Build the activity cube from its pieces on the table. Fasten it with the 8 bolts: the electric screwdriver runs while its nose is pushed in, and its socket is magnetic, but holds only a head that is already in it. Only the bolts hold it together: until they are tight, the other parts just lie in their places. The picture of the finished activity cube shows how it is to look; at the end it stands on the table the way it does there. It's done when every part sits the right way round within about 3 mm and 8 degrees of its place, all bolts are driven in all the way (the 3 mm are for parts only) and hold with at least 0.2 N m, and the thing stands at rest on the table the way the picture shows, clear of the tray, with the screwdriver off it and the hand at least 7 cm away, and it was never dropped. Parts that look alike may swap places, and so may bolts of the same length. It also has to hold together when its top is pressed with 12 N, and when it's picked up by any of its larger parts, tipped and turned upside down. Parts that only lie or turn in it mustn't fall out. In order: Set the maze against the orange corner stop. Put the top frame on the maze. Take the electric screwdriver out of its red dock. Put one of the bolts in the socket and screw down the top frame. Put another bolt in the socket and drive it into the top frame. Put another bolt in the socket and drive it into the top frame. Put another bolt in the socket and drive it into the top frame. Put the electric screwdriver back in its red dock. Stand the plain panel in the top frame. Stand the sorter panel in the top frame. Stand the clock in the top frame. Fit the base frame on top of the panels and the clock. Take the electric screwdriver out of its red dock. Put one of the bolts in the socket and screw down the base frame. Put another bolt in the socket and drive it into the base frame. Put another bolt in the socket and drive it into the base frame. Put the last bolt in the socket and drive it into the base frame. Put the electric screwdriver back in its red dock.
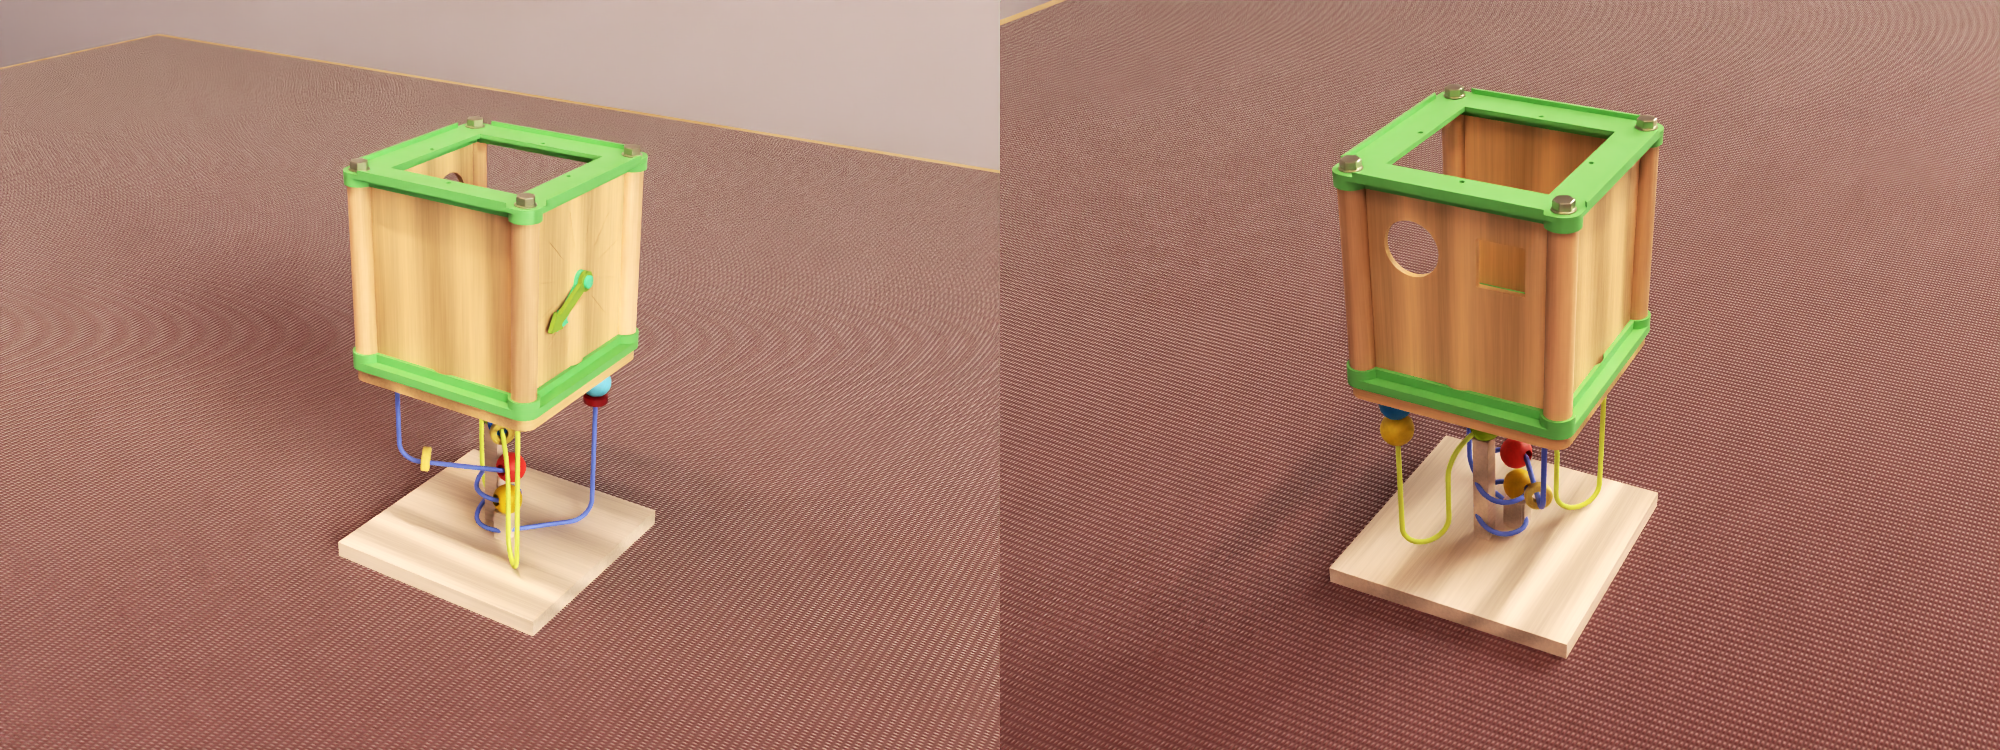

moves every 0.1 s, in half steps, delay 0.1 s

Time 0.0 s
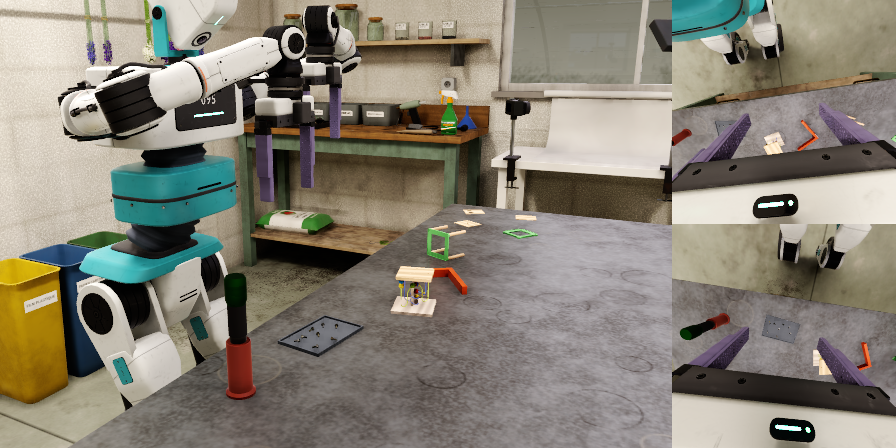C514 R477560535502600499545500589128e423513488 L489543615500600498545502589128e504494687

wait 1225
R500508500 L500508500
R500524500e500524500 L500524500e500524500
R500540500e500544500 L500540500e500544500
R500550500e500552500 L500548500e498552500
R500550500e500550500 L500550500e498552500
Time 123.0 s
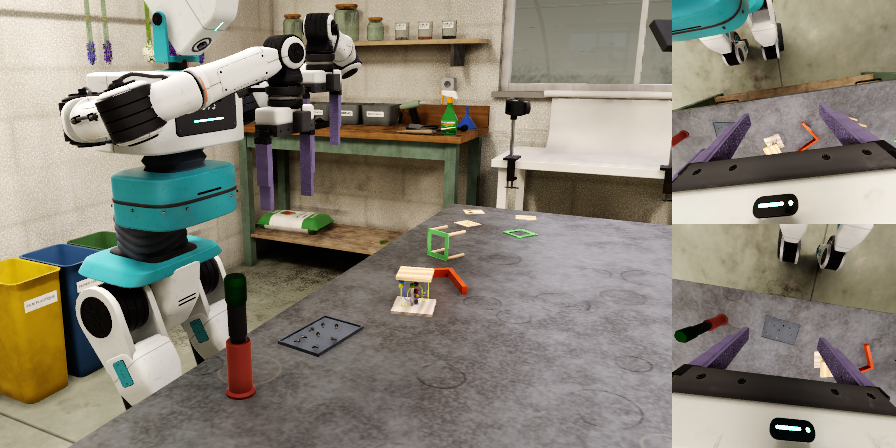C514 R477565535502600499545500589128e423518488 L489548615500600498545502589128e504499687

R500546500e500546502 L500546500e498548500
R500534500 L500536500e496538499
R500518500 L500518500
hold
hold
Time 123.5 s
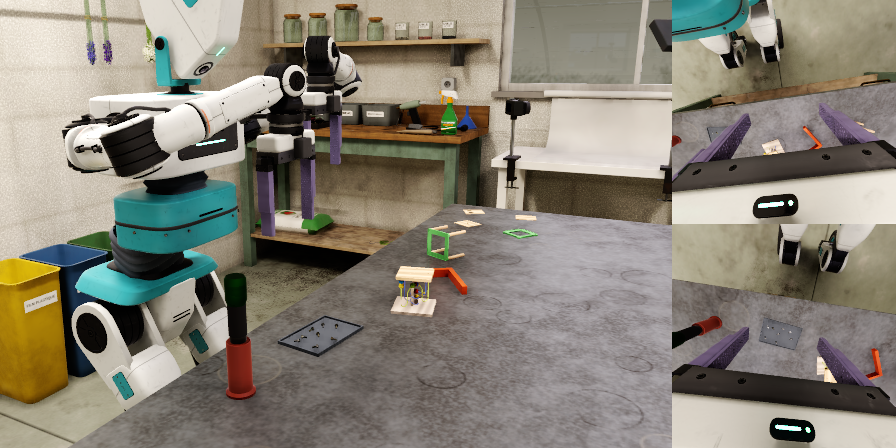C514 R477576535502600499545500589128e423529488 L489559615500600498545502589128e504510687

hold
hold
hold
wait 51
R501500502 L500500502 B500500504
R507500506500498500500 L501500506500498500500 B500500512
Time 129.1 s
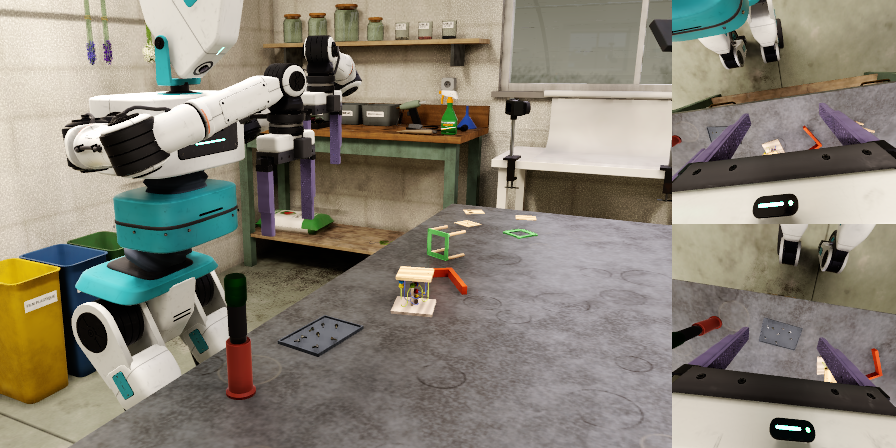C514 R477576535502600499545500589128e423529488 L489558615500600498545502589128e504509687

R513500514500496500500 L501500515500496500500 B500500520
R516500518500494500500 L499500520500494500500 B500500528
R516500520500492500500 L496500524500492500500 B500500536
R516500520500492500500 L496500524500492500500 B500500543
R516500520500494500500 L497500522500494500500 B500500550
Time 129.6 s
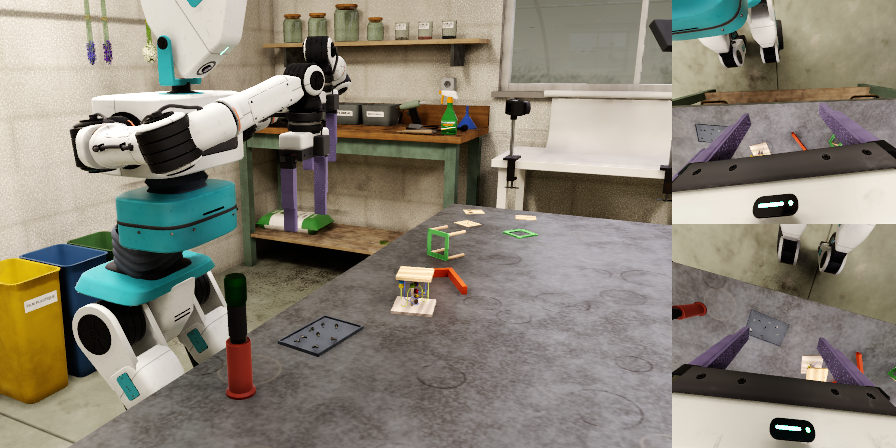C514 R486576546502600500533499594128e438529494 L488558627500600498533501594128e495511700

R514500520500494500500 L495500519500494500500 B500500556
R511500521500494498500 L495500519500494500500 B500500562
R509500521500494498500 L494500517500494500500 B500500567
R508500516498496500500 L494500515 B500500571
R507500514498496500500 L495500513500496500500 B500500575
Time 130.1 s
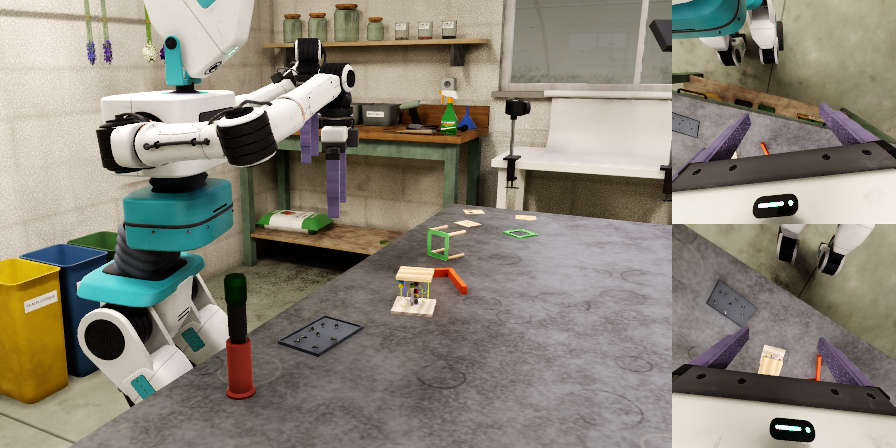C514 R501576574502600501505499600128e466528511 L480559652501600498504502600128e469512724

R503500513500496500500 L493500511 B500500578
R501500513 L494500507500498500500 B500500579
R500500508500498500500 L497500505500498500500 B500500580
R501500504 L497500503 B500500580
B500500580
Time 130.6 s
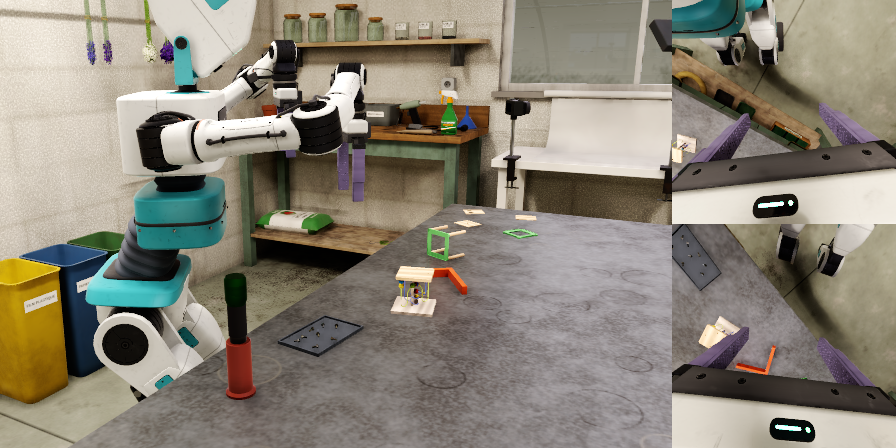C514 R507576610502600500472500596128e494528540 L462559677501600498472502596128e429514742

B500500578
R499500496 L502500499 B500500576
R500500492 L505500497 B500500572
R502500490502502500500 L507500496501502502500 B500500568
R505500489502504500500 L510500494500504502500 B500500564
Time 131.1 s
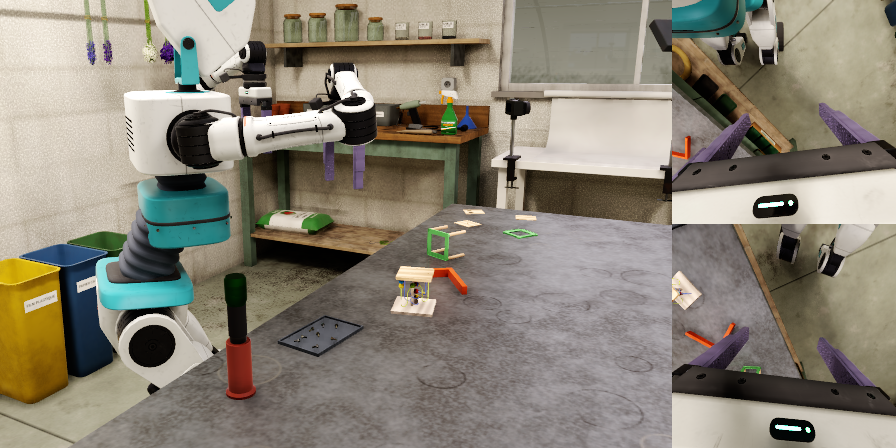C514 R503576642502600501445500583128e511528571 L440559693502600499445502583128e390514745

R505500487500504500500 L512500493500504500500 B500500558
R504500484500504500500 L512500495500504498500 B500500552
R507500481500506500500 L514500493500504500500 B500500545
R509500480500506500500 L516498492500506500500 B500500538
R511500480500506500500 L520500495500506500500 B500500531
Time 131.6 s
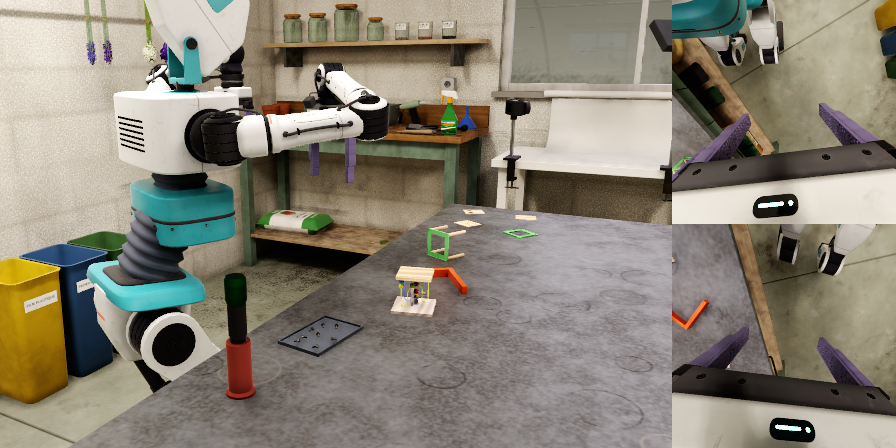C514 R495576661501600502431500572128e518528593 L424559699502600499431502572128e365512740

R512500478500506500500 L520500495500506500500 B500500523
R512500478500506500500 L520500493500508500500 B500500515
R512500476500508500500 L523500491500508500500 B500500507
R512500476500508500500 L522500493500506500500 B505500501
R511500480500506500500 L518500494500504500500 B516500499
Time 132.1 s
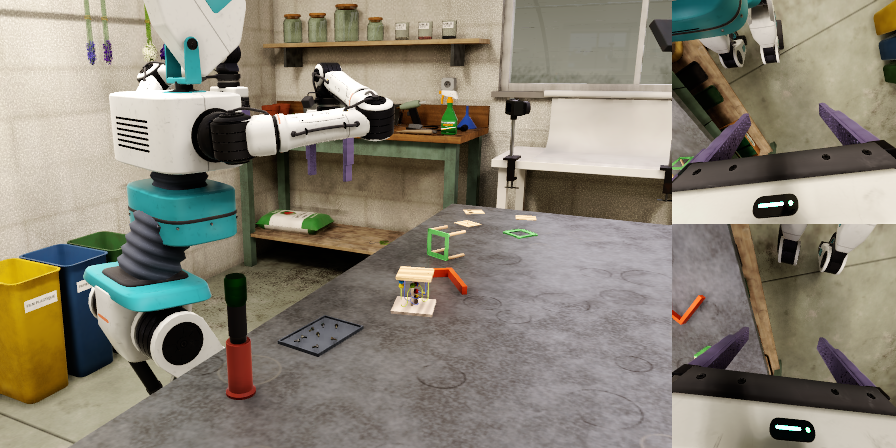C514 R495576662501600502430500571128e521529596 L423559699502600499430502571128e361511738

R509502488 L513502499500504500500 B529500500
L508502502 B541500500
R502500500 B550500500
R502500500 L502500500 B556500500
B560500500
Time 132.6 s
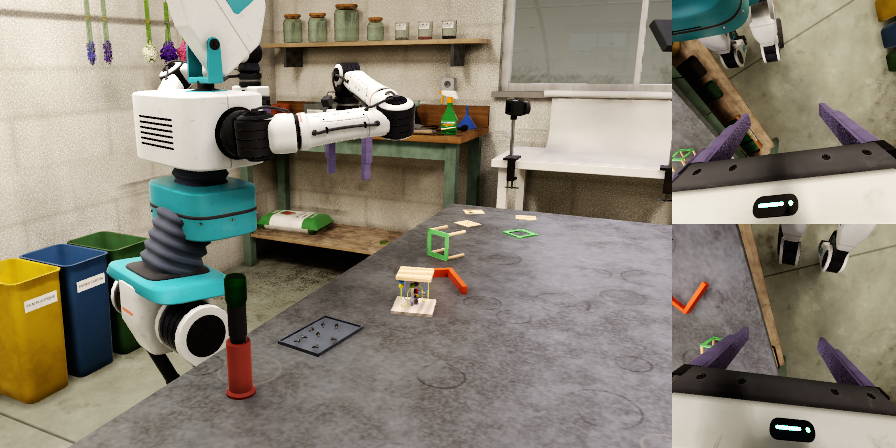C514 R509576671502600502432500573128e535529604 L439558710502600499432502573128e377510749

B561500500
B559500500
B554500500
B547500500
B537500500
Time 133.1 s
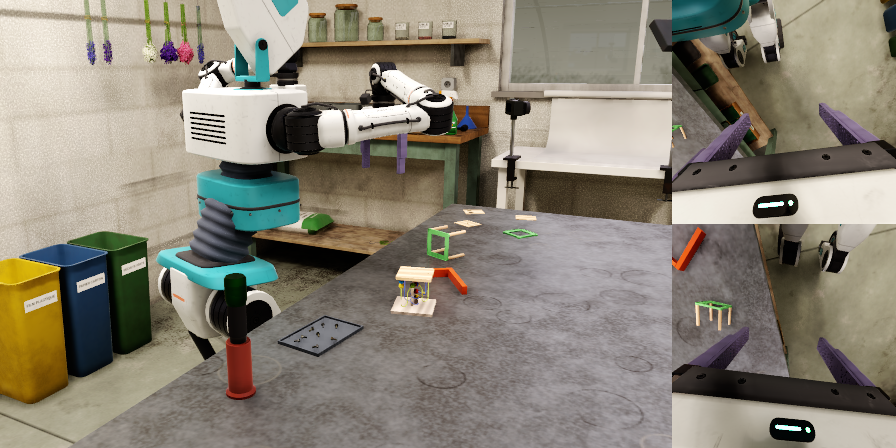C514 R534576693501600501432500573128e560529626 L464559732502600499432502573128e402510771

B525500500
B512500500
L499498498 B503500498
R499498494500502500500 L503500497 B499500493
R505500489500504500500 L509500496500504500500 B499500485
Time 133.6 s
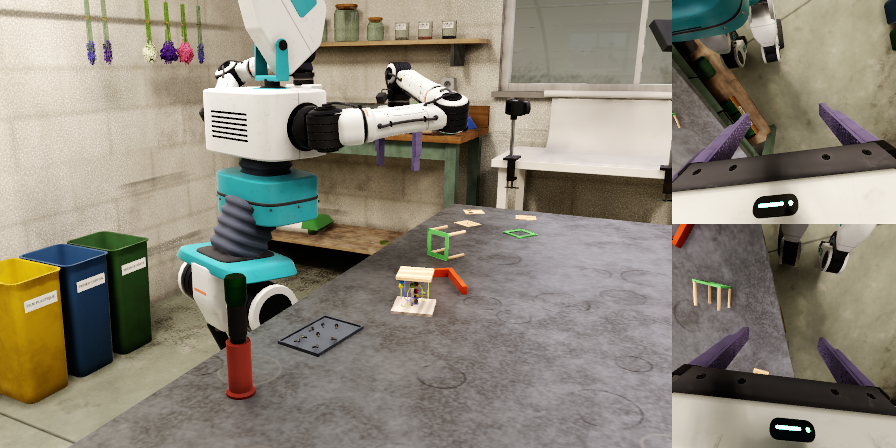C514 R543576700501600501432500574128e569529634 L473559740502600499432502574128e412510779

R509500482502506500500 L516500496500506500500 B500500477
R510500478502506500500 L520500493500506500500 B501500470
R510500478500506500500 L519500490500506500500 B501500464
R507500479498506500500 L518500492500506500500 B500500457
R505500479500506500500 L516500492500506500500e515490491 B500500451
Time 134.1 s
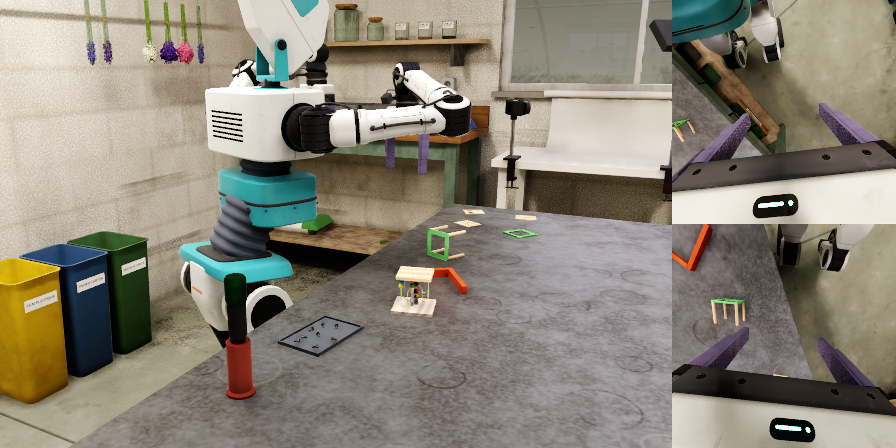C514 R549576686502600502444499583128e567530616 L485559735501600499443502582128e428510781

R506500477500506500500e498498475 L515500489502506500500 B500500445
R505500479 L515498489500506498500 B500500440
R502498482500504500500 L513498489 B500500435
R500498484500506500500 L511500490500504500500 B500500431
R500502484 L511502490 B500500427
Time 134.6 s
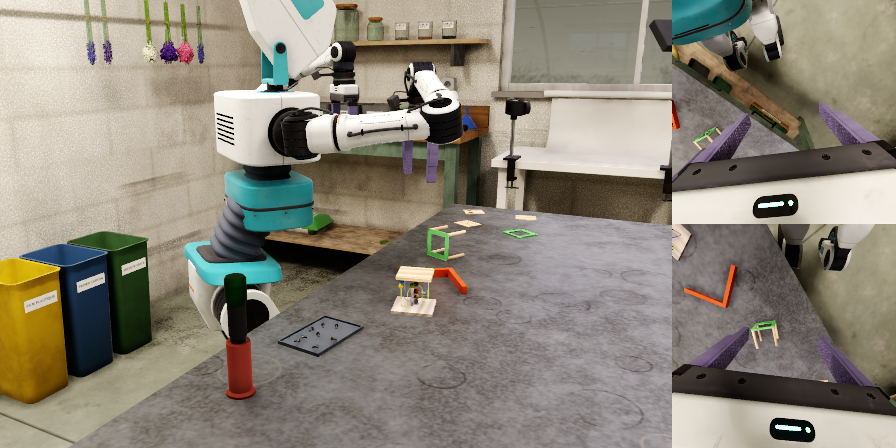C514 R554576656502600501468499595128e555530585 L506558721501600498468502595128e460508778

R499502485500504500500 L508500492500504500500 B500500424
R499500487 L506500493 B500500422
R498498491500502500500 L504500493500502498500 B500500420
R498500493 L503500495500502500500 B500500419
R498500493 L503500497500502500500 B500500419
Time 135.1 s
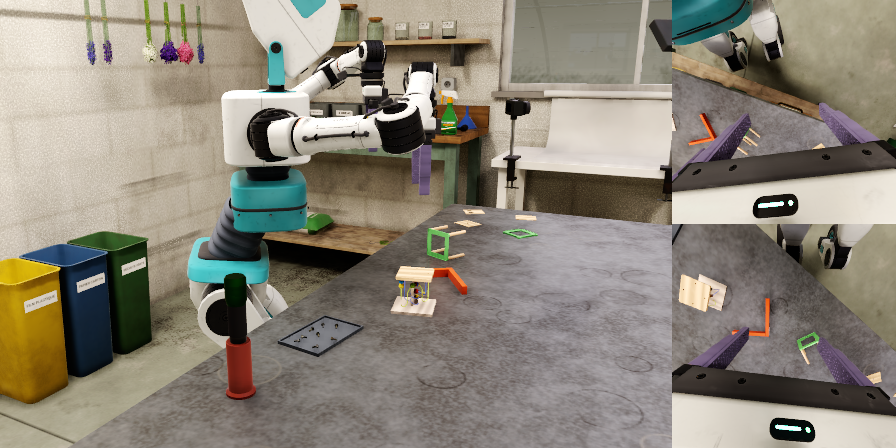C514 R549576620502600501501499600128e528530552 L524559697501600498500502600128e499508766

L500500498 B500500419
B500500420
R500500502 B500500421
R501500504 L499500504 B500500423
R503500505 L499500506 B500500427
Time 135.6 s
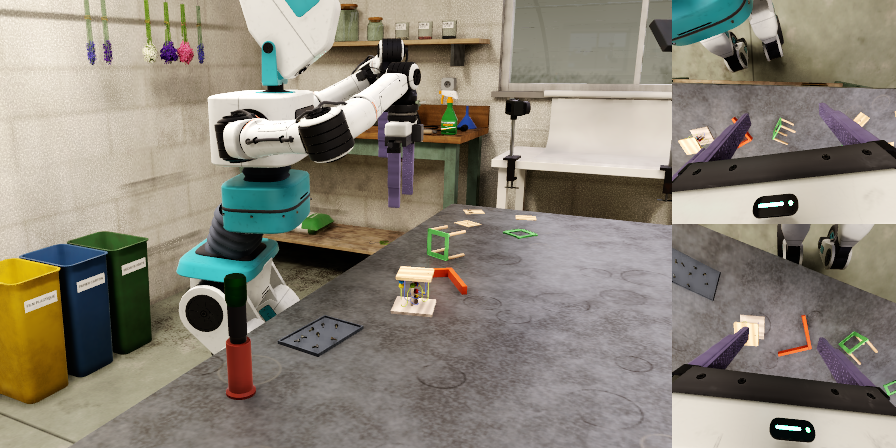C514 R533576589503600500532499595128e492530530 L534558669500600498532502595128e532508742

R506500508500498502500 L500500508500498500500 B500500431
R508500508 L500500510500496500500 B500500435
R510500509500496500500 L499500512500496500500 B500500439
R510500509 L499500512500496500500 B500500444
R512500511498496500500 L501500513500496500500 B500500450
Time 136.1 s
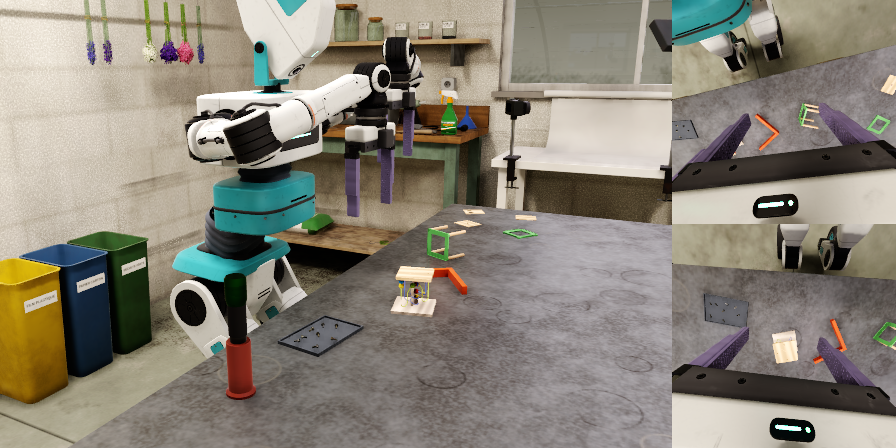C514 R516576569502600500554499584128e461530523 L536558647499600499554501584128e552508718

R514500512498494500500 L502500515500496500500 B500500456
R518500513500494500500 L504500517498494500500 B500500463
R518500513500496500500 L503500519498494500500 B500500470
R519500513500494500500 L503500519500494500500 B500500477
R519500513500494500500 L503500519502494500500 B500500484
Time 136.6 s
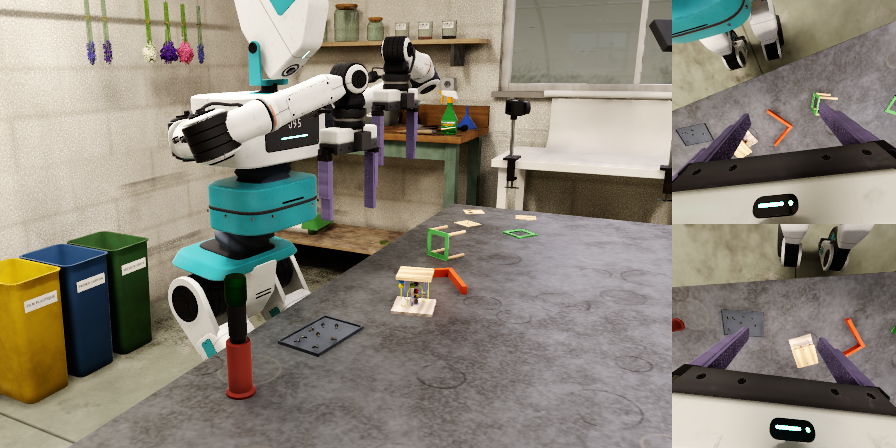C514 R506576561502600499563500577128e445530524 L534559637500600498563502578128e561509705

R519500513500494500500 L503500519500494500500e499496520 B500500491
R519500515500494500500 L503500521500494500500
R519500515500494500500 L503500519500494500500
R515500508500496500500 L503502513
R507500504 L501500506500498500500
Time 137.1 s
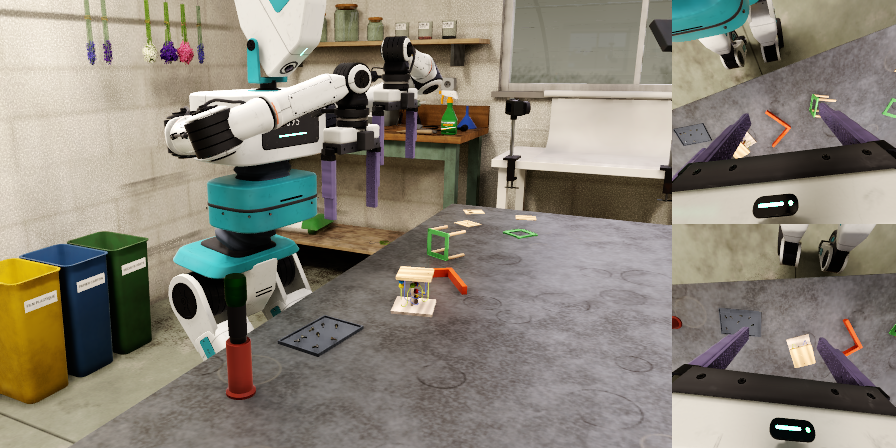C514 R508576563502600499561500579128e447529526 L535559639500600498561502579128e562510707

hold
R500500500
hold
hold
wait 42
L503502495498500500500
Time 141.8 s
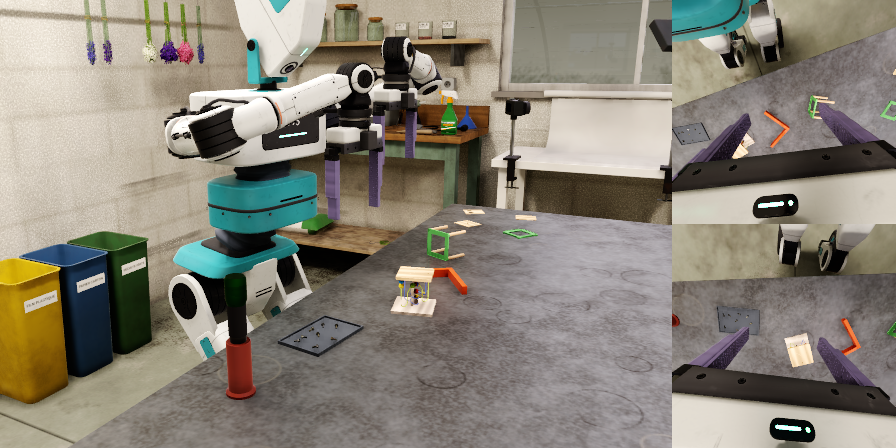C514 R509576564502600499561500579128e448529527 L535559640500600498560502580128e562510708

L507504487494500499500
L514506479491502496500e499500506
L520508470487502495500
L526510463483504492500e497500512
L534510455478506488500e496498516
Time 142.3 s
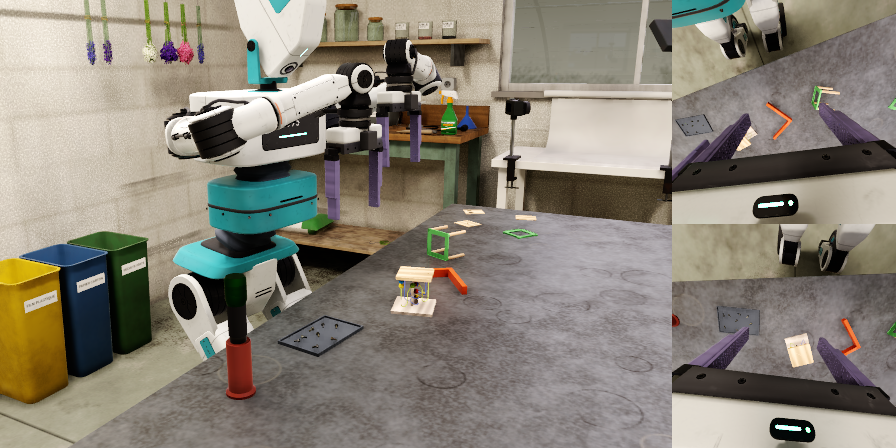C514 R509576564502600499561500579128e448529527 L539560635503599490561506579128e562510708

L540508448475506486500e498500518
L547506444473508485500e498502518
L554502439470512480500e495504521
L557496436467516475500e494504523
L559490434466520471500e494504523
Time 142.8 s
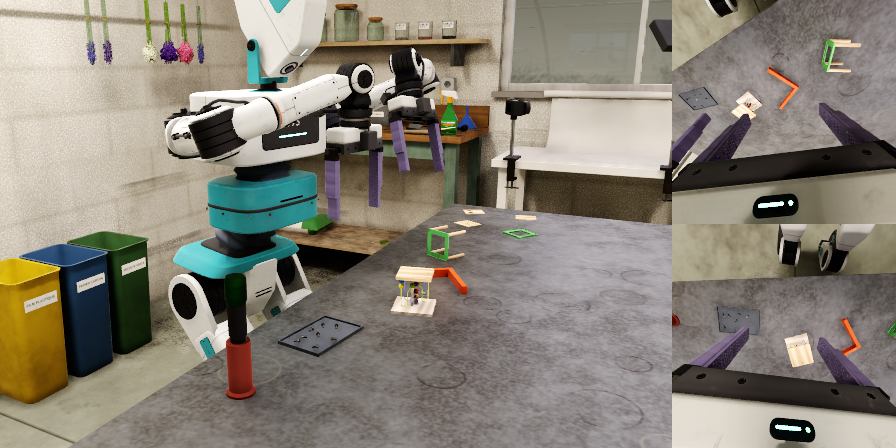C514 R509576564502600499561500579128e448529527 L552563620516592465570514570128e561510713

L561482435467524467500e494504525
L559476436466528463500e493508527
L550468438465532458500e493508527
L541462444468536455500e493508529
L527458451469540449500e493512529
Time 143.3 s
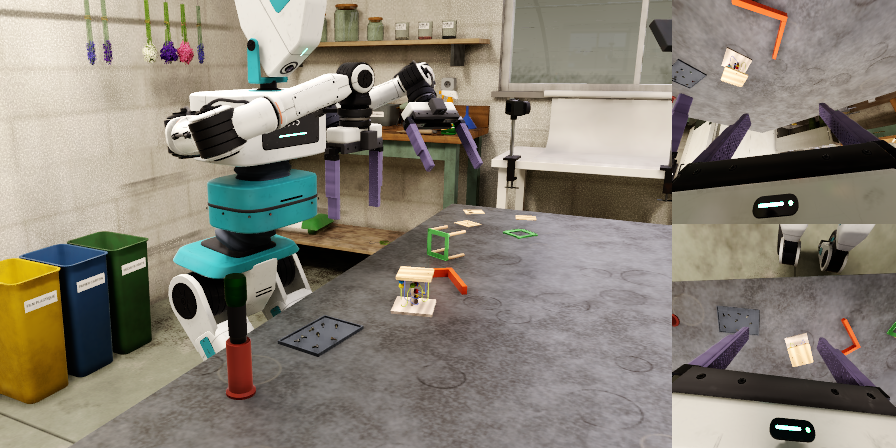C514 R509576564502600499561500579128e448529527 L568557602530568433589504545128e560512719

L511456457470544447500e490514531
L493456463472546446500e490514531
L474456471472548446500e491516529
L459456482473550450500e490516531
L449456491472548454500e491516529
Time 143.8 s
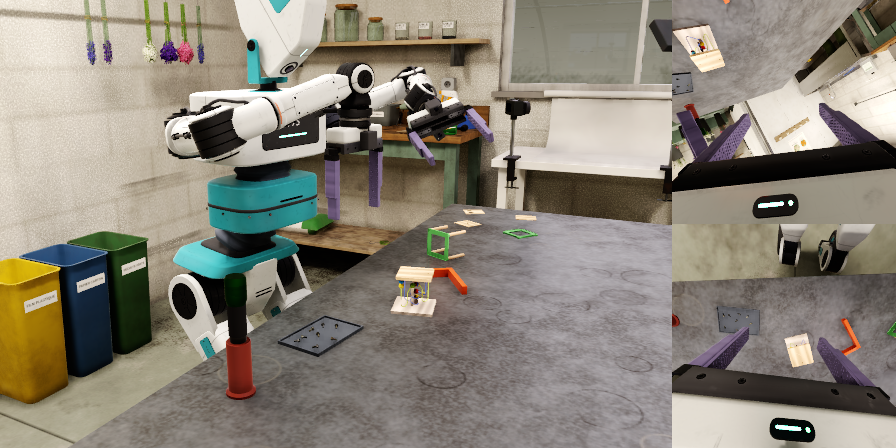C514 R509576564502600499561500579128e448529527 L567546592520533408593463507128e557515727

L445454499473546460500
L443452505475546469500
L448452512477546476500e495510511
L450460519486546482500e499506506
L454476528498544485500e500502502
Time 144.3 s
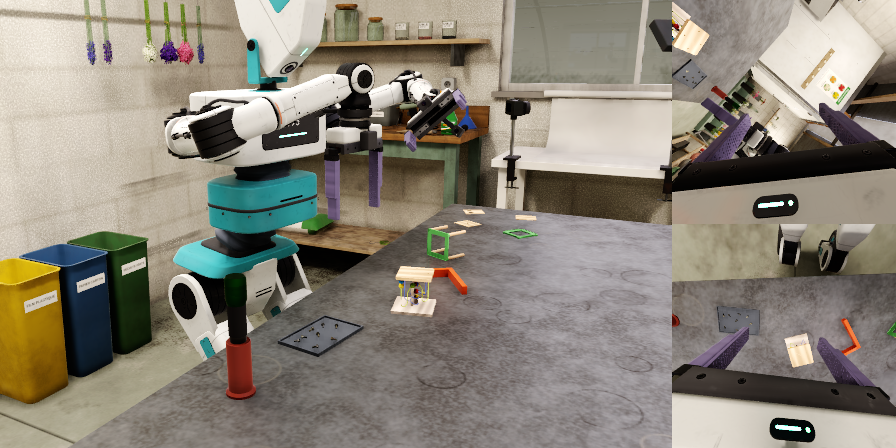C514 R509576564502600499561500579128e448529527 L554533593483509402573434481128e555518732

L462494536507540487500e500498500
L475514543517536488500e500498498
L488534550528532488500e501496496
L503550556536526488500e501496494
L517560564542520488500
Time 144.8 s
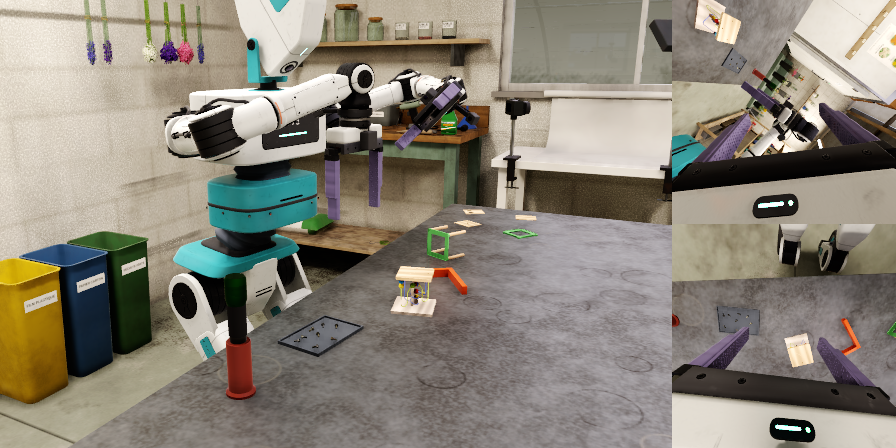C514 R509576564502600499561500579128e448528527 L547536604453528416553433448128e555518733

L532564570547512487500e501494496
L543562575548506487500
L551560578550500490500e501496496
L555552579550494490500
L557544580548490489500e501496496
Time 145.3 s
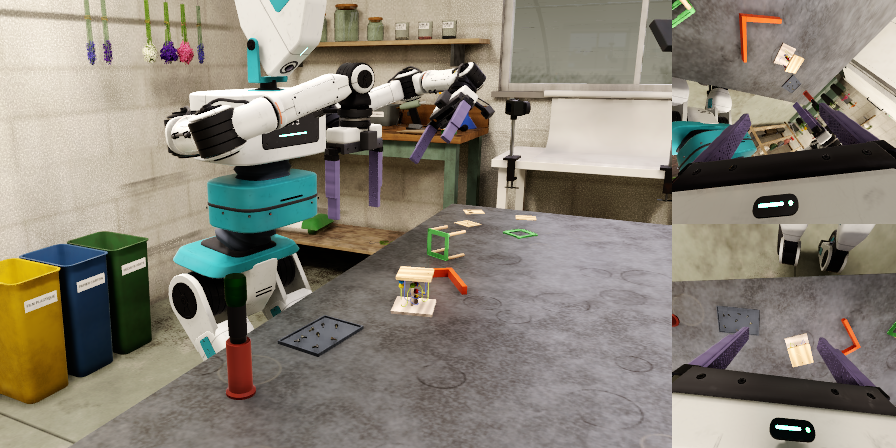C514 R509576564502600499561500579128e448529527 L558553625453565441544459420128e555516732

L555536577546488491500
L554530575541486492500
L549520570537486493500e501496496
L542514564532484494500
L534510554528486495500
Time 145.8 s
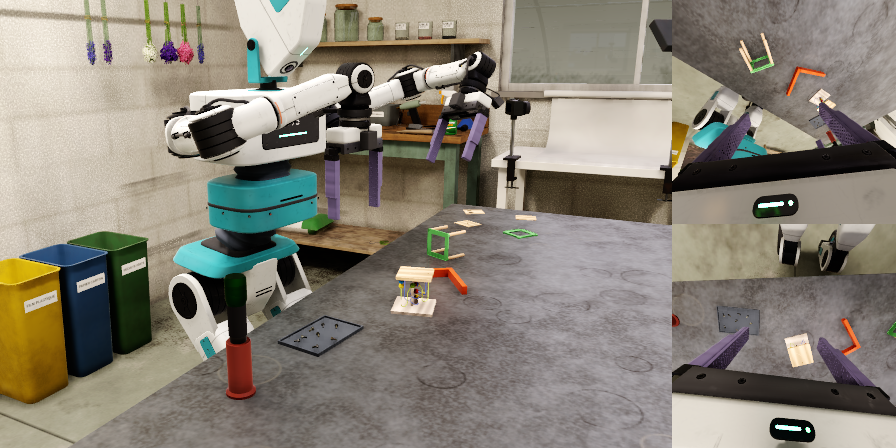C514 R509576564502600499561500579128e448529527 L573561647464587466553489416128e554515732

L528506544524488494500
L522504534519490497500e501500496
L514502526513494497500
L509500515507496498500
hold
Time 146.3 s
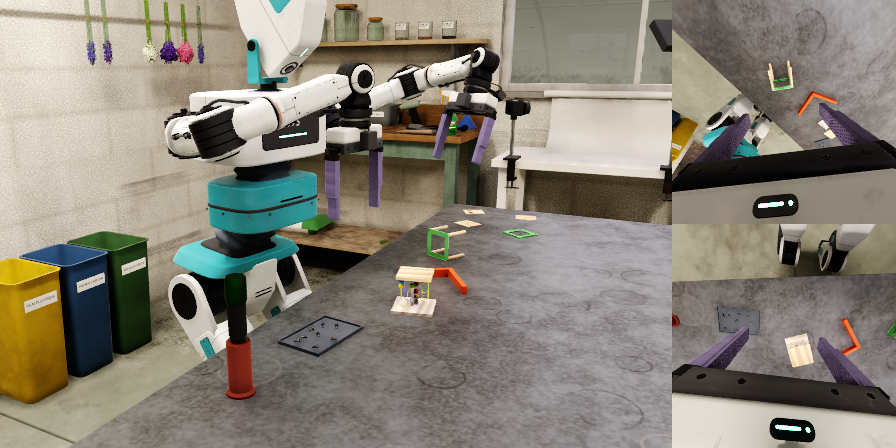C514 R509576564502600499561500579128e448529527 L579562658470593479561501421128e554515731

L500500500
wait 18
R500500500500500500462 L500500500500500500462
R504504499500504500500e500494500 L500506500
R513510499500512500500e501484502 L500518500
R525520500500526500500e506476508 L500536500
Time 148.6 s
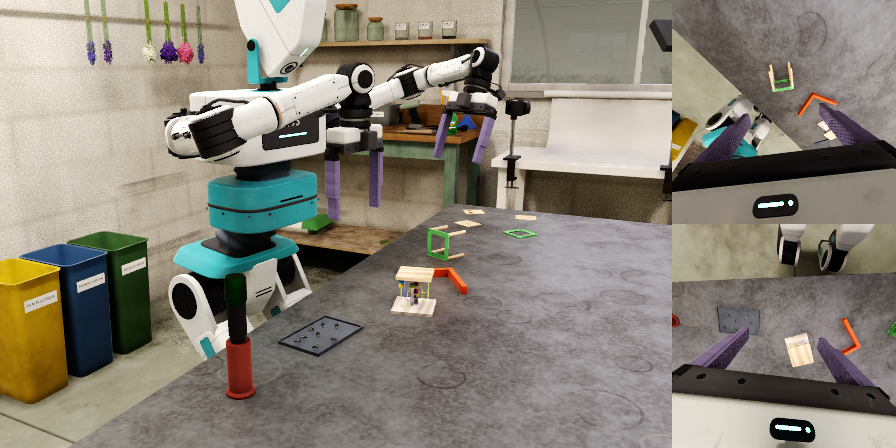C514 R509576564502600499562500579119e448528527 L579562658470593479561501421128e554515732

R537532499500540500500e516478510 L500552502
R550540496500552500500 L502566500
R559552494500562500500 L500580500
R565560493500568500500 L500590500e505538505
R569558494499570498500 L500588498500502500500
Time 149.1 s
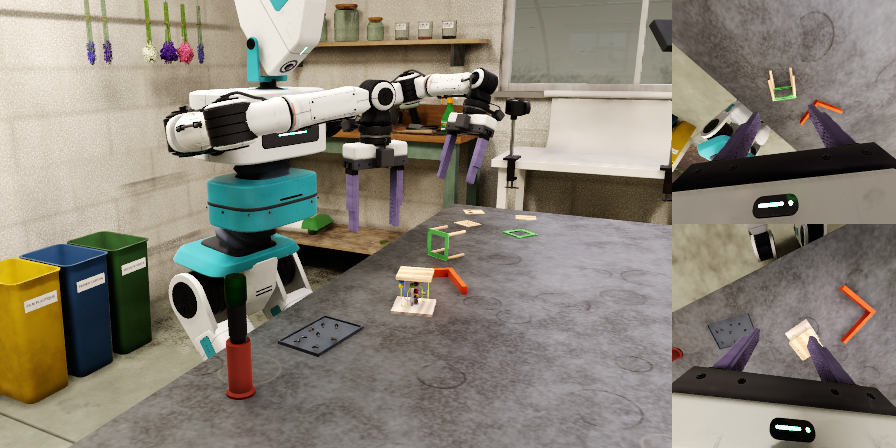C514 R521586563500600498588500547090e454526530 L579578658470593479561502421090e555520734

R567556496499568498500 L498582500
R561556494499562498500 L494574499
R550552496499550498500 L493564496
R536544496500538498500 L493550494
R521534499500524498500 L493534494
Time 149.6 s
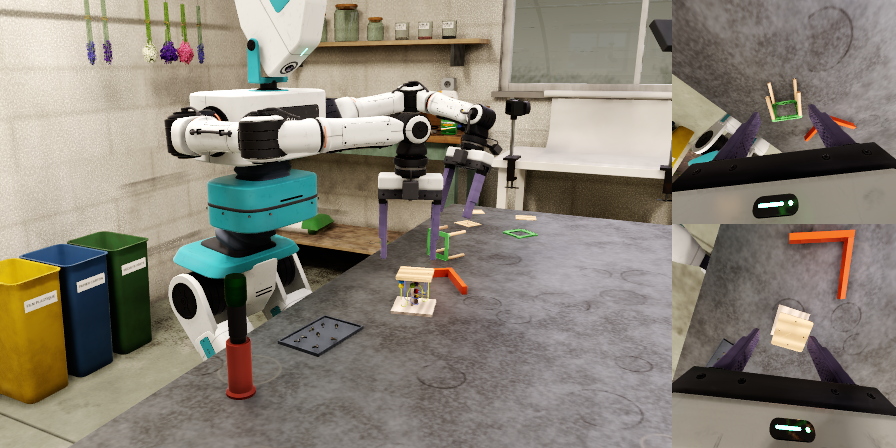C514 R538601562499600498599501488090e467533539 L578600657470593479561502420090e556527733

R513522499 L495520495
R504512499499502498500 L497510497
hold
L500500500
hold
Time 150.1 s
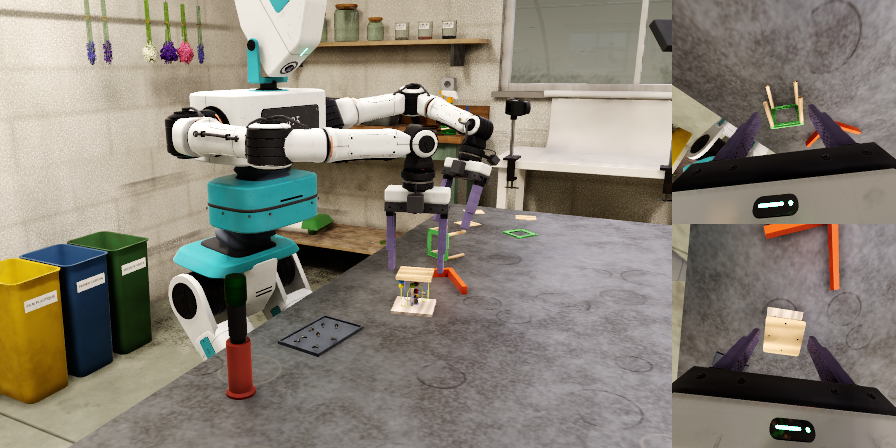C514 R541607562500600498597499477090e469536540 L577605656470593479561502420090e557528733

hold
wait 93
R500504500 L499506498
R499508498 L499512498502500500500
R497514497 L495520497
R498516500 L493522494
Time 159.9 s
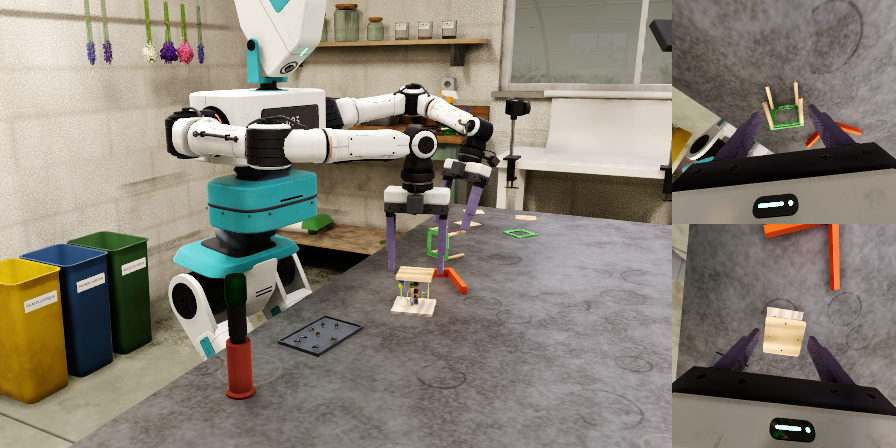C514 R541608562500600498597499477090e469536540 L576607656470593480561502420090e557528732

R500512500 L493520494
R500508500502502500492 L497518497
R500506500 L497514497
R500502500500500500500 L497508497
L498504500
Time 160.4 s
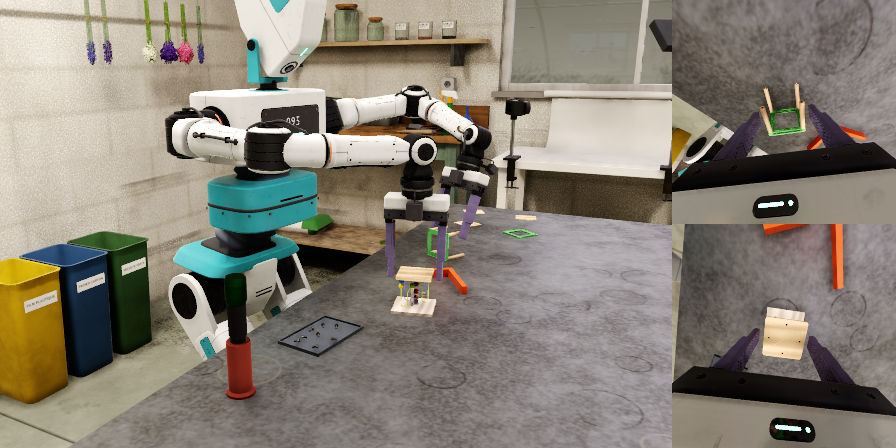C514 R541611562500600498597500476090e469538540 L575612655470593480561503421090e558529731

hold
hold
R500500500500500500483 L500500500500500500492
hold
hold
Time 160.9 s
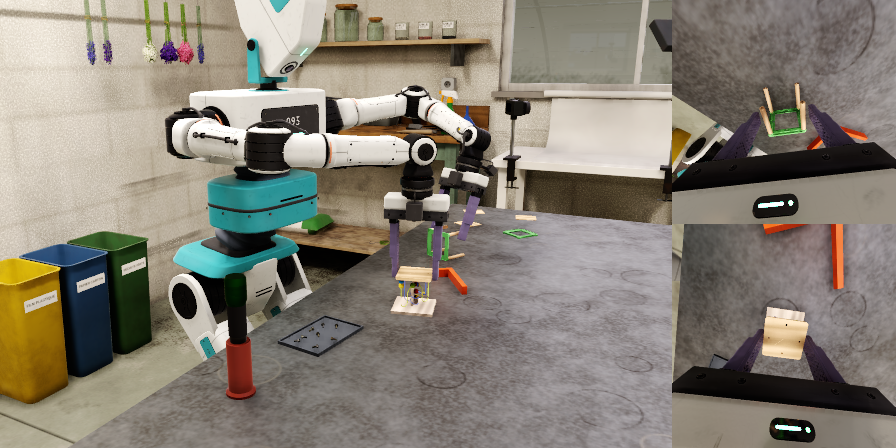C514 R541611562500600498597500477072e469538540 L575612655470593480561503421090e558529731

hold
hold
R500500500500500500490
L502500500500500500483
hold
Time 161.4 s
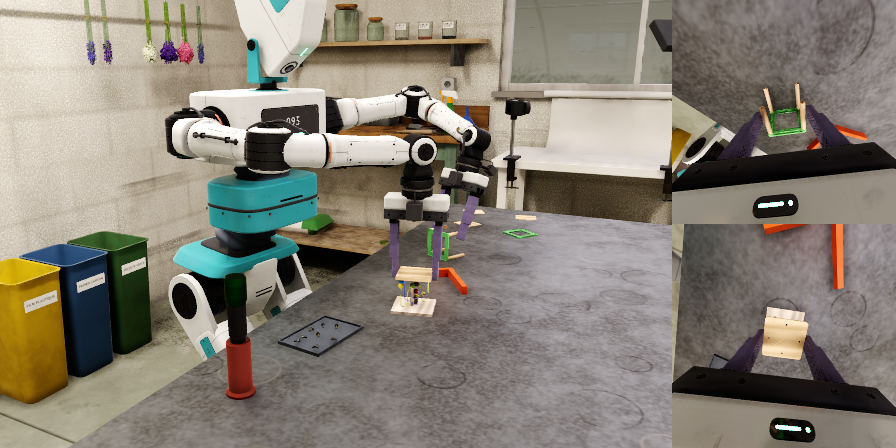C514 R541611562500600498597500477072e469538540 L575612655470593480561503421082e558529731

L500500500
hold
hold
L500500500500500500490
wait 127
Le499510504
Le499520506
Re500492500 L498500500e498526508
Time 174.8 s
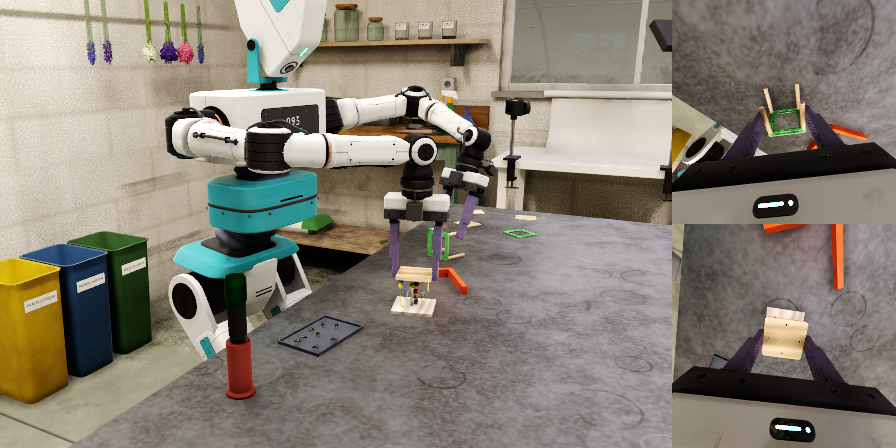C514 R541611562500600498597500477072e469538540 L575612655470593480561503421072e558530731

Le498528508
L500500500e499526506
Le497526505
Re500498500 Le497526505
Le497526505
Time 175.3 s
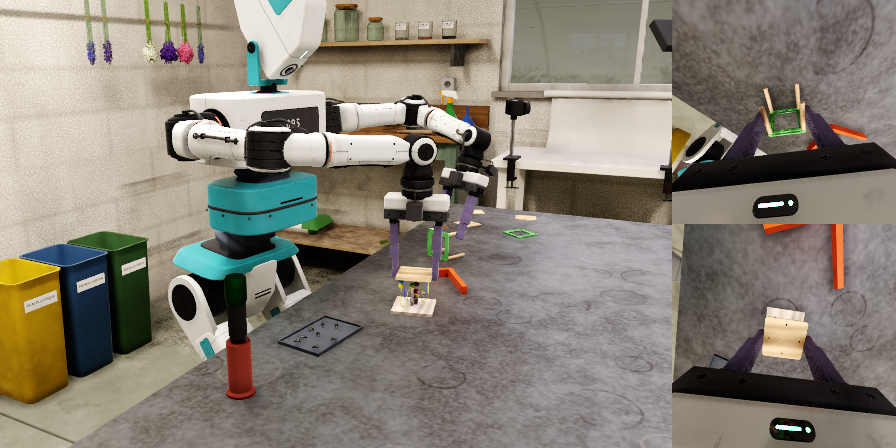C514 R541611562500600498597500477072e469538540 L575612655470593480561503421072e558537732

Le497522503
Re500496500 Le497524503
Le495526503
Le496524501
Re500496498 Le494528501
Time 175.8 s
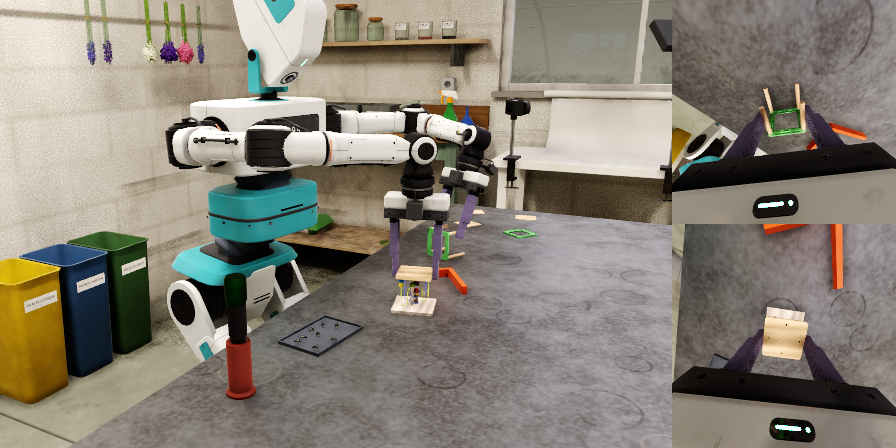C514 R541610562500600498597500477072e469538540 L575612655470593480561503421072e557544733

Le492526498
Re500496498 Le492526498
Le490530498
Le493532496
Le495536495
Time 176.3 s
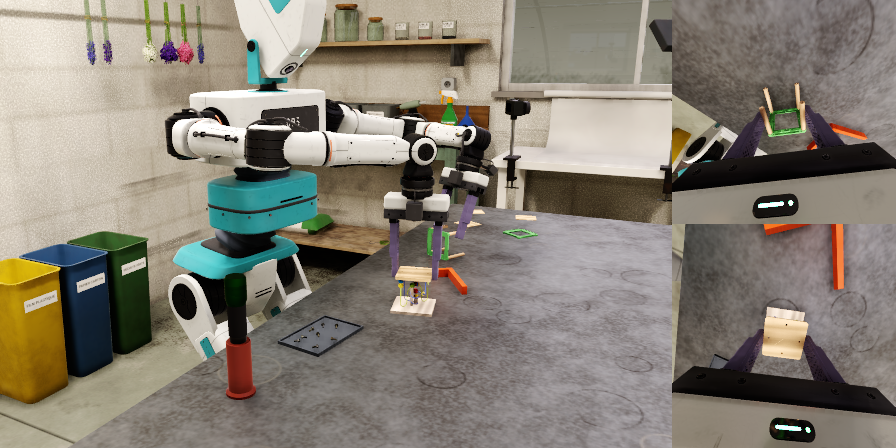C514 R541611562500600498597500477072e469537540 L575612654470593480561503421072e556551733

Le494538492
Le492540492
Le492542490
Le491548485
R500498500 L500498500e491538485
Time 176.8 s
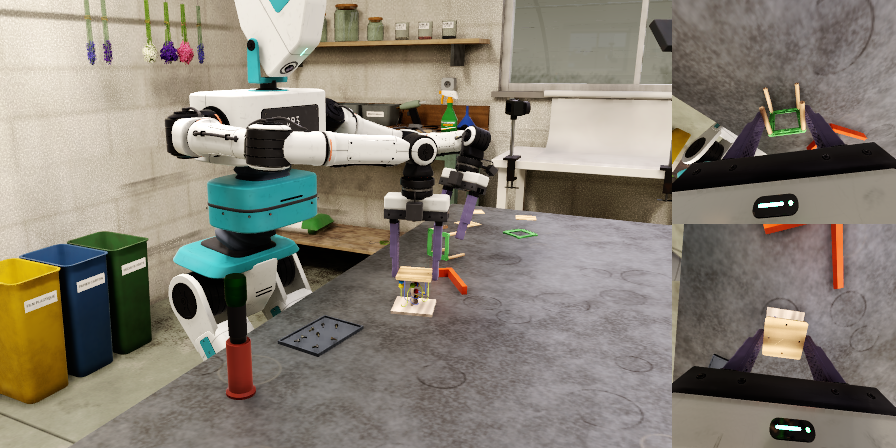C514 R541611562500600498597500477072e469537540 L575612655470593480561502421072e554562730

R500492500 L500492500
R500484502500506500500 L498484500497504497500
R499478506500518500500 L493476496489512495500
R498478510500532500500 L487472493482522491500
R496482516500548500500 L482472489471534485500
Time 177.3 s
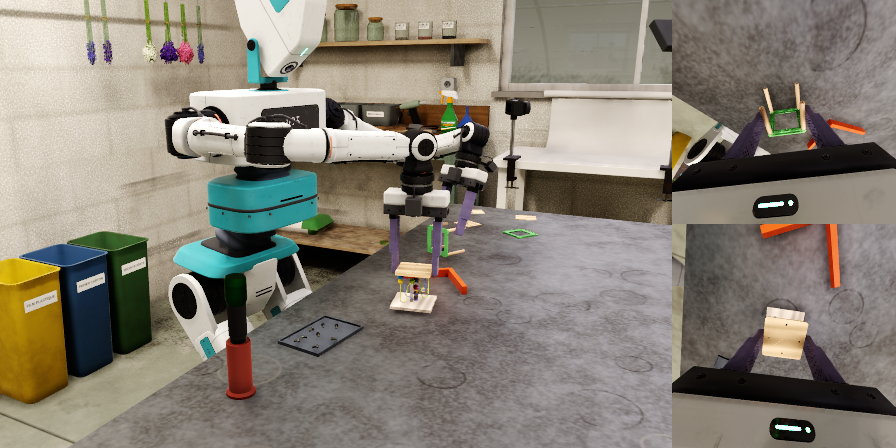C514 R541608562500600498596500470072e469535540 L574609654471593478557498418072e553566730

R495486521500564500500 L477474484462544478500
R494490525500574500500 L473480483457550473500e465478559
R496496526500576500500 L471486483456550469500
R496498524500572500500 L473492483459546467500e458486553
R495498521500566500500 L473496483463542468500e454522536
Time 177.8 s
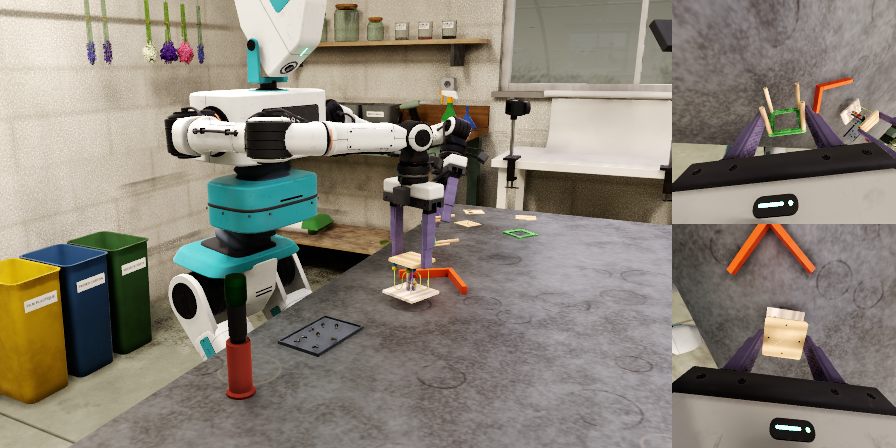C514 R540605568499600499561500421072e469533540 L568603650479587456515459410072e545559744

R495498521500570500500 L473502483464542464500
R494498525500576500500 L473504483461544457500
R494500525500576500500 L471506485461542451500
R494502523500574500500 L471504485463540448500
R495510519500562500500 L471504483464538444500
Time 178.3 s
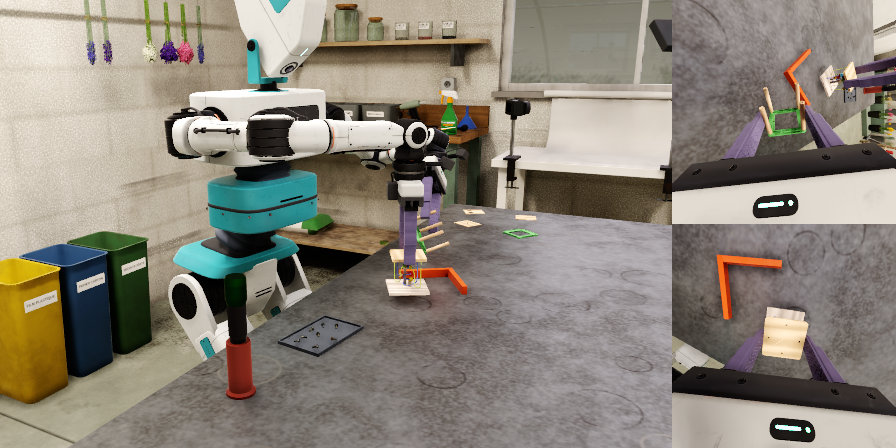C514 R538604574498600500496500400072e470532541 L561602644488573433460435436072e527574750

R497520514500544500500 L471506483465536442500
R498526508500526500500 L473510485466532438500
R499524504500512500500 L473516485469530435500
R500518502 L473522485471526435500
R500510500500502498500 L472528487474522440500
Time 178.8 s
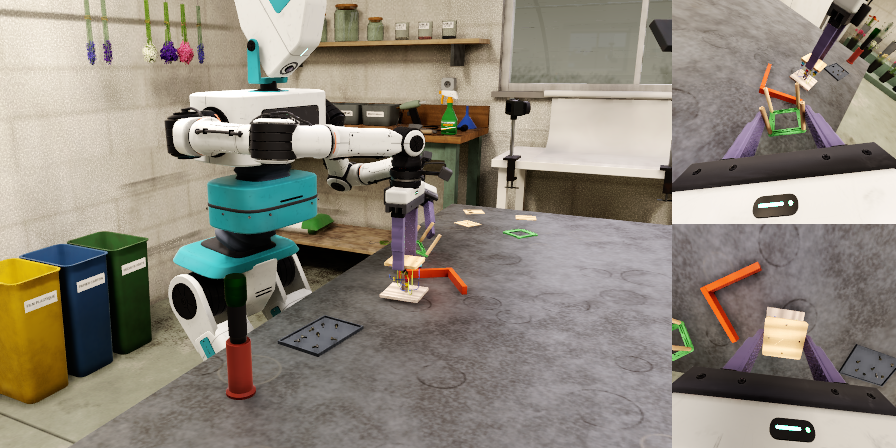C514 R537609577498600500460500408072e471534542 L552604639500552415412460476072e501590749

L478534490479516450500
R500500498500500500500 L483536494485512461500
L489534495491508477500
L496528499496504491500
L498518500
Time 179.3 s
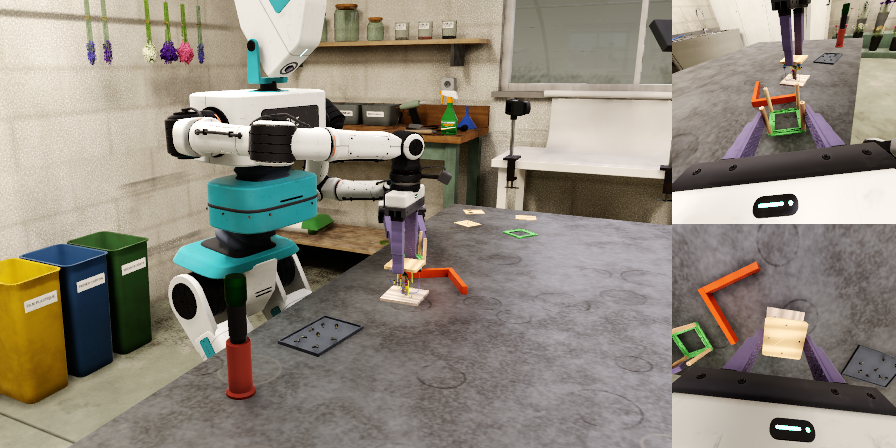C514 R537611577499600501459500409072e471535542 L546613637506535406400498492072e481595743

L500510500
L502504500502500499500
hold
L500500500500500500500
hold
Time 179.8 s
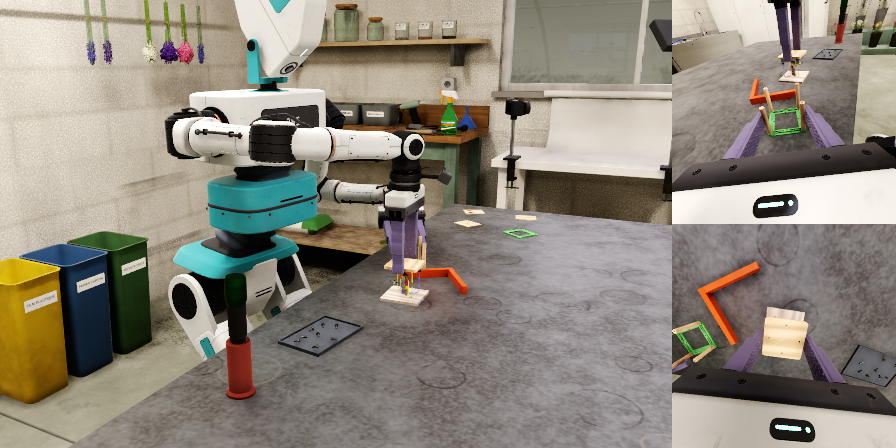C514 R537611577499600501459500409072e471535542 L546615637506535407400499493072e481596742

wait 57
R500500500500500500517 L500500500500500500517
hold
hold
hold
hold
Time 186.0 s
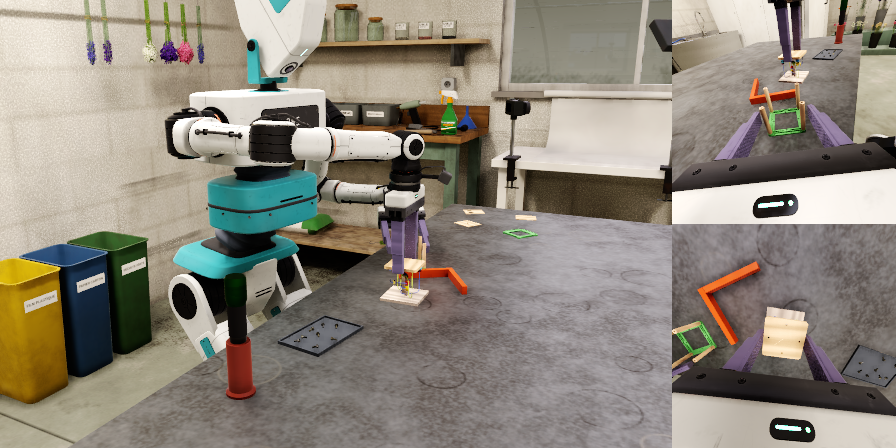C514 R537611577498600501459500409083e471535542 L546615637506535406400499493089e481596742

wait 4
R500498500 L500498502
R500496500 L499498504
R498488500 L501494515
R497476497 L504490526500500498500
R490468489 L512484542505502497500
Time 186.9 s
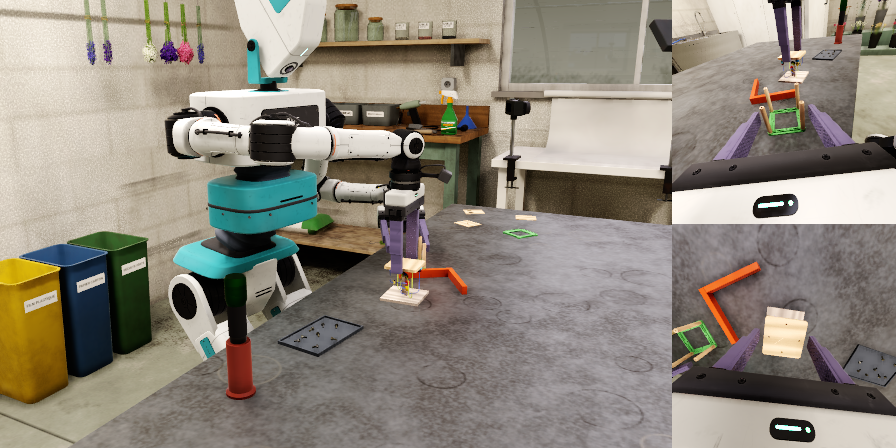C514 R537609577498600501459500409089e470534541 L546615639506535406400499493089e480595743

R479464476 L523480557507502496500
R467470459 L538476563512504493500
R456478444 L550472566519504490530
R446488433 L557470568521506489500
R442494428 L561472569521508489500
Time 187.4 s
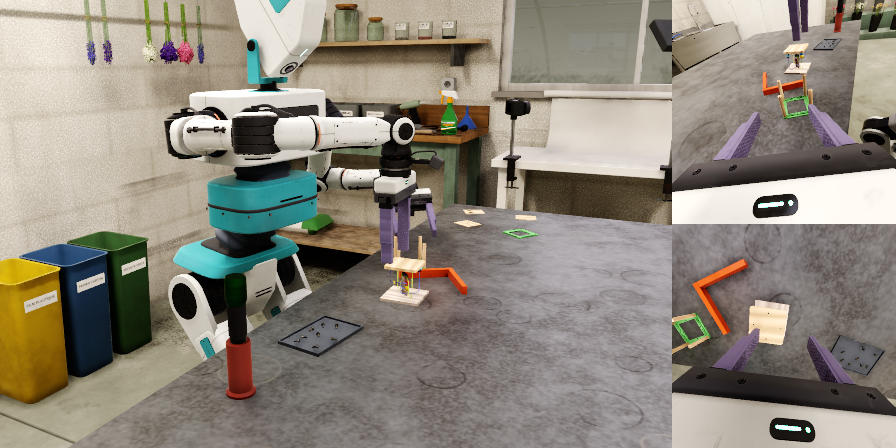C514 R530601568499600500459500409089e462530535 L554608654506544410400505496089e485588751

R441496424 L559472560524508487500
R439496423 L554474550531510485500
R437496423 L539476532539516483500
R437496423 L527480515548522481500
R444496428 L514484495555526478500
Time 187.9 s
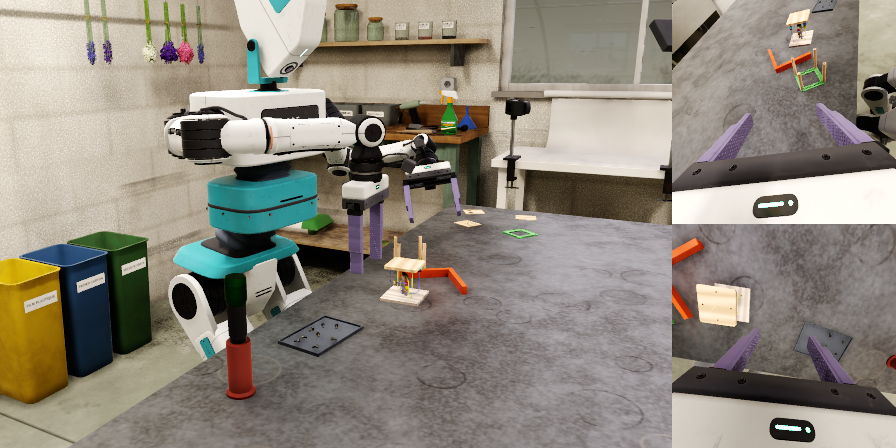C514 R514600547499600501459500409089e441531524 L568601669504566425402518510119e505576758

R451496439 L503484480559530479500
R463498456 L491488469556530483500
R478500472 L479494458548528487500
R489500485 L466502444537524491500
R495500495 L455508433528518495500
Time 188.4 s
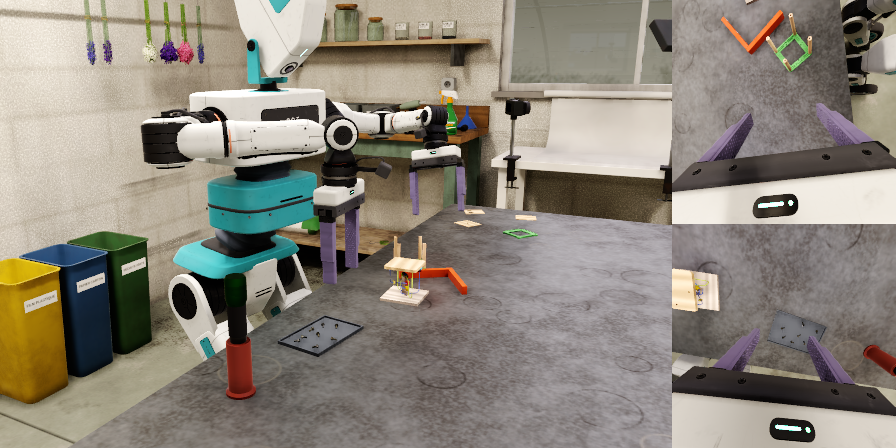C514 R502599532499600501459500409089e427532521 L567598662503595468413518546119e538544754

L446512427521514497500e575378387
L443514424518512500500
L443516424516512502500
L444516426516512502500e528428354
L453524439512512501500
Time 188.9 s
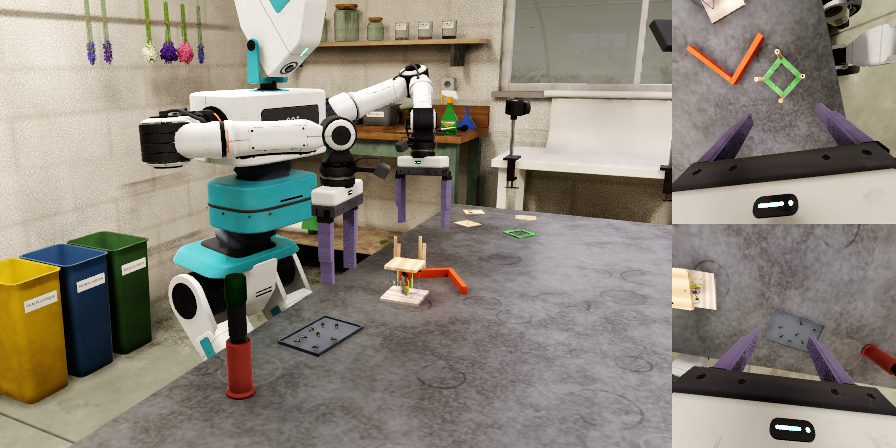C514 R501599532498600500459500409089e426532521 L554602642503600491421508561119e559511720

L464534454508508500500
L479544470504504501500
L492552484501502502500
L498552493
L498548500
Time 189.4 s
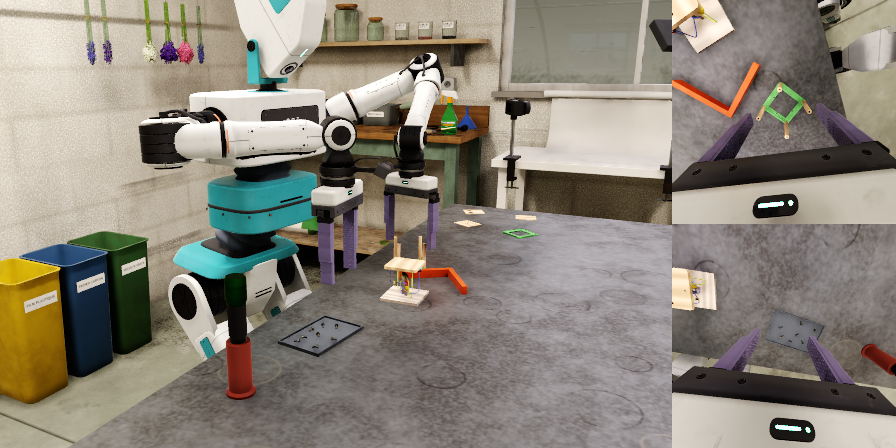C514 R501599532499600500459500409089e426532521 L545612631502600500425501567119e563507694

L500536500
L500522498
L500512500
hold
hold
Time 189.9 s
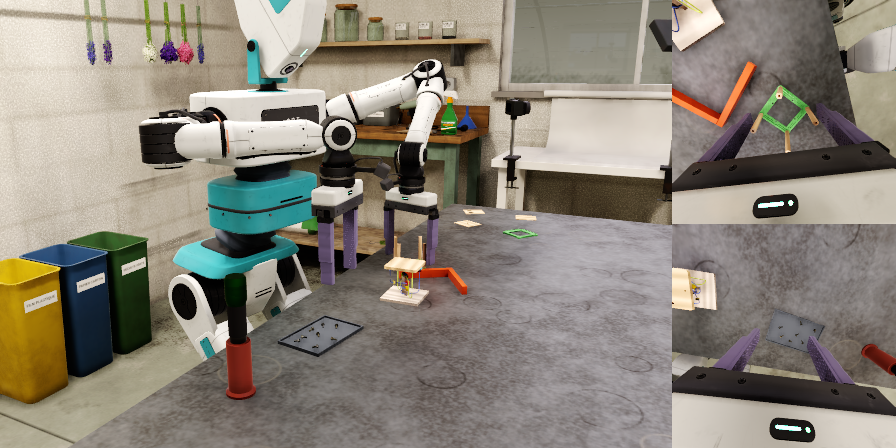C514 R501599532499600500459500409089e426532521 L545621631501600499425501566119e564511691

hold
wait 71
L500502500
L500508500500502500500
L498512500
L498514500
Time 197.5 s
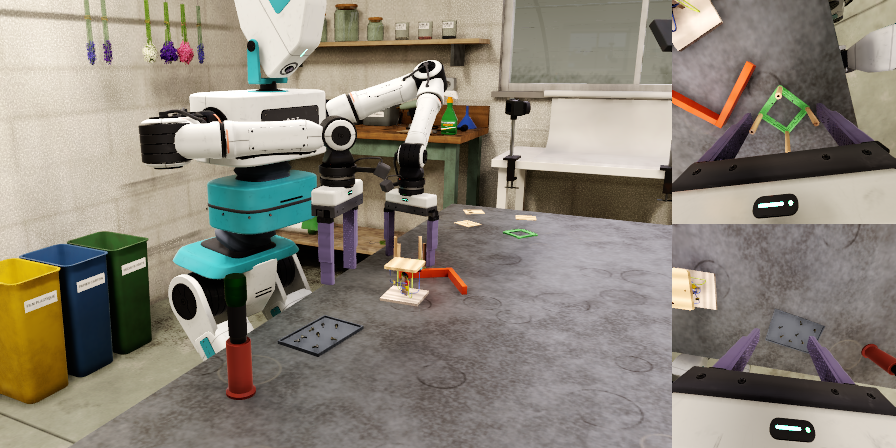C514 R501599532499600500459500409089e426532521 L545622631501600499426501567119e564511690

L500514500
L500512500
L500508500
hold
hold
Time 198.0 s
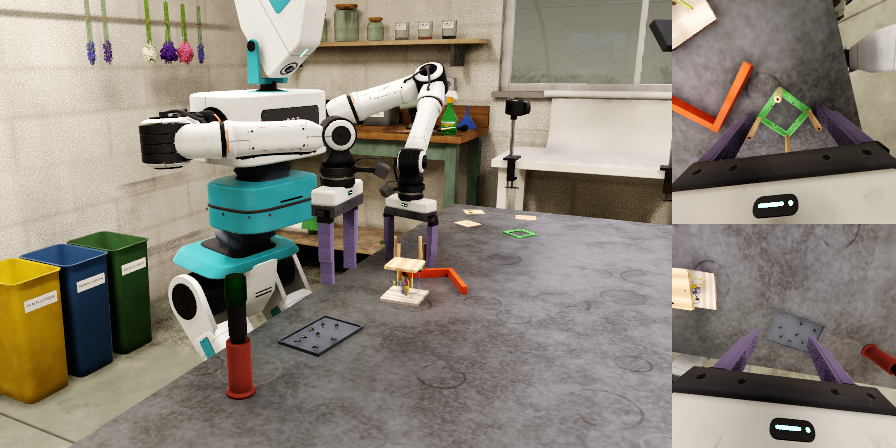C514 R501599532499600500459500409089e426532521 L545625631501600499426502567119e565513689

L500500500500500500492
hold
hold
hold
L500500500500500500483
hold
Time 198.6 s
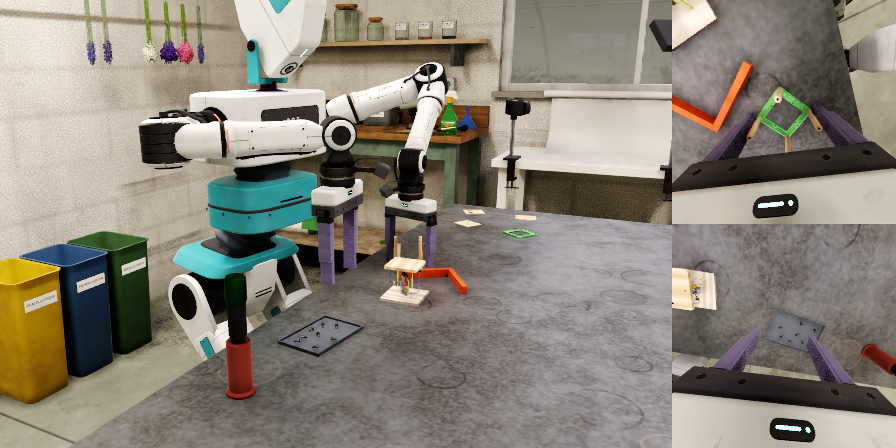C514 R501599532499600500459500409089e426532521 L545625631501600499426502567111e565513689

hold
hold
hold
L500500500500500500490
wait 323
L500496500
L500488500
L501474502
L502460507
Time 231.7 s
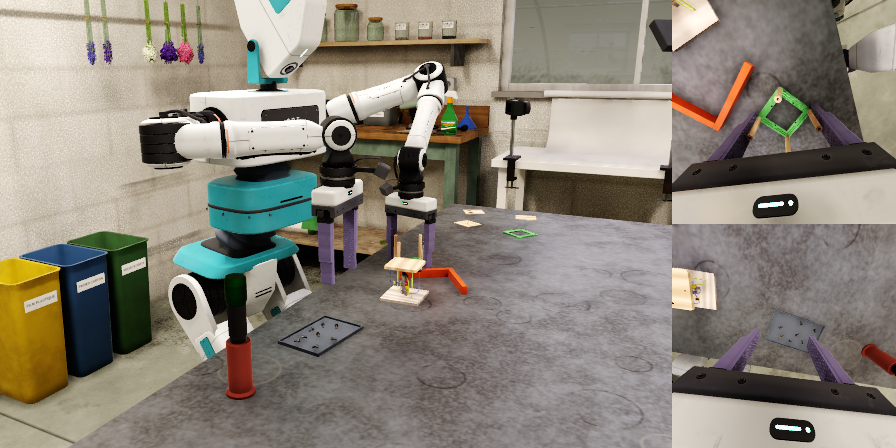C514 R501599532499600500459500409089e426532521 L545623631501600499426502567101e565512689

L503444511e493478537
L508430516
R500500500 L511422521
L514418526
L516416529
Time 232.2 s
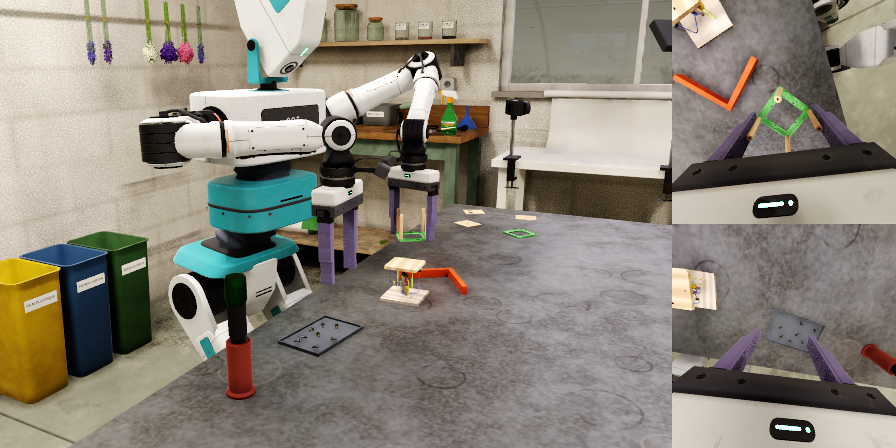C514 R501599532498600501459500409089e426532521 L547605635501600499426502567101e561505701

L516416529e480486557
L514422526
L513432524
L510448517
L507466512
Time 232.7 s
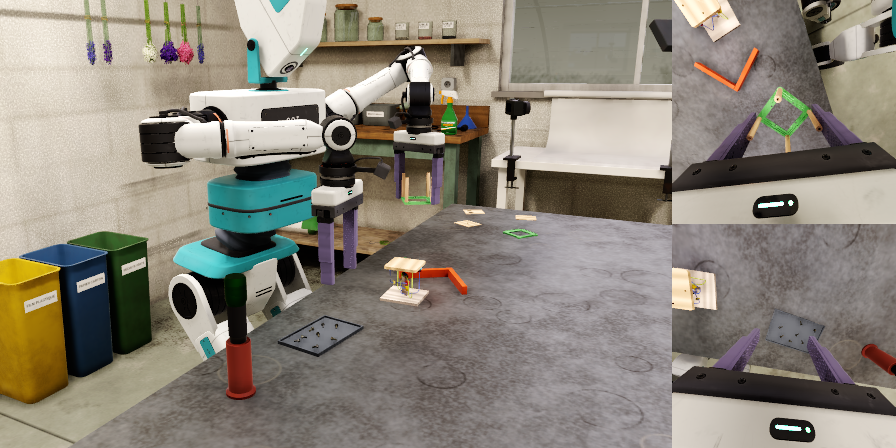C514 R501599532499600501459500409089e426532521 L551584642501600499426502567101e555501717

L504482507
hold
L500498500
hold
hold
hold
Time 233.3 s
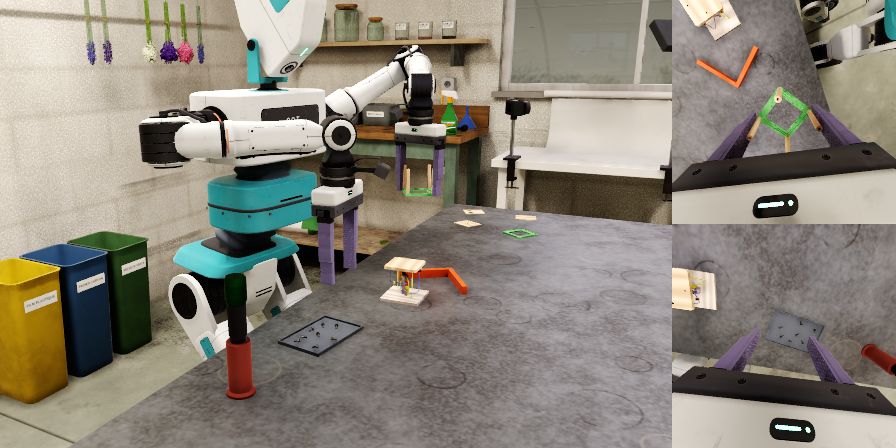C514 R501599532499600500459500409089e426532521 L551580644501600499426502567101e554500719

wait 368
Le487476493
Le476456488
Le472454487
Le471454485
Le467454482
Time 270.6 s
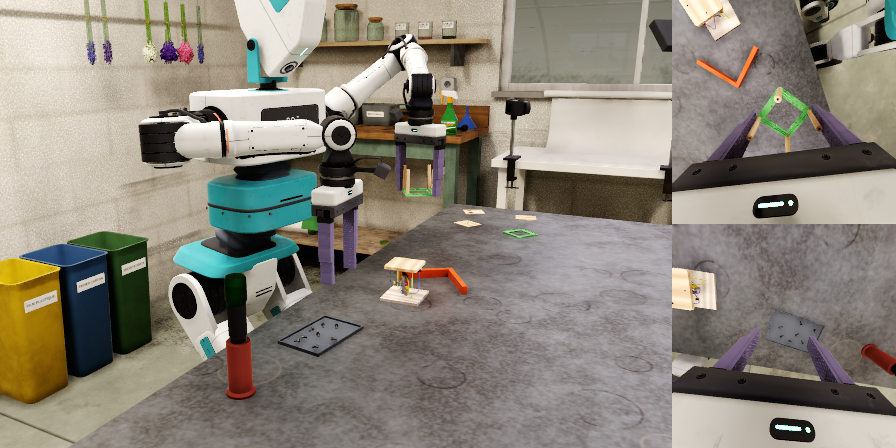C514 R501599532499600500459500409089e426531521 L551580644501600499426501567101e550493717

L503500505
L504502516500498498500
L506508532500496500500
L508510551500496500500
L512512569500494500500
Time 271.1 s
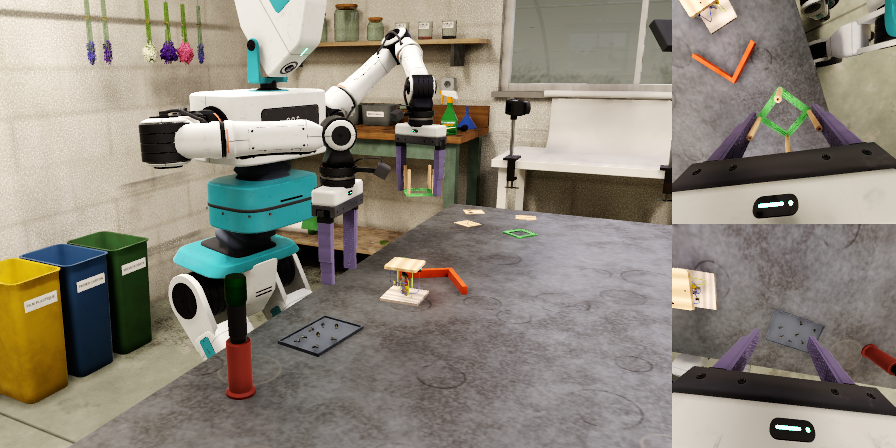C514 R501599532499600501459500409089e426532521 L553581649502600499425502566101e545488719

L514516584502492499500
L515516590502492499500
L515514588502492500500e468564587
L515514582502492500500
L511514573504494499500e467560560
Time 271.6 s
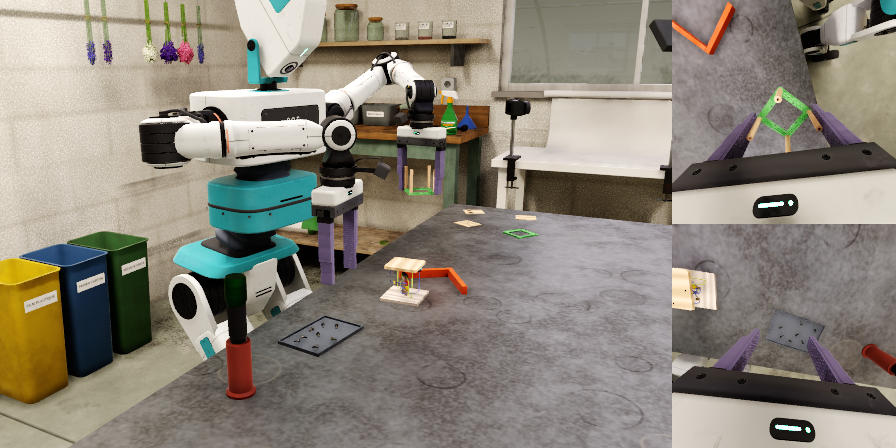C514 R501599532499600501459500409089e426532521 L556585672501600498420502560101e539504743

Re500492500 L508512566504496499500
L509512570504494499500
L513516581502492499500
L515518590502492500500
L518514593502492500500
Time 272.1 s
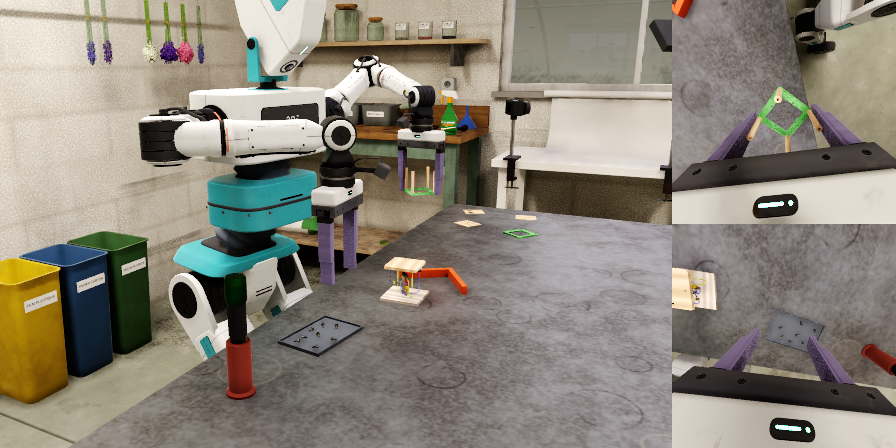C514 R501599532499600501459500409089e426531521 L559590692502600499417502556101e524506756

L518516587502490499500
L519516566500490498500
L521516538500490500500
L525518500502488500500
L529518466502486500500
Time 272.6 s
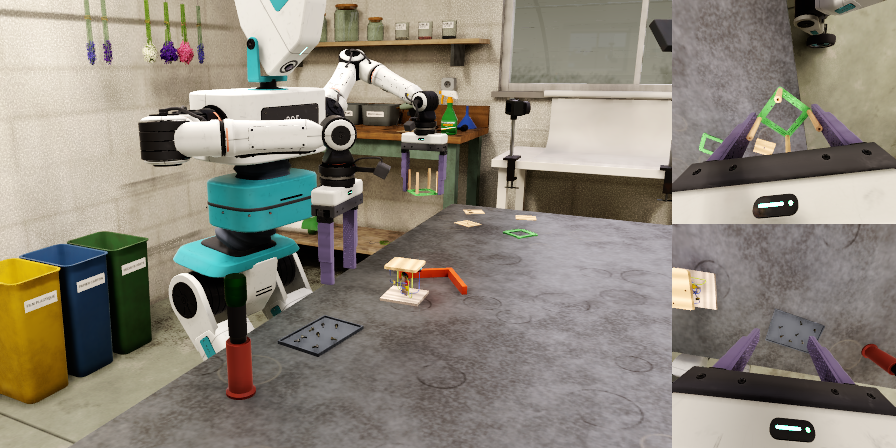C514 R501599532499600500459500409089e426531521 L564594709502600499412502547101e512501758

L533518440500486498500
L533518426500486498500
L530516421500484500500
L524514421498484500500
L514510425499488498500
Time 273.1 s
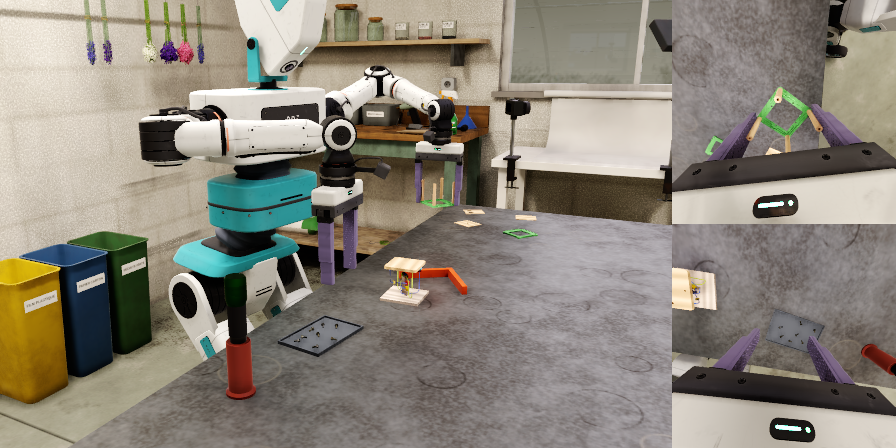C514 R501599532498600500459500409089e426531521 L573599691501600501406501534101e532514754

L505504429500488498500
L492500424500484500500e559674445
L478496412500482500500e557644419
L466488403500484498500e556586407
L458486403500484500500e552542408
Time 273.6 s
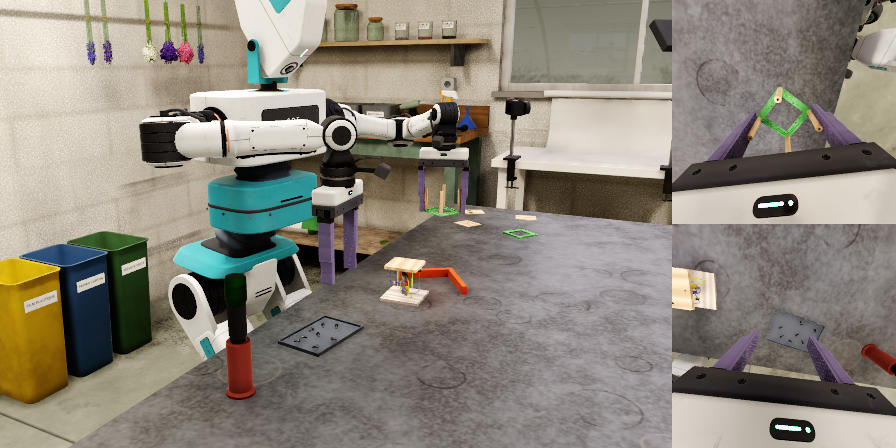C514 R502599532498600500459500409089e426531521 L572599668502600500402502520101e549552742

L457488405500482500500
L458488403500482502500e539526398
L458486403498482501500e535504401
L457486405498482500500e530492404
L456488405498482500500e522488402
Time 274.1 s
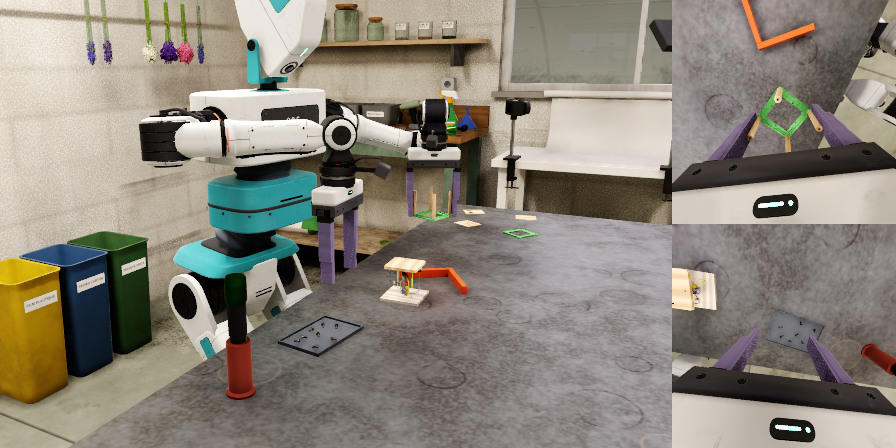C514 R501599532498600500459500409089e426531521 L561595641502600501400502502101e562561713

L456486403498482500500e515484399
L458486403498482501500
L458486403498484501500e500486399
L460486404498484500500e497474404
L460486404498482500500e493456412
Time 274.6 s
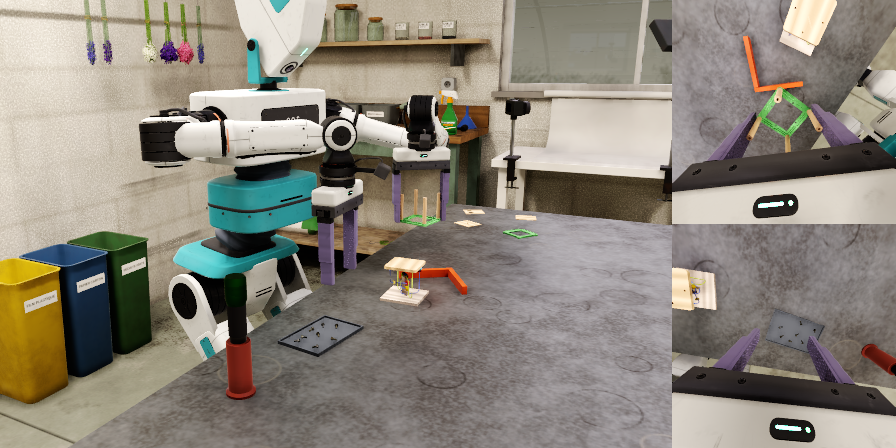C514 R501599532498600500459500409089e426531521 L550592614502600501401502486101e566557684

L457486405498482500500e491438420
L459486407498482500500e486430424
Re500494500 L462494412498484501500e477438433
L466504420498486501500e474448440
L475524436496488499500e478468455
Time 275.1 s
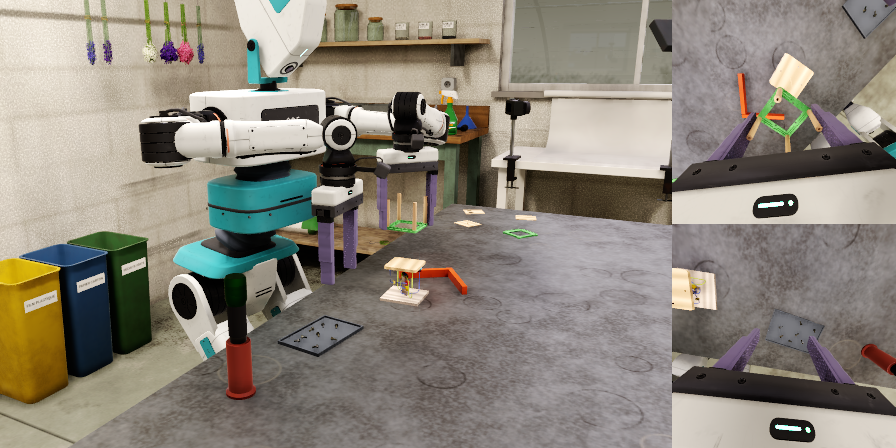C514 R502598532498600500459500409089e426531521 L539589589502600502405502469101e562541661

L483542453496492499500
L495546470498496501500
L502544484
L502534492
L501522494
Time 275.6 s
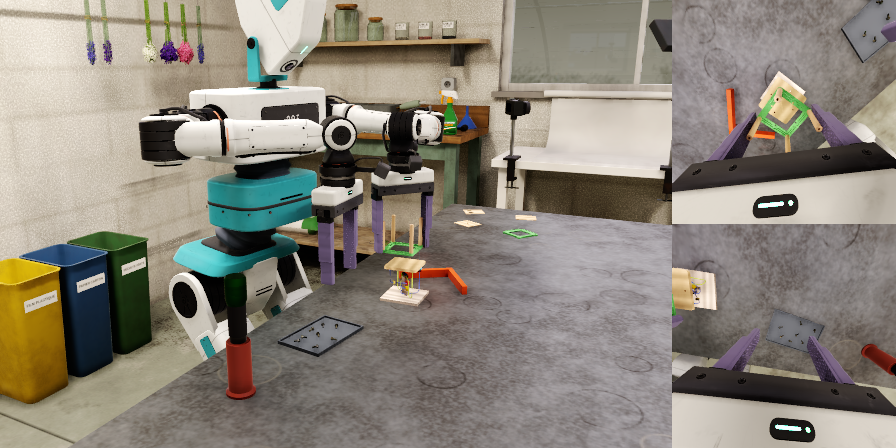C514 R501599532499600500459500409089e426531521 L537600579502600501407502464101e557540652

L501510496
hold
hold
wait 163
L500502500
L501508494501500496500
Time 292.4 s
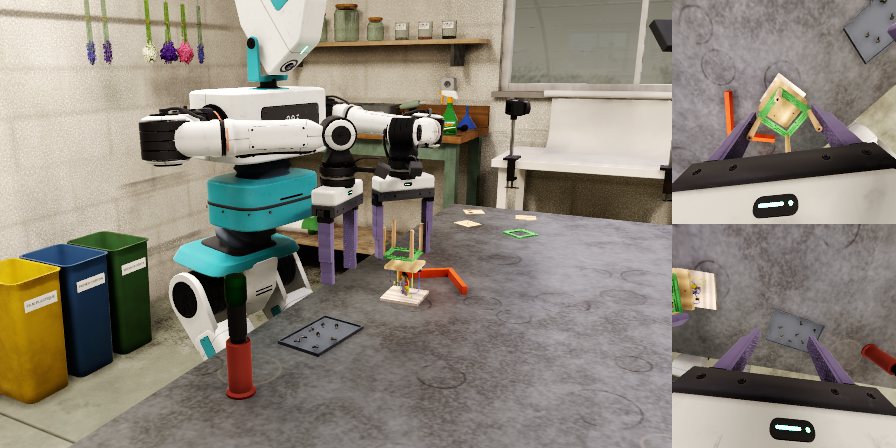C514 R501599532499600500459500409089e426531521 L537602578502600501407502464101e557541652

L502514490504500493500
L503514488
L503510488
L502508492
L501506496499500498514
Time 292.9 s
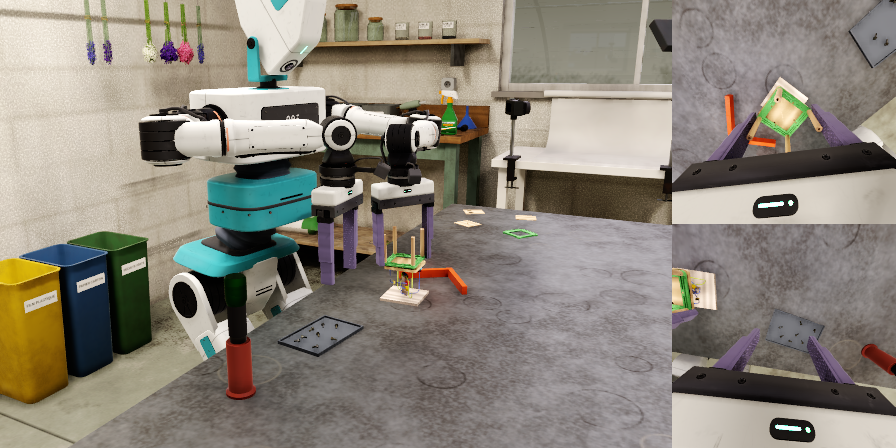C514 R501599532498600500459500409089e426531521 L537605576505600503407506464101e555542648

L500504498500500498507
L500502498500500500500
hold
L500500500
hold
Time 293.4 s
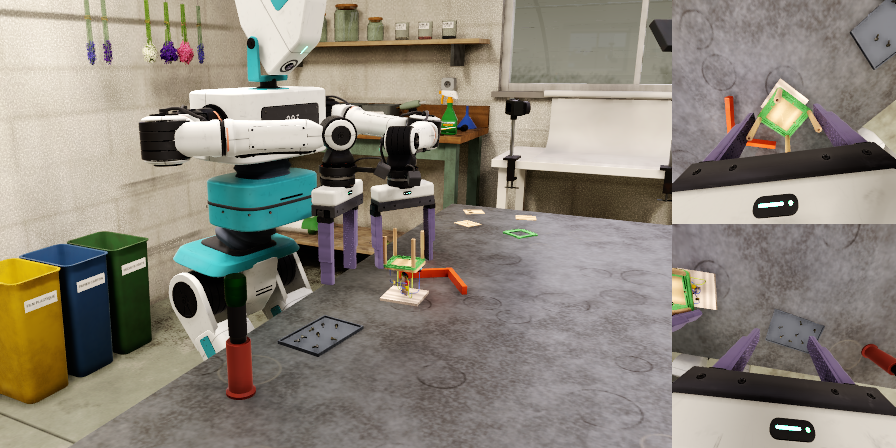C514 R501599532499600500459500409089e426531521 L538605575506600503407506464108e555542648

hold
L504500501
L508500502
L508500502
L505500503
L503500503
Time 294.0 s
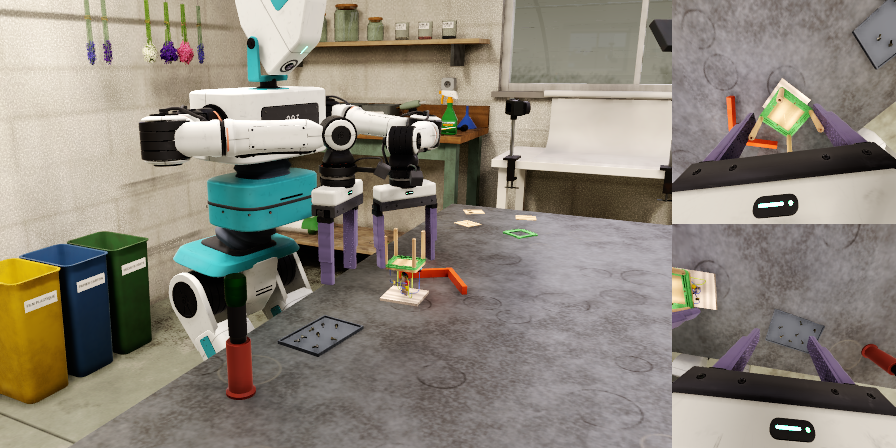C514 R501599532499600500459500409089e426531521 L539605576506600503407506464108e555542648

L502500500
L500500498500500502500
L496502499499500504500
L494502499499500506500
L494502499
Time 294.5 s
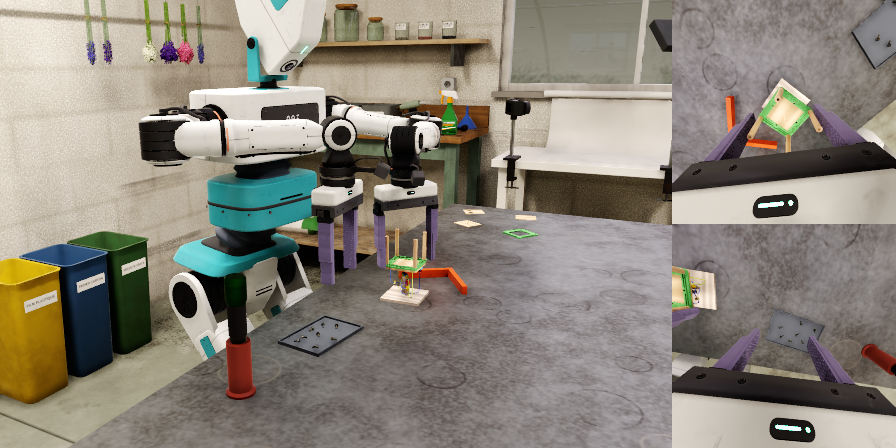C514 R501599532499600500459500409089e426531521 L539606576504600502407504464108e556543649

L498500500500500502500
hold
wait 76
L500500500500500500510
L500494500
L500486500
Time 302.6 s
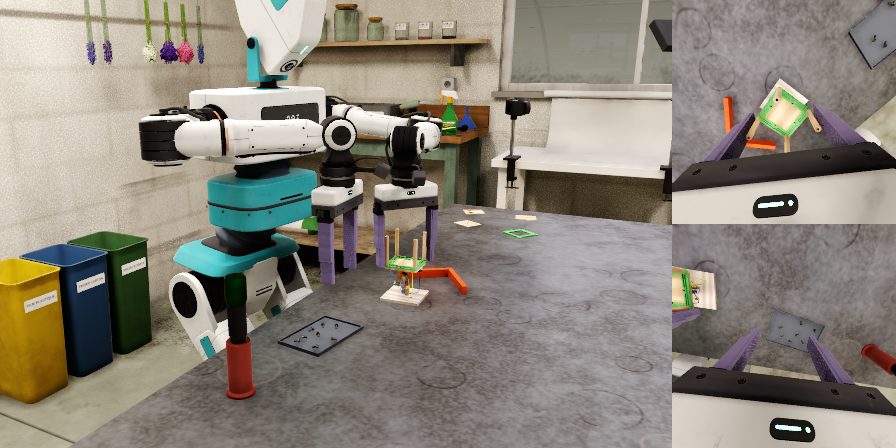C514 R501599532499600500459500409089e426531521 L538606576502600502407502464108e556543649

L500472500
L500456500
L498442500
L498430500
L498430500
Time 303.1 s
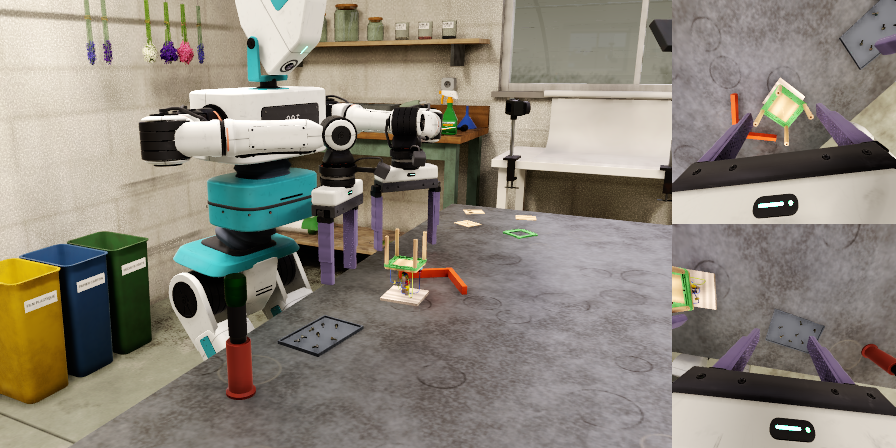C514 R501599532499600500459500409089e426531521 L538594576502600501407502464118e556538649

L498440500
L500454500
L500468500e498476500
L500484500
hold
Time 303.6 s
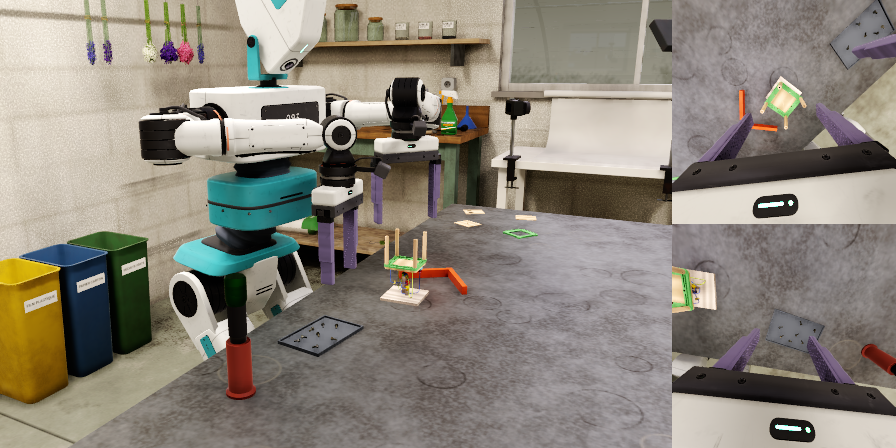C514 R502599532499600500459500409089e426530521 L538580576502600501407502464118e555530648

hold
L500500500
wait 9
B500500499
R496500499 L497500497 B500500494
R489500495500502500500 L492500492500504500500 B500500487
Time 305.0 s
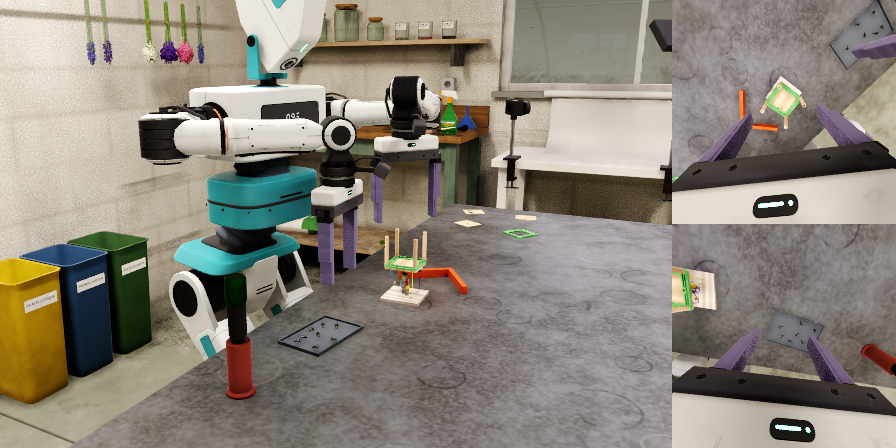C514 R501599531498600500459500409089e426530521 L538580575502600502407502464118e555529648

R480500491500506500500 L487500485500506500500 B500500479
R474500489500506500500 L484500482500506500500 B500500472
R472500489500506500500 L480500481500506500500 B500500465
R471500491500506500500 L480500483500506500500 B500500458
R471500491500506500500 L482500483498506500500 B500500452
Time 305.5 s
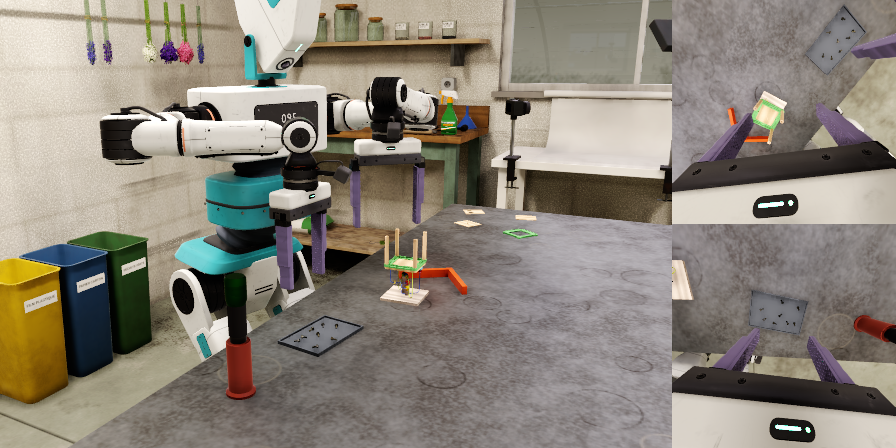C514 R482599524499600500446500416089e409530523 L525580562502600502402502479118e551529634

R473500493500506500500 L481500485498506500500 B500500446
R476500496500506500500 L481500487500506500500 B500500441
R478500497500506500500 L482500487500504500500 B500500436
R478500499 L484500490500504500500 B500500432
R482500500502504500500 L485498492500504500500 B500500428
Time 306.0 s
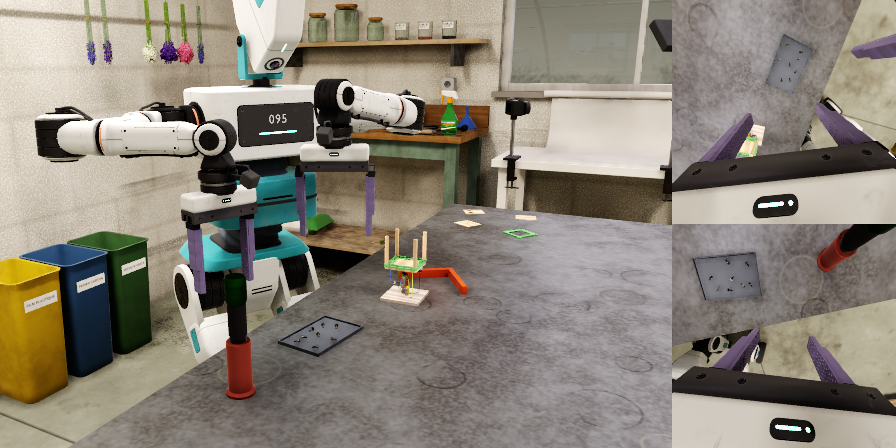C514 R445599519499600501424500435089e375531536 L497580543502600501400502507118e539528609

R484500500 L485498494498504500500 B500500425
R485500502500502500500 L486500497 B500500423
R487500503500502500500 L488500499500502500500 B500500421
R491498504500504500500 L492500498500502500500 B500500419
R493500502 L494500499 B500500418
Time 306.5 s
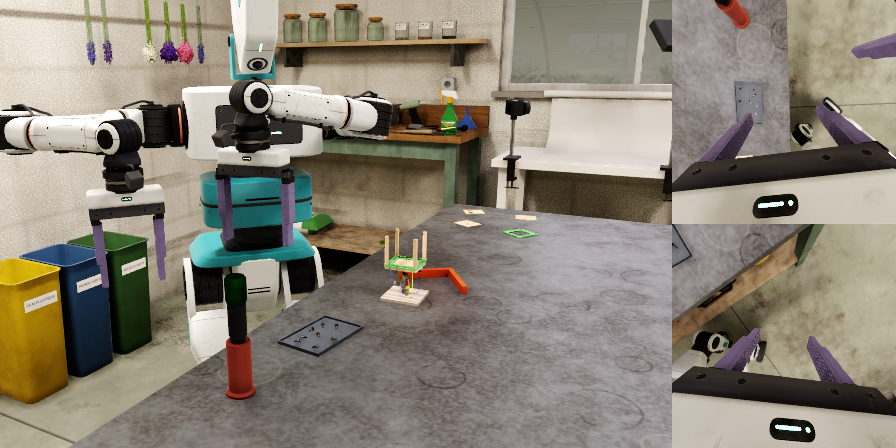C514 R401599526500600502407500463089e340531564 L458580532502600500408502539118e518528582

R496500501 L496500499500502500500 B500500419
B500500420
R502500500 L502500500 B500500421
R504500499 B500500423
R505500497500498502500 L506500499500498502500 B500500426
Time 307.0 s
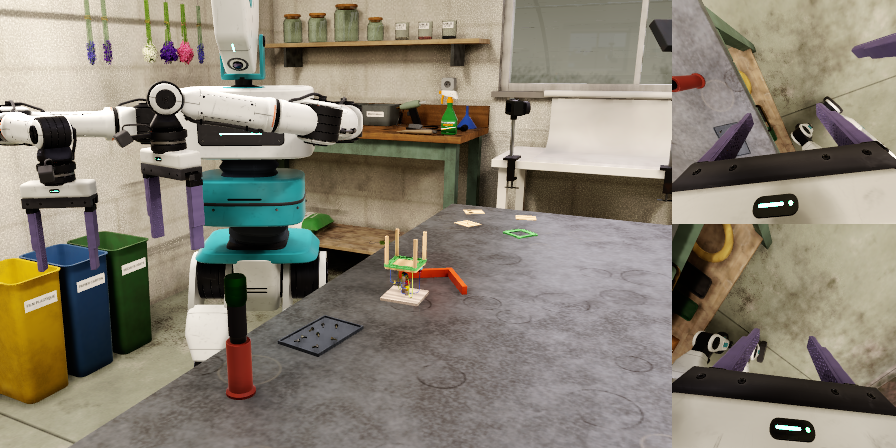C514 R364599546500600501400500494089e317531601 L420580534503600499425502566118e491528563

R506500493 L509500498 B500500429
R511500490500498500500 L511500497500496500500 B500500433
R511500488500496500500 L514500495500496500500 B500500438
R512500486500496500500 L516500494500496500500 B500500443
R514498485500496500500 L516500494500496500500 B500500449
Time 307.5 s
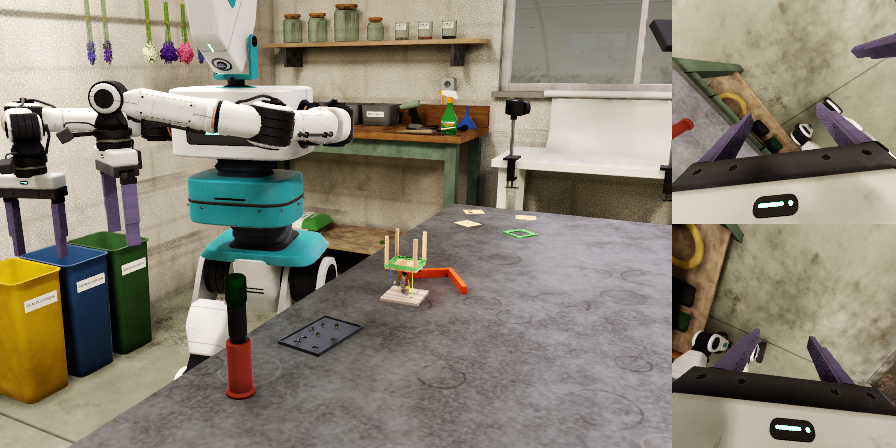C514 R341599568500600501402500517089e309531634 L392580543502600499443502582118e468528552

R514498483500494500500 L516500492500496500500 B500500455
R513500481502494500500 L519500490500496500500 B500500461
R514500479502496500500 L519500488500494500500 B500500467
R515500479500496500500 L520500486500494500500 B500500474
R516500477498494500500 L522500487500494500500 B500500482
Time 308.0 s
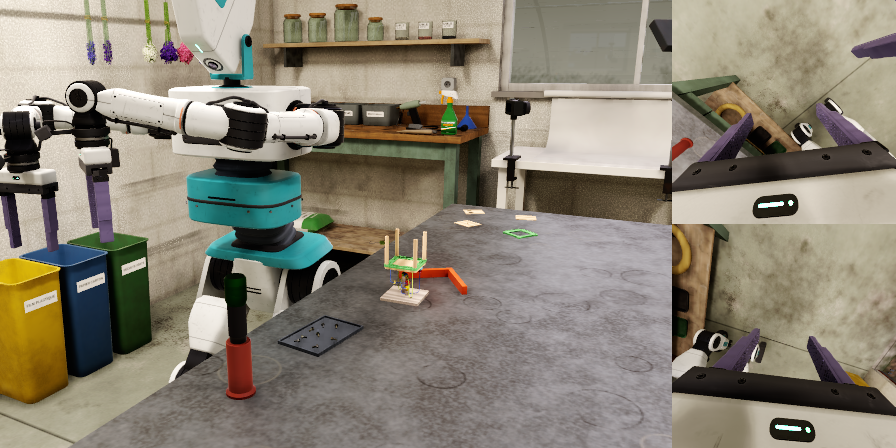C514 R332599579500600502404500528089e309531651 L381580549502600498452502588118e456528547

R516500475500492500500 L524500487500494500500 B500500489
R517500473500494500500 L524500485500494500500
R516500477500494500500 L522500487500494500500
R511500482 L517500490500494500500
R506500491500498500500
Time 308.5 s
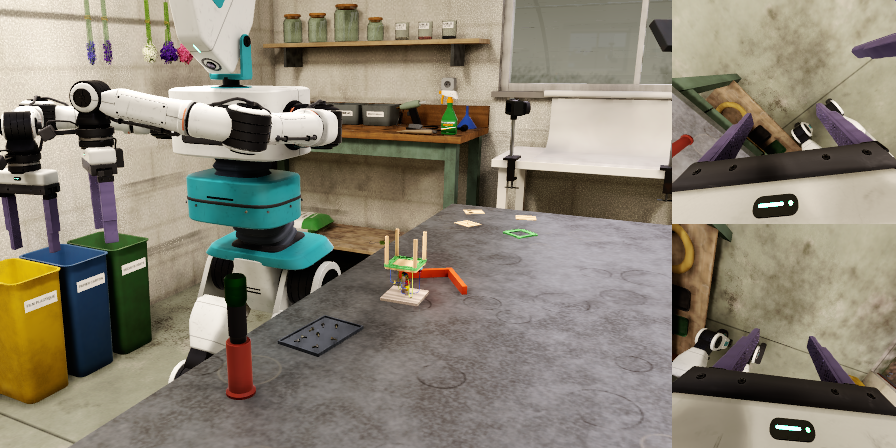C514 R335599576500600502403500525089e311531649 L384580547502600498449503586118e458529543

R503500497 L503500497
hold
hold
hold
hold
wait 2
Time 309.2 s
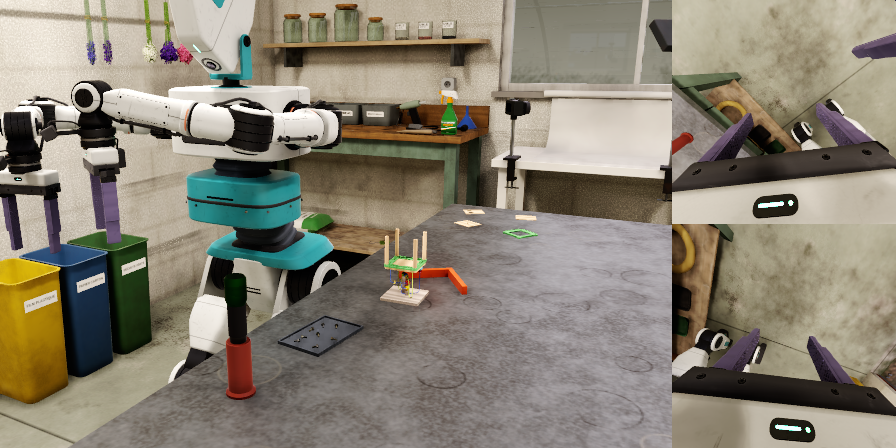C514 R335599575500600502403500525089e311531647 L385580547502600498449503586118e459529543

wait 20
L500500498500500500460
L508498494500500500460
L516494485500500500460e518486494
L528486472500500500460e531474489
L539480460500498500474
L552476449
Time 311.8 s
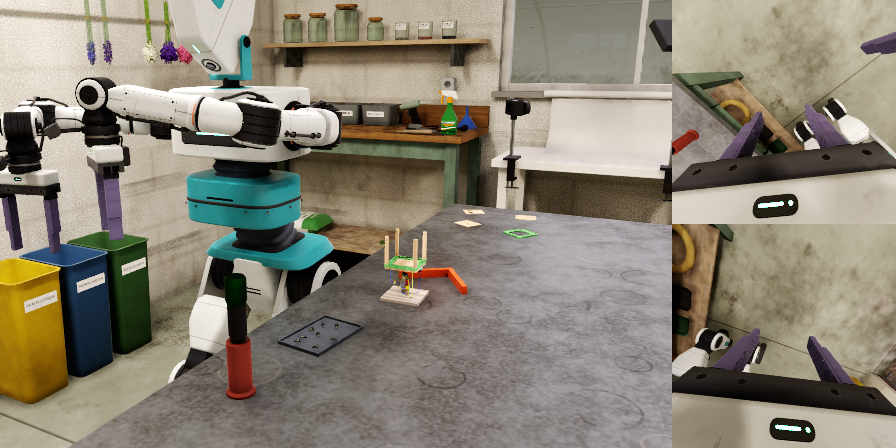C514 R335599575501600502403500525089e311531647 L390578542502600498448503586078e463526541

L560476441
L561476435
L563480435e560476490
L568484434
L570488433500498500500
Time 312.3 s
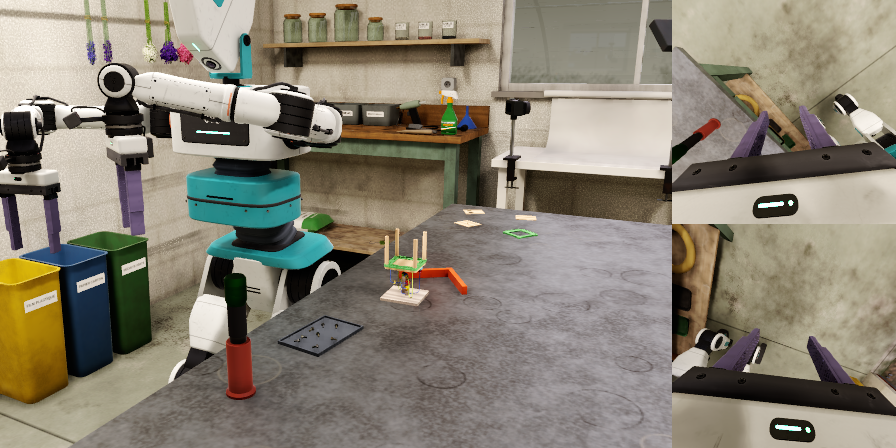C514 R335599575501600502403500525089e311531647 L407572525502600498448503585058e479522537

L569494430
L569494430
L568494432
L566494432
L567494430500498500500
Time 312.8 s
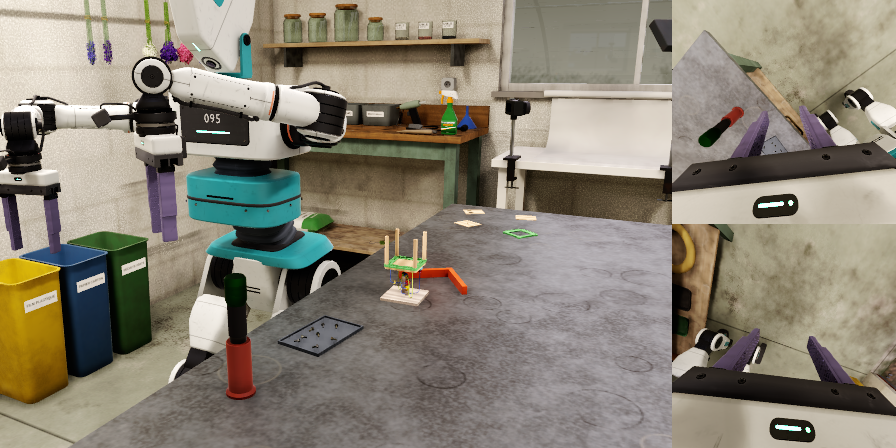C514 R335599575501600502403500525089e311530647 L426570506501600499447502585058e493522536

L569494430
L570498433
L568502434
L566508432
L564512431500498500500
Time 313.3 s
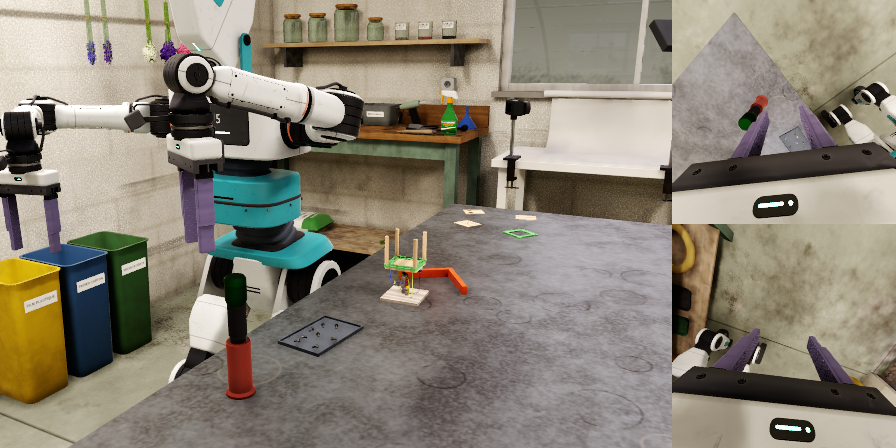C514 R335599575500600502403500525089e311530647 L446570488501600499447501584058e501522537

L560514439
L552512449
L538508464
L522504477
L509502488
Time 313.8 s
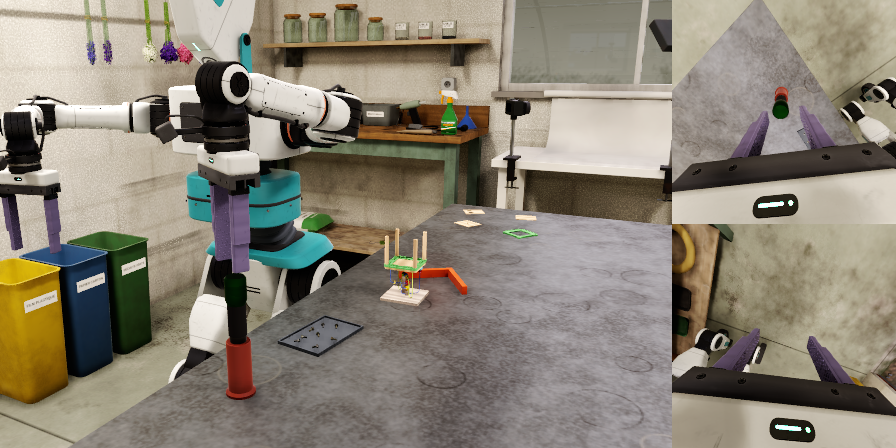C514 R335599575500600502403500525089e311530647 L460572474501600500446501584058e500523537

hold
L500500500
hold
hold
hold
L500500500
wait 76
L500502500
L500512500500500498500
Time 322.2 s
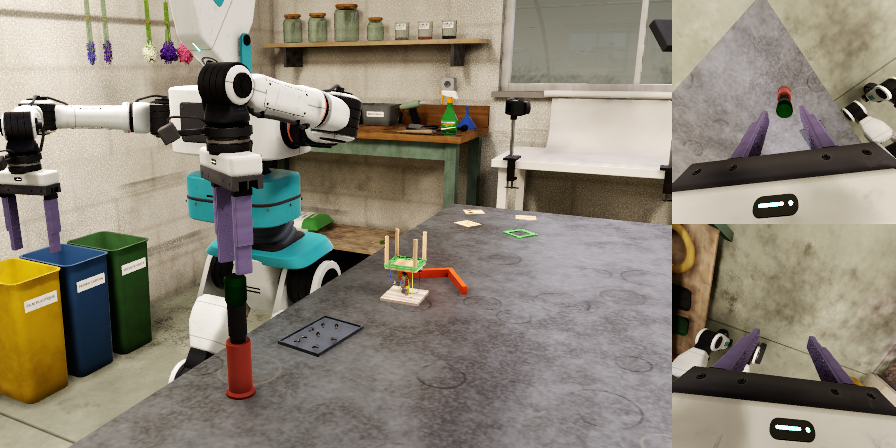C514 R335599575500600502403500525089e311530647 L460573473501600499446501584058e500523537

L498526500
L498546500
L500562500500500498500
L501570502
L500572502
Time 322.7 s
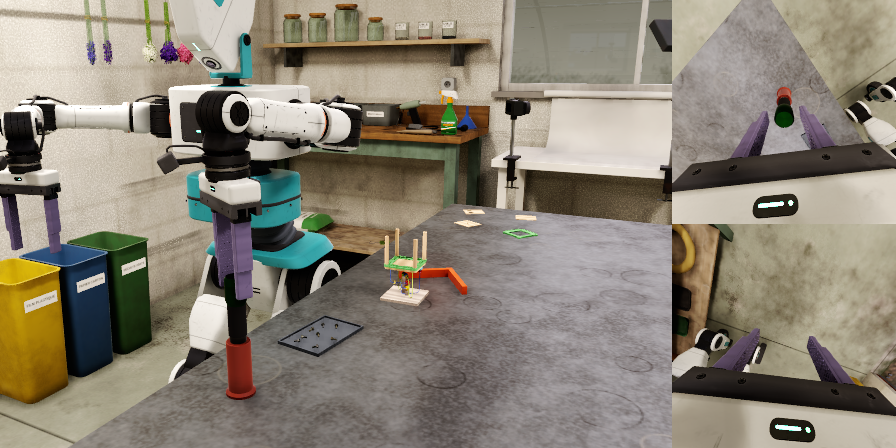C514 R335599575500600502403500525089e311530647 L460584473503600500446502584058e501527536

L500572500
L500566498
L502548499
L502530500
L500514500
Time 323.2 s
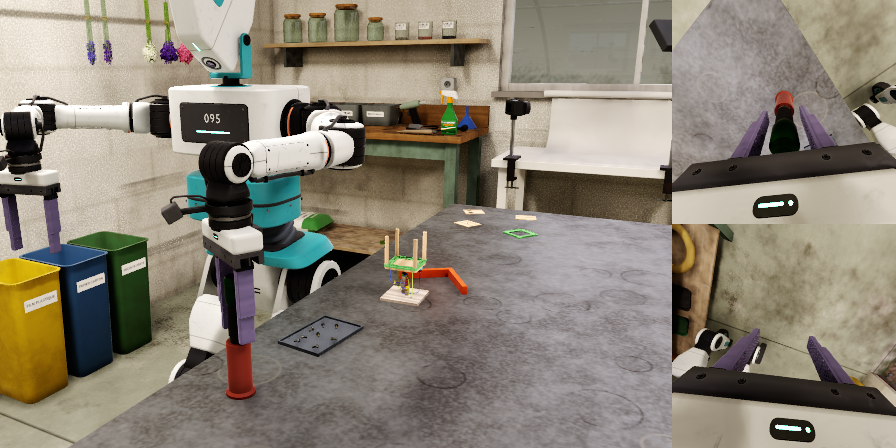C514 R335599575500600502403500525089e311530647 L460601473503600500446502584058e503535536

hold
L500500500
L500500502500500500460
L500500500500500500460
L500500500500500500460
hold
L500500500500500500460
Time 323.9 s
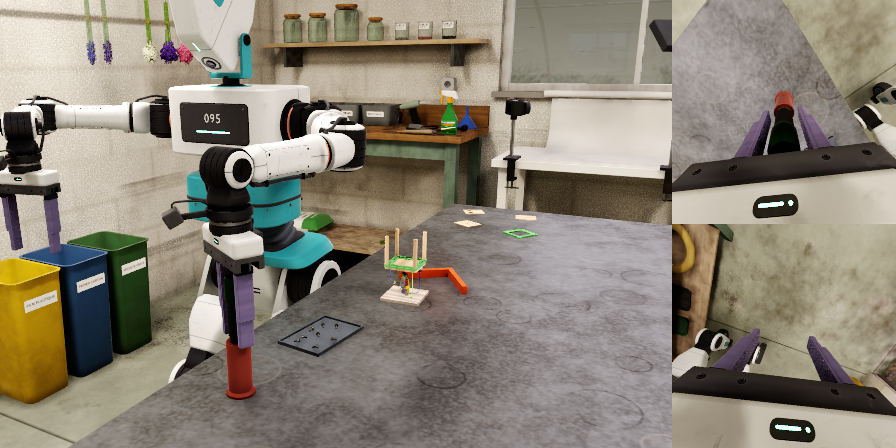C514 R335599575500600502403500525089e311530647 L460602473503600500446502584041e503536536

L500500500500500500466
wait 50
L500496500
L500488500
L500472500
L500454500
L500440500
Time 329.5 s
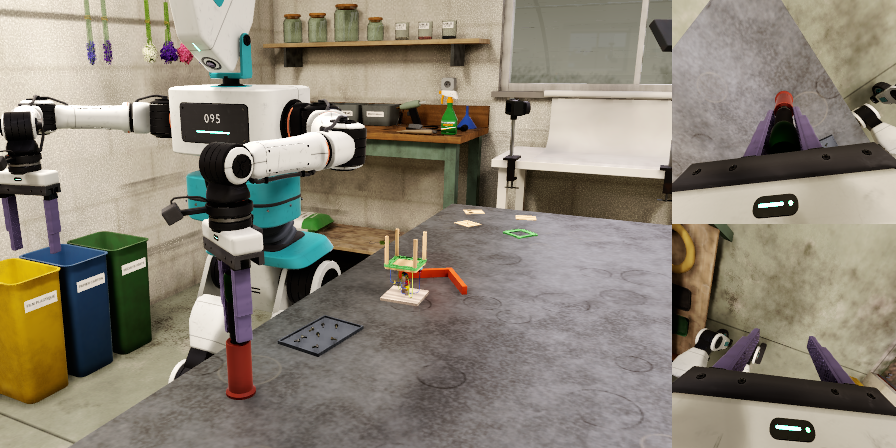C514 R335599575500600502403500525089e311530647 L460600473503600500446502584034e503535536

L499428498
L498424500
L497422503
L498426510
L499434522
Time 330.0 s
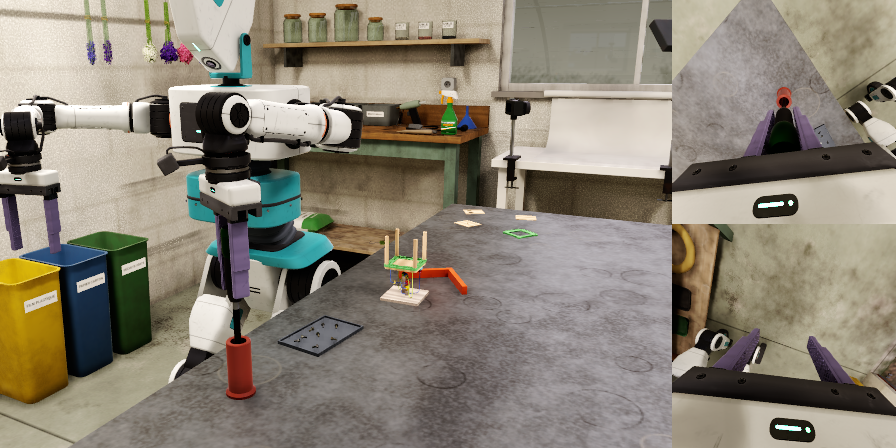C514 R335599575500600502403500525089e311530647 L460581473503600500446502584034e501527536

L496444540e529472509
L496454559
L494464575
L493470585e552490515
L492472593e549482518
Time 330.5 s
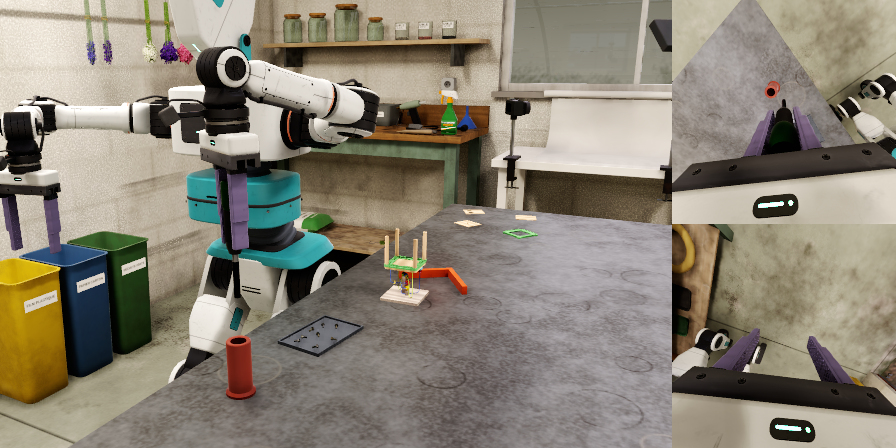C514 R335599575501600502403500525089e311531647 L459566486503600498446503584034e510521539

L491472595e543476519
L493474595e536474519
L494474593
L495474587
L493478577e517480514
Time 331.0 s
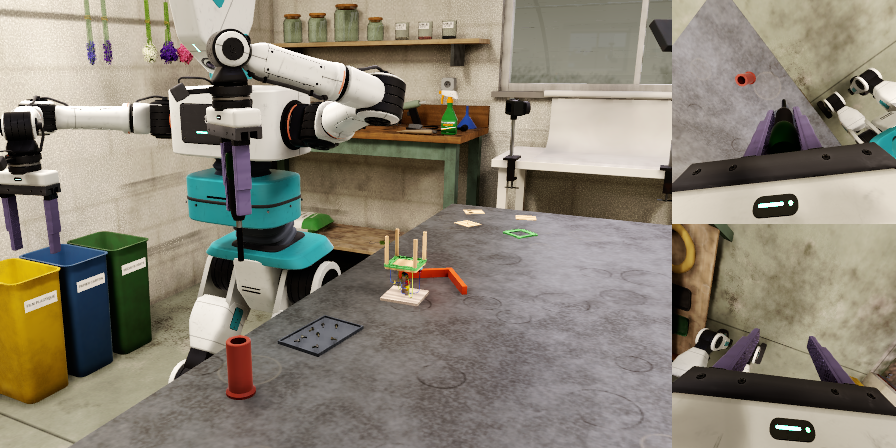C514 R335599575501600502403500525089e311531647 L457559512503600498446503584034e521515544

L495482563
L496488542e508484508
L496492524
L498496510
hold
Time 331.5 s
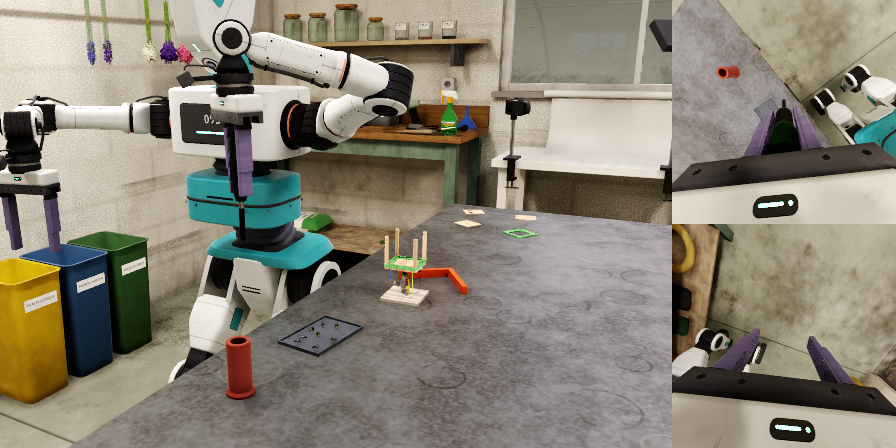C514 R335599575501600502403500525089e311531647 L455555526503600499446502584034e525511547

hold
hold
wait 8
B500500501
R503500497 L506498501500498500500 B500500507
R509500488500496500500 L514498501500496500500 B500500516
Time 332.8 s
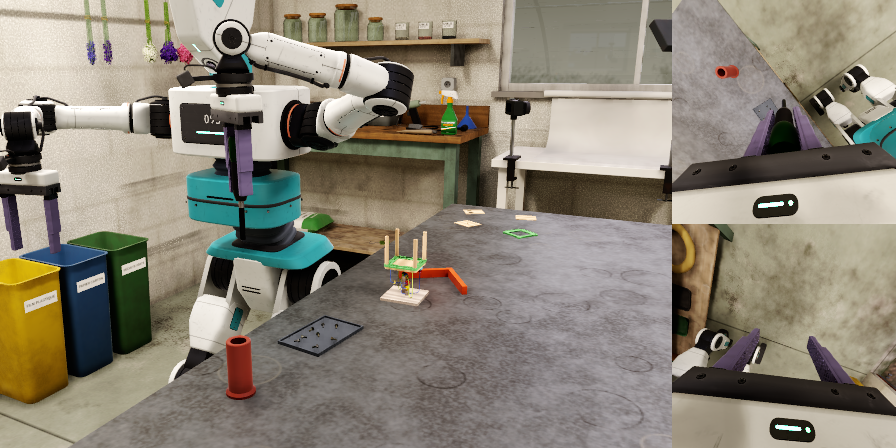C514 R335599575501600502403500524089e311531647 L456555527503600500445502584034e525511547

R516500477500494500500 L526498502500494502500 B500500526
R521500472500494500500 L534498504500492500500 B500500535
R526500471500492500500 L535498507500492500500 B500500544
R525500473500492500500 L533498508500492500500 B500500552
R524498477500492500500 L531498510500494500500 B500500559
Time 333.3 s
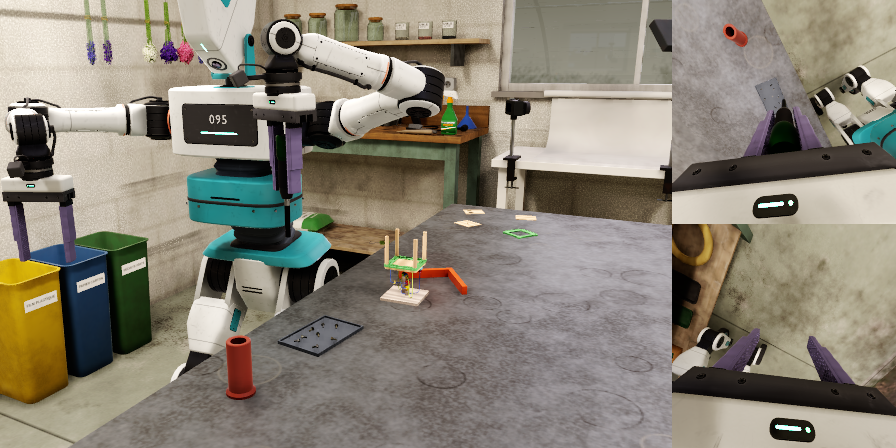C514 R352599555500600502400500505089e316531626 L480555531503600500430502571034e542513560

R524498479500492502500 L529498509500494500500 B500500565
R523500483498494501500 L524498510500494498500 B500500570
R520500486498496500500 L520498511500494498500 B500500574
R515500489500496500500 L516498510500496500500 B500500576
R514500493500496500500 L513498507500498500500 B500500578
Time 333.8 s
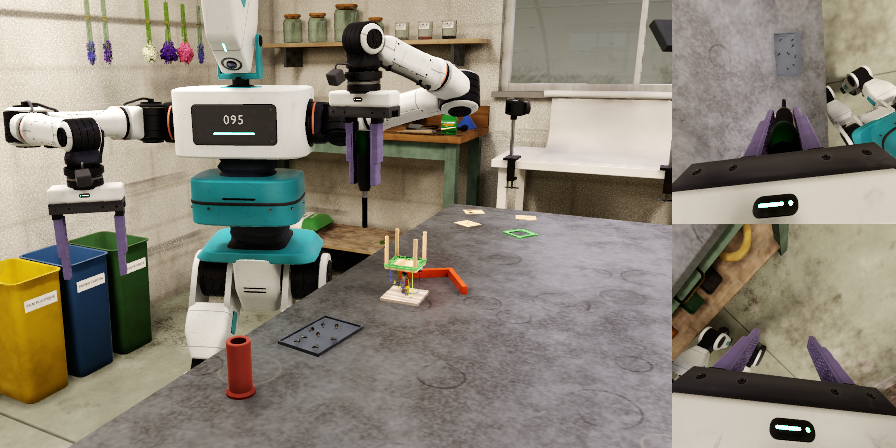C514 R388599531499600502404500473089e332531588 L517555549503600501411502545034e566516593

R509500498 L507498506500498500500 B500500578
R504498499 B500500577
R498498500 B500500575
R494500501 L497498497 B500500571
R489500501498502500500 L494498492502502500500 B500500566
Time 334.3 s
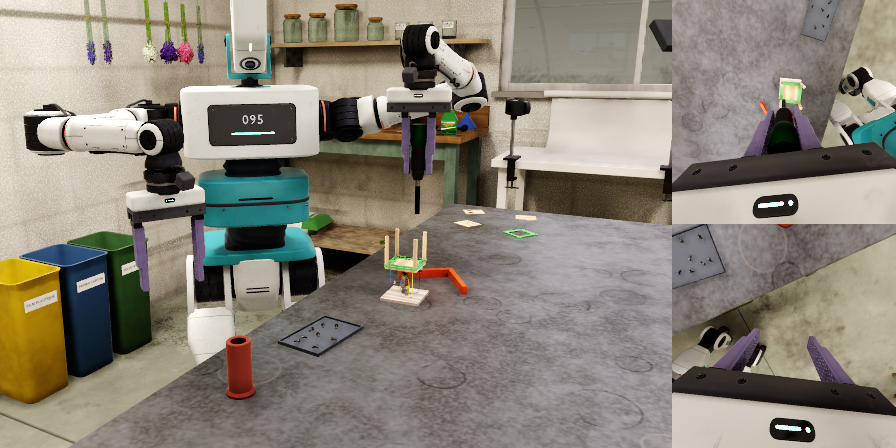C514 R428599520499600502417500445089e359531557 L545555576502600501401502516034e579516634

R483500502498504500500 L489498487502504500500 B500500560
R477500502500504500500 L488498483500506498500 B500500554
R473500502500506500500 L486498480499506498500 B500500546
R471500501500506500500 L485498476500506500500 B500500537
R467500498500506498500 L484498473500506500500 B500500528
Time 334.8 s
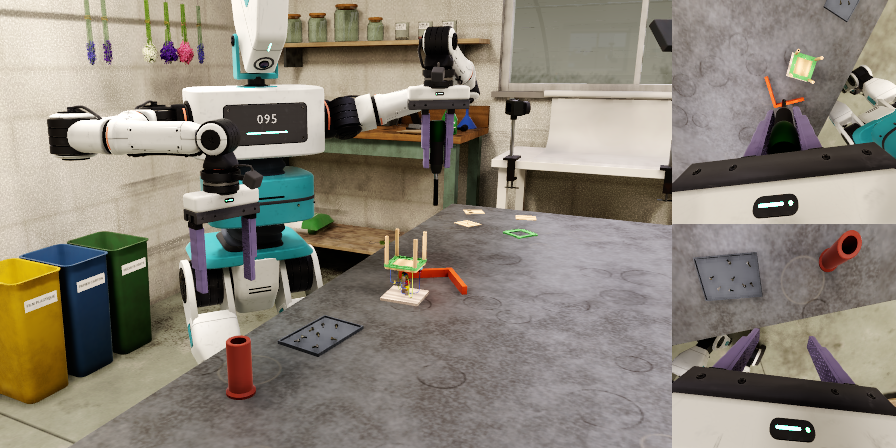C514 R451599519498600501427499431089e377531541 L556555594502600502400502499034e579515660

R464500497500508498500 L484498471500508500500 B500500519
R461500501500508500500 L483498469500508500500 B500500509
R461500499500508500500 L483498467500508500500
R467500498500508500500 L484498471498506500500e493486478
R479500501 L490498483498504500500
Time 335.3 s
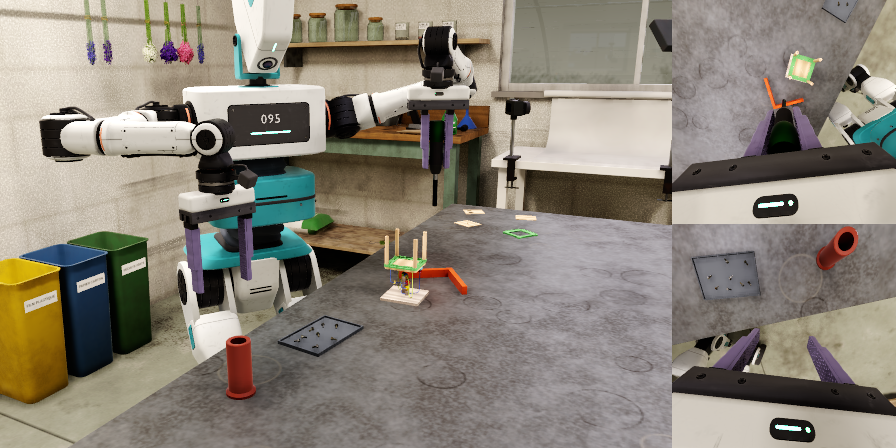C514 R447599519499600501425500433089e375531540 L555555591502600502400502502034e578513660

R491500502 L496498493
R496500501
hold
R500500500
hold
hold
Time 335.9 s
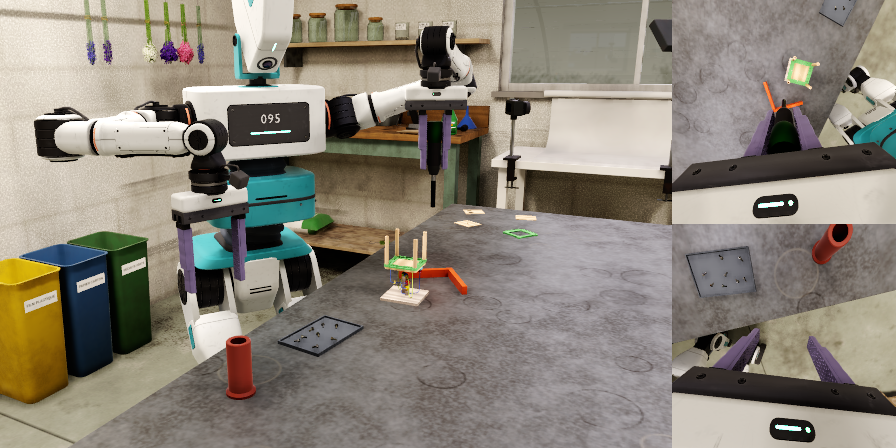C514 R445599519499600501425500434089e372531540 L554555589502600502400502503034e577511658

hold
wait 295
R502502500500496500460
R510504502500488500460
R521508505500474500460
R533512506500458500500
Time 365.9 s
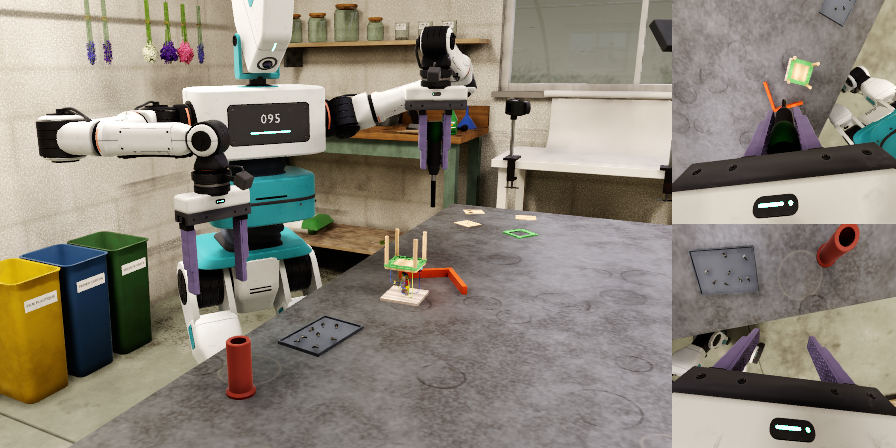C514 R447600519499600501430500429079e373532540 L554555589502600502400502503034e577511658

R545516509500444500460
R552520513500432500460
R558522514500424500460
R561522513498422500460
R561522513498422500500
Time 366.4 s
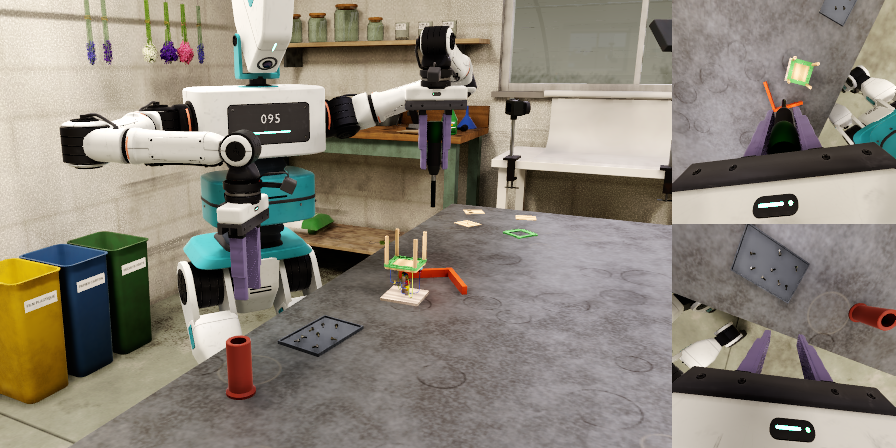C514 R461605523498600500484500401043e385534537 L554555589502600502400502503034e577511658

R561522513500422498476
R561522513500422498500
R561522513500420500500
R560524515500420500500
R562522515499422498500
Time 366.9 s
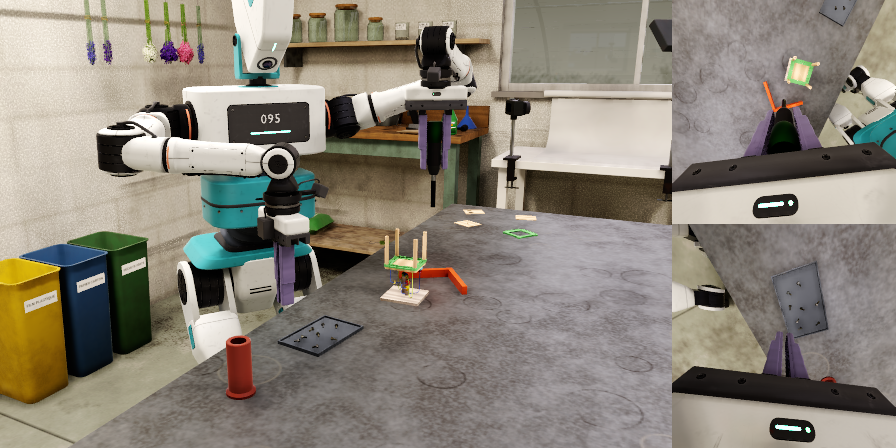C514 R477611527498600499557500418006e401537537 L554555589502600502400502503034e577511658

R563520513499422498500
R561522513500422500500
R557526512500426500500
R549526510498436500500
R539526508499450498500
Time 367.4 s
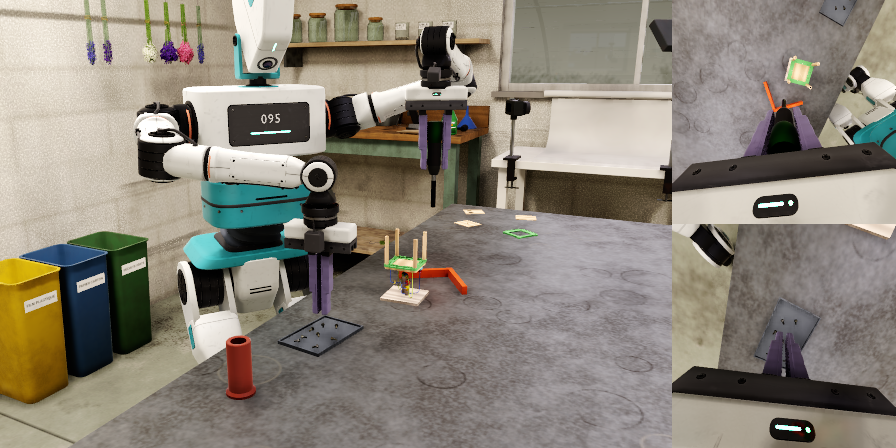C514 R494618531499600499597500476006e418541540 L554555589502600502400502503034e577511658

R527526507500466498500
R516524504500482500500
R506516501498494500500
R500510500
hold
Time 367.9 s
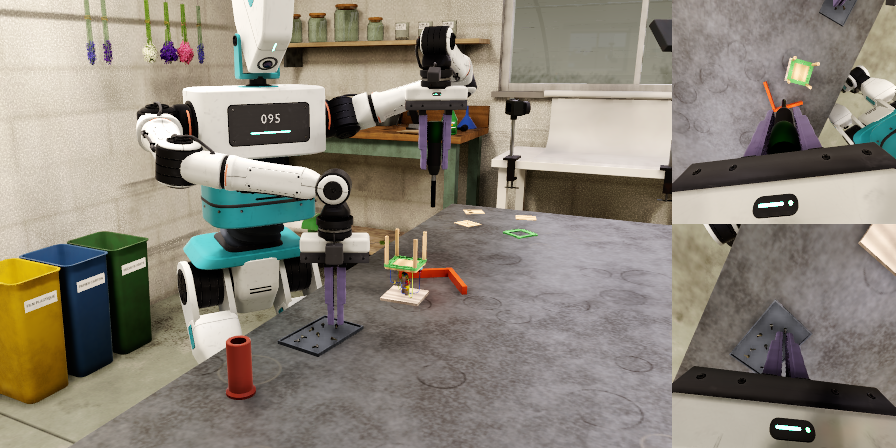C514 R499624532500600498600500498006e425544543 L554555589502600502400502503034e577511658

R500502500500500500500
R500500500
hold
hold
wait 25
R500502500500504500500
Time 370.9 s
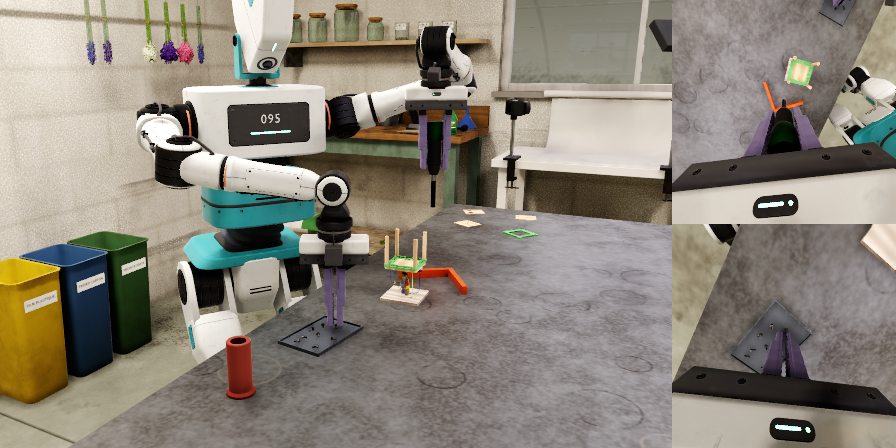C514 R499624532500600498600500498006e425544543 L554555589502600502400502503034e577511658

R500506498500508500500
R500508498500508500500
R502508500
R502508500
R500508500
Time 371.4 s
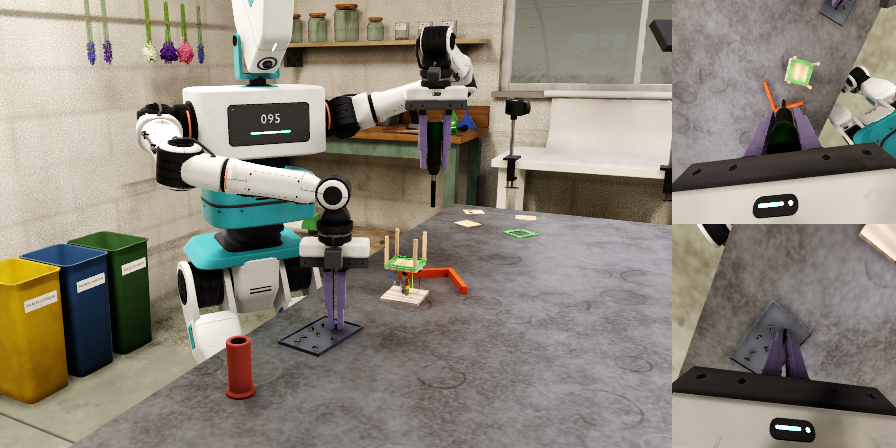C514 R499626532500600498600500494006e426545543 L554555589502600502400502503034e577511658

R500508500
R500508500
hold
R500504500
R500504500500502500493
hold
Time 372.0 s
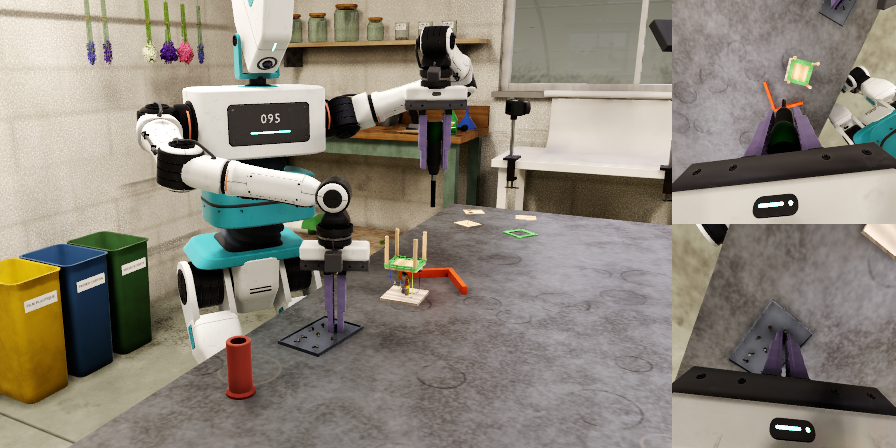C514 R499627532500600498600500494006e426546543 L554555590502600502400502503034e577511658

hold
hold
hold
hold
hold
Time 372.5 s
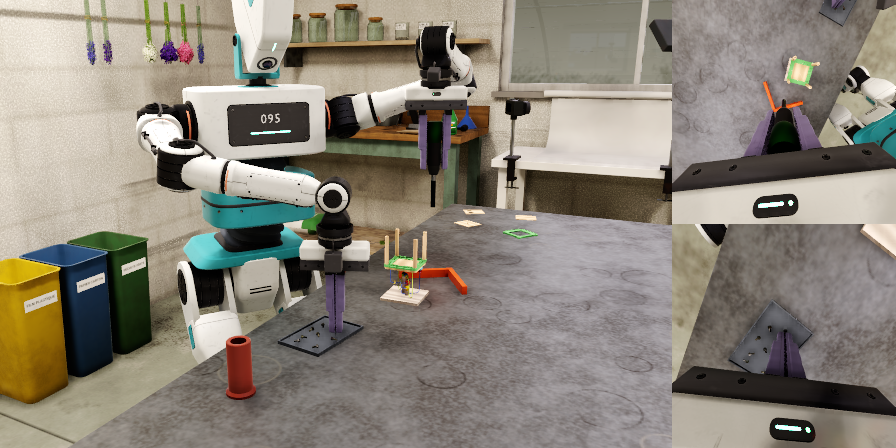C514 R499627532500600498600500493002e426546543 L554555590502600502400502503034e577511658

hold
hold
hold
hold
hold
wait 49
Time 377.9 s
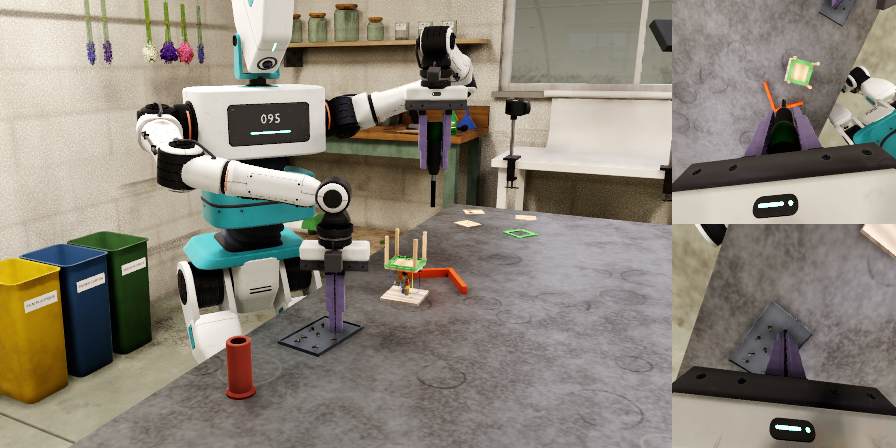C514 R499627532500600498600500493002e426546543 L554555590502600502400502503034e577511658

hold
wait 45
R500502500 L497498497500498500500
R500498500 L488500489500492500500
R500488502500502498500 L477500478500482500500
R498472508500508492500 L462500464500470500500
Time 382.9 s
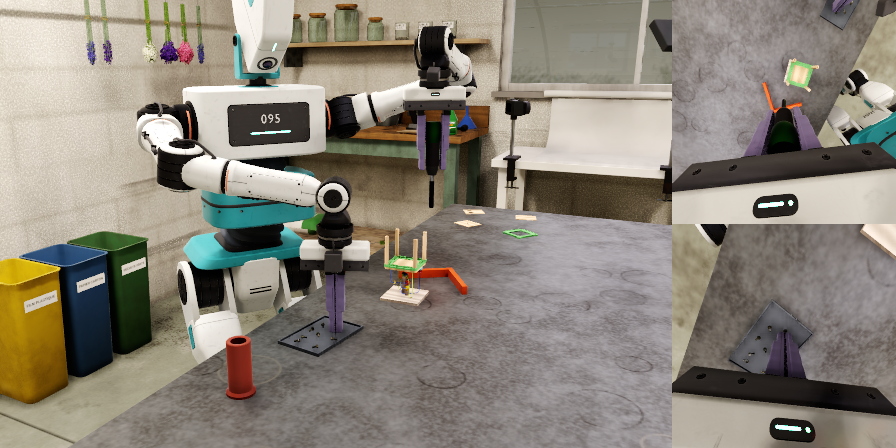C514 R499627532500600498600500493002e426546543 L552556588502600502400502498034e577511657

R498456518500516484500 L448500452498460500500
R497444530502530474500e428476476 L432504440498452500500
R498436543507542465500 L426506434498448500500
R502434552513550454500 L426506432498446500500
R506442557519556449500 L428504431498446501500e453476431
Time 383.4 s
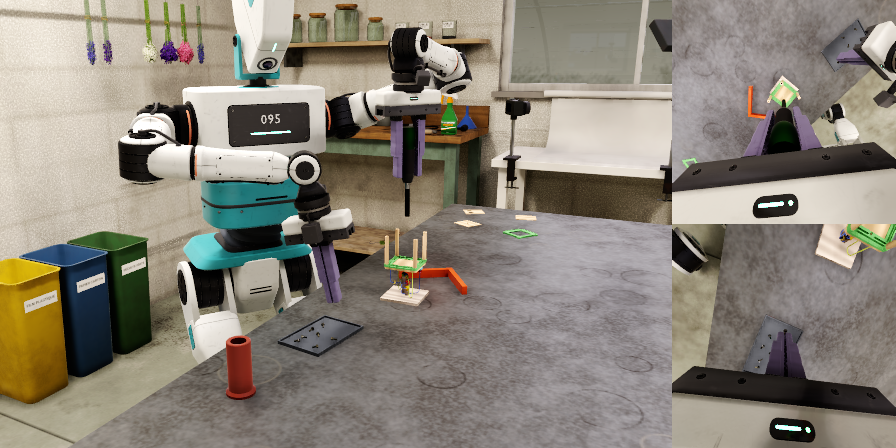C514 R499612540524597497591476466002e410541538 L536557572502600502410503457034e570506641

R516456562524556446500 L430506433498446501500
R524470560528554445500 L436508441498450500500
R528482552534550445500 L450512453498460500500
R531490541539546444500 L463512466498472501500
R533492525543542445500 L480510481500484502500
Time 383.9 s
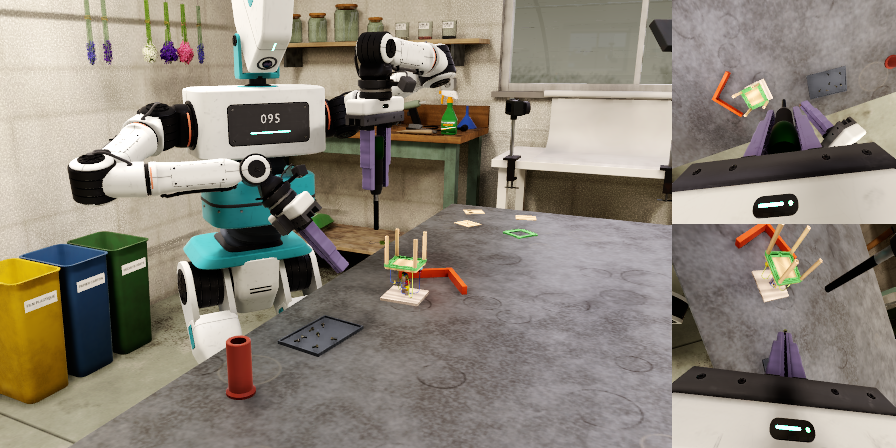C514 R505602555568574496542457420002e386551539 L520560557501600502438502422034e557502623

R531490510544538445500 L492506490500492500500
R527490498546532446500
R524486494543524451500
R518482494536518462500
R512476495526512471500
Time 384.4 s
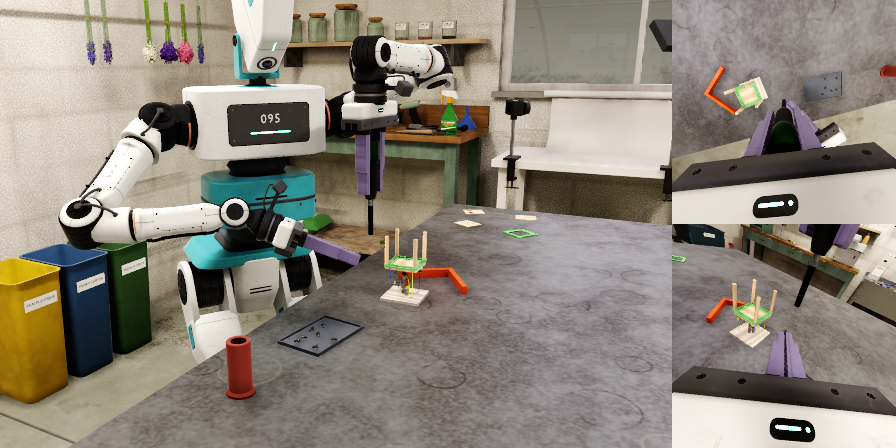C514 R513598557593536496500488401002e374576553 L518561555501600502442502418034e555502620

R507472498514508483500e497534528
R502476499508504494500
R502482500
R502488500
hold
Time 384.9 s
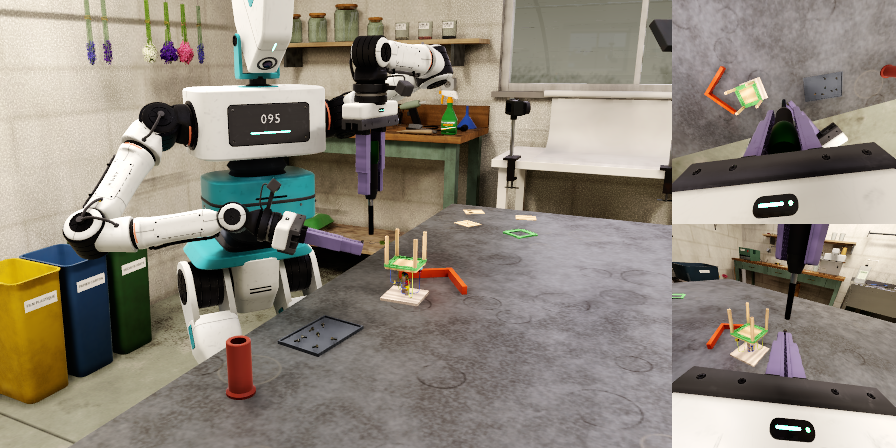C514 R514591556596526494495499400002e373583558 L518561555501600502442502418034e555502620

R500498500
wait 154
R502498500
R511496499
R519494498
R519492498
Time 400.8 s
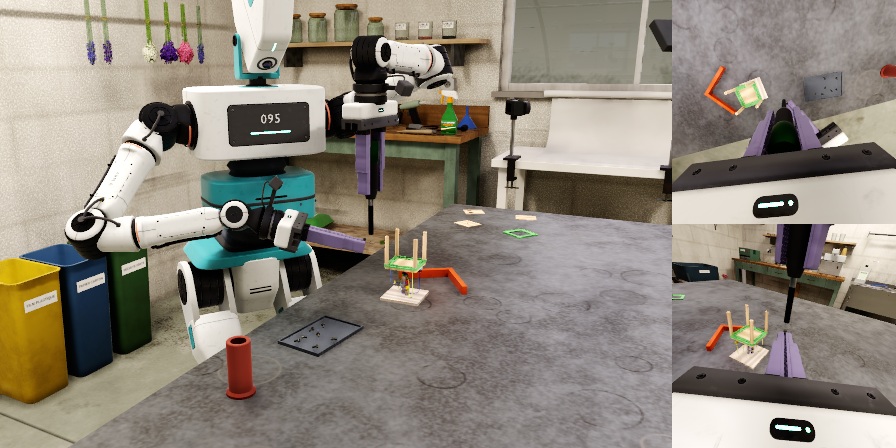C514 R516590556596526495495499400002e374583558 L518561555501600502442502418034e555502620

R513490499
R508490500
R504490499 L500498500500496500500
L500498500500482500500
L498500500500466500500
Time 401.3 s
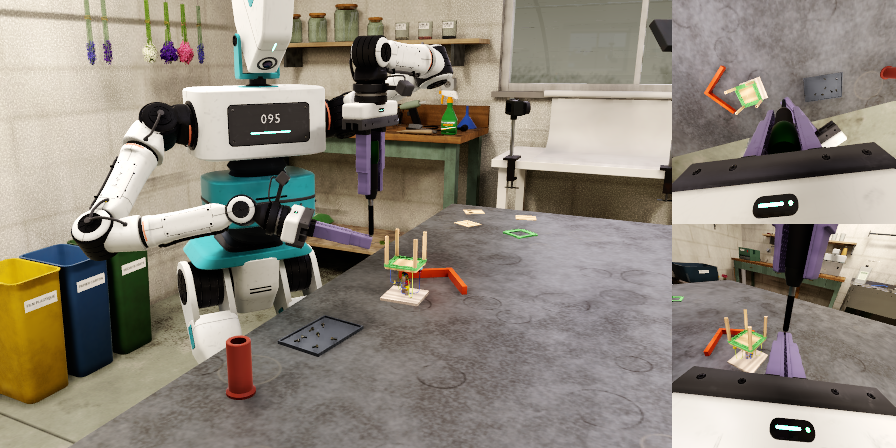C514 R519588556596526494495499400002e378583557 L518561555501600502445502417034e555502620

L498500500500458500500
R500498502 L498500500500458500500
L500500500500458502500
R500498500 L500498500500458502500
R500496500 L500498500500458500500
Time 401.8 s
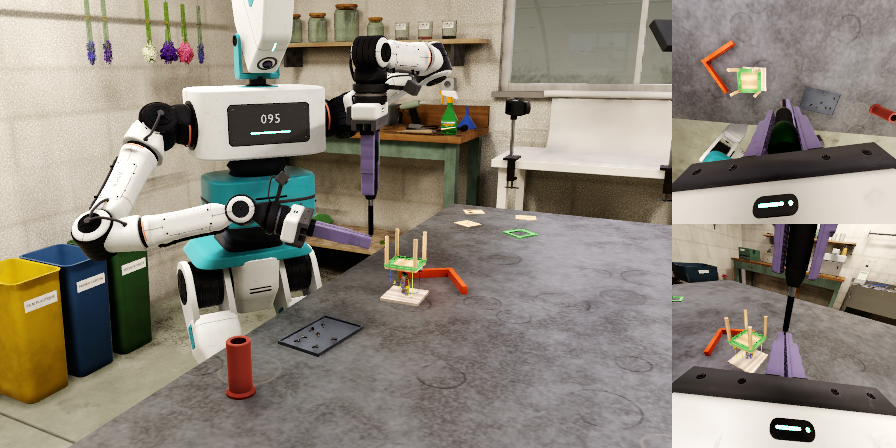C514 R519588556596526494495499400002e378583557 L518561556499600502482502402034e554500620

L498500500500458500500e493486504
L498498500500458500500
L500498500500458500500
L500498498500458500500
L500500498500458500500
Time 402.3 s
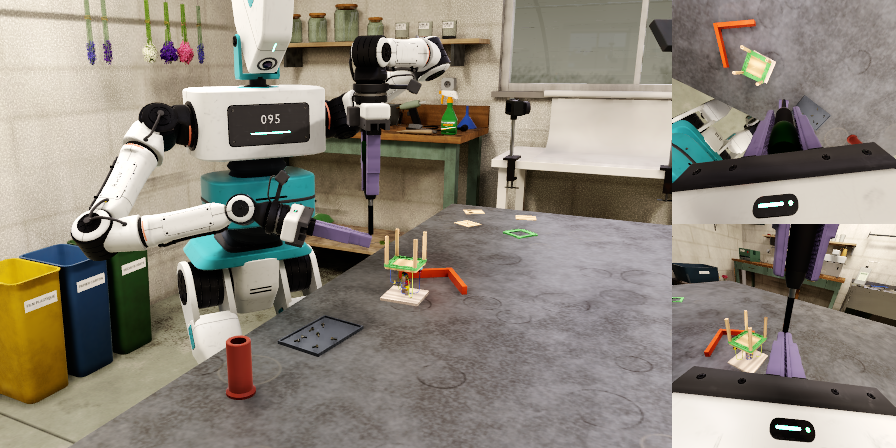C514 R519588556596526495495499400001e378583556 L518561556499600502522502403034e553498621

L500498500500458500500
L500498500500462500500
L500498500500476500500
hold
hold
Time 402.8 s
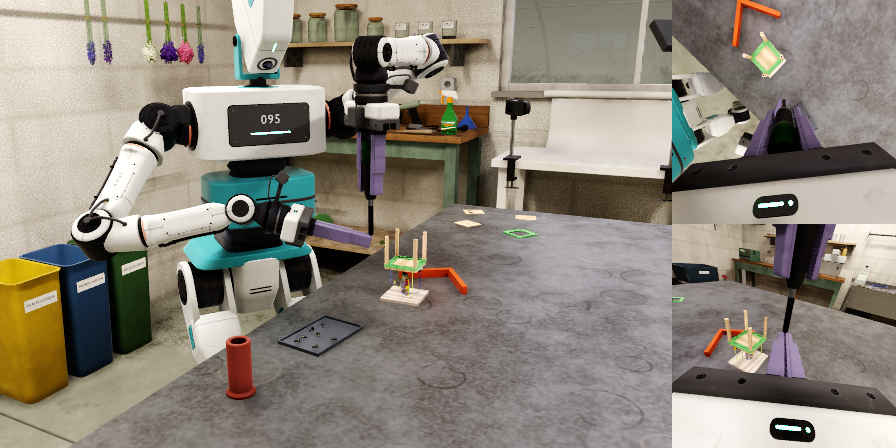C514 R519588556596526494495499400001e378583556 L518561556498600501552502414034e552496622

hold
hold
hold
hold
hold
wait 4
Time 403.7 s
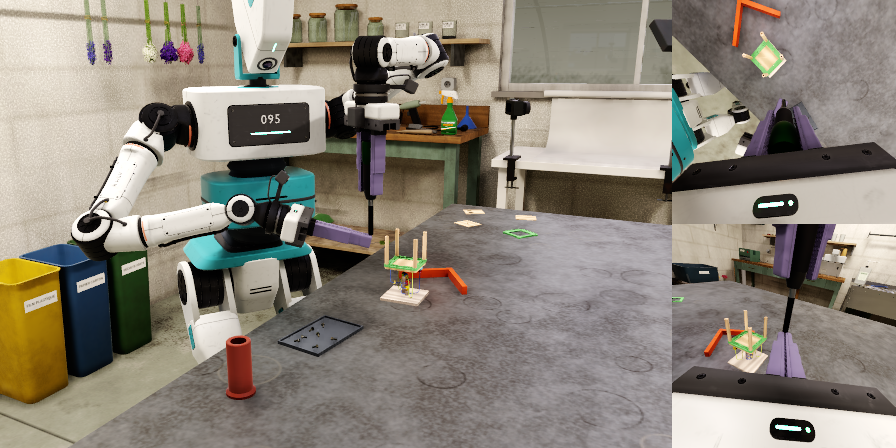C514 R519588556596526494495499400001e378583556 L518561556498600501551502414034e552496622

hold
hold
hold
hold
hold
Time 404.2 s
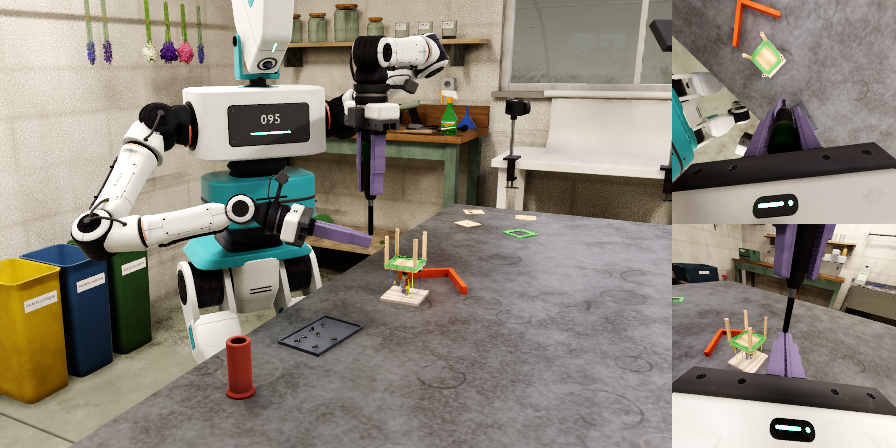C514 R519588556596526494495499400001e378583556 L518561556498600501551502414034e552496622

R500500500500500500514
R500500500500500500511
hold
hold
hold
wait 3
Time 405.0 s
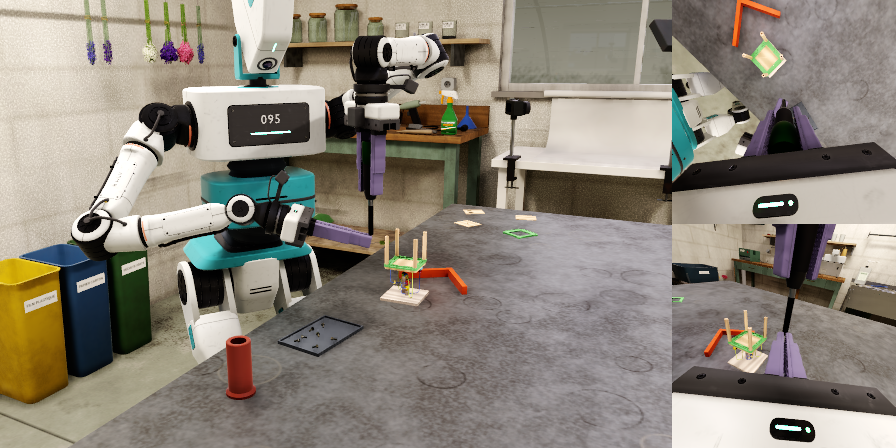C514 R519588556596526494495499400011e378583556 L518561556498600501551502414034e552496622

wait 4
R500502500
R498508501
R493514502
R490516500
R490514500
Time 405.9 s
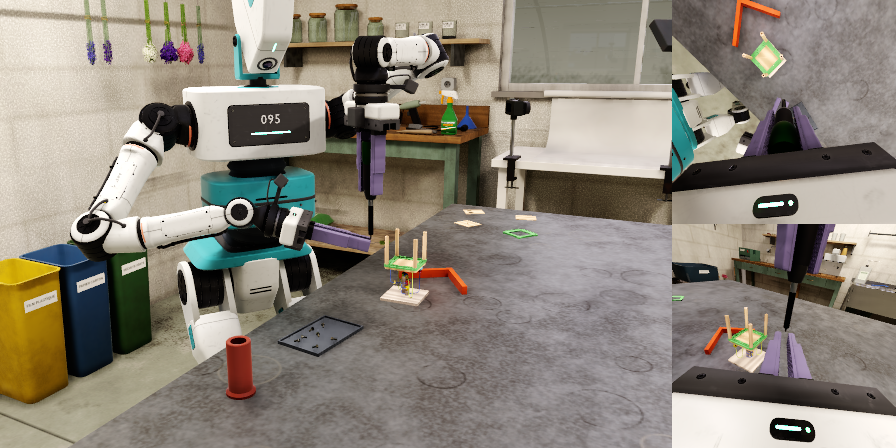C514 R518590556596526494495499400012e377584557 L518561556498600501551502414034e552496622

hold
R500502502
hold
R500500500
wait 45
R492500500 L505498503
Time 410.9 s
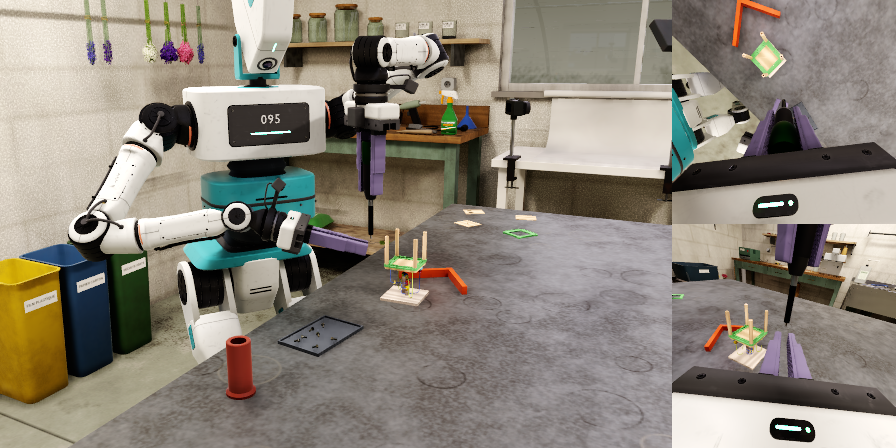C514 R517591556596526494495499400012e375584558 L518561556498600501551502414034e552496622

R484502500498498501500 L512496509500504500500
R476508496487496509500 L524496518500514500500
R471512493479492518500 L533496525500526500500
R472522487468486529500 L542496529500542500500
R476528482457480539500 L547498534500556500500
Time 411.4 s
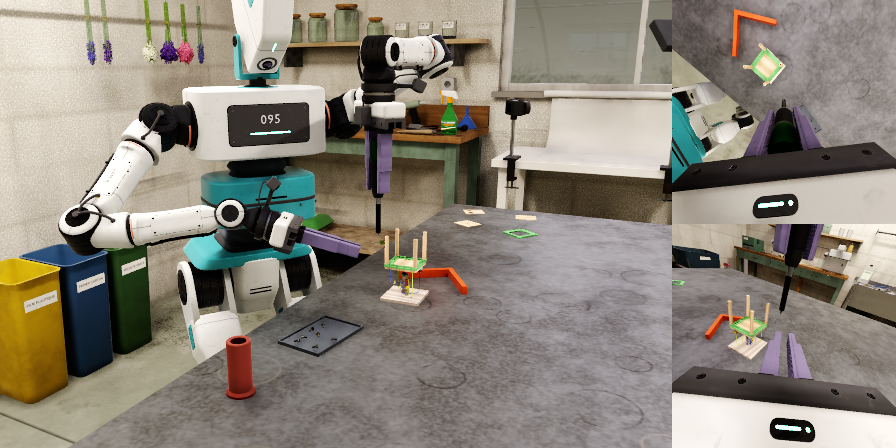C514 R512593555595532495498490401012e371579555 L523561560498600501542502409034e556497626

R479532476452472546500 L549500535502564500500
R482536473451466550496 L549500535502568500500
R482536471453462550500 L547500534500570500500
R480534472457458549500 L547502534500568500500
R480532472461454550500 L542514531500560500500e528518536
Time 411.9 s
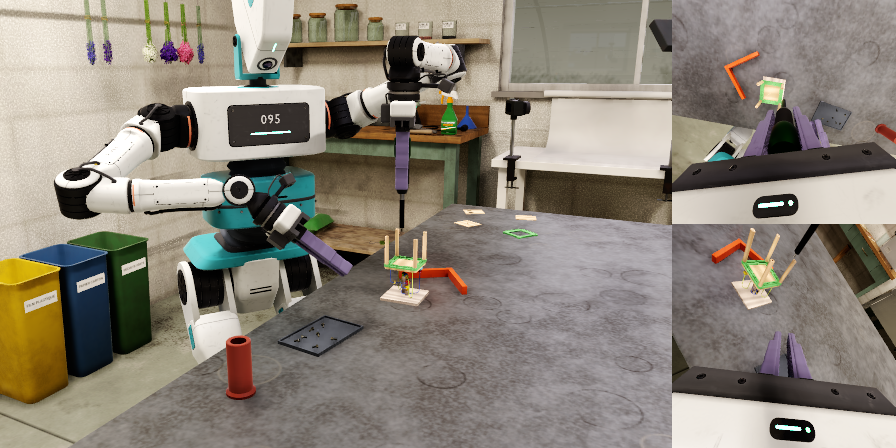C514 R506603548575566496536454419006e379557542 L537561568499600502482502402034e566502636

R480532472463450549500 L535530525500550500500
R478530472468446548500 L524548518502536500500
R476530471473442549500 L514562510502520500500
R478528472478440548500 L507562504500508500500
R478528474482440547500 L501552502
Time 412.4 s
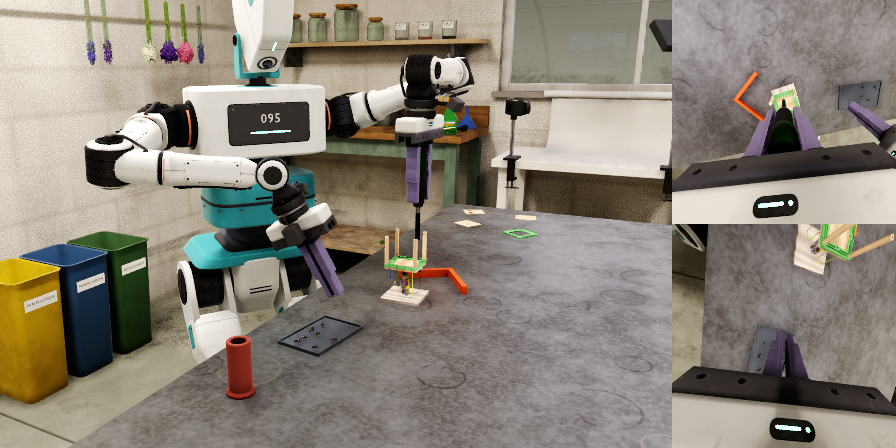C514 R499612540539592498586462466006e397542537 L545572574500600503444502417034e572509643

R479528476489444543500 L500534500
R482528479493452535500 L500516500500500500500
R487528485496464526500 L500504500
R490526489498478516500
R493522494498488508500
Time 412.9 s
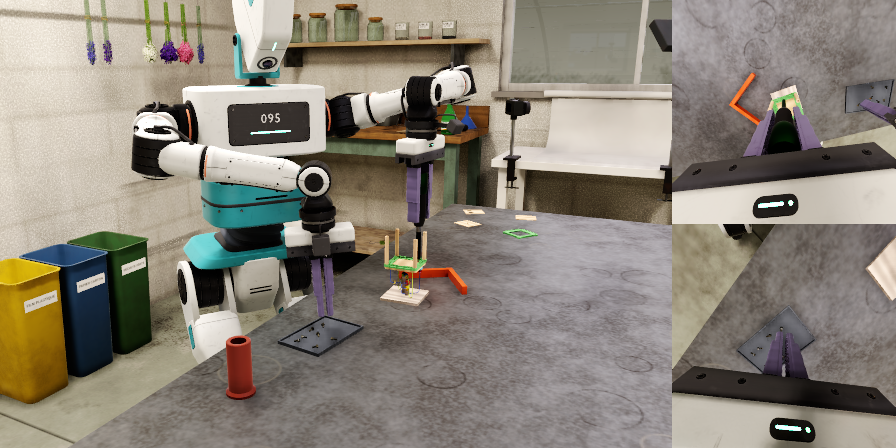C514 R494620534505600499599495515006e417540540 L545580574500600503443502418034e574513643

R499516498
R502508499
hold
R500500500
hold
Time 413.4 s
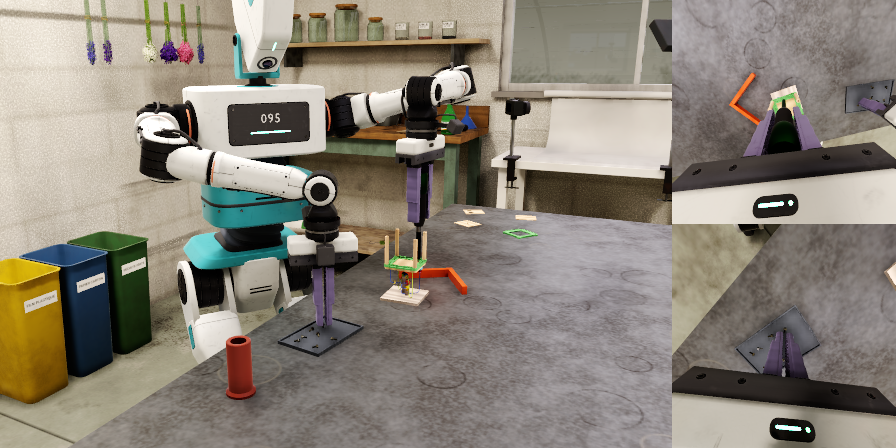C514 R493624533501600498598499520006e419541540 L545580574500600503443502418034e574513643

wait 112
R500502500500502500500 L498500500
R498506500500508502500 L498502500
R498508500500510502500 L498504500
R500508500
R500508500 L500502500
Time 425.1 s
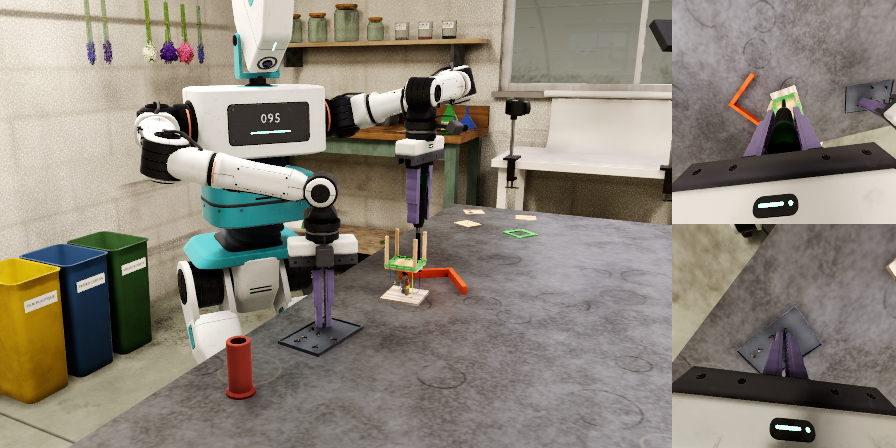C514 R493625533500600498599500516006e420542541 L545581574500600503443502418034e574513643

R500508502 L500504500
R500506502 L500504500
R500506500 L500502500
R500504500 L500502500
R500502500
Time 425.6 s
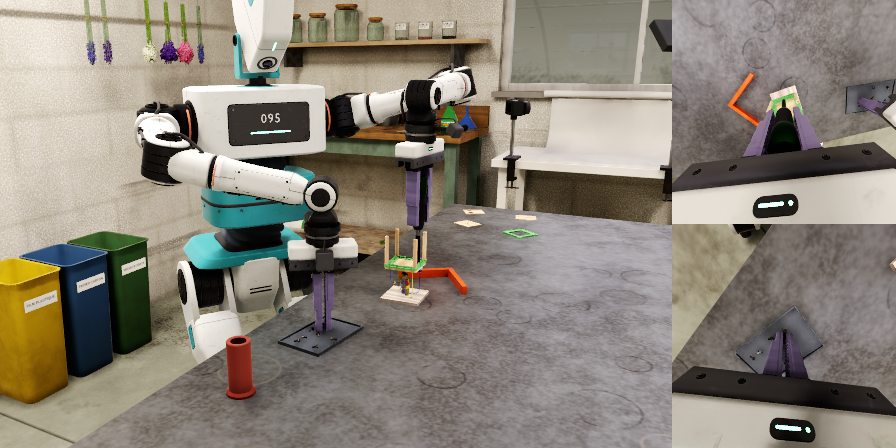C514 R493627533500600498599500515006e420543541 L545582574500600503443502418034e574514643

hold
R500502500500500500494
hold
hold
hold
hold
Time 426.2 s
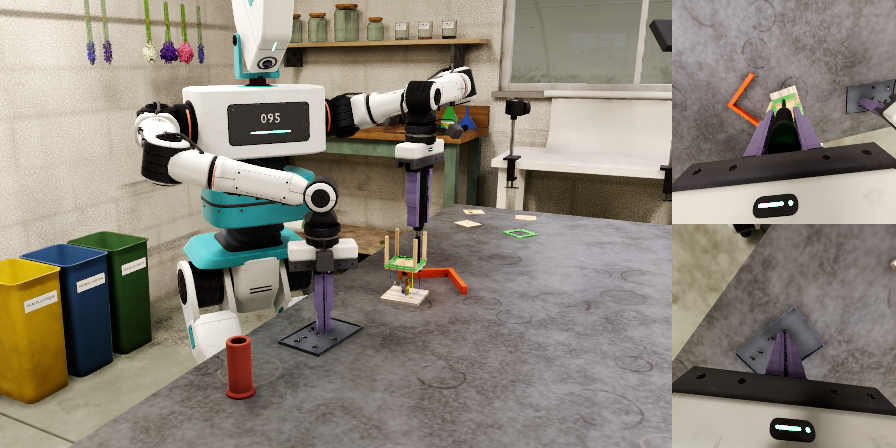C514 R493627533501600498599500515002e420543541 L545583574500600503443502418034e574514643

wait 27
R500498500
R500492502 L498502500
R507480506503504497500
R516470512508512492500 L500504500
R529464526516522483500 L500506500
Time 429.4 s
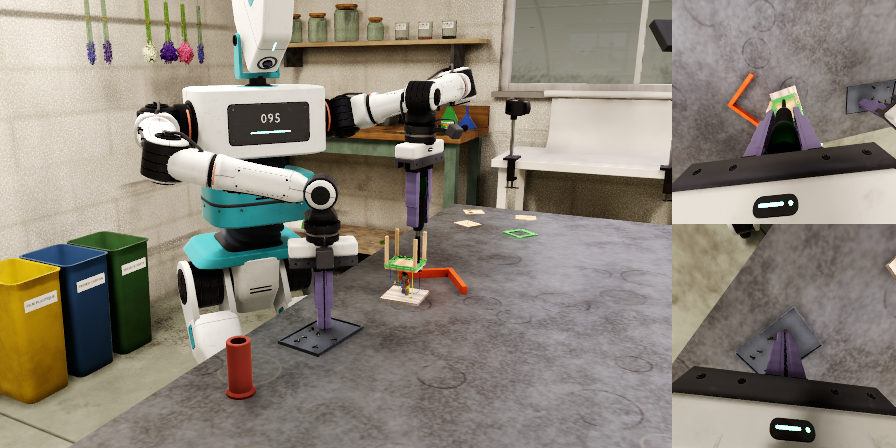C514 R493625534502600499599499514002e420542541 L545583574500600503443502418034e574514642

R544464540526532478500
R557470553536542472500 L500506500
R568476560545548468500
R571484563551548469500 L500506500
R571494565556548473500 L500508502
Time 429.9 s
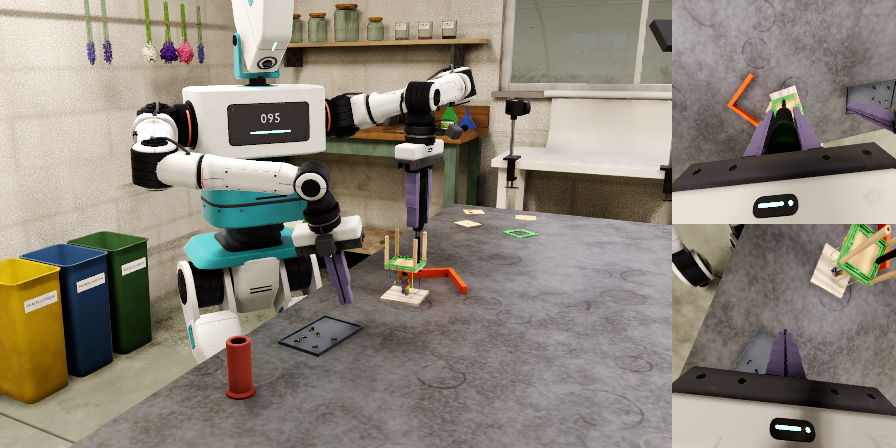C514 R507616546527594522595478477001e414546540 L545583574500600503443502418034e574514642

R571502563560546476500
R571508561561542478500
R566518558556534481500
R559526552547526485500
R549528545533518490500
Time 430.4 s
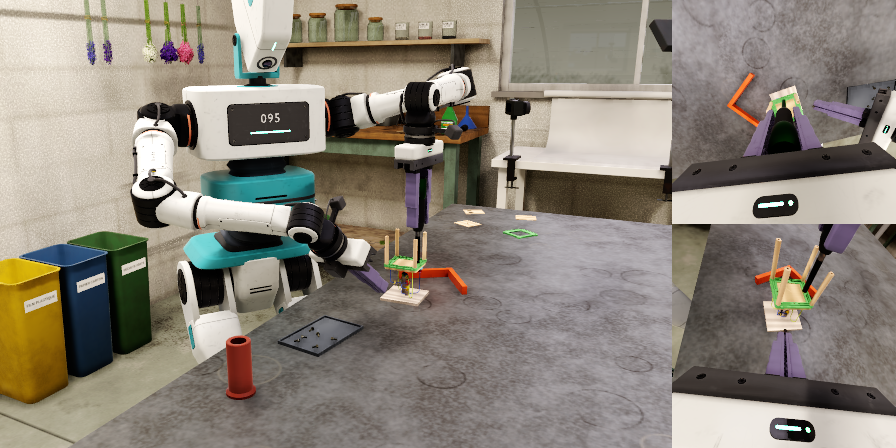C514 R526616564558564550572488431001e413566545 L545583574500600502443502418034e574514643

R539528534522510495500
R528524521511506499500
R516520512
R507514506 L500506500
R502510500
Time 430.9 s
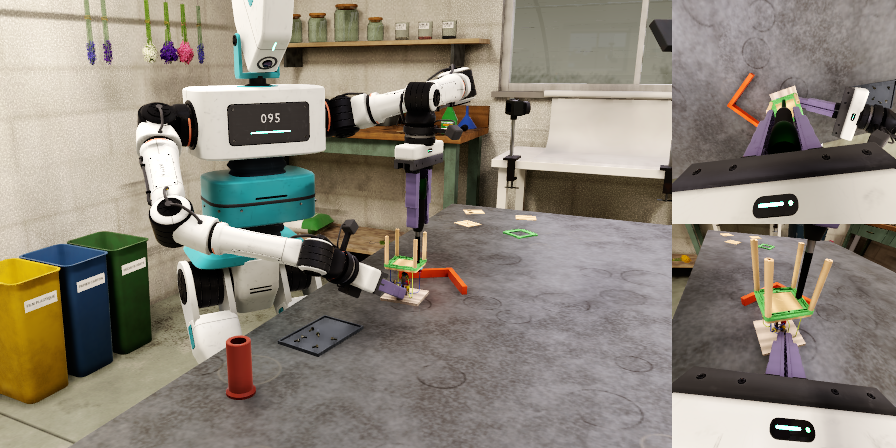C514 R536623573566551555564499423001e418576552 L545583574500600502443502418034e574514643

R500510500
hold
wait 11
L500508500
L500512500
L500514500
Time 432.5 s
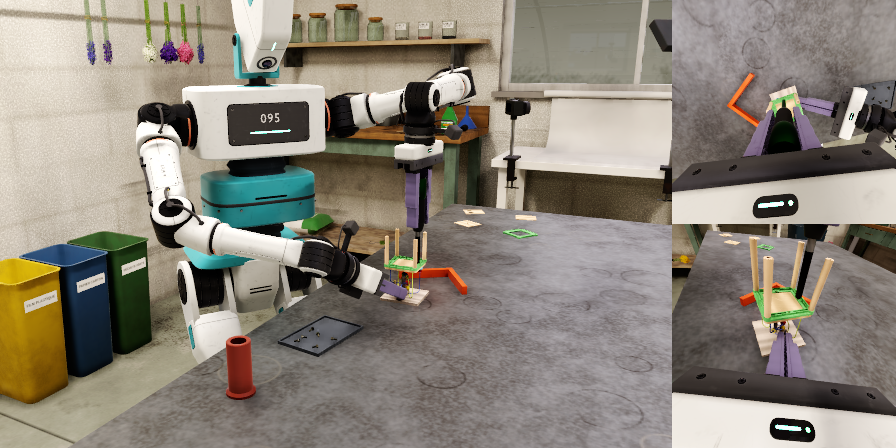C514 R537623573567551555564499423001e419576553 L545583574500600502443502418034e574514642

hold
L500512500
hold
L500512500
hold
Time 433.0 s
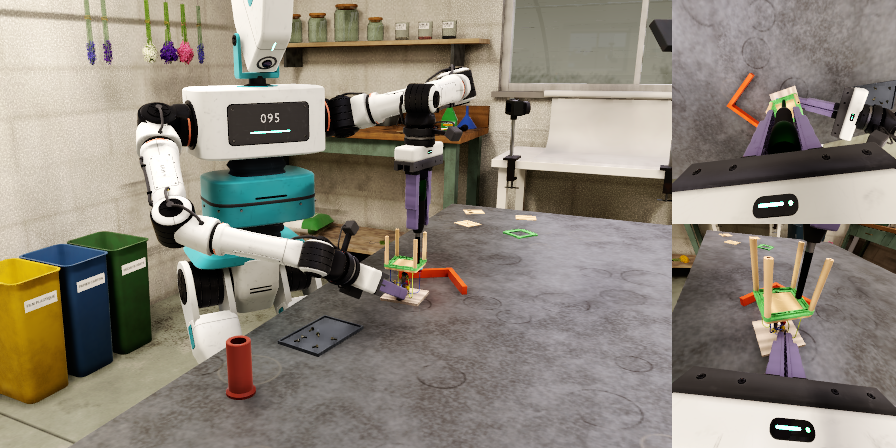C514 R537623573567551555564499423001e419576553 L545584574500600503443502418034e574514642

hold
hold
hold
hold
hold
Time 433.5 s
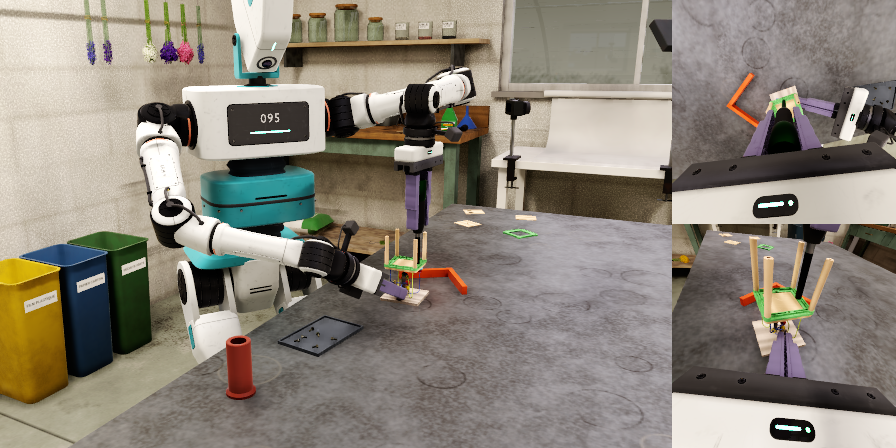C514 R537623573567551555564499423001e419576553 L545584574500600503443502418034e574515642

hold
hold
Le508538500
hold
hold
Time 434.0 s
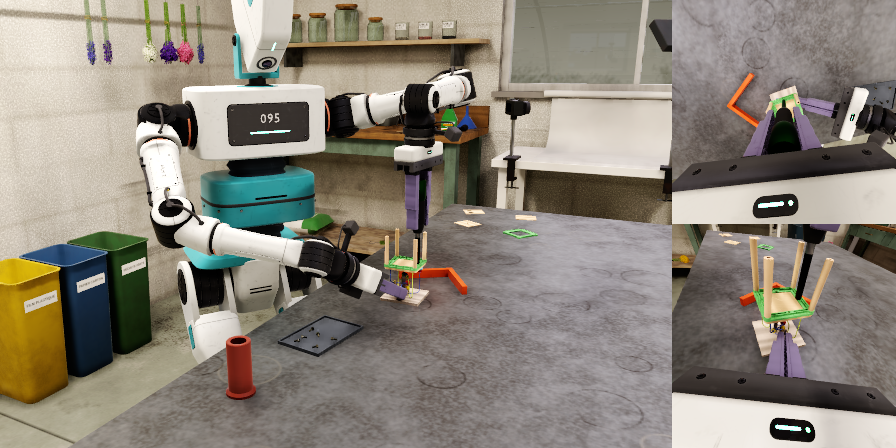C514 R537623573567551555564498423001e419576552 L545584574501600503443503418034e574517642

hold
hold
hold
hold
L500510502
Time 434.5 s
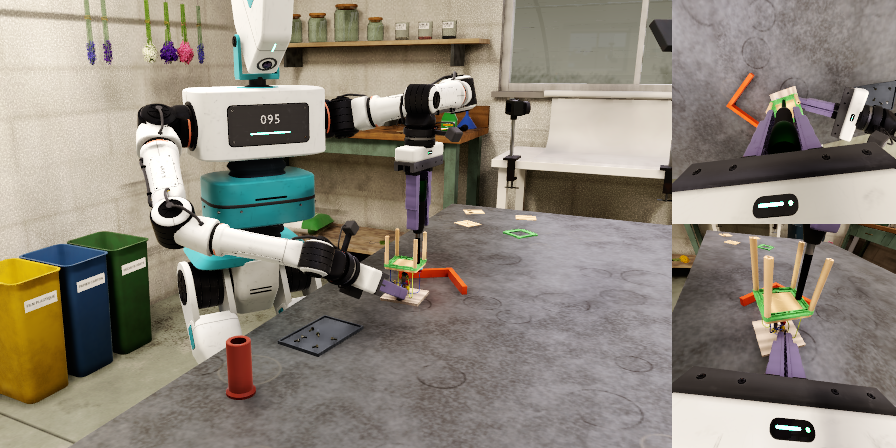C514 R537623573567551555564499423001e419576552 L545584574500600502443502418034e575519642

hold
hold
L500510500
L500512500
hold
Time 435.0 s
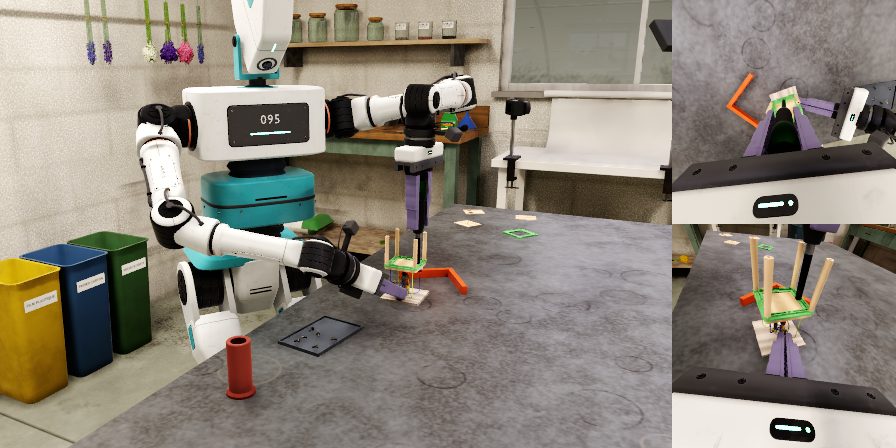C514 R537623573567551555564498423001e419576552 L545584574500600502443502418034e575519642

hold
hold
hold
L500512502
hold
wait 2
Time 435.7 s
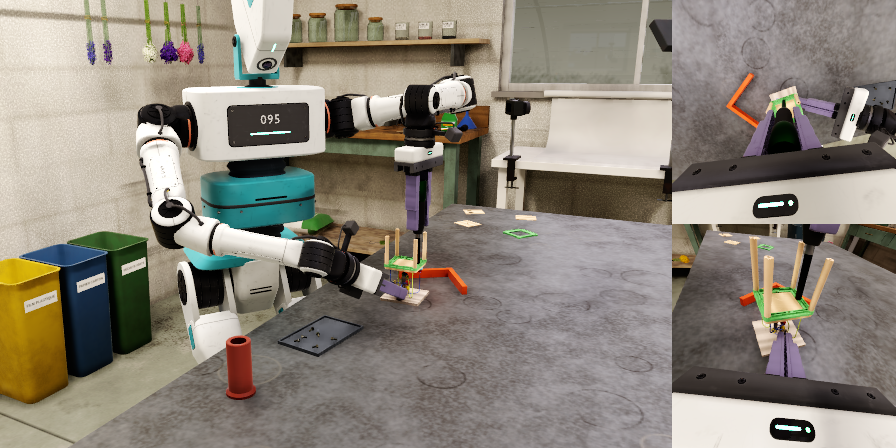C514 R537623573567551555564498423001e419576552 L545584574500600502443502418034e575519642

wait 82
L500510500
L500502500
L500496500500500500500
L500494500
L500490500
L500482500
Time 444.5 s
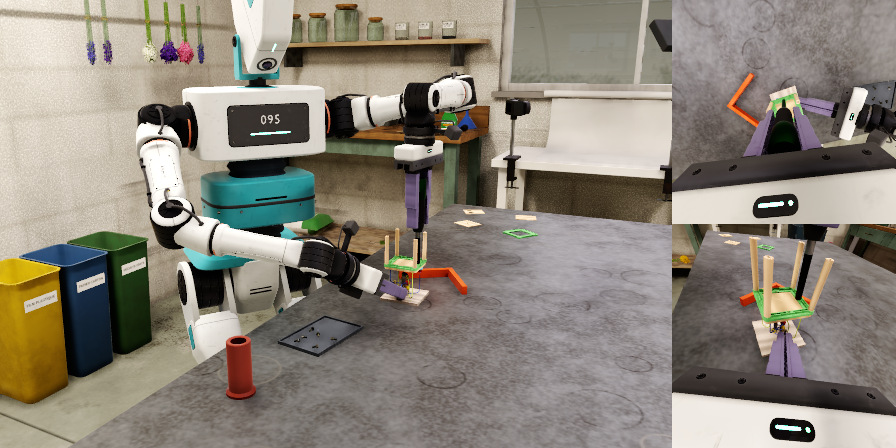C514 R537623573567551555564499423001e419576552 L545583574501600502443502418034e575519642

L500476500
R496506499 L500476500
R491498496 L500470500
R479486485 L499456498
R470472470500500498500 L495442495
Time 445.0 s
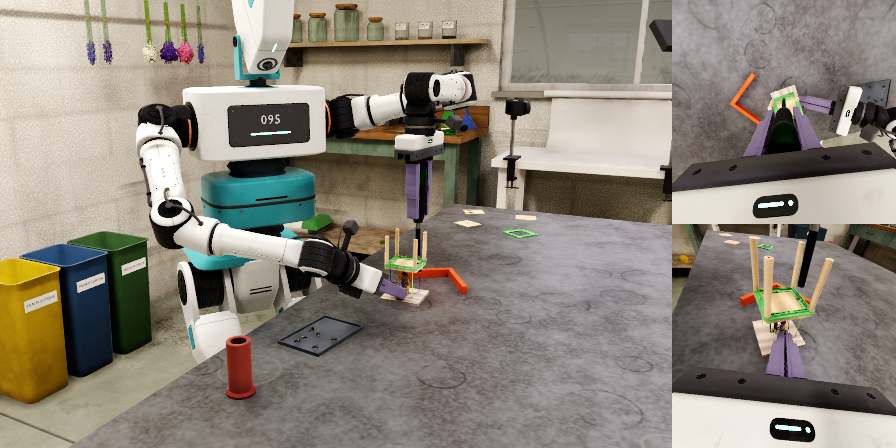C514 R536623572566551555564499423001e418576552 L545577574500600502443502418034e574516642

R465456456504504493500 L490438483500496500500
R467444442507512487500 L483442467500494500500
R477436435513518482500 L473456450500490500500
R488432431516520477500e457506500 L466470436500488500500
R496432439514520477500 L464484427500488500500
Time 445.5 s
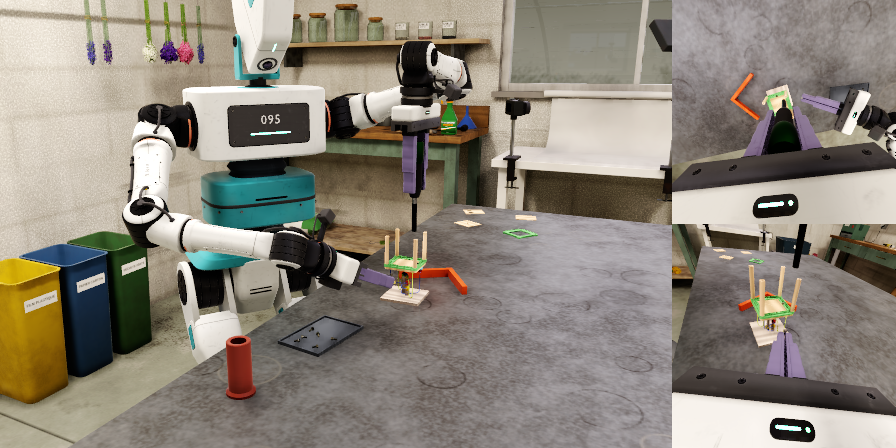C514 R528610559575543551557498418001e406575548 L541562567500600502447502415034e569510635

R500436451511518480500 L464494427498486500500
R501446471507512487500 L470500439498488500500
R501458486503506495500 L479502454498492500500
R501470494 L488504472498494500500
R500482498500500498500 L495504486
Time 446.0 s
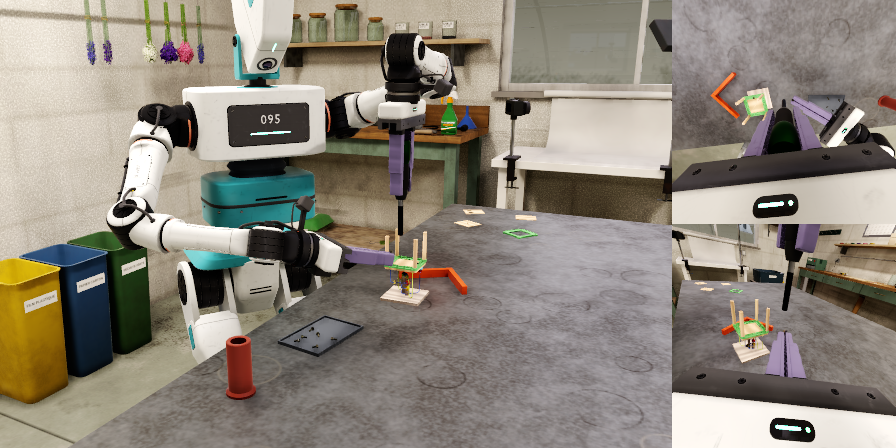C514 R528593547586527543545498411001e400575548 L533561550499600503456502410034e557508619

hold
hold
hold
hold
hold
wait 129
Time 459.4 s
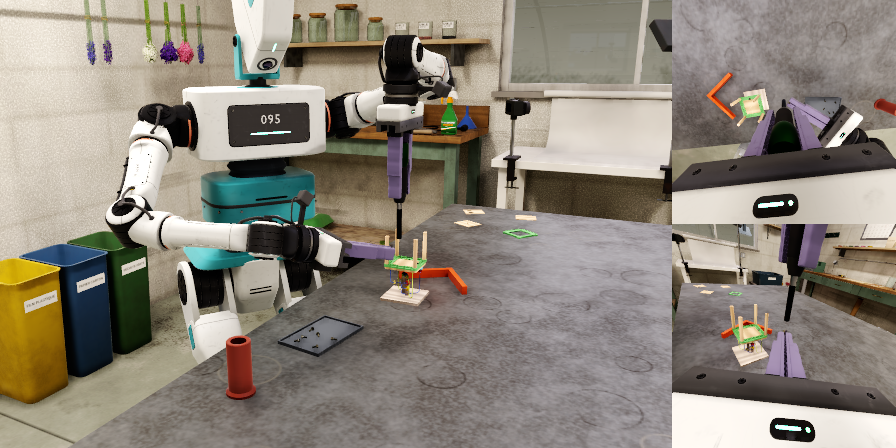C514 R528591547586526543545498411001e399574547 L532561548500600502457502410034e556508618

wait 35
R502498500
R509496504
R516494510
R516492510
R513490507
R508490502
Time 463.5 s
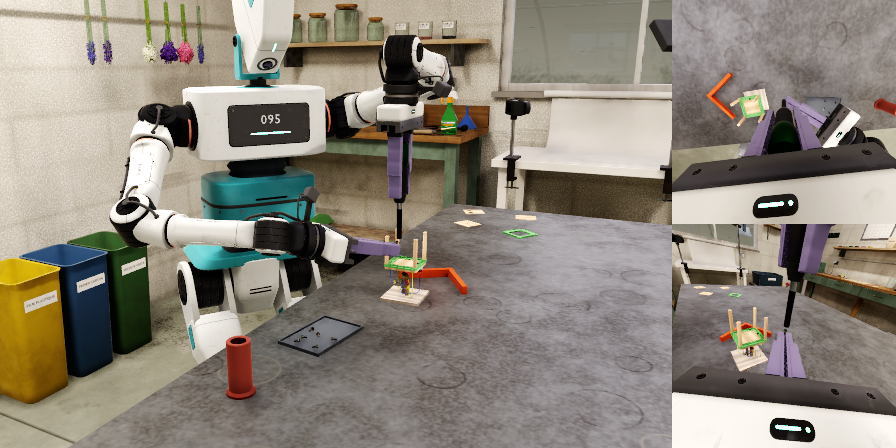C514 R531589549586526543545498411001e402574547 L532561548500600502457502410034e556508618

R502490500 L498498500500496500500
R500494500 L498498500500482500500
L498498500500466500500
L500498500500458502500
R500500502 L500498500500458502500e501488506
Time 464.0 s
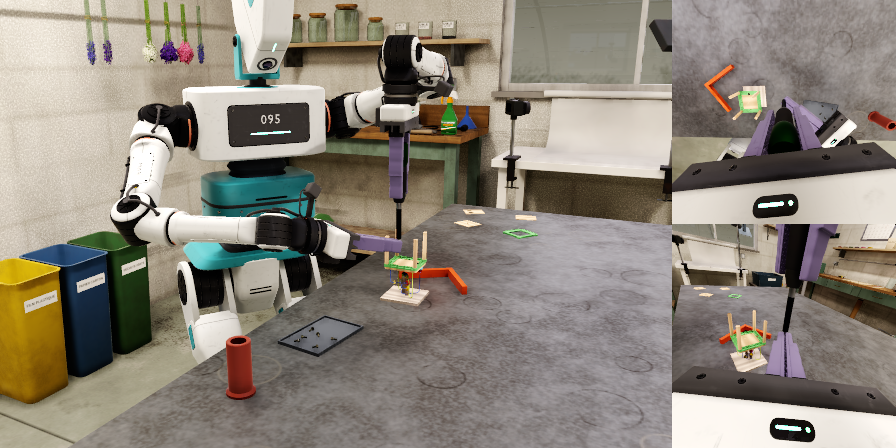C514 R532588549586526543545498411001e402573547 L532561548499600502474502403034e555508617

L500498500500458500500
R500500500 L498498500500458500500
L498498500498458500500
L500498500498458500500
L500498500500458500500
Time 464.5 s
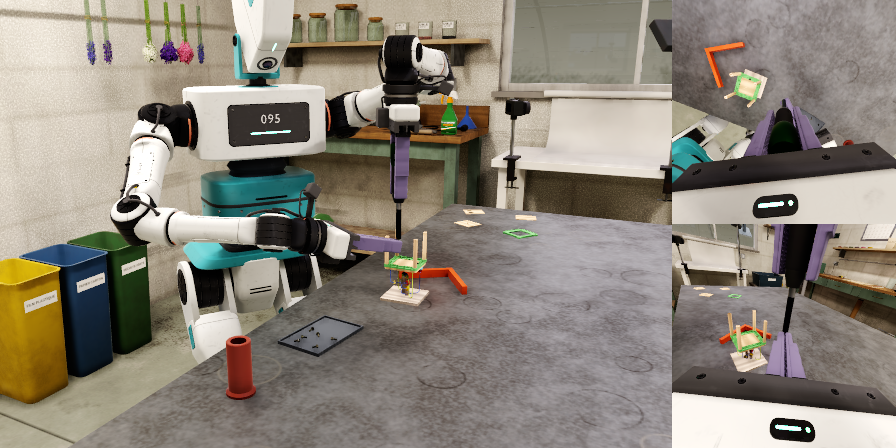C514 R532588549586526543545498411001e402573547 L532561549499600501515501401034e555505618

L500498500500458502500
L500498500500458500500
L500496500500458500500
L498498500500458500500
L500498500500462500500
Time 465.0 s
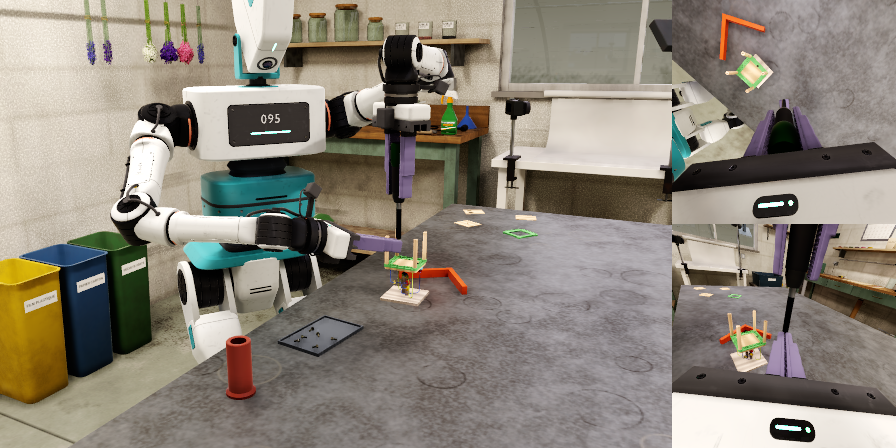C514 R532588549586526543545498411001e402573547 L531561549498600500553501415034e555504619

L500498500500476500500
hold
hold
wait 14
R500500500500500500515
R500500500500500500510
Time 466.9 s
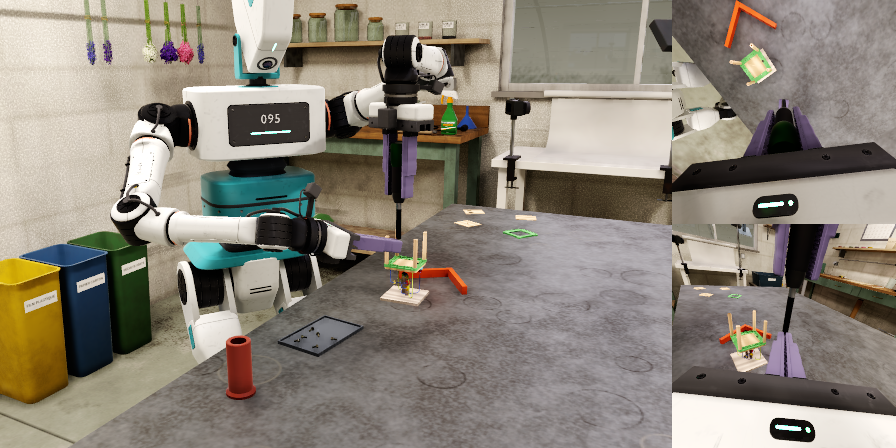C514 R532588549586526543545498411002e402573547 L531561549498600500565501424034e555504619

hold
hold
R500498500
hold
hold
hold
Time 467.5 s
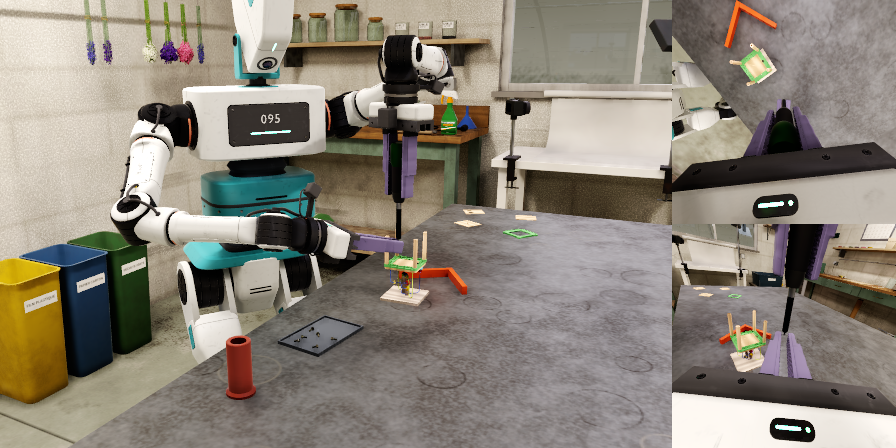C514 R532588549586526543545498411012e402573547 L531561549498600500565501424034e555504619

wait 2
R500502500
R498508500
R496514499
R493516496
R489514495
R492510498
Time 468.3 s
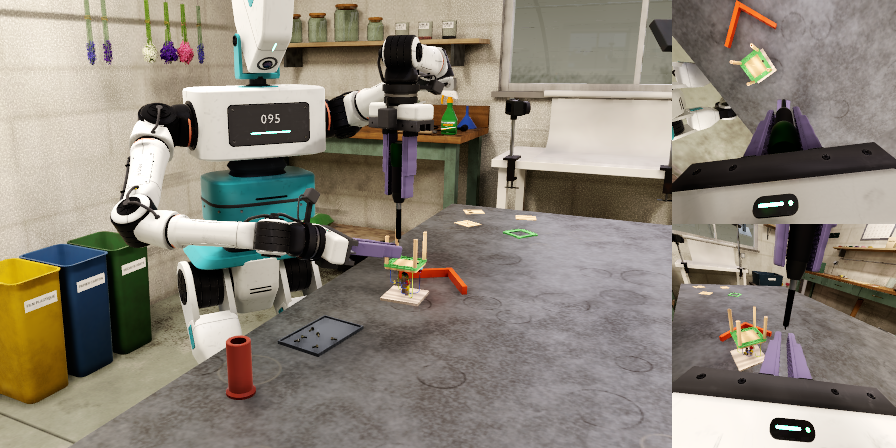C514 R531591548587526543545498411012e402574547 L531561549498600500565501424034e555504619

R498504500
R500500500
hold
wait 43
R498500500 L500498502
R491500496 L500496508500502500500
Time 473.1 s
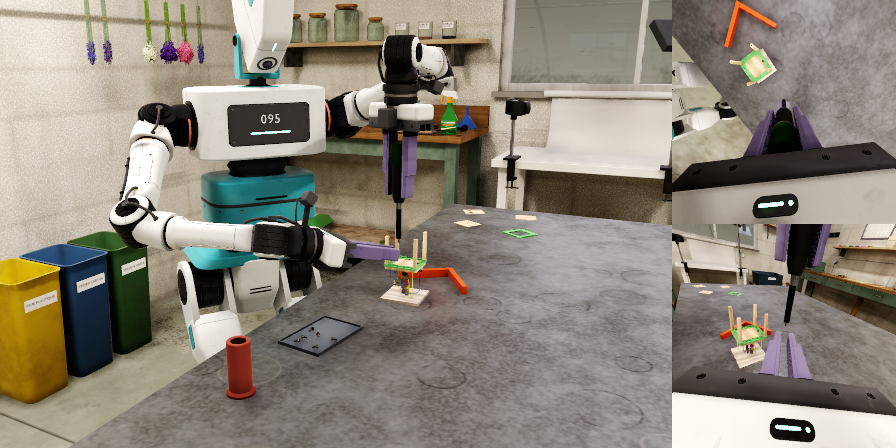C514 R530591548586526543545498411012e401574548 L531561549498600500565501424034e555504619

R483502492495498503500 L500496518500506500500
R473508485484496506500 L501496531500516500500
R464516481473492510500 L502496542502528500500
R457526475459486517500 L502496552502544500500
R456534471447480522500 L500496560500558500500
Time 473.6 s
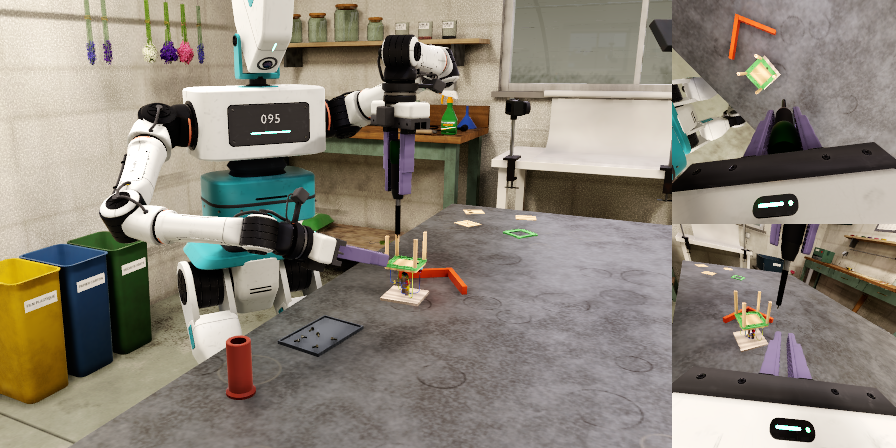C514 R523595544583537542549487414012e397571546 L532561557498600501551502414034e559503624

R455538472440474526500 L501496562500566500500
R455540472438470528496 L504498561502568500500
R454540468439464530500 L503502556502570500500
R454538468442460533500 L503506554502568500500
R454536468448456537504 L503516548502558500500
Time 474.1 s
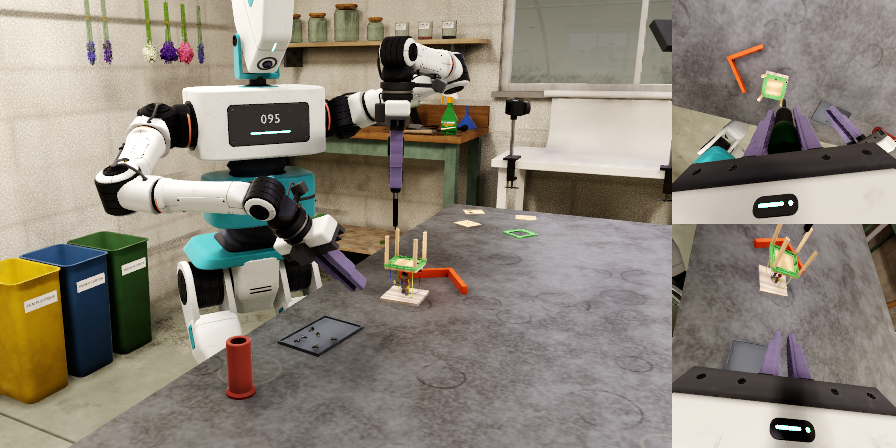C514 R510606536558576529577461449012e398556540 L532561572499600501489501401034e568506636

R453536466452454538500 L503532540502546500500
R451534465455452538500 L502550527502532500500e516522520
R450532467461452540500e553460503 L501562515500518500500
R458532471468456537500 L499560506
R465532475475462533500 L498550501
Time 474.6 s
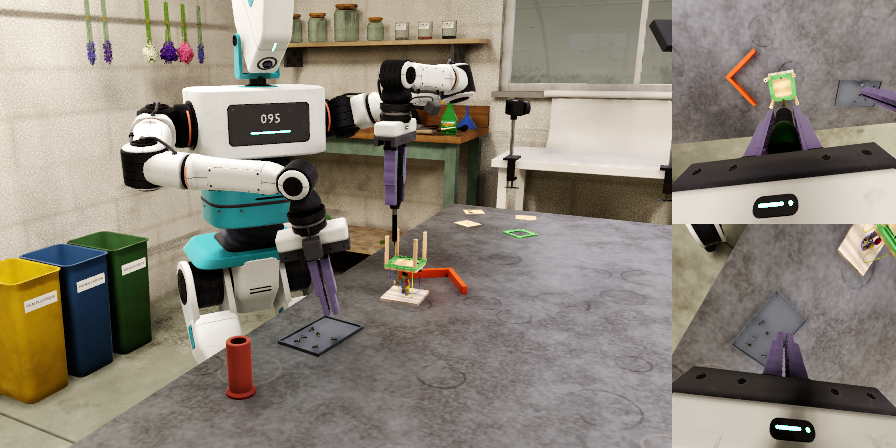C514 R496616526517598508598482504006e411544539 L533574580500600502457502410034e573512642

R473532483484472523500 L500532500
R484526490490484514500 L500512500
R493520496496494507500 L500502500500500500500
R498512500
R500506500500500500500
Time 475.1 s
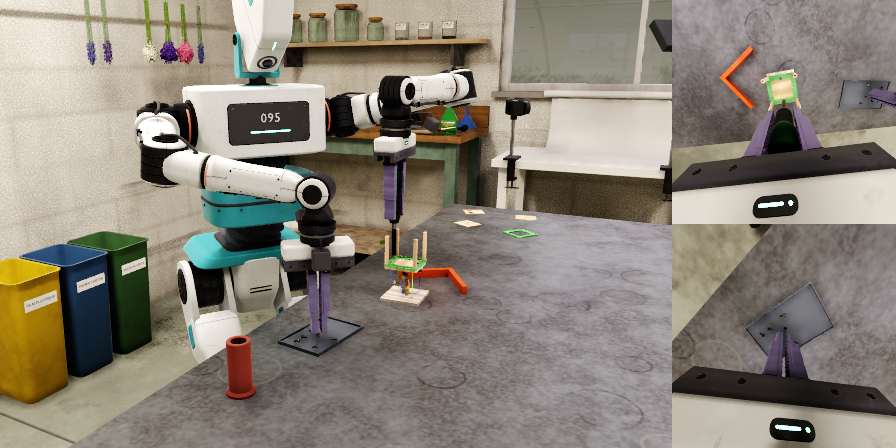C514 R491623522501600498597500523006e419543541 L533580580499600502457502410034e574515642

hold
hold
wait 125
R500506500498502500500 L498500500
R500510502498504500500 L498504500
R500510502500504500500 L500504500
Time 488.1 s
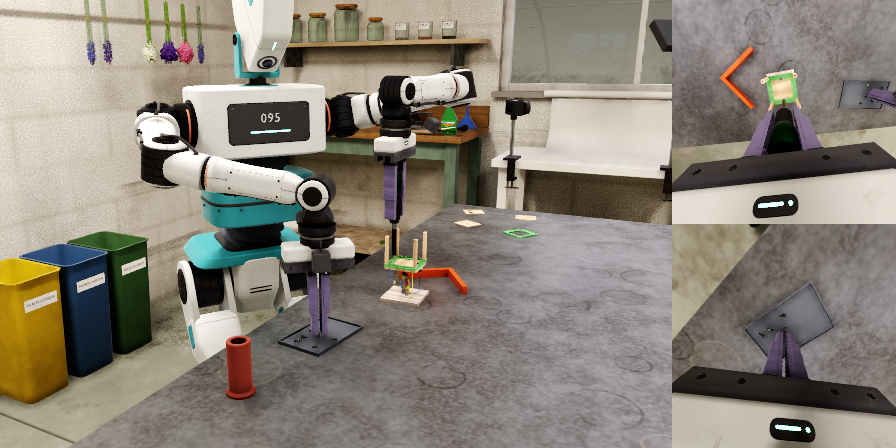C514 R491624522501600498597499522006e419544541 L533580580499600502458502409034e574515642

R500508500 L500504500
R500508500
R500506500 L500502502
R500506500 L500504502
R500506500 L500504500
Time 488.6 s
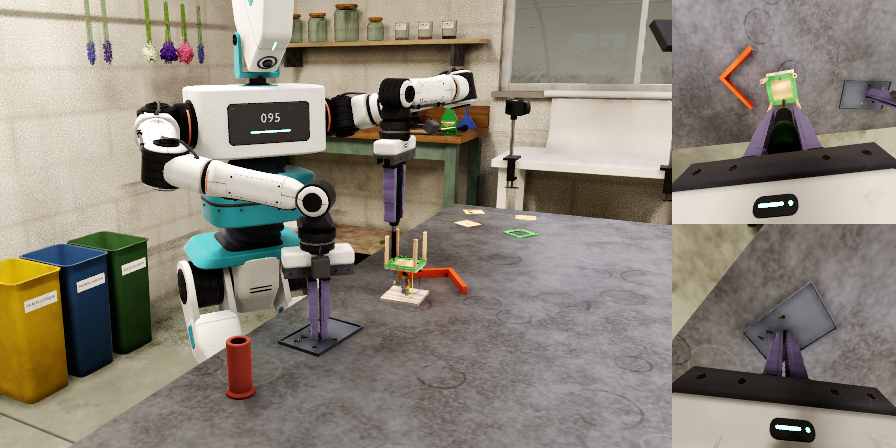C514 R491627522501600498598499521006e419545541 L532582580500600502457502410034e574516642

hold
hold
R500504500500500500494
hold
hold
hold
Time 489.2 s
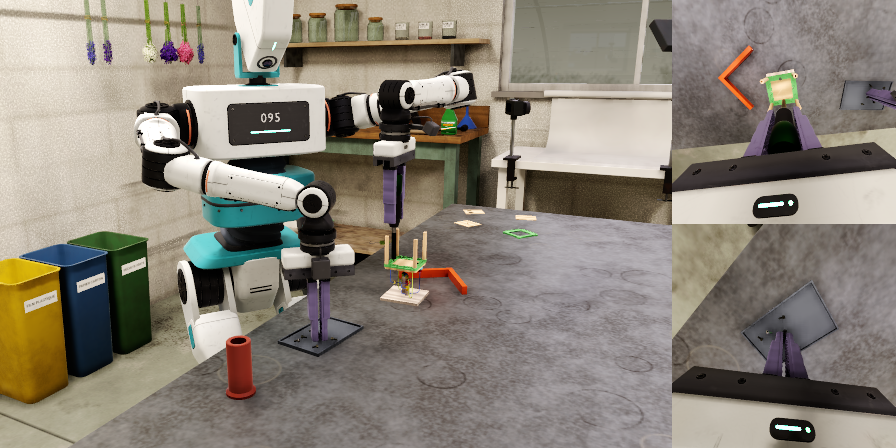C514 R491627522501600498598500521002e419545541 L532582580500600502458502409034e574516642

hold
hold
hold
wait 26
R500500500 L500500500
R500494498 L500502500
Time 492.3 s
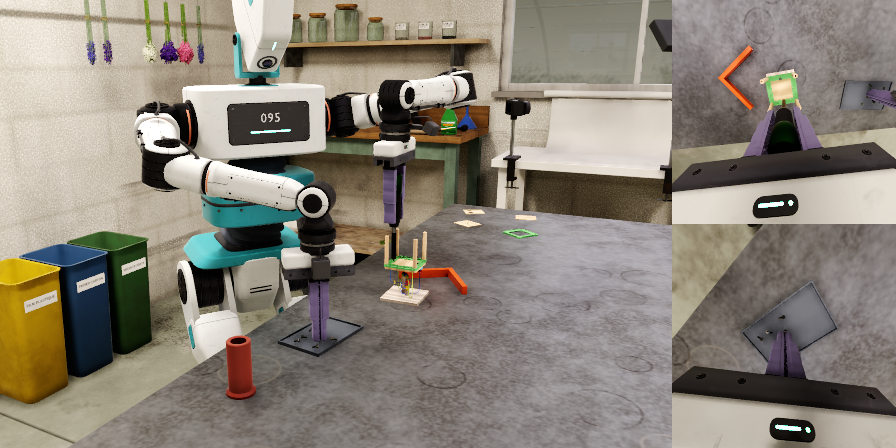C514 R491627522501600498598500521002e419545541 L532582580500600502458502409034e574516642

R505484503503504497500 L500504500
R511474513506508493500 L500504500
R522468526511516488500
R534466537518526484500 L500506500
R549468553528536478500
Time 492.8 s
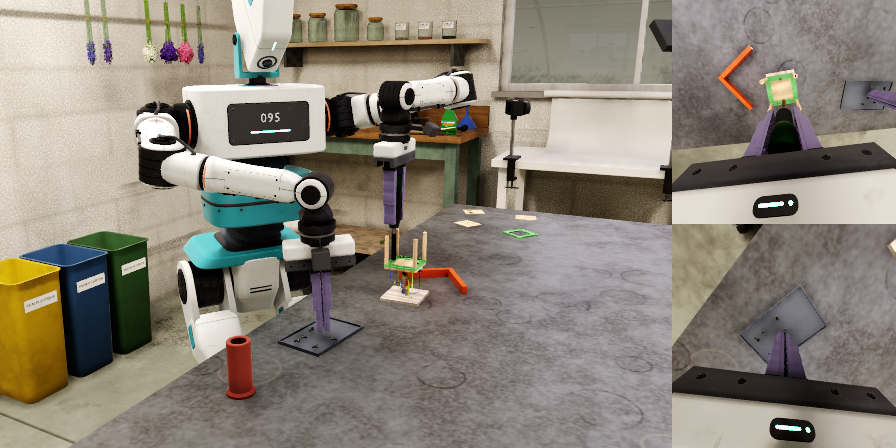C514 R494622525506600502599494514002e418544540 L532583580500600502458502409034e574516642

R559474568538542472500
R566482576544546472500
R567488578548548473500 L500506500
R567494578551546476500
R566498576555544478500
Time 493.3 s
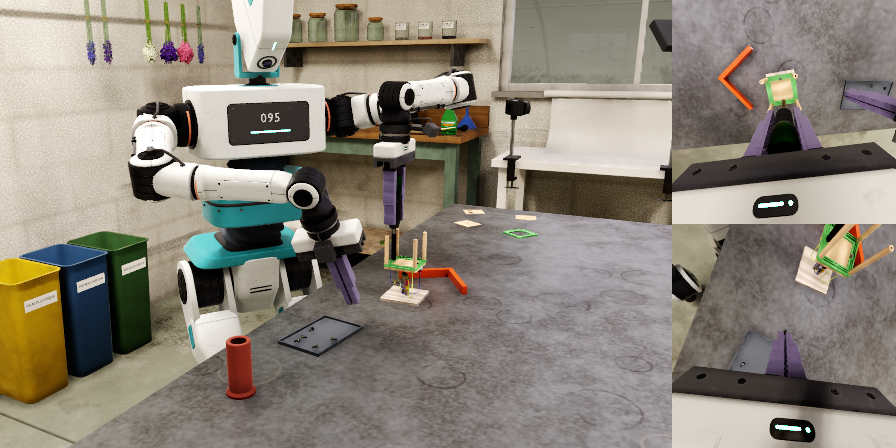C514 R510615545535589529591475467002e413551540 L532583580500600502458502409034e574516641

R564506574556540481500 L500506500
R563512571556534483500
R557520561548526487500
R553526552537520491500
R543528542524514494500
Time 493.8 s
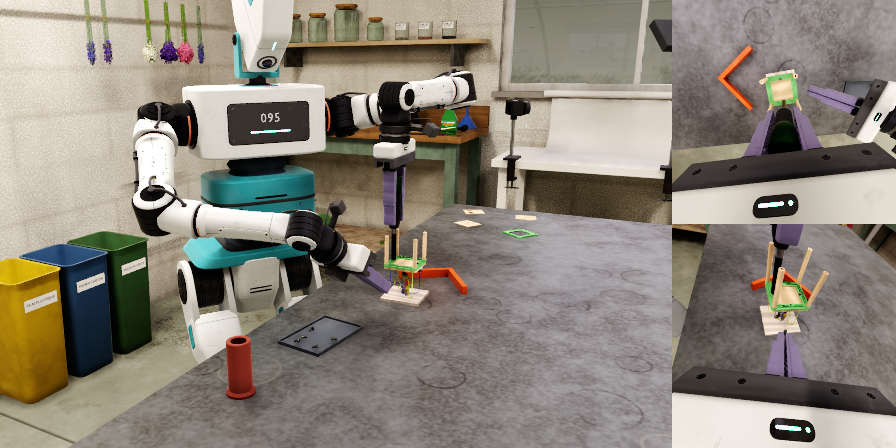C514 R528617565561561551570491429002e413570547 L532583580500600502458502409034e574516641

R532528530513508497500
R522522520
R514516512502500500500
R505512503
R502508500
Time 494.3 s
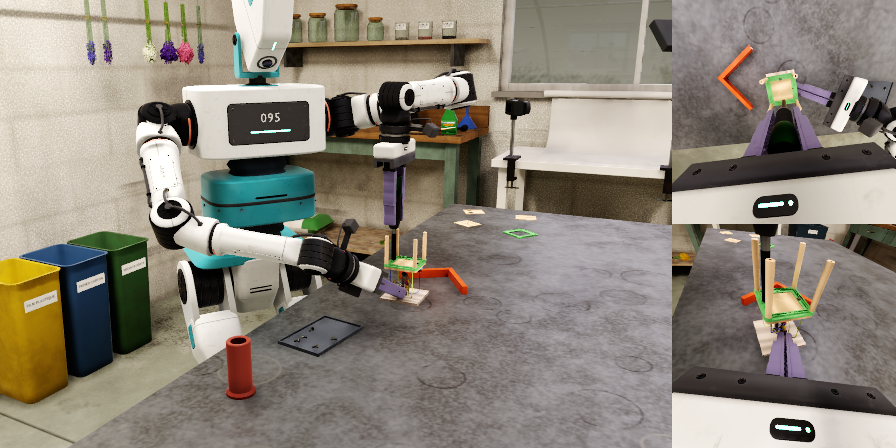C514 R536623573566552554564499423002e418577553 L532583580500600502458502409034e574516641

hold
hold
R498508500
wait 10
L500508500
L500512500
L500512500
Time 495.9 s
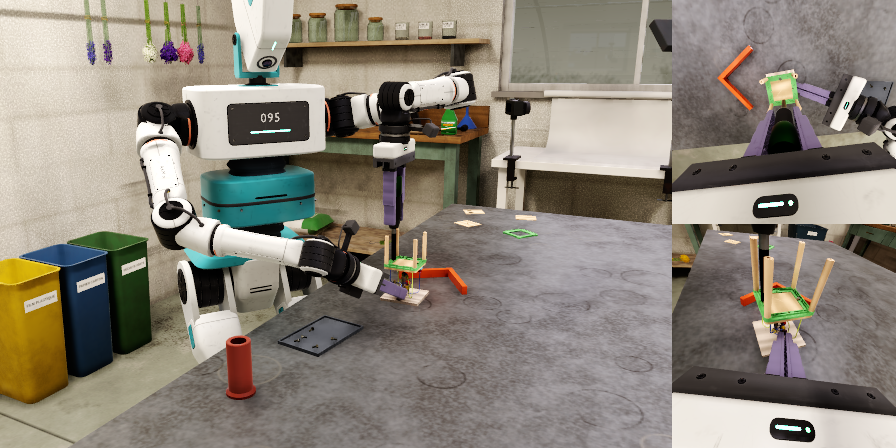C514 R537623573566551555564499423002e419577554 L532583580500600502458502409034e574516641

L500512500
hold
hold
hold
hold
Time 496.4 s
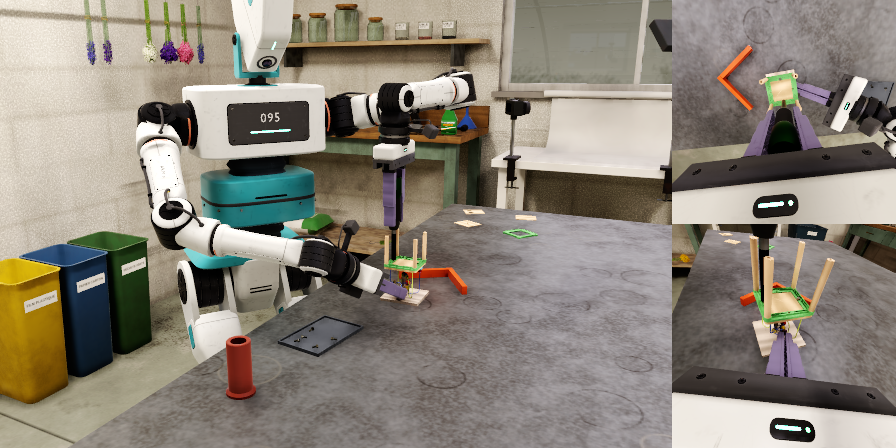C514 R537623573566551555564498423002e419577554 L532584580500600502458502409034e574517641

L500510500
hold
hold
L500510500
hold
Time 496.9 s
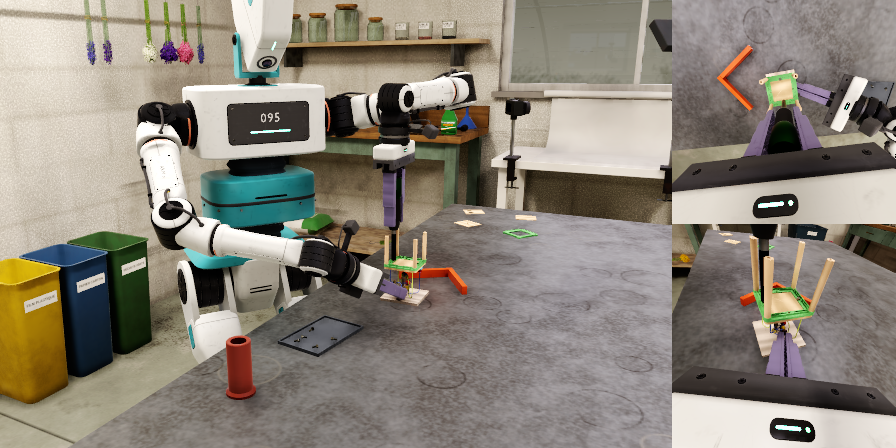C514 R537623573566551555564498423002e419577554 L532584580500600502458502409034e574517641

hold
Le507544498
Re497498495
hold
hold
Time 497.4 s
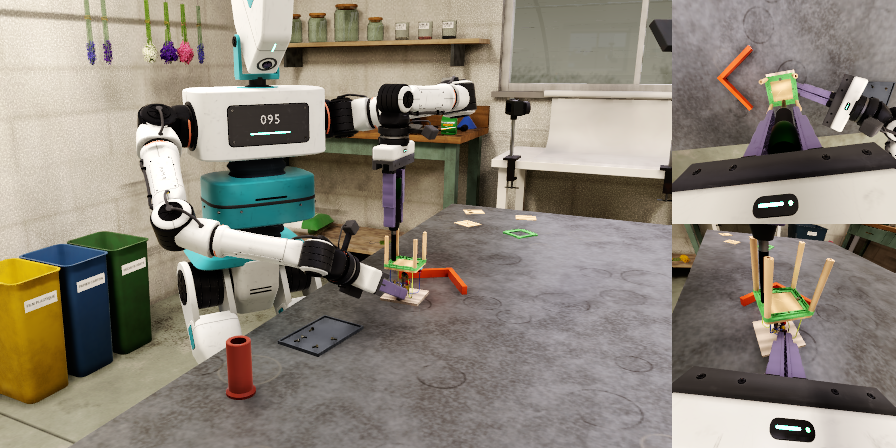C514 R537623573566551555564499423002e419577553 L532584580500600502458502409034e575522641

hold
L500510500
hold
hold
hold
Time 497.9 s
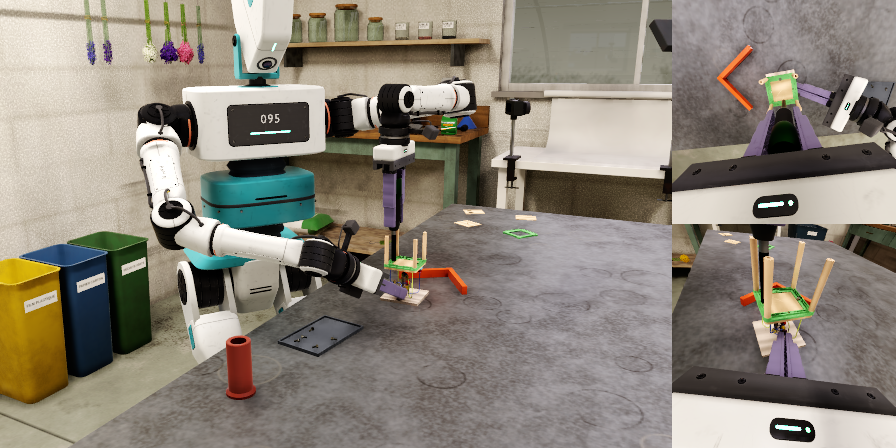C514 R537623573566551555564499423002e419577553 L532584580500600502458502409034e575522641

L500510500
hold
hold
hold
L500510502
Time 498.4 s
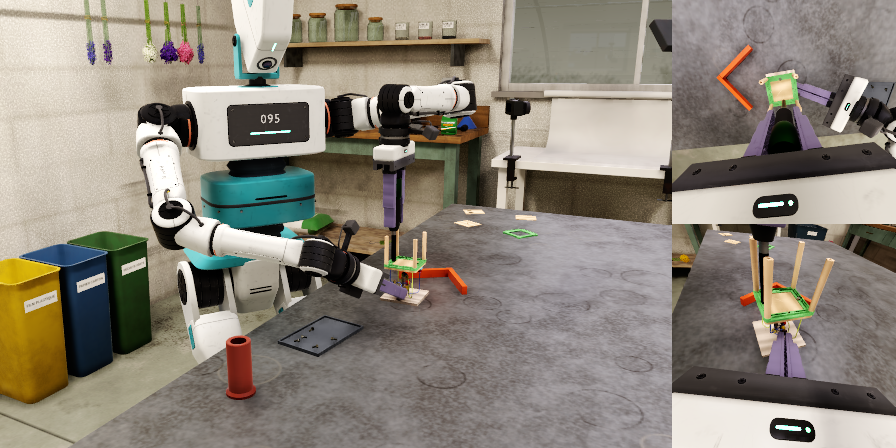C514 R537623573566551555564499423002e419577553 L532584580500600502458502409034e575522641

hold
hold
hold
hold
hold
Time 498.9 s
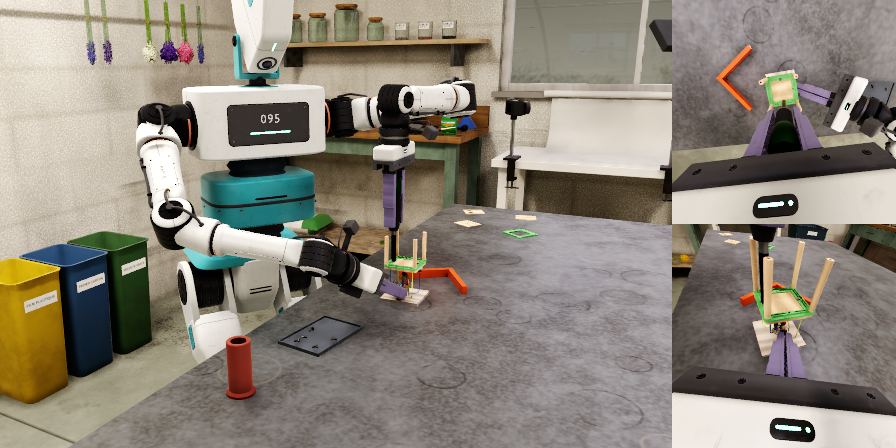C514 R537623573566551555564499423002e419577553 L532584580500600502458502409034e575522641

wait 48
L500508500
L500500500
L498492501500500500500
L498490501
L498486500
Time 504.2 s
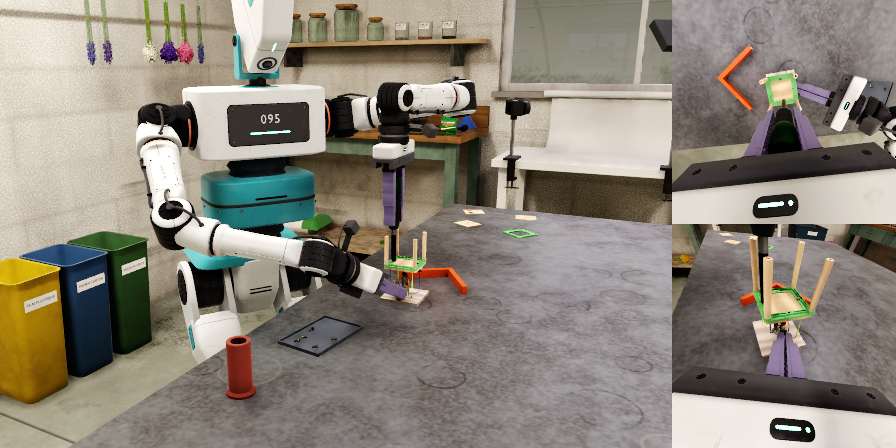C514 R537623573566551555564499423002e419577553 L532583580500600502458502409034e575521641

L500478500
L500476500
R496504499 L500476500
R491496494 L500468498
R480484483498500500500 L501450496
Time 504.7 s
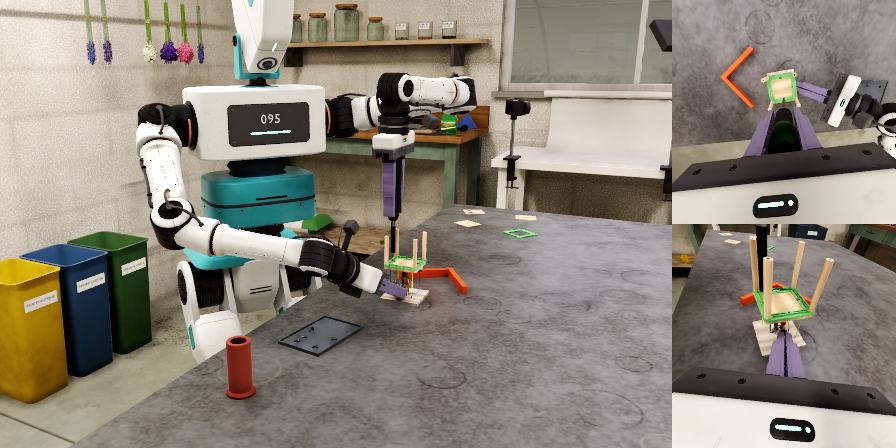C514 R536623573566552555564499423002e419577553 L532578580500600502458502409034e575519641

R470468470500502498500 L499438489
R466454455504506493500 L498436475
R469444441507512487500 L498444456
R479436433513518481500 L497462435
R490432432516520477500 L497478419500500500500
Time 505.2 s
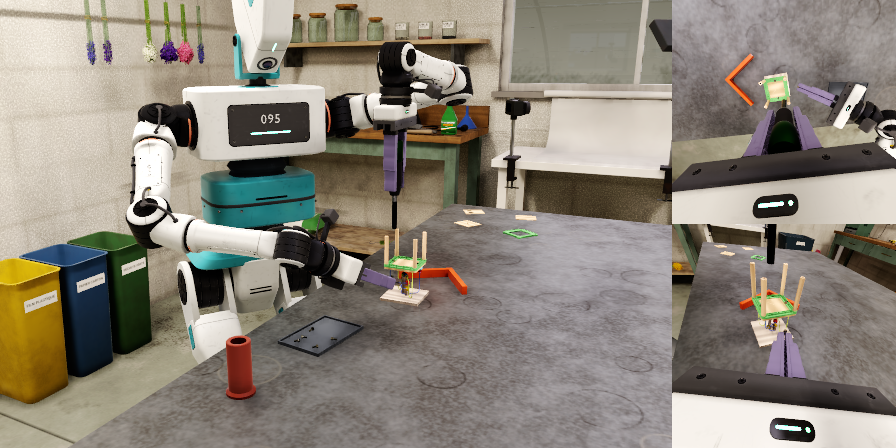C514 R529611560573545551558497419002e408575549 L532562573500600502458502409034e571513636

R496434439514520477500 L497488411
R500438451511516482500 L498494415
R501448471507510489500 L499500430
R501458488504506493500 L500502449
R501472496 L501504469
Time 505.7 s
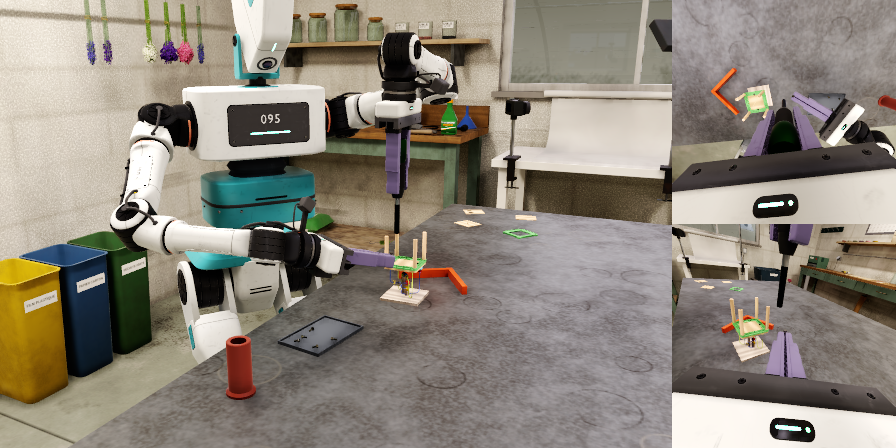C514 R528594548586527543546498411002e401576549 L531560551499600503458503409034e559511619

R500484498 L499504485
L499502494
hold
hold
hold
hold
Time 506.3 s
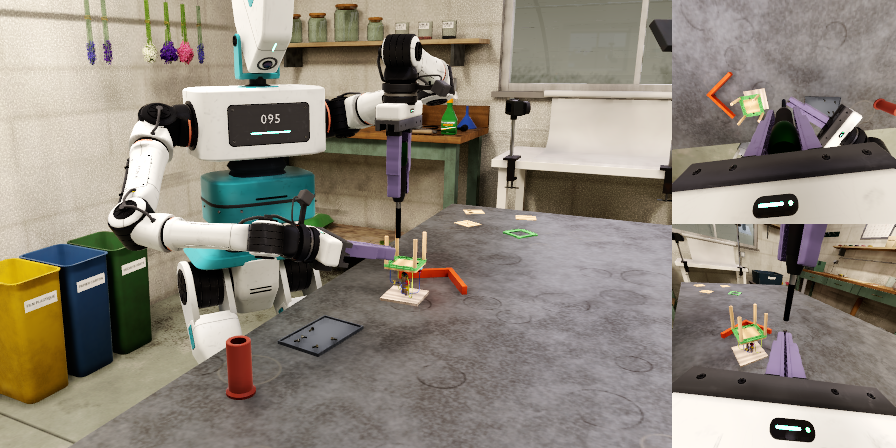C514 R529591547586526543545498411002e400575548 L532561548500600502458502409034e556511616

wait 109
R500498502
R507494506
R512490509
R514488510
R511488505
R508490502
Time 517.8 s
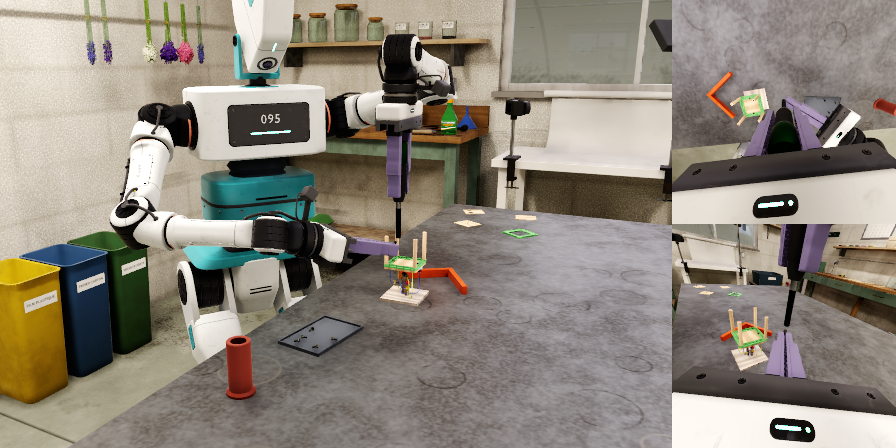C514 R531589549586526543545498411002e401575548 L532561548500600502458502409034e556511616

R504492501 L500498500500496500500
R502494500 L500498500500480502500
L500498500500466502500
L500500500500460500500
R500498502 L498500500500458500500
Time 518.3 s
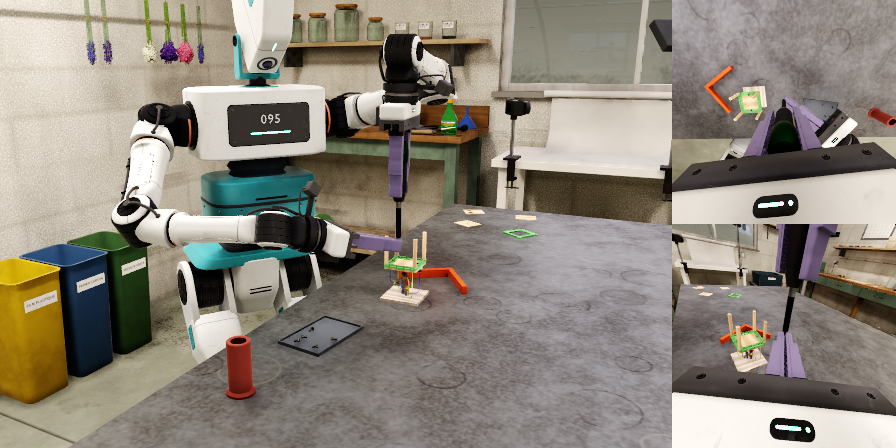C514 R532587549586526543545498411001e402574547 L532561548499600502471502404034e556511617

L498498500500458500500
R498500500 L498498500500458500500
R500500500 L500498500500458500500
L500498500500458500500
L502498500500458500500
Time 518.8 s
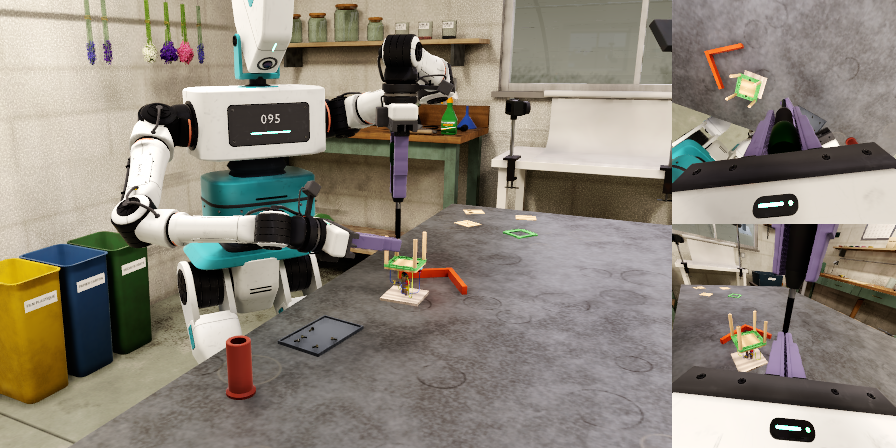C514 R532587549586526543545498411001e402574547 L531561549498600502511502401034e556510617

L500498500500458500500e499490504
L500498500500458500500
L500498500500458500500
L500498500500458500500
L500498500500462500500
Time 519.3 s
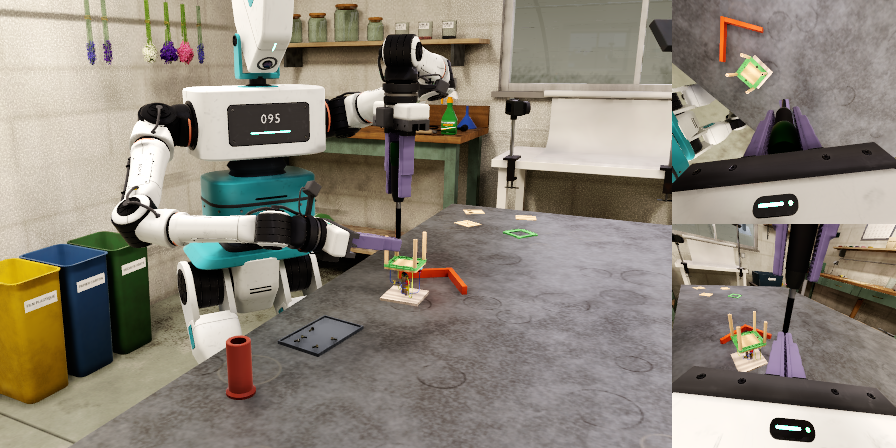C514 R532587549586526543545498411001e402574547 L531561549498600501550502414034e556509618

L500498500500478500500
hold
hold
L500498500500500500500
hold
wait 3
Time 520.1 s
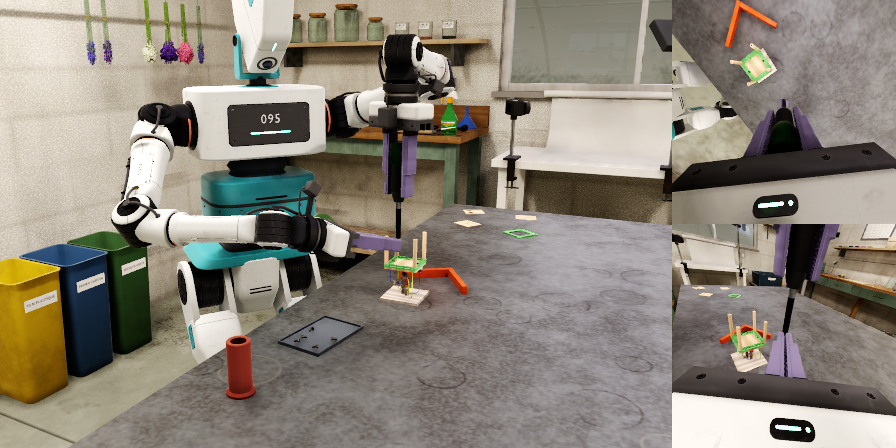C514 R532587549586526543545498411001e402574547 L531561549498600500565502424034e556508618

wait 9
R500500500500500500514
R500500500500500500510
hold
hold
hold
hold
hold
hold
hold
hold
R500502500
R498508500
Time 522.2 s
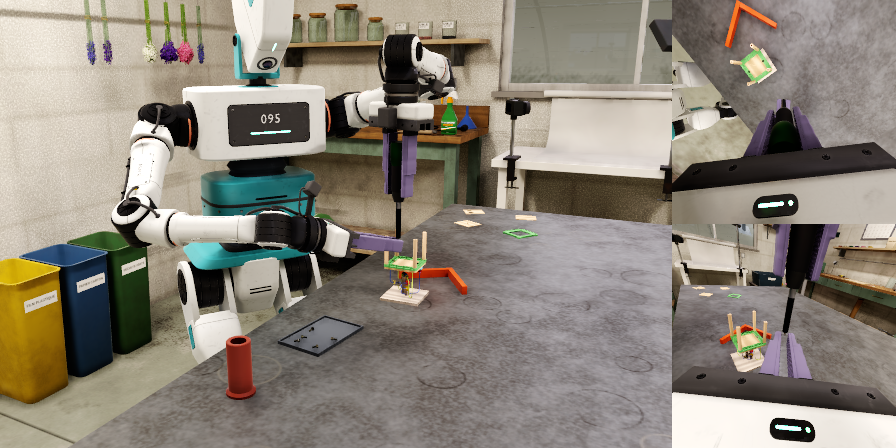C514 R532587549586526543545498411011e402574547 L531561549498600500565502424034e556508618

R494512499
R491514496
R491514496
R495510497
hold
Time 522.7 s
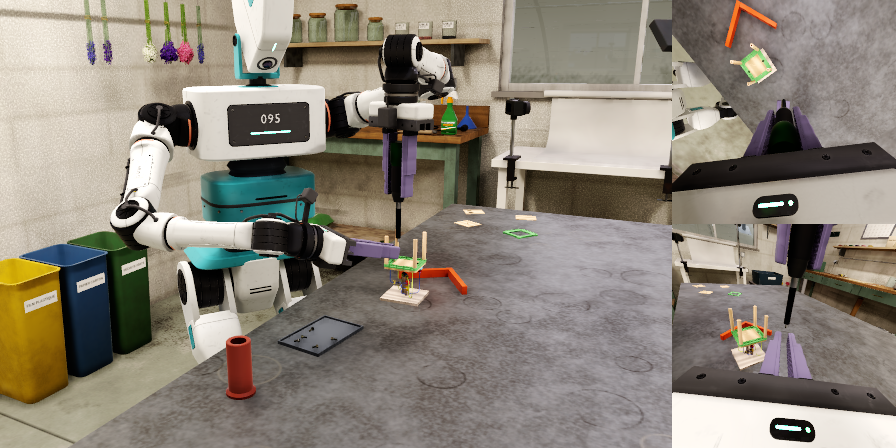C514 R530591548586526543545498411011e401575548 L531561549498600500565502424034e556508618

hold
R500498502
hold
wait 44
R496500499 L501498504
R489500495501500502500 L503496511500502500500
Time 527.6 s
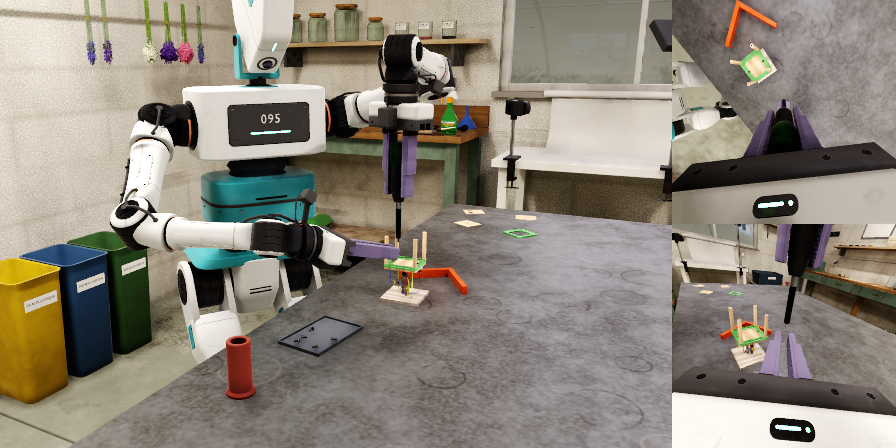C514 R530591548586526543545498411011e401575548 L531561549498600500565502424034e556508618

R482502489507502506500 L507496522500508500500
R475506486513506514500 L511496538500520500500
R471510485523510524500 L516496551500534500500
R469514484532516537500 L518496560502548500500
R469518484540520545500 L519498564502560500500
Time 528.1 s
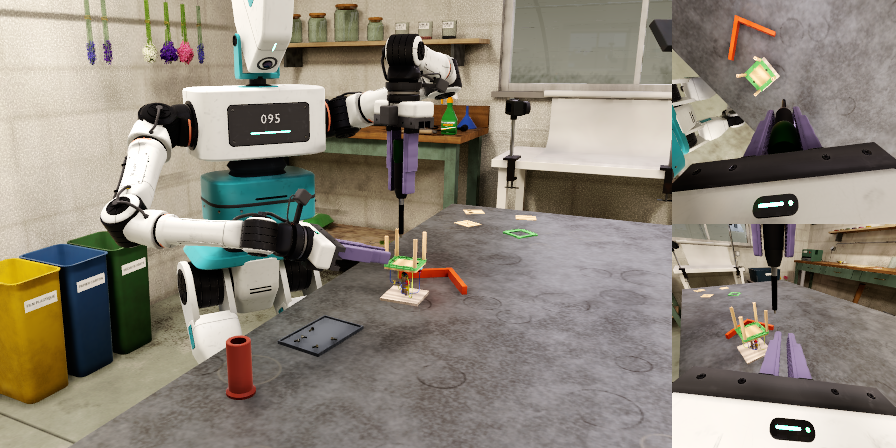C514 R525592545585531542540512409011e397573547 L534561557498600500553501415034e562509625

R471520485545526550500 L519500566502566500500
R475520486547530553496 L519502566502570500500
R475522486545534552500 L517502564502570500500
R475522486543538552500e501440480 L516508560502566500500
R475520486541542551500 L512520550502556500500e522516545
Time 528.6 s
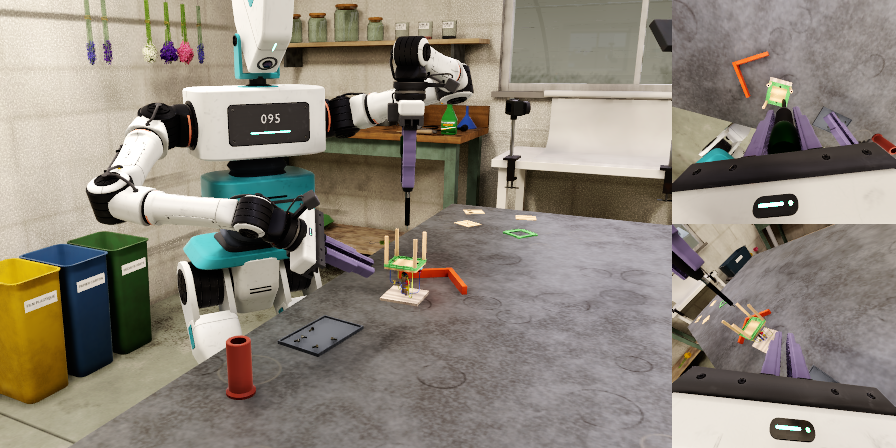C514 R517598541575553538499559419005e393559541 L539561574499600502492501400034e572513639

R475520484539546551500 L511538538500542500500
R475522484538548548500 L506554524500526500500
R475520486536550548500 L503562513502514500500
R473520483534554547500 L501558504
R473520485530556545500 L500544500
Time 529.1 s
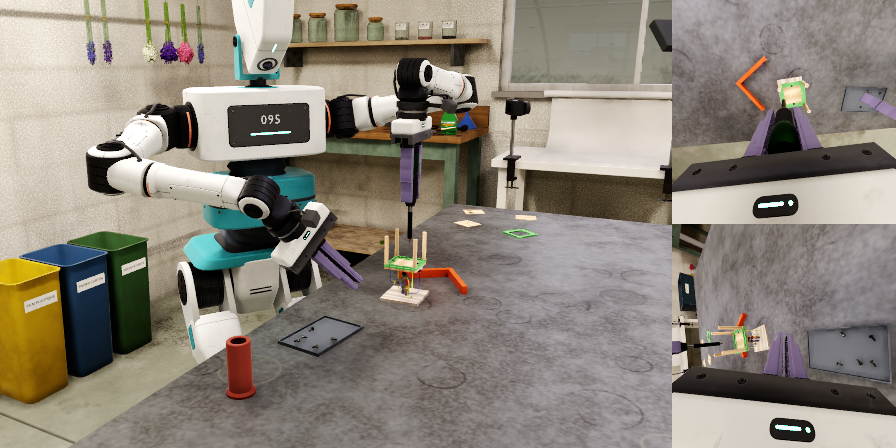C514 R510605536560573532439568459005e396545537 L541573583499600503458502409034e577519647

R473520485526558544500 L500526500
R471518485524560543500 L502510500
R473518485521564542500
R471518485517566539500
R473516483514566536500
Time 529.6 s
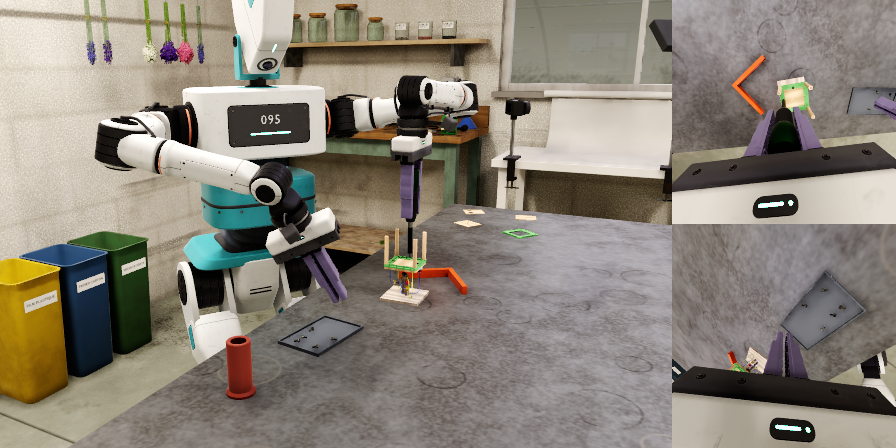C514 R502611531542588522409538518005e402533537 L542580583499600503457502410034e577522648

R471516483512568536500
R471518483508570535500
R471518485504570534500
R473516485501570531500
R475516486499568529500
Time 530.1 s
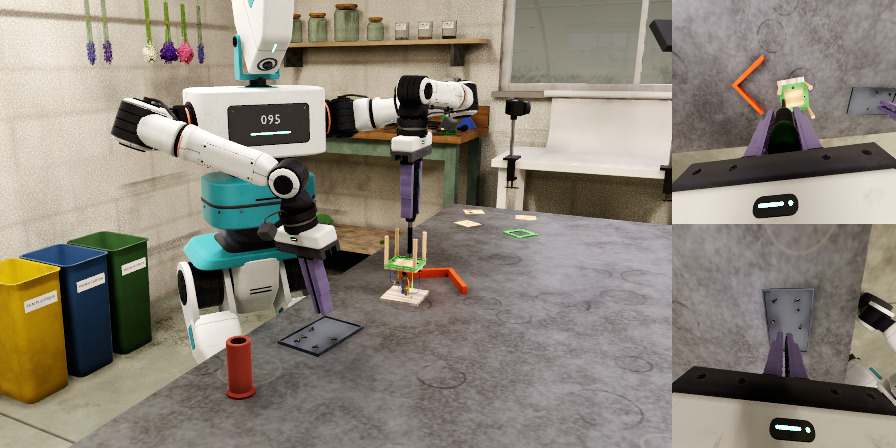C514 R493616526521597510434506575005e411525539 L542580583499600503458502409034e577522648

R477518486496560524500
R482520489496546517500
R487524493497532512500e525498506
R492524498498518508500
R496518499499508504500
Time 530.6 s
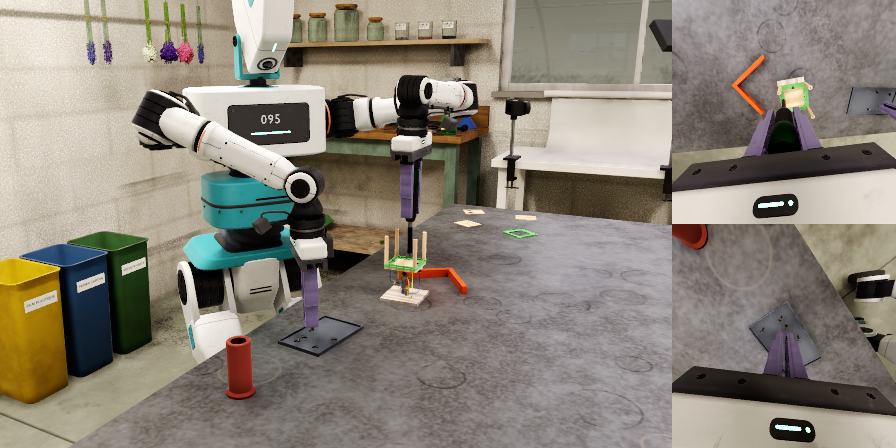C514 R487621522503600501478499598005e420523541 L542580583499600503458502410034e577522648

R498512501
hold
hold
hold
hold
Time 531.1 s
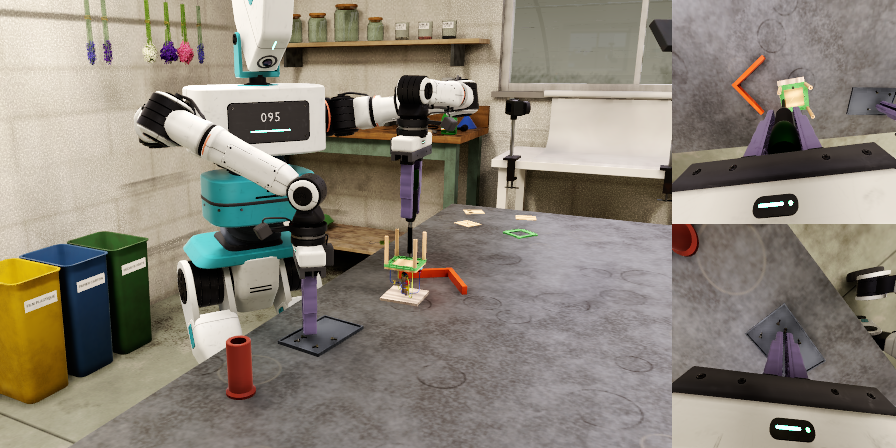C514 R487624523502600501482500598005e421524541 L542580583499600503458502409034e577522648

hold
hold
hold
hold
hold
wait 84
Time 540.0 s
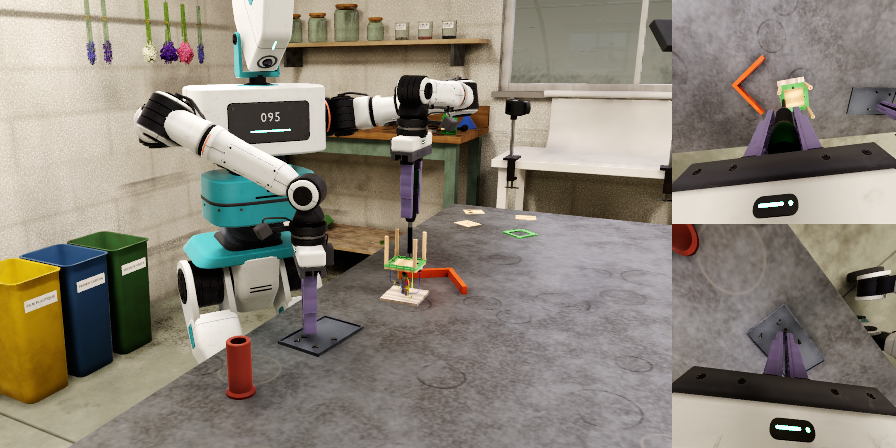C514 R487624523502600501482500598005e421524541 L542580583499600503458502409034e577522648

hold
hold
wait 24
R500502500 L500500500
R500506500 L498502500
R502508500499498498500 L498504500
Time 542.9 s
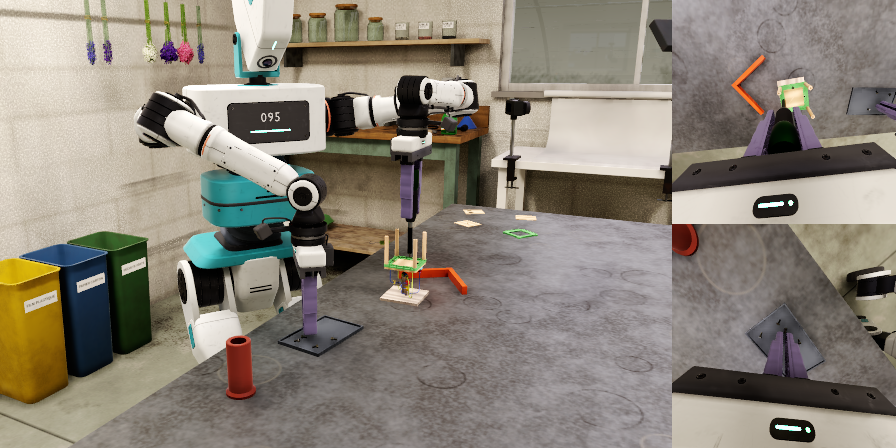C514 R487624523502600501482500598005e421524541 L542580583499600503458502409034e577522648

R502508500 L500504500
R500508502500500500500 L500504500
R500508502 L500504500
R500508500
R500506498 L500502500
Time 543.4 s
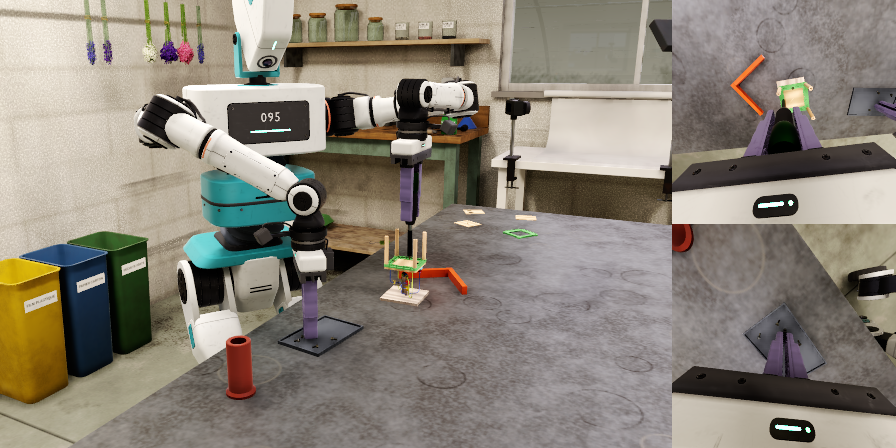C514 R487627523502600501481500598005e421525541 L542582583499600503458502409034e578522648

R500506500 L500502500
hold
hold
R500502500500500500495
hold
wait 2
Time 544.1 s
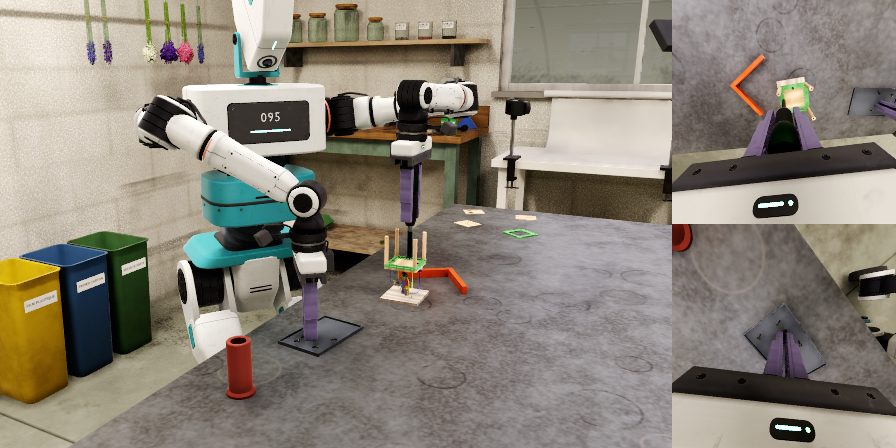C514 R487627523502600500481500598005e422525541 L542582583499600503458502409034e578522648

hold
hold
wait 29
R498500500 L500500500
R498494500 L500502500
R502486500500496498500 L498504500
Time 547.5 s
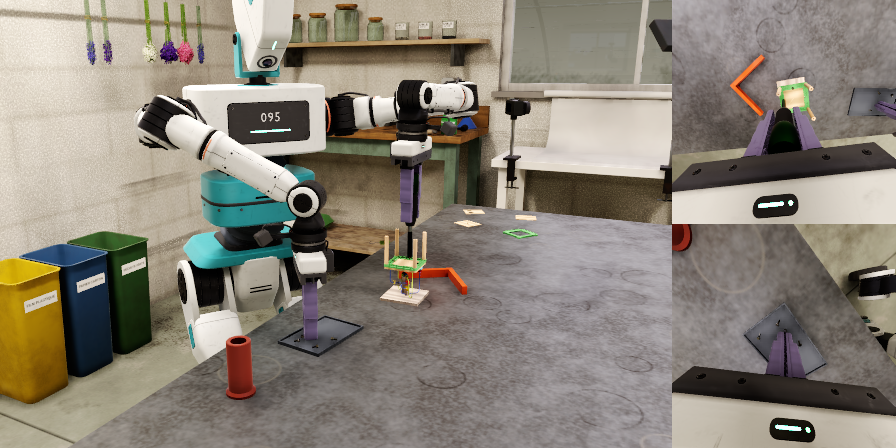C514 R487627523502600500481500598001e421525541 L542583583499600503458502409034e578522648

R507476506503486497500 L500504500
R512474511503472495500 L500506500
R520474519507456489500
R527476525508442483500 L500506502
R532480530507430479500
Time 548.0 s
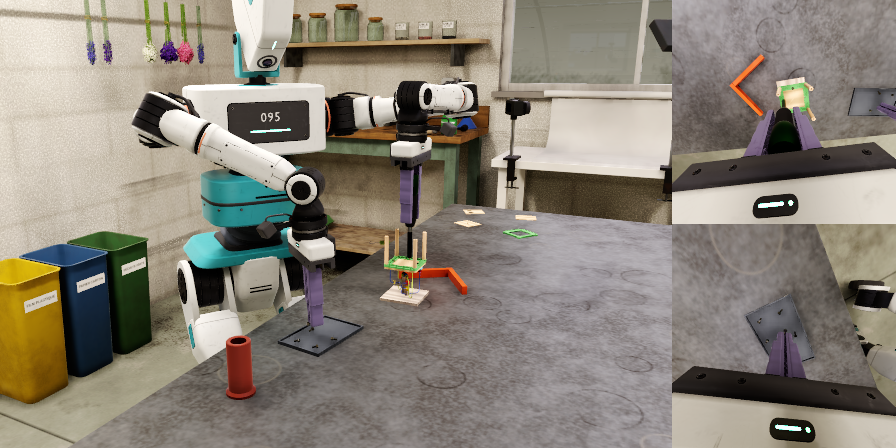C514 R490620526508599506455499589001e419524541 L542583583499600503458502409034e578523648

R533482533504424476500 L500506500
R533484533502422474500 L500506500
R533488533501422471500
R535492533497422468500 L500508500
R535496535494424466500
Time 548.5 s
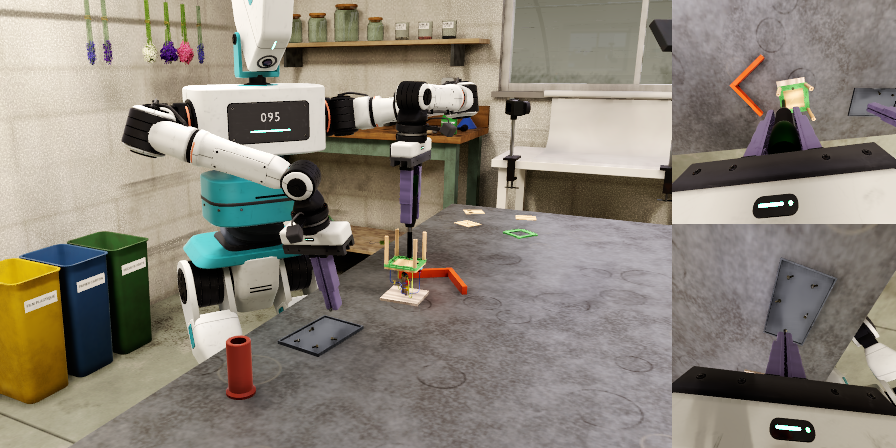C514 R500616536523595520408514536001e414529539 L542583583499600503458502409034e578523648

R533498535492426465500
R533500533489426462500
R534500531487428460500
R534498531485430459500
R533496533482432456500
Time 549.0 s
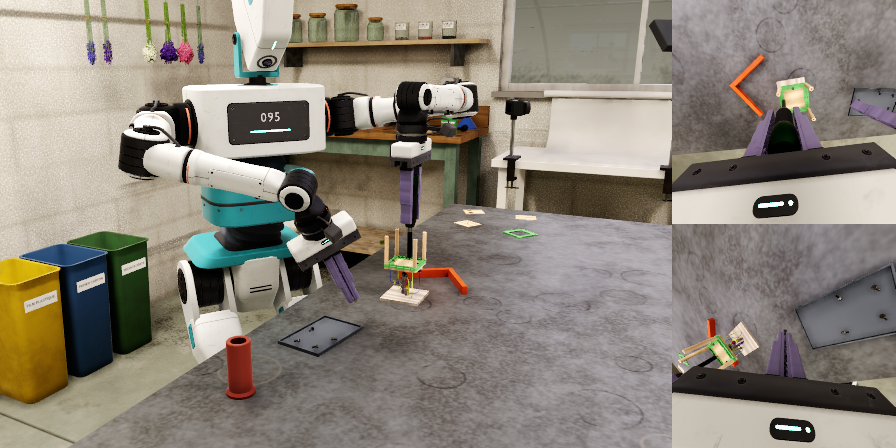C514 R510615546537587533418547467001e411539538 L542583583499600503458502409034e578523648

R533498533480434454500
R533498533479436454500
R533498533475438451500
R533500533474440448500
R533504533472442448500
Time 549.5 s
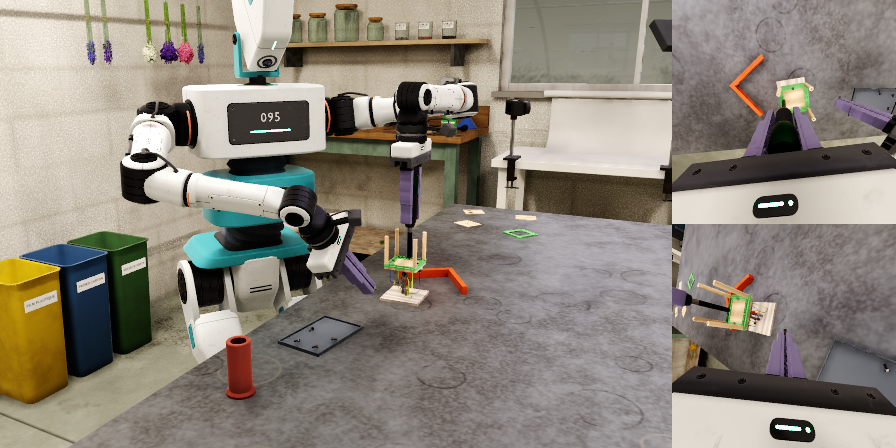C514 R519614555550575543480559422001e409551540 L542583583499600503458502409034e578523648

R533510533468444447500
R533514533466448444500
R532514530466450444500
R532516530468456447500
R534518531470464454500
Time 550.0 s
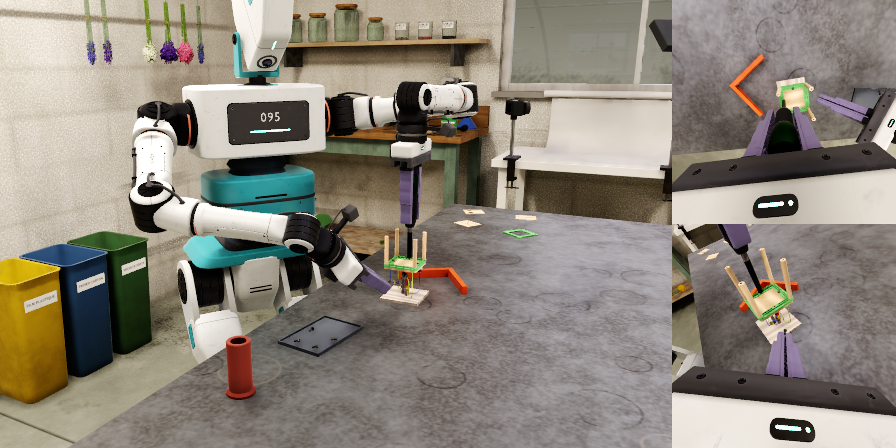C514 R528616565561560552547525415001e411566545 L542583583499600503458502409034e578523648

R534520531476474463500
R529522526485484478500
R524522520493492488500
R518518513
R511514507
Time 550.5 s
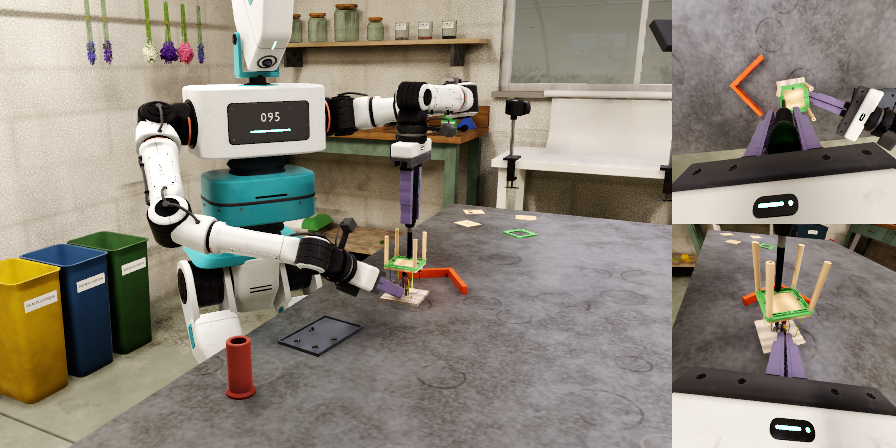C514 R535622572566552555564499424001e417575552 L542583583499600503458502409034e578523648

R505510503
R502508500
hold
hold
R498508500498500501500
hold
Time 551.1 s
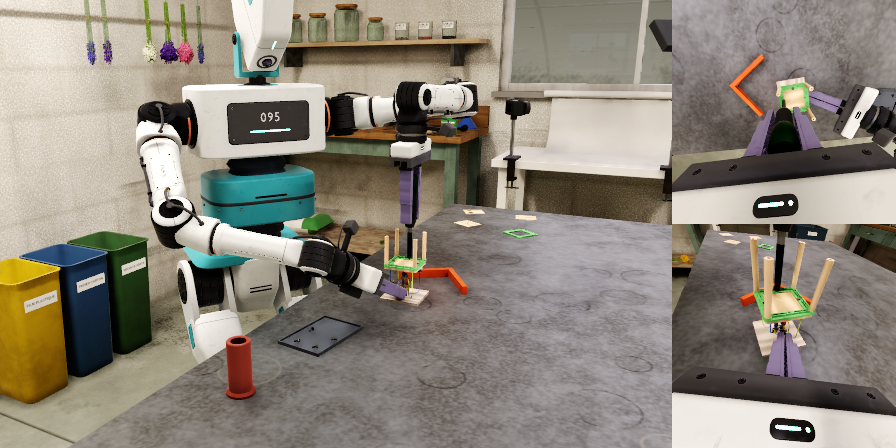C514 R536623573566551555564499423001e419576553 L541583583500600503458502409034e578523648

hold
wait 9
L500510500
L500514500
L500514500
hold
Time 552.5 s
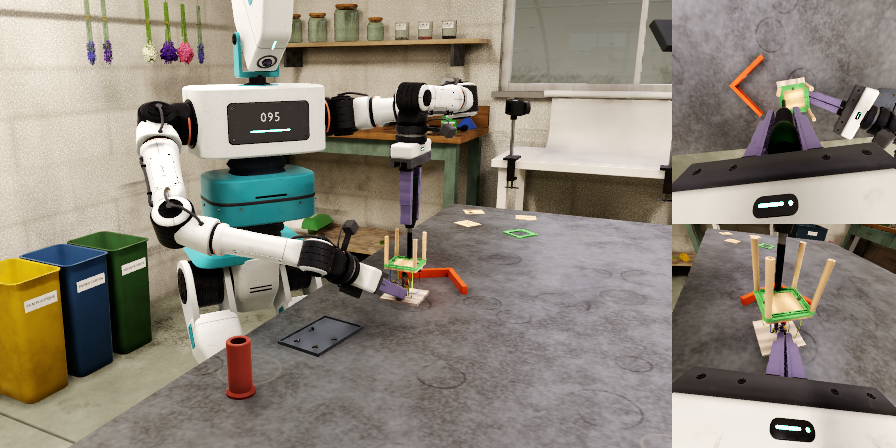C514 R536623573566551554564498424001e419576553 L541584583500600503458502409034e578523648

L500512500
hold
hold
hold
L500512500
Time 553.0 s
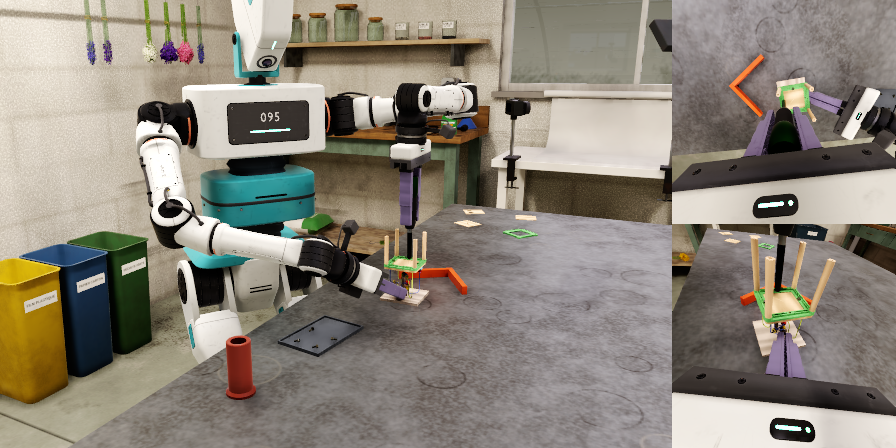C514 R536623573566551554564498423001e419576553 L541584583500600503458502409034e578523647

hold
hold
hold
hold
hold
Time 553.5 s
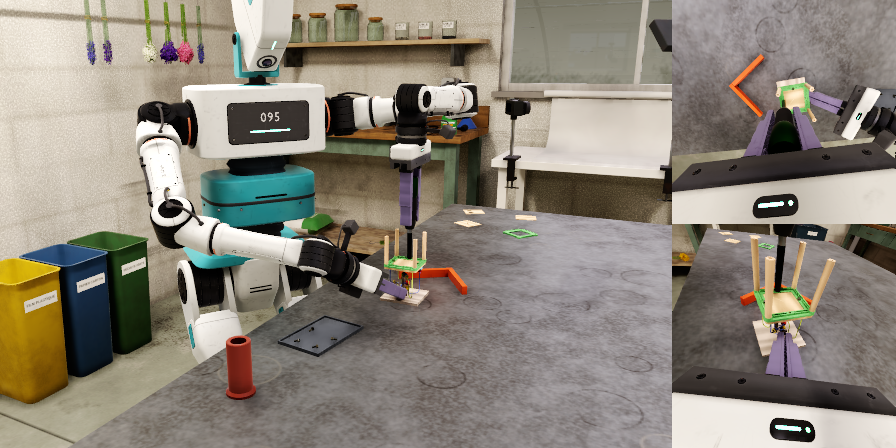C514 R536623573566551554564498423001e419576553 L541584583500600503458502409034e578523647

Le504542499
hold
hold
hold
hold
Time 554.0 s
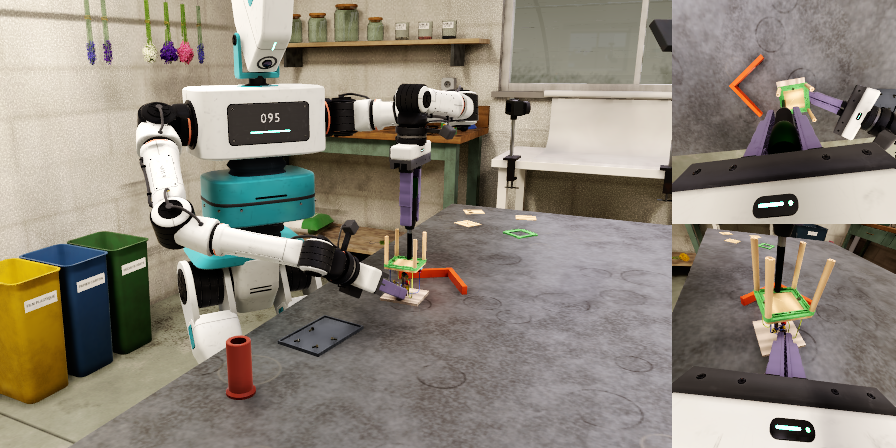C514 R536623573566551554564498424001e418577553 L541584583500600503458502409034e578528647

hold
L500512500
hold
hold
hold
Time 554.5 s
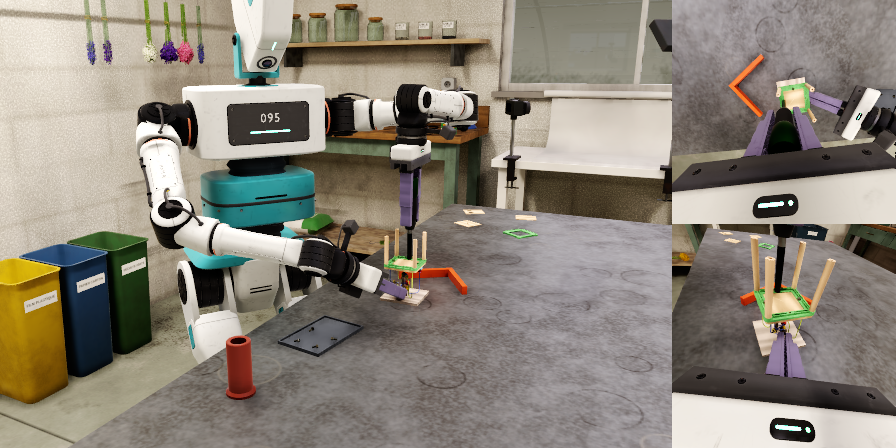C514 R536623573566551554564498424001e418577553 L541585583500600503458502409034e578528647

hold
hold
hold
hold
hold
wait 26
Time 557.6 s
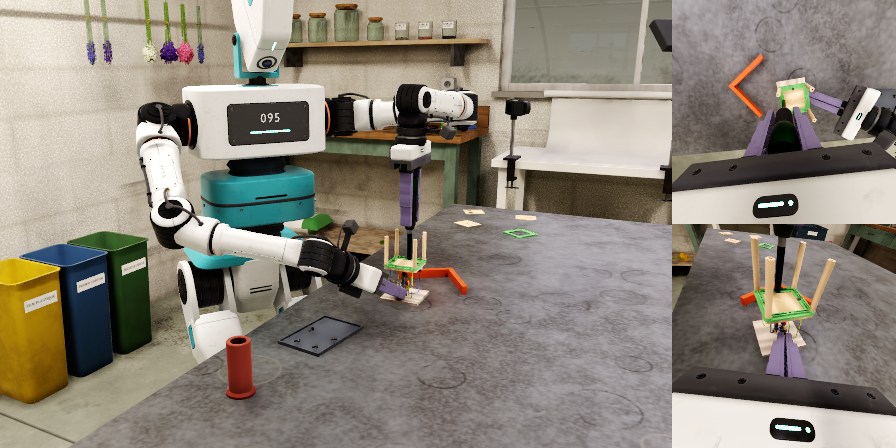C514 R536623573566551554564498424001e418577553 L541585583500600503458502409034e578528647

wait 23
L500506500
L500498500
L500492500
L498490500
L498484500
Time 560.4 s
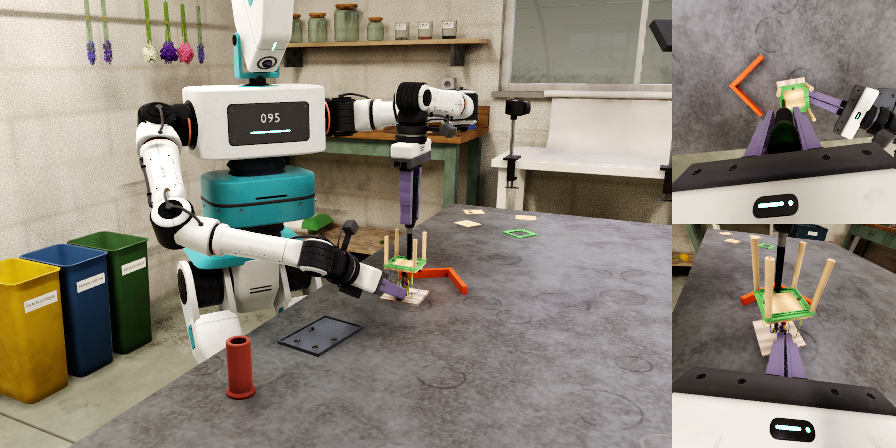C514 R536623573566551555564498424001e418577553 L541583583499600503458502409034e578528647

L500478502
R497508497 L503474503
R497502497 L502474500
R488494491 L500466498
R476480480 L499450498
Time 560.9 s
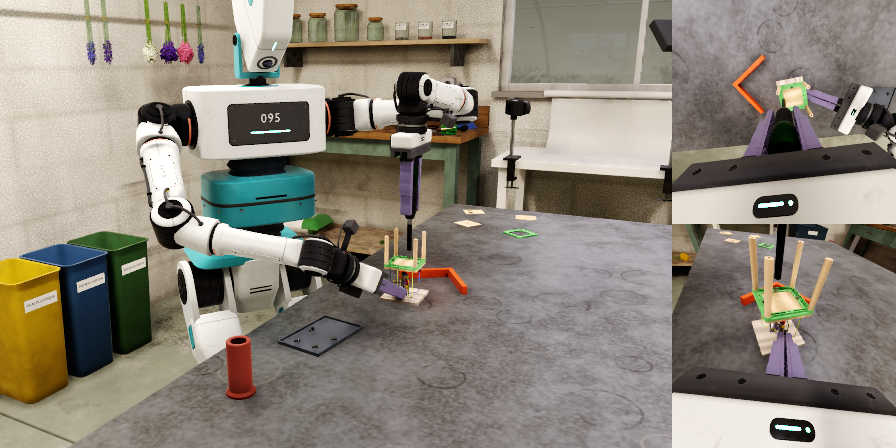C514 R536623573566552554564498424001e418576553 L541577583499600503458502410034e578526647

R467462465503504497500 L496440493
R467450451506508491500 L495438480e484456482
R472442438510512486500e450496486 L489448460
R482434432514518479500 L485464443
R492432432516522477500 L480478431498500500500
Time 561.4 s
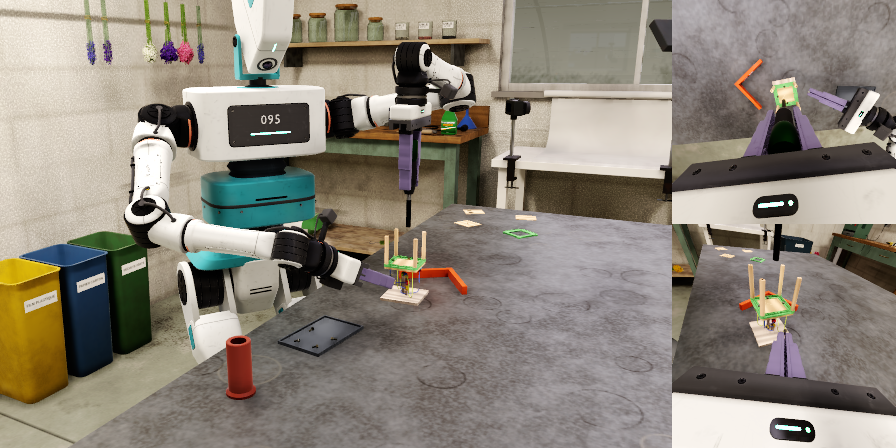C514 R529610559574544551558497418001e408575548 L540563577499600503457502410034e574517641

R498436442515520479500 L478488421
R500440457510514484500 L477492418e456484436
R501452478505508489500 L476496420
R502466490503504495500 L480498429
R501476496 L485502445
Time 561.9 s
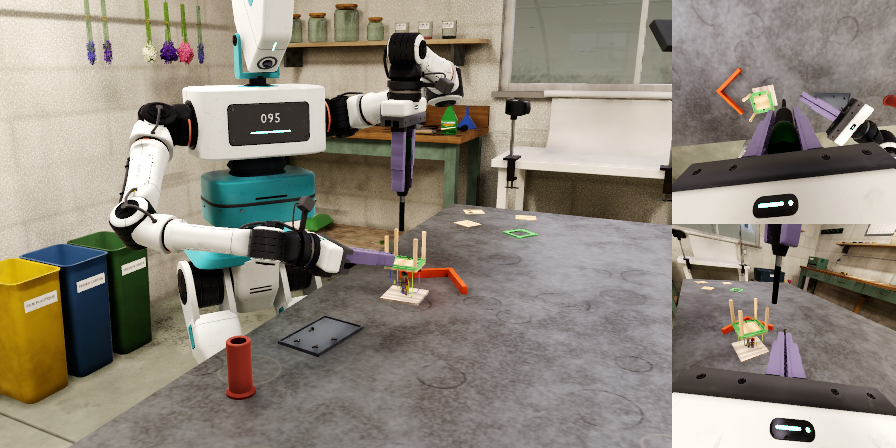C514 R528594547586527544546498411001e401575548 L534560555499600503457502410034e563513623

R500486500 L491502463
L495504480
hold
L500502498
hold
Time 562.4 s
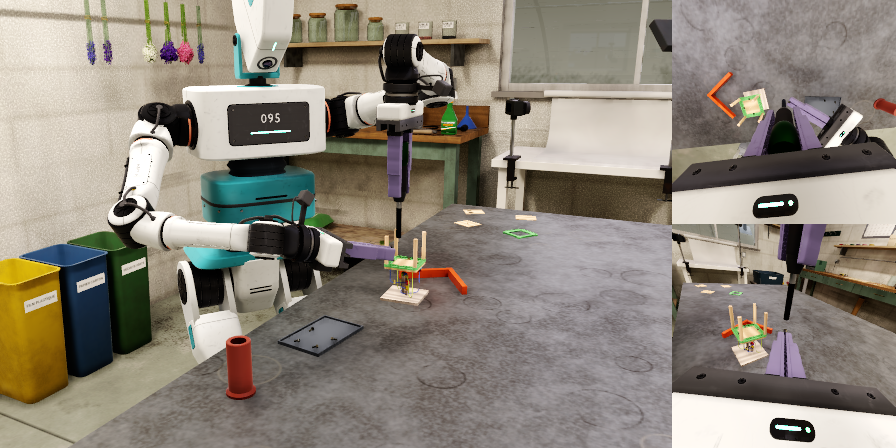C514 R528591547586526544546499411001e400574548 L532561548499600502458502409034e557513616

L500498500
hold
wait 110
R505496503
R513492507
R516490510
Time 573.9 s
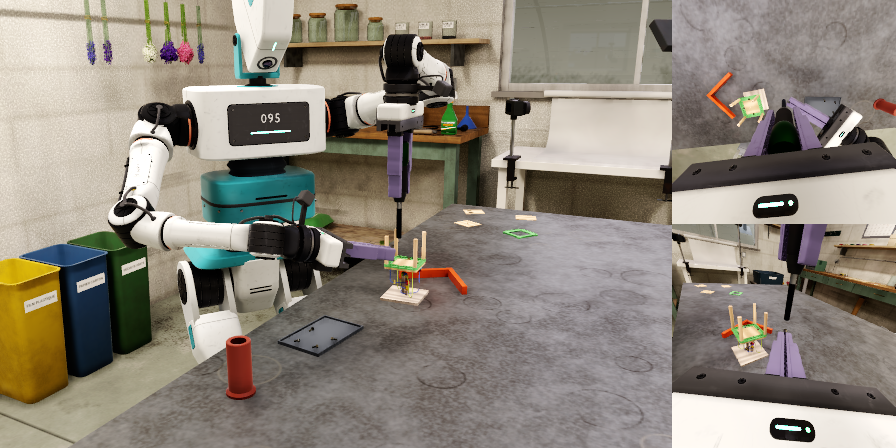C514 R529591547586526544546499411001e401574548 L532561548499600502458502409034e557513616

R515488508
R509488504
R503490503
R500492500 L500498500500490500500
R500496498 L498498500500472500500
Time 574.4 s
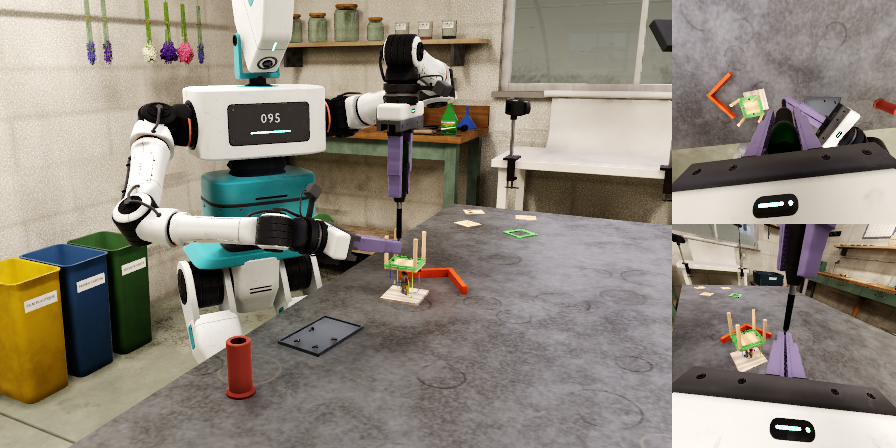C514 R532588549586527544546499411001e403573547 L532561548499600502458502409034e557513616

R502496500 L498500500500460500500
R500498502 L500500500500458500500
L500500500500458500500
L500500500500458500500
L500500500498458500500
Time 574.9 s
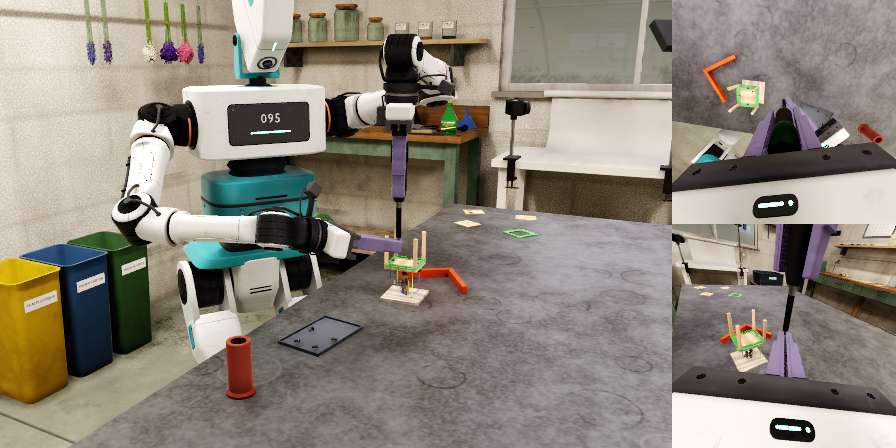C514 R532588549586527544545499411001e403573547 L532561548498600502491502400034e556512616

L500500500498458500500
L500500500500458500500
R500498500 L500500500500458500500
L498500500500458500500
L500500500500458500500
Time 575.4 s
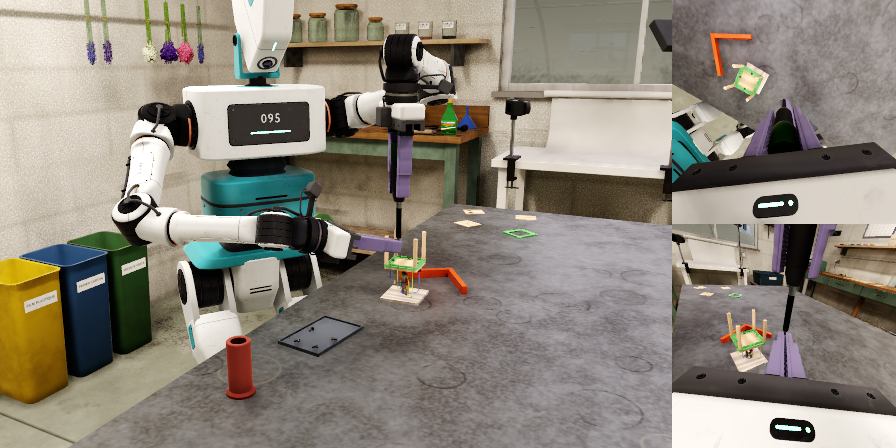C514 R532588549586527544546499411001e403573547 L532561549498600501532501405034e557511617

L500498500500458500500
L500498500500458500500
L500498500500470500500
L500498500500488500500
hold
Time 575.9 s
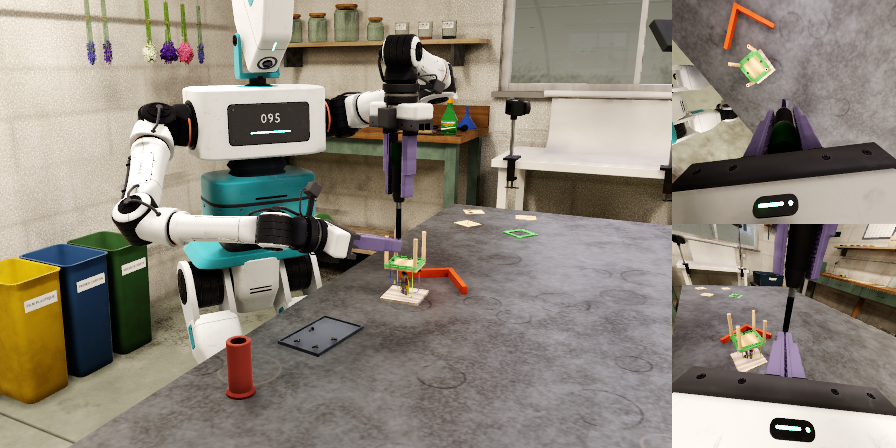C514 R532588549586526544546499411001e403573547 L531561549498600500564501423034e557511617

L500498500500500500500
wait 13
R500500500500500500514
R500500500500500500510
hold
hold
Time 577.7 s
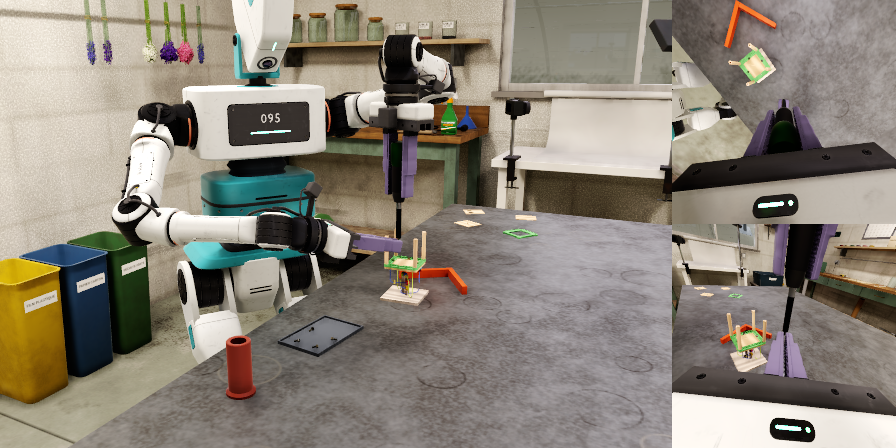C514 R532588549586526544546499411014e403573547 L531561549498600500565501424034e557511617

hold
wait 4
R500504500
R496510499
R492516498
R489518495
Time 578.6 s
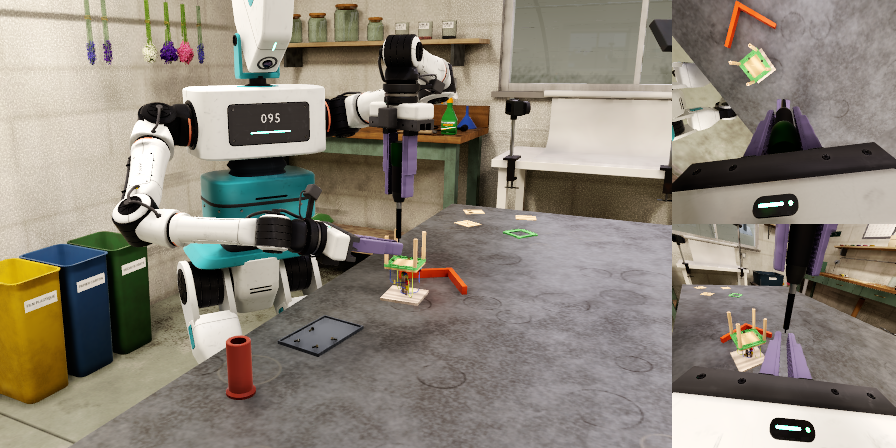C514 R531589549586526544546499411012e403573547 L531561549498600500565501424034e557511617

R493512496
hold
L500498502
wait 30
R500500500500500500488
R501508506498498501500 L501498506500502500500
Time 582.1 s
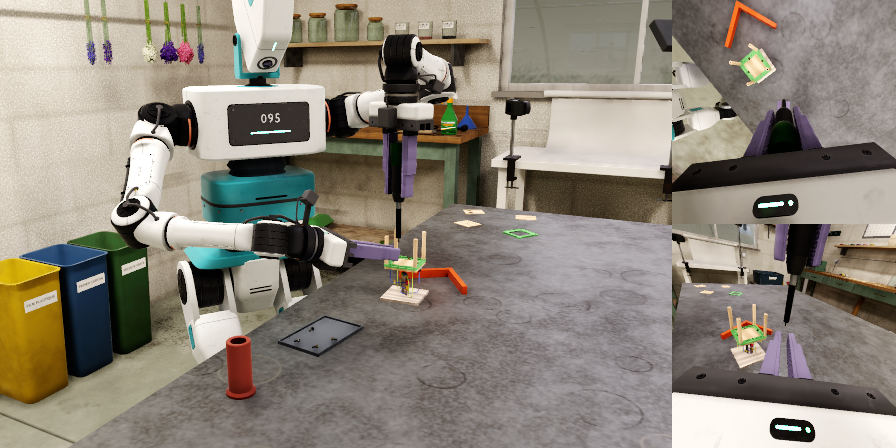C514 R530591548586526544546499411012e402575548 L531561549498600500565501424034e557511617

R501518515497496505500 L501496515500506500500
R502534527494492509500 L504494524500518500500
R504548540491488512500 L506496532500532500500
R506564551489484518500 L507498539500546500500
R505572557487482519500 L508498541502558500500
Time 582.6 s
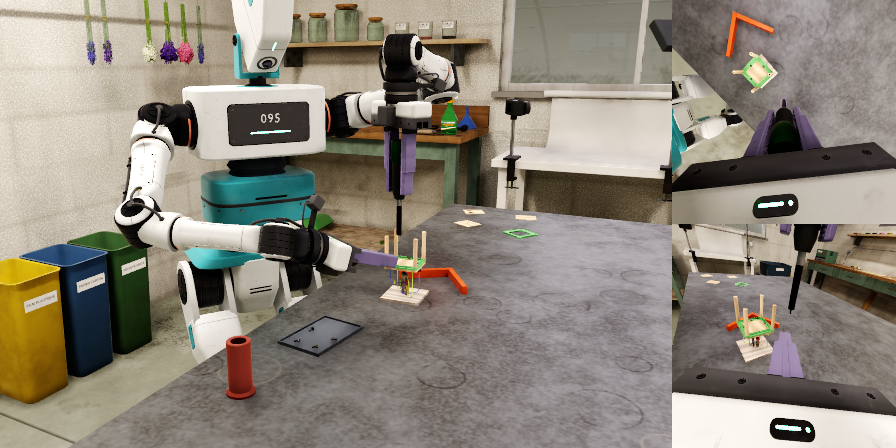C514 R531599554581534547551497414000e404574548 L532561554498600500553501416034e560511621

R503570554487484518500 L506500541502566500500
R503560546490486516500 L506500541502568500500
R502542533493488513500 L508502541500568500500e521504530
R501528521496492507500 L506506541500566500500
R500514510 L506518534502556500500
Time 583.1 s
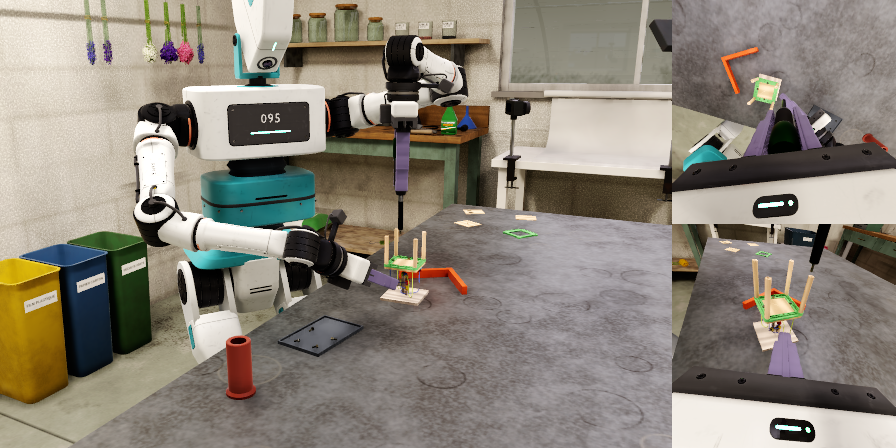C514 R531616568568550554563498423000e412574549 L535561565499600501494501400034e567513629

L505532528502544500500
L504550517500530500500
L502562509500518500500
L501558504
L501548502
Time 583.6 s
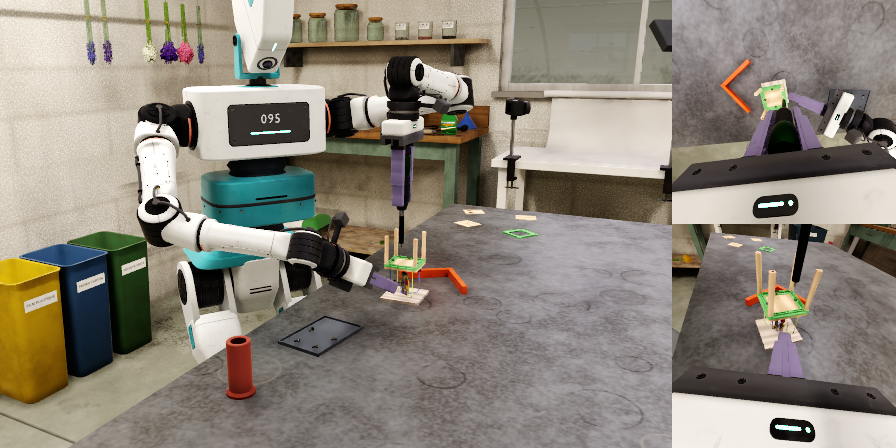C514 R531618569566551555564498424000e413574550 L536572571499600502458502409034e572520634

L500530502
L498514501
L500504500
hold
hold
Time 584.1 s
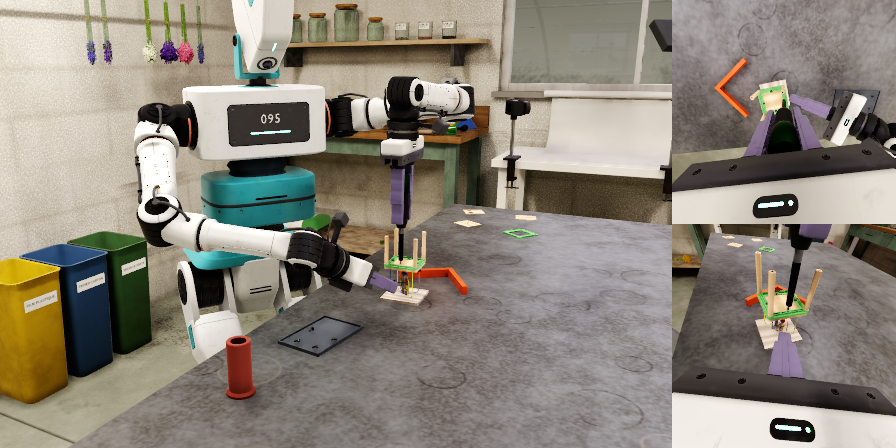C514 R531618569566551555564498424000e413574550 L536580571499600502457502410034e573523635

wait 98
L500500502
L500502502
L500502502
L500502502
L500504500
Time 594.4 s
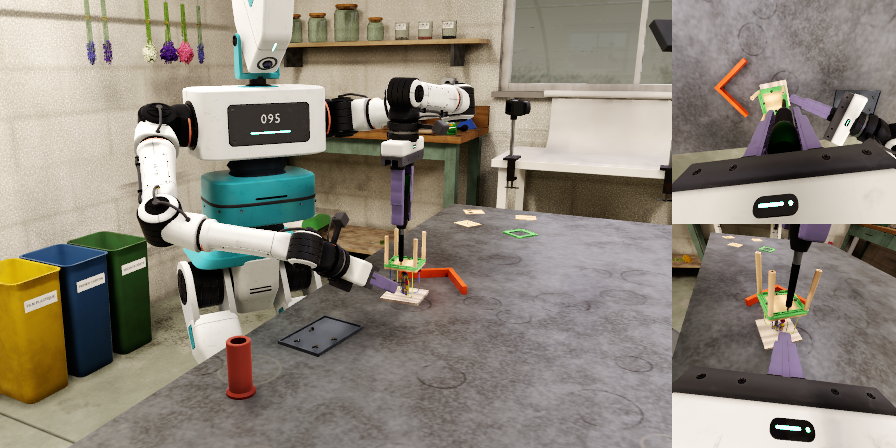C514 R531618569566551555564498424000e413574550 L536581571499600502457502410034e573524635

L500504500
L500502500
L500502500
L500502500
hold
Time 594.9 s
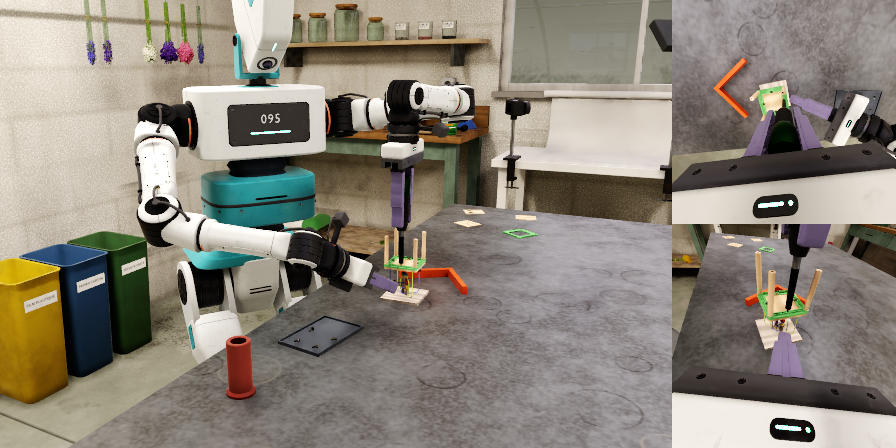C514 R531618569566551555564498424000e413574550 L536582571499600502457502410034e573524635

hold
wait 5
R501502502
R505506505 L500500500
R510512509498498501500 L500504500
R517518514 L500504502
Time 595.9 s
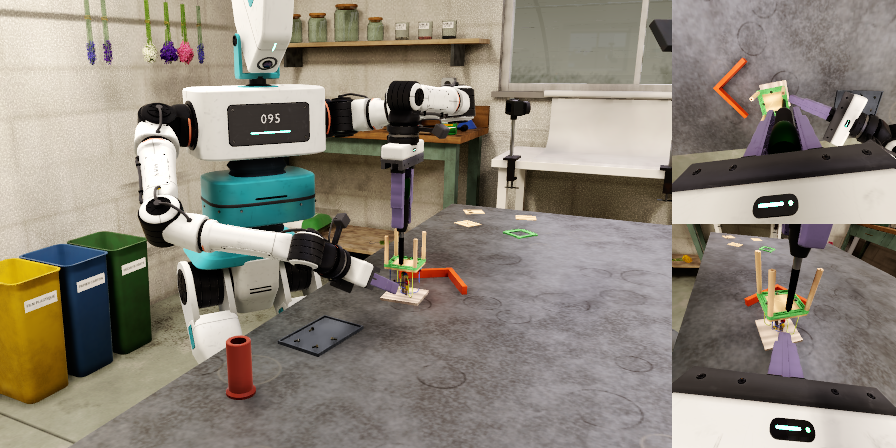C514 R532619570566552555565498424000e414575550 L536583571499600502457502410034e573524635

R520518517500498500500 L500504502
R517520514500498500500 L500506500
R512516511500498500500 L500506500
R505512505
L500506502
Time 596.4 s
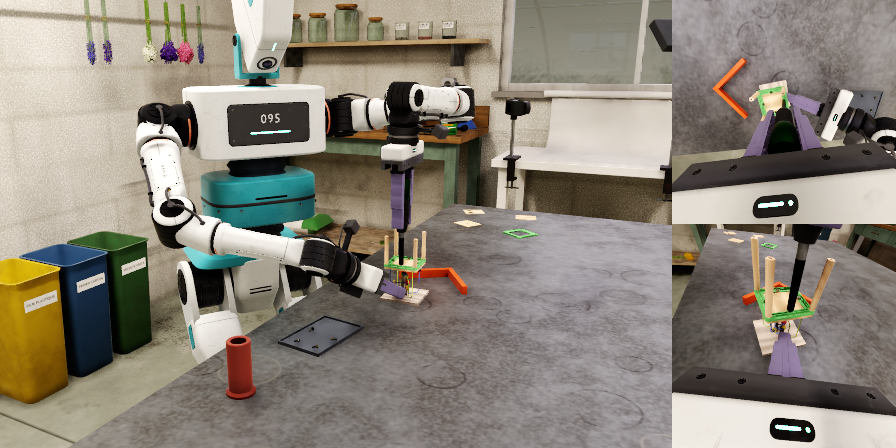C514 R536623573565552556566498425000e419576553 L536583571500600502458502409034e573524635

hold
L500506500
L500506500
L500508500
hold
hold
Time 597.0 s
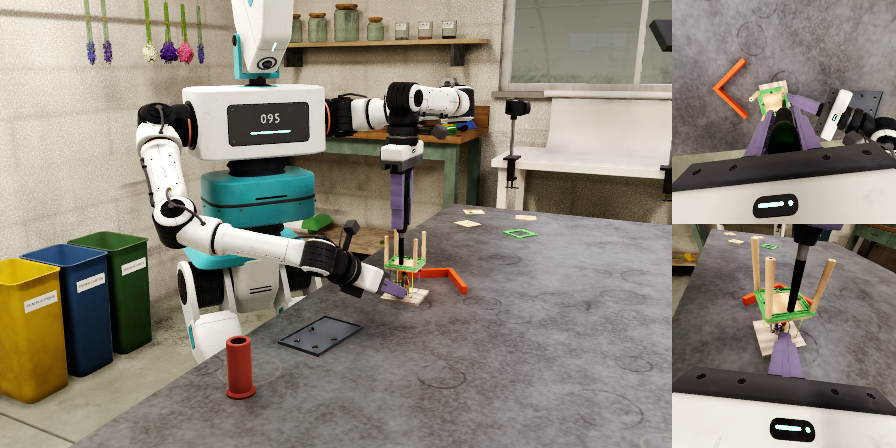C514 R536623574565551556566498425000e420576553 L536583571500600502458502409034e573525635

hold
hold
hold
hold
hold
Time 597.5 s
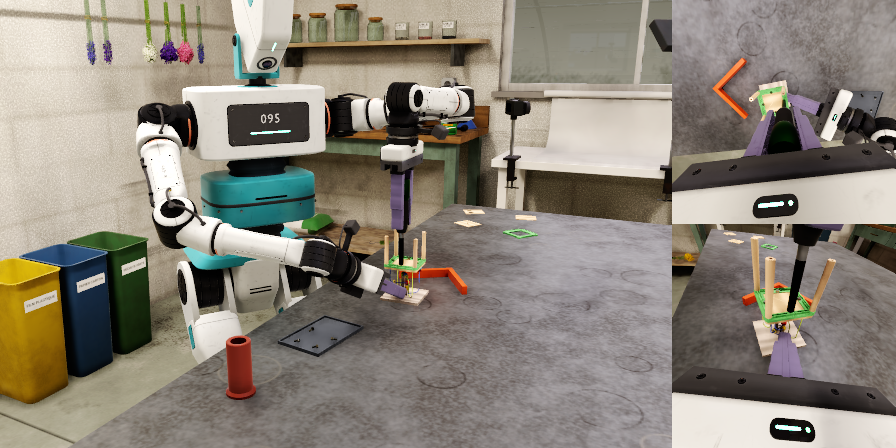C514 R536623574565551556566498425000e420576553 L536583571500600502458502409034e573525635

hold
hold
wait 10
L500510502
L500512502
L500514500
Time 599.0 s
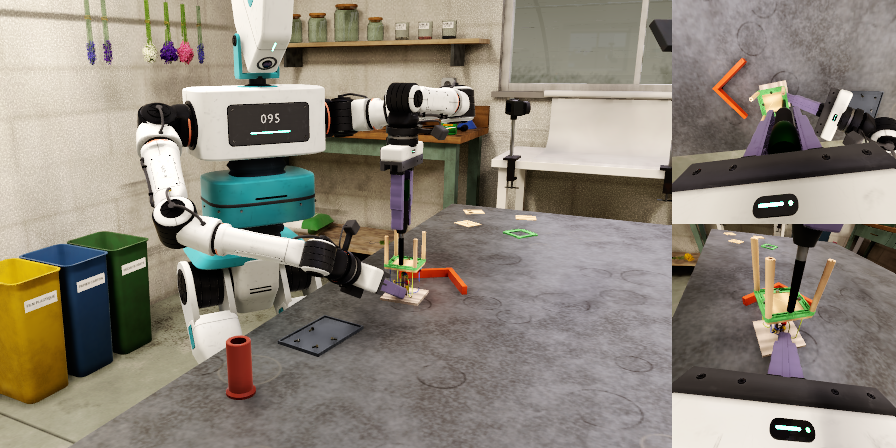C514 R536623574565551556566498425000e420576553 L536583571500600502458501409034e573525635

hold
hold
L500512500
hold
hold
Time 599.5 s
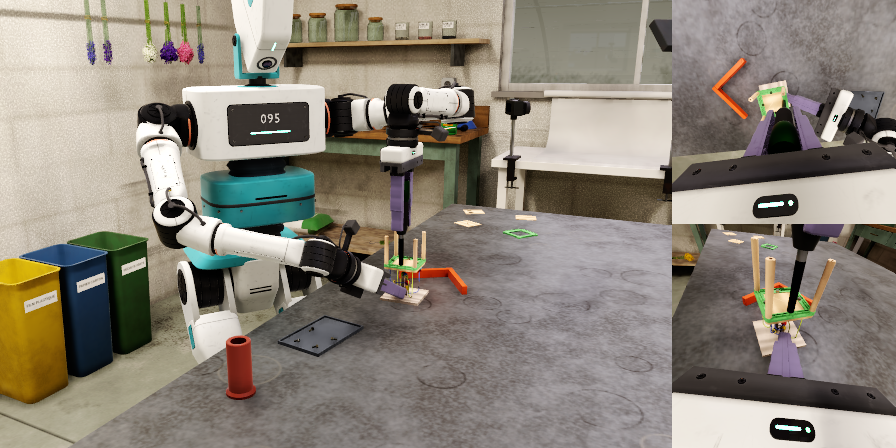C514 R536623574565551556566498425000e420576553 L536584571500600502458502409034e573525635

hold
hold
hold
hold
hold
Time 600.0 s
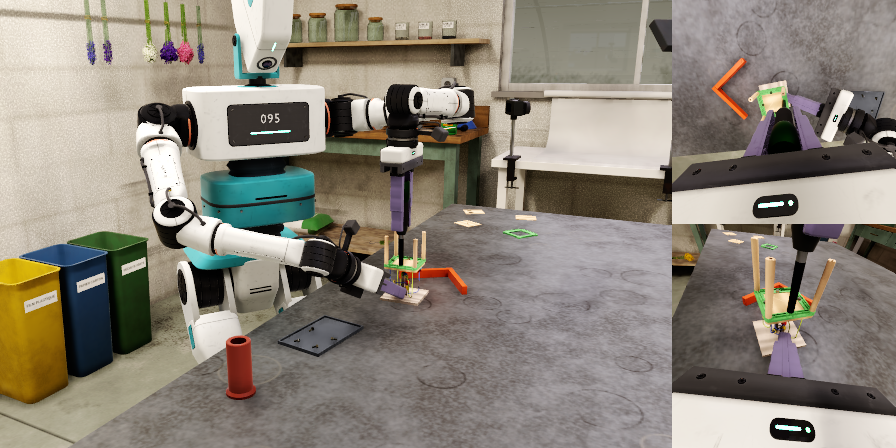C514 R536623574565551556566498425000e420576553 L536584571500600502458502409034e573525635

hold
Le502528499
hold
hold
R499510498
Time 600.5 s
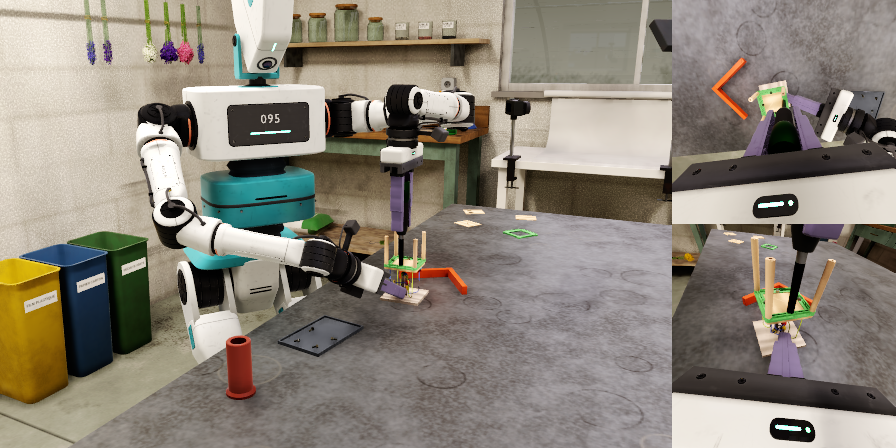C514 R536623574565551556566498425000e420576553 L536584571500600502458502409034e573528635

hold
L500512502
hold
hold
hold
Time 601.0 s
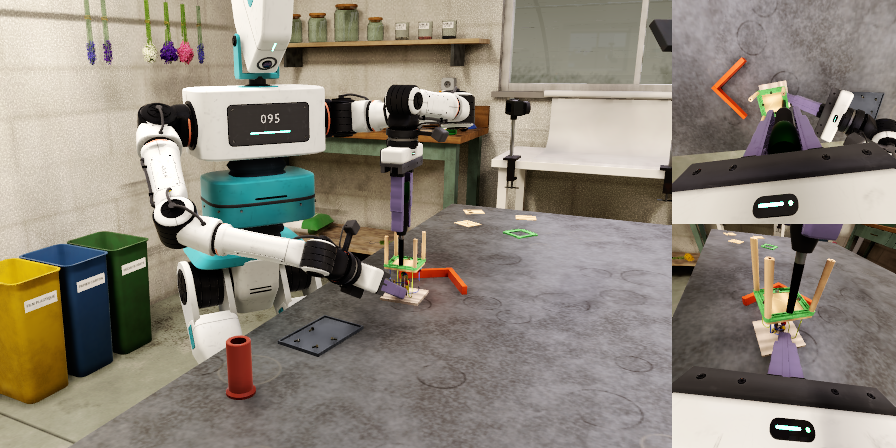C514 R537623573565551556566498425000e420576553 L536584571500600502459501409034e573528635

hold
hold
hold
L500512500
hold
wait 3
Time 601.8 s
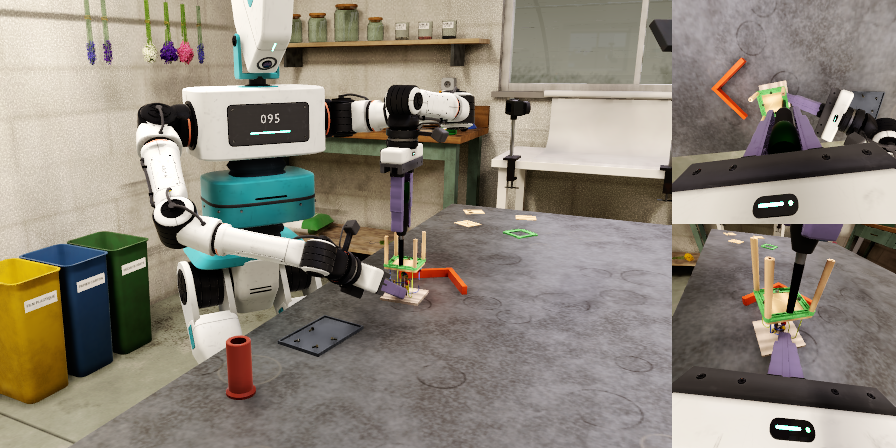C514 R537623574565551556566498425000e420576553 L536585571500600502458502409034e573528635

hold
hold
hold
hold
hold
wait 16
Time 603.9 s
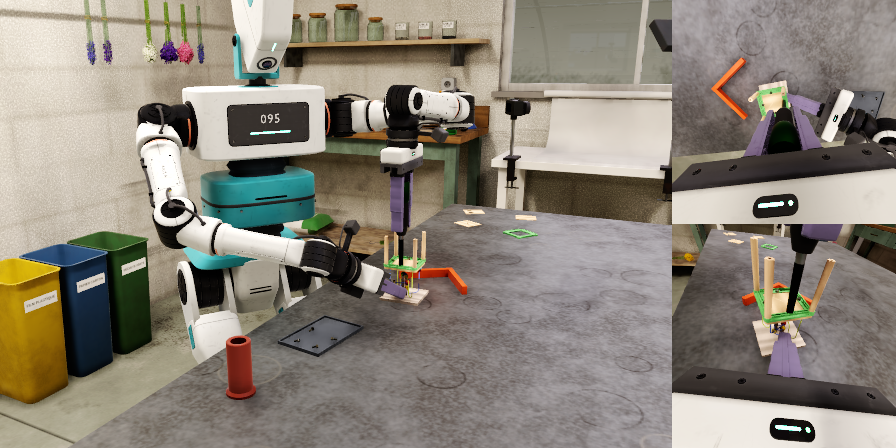C514 R537623574565551556566498425000e420576553 L536585571500600502458502409034e573528635

hold
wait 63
L501510502
L500508502
L500502500
L500498500
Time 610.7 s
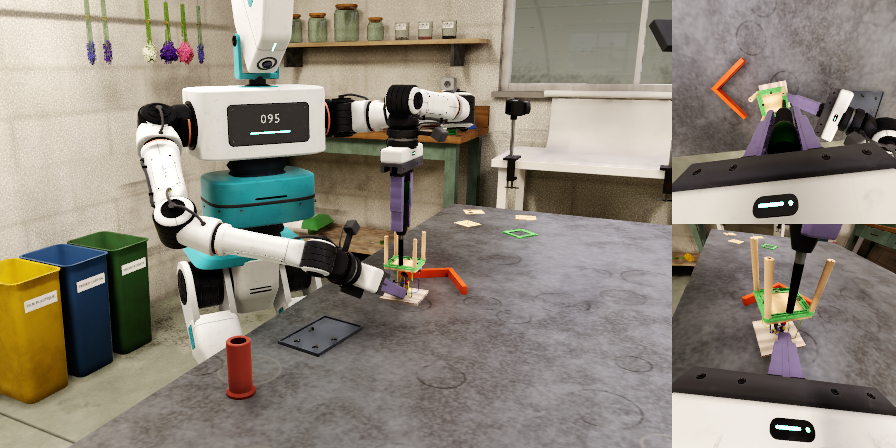C514 R537623574565551556566498425000e420576553 L536584571500600502458501409034e573528635

L500496500
L500490502
L500480502
L500468502500500500500
R496508499 L500456498
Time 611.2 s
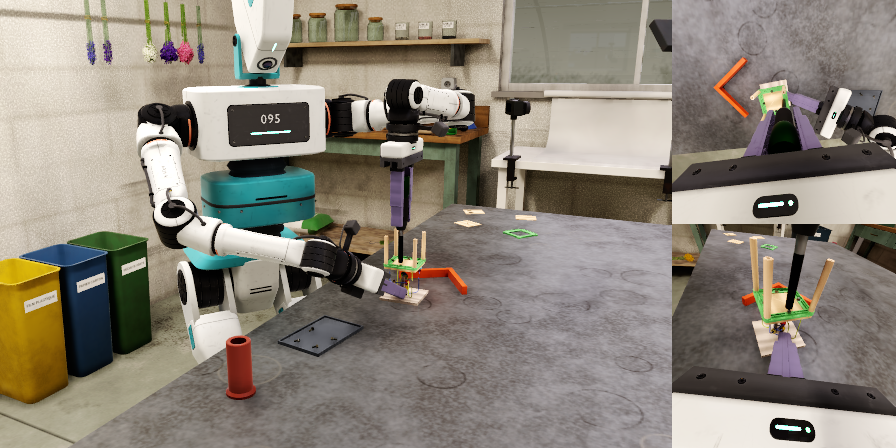C514 R537623573565551556566498425000e420576553 L535581572499600502457502410034e573527635

R496504499 L500442498
R487496493 L500436498
R478484482 L500436498e491452502
R471474474 L498450500
R466470471 L498466501
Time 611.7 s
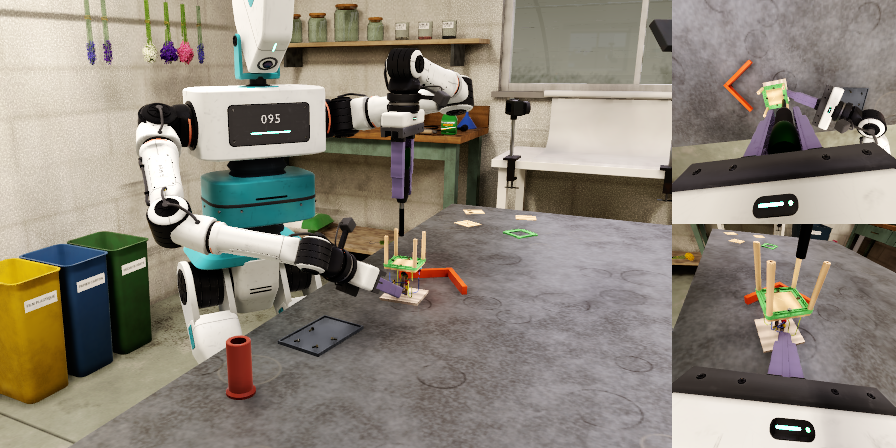C514 R533620571565552556566498425000e417575552 L536565571500600502458501409034e571519634

R469476476 L500482502
R478484482
R488492489
hold
hold
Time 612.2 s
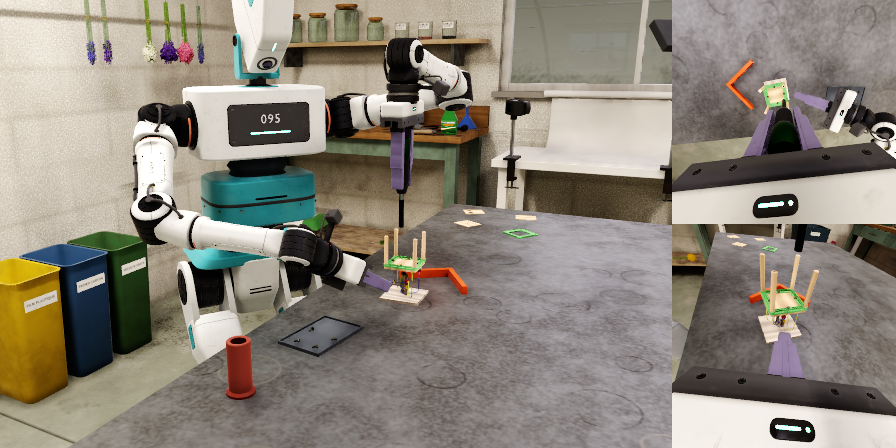C514 R527616566565552556566498425000e411573548 L535562572499600502458502409034e571516634

hold
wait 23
L500488500e497482503
L500474500e494466507
L498476500
hold
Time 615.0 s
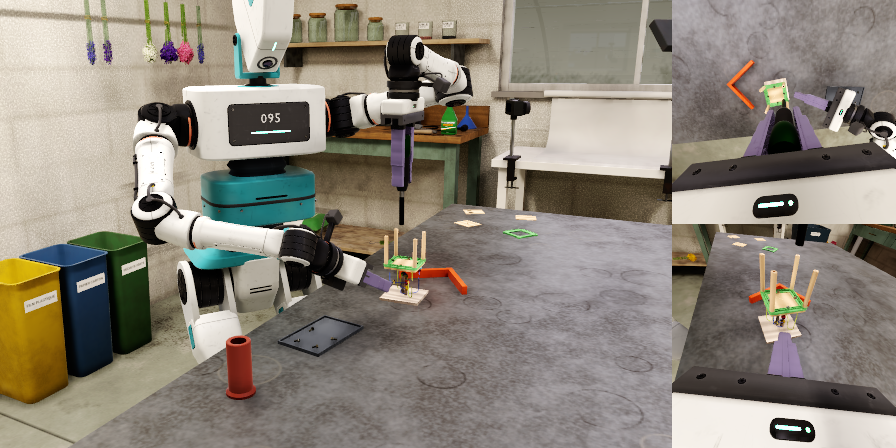C514 R527616566565552556566498425000e411573548 L536559571499600502458502409034e570512635

L500498500
hold
hold
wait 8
R498500500 B500500497
R493500494500502500500 L495498495500502500500 B500500489
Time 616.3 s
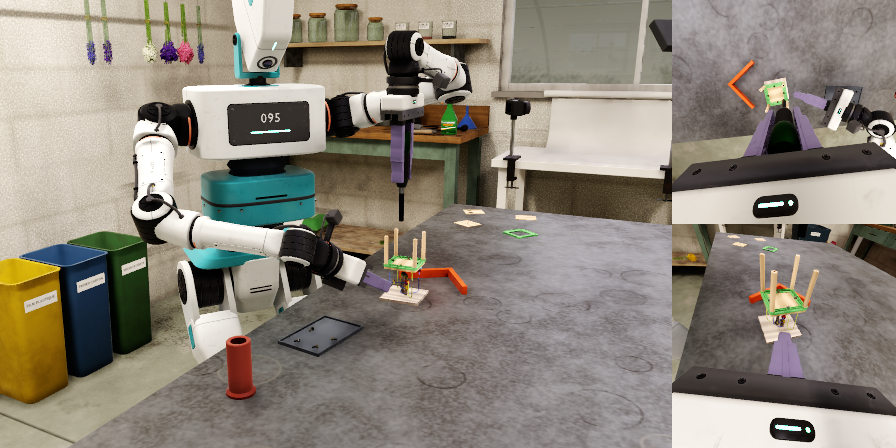C514 R527616566565552556566498425000e411573548 L535558571500600502458502409034e570511635

R484500488500504500500 L485498486500506500500 B500500479
R478500482500506500500 L477498478500508500500 B500500468
R472500479500508500500 L473498475500508500500 B500500458
R470500478500508498500 L473498477498508500500 B500500450
R470500480500508498500 L472498479498508500500 B500500443
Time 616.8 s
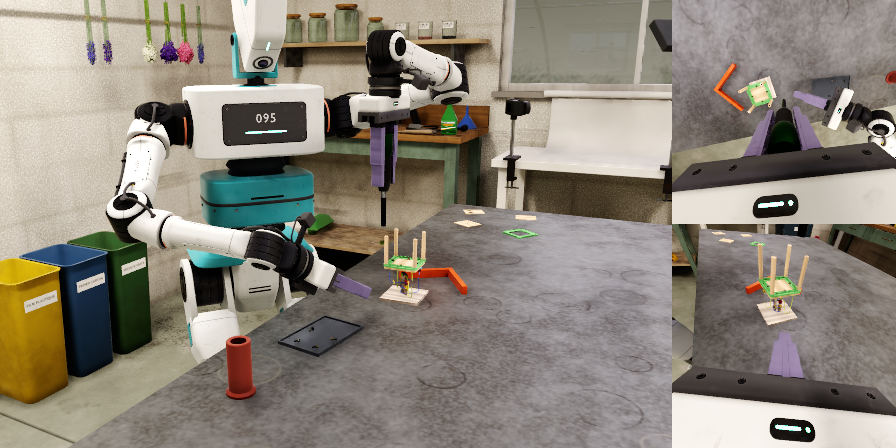C514 R514616555572552546555498416000e395573552 L523558559499600502445502417034e564511618

R472500487500508500500 L473498483500508500500 B500500436
R476500490500506500500 L477498486500506500500 B500500430
R478500490500506500500 L478498488498506500500 B500500426
R483500494 L481498493 B500500424
R488500499500502500500 L488498497500502500500 B500500423
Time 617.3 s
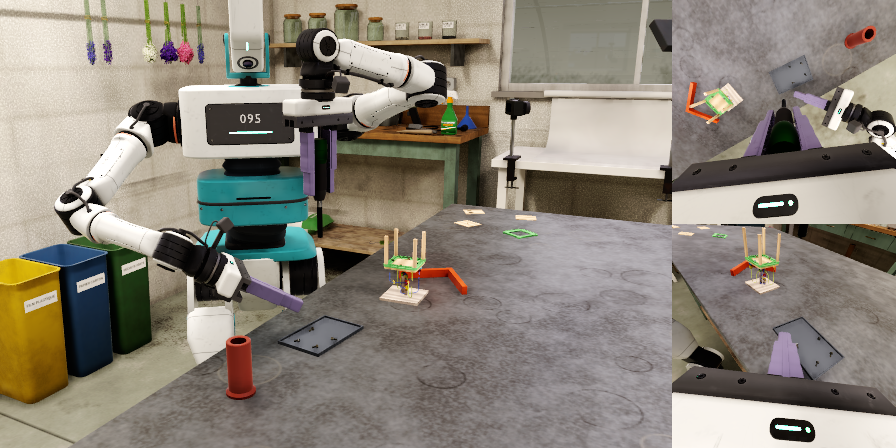C514 R479616537583552520525498403000e363573570 L489558539500600502421502439034e545510585

R494498501 L494498499500502500500 B500500423
B500500425
R504500499 L504498501 B500500429
R510500500500498500500 L510498500500498502500 B500500434
R516500500500496500500 L516496500500496502500 B500500440
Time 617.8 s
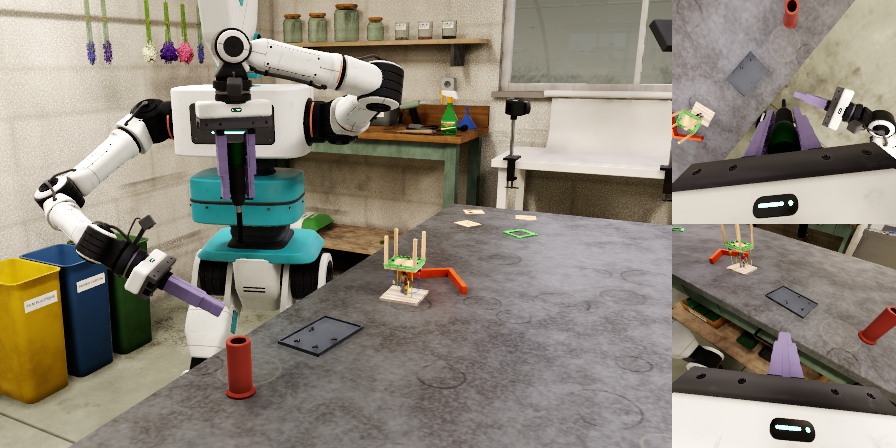C514 R442616532585552495495498400000e341573598 L452558531501600502406502466034e520510558

R521500499500496500500 L520498501500494500500 B500500448
R525500498500494500500 L525498500500494500500 B500500456
R528500497500494500500 L529498499500494500500 B500500465
R532500496500492500500 L532498497500492500500e529496507 B500500475
R534500494500492500500e521494472 L533498498500492500500 B500500485
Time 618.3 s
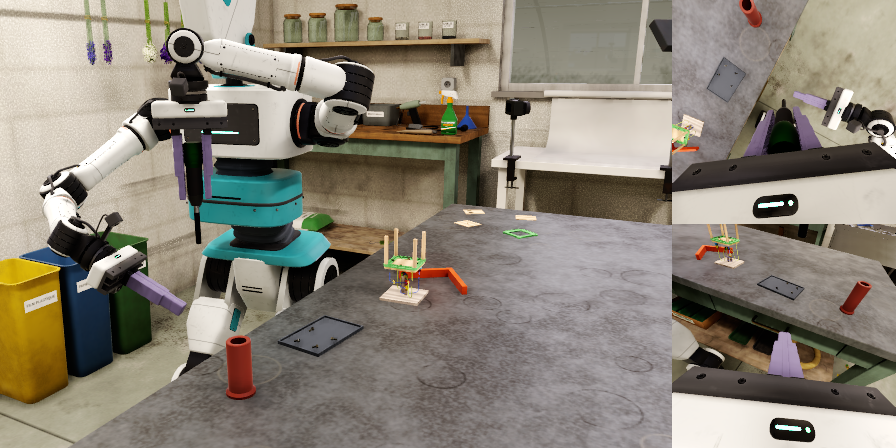C514 R425616534584552482481498402000e337573614 L435558531501600501402501479034e506511546

R536500495500492500500 L538498497500492500500
R534500494500492500500 L535498498500492500500
R526500496500494502500 L527498498500494500500
R513498497500496502500 L515498499
R504500499 L504498501500498498500
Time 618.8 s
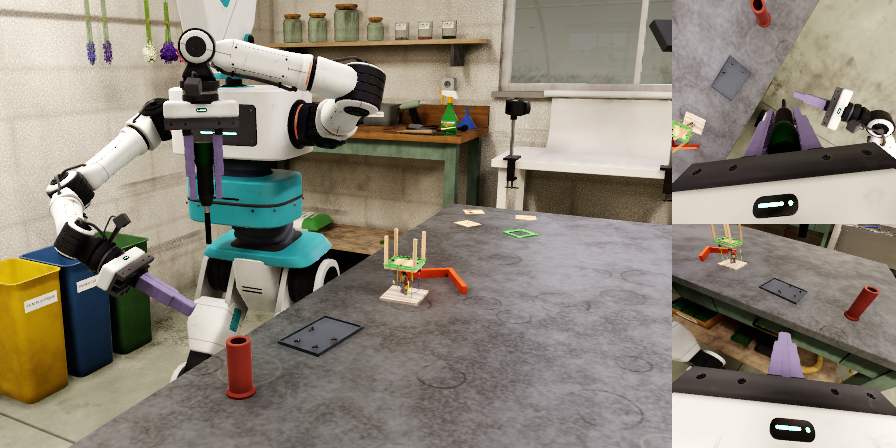C514 R431616533584552486486498401000e342572610 L441558530501600501403501475034e512511546

L502498500
hold
hold
hold
hold
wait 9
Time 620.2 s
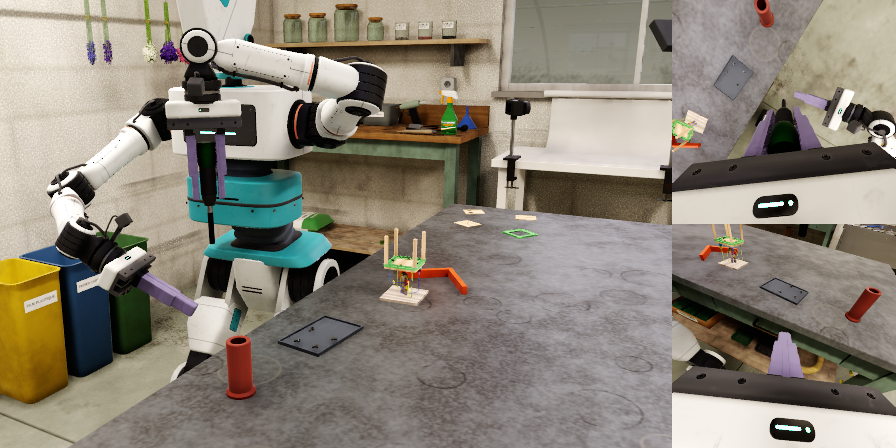C514 R432616533584552487486498401000e343572610 L442558530502600502403502474034e512511546

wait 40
L501500496
L505502487
L511506474
L517510457
L521514439500502500500
L526518426
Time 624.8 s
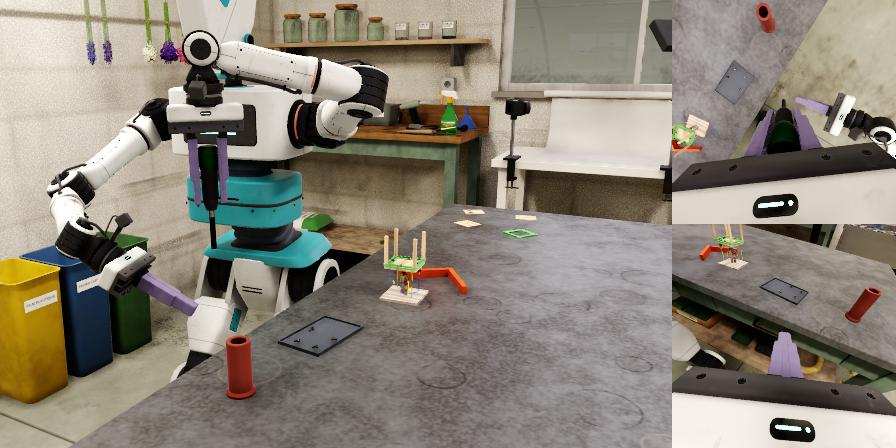C514 R432616533584552487486498401000e343572610 L444560525502600502403502474034e513512546

L528518418
L529518415498502500500
L529520415
L529522415498502500500
L529522416
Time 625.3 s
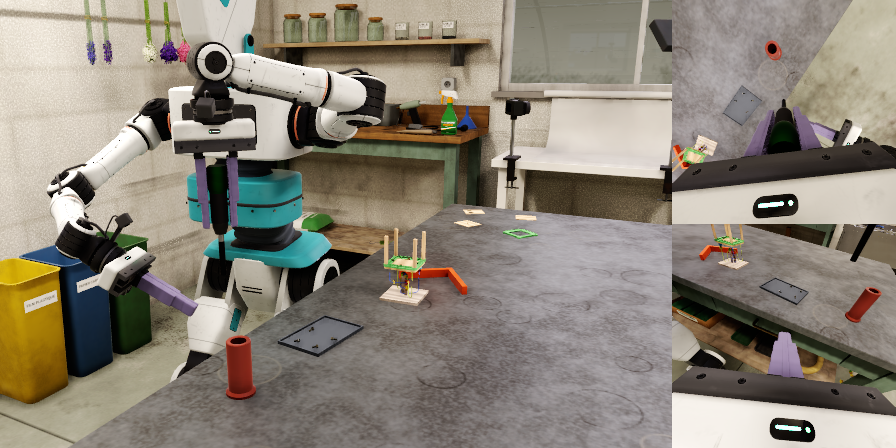C514 R432616533584552487486498401000e343572610 L452566502502600502403502476034e512516544

L527520414
L524522417498502501500
L522524427
L519526441
L512526458
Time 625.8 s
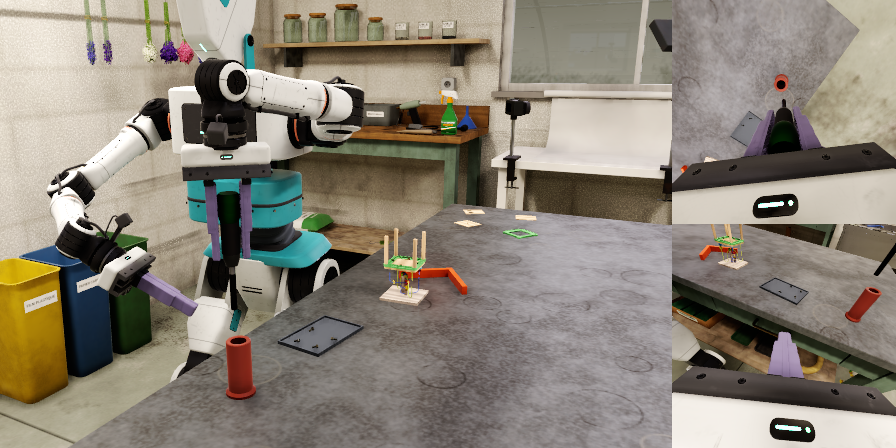C514 R432616533584552487486498401000e343572610 L460573480501600503403502477034e501520542

L506522475
L503516488
L501508496
hold
hold
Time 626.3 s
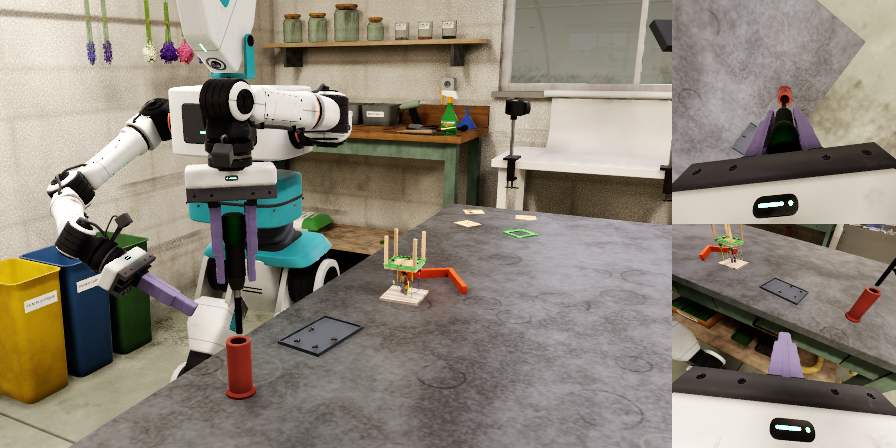C514 R432616533584552487486498401000e343572610 L463578474501600502403502477034e495523541

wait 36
L500500500
L498508500
L498522501
L498542501
L500562500
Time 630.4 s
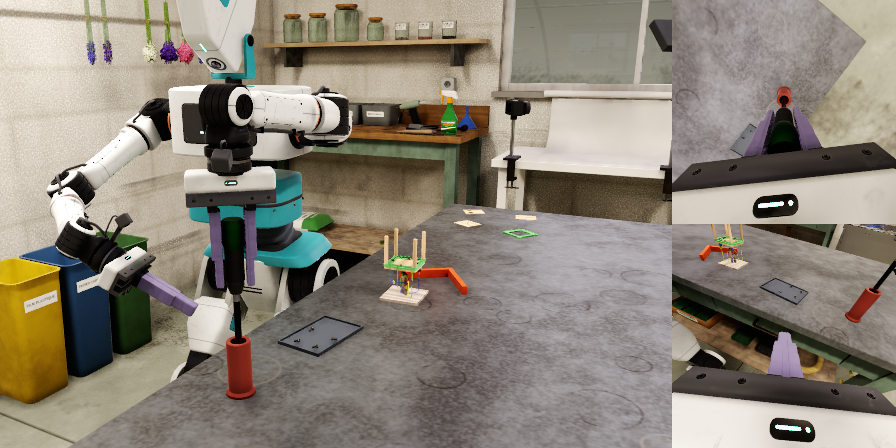C514 R432616533584552487486498401000e343572610 L462581474501600502403502477034e496524541

L500570500
L500566502
L500552502
L500536500
L500522500
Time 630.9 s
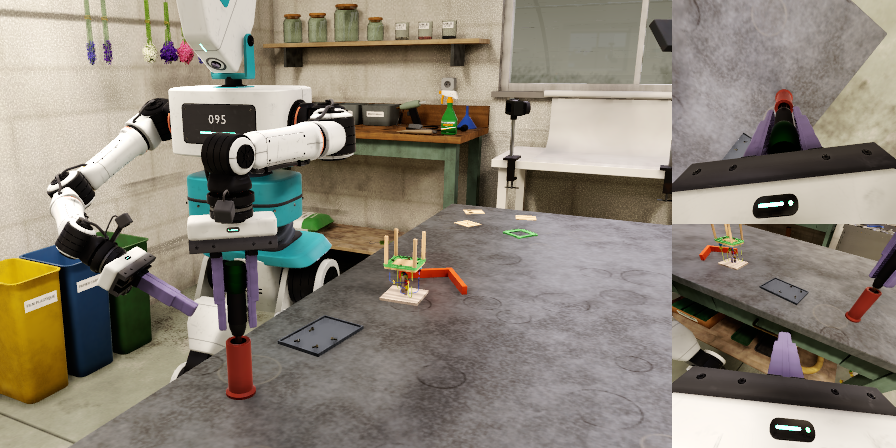C514 R432616533584552487486498401000e343572610 L462599474501600502403502477034e498532540

L498512500
L498506501
hold
hold
hold
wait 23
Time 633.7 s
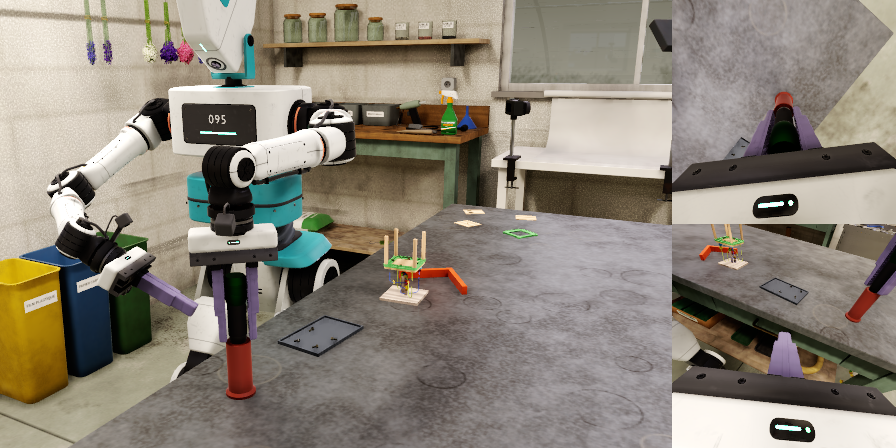C514 R432616533584552487486498401000e343572610 L462602473501600501403502477034e498534540

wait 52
L499500504502502500524
hold
hold
hold
L500502500
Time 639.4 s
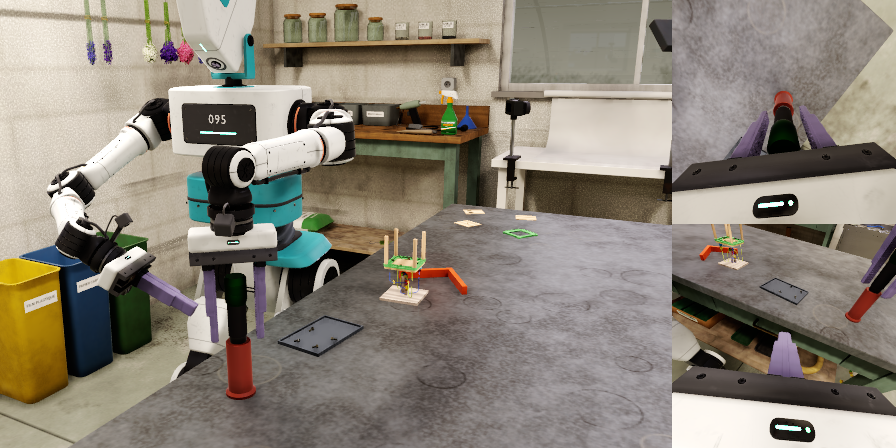C514 R432616533584552487486498401000e343572610 L462602474501600502403501478058e498534540

hold
hold
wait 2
L500496500
L500490500
L500476500
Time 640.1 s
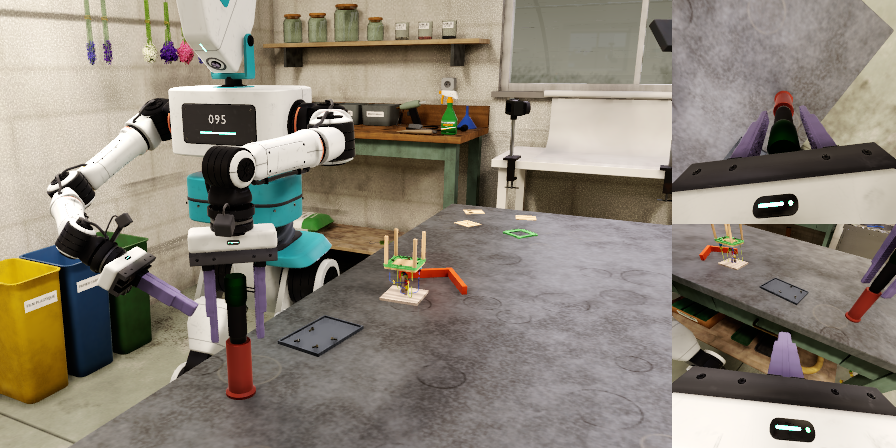C514 R432616533584552487486498401000e343572610 L462602474501600502403502478058e498534540

L500462500
L500444500
L500428500
L500418500
L500416502
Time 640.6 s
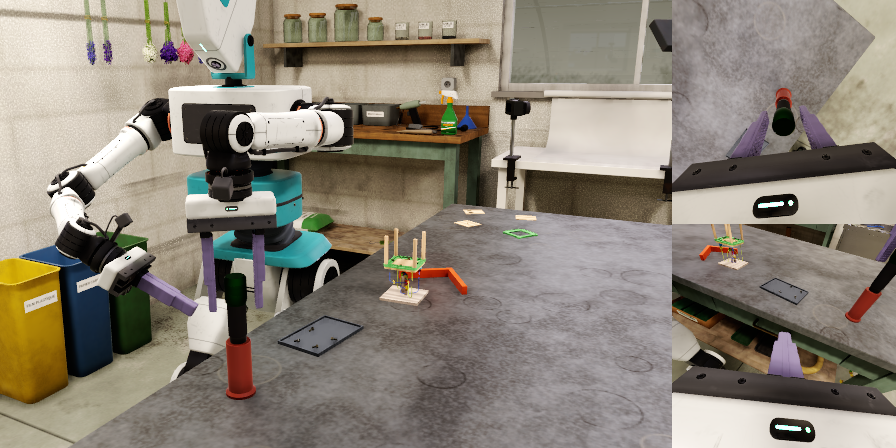C514 R432616533584552487486498401000e343572610 L462587474501600502403501478058e497528540

L500424510
L499436522
L498452541
L496468559
L493484577
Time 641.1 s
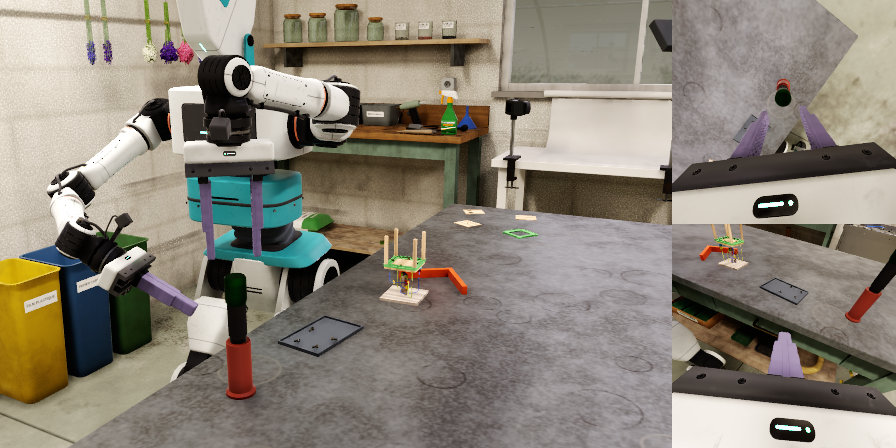C514 R432616533584552487486498401000e343572610 L461569480501600502403501478058e500519542

L492494591e571494513
L493500597
L493502597
L491502595
L491502595
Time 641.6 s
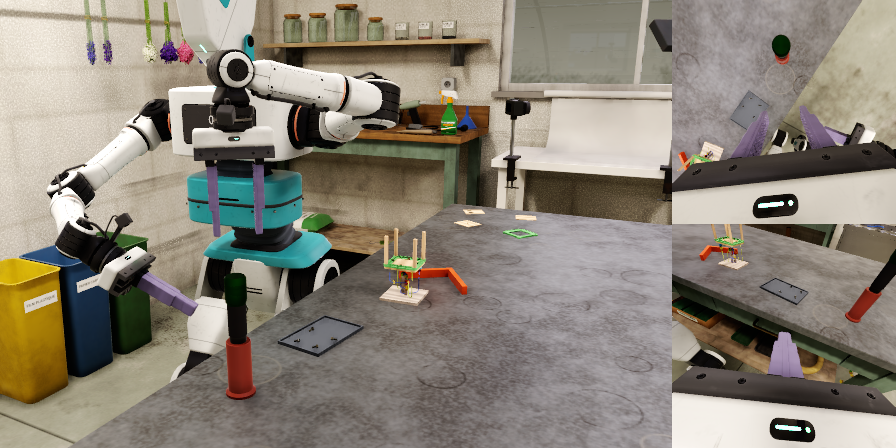C514 R432616533584552487486498401000e343572610 L459568505501600501403501478058e519518546

L493502587
L494502575
L494502556
L497500536
L497500520
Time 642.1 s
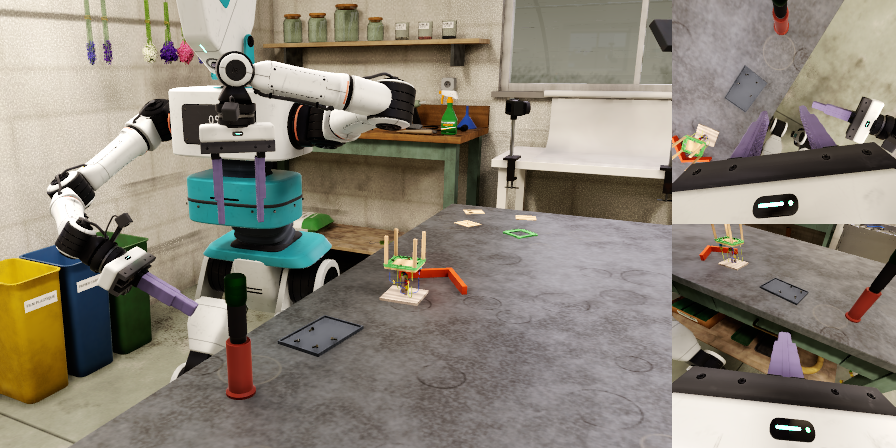C514 R432616533584552487486498401000e343572610 L457568525501600501403501478058e526518549

hold
hold
hold
hold
hold
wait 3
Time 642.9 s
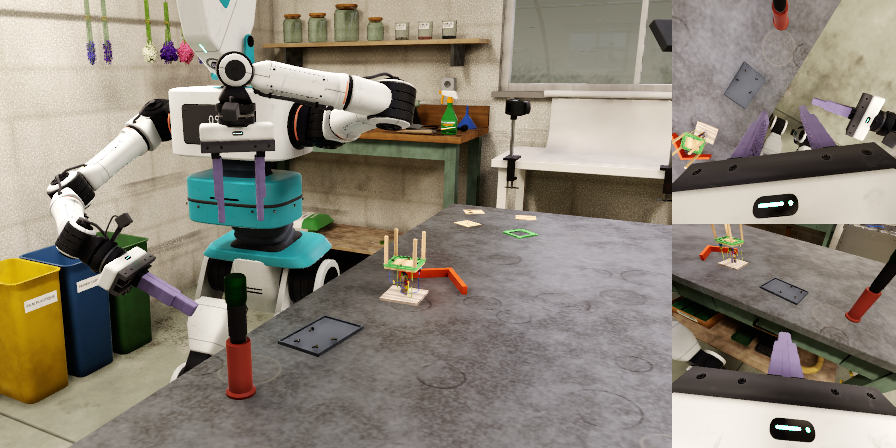C514 R432616533584552487486498401000e343572610 L457568527501600502403501478058e526518549

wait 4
B498500500
R502500500 L502500500 B492500502
R504500501 L506500501500498500500 B483500504
R508498500500498500500 L510498502 B473500507
R510498500 L510498502500498500500 B464500509
R508498500500498500500 L510498502 B456499511
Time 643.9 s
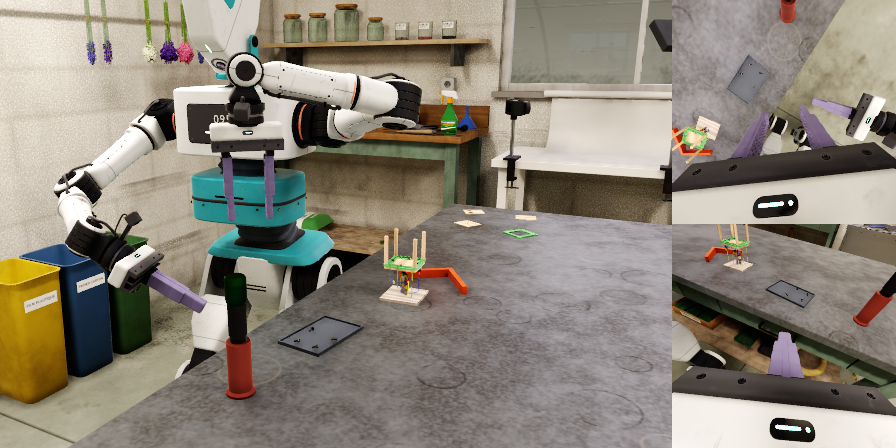C514 R437616539585552489488498401000e347572615 L462568533501600502403502476058e531519556

R506500499 L507498504498498500500 B449499512
R506498499 L505498503 B443499513
R508498500 L508500502500498500500 B439500515
R508500500500498502500 L508500500 B436499516
L506500499 B434499516
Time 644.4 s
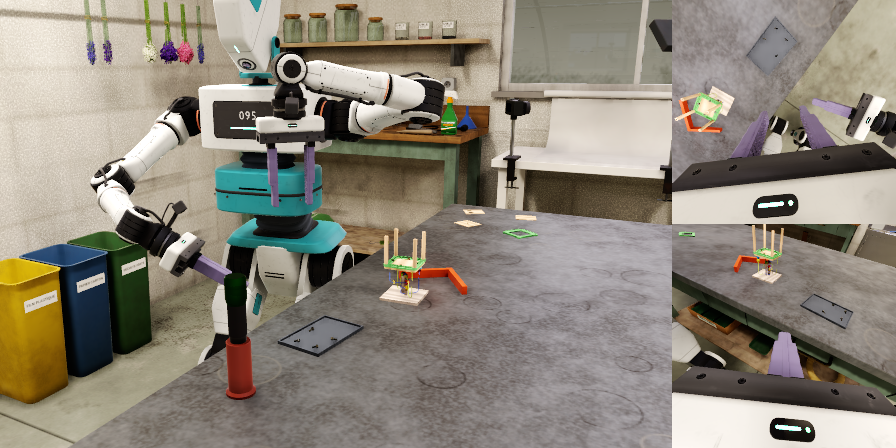C514 R455616566585552494494498400000e361572636 L480568562501600502405502469058e548519589

R500500500 B433499516
B434499516
B436499515
R498500500 L498500500 B440499514
R496500499 B446499514
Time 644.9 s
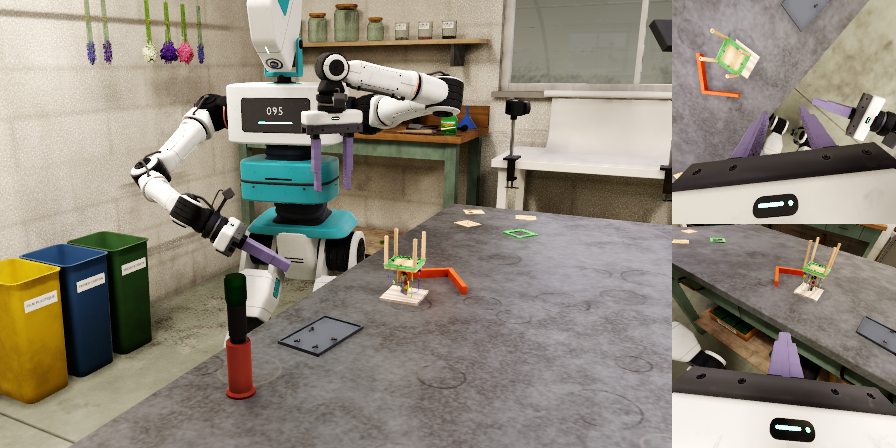C514 R474616601585553500501498400000e376572665 L500568599501600502407502463058e565519630

R496500499 L496500499 B452500512
R494502499 L495502497 B459500510
R494500499500502498500 L493502496500502500500 B467500508
R492500498 L490502498 B475500506
R490502500500502500500 L490500498 B485500504
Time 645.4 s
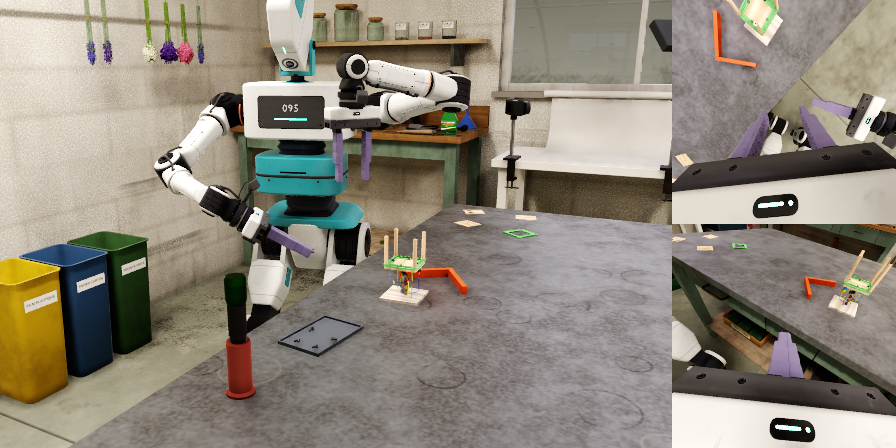C514 R485616626585552503505498400000e384572686 L510568625501600502408501460058e575519659

R492502500 L491500496500502500500 B494500502
R494502499 L493502496 B499500504
R500502498 L500502498 B501500510
R514500501500498500500 L514500503500498500500 B500500519
R524500504500494500500 L525500508500494500500 B500500527
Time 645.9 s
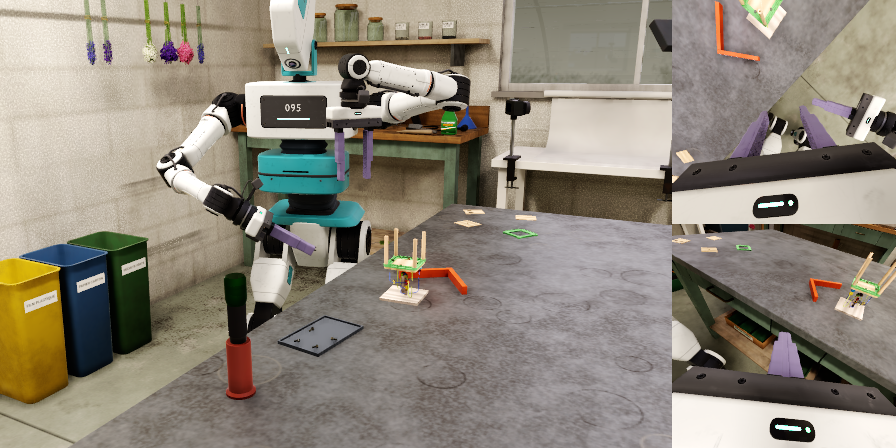C514 R486616630585552504506498400000e385572689 L512568629501600502409502459058e576519664

R528500505500492500500 L528500511500492500500 B499500534
R528500503500494500500 L527500509502494500500 B499500540
R526500504500494500500 L524498510502494500500 B500500547
R523500506500494500500 L524500512500494500500 B500500554
R525498506500494500500 L524500512500494500500 B500500559
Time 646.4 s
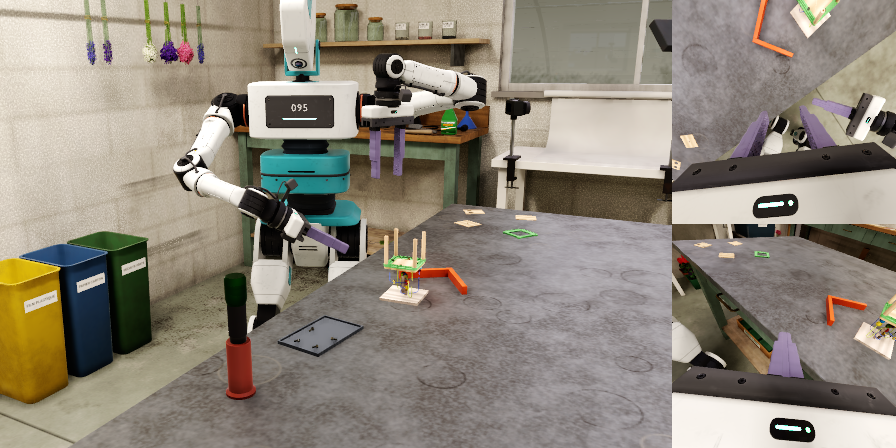C514 R510616635583552521526498403000e401572675 L535568639500600503419502442058e592520684

R523498508 L521500514500494500500e514496520 B500500564
R519500507498496501500 L518500513500496500500 B500500568
R517500508 L514500512500496500500 B500500572
R513500507500496500500 L512500511500496500500 B500500576
R510500509 L510500511 B500500578
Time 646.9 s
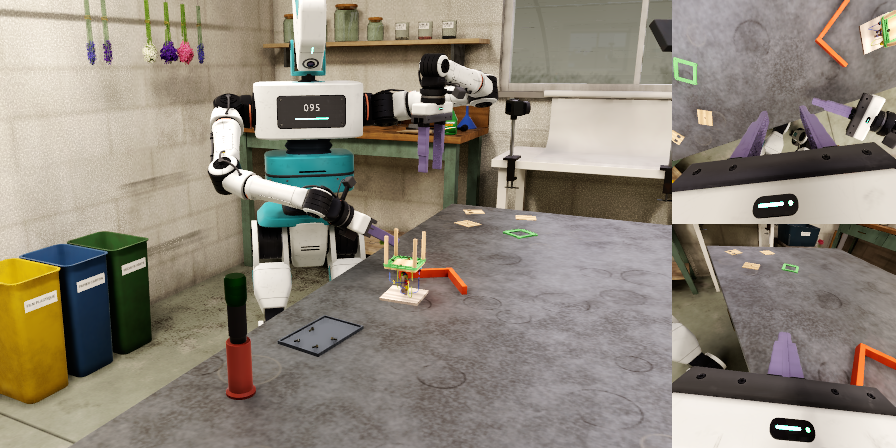C514 R543616651573552544553497415000e429571659 L566568662499600502440501420058e608520721

R511500507500498500500 L508500508500498500500 B500500580
R507500506 L504498507 B500500581
R503500505500498500500 L503498505502498499500 B500500581
L501500502 B500500580
R500500498 L500500500500500500500 B500500579
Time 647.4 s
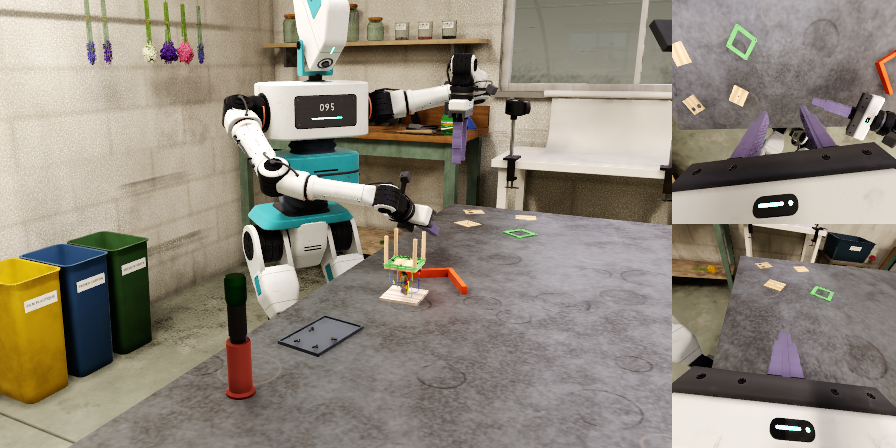C514 R572616679554552566578498438000e462571650 L590568697499600502470502405058e611521766

R499500496500502500500 L499500498 B500500577
R497498495 L497500495 B500500575
R496500493500502500500 L498500491500502500500 B500500571
R496500491500504500500 L499500489500504500500 B500500567
R495500488 L498500485 B500500562
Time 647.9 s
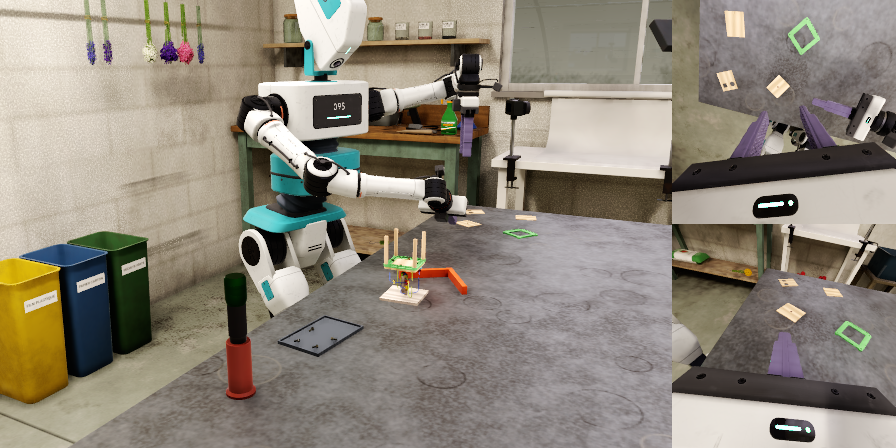C514 R588616709533552579593498463000e491571650 L601568732498600502498502400058e600521804

R494500484500504500500 L498500483500504500500 B500500557
R495500480500506500500 L498500481500504500500 B500500551
R495500480 L499500479500504500500 B500500545
R495500478500504500500 L499500477500506500500 B500500538
R495500478500506500500 L500500475500506500500 B500500531
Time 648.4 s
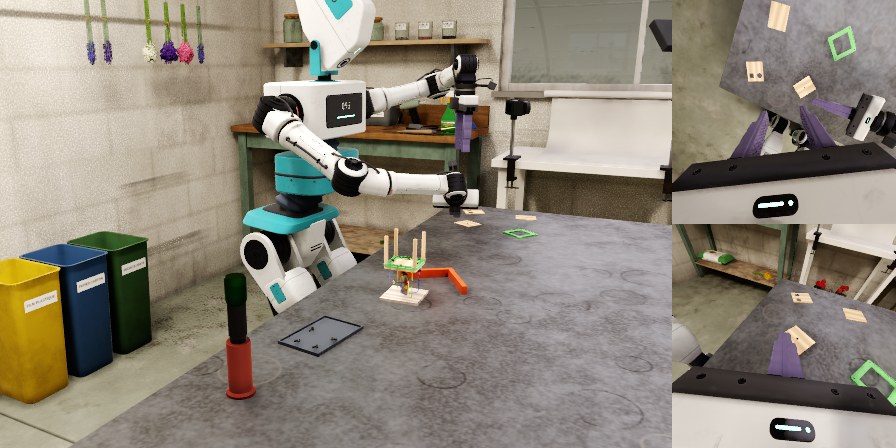C514 R594616729518552583598498479000e509572652 L602568754498600501516502401058e588520825

R496500474500508498500 L500500473500506500500 B500500524
R496498474500506498500 L501500471500506498500 B500500516
R495500472500506500500 L501500471500506498500 B500500508
R495500472500506500500 L499500471500506500500
R496500476500506500500 L500500473500506500500
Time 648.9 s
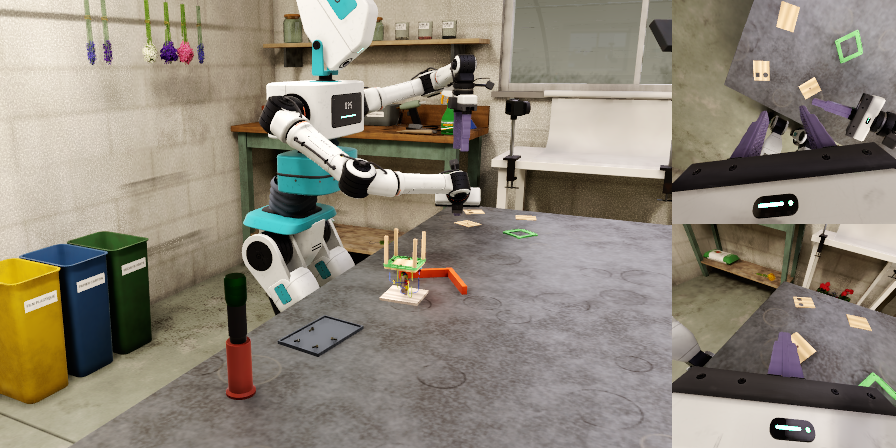C514 R594616732517552583598497481000e512572649 L602568757498600501518502402058e584519827

R496500484 L500500484500504500500
R498500493 L500500492500502500500
hold
R500500500
R500500500500502500500
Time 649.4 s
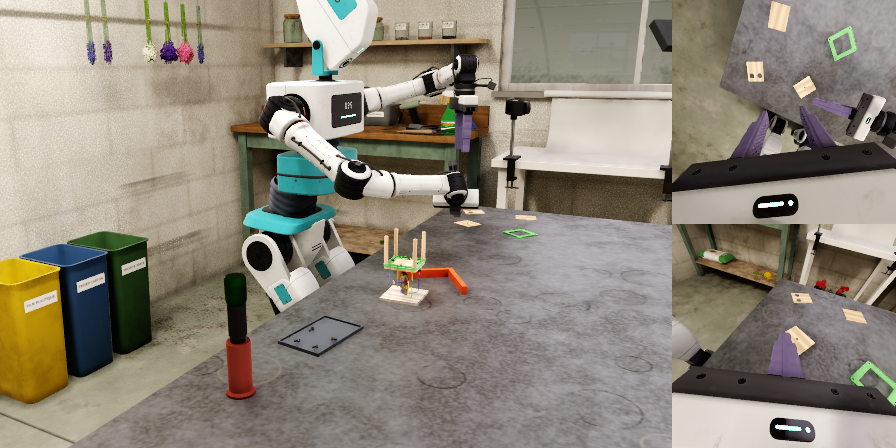C514 R594616728520552583598497479000e510572646 L602568752498600502515502401058e586518823

hold
hold
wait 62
L502502500500500500515
L508508500500502500500
L518516500500504500500
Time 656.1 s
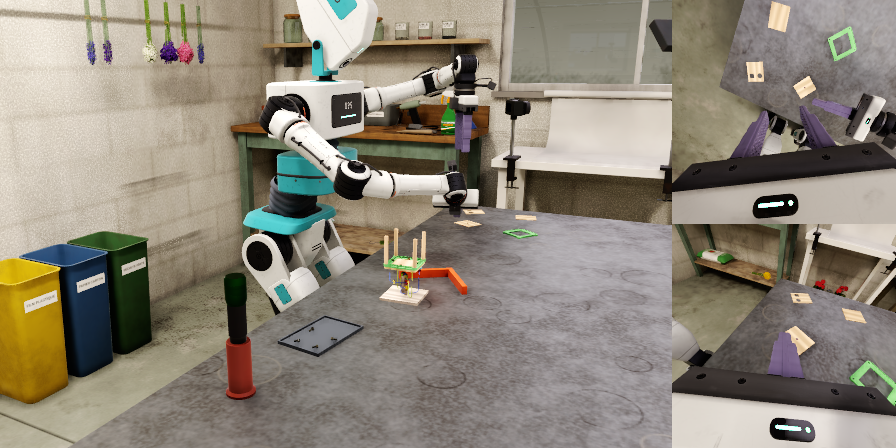C514 R594616728520552583597497478000e509573646 L602568753498600502515502401058e586518824

L531528501500506500500
L545540501500508500500
L557552502500512500500
L565560502500514498500
L569560503499514498500
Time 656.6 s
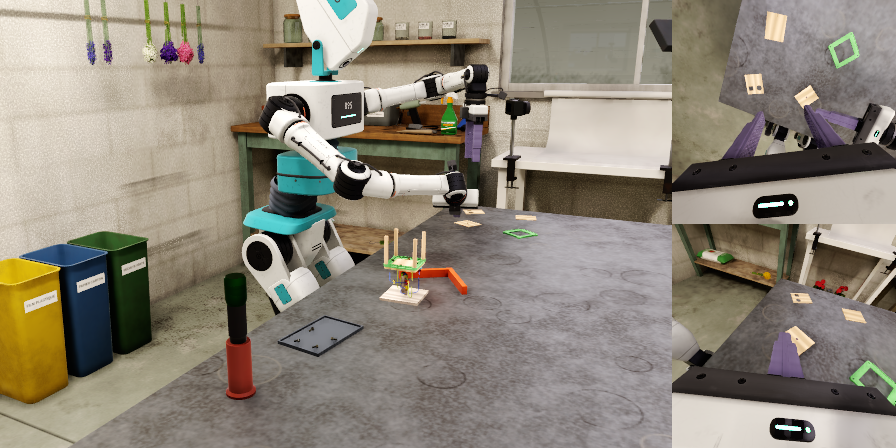C514 R594616728520552583597497478000e509573646 L612577753498600502508502400073e587523822

L570560501499514498500
L569560503500512498500
L569560503500512498500
L569560503499514498500
L567560502499514498500
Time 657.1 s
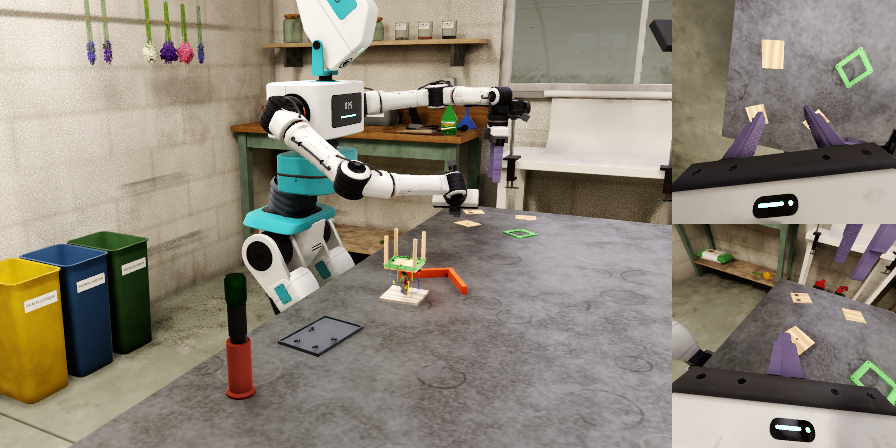C514 R594616728520552583597497478000e509572645 L631594754498600502495502400073e590530816

L568560500499514498500
L570560501499514498500
L565560502500512498500
L559558502500510498500
L546550499499508496500
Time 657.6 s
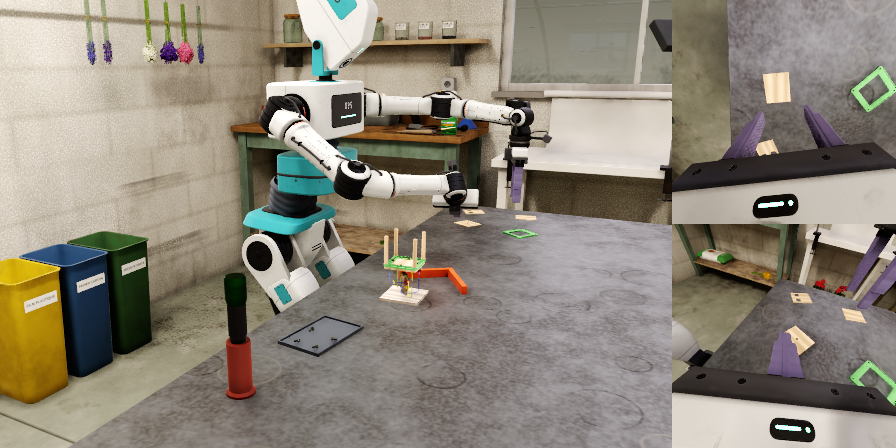C514 R594616728520552583597497478000e509572645 L650611755498600502482502402073e592538802

L531542499499506496500
L519528498
L509518498500502498500
hold
hold
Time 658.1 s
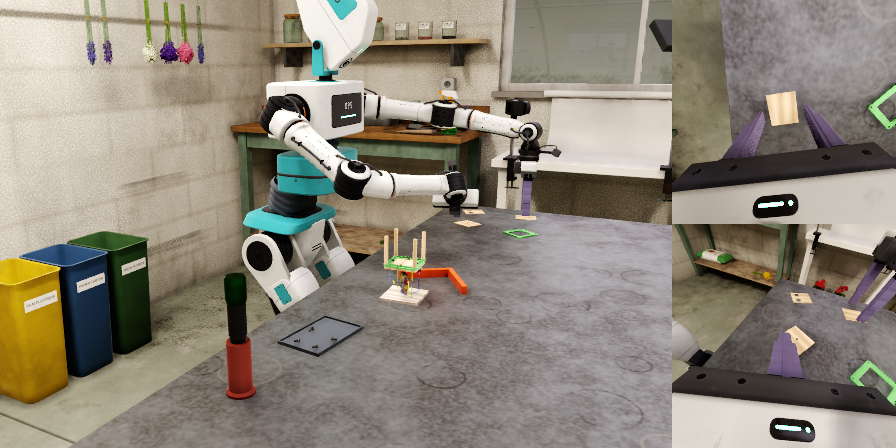C514 R594616728520552583597497478000e509572645 L657621755500600502477501403073e591544791

hold
hold
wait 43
L500502500
L504508501
L504512501
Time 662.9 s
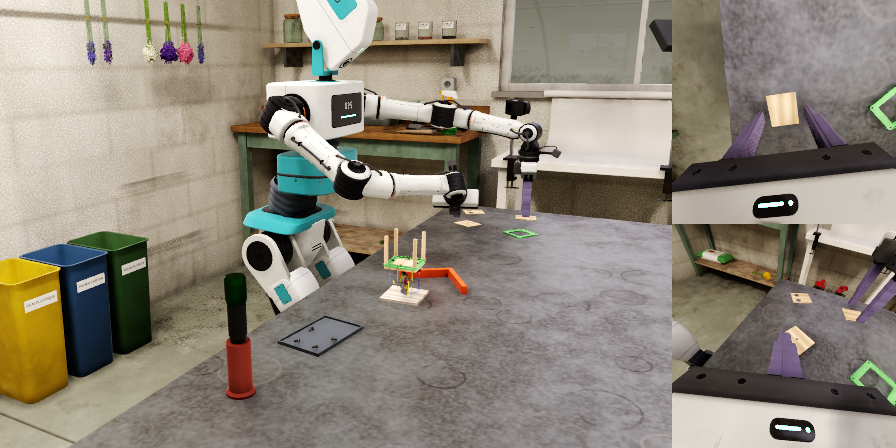C514 R594616728520552583597497478000e509573646 L657622755500600502477502403073e591544791

L502514499
L502512500
L500512500
L500510500
hold
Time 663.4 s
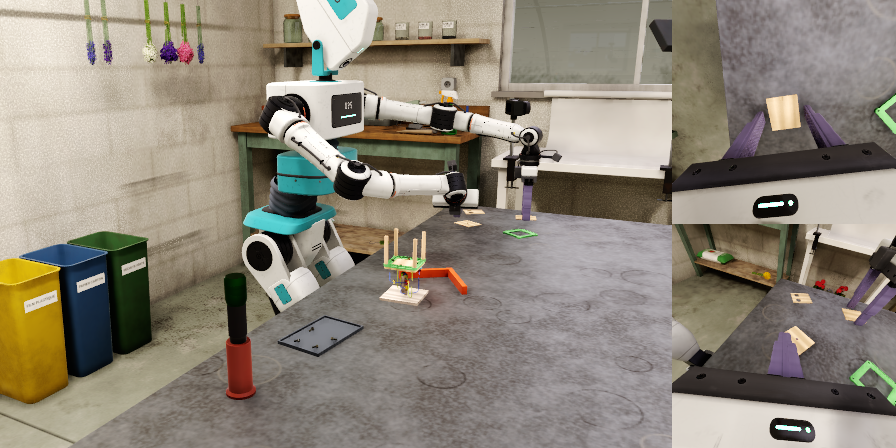C514 R594616728520552583597497478000e509573646 L658625755500600502477502403073e591546789

hold
L500504500500500500492
hold
hold
hold
L500504500500500500486
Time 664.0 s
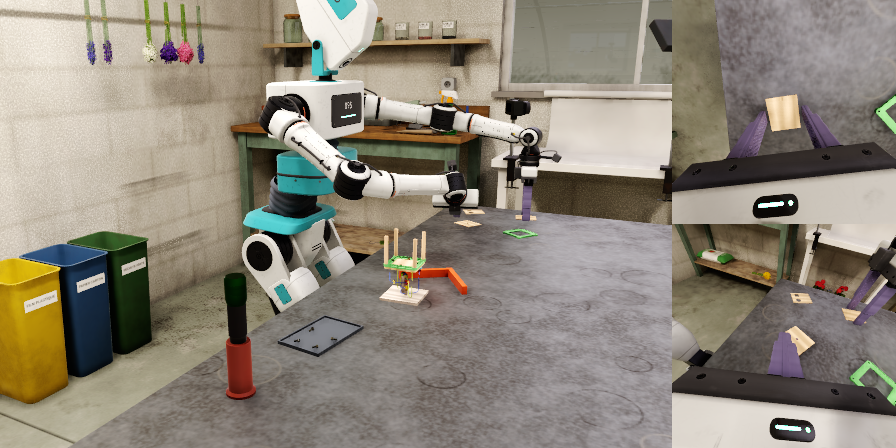C514 R594616728520552583597497478000e509573646 L658625755500600502477502403065e590546789

hold
hold
hold
L500504500500500500495
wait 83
R500500500500500500516
R501494496497498495500 L500498500
R500488490493494488500 L498490500500498502500
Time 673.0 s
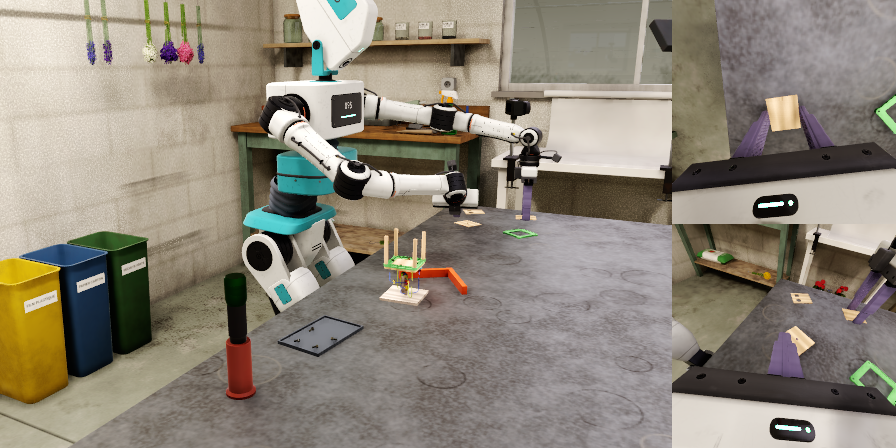C514 R594616728520552583598497478000e509573645 L658625755500600502477502403055e590546788

R499476479487488478500 L487478493497492505500
R497462470483480469500 L473470483496486509500
R497448462477474459500 L455466474494474517500
R496442456470468454500 L435466461489462526500
R497436452467464451500 L421466452488454532500
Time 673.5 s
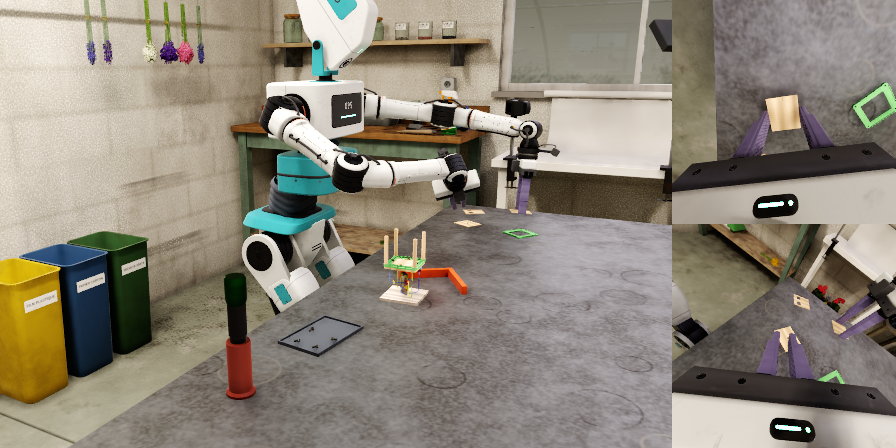C514 R593606720523559577594466498016e508567640 L650619750490599496493495400055e591543792

R498436450469462451500 L413468445491450537500
R496444456471466458500 L409468445494450540500
R499454463476472465500 L409468445496452542500
R498466475483478475500 L411468445497452545500
R498478483489484485500 L411466443501452548500e500508510
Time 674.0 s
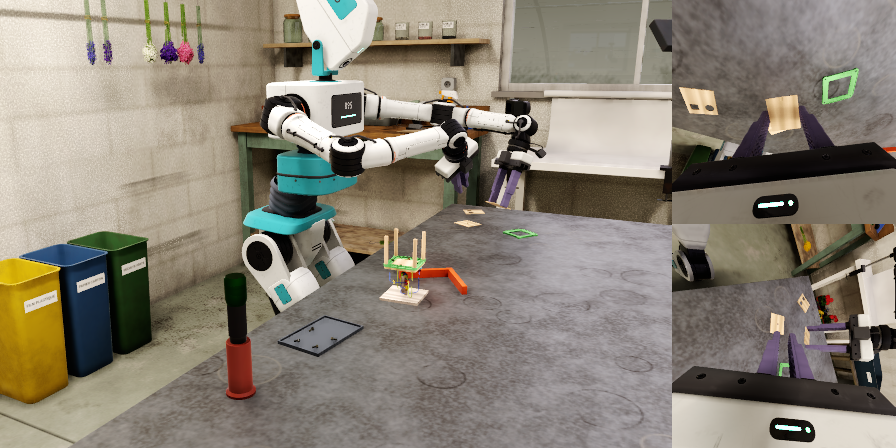C514 R593591708527569568568437538016e507556633 L626610736462590478541495409055e591544797

R500490492494492492500 L409464443505456548500
L411464443506458549500
L420466449507462547500
L432472457506468541500
L450478467505478530500
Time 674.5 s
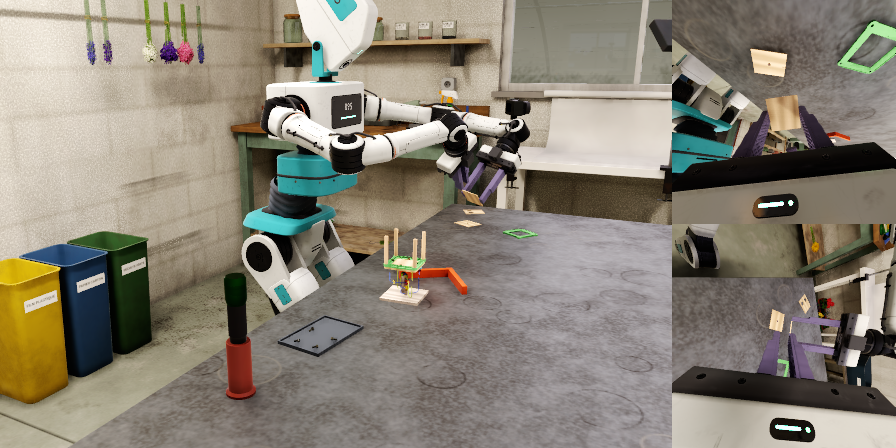C514 R593589707527570566562435544016e507554633 L603601721439570462570524433055e591547800

L466486479505488522500
L484492490503494511500
L495498497501498504500
hold
hold
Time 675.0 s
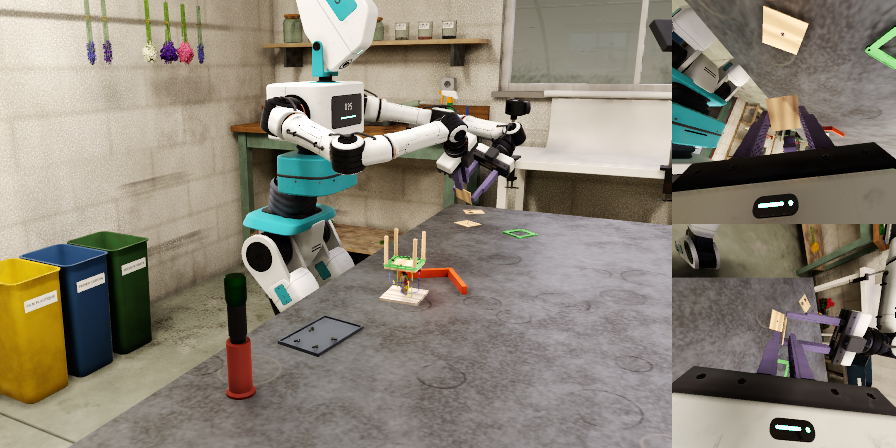C514 R592589707527570566562435543016e507554633 L596598717434562458571536440055e591549801

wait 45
R500502502
R502508509500500502500
R506516518
R508522525
R510526527498502501500
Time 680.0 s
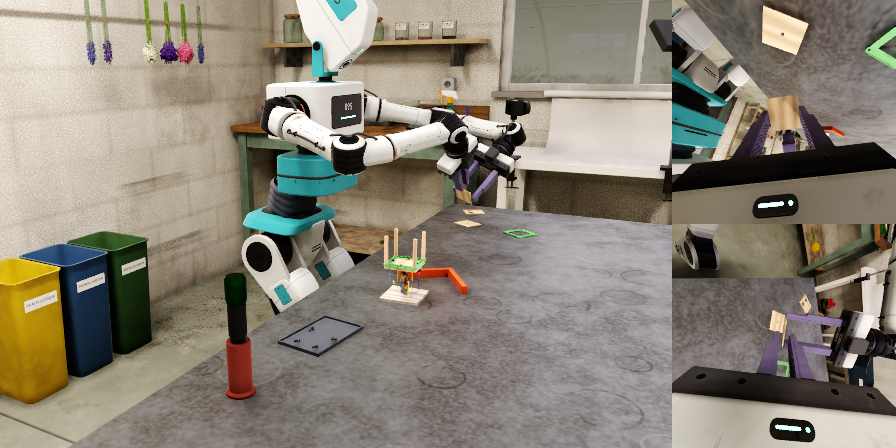C514 R593591709526570566563436544016e508555634 L596598717434562458571536440055e591549801

R509524521
R506516516500500500500
hold
R501502502
R500500500500500500484
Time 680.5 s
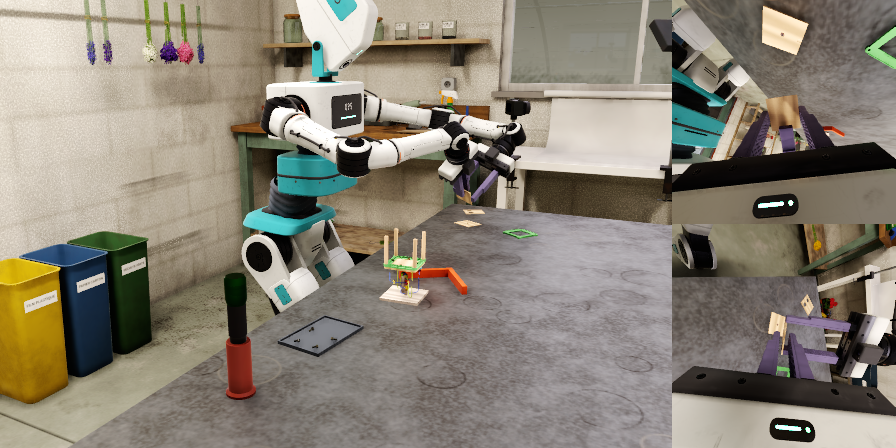C514 R595596714526571566564436544016e510557637 L596598717434562458571536440055e591549801

hold
hold
hold
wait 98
L500500500500500498515
hold
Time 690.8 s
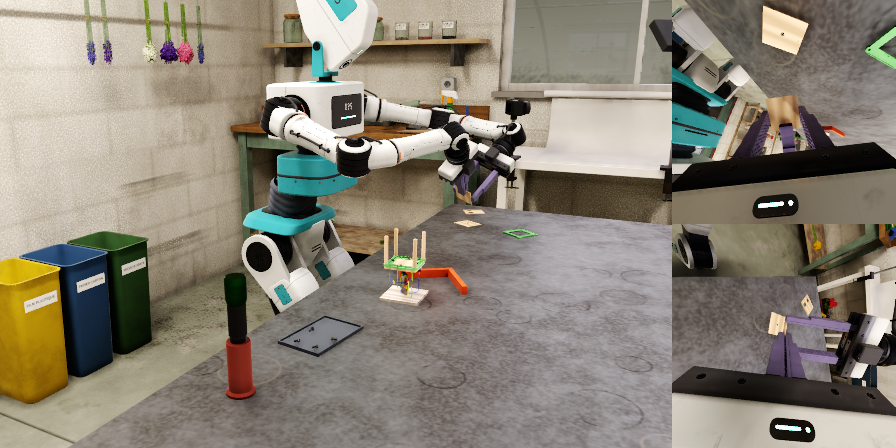C514 R595596714526571566563436544001e510557637 L596598717433562458571536440055e591549800

hold
hold
hold
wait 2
L505496503
L513490507
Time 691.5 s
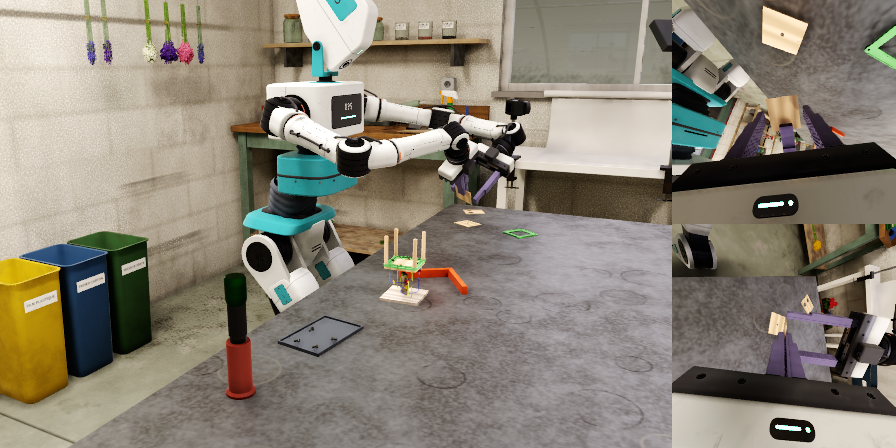C514 R595596714526571566564436544001e510557637 L596598717434563459571536440070e591549801

L522480512
L530470520
L538470530499502496500
L539478541497506489500
L536494554497514479500
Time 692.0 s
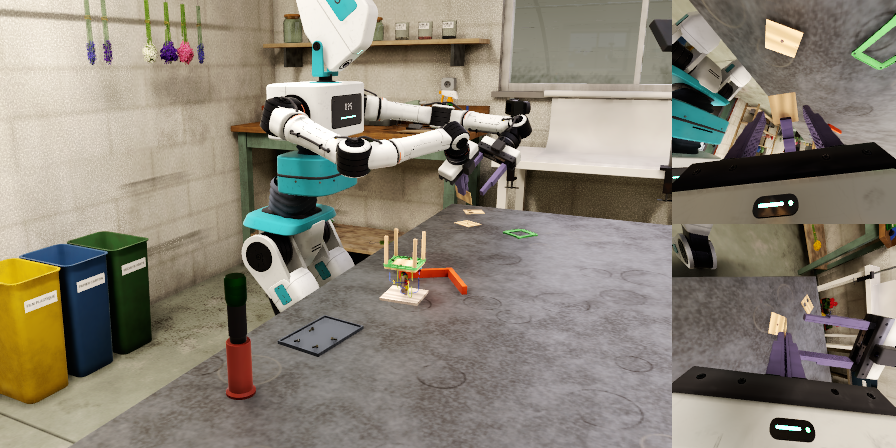C514 R595596714526571566564436544001e511557637 L603593722434563459572535439070e591546800

L529516567497522468500
L523534576496530458500
L520546585497536452503
L519552589500540451500
L518554587502542451500
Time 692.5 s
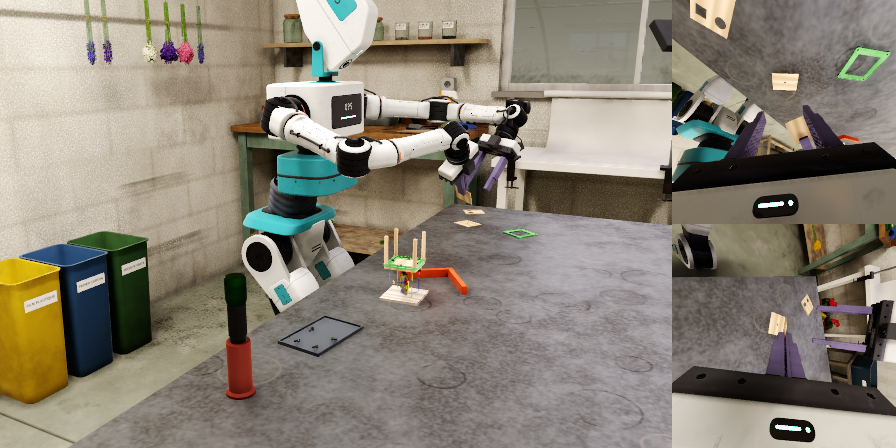C514 R595596714526571566564436544001e510557637 L611598741450581470563510423070e590542814

L518552587505544454500
L517552589509546457500
L518550587512546460500
L517550582513544462500
L514546569512536470500
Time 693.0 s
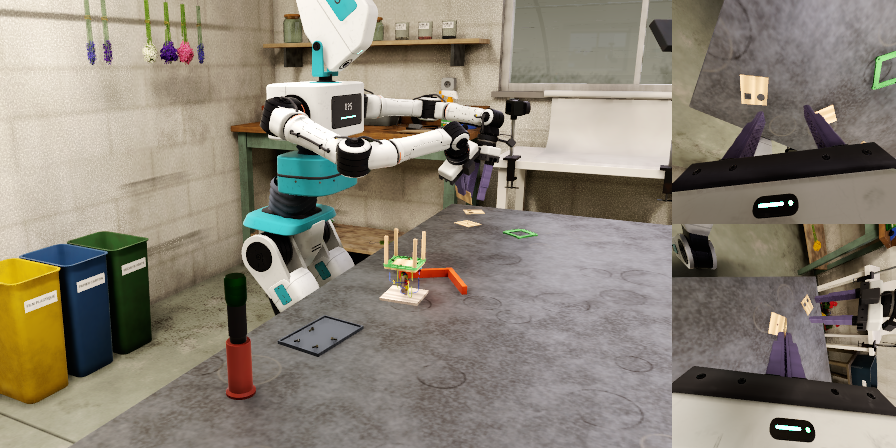C514 R595596714526571566564436544001e510557637 L616612765482598491524495403073e583541833

L510538550511526480500
L507530531507516487500
L502522515504508493500
L501514506
hold
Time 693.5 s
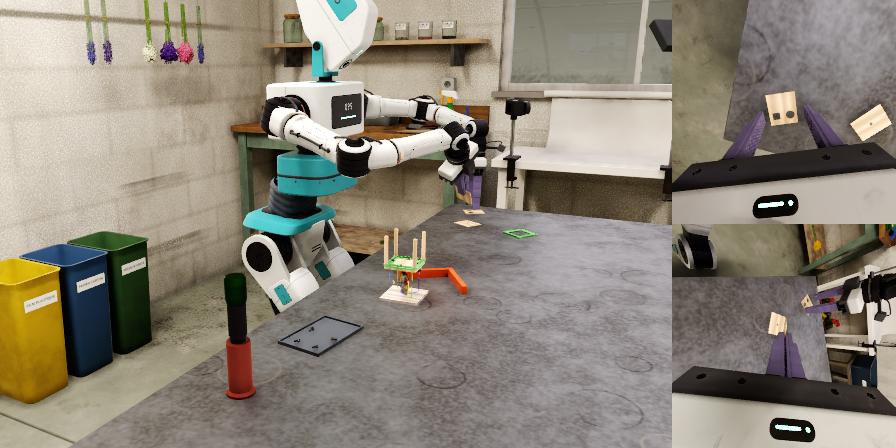C514 R595596714526571566564436544001e510557637 L619621777499600501501501400073e579542840

hold
hold
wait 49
L502502500
L504506501500502500500
L504510501
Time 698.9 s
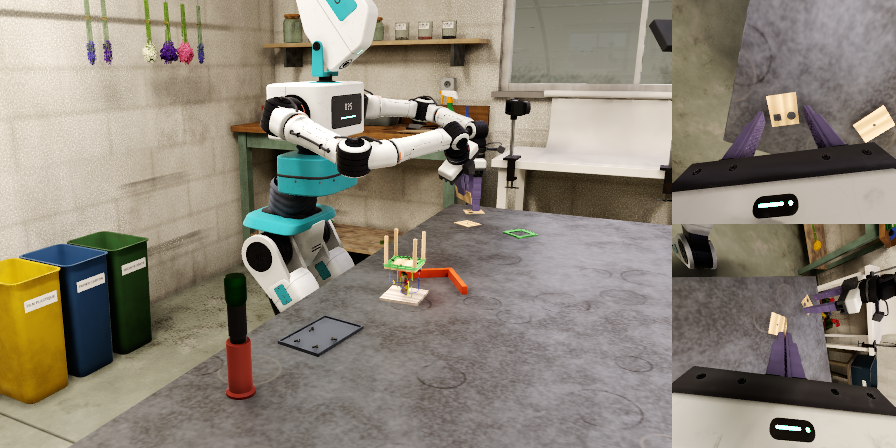C514 R595596714526571566564436544001e511557637 L619622777500600501501501400073e579543840

L502514500
L500514500
L500512500
L500510500
hold
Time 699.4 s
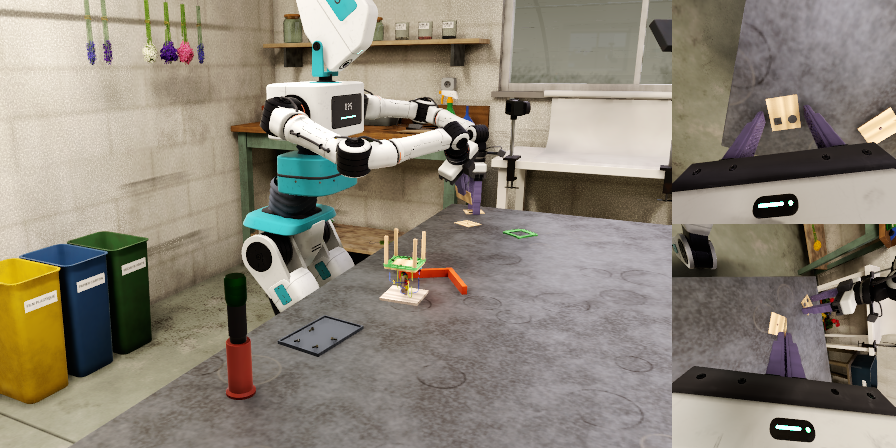C514 R595596714526571566564436544001e511557637 L619625777499600501500501400073e579544840

hold
L500504500500500500492
hold
hold
hold
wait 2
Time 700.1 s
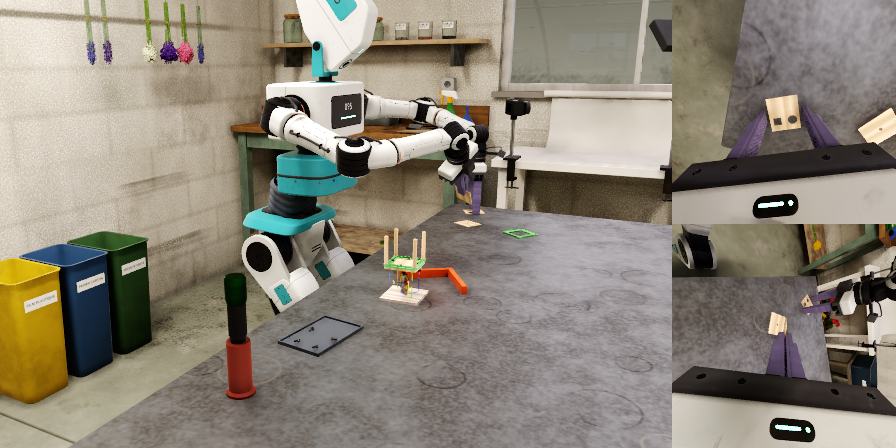C514 R595596714526571566564436544001e510557637 L619625777500600502500502400065e579544840

L500504500500500500486
hold
hold
hold
L500504500500500500494
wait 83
R499498496496498499500 L498500500
R495490488490494498500 L498492500e500490500
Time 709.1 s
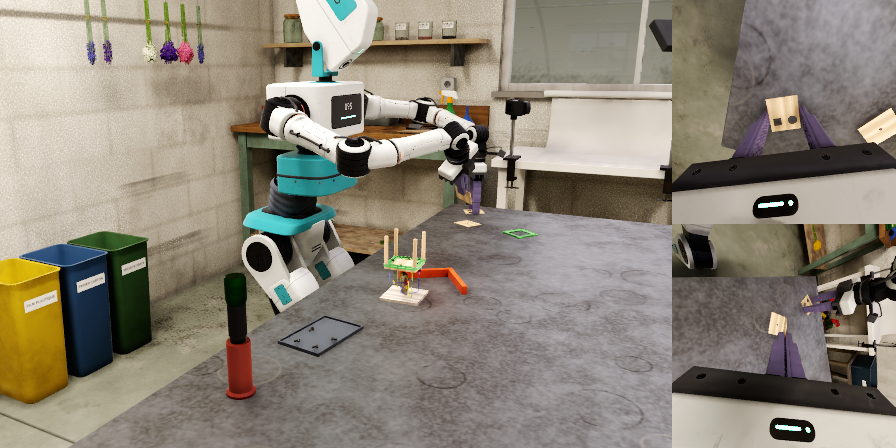C514 R595596714526571566564436544001e511557637 L620625777500600502500502400055e579544840

R487478476480488497500 L497474497
R479468462467482498500 L494454492
R471460450459476500500 L489438485
R468448438451468500500 L487422478
R465440432446462501500 L482412471
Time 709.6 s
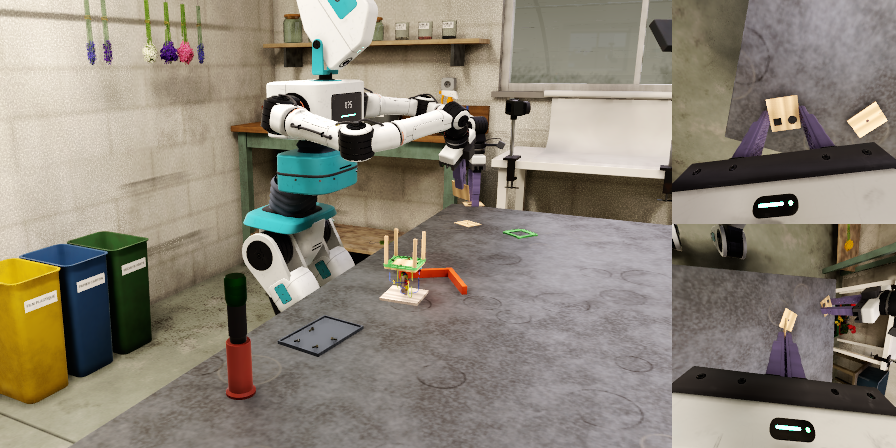C514 R590589705520584550554448566001e513545636 L618616775500600501501501400055e579540840

R464436429447460506500 L477410468
R467440432451462508500 L475410467
R471448441457468508500 L477410468e514466477
R476458455467474508500 L479414468
R483472469478482507500 L482424471
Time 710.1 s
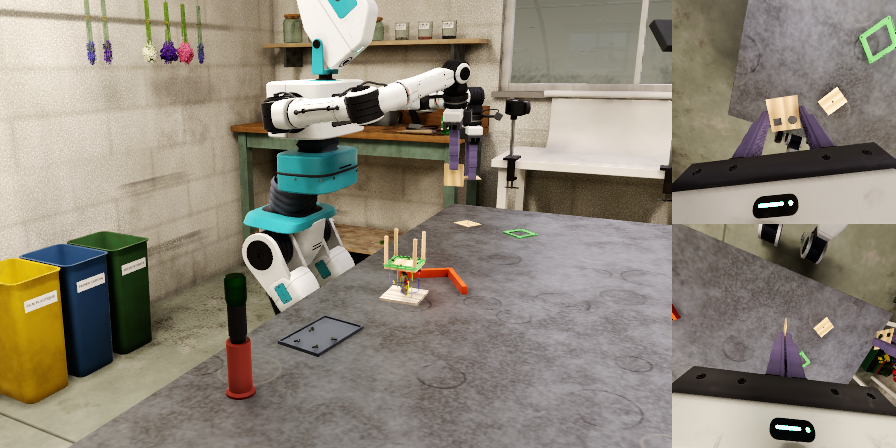C514 R581573686506599511526488596001e517523640 L612591767500600501501501400055e582533836

R492488482488490505500 L487442478
R498494493495496503500 L491460485
L494478490
hold
hold
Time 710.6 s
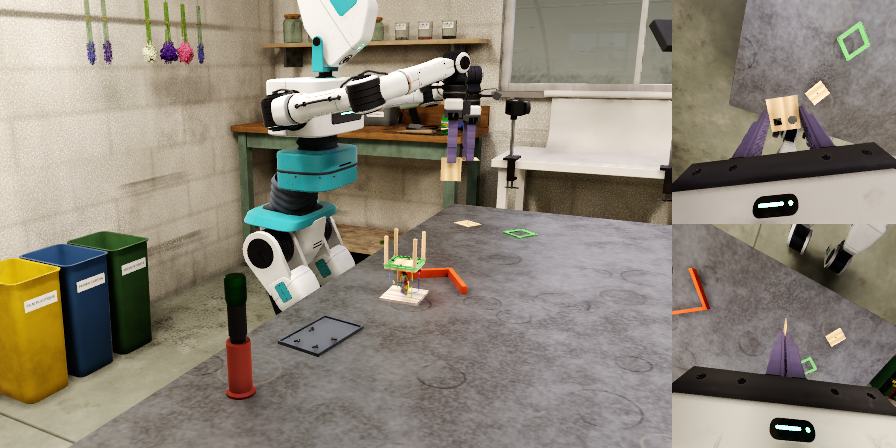C514 R579569681502600500518500598001e518518643 L609576761500600502501502400055e585528830

hold
L500500500
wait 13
B500500499
R499500498 L501500496 B500500494
R494500490500502500500 L501500488500502500500 B500500487
R488500483500506500500 L501500478500506500500 B500500479
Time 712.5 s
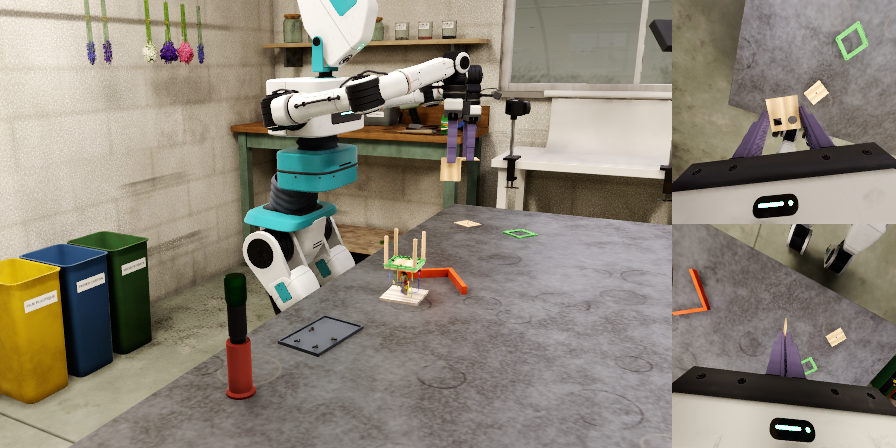C514 R578569680502600500518500598001e517518642 L609576760500600501500501400055e585528829

R483500477500506500500 L501500471500506500500 B500500472
R483500477500506500500 L499500471500506500500 B500500465
R482500479502506500500 L499500471500506500500 B500500458
R482500481502506500500 L498500473500506500500 B500500452
R482500483500506500500 L497500472500506498500 B500500447
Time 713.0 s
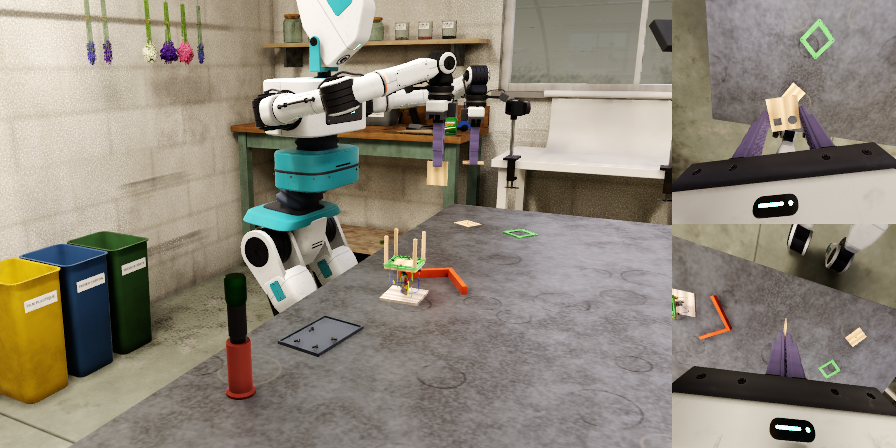C514 R565569663502600500535499594001e499519634 L609576737499600502483501402055e596528809

R481500485500506500500 L496500476499506498500 B500500441
R482500487500504500500 L493498478498504500500 B500500436
R484500488500504502500 L493500480500504500500 B500500432
R484500490500504502500 L492500482500504500500 B500500428
R485500492500504500500 L494500484500504500500 B500500425
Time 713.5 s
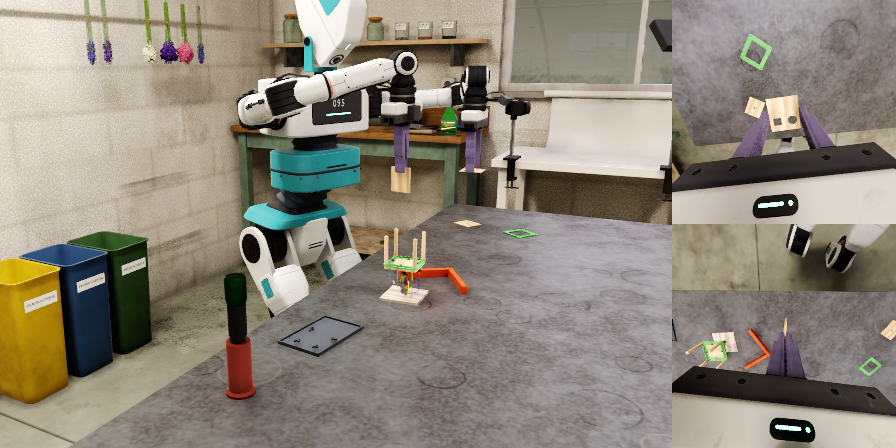C514 R537569642502600500560499580001e466520629 L599576700500600502455502410055e606527773

R487500495500504500500 L493498486498504500500 B500500422
R489500495 L494500490 B500500420
R490500498500502500500 L494500492500502500500 B500500419
R494500499 L495500495 B500500419
R496500499 L497500497 B500500419
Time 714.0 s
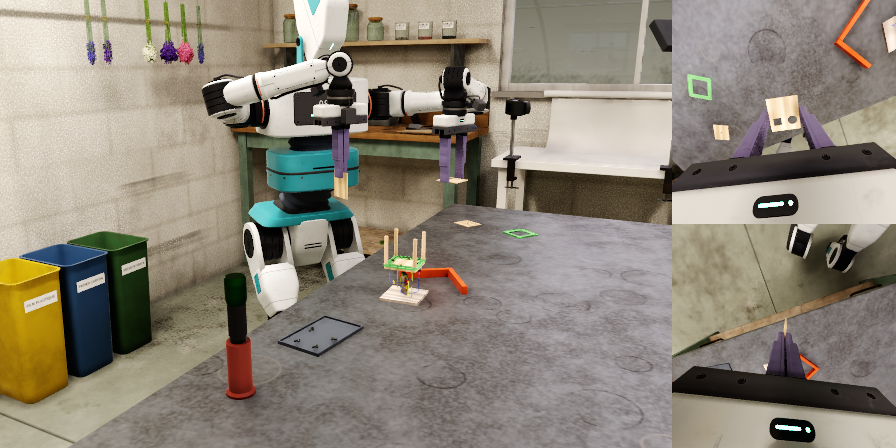C514 R498569628502600499583499556001e426520637 L576576662500600501428501430055e605527729

B500500419
B500500421
R504500501 L503500503 B500500423
R508500500 L507500504 B500500426
R509498498500498502500 L509500504498498500500 B500500429
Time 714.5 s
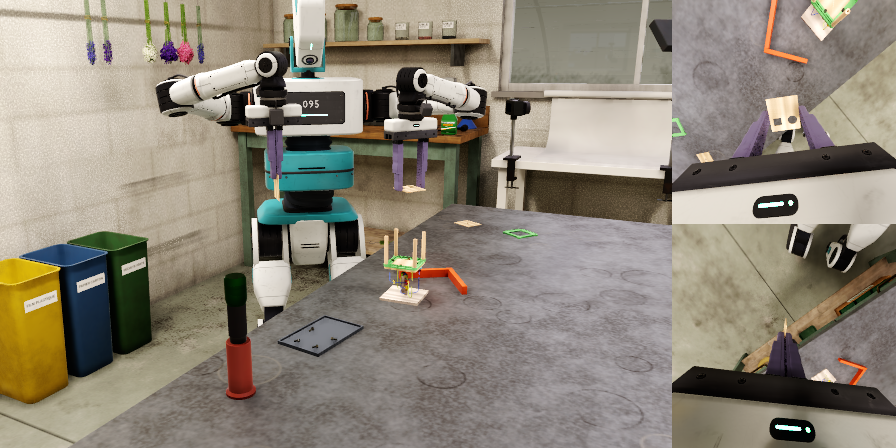C514 R459569627501600499596499527001e394520658 L544576635501600501410502456055e592527690

R511498499 L511500507 B500500433
R513500497500496500500 L513498507500496500500 B500500437
R516500496500496500500 L515498506 B500500442
R518500494500496500500 L517500504500496500500 B500500448
R520500493500496500500 L521500507500494500500 B500500454
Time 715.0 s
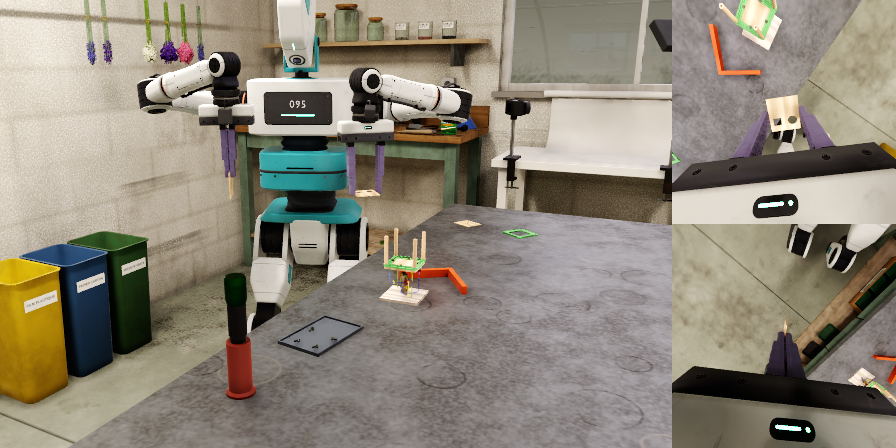C514 R431569634501600498600500504001e376520680 L516576622502600501403502477055e576527664

R521500491500494500500 L525500508500494500500 B500500460
R521500491500494500500 L525500506500496500500 B500500467
R523500489500494500500 L526500504502494500500 B500500474
R526500488500494500500 L528500505502494500500 B500500481
R526500488500494500500 L529502507500494500500 B500500488
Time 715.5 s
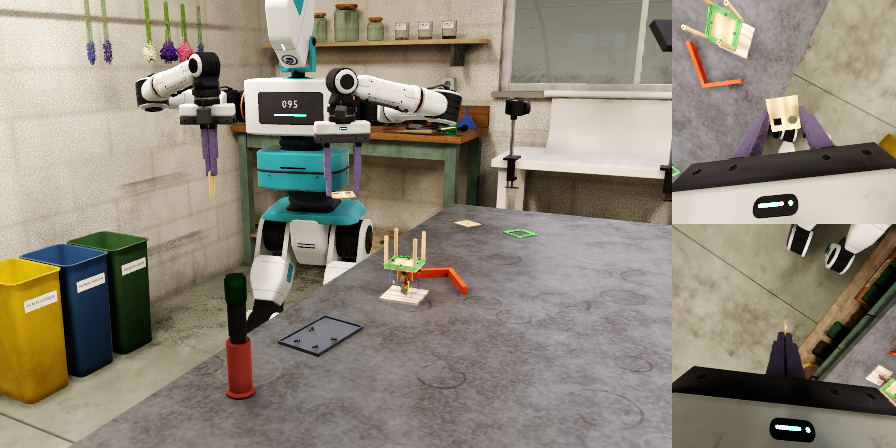C514 R420569638501600498600499495001e372519692 L503576619502600501401502486055e568528654

R525500490500494500500 L529500507500494500500
R523500489500494500500 L528500505500494500500 B505500500
R519500490498496500500 L521500505500496500500 B514500501
R510500492 L510502500 B524500500
R501502496500498500500 B533500499
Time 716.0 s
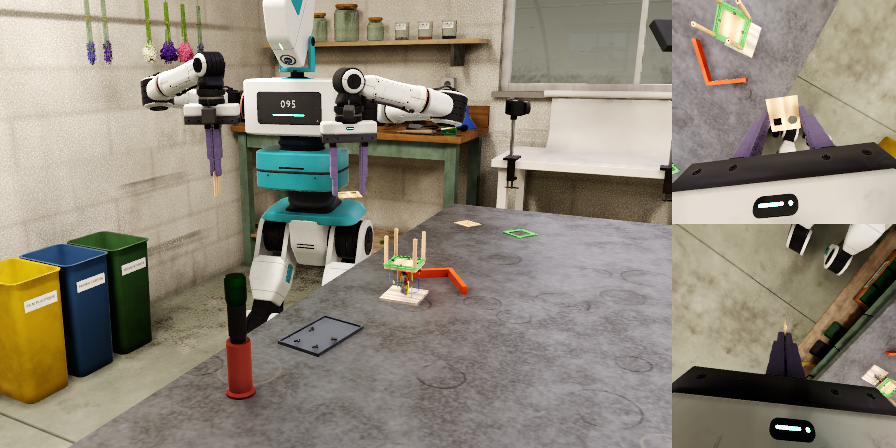C514 R424569634501600498600499498001e375519688 L508576618501600500401501483055e571528653

R500502498 L500500498502498500500 B541500500
B549500500
L500502498500500500500 B555500500
B560500500
R498500500 L500500500 B563500500
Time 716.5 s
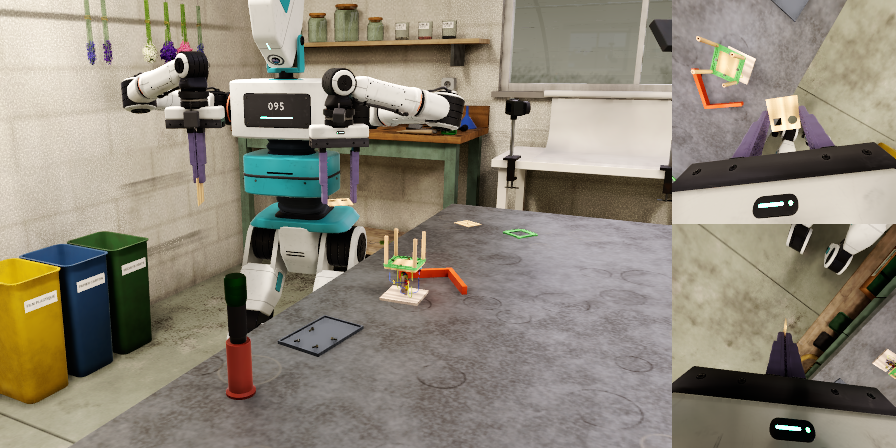C514 R417569611501600498600499499001e368519665 L501576595501600501402501483055e564528630

B566500500
B567500500
B566500500
B563500499
B559500499
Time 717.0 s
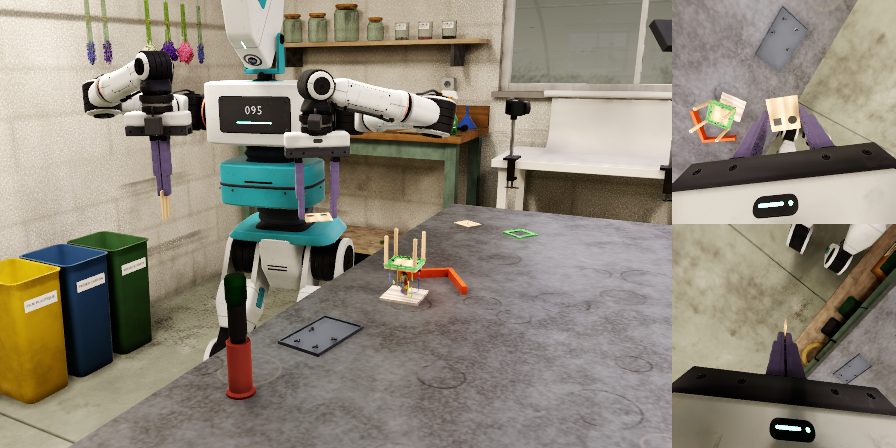C514 R406569576501600498600499499001e357519630 L489576560501600501402501483055e553528595

B555500500
B549500500
B542500500
B534500500
B525500500
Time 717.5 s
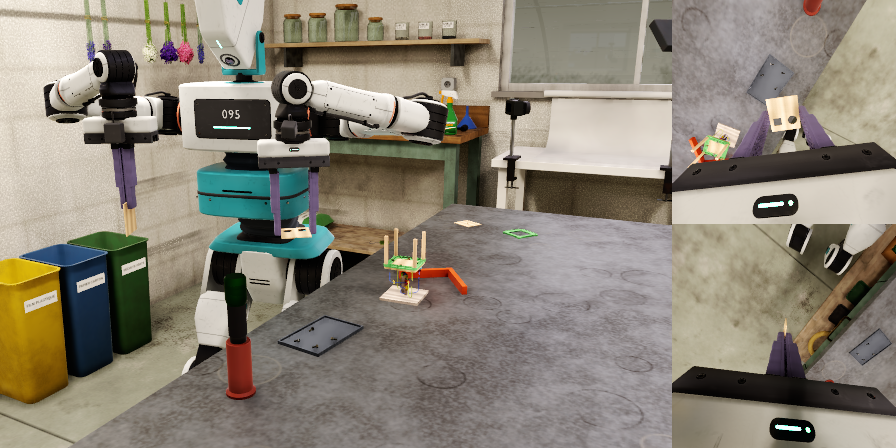C514 R396569548501600498600499499001e348519602 L480576532501600501401501483055e544528567

B515500500
hold
R504498501 L503498503 B500500504
R509498498500498500500 L511500505498498500500 B499500512
R518500492500496500500 L521502505500494500500 B500500521
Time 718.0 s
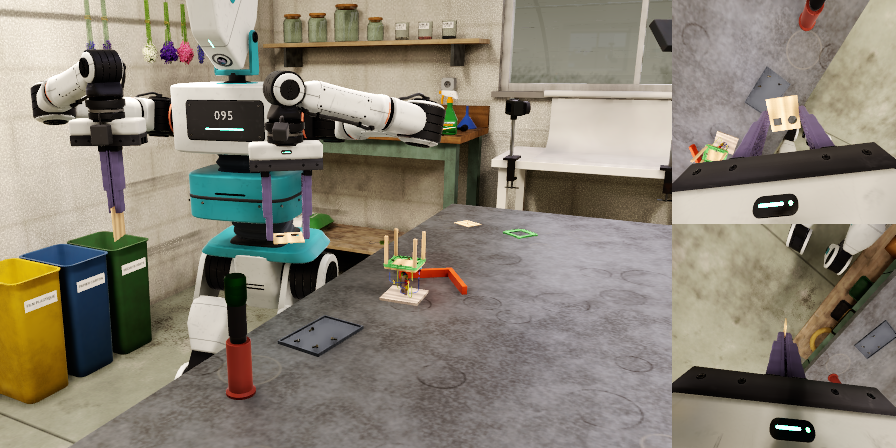C514 R395569541501600498600499500001e346519594 L479576525501600501402502482055e543528561

R528500488500494500500 L527502507502492500500 B501500529
R530500489500492502500 L531500510500494500500 B501500536
R527500490500494502500 L530498512500494500500 B500500544
R527500492500494500500 L530498512500494500500 B500500551
R528500495500494500500 L528500513500494500500 B500500557
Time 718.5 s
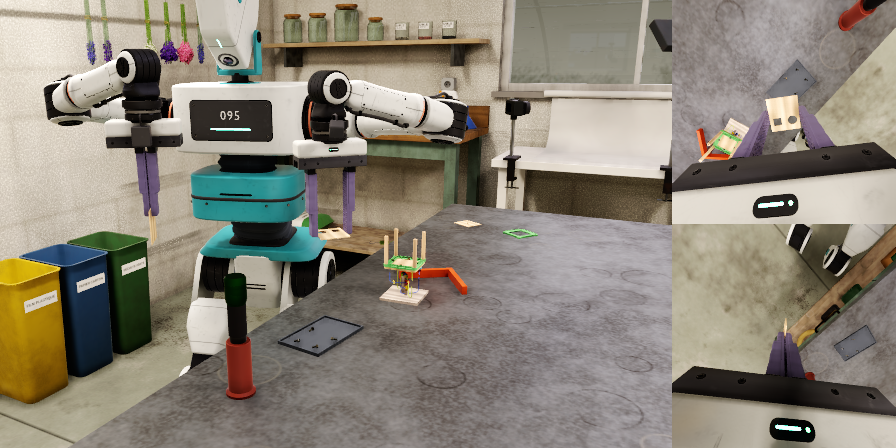C514 R416569534500600499599500517001e361518581 L501576533501600501406501465055e559529579

R526500494498494500500 L524502512500494500500 B500500562
R523498498498494500500 L522500512502494500500 B500500568
R521498499500494500500 L519498513502494500500 B500500572
R518500500500496500500 L516500512500496500500 B500500575
R516500502498498500500 L512500511500496498500 B500500577
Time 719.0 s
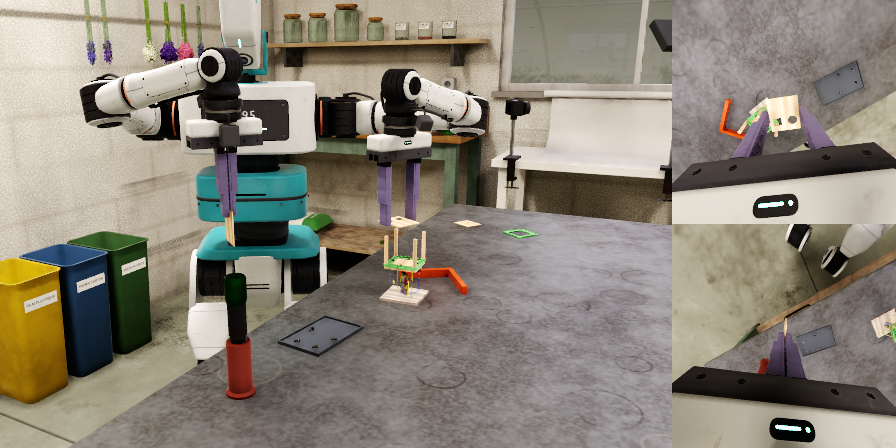C514 R454569531501600499589500546001e389518562 L535576556500600502421501438055e577529616

R512500501498498500500 L508500510 B500500579
R508500502 L506500508 B500500580
R506500501500498500500 L503500505 B500500580
B500500579
R498500500 B500500577
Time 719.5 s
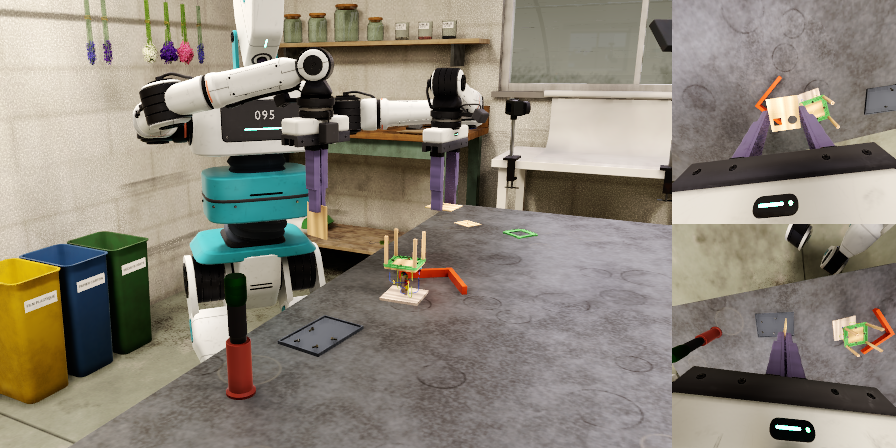C514 R494569540501600499569500572001e422517551 L563576591500600502445502416055e583530660

R494500499500502498500 L497500495 B500500574
R491500496 L496500491 B500500570
R489500493500502500500 L495500486500502500500 B500500566
R488500491500504500500 L496500484500504500500 B500500561
R486500488500504500500 L496500483500504500500 B500500555
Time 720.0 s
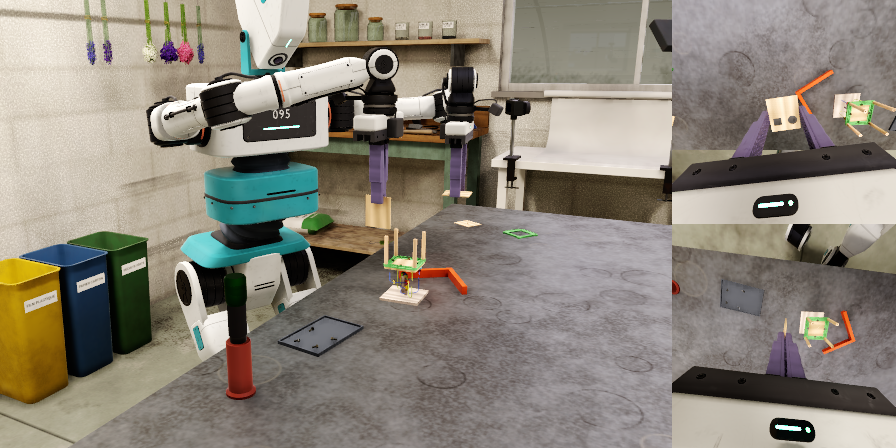C514 R523569557502600500547500588001e451518547 L575576624500600502470502405055e576530697

R483500486500504500500 L495500478500506500500 B500500548
R482500483500506500500 L496500474500506500500 B500499541
R480500483500506498500 L495500472500506500500e506492477 B500500533
R480500481500506500500 L495498470500506500500 B500500526
R480500481500506500500 L497498470500506500500 B500500518
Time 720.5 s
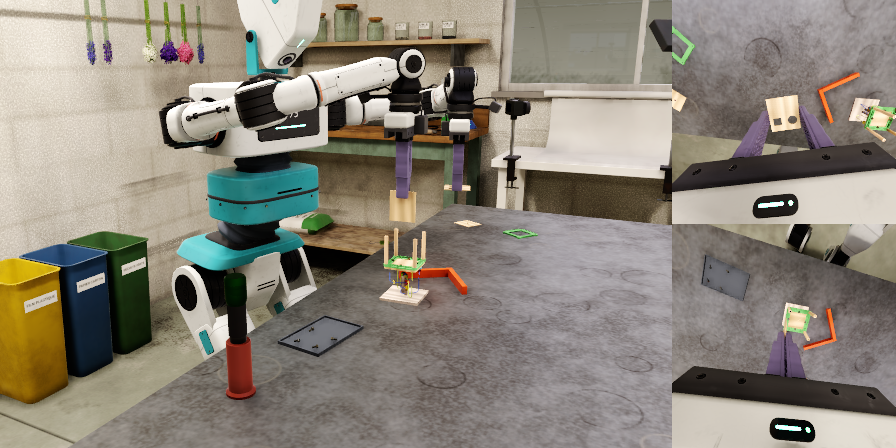C514 R534569568502600500535499594001e465518545 L578577641499600502482502402055e569529714

R479500478500508500500 L497502468500506500500 B500500509
R477500476502508500500 L496500466499508498500
R480500481502506500500 L495500470499508498500
R486500488500504500500 L497500481500504500500
R493500496 L498500491
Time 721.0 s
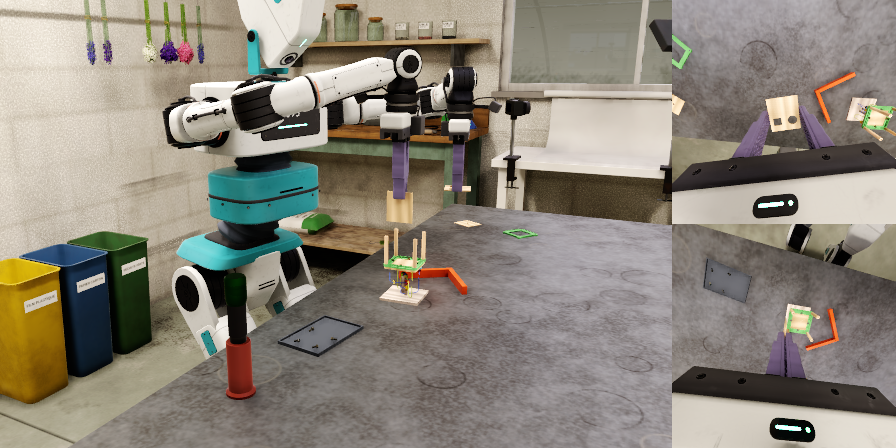C514 R532569565502600500538499592001e463519541 L578576637500600501479501402055e569528710

R499500498
hold
hold
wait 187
R500502500
R500510500
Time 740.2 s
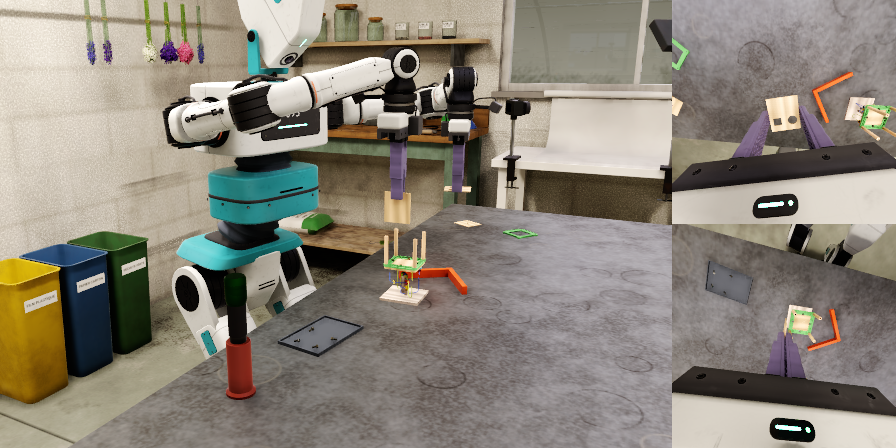C514 R531569565502600500539499592001e463519540 L577576636500600502479502402055e569528709

R500520500e497498497
R503538503e495498497
R504552507
R503564511500502500500
R505566512
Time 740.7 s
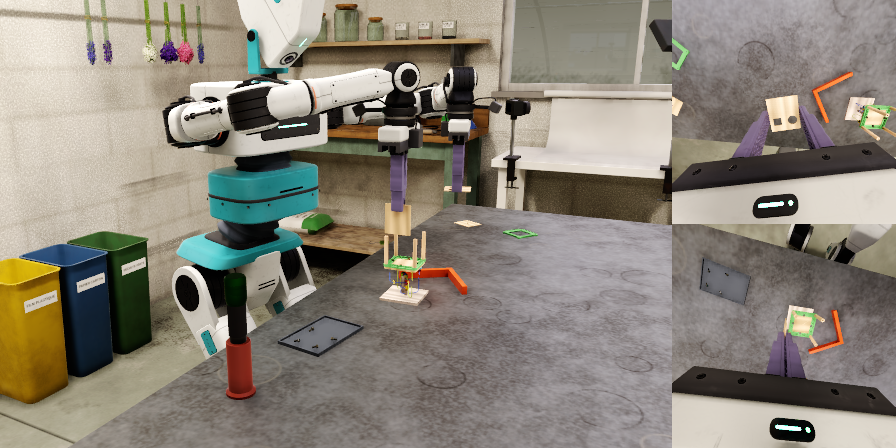C514 R531577565502600500539499592001e462520540 L577576636500600502479502402055e569528709

R505558512
R505544512
R504530507
R503516505
hold
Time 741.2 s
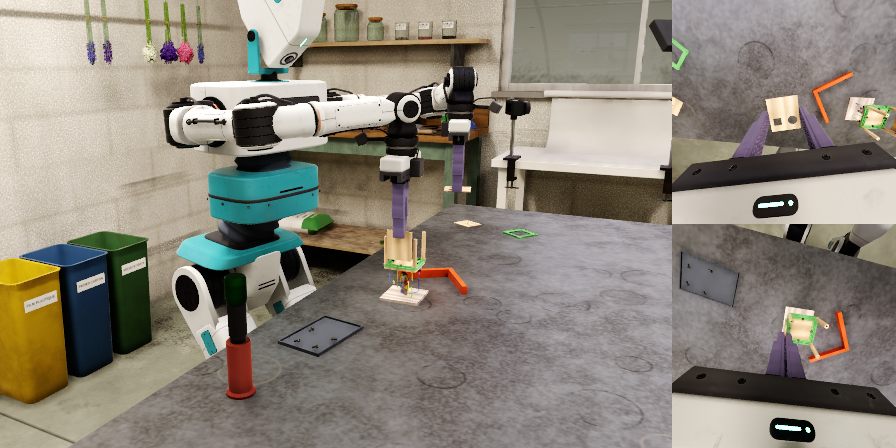C514 R533591568502600500540500592001e464527540 L577576636500600502479502402055e569528709

R500502500
hold
hold
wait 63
R501504502498500500500
R503506505
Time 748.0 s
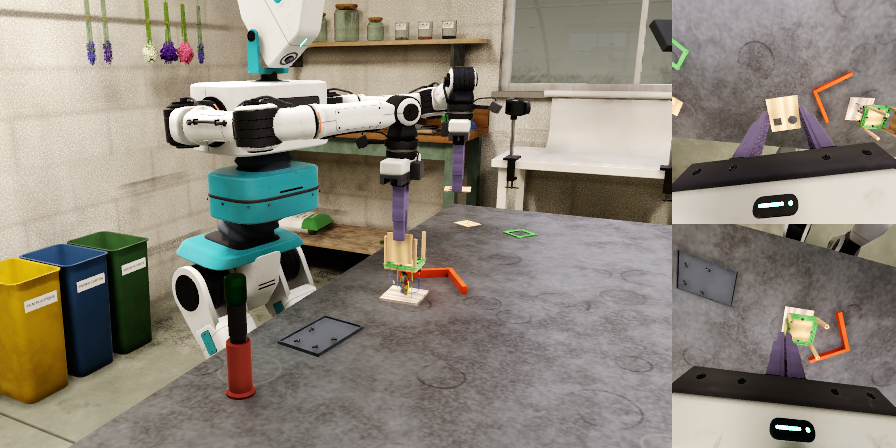C514 R533592568502600500540499592001e464527540 L577576636500600502479502402055e569528709

R502506507
R503506505
R501504504
R501504504
R501506502
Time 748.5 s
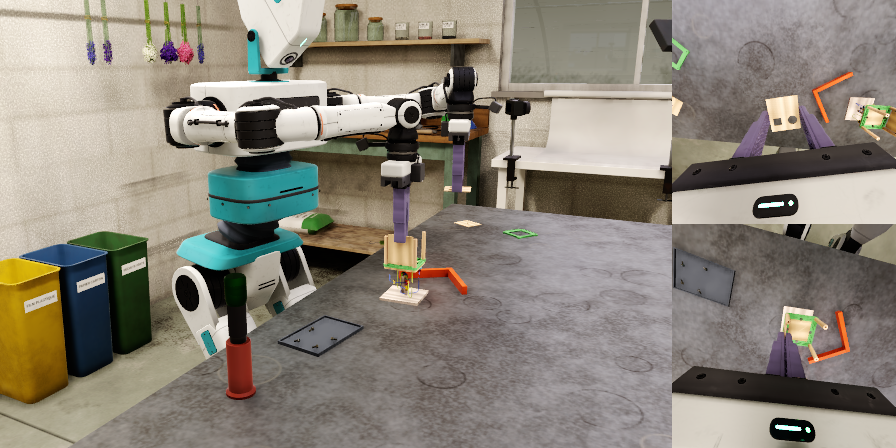C514 R533593570502600499540500592001e465528541 L577576636500600502479502402055e569528709

R500506500
hold
R500504500
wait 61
R500502502
R501502502
R501502504
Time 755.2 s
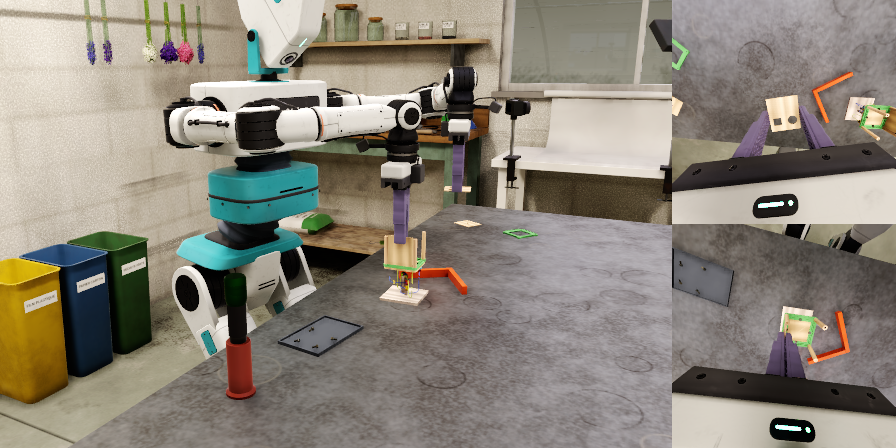C514 R533594570502600499540500592001e465528541 L577576636500600502479502402055e569528709

R501502504
R503502503
R502504500
hold
R500506500
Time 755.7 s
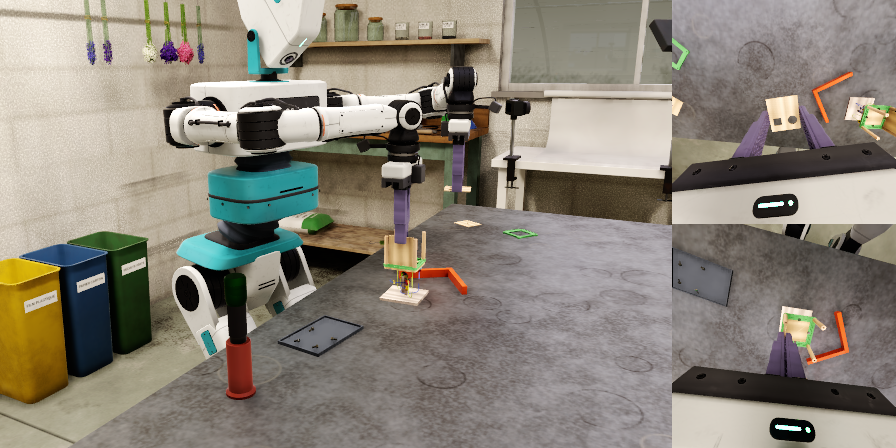C514 R534595571502600499539500592001e465528541 L577576636500600502479502402055e569528709

R500502498
hold
hold
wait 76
R498502500500498500514 L501500496498498500500
R498502500500498500507 L503500486492490498500
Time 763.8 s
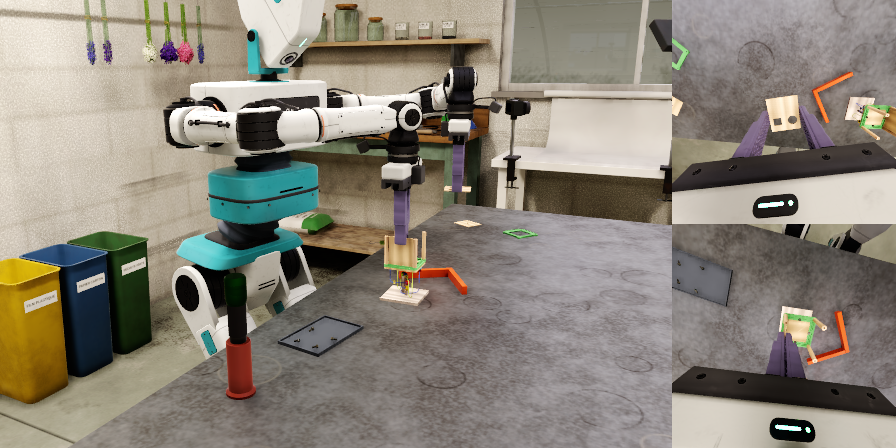C514 R534595571502600499540500592001e465529541 L577576636500600502479502402055e569528709

R500502500500500500500 L507498471482480498500
R500500498 L512496451469466499500
R499500498 L516496434459456500500
R499498496 L518494420450448504500
R497498495 L520492412444442509500
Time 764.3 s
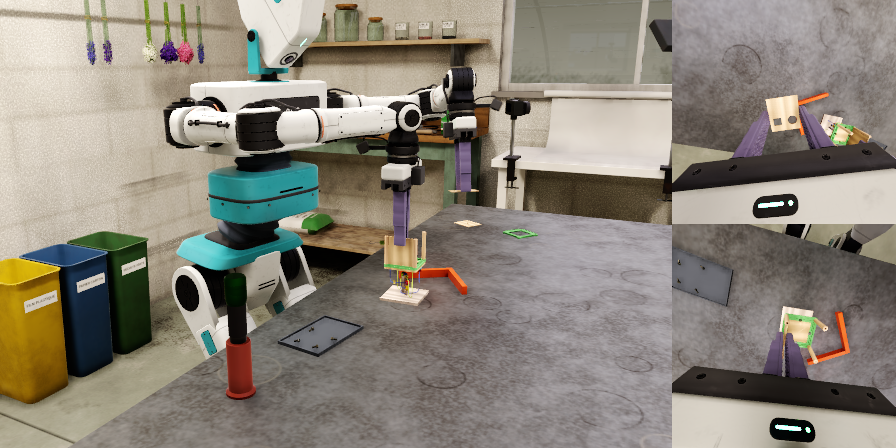C514 R534595570502600499539500592006e465529541 L580576626504598480504480402055e568530712

R497496495 L522490411441444514500
R499492496500502500500 L522488411440446518500
R501486496502504499500 L522486411438450524500
R507480498503512497500 L521486417439456528500
R516476500506526493500 L518486428444462527500
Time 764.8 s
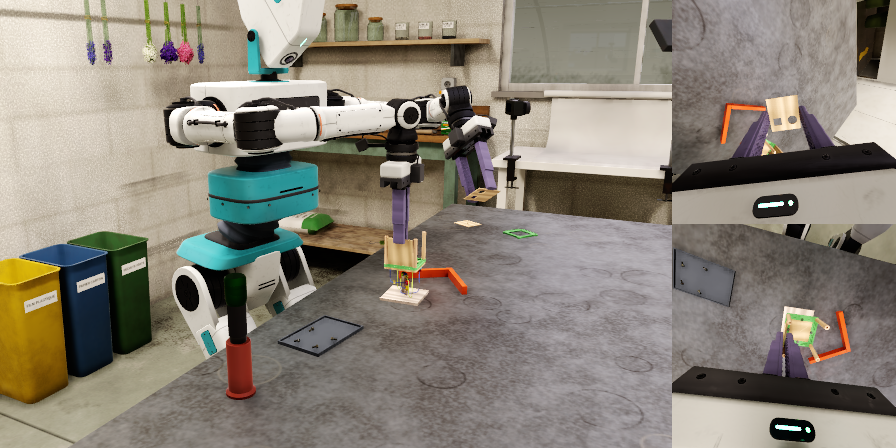C514 R533593569503600500540499591006e464528540 L586574603513575436554440441055e566537718

R524474504511542490500 L514490442453472523500
R533476508517556490500 L510492459467482517500e499518498
R539478510521566489510 L506496477481490510500
R543478511524570487500 L502498490493496504500
R543476509526570488500 L500500498498498501500
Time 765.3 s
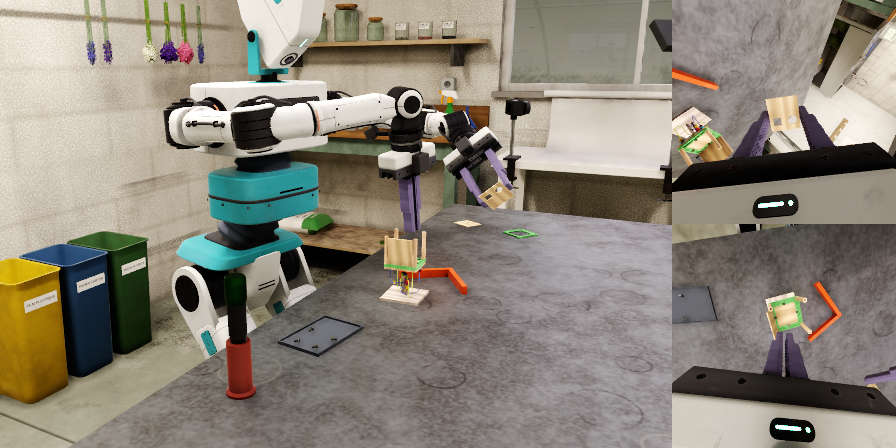C514 R541587571513599509575484564006e463528539 L589572589519550416576438480055e566544719

R543476511529570491500
R543476511534570494500
R543476511536570496500e495504497
R543476509537568499500
R543474511541566500500
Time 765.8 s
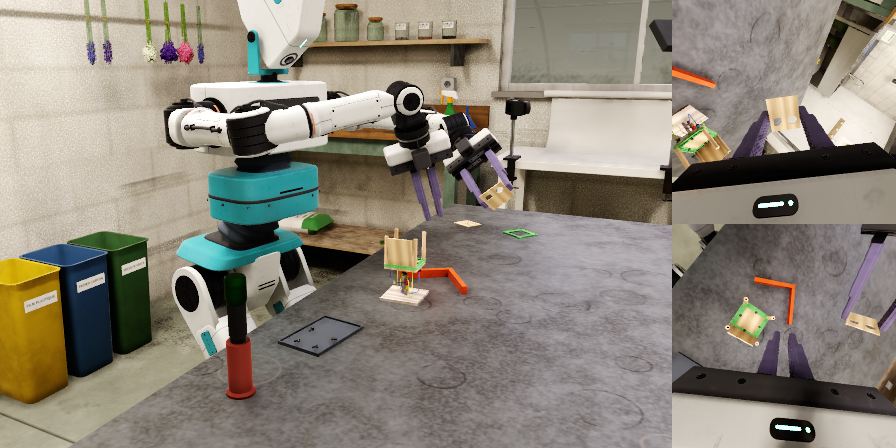C514 R553580574530593523595470496016e461529538 L589572588520549415576438482055e566545719

R543476511543564500500
R543476509545562503500
R543474509548560506500
R543476511552558507500
R543474509551556509500
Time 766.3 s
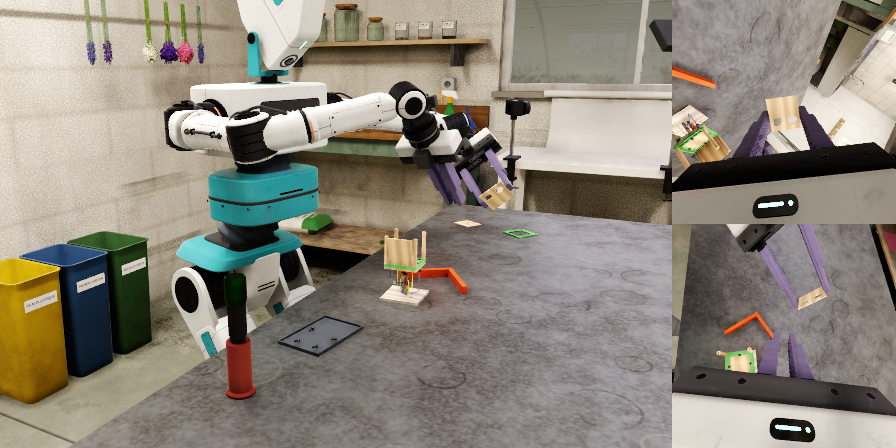C514 R566572577545581537573490433016e461533538 L589572589520549415576438481055e566545718

R541474508553554511500
R539474508553550511500
R535476507549542510500
R529482507539532508500
R519488505528522505500
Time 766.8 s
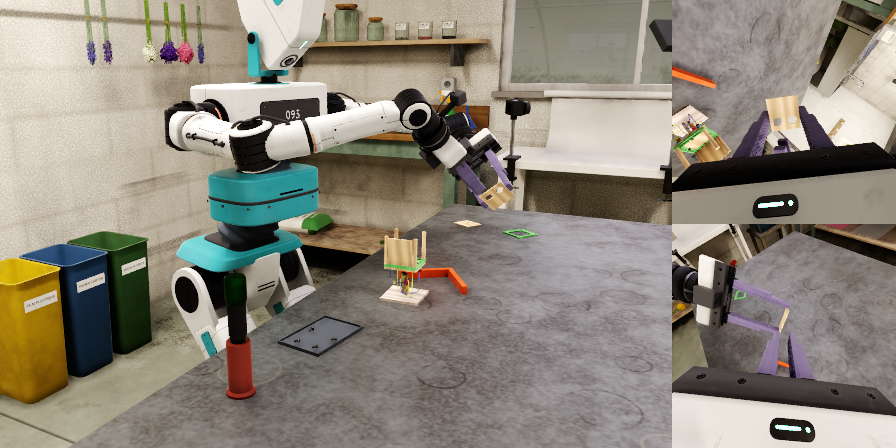C514 R577565579558566548532536412016e463537539 L589572589520549415576438481055e566545718

R510492500516512504500
R504496499506506501500
hold
hold
hold
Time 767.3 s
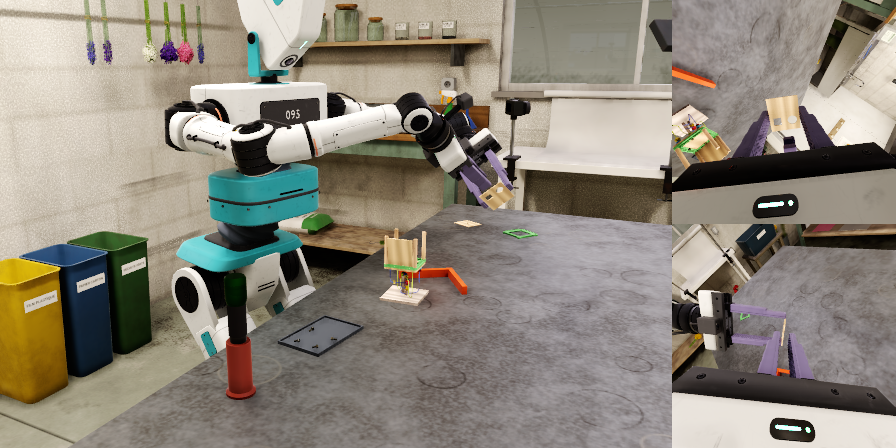C514 R580563580562561550521549415016e463538539 L589572589520549415576438481055e566545718

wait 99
R503502503
R508508508
R515516514
R522522518
R526522521
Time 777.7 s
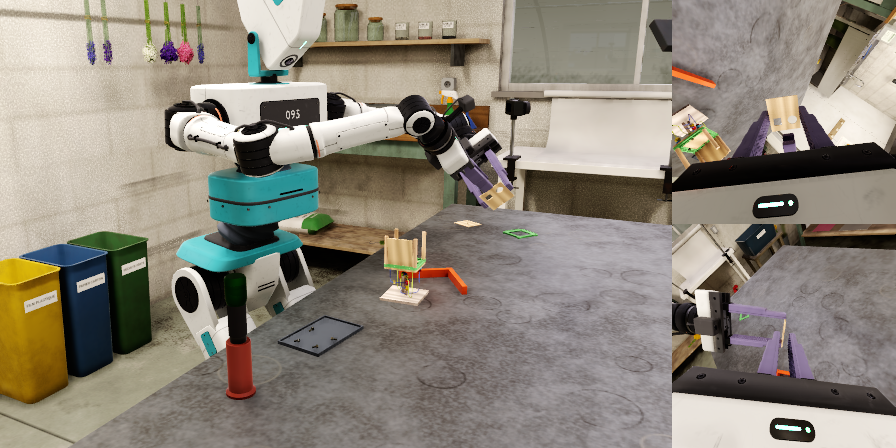C514 R582564582562561550521549415016e465539541 L589572589520549415576438481055e566545718

R521518515
R512512511500500498500
R505504505
hold
hold
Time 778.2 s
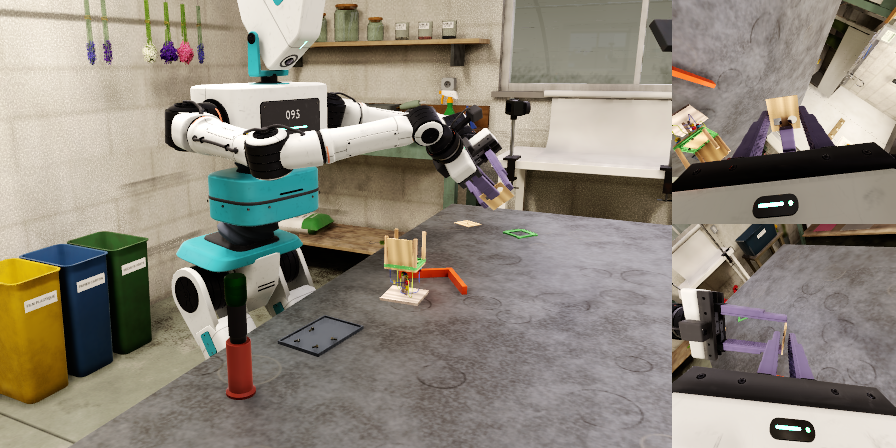C514 R586569586562560551521549415016e468541544 L589572588520549415576438481055e566545718

R500500500500500500484
hold
hold
hold
hold
hold
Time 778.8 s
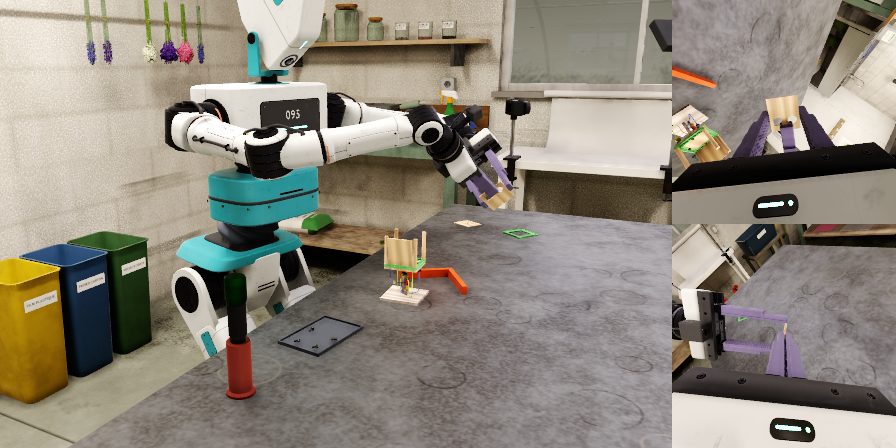C514 R587569586562560550521549415001e468541544 L589572589520549415576438481055e566545718

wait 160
L500500500500500500515
hold
hold
hold
hold
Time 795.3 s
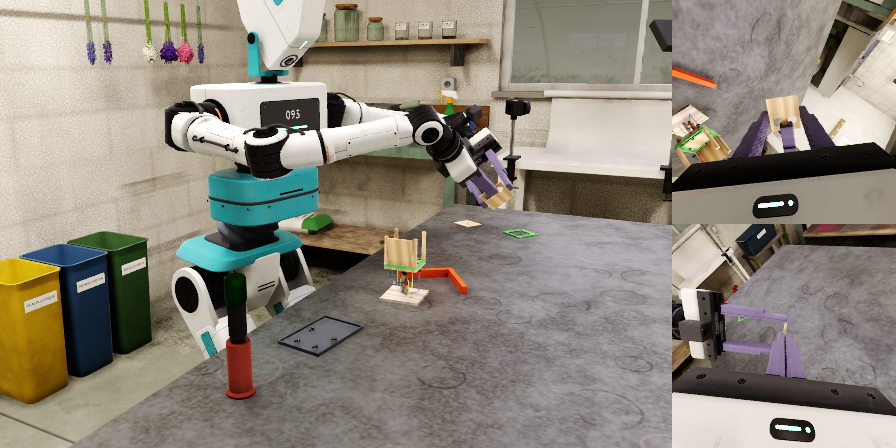C514 R587569586562560550521549415001e468541544 L589572589519550415576438481068e566545718

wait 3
L502500500
L501496506
L498490516
L493482529
L490476541
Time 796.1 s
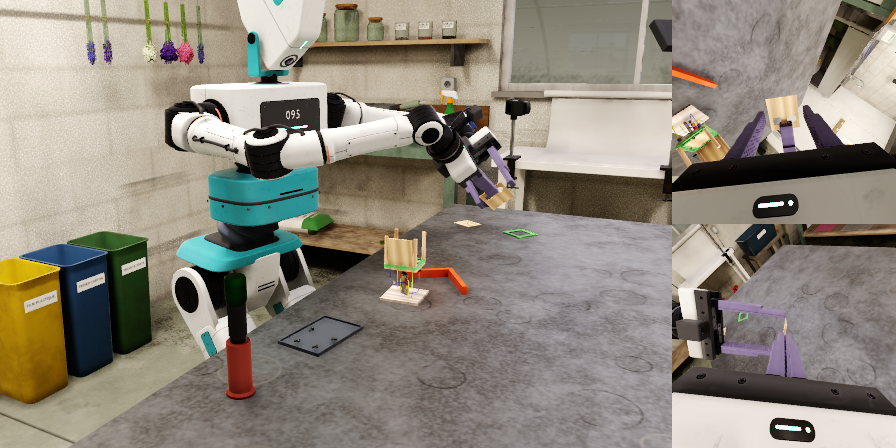C514 R587569586562560551521549416001e468541544 L589571590520549415576438481070e565544720

R496500499498498501500 L489474547
R490502500493496502500 L489474545
R473502502483490502500 L491478535
R452504501472482503500 L494484523
R432506500459474508500 L497492514
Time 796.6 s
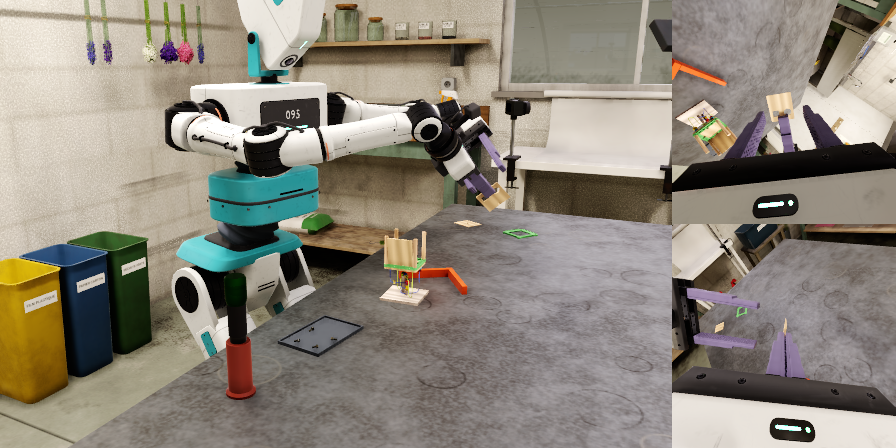C514 R583569586559564549524544413001e468539543 L586565602520549415576438481070e561540731

R414506499450464512500
R401506502447456516500
R394508503446452518500
R393506500449448522500
R393506500453446525500
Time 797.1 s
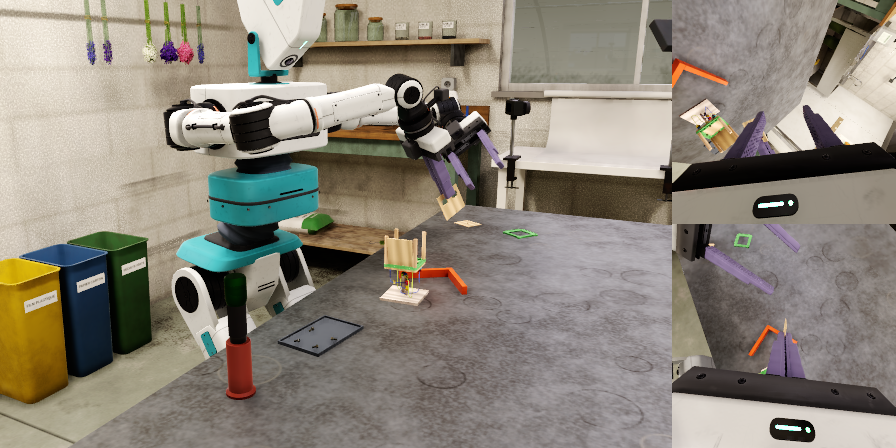C514 R559571586537588530553507415001e462526539 L586564603519549415576438481070e560539733

R395508499458446527500
R398508497464448530500
R416518498470454528500
R438532499478464521500
R464548495486476515500
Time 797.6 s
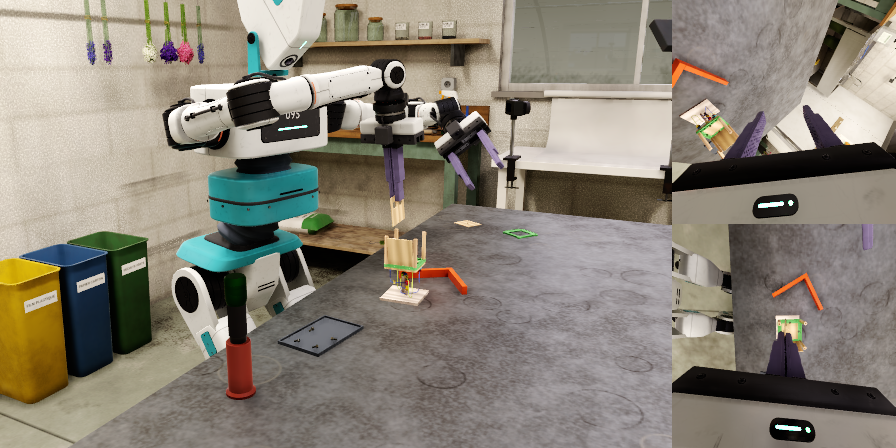C514 R531574584507600504586496450001e462517541 L585564603519549415576438481070e560539733

R489558495494488509500
R503556497499496506500
R507548496500498502500
R507536498
R505522497
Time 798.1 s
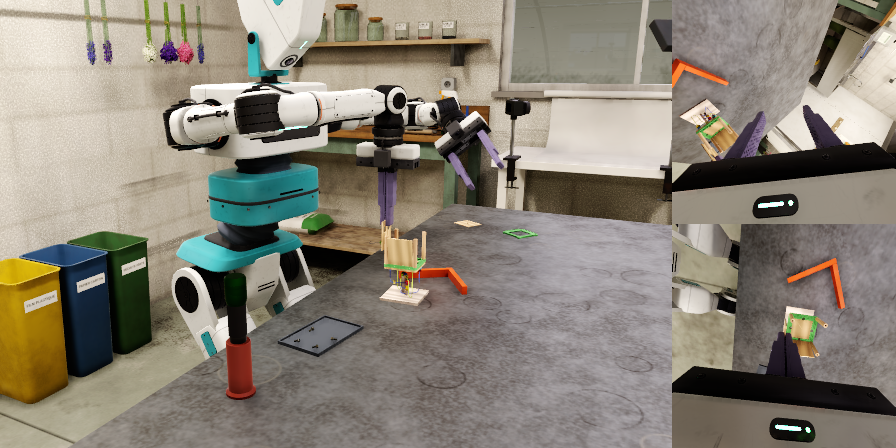C514 R527589583499600498592500461001e465523541 L586564603519549415576438481070e560539733

R502512499
hold
hold
hold
hold
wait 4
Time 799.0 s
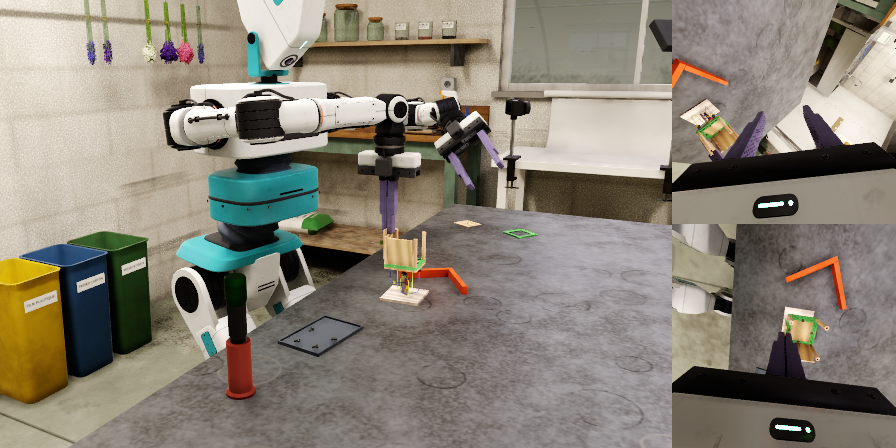C514 R528592583499600498592500461001e465524541 L586564603519549415576438481070e560539733

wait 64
R502502499
R505504497
R505506497
R505504497
R505504497
R505506497
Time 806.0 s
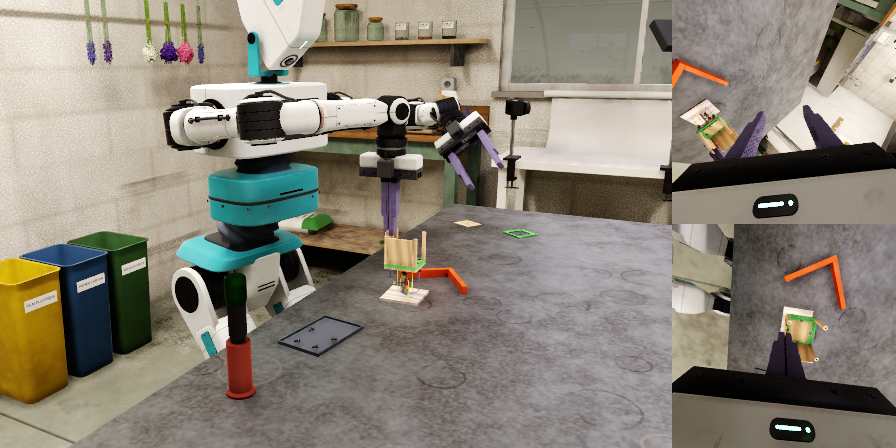C514 R529593582499600498592500461001e465525542 L586564603519549415576438481070e560539733

R504506499
R502504500
R500504500
R498504500
hold
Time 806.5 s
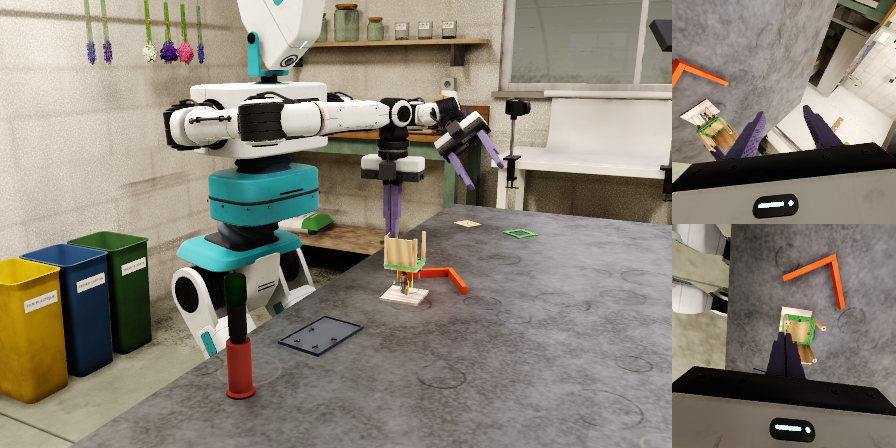C514 R530594582499600498592500461001e466525542 L586564603519549415576438481070e560539733

hold
hold
hold
hold
hold
hold
hold
hold
hold
hold
hold
hold
hold
hold
hold
hold
hold
hold
hold
R500504500
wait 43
R500502500
hold
R502502499
hold
R504502499
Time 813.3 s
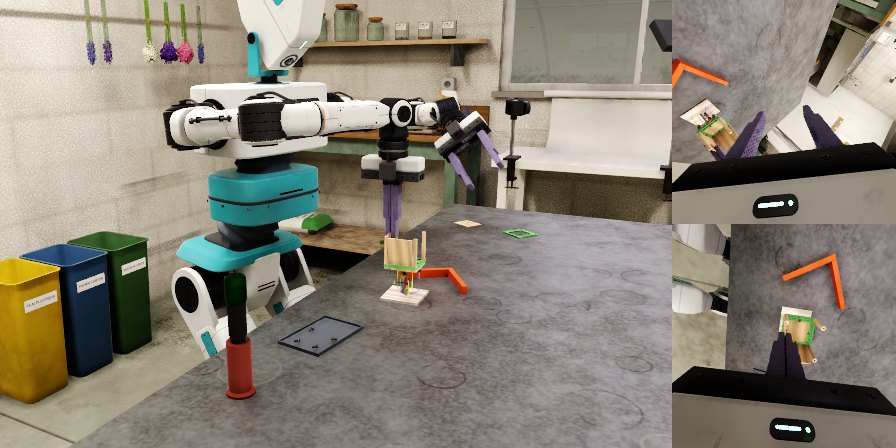C514 R530594582499600498592500461001e466525542 L586564603519549415576438481070e560539733

hold
R500502500
hold
R500502500
R500504500
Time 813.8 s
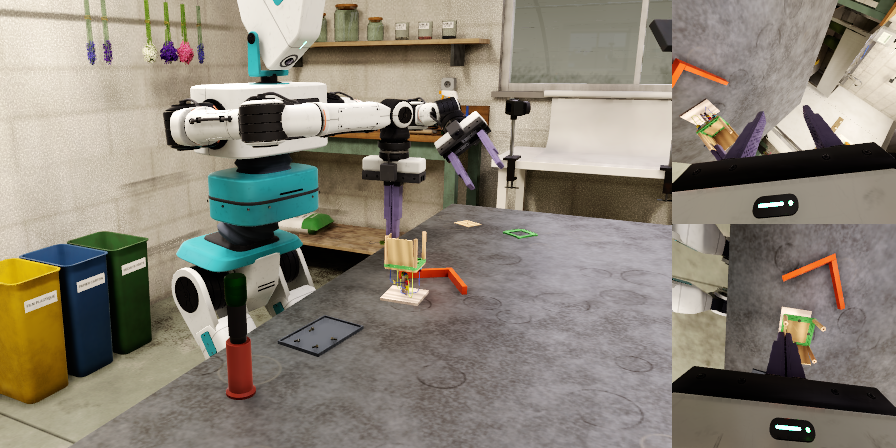C514 R530594582499600498592500461001e466526542 L586564603519549415576438481070e560539733

hold
hold
hold
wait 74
R500502500500500500514 L498500500
R498502500500500500507 L491500502
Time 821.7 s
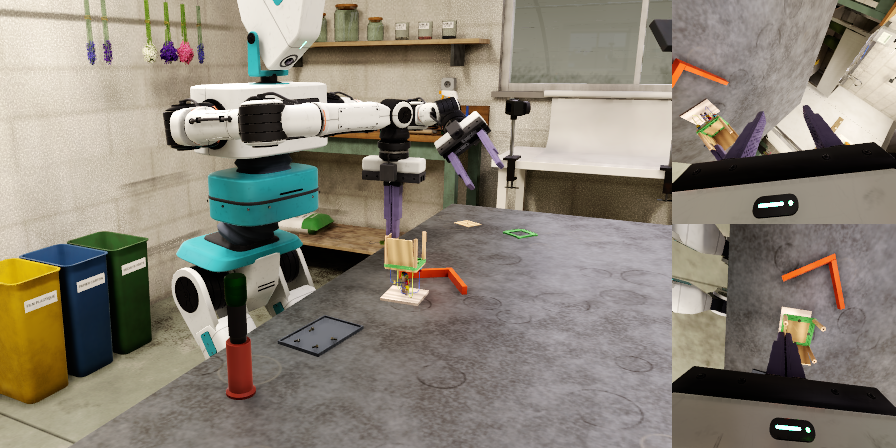C514 R530595582499600498592500461001e466526542 L585564603519549415576438481070e560539733

L480500507
L461500515
R498500501 L443500523
L434500525
R495498503 L435500523
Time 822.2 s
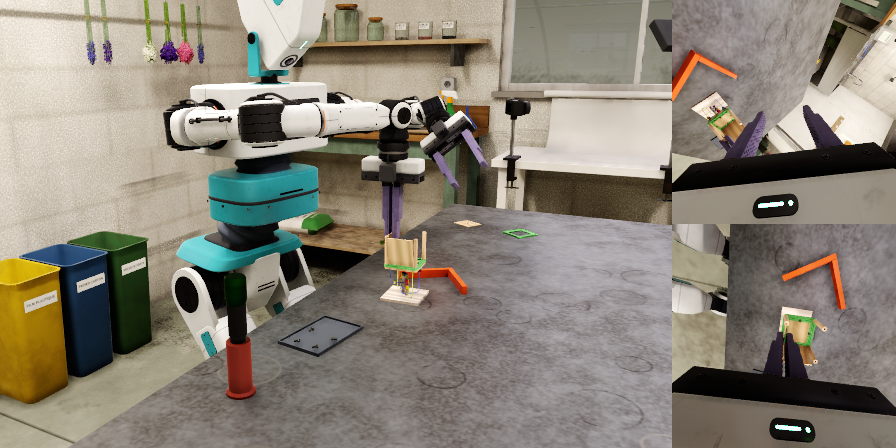C514 R530595582499600498592500461005e466526542 L575564607520549415576438481070e557538737

R495496503 L448500518
R493494502 L466500514
R495484503 L484500508
R498474501
R498464501
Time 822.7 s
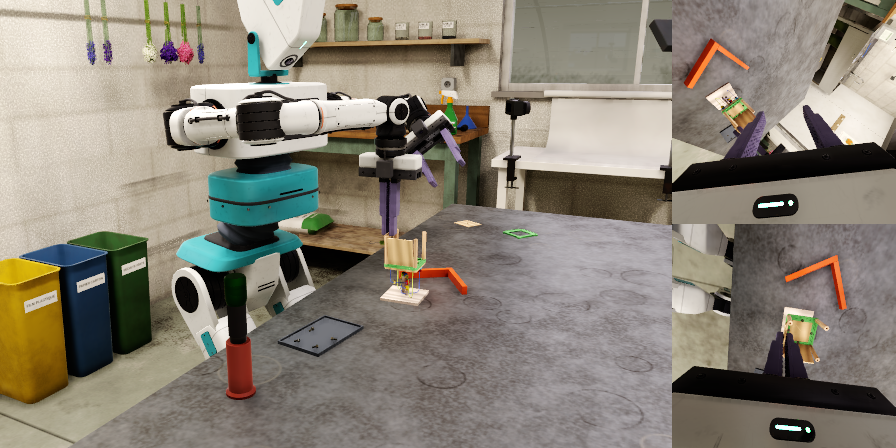C514 R529592582499600498592500461005e465525542 L565563611520549415576438482070e554537741

R498460500
R500464500 L498500500
R502470500
R500484500
hold
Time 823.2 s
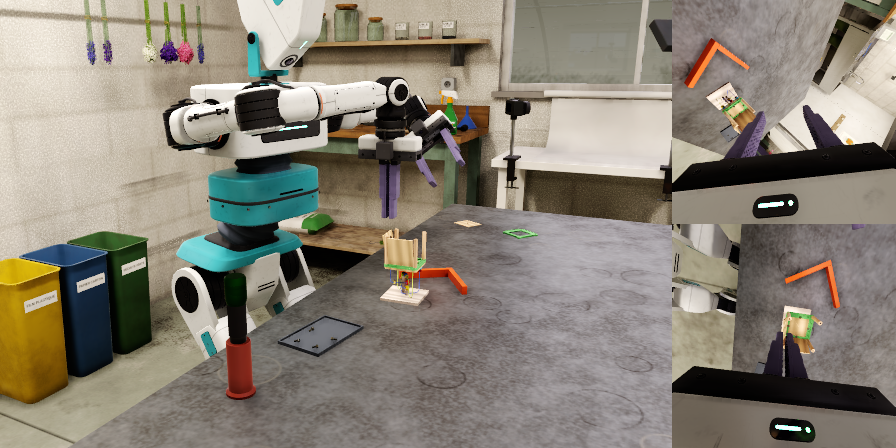C514 R528583582500600498592500461005e465520542 L565563611520549415576438481070e554537741

R500500500
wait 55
L502502500500500498503
L508506508506504493500
L516514518514512487500
L529526532522520477500
L542536545529528466500
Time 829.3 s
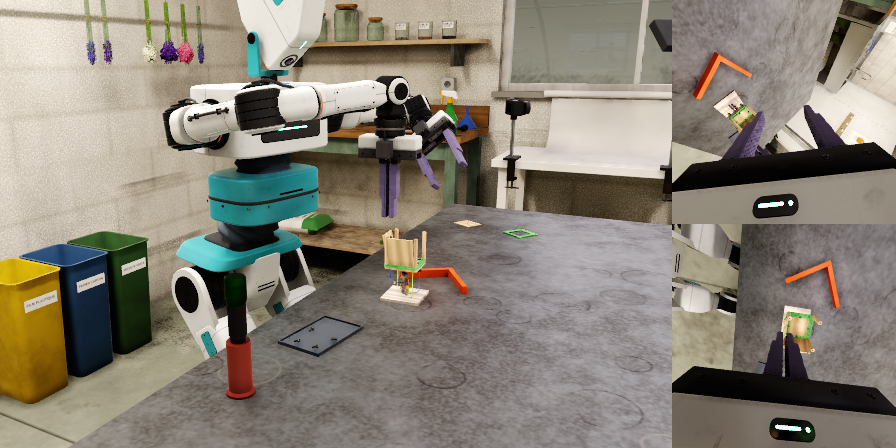C514 R528583582499600498592500461005e465520542 L568566614518554418570434472073e553536742

L552542556537538460500
L557544561542544457500
L560546566542550455500
L563548569544554457500
L563550571543558459500
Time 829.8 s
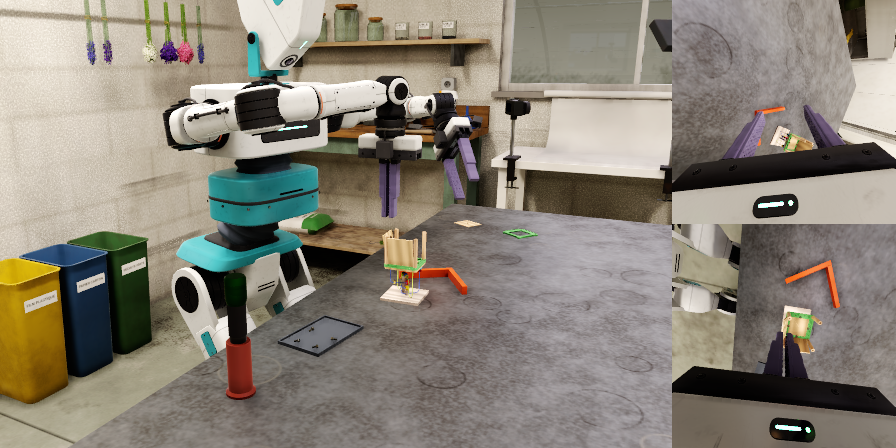C514 R528583582499600498592500461005e465520542 L583577630514576436522435428073e551535745

L561550571542562463500
L561550571541564467500
L565548572540566471500e521504474
L565548572541568477500
L565548572540570481500
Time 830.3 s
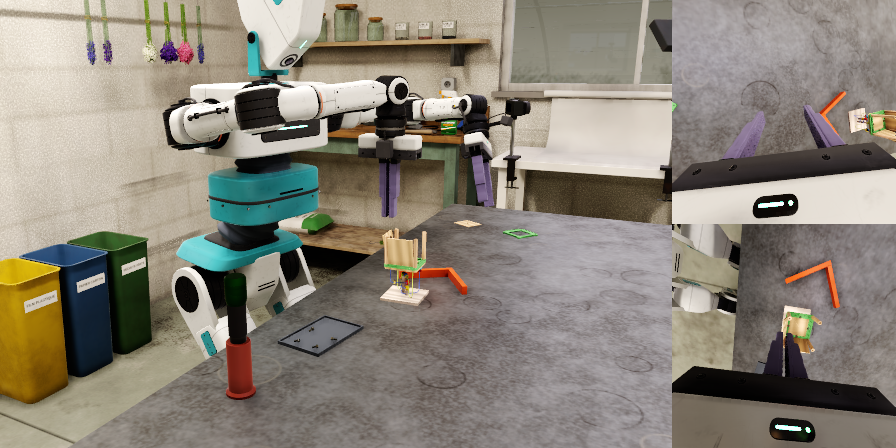C514 R528582583499600498592500461005e465520542 L601589649508593463455470416073e555536740

L565548572539572485500
L565544572536574488500
L558540566532568494500
L550536558528560497500
L537526542521544497500
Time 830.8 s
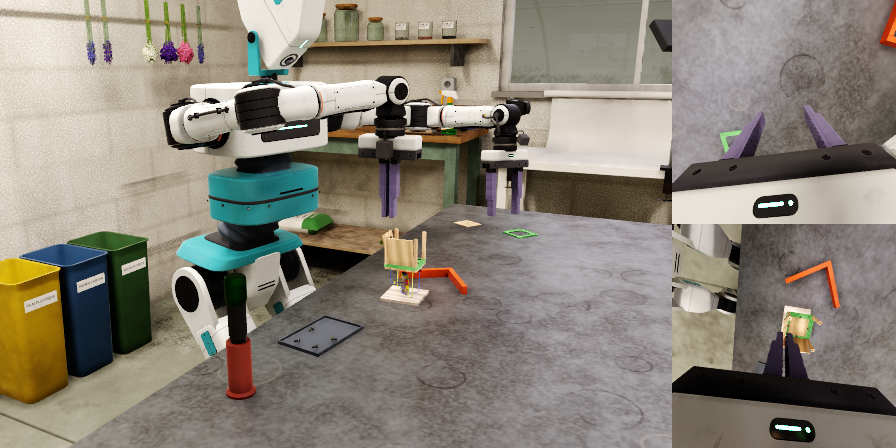C514 R528583582499600498592500461005e465520542 L616602667501600492409498458073e562540729

L526516527515528498500e509496480
L513508514509516498500
L505502505
hold
hold
hold
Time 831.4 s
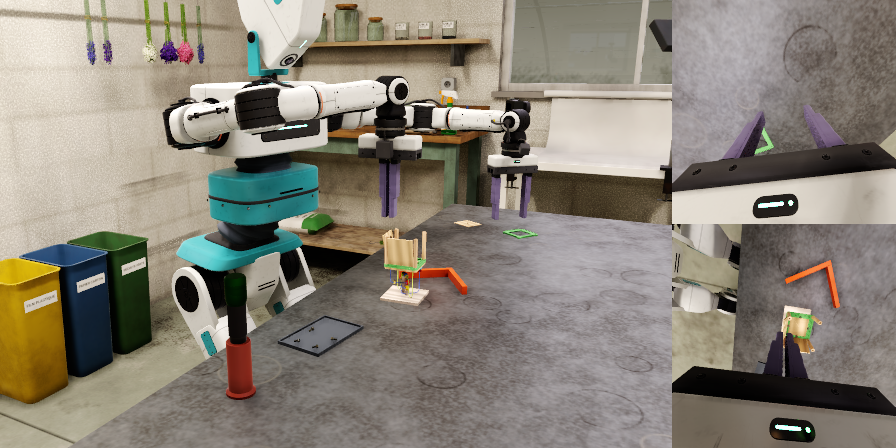C514 R528583582499600498592500461005e465520542 L621605673501600501403501477073e564540724

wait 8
L500500502 B500500504
R506500508500498500500 L498500516500498500500 B500500516
R518500521500492500500 L496500542500492500500 B500500533
R528500536498488500500 L491500568500488500500 B500500548
R529498542498488500500 L486500575498488500500 B500500559
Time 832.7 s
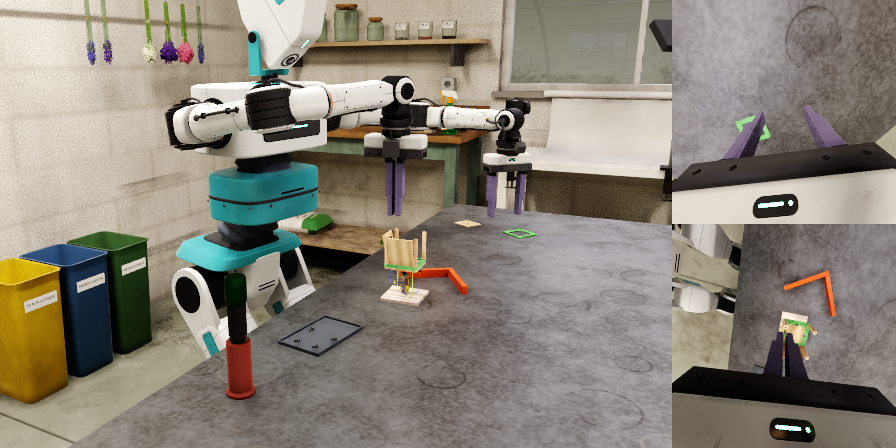C514 R534583589500600498595500468005e473520545 L619605686501600502405502469073e559539733

R520498536500490500500 L482500564498490500500 B500500564
R513500524500494500500 L486500542500494502500 B500500564
B500500558
R498500493 L502500490 B500500548
R493500478500504498500 L514500468500504500500 B500500534
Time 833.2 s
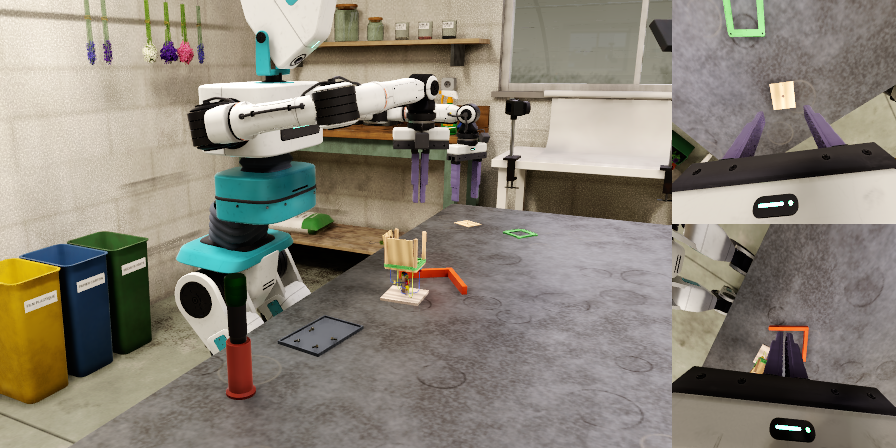C514 R550583620500600497600500499005e502520563 L601605739501600501419501442073e529537765

R488500464500510498500 L527498447500510500500 B500500518
R486500455502512500500 L537498435502512500500
R486500457502512500500 L534498438502512500500
R489500470500508500500 L522500454500508500500
R493500486500504502500 L512502478500504498500
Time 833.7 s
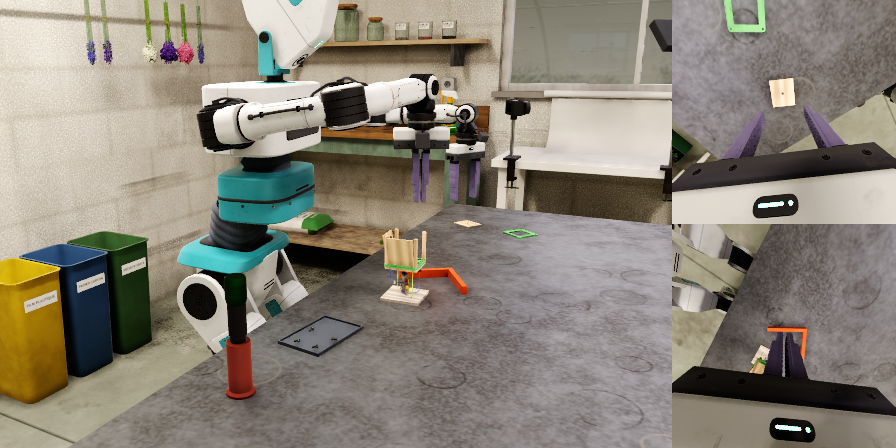C514 R549583618501600498600499497005e504520558 L602605735500600501418501443073e531540763

R497500495500502502500 L506500493
L500500498
hold
hold
hold
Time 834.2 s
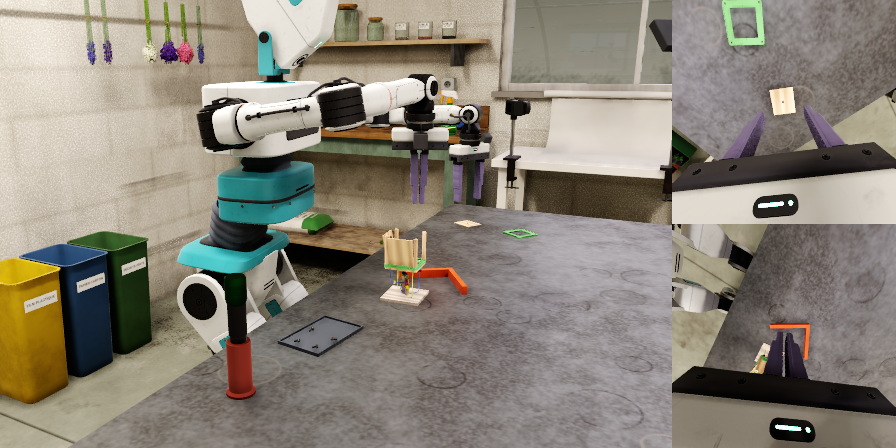C514 R548583616500600498600500495005e503520556 L604605732501600502417502444073e533540761

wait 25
L500502500
L500510498
L500522498
L502538499
L502550499
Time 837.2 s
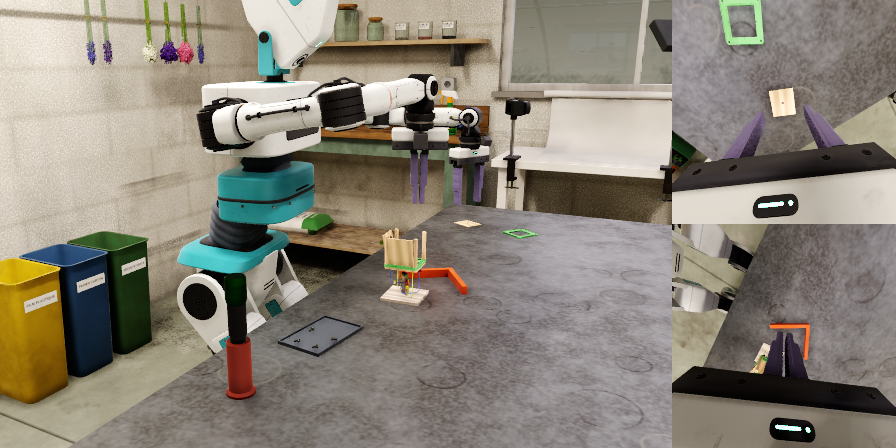C514 R548583616500600498600500495005e503520556 L604608732501600501417502444073e533541761

L501554496
L499550498500502500500
L500536500
L500520500
L500510498
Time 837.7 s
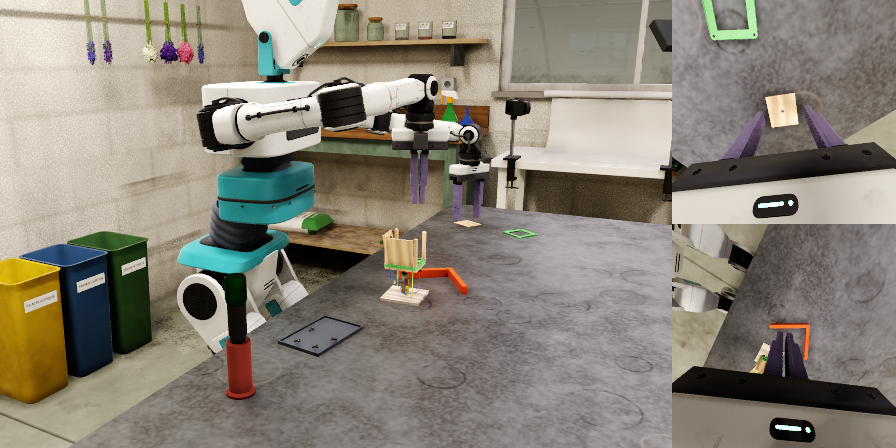C514 R548583616500600498600500495005e503520556 L604621731501600502416501445073e533545759

hold
L500500500
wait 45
L500502500
L501506502
L503512503
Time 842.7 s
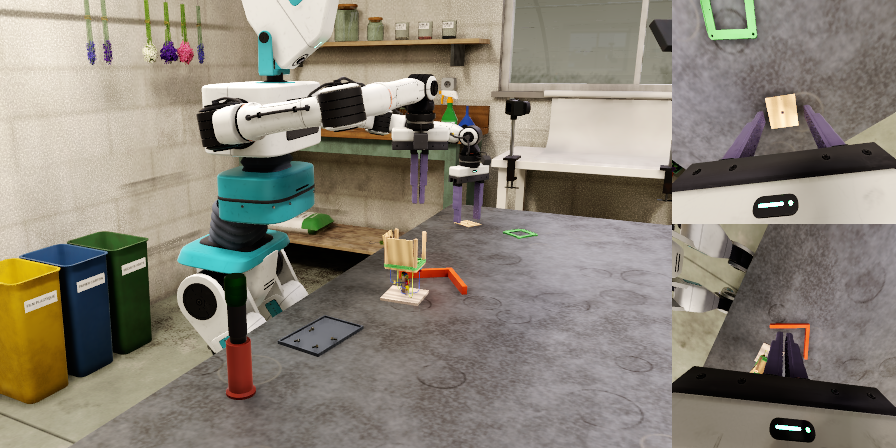C514 R548583616500600498600500495005e503520556 L604622731501600501416502445073e533545759

L504514501
L502514500
L500514502
L500512502
L500506500
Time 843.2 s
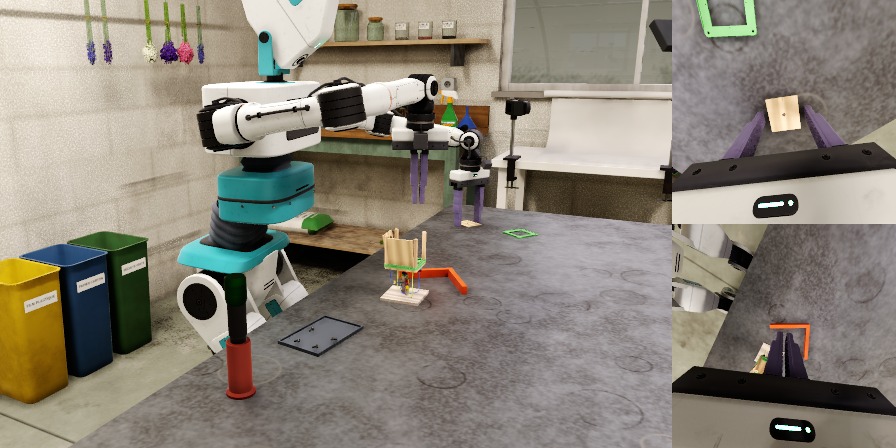C514 R548583616500600498600500495005e503520556 L605625732501600501416502445073e534547758

hold
L500504500500500500492
hold
hold
hold
L500504500500500500486
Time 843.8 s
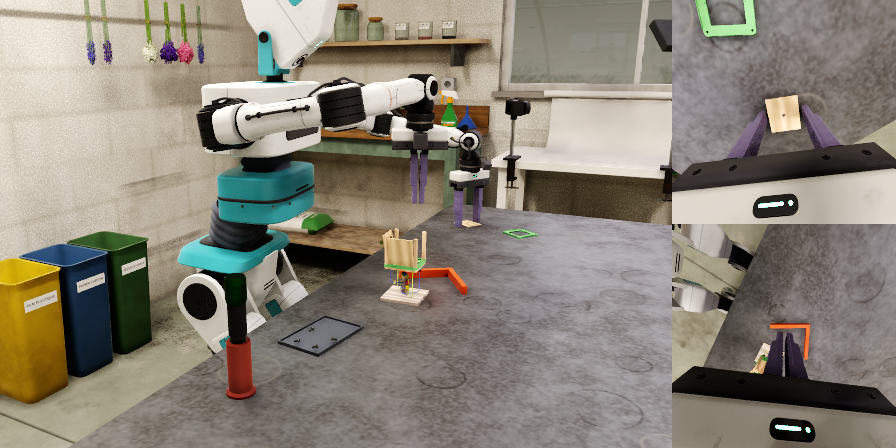C514 R548583616500600498600500495005e503520556 L605625732501600501416502445066e534547758

hold
L500504500500500500494
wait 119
L500498500
L500492500
L499478496
L495464486
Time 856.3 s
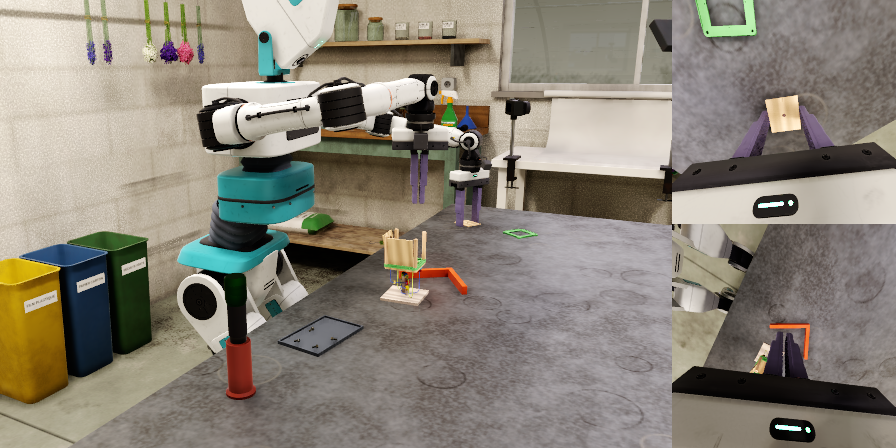C514 R548583616500600498600500495005e503520556 L605625732501600501416502445055e534546759

L493454478
L491446469
L490450467
L490456467
L492468473
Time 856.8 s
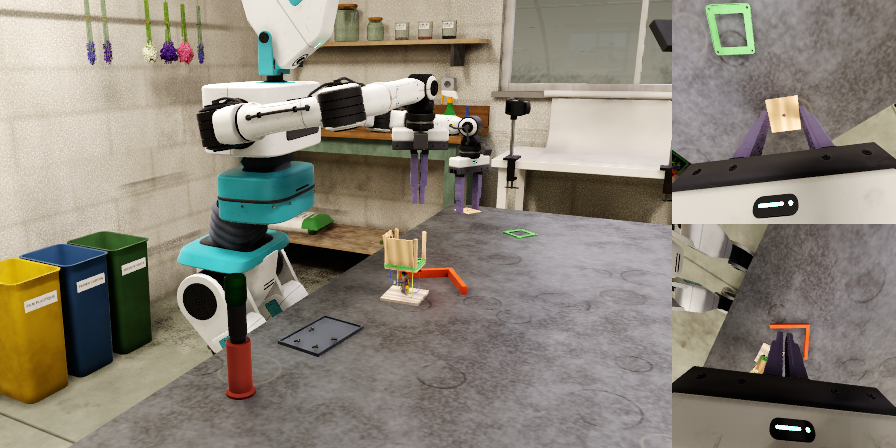C514 R548583616500600498600500495005e503520556 L603612725502600501416502445055e534543759

L496480483
L498492491
hold
L500500500
hold
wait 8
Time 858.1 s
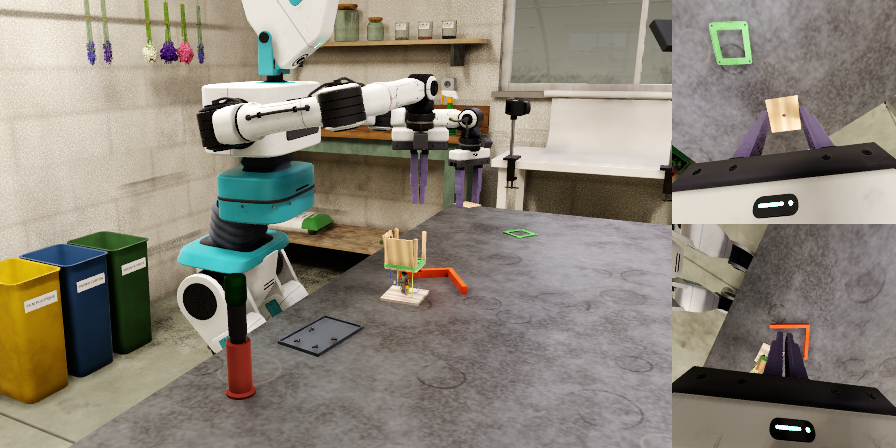C514 R548583616500600498600500495005e503520556 L602607721501600501416502445055e535542759

hold
L500500498 B500500497
R498500493500502500500 L505500489500502500500 B500500487
R491500477500506500500 L513498466500506500500 B500500471
R483500461500510500500 L521498441502510500500 B500500454
R478500455500512500500 L522500429502512500500 B500500443
R479500462500512500500 L514500435500512498500 B500500437
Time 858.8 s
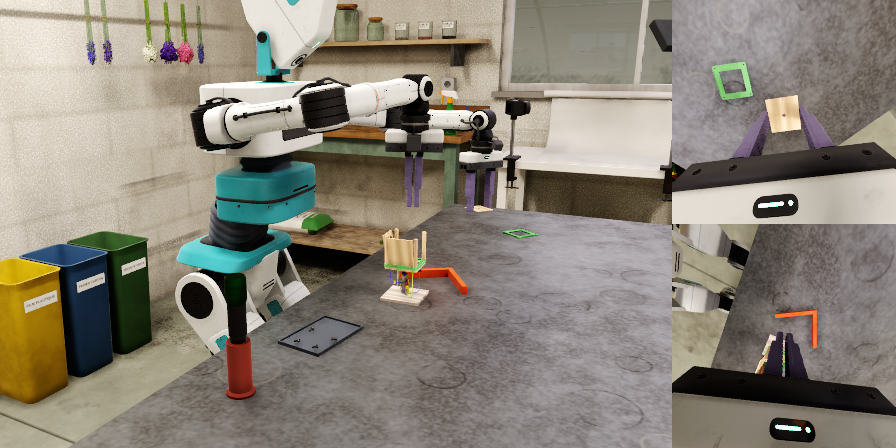C514 R542582603500600497598500483005e491520548 L609607700501600501410501456055e547543745

R483500475500508500500 L507498454500508498500 B500500436
R490500491 L503498478 B500500441
R501500502 L501500504 B500500451
R515500516500496502500 L501502531498496500500 B500500464
R524500527500490502500 L501502556498490500500 B500500480
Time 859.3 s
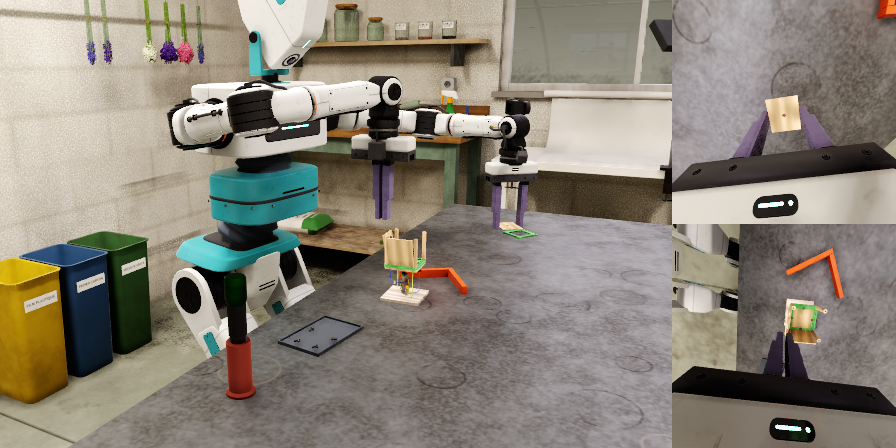C514 R524583577499600498589500455005e461520536 L615607652501600502401502484055e567543711

R531500534500488500500 L501500570498488500500
R533500535500488500500 L499500570498488501500
R523500524500492500500 L498502551500490502500
R512500511500496500500 L500500527
R505500503 L500498508
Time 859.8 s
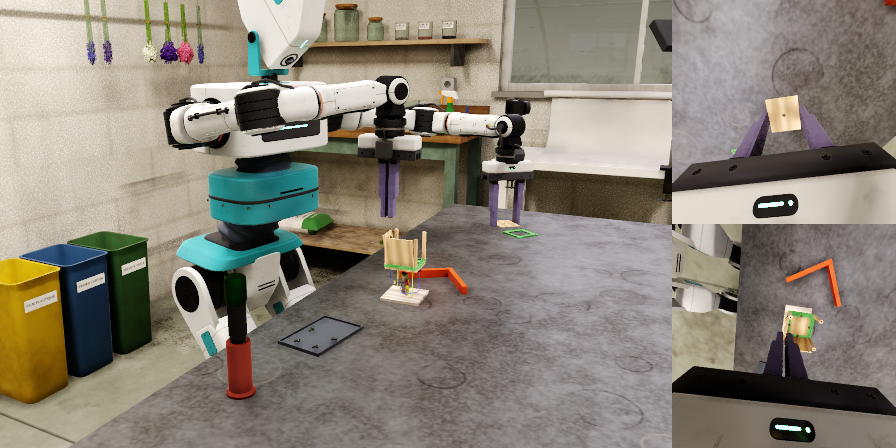C514 R528583583499600498592500461005e465520542 L615607663501600500403501477055e565542721

hold
hold
hold
hold
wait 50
R501500502500498498511 L499500498500498500500
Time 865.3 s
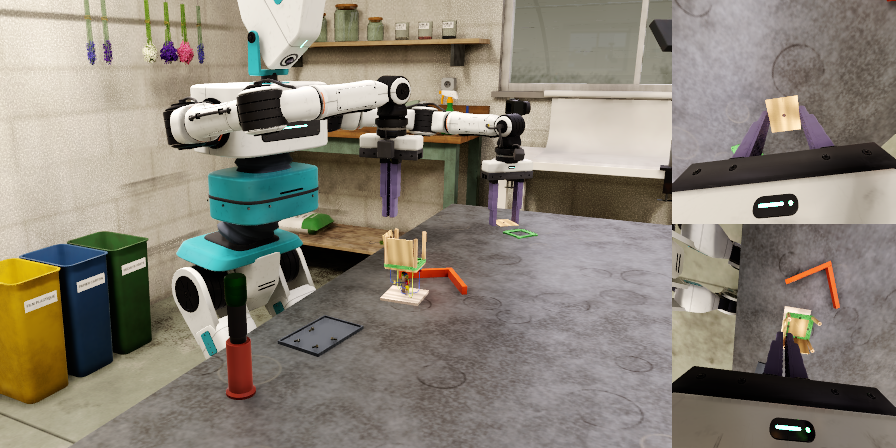C514 R529583583499600498592500461005e466520542 L615607663501600501403502477055e565542722

R508500508504494493500 L490498491499490504500
R516502518506486485500 L478494480498478508500
R528504530509474473500 L461488466499462514500
R539502543512464462500 L445482449499448520500
R547500553512456450500 L431478438500436527500
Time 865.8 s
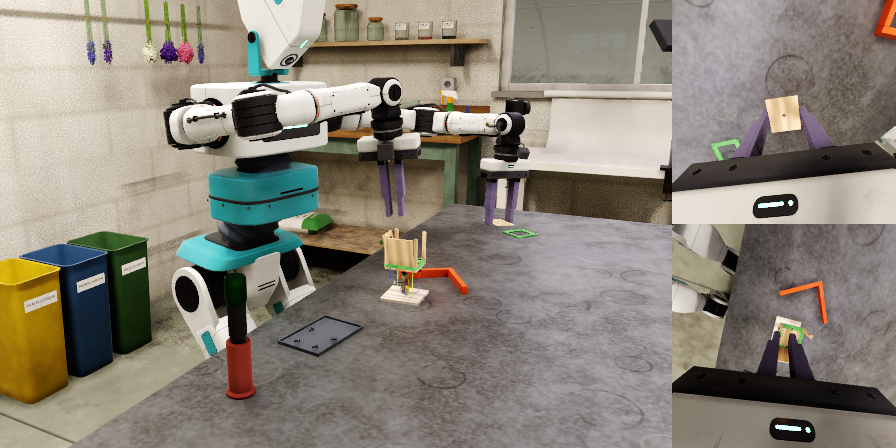C514 R534583588514599504596487476016e464522540 L609605658493600499411494455055e565543720

R553500560510452443500 L424476432501428531500
R555498563505452437500 L420474431506424532500
R553496560501454436500 L423474429510424533500
R546496555498460442500 L423474429514428536500
R538496546498470450500 L423476429518428537500
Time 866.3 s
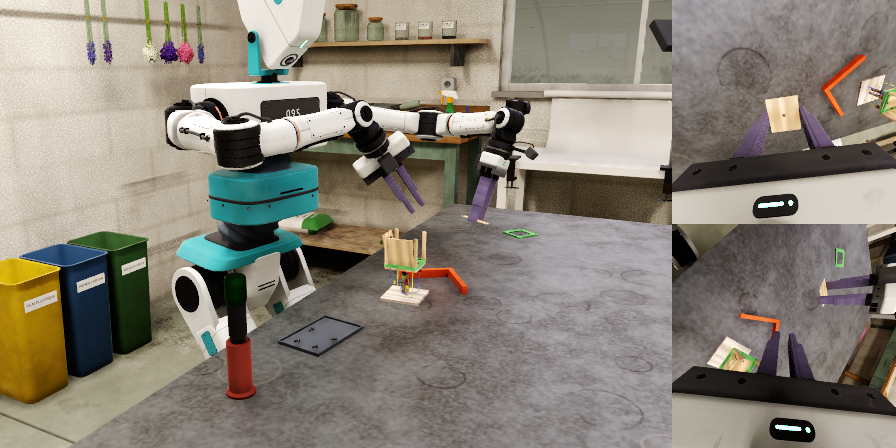C514 R548582605558577526577438514016e456535534 L589599639468594490465479409055e568544711

R526496535499480463500 L425474430521430538500
R516498520498488477500 L427472430523434539500
R506500508499494489500 L433476438524442537500
L443480447521450532500
L458486461515464522500
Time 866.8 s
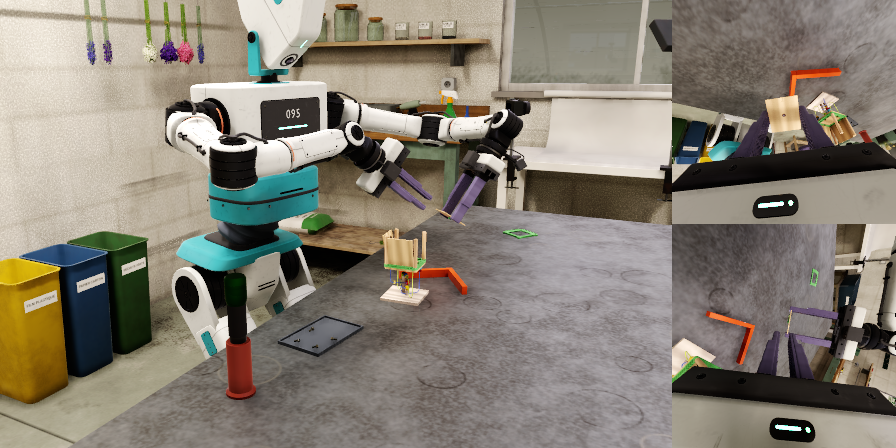C514 R553581612571561534556421525016e453543533 L569593622445581482529498404055e569547701

L475492477511480513500
L488496489504492507500
hold
hold
hold
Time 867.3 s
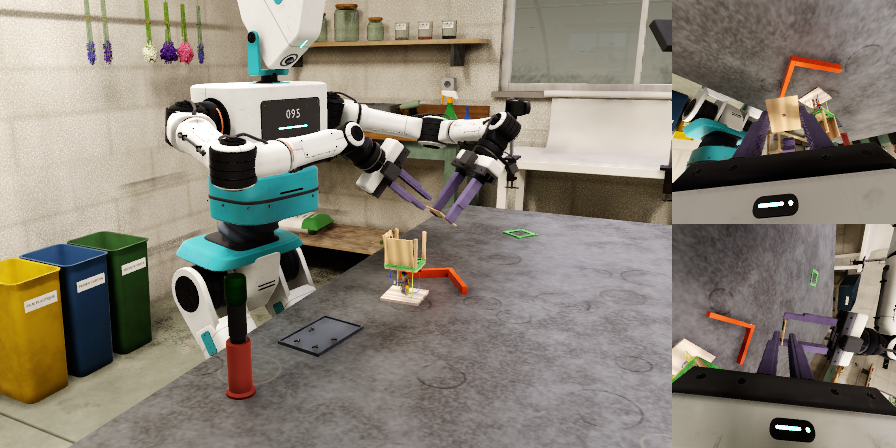C514 R553581612571562534556421525016e453544533 L564591617440577479542508409055e569548698

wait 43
R502502500
R507506504
R513512507
R518516509500502502500
R522518510
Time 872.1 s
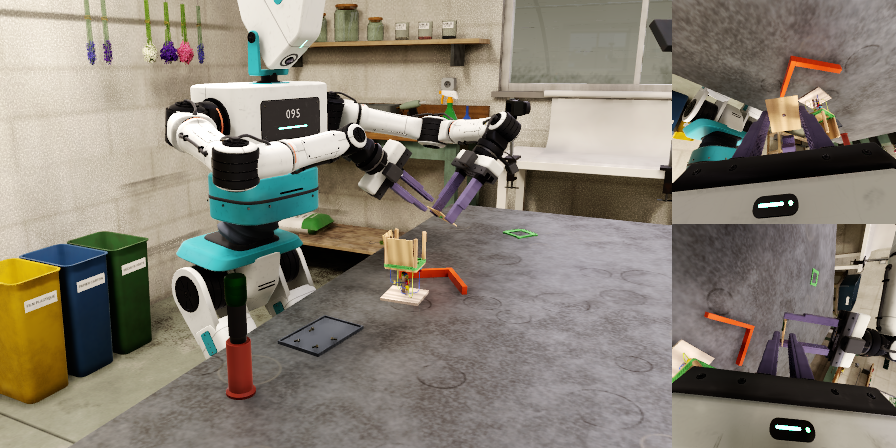C514 R555583613571562535556421525016e454544534 L564591617440577479542507409055e569548698

R524520510
R520518509
R513514507
R507508504
R504502501
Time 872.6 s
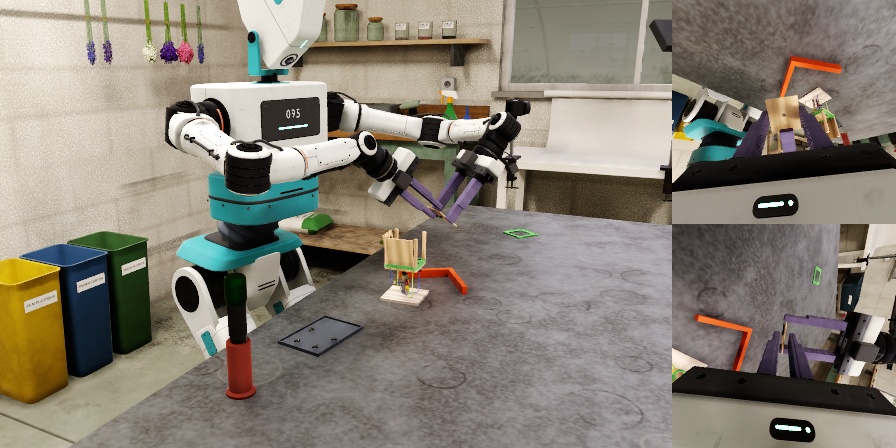C514 R560588616571562534557422524016e459547538 L564591617440577479542507409055e569548698

hold
R500500500500500500484
hold
hold
hold
hold
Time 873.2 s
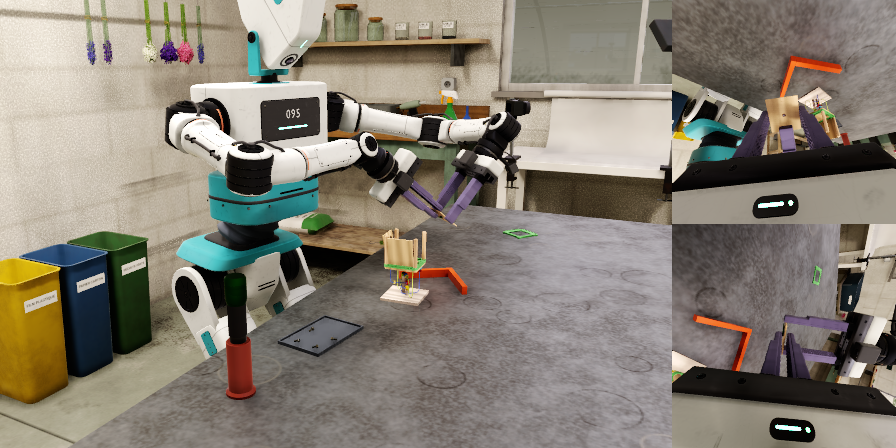C514 R561588616571562534557422525001e460547538 L564591617440577479542507409055e569548698

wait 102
L500500500500498500515
hold
hold
hold
hold
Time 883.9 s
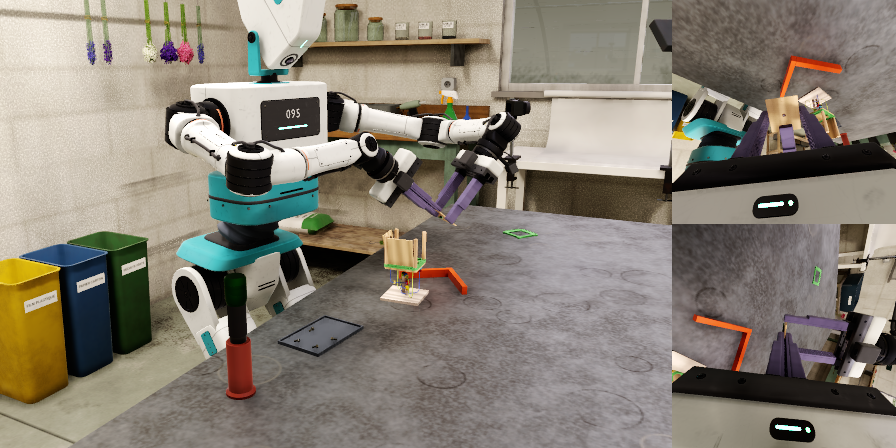C514 R561588616570562534557422525001e459547538 L564591617440577479542508410068e569548698

hold
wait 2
L504496501
L509488504
L517478506
L529466509
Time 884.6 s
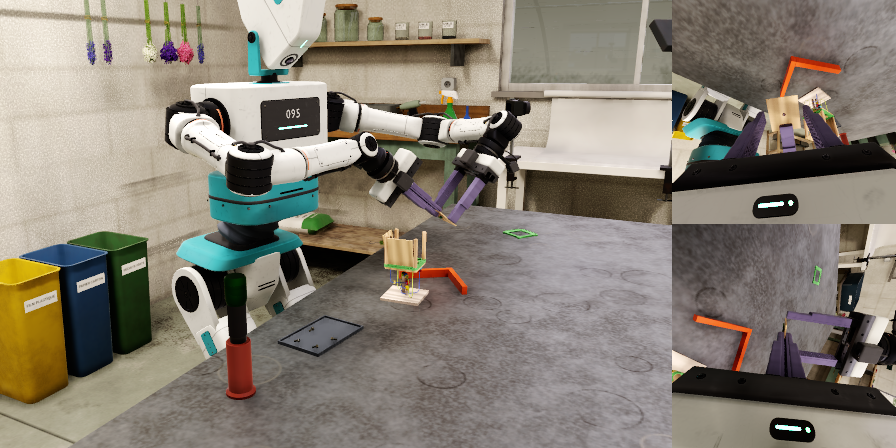C514 R561588616571562534557422524001e460547538 L565590618440577479542508410070e569547698

L537458515500500498500
L543464527501502496500
L550478539504500493500
L555500553505500489500
L558518566505500487500
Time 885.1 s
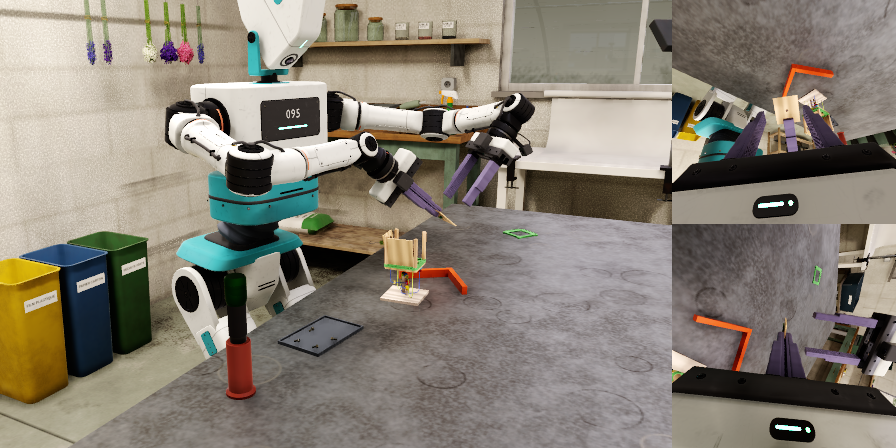C514 R561588616571562534557422524001e460547538 L576581624443579479543507410070e570542698

L560530573506500485500
L562536575506500483522
L559540576506500483500
L559540576506500483500
L559540576509500482500
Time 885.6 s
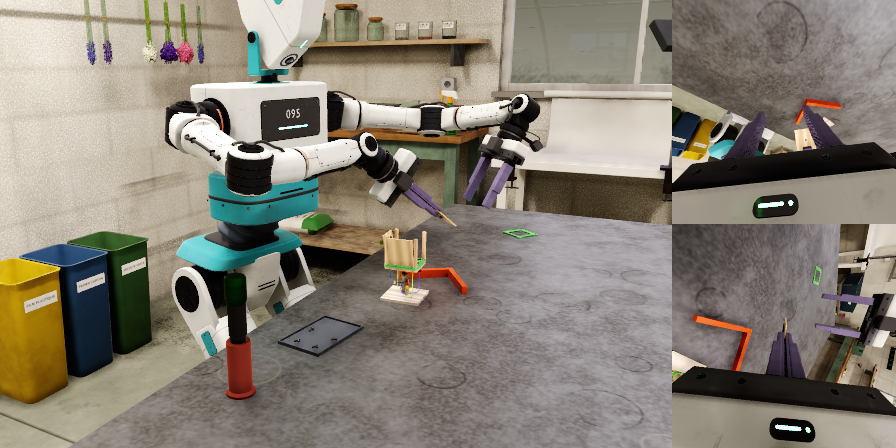C514 R561588616571562534557422524001e460547538 L592589644455588484544506410070e569541709

L560538575509500482500
L560538575506500483500
L560538575506500483500
L559538576507500481500
L559538576507500481500
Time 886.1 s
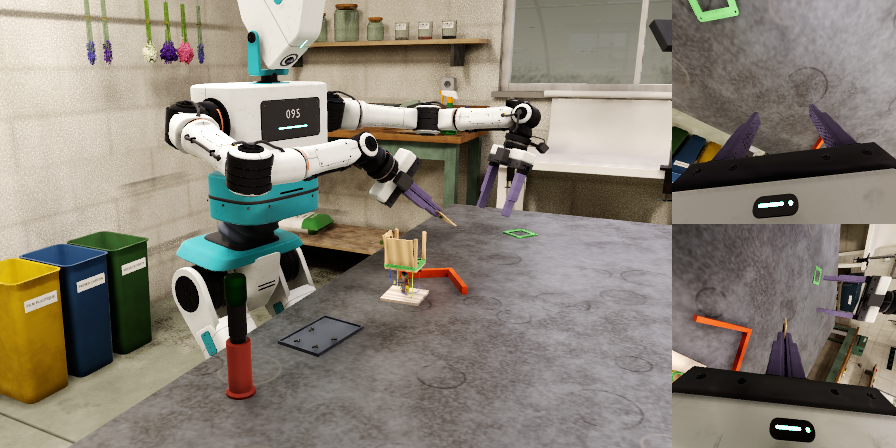C514 R561588616571562534557422525001e460547538 L608599666469595490544505410092e567541717

L559538576506500483500
L559538576506500483500
L561538577507500481500
L562536575507500481500
L558538572506500483500
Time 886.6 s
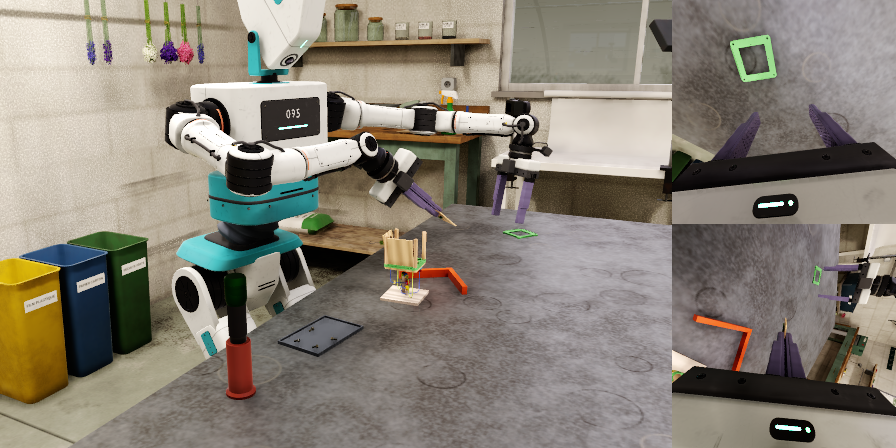C514 R561588616571562534557422524001e460547538 L625609687485599496545503411092e564542722

L554540567508500483500
L545536552505500487500
L530532536502500490500
L518524521
L508516510503500497500
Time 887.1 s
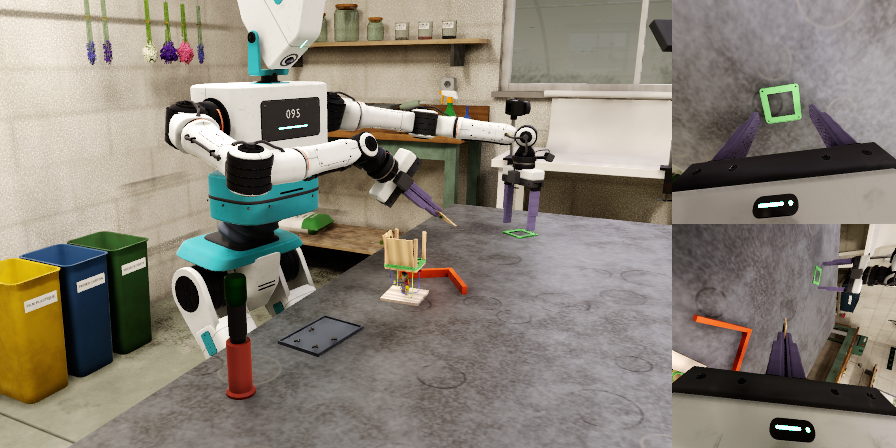C514 R561588616571562534557422524001e460547538 L637619704497600500545501411092e564544722

hold
hold
hold
hold
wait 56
L502504500
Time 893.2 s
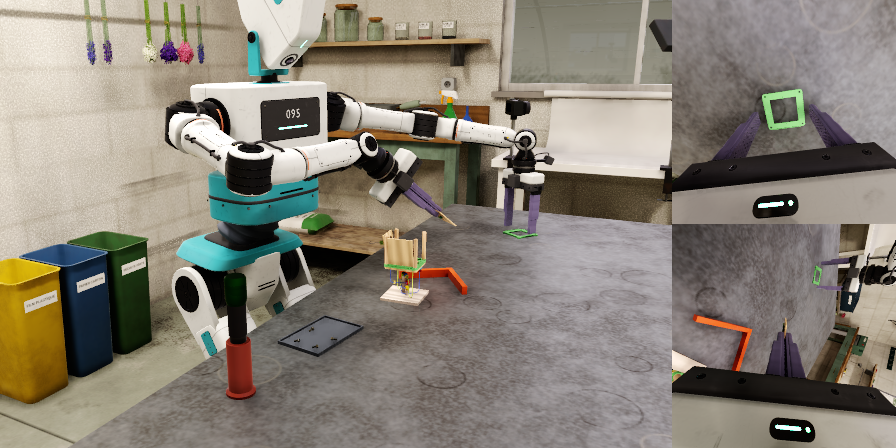C514 R561588616571562534557422525001e460547538 L638621705499600502545502411092e564545721

L504508499
L502512499
L502514499
L502514500
L500510498
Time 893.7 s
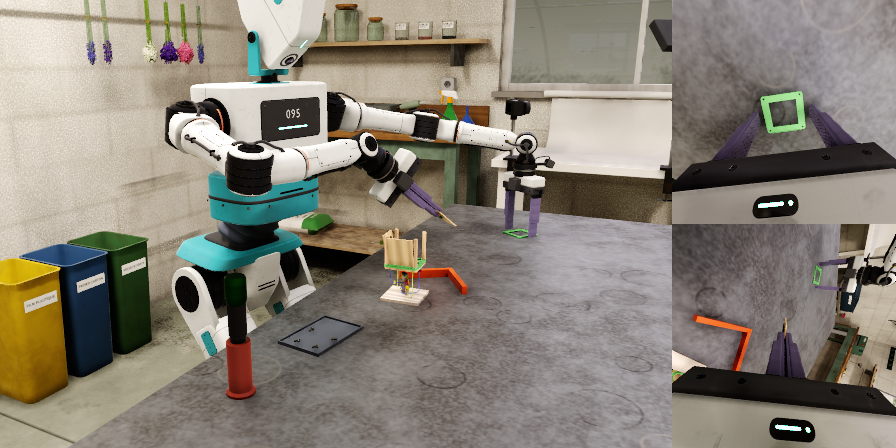C514 R561588616571562534557422525001e460547538 L639624705499600501545502411092e565546720

L500506500
hold
hold
L500500500498500500492
hold
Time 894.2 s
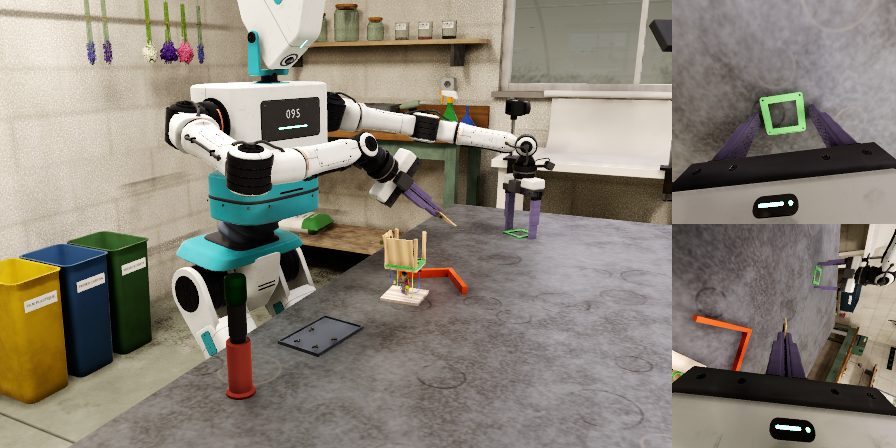C514 R561588616571562534557422525001e460547538 L639625705499600501545502411092e565547719

L500500500500500500500
hold
hold
L500500500500500500483
hold
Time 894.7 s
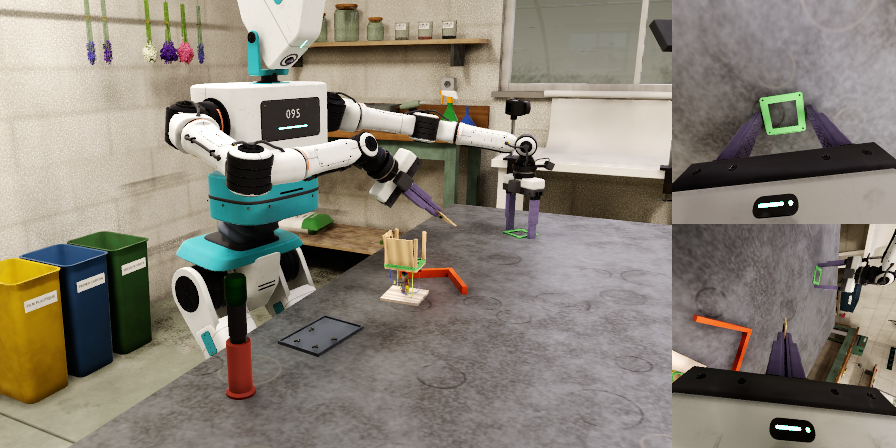C514 R561588616571562534557422525001e460547538 L639625705499600501545501411075e565547719

hold
hold
hold
L500500500500500500490
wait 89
R500498500500500498500 L500498500
R504488499506498493500 L498492500
R508478500512494486500 L495484497498498501500
R512470501515492481500 L487474485492496506500
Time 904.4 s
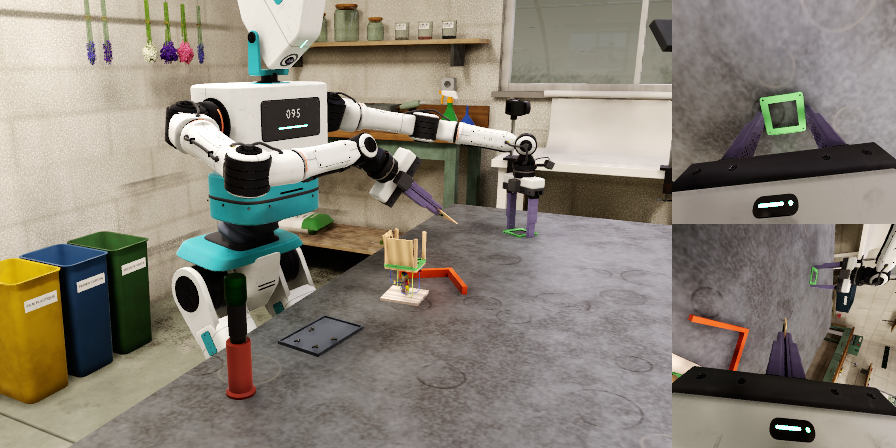C514 R561586616572559537554419523001e459548537 L638624705499600501545501411074e565547720

R517466506518492478500 L477464470485492513500
R520470511515494479500 L459458451476486521500
R518478517512494484500 L444456437468482529500e501488506
R516488518508496492500e507508506 L433456428463480534500
R511498513503500497500 L430454423459478539500
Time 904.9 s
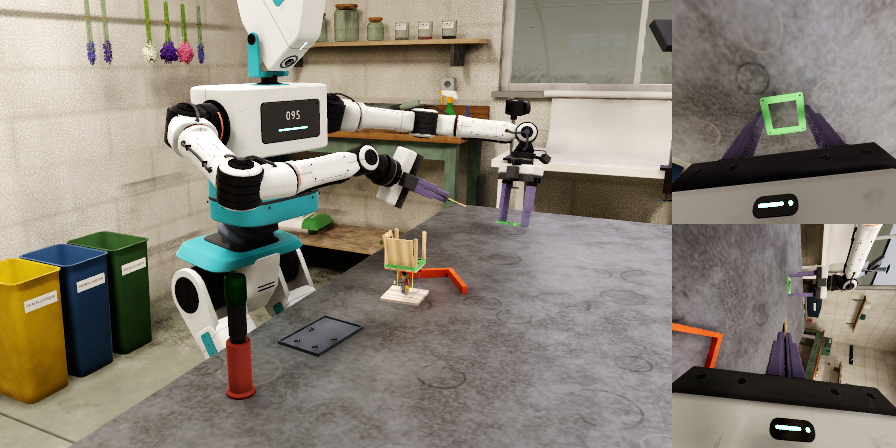C514 R566579619578540548539409514001e455554536 L628614693483596479556492418074e565544722

R504500507 L427452418461478542500
L427454418462480544500
L429452421464482545500
R500500500 L428450423466482547500
L430448425465484549500
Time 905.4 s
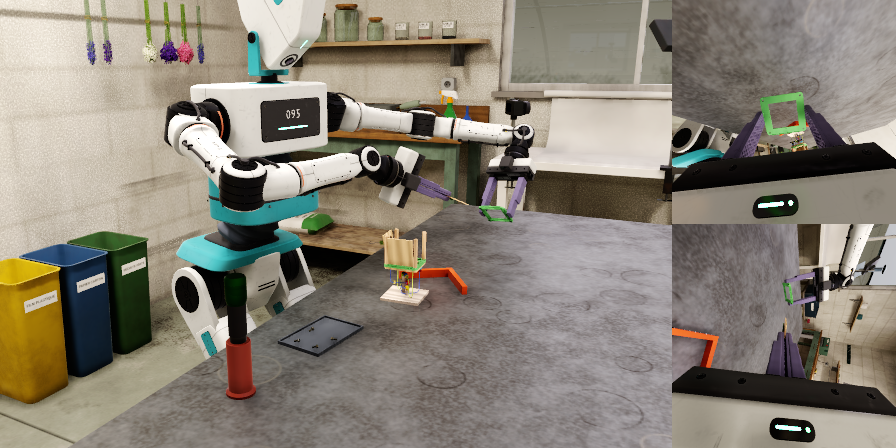C514 R567578620578539548538408513001e456554538 L609602670457570442575492435074e563545725

L432448426465486549500
L434448426467490550500
L434446426469492552500
L436444426469492552500
L439444431469494550500e484536506
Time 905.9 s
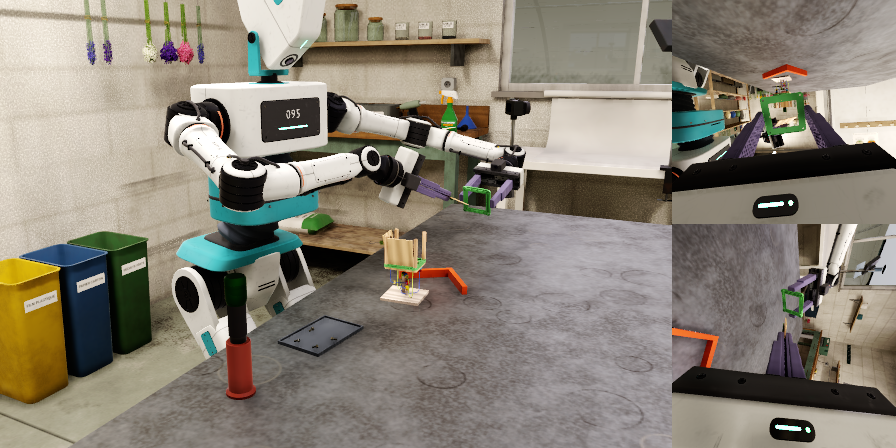C514 R567578620578539548538408513001e456554538 L590588649443524422582510443074e560552728

L445452439472498547500
L455462450476500539500
L469472466483500527500
L481482479490500516500
L490492491496500507500
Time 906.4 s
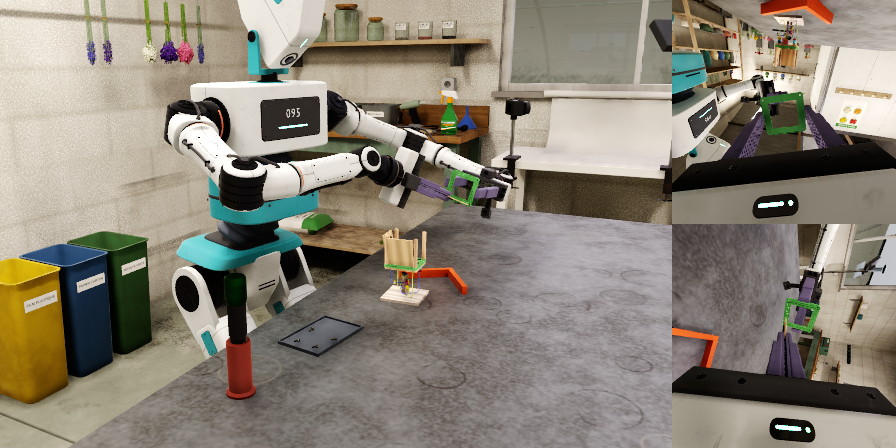C514 R567579620578539548538408513001e456554538 L577577635442486420576526441074e557560728

hold
L500500500
hold
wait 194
R501502502
R506504508
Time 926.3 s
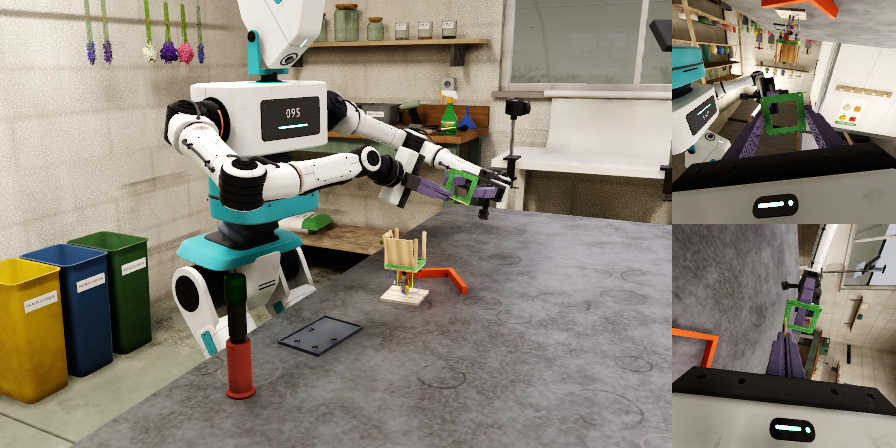C514 R567578620578539548538408513001e456554538 L576577634442484420576527440074e556561728

R511508513500502498500
R511506513
R506502508
hold
hold
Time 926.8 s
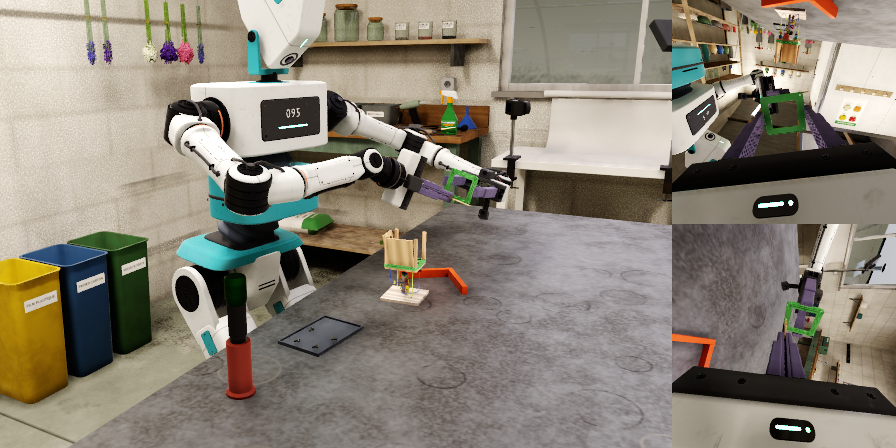C514 R569580623579539548537408513001e458557540 L576576635443484420576527440074e556560728

hold
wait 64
R497498497
R496498493
hold
R500498498
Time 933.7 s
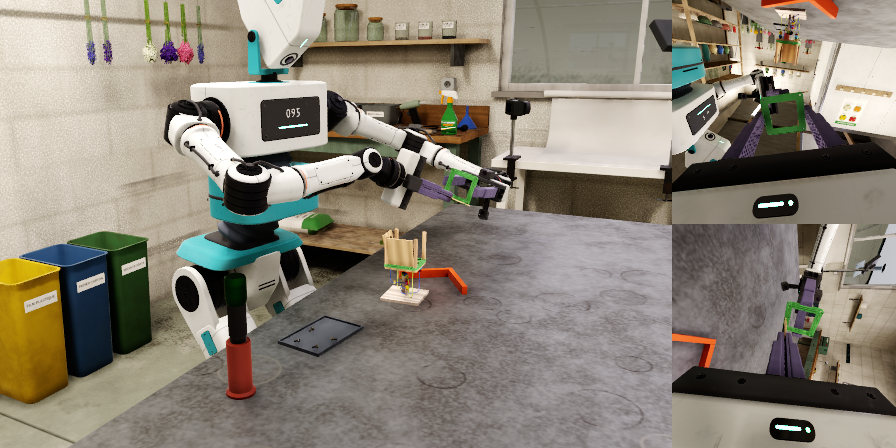C514 R569579622579539548537408513001e457557540 L576577634442484420576527440074e556561728

R503500503
R505500505
R503500503
R501498502
hold
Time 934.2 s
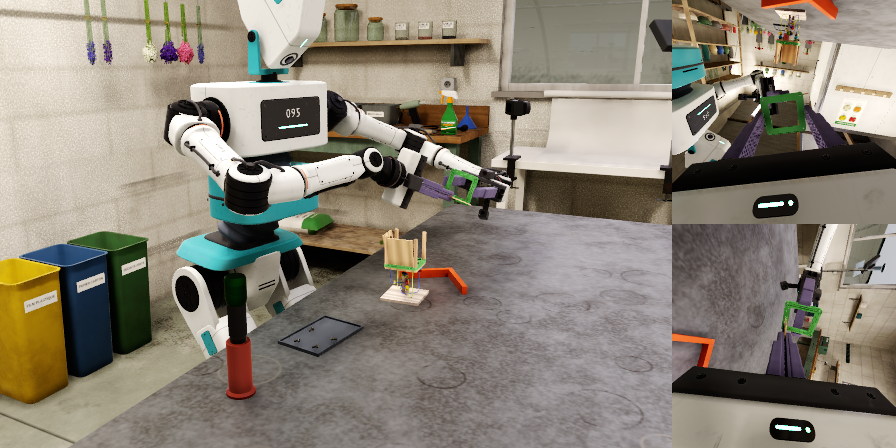C514 R569579622579538548537408513001e458557540 L576577635442484420576527440074e556560728

R501496502
R502494500
hold
R503498503
R505500505
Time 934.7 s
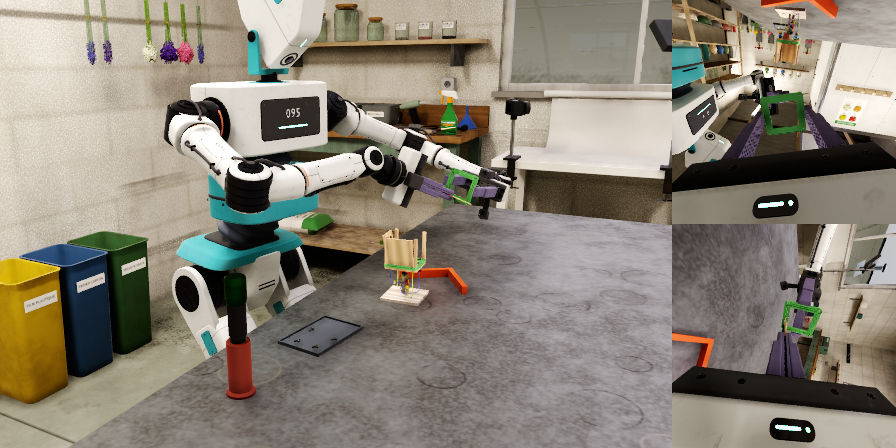C514 R569579622579539548537408513001e458556540 L576576635443484420576526440074e556560728

hold
hold
hold
hold
hold
hold
hold
hold
hold
hold
hold
hold
hold
hold
hold
hold
hold
hold
hold
hold
hold
hold
hold
hold
hold
hold
hold
hold
hold
hold
hold
hold
hold
hold
hold
hold
hold
hold
hold
hold
R501498504
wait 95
R501498502
R499498498
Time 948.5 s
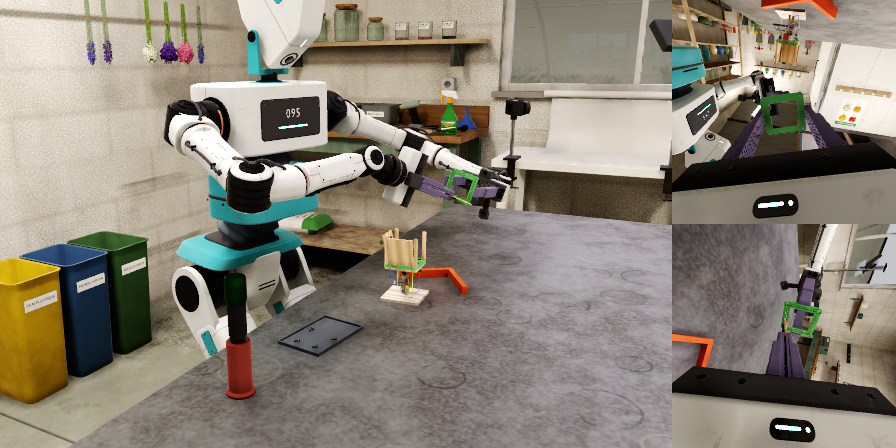C514 R570579623579539547538408513001e459556540 L577577635443484420576527441074e556560728

R494496490
R492500490 L499502498491498487500
R495504495 L502502500477494468500
R498508500 L502500500462488445500
L502500500450484428500
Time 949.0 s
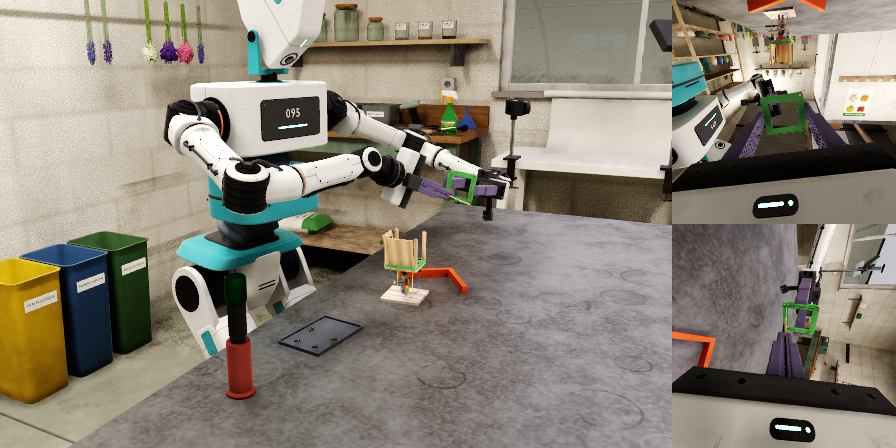C514 R569579622579538548537408513001e457556539 L577577634442484420580505441074e556561728

L500500502443484420500
R500502498 L500500500442484420500
L500500500444484418500
L500500500443484420500
L500500500453486433500
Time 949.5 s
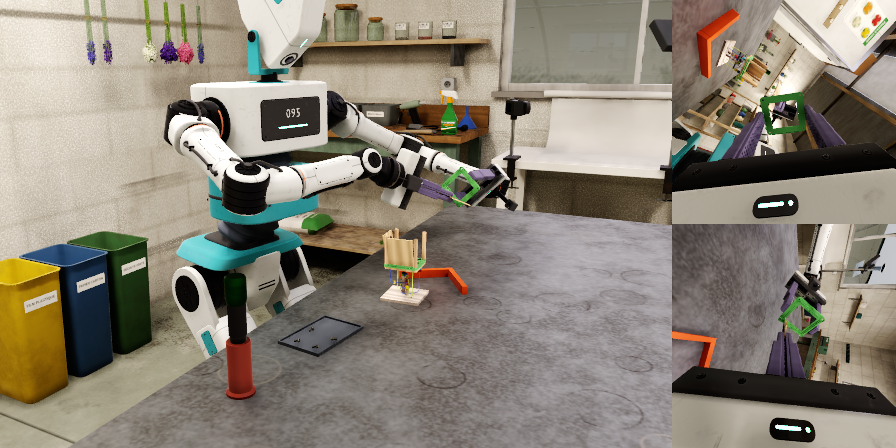C514 R569579621579538548537408513001e457556539 L578576634443486419557423473074e554565729

L502500500465490450500
L500500500480496472500
L500502500494498490500
hold
R500500500500498500500 L500498500500500500500
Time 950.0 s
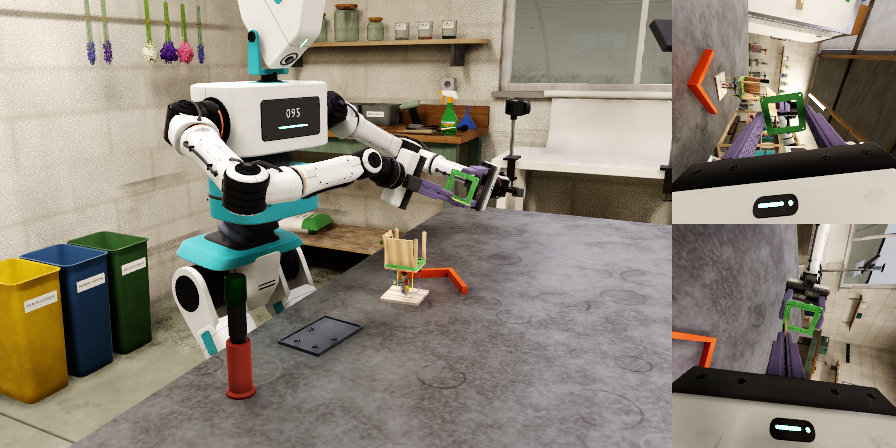C514 R569579621579538548537408513001e457556539 L578576633444487418530405495074e552568728

R500500500
hold
hold
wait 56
R501500502
R503502505
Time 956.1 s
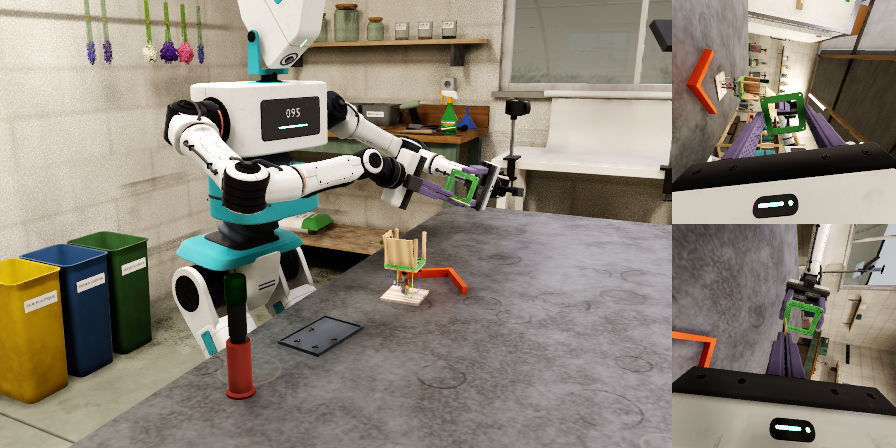C514 R569579621579538548537408513001e457556539 L578576633444486418530405495074e553568728

R504502507500500502500
R505502505
hold
hold
hold
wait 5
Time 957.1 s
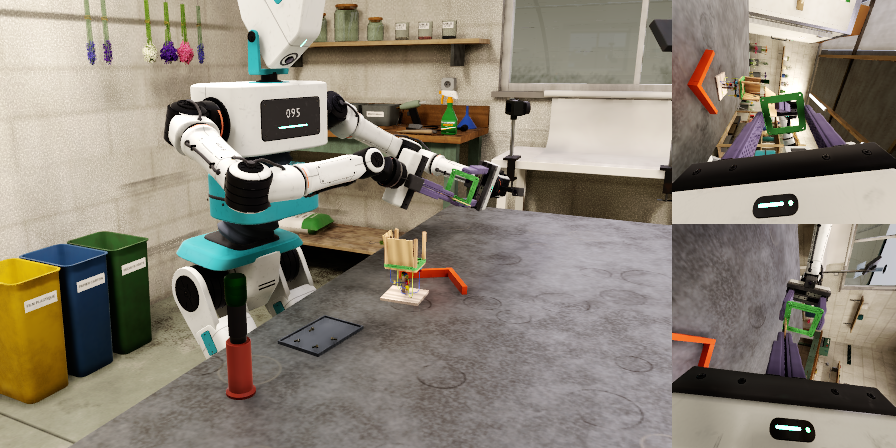C514 R569580622578539548538408513001e458556540 L579576634444487418530405495074e553568728

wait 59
R500498502
R500496502
hold
R502494500
hold
R501498502
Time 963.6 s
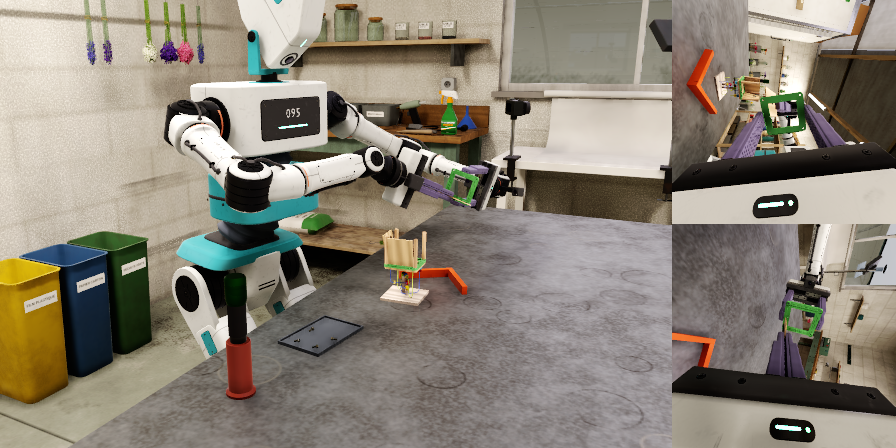C514 R569579622578539548538408513001e458555540 L578576633444487418530405495074e553568728

R503498503
R503500505
hold
hold
hold
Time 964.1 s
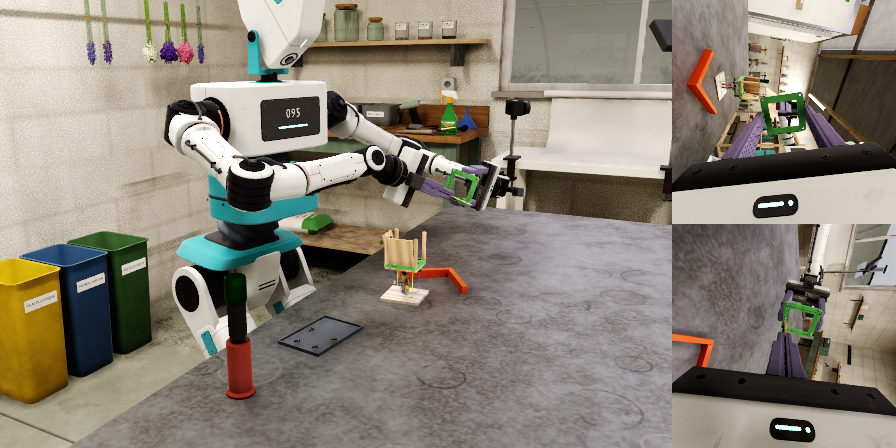C514 R570579623578540548538409514001e459555540 L578576633444487418530405495074e553568728

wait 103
R499498498
R496496491
R490496483
R484496473505502503500 L502502499502500499500
R478496466510506511500e475482477 L508504494507500496500
R478496464518512521500 L516510485515500489500
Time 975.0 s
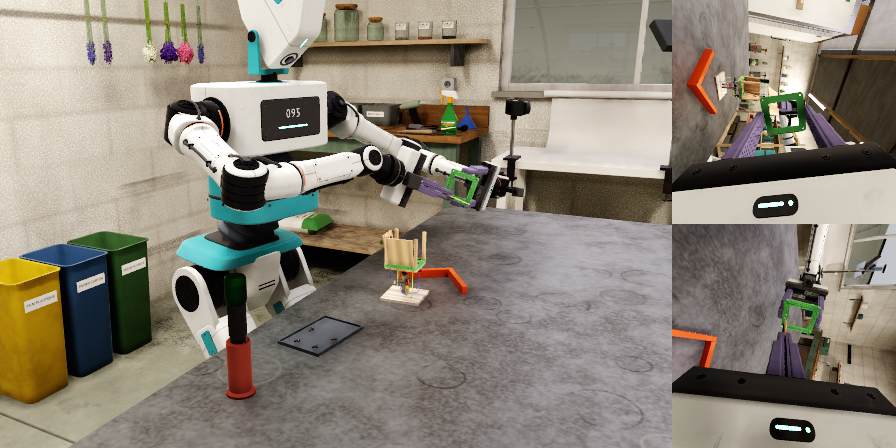C514 R568578619578540548539409512001e456554538 L579576633444487418530405495074e553568728

R482498465527520531500 L529516474530500481500
R487498468535528542500 L539528466544500474500
R491498471539534549500 L541542467556498464500
R492498473541538551500e510480500 L537556474565498461500
R492498473541542551500 L529564491568496457500
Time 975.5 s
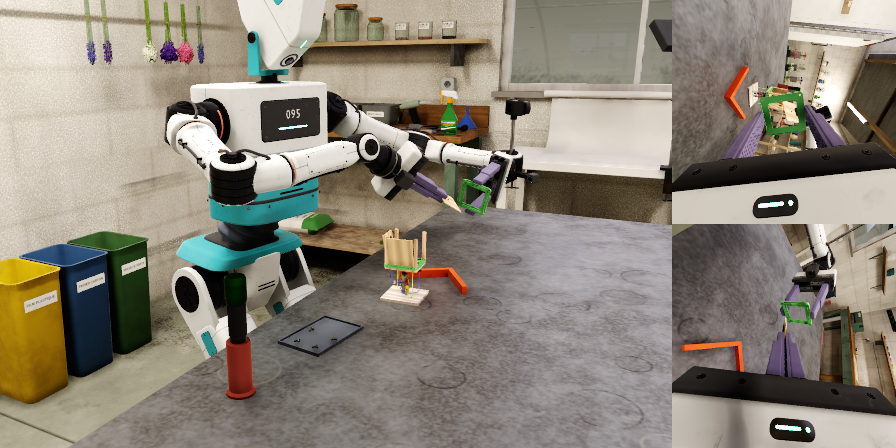C514 R563577610573552544566428477001e453550534 L587583626444526421511408463074e560561722

R492498473539544551500 L517570504566496457500
R492498475539548549500 L511570515566496457500
R494498476538550548500 L503570521564496458500
R493500471534552547500 L493570529561496460500
R492498473532554545500 L483570537555496462500
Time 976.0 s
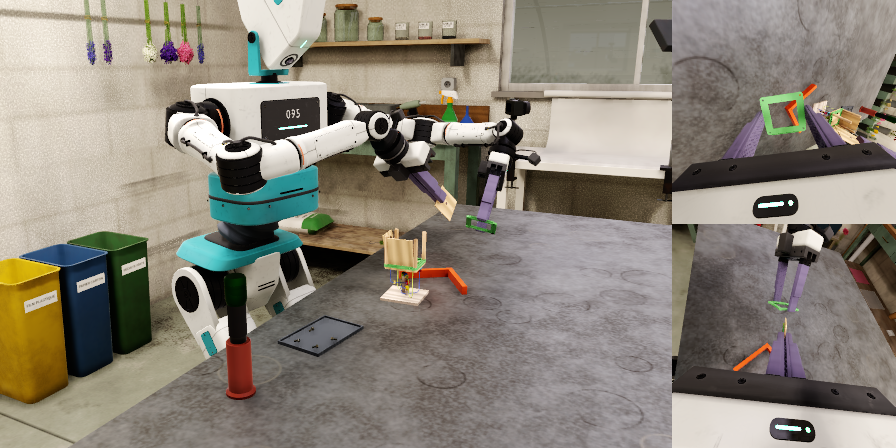C514 R561577603560570538567481428001e457545536 L591600628470585457483451415074e565550718

R492496473530558545500 L474568545547496466500
R492496473528560544500 L472566547540496473500
R492498473524562543500 L476564537530498481500
R491498471523562541500e520466511 L482556524521498489500
R491496471521564538500 L491542512512498495500e500506490
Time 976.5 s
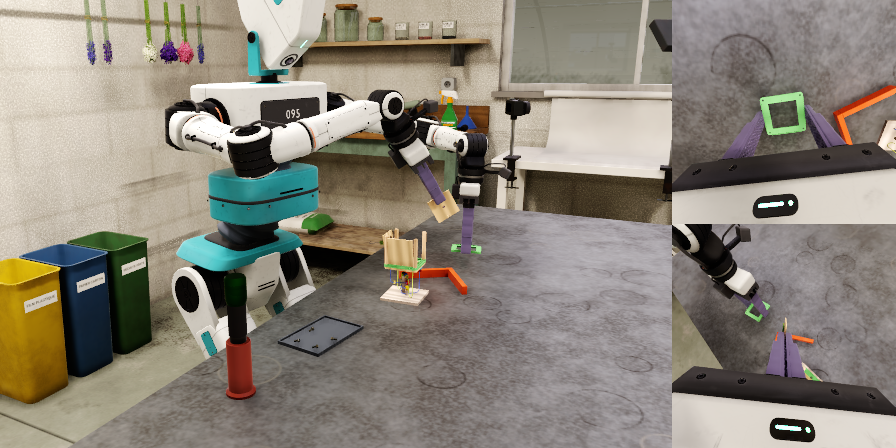C514 R559576595546584530516525405001e462538538 L585619639498600497479496402074e565551715

R490496473520566538500 L496528507505500497500
R490496475518568535500 L500514502
R490500473514570534500
R491496471510570533500 L500504500
R490494473509572531500
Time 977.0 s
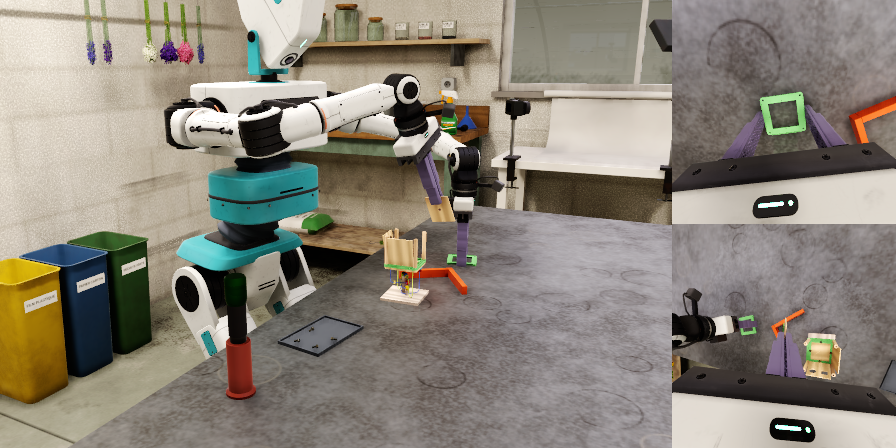C514 R556576586530593521447535423001e467529542 L583625641501600502479502402074e565552713

R492494473507574531500
R493496471503574528500
R491496471500574525500
R490496473498574524500
R490498473497572522500
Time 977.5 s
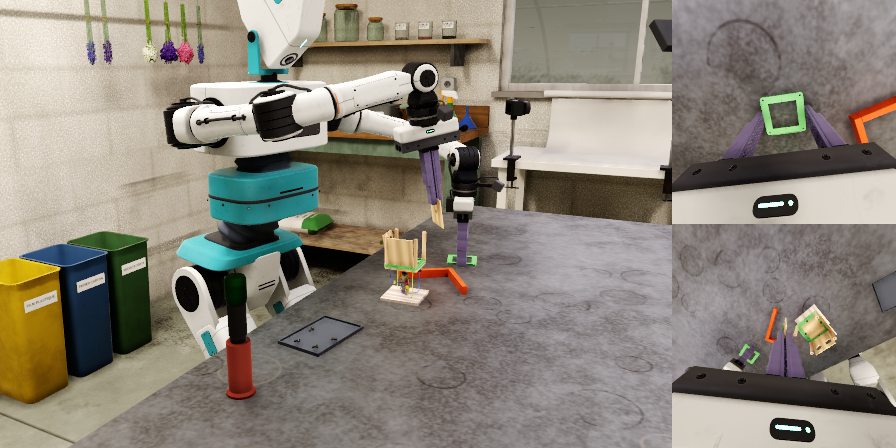C514 R553574578514598511403516481001e473523549 L583625641501600502479502402074e565552714

R491506477495564519500
R490522483494552515500
R488536489496538509500
R487552495497522505500
R487558501
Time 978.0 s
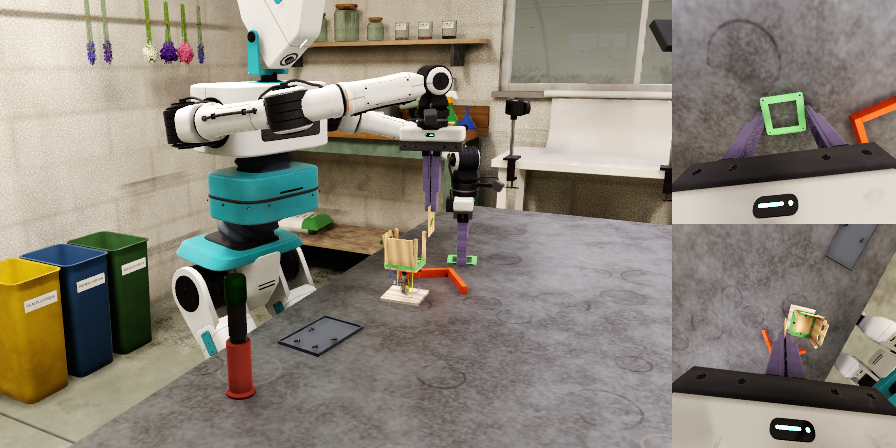C514 R550579572502600502406501535001e477521554 L583625641501600502479502402074e565552714

R489554503500502500500
R491542504
R493526502
R496516501
hold
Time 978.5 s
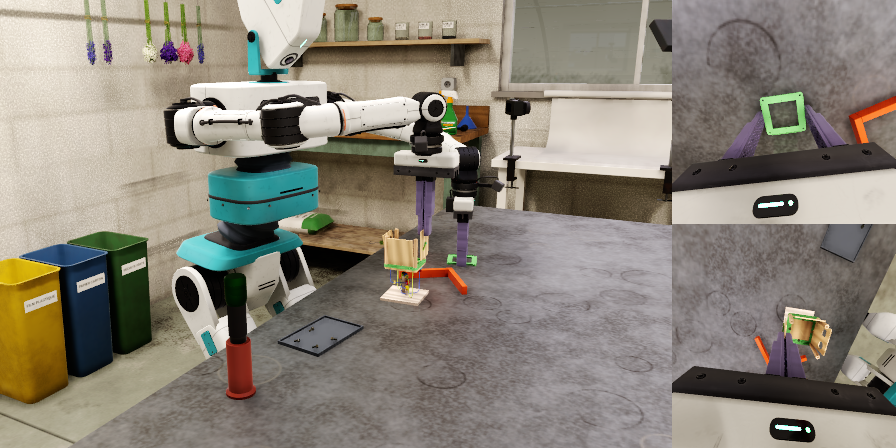C514 R547591573501600502408500539001e475528551 L583625641501600502479502402074e565552714

hold
hold
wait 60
R500502502
R497504503502500500500
R495506505
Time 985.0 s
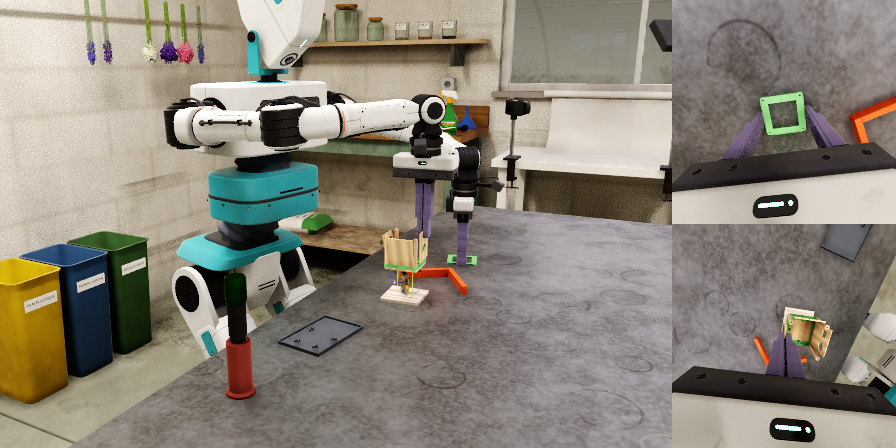C514 R547592573501600502408500539001e475528550 L583625641501600502479502402074e565552714

R493506502
R496506501
R498506501
R498506501
R498508500
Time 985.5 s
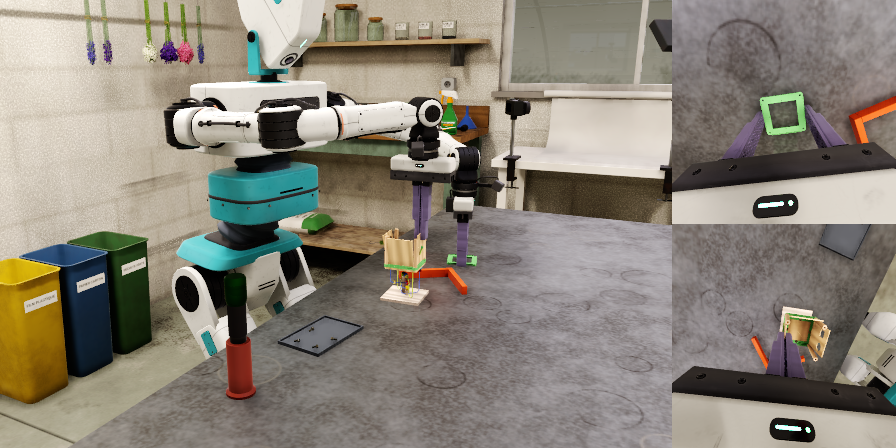C514 R545593574501600503408500539001e474529549 L583625641501600502479502402074e565552714

hold
R500504500
R500506500
hold
hold
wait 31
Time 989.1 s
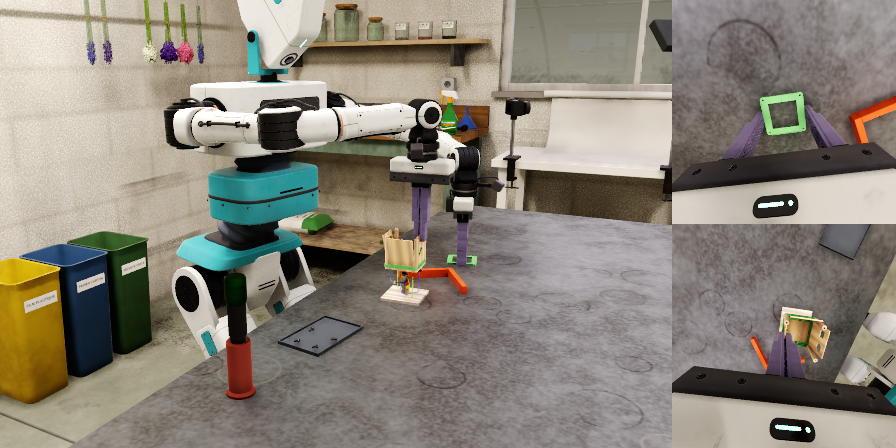C514 R545594574501600502408500539001e474530549 L583625641501600502479502402074e565552714

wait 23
R500504500
R500502502502498500500
R498502501
R498502501
R498502501
R498502501
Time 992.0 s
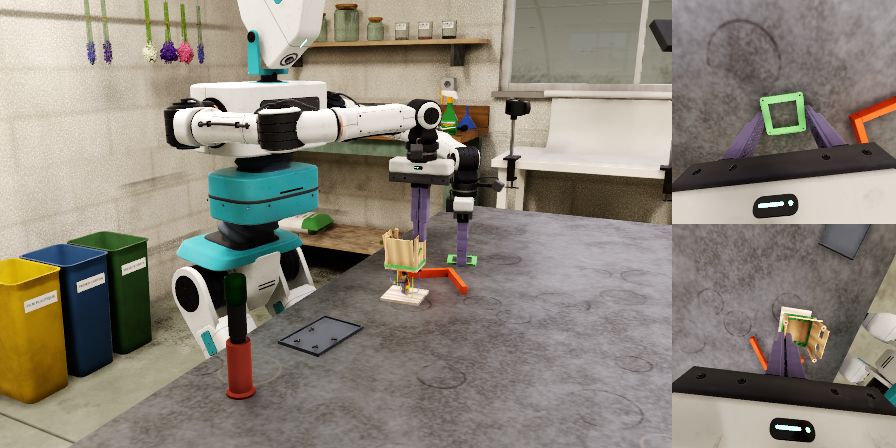C514 R545594574501600503407499538001e474530549 L583625641501600502479502402074e565552714

hold
R500504498
R502504499
R502504500
hold
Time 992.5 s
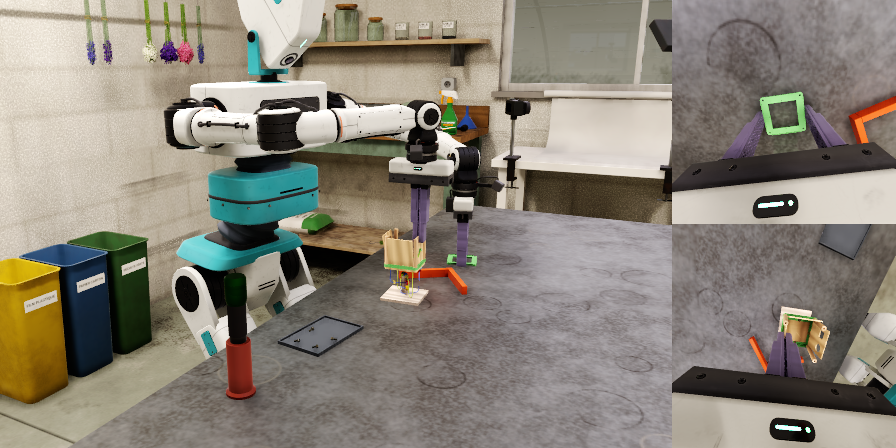C514 R545595574501600503407499538001e474530549 L583625641501600502479502402074e565552714

hold
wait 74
R502504500500500500514 L500502500500500500517
R502502500500500500507
hold
hold
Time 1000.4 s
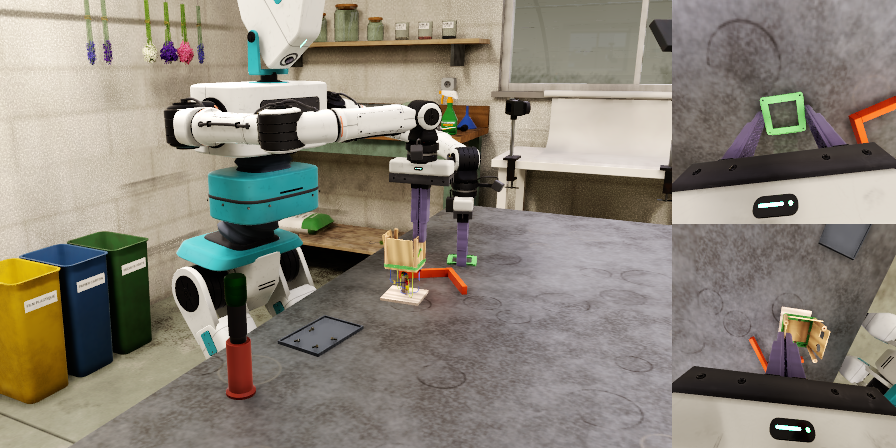C514 R545595574500600503407499538001e474530549 L583625641501600502479502402080e565552714

hold
hold
R500500498
hold
R502500499 L500500500
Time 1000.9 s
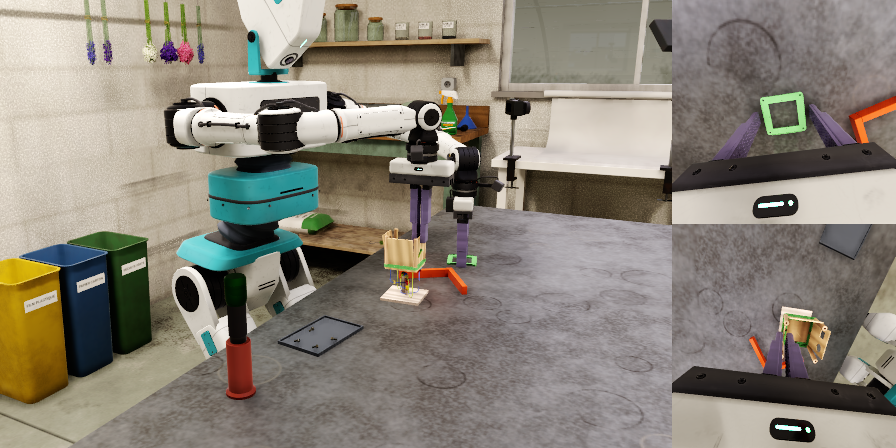C514 R545595574501600503407499538006e474530549 L583625641501600502479502402091e565552714

R505500497 L500498500
R507498498 L500494500
R507494498 L500482500502502500500
R505488497 L502470500502508500500
R502484499 L505466497500522500500
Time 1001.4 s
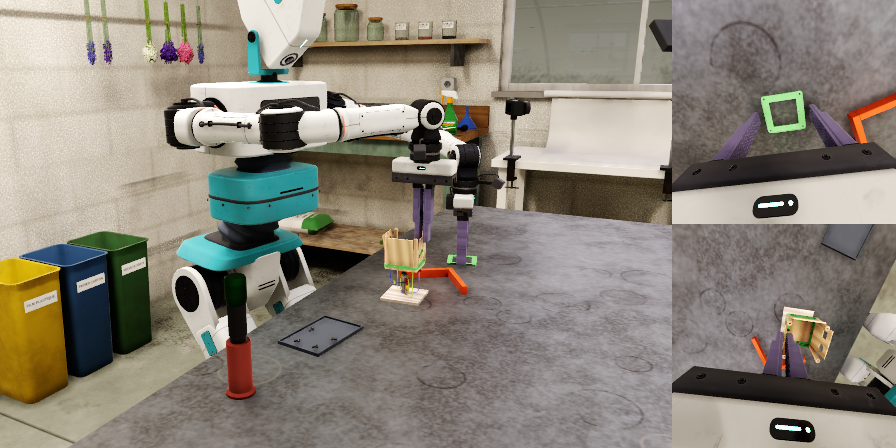C514 R546594574500600503407499538006e475530550 L583623641500600502478502403091e565552714

R502484499 L507468498500538500500
R502486499 L509480498500556500500
R502490500 L513492499500572500460
L513498497500578502460
L513502497500580502460
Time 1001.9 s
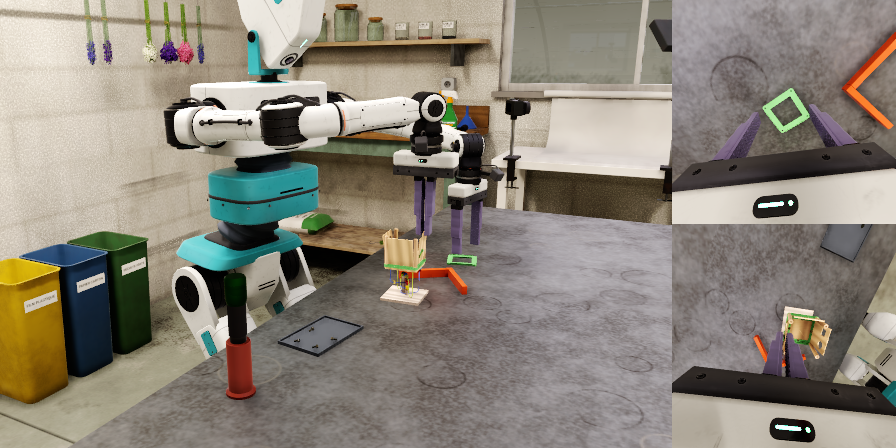C514 R547590573501600503407499538006e475528551 L585617639501600502433502426087e566549713

R500500500 L513502497500582500460
L514502495500582500475
L514504495500580500500
L511508497500574500500
L509512498500558500500
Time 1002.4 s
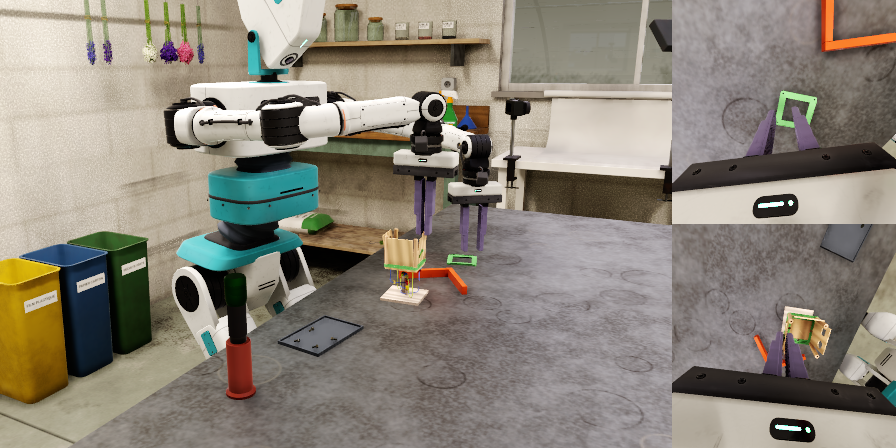C514 R547590573501600503407499538006e475528551 L588618637501600501400501493030e567549711

L507516498500540500500
L504518499500522500500
L502514500500510500500
L500508500
hold
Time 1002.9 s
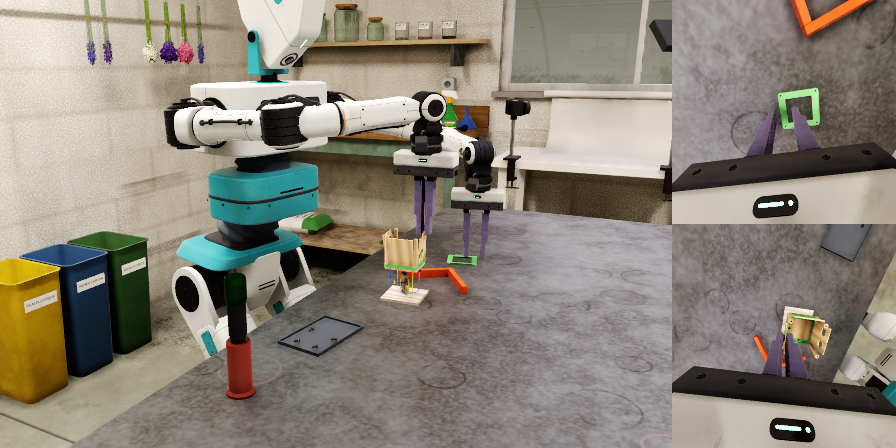C514 R547590574501600503407499538006e475528551 L589622637501600501402501521030e567550710

hold
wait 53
L500504500
L502508500
L500512502
L500514502
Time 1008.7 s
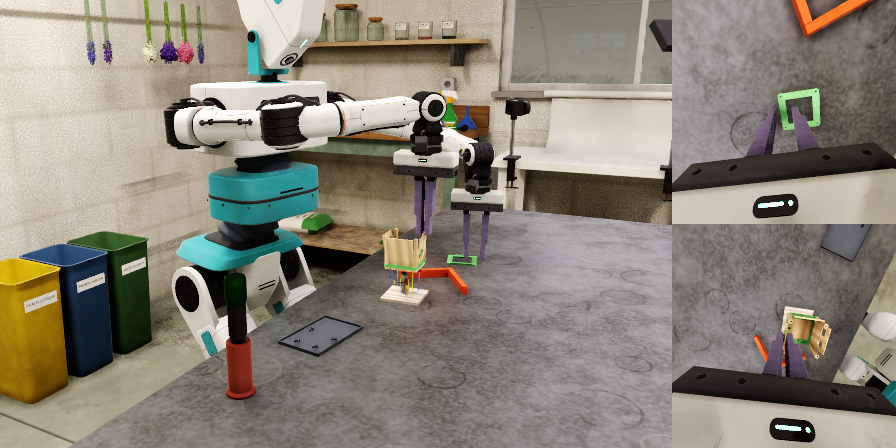C514 R547590574501600503407499538006e475528551 L589623637501600500402501520030e567550710

L500514500
L500510498
hold
hold
L500500500498500500492
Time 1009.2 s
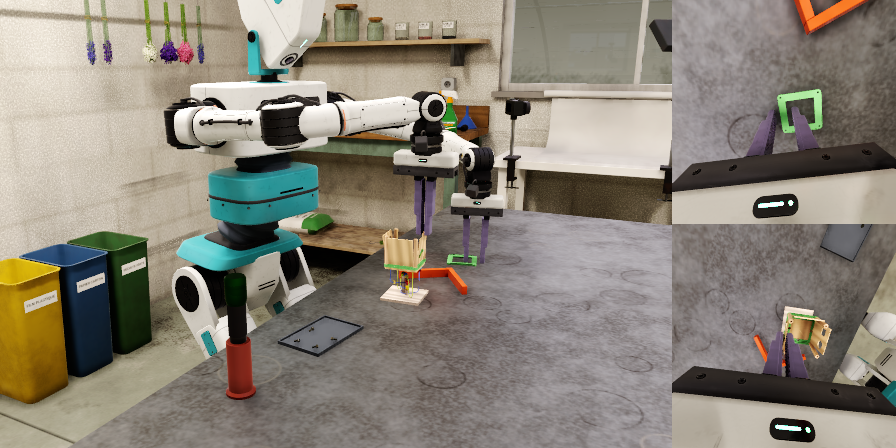C514 R547590573501600503407499538006e475528551 L589625637501600501402501521030e567551710

hold
hold
hold
L500500500502500500486
hold
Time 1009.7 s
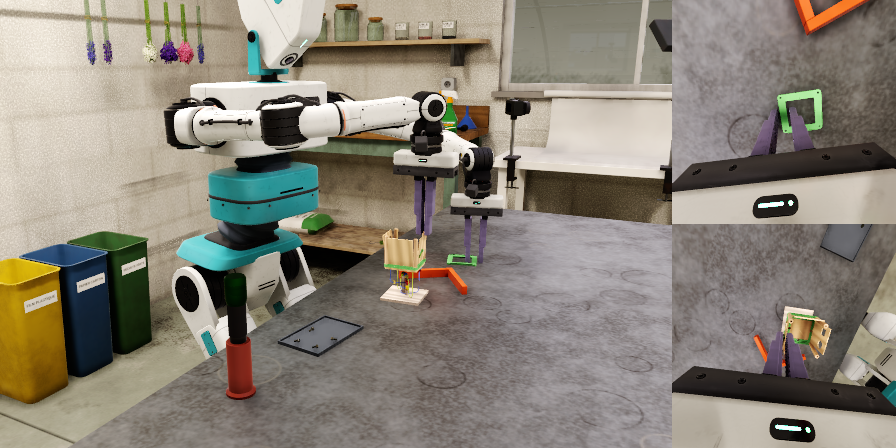C514 R547590573501600503407499538006e475528551 L589625637502600500402502521022e567551710

hold
hold
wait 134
R500500498500498500508 L500498500
R501498494504490499500 L500492500
R505496487510478494500 L496482501498498500500
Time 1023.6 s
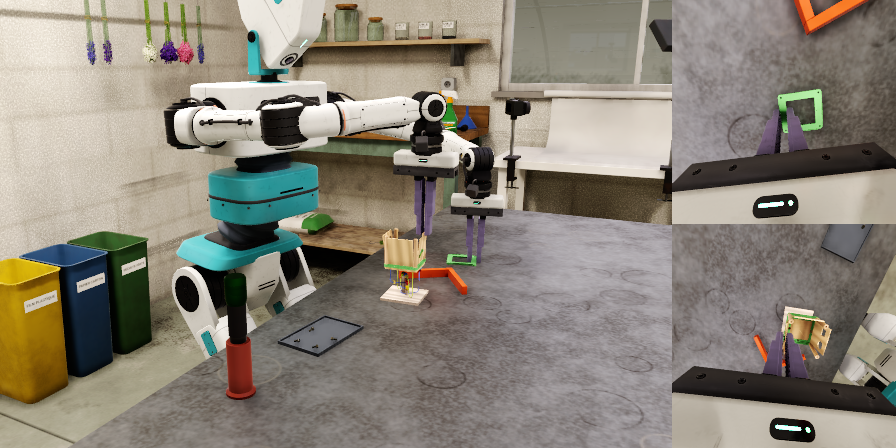C514 R547590573501600503407499536006e475528551 L589625637501600501402501521012e567551710

R510496478515464489500 L482468498498494500500
R512492470520450486500 L466456496498486501500
R515490463523438481500 L448448493497478503500
R516490461527432476500 L434442490495472505500
R512492462526430469500 L427442488492468506500e501480513
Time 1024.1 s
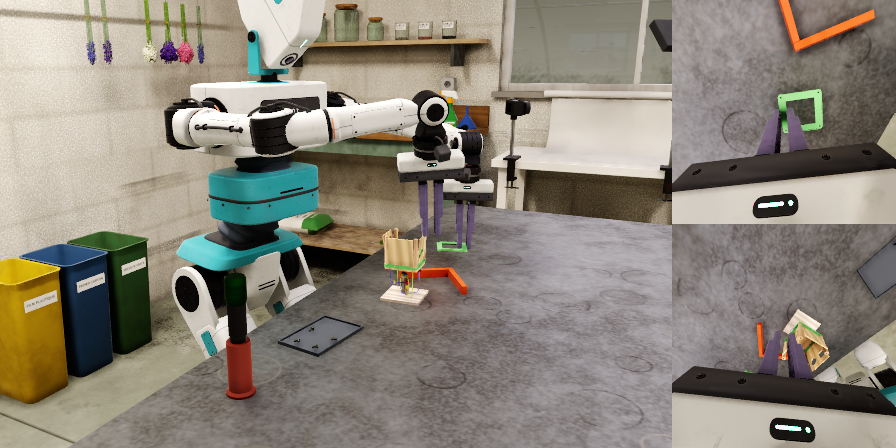C514 R551588566507597523401509492014e471531546 L580614636501600498400501507012e567548713

R506496467523430465500 L422442481492464508500
R498498473520432460500 L423444469494460509500
R491500479519434455500 L427444455493456511500
R486504482518436453500 L431448446493452513500
R483504486518438451500 L435448439491450512500
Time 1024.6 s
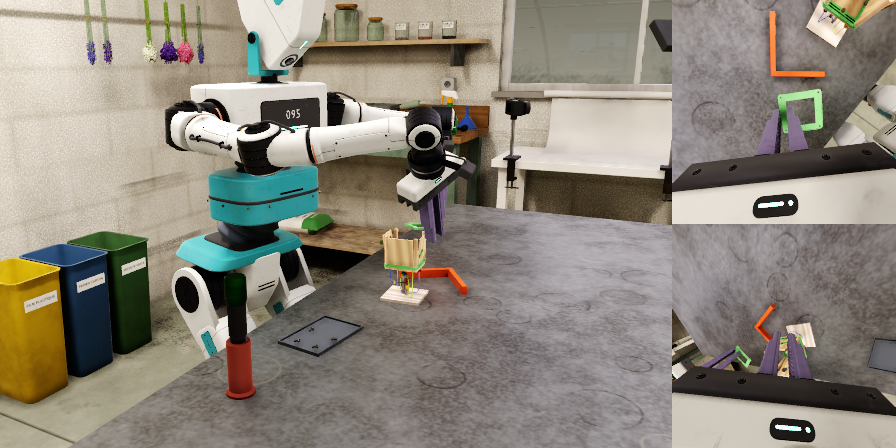C514 R551587559516584551434548442014e466538541 L560598627497599489405494469012e568545712

R482504487517442447500 L438448435492450515500
R481504485514446442500 L441448430492452515500
R482504483513450437500 L448452425492452515500
R481502485514452435500 L460458420492452517500
R481504485512456433500 L472466413494454517500
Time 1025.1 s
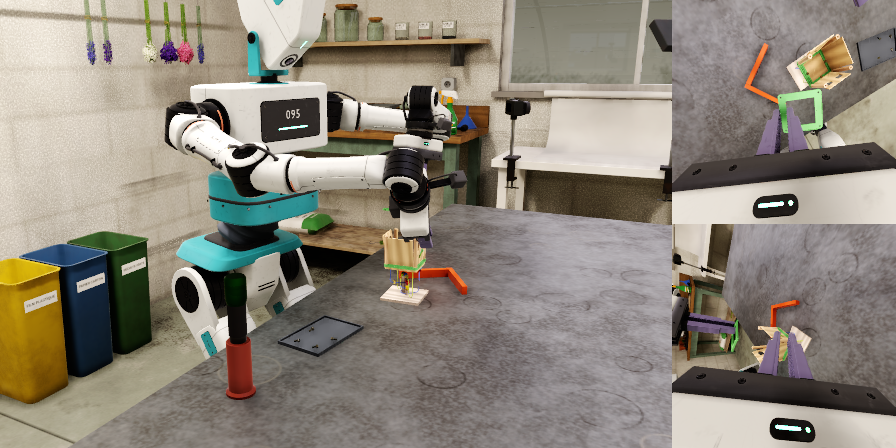C514 R545588555524563574505575434014e461547539 L545584608491597479431479431012e570543695

R478504488511460431500 L483478411494456517500
R471508493509464428500 L491498420490464516500
R463510499508468426500 L495514435486472515500
R455514505508474424500 L498528458486482513500
R451516508508478424500 L501532478487490509500
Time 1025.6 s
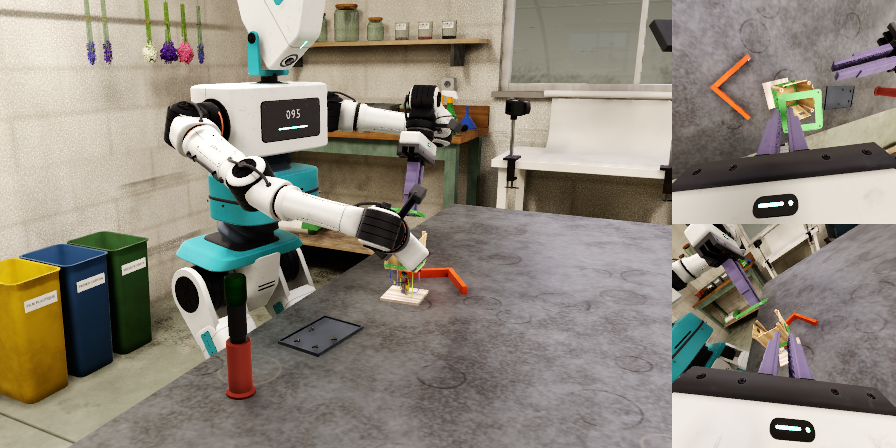C514 R537589553530535589572553455014e460554541 L542583588485593467462464415012e569544680

R450518512506482425500 L502526492491496504500
R458516521506488434500 L500516498496498501500
R469514527506492450500 L500508500498500500500
R484512531505494464500
R498506534501498480500
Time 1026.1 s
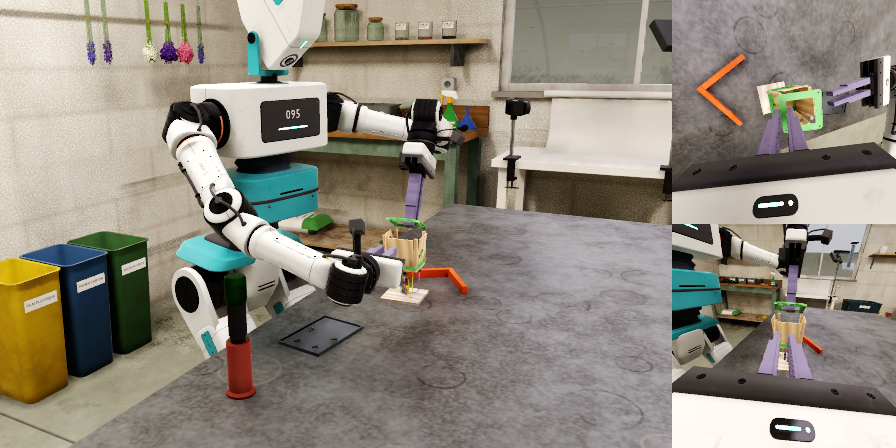C514 R526593558532510594594504467014e449570541 L542588586484591462466458416012e568549683

R504502534
R504502524500500498500
R505502514
R504500507
hold
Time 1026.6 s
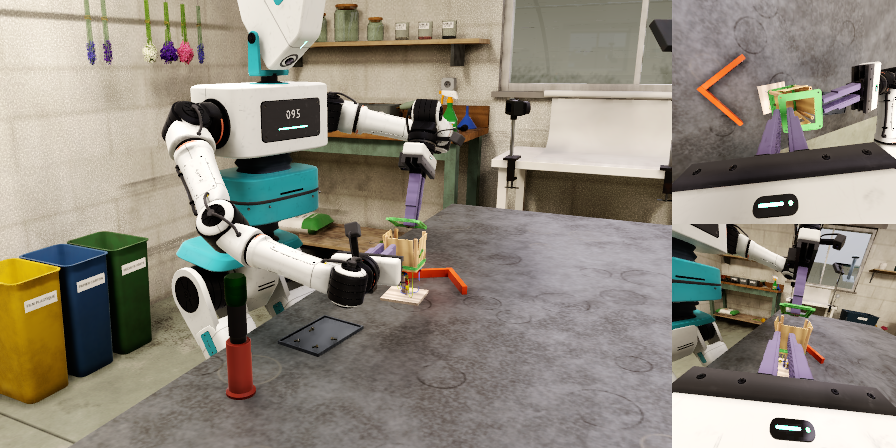C514 R527594565532507594595498468014e445576542 L542588586483591462466458416012e568549683

R500500500
hold
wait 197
L500502498498500501500
L501504496493500504500
L500506498
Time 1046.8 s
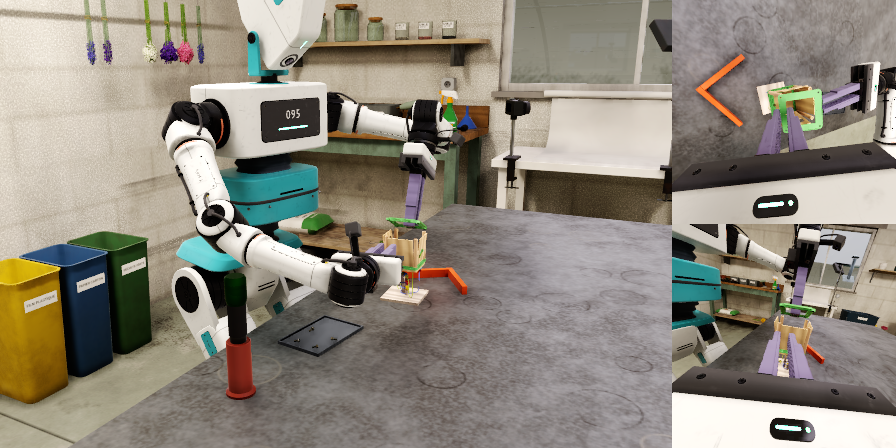C514 R527594565532507594595498468014e445576542 L542588586483590460466457416012e568549683

L500504498
L499504498
L499502498e500494500
L499500498
L499500496
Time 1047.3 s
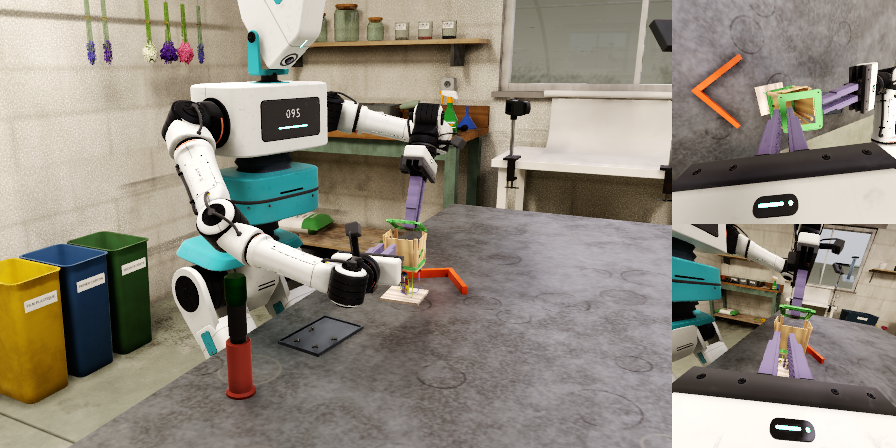C514 R527594565532507594595498468014e445575542 L542589585482589459467455417012e568550685

L497502495507500498500
L499504498518500492500
L500502500528500488500
L500502500530500487500
L500502500528500486500
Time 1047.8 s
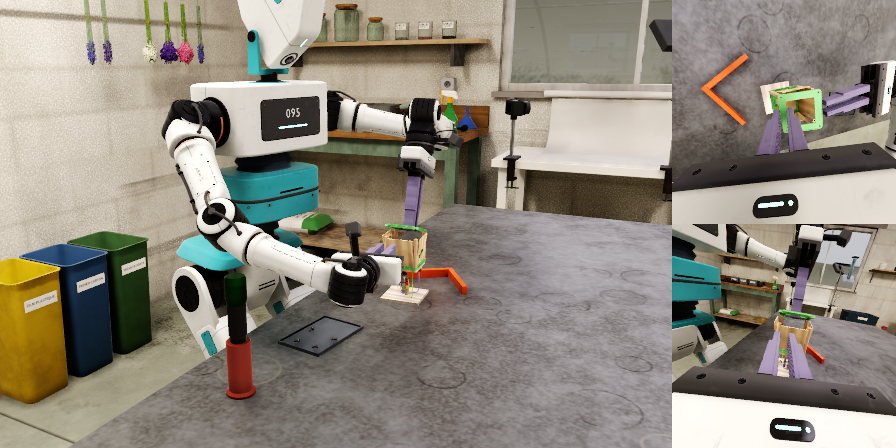C514 R527594565532507594595498468014e445575543 L542589585487596473464470411012e568546676

L500502500526500488500
L500502500521500489500
L500504500516500492500
L500504500512500495500
hold
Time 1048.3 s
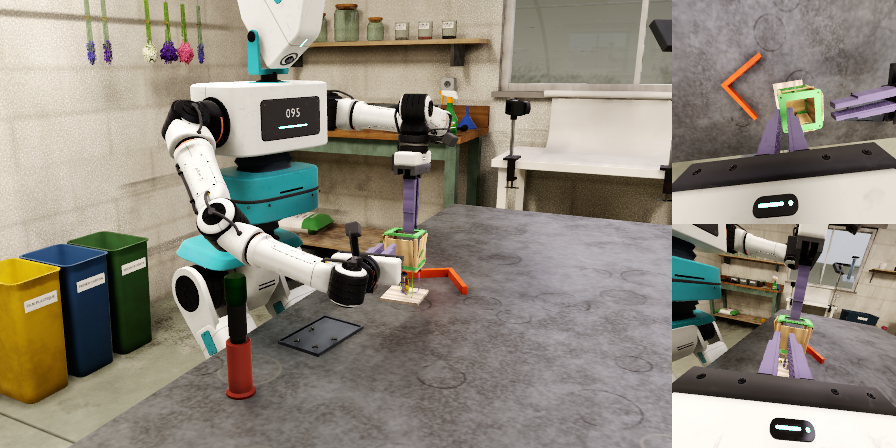C514 R527594565532507594595498468014e445575543 L542590585497600494463494407012e564540661

hold
hold
hold
hold
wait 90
R505502514
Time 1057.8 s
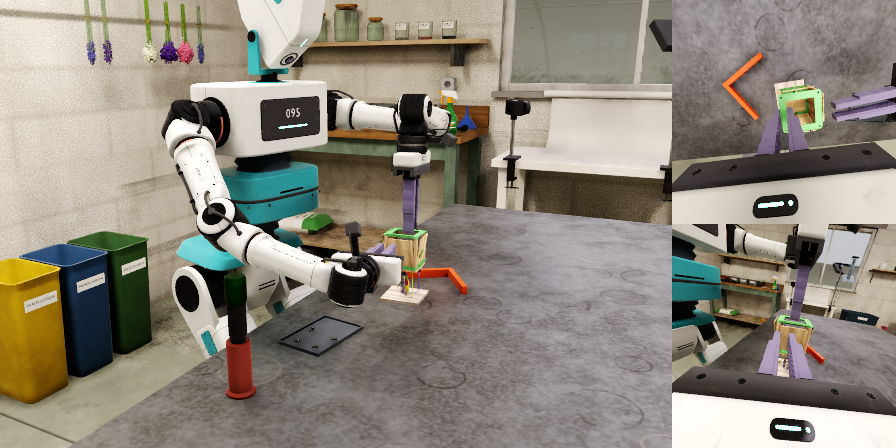C514 R527594565532507594595498468014e445575542 L542590585498600495463495407012e563539660

R510502533
R510502533
R506500518
R504500509
R502502509
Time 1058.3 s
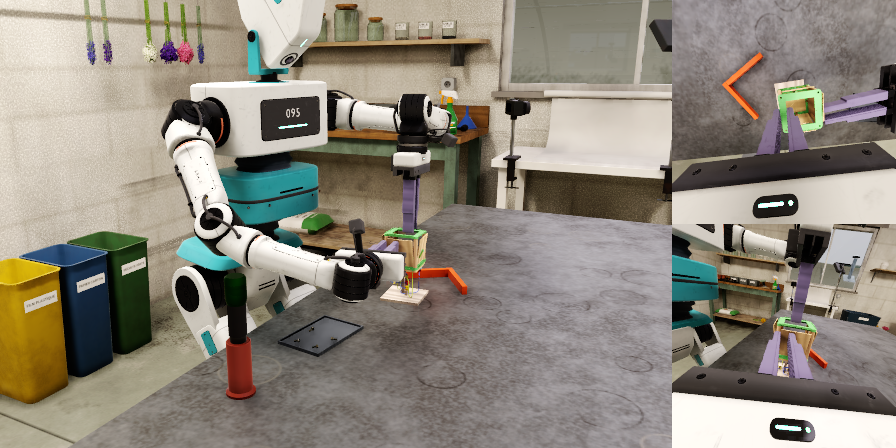C514 R529594571532508594595498468014e443578544 L542590585498600495463495407012e563539660

R502502507
R503502505
R503500505
R501500504
R501500502
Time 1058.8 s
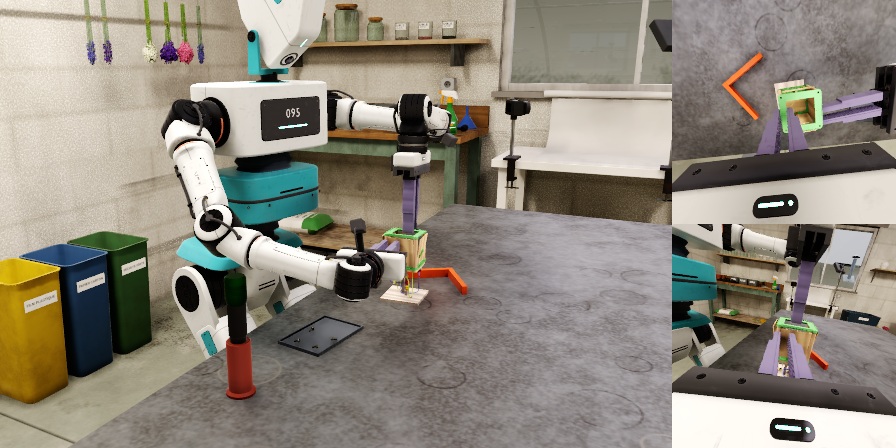C514 R529594573532507594595498468014e443578544 L542590585498600495463495407012e563539660

R501500502
L500502498504500499500
L500500498507500498500
L499500498505500497500
L500500500502500499514
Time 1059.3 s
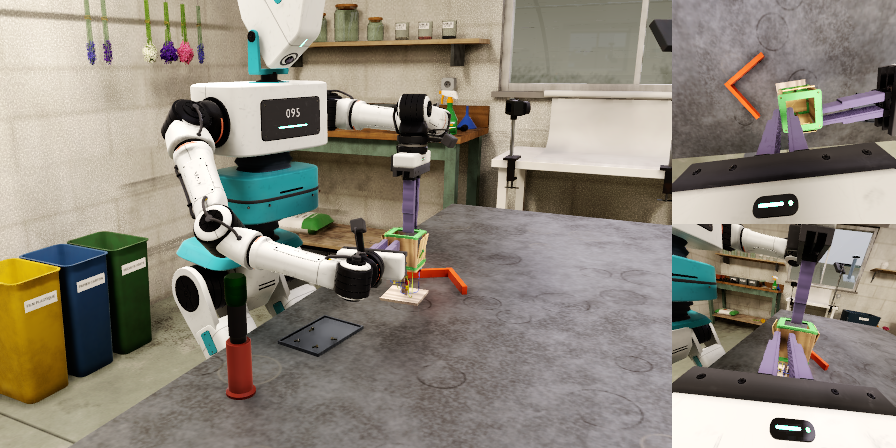C514 R529594573532507594595498468014e443579544 L542590585499600498462498407012e562538658

L500500500500498500508
hold
L499500498500500500500
hold
L500500500
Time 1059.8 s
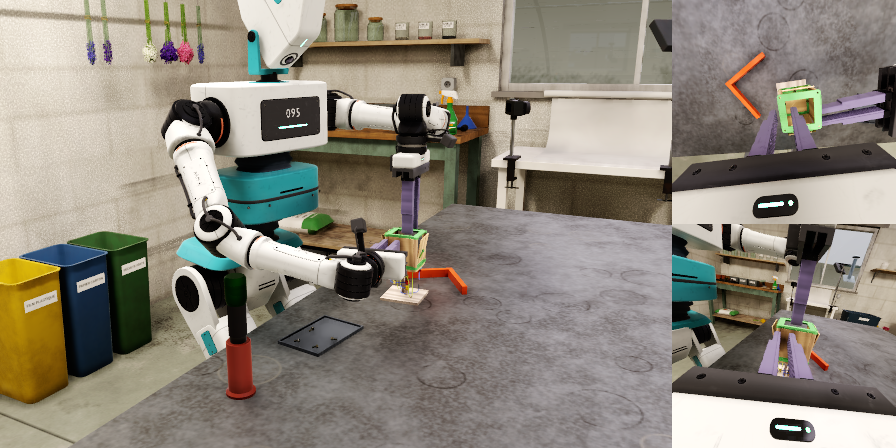C514 R529594573532507594595498468014e443579544 L542590584499600499463499407024e562538657

hold
R500500500500498502500
R500500500500496502500
R500500502500494500500
R500500502500494500500
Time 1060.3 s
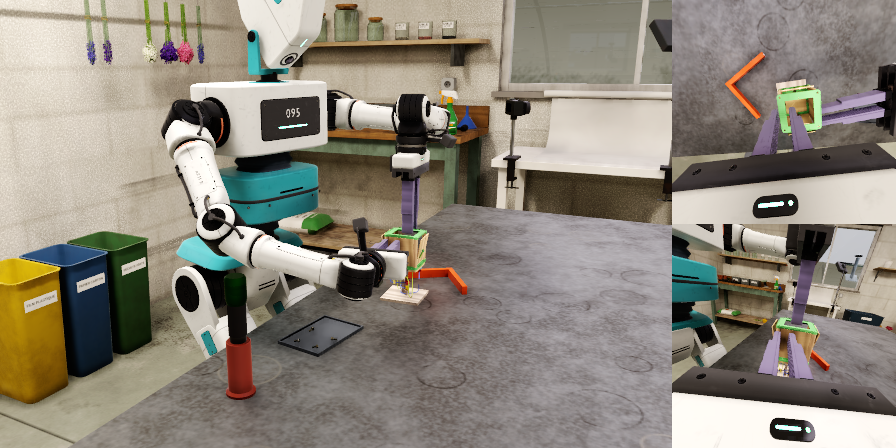C514 R529594573530508595595499470014e444578544 L542590584499600499463499407020e562538657

R500500500500494500500
R500500500500492500500
R502500500500492500500
R502500500500494500500
R500502500500500500500 L500504500502500500500
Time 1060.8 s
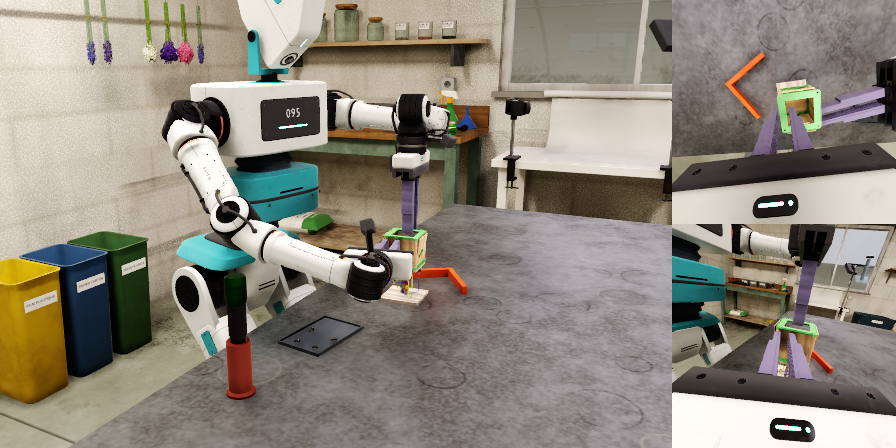C514 R529594573524507597597498476014e451574545 L542590584499600499463499407020e562538657

R499502496500506500500 L500506500504500499500
R497500489500508500500 L500504500504500499500
R496498484500510500540
R502500482500516500540
R513502481500522500540
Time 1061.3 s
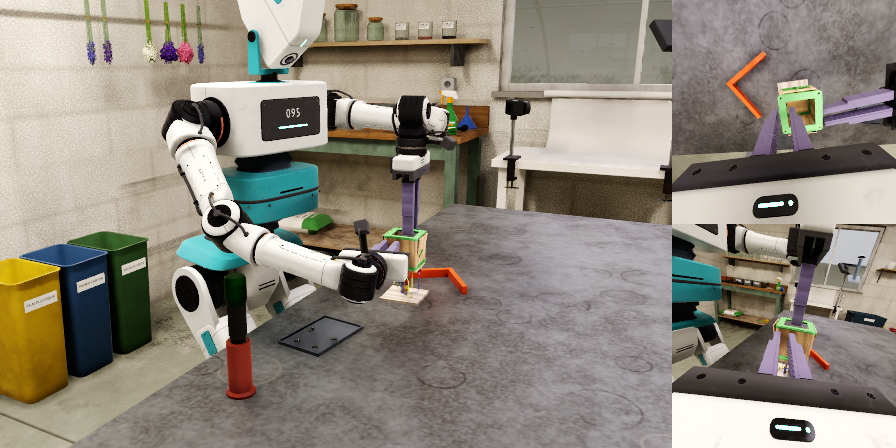C514 R529594571530507595595498470014e447576544 L542590584499600502463501407020e561538656

R517502480500524500540
R519502482500526500540
R514500487500518500540
R505500495500506500521
hold
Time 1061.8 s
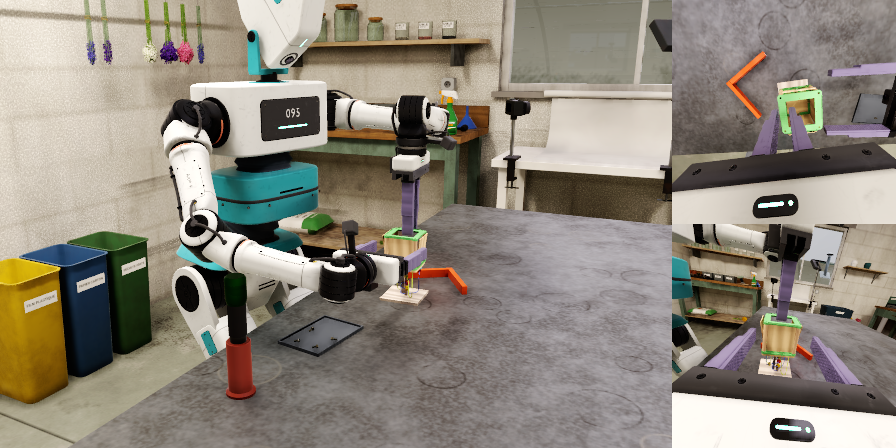C514 R533594566548508587588498452104e436581543 L542590584499600502463501407020e561538656

hold
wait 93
L500500500500500500480
R504500509 L500500500500502500500
R509500521
R515500531
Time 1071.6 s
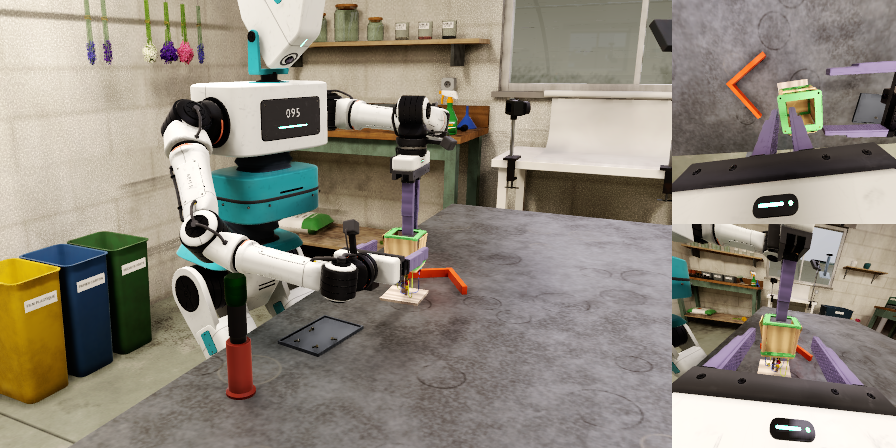C514 R534594568548508587588498452104e436581543 L542590584499600502462501408020e561538656

R518500537
R514500534
R510498525
L500500500501500502500
R501502502 L498498500503500505500
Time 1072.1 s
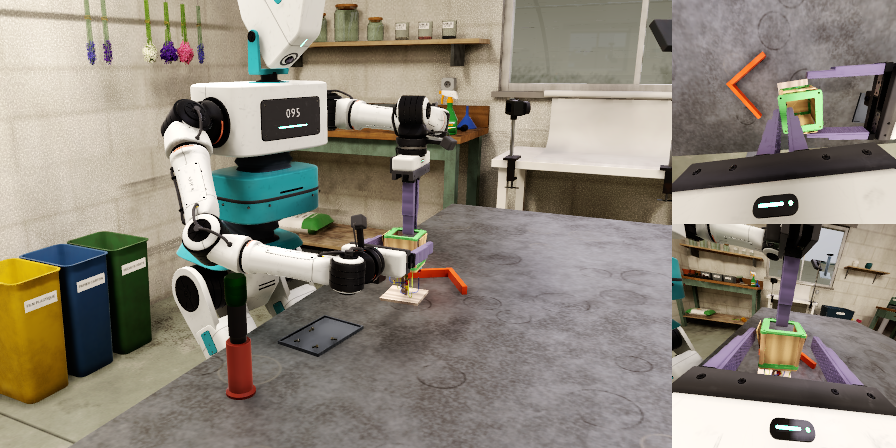C514 R538594576548508588588498452104e436583546 L542590584499600502462501408011e561538656

R505502497 L498498501504502509500
R509500496 L498498501504502509500
R510500494 L500500502502500507500
R507500496 L498500501
R507500496
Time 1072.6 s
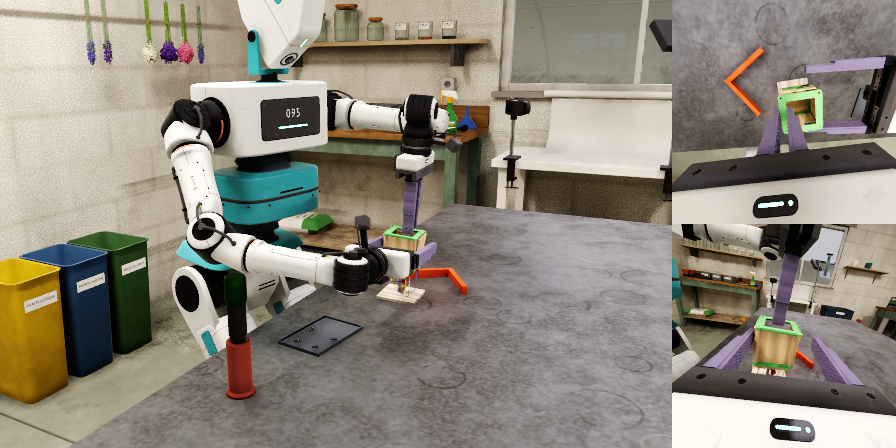C514 R539594575548508588588498452104e439583546 L542590585493600504461501408011e561538655

hold
R505502497
R505502497500502500500
R505500497
R505500497
L500502500499502496500
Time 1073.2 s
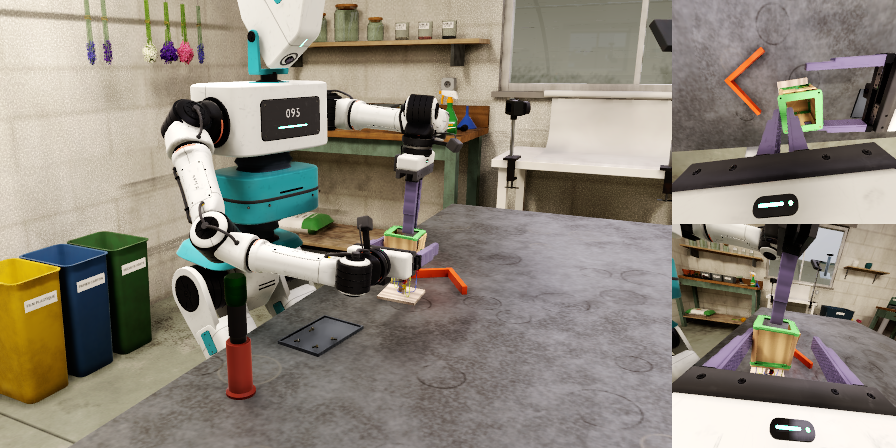C514 R540594575548507588588498452105e440582546 L542590585493600504462501408011e561538655

L500502500498502491500
L498502501497500495500
L498502500498500500514
L498502500500502500509
hold
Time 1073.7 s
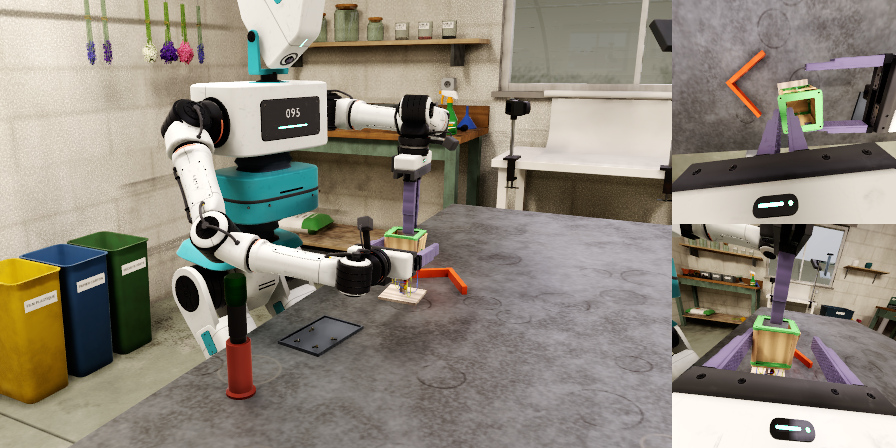C514 R540595575548508588588498452105e440582546 L542590585497600502462501407011e561538656

hold
hold
hold
hold
R499500498500502500500
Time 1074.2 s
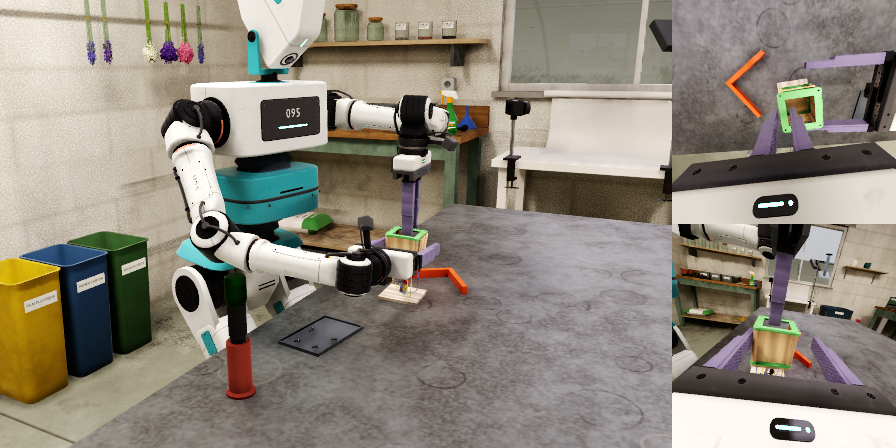C514 R541594575548508587588498452104e440582546 L542590585497600502461501408020e561538656

R499500498500506500500
R499500496500508500500
R499502496500508500500
R501500496500506500500
R500500498500506500500
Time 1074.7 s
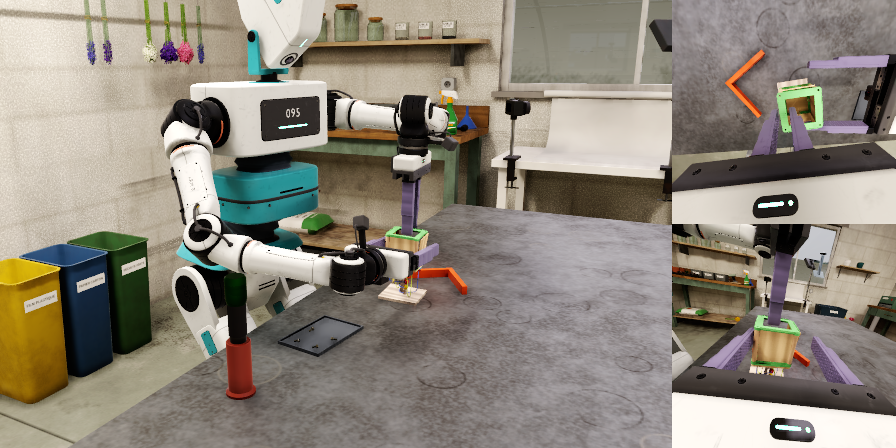C514 R541594574553508585585498447104e436583546 L542590584497600502461501408020e561538655

R500500498500508500500
R499500498
R498500501502500500500 L502500500499500498500
R494500507502494500500 L502502499499500496500
R491500512500490500500
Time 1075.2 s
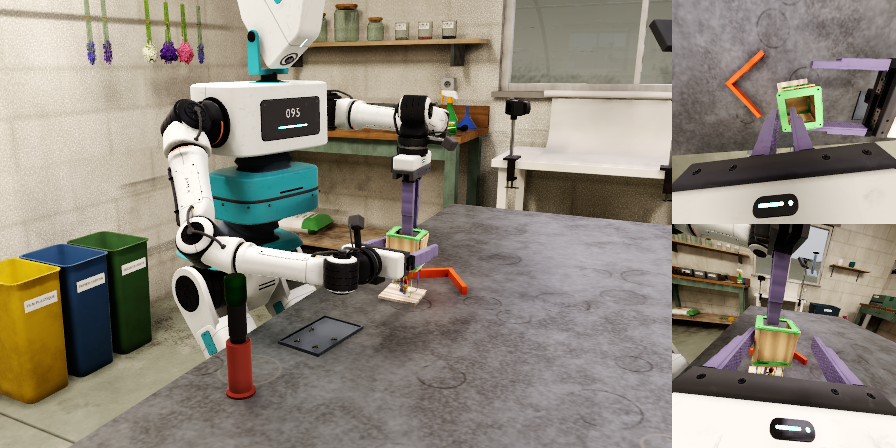C514 R540594573556508582583499444104e433585546 L542590584498600502461501408020e561538656

R489500512500492500500 L500500500
R492500508500496500500
hold
hold
hold
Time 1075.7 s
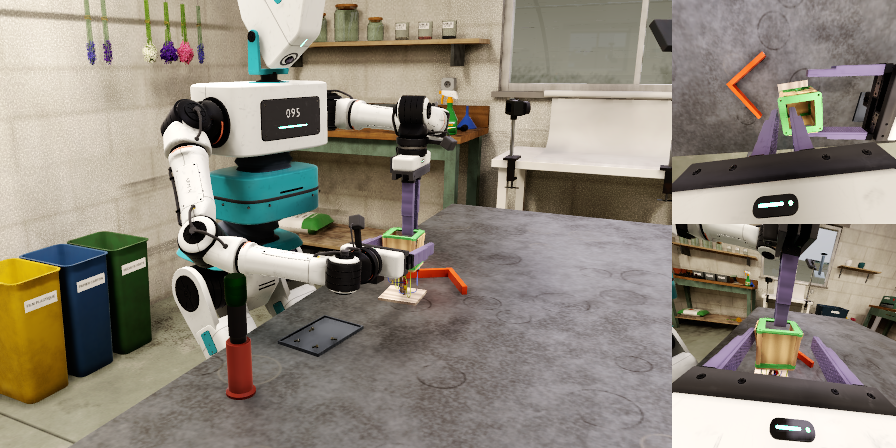C514 R538594576551507585586499449104e434584546 L542590584499600502461502408020e561538655

hold
hold
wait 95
R498500501500498500500 L498500501498500500480
R490500506500492500500 L495500503
R490498508500492500500 L495500503500498498500
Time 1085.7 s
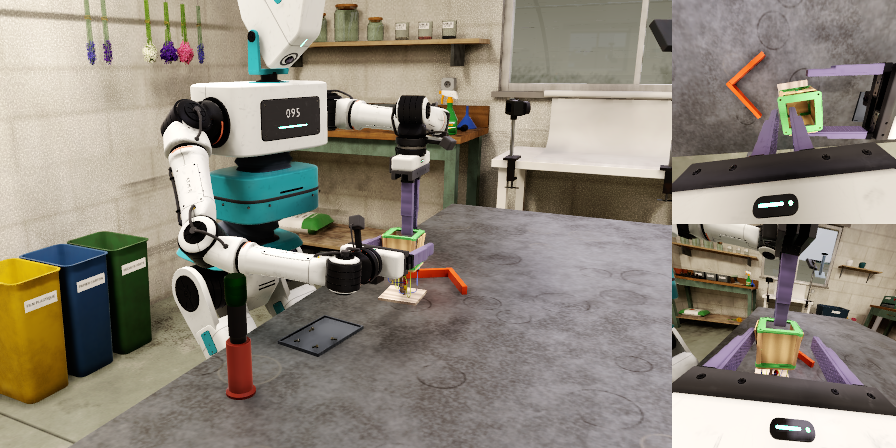C514 R538594576550507586586499450104e434584546 L541590585499600501461501408020e561538656

hold
R498500500 L498500500
hold
L498500500501500502500
L498500500501500504500
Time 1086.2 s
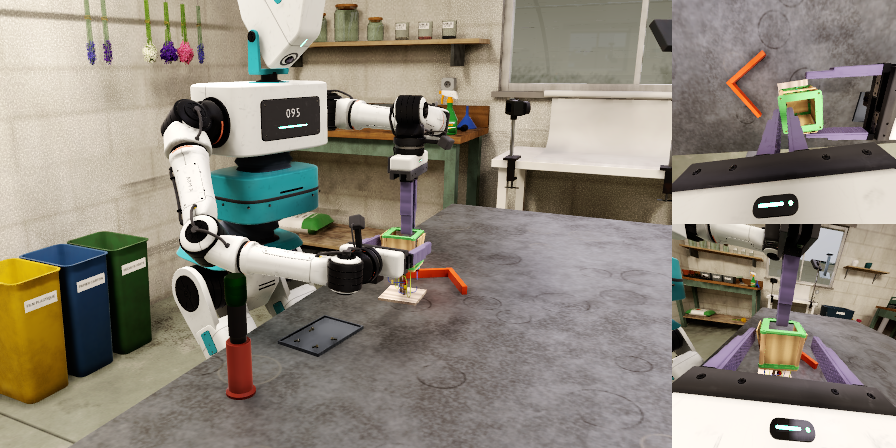C514 R537594577548507587588499452104e435584546 L541590585500600502462502407011e561538656

R502500499 L498500501502500507500
R507500498 L498498501504502509500
R509502496 L498498500504502509500
R510502494
R507500496 L498502500
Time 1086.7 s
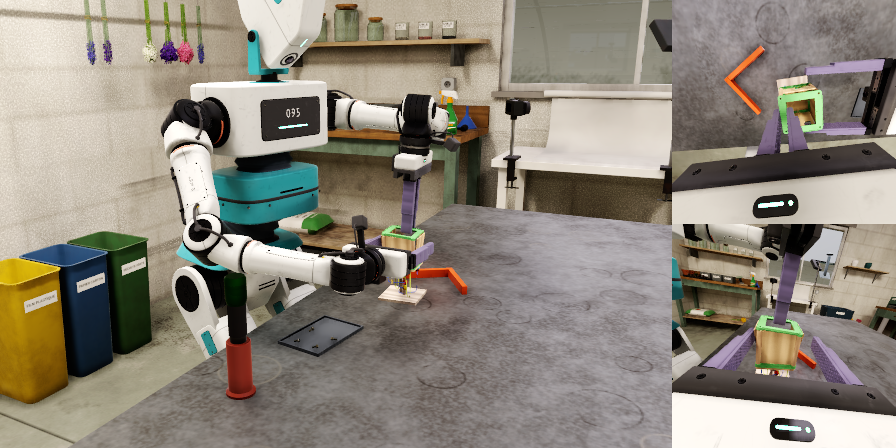C514 R538594576548507587588499452104e437583546 L541590585494600504462501408011e561538655

R507500498
R507500498
R505500497
R503500497
hold
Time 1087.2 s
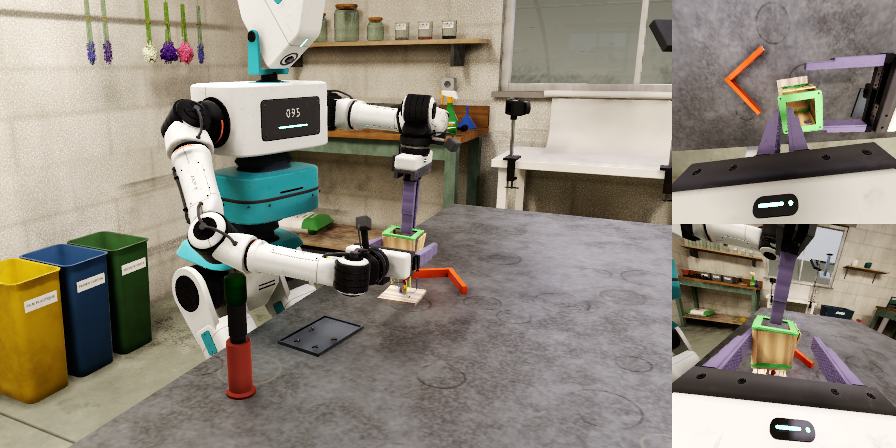C514 R540594575548507588588499452105e439582546 L541590585494600504462502408011e561538655

hold
hold
hold
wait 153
R503500497500504500500
R501500496500506500500
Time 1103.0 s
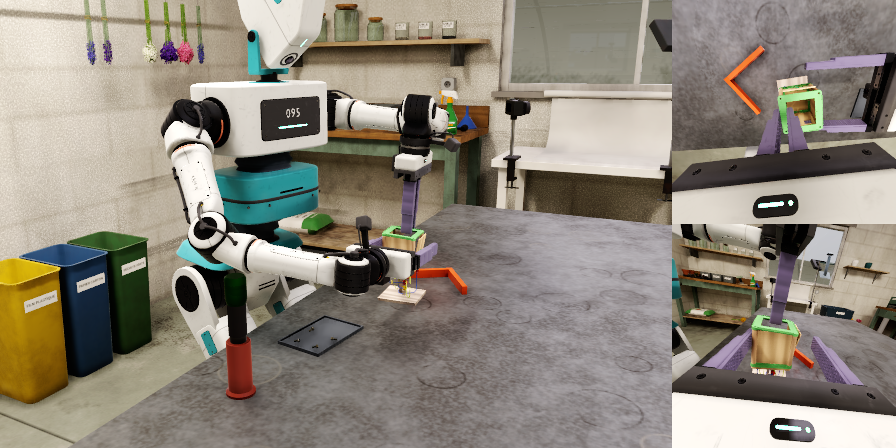C514 R540594575548507588588499452105e439582546 L541590585494600504462501407011e561538655

hold
L498502501500502500500
L500502502497502495500
L500502502498502493500
hold
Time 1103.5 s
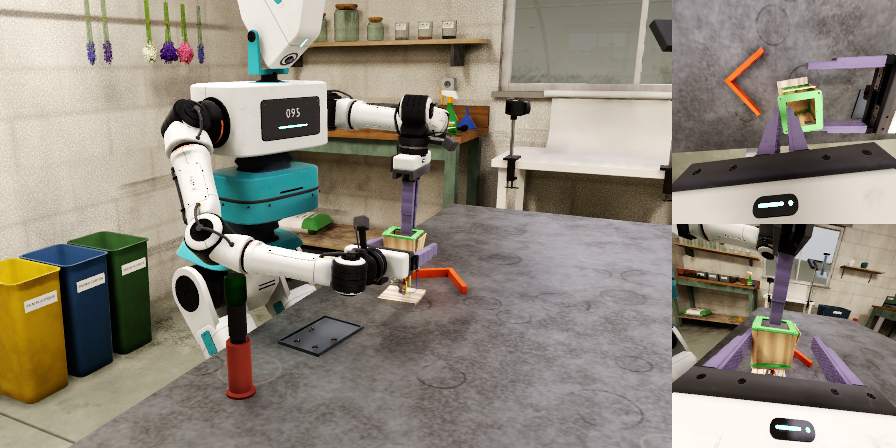C514 R540594575550507586587499450105e438583546 L541590585496600503462501408011e561538655

L500502500500500498514
L500502502500500500509
L498502501500502500500
hold
hold
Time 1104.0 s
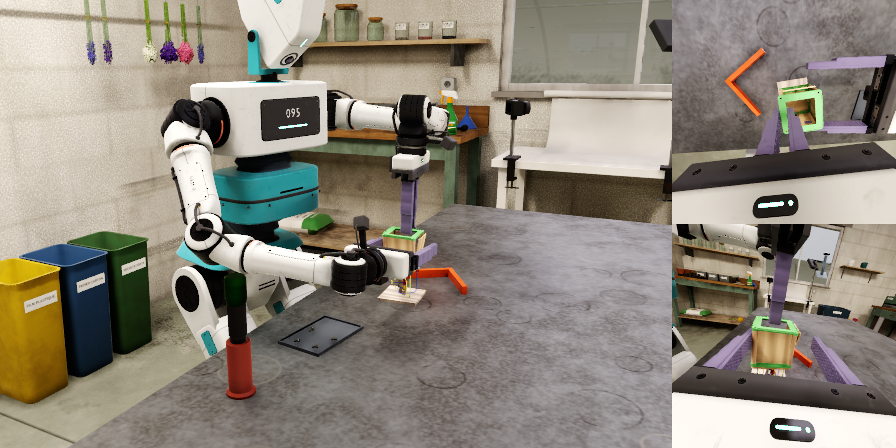C514 R540594575550507586587499450104e438583546 L541590585497600502462501408020e561538656

L502500499
hold
R500500498500502500500
R500500498500506500500
R499500498500506500500
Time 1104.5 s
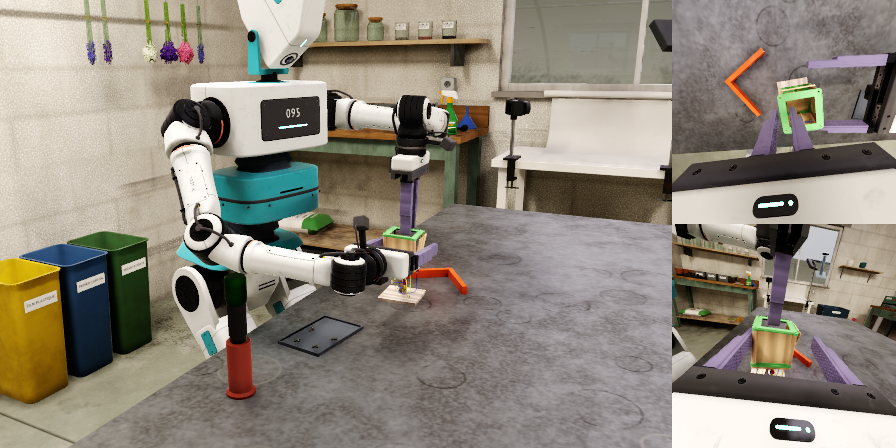C514 R540594574551508586586499449104e437583546 L541590585497600502462501408020e561538656

R499502498500506500500
R501500496500506500500
R500500498500504500500
R500500498500504500500
R498500500
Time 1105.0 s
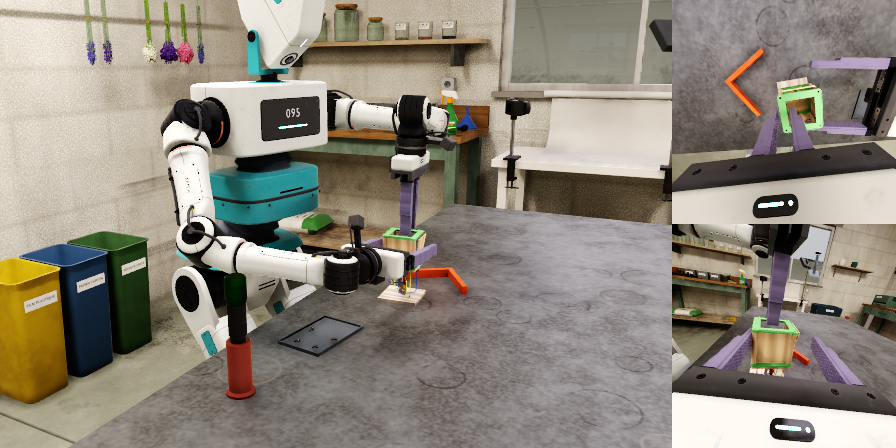C514 R540594574555508583583499445104e433585546 L541590585497600502462501408020e561538656

R495500503500498500500 L502500500499500496500
R494500507500492498500
R491500510500490498500 L500502500499500498500
R489500510500492500500 L500502500
R492500506
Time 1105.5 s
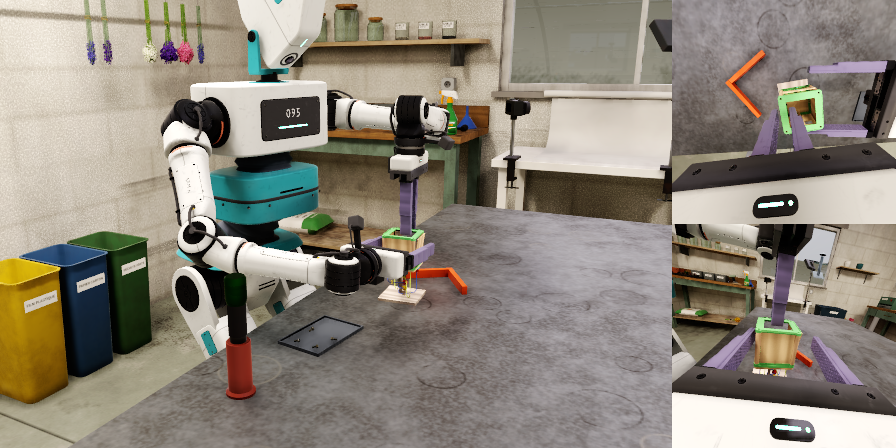C514 R538594575552507585586498448104e434584546 L541590585500600501462501408020e561538656

hold
hold
hold
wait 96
R497502503500490500500 L500500500500498500480
R487502509500468500500 L498500500
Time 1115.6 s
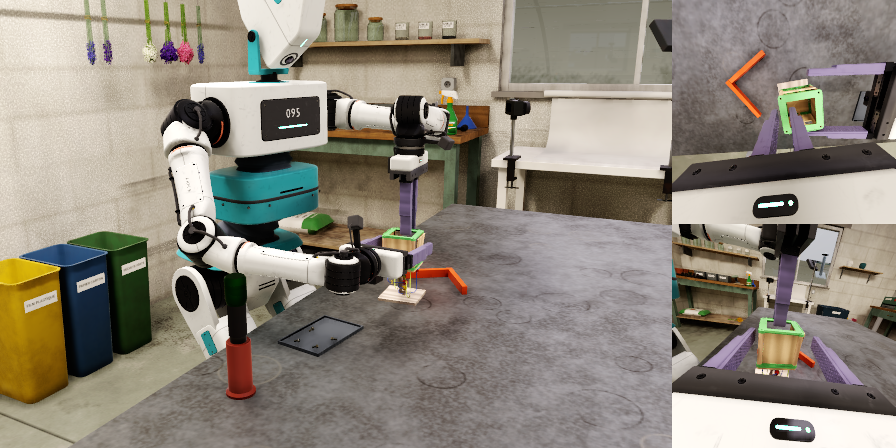C514 R537595576550507586587498450104e434584546 L541590585500600501462501408020e561538656

R483500510500460500500 L498500500500498500500
R488498505500476500500
hold
hold
hold
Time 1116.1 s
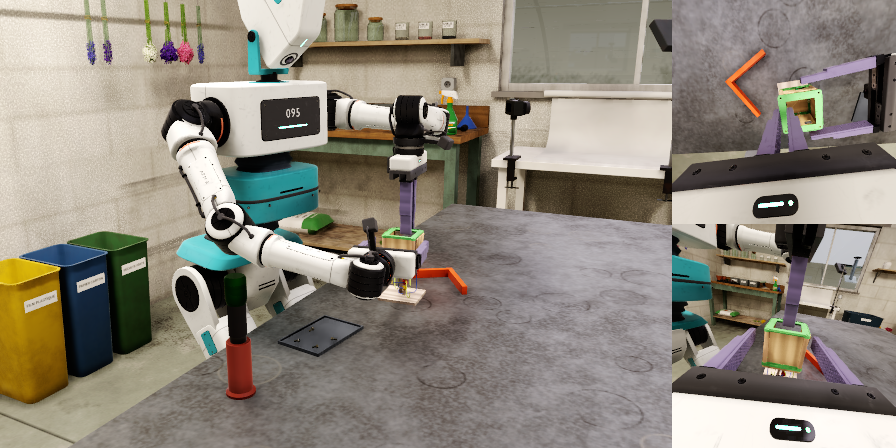C514 R534595577531507595595498469104e448578547 L541590585500600501463501407011e561538656

L500500498499500498500
R498500500 L500498498498500493500
R493500502 L500498498496500491500
R489500503 L502498500496500491500
R489500501 L502500500
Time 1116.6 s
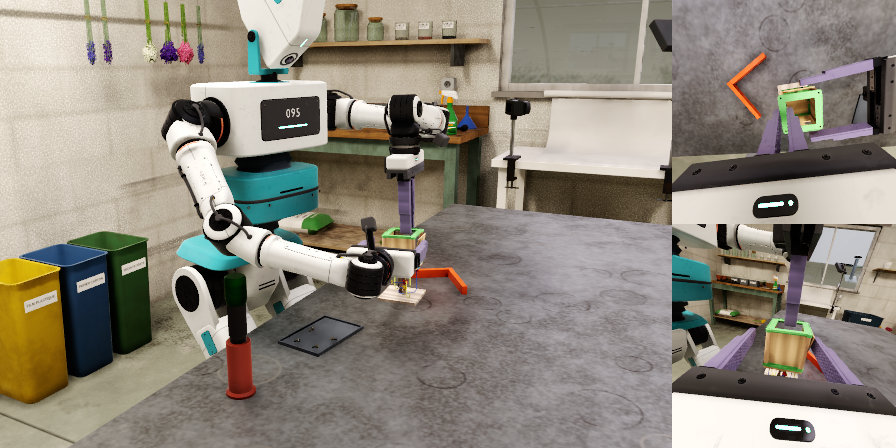C514 R533594578531507595595498469104e447578546 L541590585505600499463501407011e561537656

R491500502
R495500503500498500500
R496500501
R496500501
R496500501
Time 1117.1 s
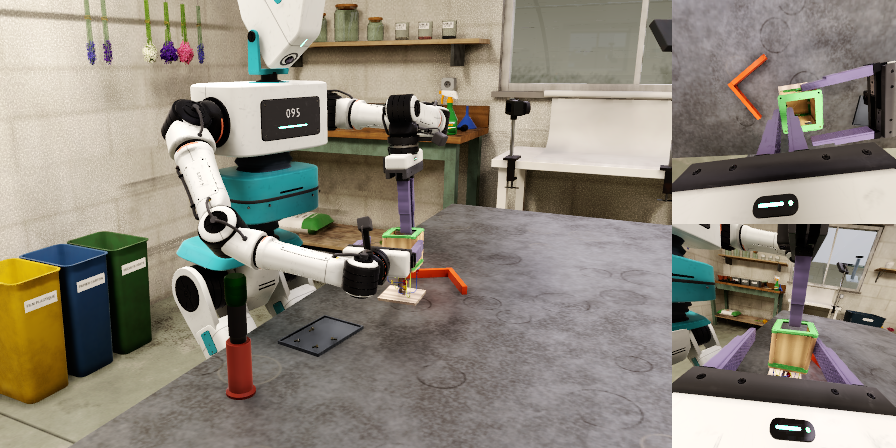C514 R531594578530507595595498470104e444579546 L541590585506600499463501407011e561537656

hold
hold
hold
hold
L500500500500498500500
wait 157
R498500500
R498500500500498500500
R498500500500496500500
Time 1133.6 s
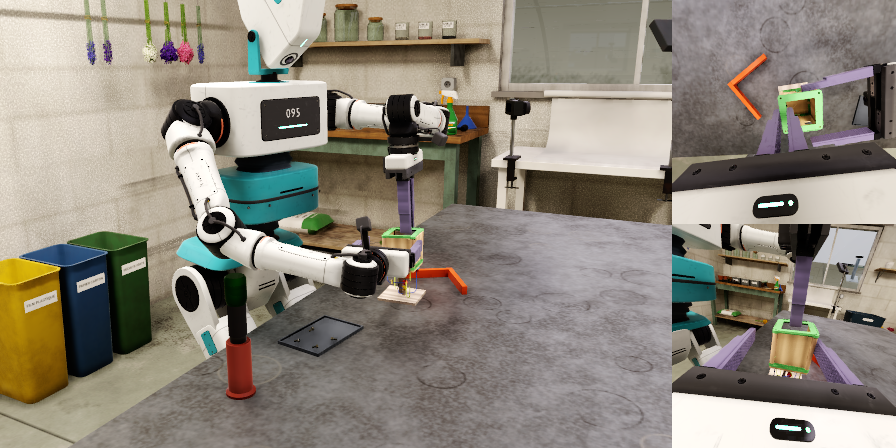C514 R531594578530507595595498470104e444580546 L541590585506600499463501407011e561537656

hold
L502502499501500502500
L500502500502500507500
L500502500502498507500
L500502500501498502514
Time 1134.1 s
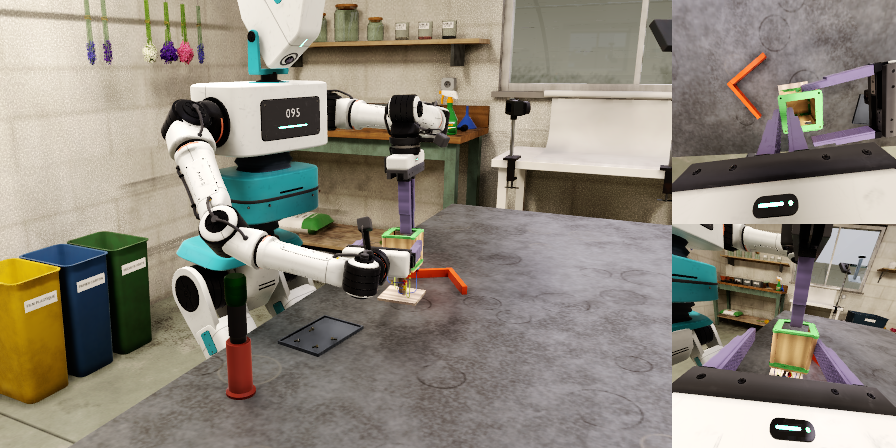C514 R531594578529507595596498471104e445579546 L541590585503600500463501407011e561537656

L500502500500500500509
hold
hold
hold
R499500498500498500500 L500500500
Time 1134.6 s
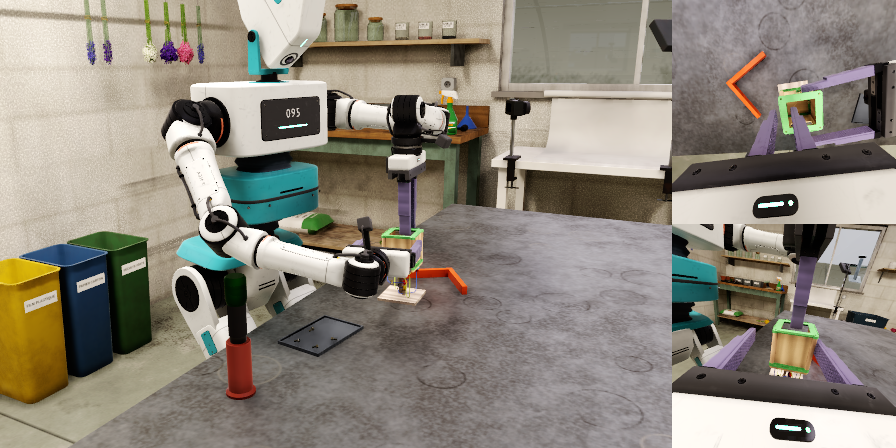C514 R530594578529507596596498471104e445579546 L541590585502600500463501407021e561538656

R499500498500496500500
R499500498500494500500
R498500500500494500500
R499500498500494500500
R499500498500494500500
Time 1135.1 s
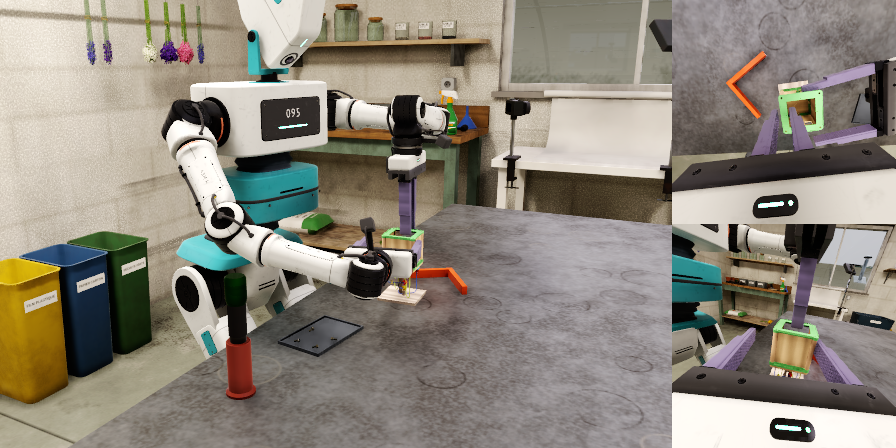C514 R530594578525507597597498475104e448577546 L541590585502600500463501407020e561538656

R499500498500494500500
hold
R502500500 L500500500501500502500
R508500502500504500500 L498500500503500505500
R514500501500508500500
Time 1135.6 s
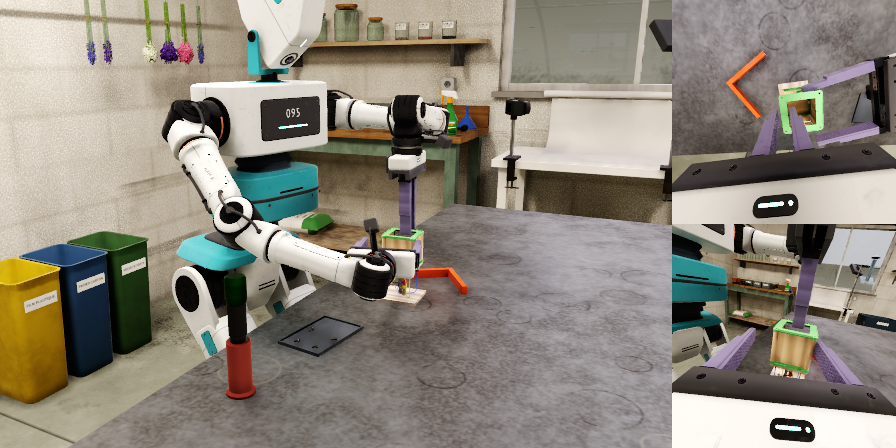C514 R530595577521507597598498479104e452575547 L541590585501600501463501407020e561538656

R517500498500510500500
R513500497
hold
R500500500500502500500
hold
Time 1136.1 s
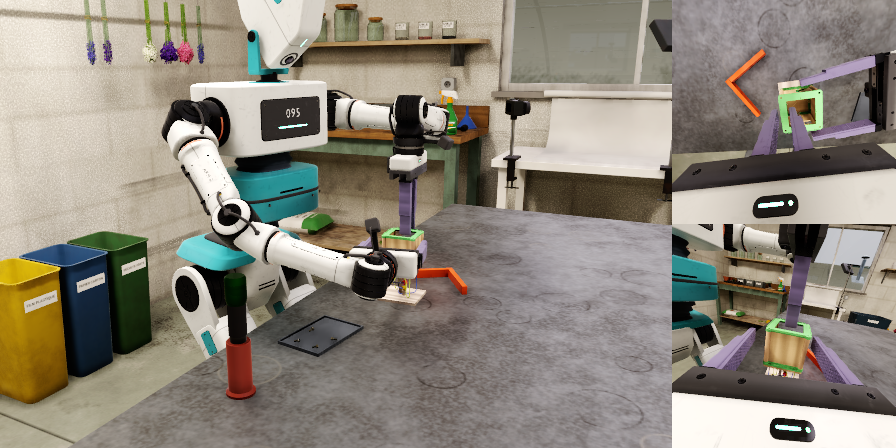C514 R533595577527507596596498473104e451576547 L541590585500600502463501407020e561538655

hold
hold
hold
R500500500
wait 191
R499500498
R498500491 L500494500
R495498480 L500486500
R490498467 L500474500e502472500
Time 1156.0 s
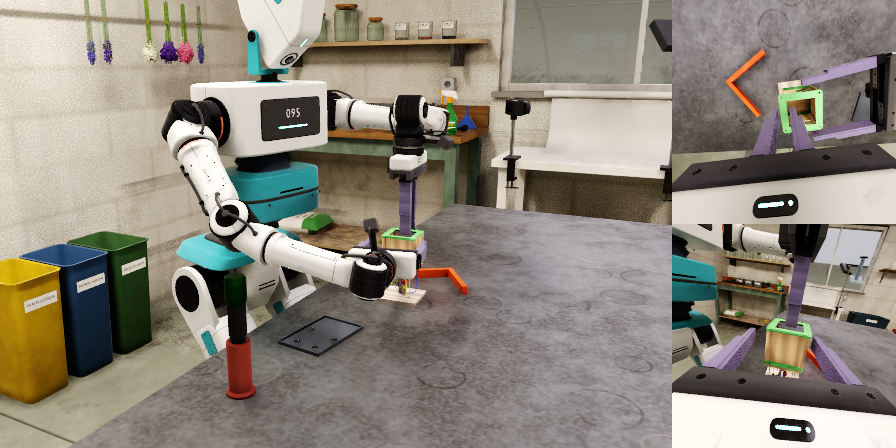C514 R533595576528507596596498472104e450576546 L541590585500600502463501407020e561538655

R486496455 L500464500e501458502
R485486451e517472490 L500460500
R485470453 L500460500
R485448468 L500468502e500468502
R484434480 L500484502
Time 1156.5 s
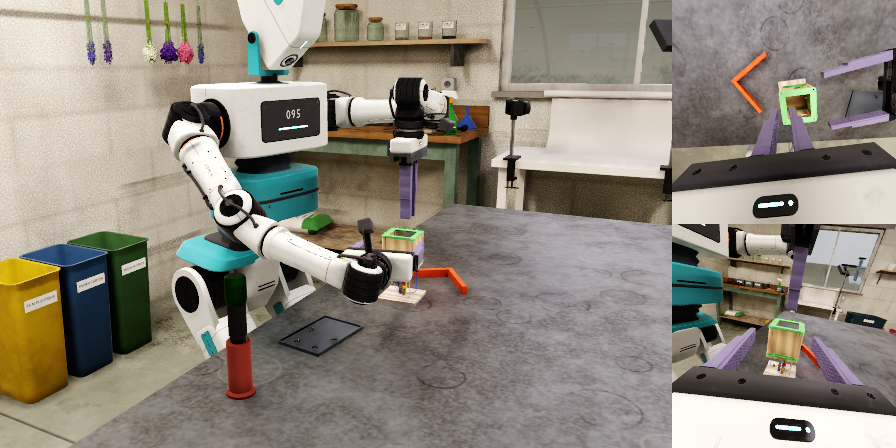C514 R529591565528507596596498472104e453570544 L541580584500600501463501407020e561528655

R484410490
R484402496
R488410499
R490426498 L500500500
R492448498
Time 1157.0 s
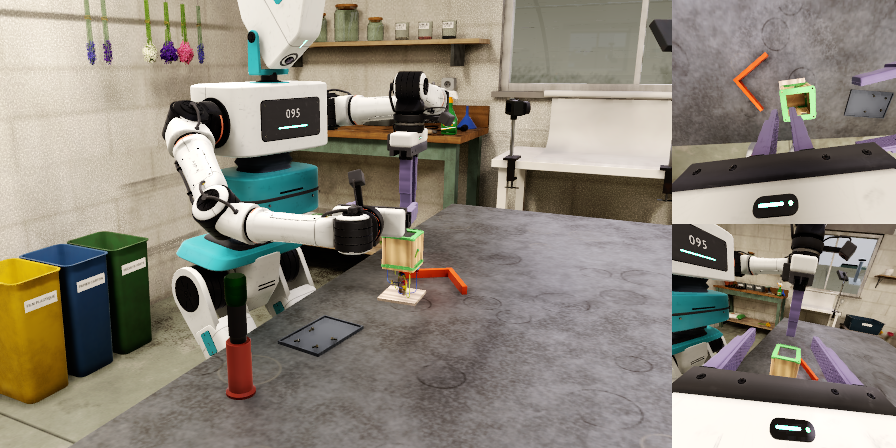C514 R525568562528508596596498472104e444567537 L541578585500600502463501407020e561526656

R496470499
R500486500
R500496500
hold
hold
R500500500
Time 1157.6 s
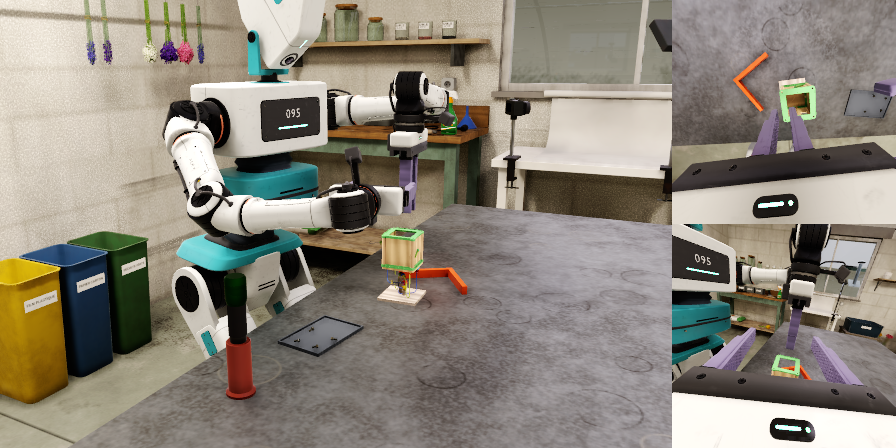C514 R524560561528507596596498472104e443565535 L541578585500600502463501407020e561526656

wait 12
B500500499
R499500498 L499500498 B500500495
R491500494500502500500 L494500492500502500500 B500500488
R484500488500504500500 L487500485500504500500 B500500480
R478500482500506500500 L484500480500506500500 B500500472
R476500482500506500500 L482500479500506500500 B500500464
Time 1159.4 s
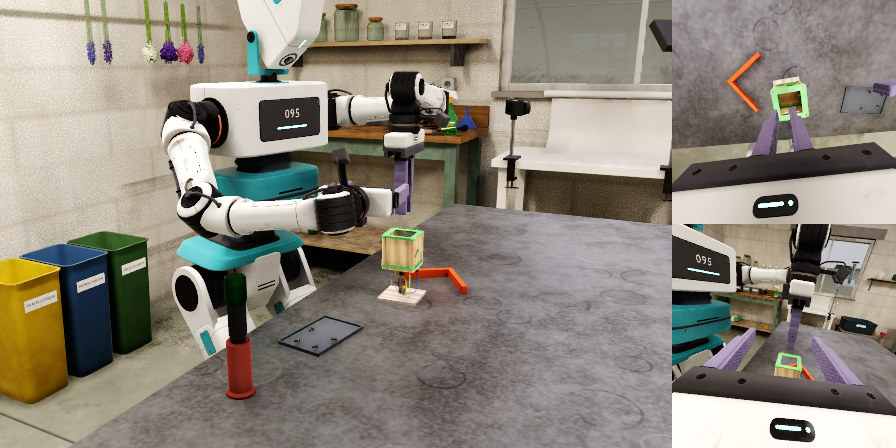C514 R519560557532507594595498468104e436566535 L537578580500600502458501409020e560526650

R475500486500506500500 L480500481500506500500 B500500457
R476500488500506500500 L480500483500506500500 B500500451
R476500488500506500500 L483498486500506500500 B500500446
R478500488500506500500 L483498486498506500500 B500500440
R479500493500504500500 L482500487498506500500 B500500435
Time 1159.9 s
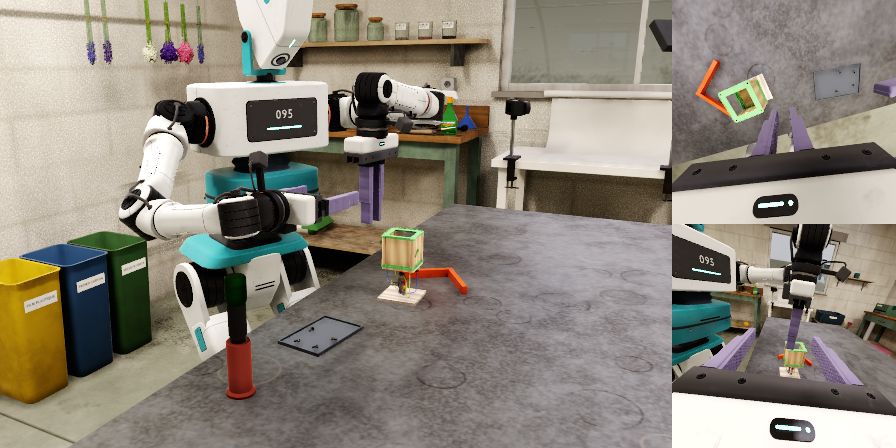C514 R494560543554507584584498446104e407567538 L517578560500600502438502421020e552525625

R481500493500504500500 L482500489 B500500431
R483500496500504500500 L485500492500504500500 B500500427
R484500498500504500500 L487500493500504500500 B500500424
R486500499 L487500495498504500500 B500500421
R488500499500502500500 L490500498 B500500420
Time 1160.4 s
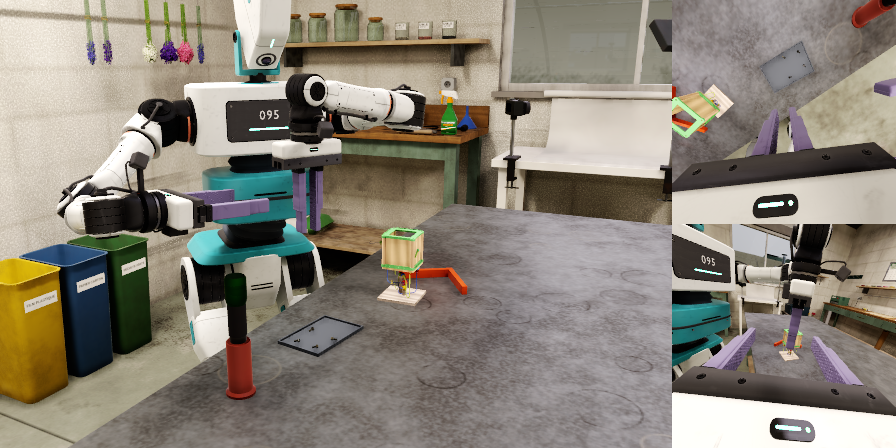C514 R457560533577508563563498422104e370568555 L483578543500600502417502445020e535525595

R492500500 L492500498500502500500 B500500419
R496500501 B500500419
B500500420
R502500500 B500500422
R504498499 L504500501 B500500424
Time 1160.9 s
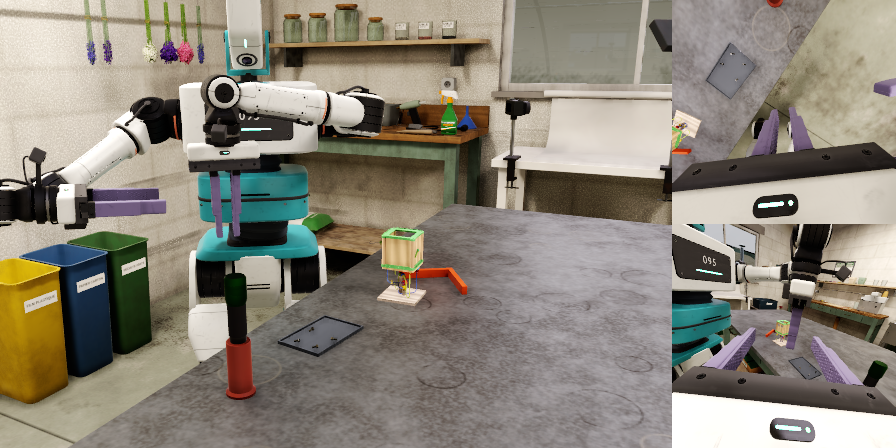C514 R416560535593508535535498406104e342568585 L445578536501600502403502475020e511525570

R506500499 L506500499500498500500 B500500427
R509500498500498500500 L509500498 B500500430
R512500495500496500500 L511500499500496502500 B500500435
R514500493500496500500 L515500498500496502500 B500500440
R516500492500496500500 L517500496500496500500 B500500445
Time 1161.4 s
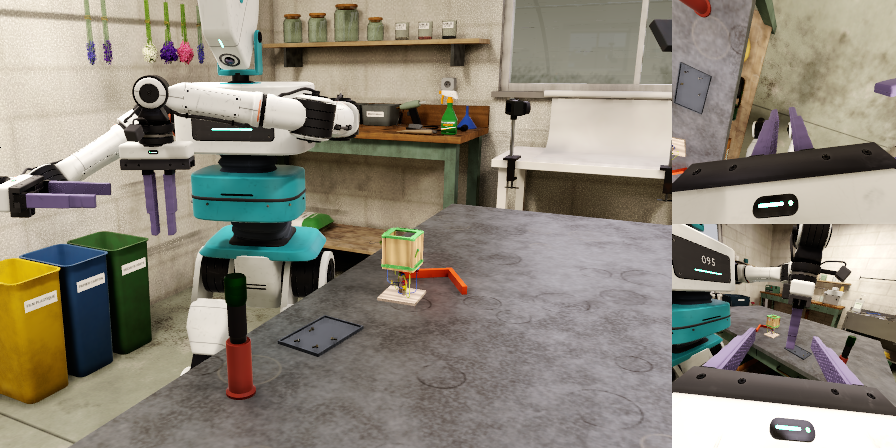C514 R386560547599508509509498400104e328568614 L414578540501600501400501501020e487525554

R517500490500496500500 L518500494500496500500 B500500451
R519500488500494500500 L518500492500496500500 B500500458
R520500486500494500500 L521500491500494500500 B500500465
R520500484500494500500 L523500491500494500500 B500500472
R522500485500494500500 L523500491500494500500 B500500479
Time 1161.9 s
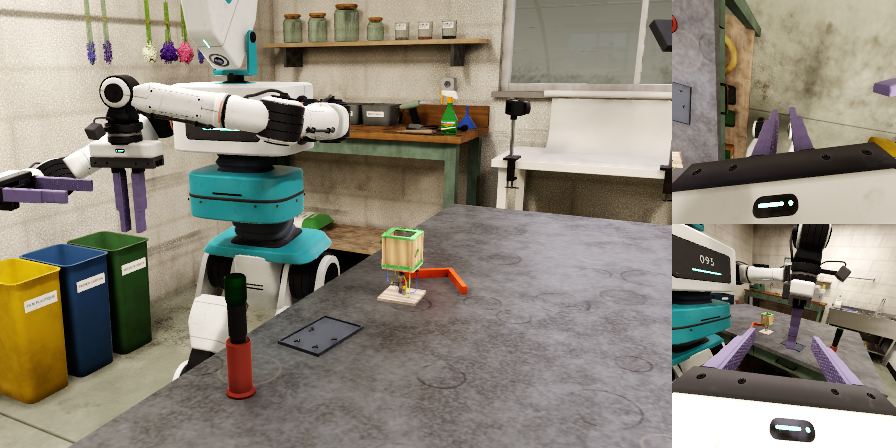C514 R372560556600507496496498400104e325567630 L399578546501600501401501514020e473525547

R523500483500494500500 L523500489500494500500 B500500487
R523500481500494500500 L526500488500492500500 B500500494
R523500483500494500500 L525500490500494500500
R518500486500494500500 L520500493500496500500
R510500492 L511500497500496500500
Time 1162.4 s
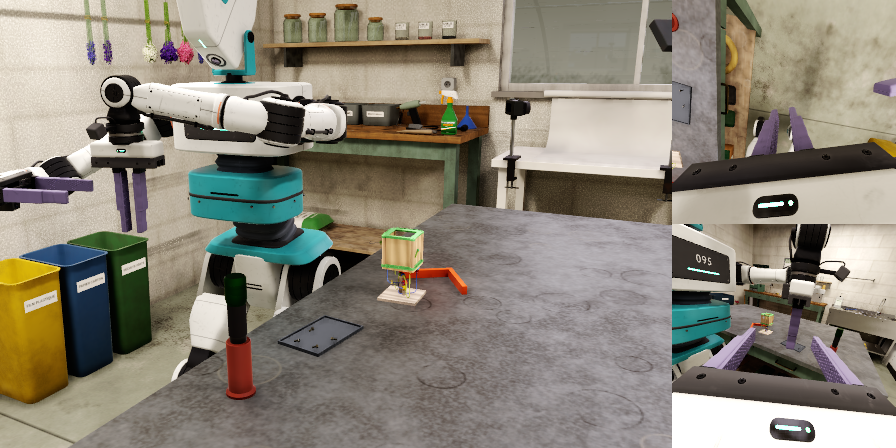C514 R374560555600507497497498400104e328566627 L401578545501600500401501513020e475526544

R505500497 L505500497
R502500499500500500500
hold
hold
hold
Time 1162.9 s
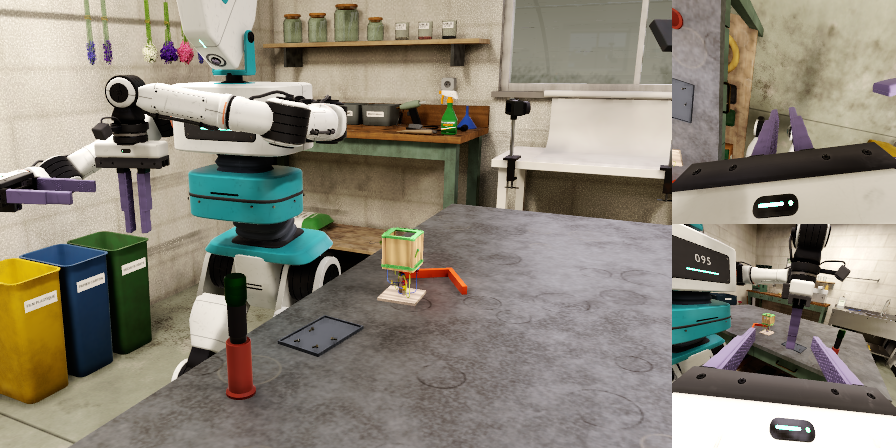C514 R376560554600507499499498400104e329565625 L402578544501600500401501511020e476526543

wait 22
L500500500500500500538
L505498495
L512494486500504500500
L521488474500508500500
L533484459500510500500
L544478445500512500500e543478494
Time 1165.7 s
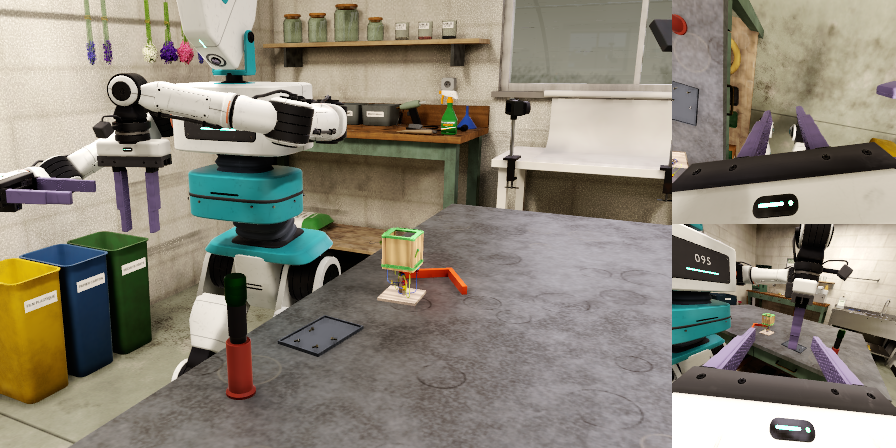C514 R376560554600507499499498400104e329565625 L405577541501600500401501514057e479525543

L553474437500516500500e548468495
L556476431500518500500
L557482429500518500500
L557486426500518500500
L559488426498518500500
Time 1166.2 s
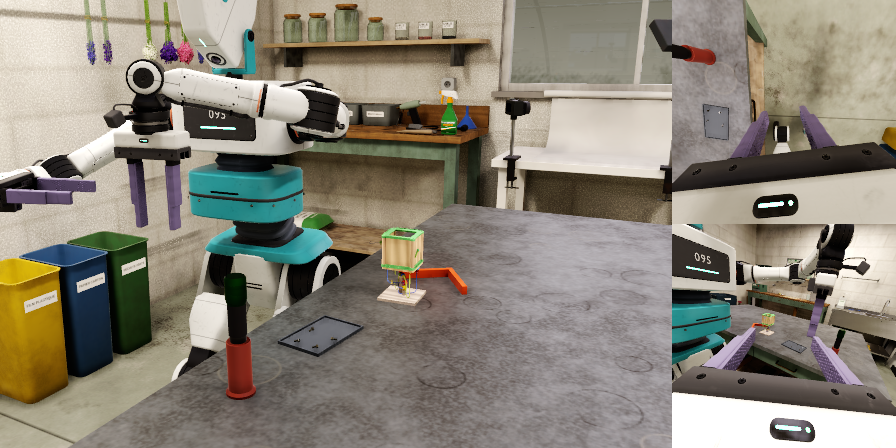C514 R376560554600507499499498400104e330565625 L419571524501600501404501529058e491521542

L559492426498518500500
L559494426498518500500
L559496426499518498500
L559496428500518498500
L559500428500518500500
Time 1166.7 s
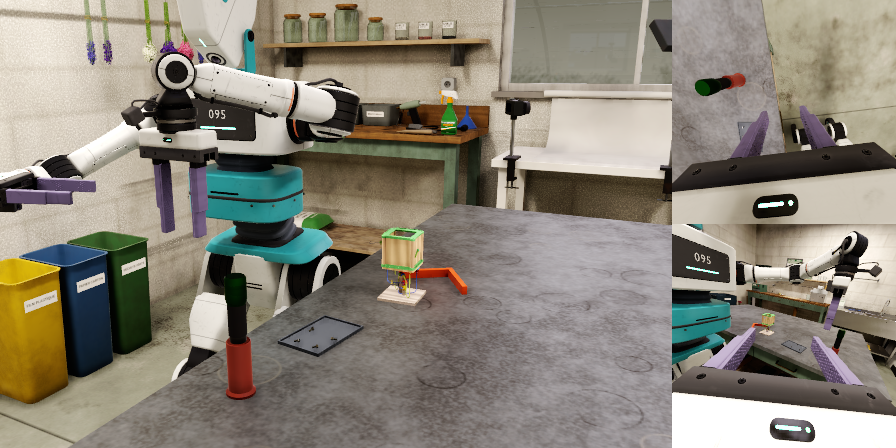C514 R376560554600507499499498400104e330565625 L436568503501600500411501545058e499520542

L559504426498518500500
L557508428498518500500
L555512429498518500500
L549514434498516500500
L543514443498514500500
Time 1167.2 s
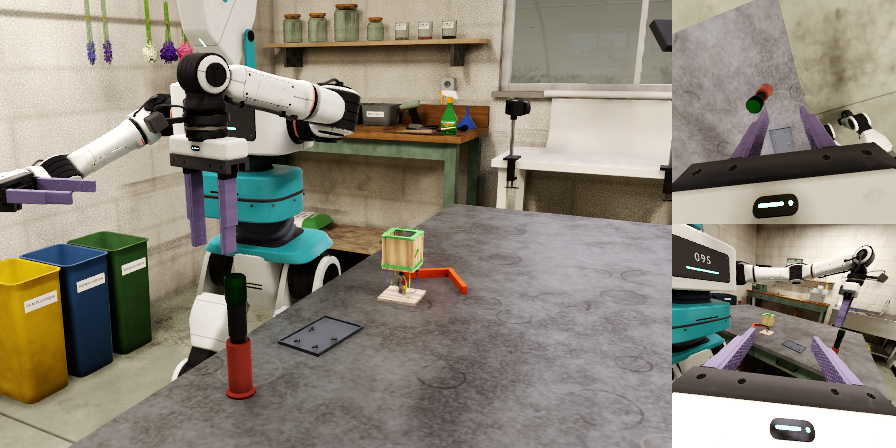C514 R376560554600507499499498400104e330565625 L452570484501600500420501560058e499520542

L531512456498512500500
L521510472
L510504484499504498500
L504500493
L499500498498500500500
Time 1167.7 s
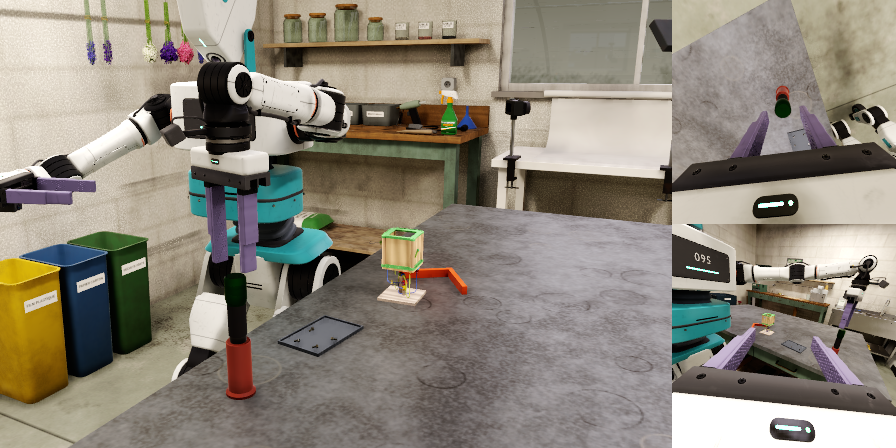C514 R376560554600507499499498400104e330565625 L460573474501600500426501567058e492520542

hold
L500500500
hold
hold
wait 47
L500506500
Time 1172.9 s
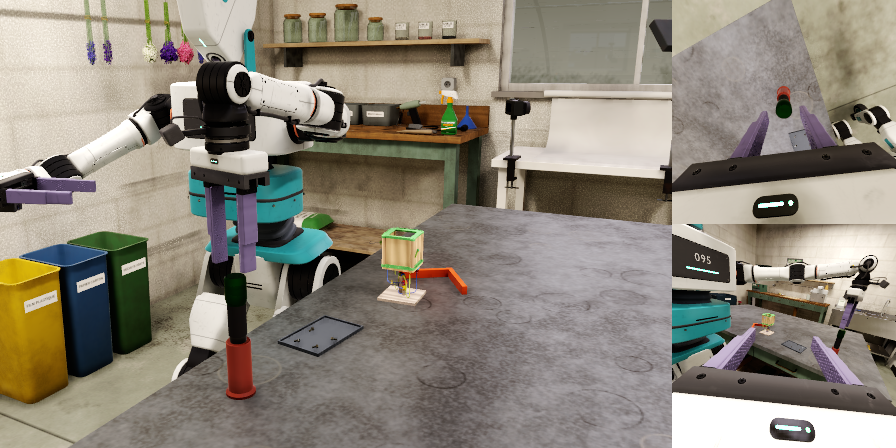C514 R376560554600507499499498400104e330565625 L460572473502600499426502567058e492520542

L500518500
L500536500
L502554500
L502568500
L502572499
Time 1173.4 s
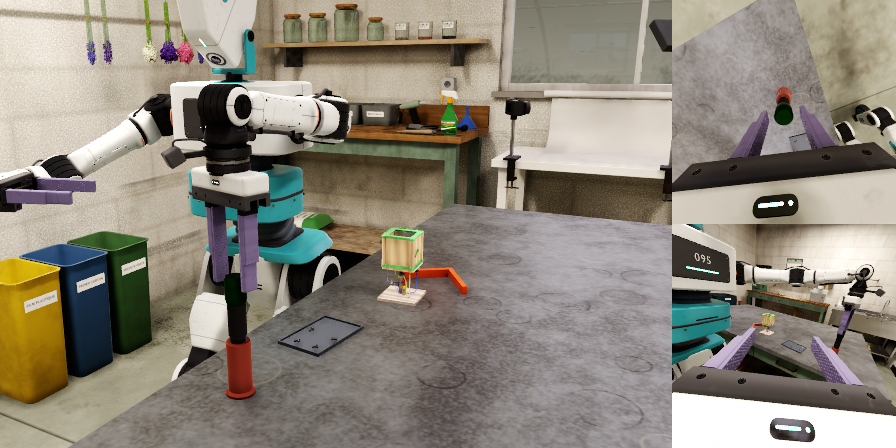C514 R376560554600507499499498400104e330565625 L461582473502600499426502567058e495524541

L500572500
L500570500
L502558500500500500500
L500540500
L500522500
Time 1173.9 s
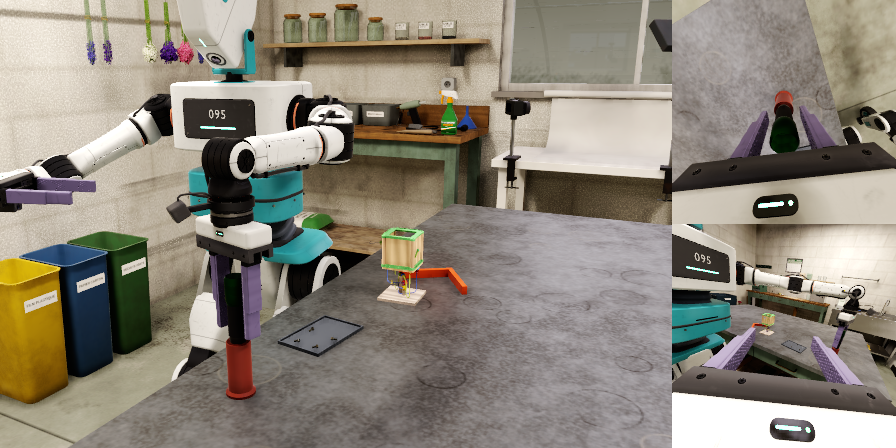C514 R376560554600507499499498400104e330565625 L461600473502600500426502567058e497533541

L500508500
hold
L500500500
L500500500500500500460
L500500500500500500460
L500500500500500500460
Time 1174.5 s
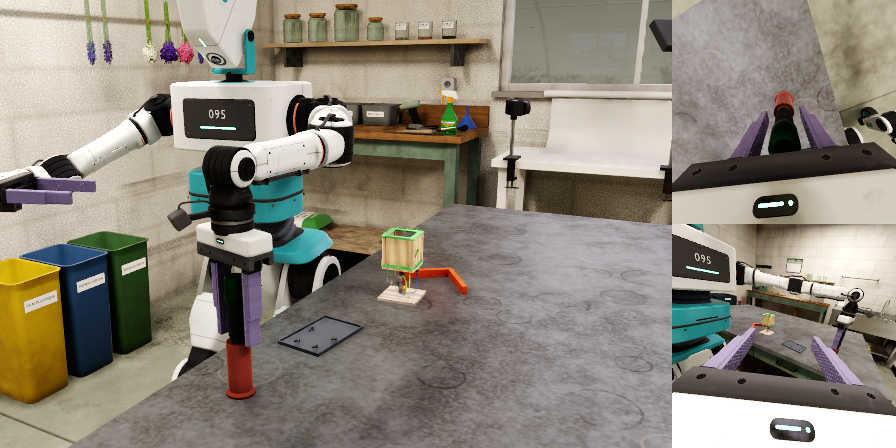C514 R376560554600507499499498400104e330565625 L461602473502600500426502567058e497535541

L500500500500500500460
L500500500500500500466
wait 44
L500498500
L500492500
L500480500
L500460500
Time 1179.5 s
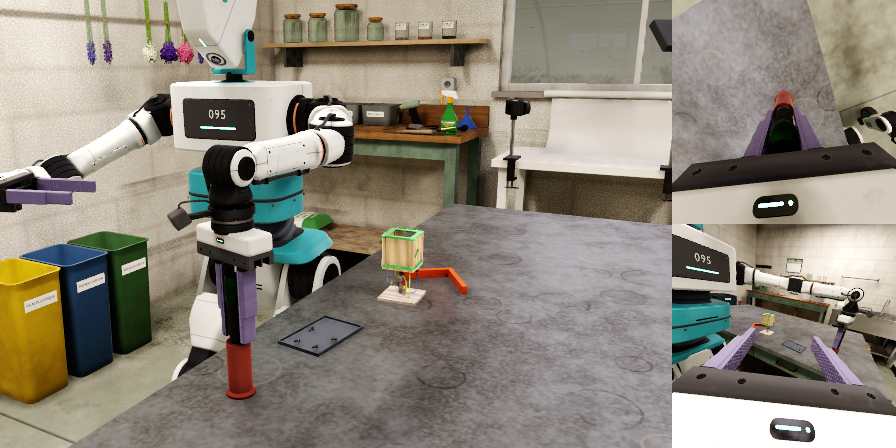C514 R376560553600507499499498400104e330565625 L461601473502600500426502567035e497535541

L498442500
L498430500
L500422500
L501420502
L500424508
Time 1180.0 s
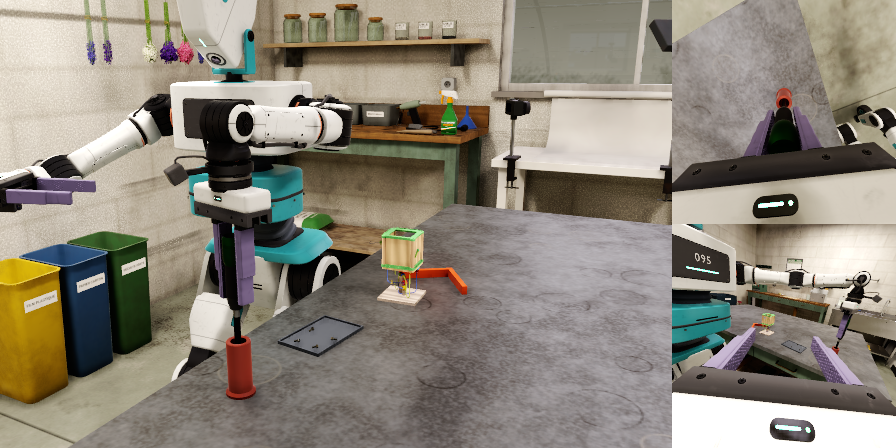C514 R376560554600507499499498400104e330565625 L461584473502600499426502567035e496527541

L499432522
L497442538
L498454559
L496462575
L493468587
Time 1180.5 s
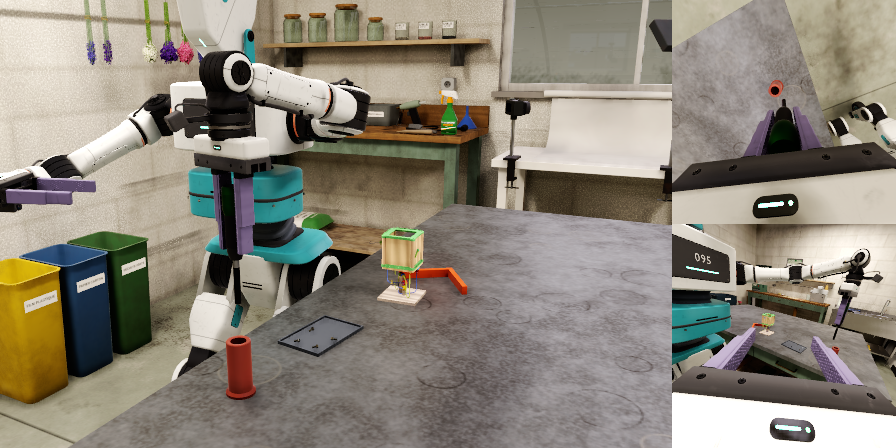C514 R376560554600507499499498400104e330565625 L460568484502600498426503567035e504520542

L491472595e554486515
L491474597e549474518
L493474597e543468519
L493474597
L492476593
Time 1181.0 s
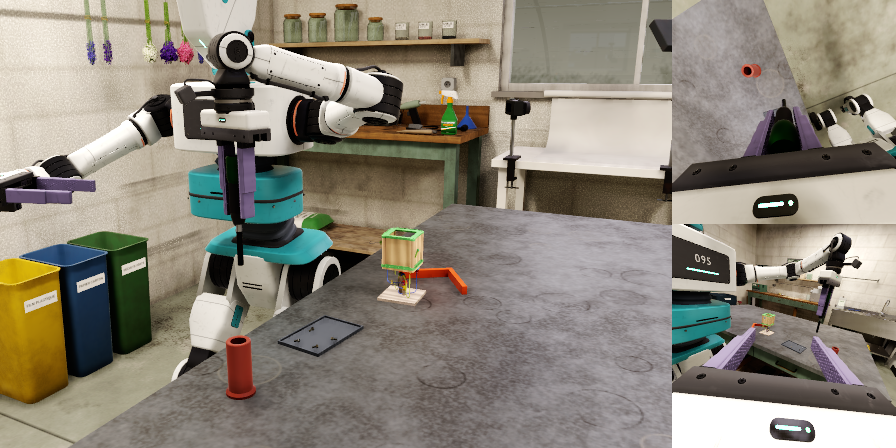C514 R376560554600507499499498400104e329565625 L458560510502600498426503567035e520515547

L492478582e518480513
L493482568e515470516
L496486549
L497490530
L499494514
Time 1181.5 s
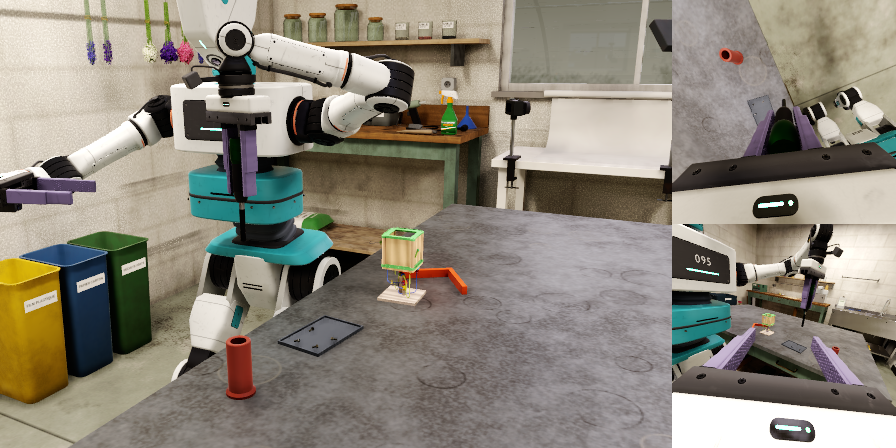C514 R376560554600507499499498400104e329566625 L456556528502600499426502567035e525510551

hold
hold
hold
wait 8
B500500501
R502500499 L504498501 B500500506
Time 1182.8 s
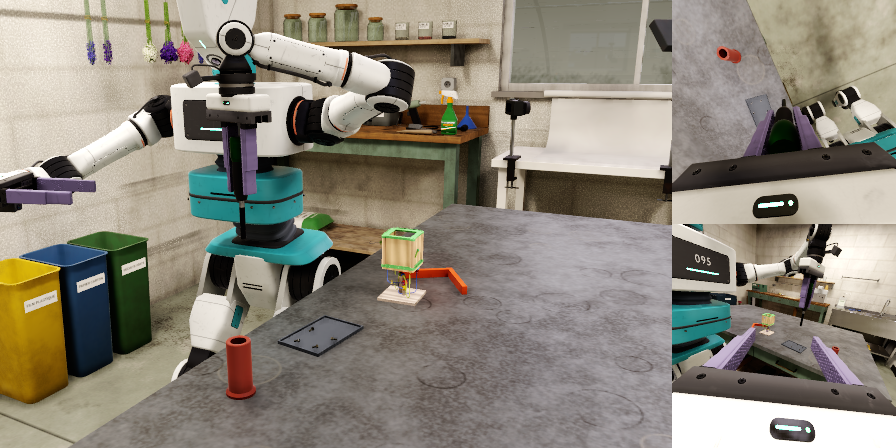C514 R376560554600507499499498400104e329566625 L456555529502600500426502567035e526510551

R512500493500496500500 L512498501500496500500 B500500516
R524500485500494500500 L526498502500494500500 B500500527
R531500481500492500500 L536500505500492500500 B500500537
R533500481500490500500 L539498508500492500500 B500500546
R533500483500492502500 L537498509500492500500 B500500554
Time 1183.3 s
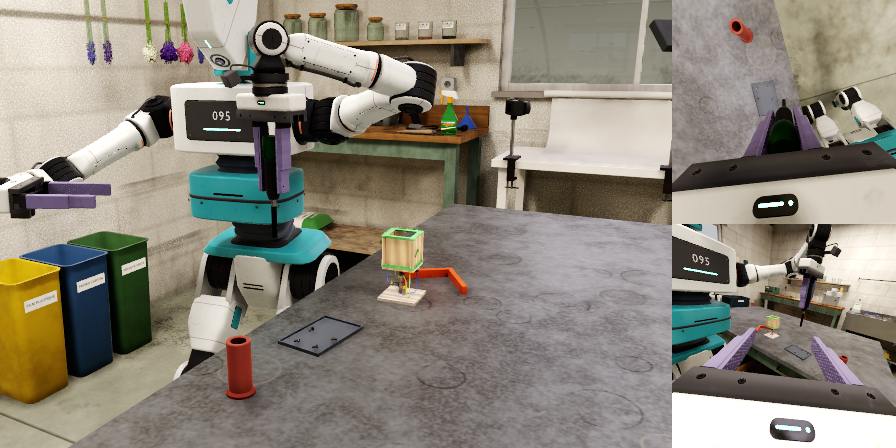C514 R391560545599507514514498401104e336564611 L474556532502600500417502555035e538511560

R530500487500494502500 L533498508502492500500 B500500561
R527500490500494500500 L529498509502494500500 B500500567
R525498492500494500500 L524498510500494498500 B500500572
R522500495500496500500 L520498511500494498500 B500500575
R515500498500496500500 L514498510 B500500576
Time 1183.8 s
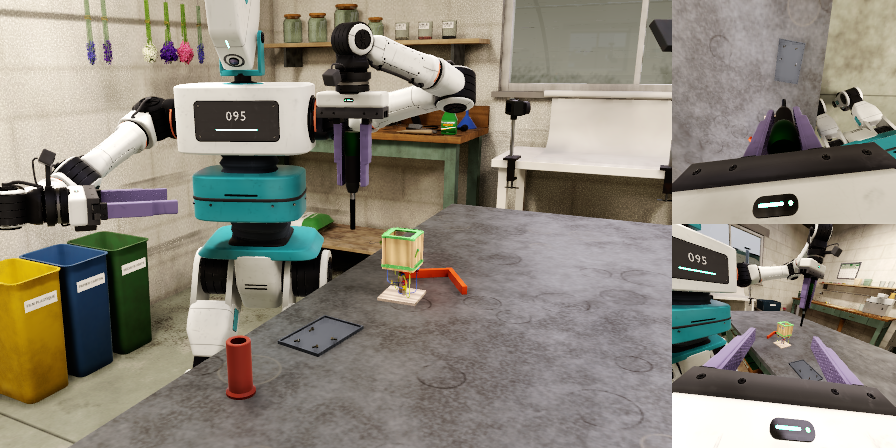C514 R429560533589507544545498410104e359559580 L512556547502600501403502526035e563513590

R511500499 L507498506500498500500 B500500577
L503498503 B500500576
R500500502 L500498502 B500500573
R492500500500502500500 L495498497 B500500568
R486500497500504500500 L490498489500502500500 B500500563
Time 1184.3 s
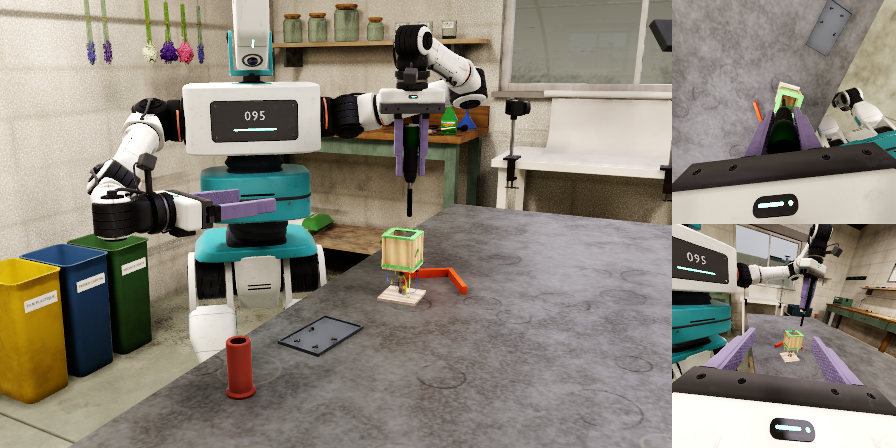C514 R466560534572507569570498428104e388558558 L541556573502600501400502496035e578514630

R483500496500506500500 L487498486500504500500 B500500557
R479500495500506500500 L485498484500506500500 B500500549
R473500493500506500500 L483498477500508498500 B500500540
R469500492500508500500 L480498472500508498500 B500500530
R464500489500508500500 L479498470500508500500e490486473 B500500520
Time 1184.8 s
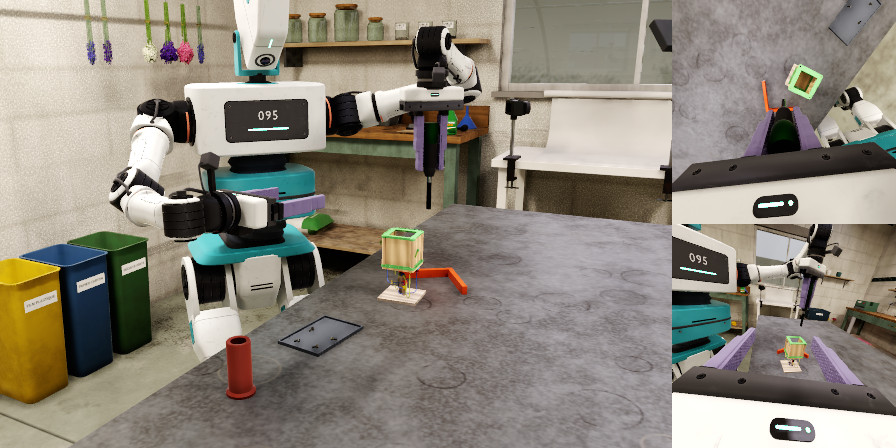C514 R484560539561507579579499439104e402561548 L552556587502600502402502482035e579513653

R462500488500508500500 L479498468498508500500 B500500509
R464500489500510500500 L479498468498508500500
R469500490500508498500 L481498475500508500500
R481500495 L487496485
R492500500500502500500 L496498493
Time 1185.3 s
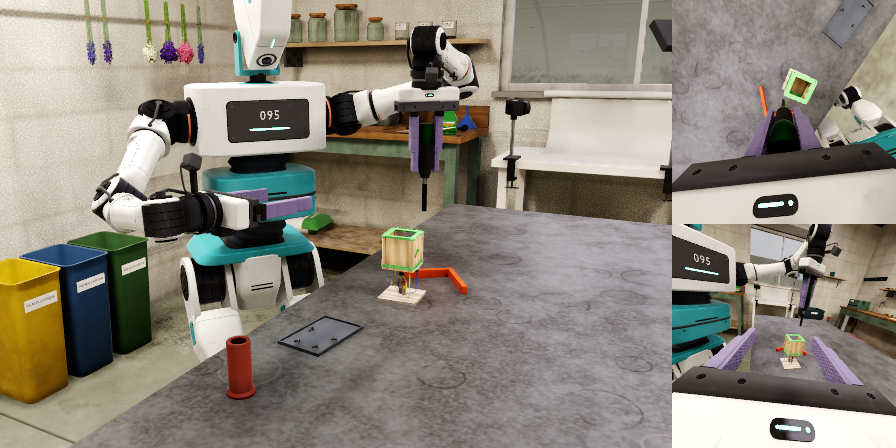C514 R477560536565507575576498435104e394565548 L548556582502600502401502487035e577510649

hold
R498500500 L498498500
hold
R500498500
L500498500
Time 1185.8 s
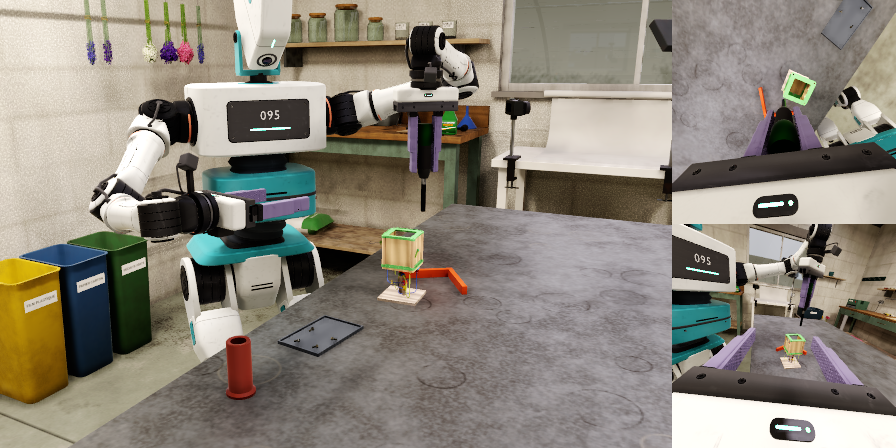C514 R477560536566507575575498434104e392566548 L547556581502600501401502486035e576510648

R500500500
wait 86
R500506500499500504460
R503516497497502514460
R506532493493504527460
R509552490488506542500
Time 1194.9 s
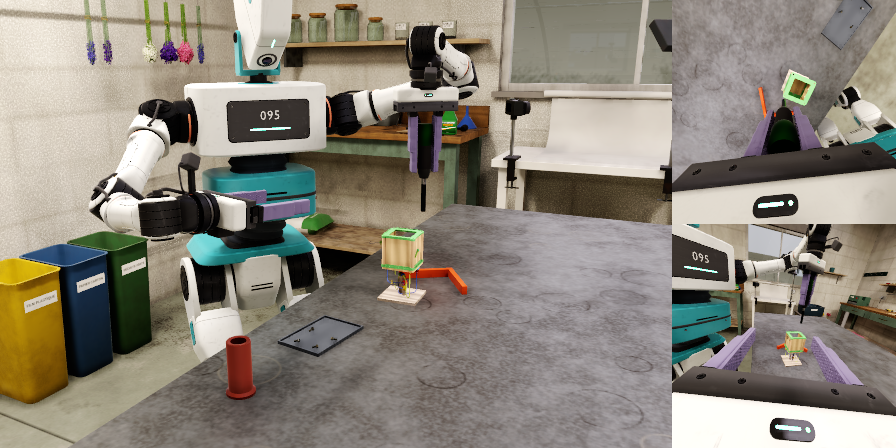C514 R477562536566511574575501434104e392565548 L547556581502600501401502486035e576510648

R512568484484510556460
R513582481481514567460
R512590476478520573460
R513590474474526572460
R511588474471530567467
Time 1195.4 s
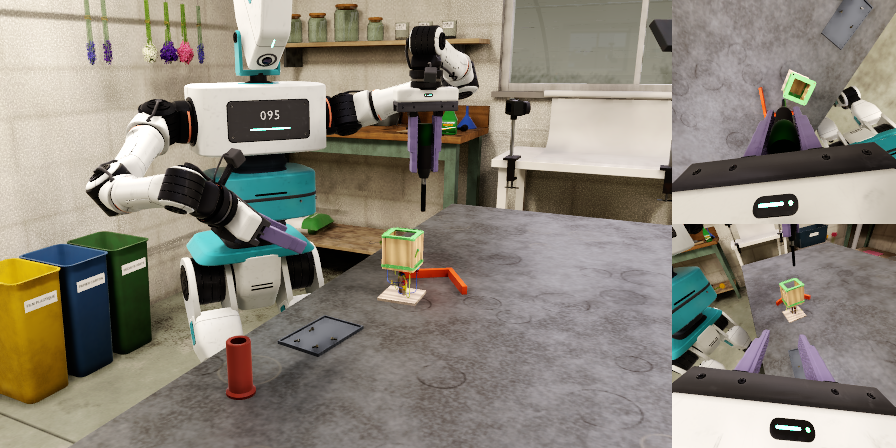C514 R481582531554556562558528424043e393556544 L547556581502600501401502486035e576510648

R511586472470534565500
R510584469466538562500
R509582471463540557500
R507576473463538551500
R506570477467534543500
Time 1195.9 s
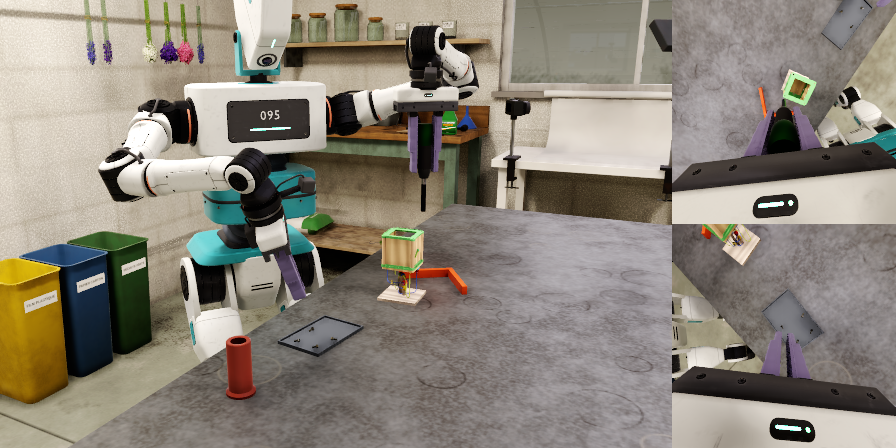C514 R483607523522594525511523403010e401550543 L547556581502600501401502486035e576510648

R505560481472528530500
R501548488481520520500
R499534494489510512500
R500520498
R500510500
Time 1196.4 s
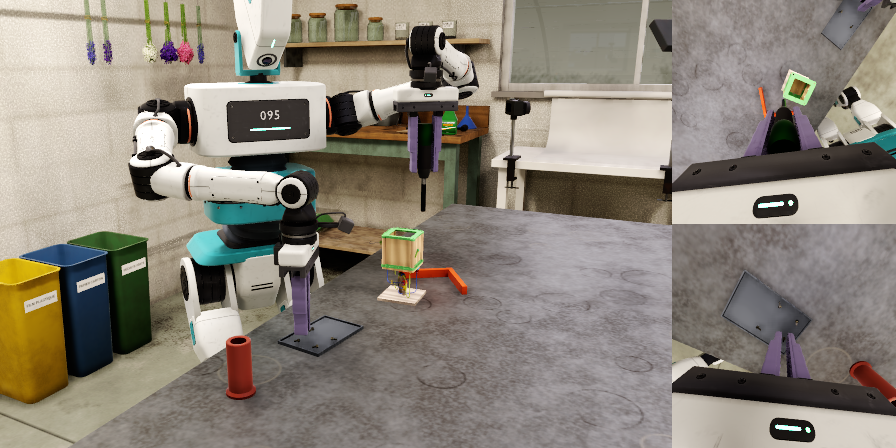C514 R484623518498600500486500401010e413551545 L547555581502600501401502486035e576510648

hold
hold
hold
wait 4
R500500500500502500500
hold
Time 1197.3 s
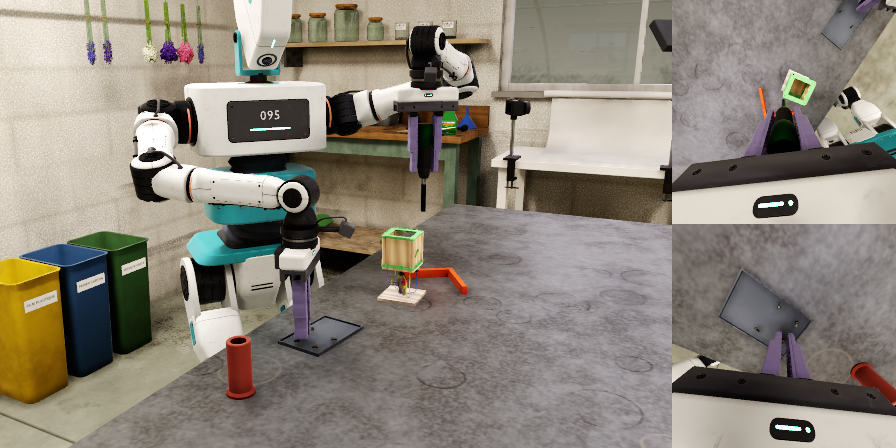C514 R484624518498600500486499401010e413551545 L547556581502600501401502486035e576510648

hold
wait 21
R498504500
R498508501500502500500
R498510501
R500508500
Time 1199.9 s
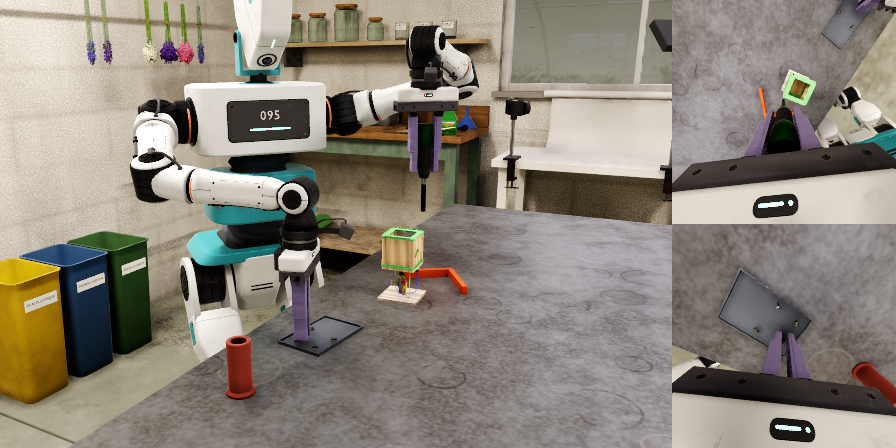C514 R484625518498600500484500401010e413552545 L547556581502600501401502486035e576510648

R500508500
R500508500
R500506500
R500506500
hold
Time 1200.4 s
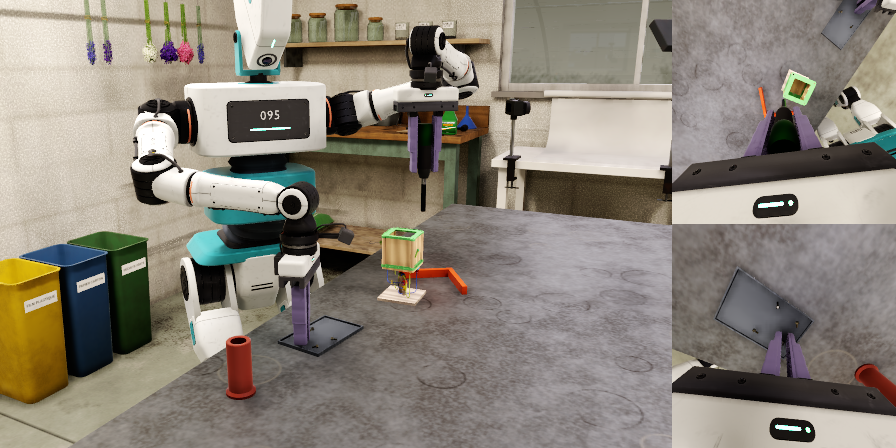C514 R484627518498600500484500401010e413553545 L547556581502600501401502486035e576510648

hold
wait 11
R500502500500500500497
hold
hold
hold
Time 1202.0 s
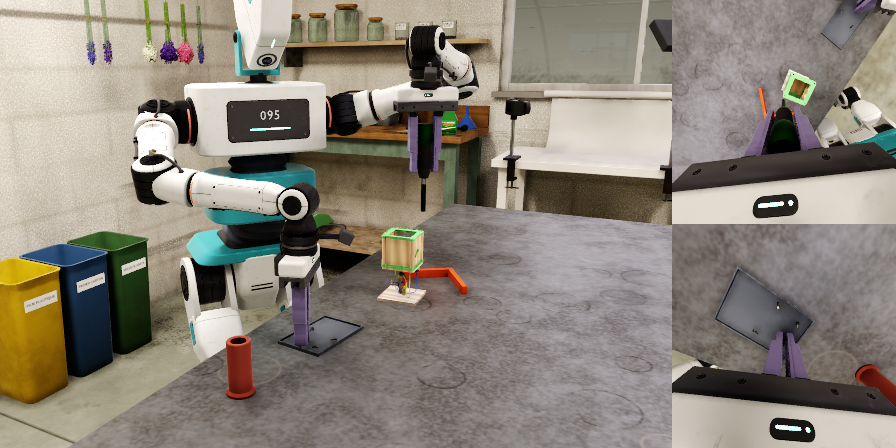C514 R484627518498600500484500401006e413553545 L547555581502600501401502486035e576510648

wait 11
R500496500
R502490500
R509486504
R517490508
R515500506
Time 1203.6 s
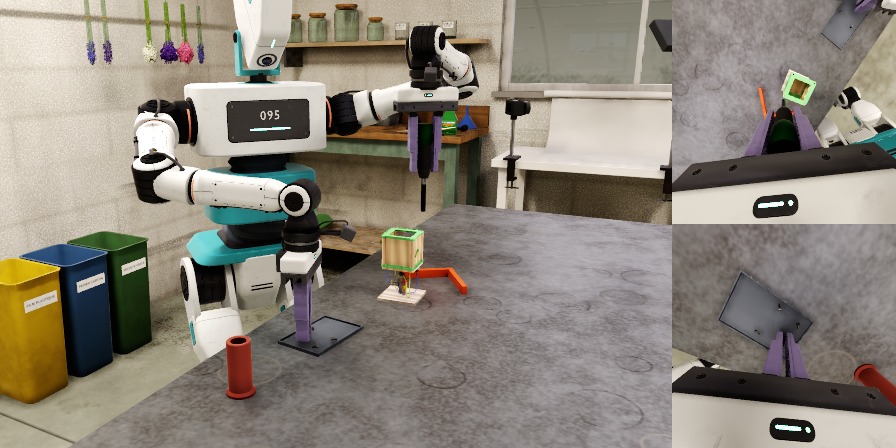C514 R485625519498600500484500401006e414552545 L547555581502600501401502486035e576510648

R510508502500498500500
R504512501
R502508500500500500504
hold
hold
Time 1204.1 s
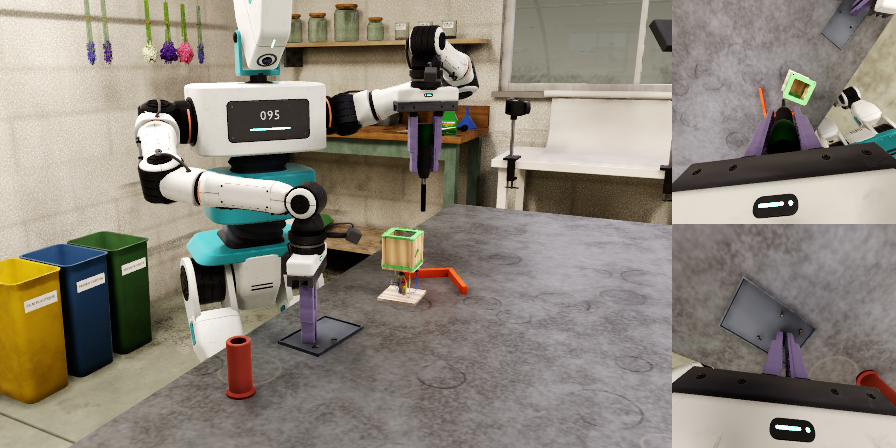C514 R487627520498600500485500401006e416552546 L547555581502600501401502486035e576510648

hold
hold
hold
hold
R500494500
R500488502
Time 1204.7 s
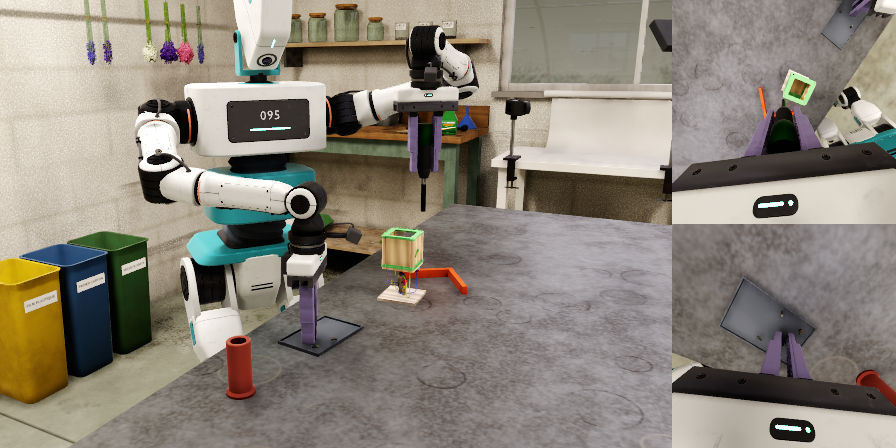C514 R487627520498600500485500401010e416552546 L547556581502600501401502486035e576510648

R498486501
R494490501500500500497
R483494502500500500507
R476496504
R478498505
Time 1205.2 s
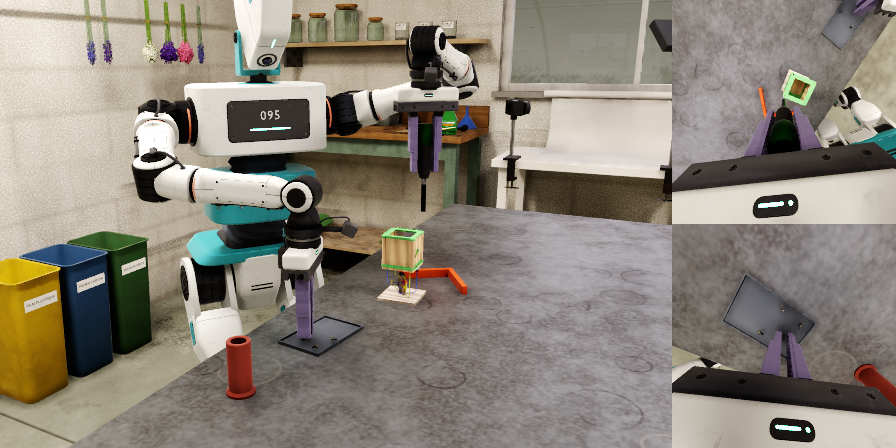C514 R485624520498600500485499401006e414551545 L548556581502600501401502486035e576510648

R484500504500500500503
R491500502
hold
hold
hold
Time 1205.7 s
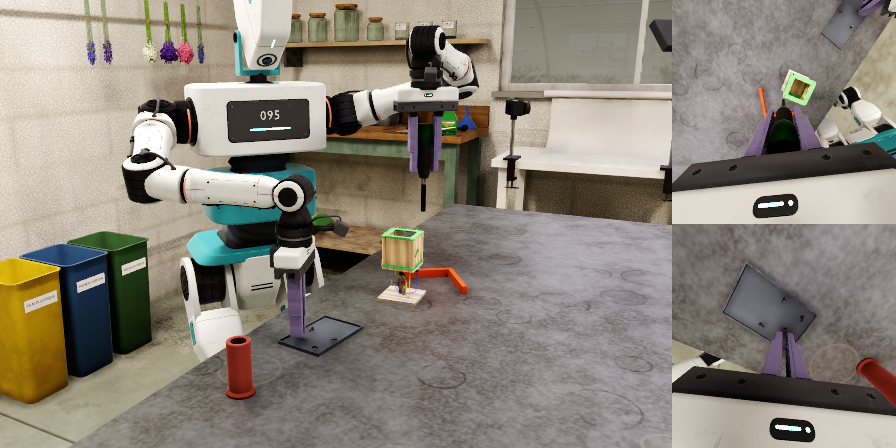C514 R482624521498600500485499401006e410552544 L547556581502600501401502486035e576510648

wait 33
R500502500
R500506500500496500500
R498510500
R498510500
R498508500
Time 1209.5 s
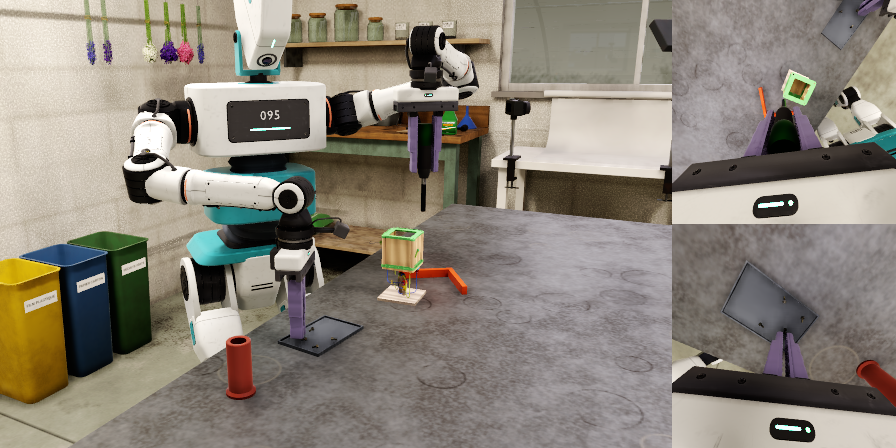C514 R482625521498600500487499401006e410552544 L547556581502600501401502486035e576510648

R500506500
R502506500
R500508502
hold
R500504500
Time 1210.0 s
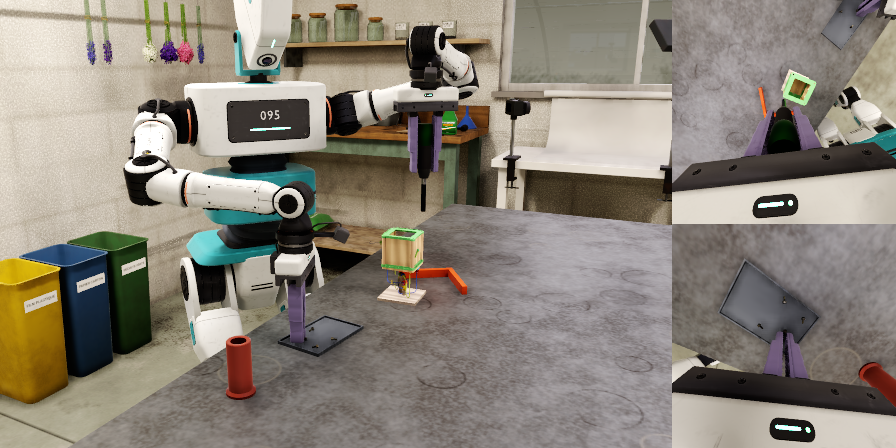C514 R482627521498600500487499401006e410553545 L548556581502600501401502486035e576510648

R500504500500500500494
hold
hold
hold
hold
hold
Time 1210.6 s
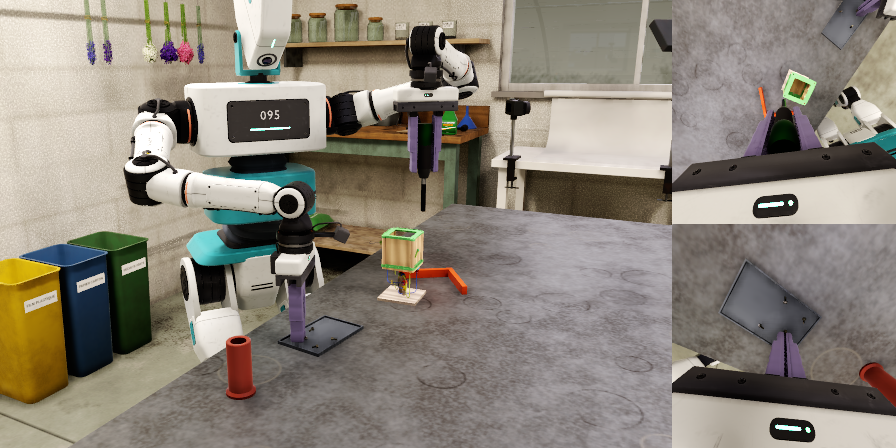C514 R482627521498600499487499401002e410553545 L547555582502600501401502486035e576510648

hold
hold
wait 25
R499500498 L496500493500494500500
R499494498 L490500483500486500500
R507482504501496494500 L480500466500472500500
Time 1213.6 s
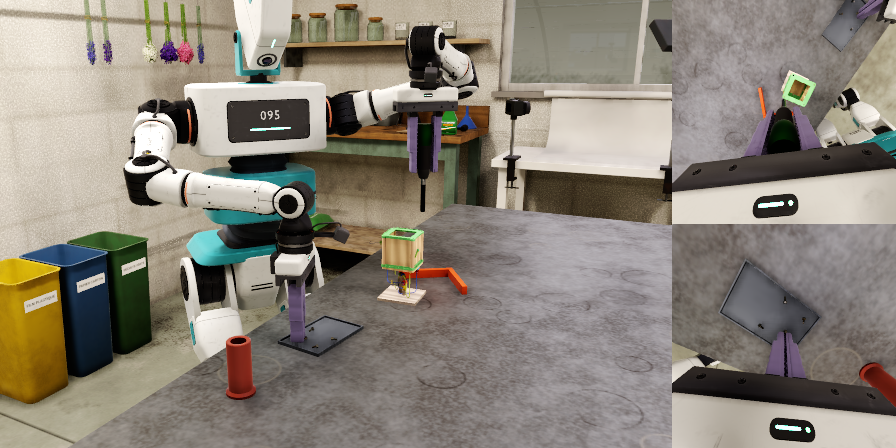C514 R482627521498600499487499401001e410553545 L547556580502600501401502483035e576510648

R518470511506492485500 L469500449498458500500
R536466521511488472500 L461504433499446498500
R553464534517482457500 L454506421498438500500
R570464544518474443500 L450506418498434500500
R585462550517472432500 L452508418498434500500
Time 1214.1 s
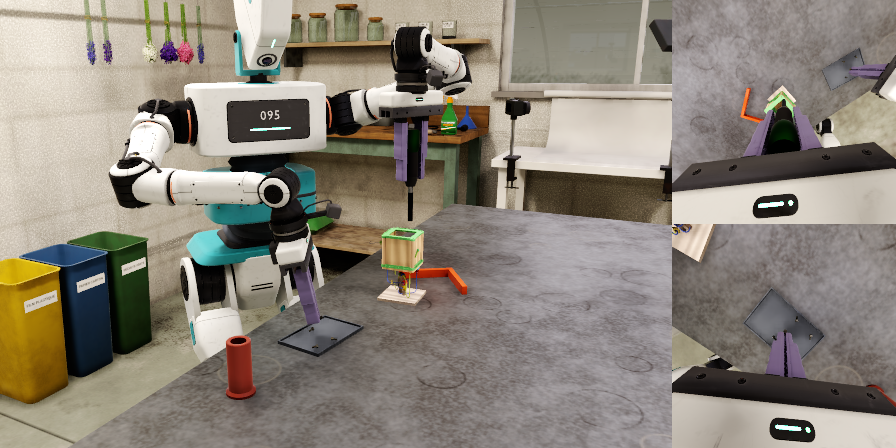C514 R492618527524597510500511401001e404554544 L538557563501600502421502439035e569506633

R588458551516472426500 L460510430498444500500
R587454550513474423500 L468512445498456500500
R585452550509478422500 L480510464498470500500
R581452547507480423500 L490510481498484500500
R567452539504486433500 L496506493
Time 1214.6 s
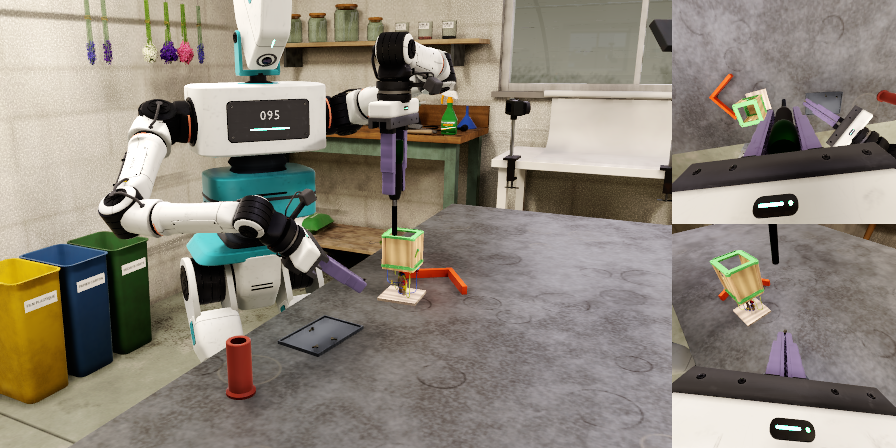C514 R515605542575557534534510407001e396570550 L529560549501600502453502412035e557505618

R550452531503492447500
R534456521502496466500
R518462511500498482500 L500498500
R507472504500498492500
R501482502
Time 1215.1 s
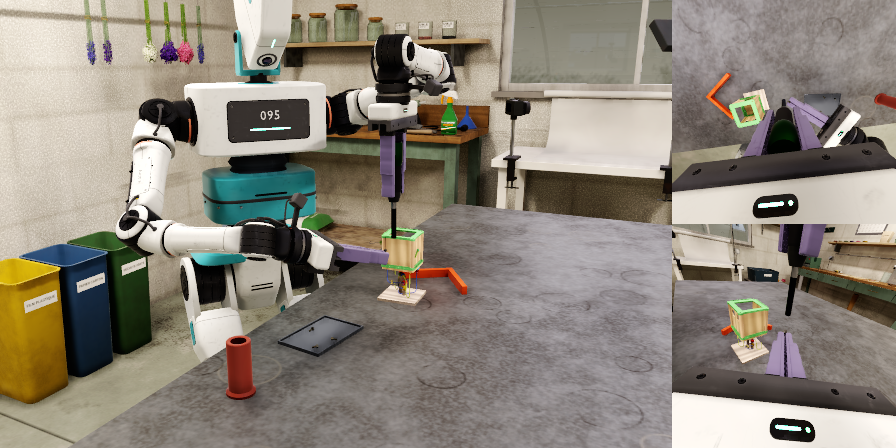C514 R526593548588527540541498409001e400582558 L529561548501600501454502411035e556506617

R500490502
R500496500
hold
hold
hold
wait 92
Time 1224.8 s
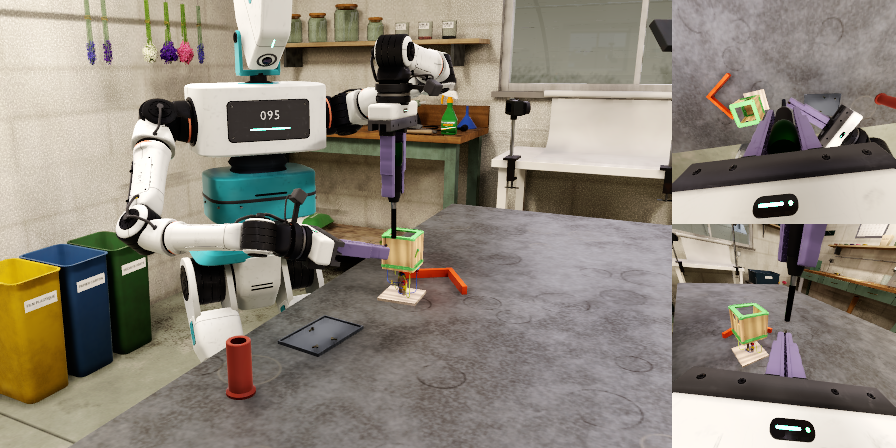C514 R526591548588526540542499409001e400581558 L529561548501600502454502411035e556506617

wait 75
R501500502
R509496504
R517494506
R517490506
R513488505
R508488502
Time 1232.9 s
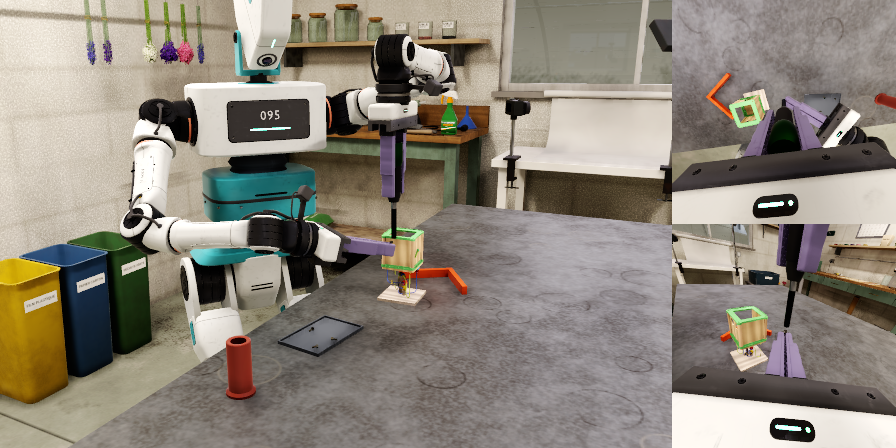C514 R529589549588526540542499409001e403581557 L529561548501600502454502411035e556506617

R502490500 L500498500500496500500
R500494500 L500498500500480500500
L500498500500466500500
L500500500500460500500e496490501
R500498502 L500500500500458500500
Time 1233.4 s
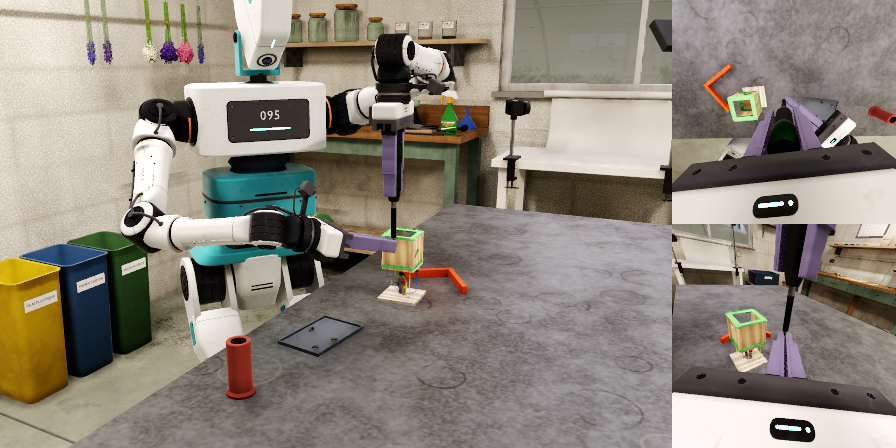C514 R530588549588527540542499409001e403580557 L529561548500600502471502404035e556505617

L500500500500456500500
R498498500 L500500498500458500500
L500502498500458498500
L500500498500458498500
R500498500500500498500 L500500500500458498500
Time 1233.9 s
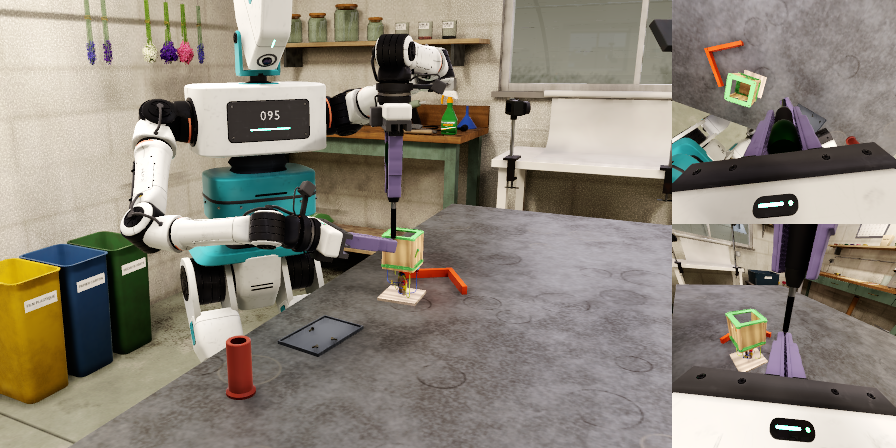C514 R530588549588526540542498409001e403580557 L529561549499600502512502401035e555504617

L500498500500458500500
L500498500500458500500
L500498500500458500500
L500498500500458498500
L500498500500462498500
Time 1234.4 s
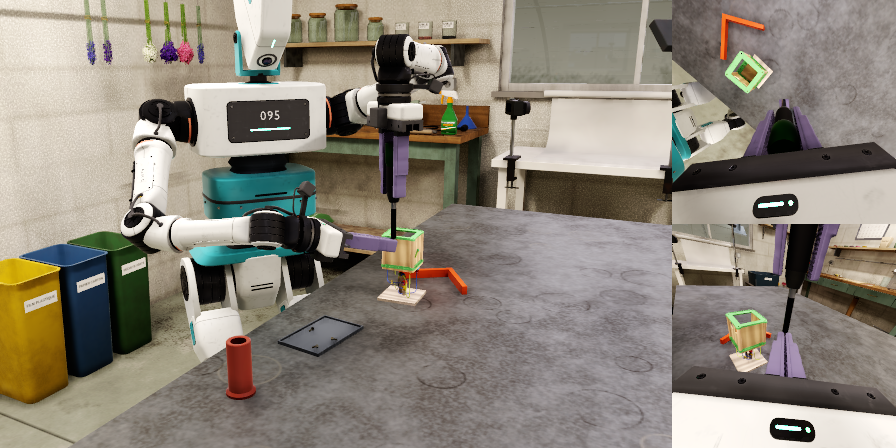C514 R530588549588526540542498409001e403580557 L529561549499600501551502414035e555502617

L500498500500476500500
hold
hold
hold
hold
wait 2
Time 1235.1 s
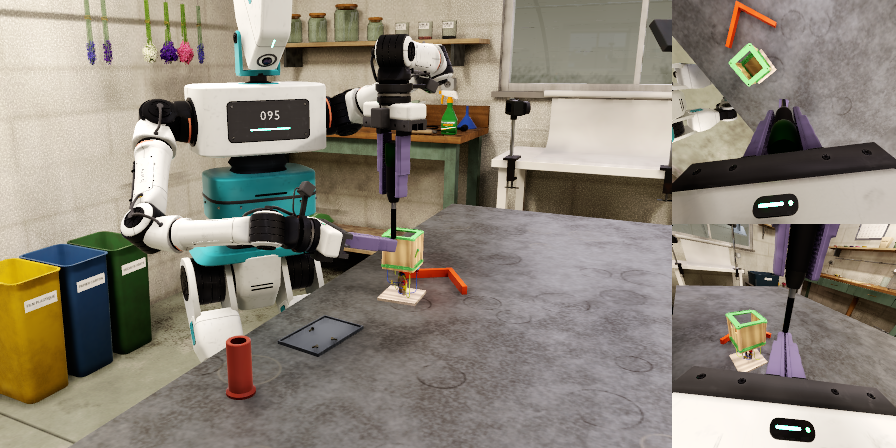C514 R530588549588526540542498409001e403580557 L529561549499600501563501422035e554502617

hold
hold
hold
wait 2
L500498500
hold
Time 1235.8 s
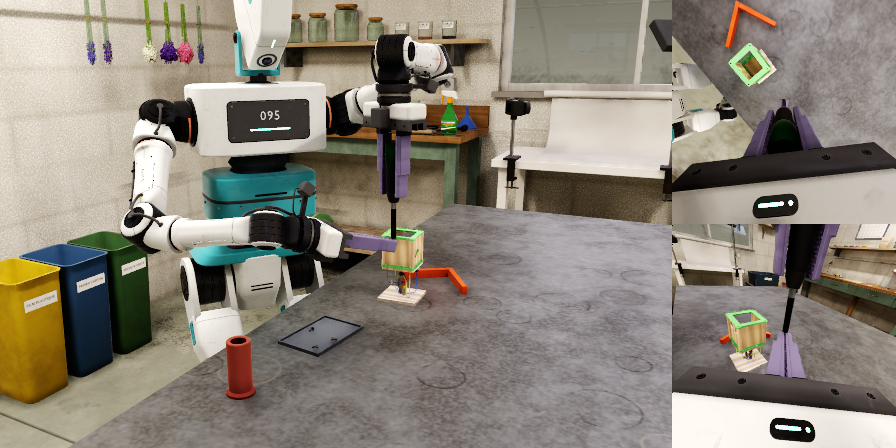C514 R530588549588526540542498409001e403580557 L529561549499600501563501422035e554502617

hold
hold
hold
R500500500500500500514
R500500500500500500511
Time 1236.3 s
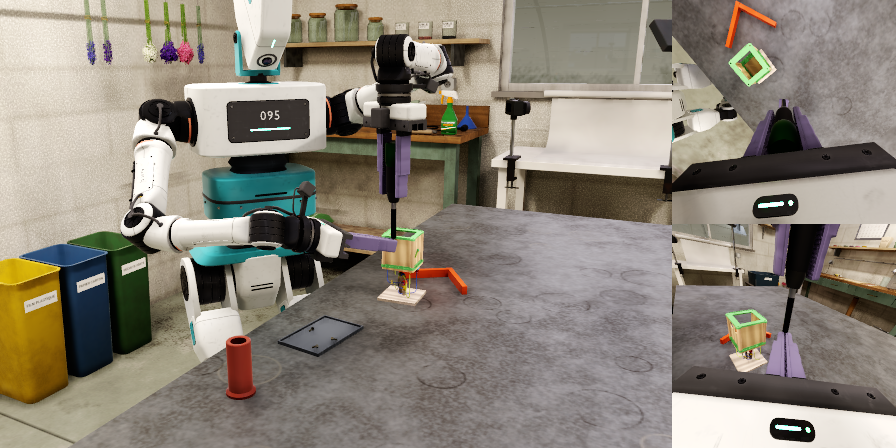C514 R530588549588526540542498409001e403580557 L529561549499600501563502422035e554502617

hold
hold
hold
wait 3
R500502500
R498508500
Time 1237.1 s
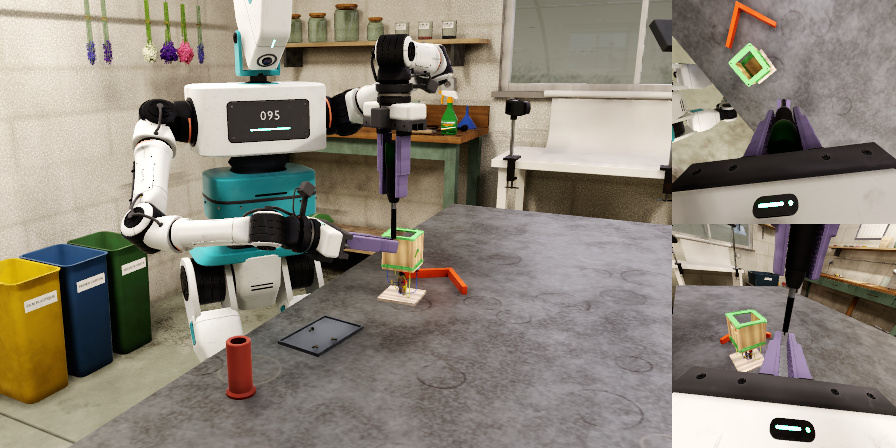C514 R530588549588526540542498409012e403580557 L529561549499600501563502422035e554502617

R496512499
R493514496
R489516495
hold
hold
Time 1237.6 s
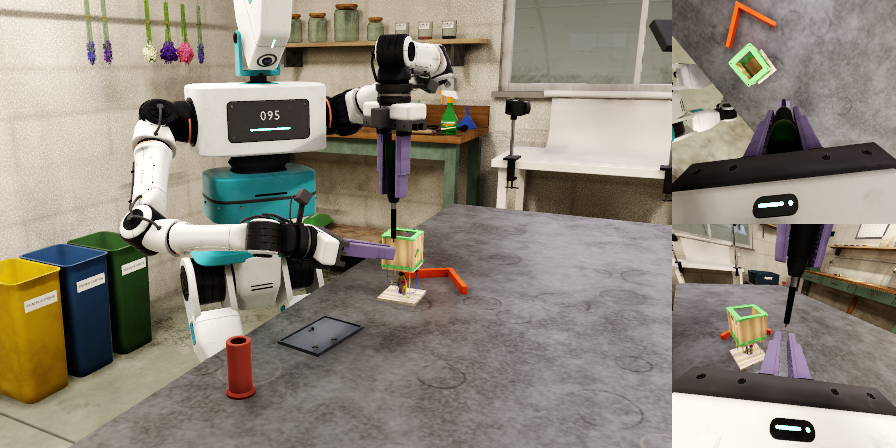C514 R528591549588526540542498409012e402581558 L529561549499600501563502422035e554502617

R500500500
hold
hold
hold
hold
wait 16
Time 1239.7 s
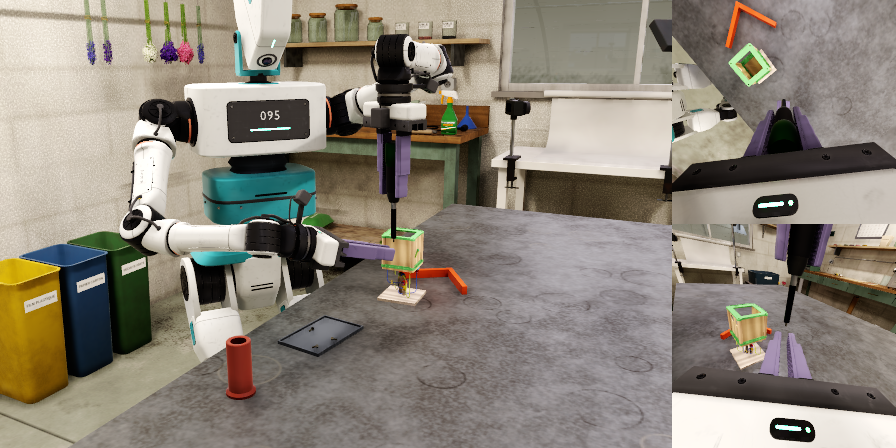C514 R528591548588526540542498409012e402581558 L529561549499600501563502422035e554502617

hold
hold
hold
hold
hold
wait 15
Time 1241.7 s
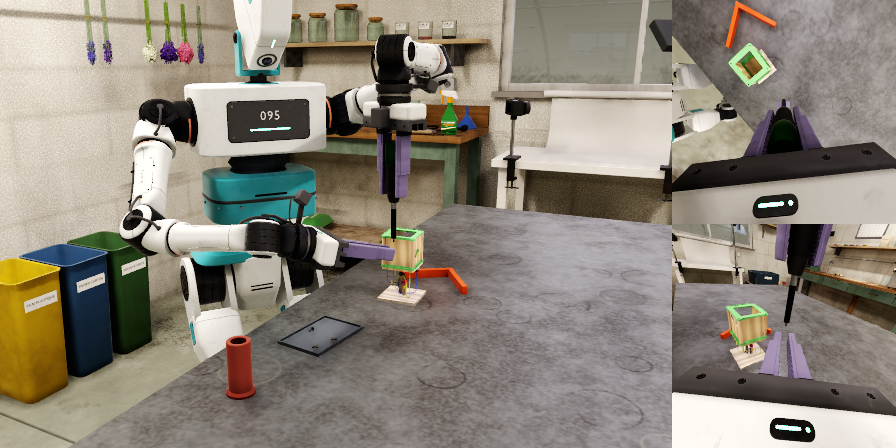C514 R528591548588526540542498409012e402581558 L529561549499600501563502422035e554502617

hold
hold
hold
hold
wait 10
R494500499500500502500 L499498504
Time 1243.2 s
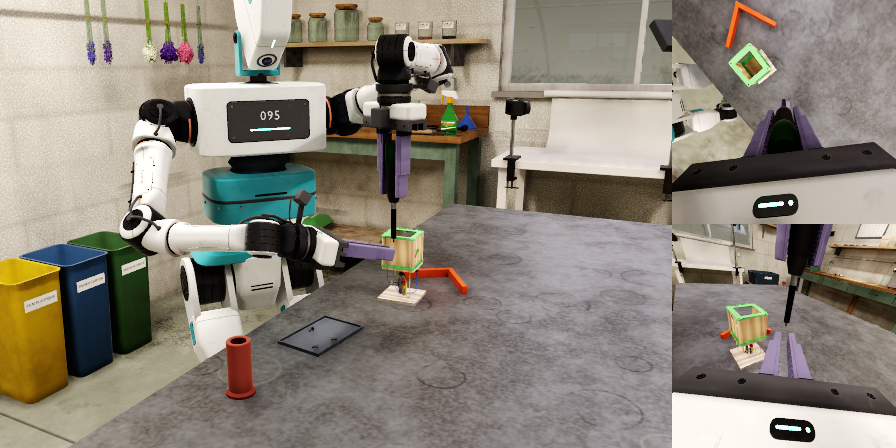C514 R528591548588526540542498409012e402581558 L529561549499600501563502422035e554502617

R487502495499500504500 L500496510500502500500
R476508490496500509500 L498494518500510500500
R462518487491500520500 L498494526500520500500
R451530482485500537500 L495494536500532500500
R442544477477500552500e480440462 L496494542502546500500
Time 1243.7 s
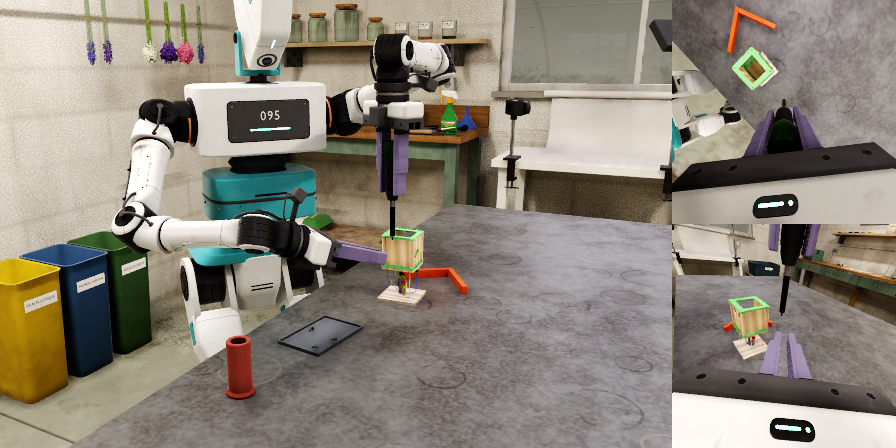C514 R523594546585535539542499409012e398579555 L528560553499600501556501417035e557501620

R436552474472500563500 L497496545502556500500
R434556474470500571500 L497498545501562502500
R434556474470502573503 L497498545501566502500
R433552471468502572500 L497498545500566500500
R433548471471502569500 L496500542500564500500
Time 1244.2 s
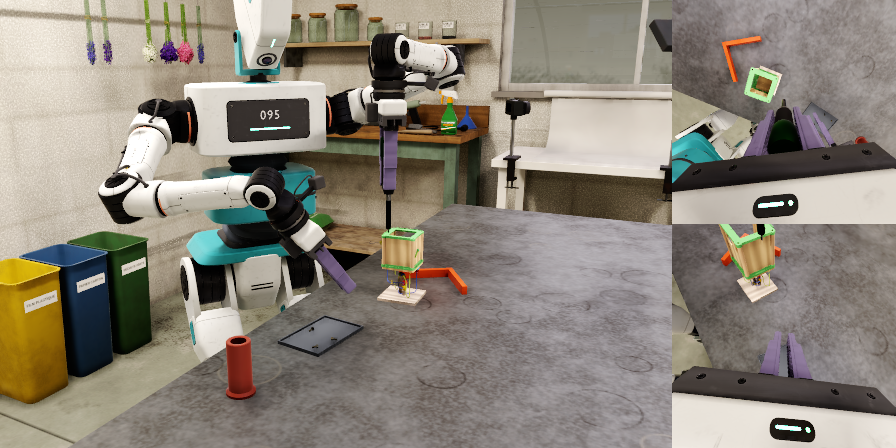C514 R505609539549585522542500409012e399560546 L528560564499600502505502400035e564503628

R442544475474502562500 L497504538502556500500e517506523
R457540483478500546503 L497508530501544502500
R472534489487500530495 L497510522501532502500
R485526494494500517500 L497508512500520500500
R494520499 L499508504
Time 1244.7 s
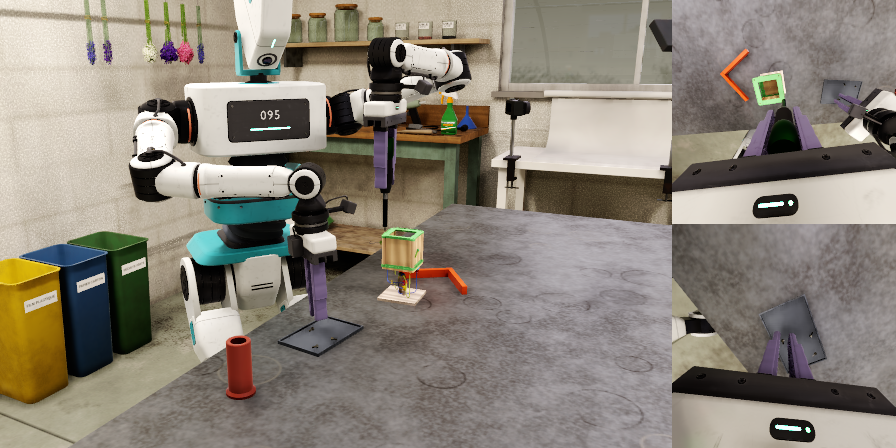C514 R491621532502600500541499409015e414551545 L527562573499600502458502409035e568505633

R500512502500500502500 L500506502500502500500
hold
hold
hold
hold
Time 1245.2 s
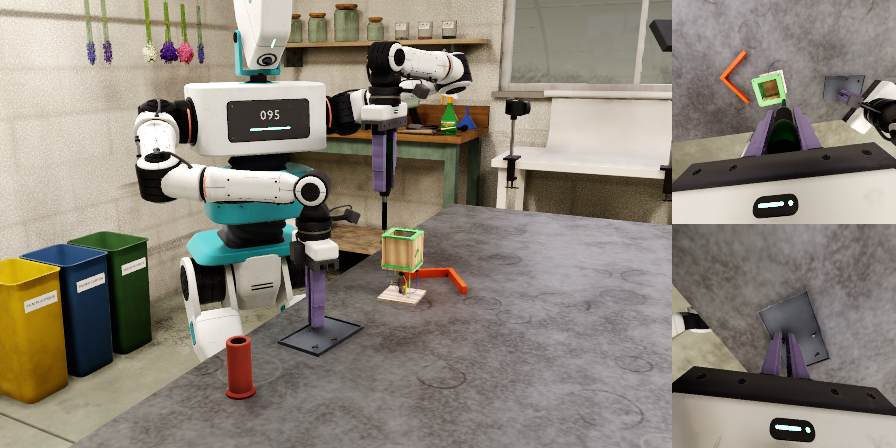C514 R490624532498600499541500409010e415552546 L526563573500600502454502411035e569506634

hold
hold
hold
hold
hold
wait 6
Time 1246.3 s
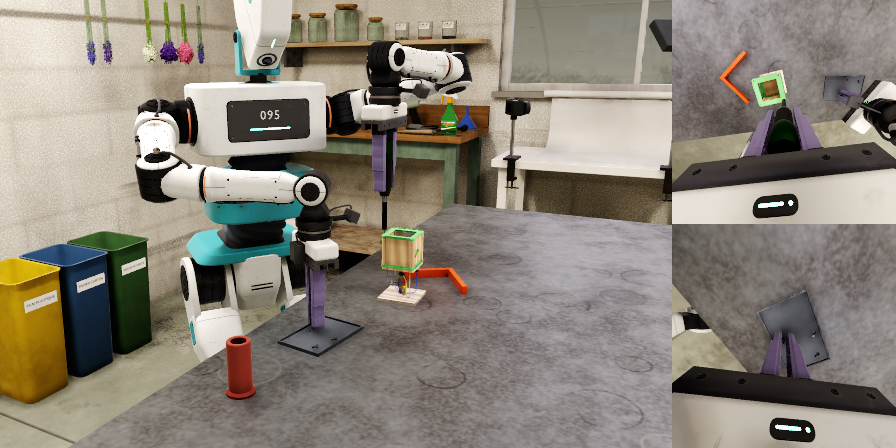C514 R490624532499600499541500409010e415552546 L526563573500600502454502411035e569506634

hold
hold
hold
hold
hold
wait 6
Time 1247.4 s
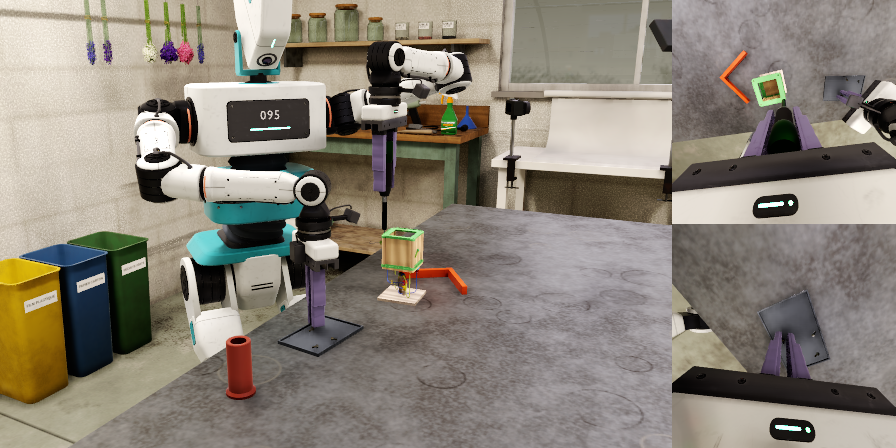C514 R490624532499600499541500409010e415552546 L526563573500600502454502411035e569506634

hold
hold
hold
hold
hold
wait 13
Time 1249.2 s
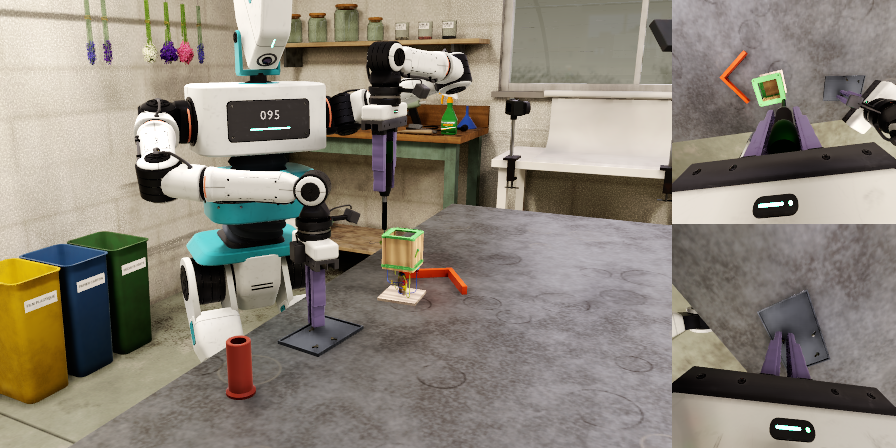C514 R490624532499600499541500409010e415552546 L526563573500600502454502411035e569506634

hold
hold
hold
hold
hold
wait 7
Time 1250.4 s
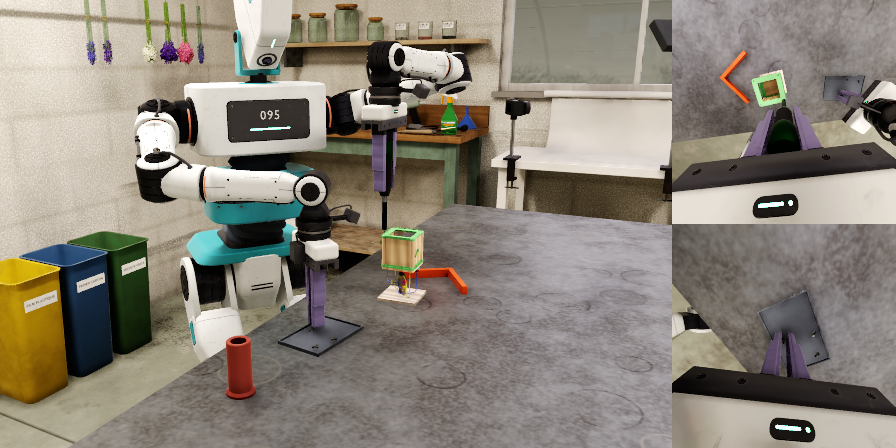C514 R490624532499600499541500409010e415552546 L526563573500600502454502411035e569506634

hold
hold
hold
hold
hold
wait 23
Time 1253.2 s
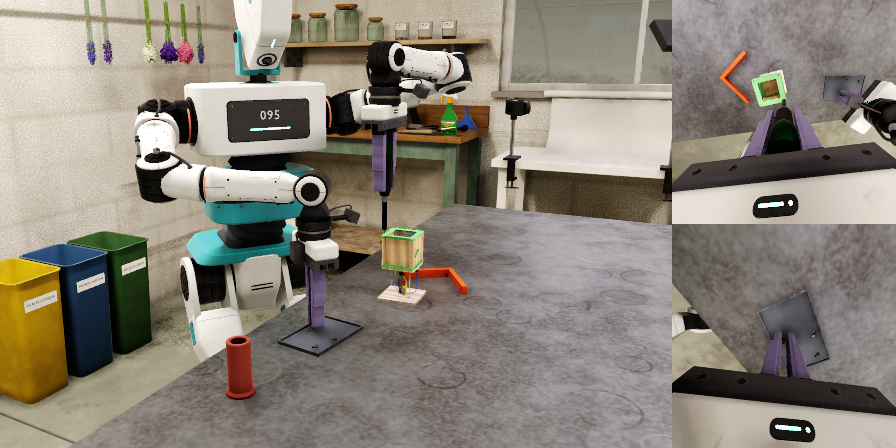C514 R490624532499600499541500409010e415552546 L526563573500600502454502411035e569506634

hold
hold
hold
hold
hold
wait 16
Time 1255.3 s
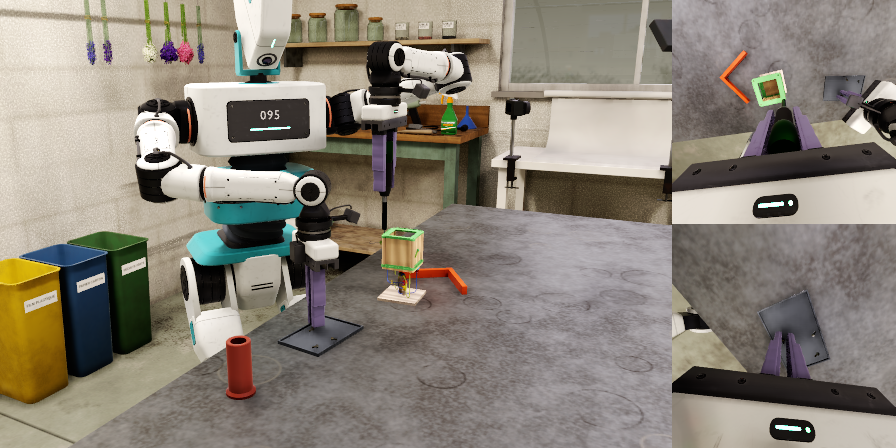C514 R490624532499600499541500409010e415552546 L526563573500600502454502411035e569506634

hold
hold
hold
hold
hold
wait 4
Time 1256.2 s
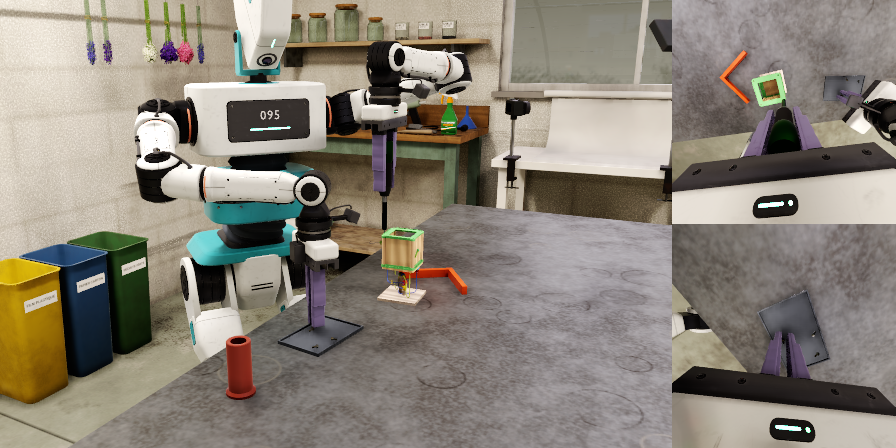C514 R490624532499600499541500409010e415552546 L526563573500600502454502411035e569506634

hold
hold
hold
hold
hold
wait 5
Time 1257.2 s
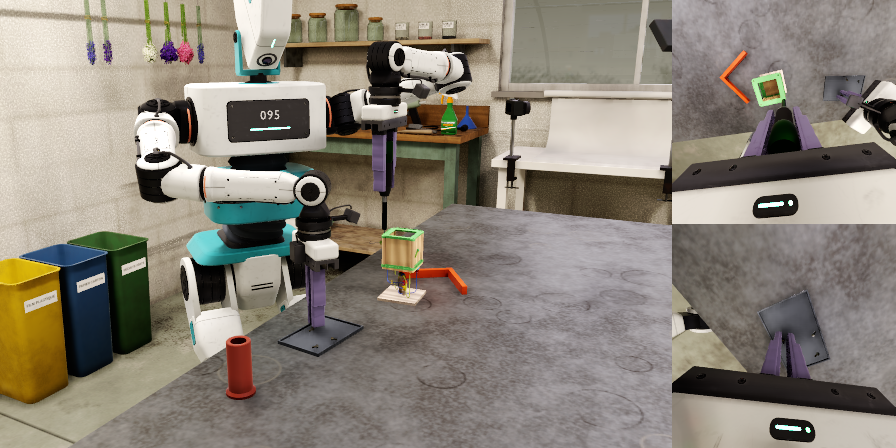C514 R490624532499600499541500409010e415552546 L526563573500600502454502411035e569506634

hold
hold
hold
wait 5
R498504501500496500500 L500500500
R498508501498494500500 L498504500
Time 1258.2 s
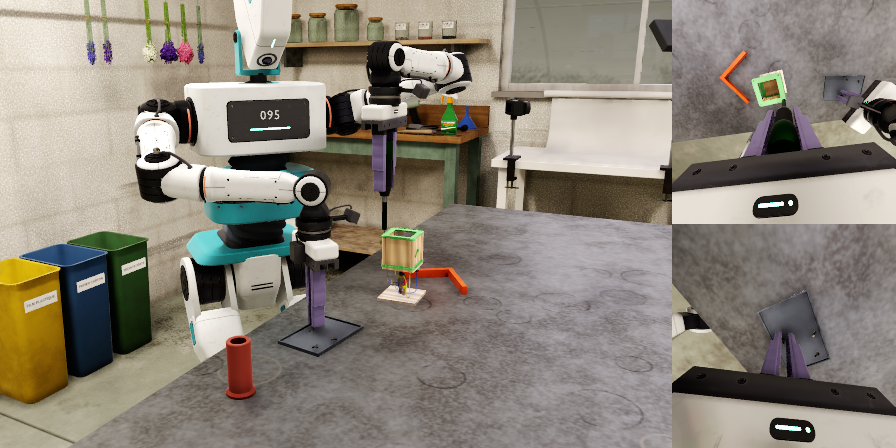C514 R490624532499600499541500409010e415552546 L526563573500600502454502411035e569506634

R498510500498496500500 L498506500
R498508500500498500500 L500504500
R500508500 L500502502
R500508500 L500502502
R500508500 L500504500
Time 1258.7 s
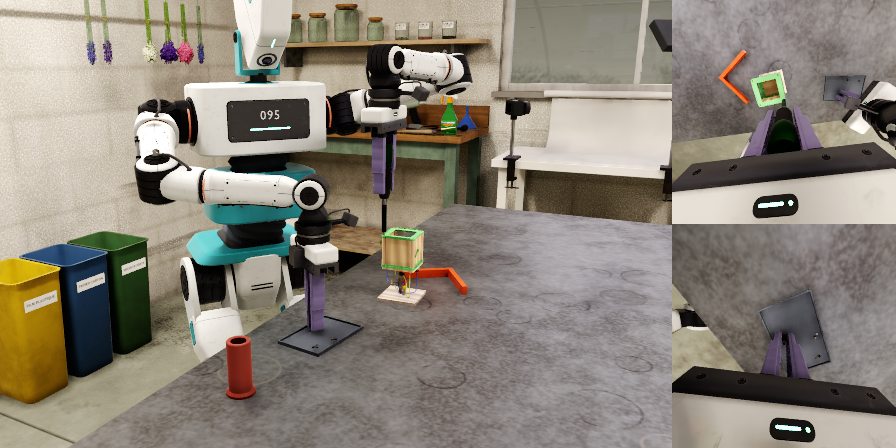C514 R489626532499600498544499410010e415553546 L526565573500600502454502411035e569506634

R500506500 L500504500
hold
R500504500
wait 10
R500504500500500500497
hold
hold
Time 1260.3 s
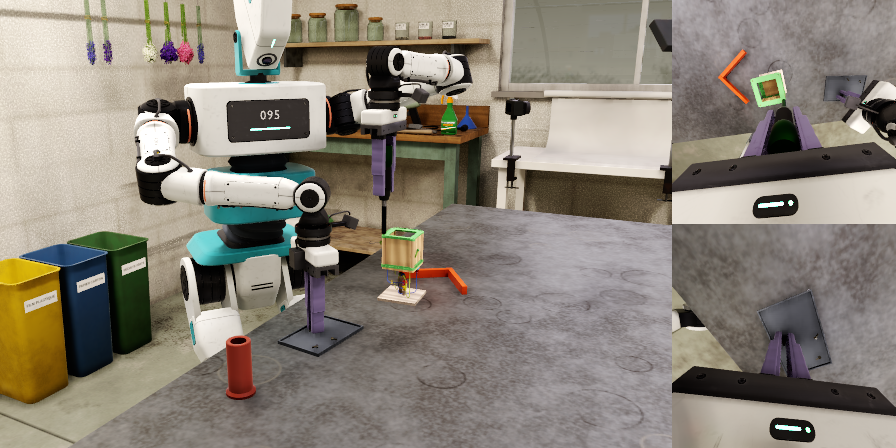C514 R489627532499600498544499410010e415553546 L526565573500600502454502411035e569507634

hold
hold
hold
R500504498500500500497
hold
hold
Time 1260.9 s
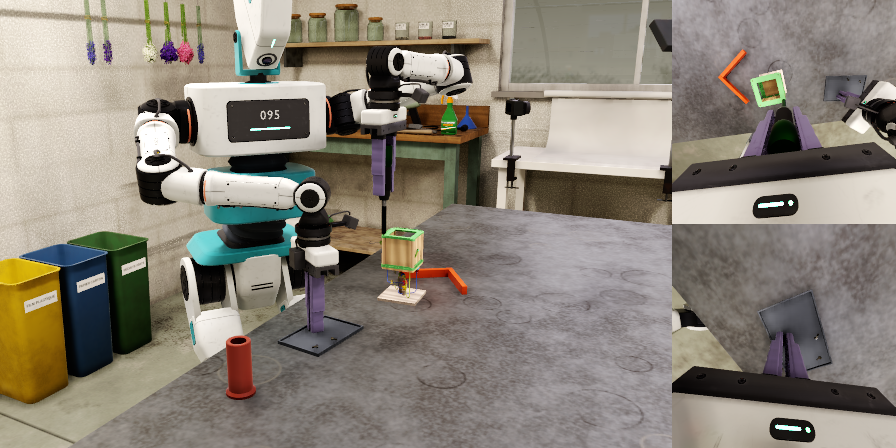C514 R489627533498600499544500410006e415553546 L526565573500600502454502411035e569507634

R500504498498500500507
hold
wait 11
R500502500
R500498500
R502492499
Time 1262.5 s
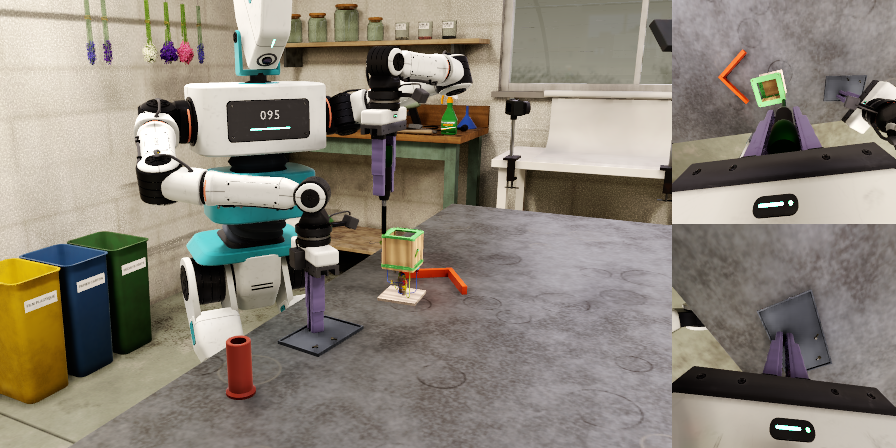C514 R489627532498600498544499410006e415553546 L526565573500600502454502411035e569507634

R509488496500502498500
R514488495500504498500
R514498495500504500500
R509508496
R503510497500502500500
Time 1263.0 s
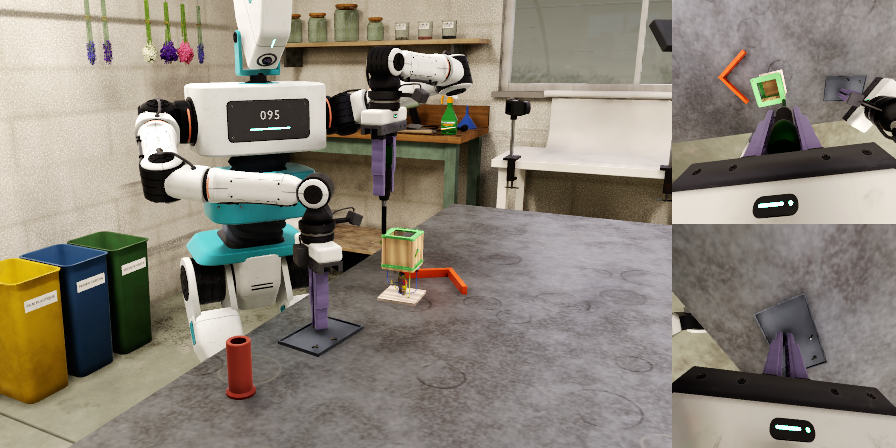C514 R492625531499600498542499409006e417552546 L526565573500600502454502411035e569507634

R500508498500500500515
R500504500500500500504
hold
R500500500
hold
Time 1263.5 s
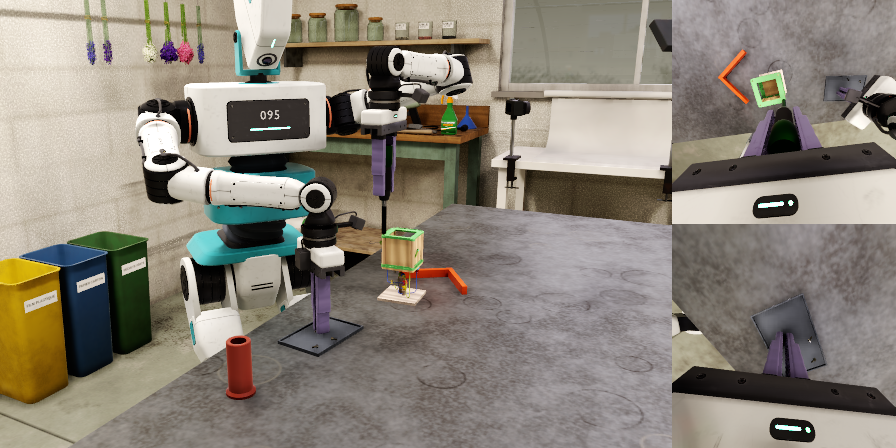C514 R492627531499600499541499409014e418553547 L526565573500600502454502411035e569507634

R500500500500500500497
hold
R500492500
R500486500500500500497
R499488498500496500500
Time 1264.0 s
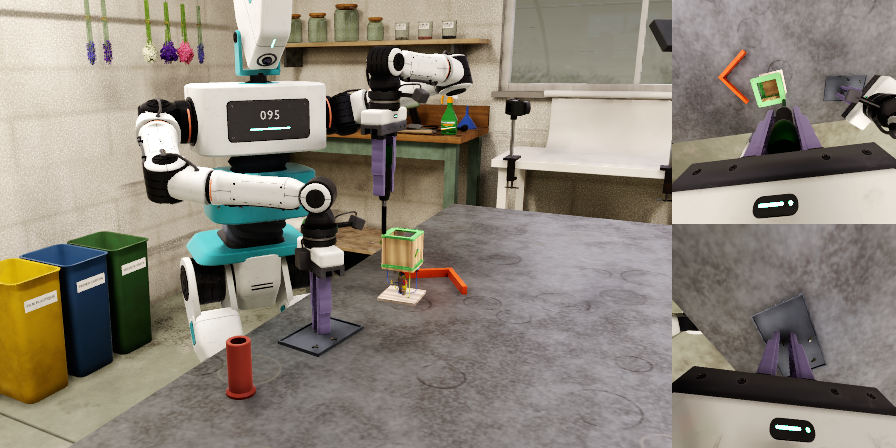C514 R492627531499600499541499409016e418552547 L526566573500600502454502411035e569507634

R495492497500490500500
R487492493500478500500
R480494489500470500497
R480498489500470500500
R485500492500476500500
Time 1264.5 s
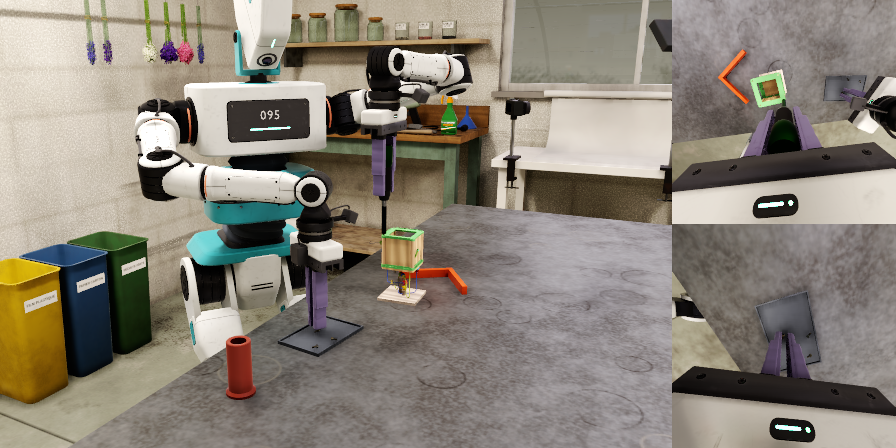C514 R490624529499600498554499416009e416551545 L526565573500600502454502411035e569507634

R493500496
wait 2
R500500500500500500503
R500500500500500500503
R500500500500500500503
R500500500500500500503
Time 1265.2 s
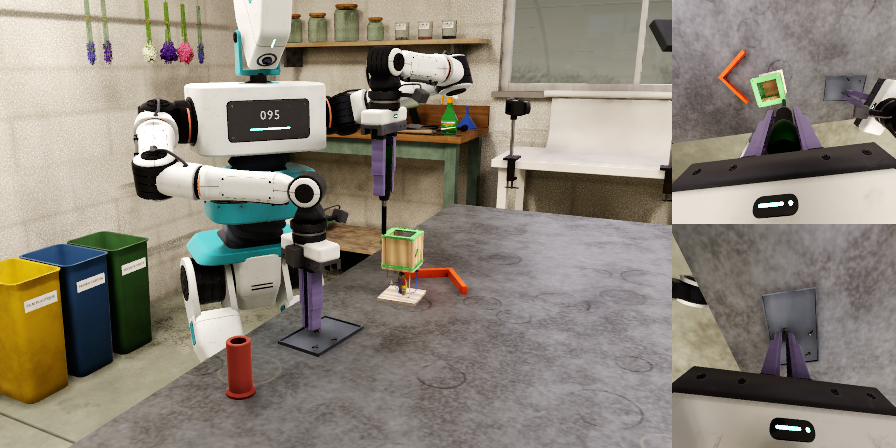C514 R488624528499600498563499422009e414550545 L526566573500600502454502411035e569507634

R500500500500500500497
hold
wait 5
R500500500500500500503
R500500500500500500503
R500500500500500500503
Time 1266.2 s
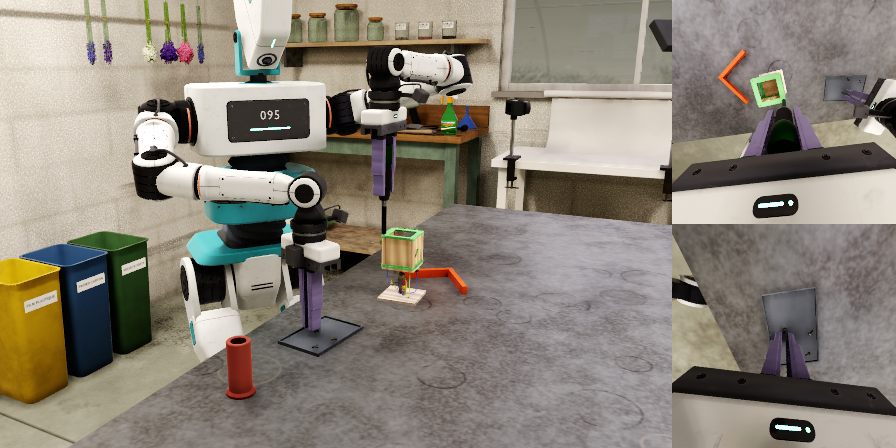C514 R488624528499600498563499422009e414551545 L526566573500600502454502411035e569507634

R500500500500500500503
R500500500500500500497
hold
hold
R500500500500500500507
hold
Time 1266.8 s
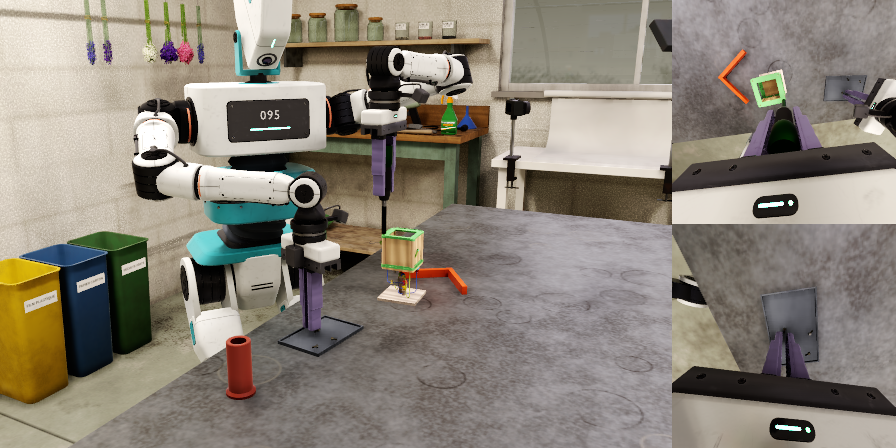C514 R488624528499600498563499422008e414551545 L526566573500600502454502411035e569507634

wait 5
R500500500500500500503
R500500500500500500503
R500500500500500500503
R500502502500500500503
R498506501500502500496
R498508500
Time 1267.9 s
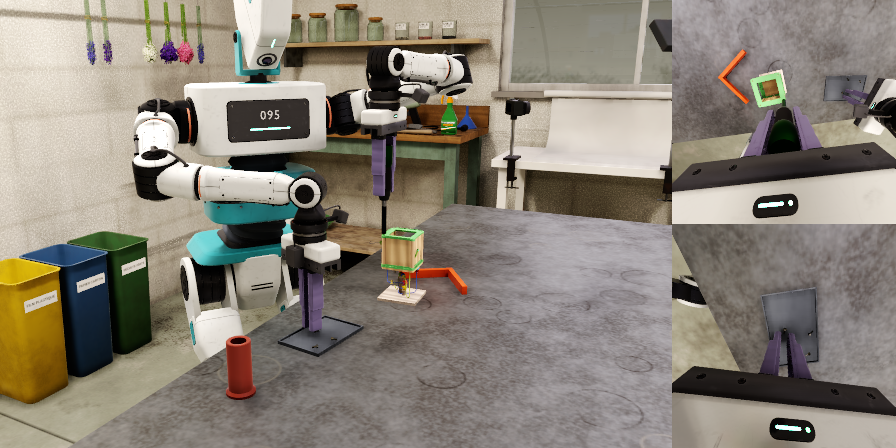C514 R488624528499600498563499422012e414551545 L526566573500600502454502411035e569507634

R498508500
R500508500500500500504
R500508500
R500508502
R500506500
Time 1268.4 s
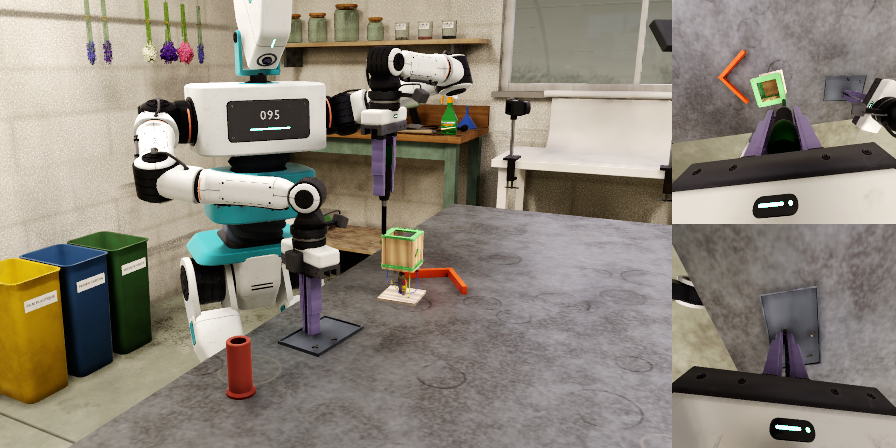C514 R488627528499600498562499422006e414552545 L526566573500600502454502411035e569507634

R500504500
hold
R500502500500500500494
hold
hold
hold
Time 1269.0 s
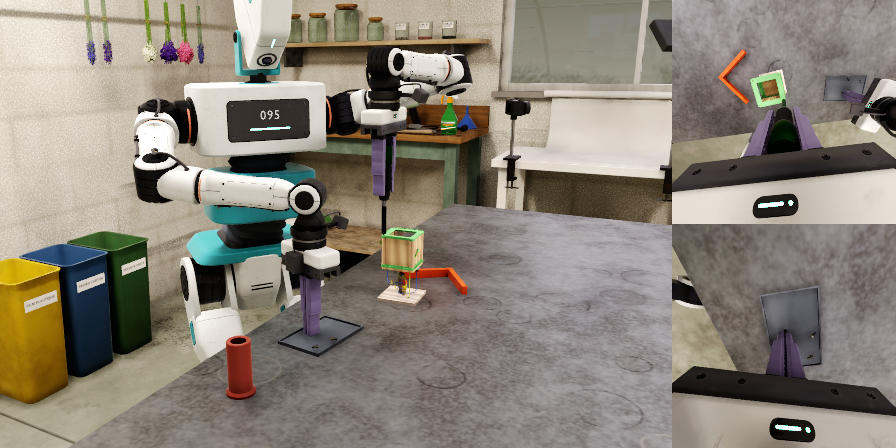C514 R488627528499600498562499422001e414552545 L526565573500600502454502411035e569507634

hold
hold
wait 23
R500500500 L500500500
R500494500 L500502500
R505484503503500497500 L500504500
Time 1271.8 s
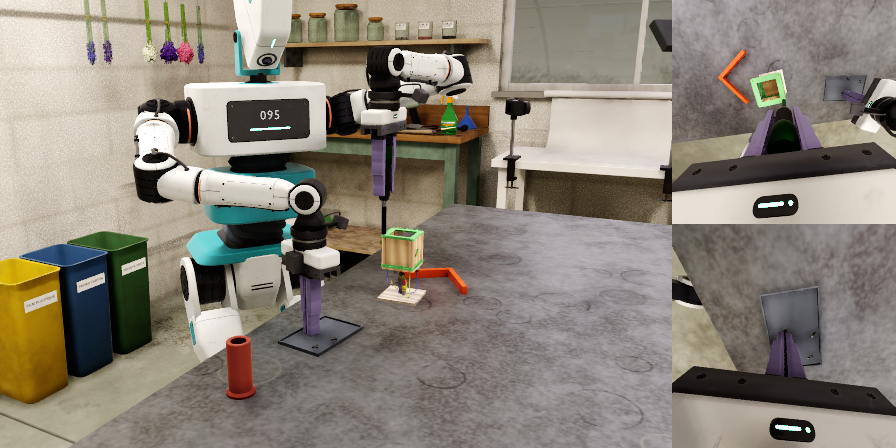C514 R488627528499600498562499422002e414552545 L526566573500600502454502411035e569507634

R514472512506500493500 L500504500
R527466525512498486500 L500506500
R545464542520498476500
R560468556529498468500 L500506500
R572476567532496461500 L500508500
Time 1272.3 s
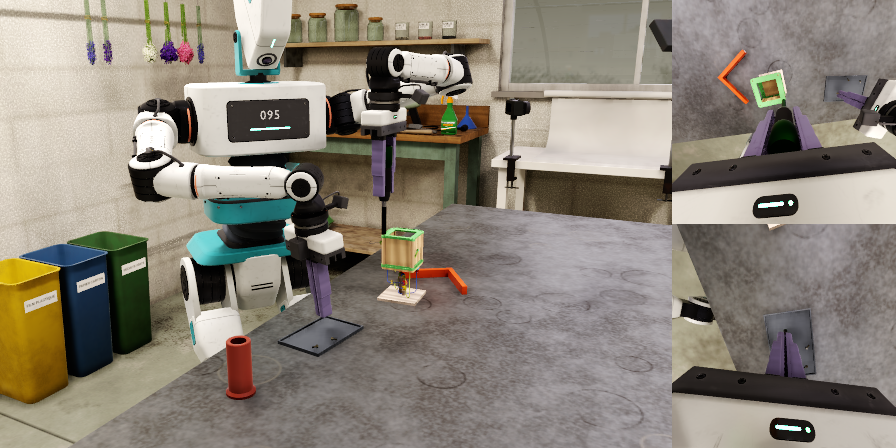C514 R496619536513599510563500422002e413551545 L526566573500600502454502411035e569507634

R581484573536496455500
R584490576538498454500
R584498576539498452500
R581508573536498453500
R575516570531498458500 L500508500
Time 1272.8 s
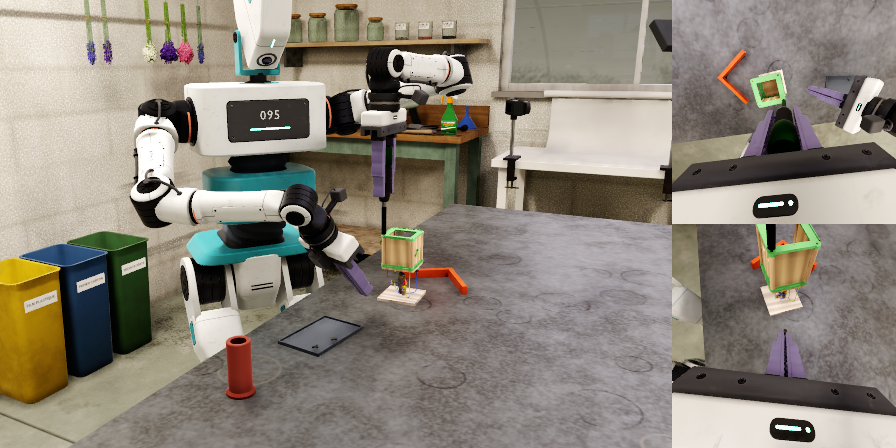C514 R518615557550575543566500425002e411565549 L526566573500600502454502411035e569507634

R567526562525500467500
R554530550518500476500
R540530537510500484500
R527526523504500493500
R517518514
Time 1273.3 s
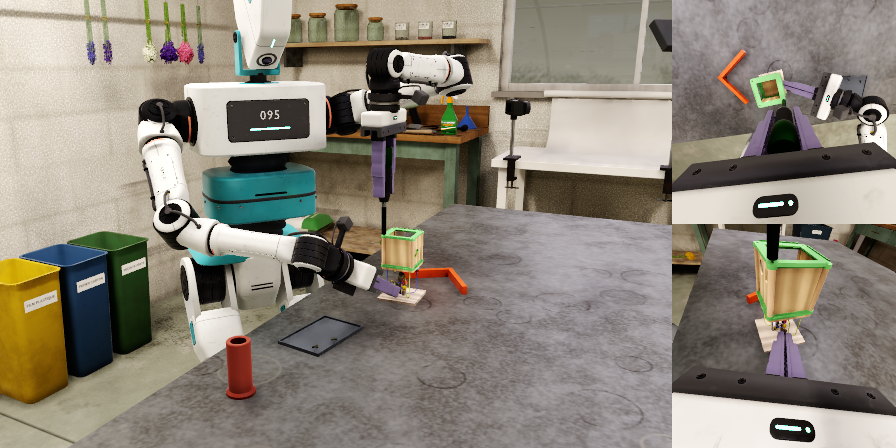C514 R533622572565552556566498425002e418579560 L526566573500600502454502411035e569507633

R508512508
R501510502
hold
hold
hold
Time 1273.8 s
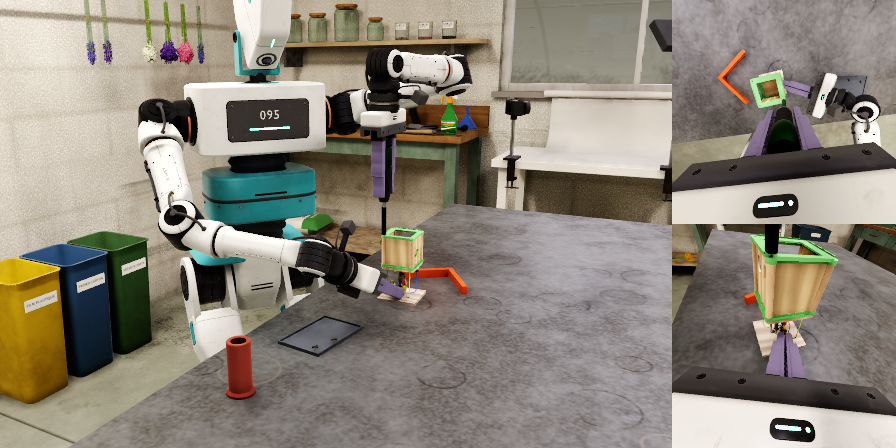C514 R535623573565551556566497425002e420580562 L526566573500600502454502411035e569507633

hold
hold
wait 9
L500510500
L500512500
L500512500
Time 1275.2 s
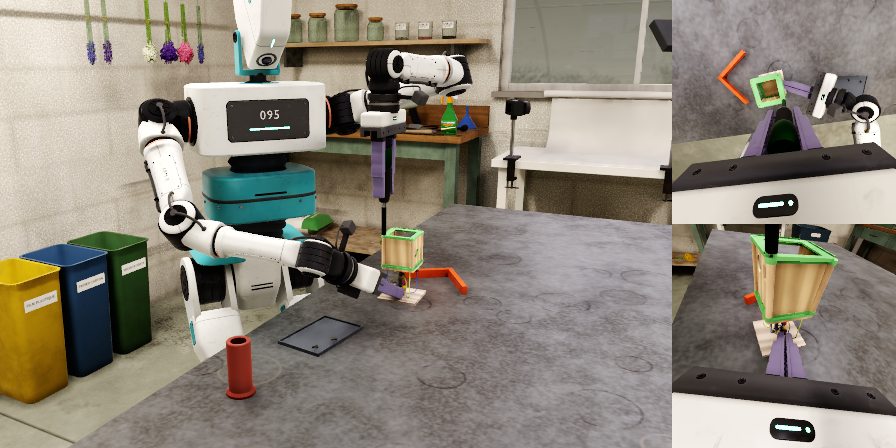C514 R535623573565551556566497425002e420580562 L526567573500600502454502411035e569507633

L502512500
L502512500
L500512500
R498510500 L500512500
hold
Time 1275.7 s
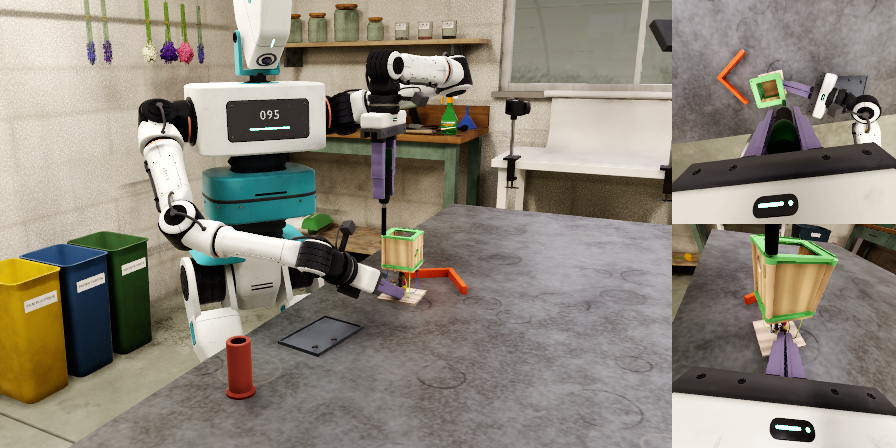C514 R535623573565551556566497425002e420580562 L526567573500600502455502411035e570508634

hold
hold
hold
hold
hold
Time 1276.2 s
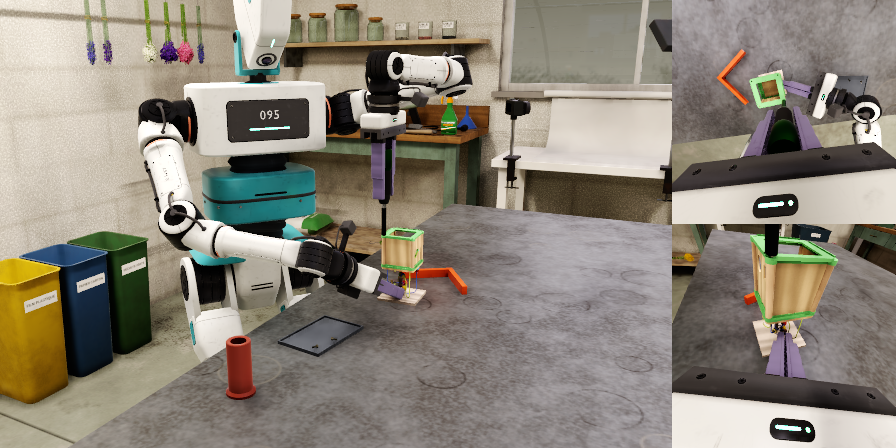C514 R535623573565551556566497425002e420580562 L526567573500600502455502411035e569508633

hold
Le506532491
hold
hold
hold
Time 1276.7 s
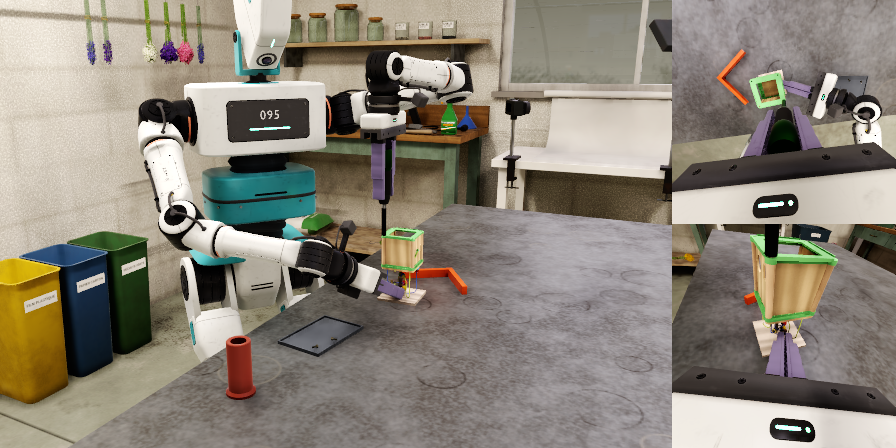C514 R535623573565551556566497425002e420580562 L526568573500600502455502411035e570511632

hold
hold
hold
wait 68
L500508500
L500500500
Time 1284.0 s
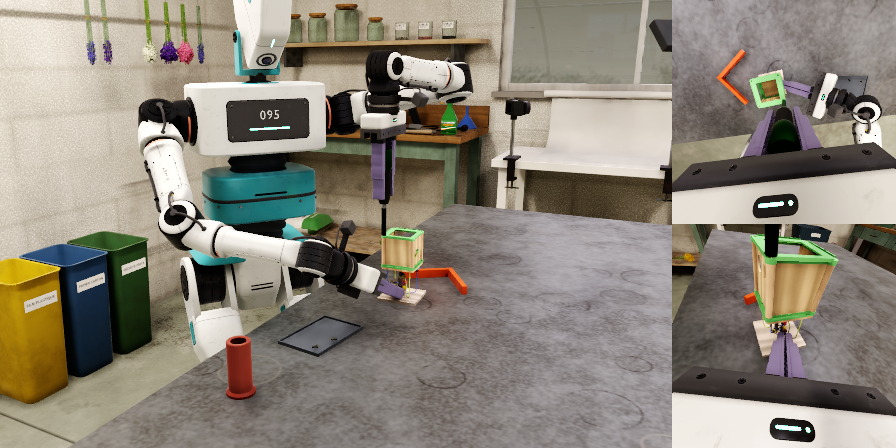C514 R535623573565551556566497425002e421580562 L526567573500600502455502411035e570511632

L500494500500500500500
L500492500
L500488500
L500478500
R498508500 L501474496
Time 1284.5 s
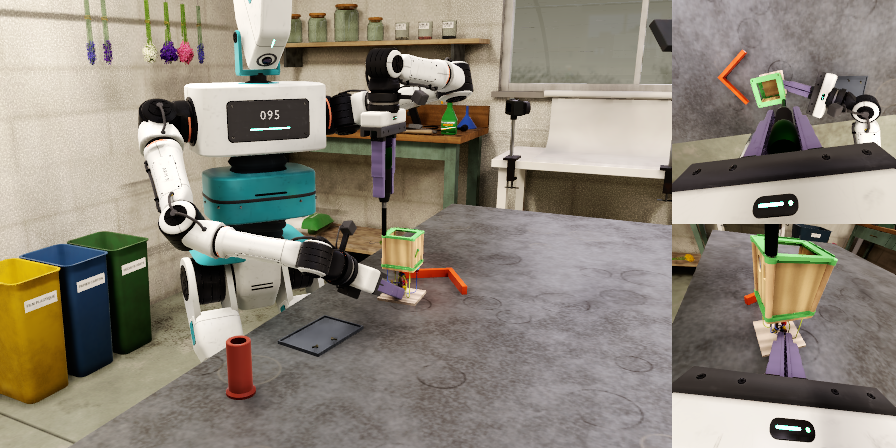C514 R535623573565551556566498425002e420580562 L526566573500600502455502411035e570511632

R497504497 L500482490
R490498491 L503486478
R478484482 L506486460
R468466470502504499500 L507486440
R462452452506510493500 L507490423
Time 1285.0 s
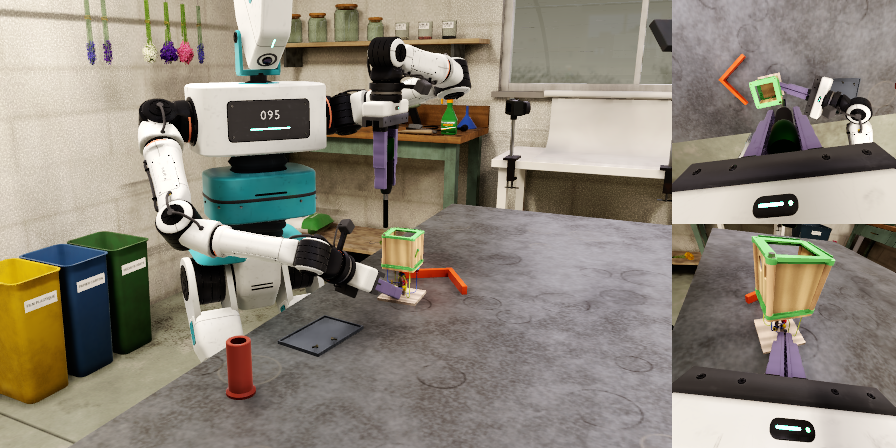C514 R533621571565552556566498425002e418580561 L527561568500600502455502411035e567509629

R466444438510514486500 L507496421
R477436433514522479500 L506502434
R487432435514528477500 L506504452
R494432443514526479500 L502504474
R496438456511520482500e479514509 L501504488
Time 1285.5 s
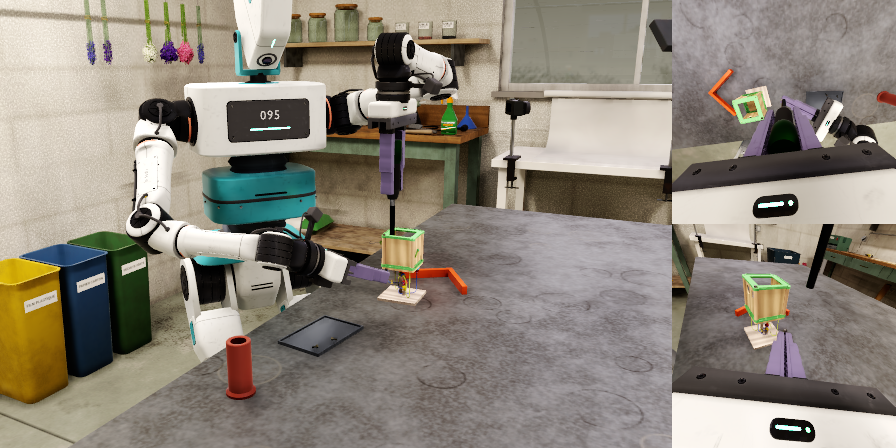C514 R526605555580537547551497414002e404581558 L529560550500600503455502411035e558509617

R500450475507512489500
R501462488503506495500
R501474496 L500498500
R500486498500500498500
R500494500
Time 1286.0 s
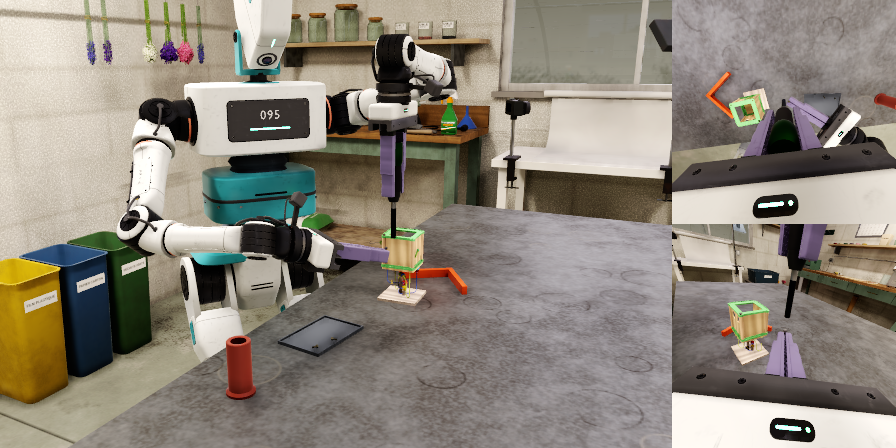C514 R526592548588526540542498409002e400582558 L529561548500600502455502411035e557509616

hold
hold
hold
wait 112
R505496503
R513492507
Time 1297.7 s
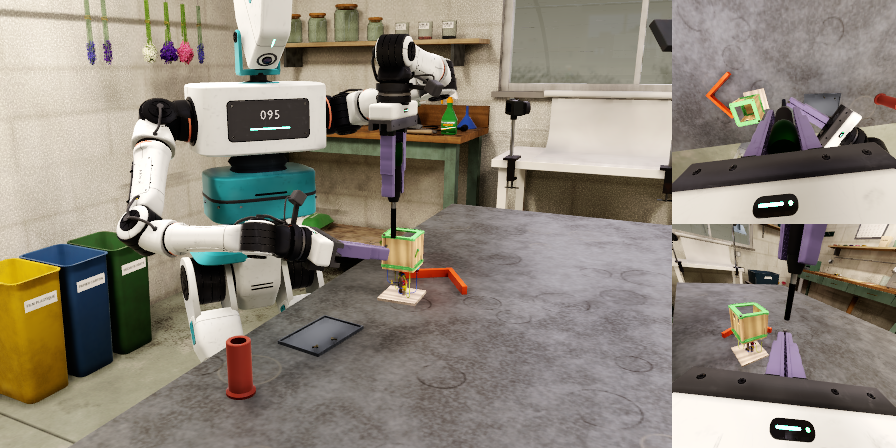C514 R526591548588526540542498409002e401582558 L529561548500600502455502411035e557509616

R517490508
R515490506
R509490504
R503490503
R500492500 L500498500500488500500
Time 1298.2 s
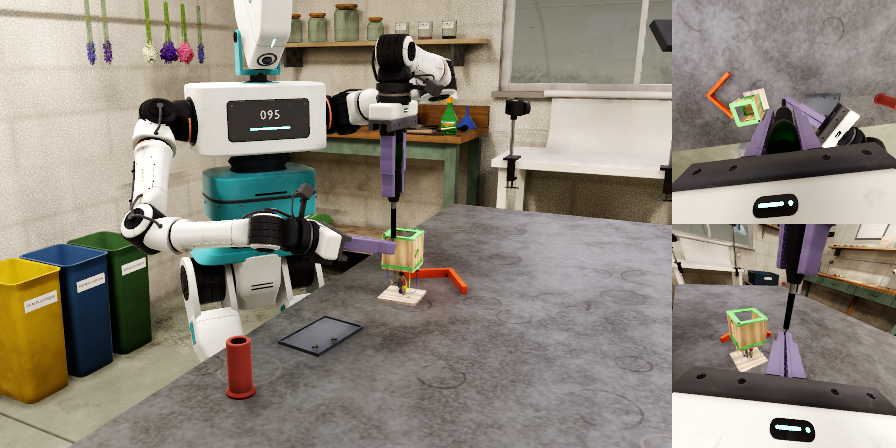C514 R529589550588526540542498409002e403581558 L529561548500600502455502411035e557509616

R500496500 L500498500500472500500
R500496500 L500500500500462500500
L500500500500458500500
L500498500500456500500
L500498500500458500500
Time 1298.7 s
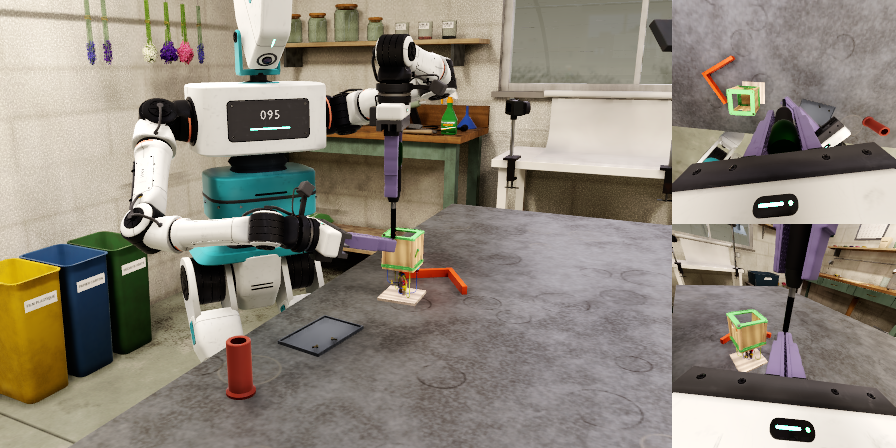C514 R529588550588526540542498409001e403580557 L529561549499600502484502401035e557508616

R498498500 L500498498500458500500
L500498498500458500500
L500498500500458498500
L500500500500458498500
R500500500 L500500500500458500500
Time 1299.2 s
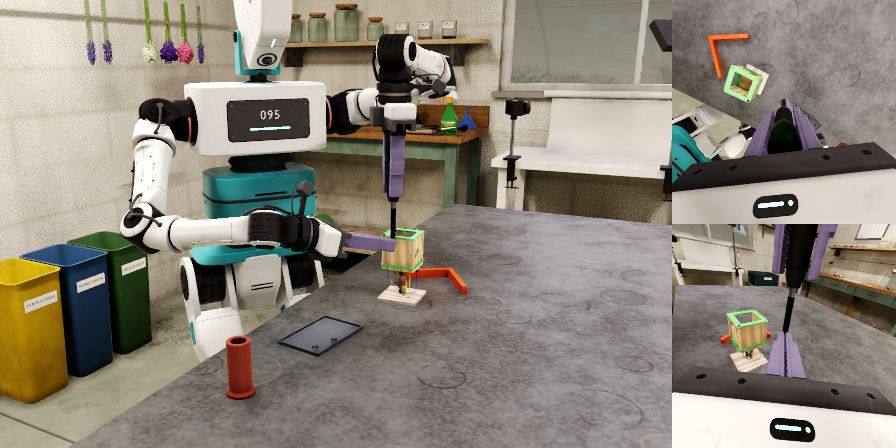C514 R529587550588526540542498409001e403580557 L529561549499600502525502403035e557507616

L500500500500458500500e497490503
L500498500500458500500
L500498500500458498500
L500498500500470500500
L500498500500488500500
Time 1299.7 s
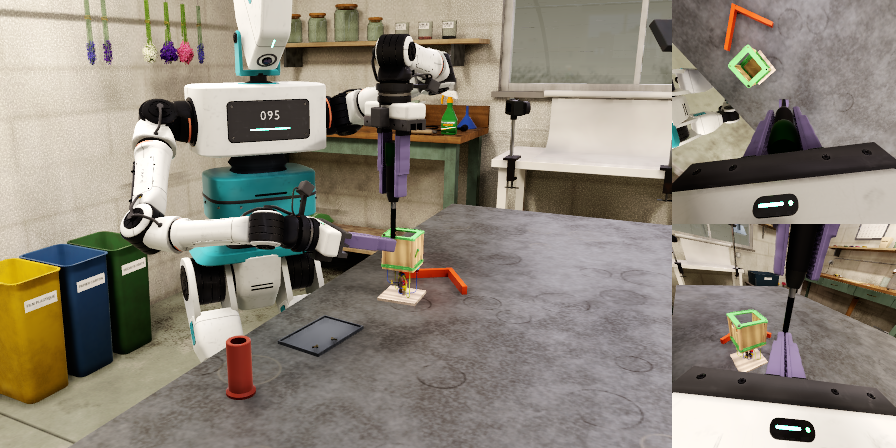C514 R529587550588526540542498409001e403580557 L528561549498600501561502420035e556506617

hold
hold
hold
hold
hold
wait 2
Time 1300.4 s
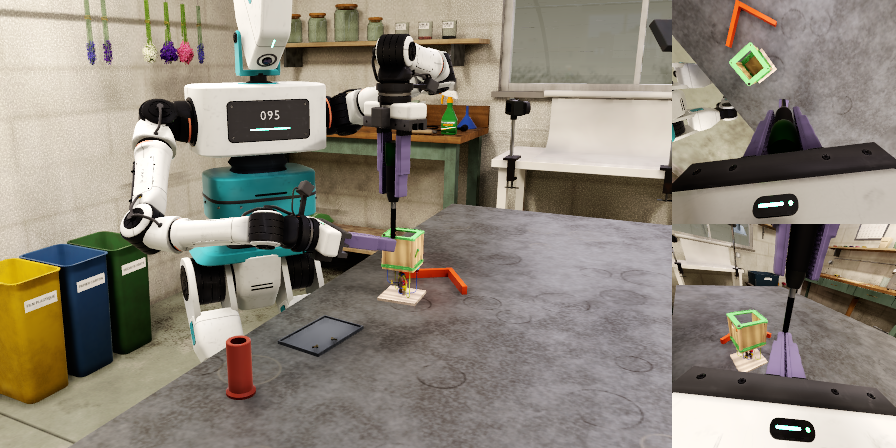C514 R529587549588526540542498409001e403580557 L528561549498600501563502422035e556505617

hold
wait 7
R500500500500500500514
R500500500500500500511
hold
hold
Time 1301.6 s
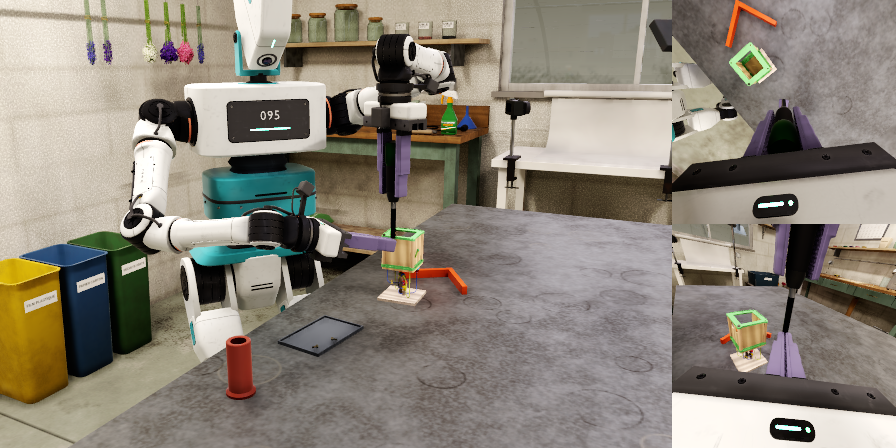C514 R529587549588526540542498409007e403581557 L528561549498600501563502422035e556505617

hold
hold
hold
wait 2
R498504500
R496512499
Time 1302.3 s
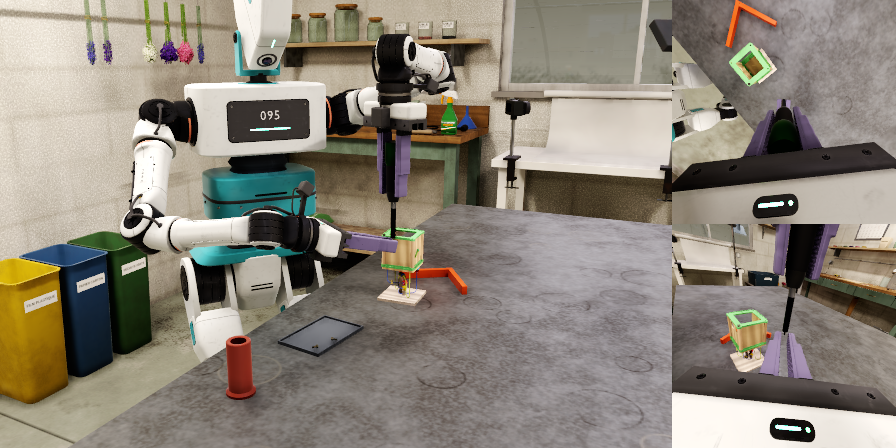C514 R529588549588526540542498409012e403581557 L528561550498600501563502422035e556505617

R492516498
R491516496
R493512496
hold
hold
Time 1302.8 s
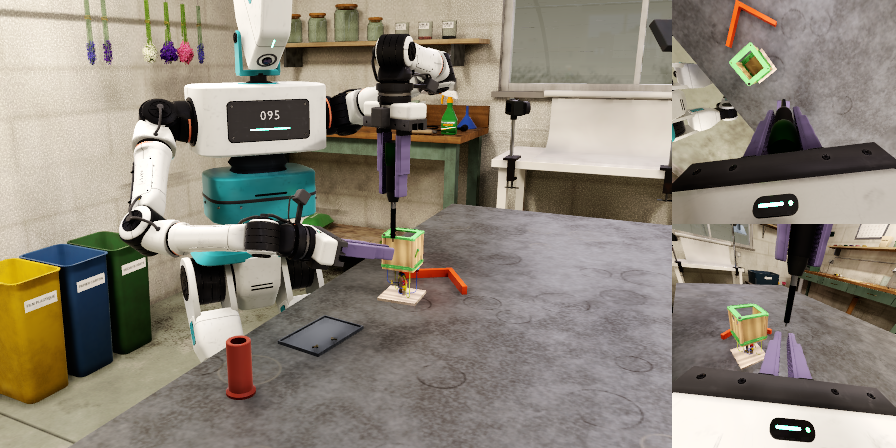C514 R527591549588526540542498409012e402582558 L528561549498600501563502422035e556505617

hold
hold
hold
hold
hold
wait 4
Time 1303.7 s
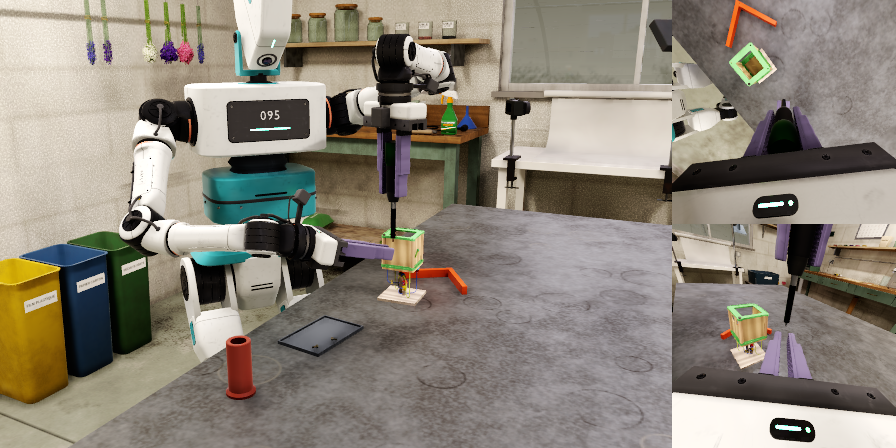C514 R527591549588526540542498409012e402582558 L528561550498600501563502422035e556505617

hold
hold
hold
hold
hold
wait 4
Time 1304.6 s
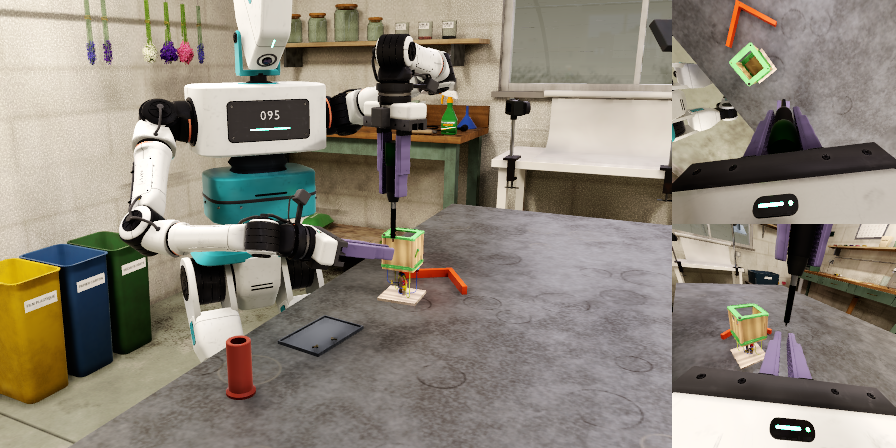C514 R527591549588526540542498409012e402582558 L528561550498600501563502422035e556505617

hold
hold
hold
hold
hold
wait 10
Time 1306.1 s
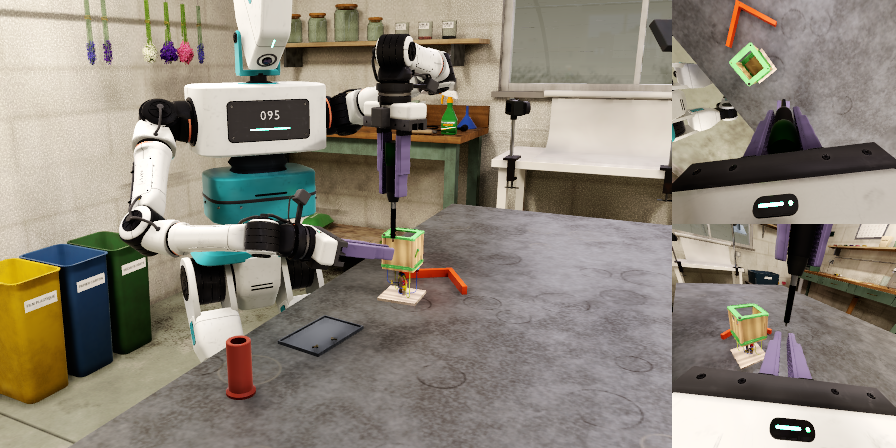C514 R527591549588526540542498409012e402582558 L528561550498600501563502422035e556505617

hold
hold
hold
hold
hold
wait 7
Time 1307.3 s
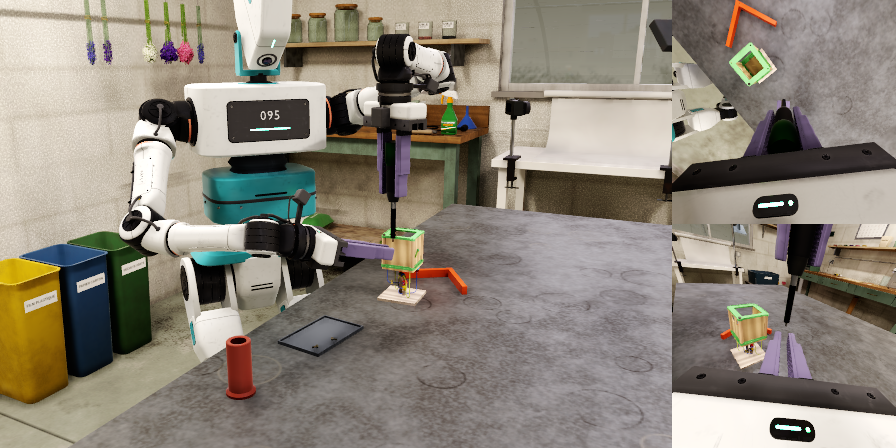C514 R527591549588526540542498409012e402582558 L528561550498600501563502422035e556505617

hold
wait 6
R496500499 L501498502
R489502495501500502500 L504498509
R482504489504502507500 L510496519500504500500
R473506483509506515500 L518496529500514500500
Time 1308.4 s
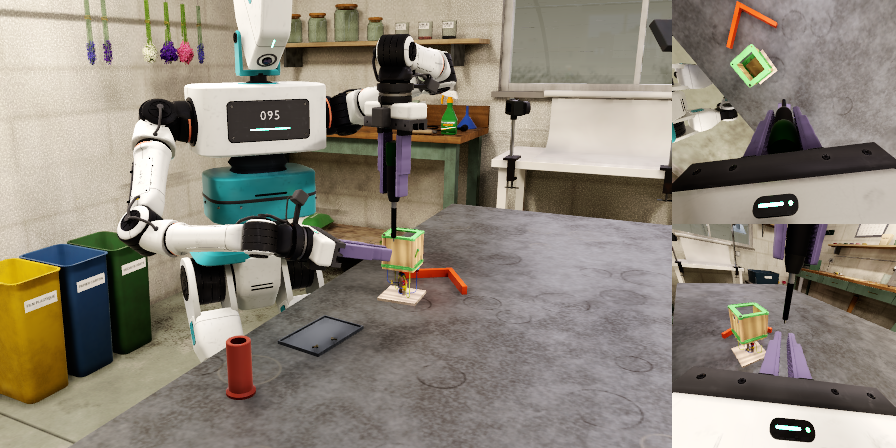C514 R526592548588527540541500409012e401582558 L529561551498600501562501422035e557505618

R466514477516510527500 L525496541500526500500
R464522472525516541500 L529494550500540500500
R466526471531520551500 L531494557502552500500
R466530469533526558500 L533496560502562500500
R467532465533534560506 L535500560502568500500
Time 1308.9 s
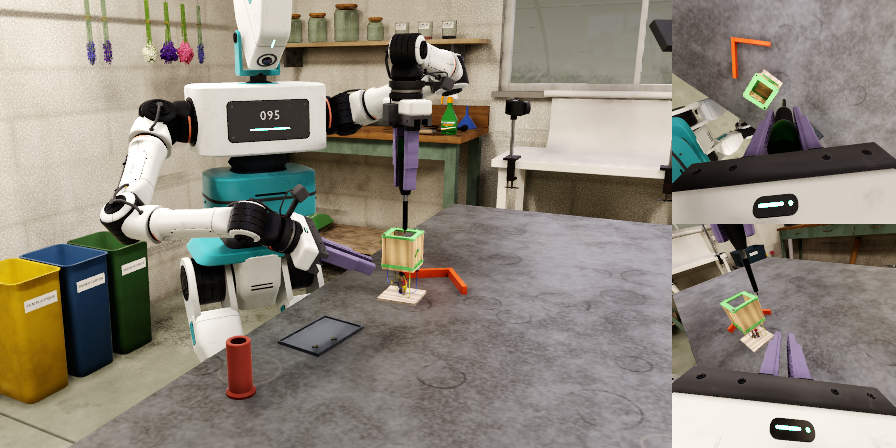C514 R517597541579549536523531408012e395574552 L537560564499600501530501405035e566507628

R465532465531538559500 L535500560502568500500
R465530467529542557500 L531500557502566500500
R467528467525546556500 L528502552500562500500
R467528467522548555497 L522506543500552500500
R465528467516552553500 L517508531502538500500
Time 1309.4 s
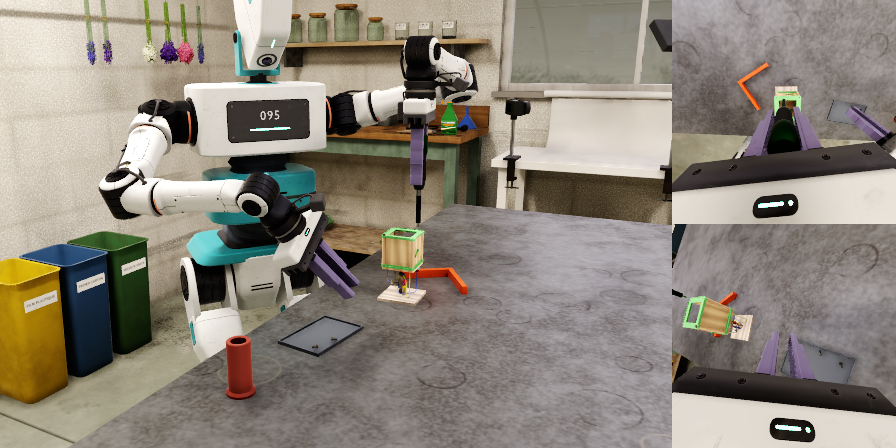C514 R508606530556579526463552423018e398559545 L546561578500600501469501405035e575512643

R465528467512556552500 L512510519502524500500
R465528467508558549507 L506510510e503500513
R465526467505560547500 L501506502500502500500
R463524466501562546500
R464524469496558540500
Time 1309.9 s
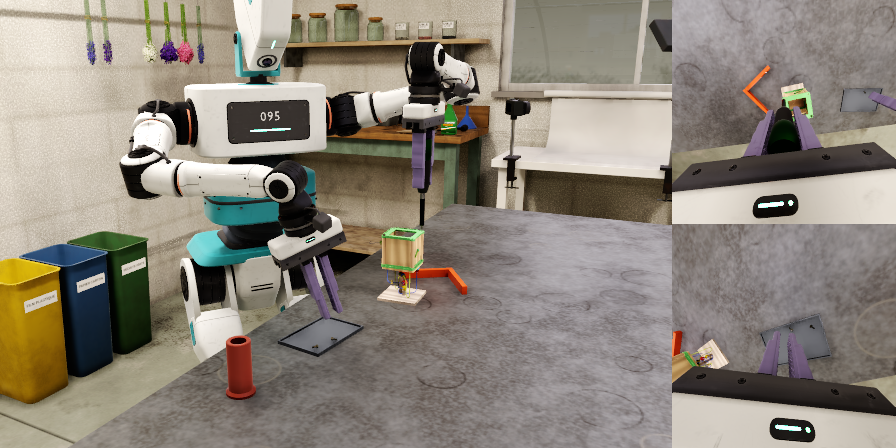C514 R497615520524596512411526463015e409549543 L548563582500600502454502411035e577513648

R469526474494550533500
R477528478493540527500
R485526486495528519500
R492522492498516510500
R495518497497506503500
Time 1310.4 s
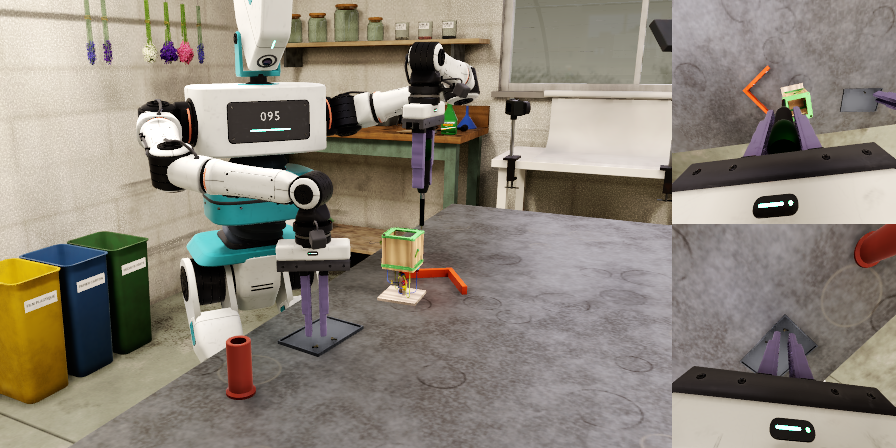C514 R490622514500600503400500500015e421547546 L548563582500600502454502411035e577513648

R498512500
R500504500500500500500
hold
hold
hold
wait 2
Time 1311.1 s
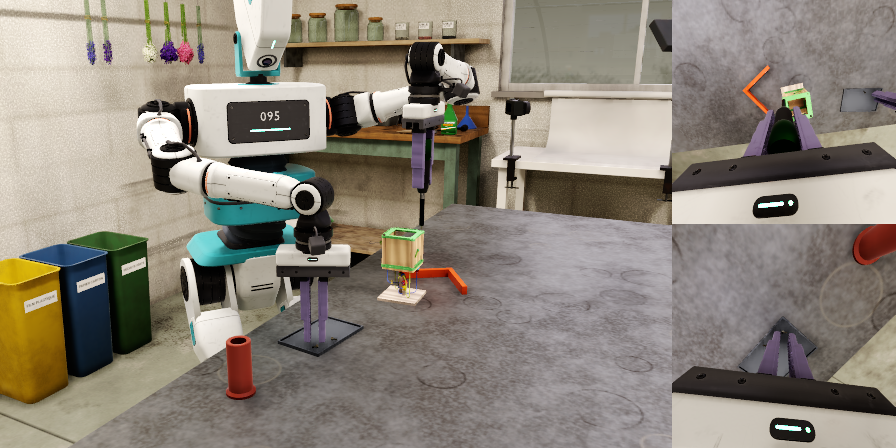C514 R490624514500600502400500502015e422548547 L548563582500600502454502411035e577513648

R500500500
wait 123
R500504500500506500500 L500502500
R500508502500508500500 L500504498
R501510502500506500500 L500504500
R500508500 L500502500
R500508500 L500502500
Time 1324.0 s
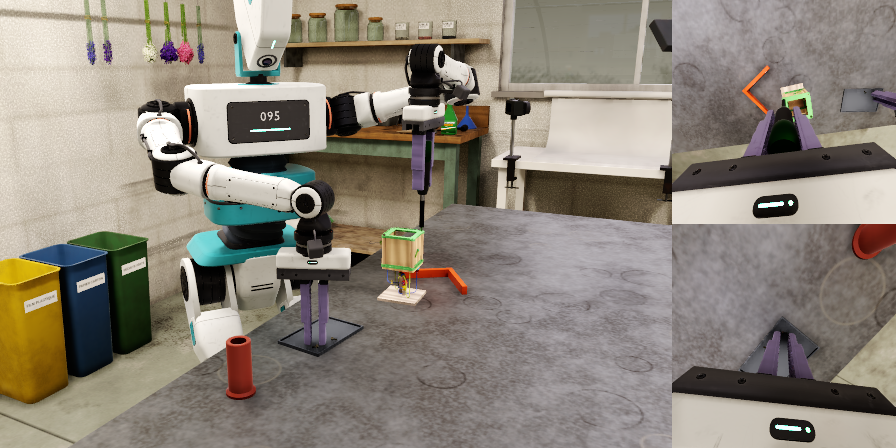C514 R490626514500600502400500506015e422548547 L548564581500600502454502411035e577514648

R500508500 L500504500
R500506500 L500504500
R500506500 L500502500
hold
hold
hold
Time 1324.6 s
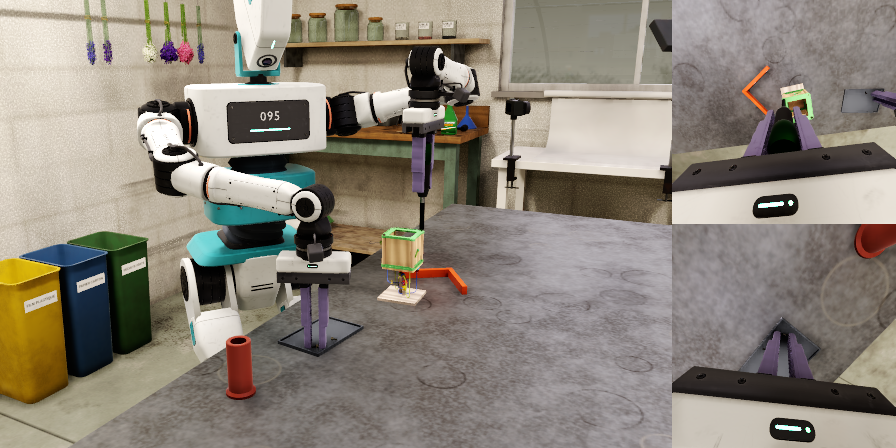C514 R490627514500600502400500506015e423549547 L548566581500600502454502411035e577514648

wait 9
R500502500500500500497
hold
hold
hold
R498502500500500500497
hold
hold
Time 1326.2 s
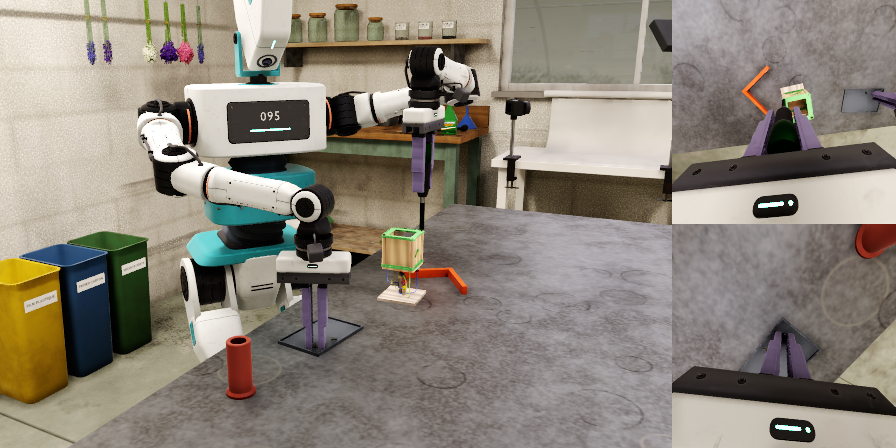C514 R490627514500600502400500506011e423549547 L548566581500600502454502411035e577514648

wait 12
R500500500
R500494500
R500488500500506500500
R502486500500522500500
R503488503500538500500
R505492503500552500500
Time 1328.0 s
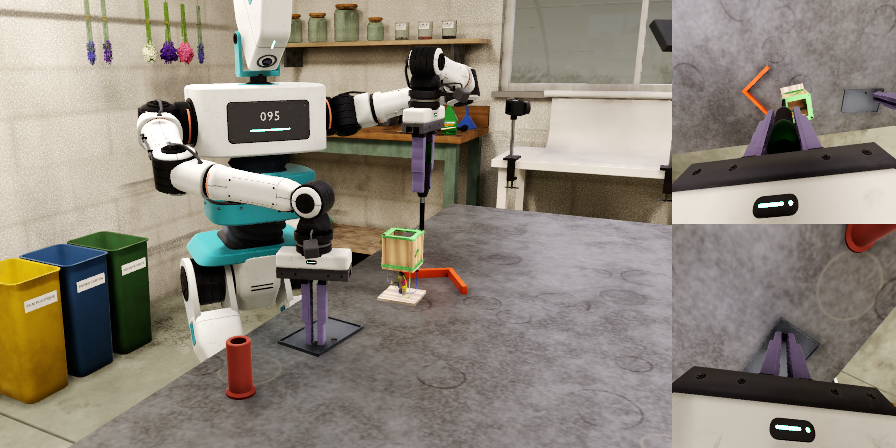C514 R490625514500600502402500518011e423548547 L548566581500600502454502411035e577514648

R504500501500554500500
R504508501500538500500
R501512502500522500500
R500510502500510500500
R498508500500502500505
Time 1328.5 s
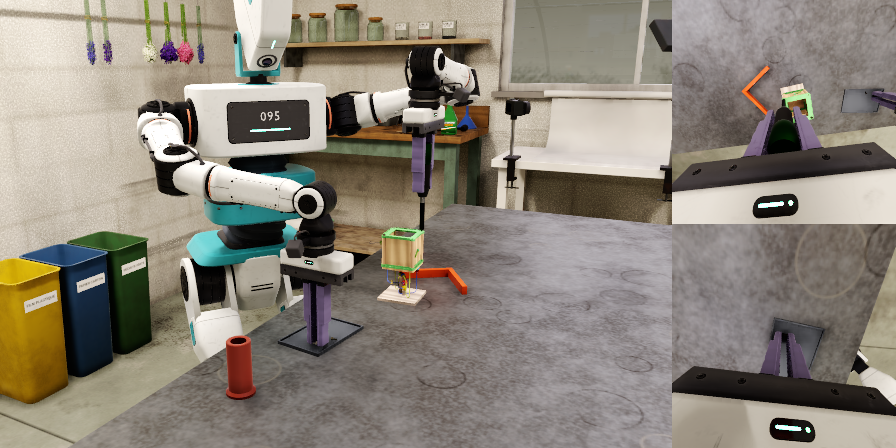C514 R491626514501600502414500551011e424549547 L548566581500600502454502411035e577514648

hold
R500502500
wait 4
R500500500
R500498500
R500492500
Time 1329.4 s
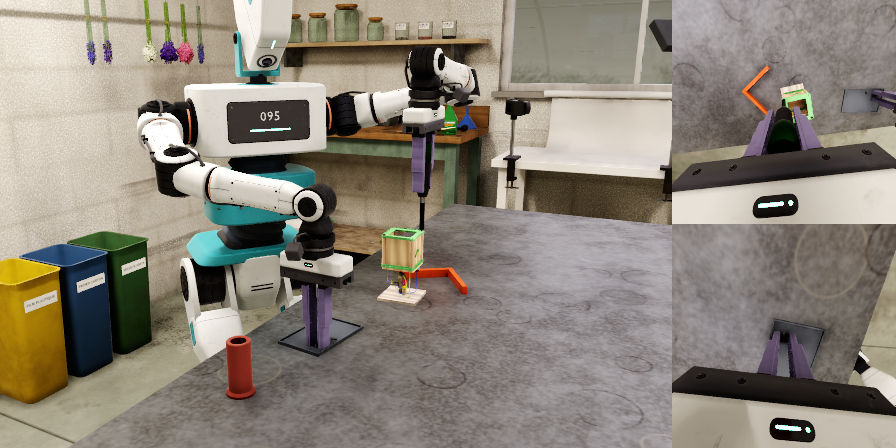C514 R491627514501600502414500551016e424550548 L548566581500600502454502411035e577514648

R500486500
R500488500498494500500
R498490500500478500497
R496494499500452500500
R496496501500432500500
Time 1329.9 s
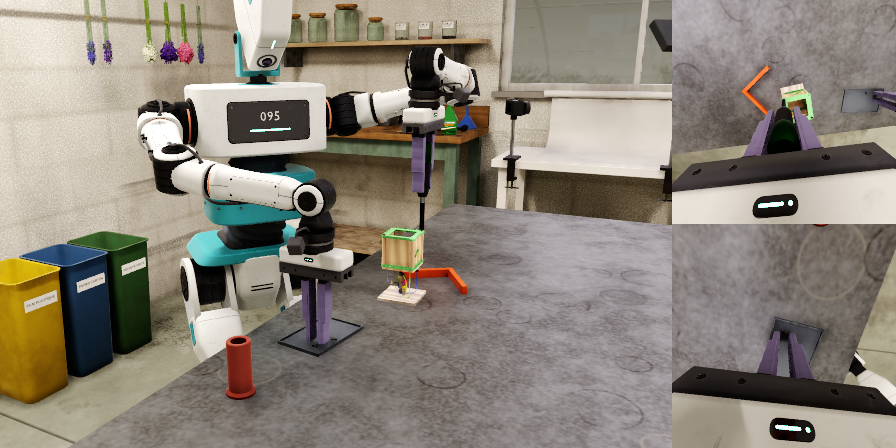C514 R491624514501600502410500544016e423548547 L548566581500600502454502411035e577514648

R494496501500418500500
R492498498500410500497
R492500498500408500500
R492500500500410500500
R494500501500410500500
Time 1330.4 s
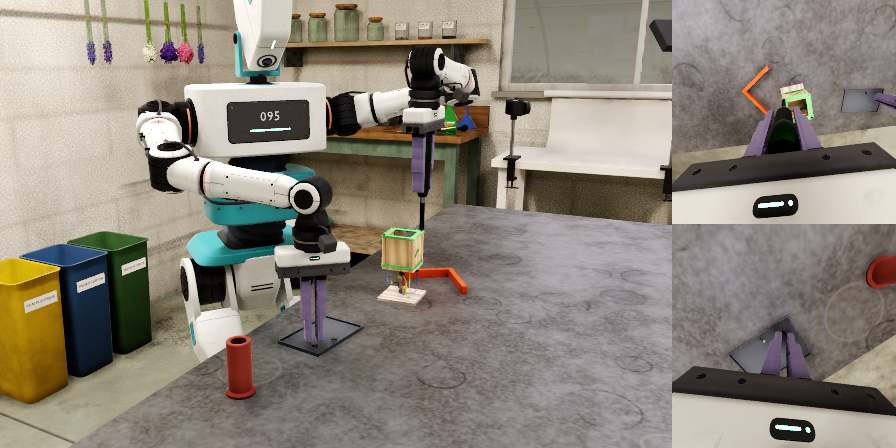C514 R489624514499600501405499468009e421547546 L548566581500600502454502411035e577514648

R494500501500416500500
R494500501500434500500
R496500501500456500503
R498500500500480500503
R500500500500496500503
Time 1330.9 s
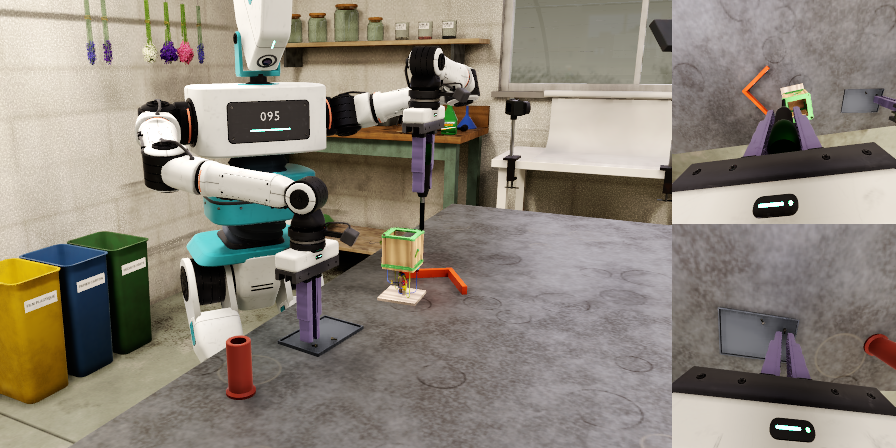C514 R488624515498600500447499415009e419547545 L548566581500600502454502411035e577514648

R500500500502500500497
hold
R500500500500500500500
hold
hold
hold
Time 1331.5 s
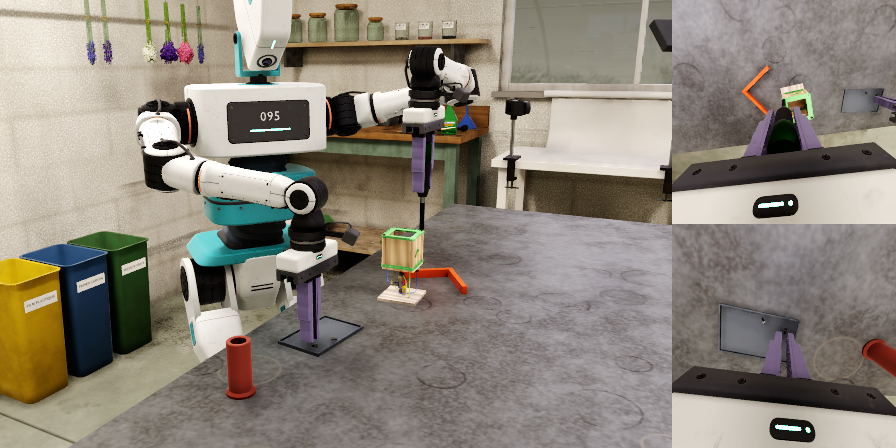C514 R488624515498600501449500414009e419547545 L548566581500600502454502411035e577514648

R500500500500500500503
R500500500500500500503
R500500500500500500503
R500500500500500500497
hold
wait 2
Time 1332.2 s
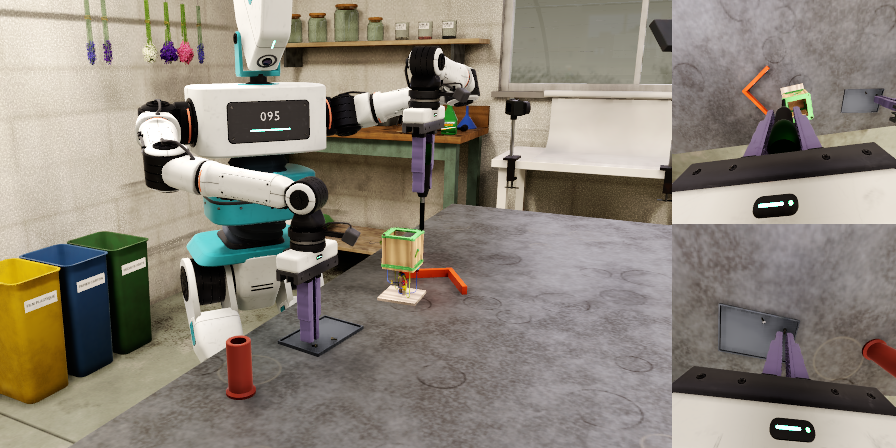C514 R488624514498600501449500414007e419547545 L548566581500600502454502411035e577514648

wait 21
R498502501500498500500
R496508501500494500500
R496510501500494500500
R498510501
R500508500
R500508500
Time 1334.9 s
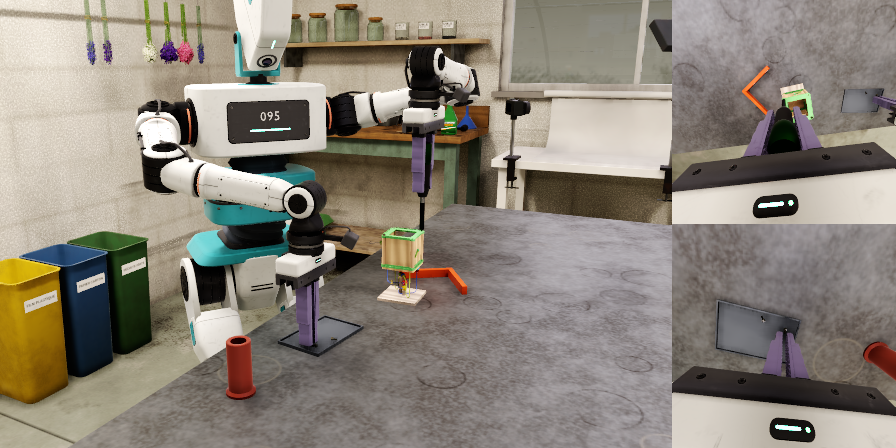C514 R487626515498600501452500413007e418547545 L548566581500600502454502411035e577514648

R502508500
R502506500
hold
R500502500500498500493
hold
hold
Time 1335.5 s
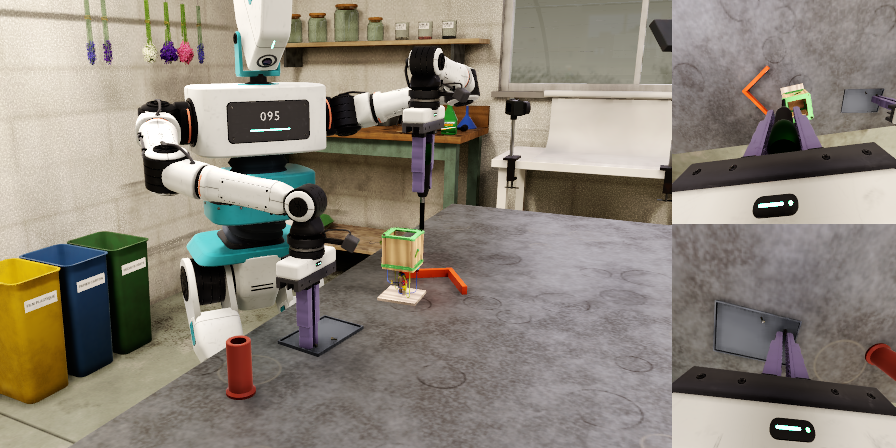C514 R487627515498600501452500412007e419548546 L548566581500600502454502411035e577514648

hold
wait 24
R500500500 L500500500
R500494500 L500502500
R503486505501498496500 L500504500
R511474513504492493500 L500506500
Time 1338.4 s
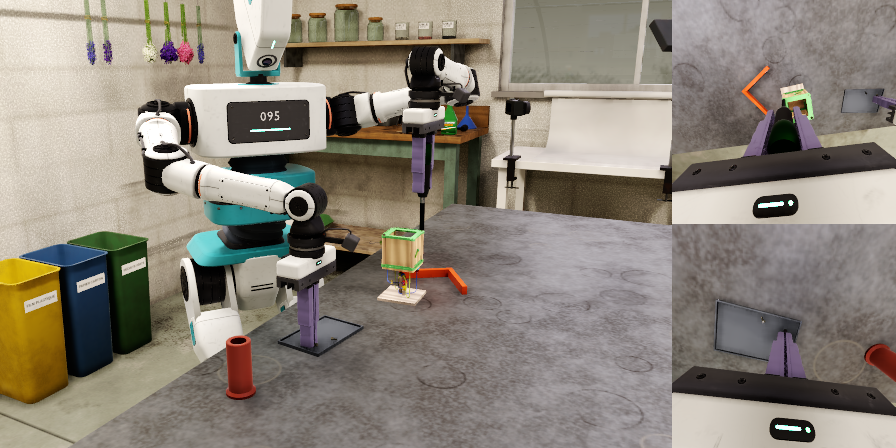C514 R487626515498600501453500412001e419548546 L548566581500600502454502411035e577514648

R524466527509482488500
R538464545514470479500 L500506500
R553468562518458467500 L500508500
R563474577520450460500
R568482583518448453500
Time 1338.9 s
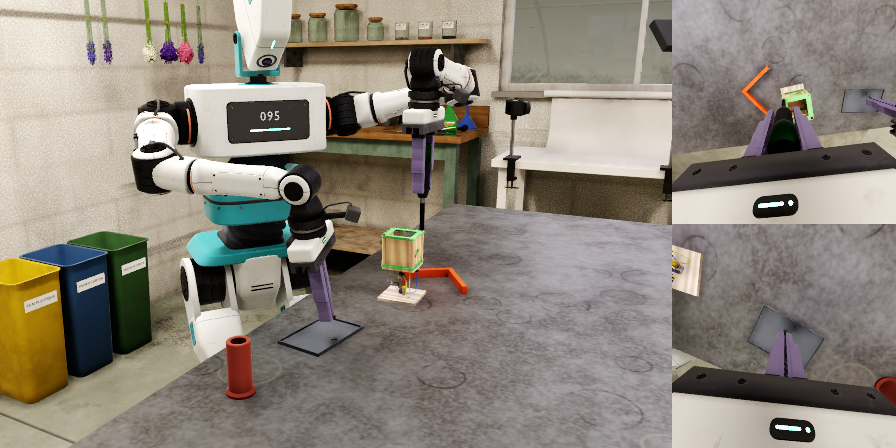C514 R497617527517597515480518404001e414547544 L548566581500600502454502411035e577515648

R570488583514448450500
R568494583511450447500
R568498583508452444500 L500508500
R565504580504458441500
R563510577502462441500
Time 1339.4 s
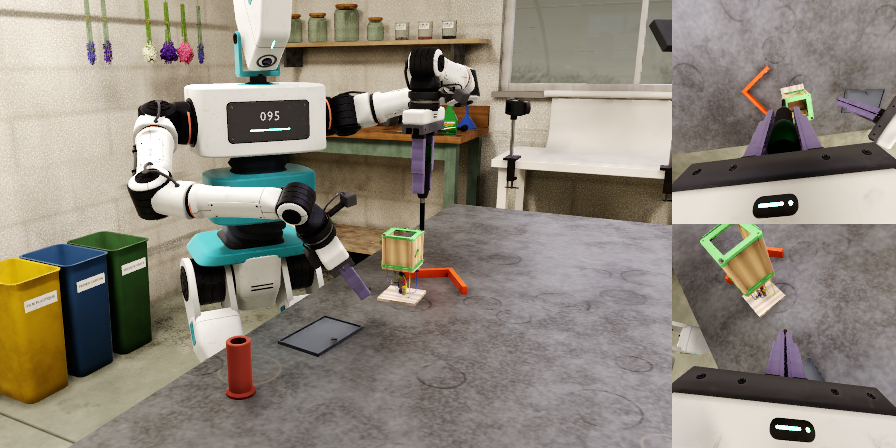C514 R516614552548578541539523411001e411560547 L548566581500600502454502411035e577515648

R558518572501468447500
R555524563499474454500
R549526553498482467500
R539528541497490479500
R528524528497496489500
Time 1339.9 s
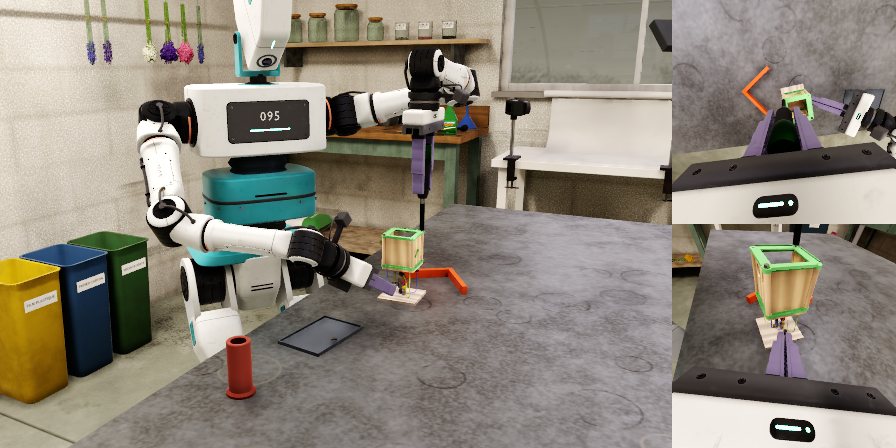C514 R531620570564553555565501424001e416577557 L548566581500600502454502411035e577515648

R518520517499498496500
R510514509
R503508503
R500508500
hold
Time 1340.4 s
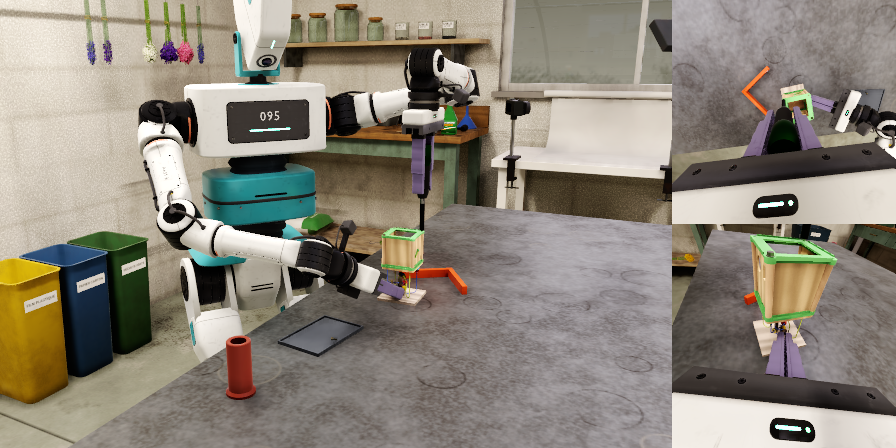C514 R535623573565551556566498425001e420579561 L548566581500600502454502411035e577515648

hold
hold
hold
hold
hold
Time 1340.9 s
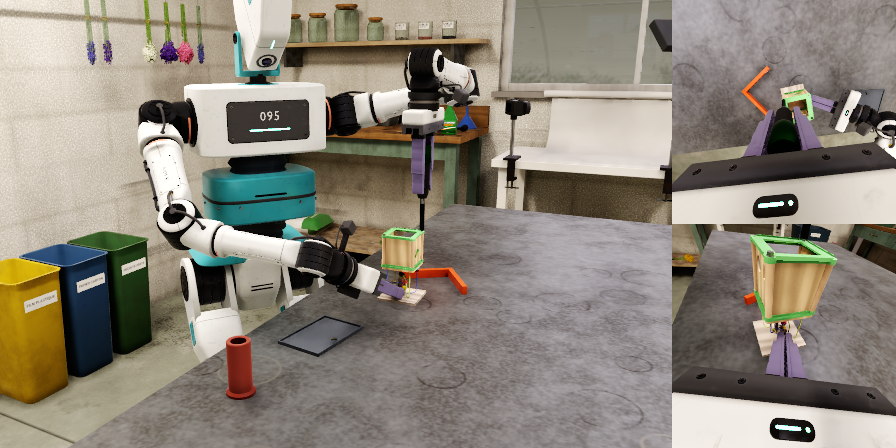C514 R535623573565551556566498425001e420579561 L548566581500600502454502411035e577515648

hold
hold
hold
hold
hold
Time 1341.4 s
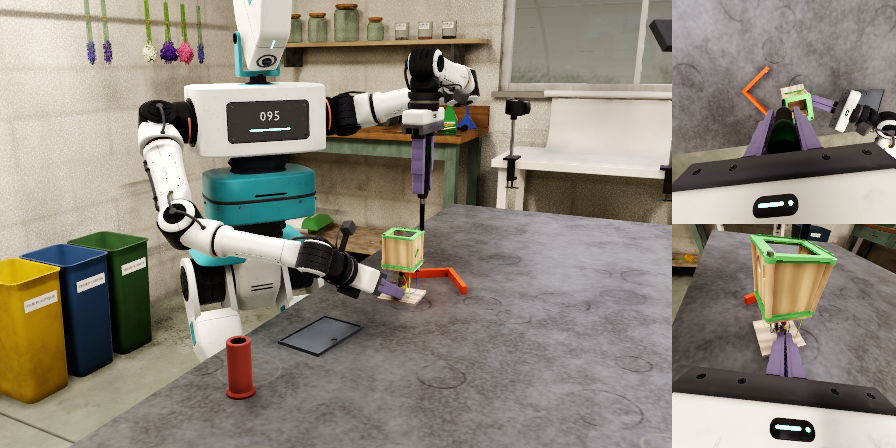C514 R535623573565551556566498425001e420579561 L548566581500600502454502411035e577515648

hold
hold
L500510500
L500514500
L500514500
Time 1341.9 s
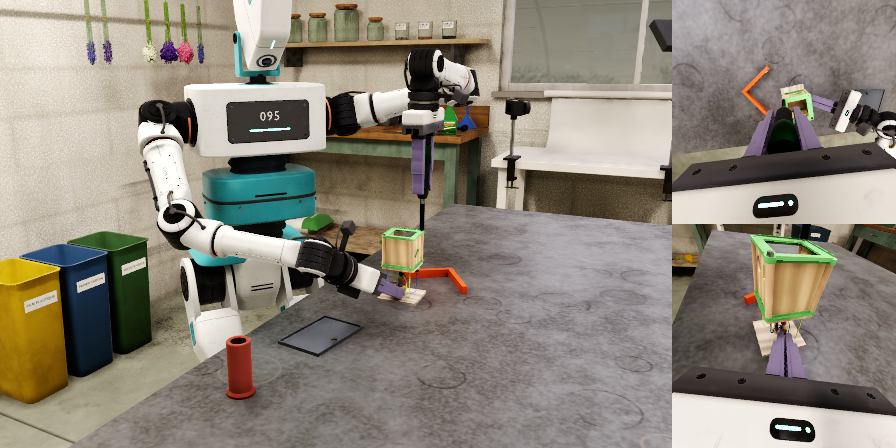C514 R535623573565551556566498425001e420579561 L548567581500600502454502411035e577515648

hold
L500512500
L500514500
hold
hold
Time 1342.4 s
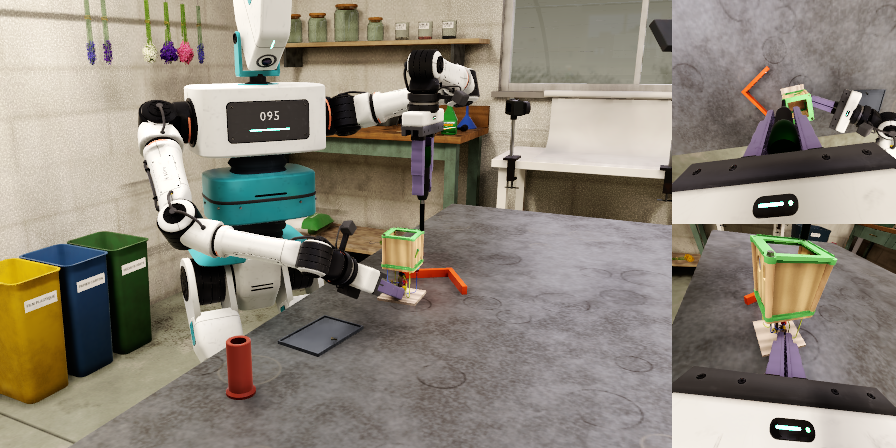C514 R535623573565551556566498425001e420579561 L548567581500600502454502411035e578515648

hold
hold
hold
hold
hold
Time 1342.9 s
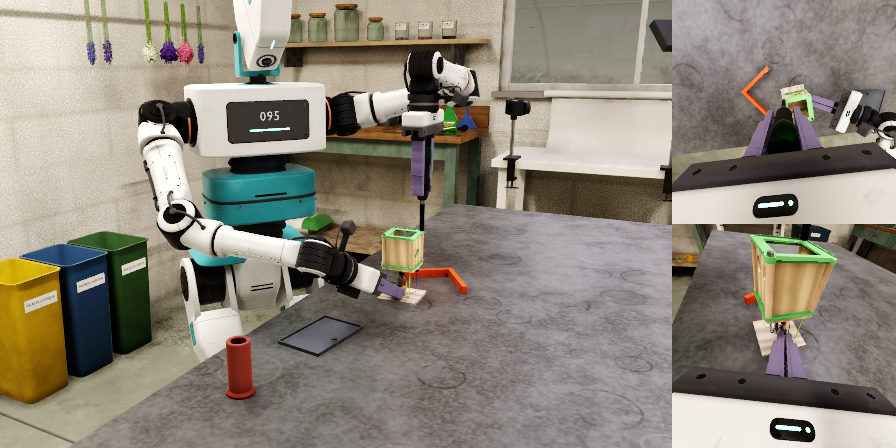C514 R535623573565551556566498425001e420579561 L548567581500600502454502411035e578515648

hold
L502510500e506538491
hold
hold
hold
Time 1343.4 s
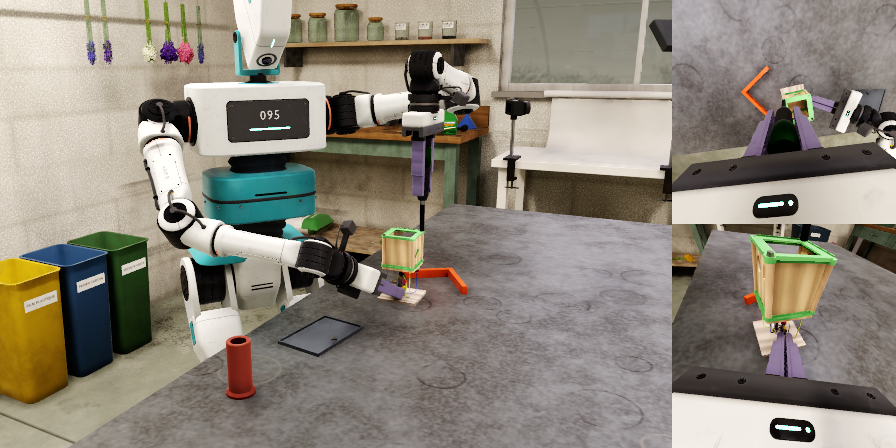C514 R535623573565551556566498425001e420579561 L548567581500600502454502411035e578519647

hold
L500510500
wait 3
L500512500
hold
hold
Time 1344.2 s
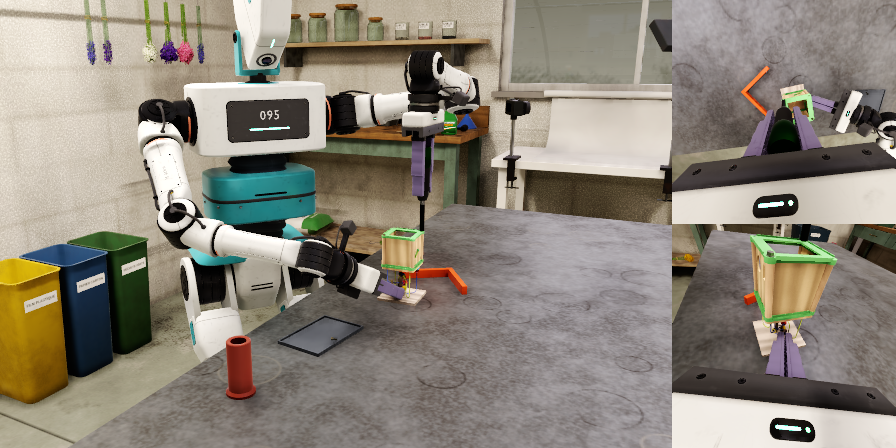C514 R535623573565551556566498425001e420579561 L548568581500600502454502411035e578520647

hold
hold
hold
hold
hold
hold
hold
hold
hold
hold
hold
hold
hold
hold
L500512500
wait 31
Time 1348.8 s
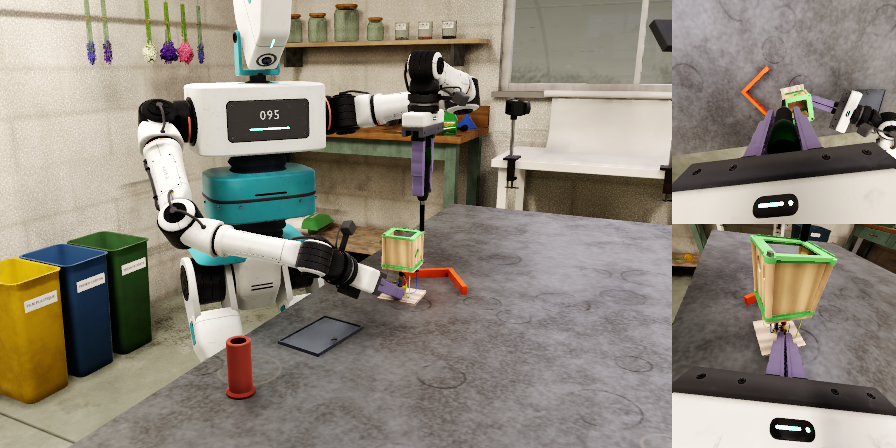C514 R535623573565551556566498425001e420579561 L548568581500600502454502411035e578520647

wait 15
L500504500
L500496500500500500500
L500494500
L500492500
L500484500
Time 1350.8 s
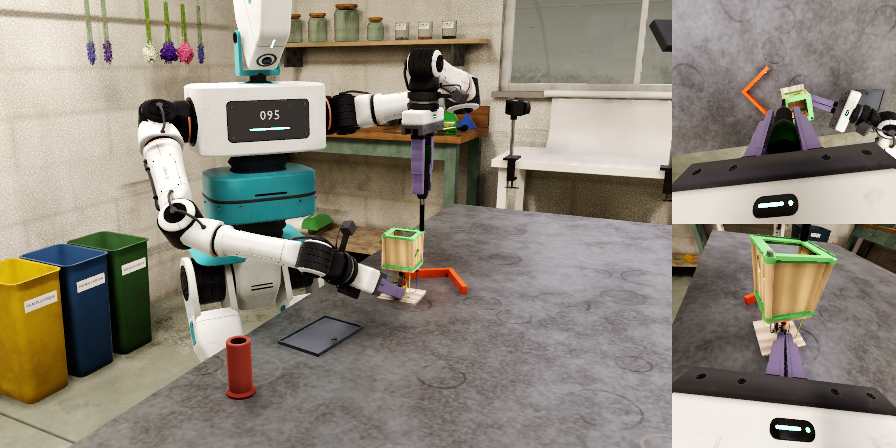C514 R535623573565551556566498425001e420579561 L548567581500600502454502411035e578519647

R497508497 L500476500
R495506497 L497476495
R491500494 L491484485
R481488485 L481486469e485482469
R471474474500502500500 L471486452e474468456
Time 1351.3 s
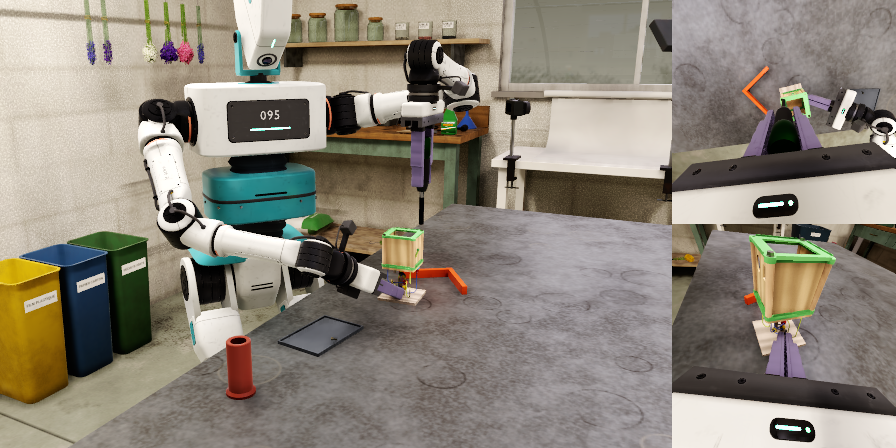C514 R534623573565551556566498425001e420579561 L547562580500600502454502411035e577517645

R467458459503508495500 L461488433
R464448444507512489500 L456492421
R473438434511520482500 L452498418
R482432432516526477500 L452500420
R491430438516526477500 L460502430
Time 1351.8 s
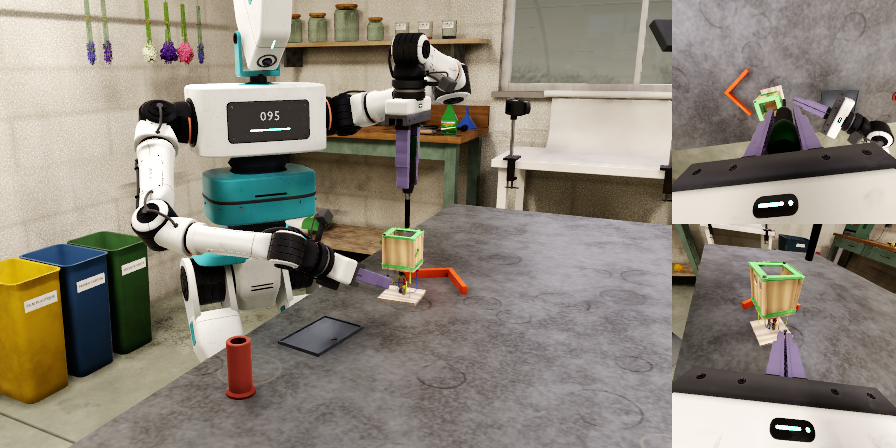C514 R527610560574544551558497418001e407579556 L536560561500600503454503411035e566511627

R496434450511522480500 L470506445
R500444467508514485500 L483506467
R502456484506508493500 L492504484
R501470496
R500482500
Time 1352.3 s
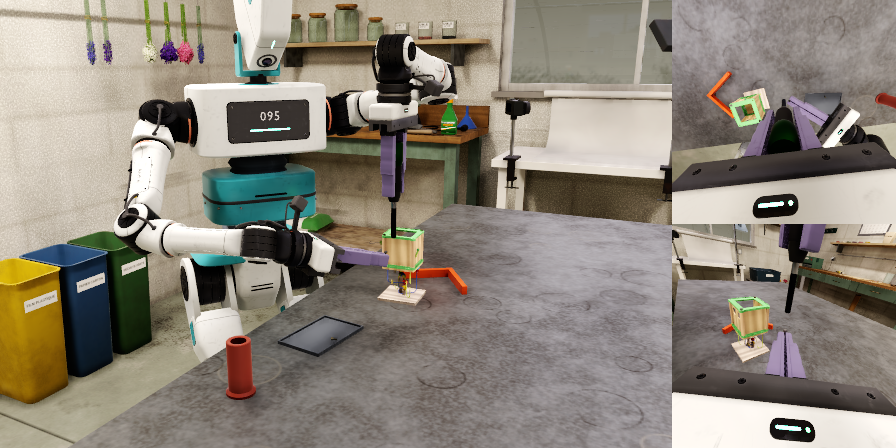C514 R526594548587527540542499409001e400580556 L529561549500600502454502411035e557511616

R500492500500500498500
hold
hold
L500500500
hold
hold
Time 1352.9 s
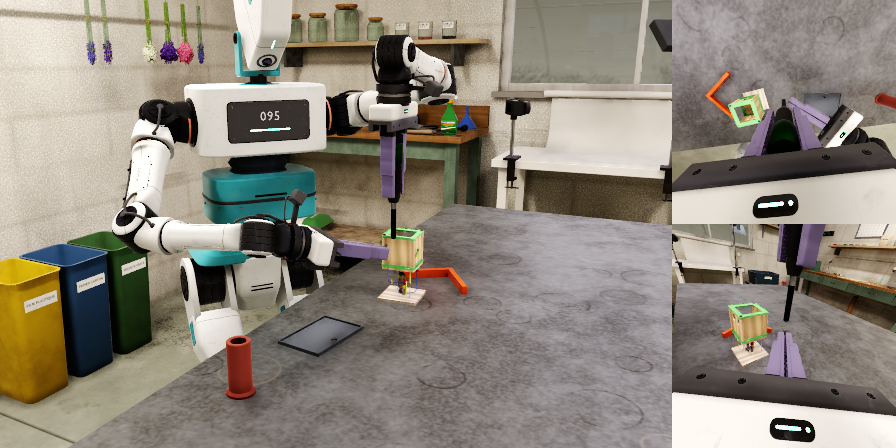C514 R526591548588526540542499409001e399580556 L529561548500600502454502411035e557511616

hold
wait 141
R505498503
R514496510
R516492510
R515490508
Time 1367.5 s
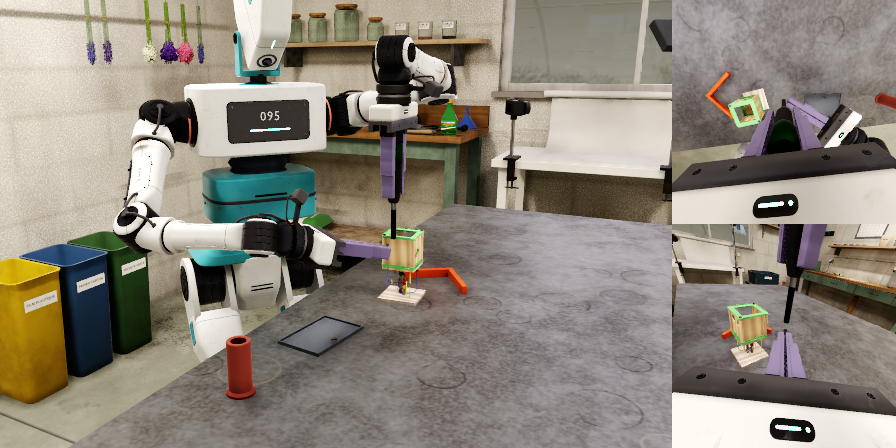C514 R527591549588526540542499409001e400580556 L529561548500600502454502411035e557511616

R509490504
R504490501
L500498500500488500500
R500496498 L500498500500470500500
L498498500500460500500e500490502
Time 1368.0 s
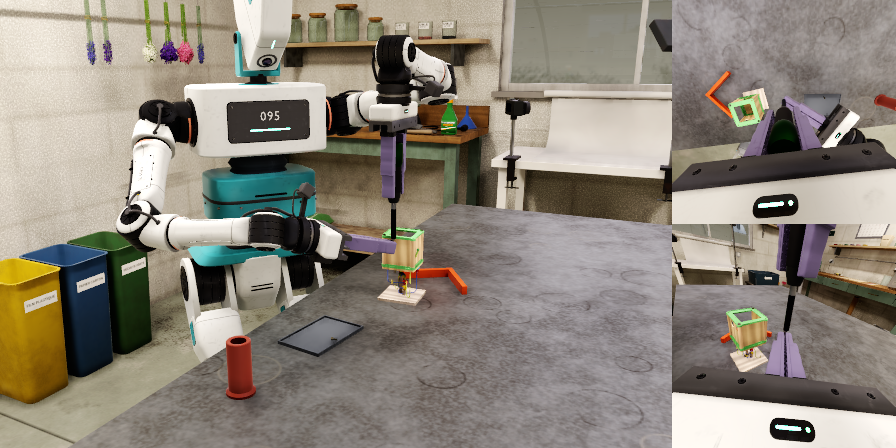C514 R529589550588526540542499409001e402579555 L529561548500600502458502409035e557511616

R500496500 L498498500500456500500
L498498500500458500500
L500498500500458500500
L500498500500458500500
L500498500500458502500
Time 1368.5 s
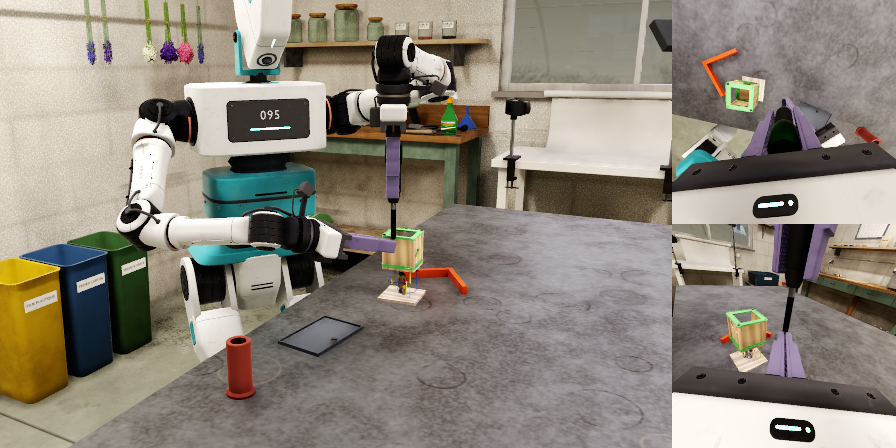C514 R529588550588526540542499409001e402578556 L529561549499600502497502400035e557509616

L500498500500458500500
L500498500500458500500
L500498500500458500500
L500498498500458500500
L500496498500458500500
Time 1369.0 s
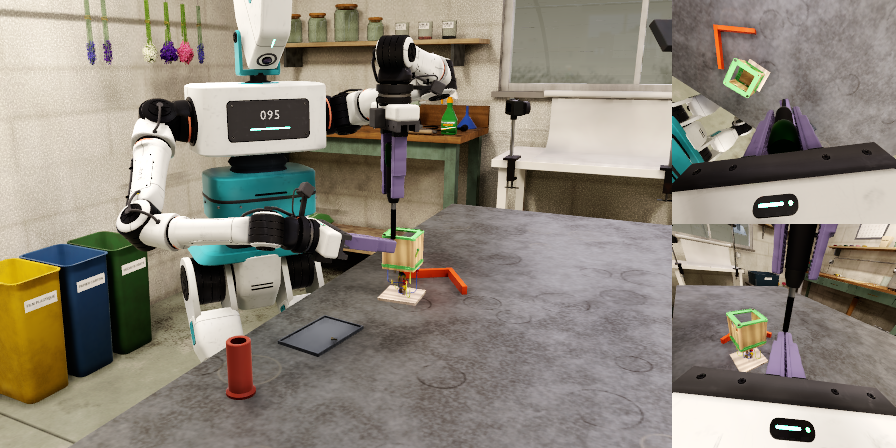C514 R529588550588526540542499409001e402578556 L529561549498600501537502407035e557509616

L498496500500458500500
L500496500500472500500
L500498500500490500500
hold
hold
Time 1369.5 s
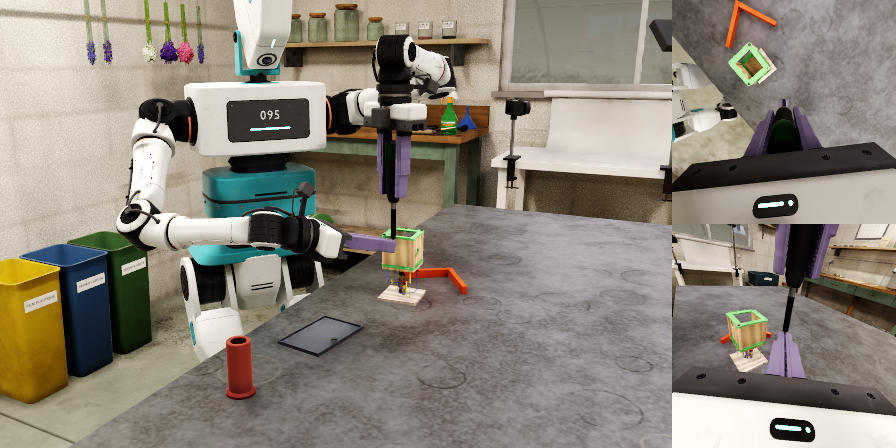C514 R529588550588526540542499409001e402578556 L529561550498600501562502422035e557508616

hold
hold
hold
hold
hold
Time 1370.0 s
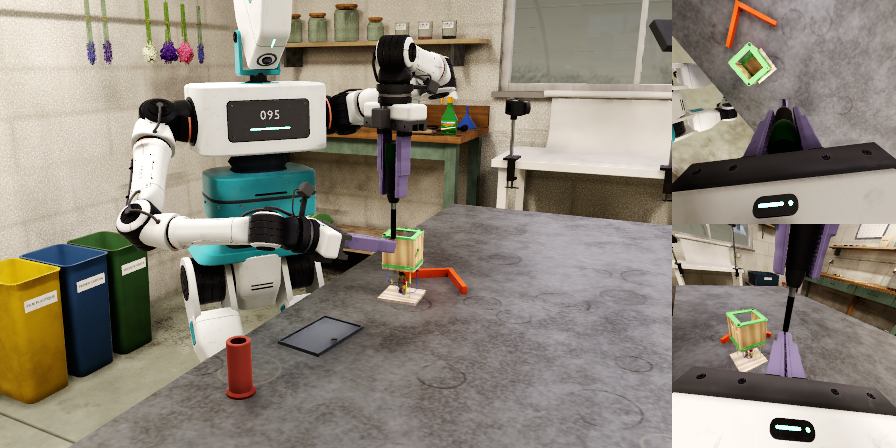C514 R529588550588526540542499409001e402578556 L529561550498600501562502422035e557508616

hold
hold
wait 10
L500498502500508500500
L500498502500524500500
L500498500500538500500
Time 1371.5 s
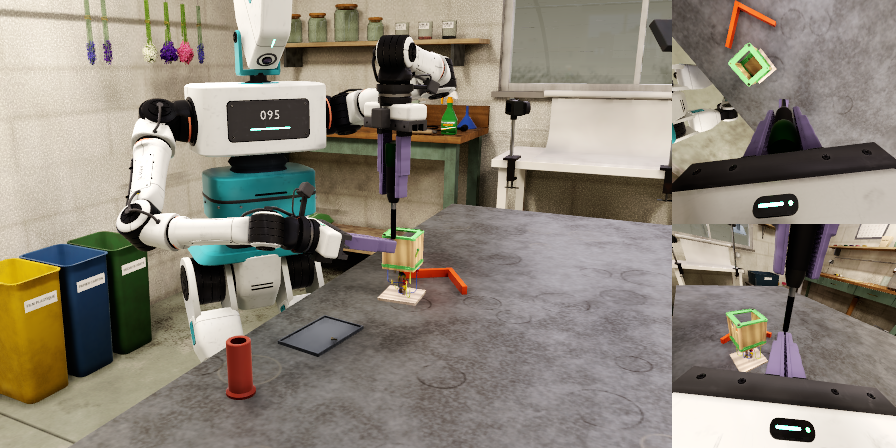C514 R529588550588526540542499409001e402578556 L529561550498600501560502420035e557508616

L500498500500542500500
L500498500500542500500
L500498502500542500500
L500498502500542500500
L500498502500542500500
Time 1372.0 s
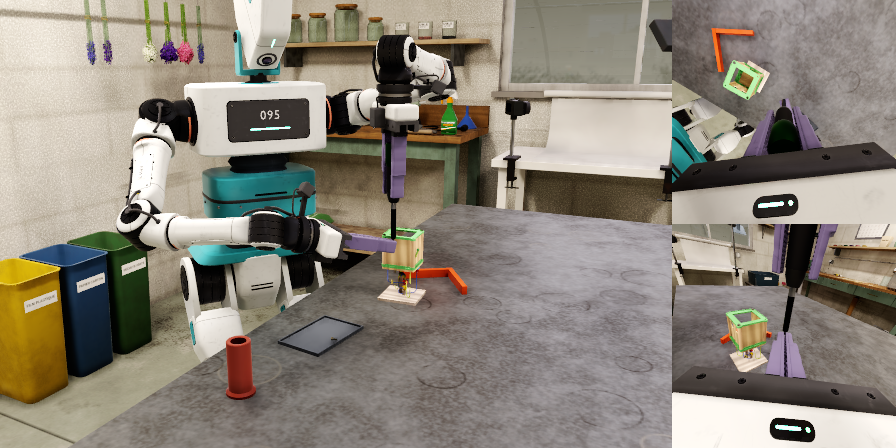C514 R529588550588526540542499409001e402578556 L529561549499600502526502403035e557509616

L500498500500542500500
L500498500500542500500
L500498502500542500500
L500498502500542500500
L500498502500542500500
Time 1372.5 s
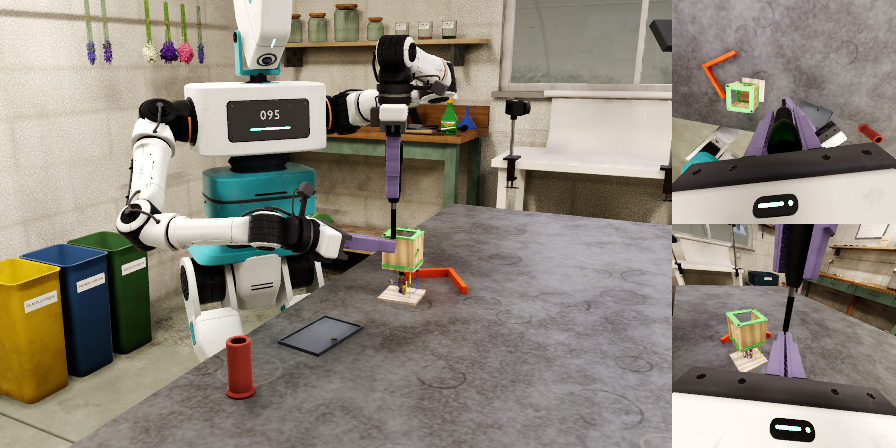C514 R529588550588526540542499409001e402578556 L529561549499600502485502401035e557510616

L500498500500542500500
L500498500500534500500
L500498500500516500500
hold
hold
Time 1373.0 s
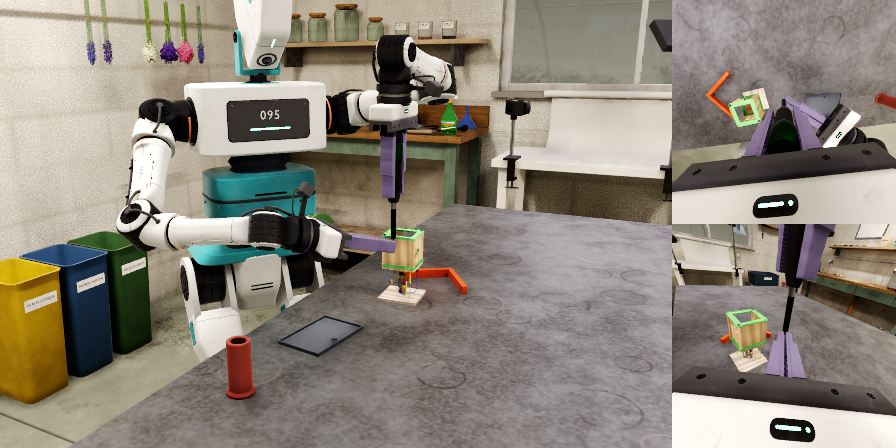C514 R529588550588526540542499409002e402578556 L529561548500600502454502411035e557511615

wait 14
R500500500500500500514
R500500500500500500510
hold
hold
hold
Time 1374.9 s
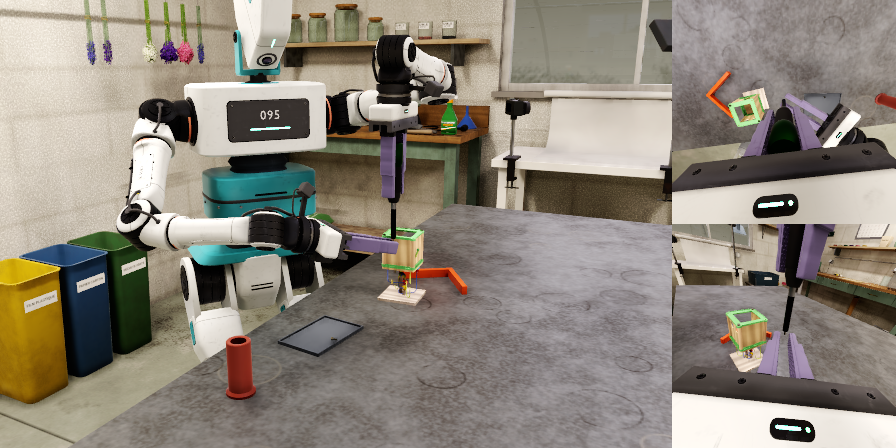C514 R529588550588526540542499409015e402578556 L529561548500600502455502411035e557511615

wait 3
R500502500
R498508500
R494514499
R491516496
R491514496
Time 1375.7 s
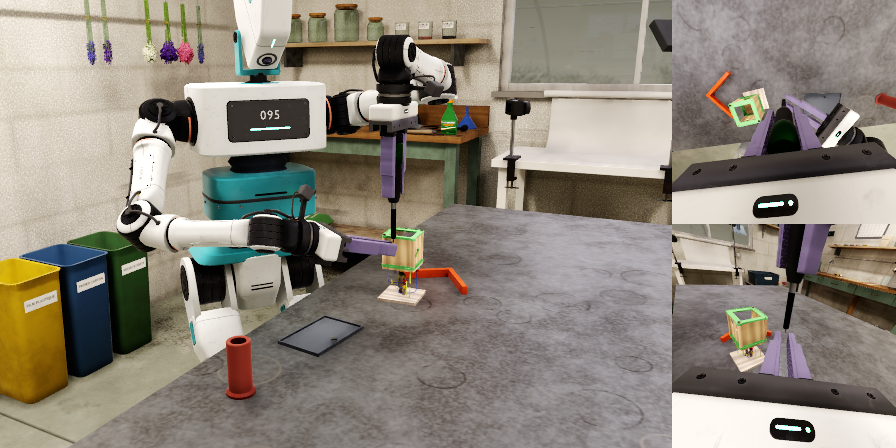C514 R529590549588526540542499409012e401579556 L529561548500600502455502411035e557511615

R494508499
hold
hold
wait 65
R496500499 L499498504
R489500495501500502500 L501496511
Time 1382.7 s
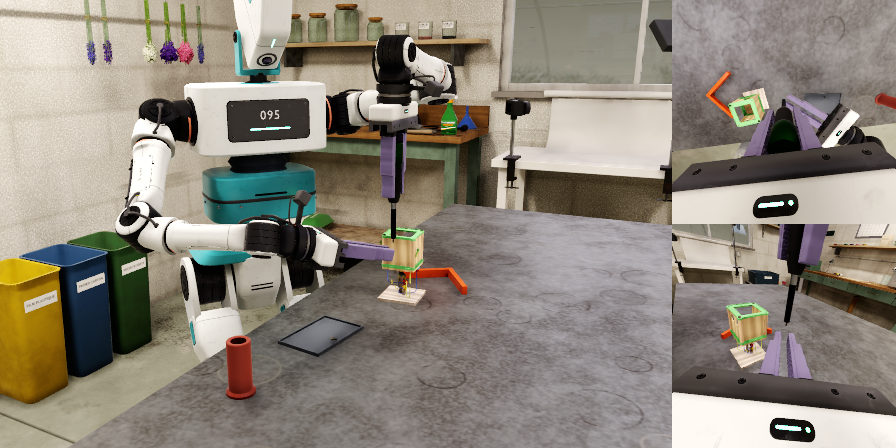C514 R528592549588526540542499409012e401580557 L529561548500600502455502411035e557511615

R480502491507502506500 L502494523
R474504487515506514500 L503492540
R473508485525512525500 L506492557
R476512482536516536500 L508494574e542494556
R480516483545522544500 L510496585
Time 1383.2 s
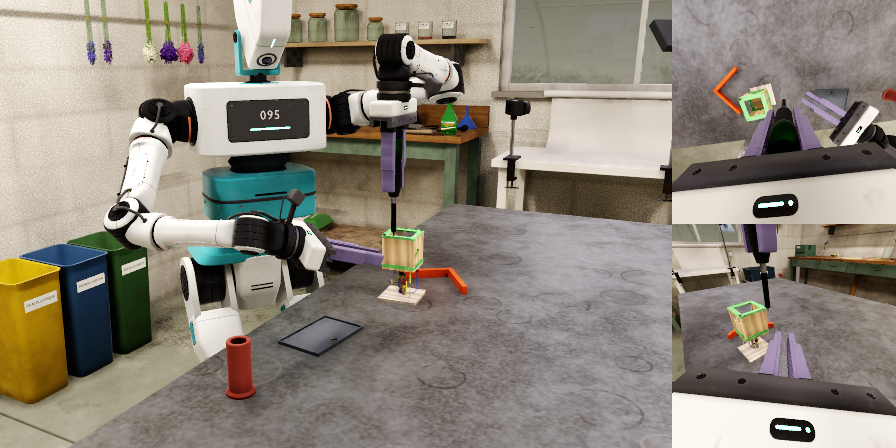C514 R521593545586533539534518408012e396577554 L530560559500600502455502411035e563511622

R483520484548528549500 L510496591
R483520484550532549503 L509498591
R483518486550534549500 L509504582
R483518484550538549500 L506508567
R485520484546542548500 L505510547
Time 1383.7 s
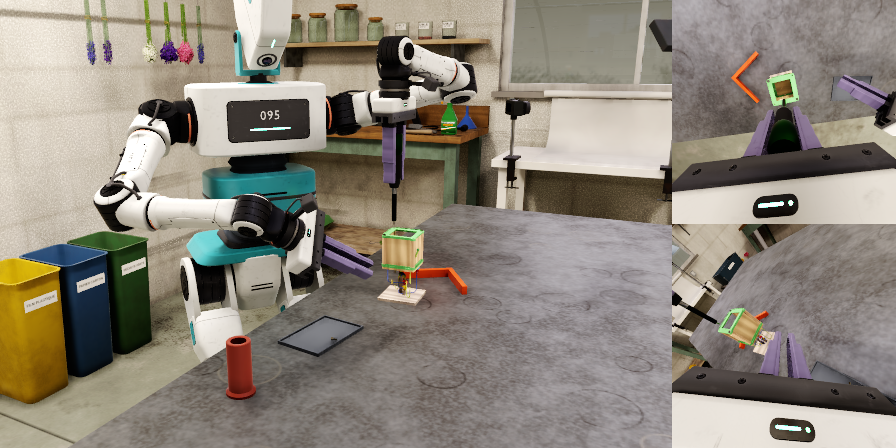C514 R517599541576554536489565425012e394566548 L532561583500600501455501411035e574512640

R483520484544544548503 L503510530
R483518484542548545495 L501508513
R483518484540550545500 L499506504
R483518484538552545500
R483518484535556544504
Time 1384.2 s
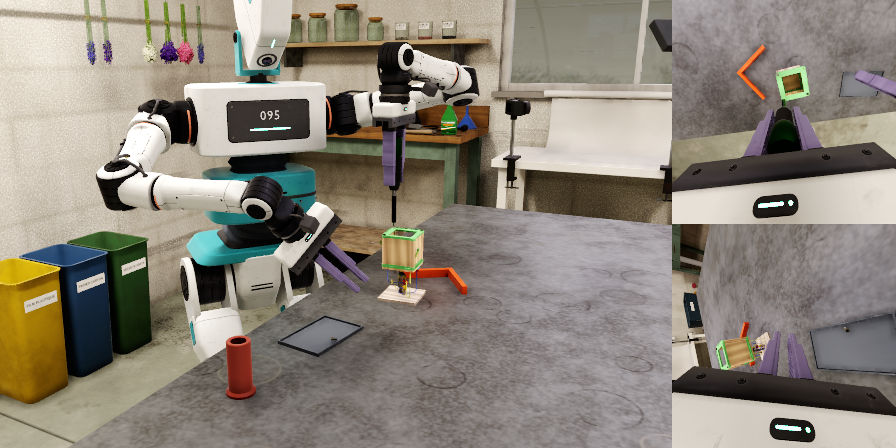C514 R512605535562572530433569472015e398555544 L533563588500600502455502411035e577514646

R483518484533558543500
R483516484531560541500
R482516483527562540500
R481516485523564539500
R482516483520566538500
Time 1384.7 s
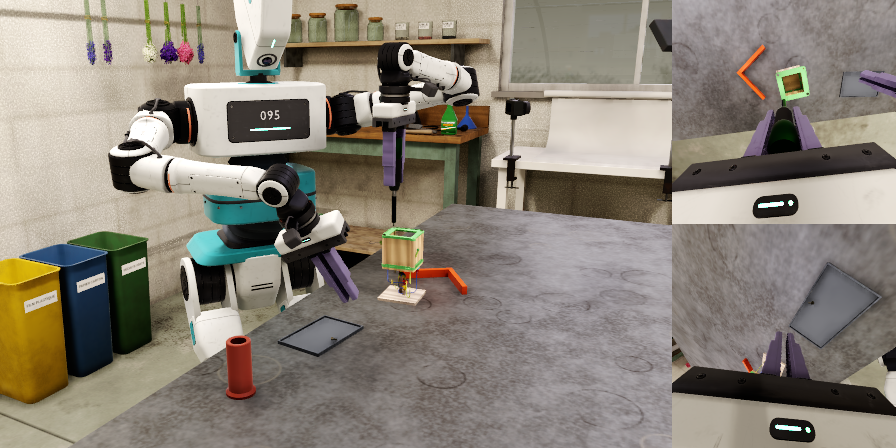C514 R507610530545586522414536535009e404546542 L533563588500600502455502411035e577514646

R482516483518568537500
R482516483516568535500
R482514483513570532500
R482514483509572531500
R482514483505572530500
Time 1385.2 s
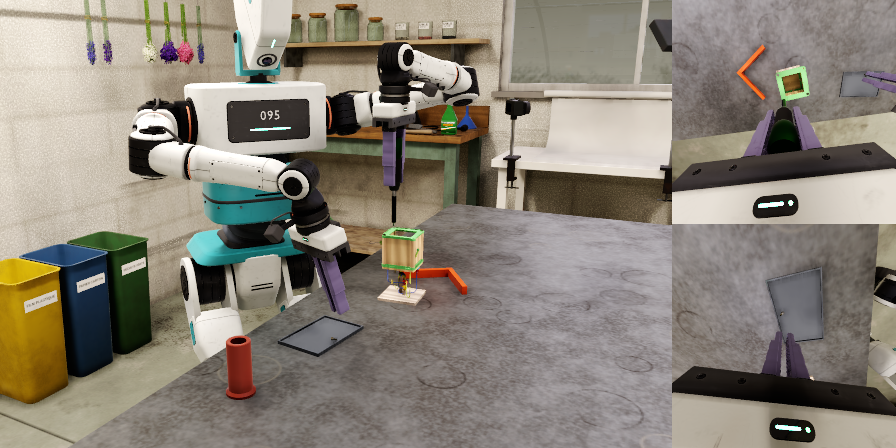C514 R501615525526596512449503586009e413540543 L533563588500600502455502411035e577514646

R482514483501572529500
R481516485498568526500
R484520488497560522500
R493520496498542516500e538488513
R497518503500522510500e539450516
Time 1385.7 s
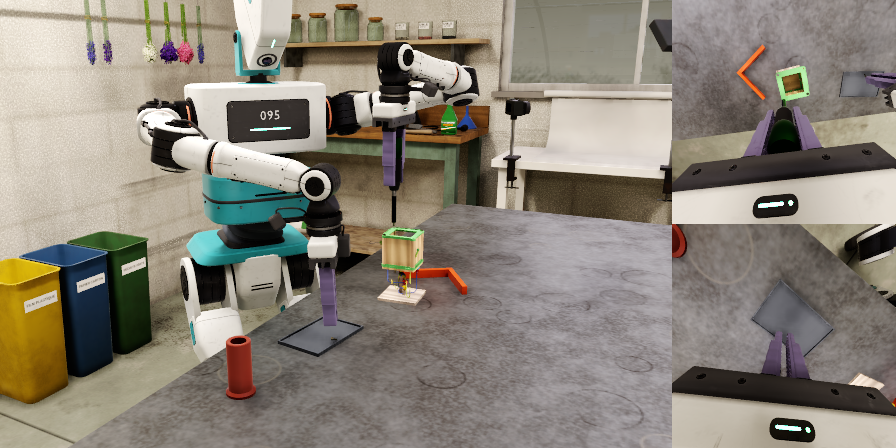C514 R496620521506600502509498600009e423537546 L533563588500600502455502411035e577514646

R495510495499514504500e535432517 Le500498502
R494508490498512501500e525454514
R495510495498508501500
R499506498500504502500
R498508500
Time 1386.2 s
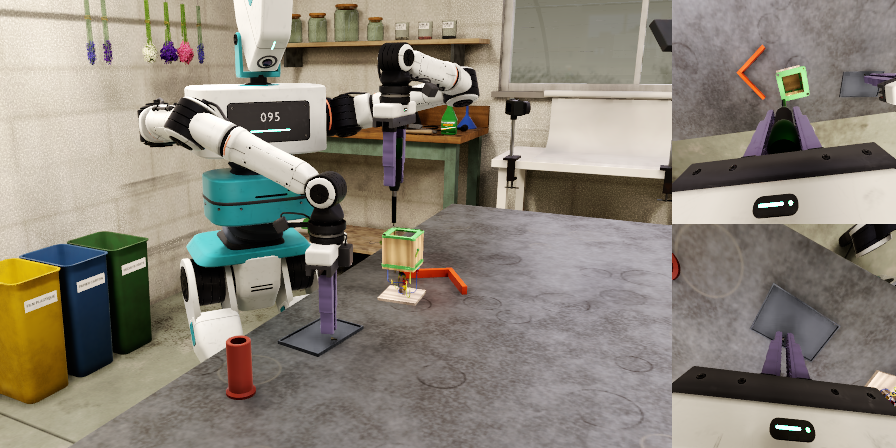C514 R495623521503600500521500598009e431527549 L533563588500600502455502411035e576514646

hold
R500502500
L500498500
hold
hold
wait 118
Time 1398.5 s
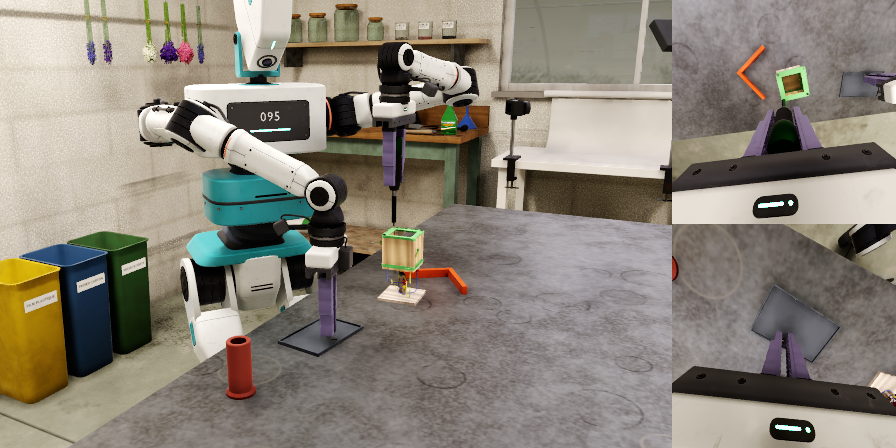C514 R495624521502600500522499598009e432528550 L533563588500600502455502411035e576514646

hold
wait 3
R500504500e505492503 L500500500
R502508500500502500500 L500502500
R502510500498504500500e509496504 L500504502
R500512500 L500504500
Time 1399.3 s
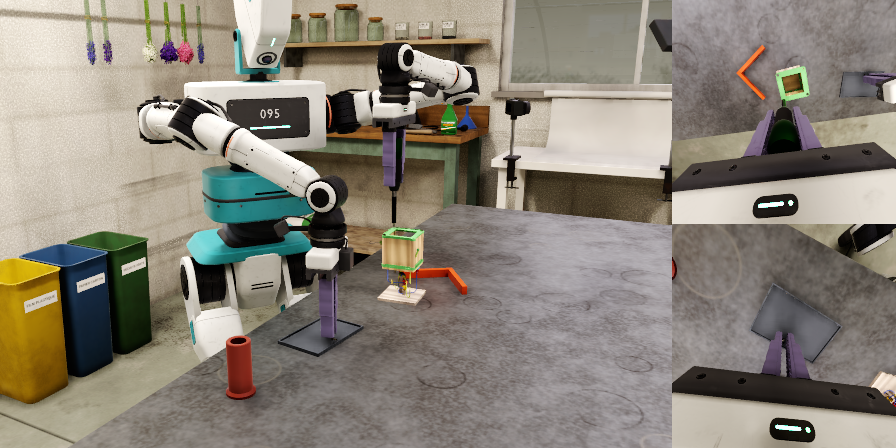C514 R495625521502600500523500597009e433527550 L533564588500600502455502411035e577513646

R500506500 L500500500
R500506500 L500502500
R500508500 L500504500
R500508500 L500504500
hold
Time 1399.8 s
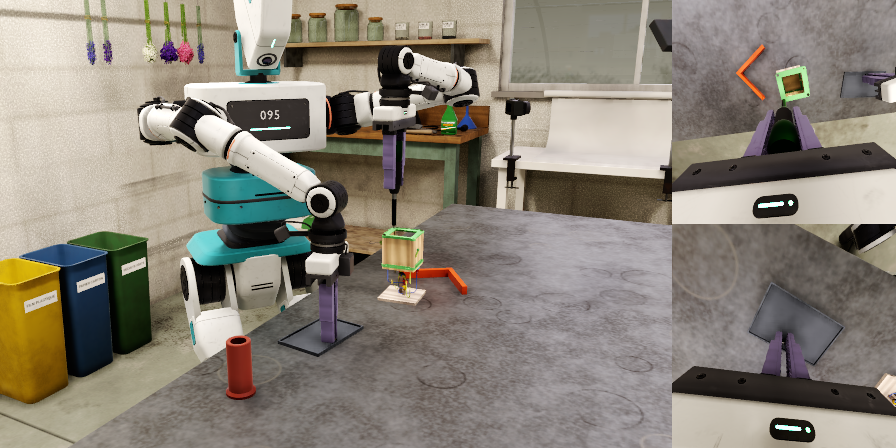C514 R496627521502600499523500597009e434528551 L533565588500600502455502411035e577514646

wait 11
R498504500500500500497
hold
hold
R498504500500500500507
R498504500500500500507
hold
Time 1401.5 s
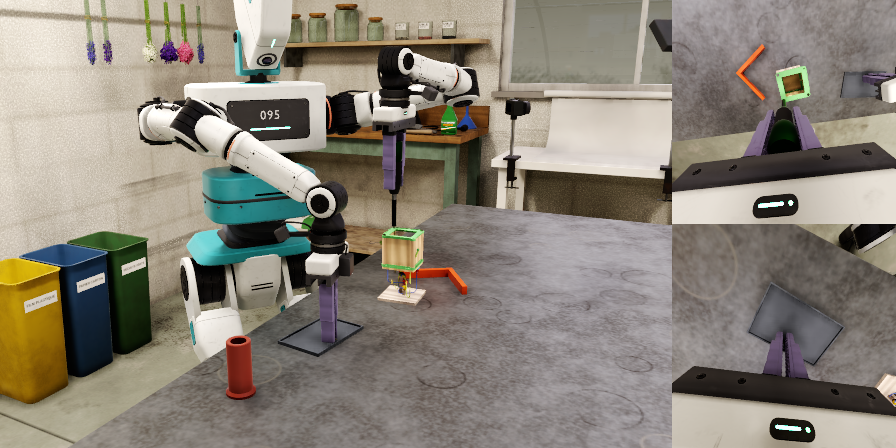C514 R496627521503600500523500597006e434528551 L533565588500600502455502411035e577515646

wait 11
R498502500
R498496500
R496490501
R486486507500498500500e494466501
R478488513e491454502
R478498513500498500500
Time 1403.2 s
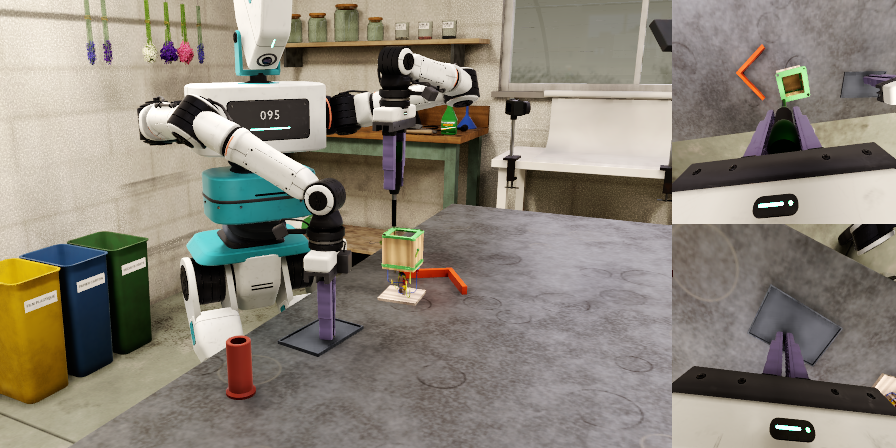C514 R494626521502600499523500597006e433524550 L533565588500600502455502411035e577515646

R483508510502498500500e496484501
R491512504
R500510502500500500514
R500506502500500500504
hold
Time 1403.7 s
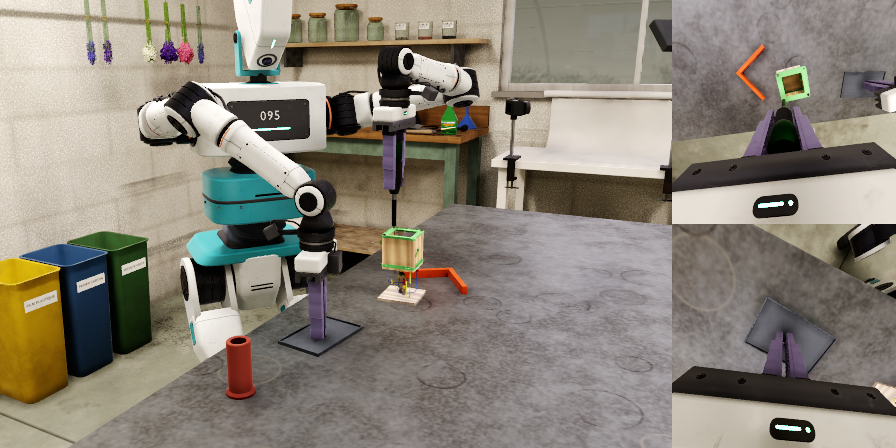C514 R491627523503600500522499598006e432520551 L533565588500600502455502411035e577515646

hold
hold
hold
hold
R500492500
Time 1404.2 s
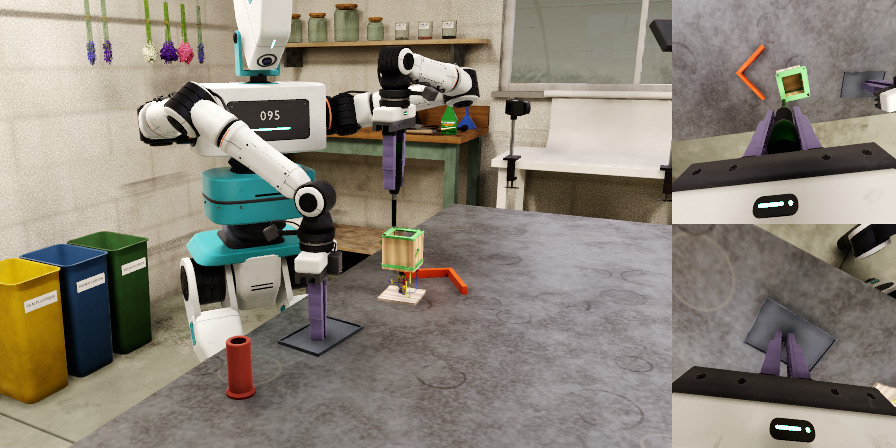C514 R490627524503600500521499598010e431520550 L533565588500600502455502411035e577515646

R500486498
R502488499500498500500
R506492499500492500497
R516494500500478500507
R525496498500468500500
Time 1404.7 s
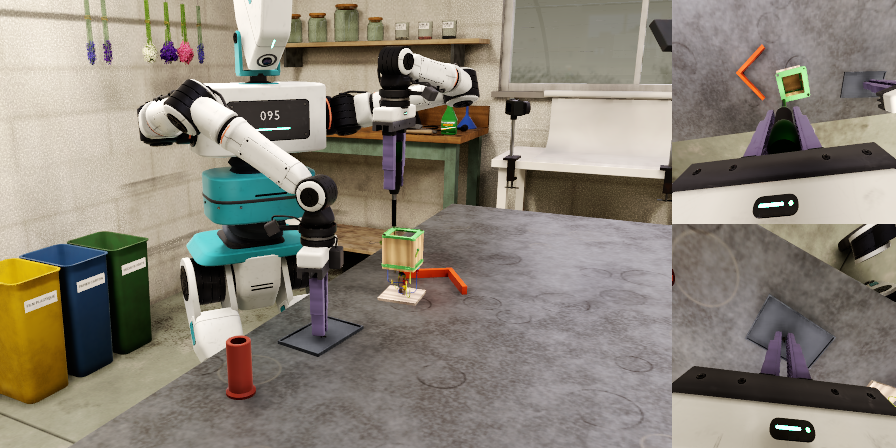C514 R492624523503600500517499599009e431519551 L533565588500600502455502411035e577515646

R523498499500470500500e512522503
R516498500500476500500
hold
R502498499e497504497
R500500500498500500500
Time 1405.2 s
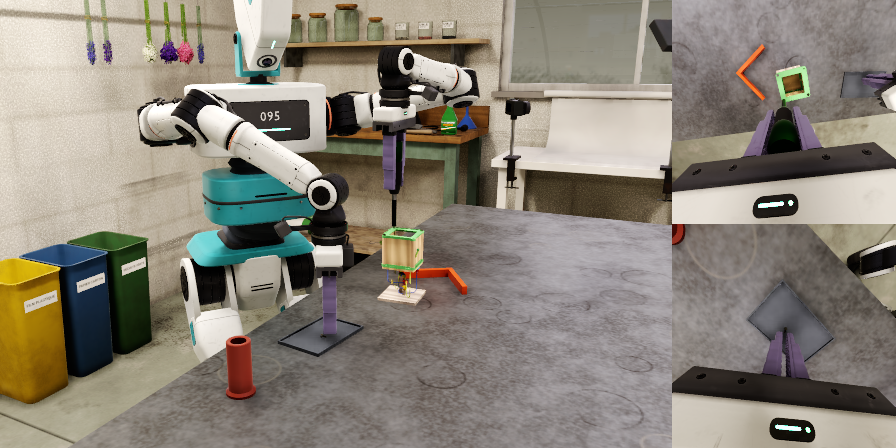C514 R496624523502600501496499600007e434523552 L533565588500600502455502411035e577515646

hold
hold
hold
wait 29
R500502500
R500506500
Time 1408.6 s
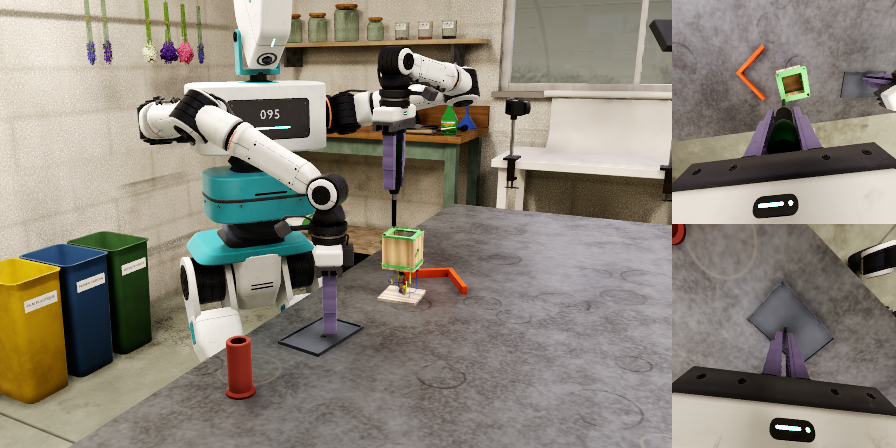C514 R496624523502600500496500600007e434523551 L533565588500600502455502411035e577514646

R500510502
R500510502
R500508500
R500506500
R500506500
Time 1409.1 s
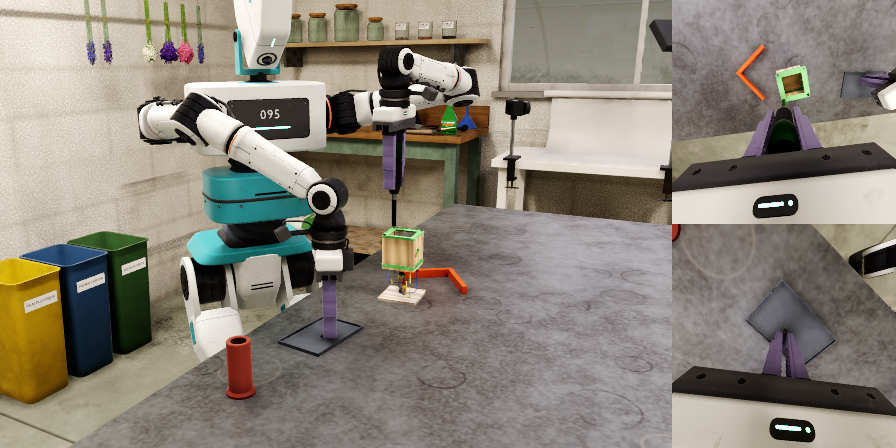C514 R496626523502600500496500600007e434525551 L533565588500600502455502411035e577514646

R500506500
R500506500
hold
R500502500500500500493
hold
hold
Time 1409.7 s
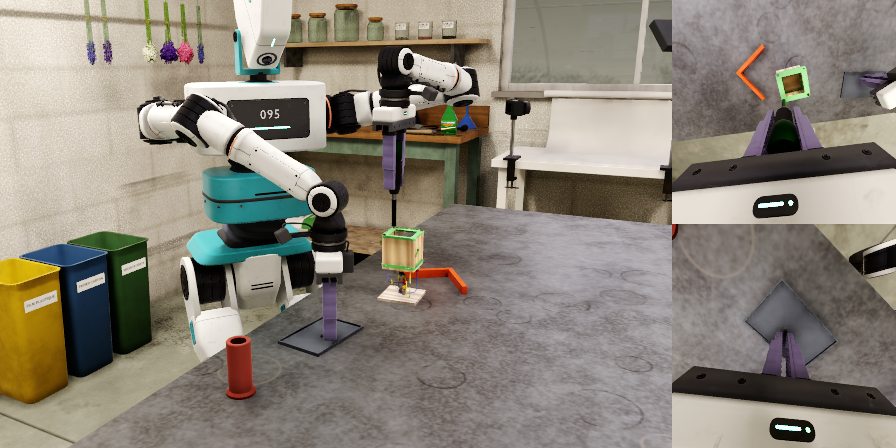C514 R496627523502600500496500600007e434526551 L533565588500600502455502411035e577514646

hold
hold
hold
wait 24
R498496500 L500502500
R500488500500496500500 L500504500
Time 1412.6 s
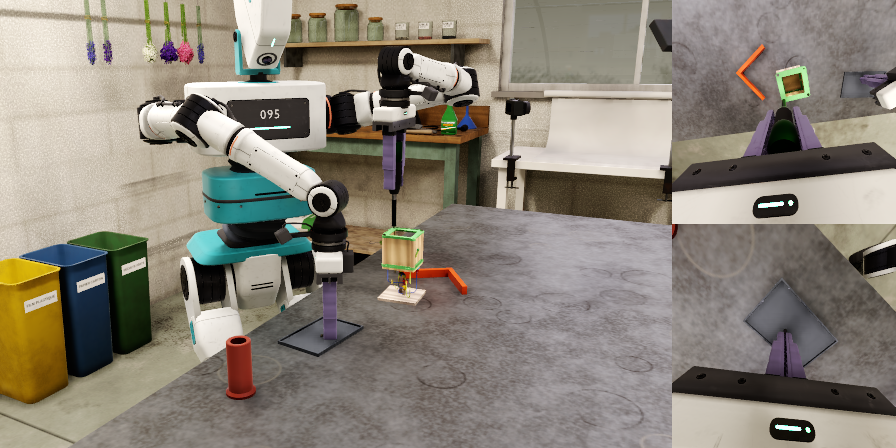C514 R496627523502600500496500600002e434526551 L533565588500600502455502411035e577514646

R503478505502488499500 L500504500
R508474510505478495500 L500504500
R513474515507462489500
R518476521508446485500 L500506500
R520480528506434483500
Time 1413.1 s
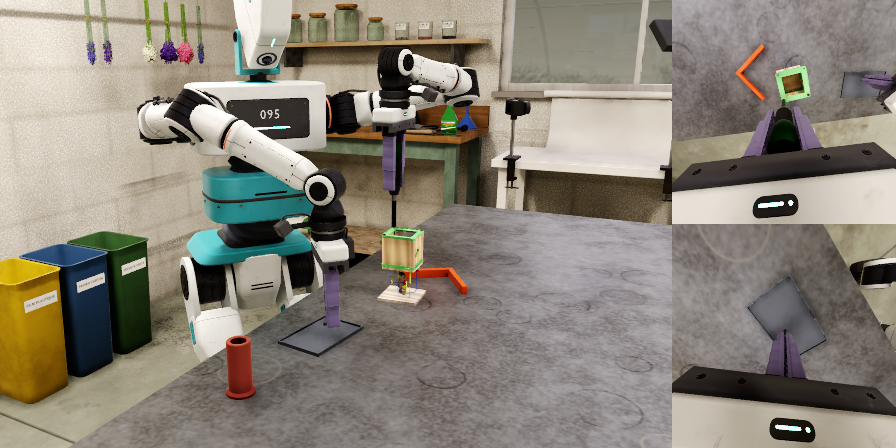C514 R498621526507600505472497596001e431523550 L533566588500600502455502411035e577515646

R523484532505426479500 L500506500
R525486533504424476500
R525486531502424474500 L500506500
R526490529501424471500
R523494530497426470500
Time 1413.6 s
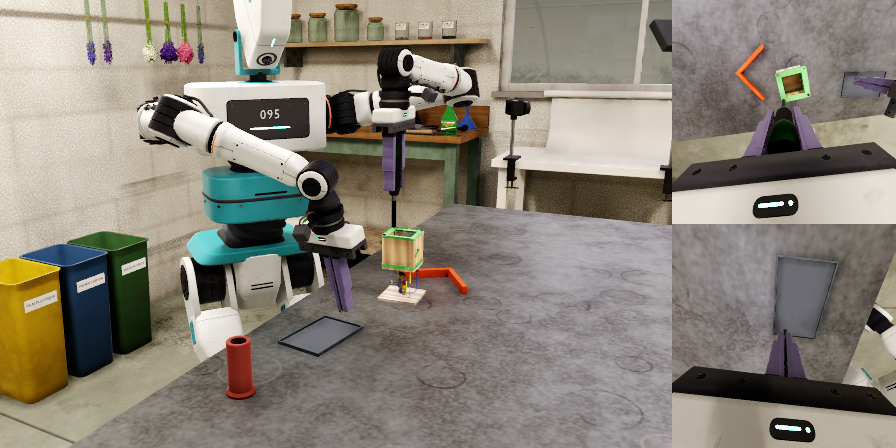C514 R505616535521596519416507554001e425525546 L533566588500600502455502411035e577515646

R523496530494428468500
R523498530492428465500
R523500530490428465500
R523500530489430462500
R525498531487432460500
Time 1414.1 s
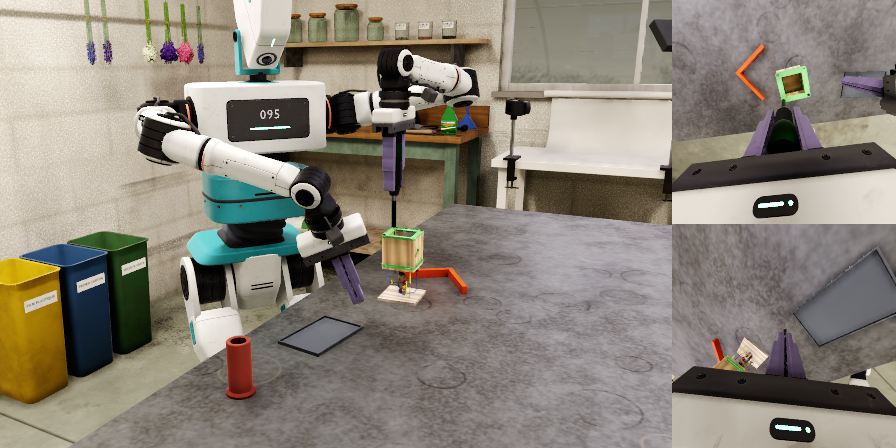C514 R512615544533589531408538488001e419533544 L533566588500600502455502411035e577515646

R523496530485434459500
R524496529482434456500
R524498529480436454500
R524500529479438454500
R523500530475440451500
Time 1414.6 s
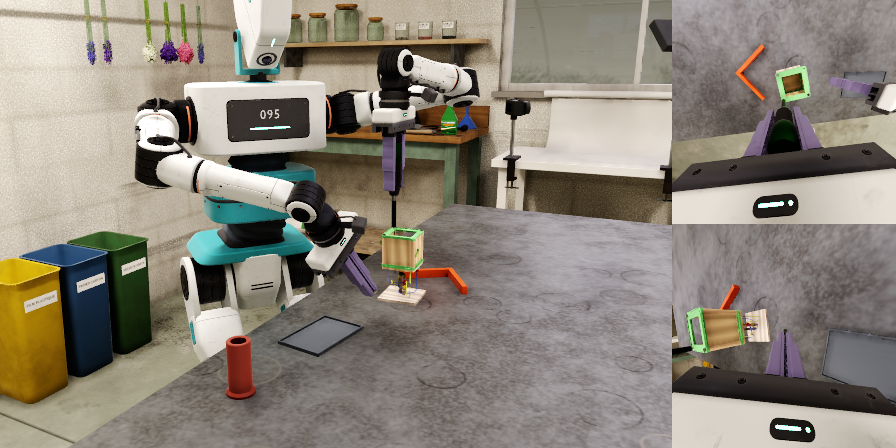C514 R519614553545579542456561434001e415544544 L533566588500600502455502411035e577515646

R523502530473444450500
R523506530472446448500
R523508530472446446500
R523512530470448445500
R523514530468452445500
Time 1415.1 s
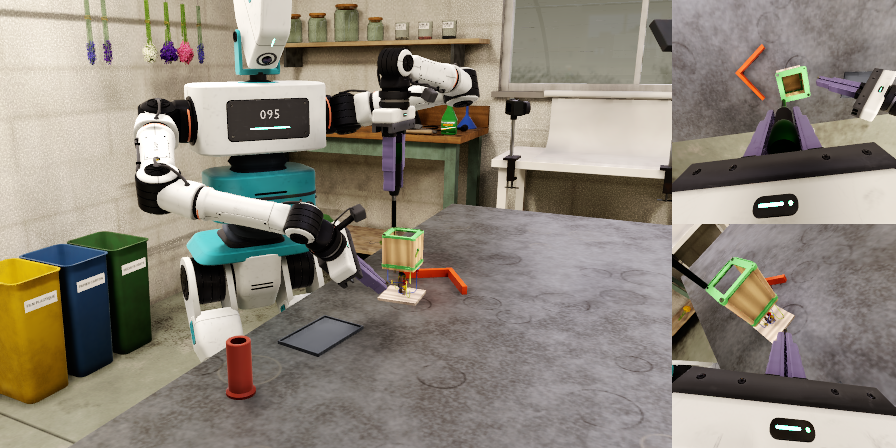C514 R525615562556565551527544414001e414558547 L533566588500600502455502411035e577515646

R523514530468458447500
R523516530472466454500
R526520529478474464500
R527524525485482476500
R523524522491490487500
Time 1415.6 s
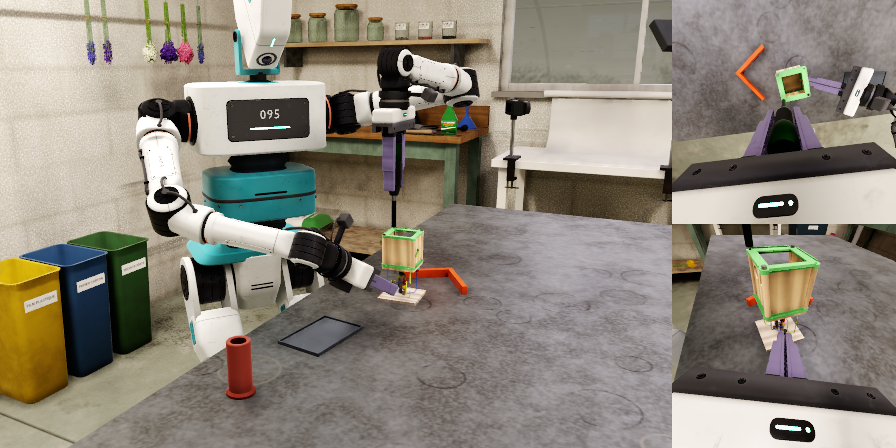C514 R532620570564553557565503424001e417570554 L533566588500600502455502411035e577515646

R517518514
R510514509
R503510503
R500510502500500500500
hold
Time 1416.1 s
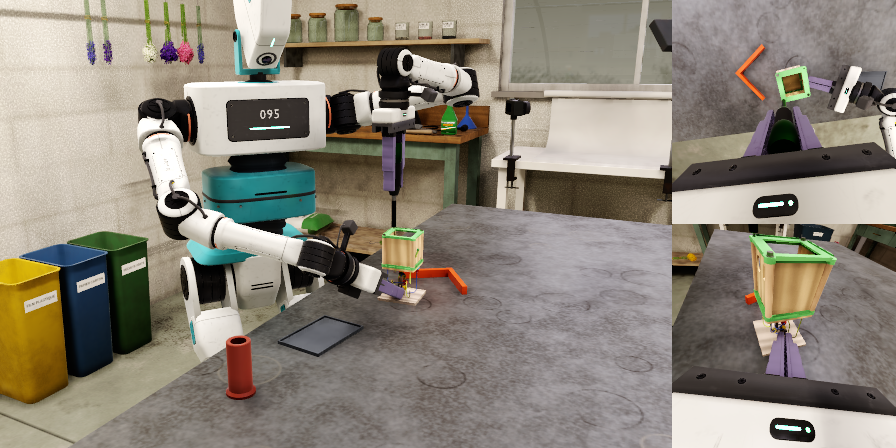C514 R535623573564551557567498426001e421573557 L533566588500600502455502411035e577515646

hold
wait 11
L500510500
hold
L500510500
hold
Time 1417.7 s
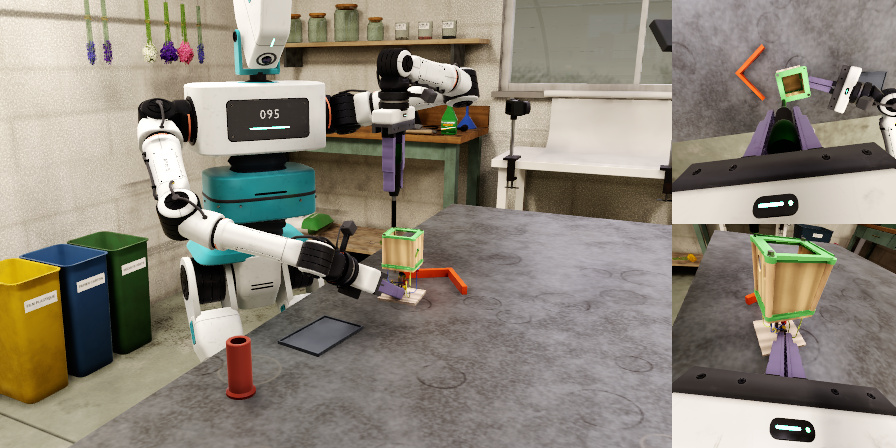C514 R535623573565551557567498426001e421573557 L533566588500600502455502411035e577515646

L502510500
L502512500
L500510500
hold
hold
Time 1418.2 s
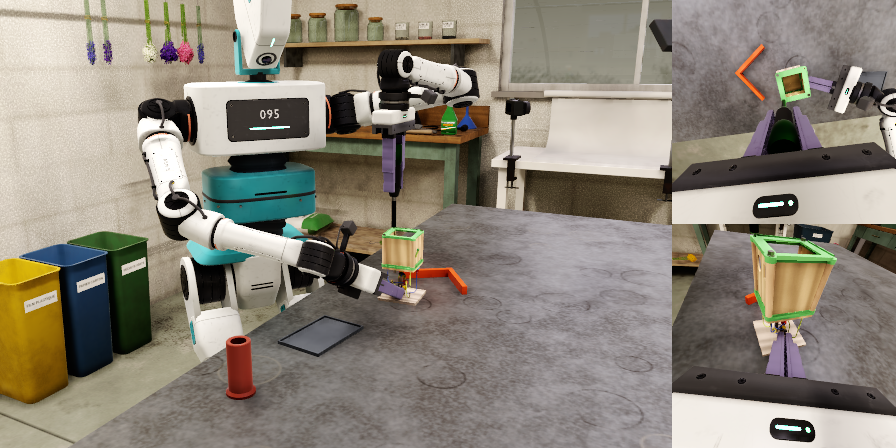C514 R535623573565551557567498426001e421573557 L533567588500600502455502411035e577515646

L500510500
hold
hold
hold
hold
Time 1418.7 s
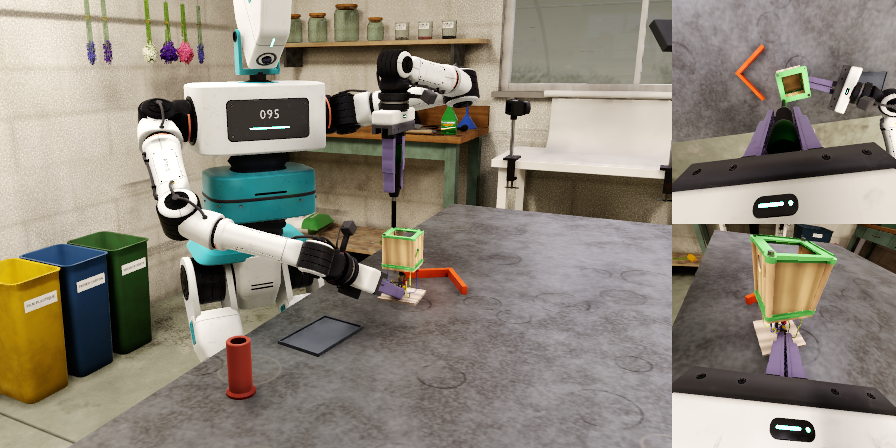C514 R535623573565551557567498426001e421573557 L533567588500600502455502411035e577515646

Le504536491
hold
hold
hold
hold
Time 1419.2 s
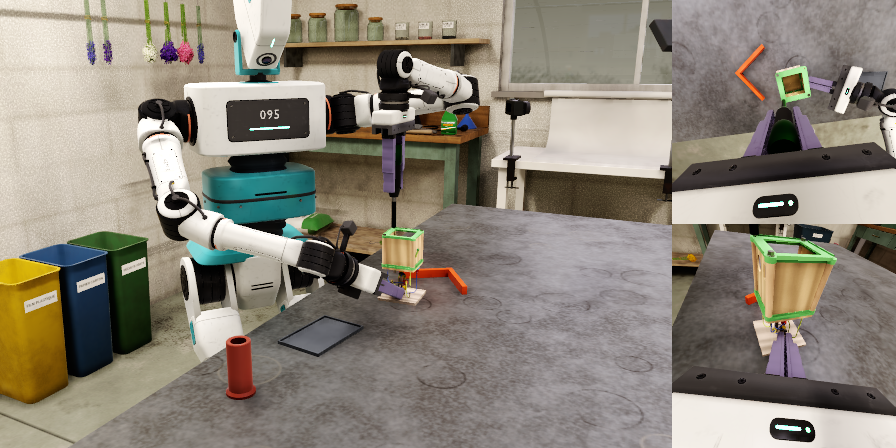C514 R535623573565551557567498426001e421573557 L533567588500600502455502411035e577519645

L500510498
hold
hold
hold
L500510500
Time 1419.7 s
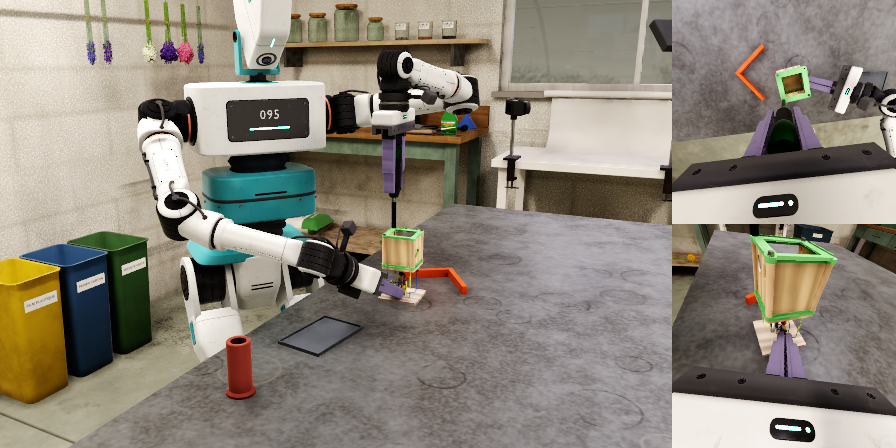C514 R535623573565551557567498426001e421573557 L533567588500600502455502411035e577519644

hold
hold
hold
L500510500
L500512500
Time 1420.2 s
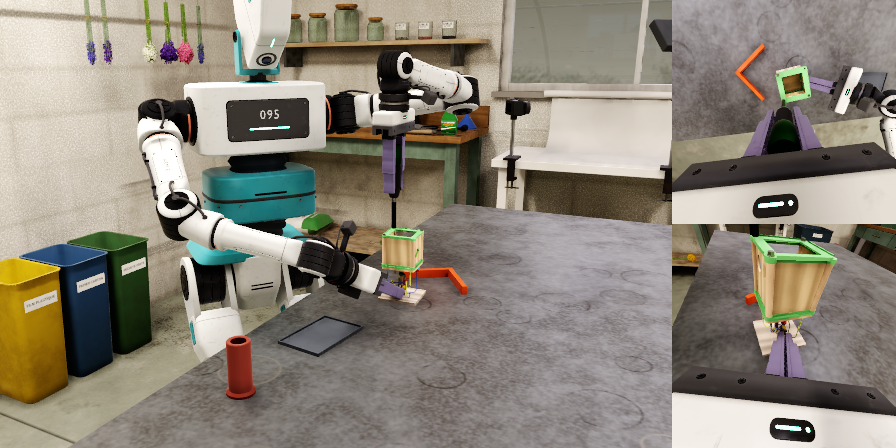C514 R535623573565551557567498426001e421573557 L533567588500600502455502411035e578519645

hold
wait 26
L500504500
L500496500
L500492500
L500492500500500500500
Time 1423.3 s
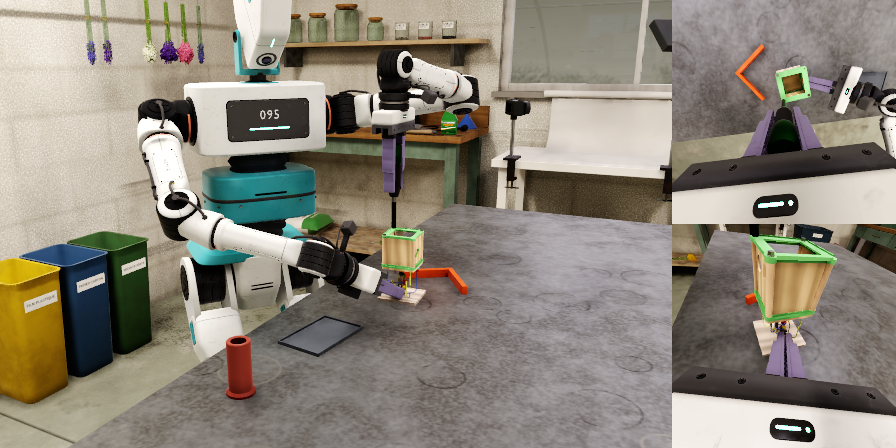C514 R535623573565551557567498426001e421573557 L533567588500600502455502411035e577519644

L500484500
L500476500
R498508500 L499478494
R497502497 L498484485e492482490
R486492488 L496486466e484472480
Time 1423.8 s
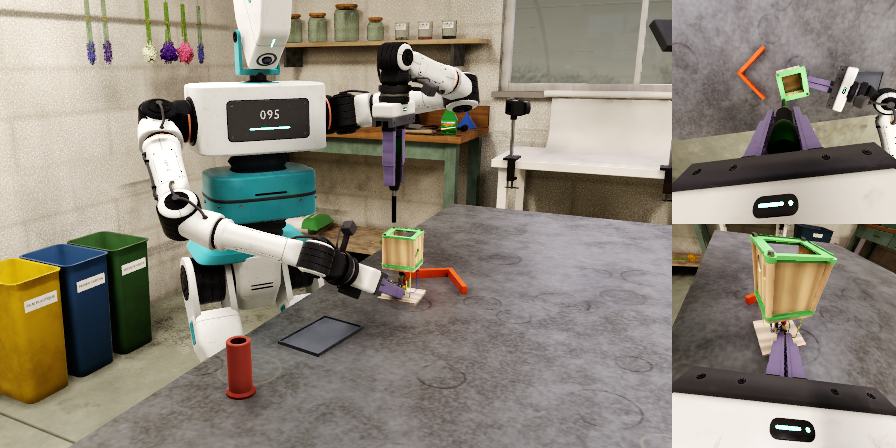C514 R535623573564551557567498426001e421573557 L533563588500600502455502411035e577517644

R475478477 L495484445
R466460461503506497500 L492486424
R463448448506512491500 L490492407
R471440435510520484500e435498486 L488498398
R480434429514528477500 L490500399498502500500
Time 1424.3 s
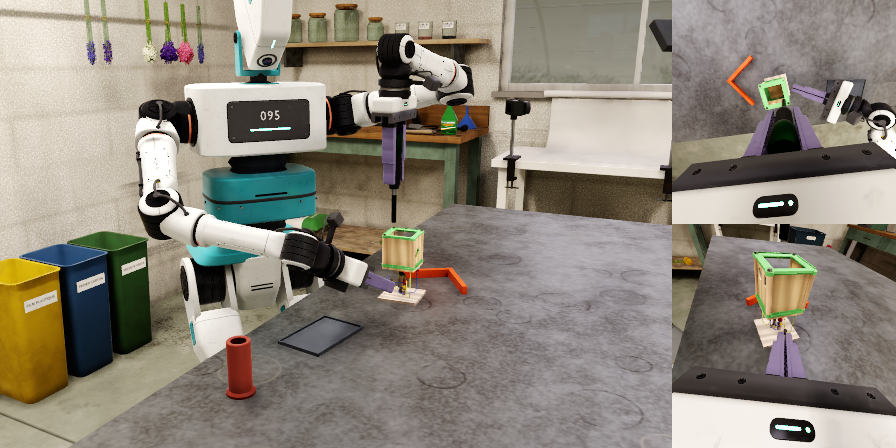C514 R528615565568549554563498423001e411571553 L531559571500600503455503411035e570512631

R489432436514528475500 L492502414
R494434447514524479500 L492504432
R498442465510518486500 L495506453
R498452481506510491500 L498506475
R500466492 L500502490
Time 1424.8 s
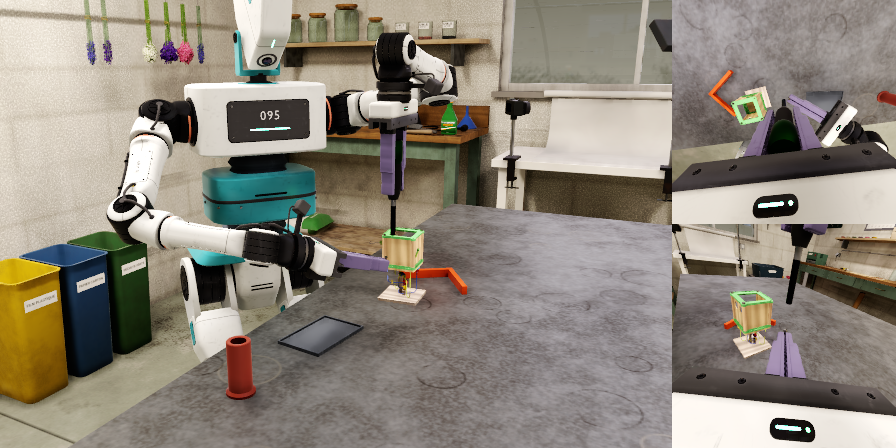C514 R526597549587529541543498410001e398573552 L529560549500600503454503411035e558512616

R500480498 L500500498
R500490500
hold
hold
hold
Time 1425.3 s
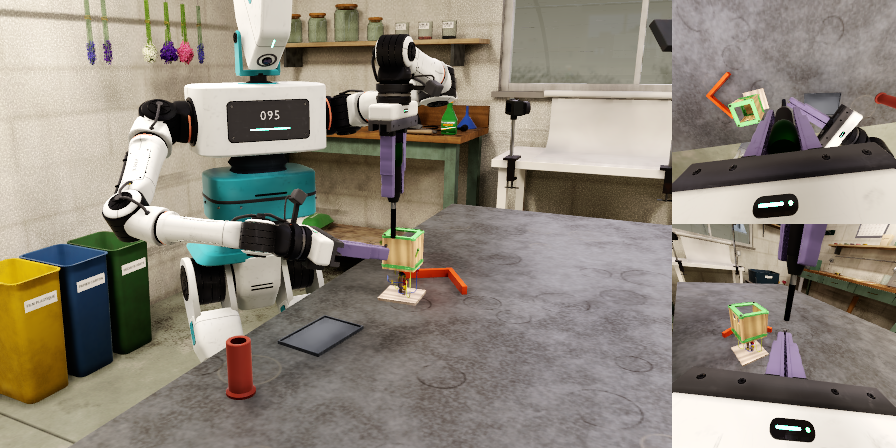C514 R526591548588527540542498409001e397572551 L529561548500600502454502411035e557512615

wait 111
R503498503
R511494507
R517492508
R515490508
R511490505
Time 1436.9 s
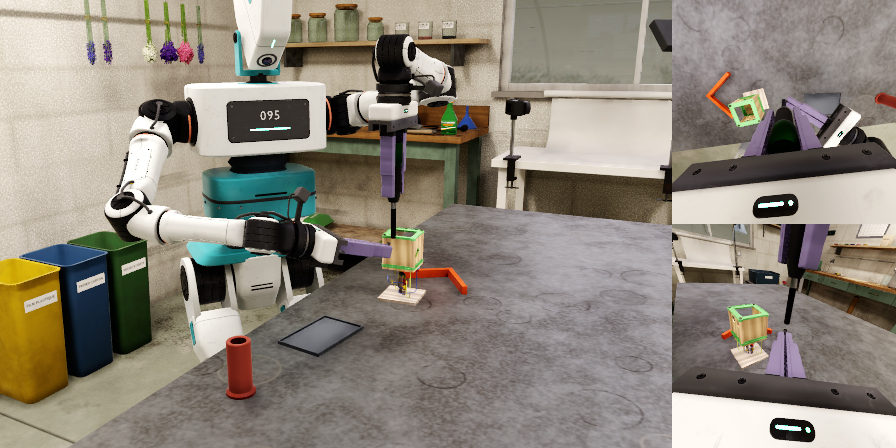C514 R528590549588527540542498409001e398572551 L529561548500600502454502411035e557512615

R506490501
R502492500 L500498500500494500500
R500494500 L500498500500478500500
L500498498500464500500
L499498498498458500500
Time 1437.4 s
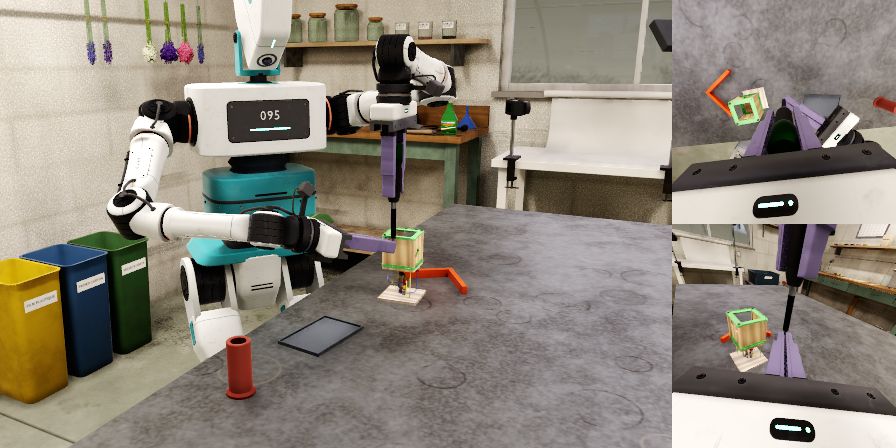C514 R529588550588527540542498409002e399571550 L529561548500600502461502408035e557512615

L498500500498458500500
L500498500500458500500
L500498500500458502500
L500498500498458500500e501490504
L498498500500458500500
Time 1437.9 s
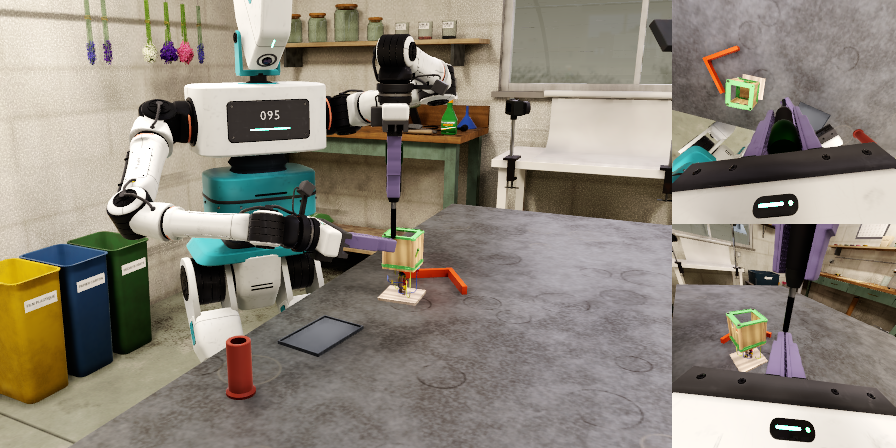C514 R529588549588526540542498409001e399571550 L529561549499600502501502400035e557511615

L498496500500458500500
L500498500500458500500
L500498500500458500500
L500498500500458502500
L500496500500458500500
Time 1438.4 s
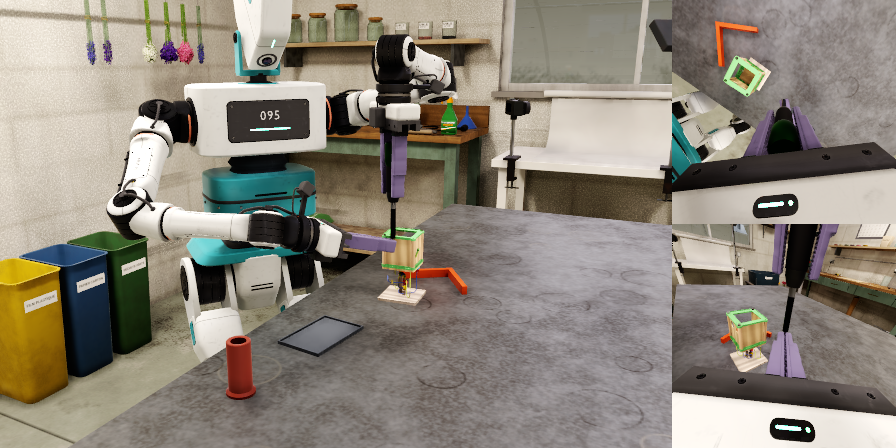C514 R529588550588526540542498409001e399571550 L529561549499600501541502409035e557510616

L500496500500464500500
L500498500500480500500
L500498500
hold
hold
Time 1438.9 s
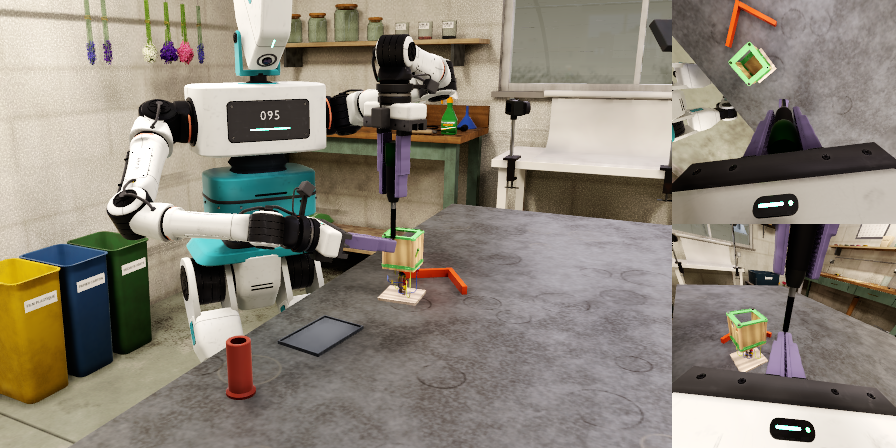C514 R529588550588526540542498409001e399571550 L528561550498600500563501422035e557509616

hold
hold
hold
hold
hold
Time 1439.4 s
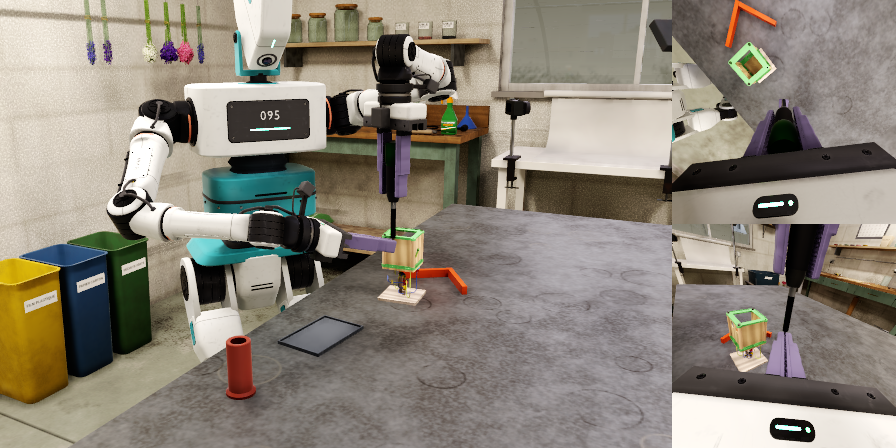C514 R529588550588526540542498409001e399571550 L528561550498600500562501422035e557509616

hold
hold
hold
hold
hold
hold
hold
hold
R500500500500500500514
R500500500500500500510
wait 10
R500502500
R498508500
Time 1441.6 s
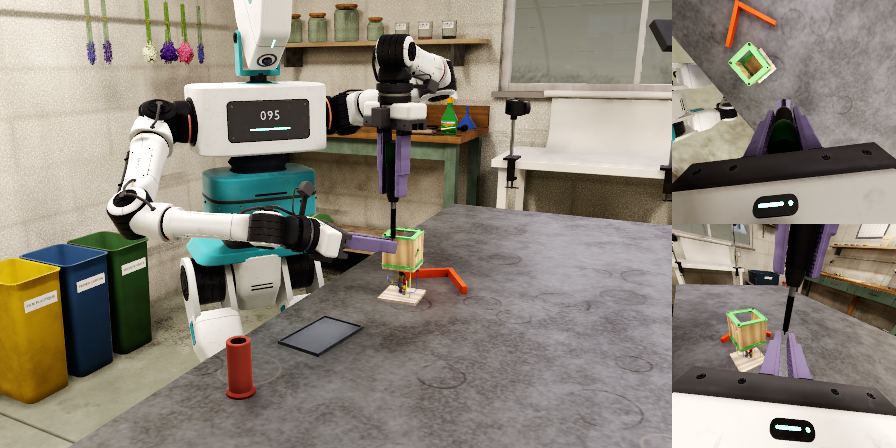C514 R529588549588527540542498409011e399571550 L528561550498600500562501422035e557509616

R494514499
R491516496
R491512496
R494506499
hold
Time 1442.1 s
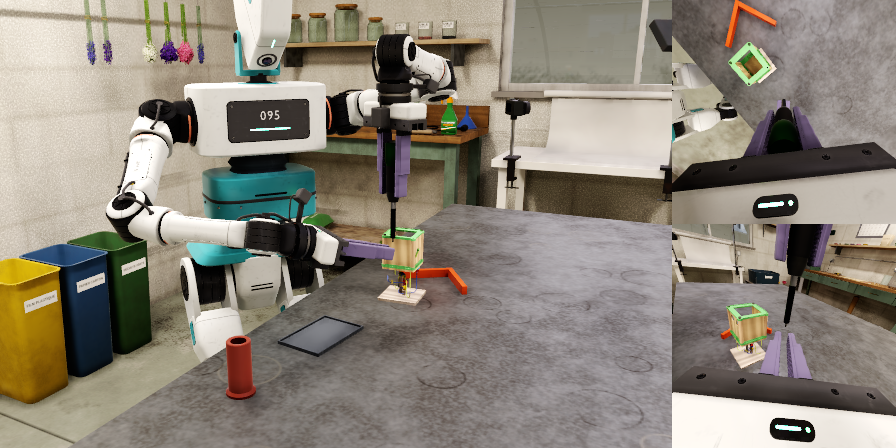C514 R528591549588527540542498409011e398572551 L528561550498600500562501422035e557509616

hold
R500500500
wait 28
R500500502500500500488
R501508506500498502500 L503496505500502500500
R503520513497494505500 L507496512500506500500
R506536526494488509500 L512494519500516500500
R509550539491484512500 L517494525500528500500
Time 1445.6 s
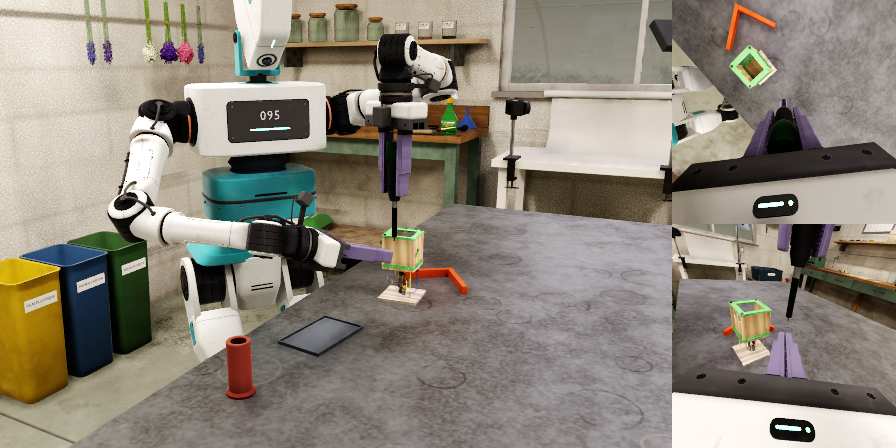C514 R528595551586529543545498411000e399572551 L530561551498600500559501419035e558509617

R510564550487480518500 L519494530500542500500
R509574556487476519500 L522496534502552500500
R506570553489478518500 L522498534502560500500
R505560547490480516500 L521498532500564500500
R504542534493486513500 L520498534500564500500
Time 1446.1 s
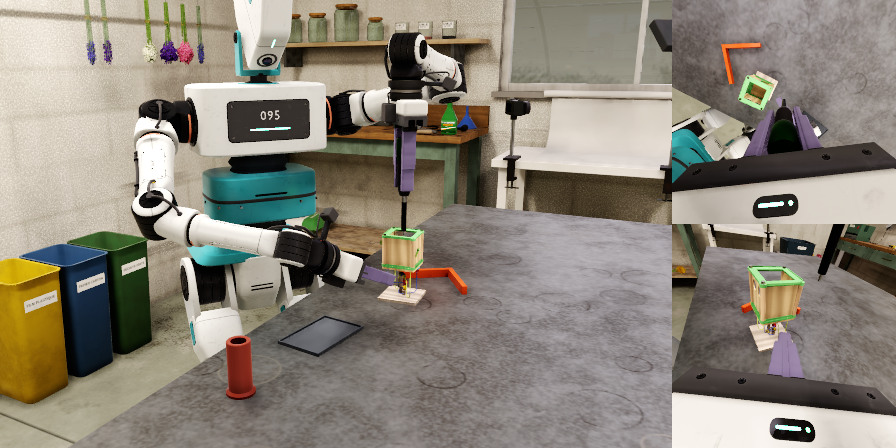C514 R530613565570547554562498422000e410572553 L536560559499600501516502401035e565511624

R503526519494492507500 L520500534500564500500
R500512508497496503500 L518502529500558500500
L515504522502550500500
R500500500 L512508517502538500500
L509512513500524500500
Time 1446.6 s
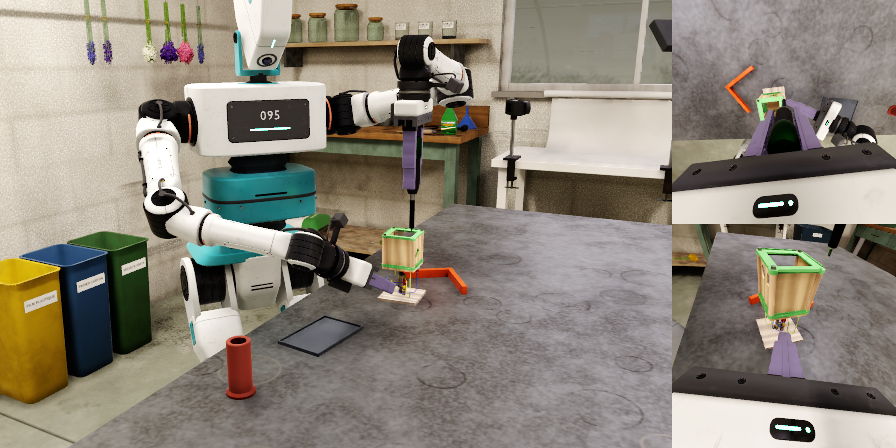C514 R530618569564552557567498426000e415571554 L541561566499600502462502407035e570514631

L505510505500512500500
L501506502500504500500
L498502500
hold
hold
hold
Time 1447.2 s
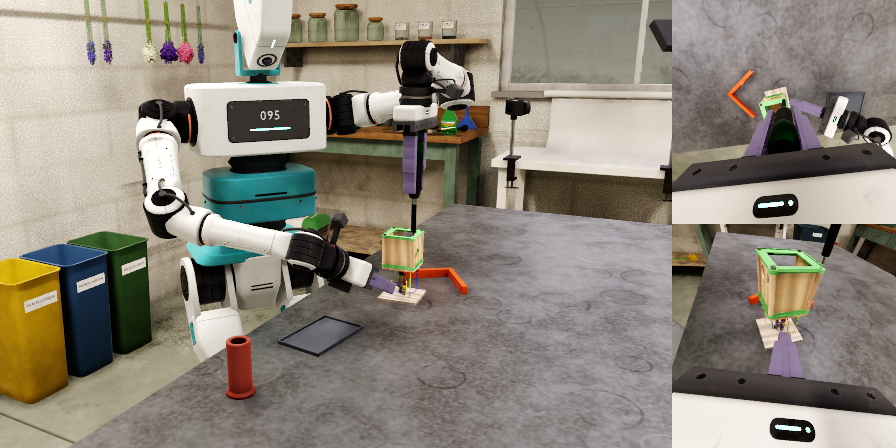C514 R530618569564552557567498426000e415571554 L541563567499600502455502411035e572516633

hold
hold
hold
L500498500500502500500
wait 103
L500500500
L500502500
L500504500
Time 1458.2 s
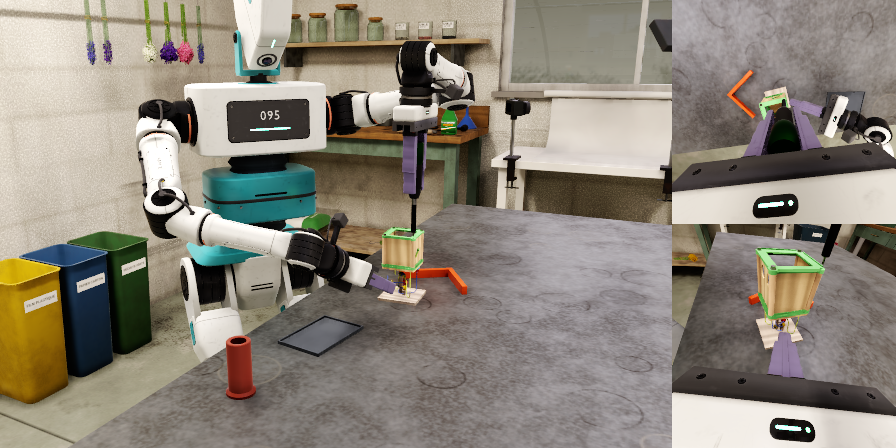C514 R530618569564552557567498426000e415571554 L541563567499600502454502411035e572516633

L500504500
L500502502
L500502502
L500502500
L500502500
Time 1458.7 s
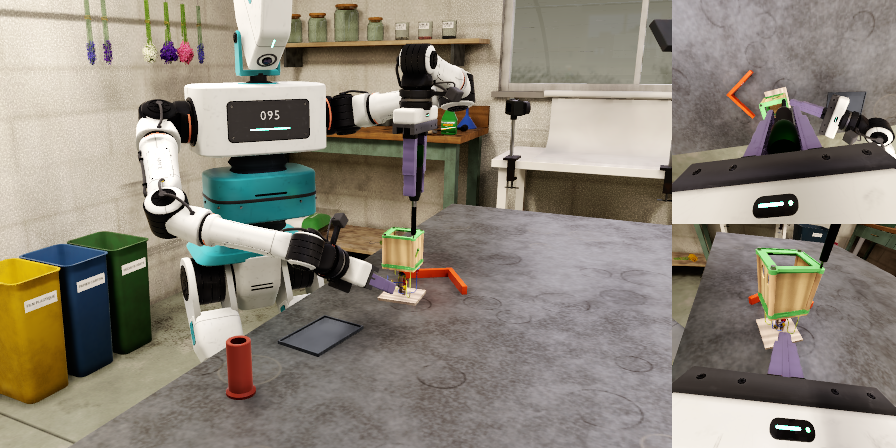C514 R530618569564552557567498426000e415571554 L541565567499600502454502411035e572516633

L500502500
hold
hold
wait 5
R503502503
R507506506 L500502500e500494502
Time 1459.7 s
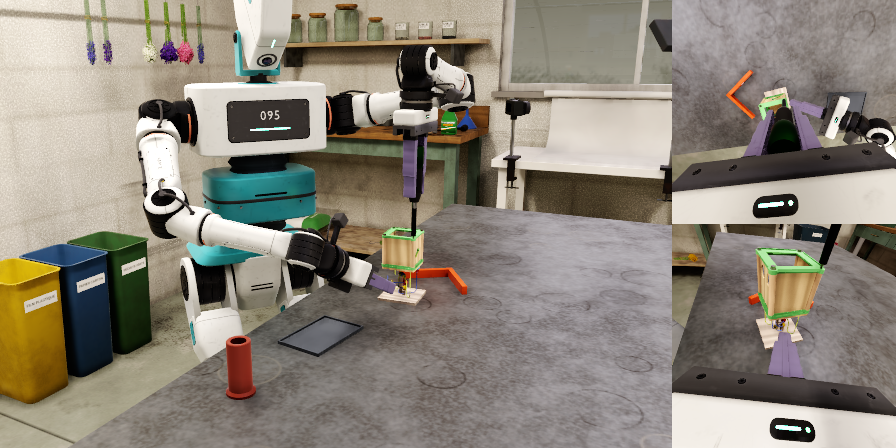C514 R530618569564552557567498426000e415571554 L542565567499600502454502411035e572517633

R512512511 L500504500
R517518514 L500502500
R518520517500498500500 L500504500
R515518514
R512514511
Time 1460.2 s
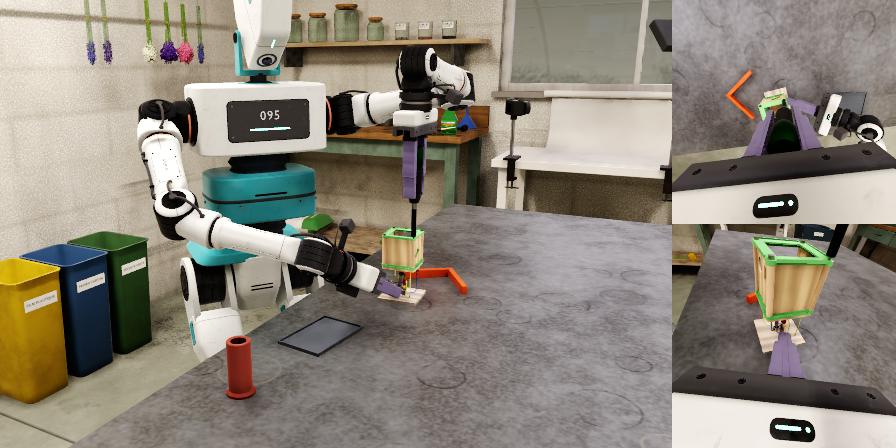C514 R534622573564552557568498426000e420573556 L541566567499600502454502411035e572516633

R505510503 L500506502
hold
L500506500
hold
L500506500
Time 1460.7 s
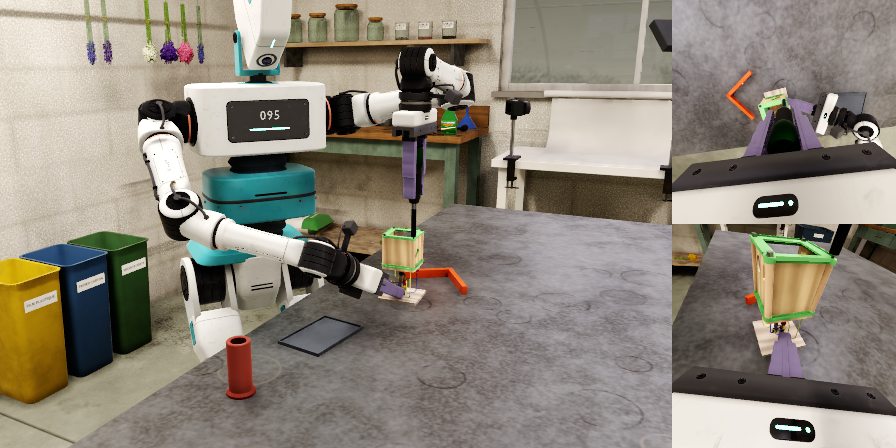C514 R535623574564551557568498426000e421573557 L541566567500600502454501411035e572516634

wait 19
L500508500
L500510500
L500512500
hold
L500512500
hold
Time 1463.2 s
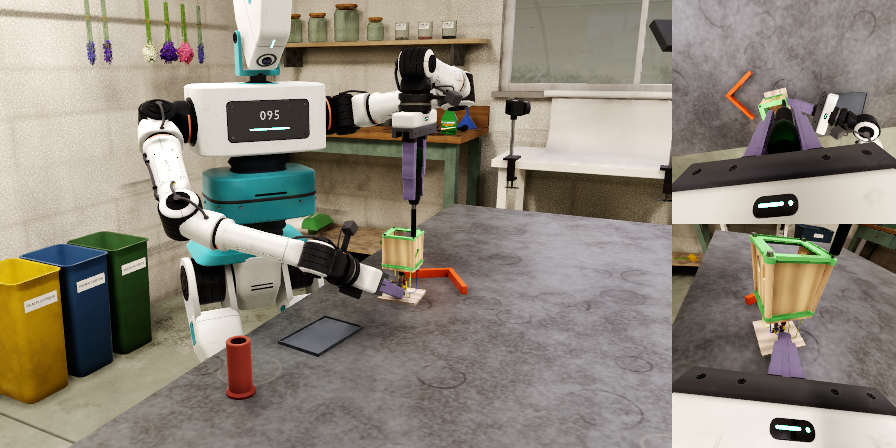C514 R535623574564551557568498426000e421573557 L541566567500600502454501411035e572516633

hold
hold
hold
L502512500
hold
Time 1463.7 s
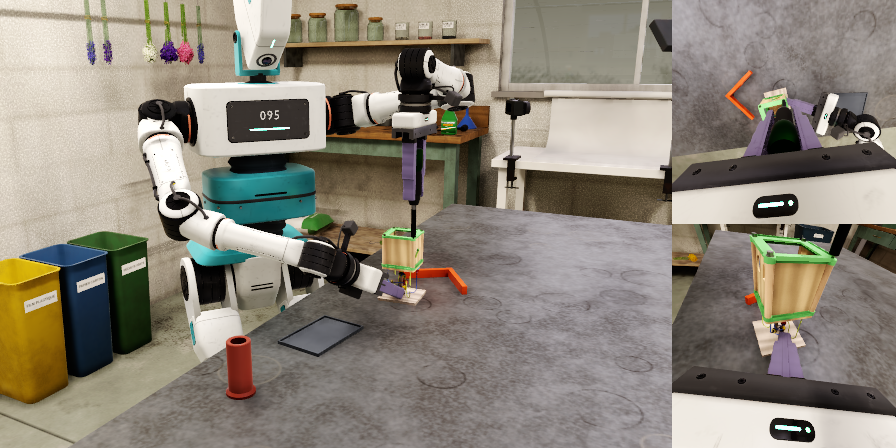C514 R535623574564551557568498426000e421573557 L541567567500600502454502411035e572516633

hold
L500510500
hold
hold
Le503526495
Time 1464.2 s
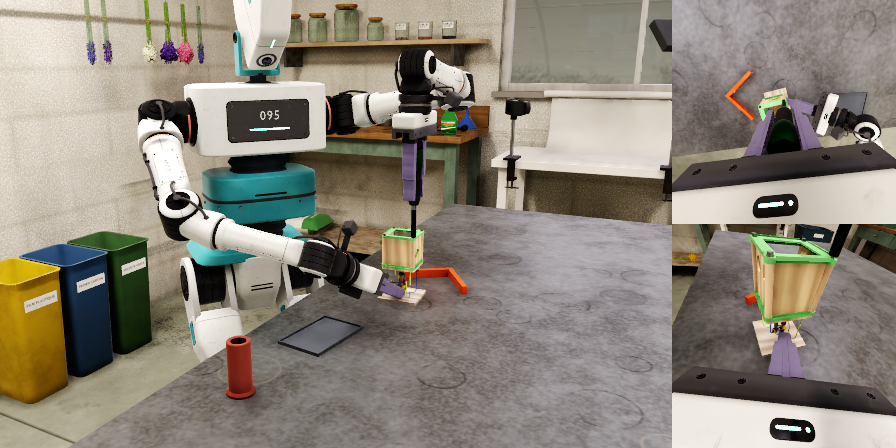C514 R535623574564551557568498426000e421573557 L541567567500600502454501411035e572517633

hold
hold
hold
hold
hold
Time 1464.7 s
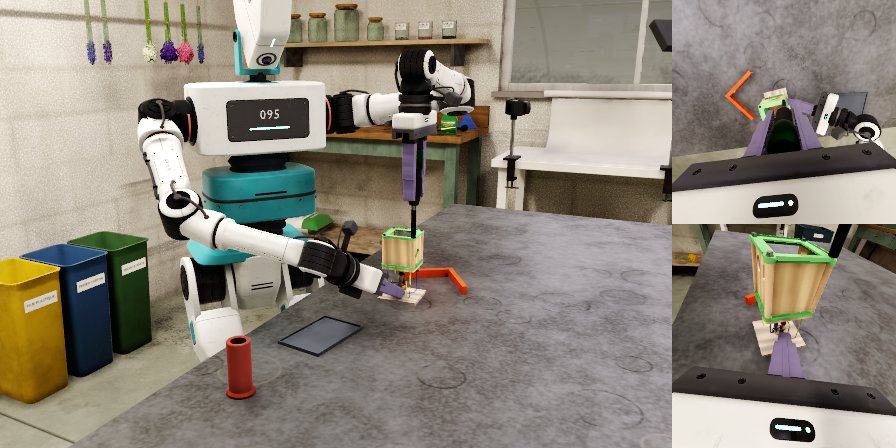C514 R535623574564551557568498426000e421573557 L541567567500600502454501411035e572519633

hold
L500510500
hold
hold
L502512500
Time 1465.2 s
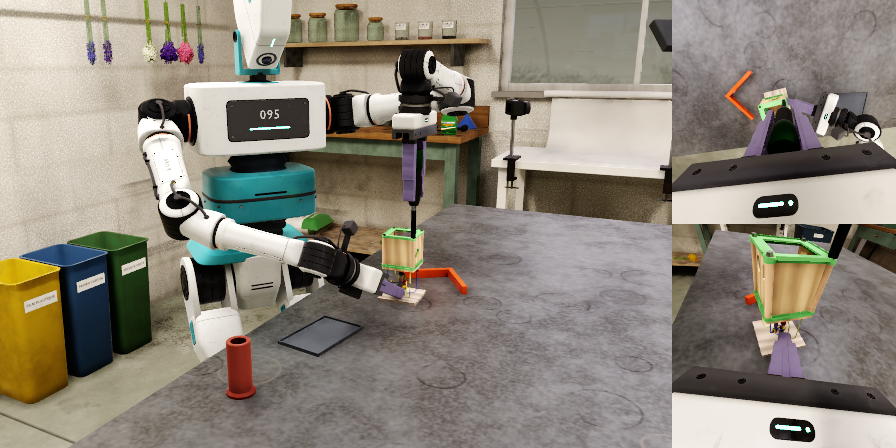C514 R535623574564551557568498426000e421573557 L541567567500600502454501411035e572519633

hold
hold
hold
hold
L500512500
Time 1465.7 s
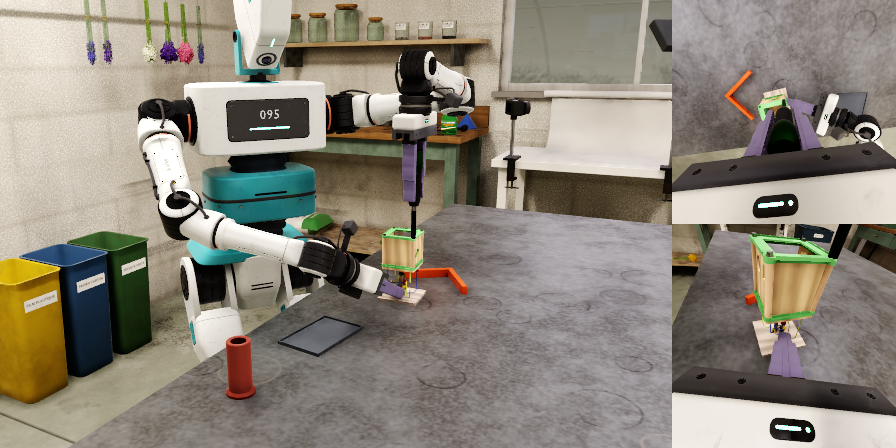C514 R535623574564551557568498426000e421573557 L541567567500600502454501411035e573519633

hold
hold
hold
hold
hold
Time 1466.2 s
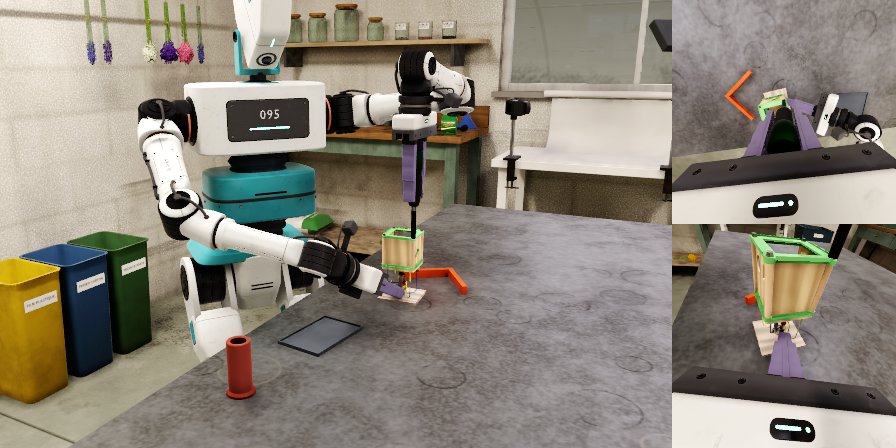C514 R535623574564551557568498426000e421573557 L541568567500600502454501411035e572520633

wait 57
L502508500
L502506500
L500502500
L500496500
L500490500500500500500
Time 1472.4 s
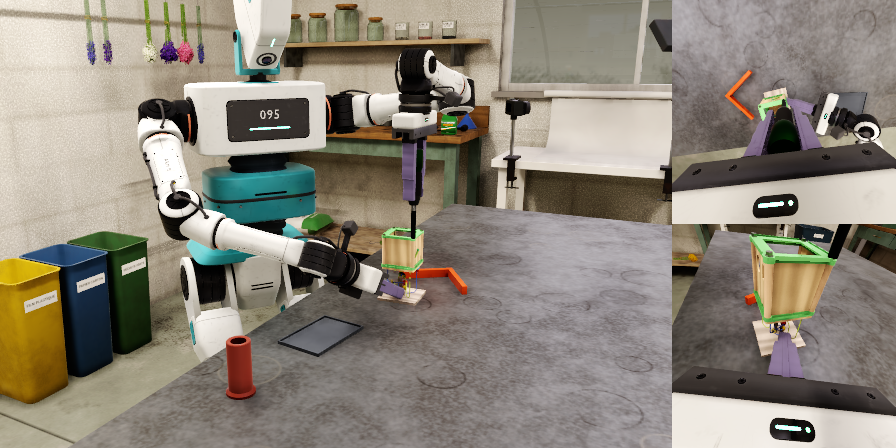C514 R535623574564551557568498426000e421573557 L541567567500600502454501411035e572519633

L500484500e497484503
L500474500
L500472500e495474503
R496506499 L500478500
R492502498 L500482500
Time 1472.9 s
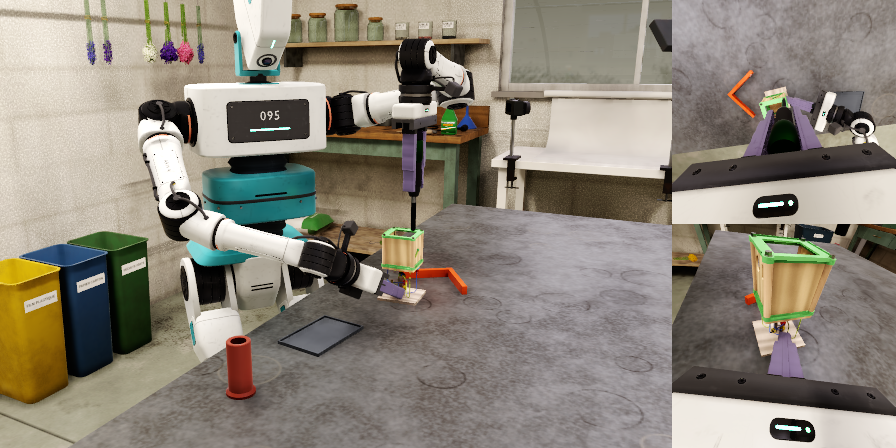C514 R535623573564551557568498426000e421573557 L541562567500600502454501411035e572515633

R484492488 L500490498
R473478475
R460462461 L500498500
R446456454500500500540e450472469
R437452445500500500540
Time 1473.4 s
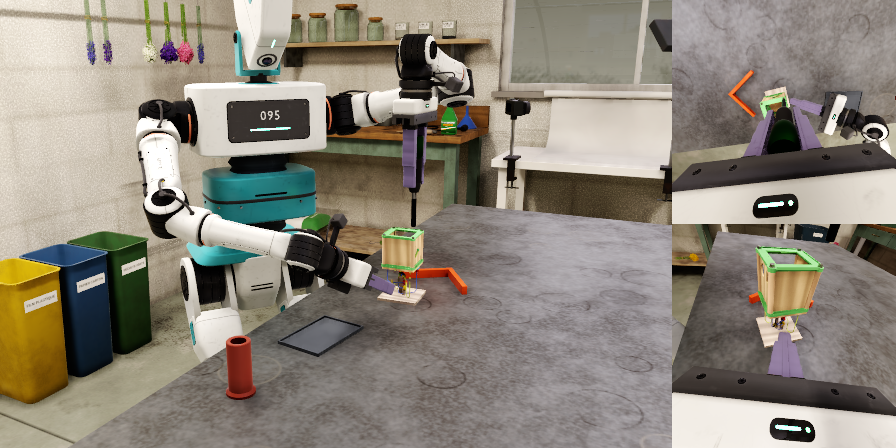C514 R528617567564552557567498426000e415571554 L541560567500600502454501411035e571514633

R436450443500500500540
R441454448500498500540
R449462457500498500540
R464472471502500500527
R478482482
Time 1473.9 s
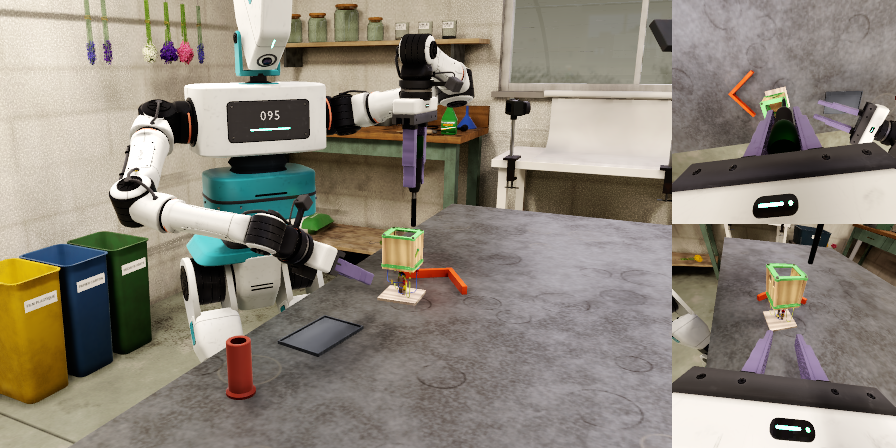C514 R512605553564552557567498426050e402564547 L541560567500600502454501411035e571514633

R488492491
R497498497
hold
hold
hold
hold
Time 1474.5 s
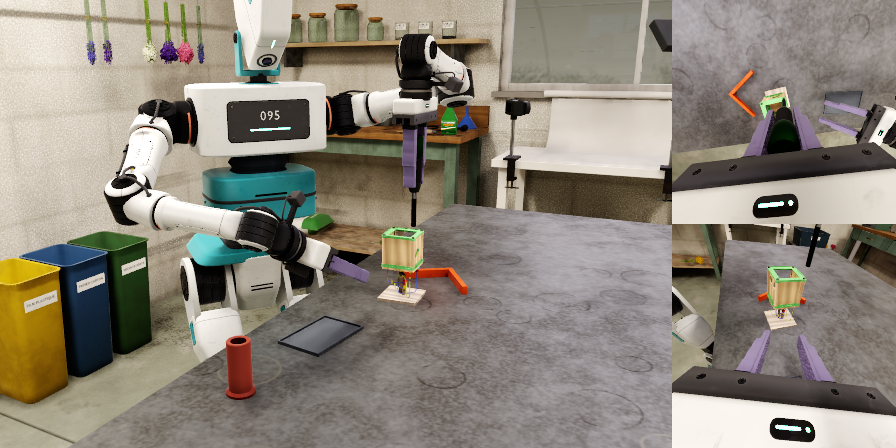C514 R510603551564552557567498426050e400562546 L541560567500600502454501411035e571514633

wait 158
L500486500e497484503
L500472502e495470505
L500476502
L500490500
hold
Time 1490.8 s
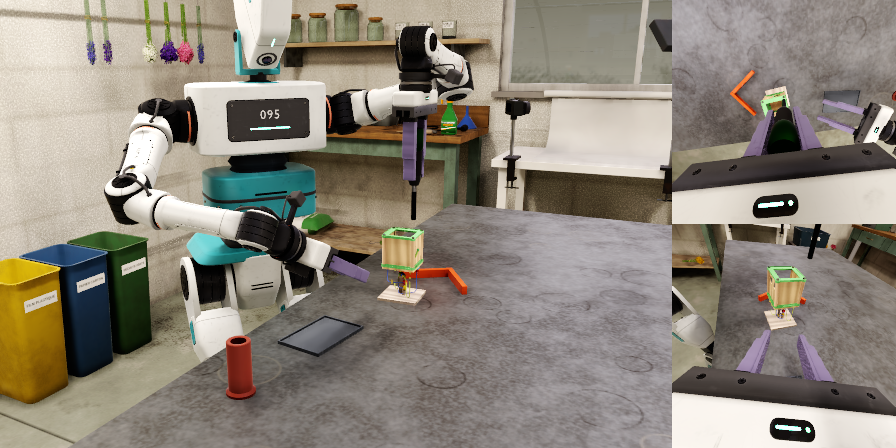C514 R510603551564552557567498426050e400562547 L541556567500600501454501411035e570510633

hold
hold
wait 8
B500500498
R495500497 L495498497500502500500 B500500491
R485500492500504500500 L487498486500504500500 B500500481
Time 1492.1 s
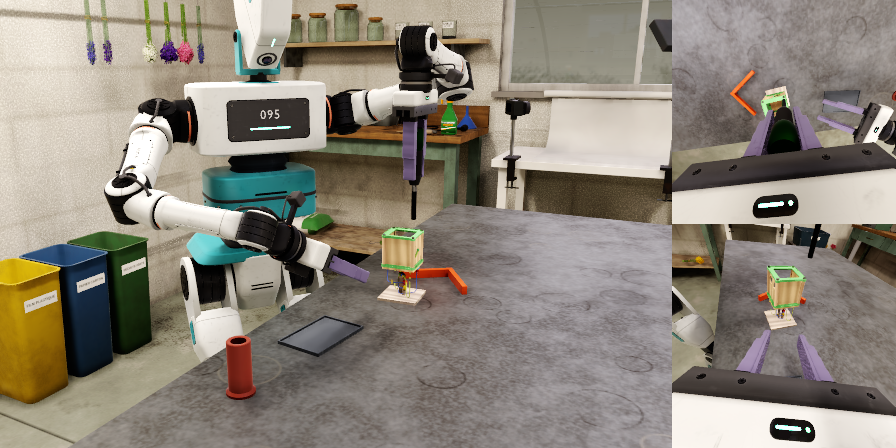C514 R510603551564552557567498426050e400562547 L541556567500600502454501411035e570510633

R473500485500508500500 L477498478500506498500 B500500470
R467500484500508500500 L471498474500508498500 B500500461
R467500484500508500500 L469498476498510500500 B500500452
R468500488500508500500 L470498478498508500500 B500500444
R467500490500506498500 L472498481500508500500 B500500437
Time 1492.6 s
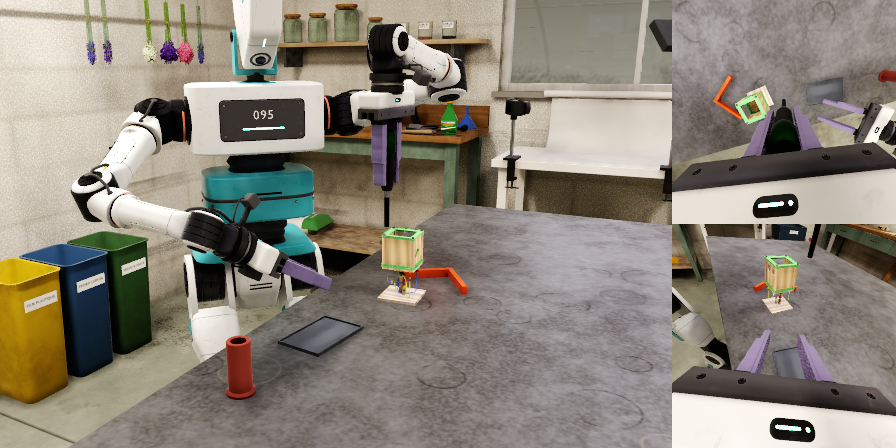C514 R490603540573552544552498415050e378562554 L523556551500600502438502422035e562509612

R471500493500506498500 L473498483500508500500 B500500431
R476500496500506500500 L476498488498506500500 B500500427
R482498500500504500500 L481498493498504500500 B500500424
R485500501500502500500 L484498496 B500500423
R490500500500502500500 L490498498500502502500 B500500423
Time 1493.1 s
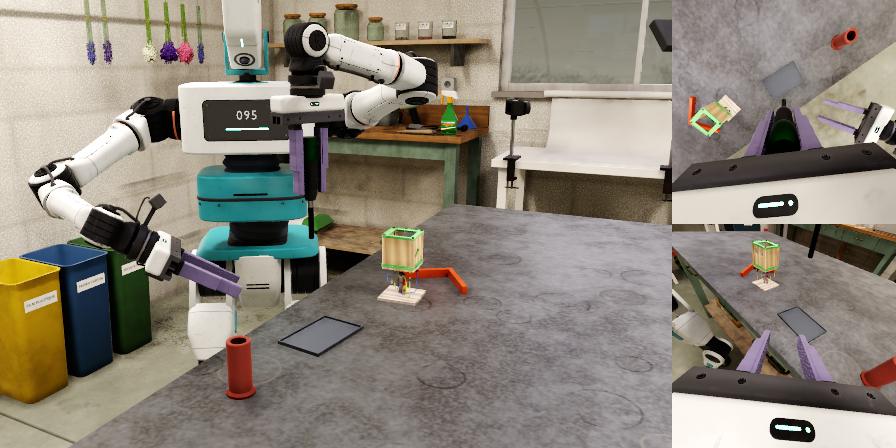C514 R450603532584552517521498402050e346562580 L485556531501600502416502446035e539509578

B500500424
R502500500 L502496500 B500500427
R508500500500498500500 L508498500500498500500 B500500432
R515500498500496500500 L514498501500496500500 B500500438
R520500495500496500500 L520498501500496500500 B500500444
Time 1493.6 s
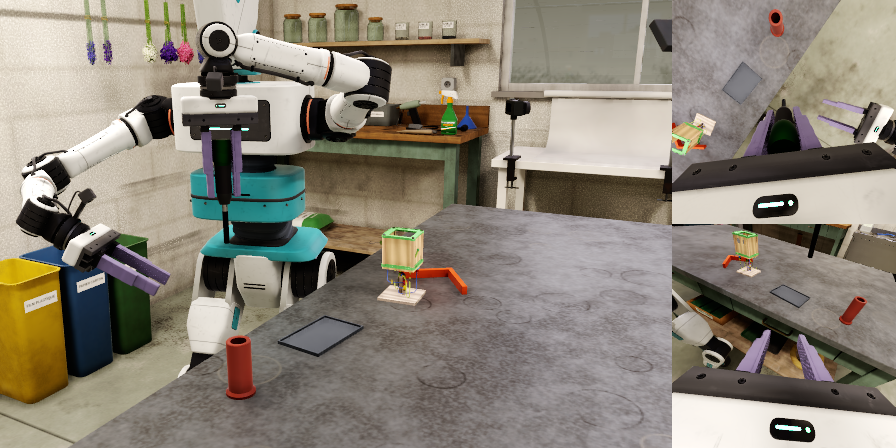C514 R414603536585552492492498400050e329562612 L447556525501600502404501473035e513509555

R522500493500494500500 L525498500500496502500 B500500452
R525500492500492500500 L529498499500494500500 B500500461
R530500489500492500500 L534498496500492500500e530496505 B500500471
R532500487500492500500 L536498496500492500500 B500500481
R536498486500492502500 L540498496500490500500
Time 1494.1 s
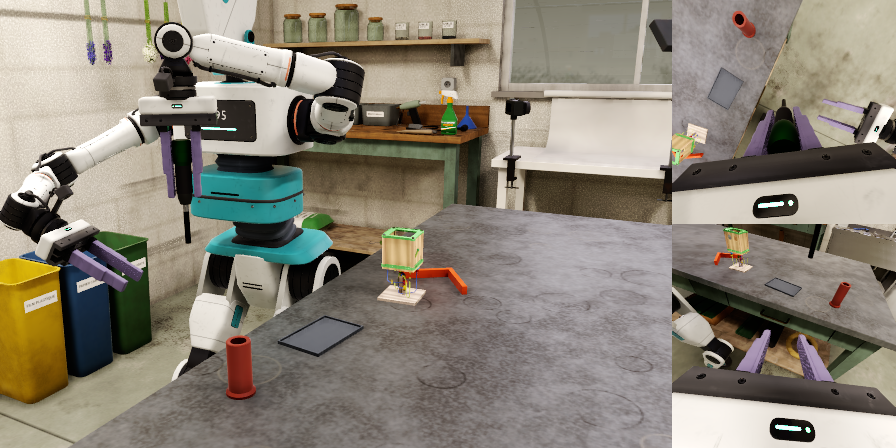C514 R400604540584551483481498402050e328563626 L432556525501600501401501485035e502509545

R536498486500492502500 L540498496500490500500
R530500489500494500500 L533498498500494500500
R516500494500496500500 L518498500500496500500
R504500499 L506498501
hold
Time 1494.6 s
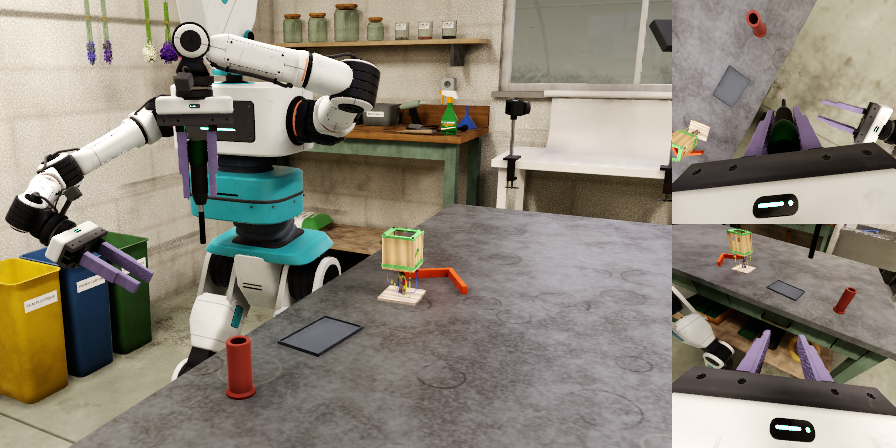C514 R407603538585552487486498401050e333563620 L439556525501600501402501479035e509510545

R500500500
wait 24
L503500497
L505502487
L511508472
L520514453
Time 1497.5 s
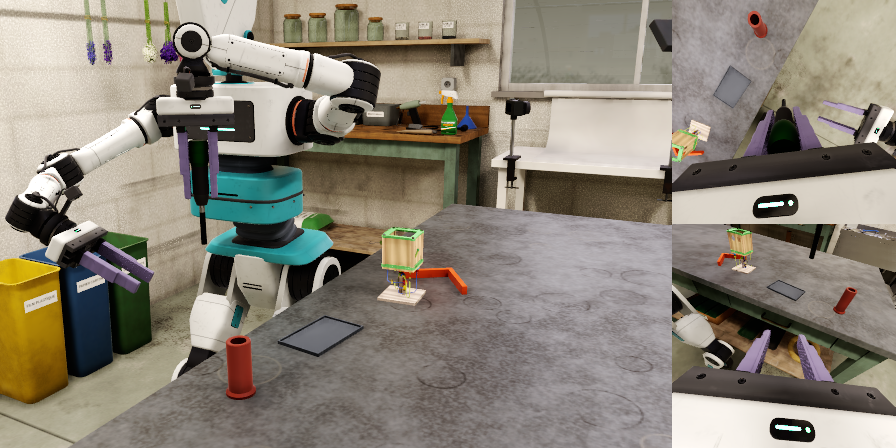C514 R407603538585552487486498401050e333563620 L440557523501600501402501479035e509510545

L528520437
L533524424
L537524416
L538526415498498500500
L538526413
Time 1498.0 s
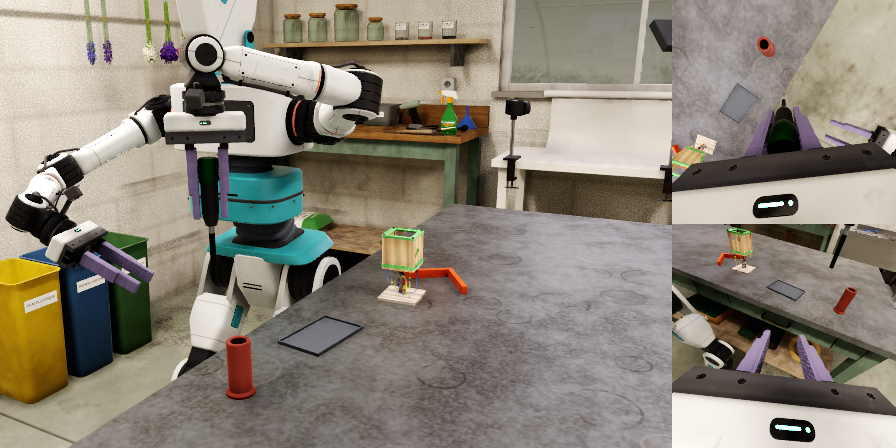C514 R407603538585552487486498401050e333563620 L448563505501600502402501479035e510514544

L538526413
L536526414
L532528419499500498500
L527530431
L521532449
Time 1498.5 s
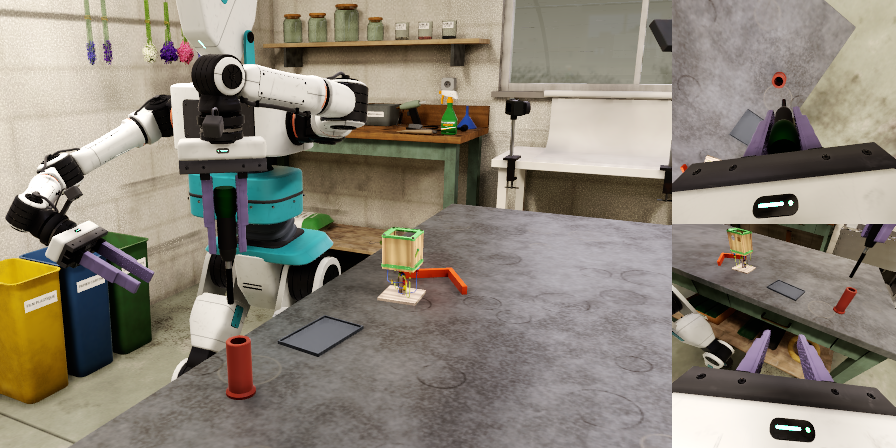C514 R407603538585552487486498401050e333563620 L459571482501600502403502478035e502518542

L512528468
L506520485
L499512494
hold
hold
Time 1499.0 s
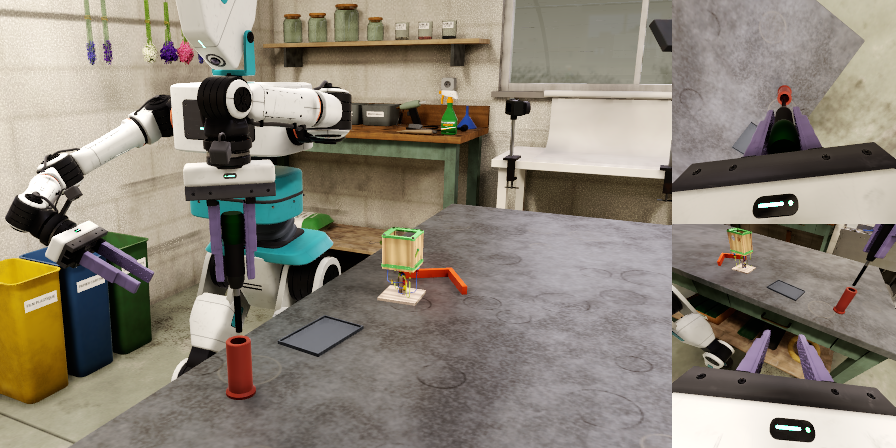C514 R407603538585552487486498401050e333563620 L462578474502600501403502478035e496521541

L500498502
hold
hold
hold
hold
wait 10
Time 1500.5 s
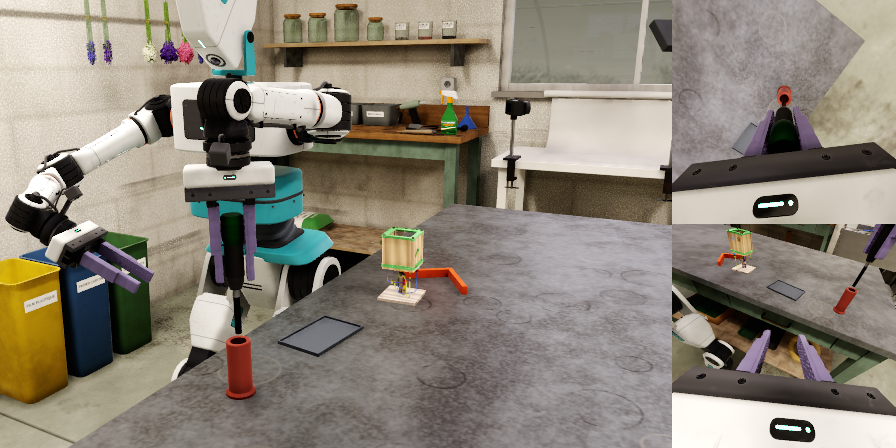C514 R407603538585552487486498401050e333563620 L462578474502600501403502478035e496521541

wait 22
L500500500
L500512500
L498528500
L498550500
L498566500
L500570500
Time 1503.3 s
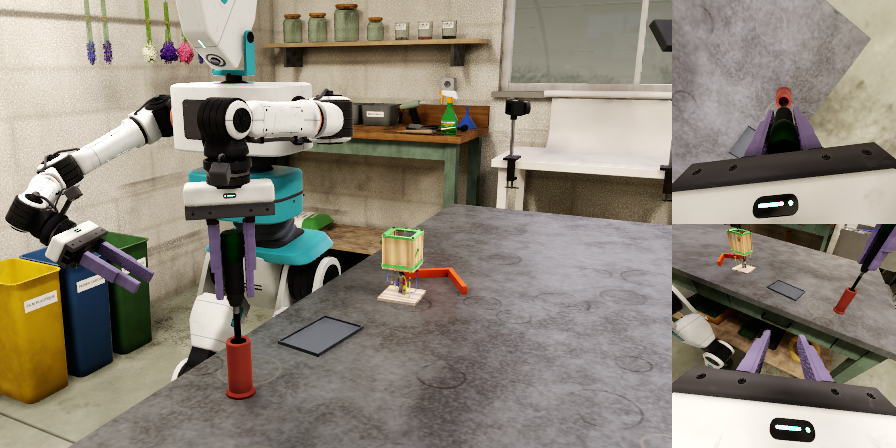C514 R407603538585552487486498401050e333563620 L462587474502600501403502478035e497524541

L502562500
L500546500
L500532498
L500520498
L500510500
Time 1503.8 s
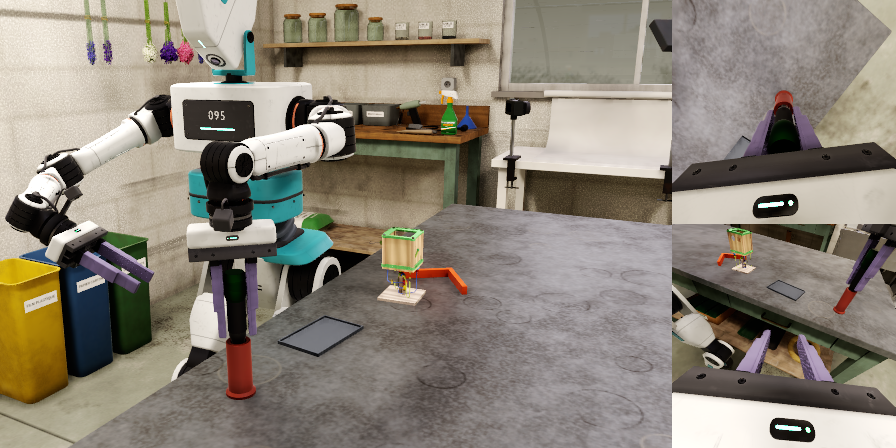C514 R407603538585552487486498401050e333563620 L462601474502600501403502478035e498532540

L500504502
hold
hold
L500500502
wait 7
L500502502502500500524
hold
hold
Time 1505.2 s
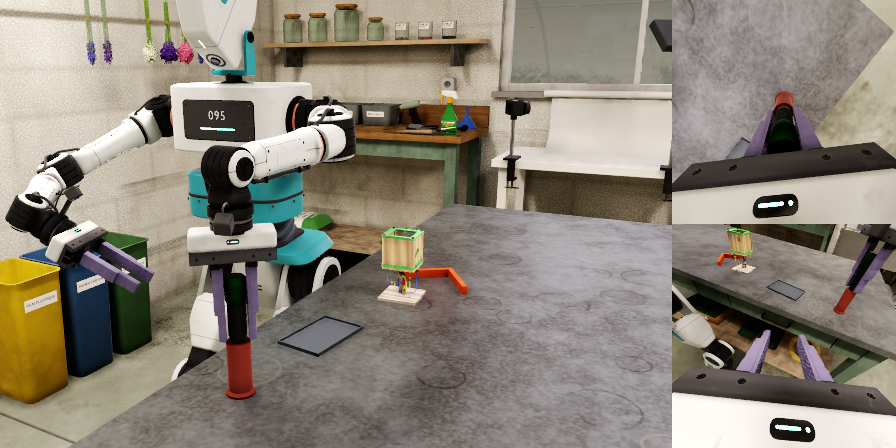C514 R407603538585552487486498401050e333563620 L462602474502600501403502478035e498533540

L500502502500500500500
L500500500
hold
hold
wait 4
L500494500
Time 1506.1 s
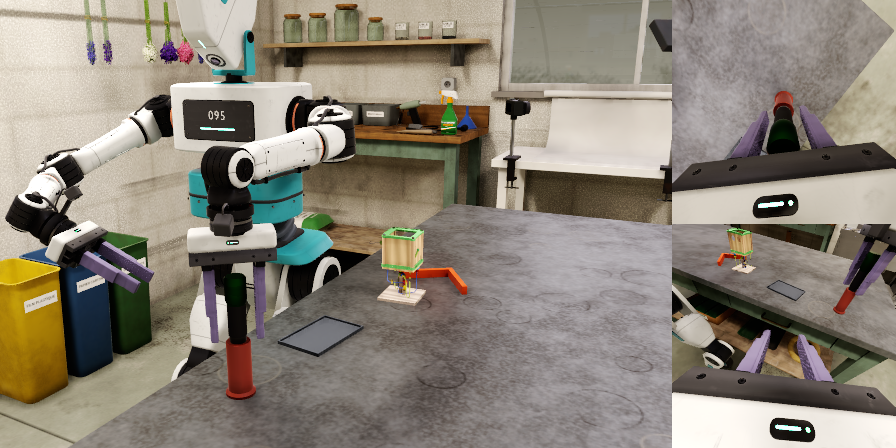C514 R407603538585552487486498401050e333563620 L462602474502600501403502478059e498533540

L500486500
L500470500
L500454500
L500436500
L500424502
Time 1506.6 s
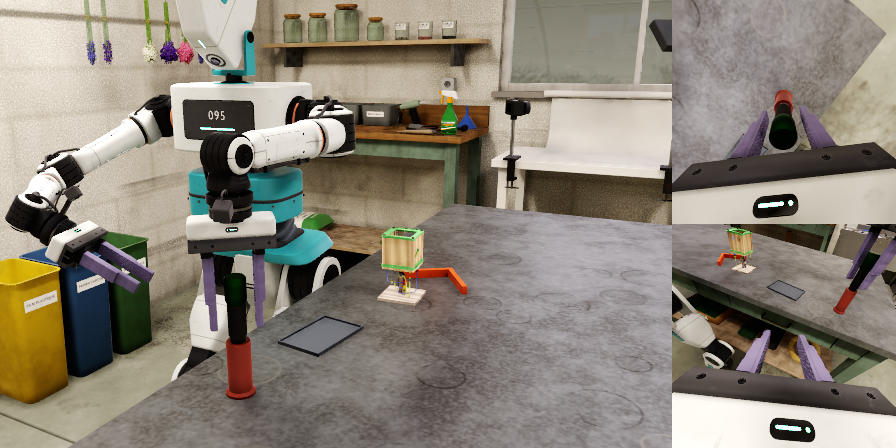C514 R407603538585552487486498401050e333563620 L462596474502600501403502478059e498530540

L500416500
L500416500
L500428500
L500442500
L500460500
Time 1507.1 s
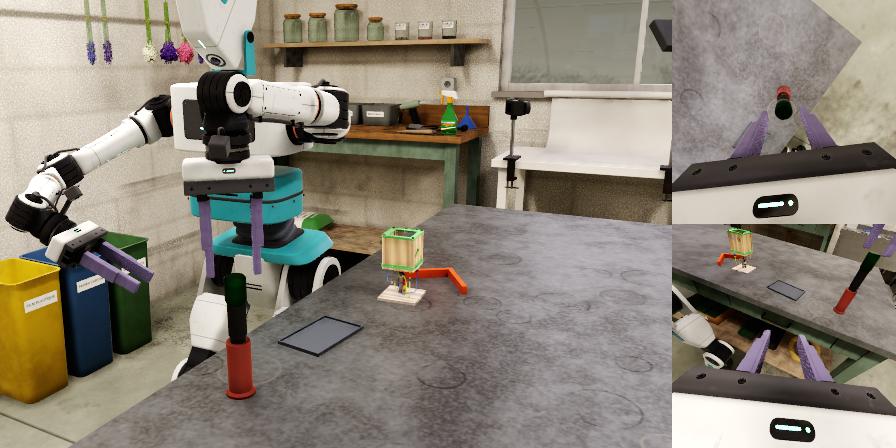C514 R407603538585552487486498401050e333563620 L462574474501600501403502478059e494520541

L500478500
L500490500
L500498500
hold
hold
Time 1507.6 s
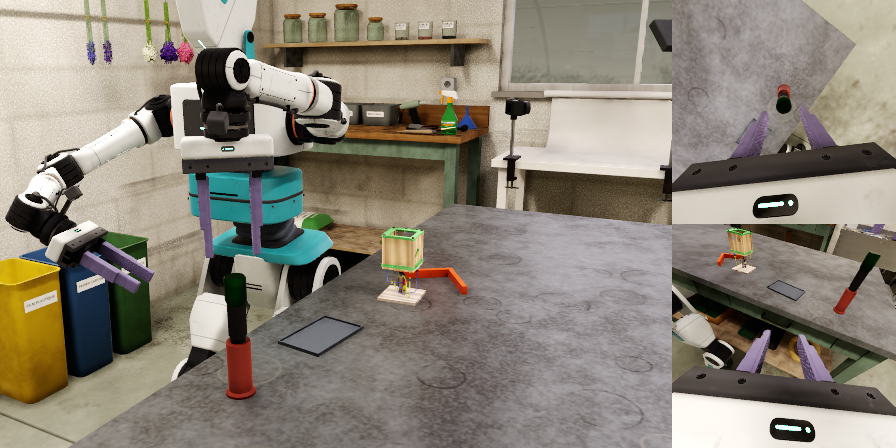C514 R407603538585552487486498401050e333563620 L462568474502600501403502478059e492517542

hold
hold
hold
hold
hold
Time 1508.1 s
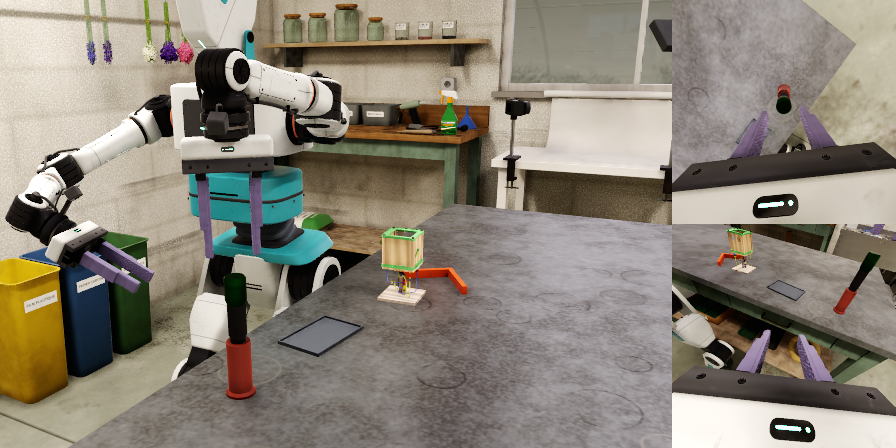C514 R407603538585552487486498401050e333563620 L462568474502600501403502478059e492517542

hold
hold
hold
hold
hold
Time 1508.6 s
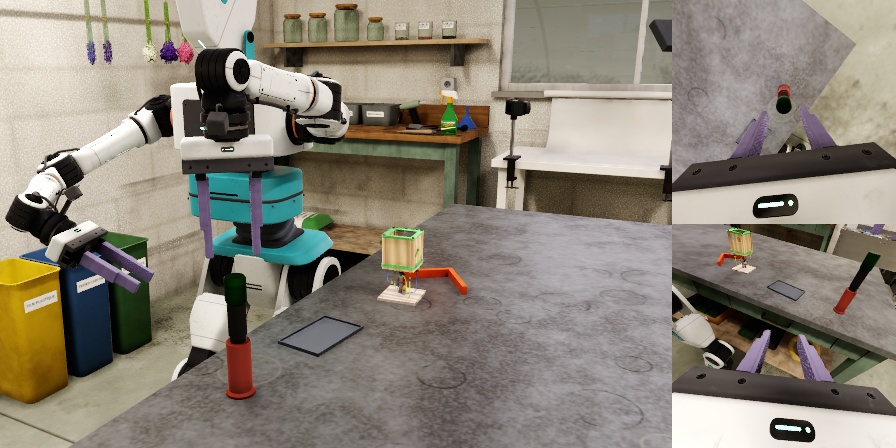C514 R407603538585552487486498401050e333563620 L462568474502600501403502478059e492517542

done
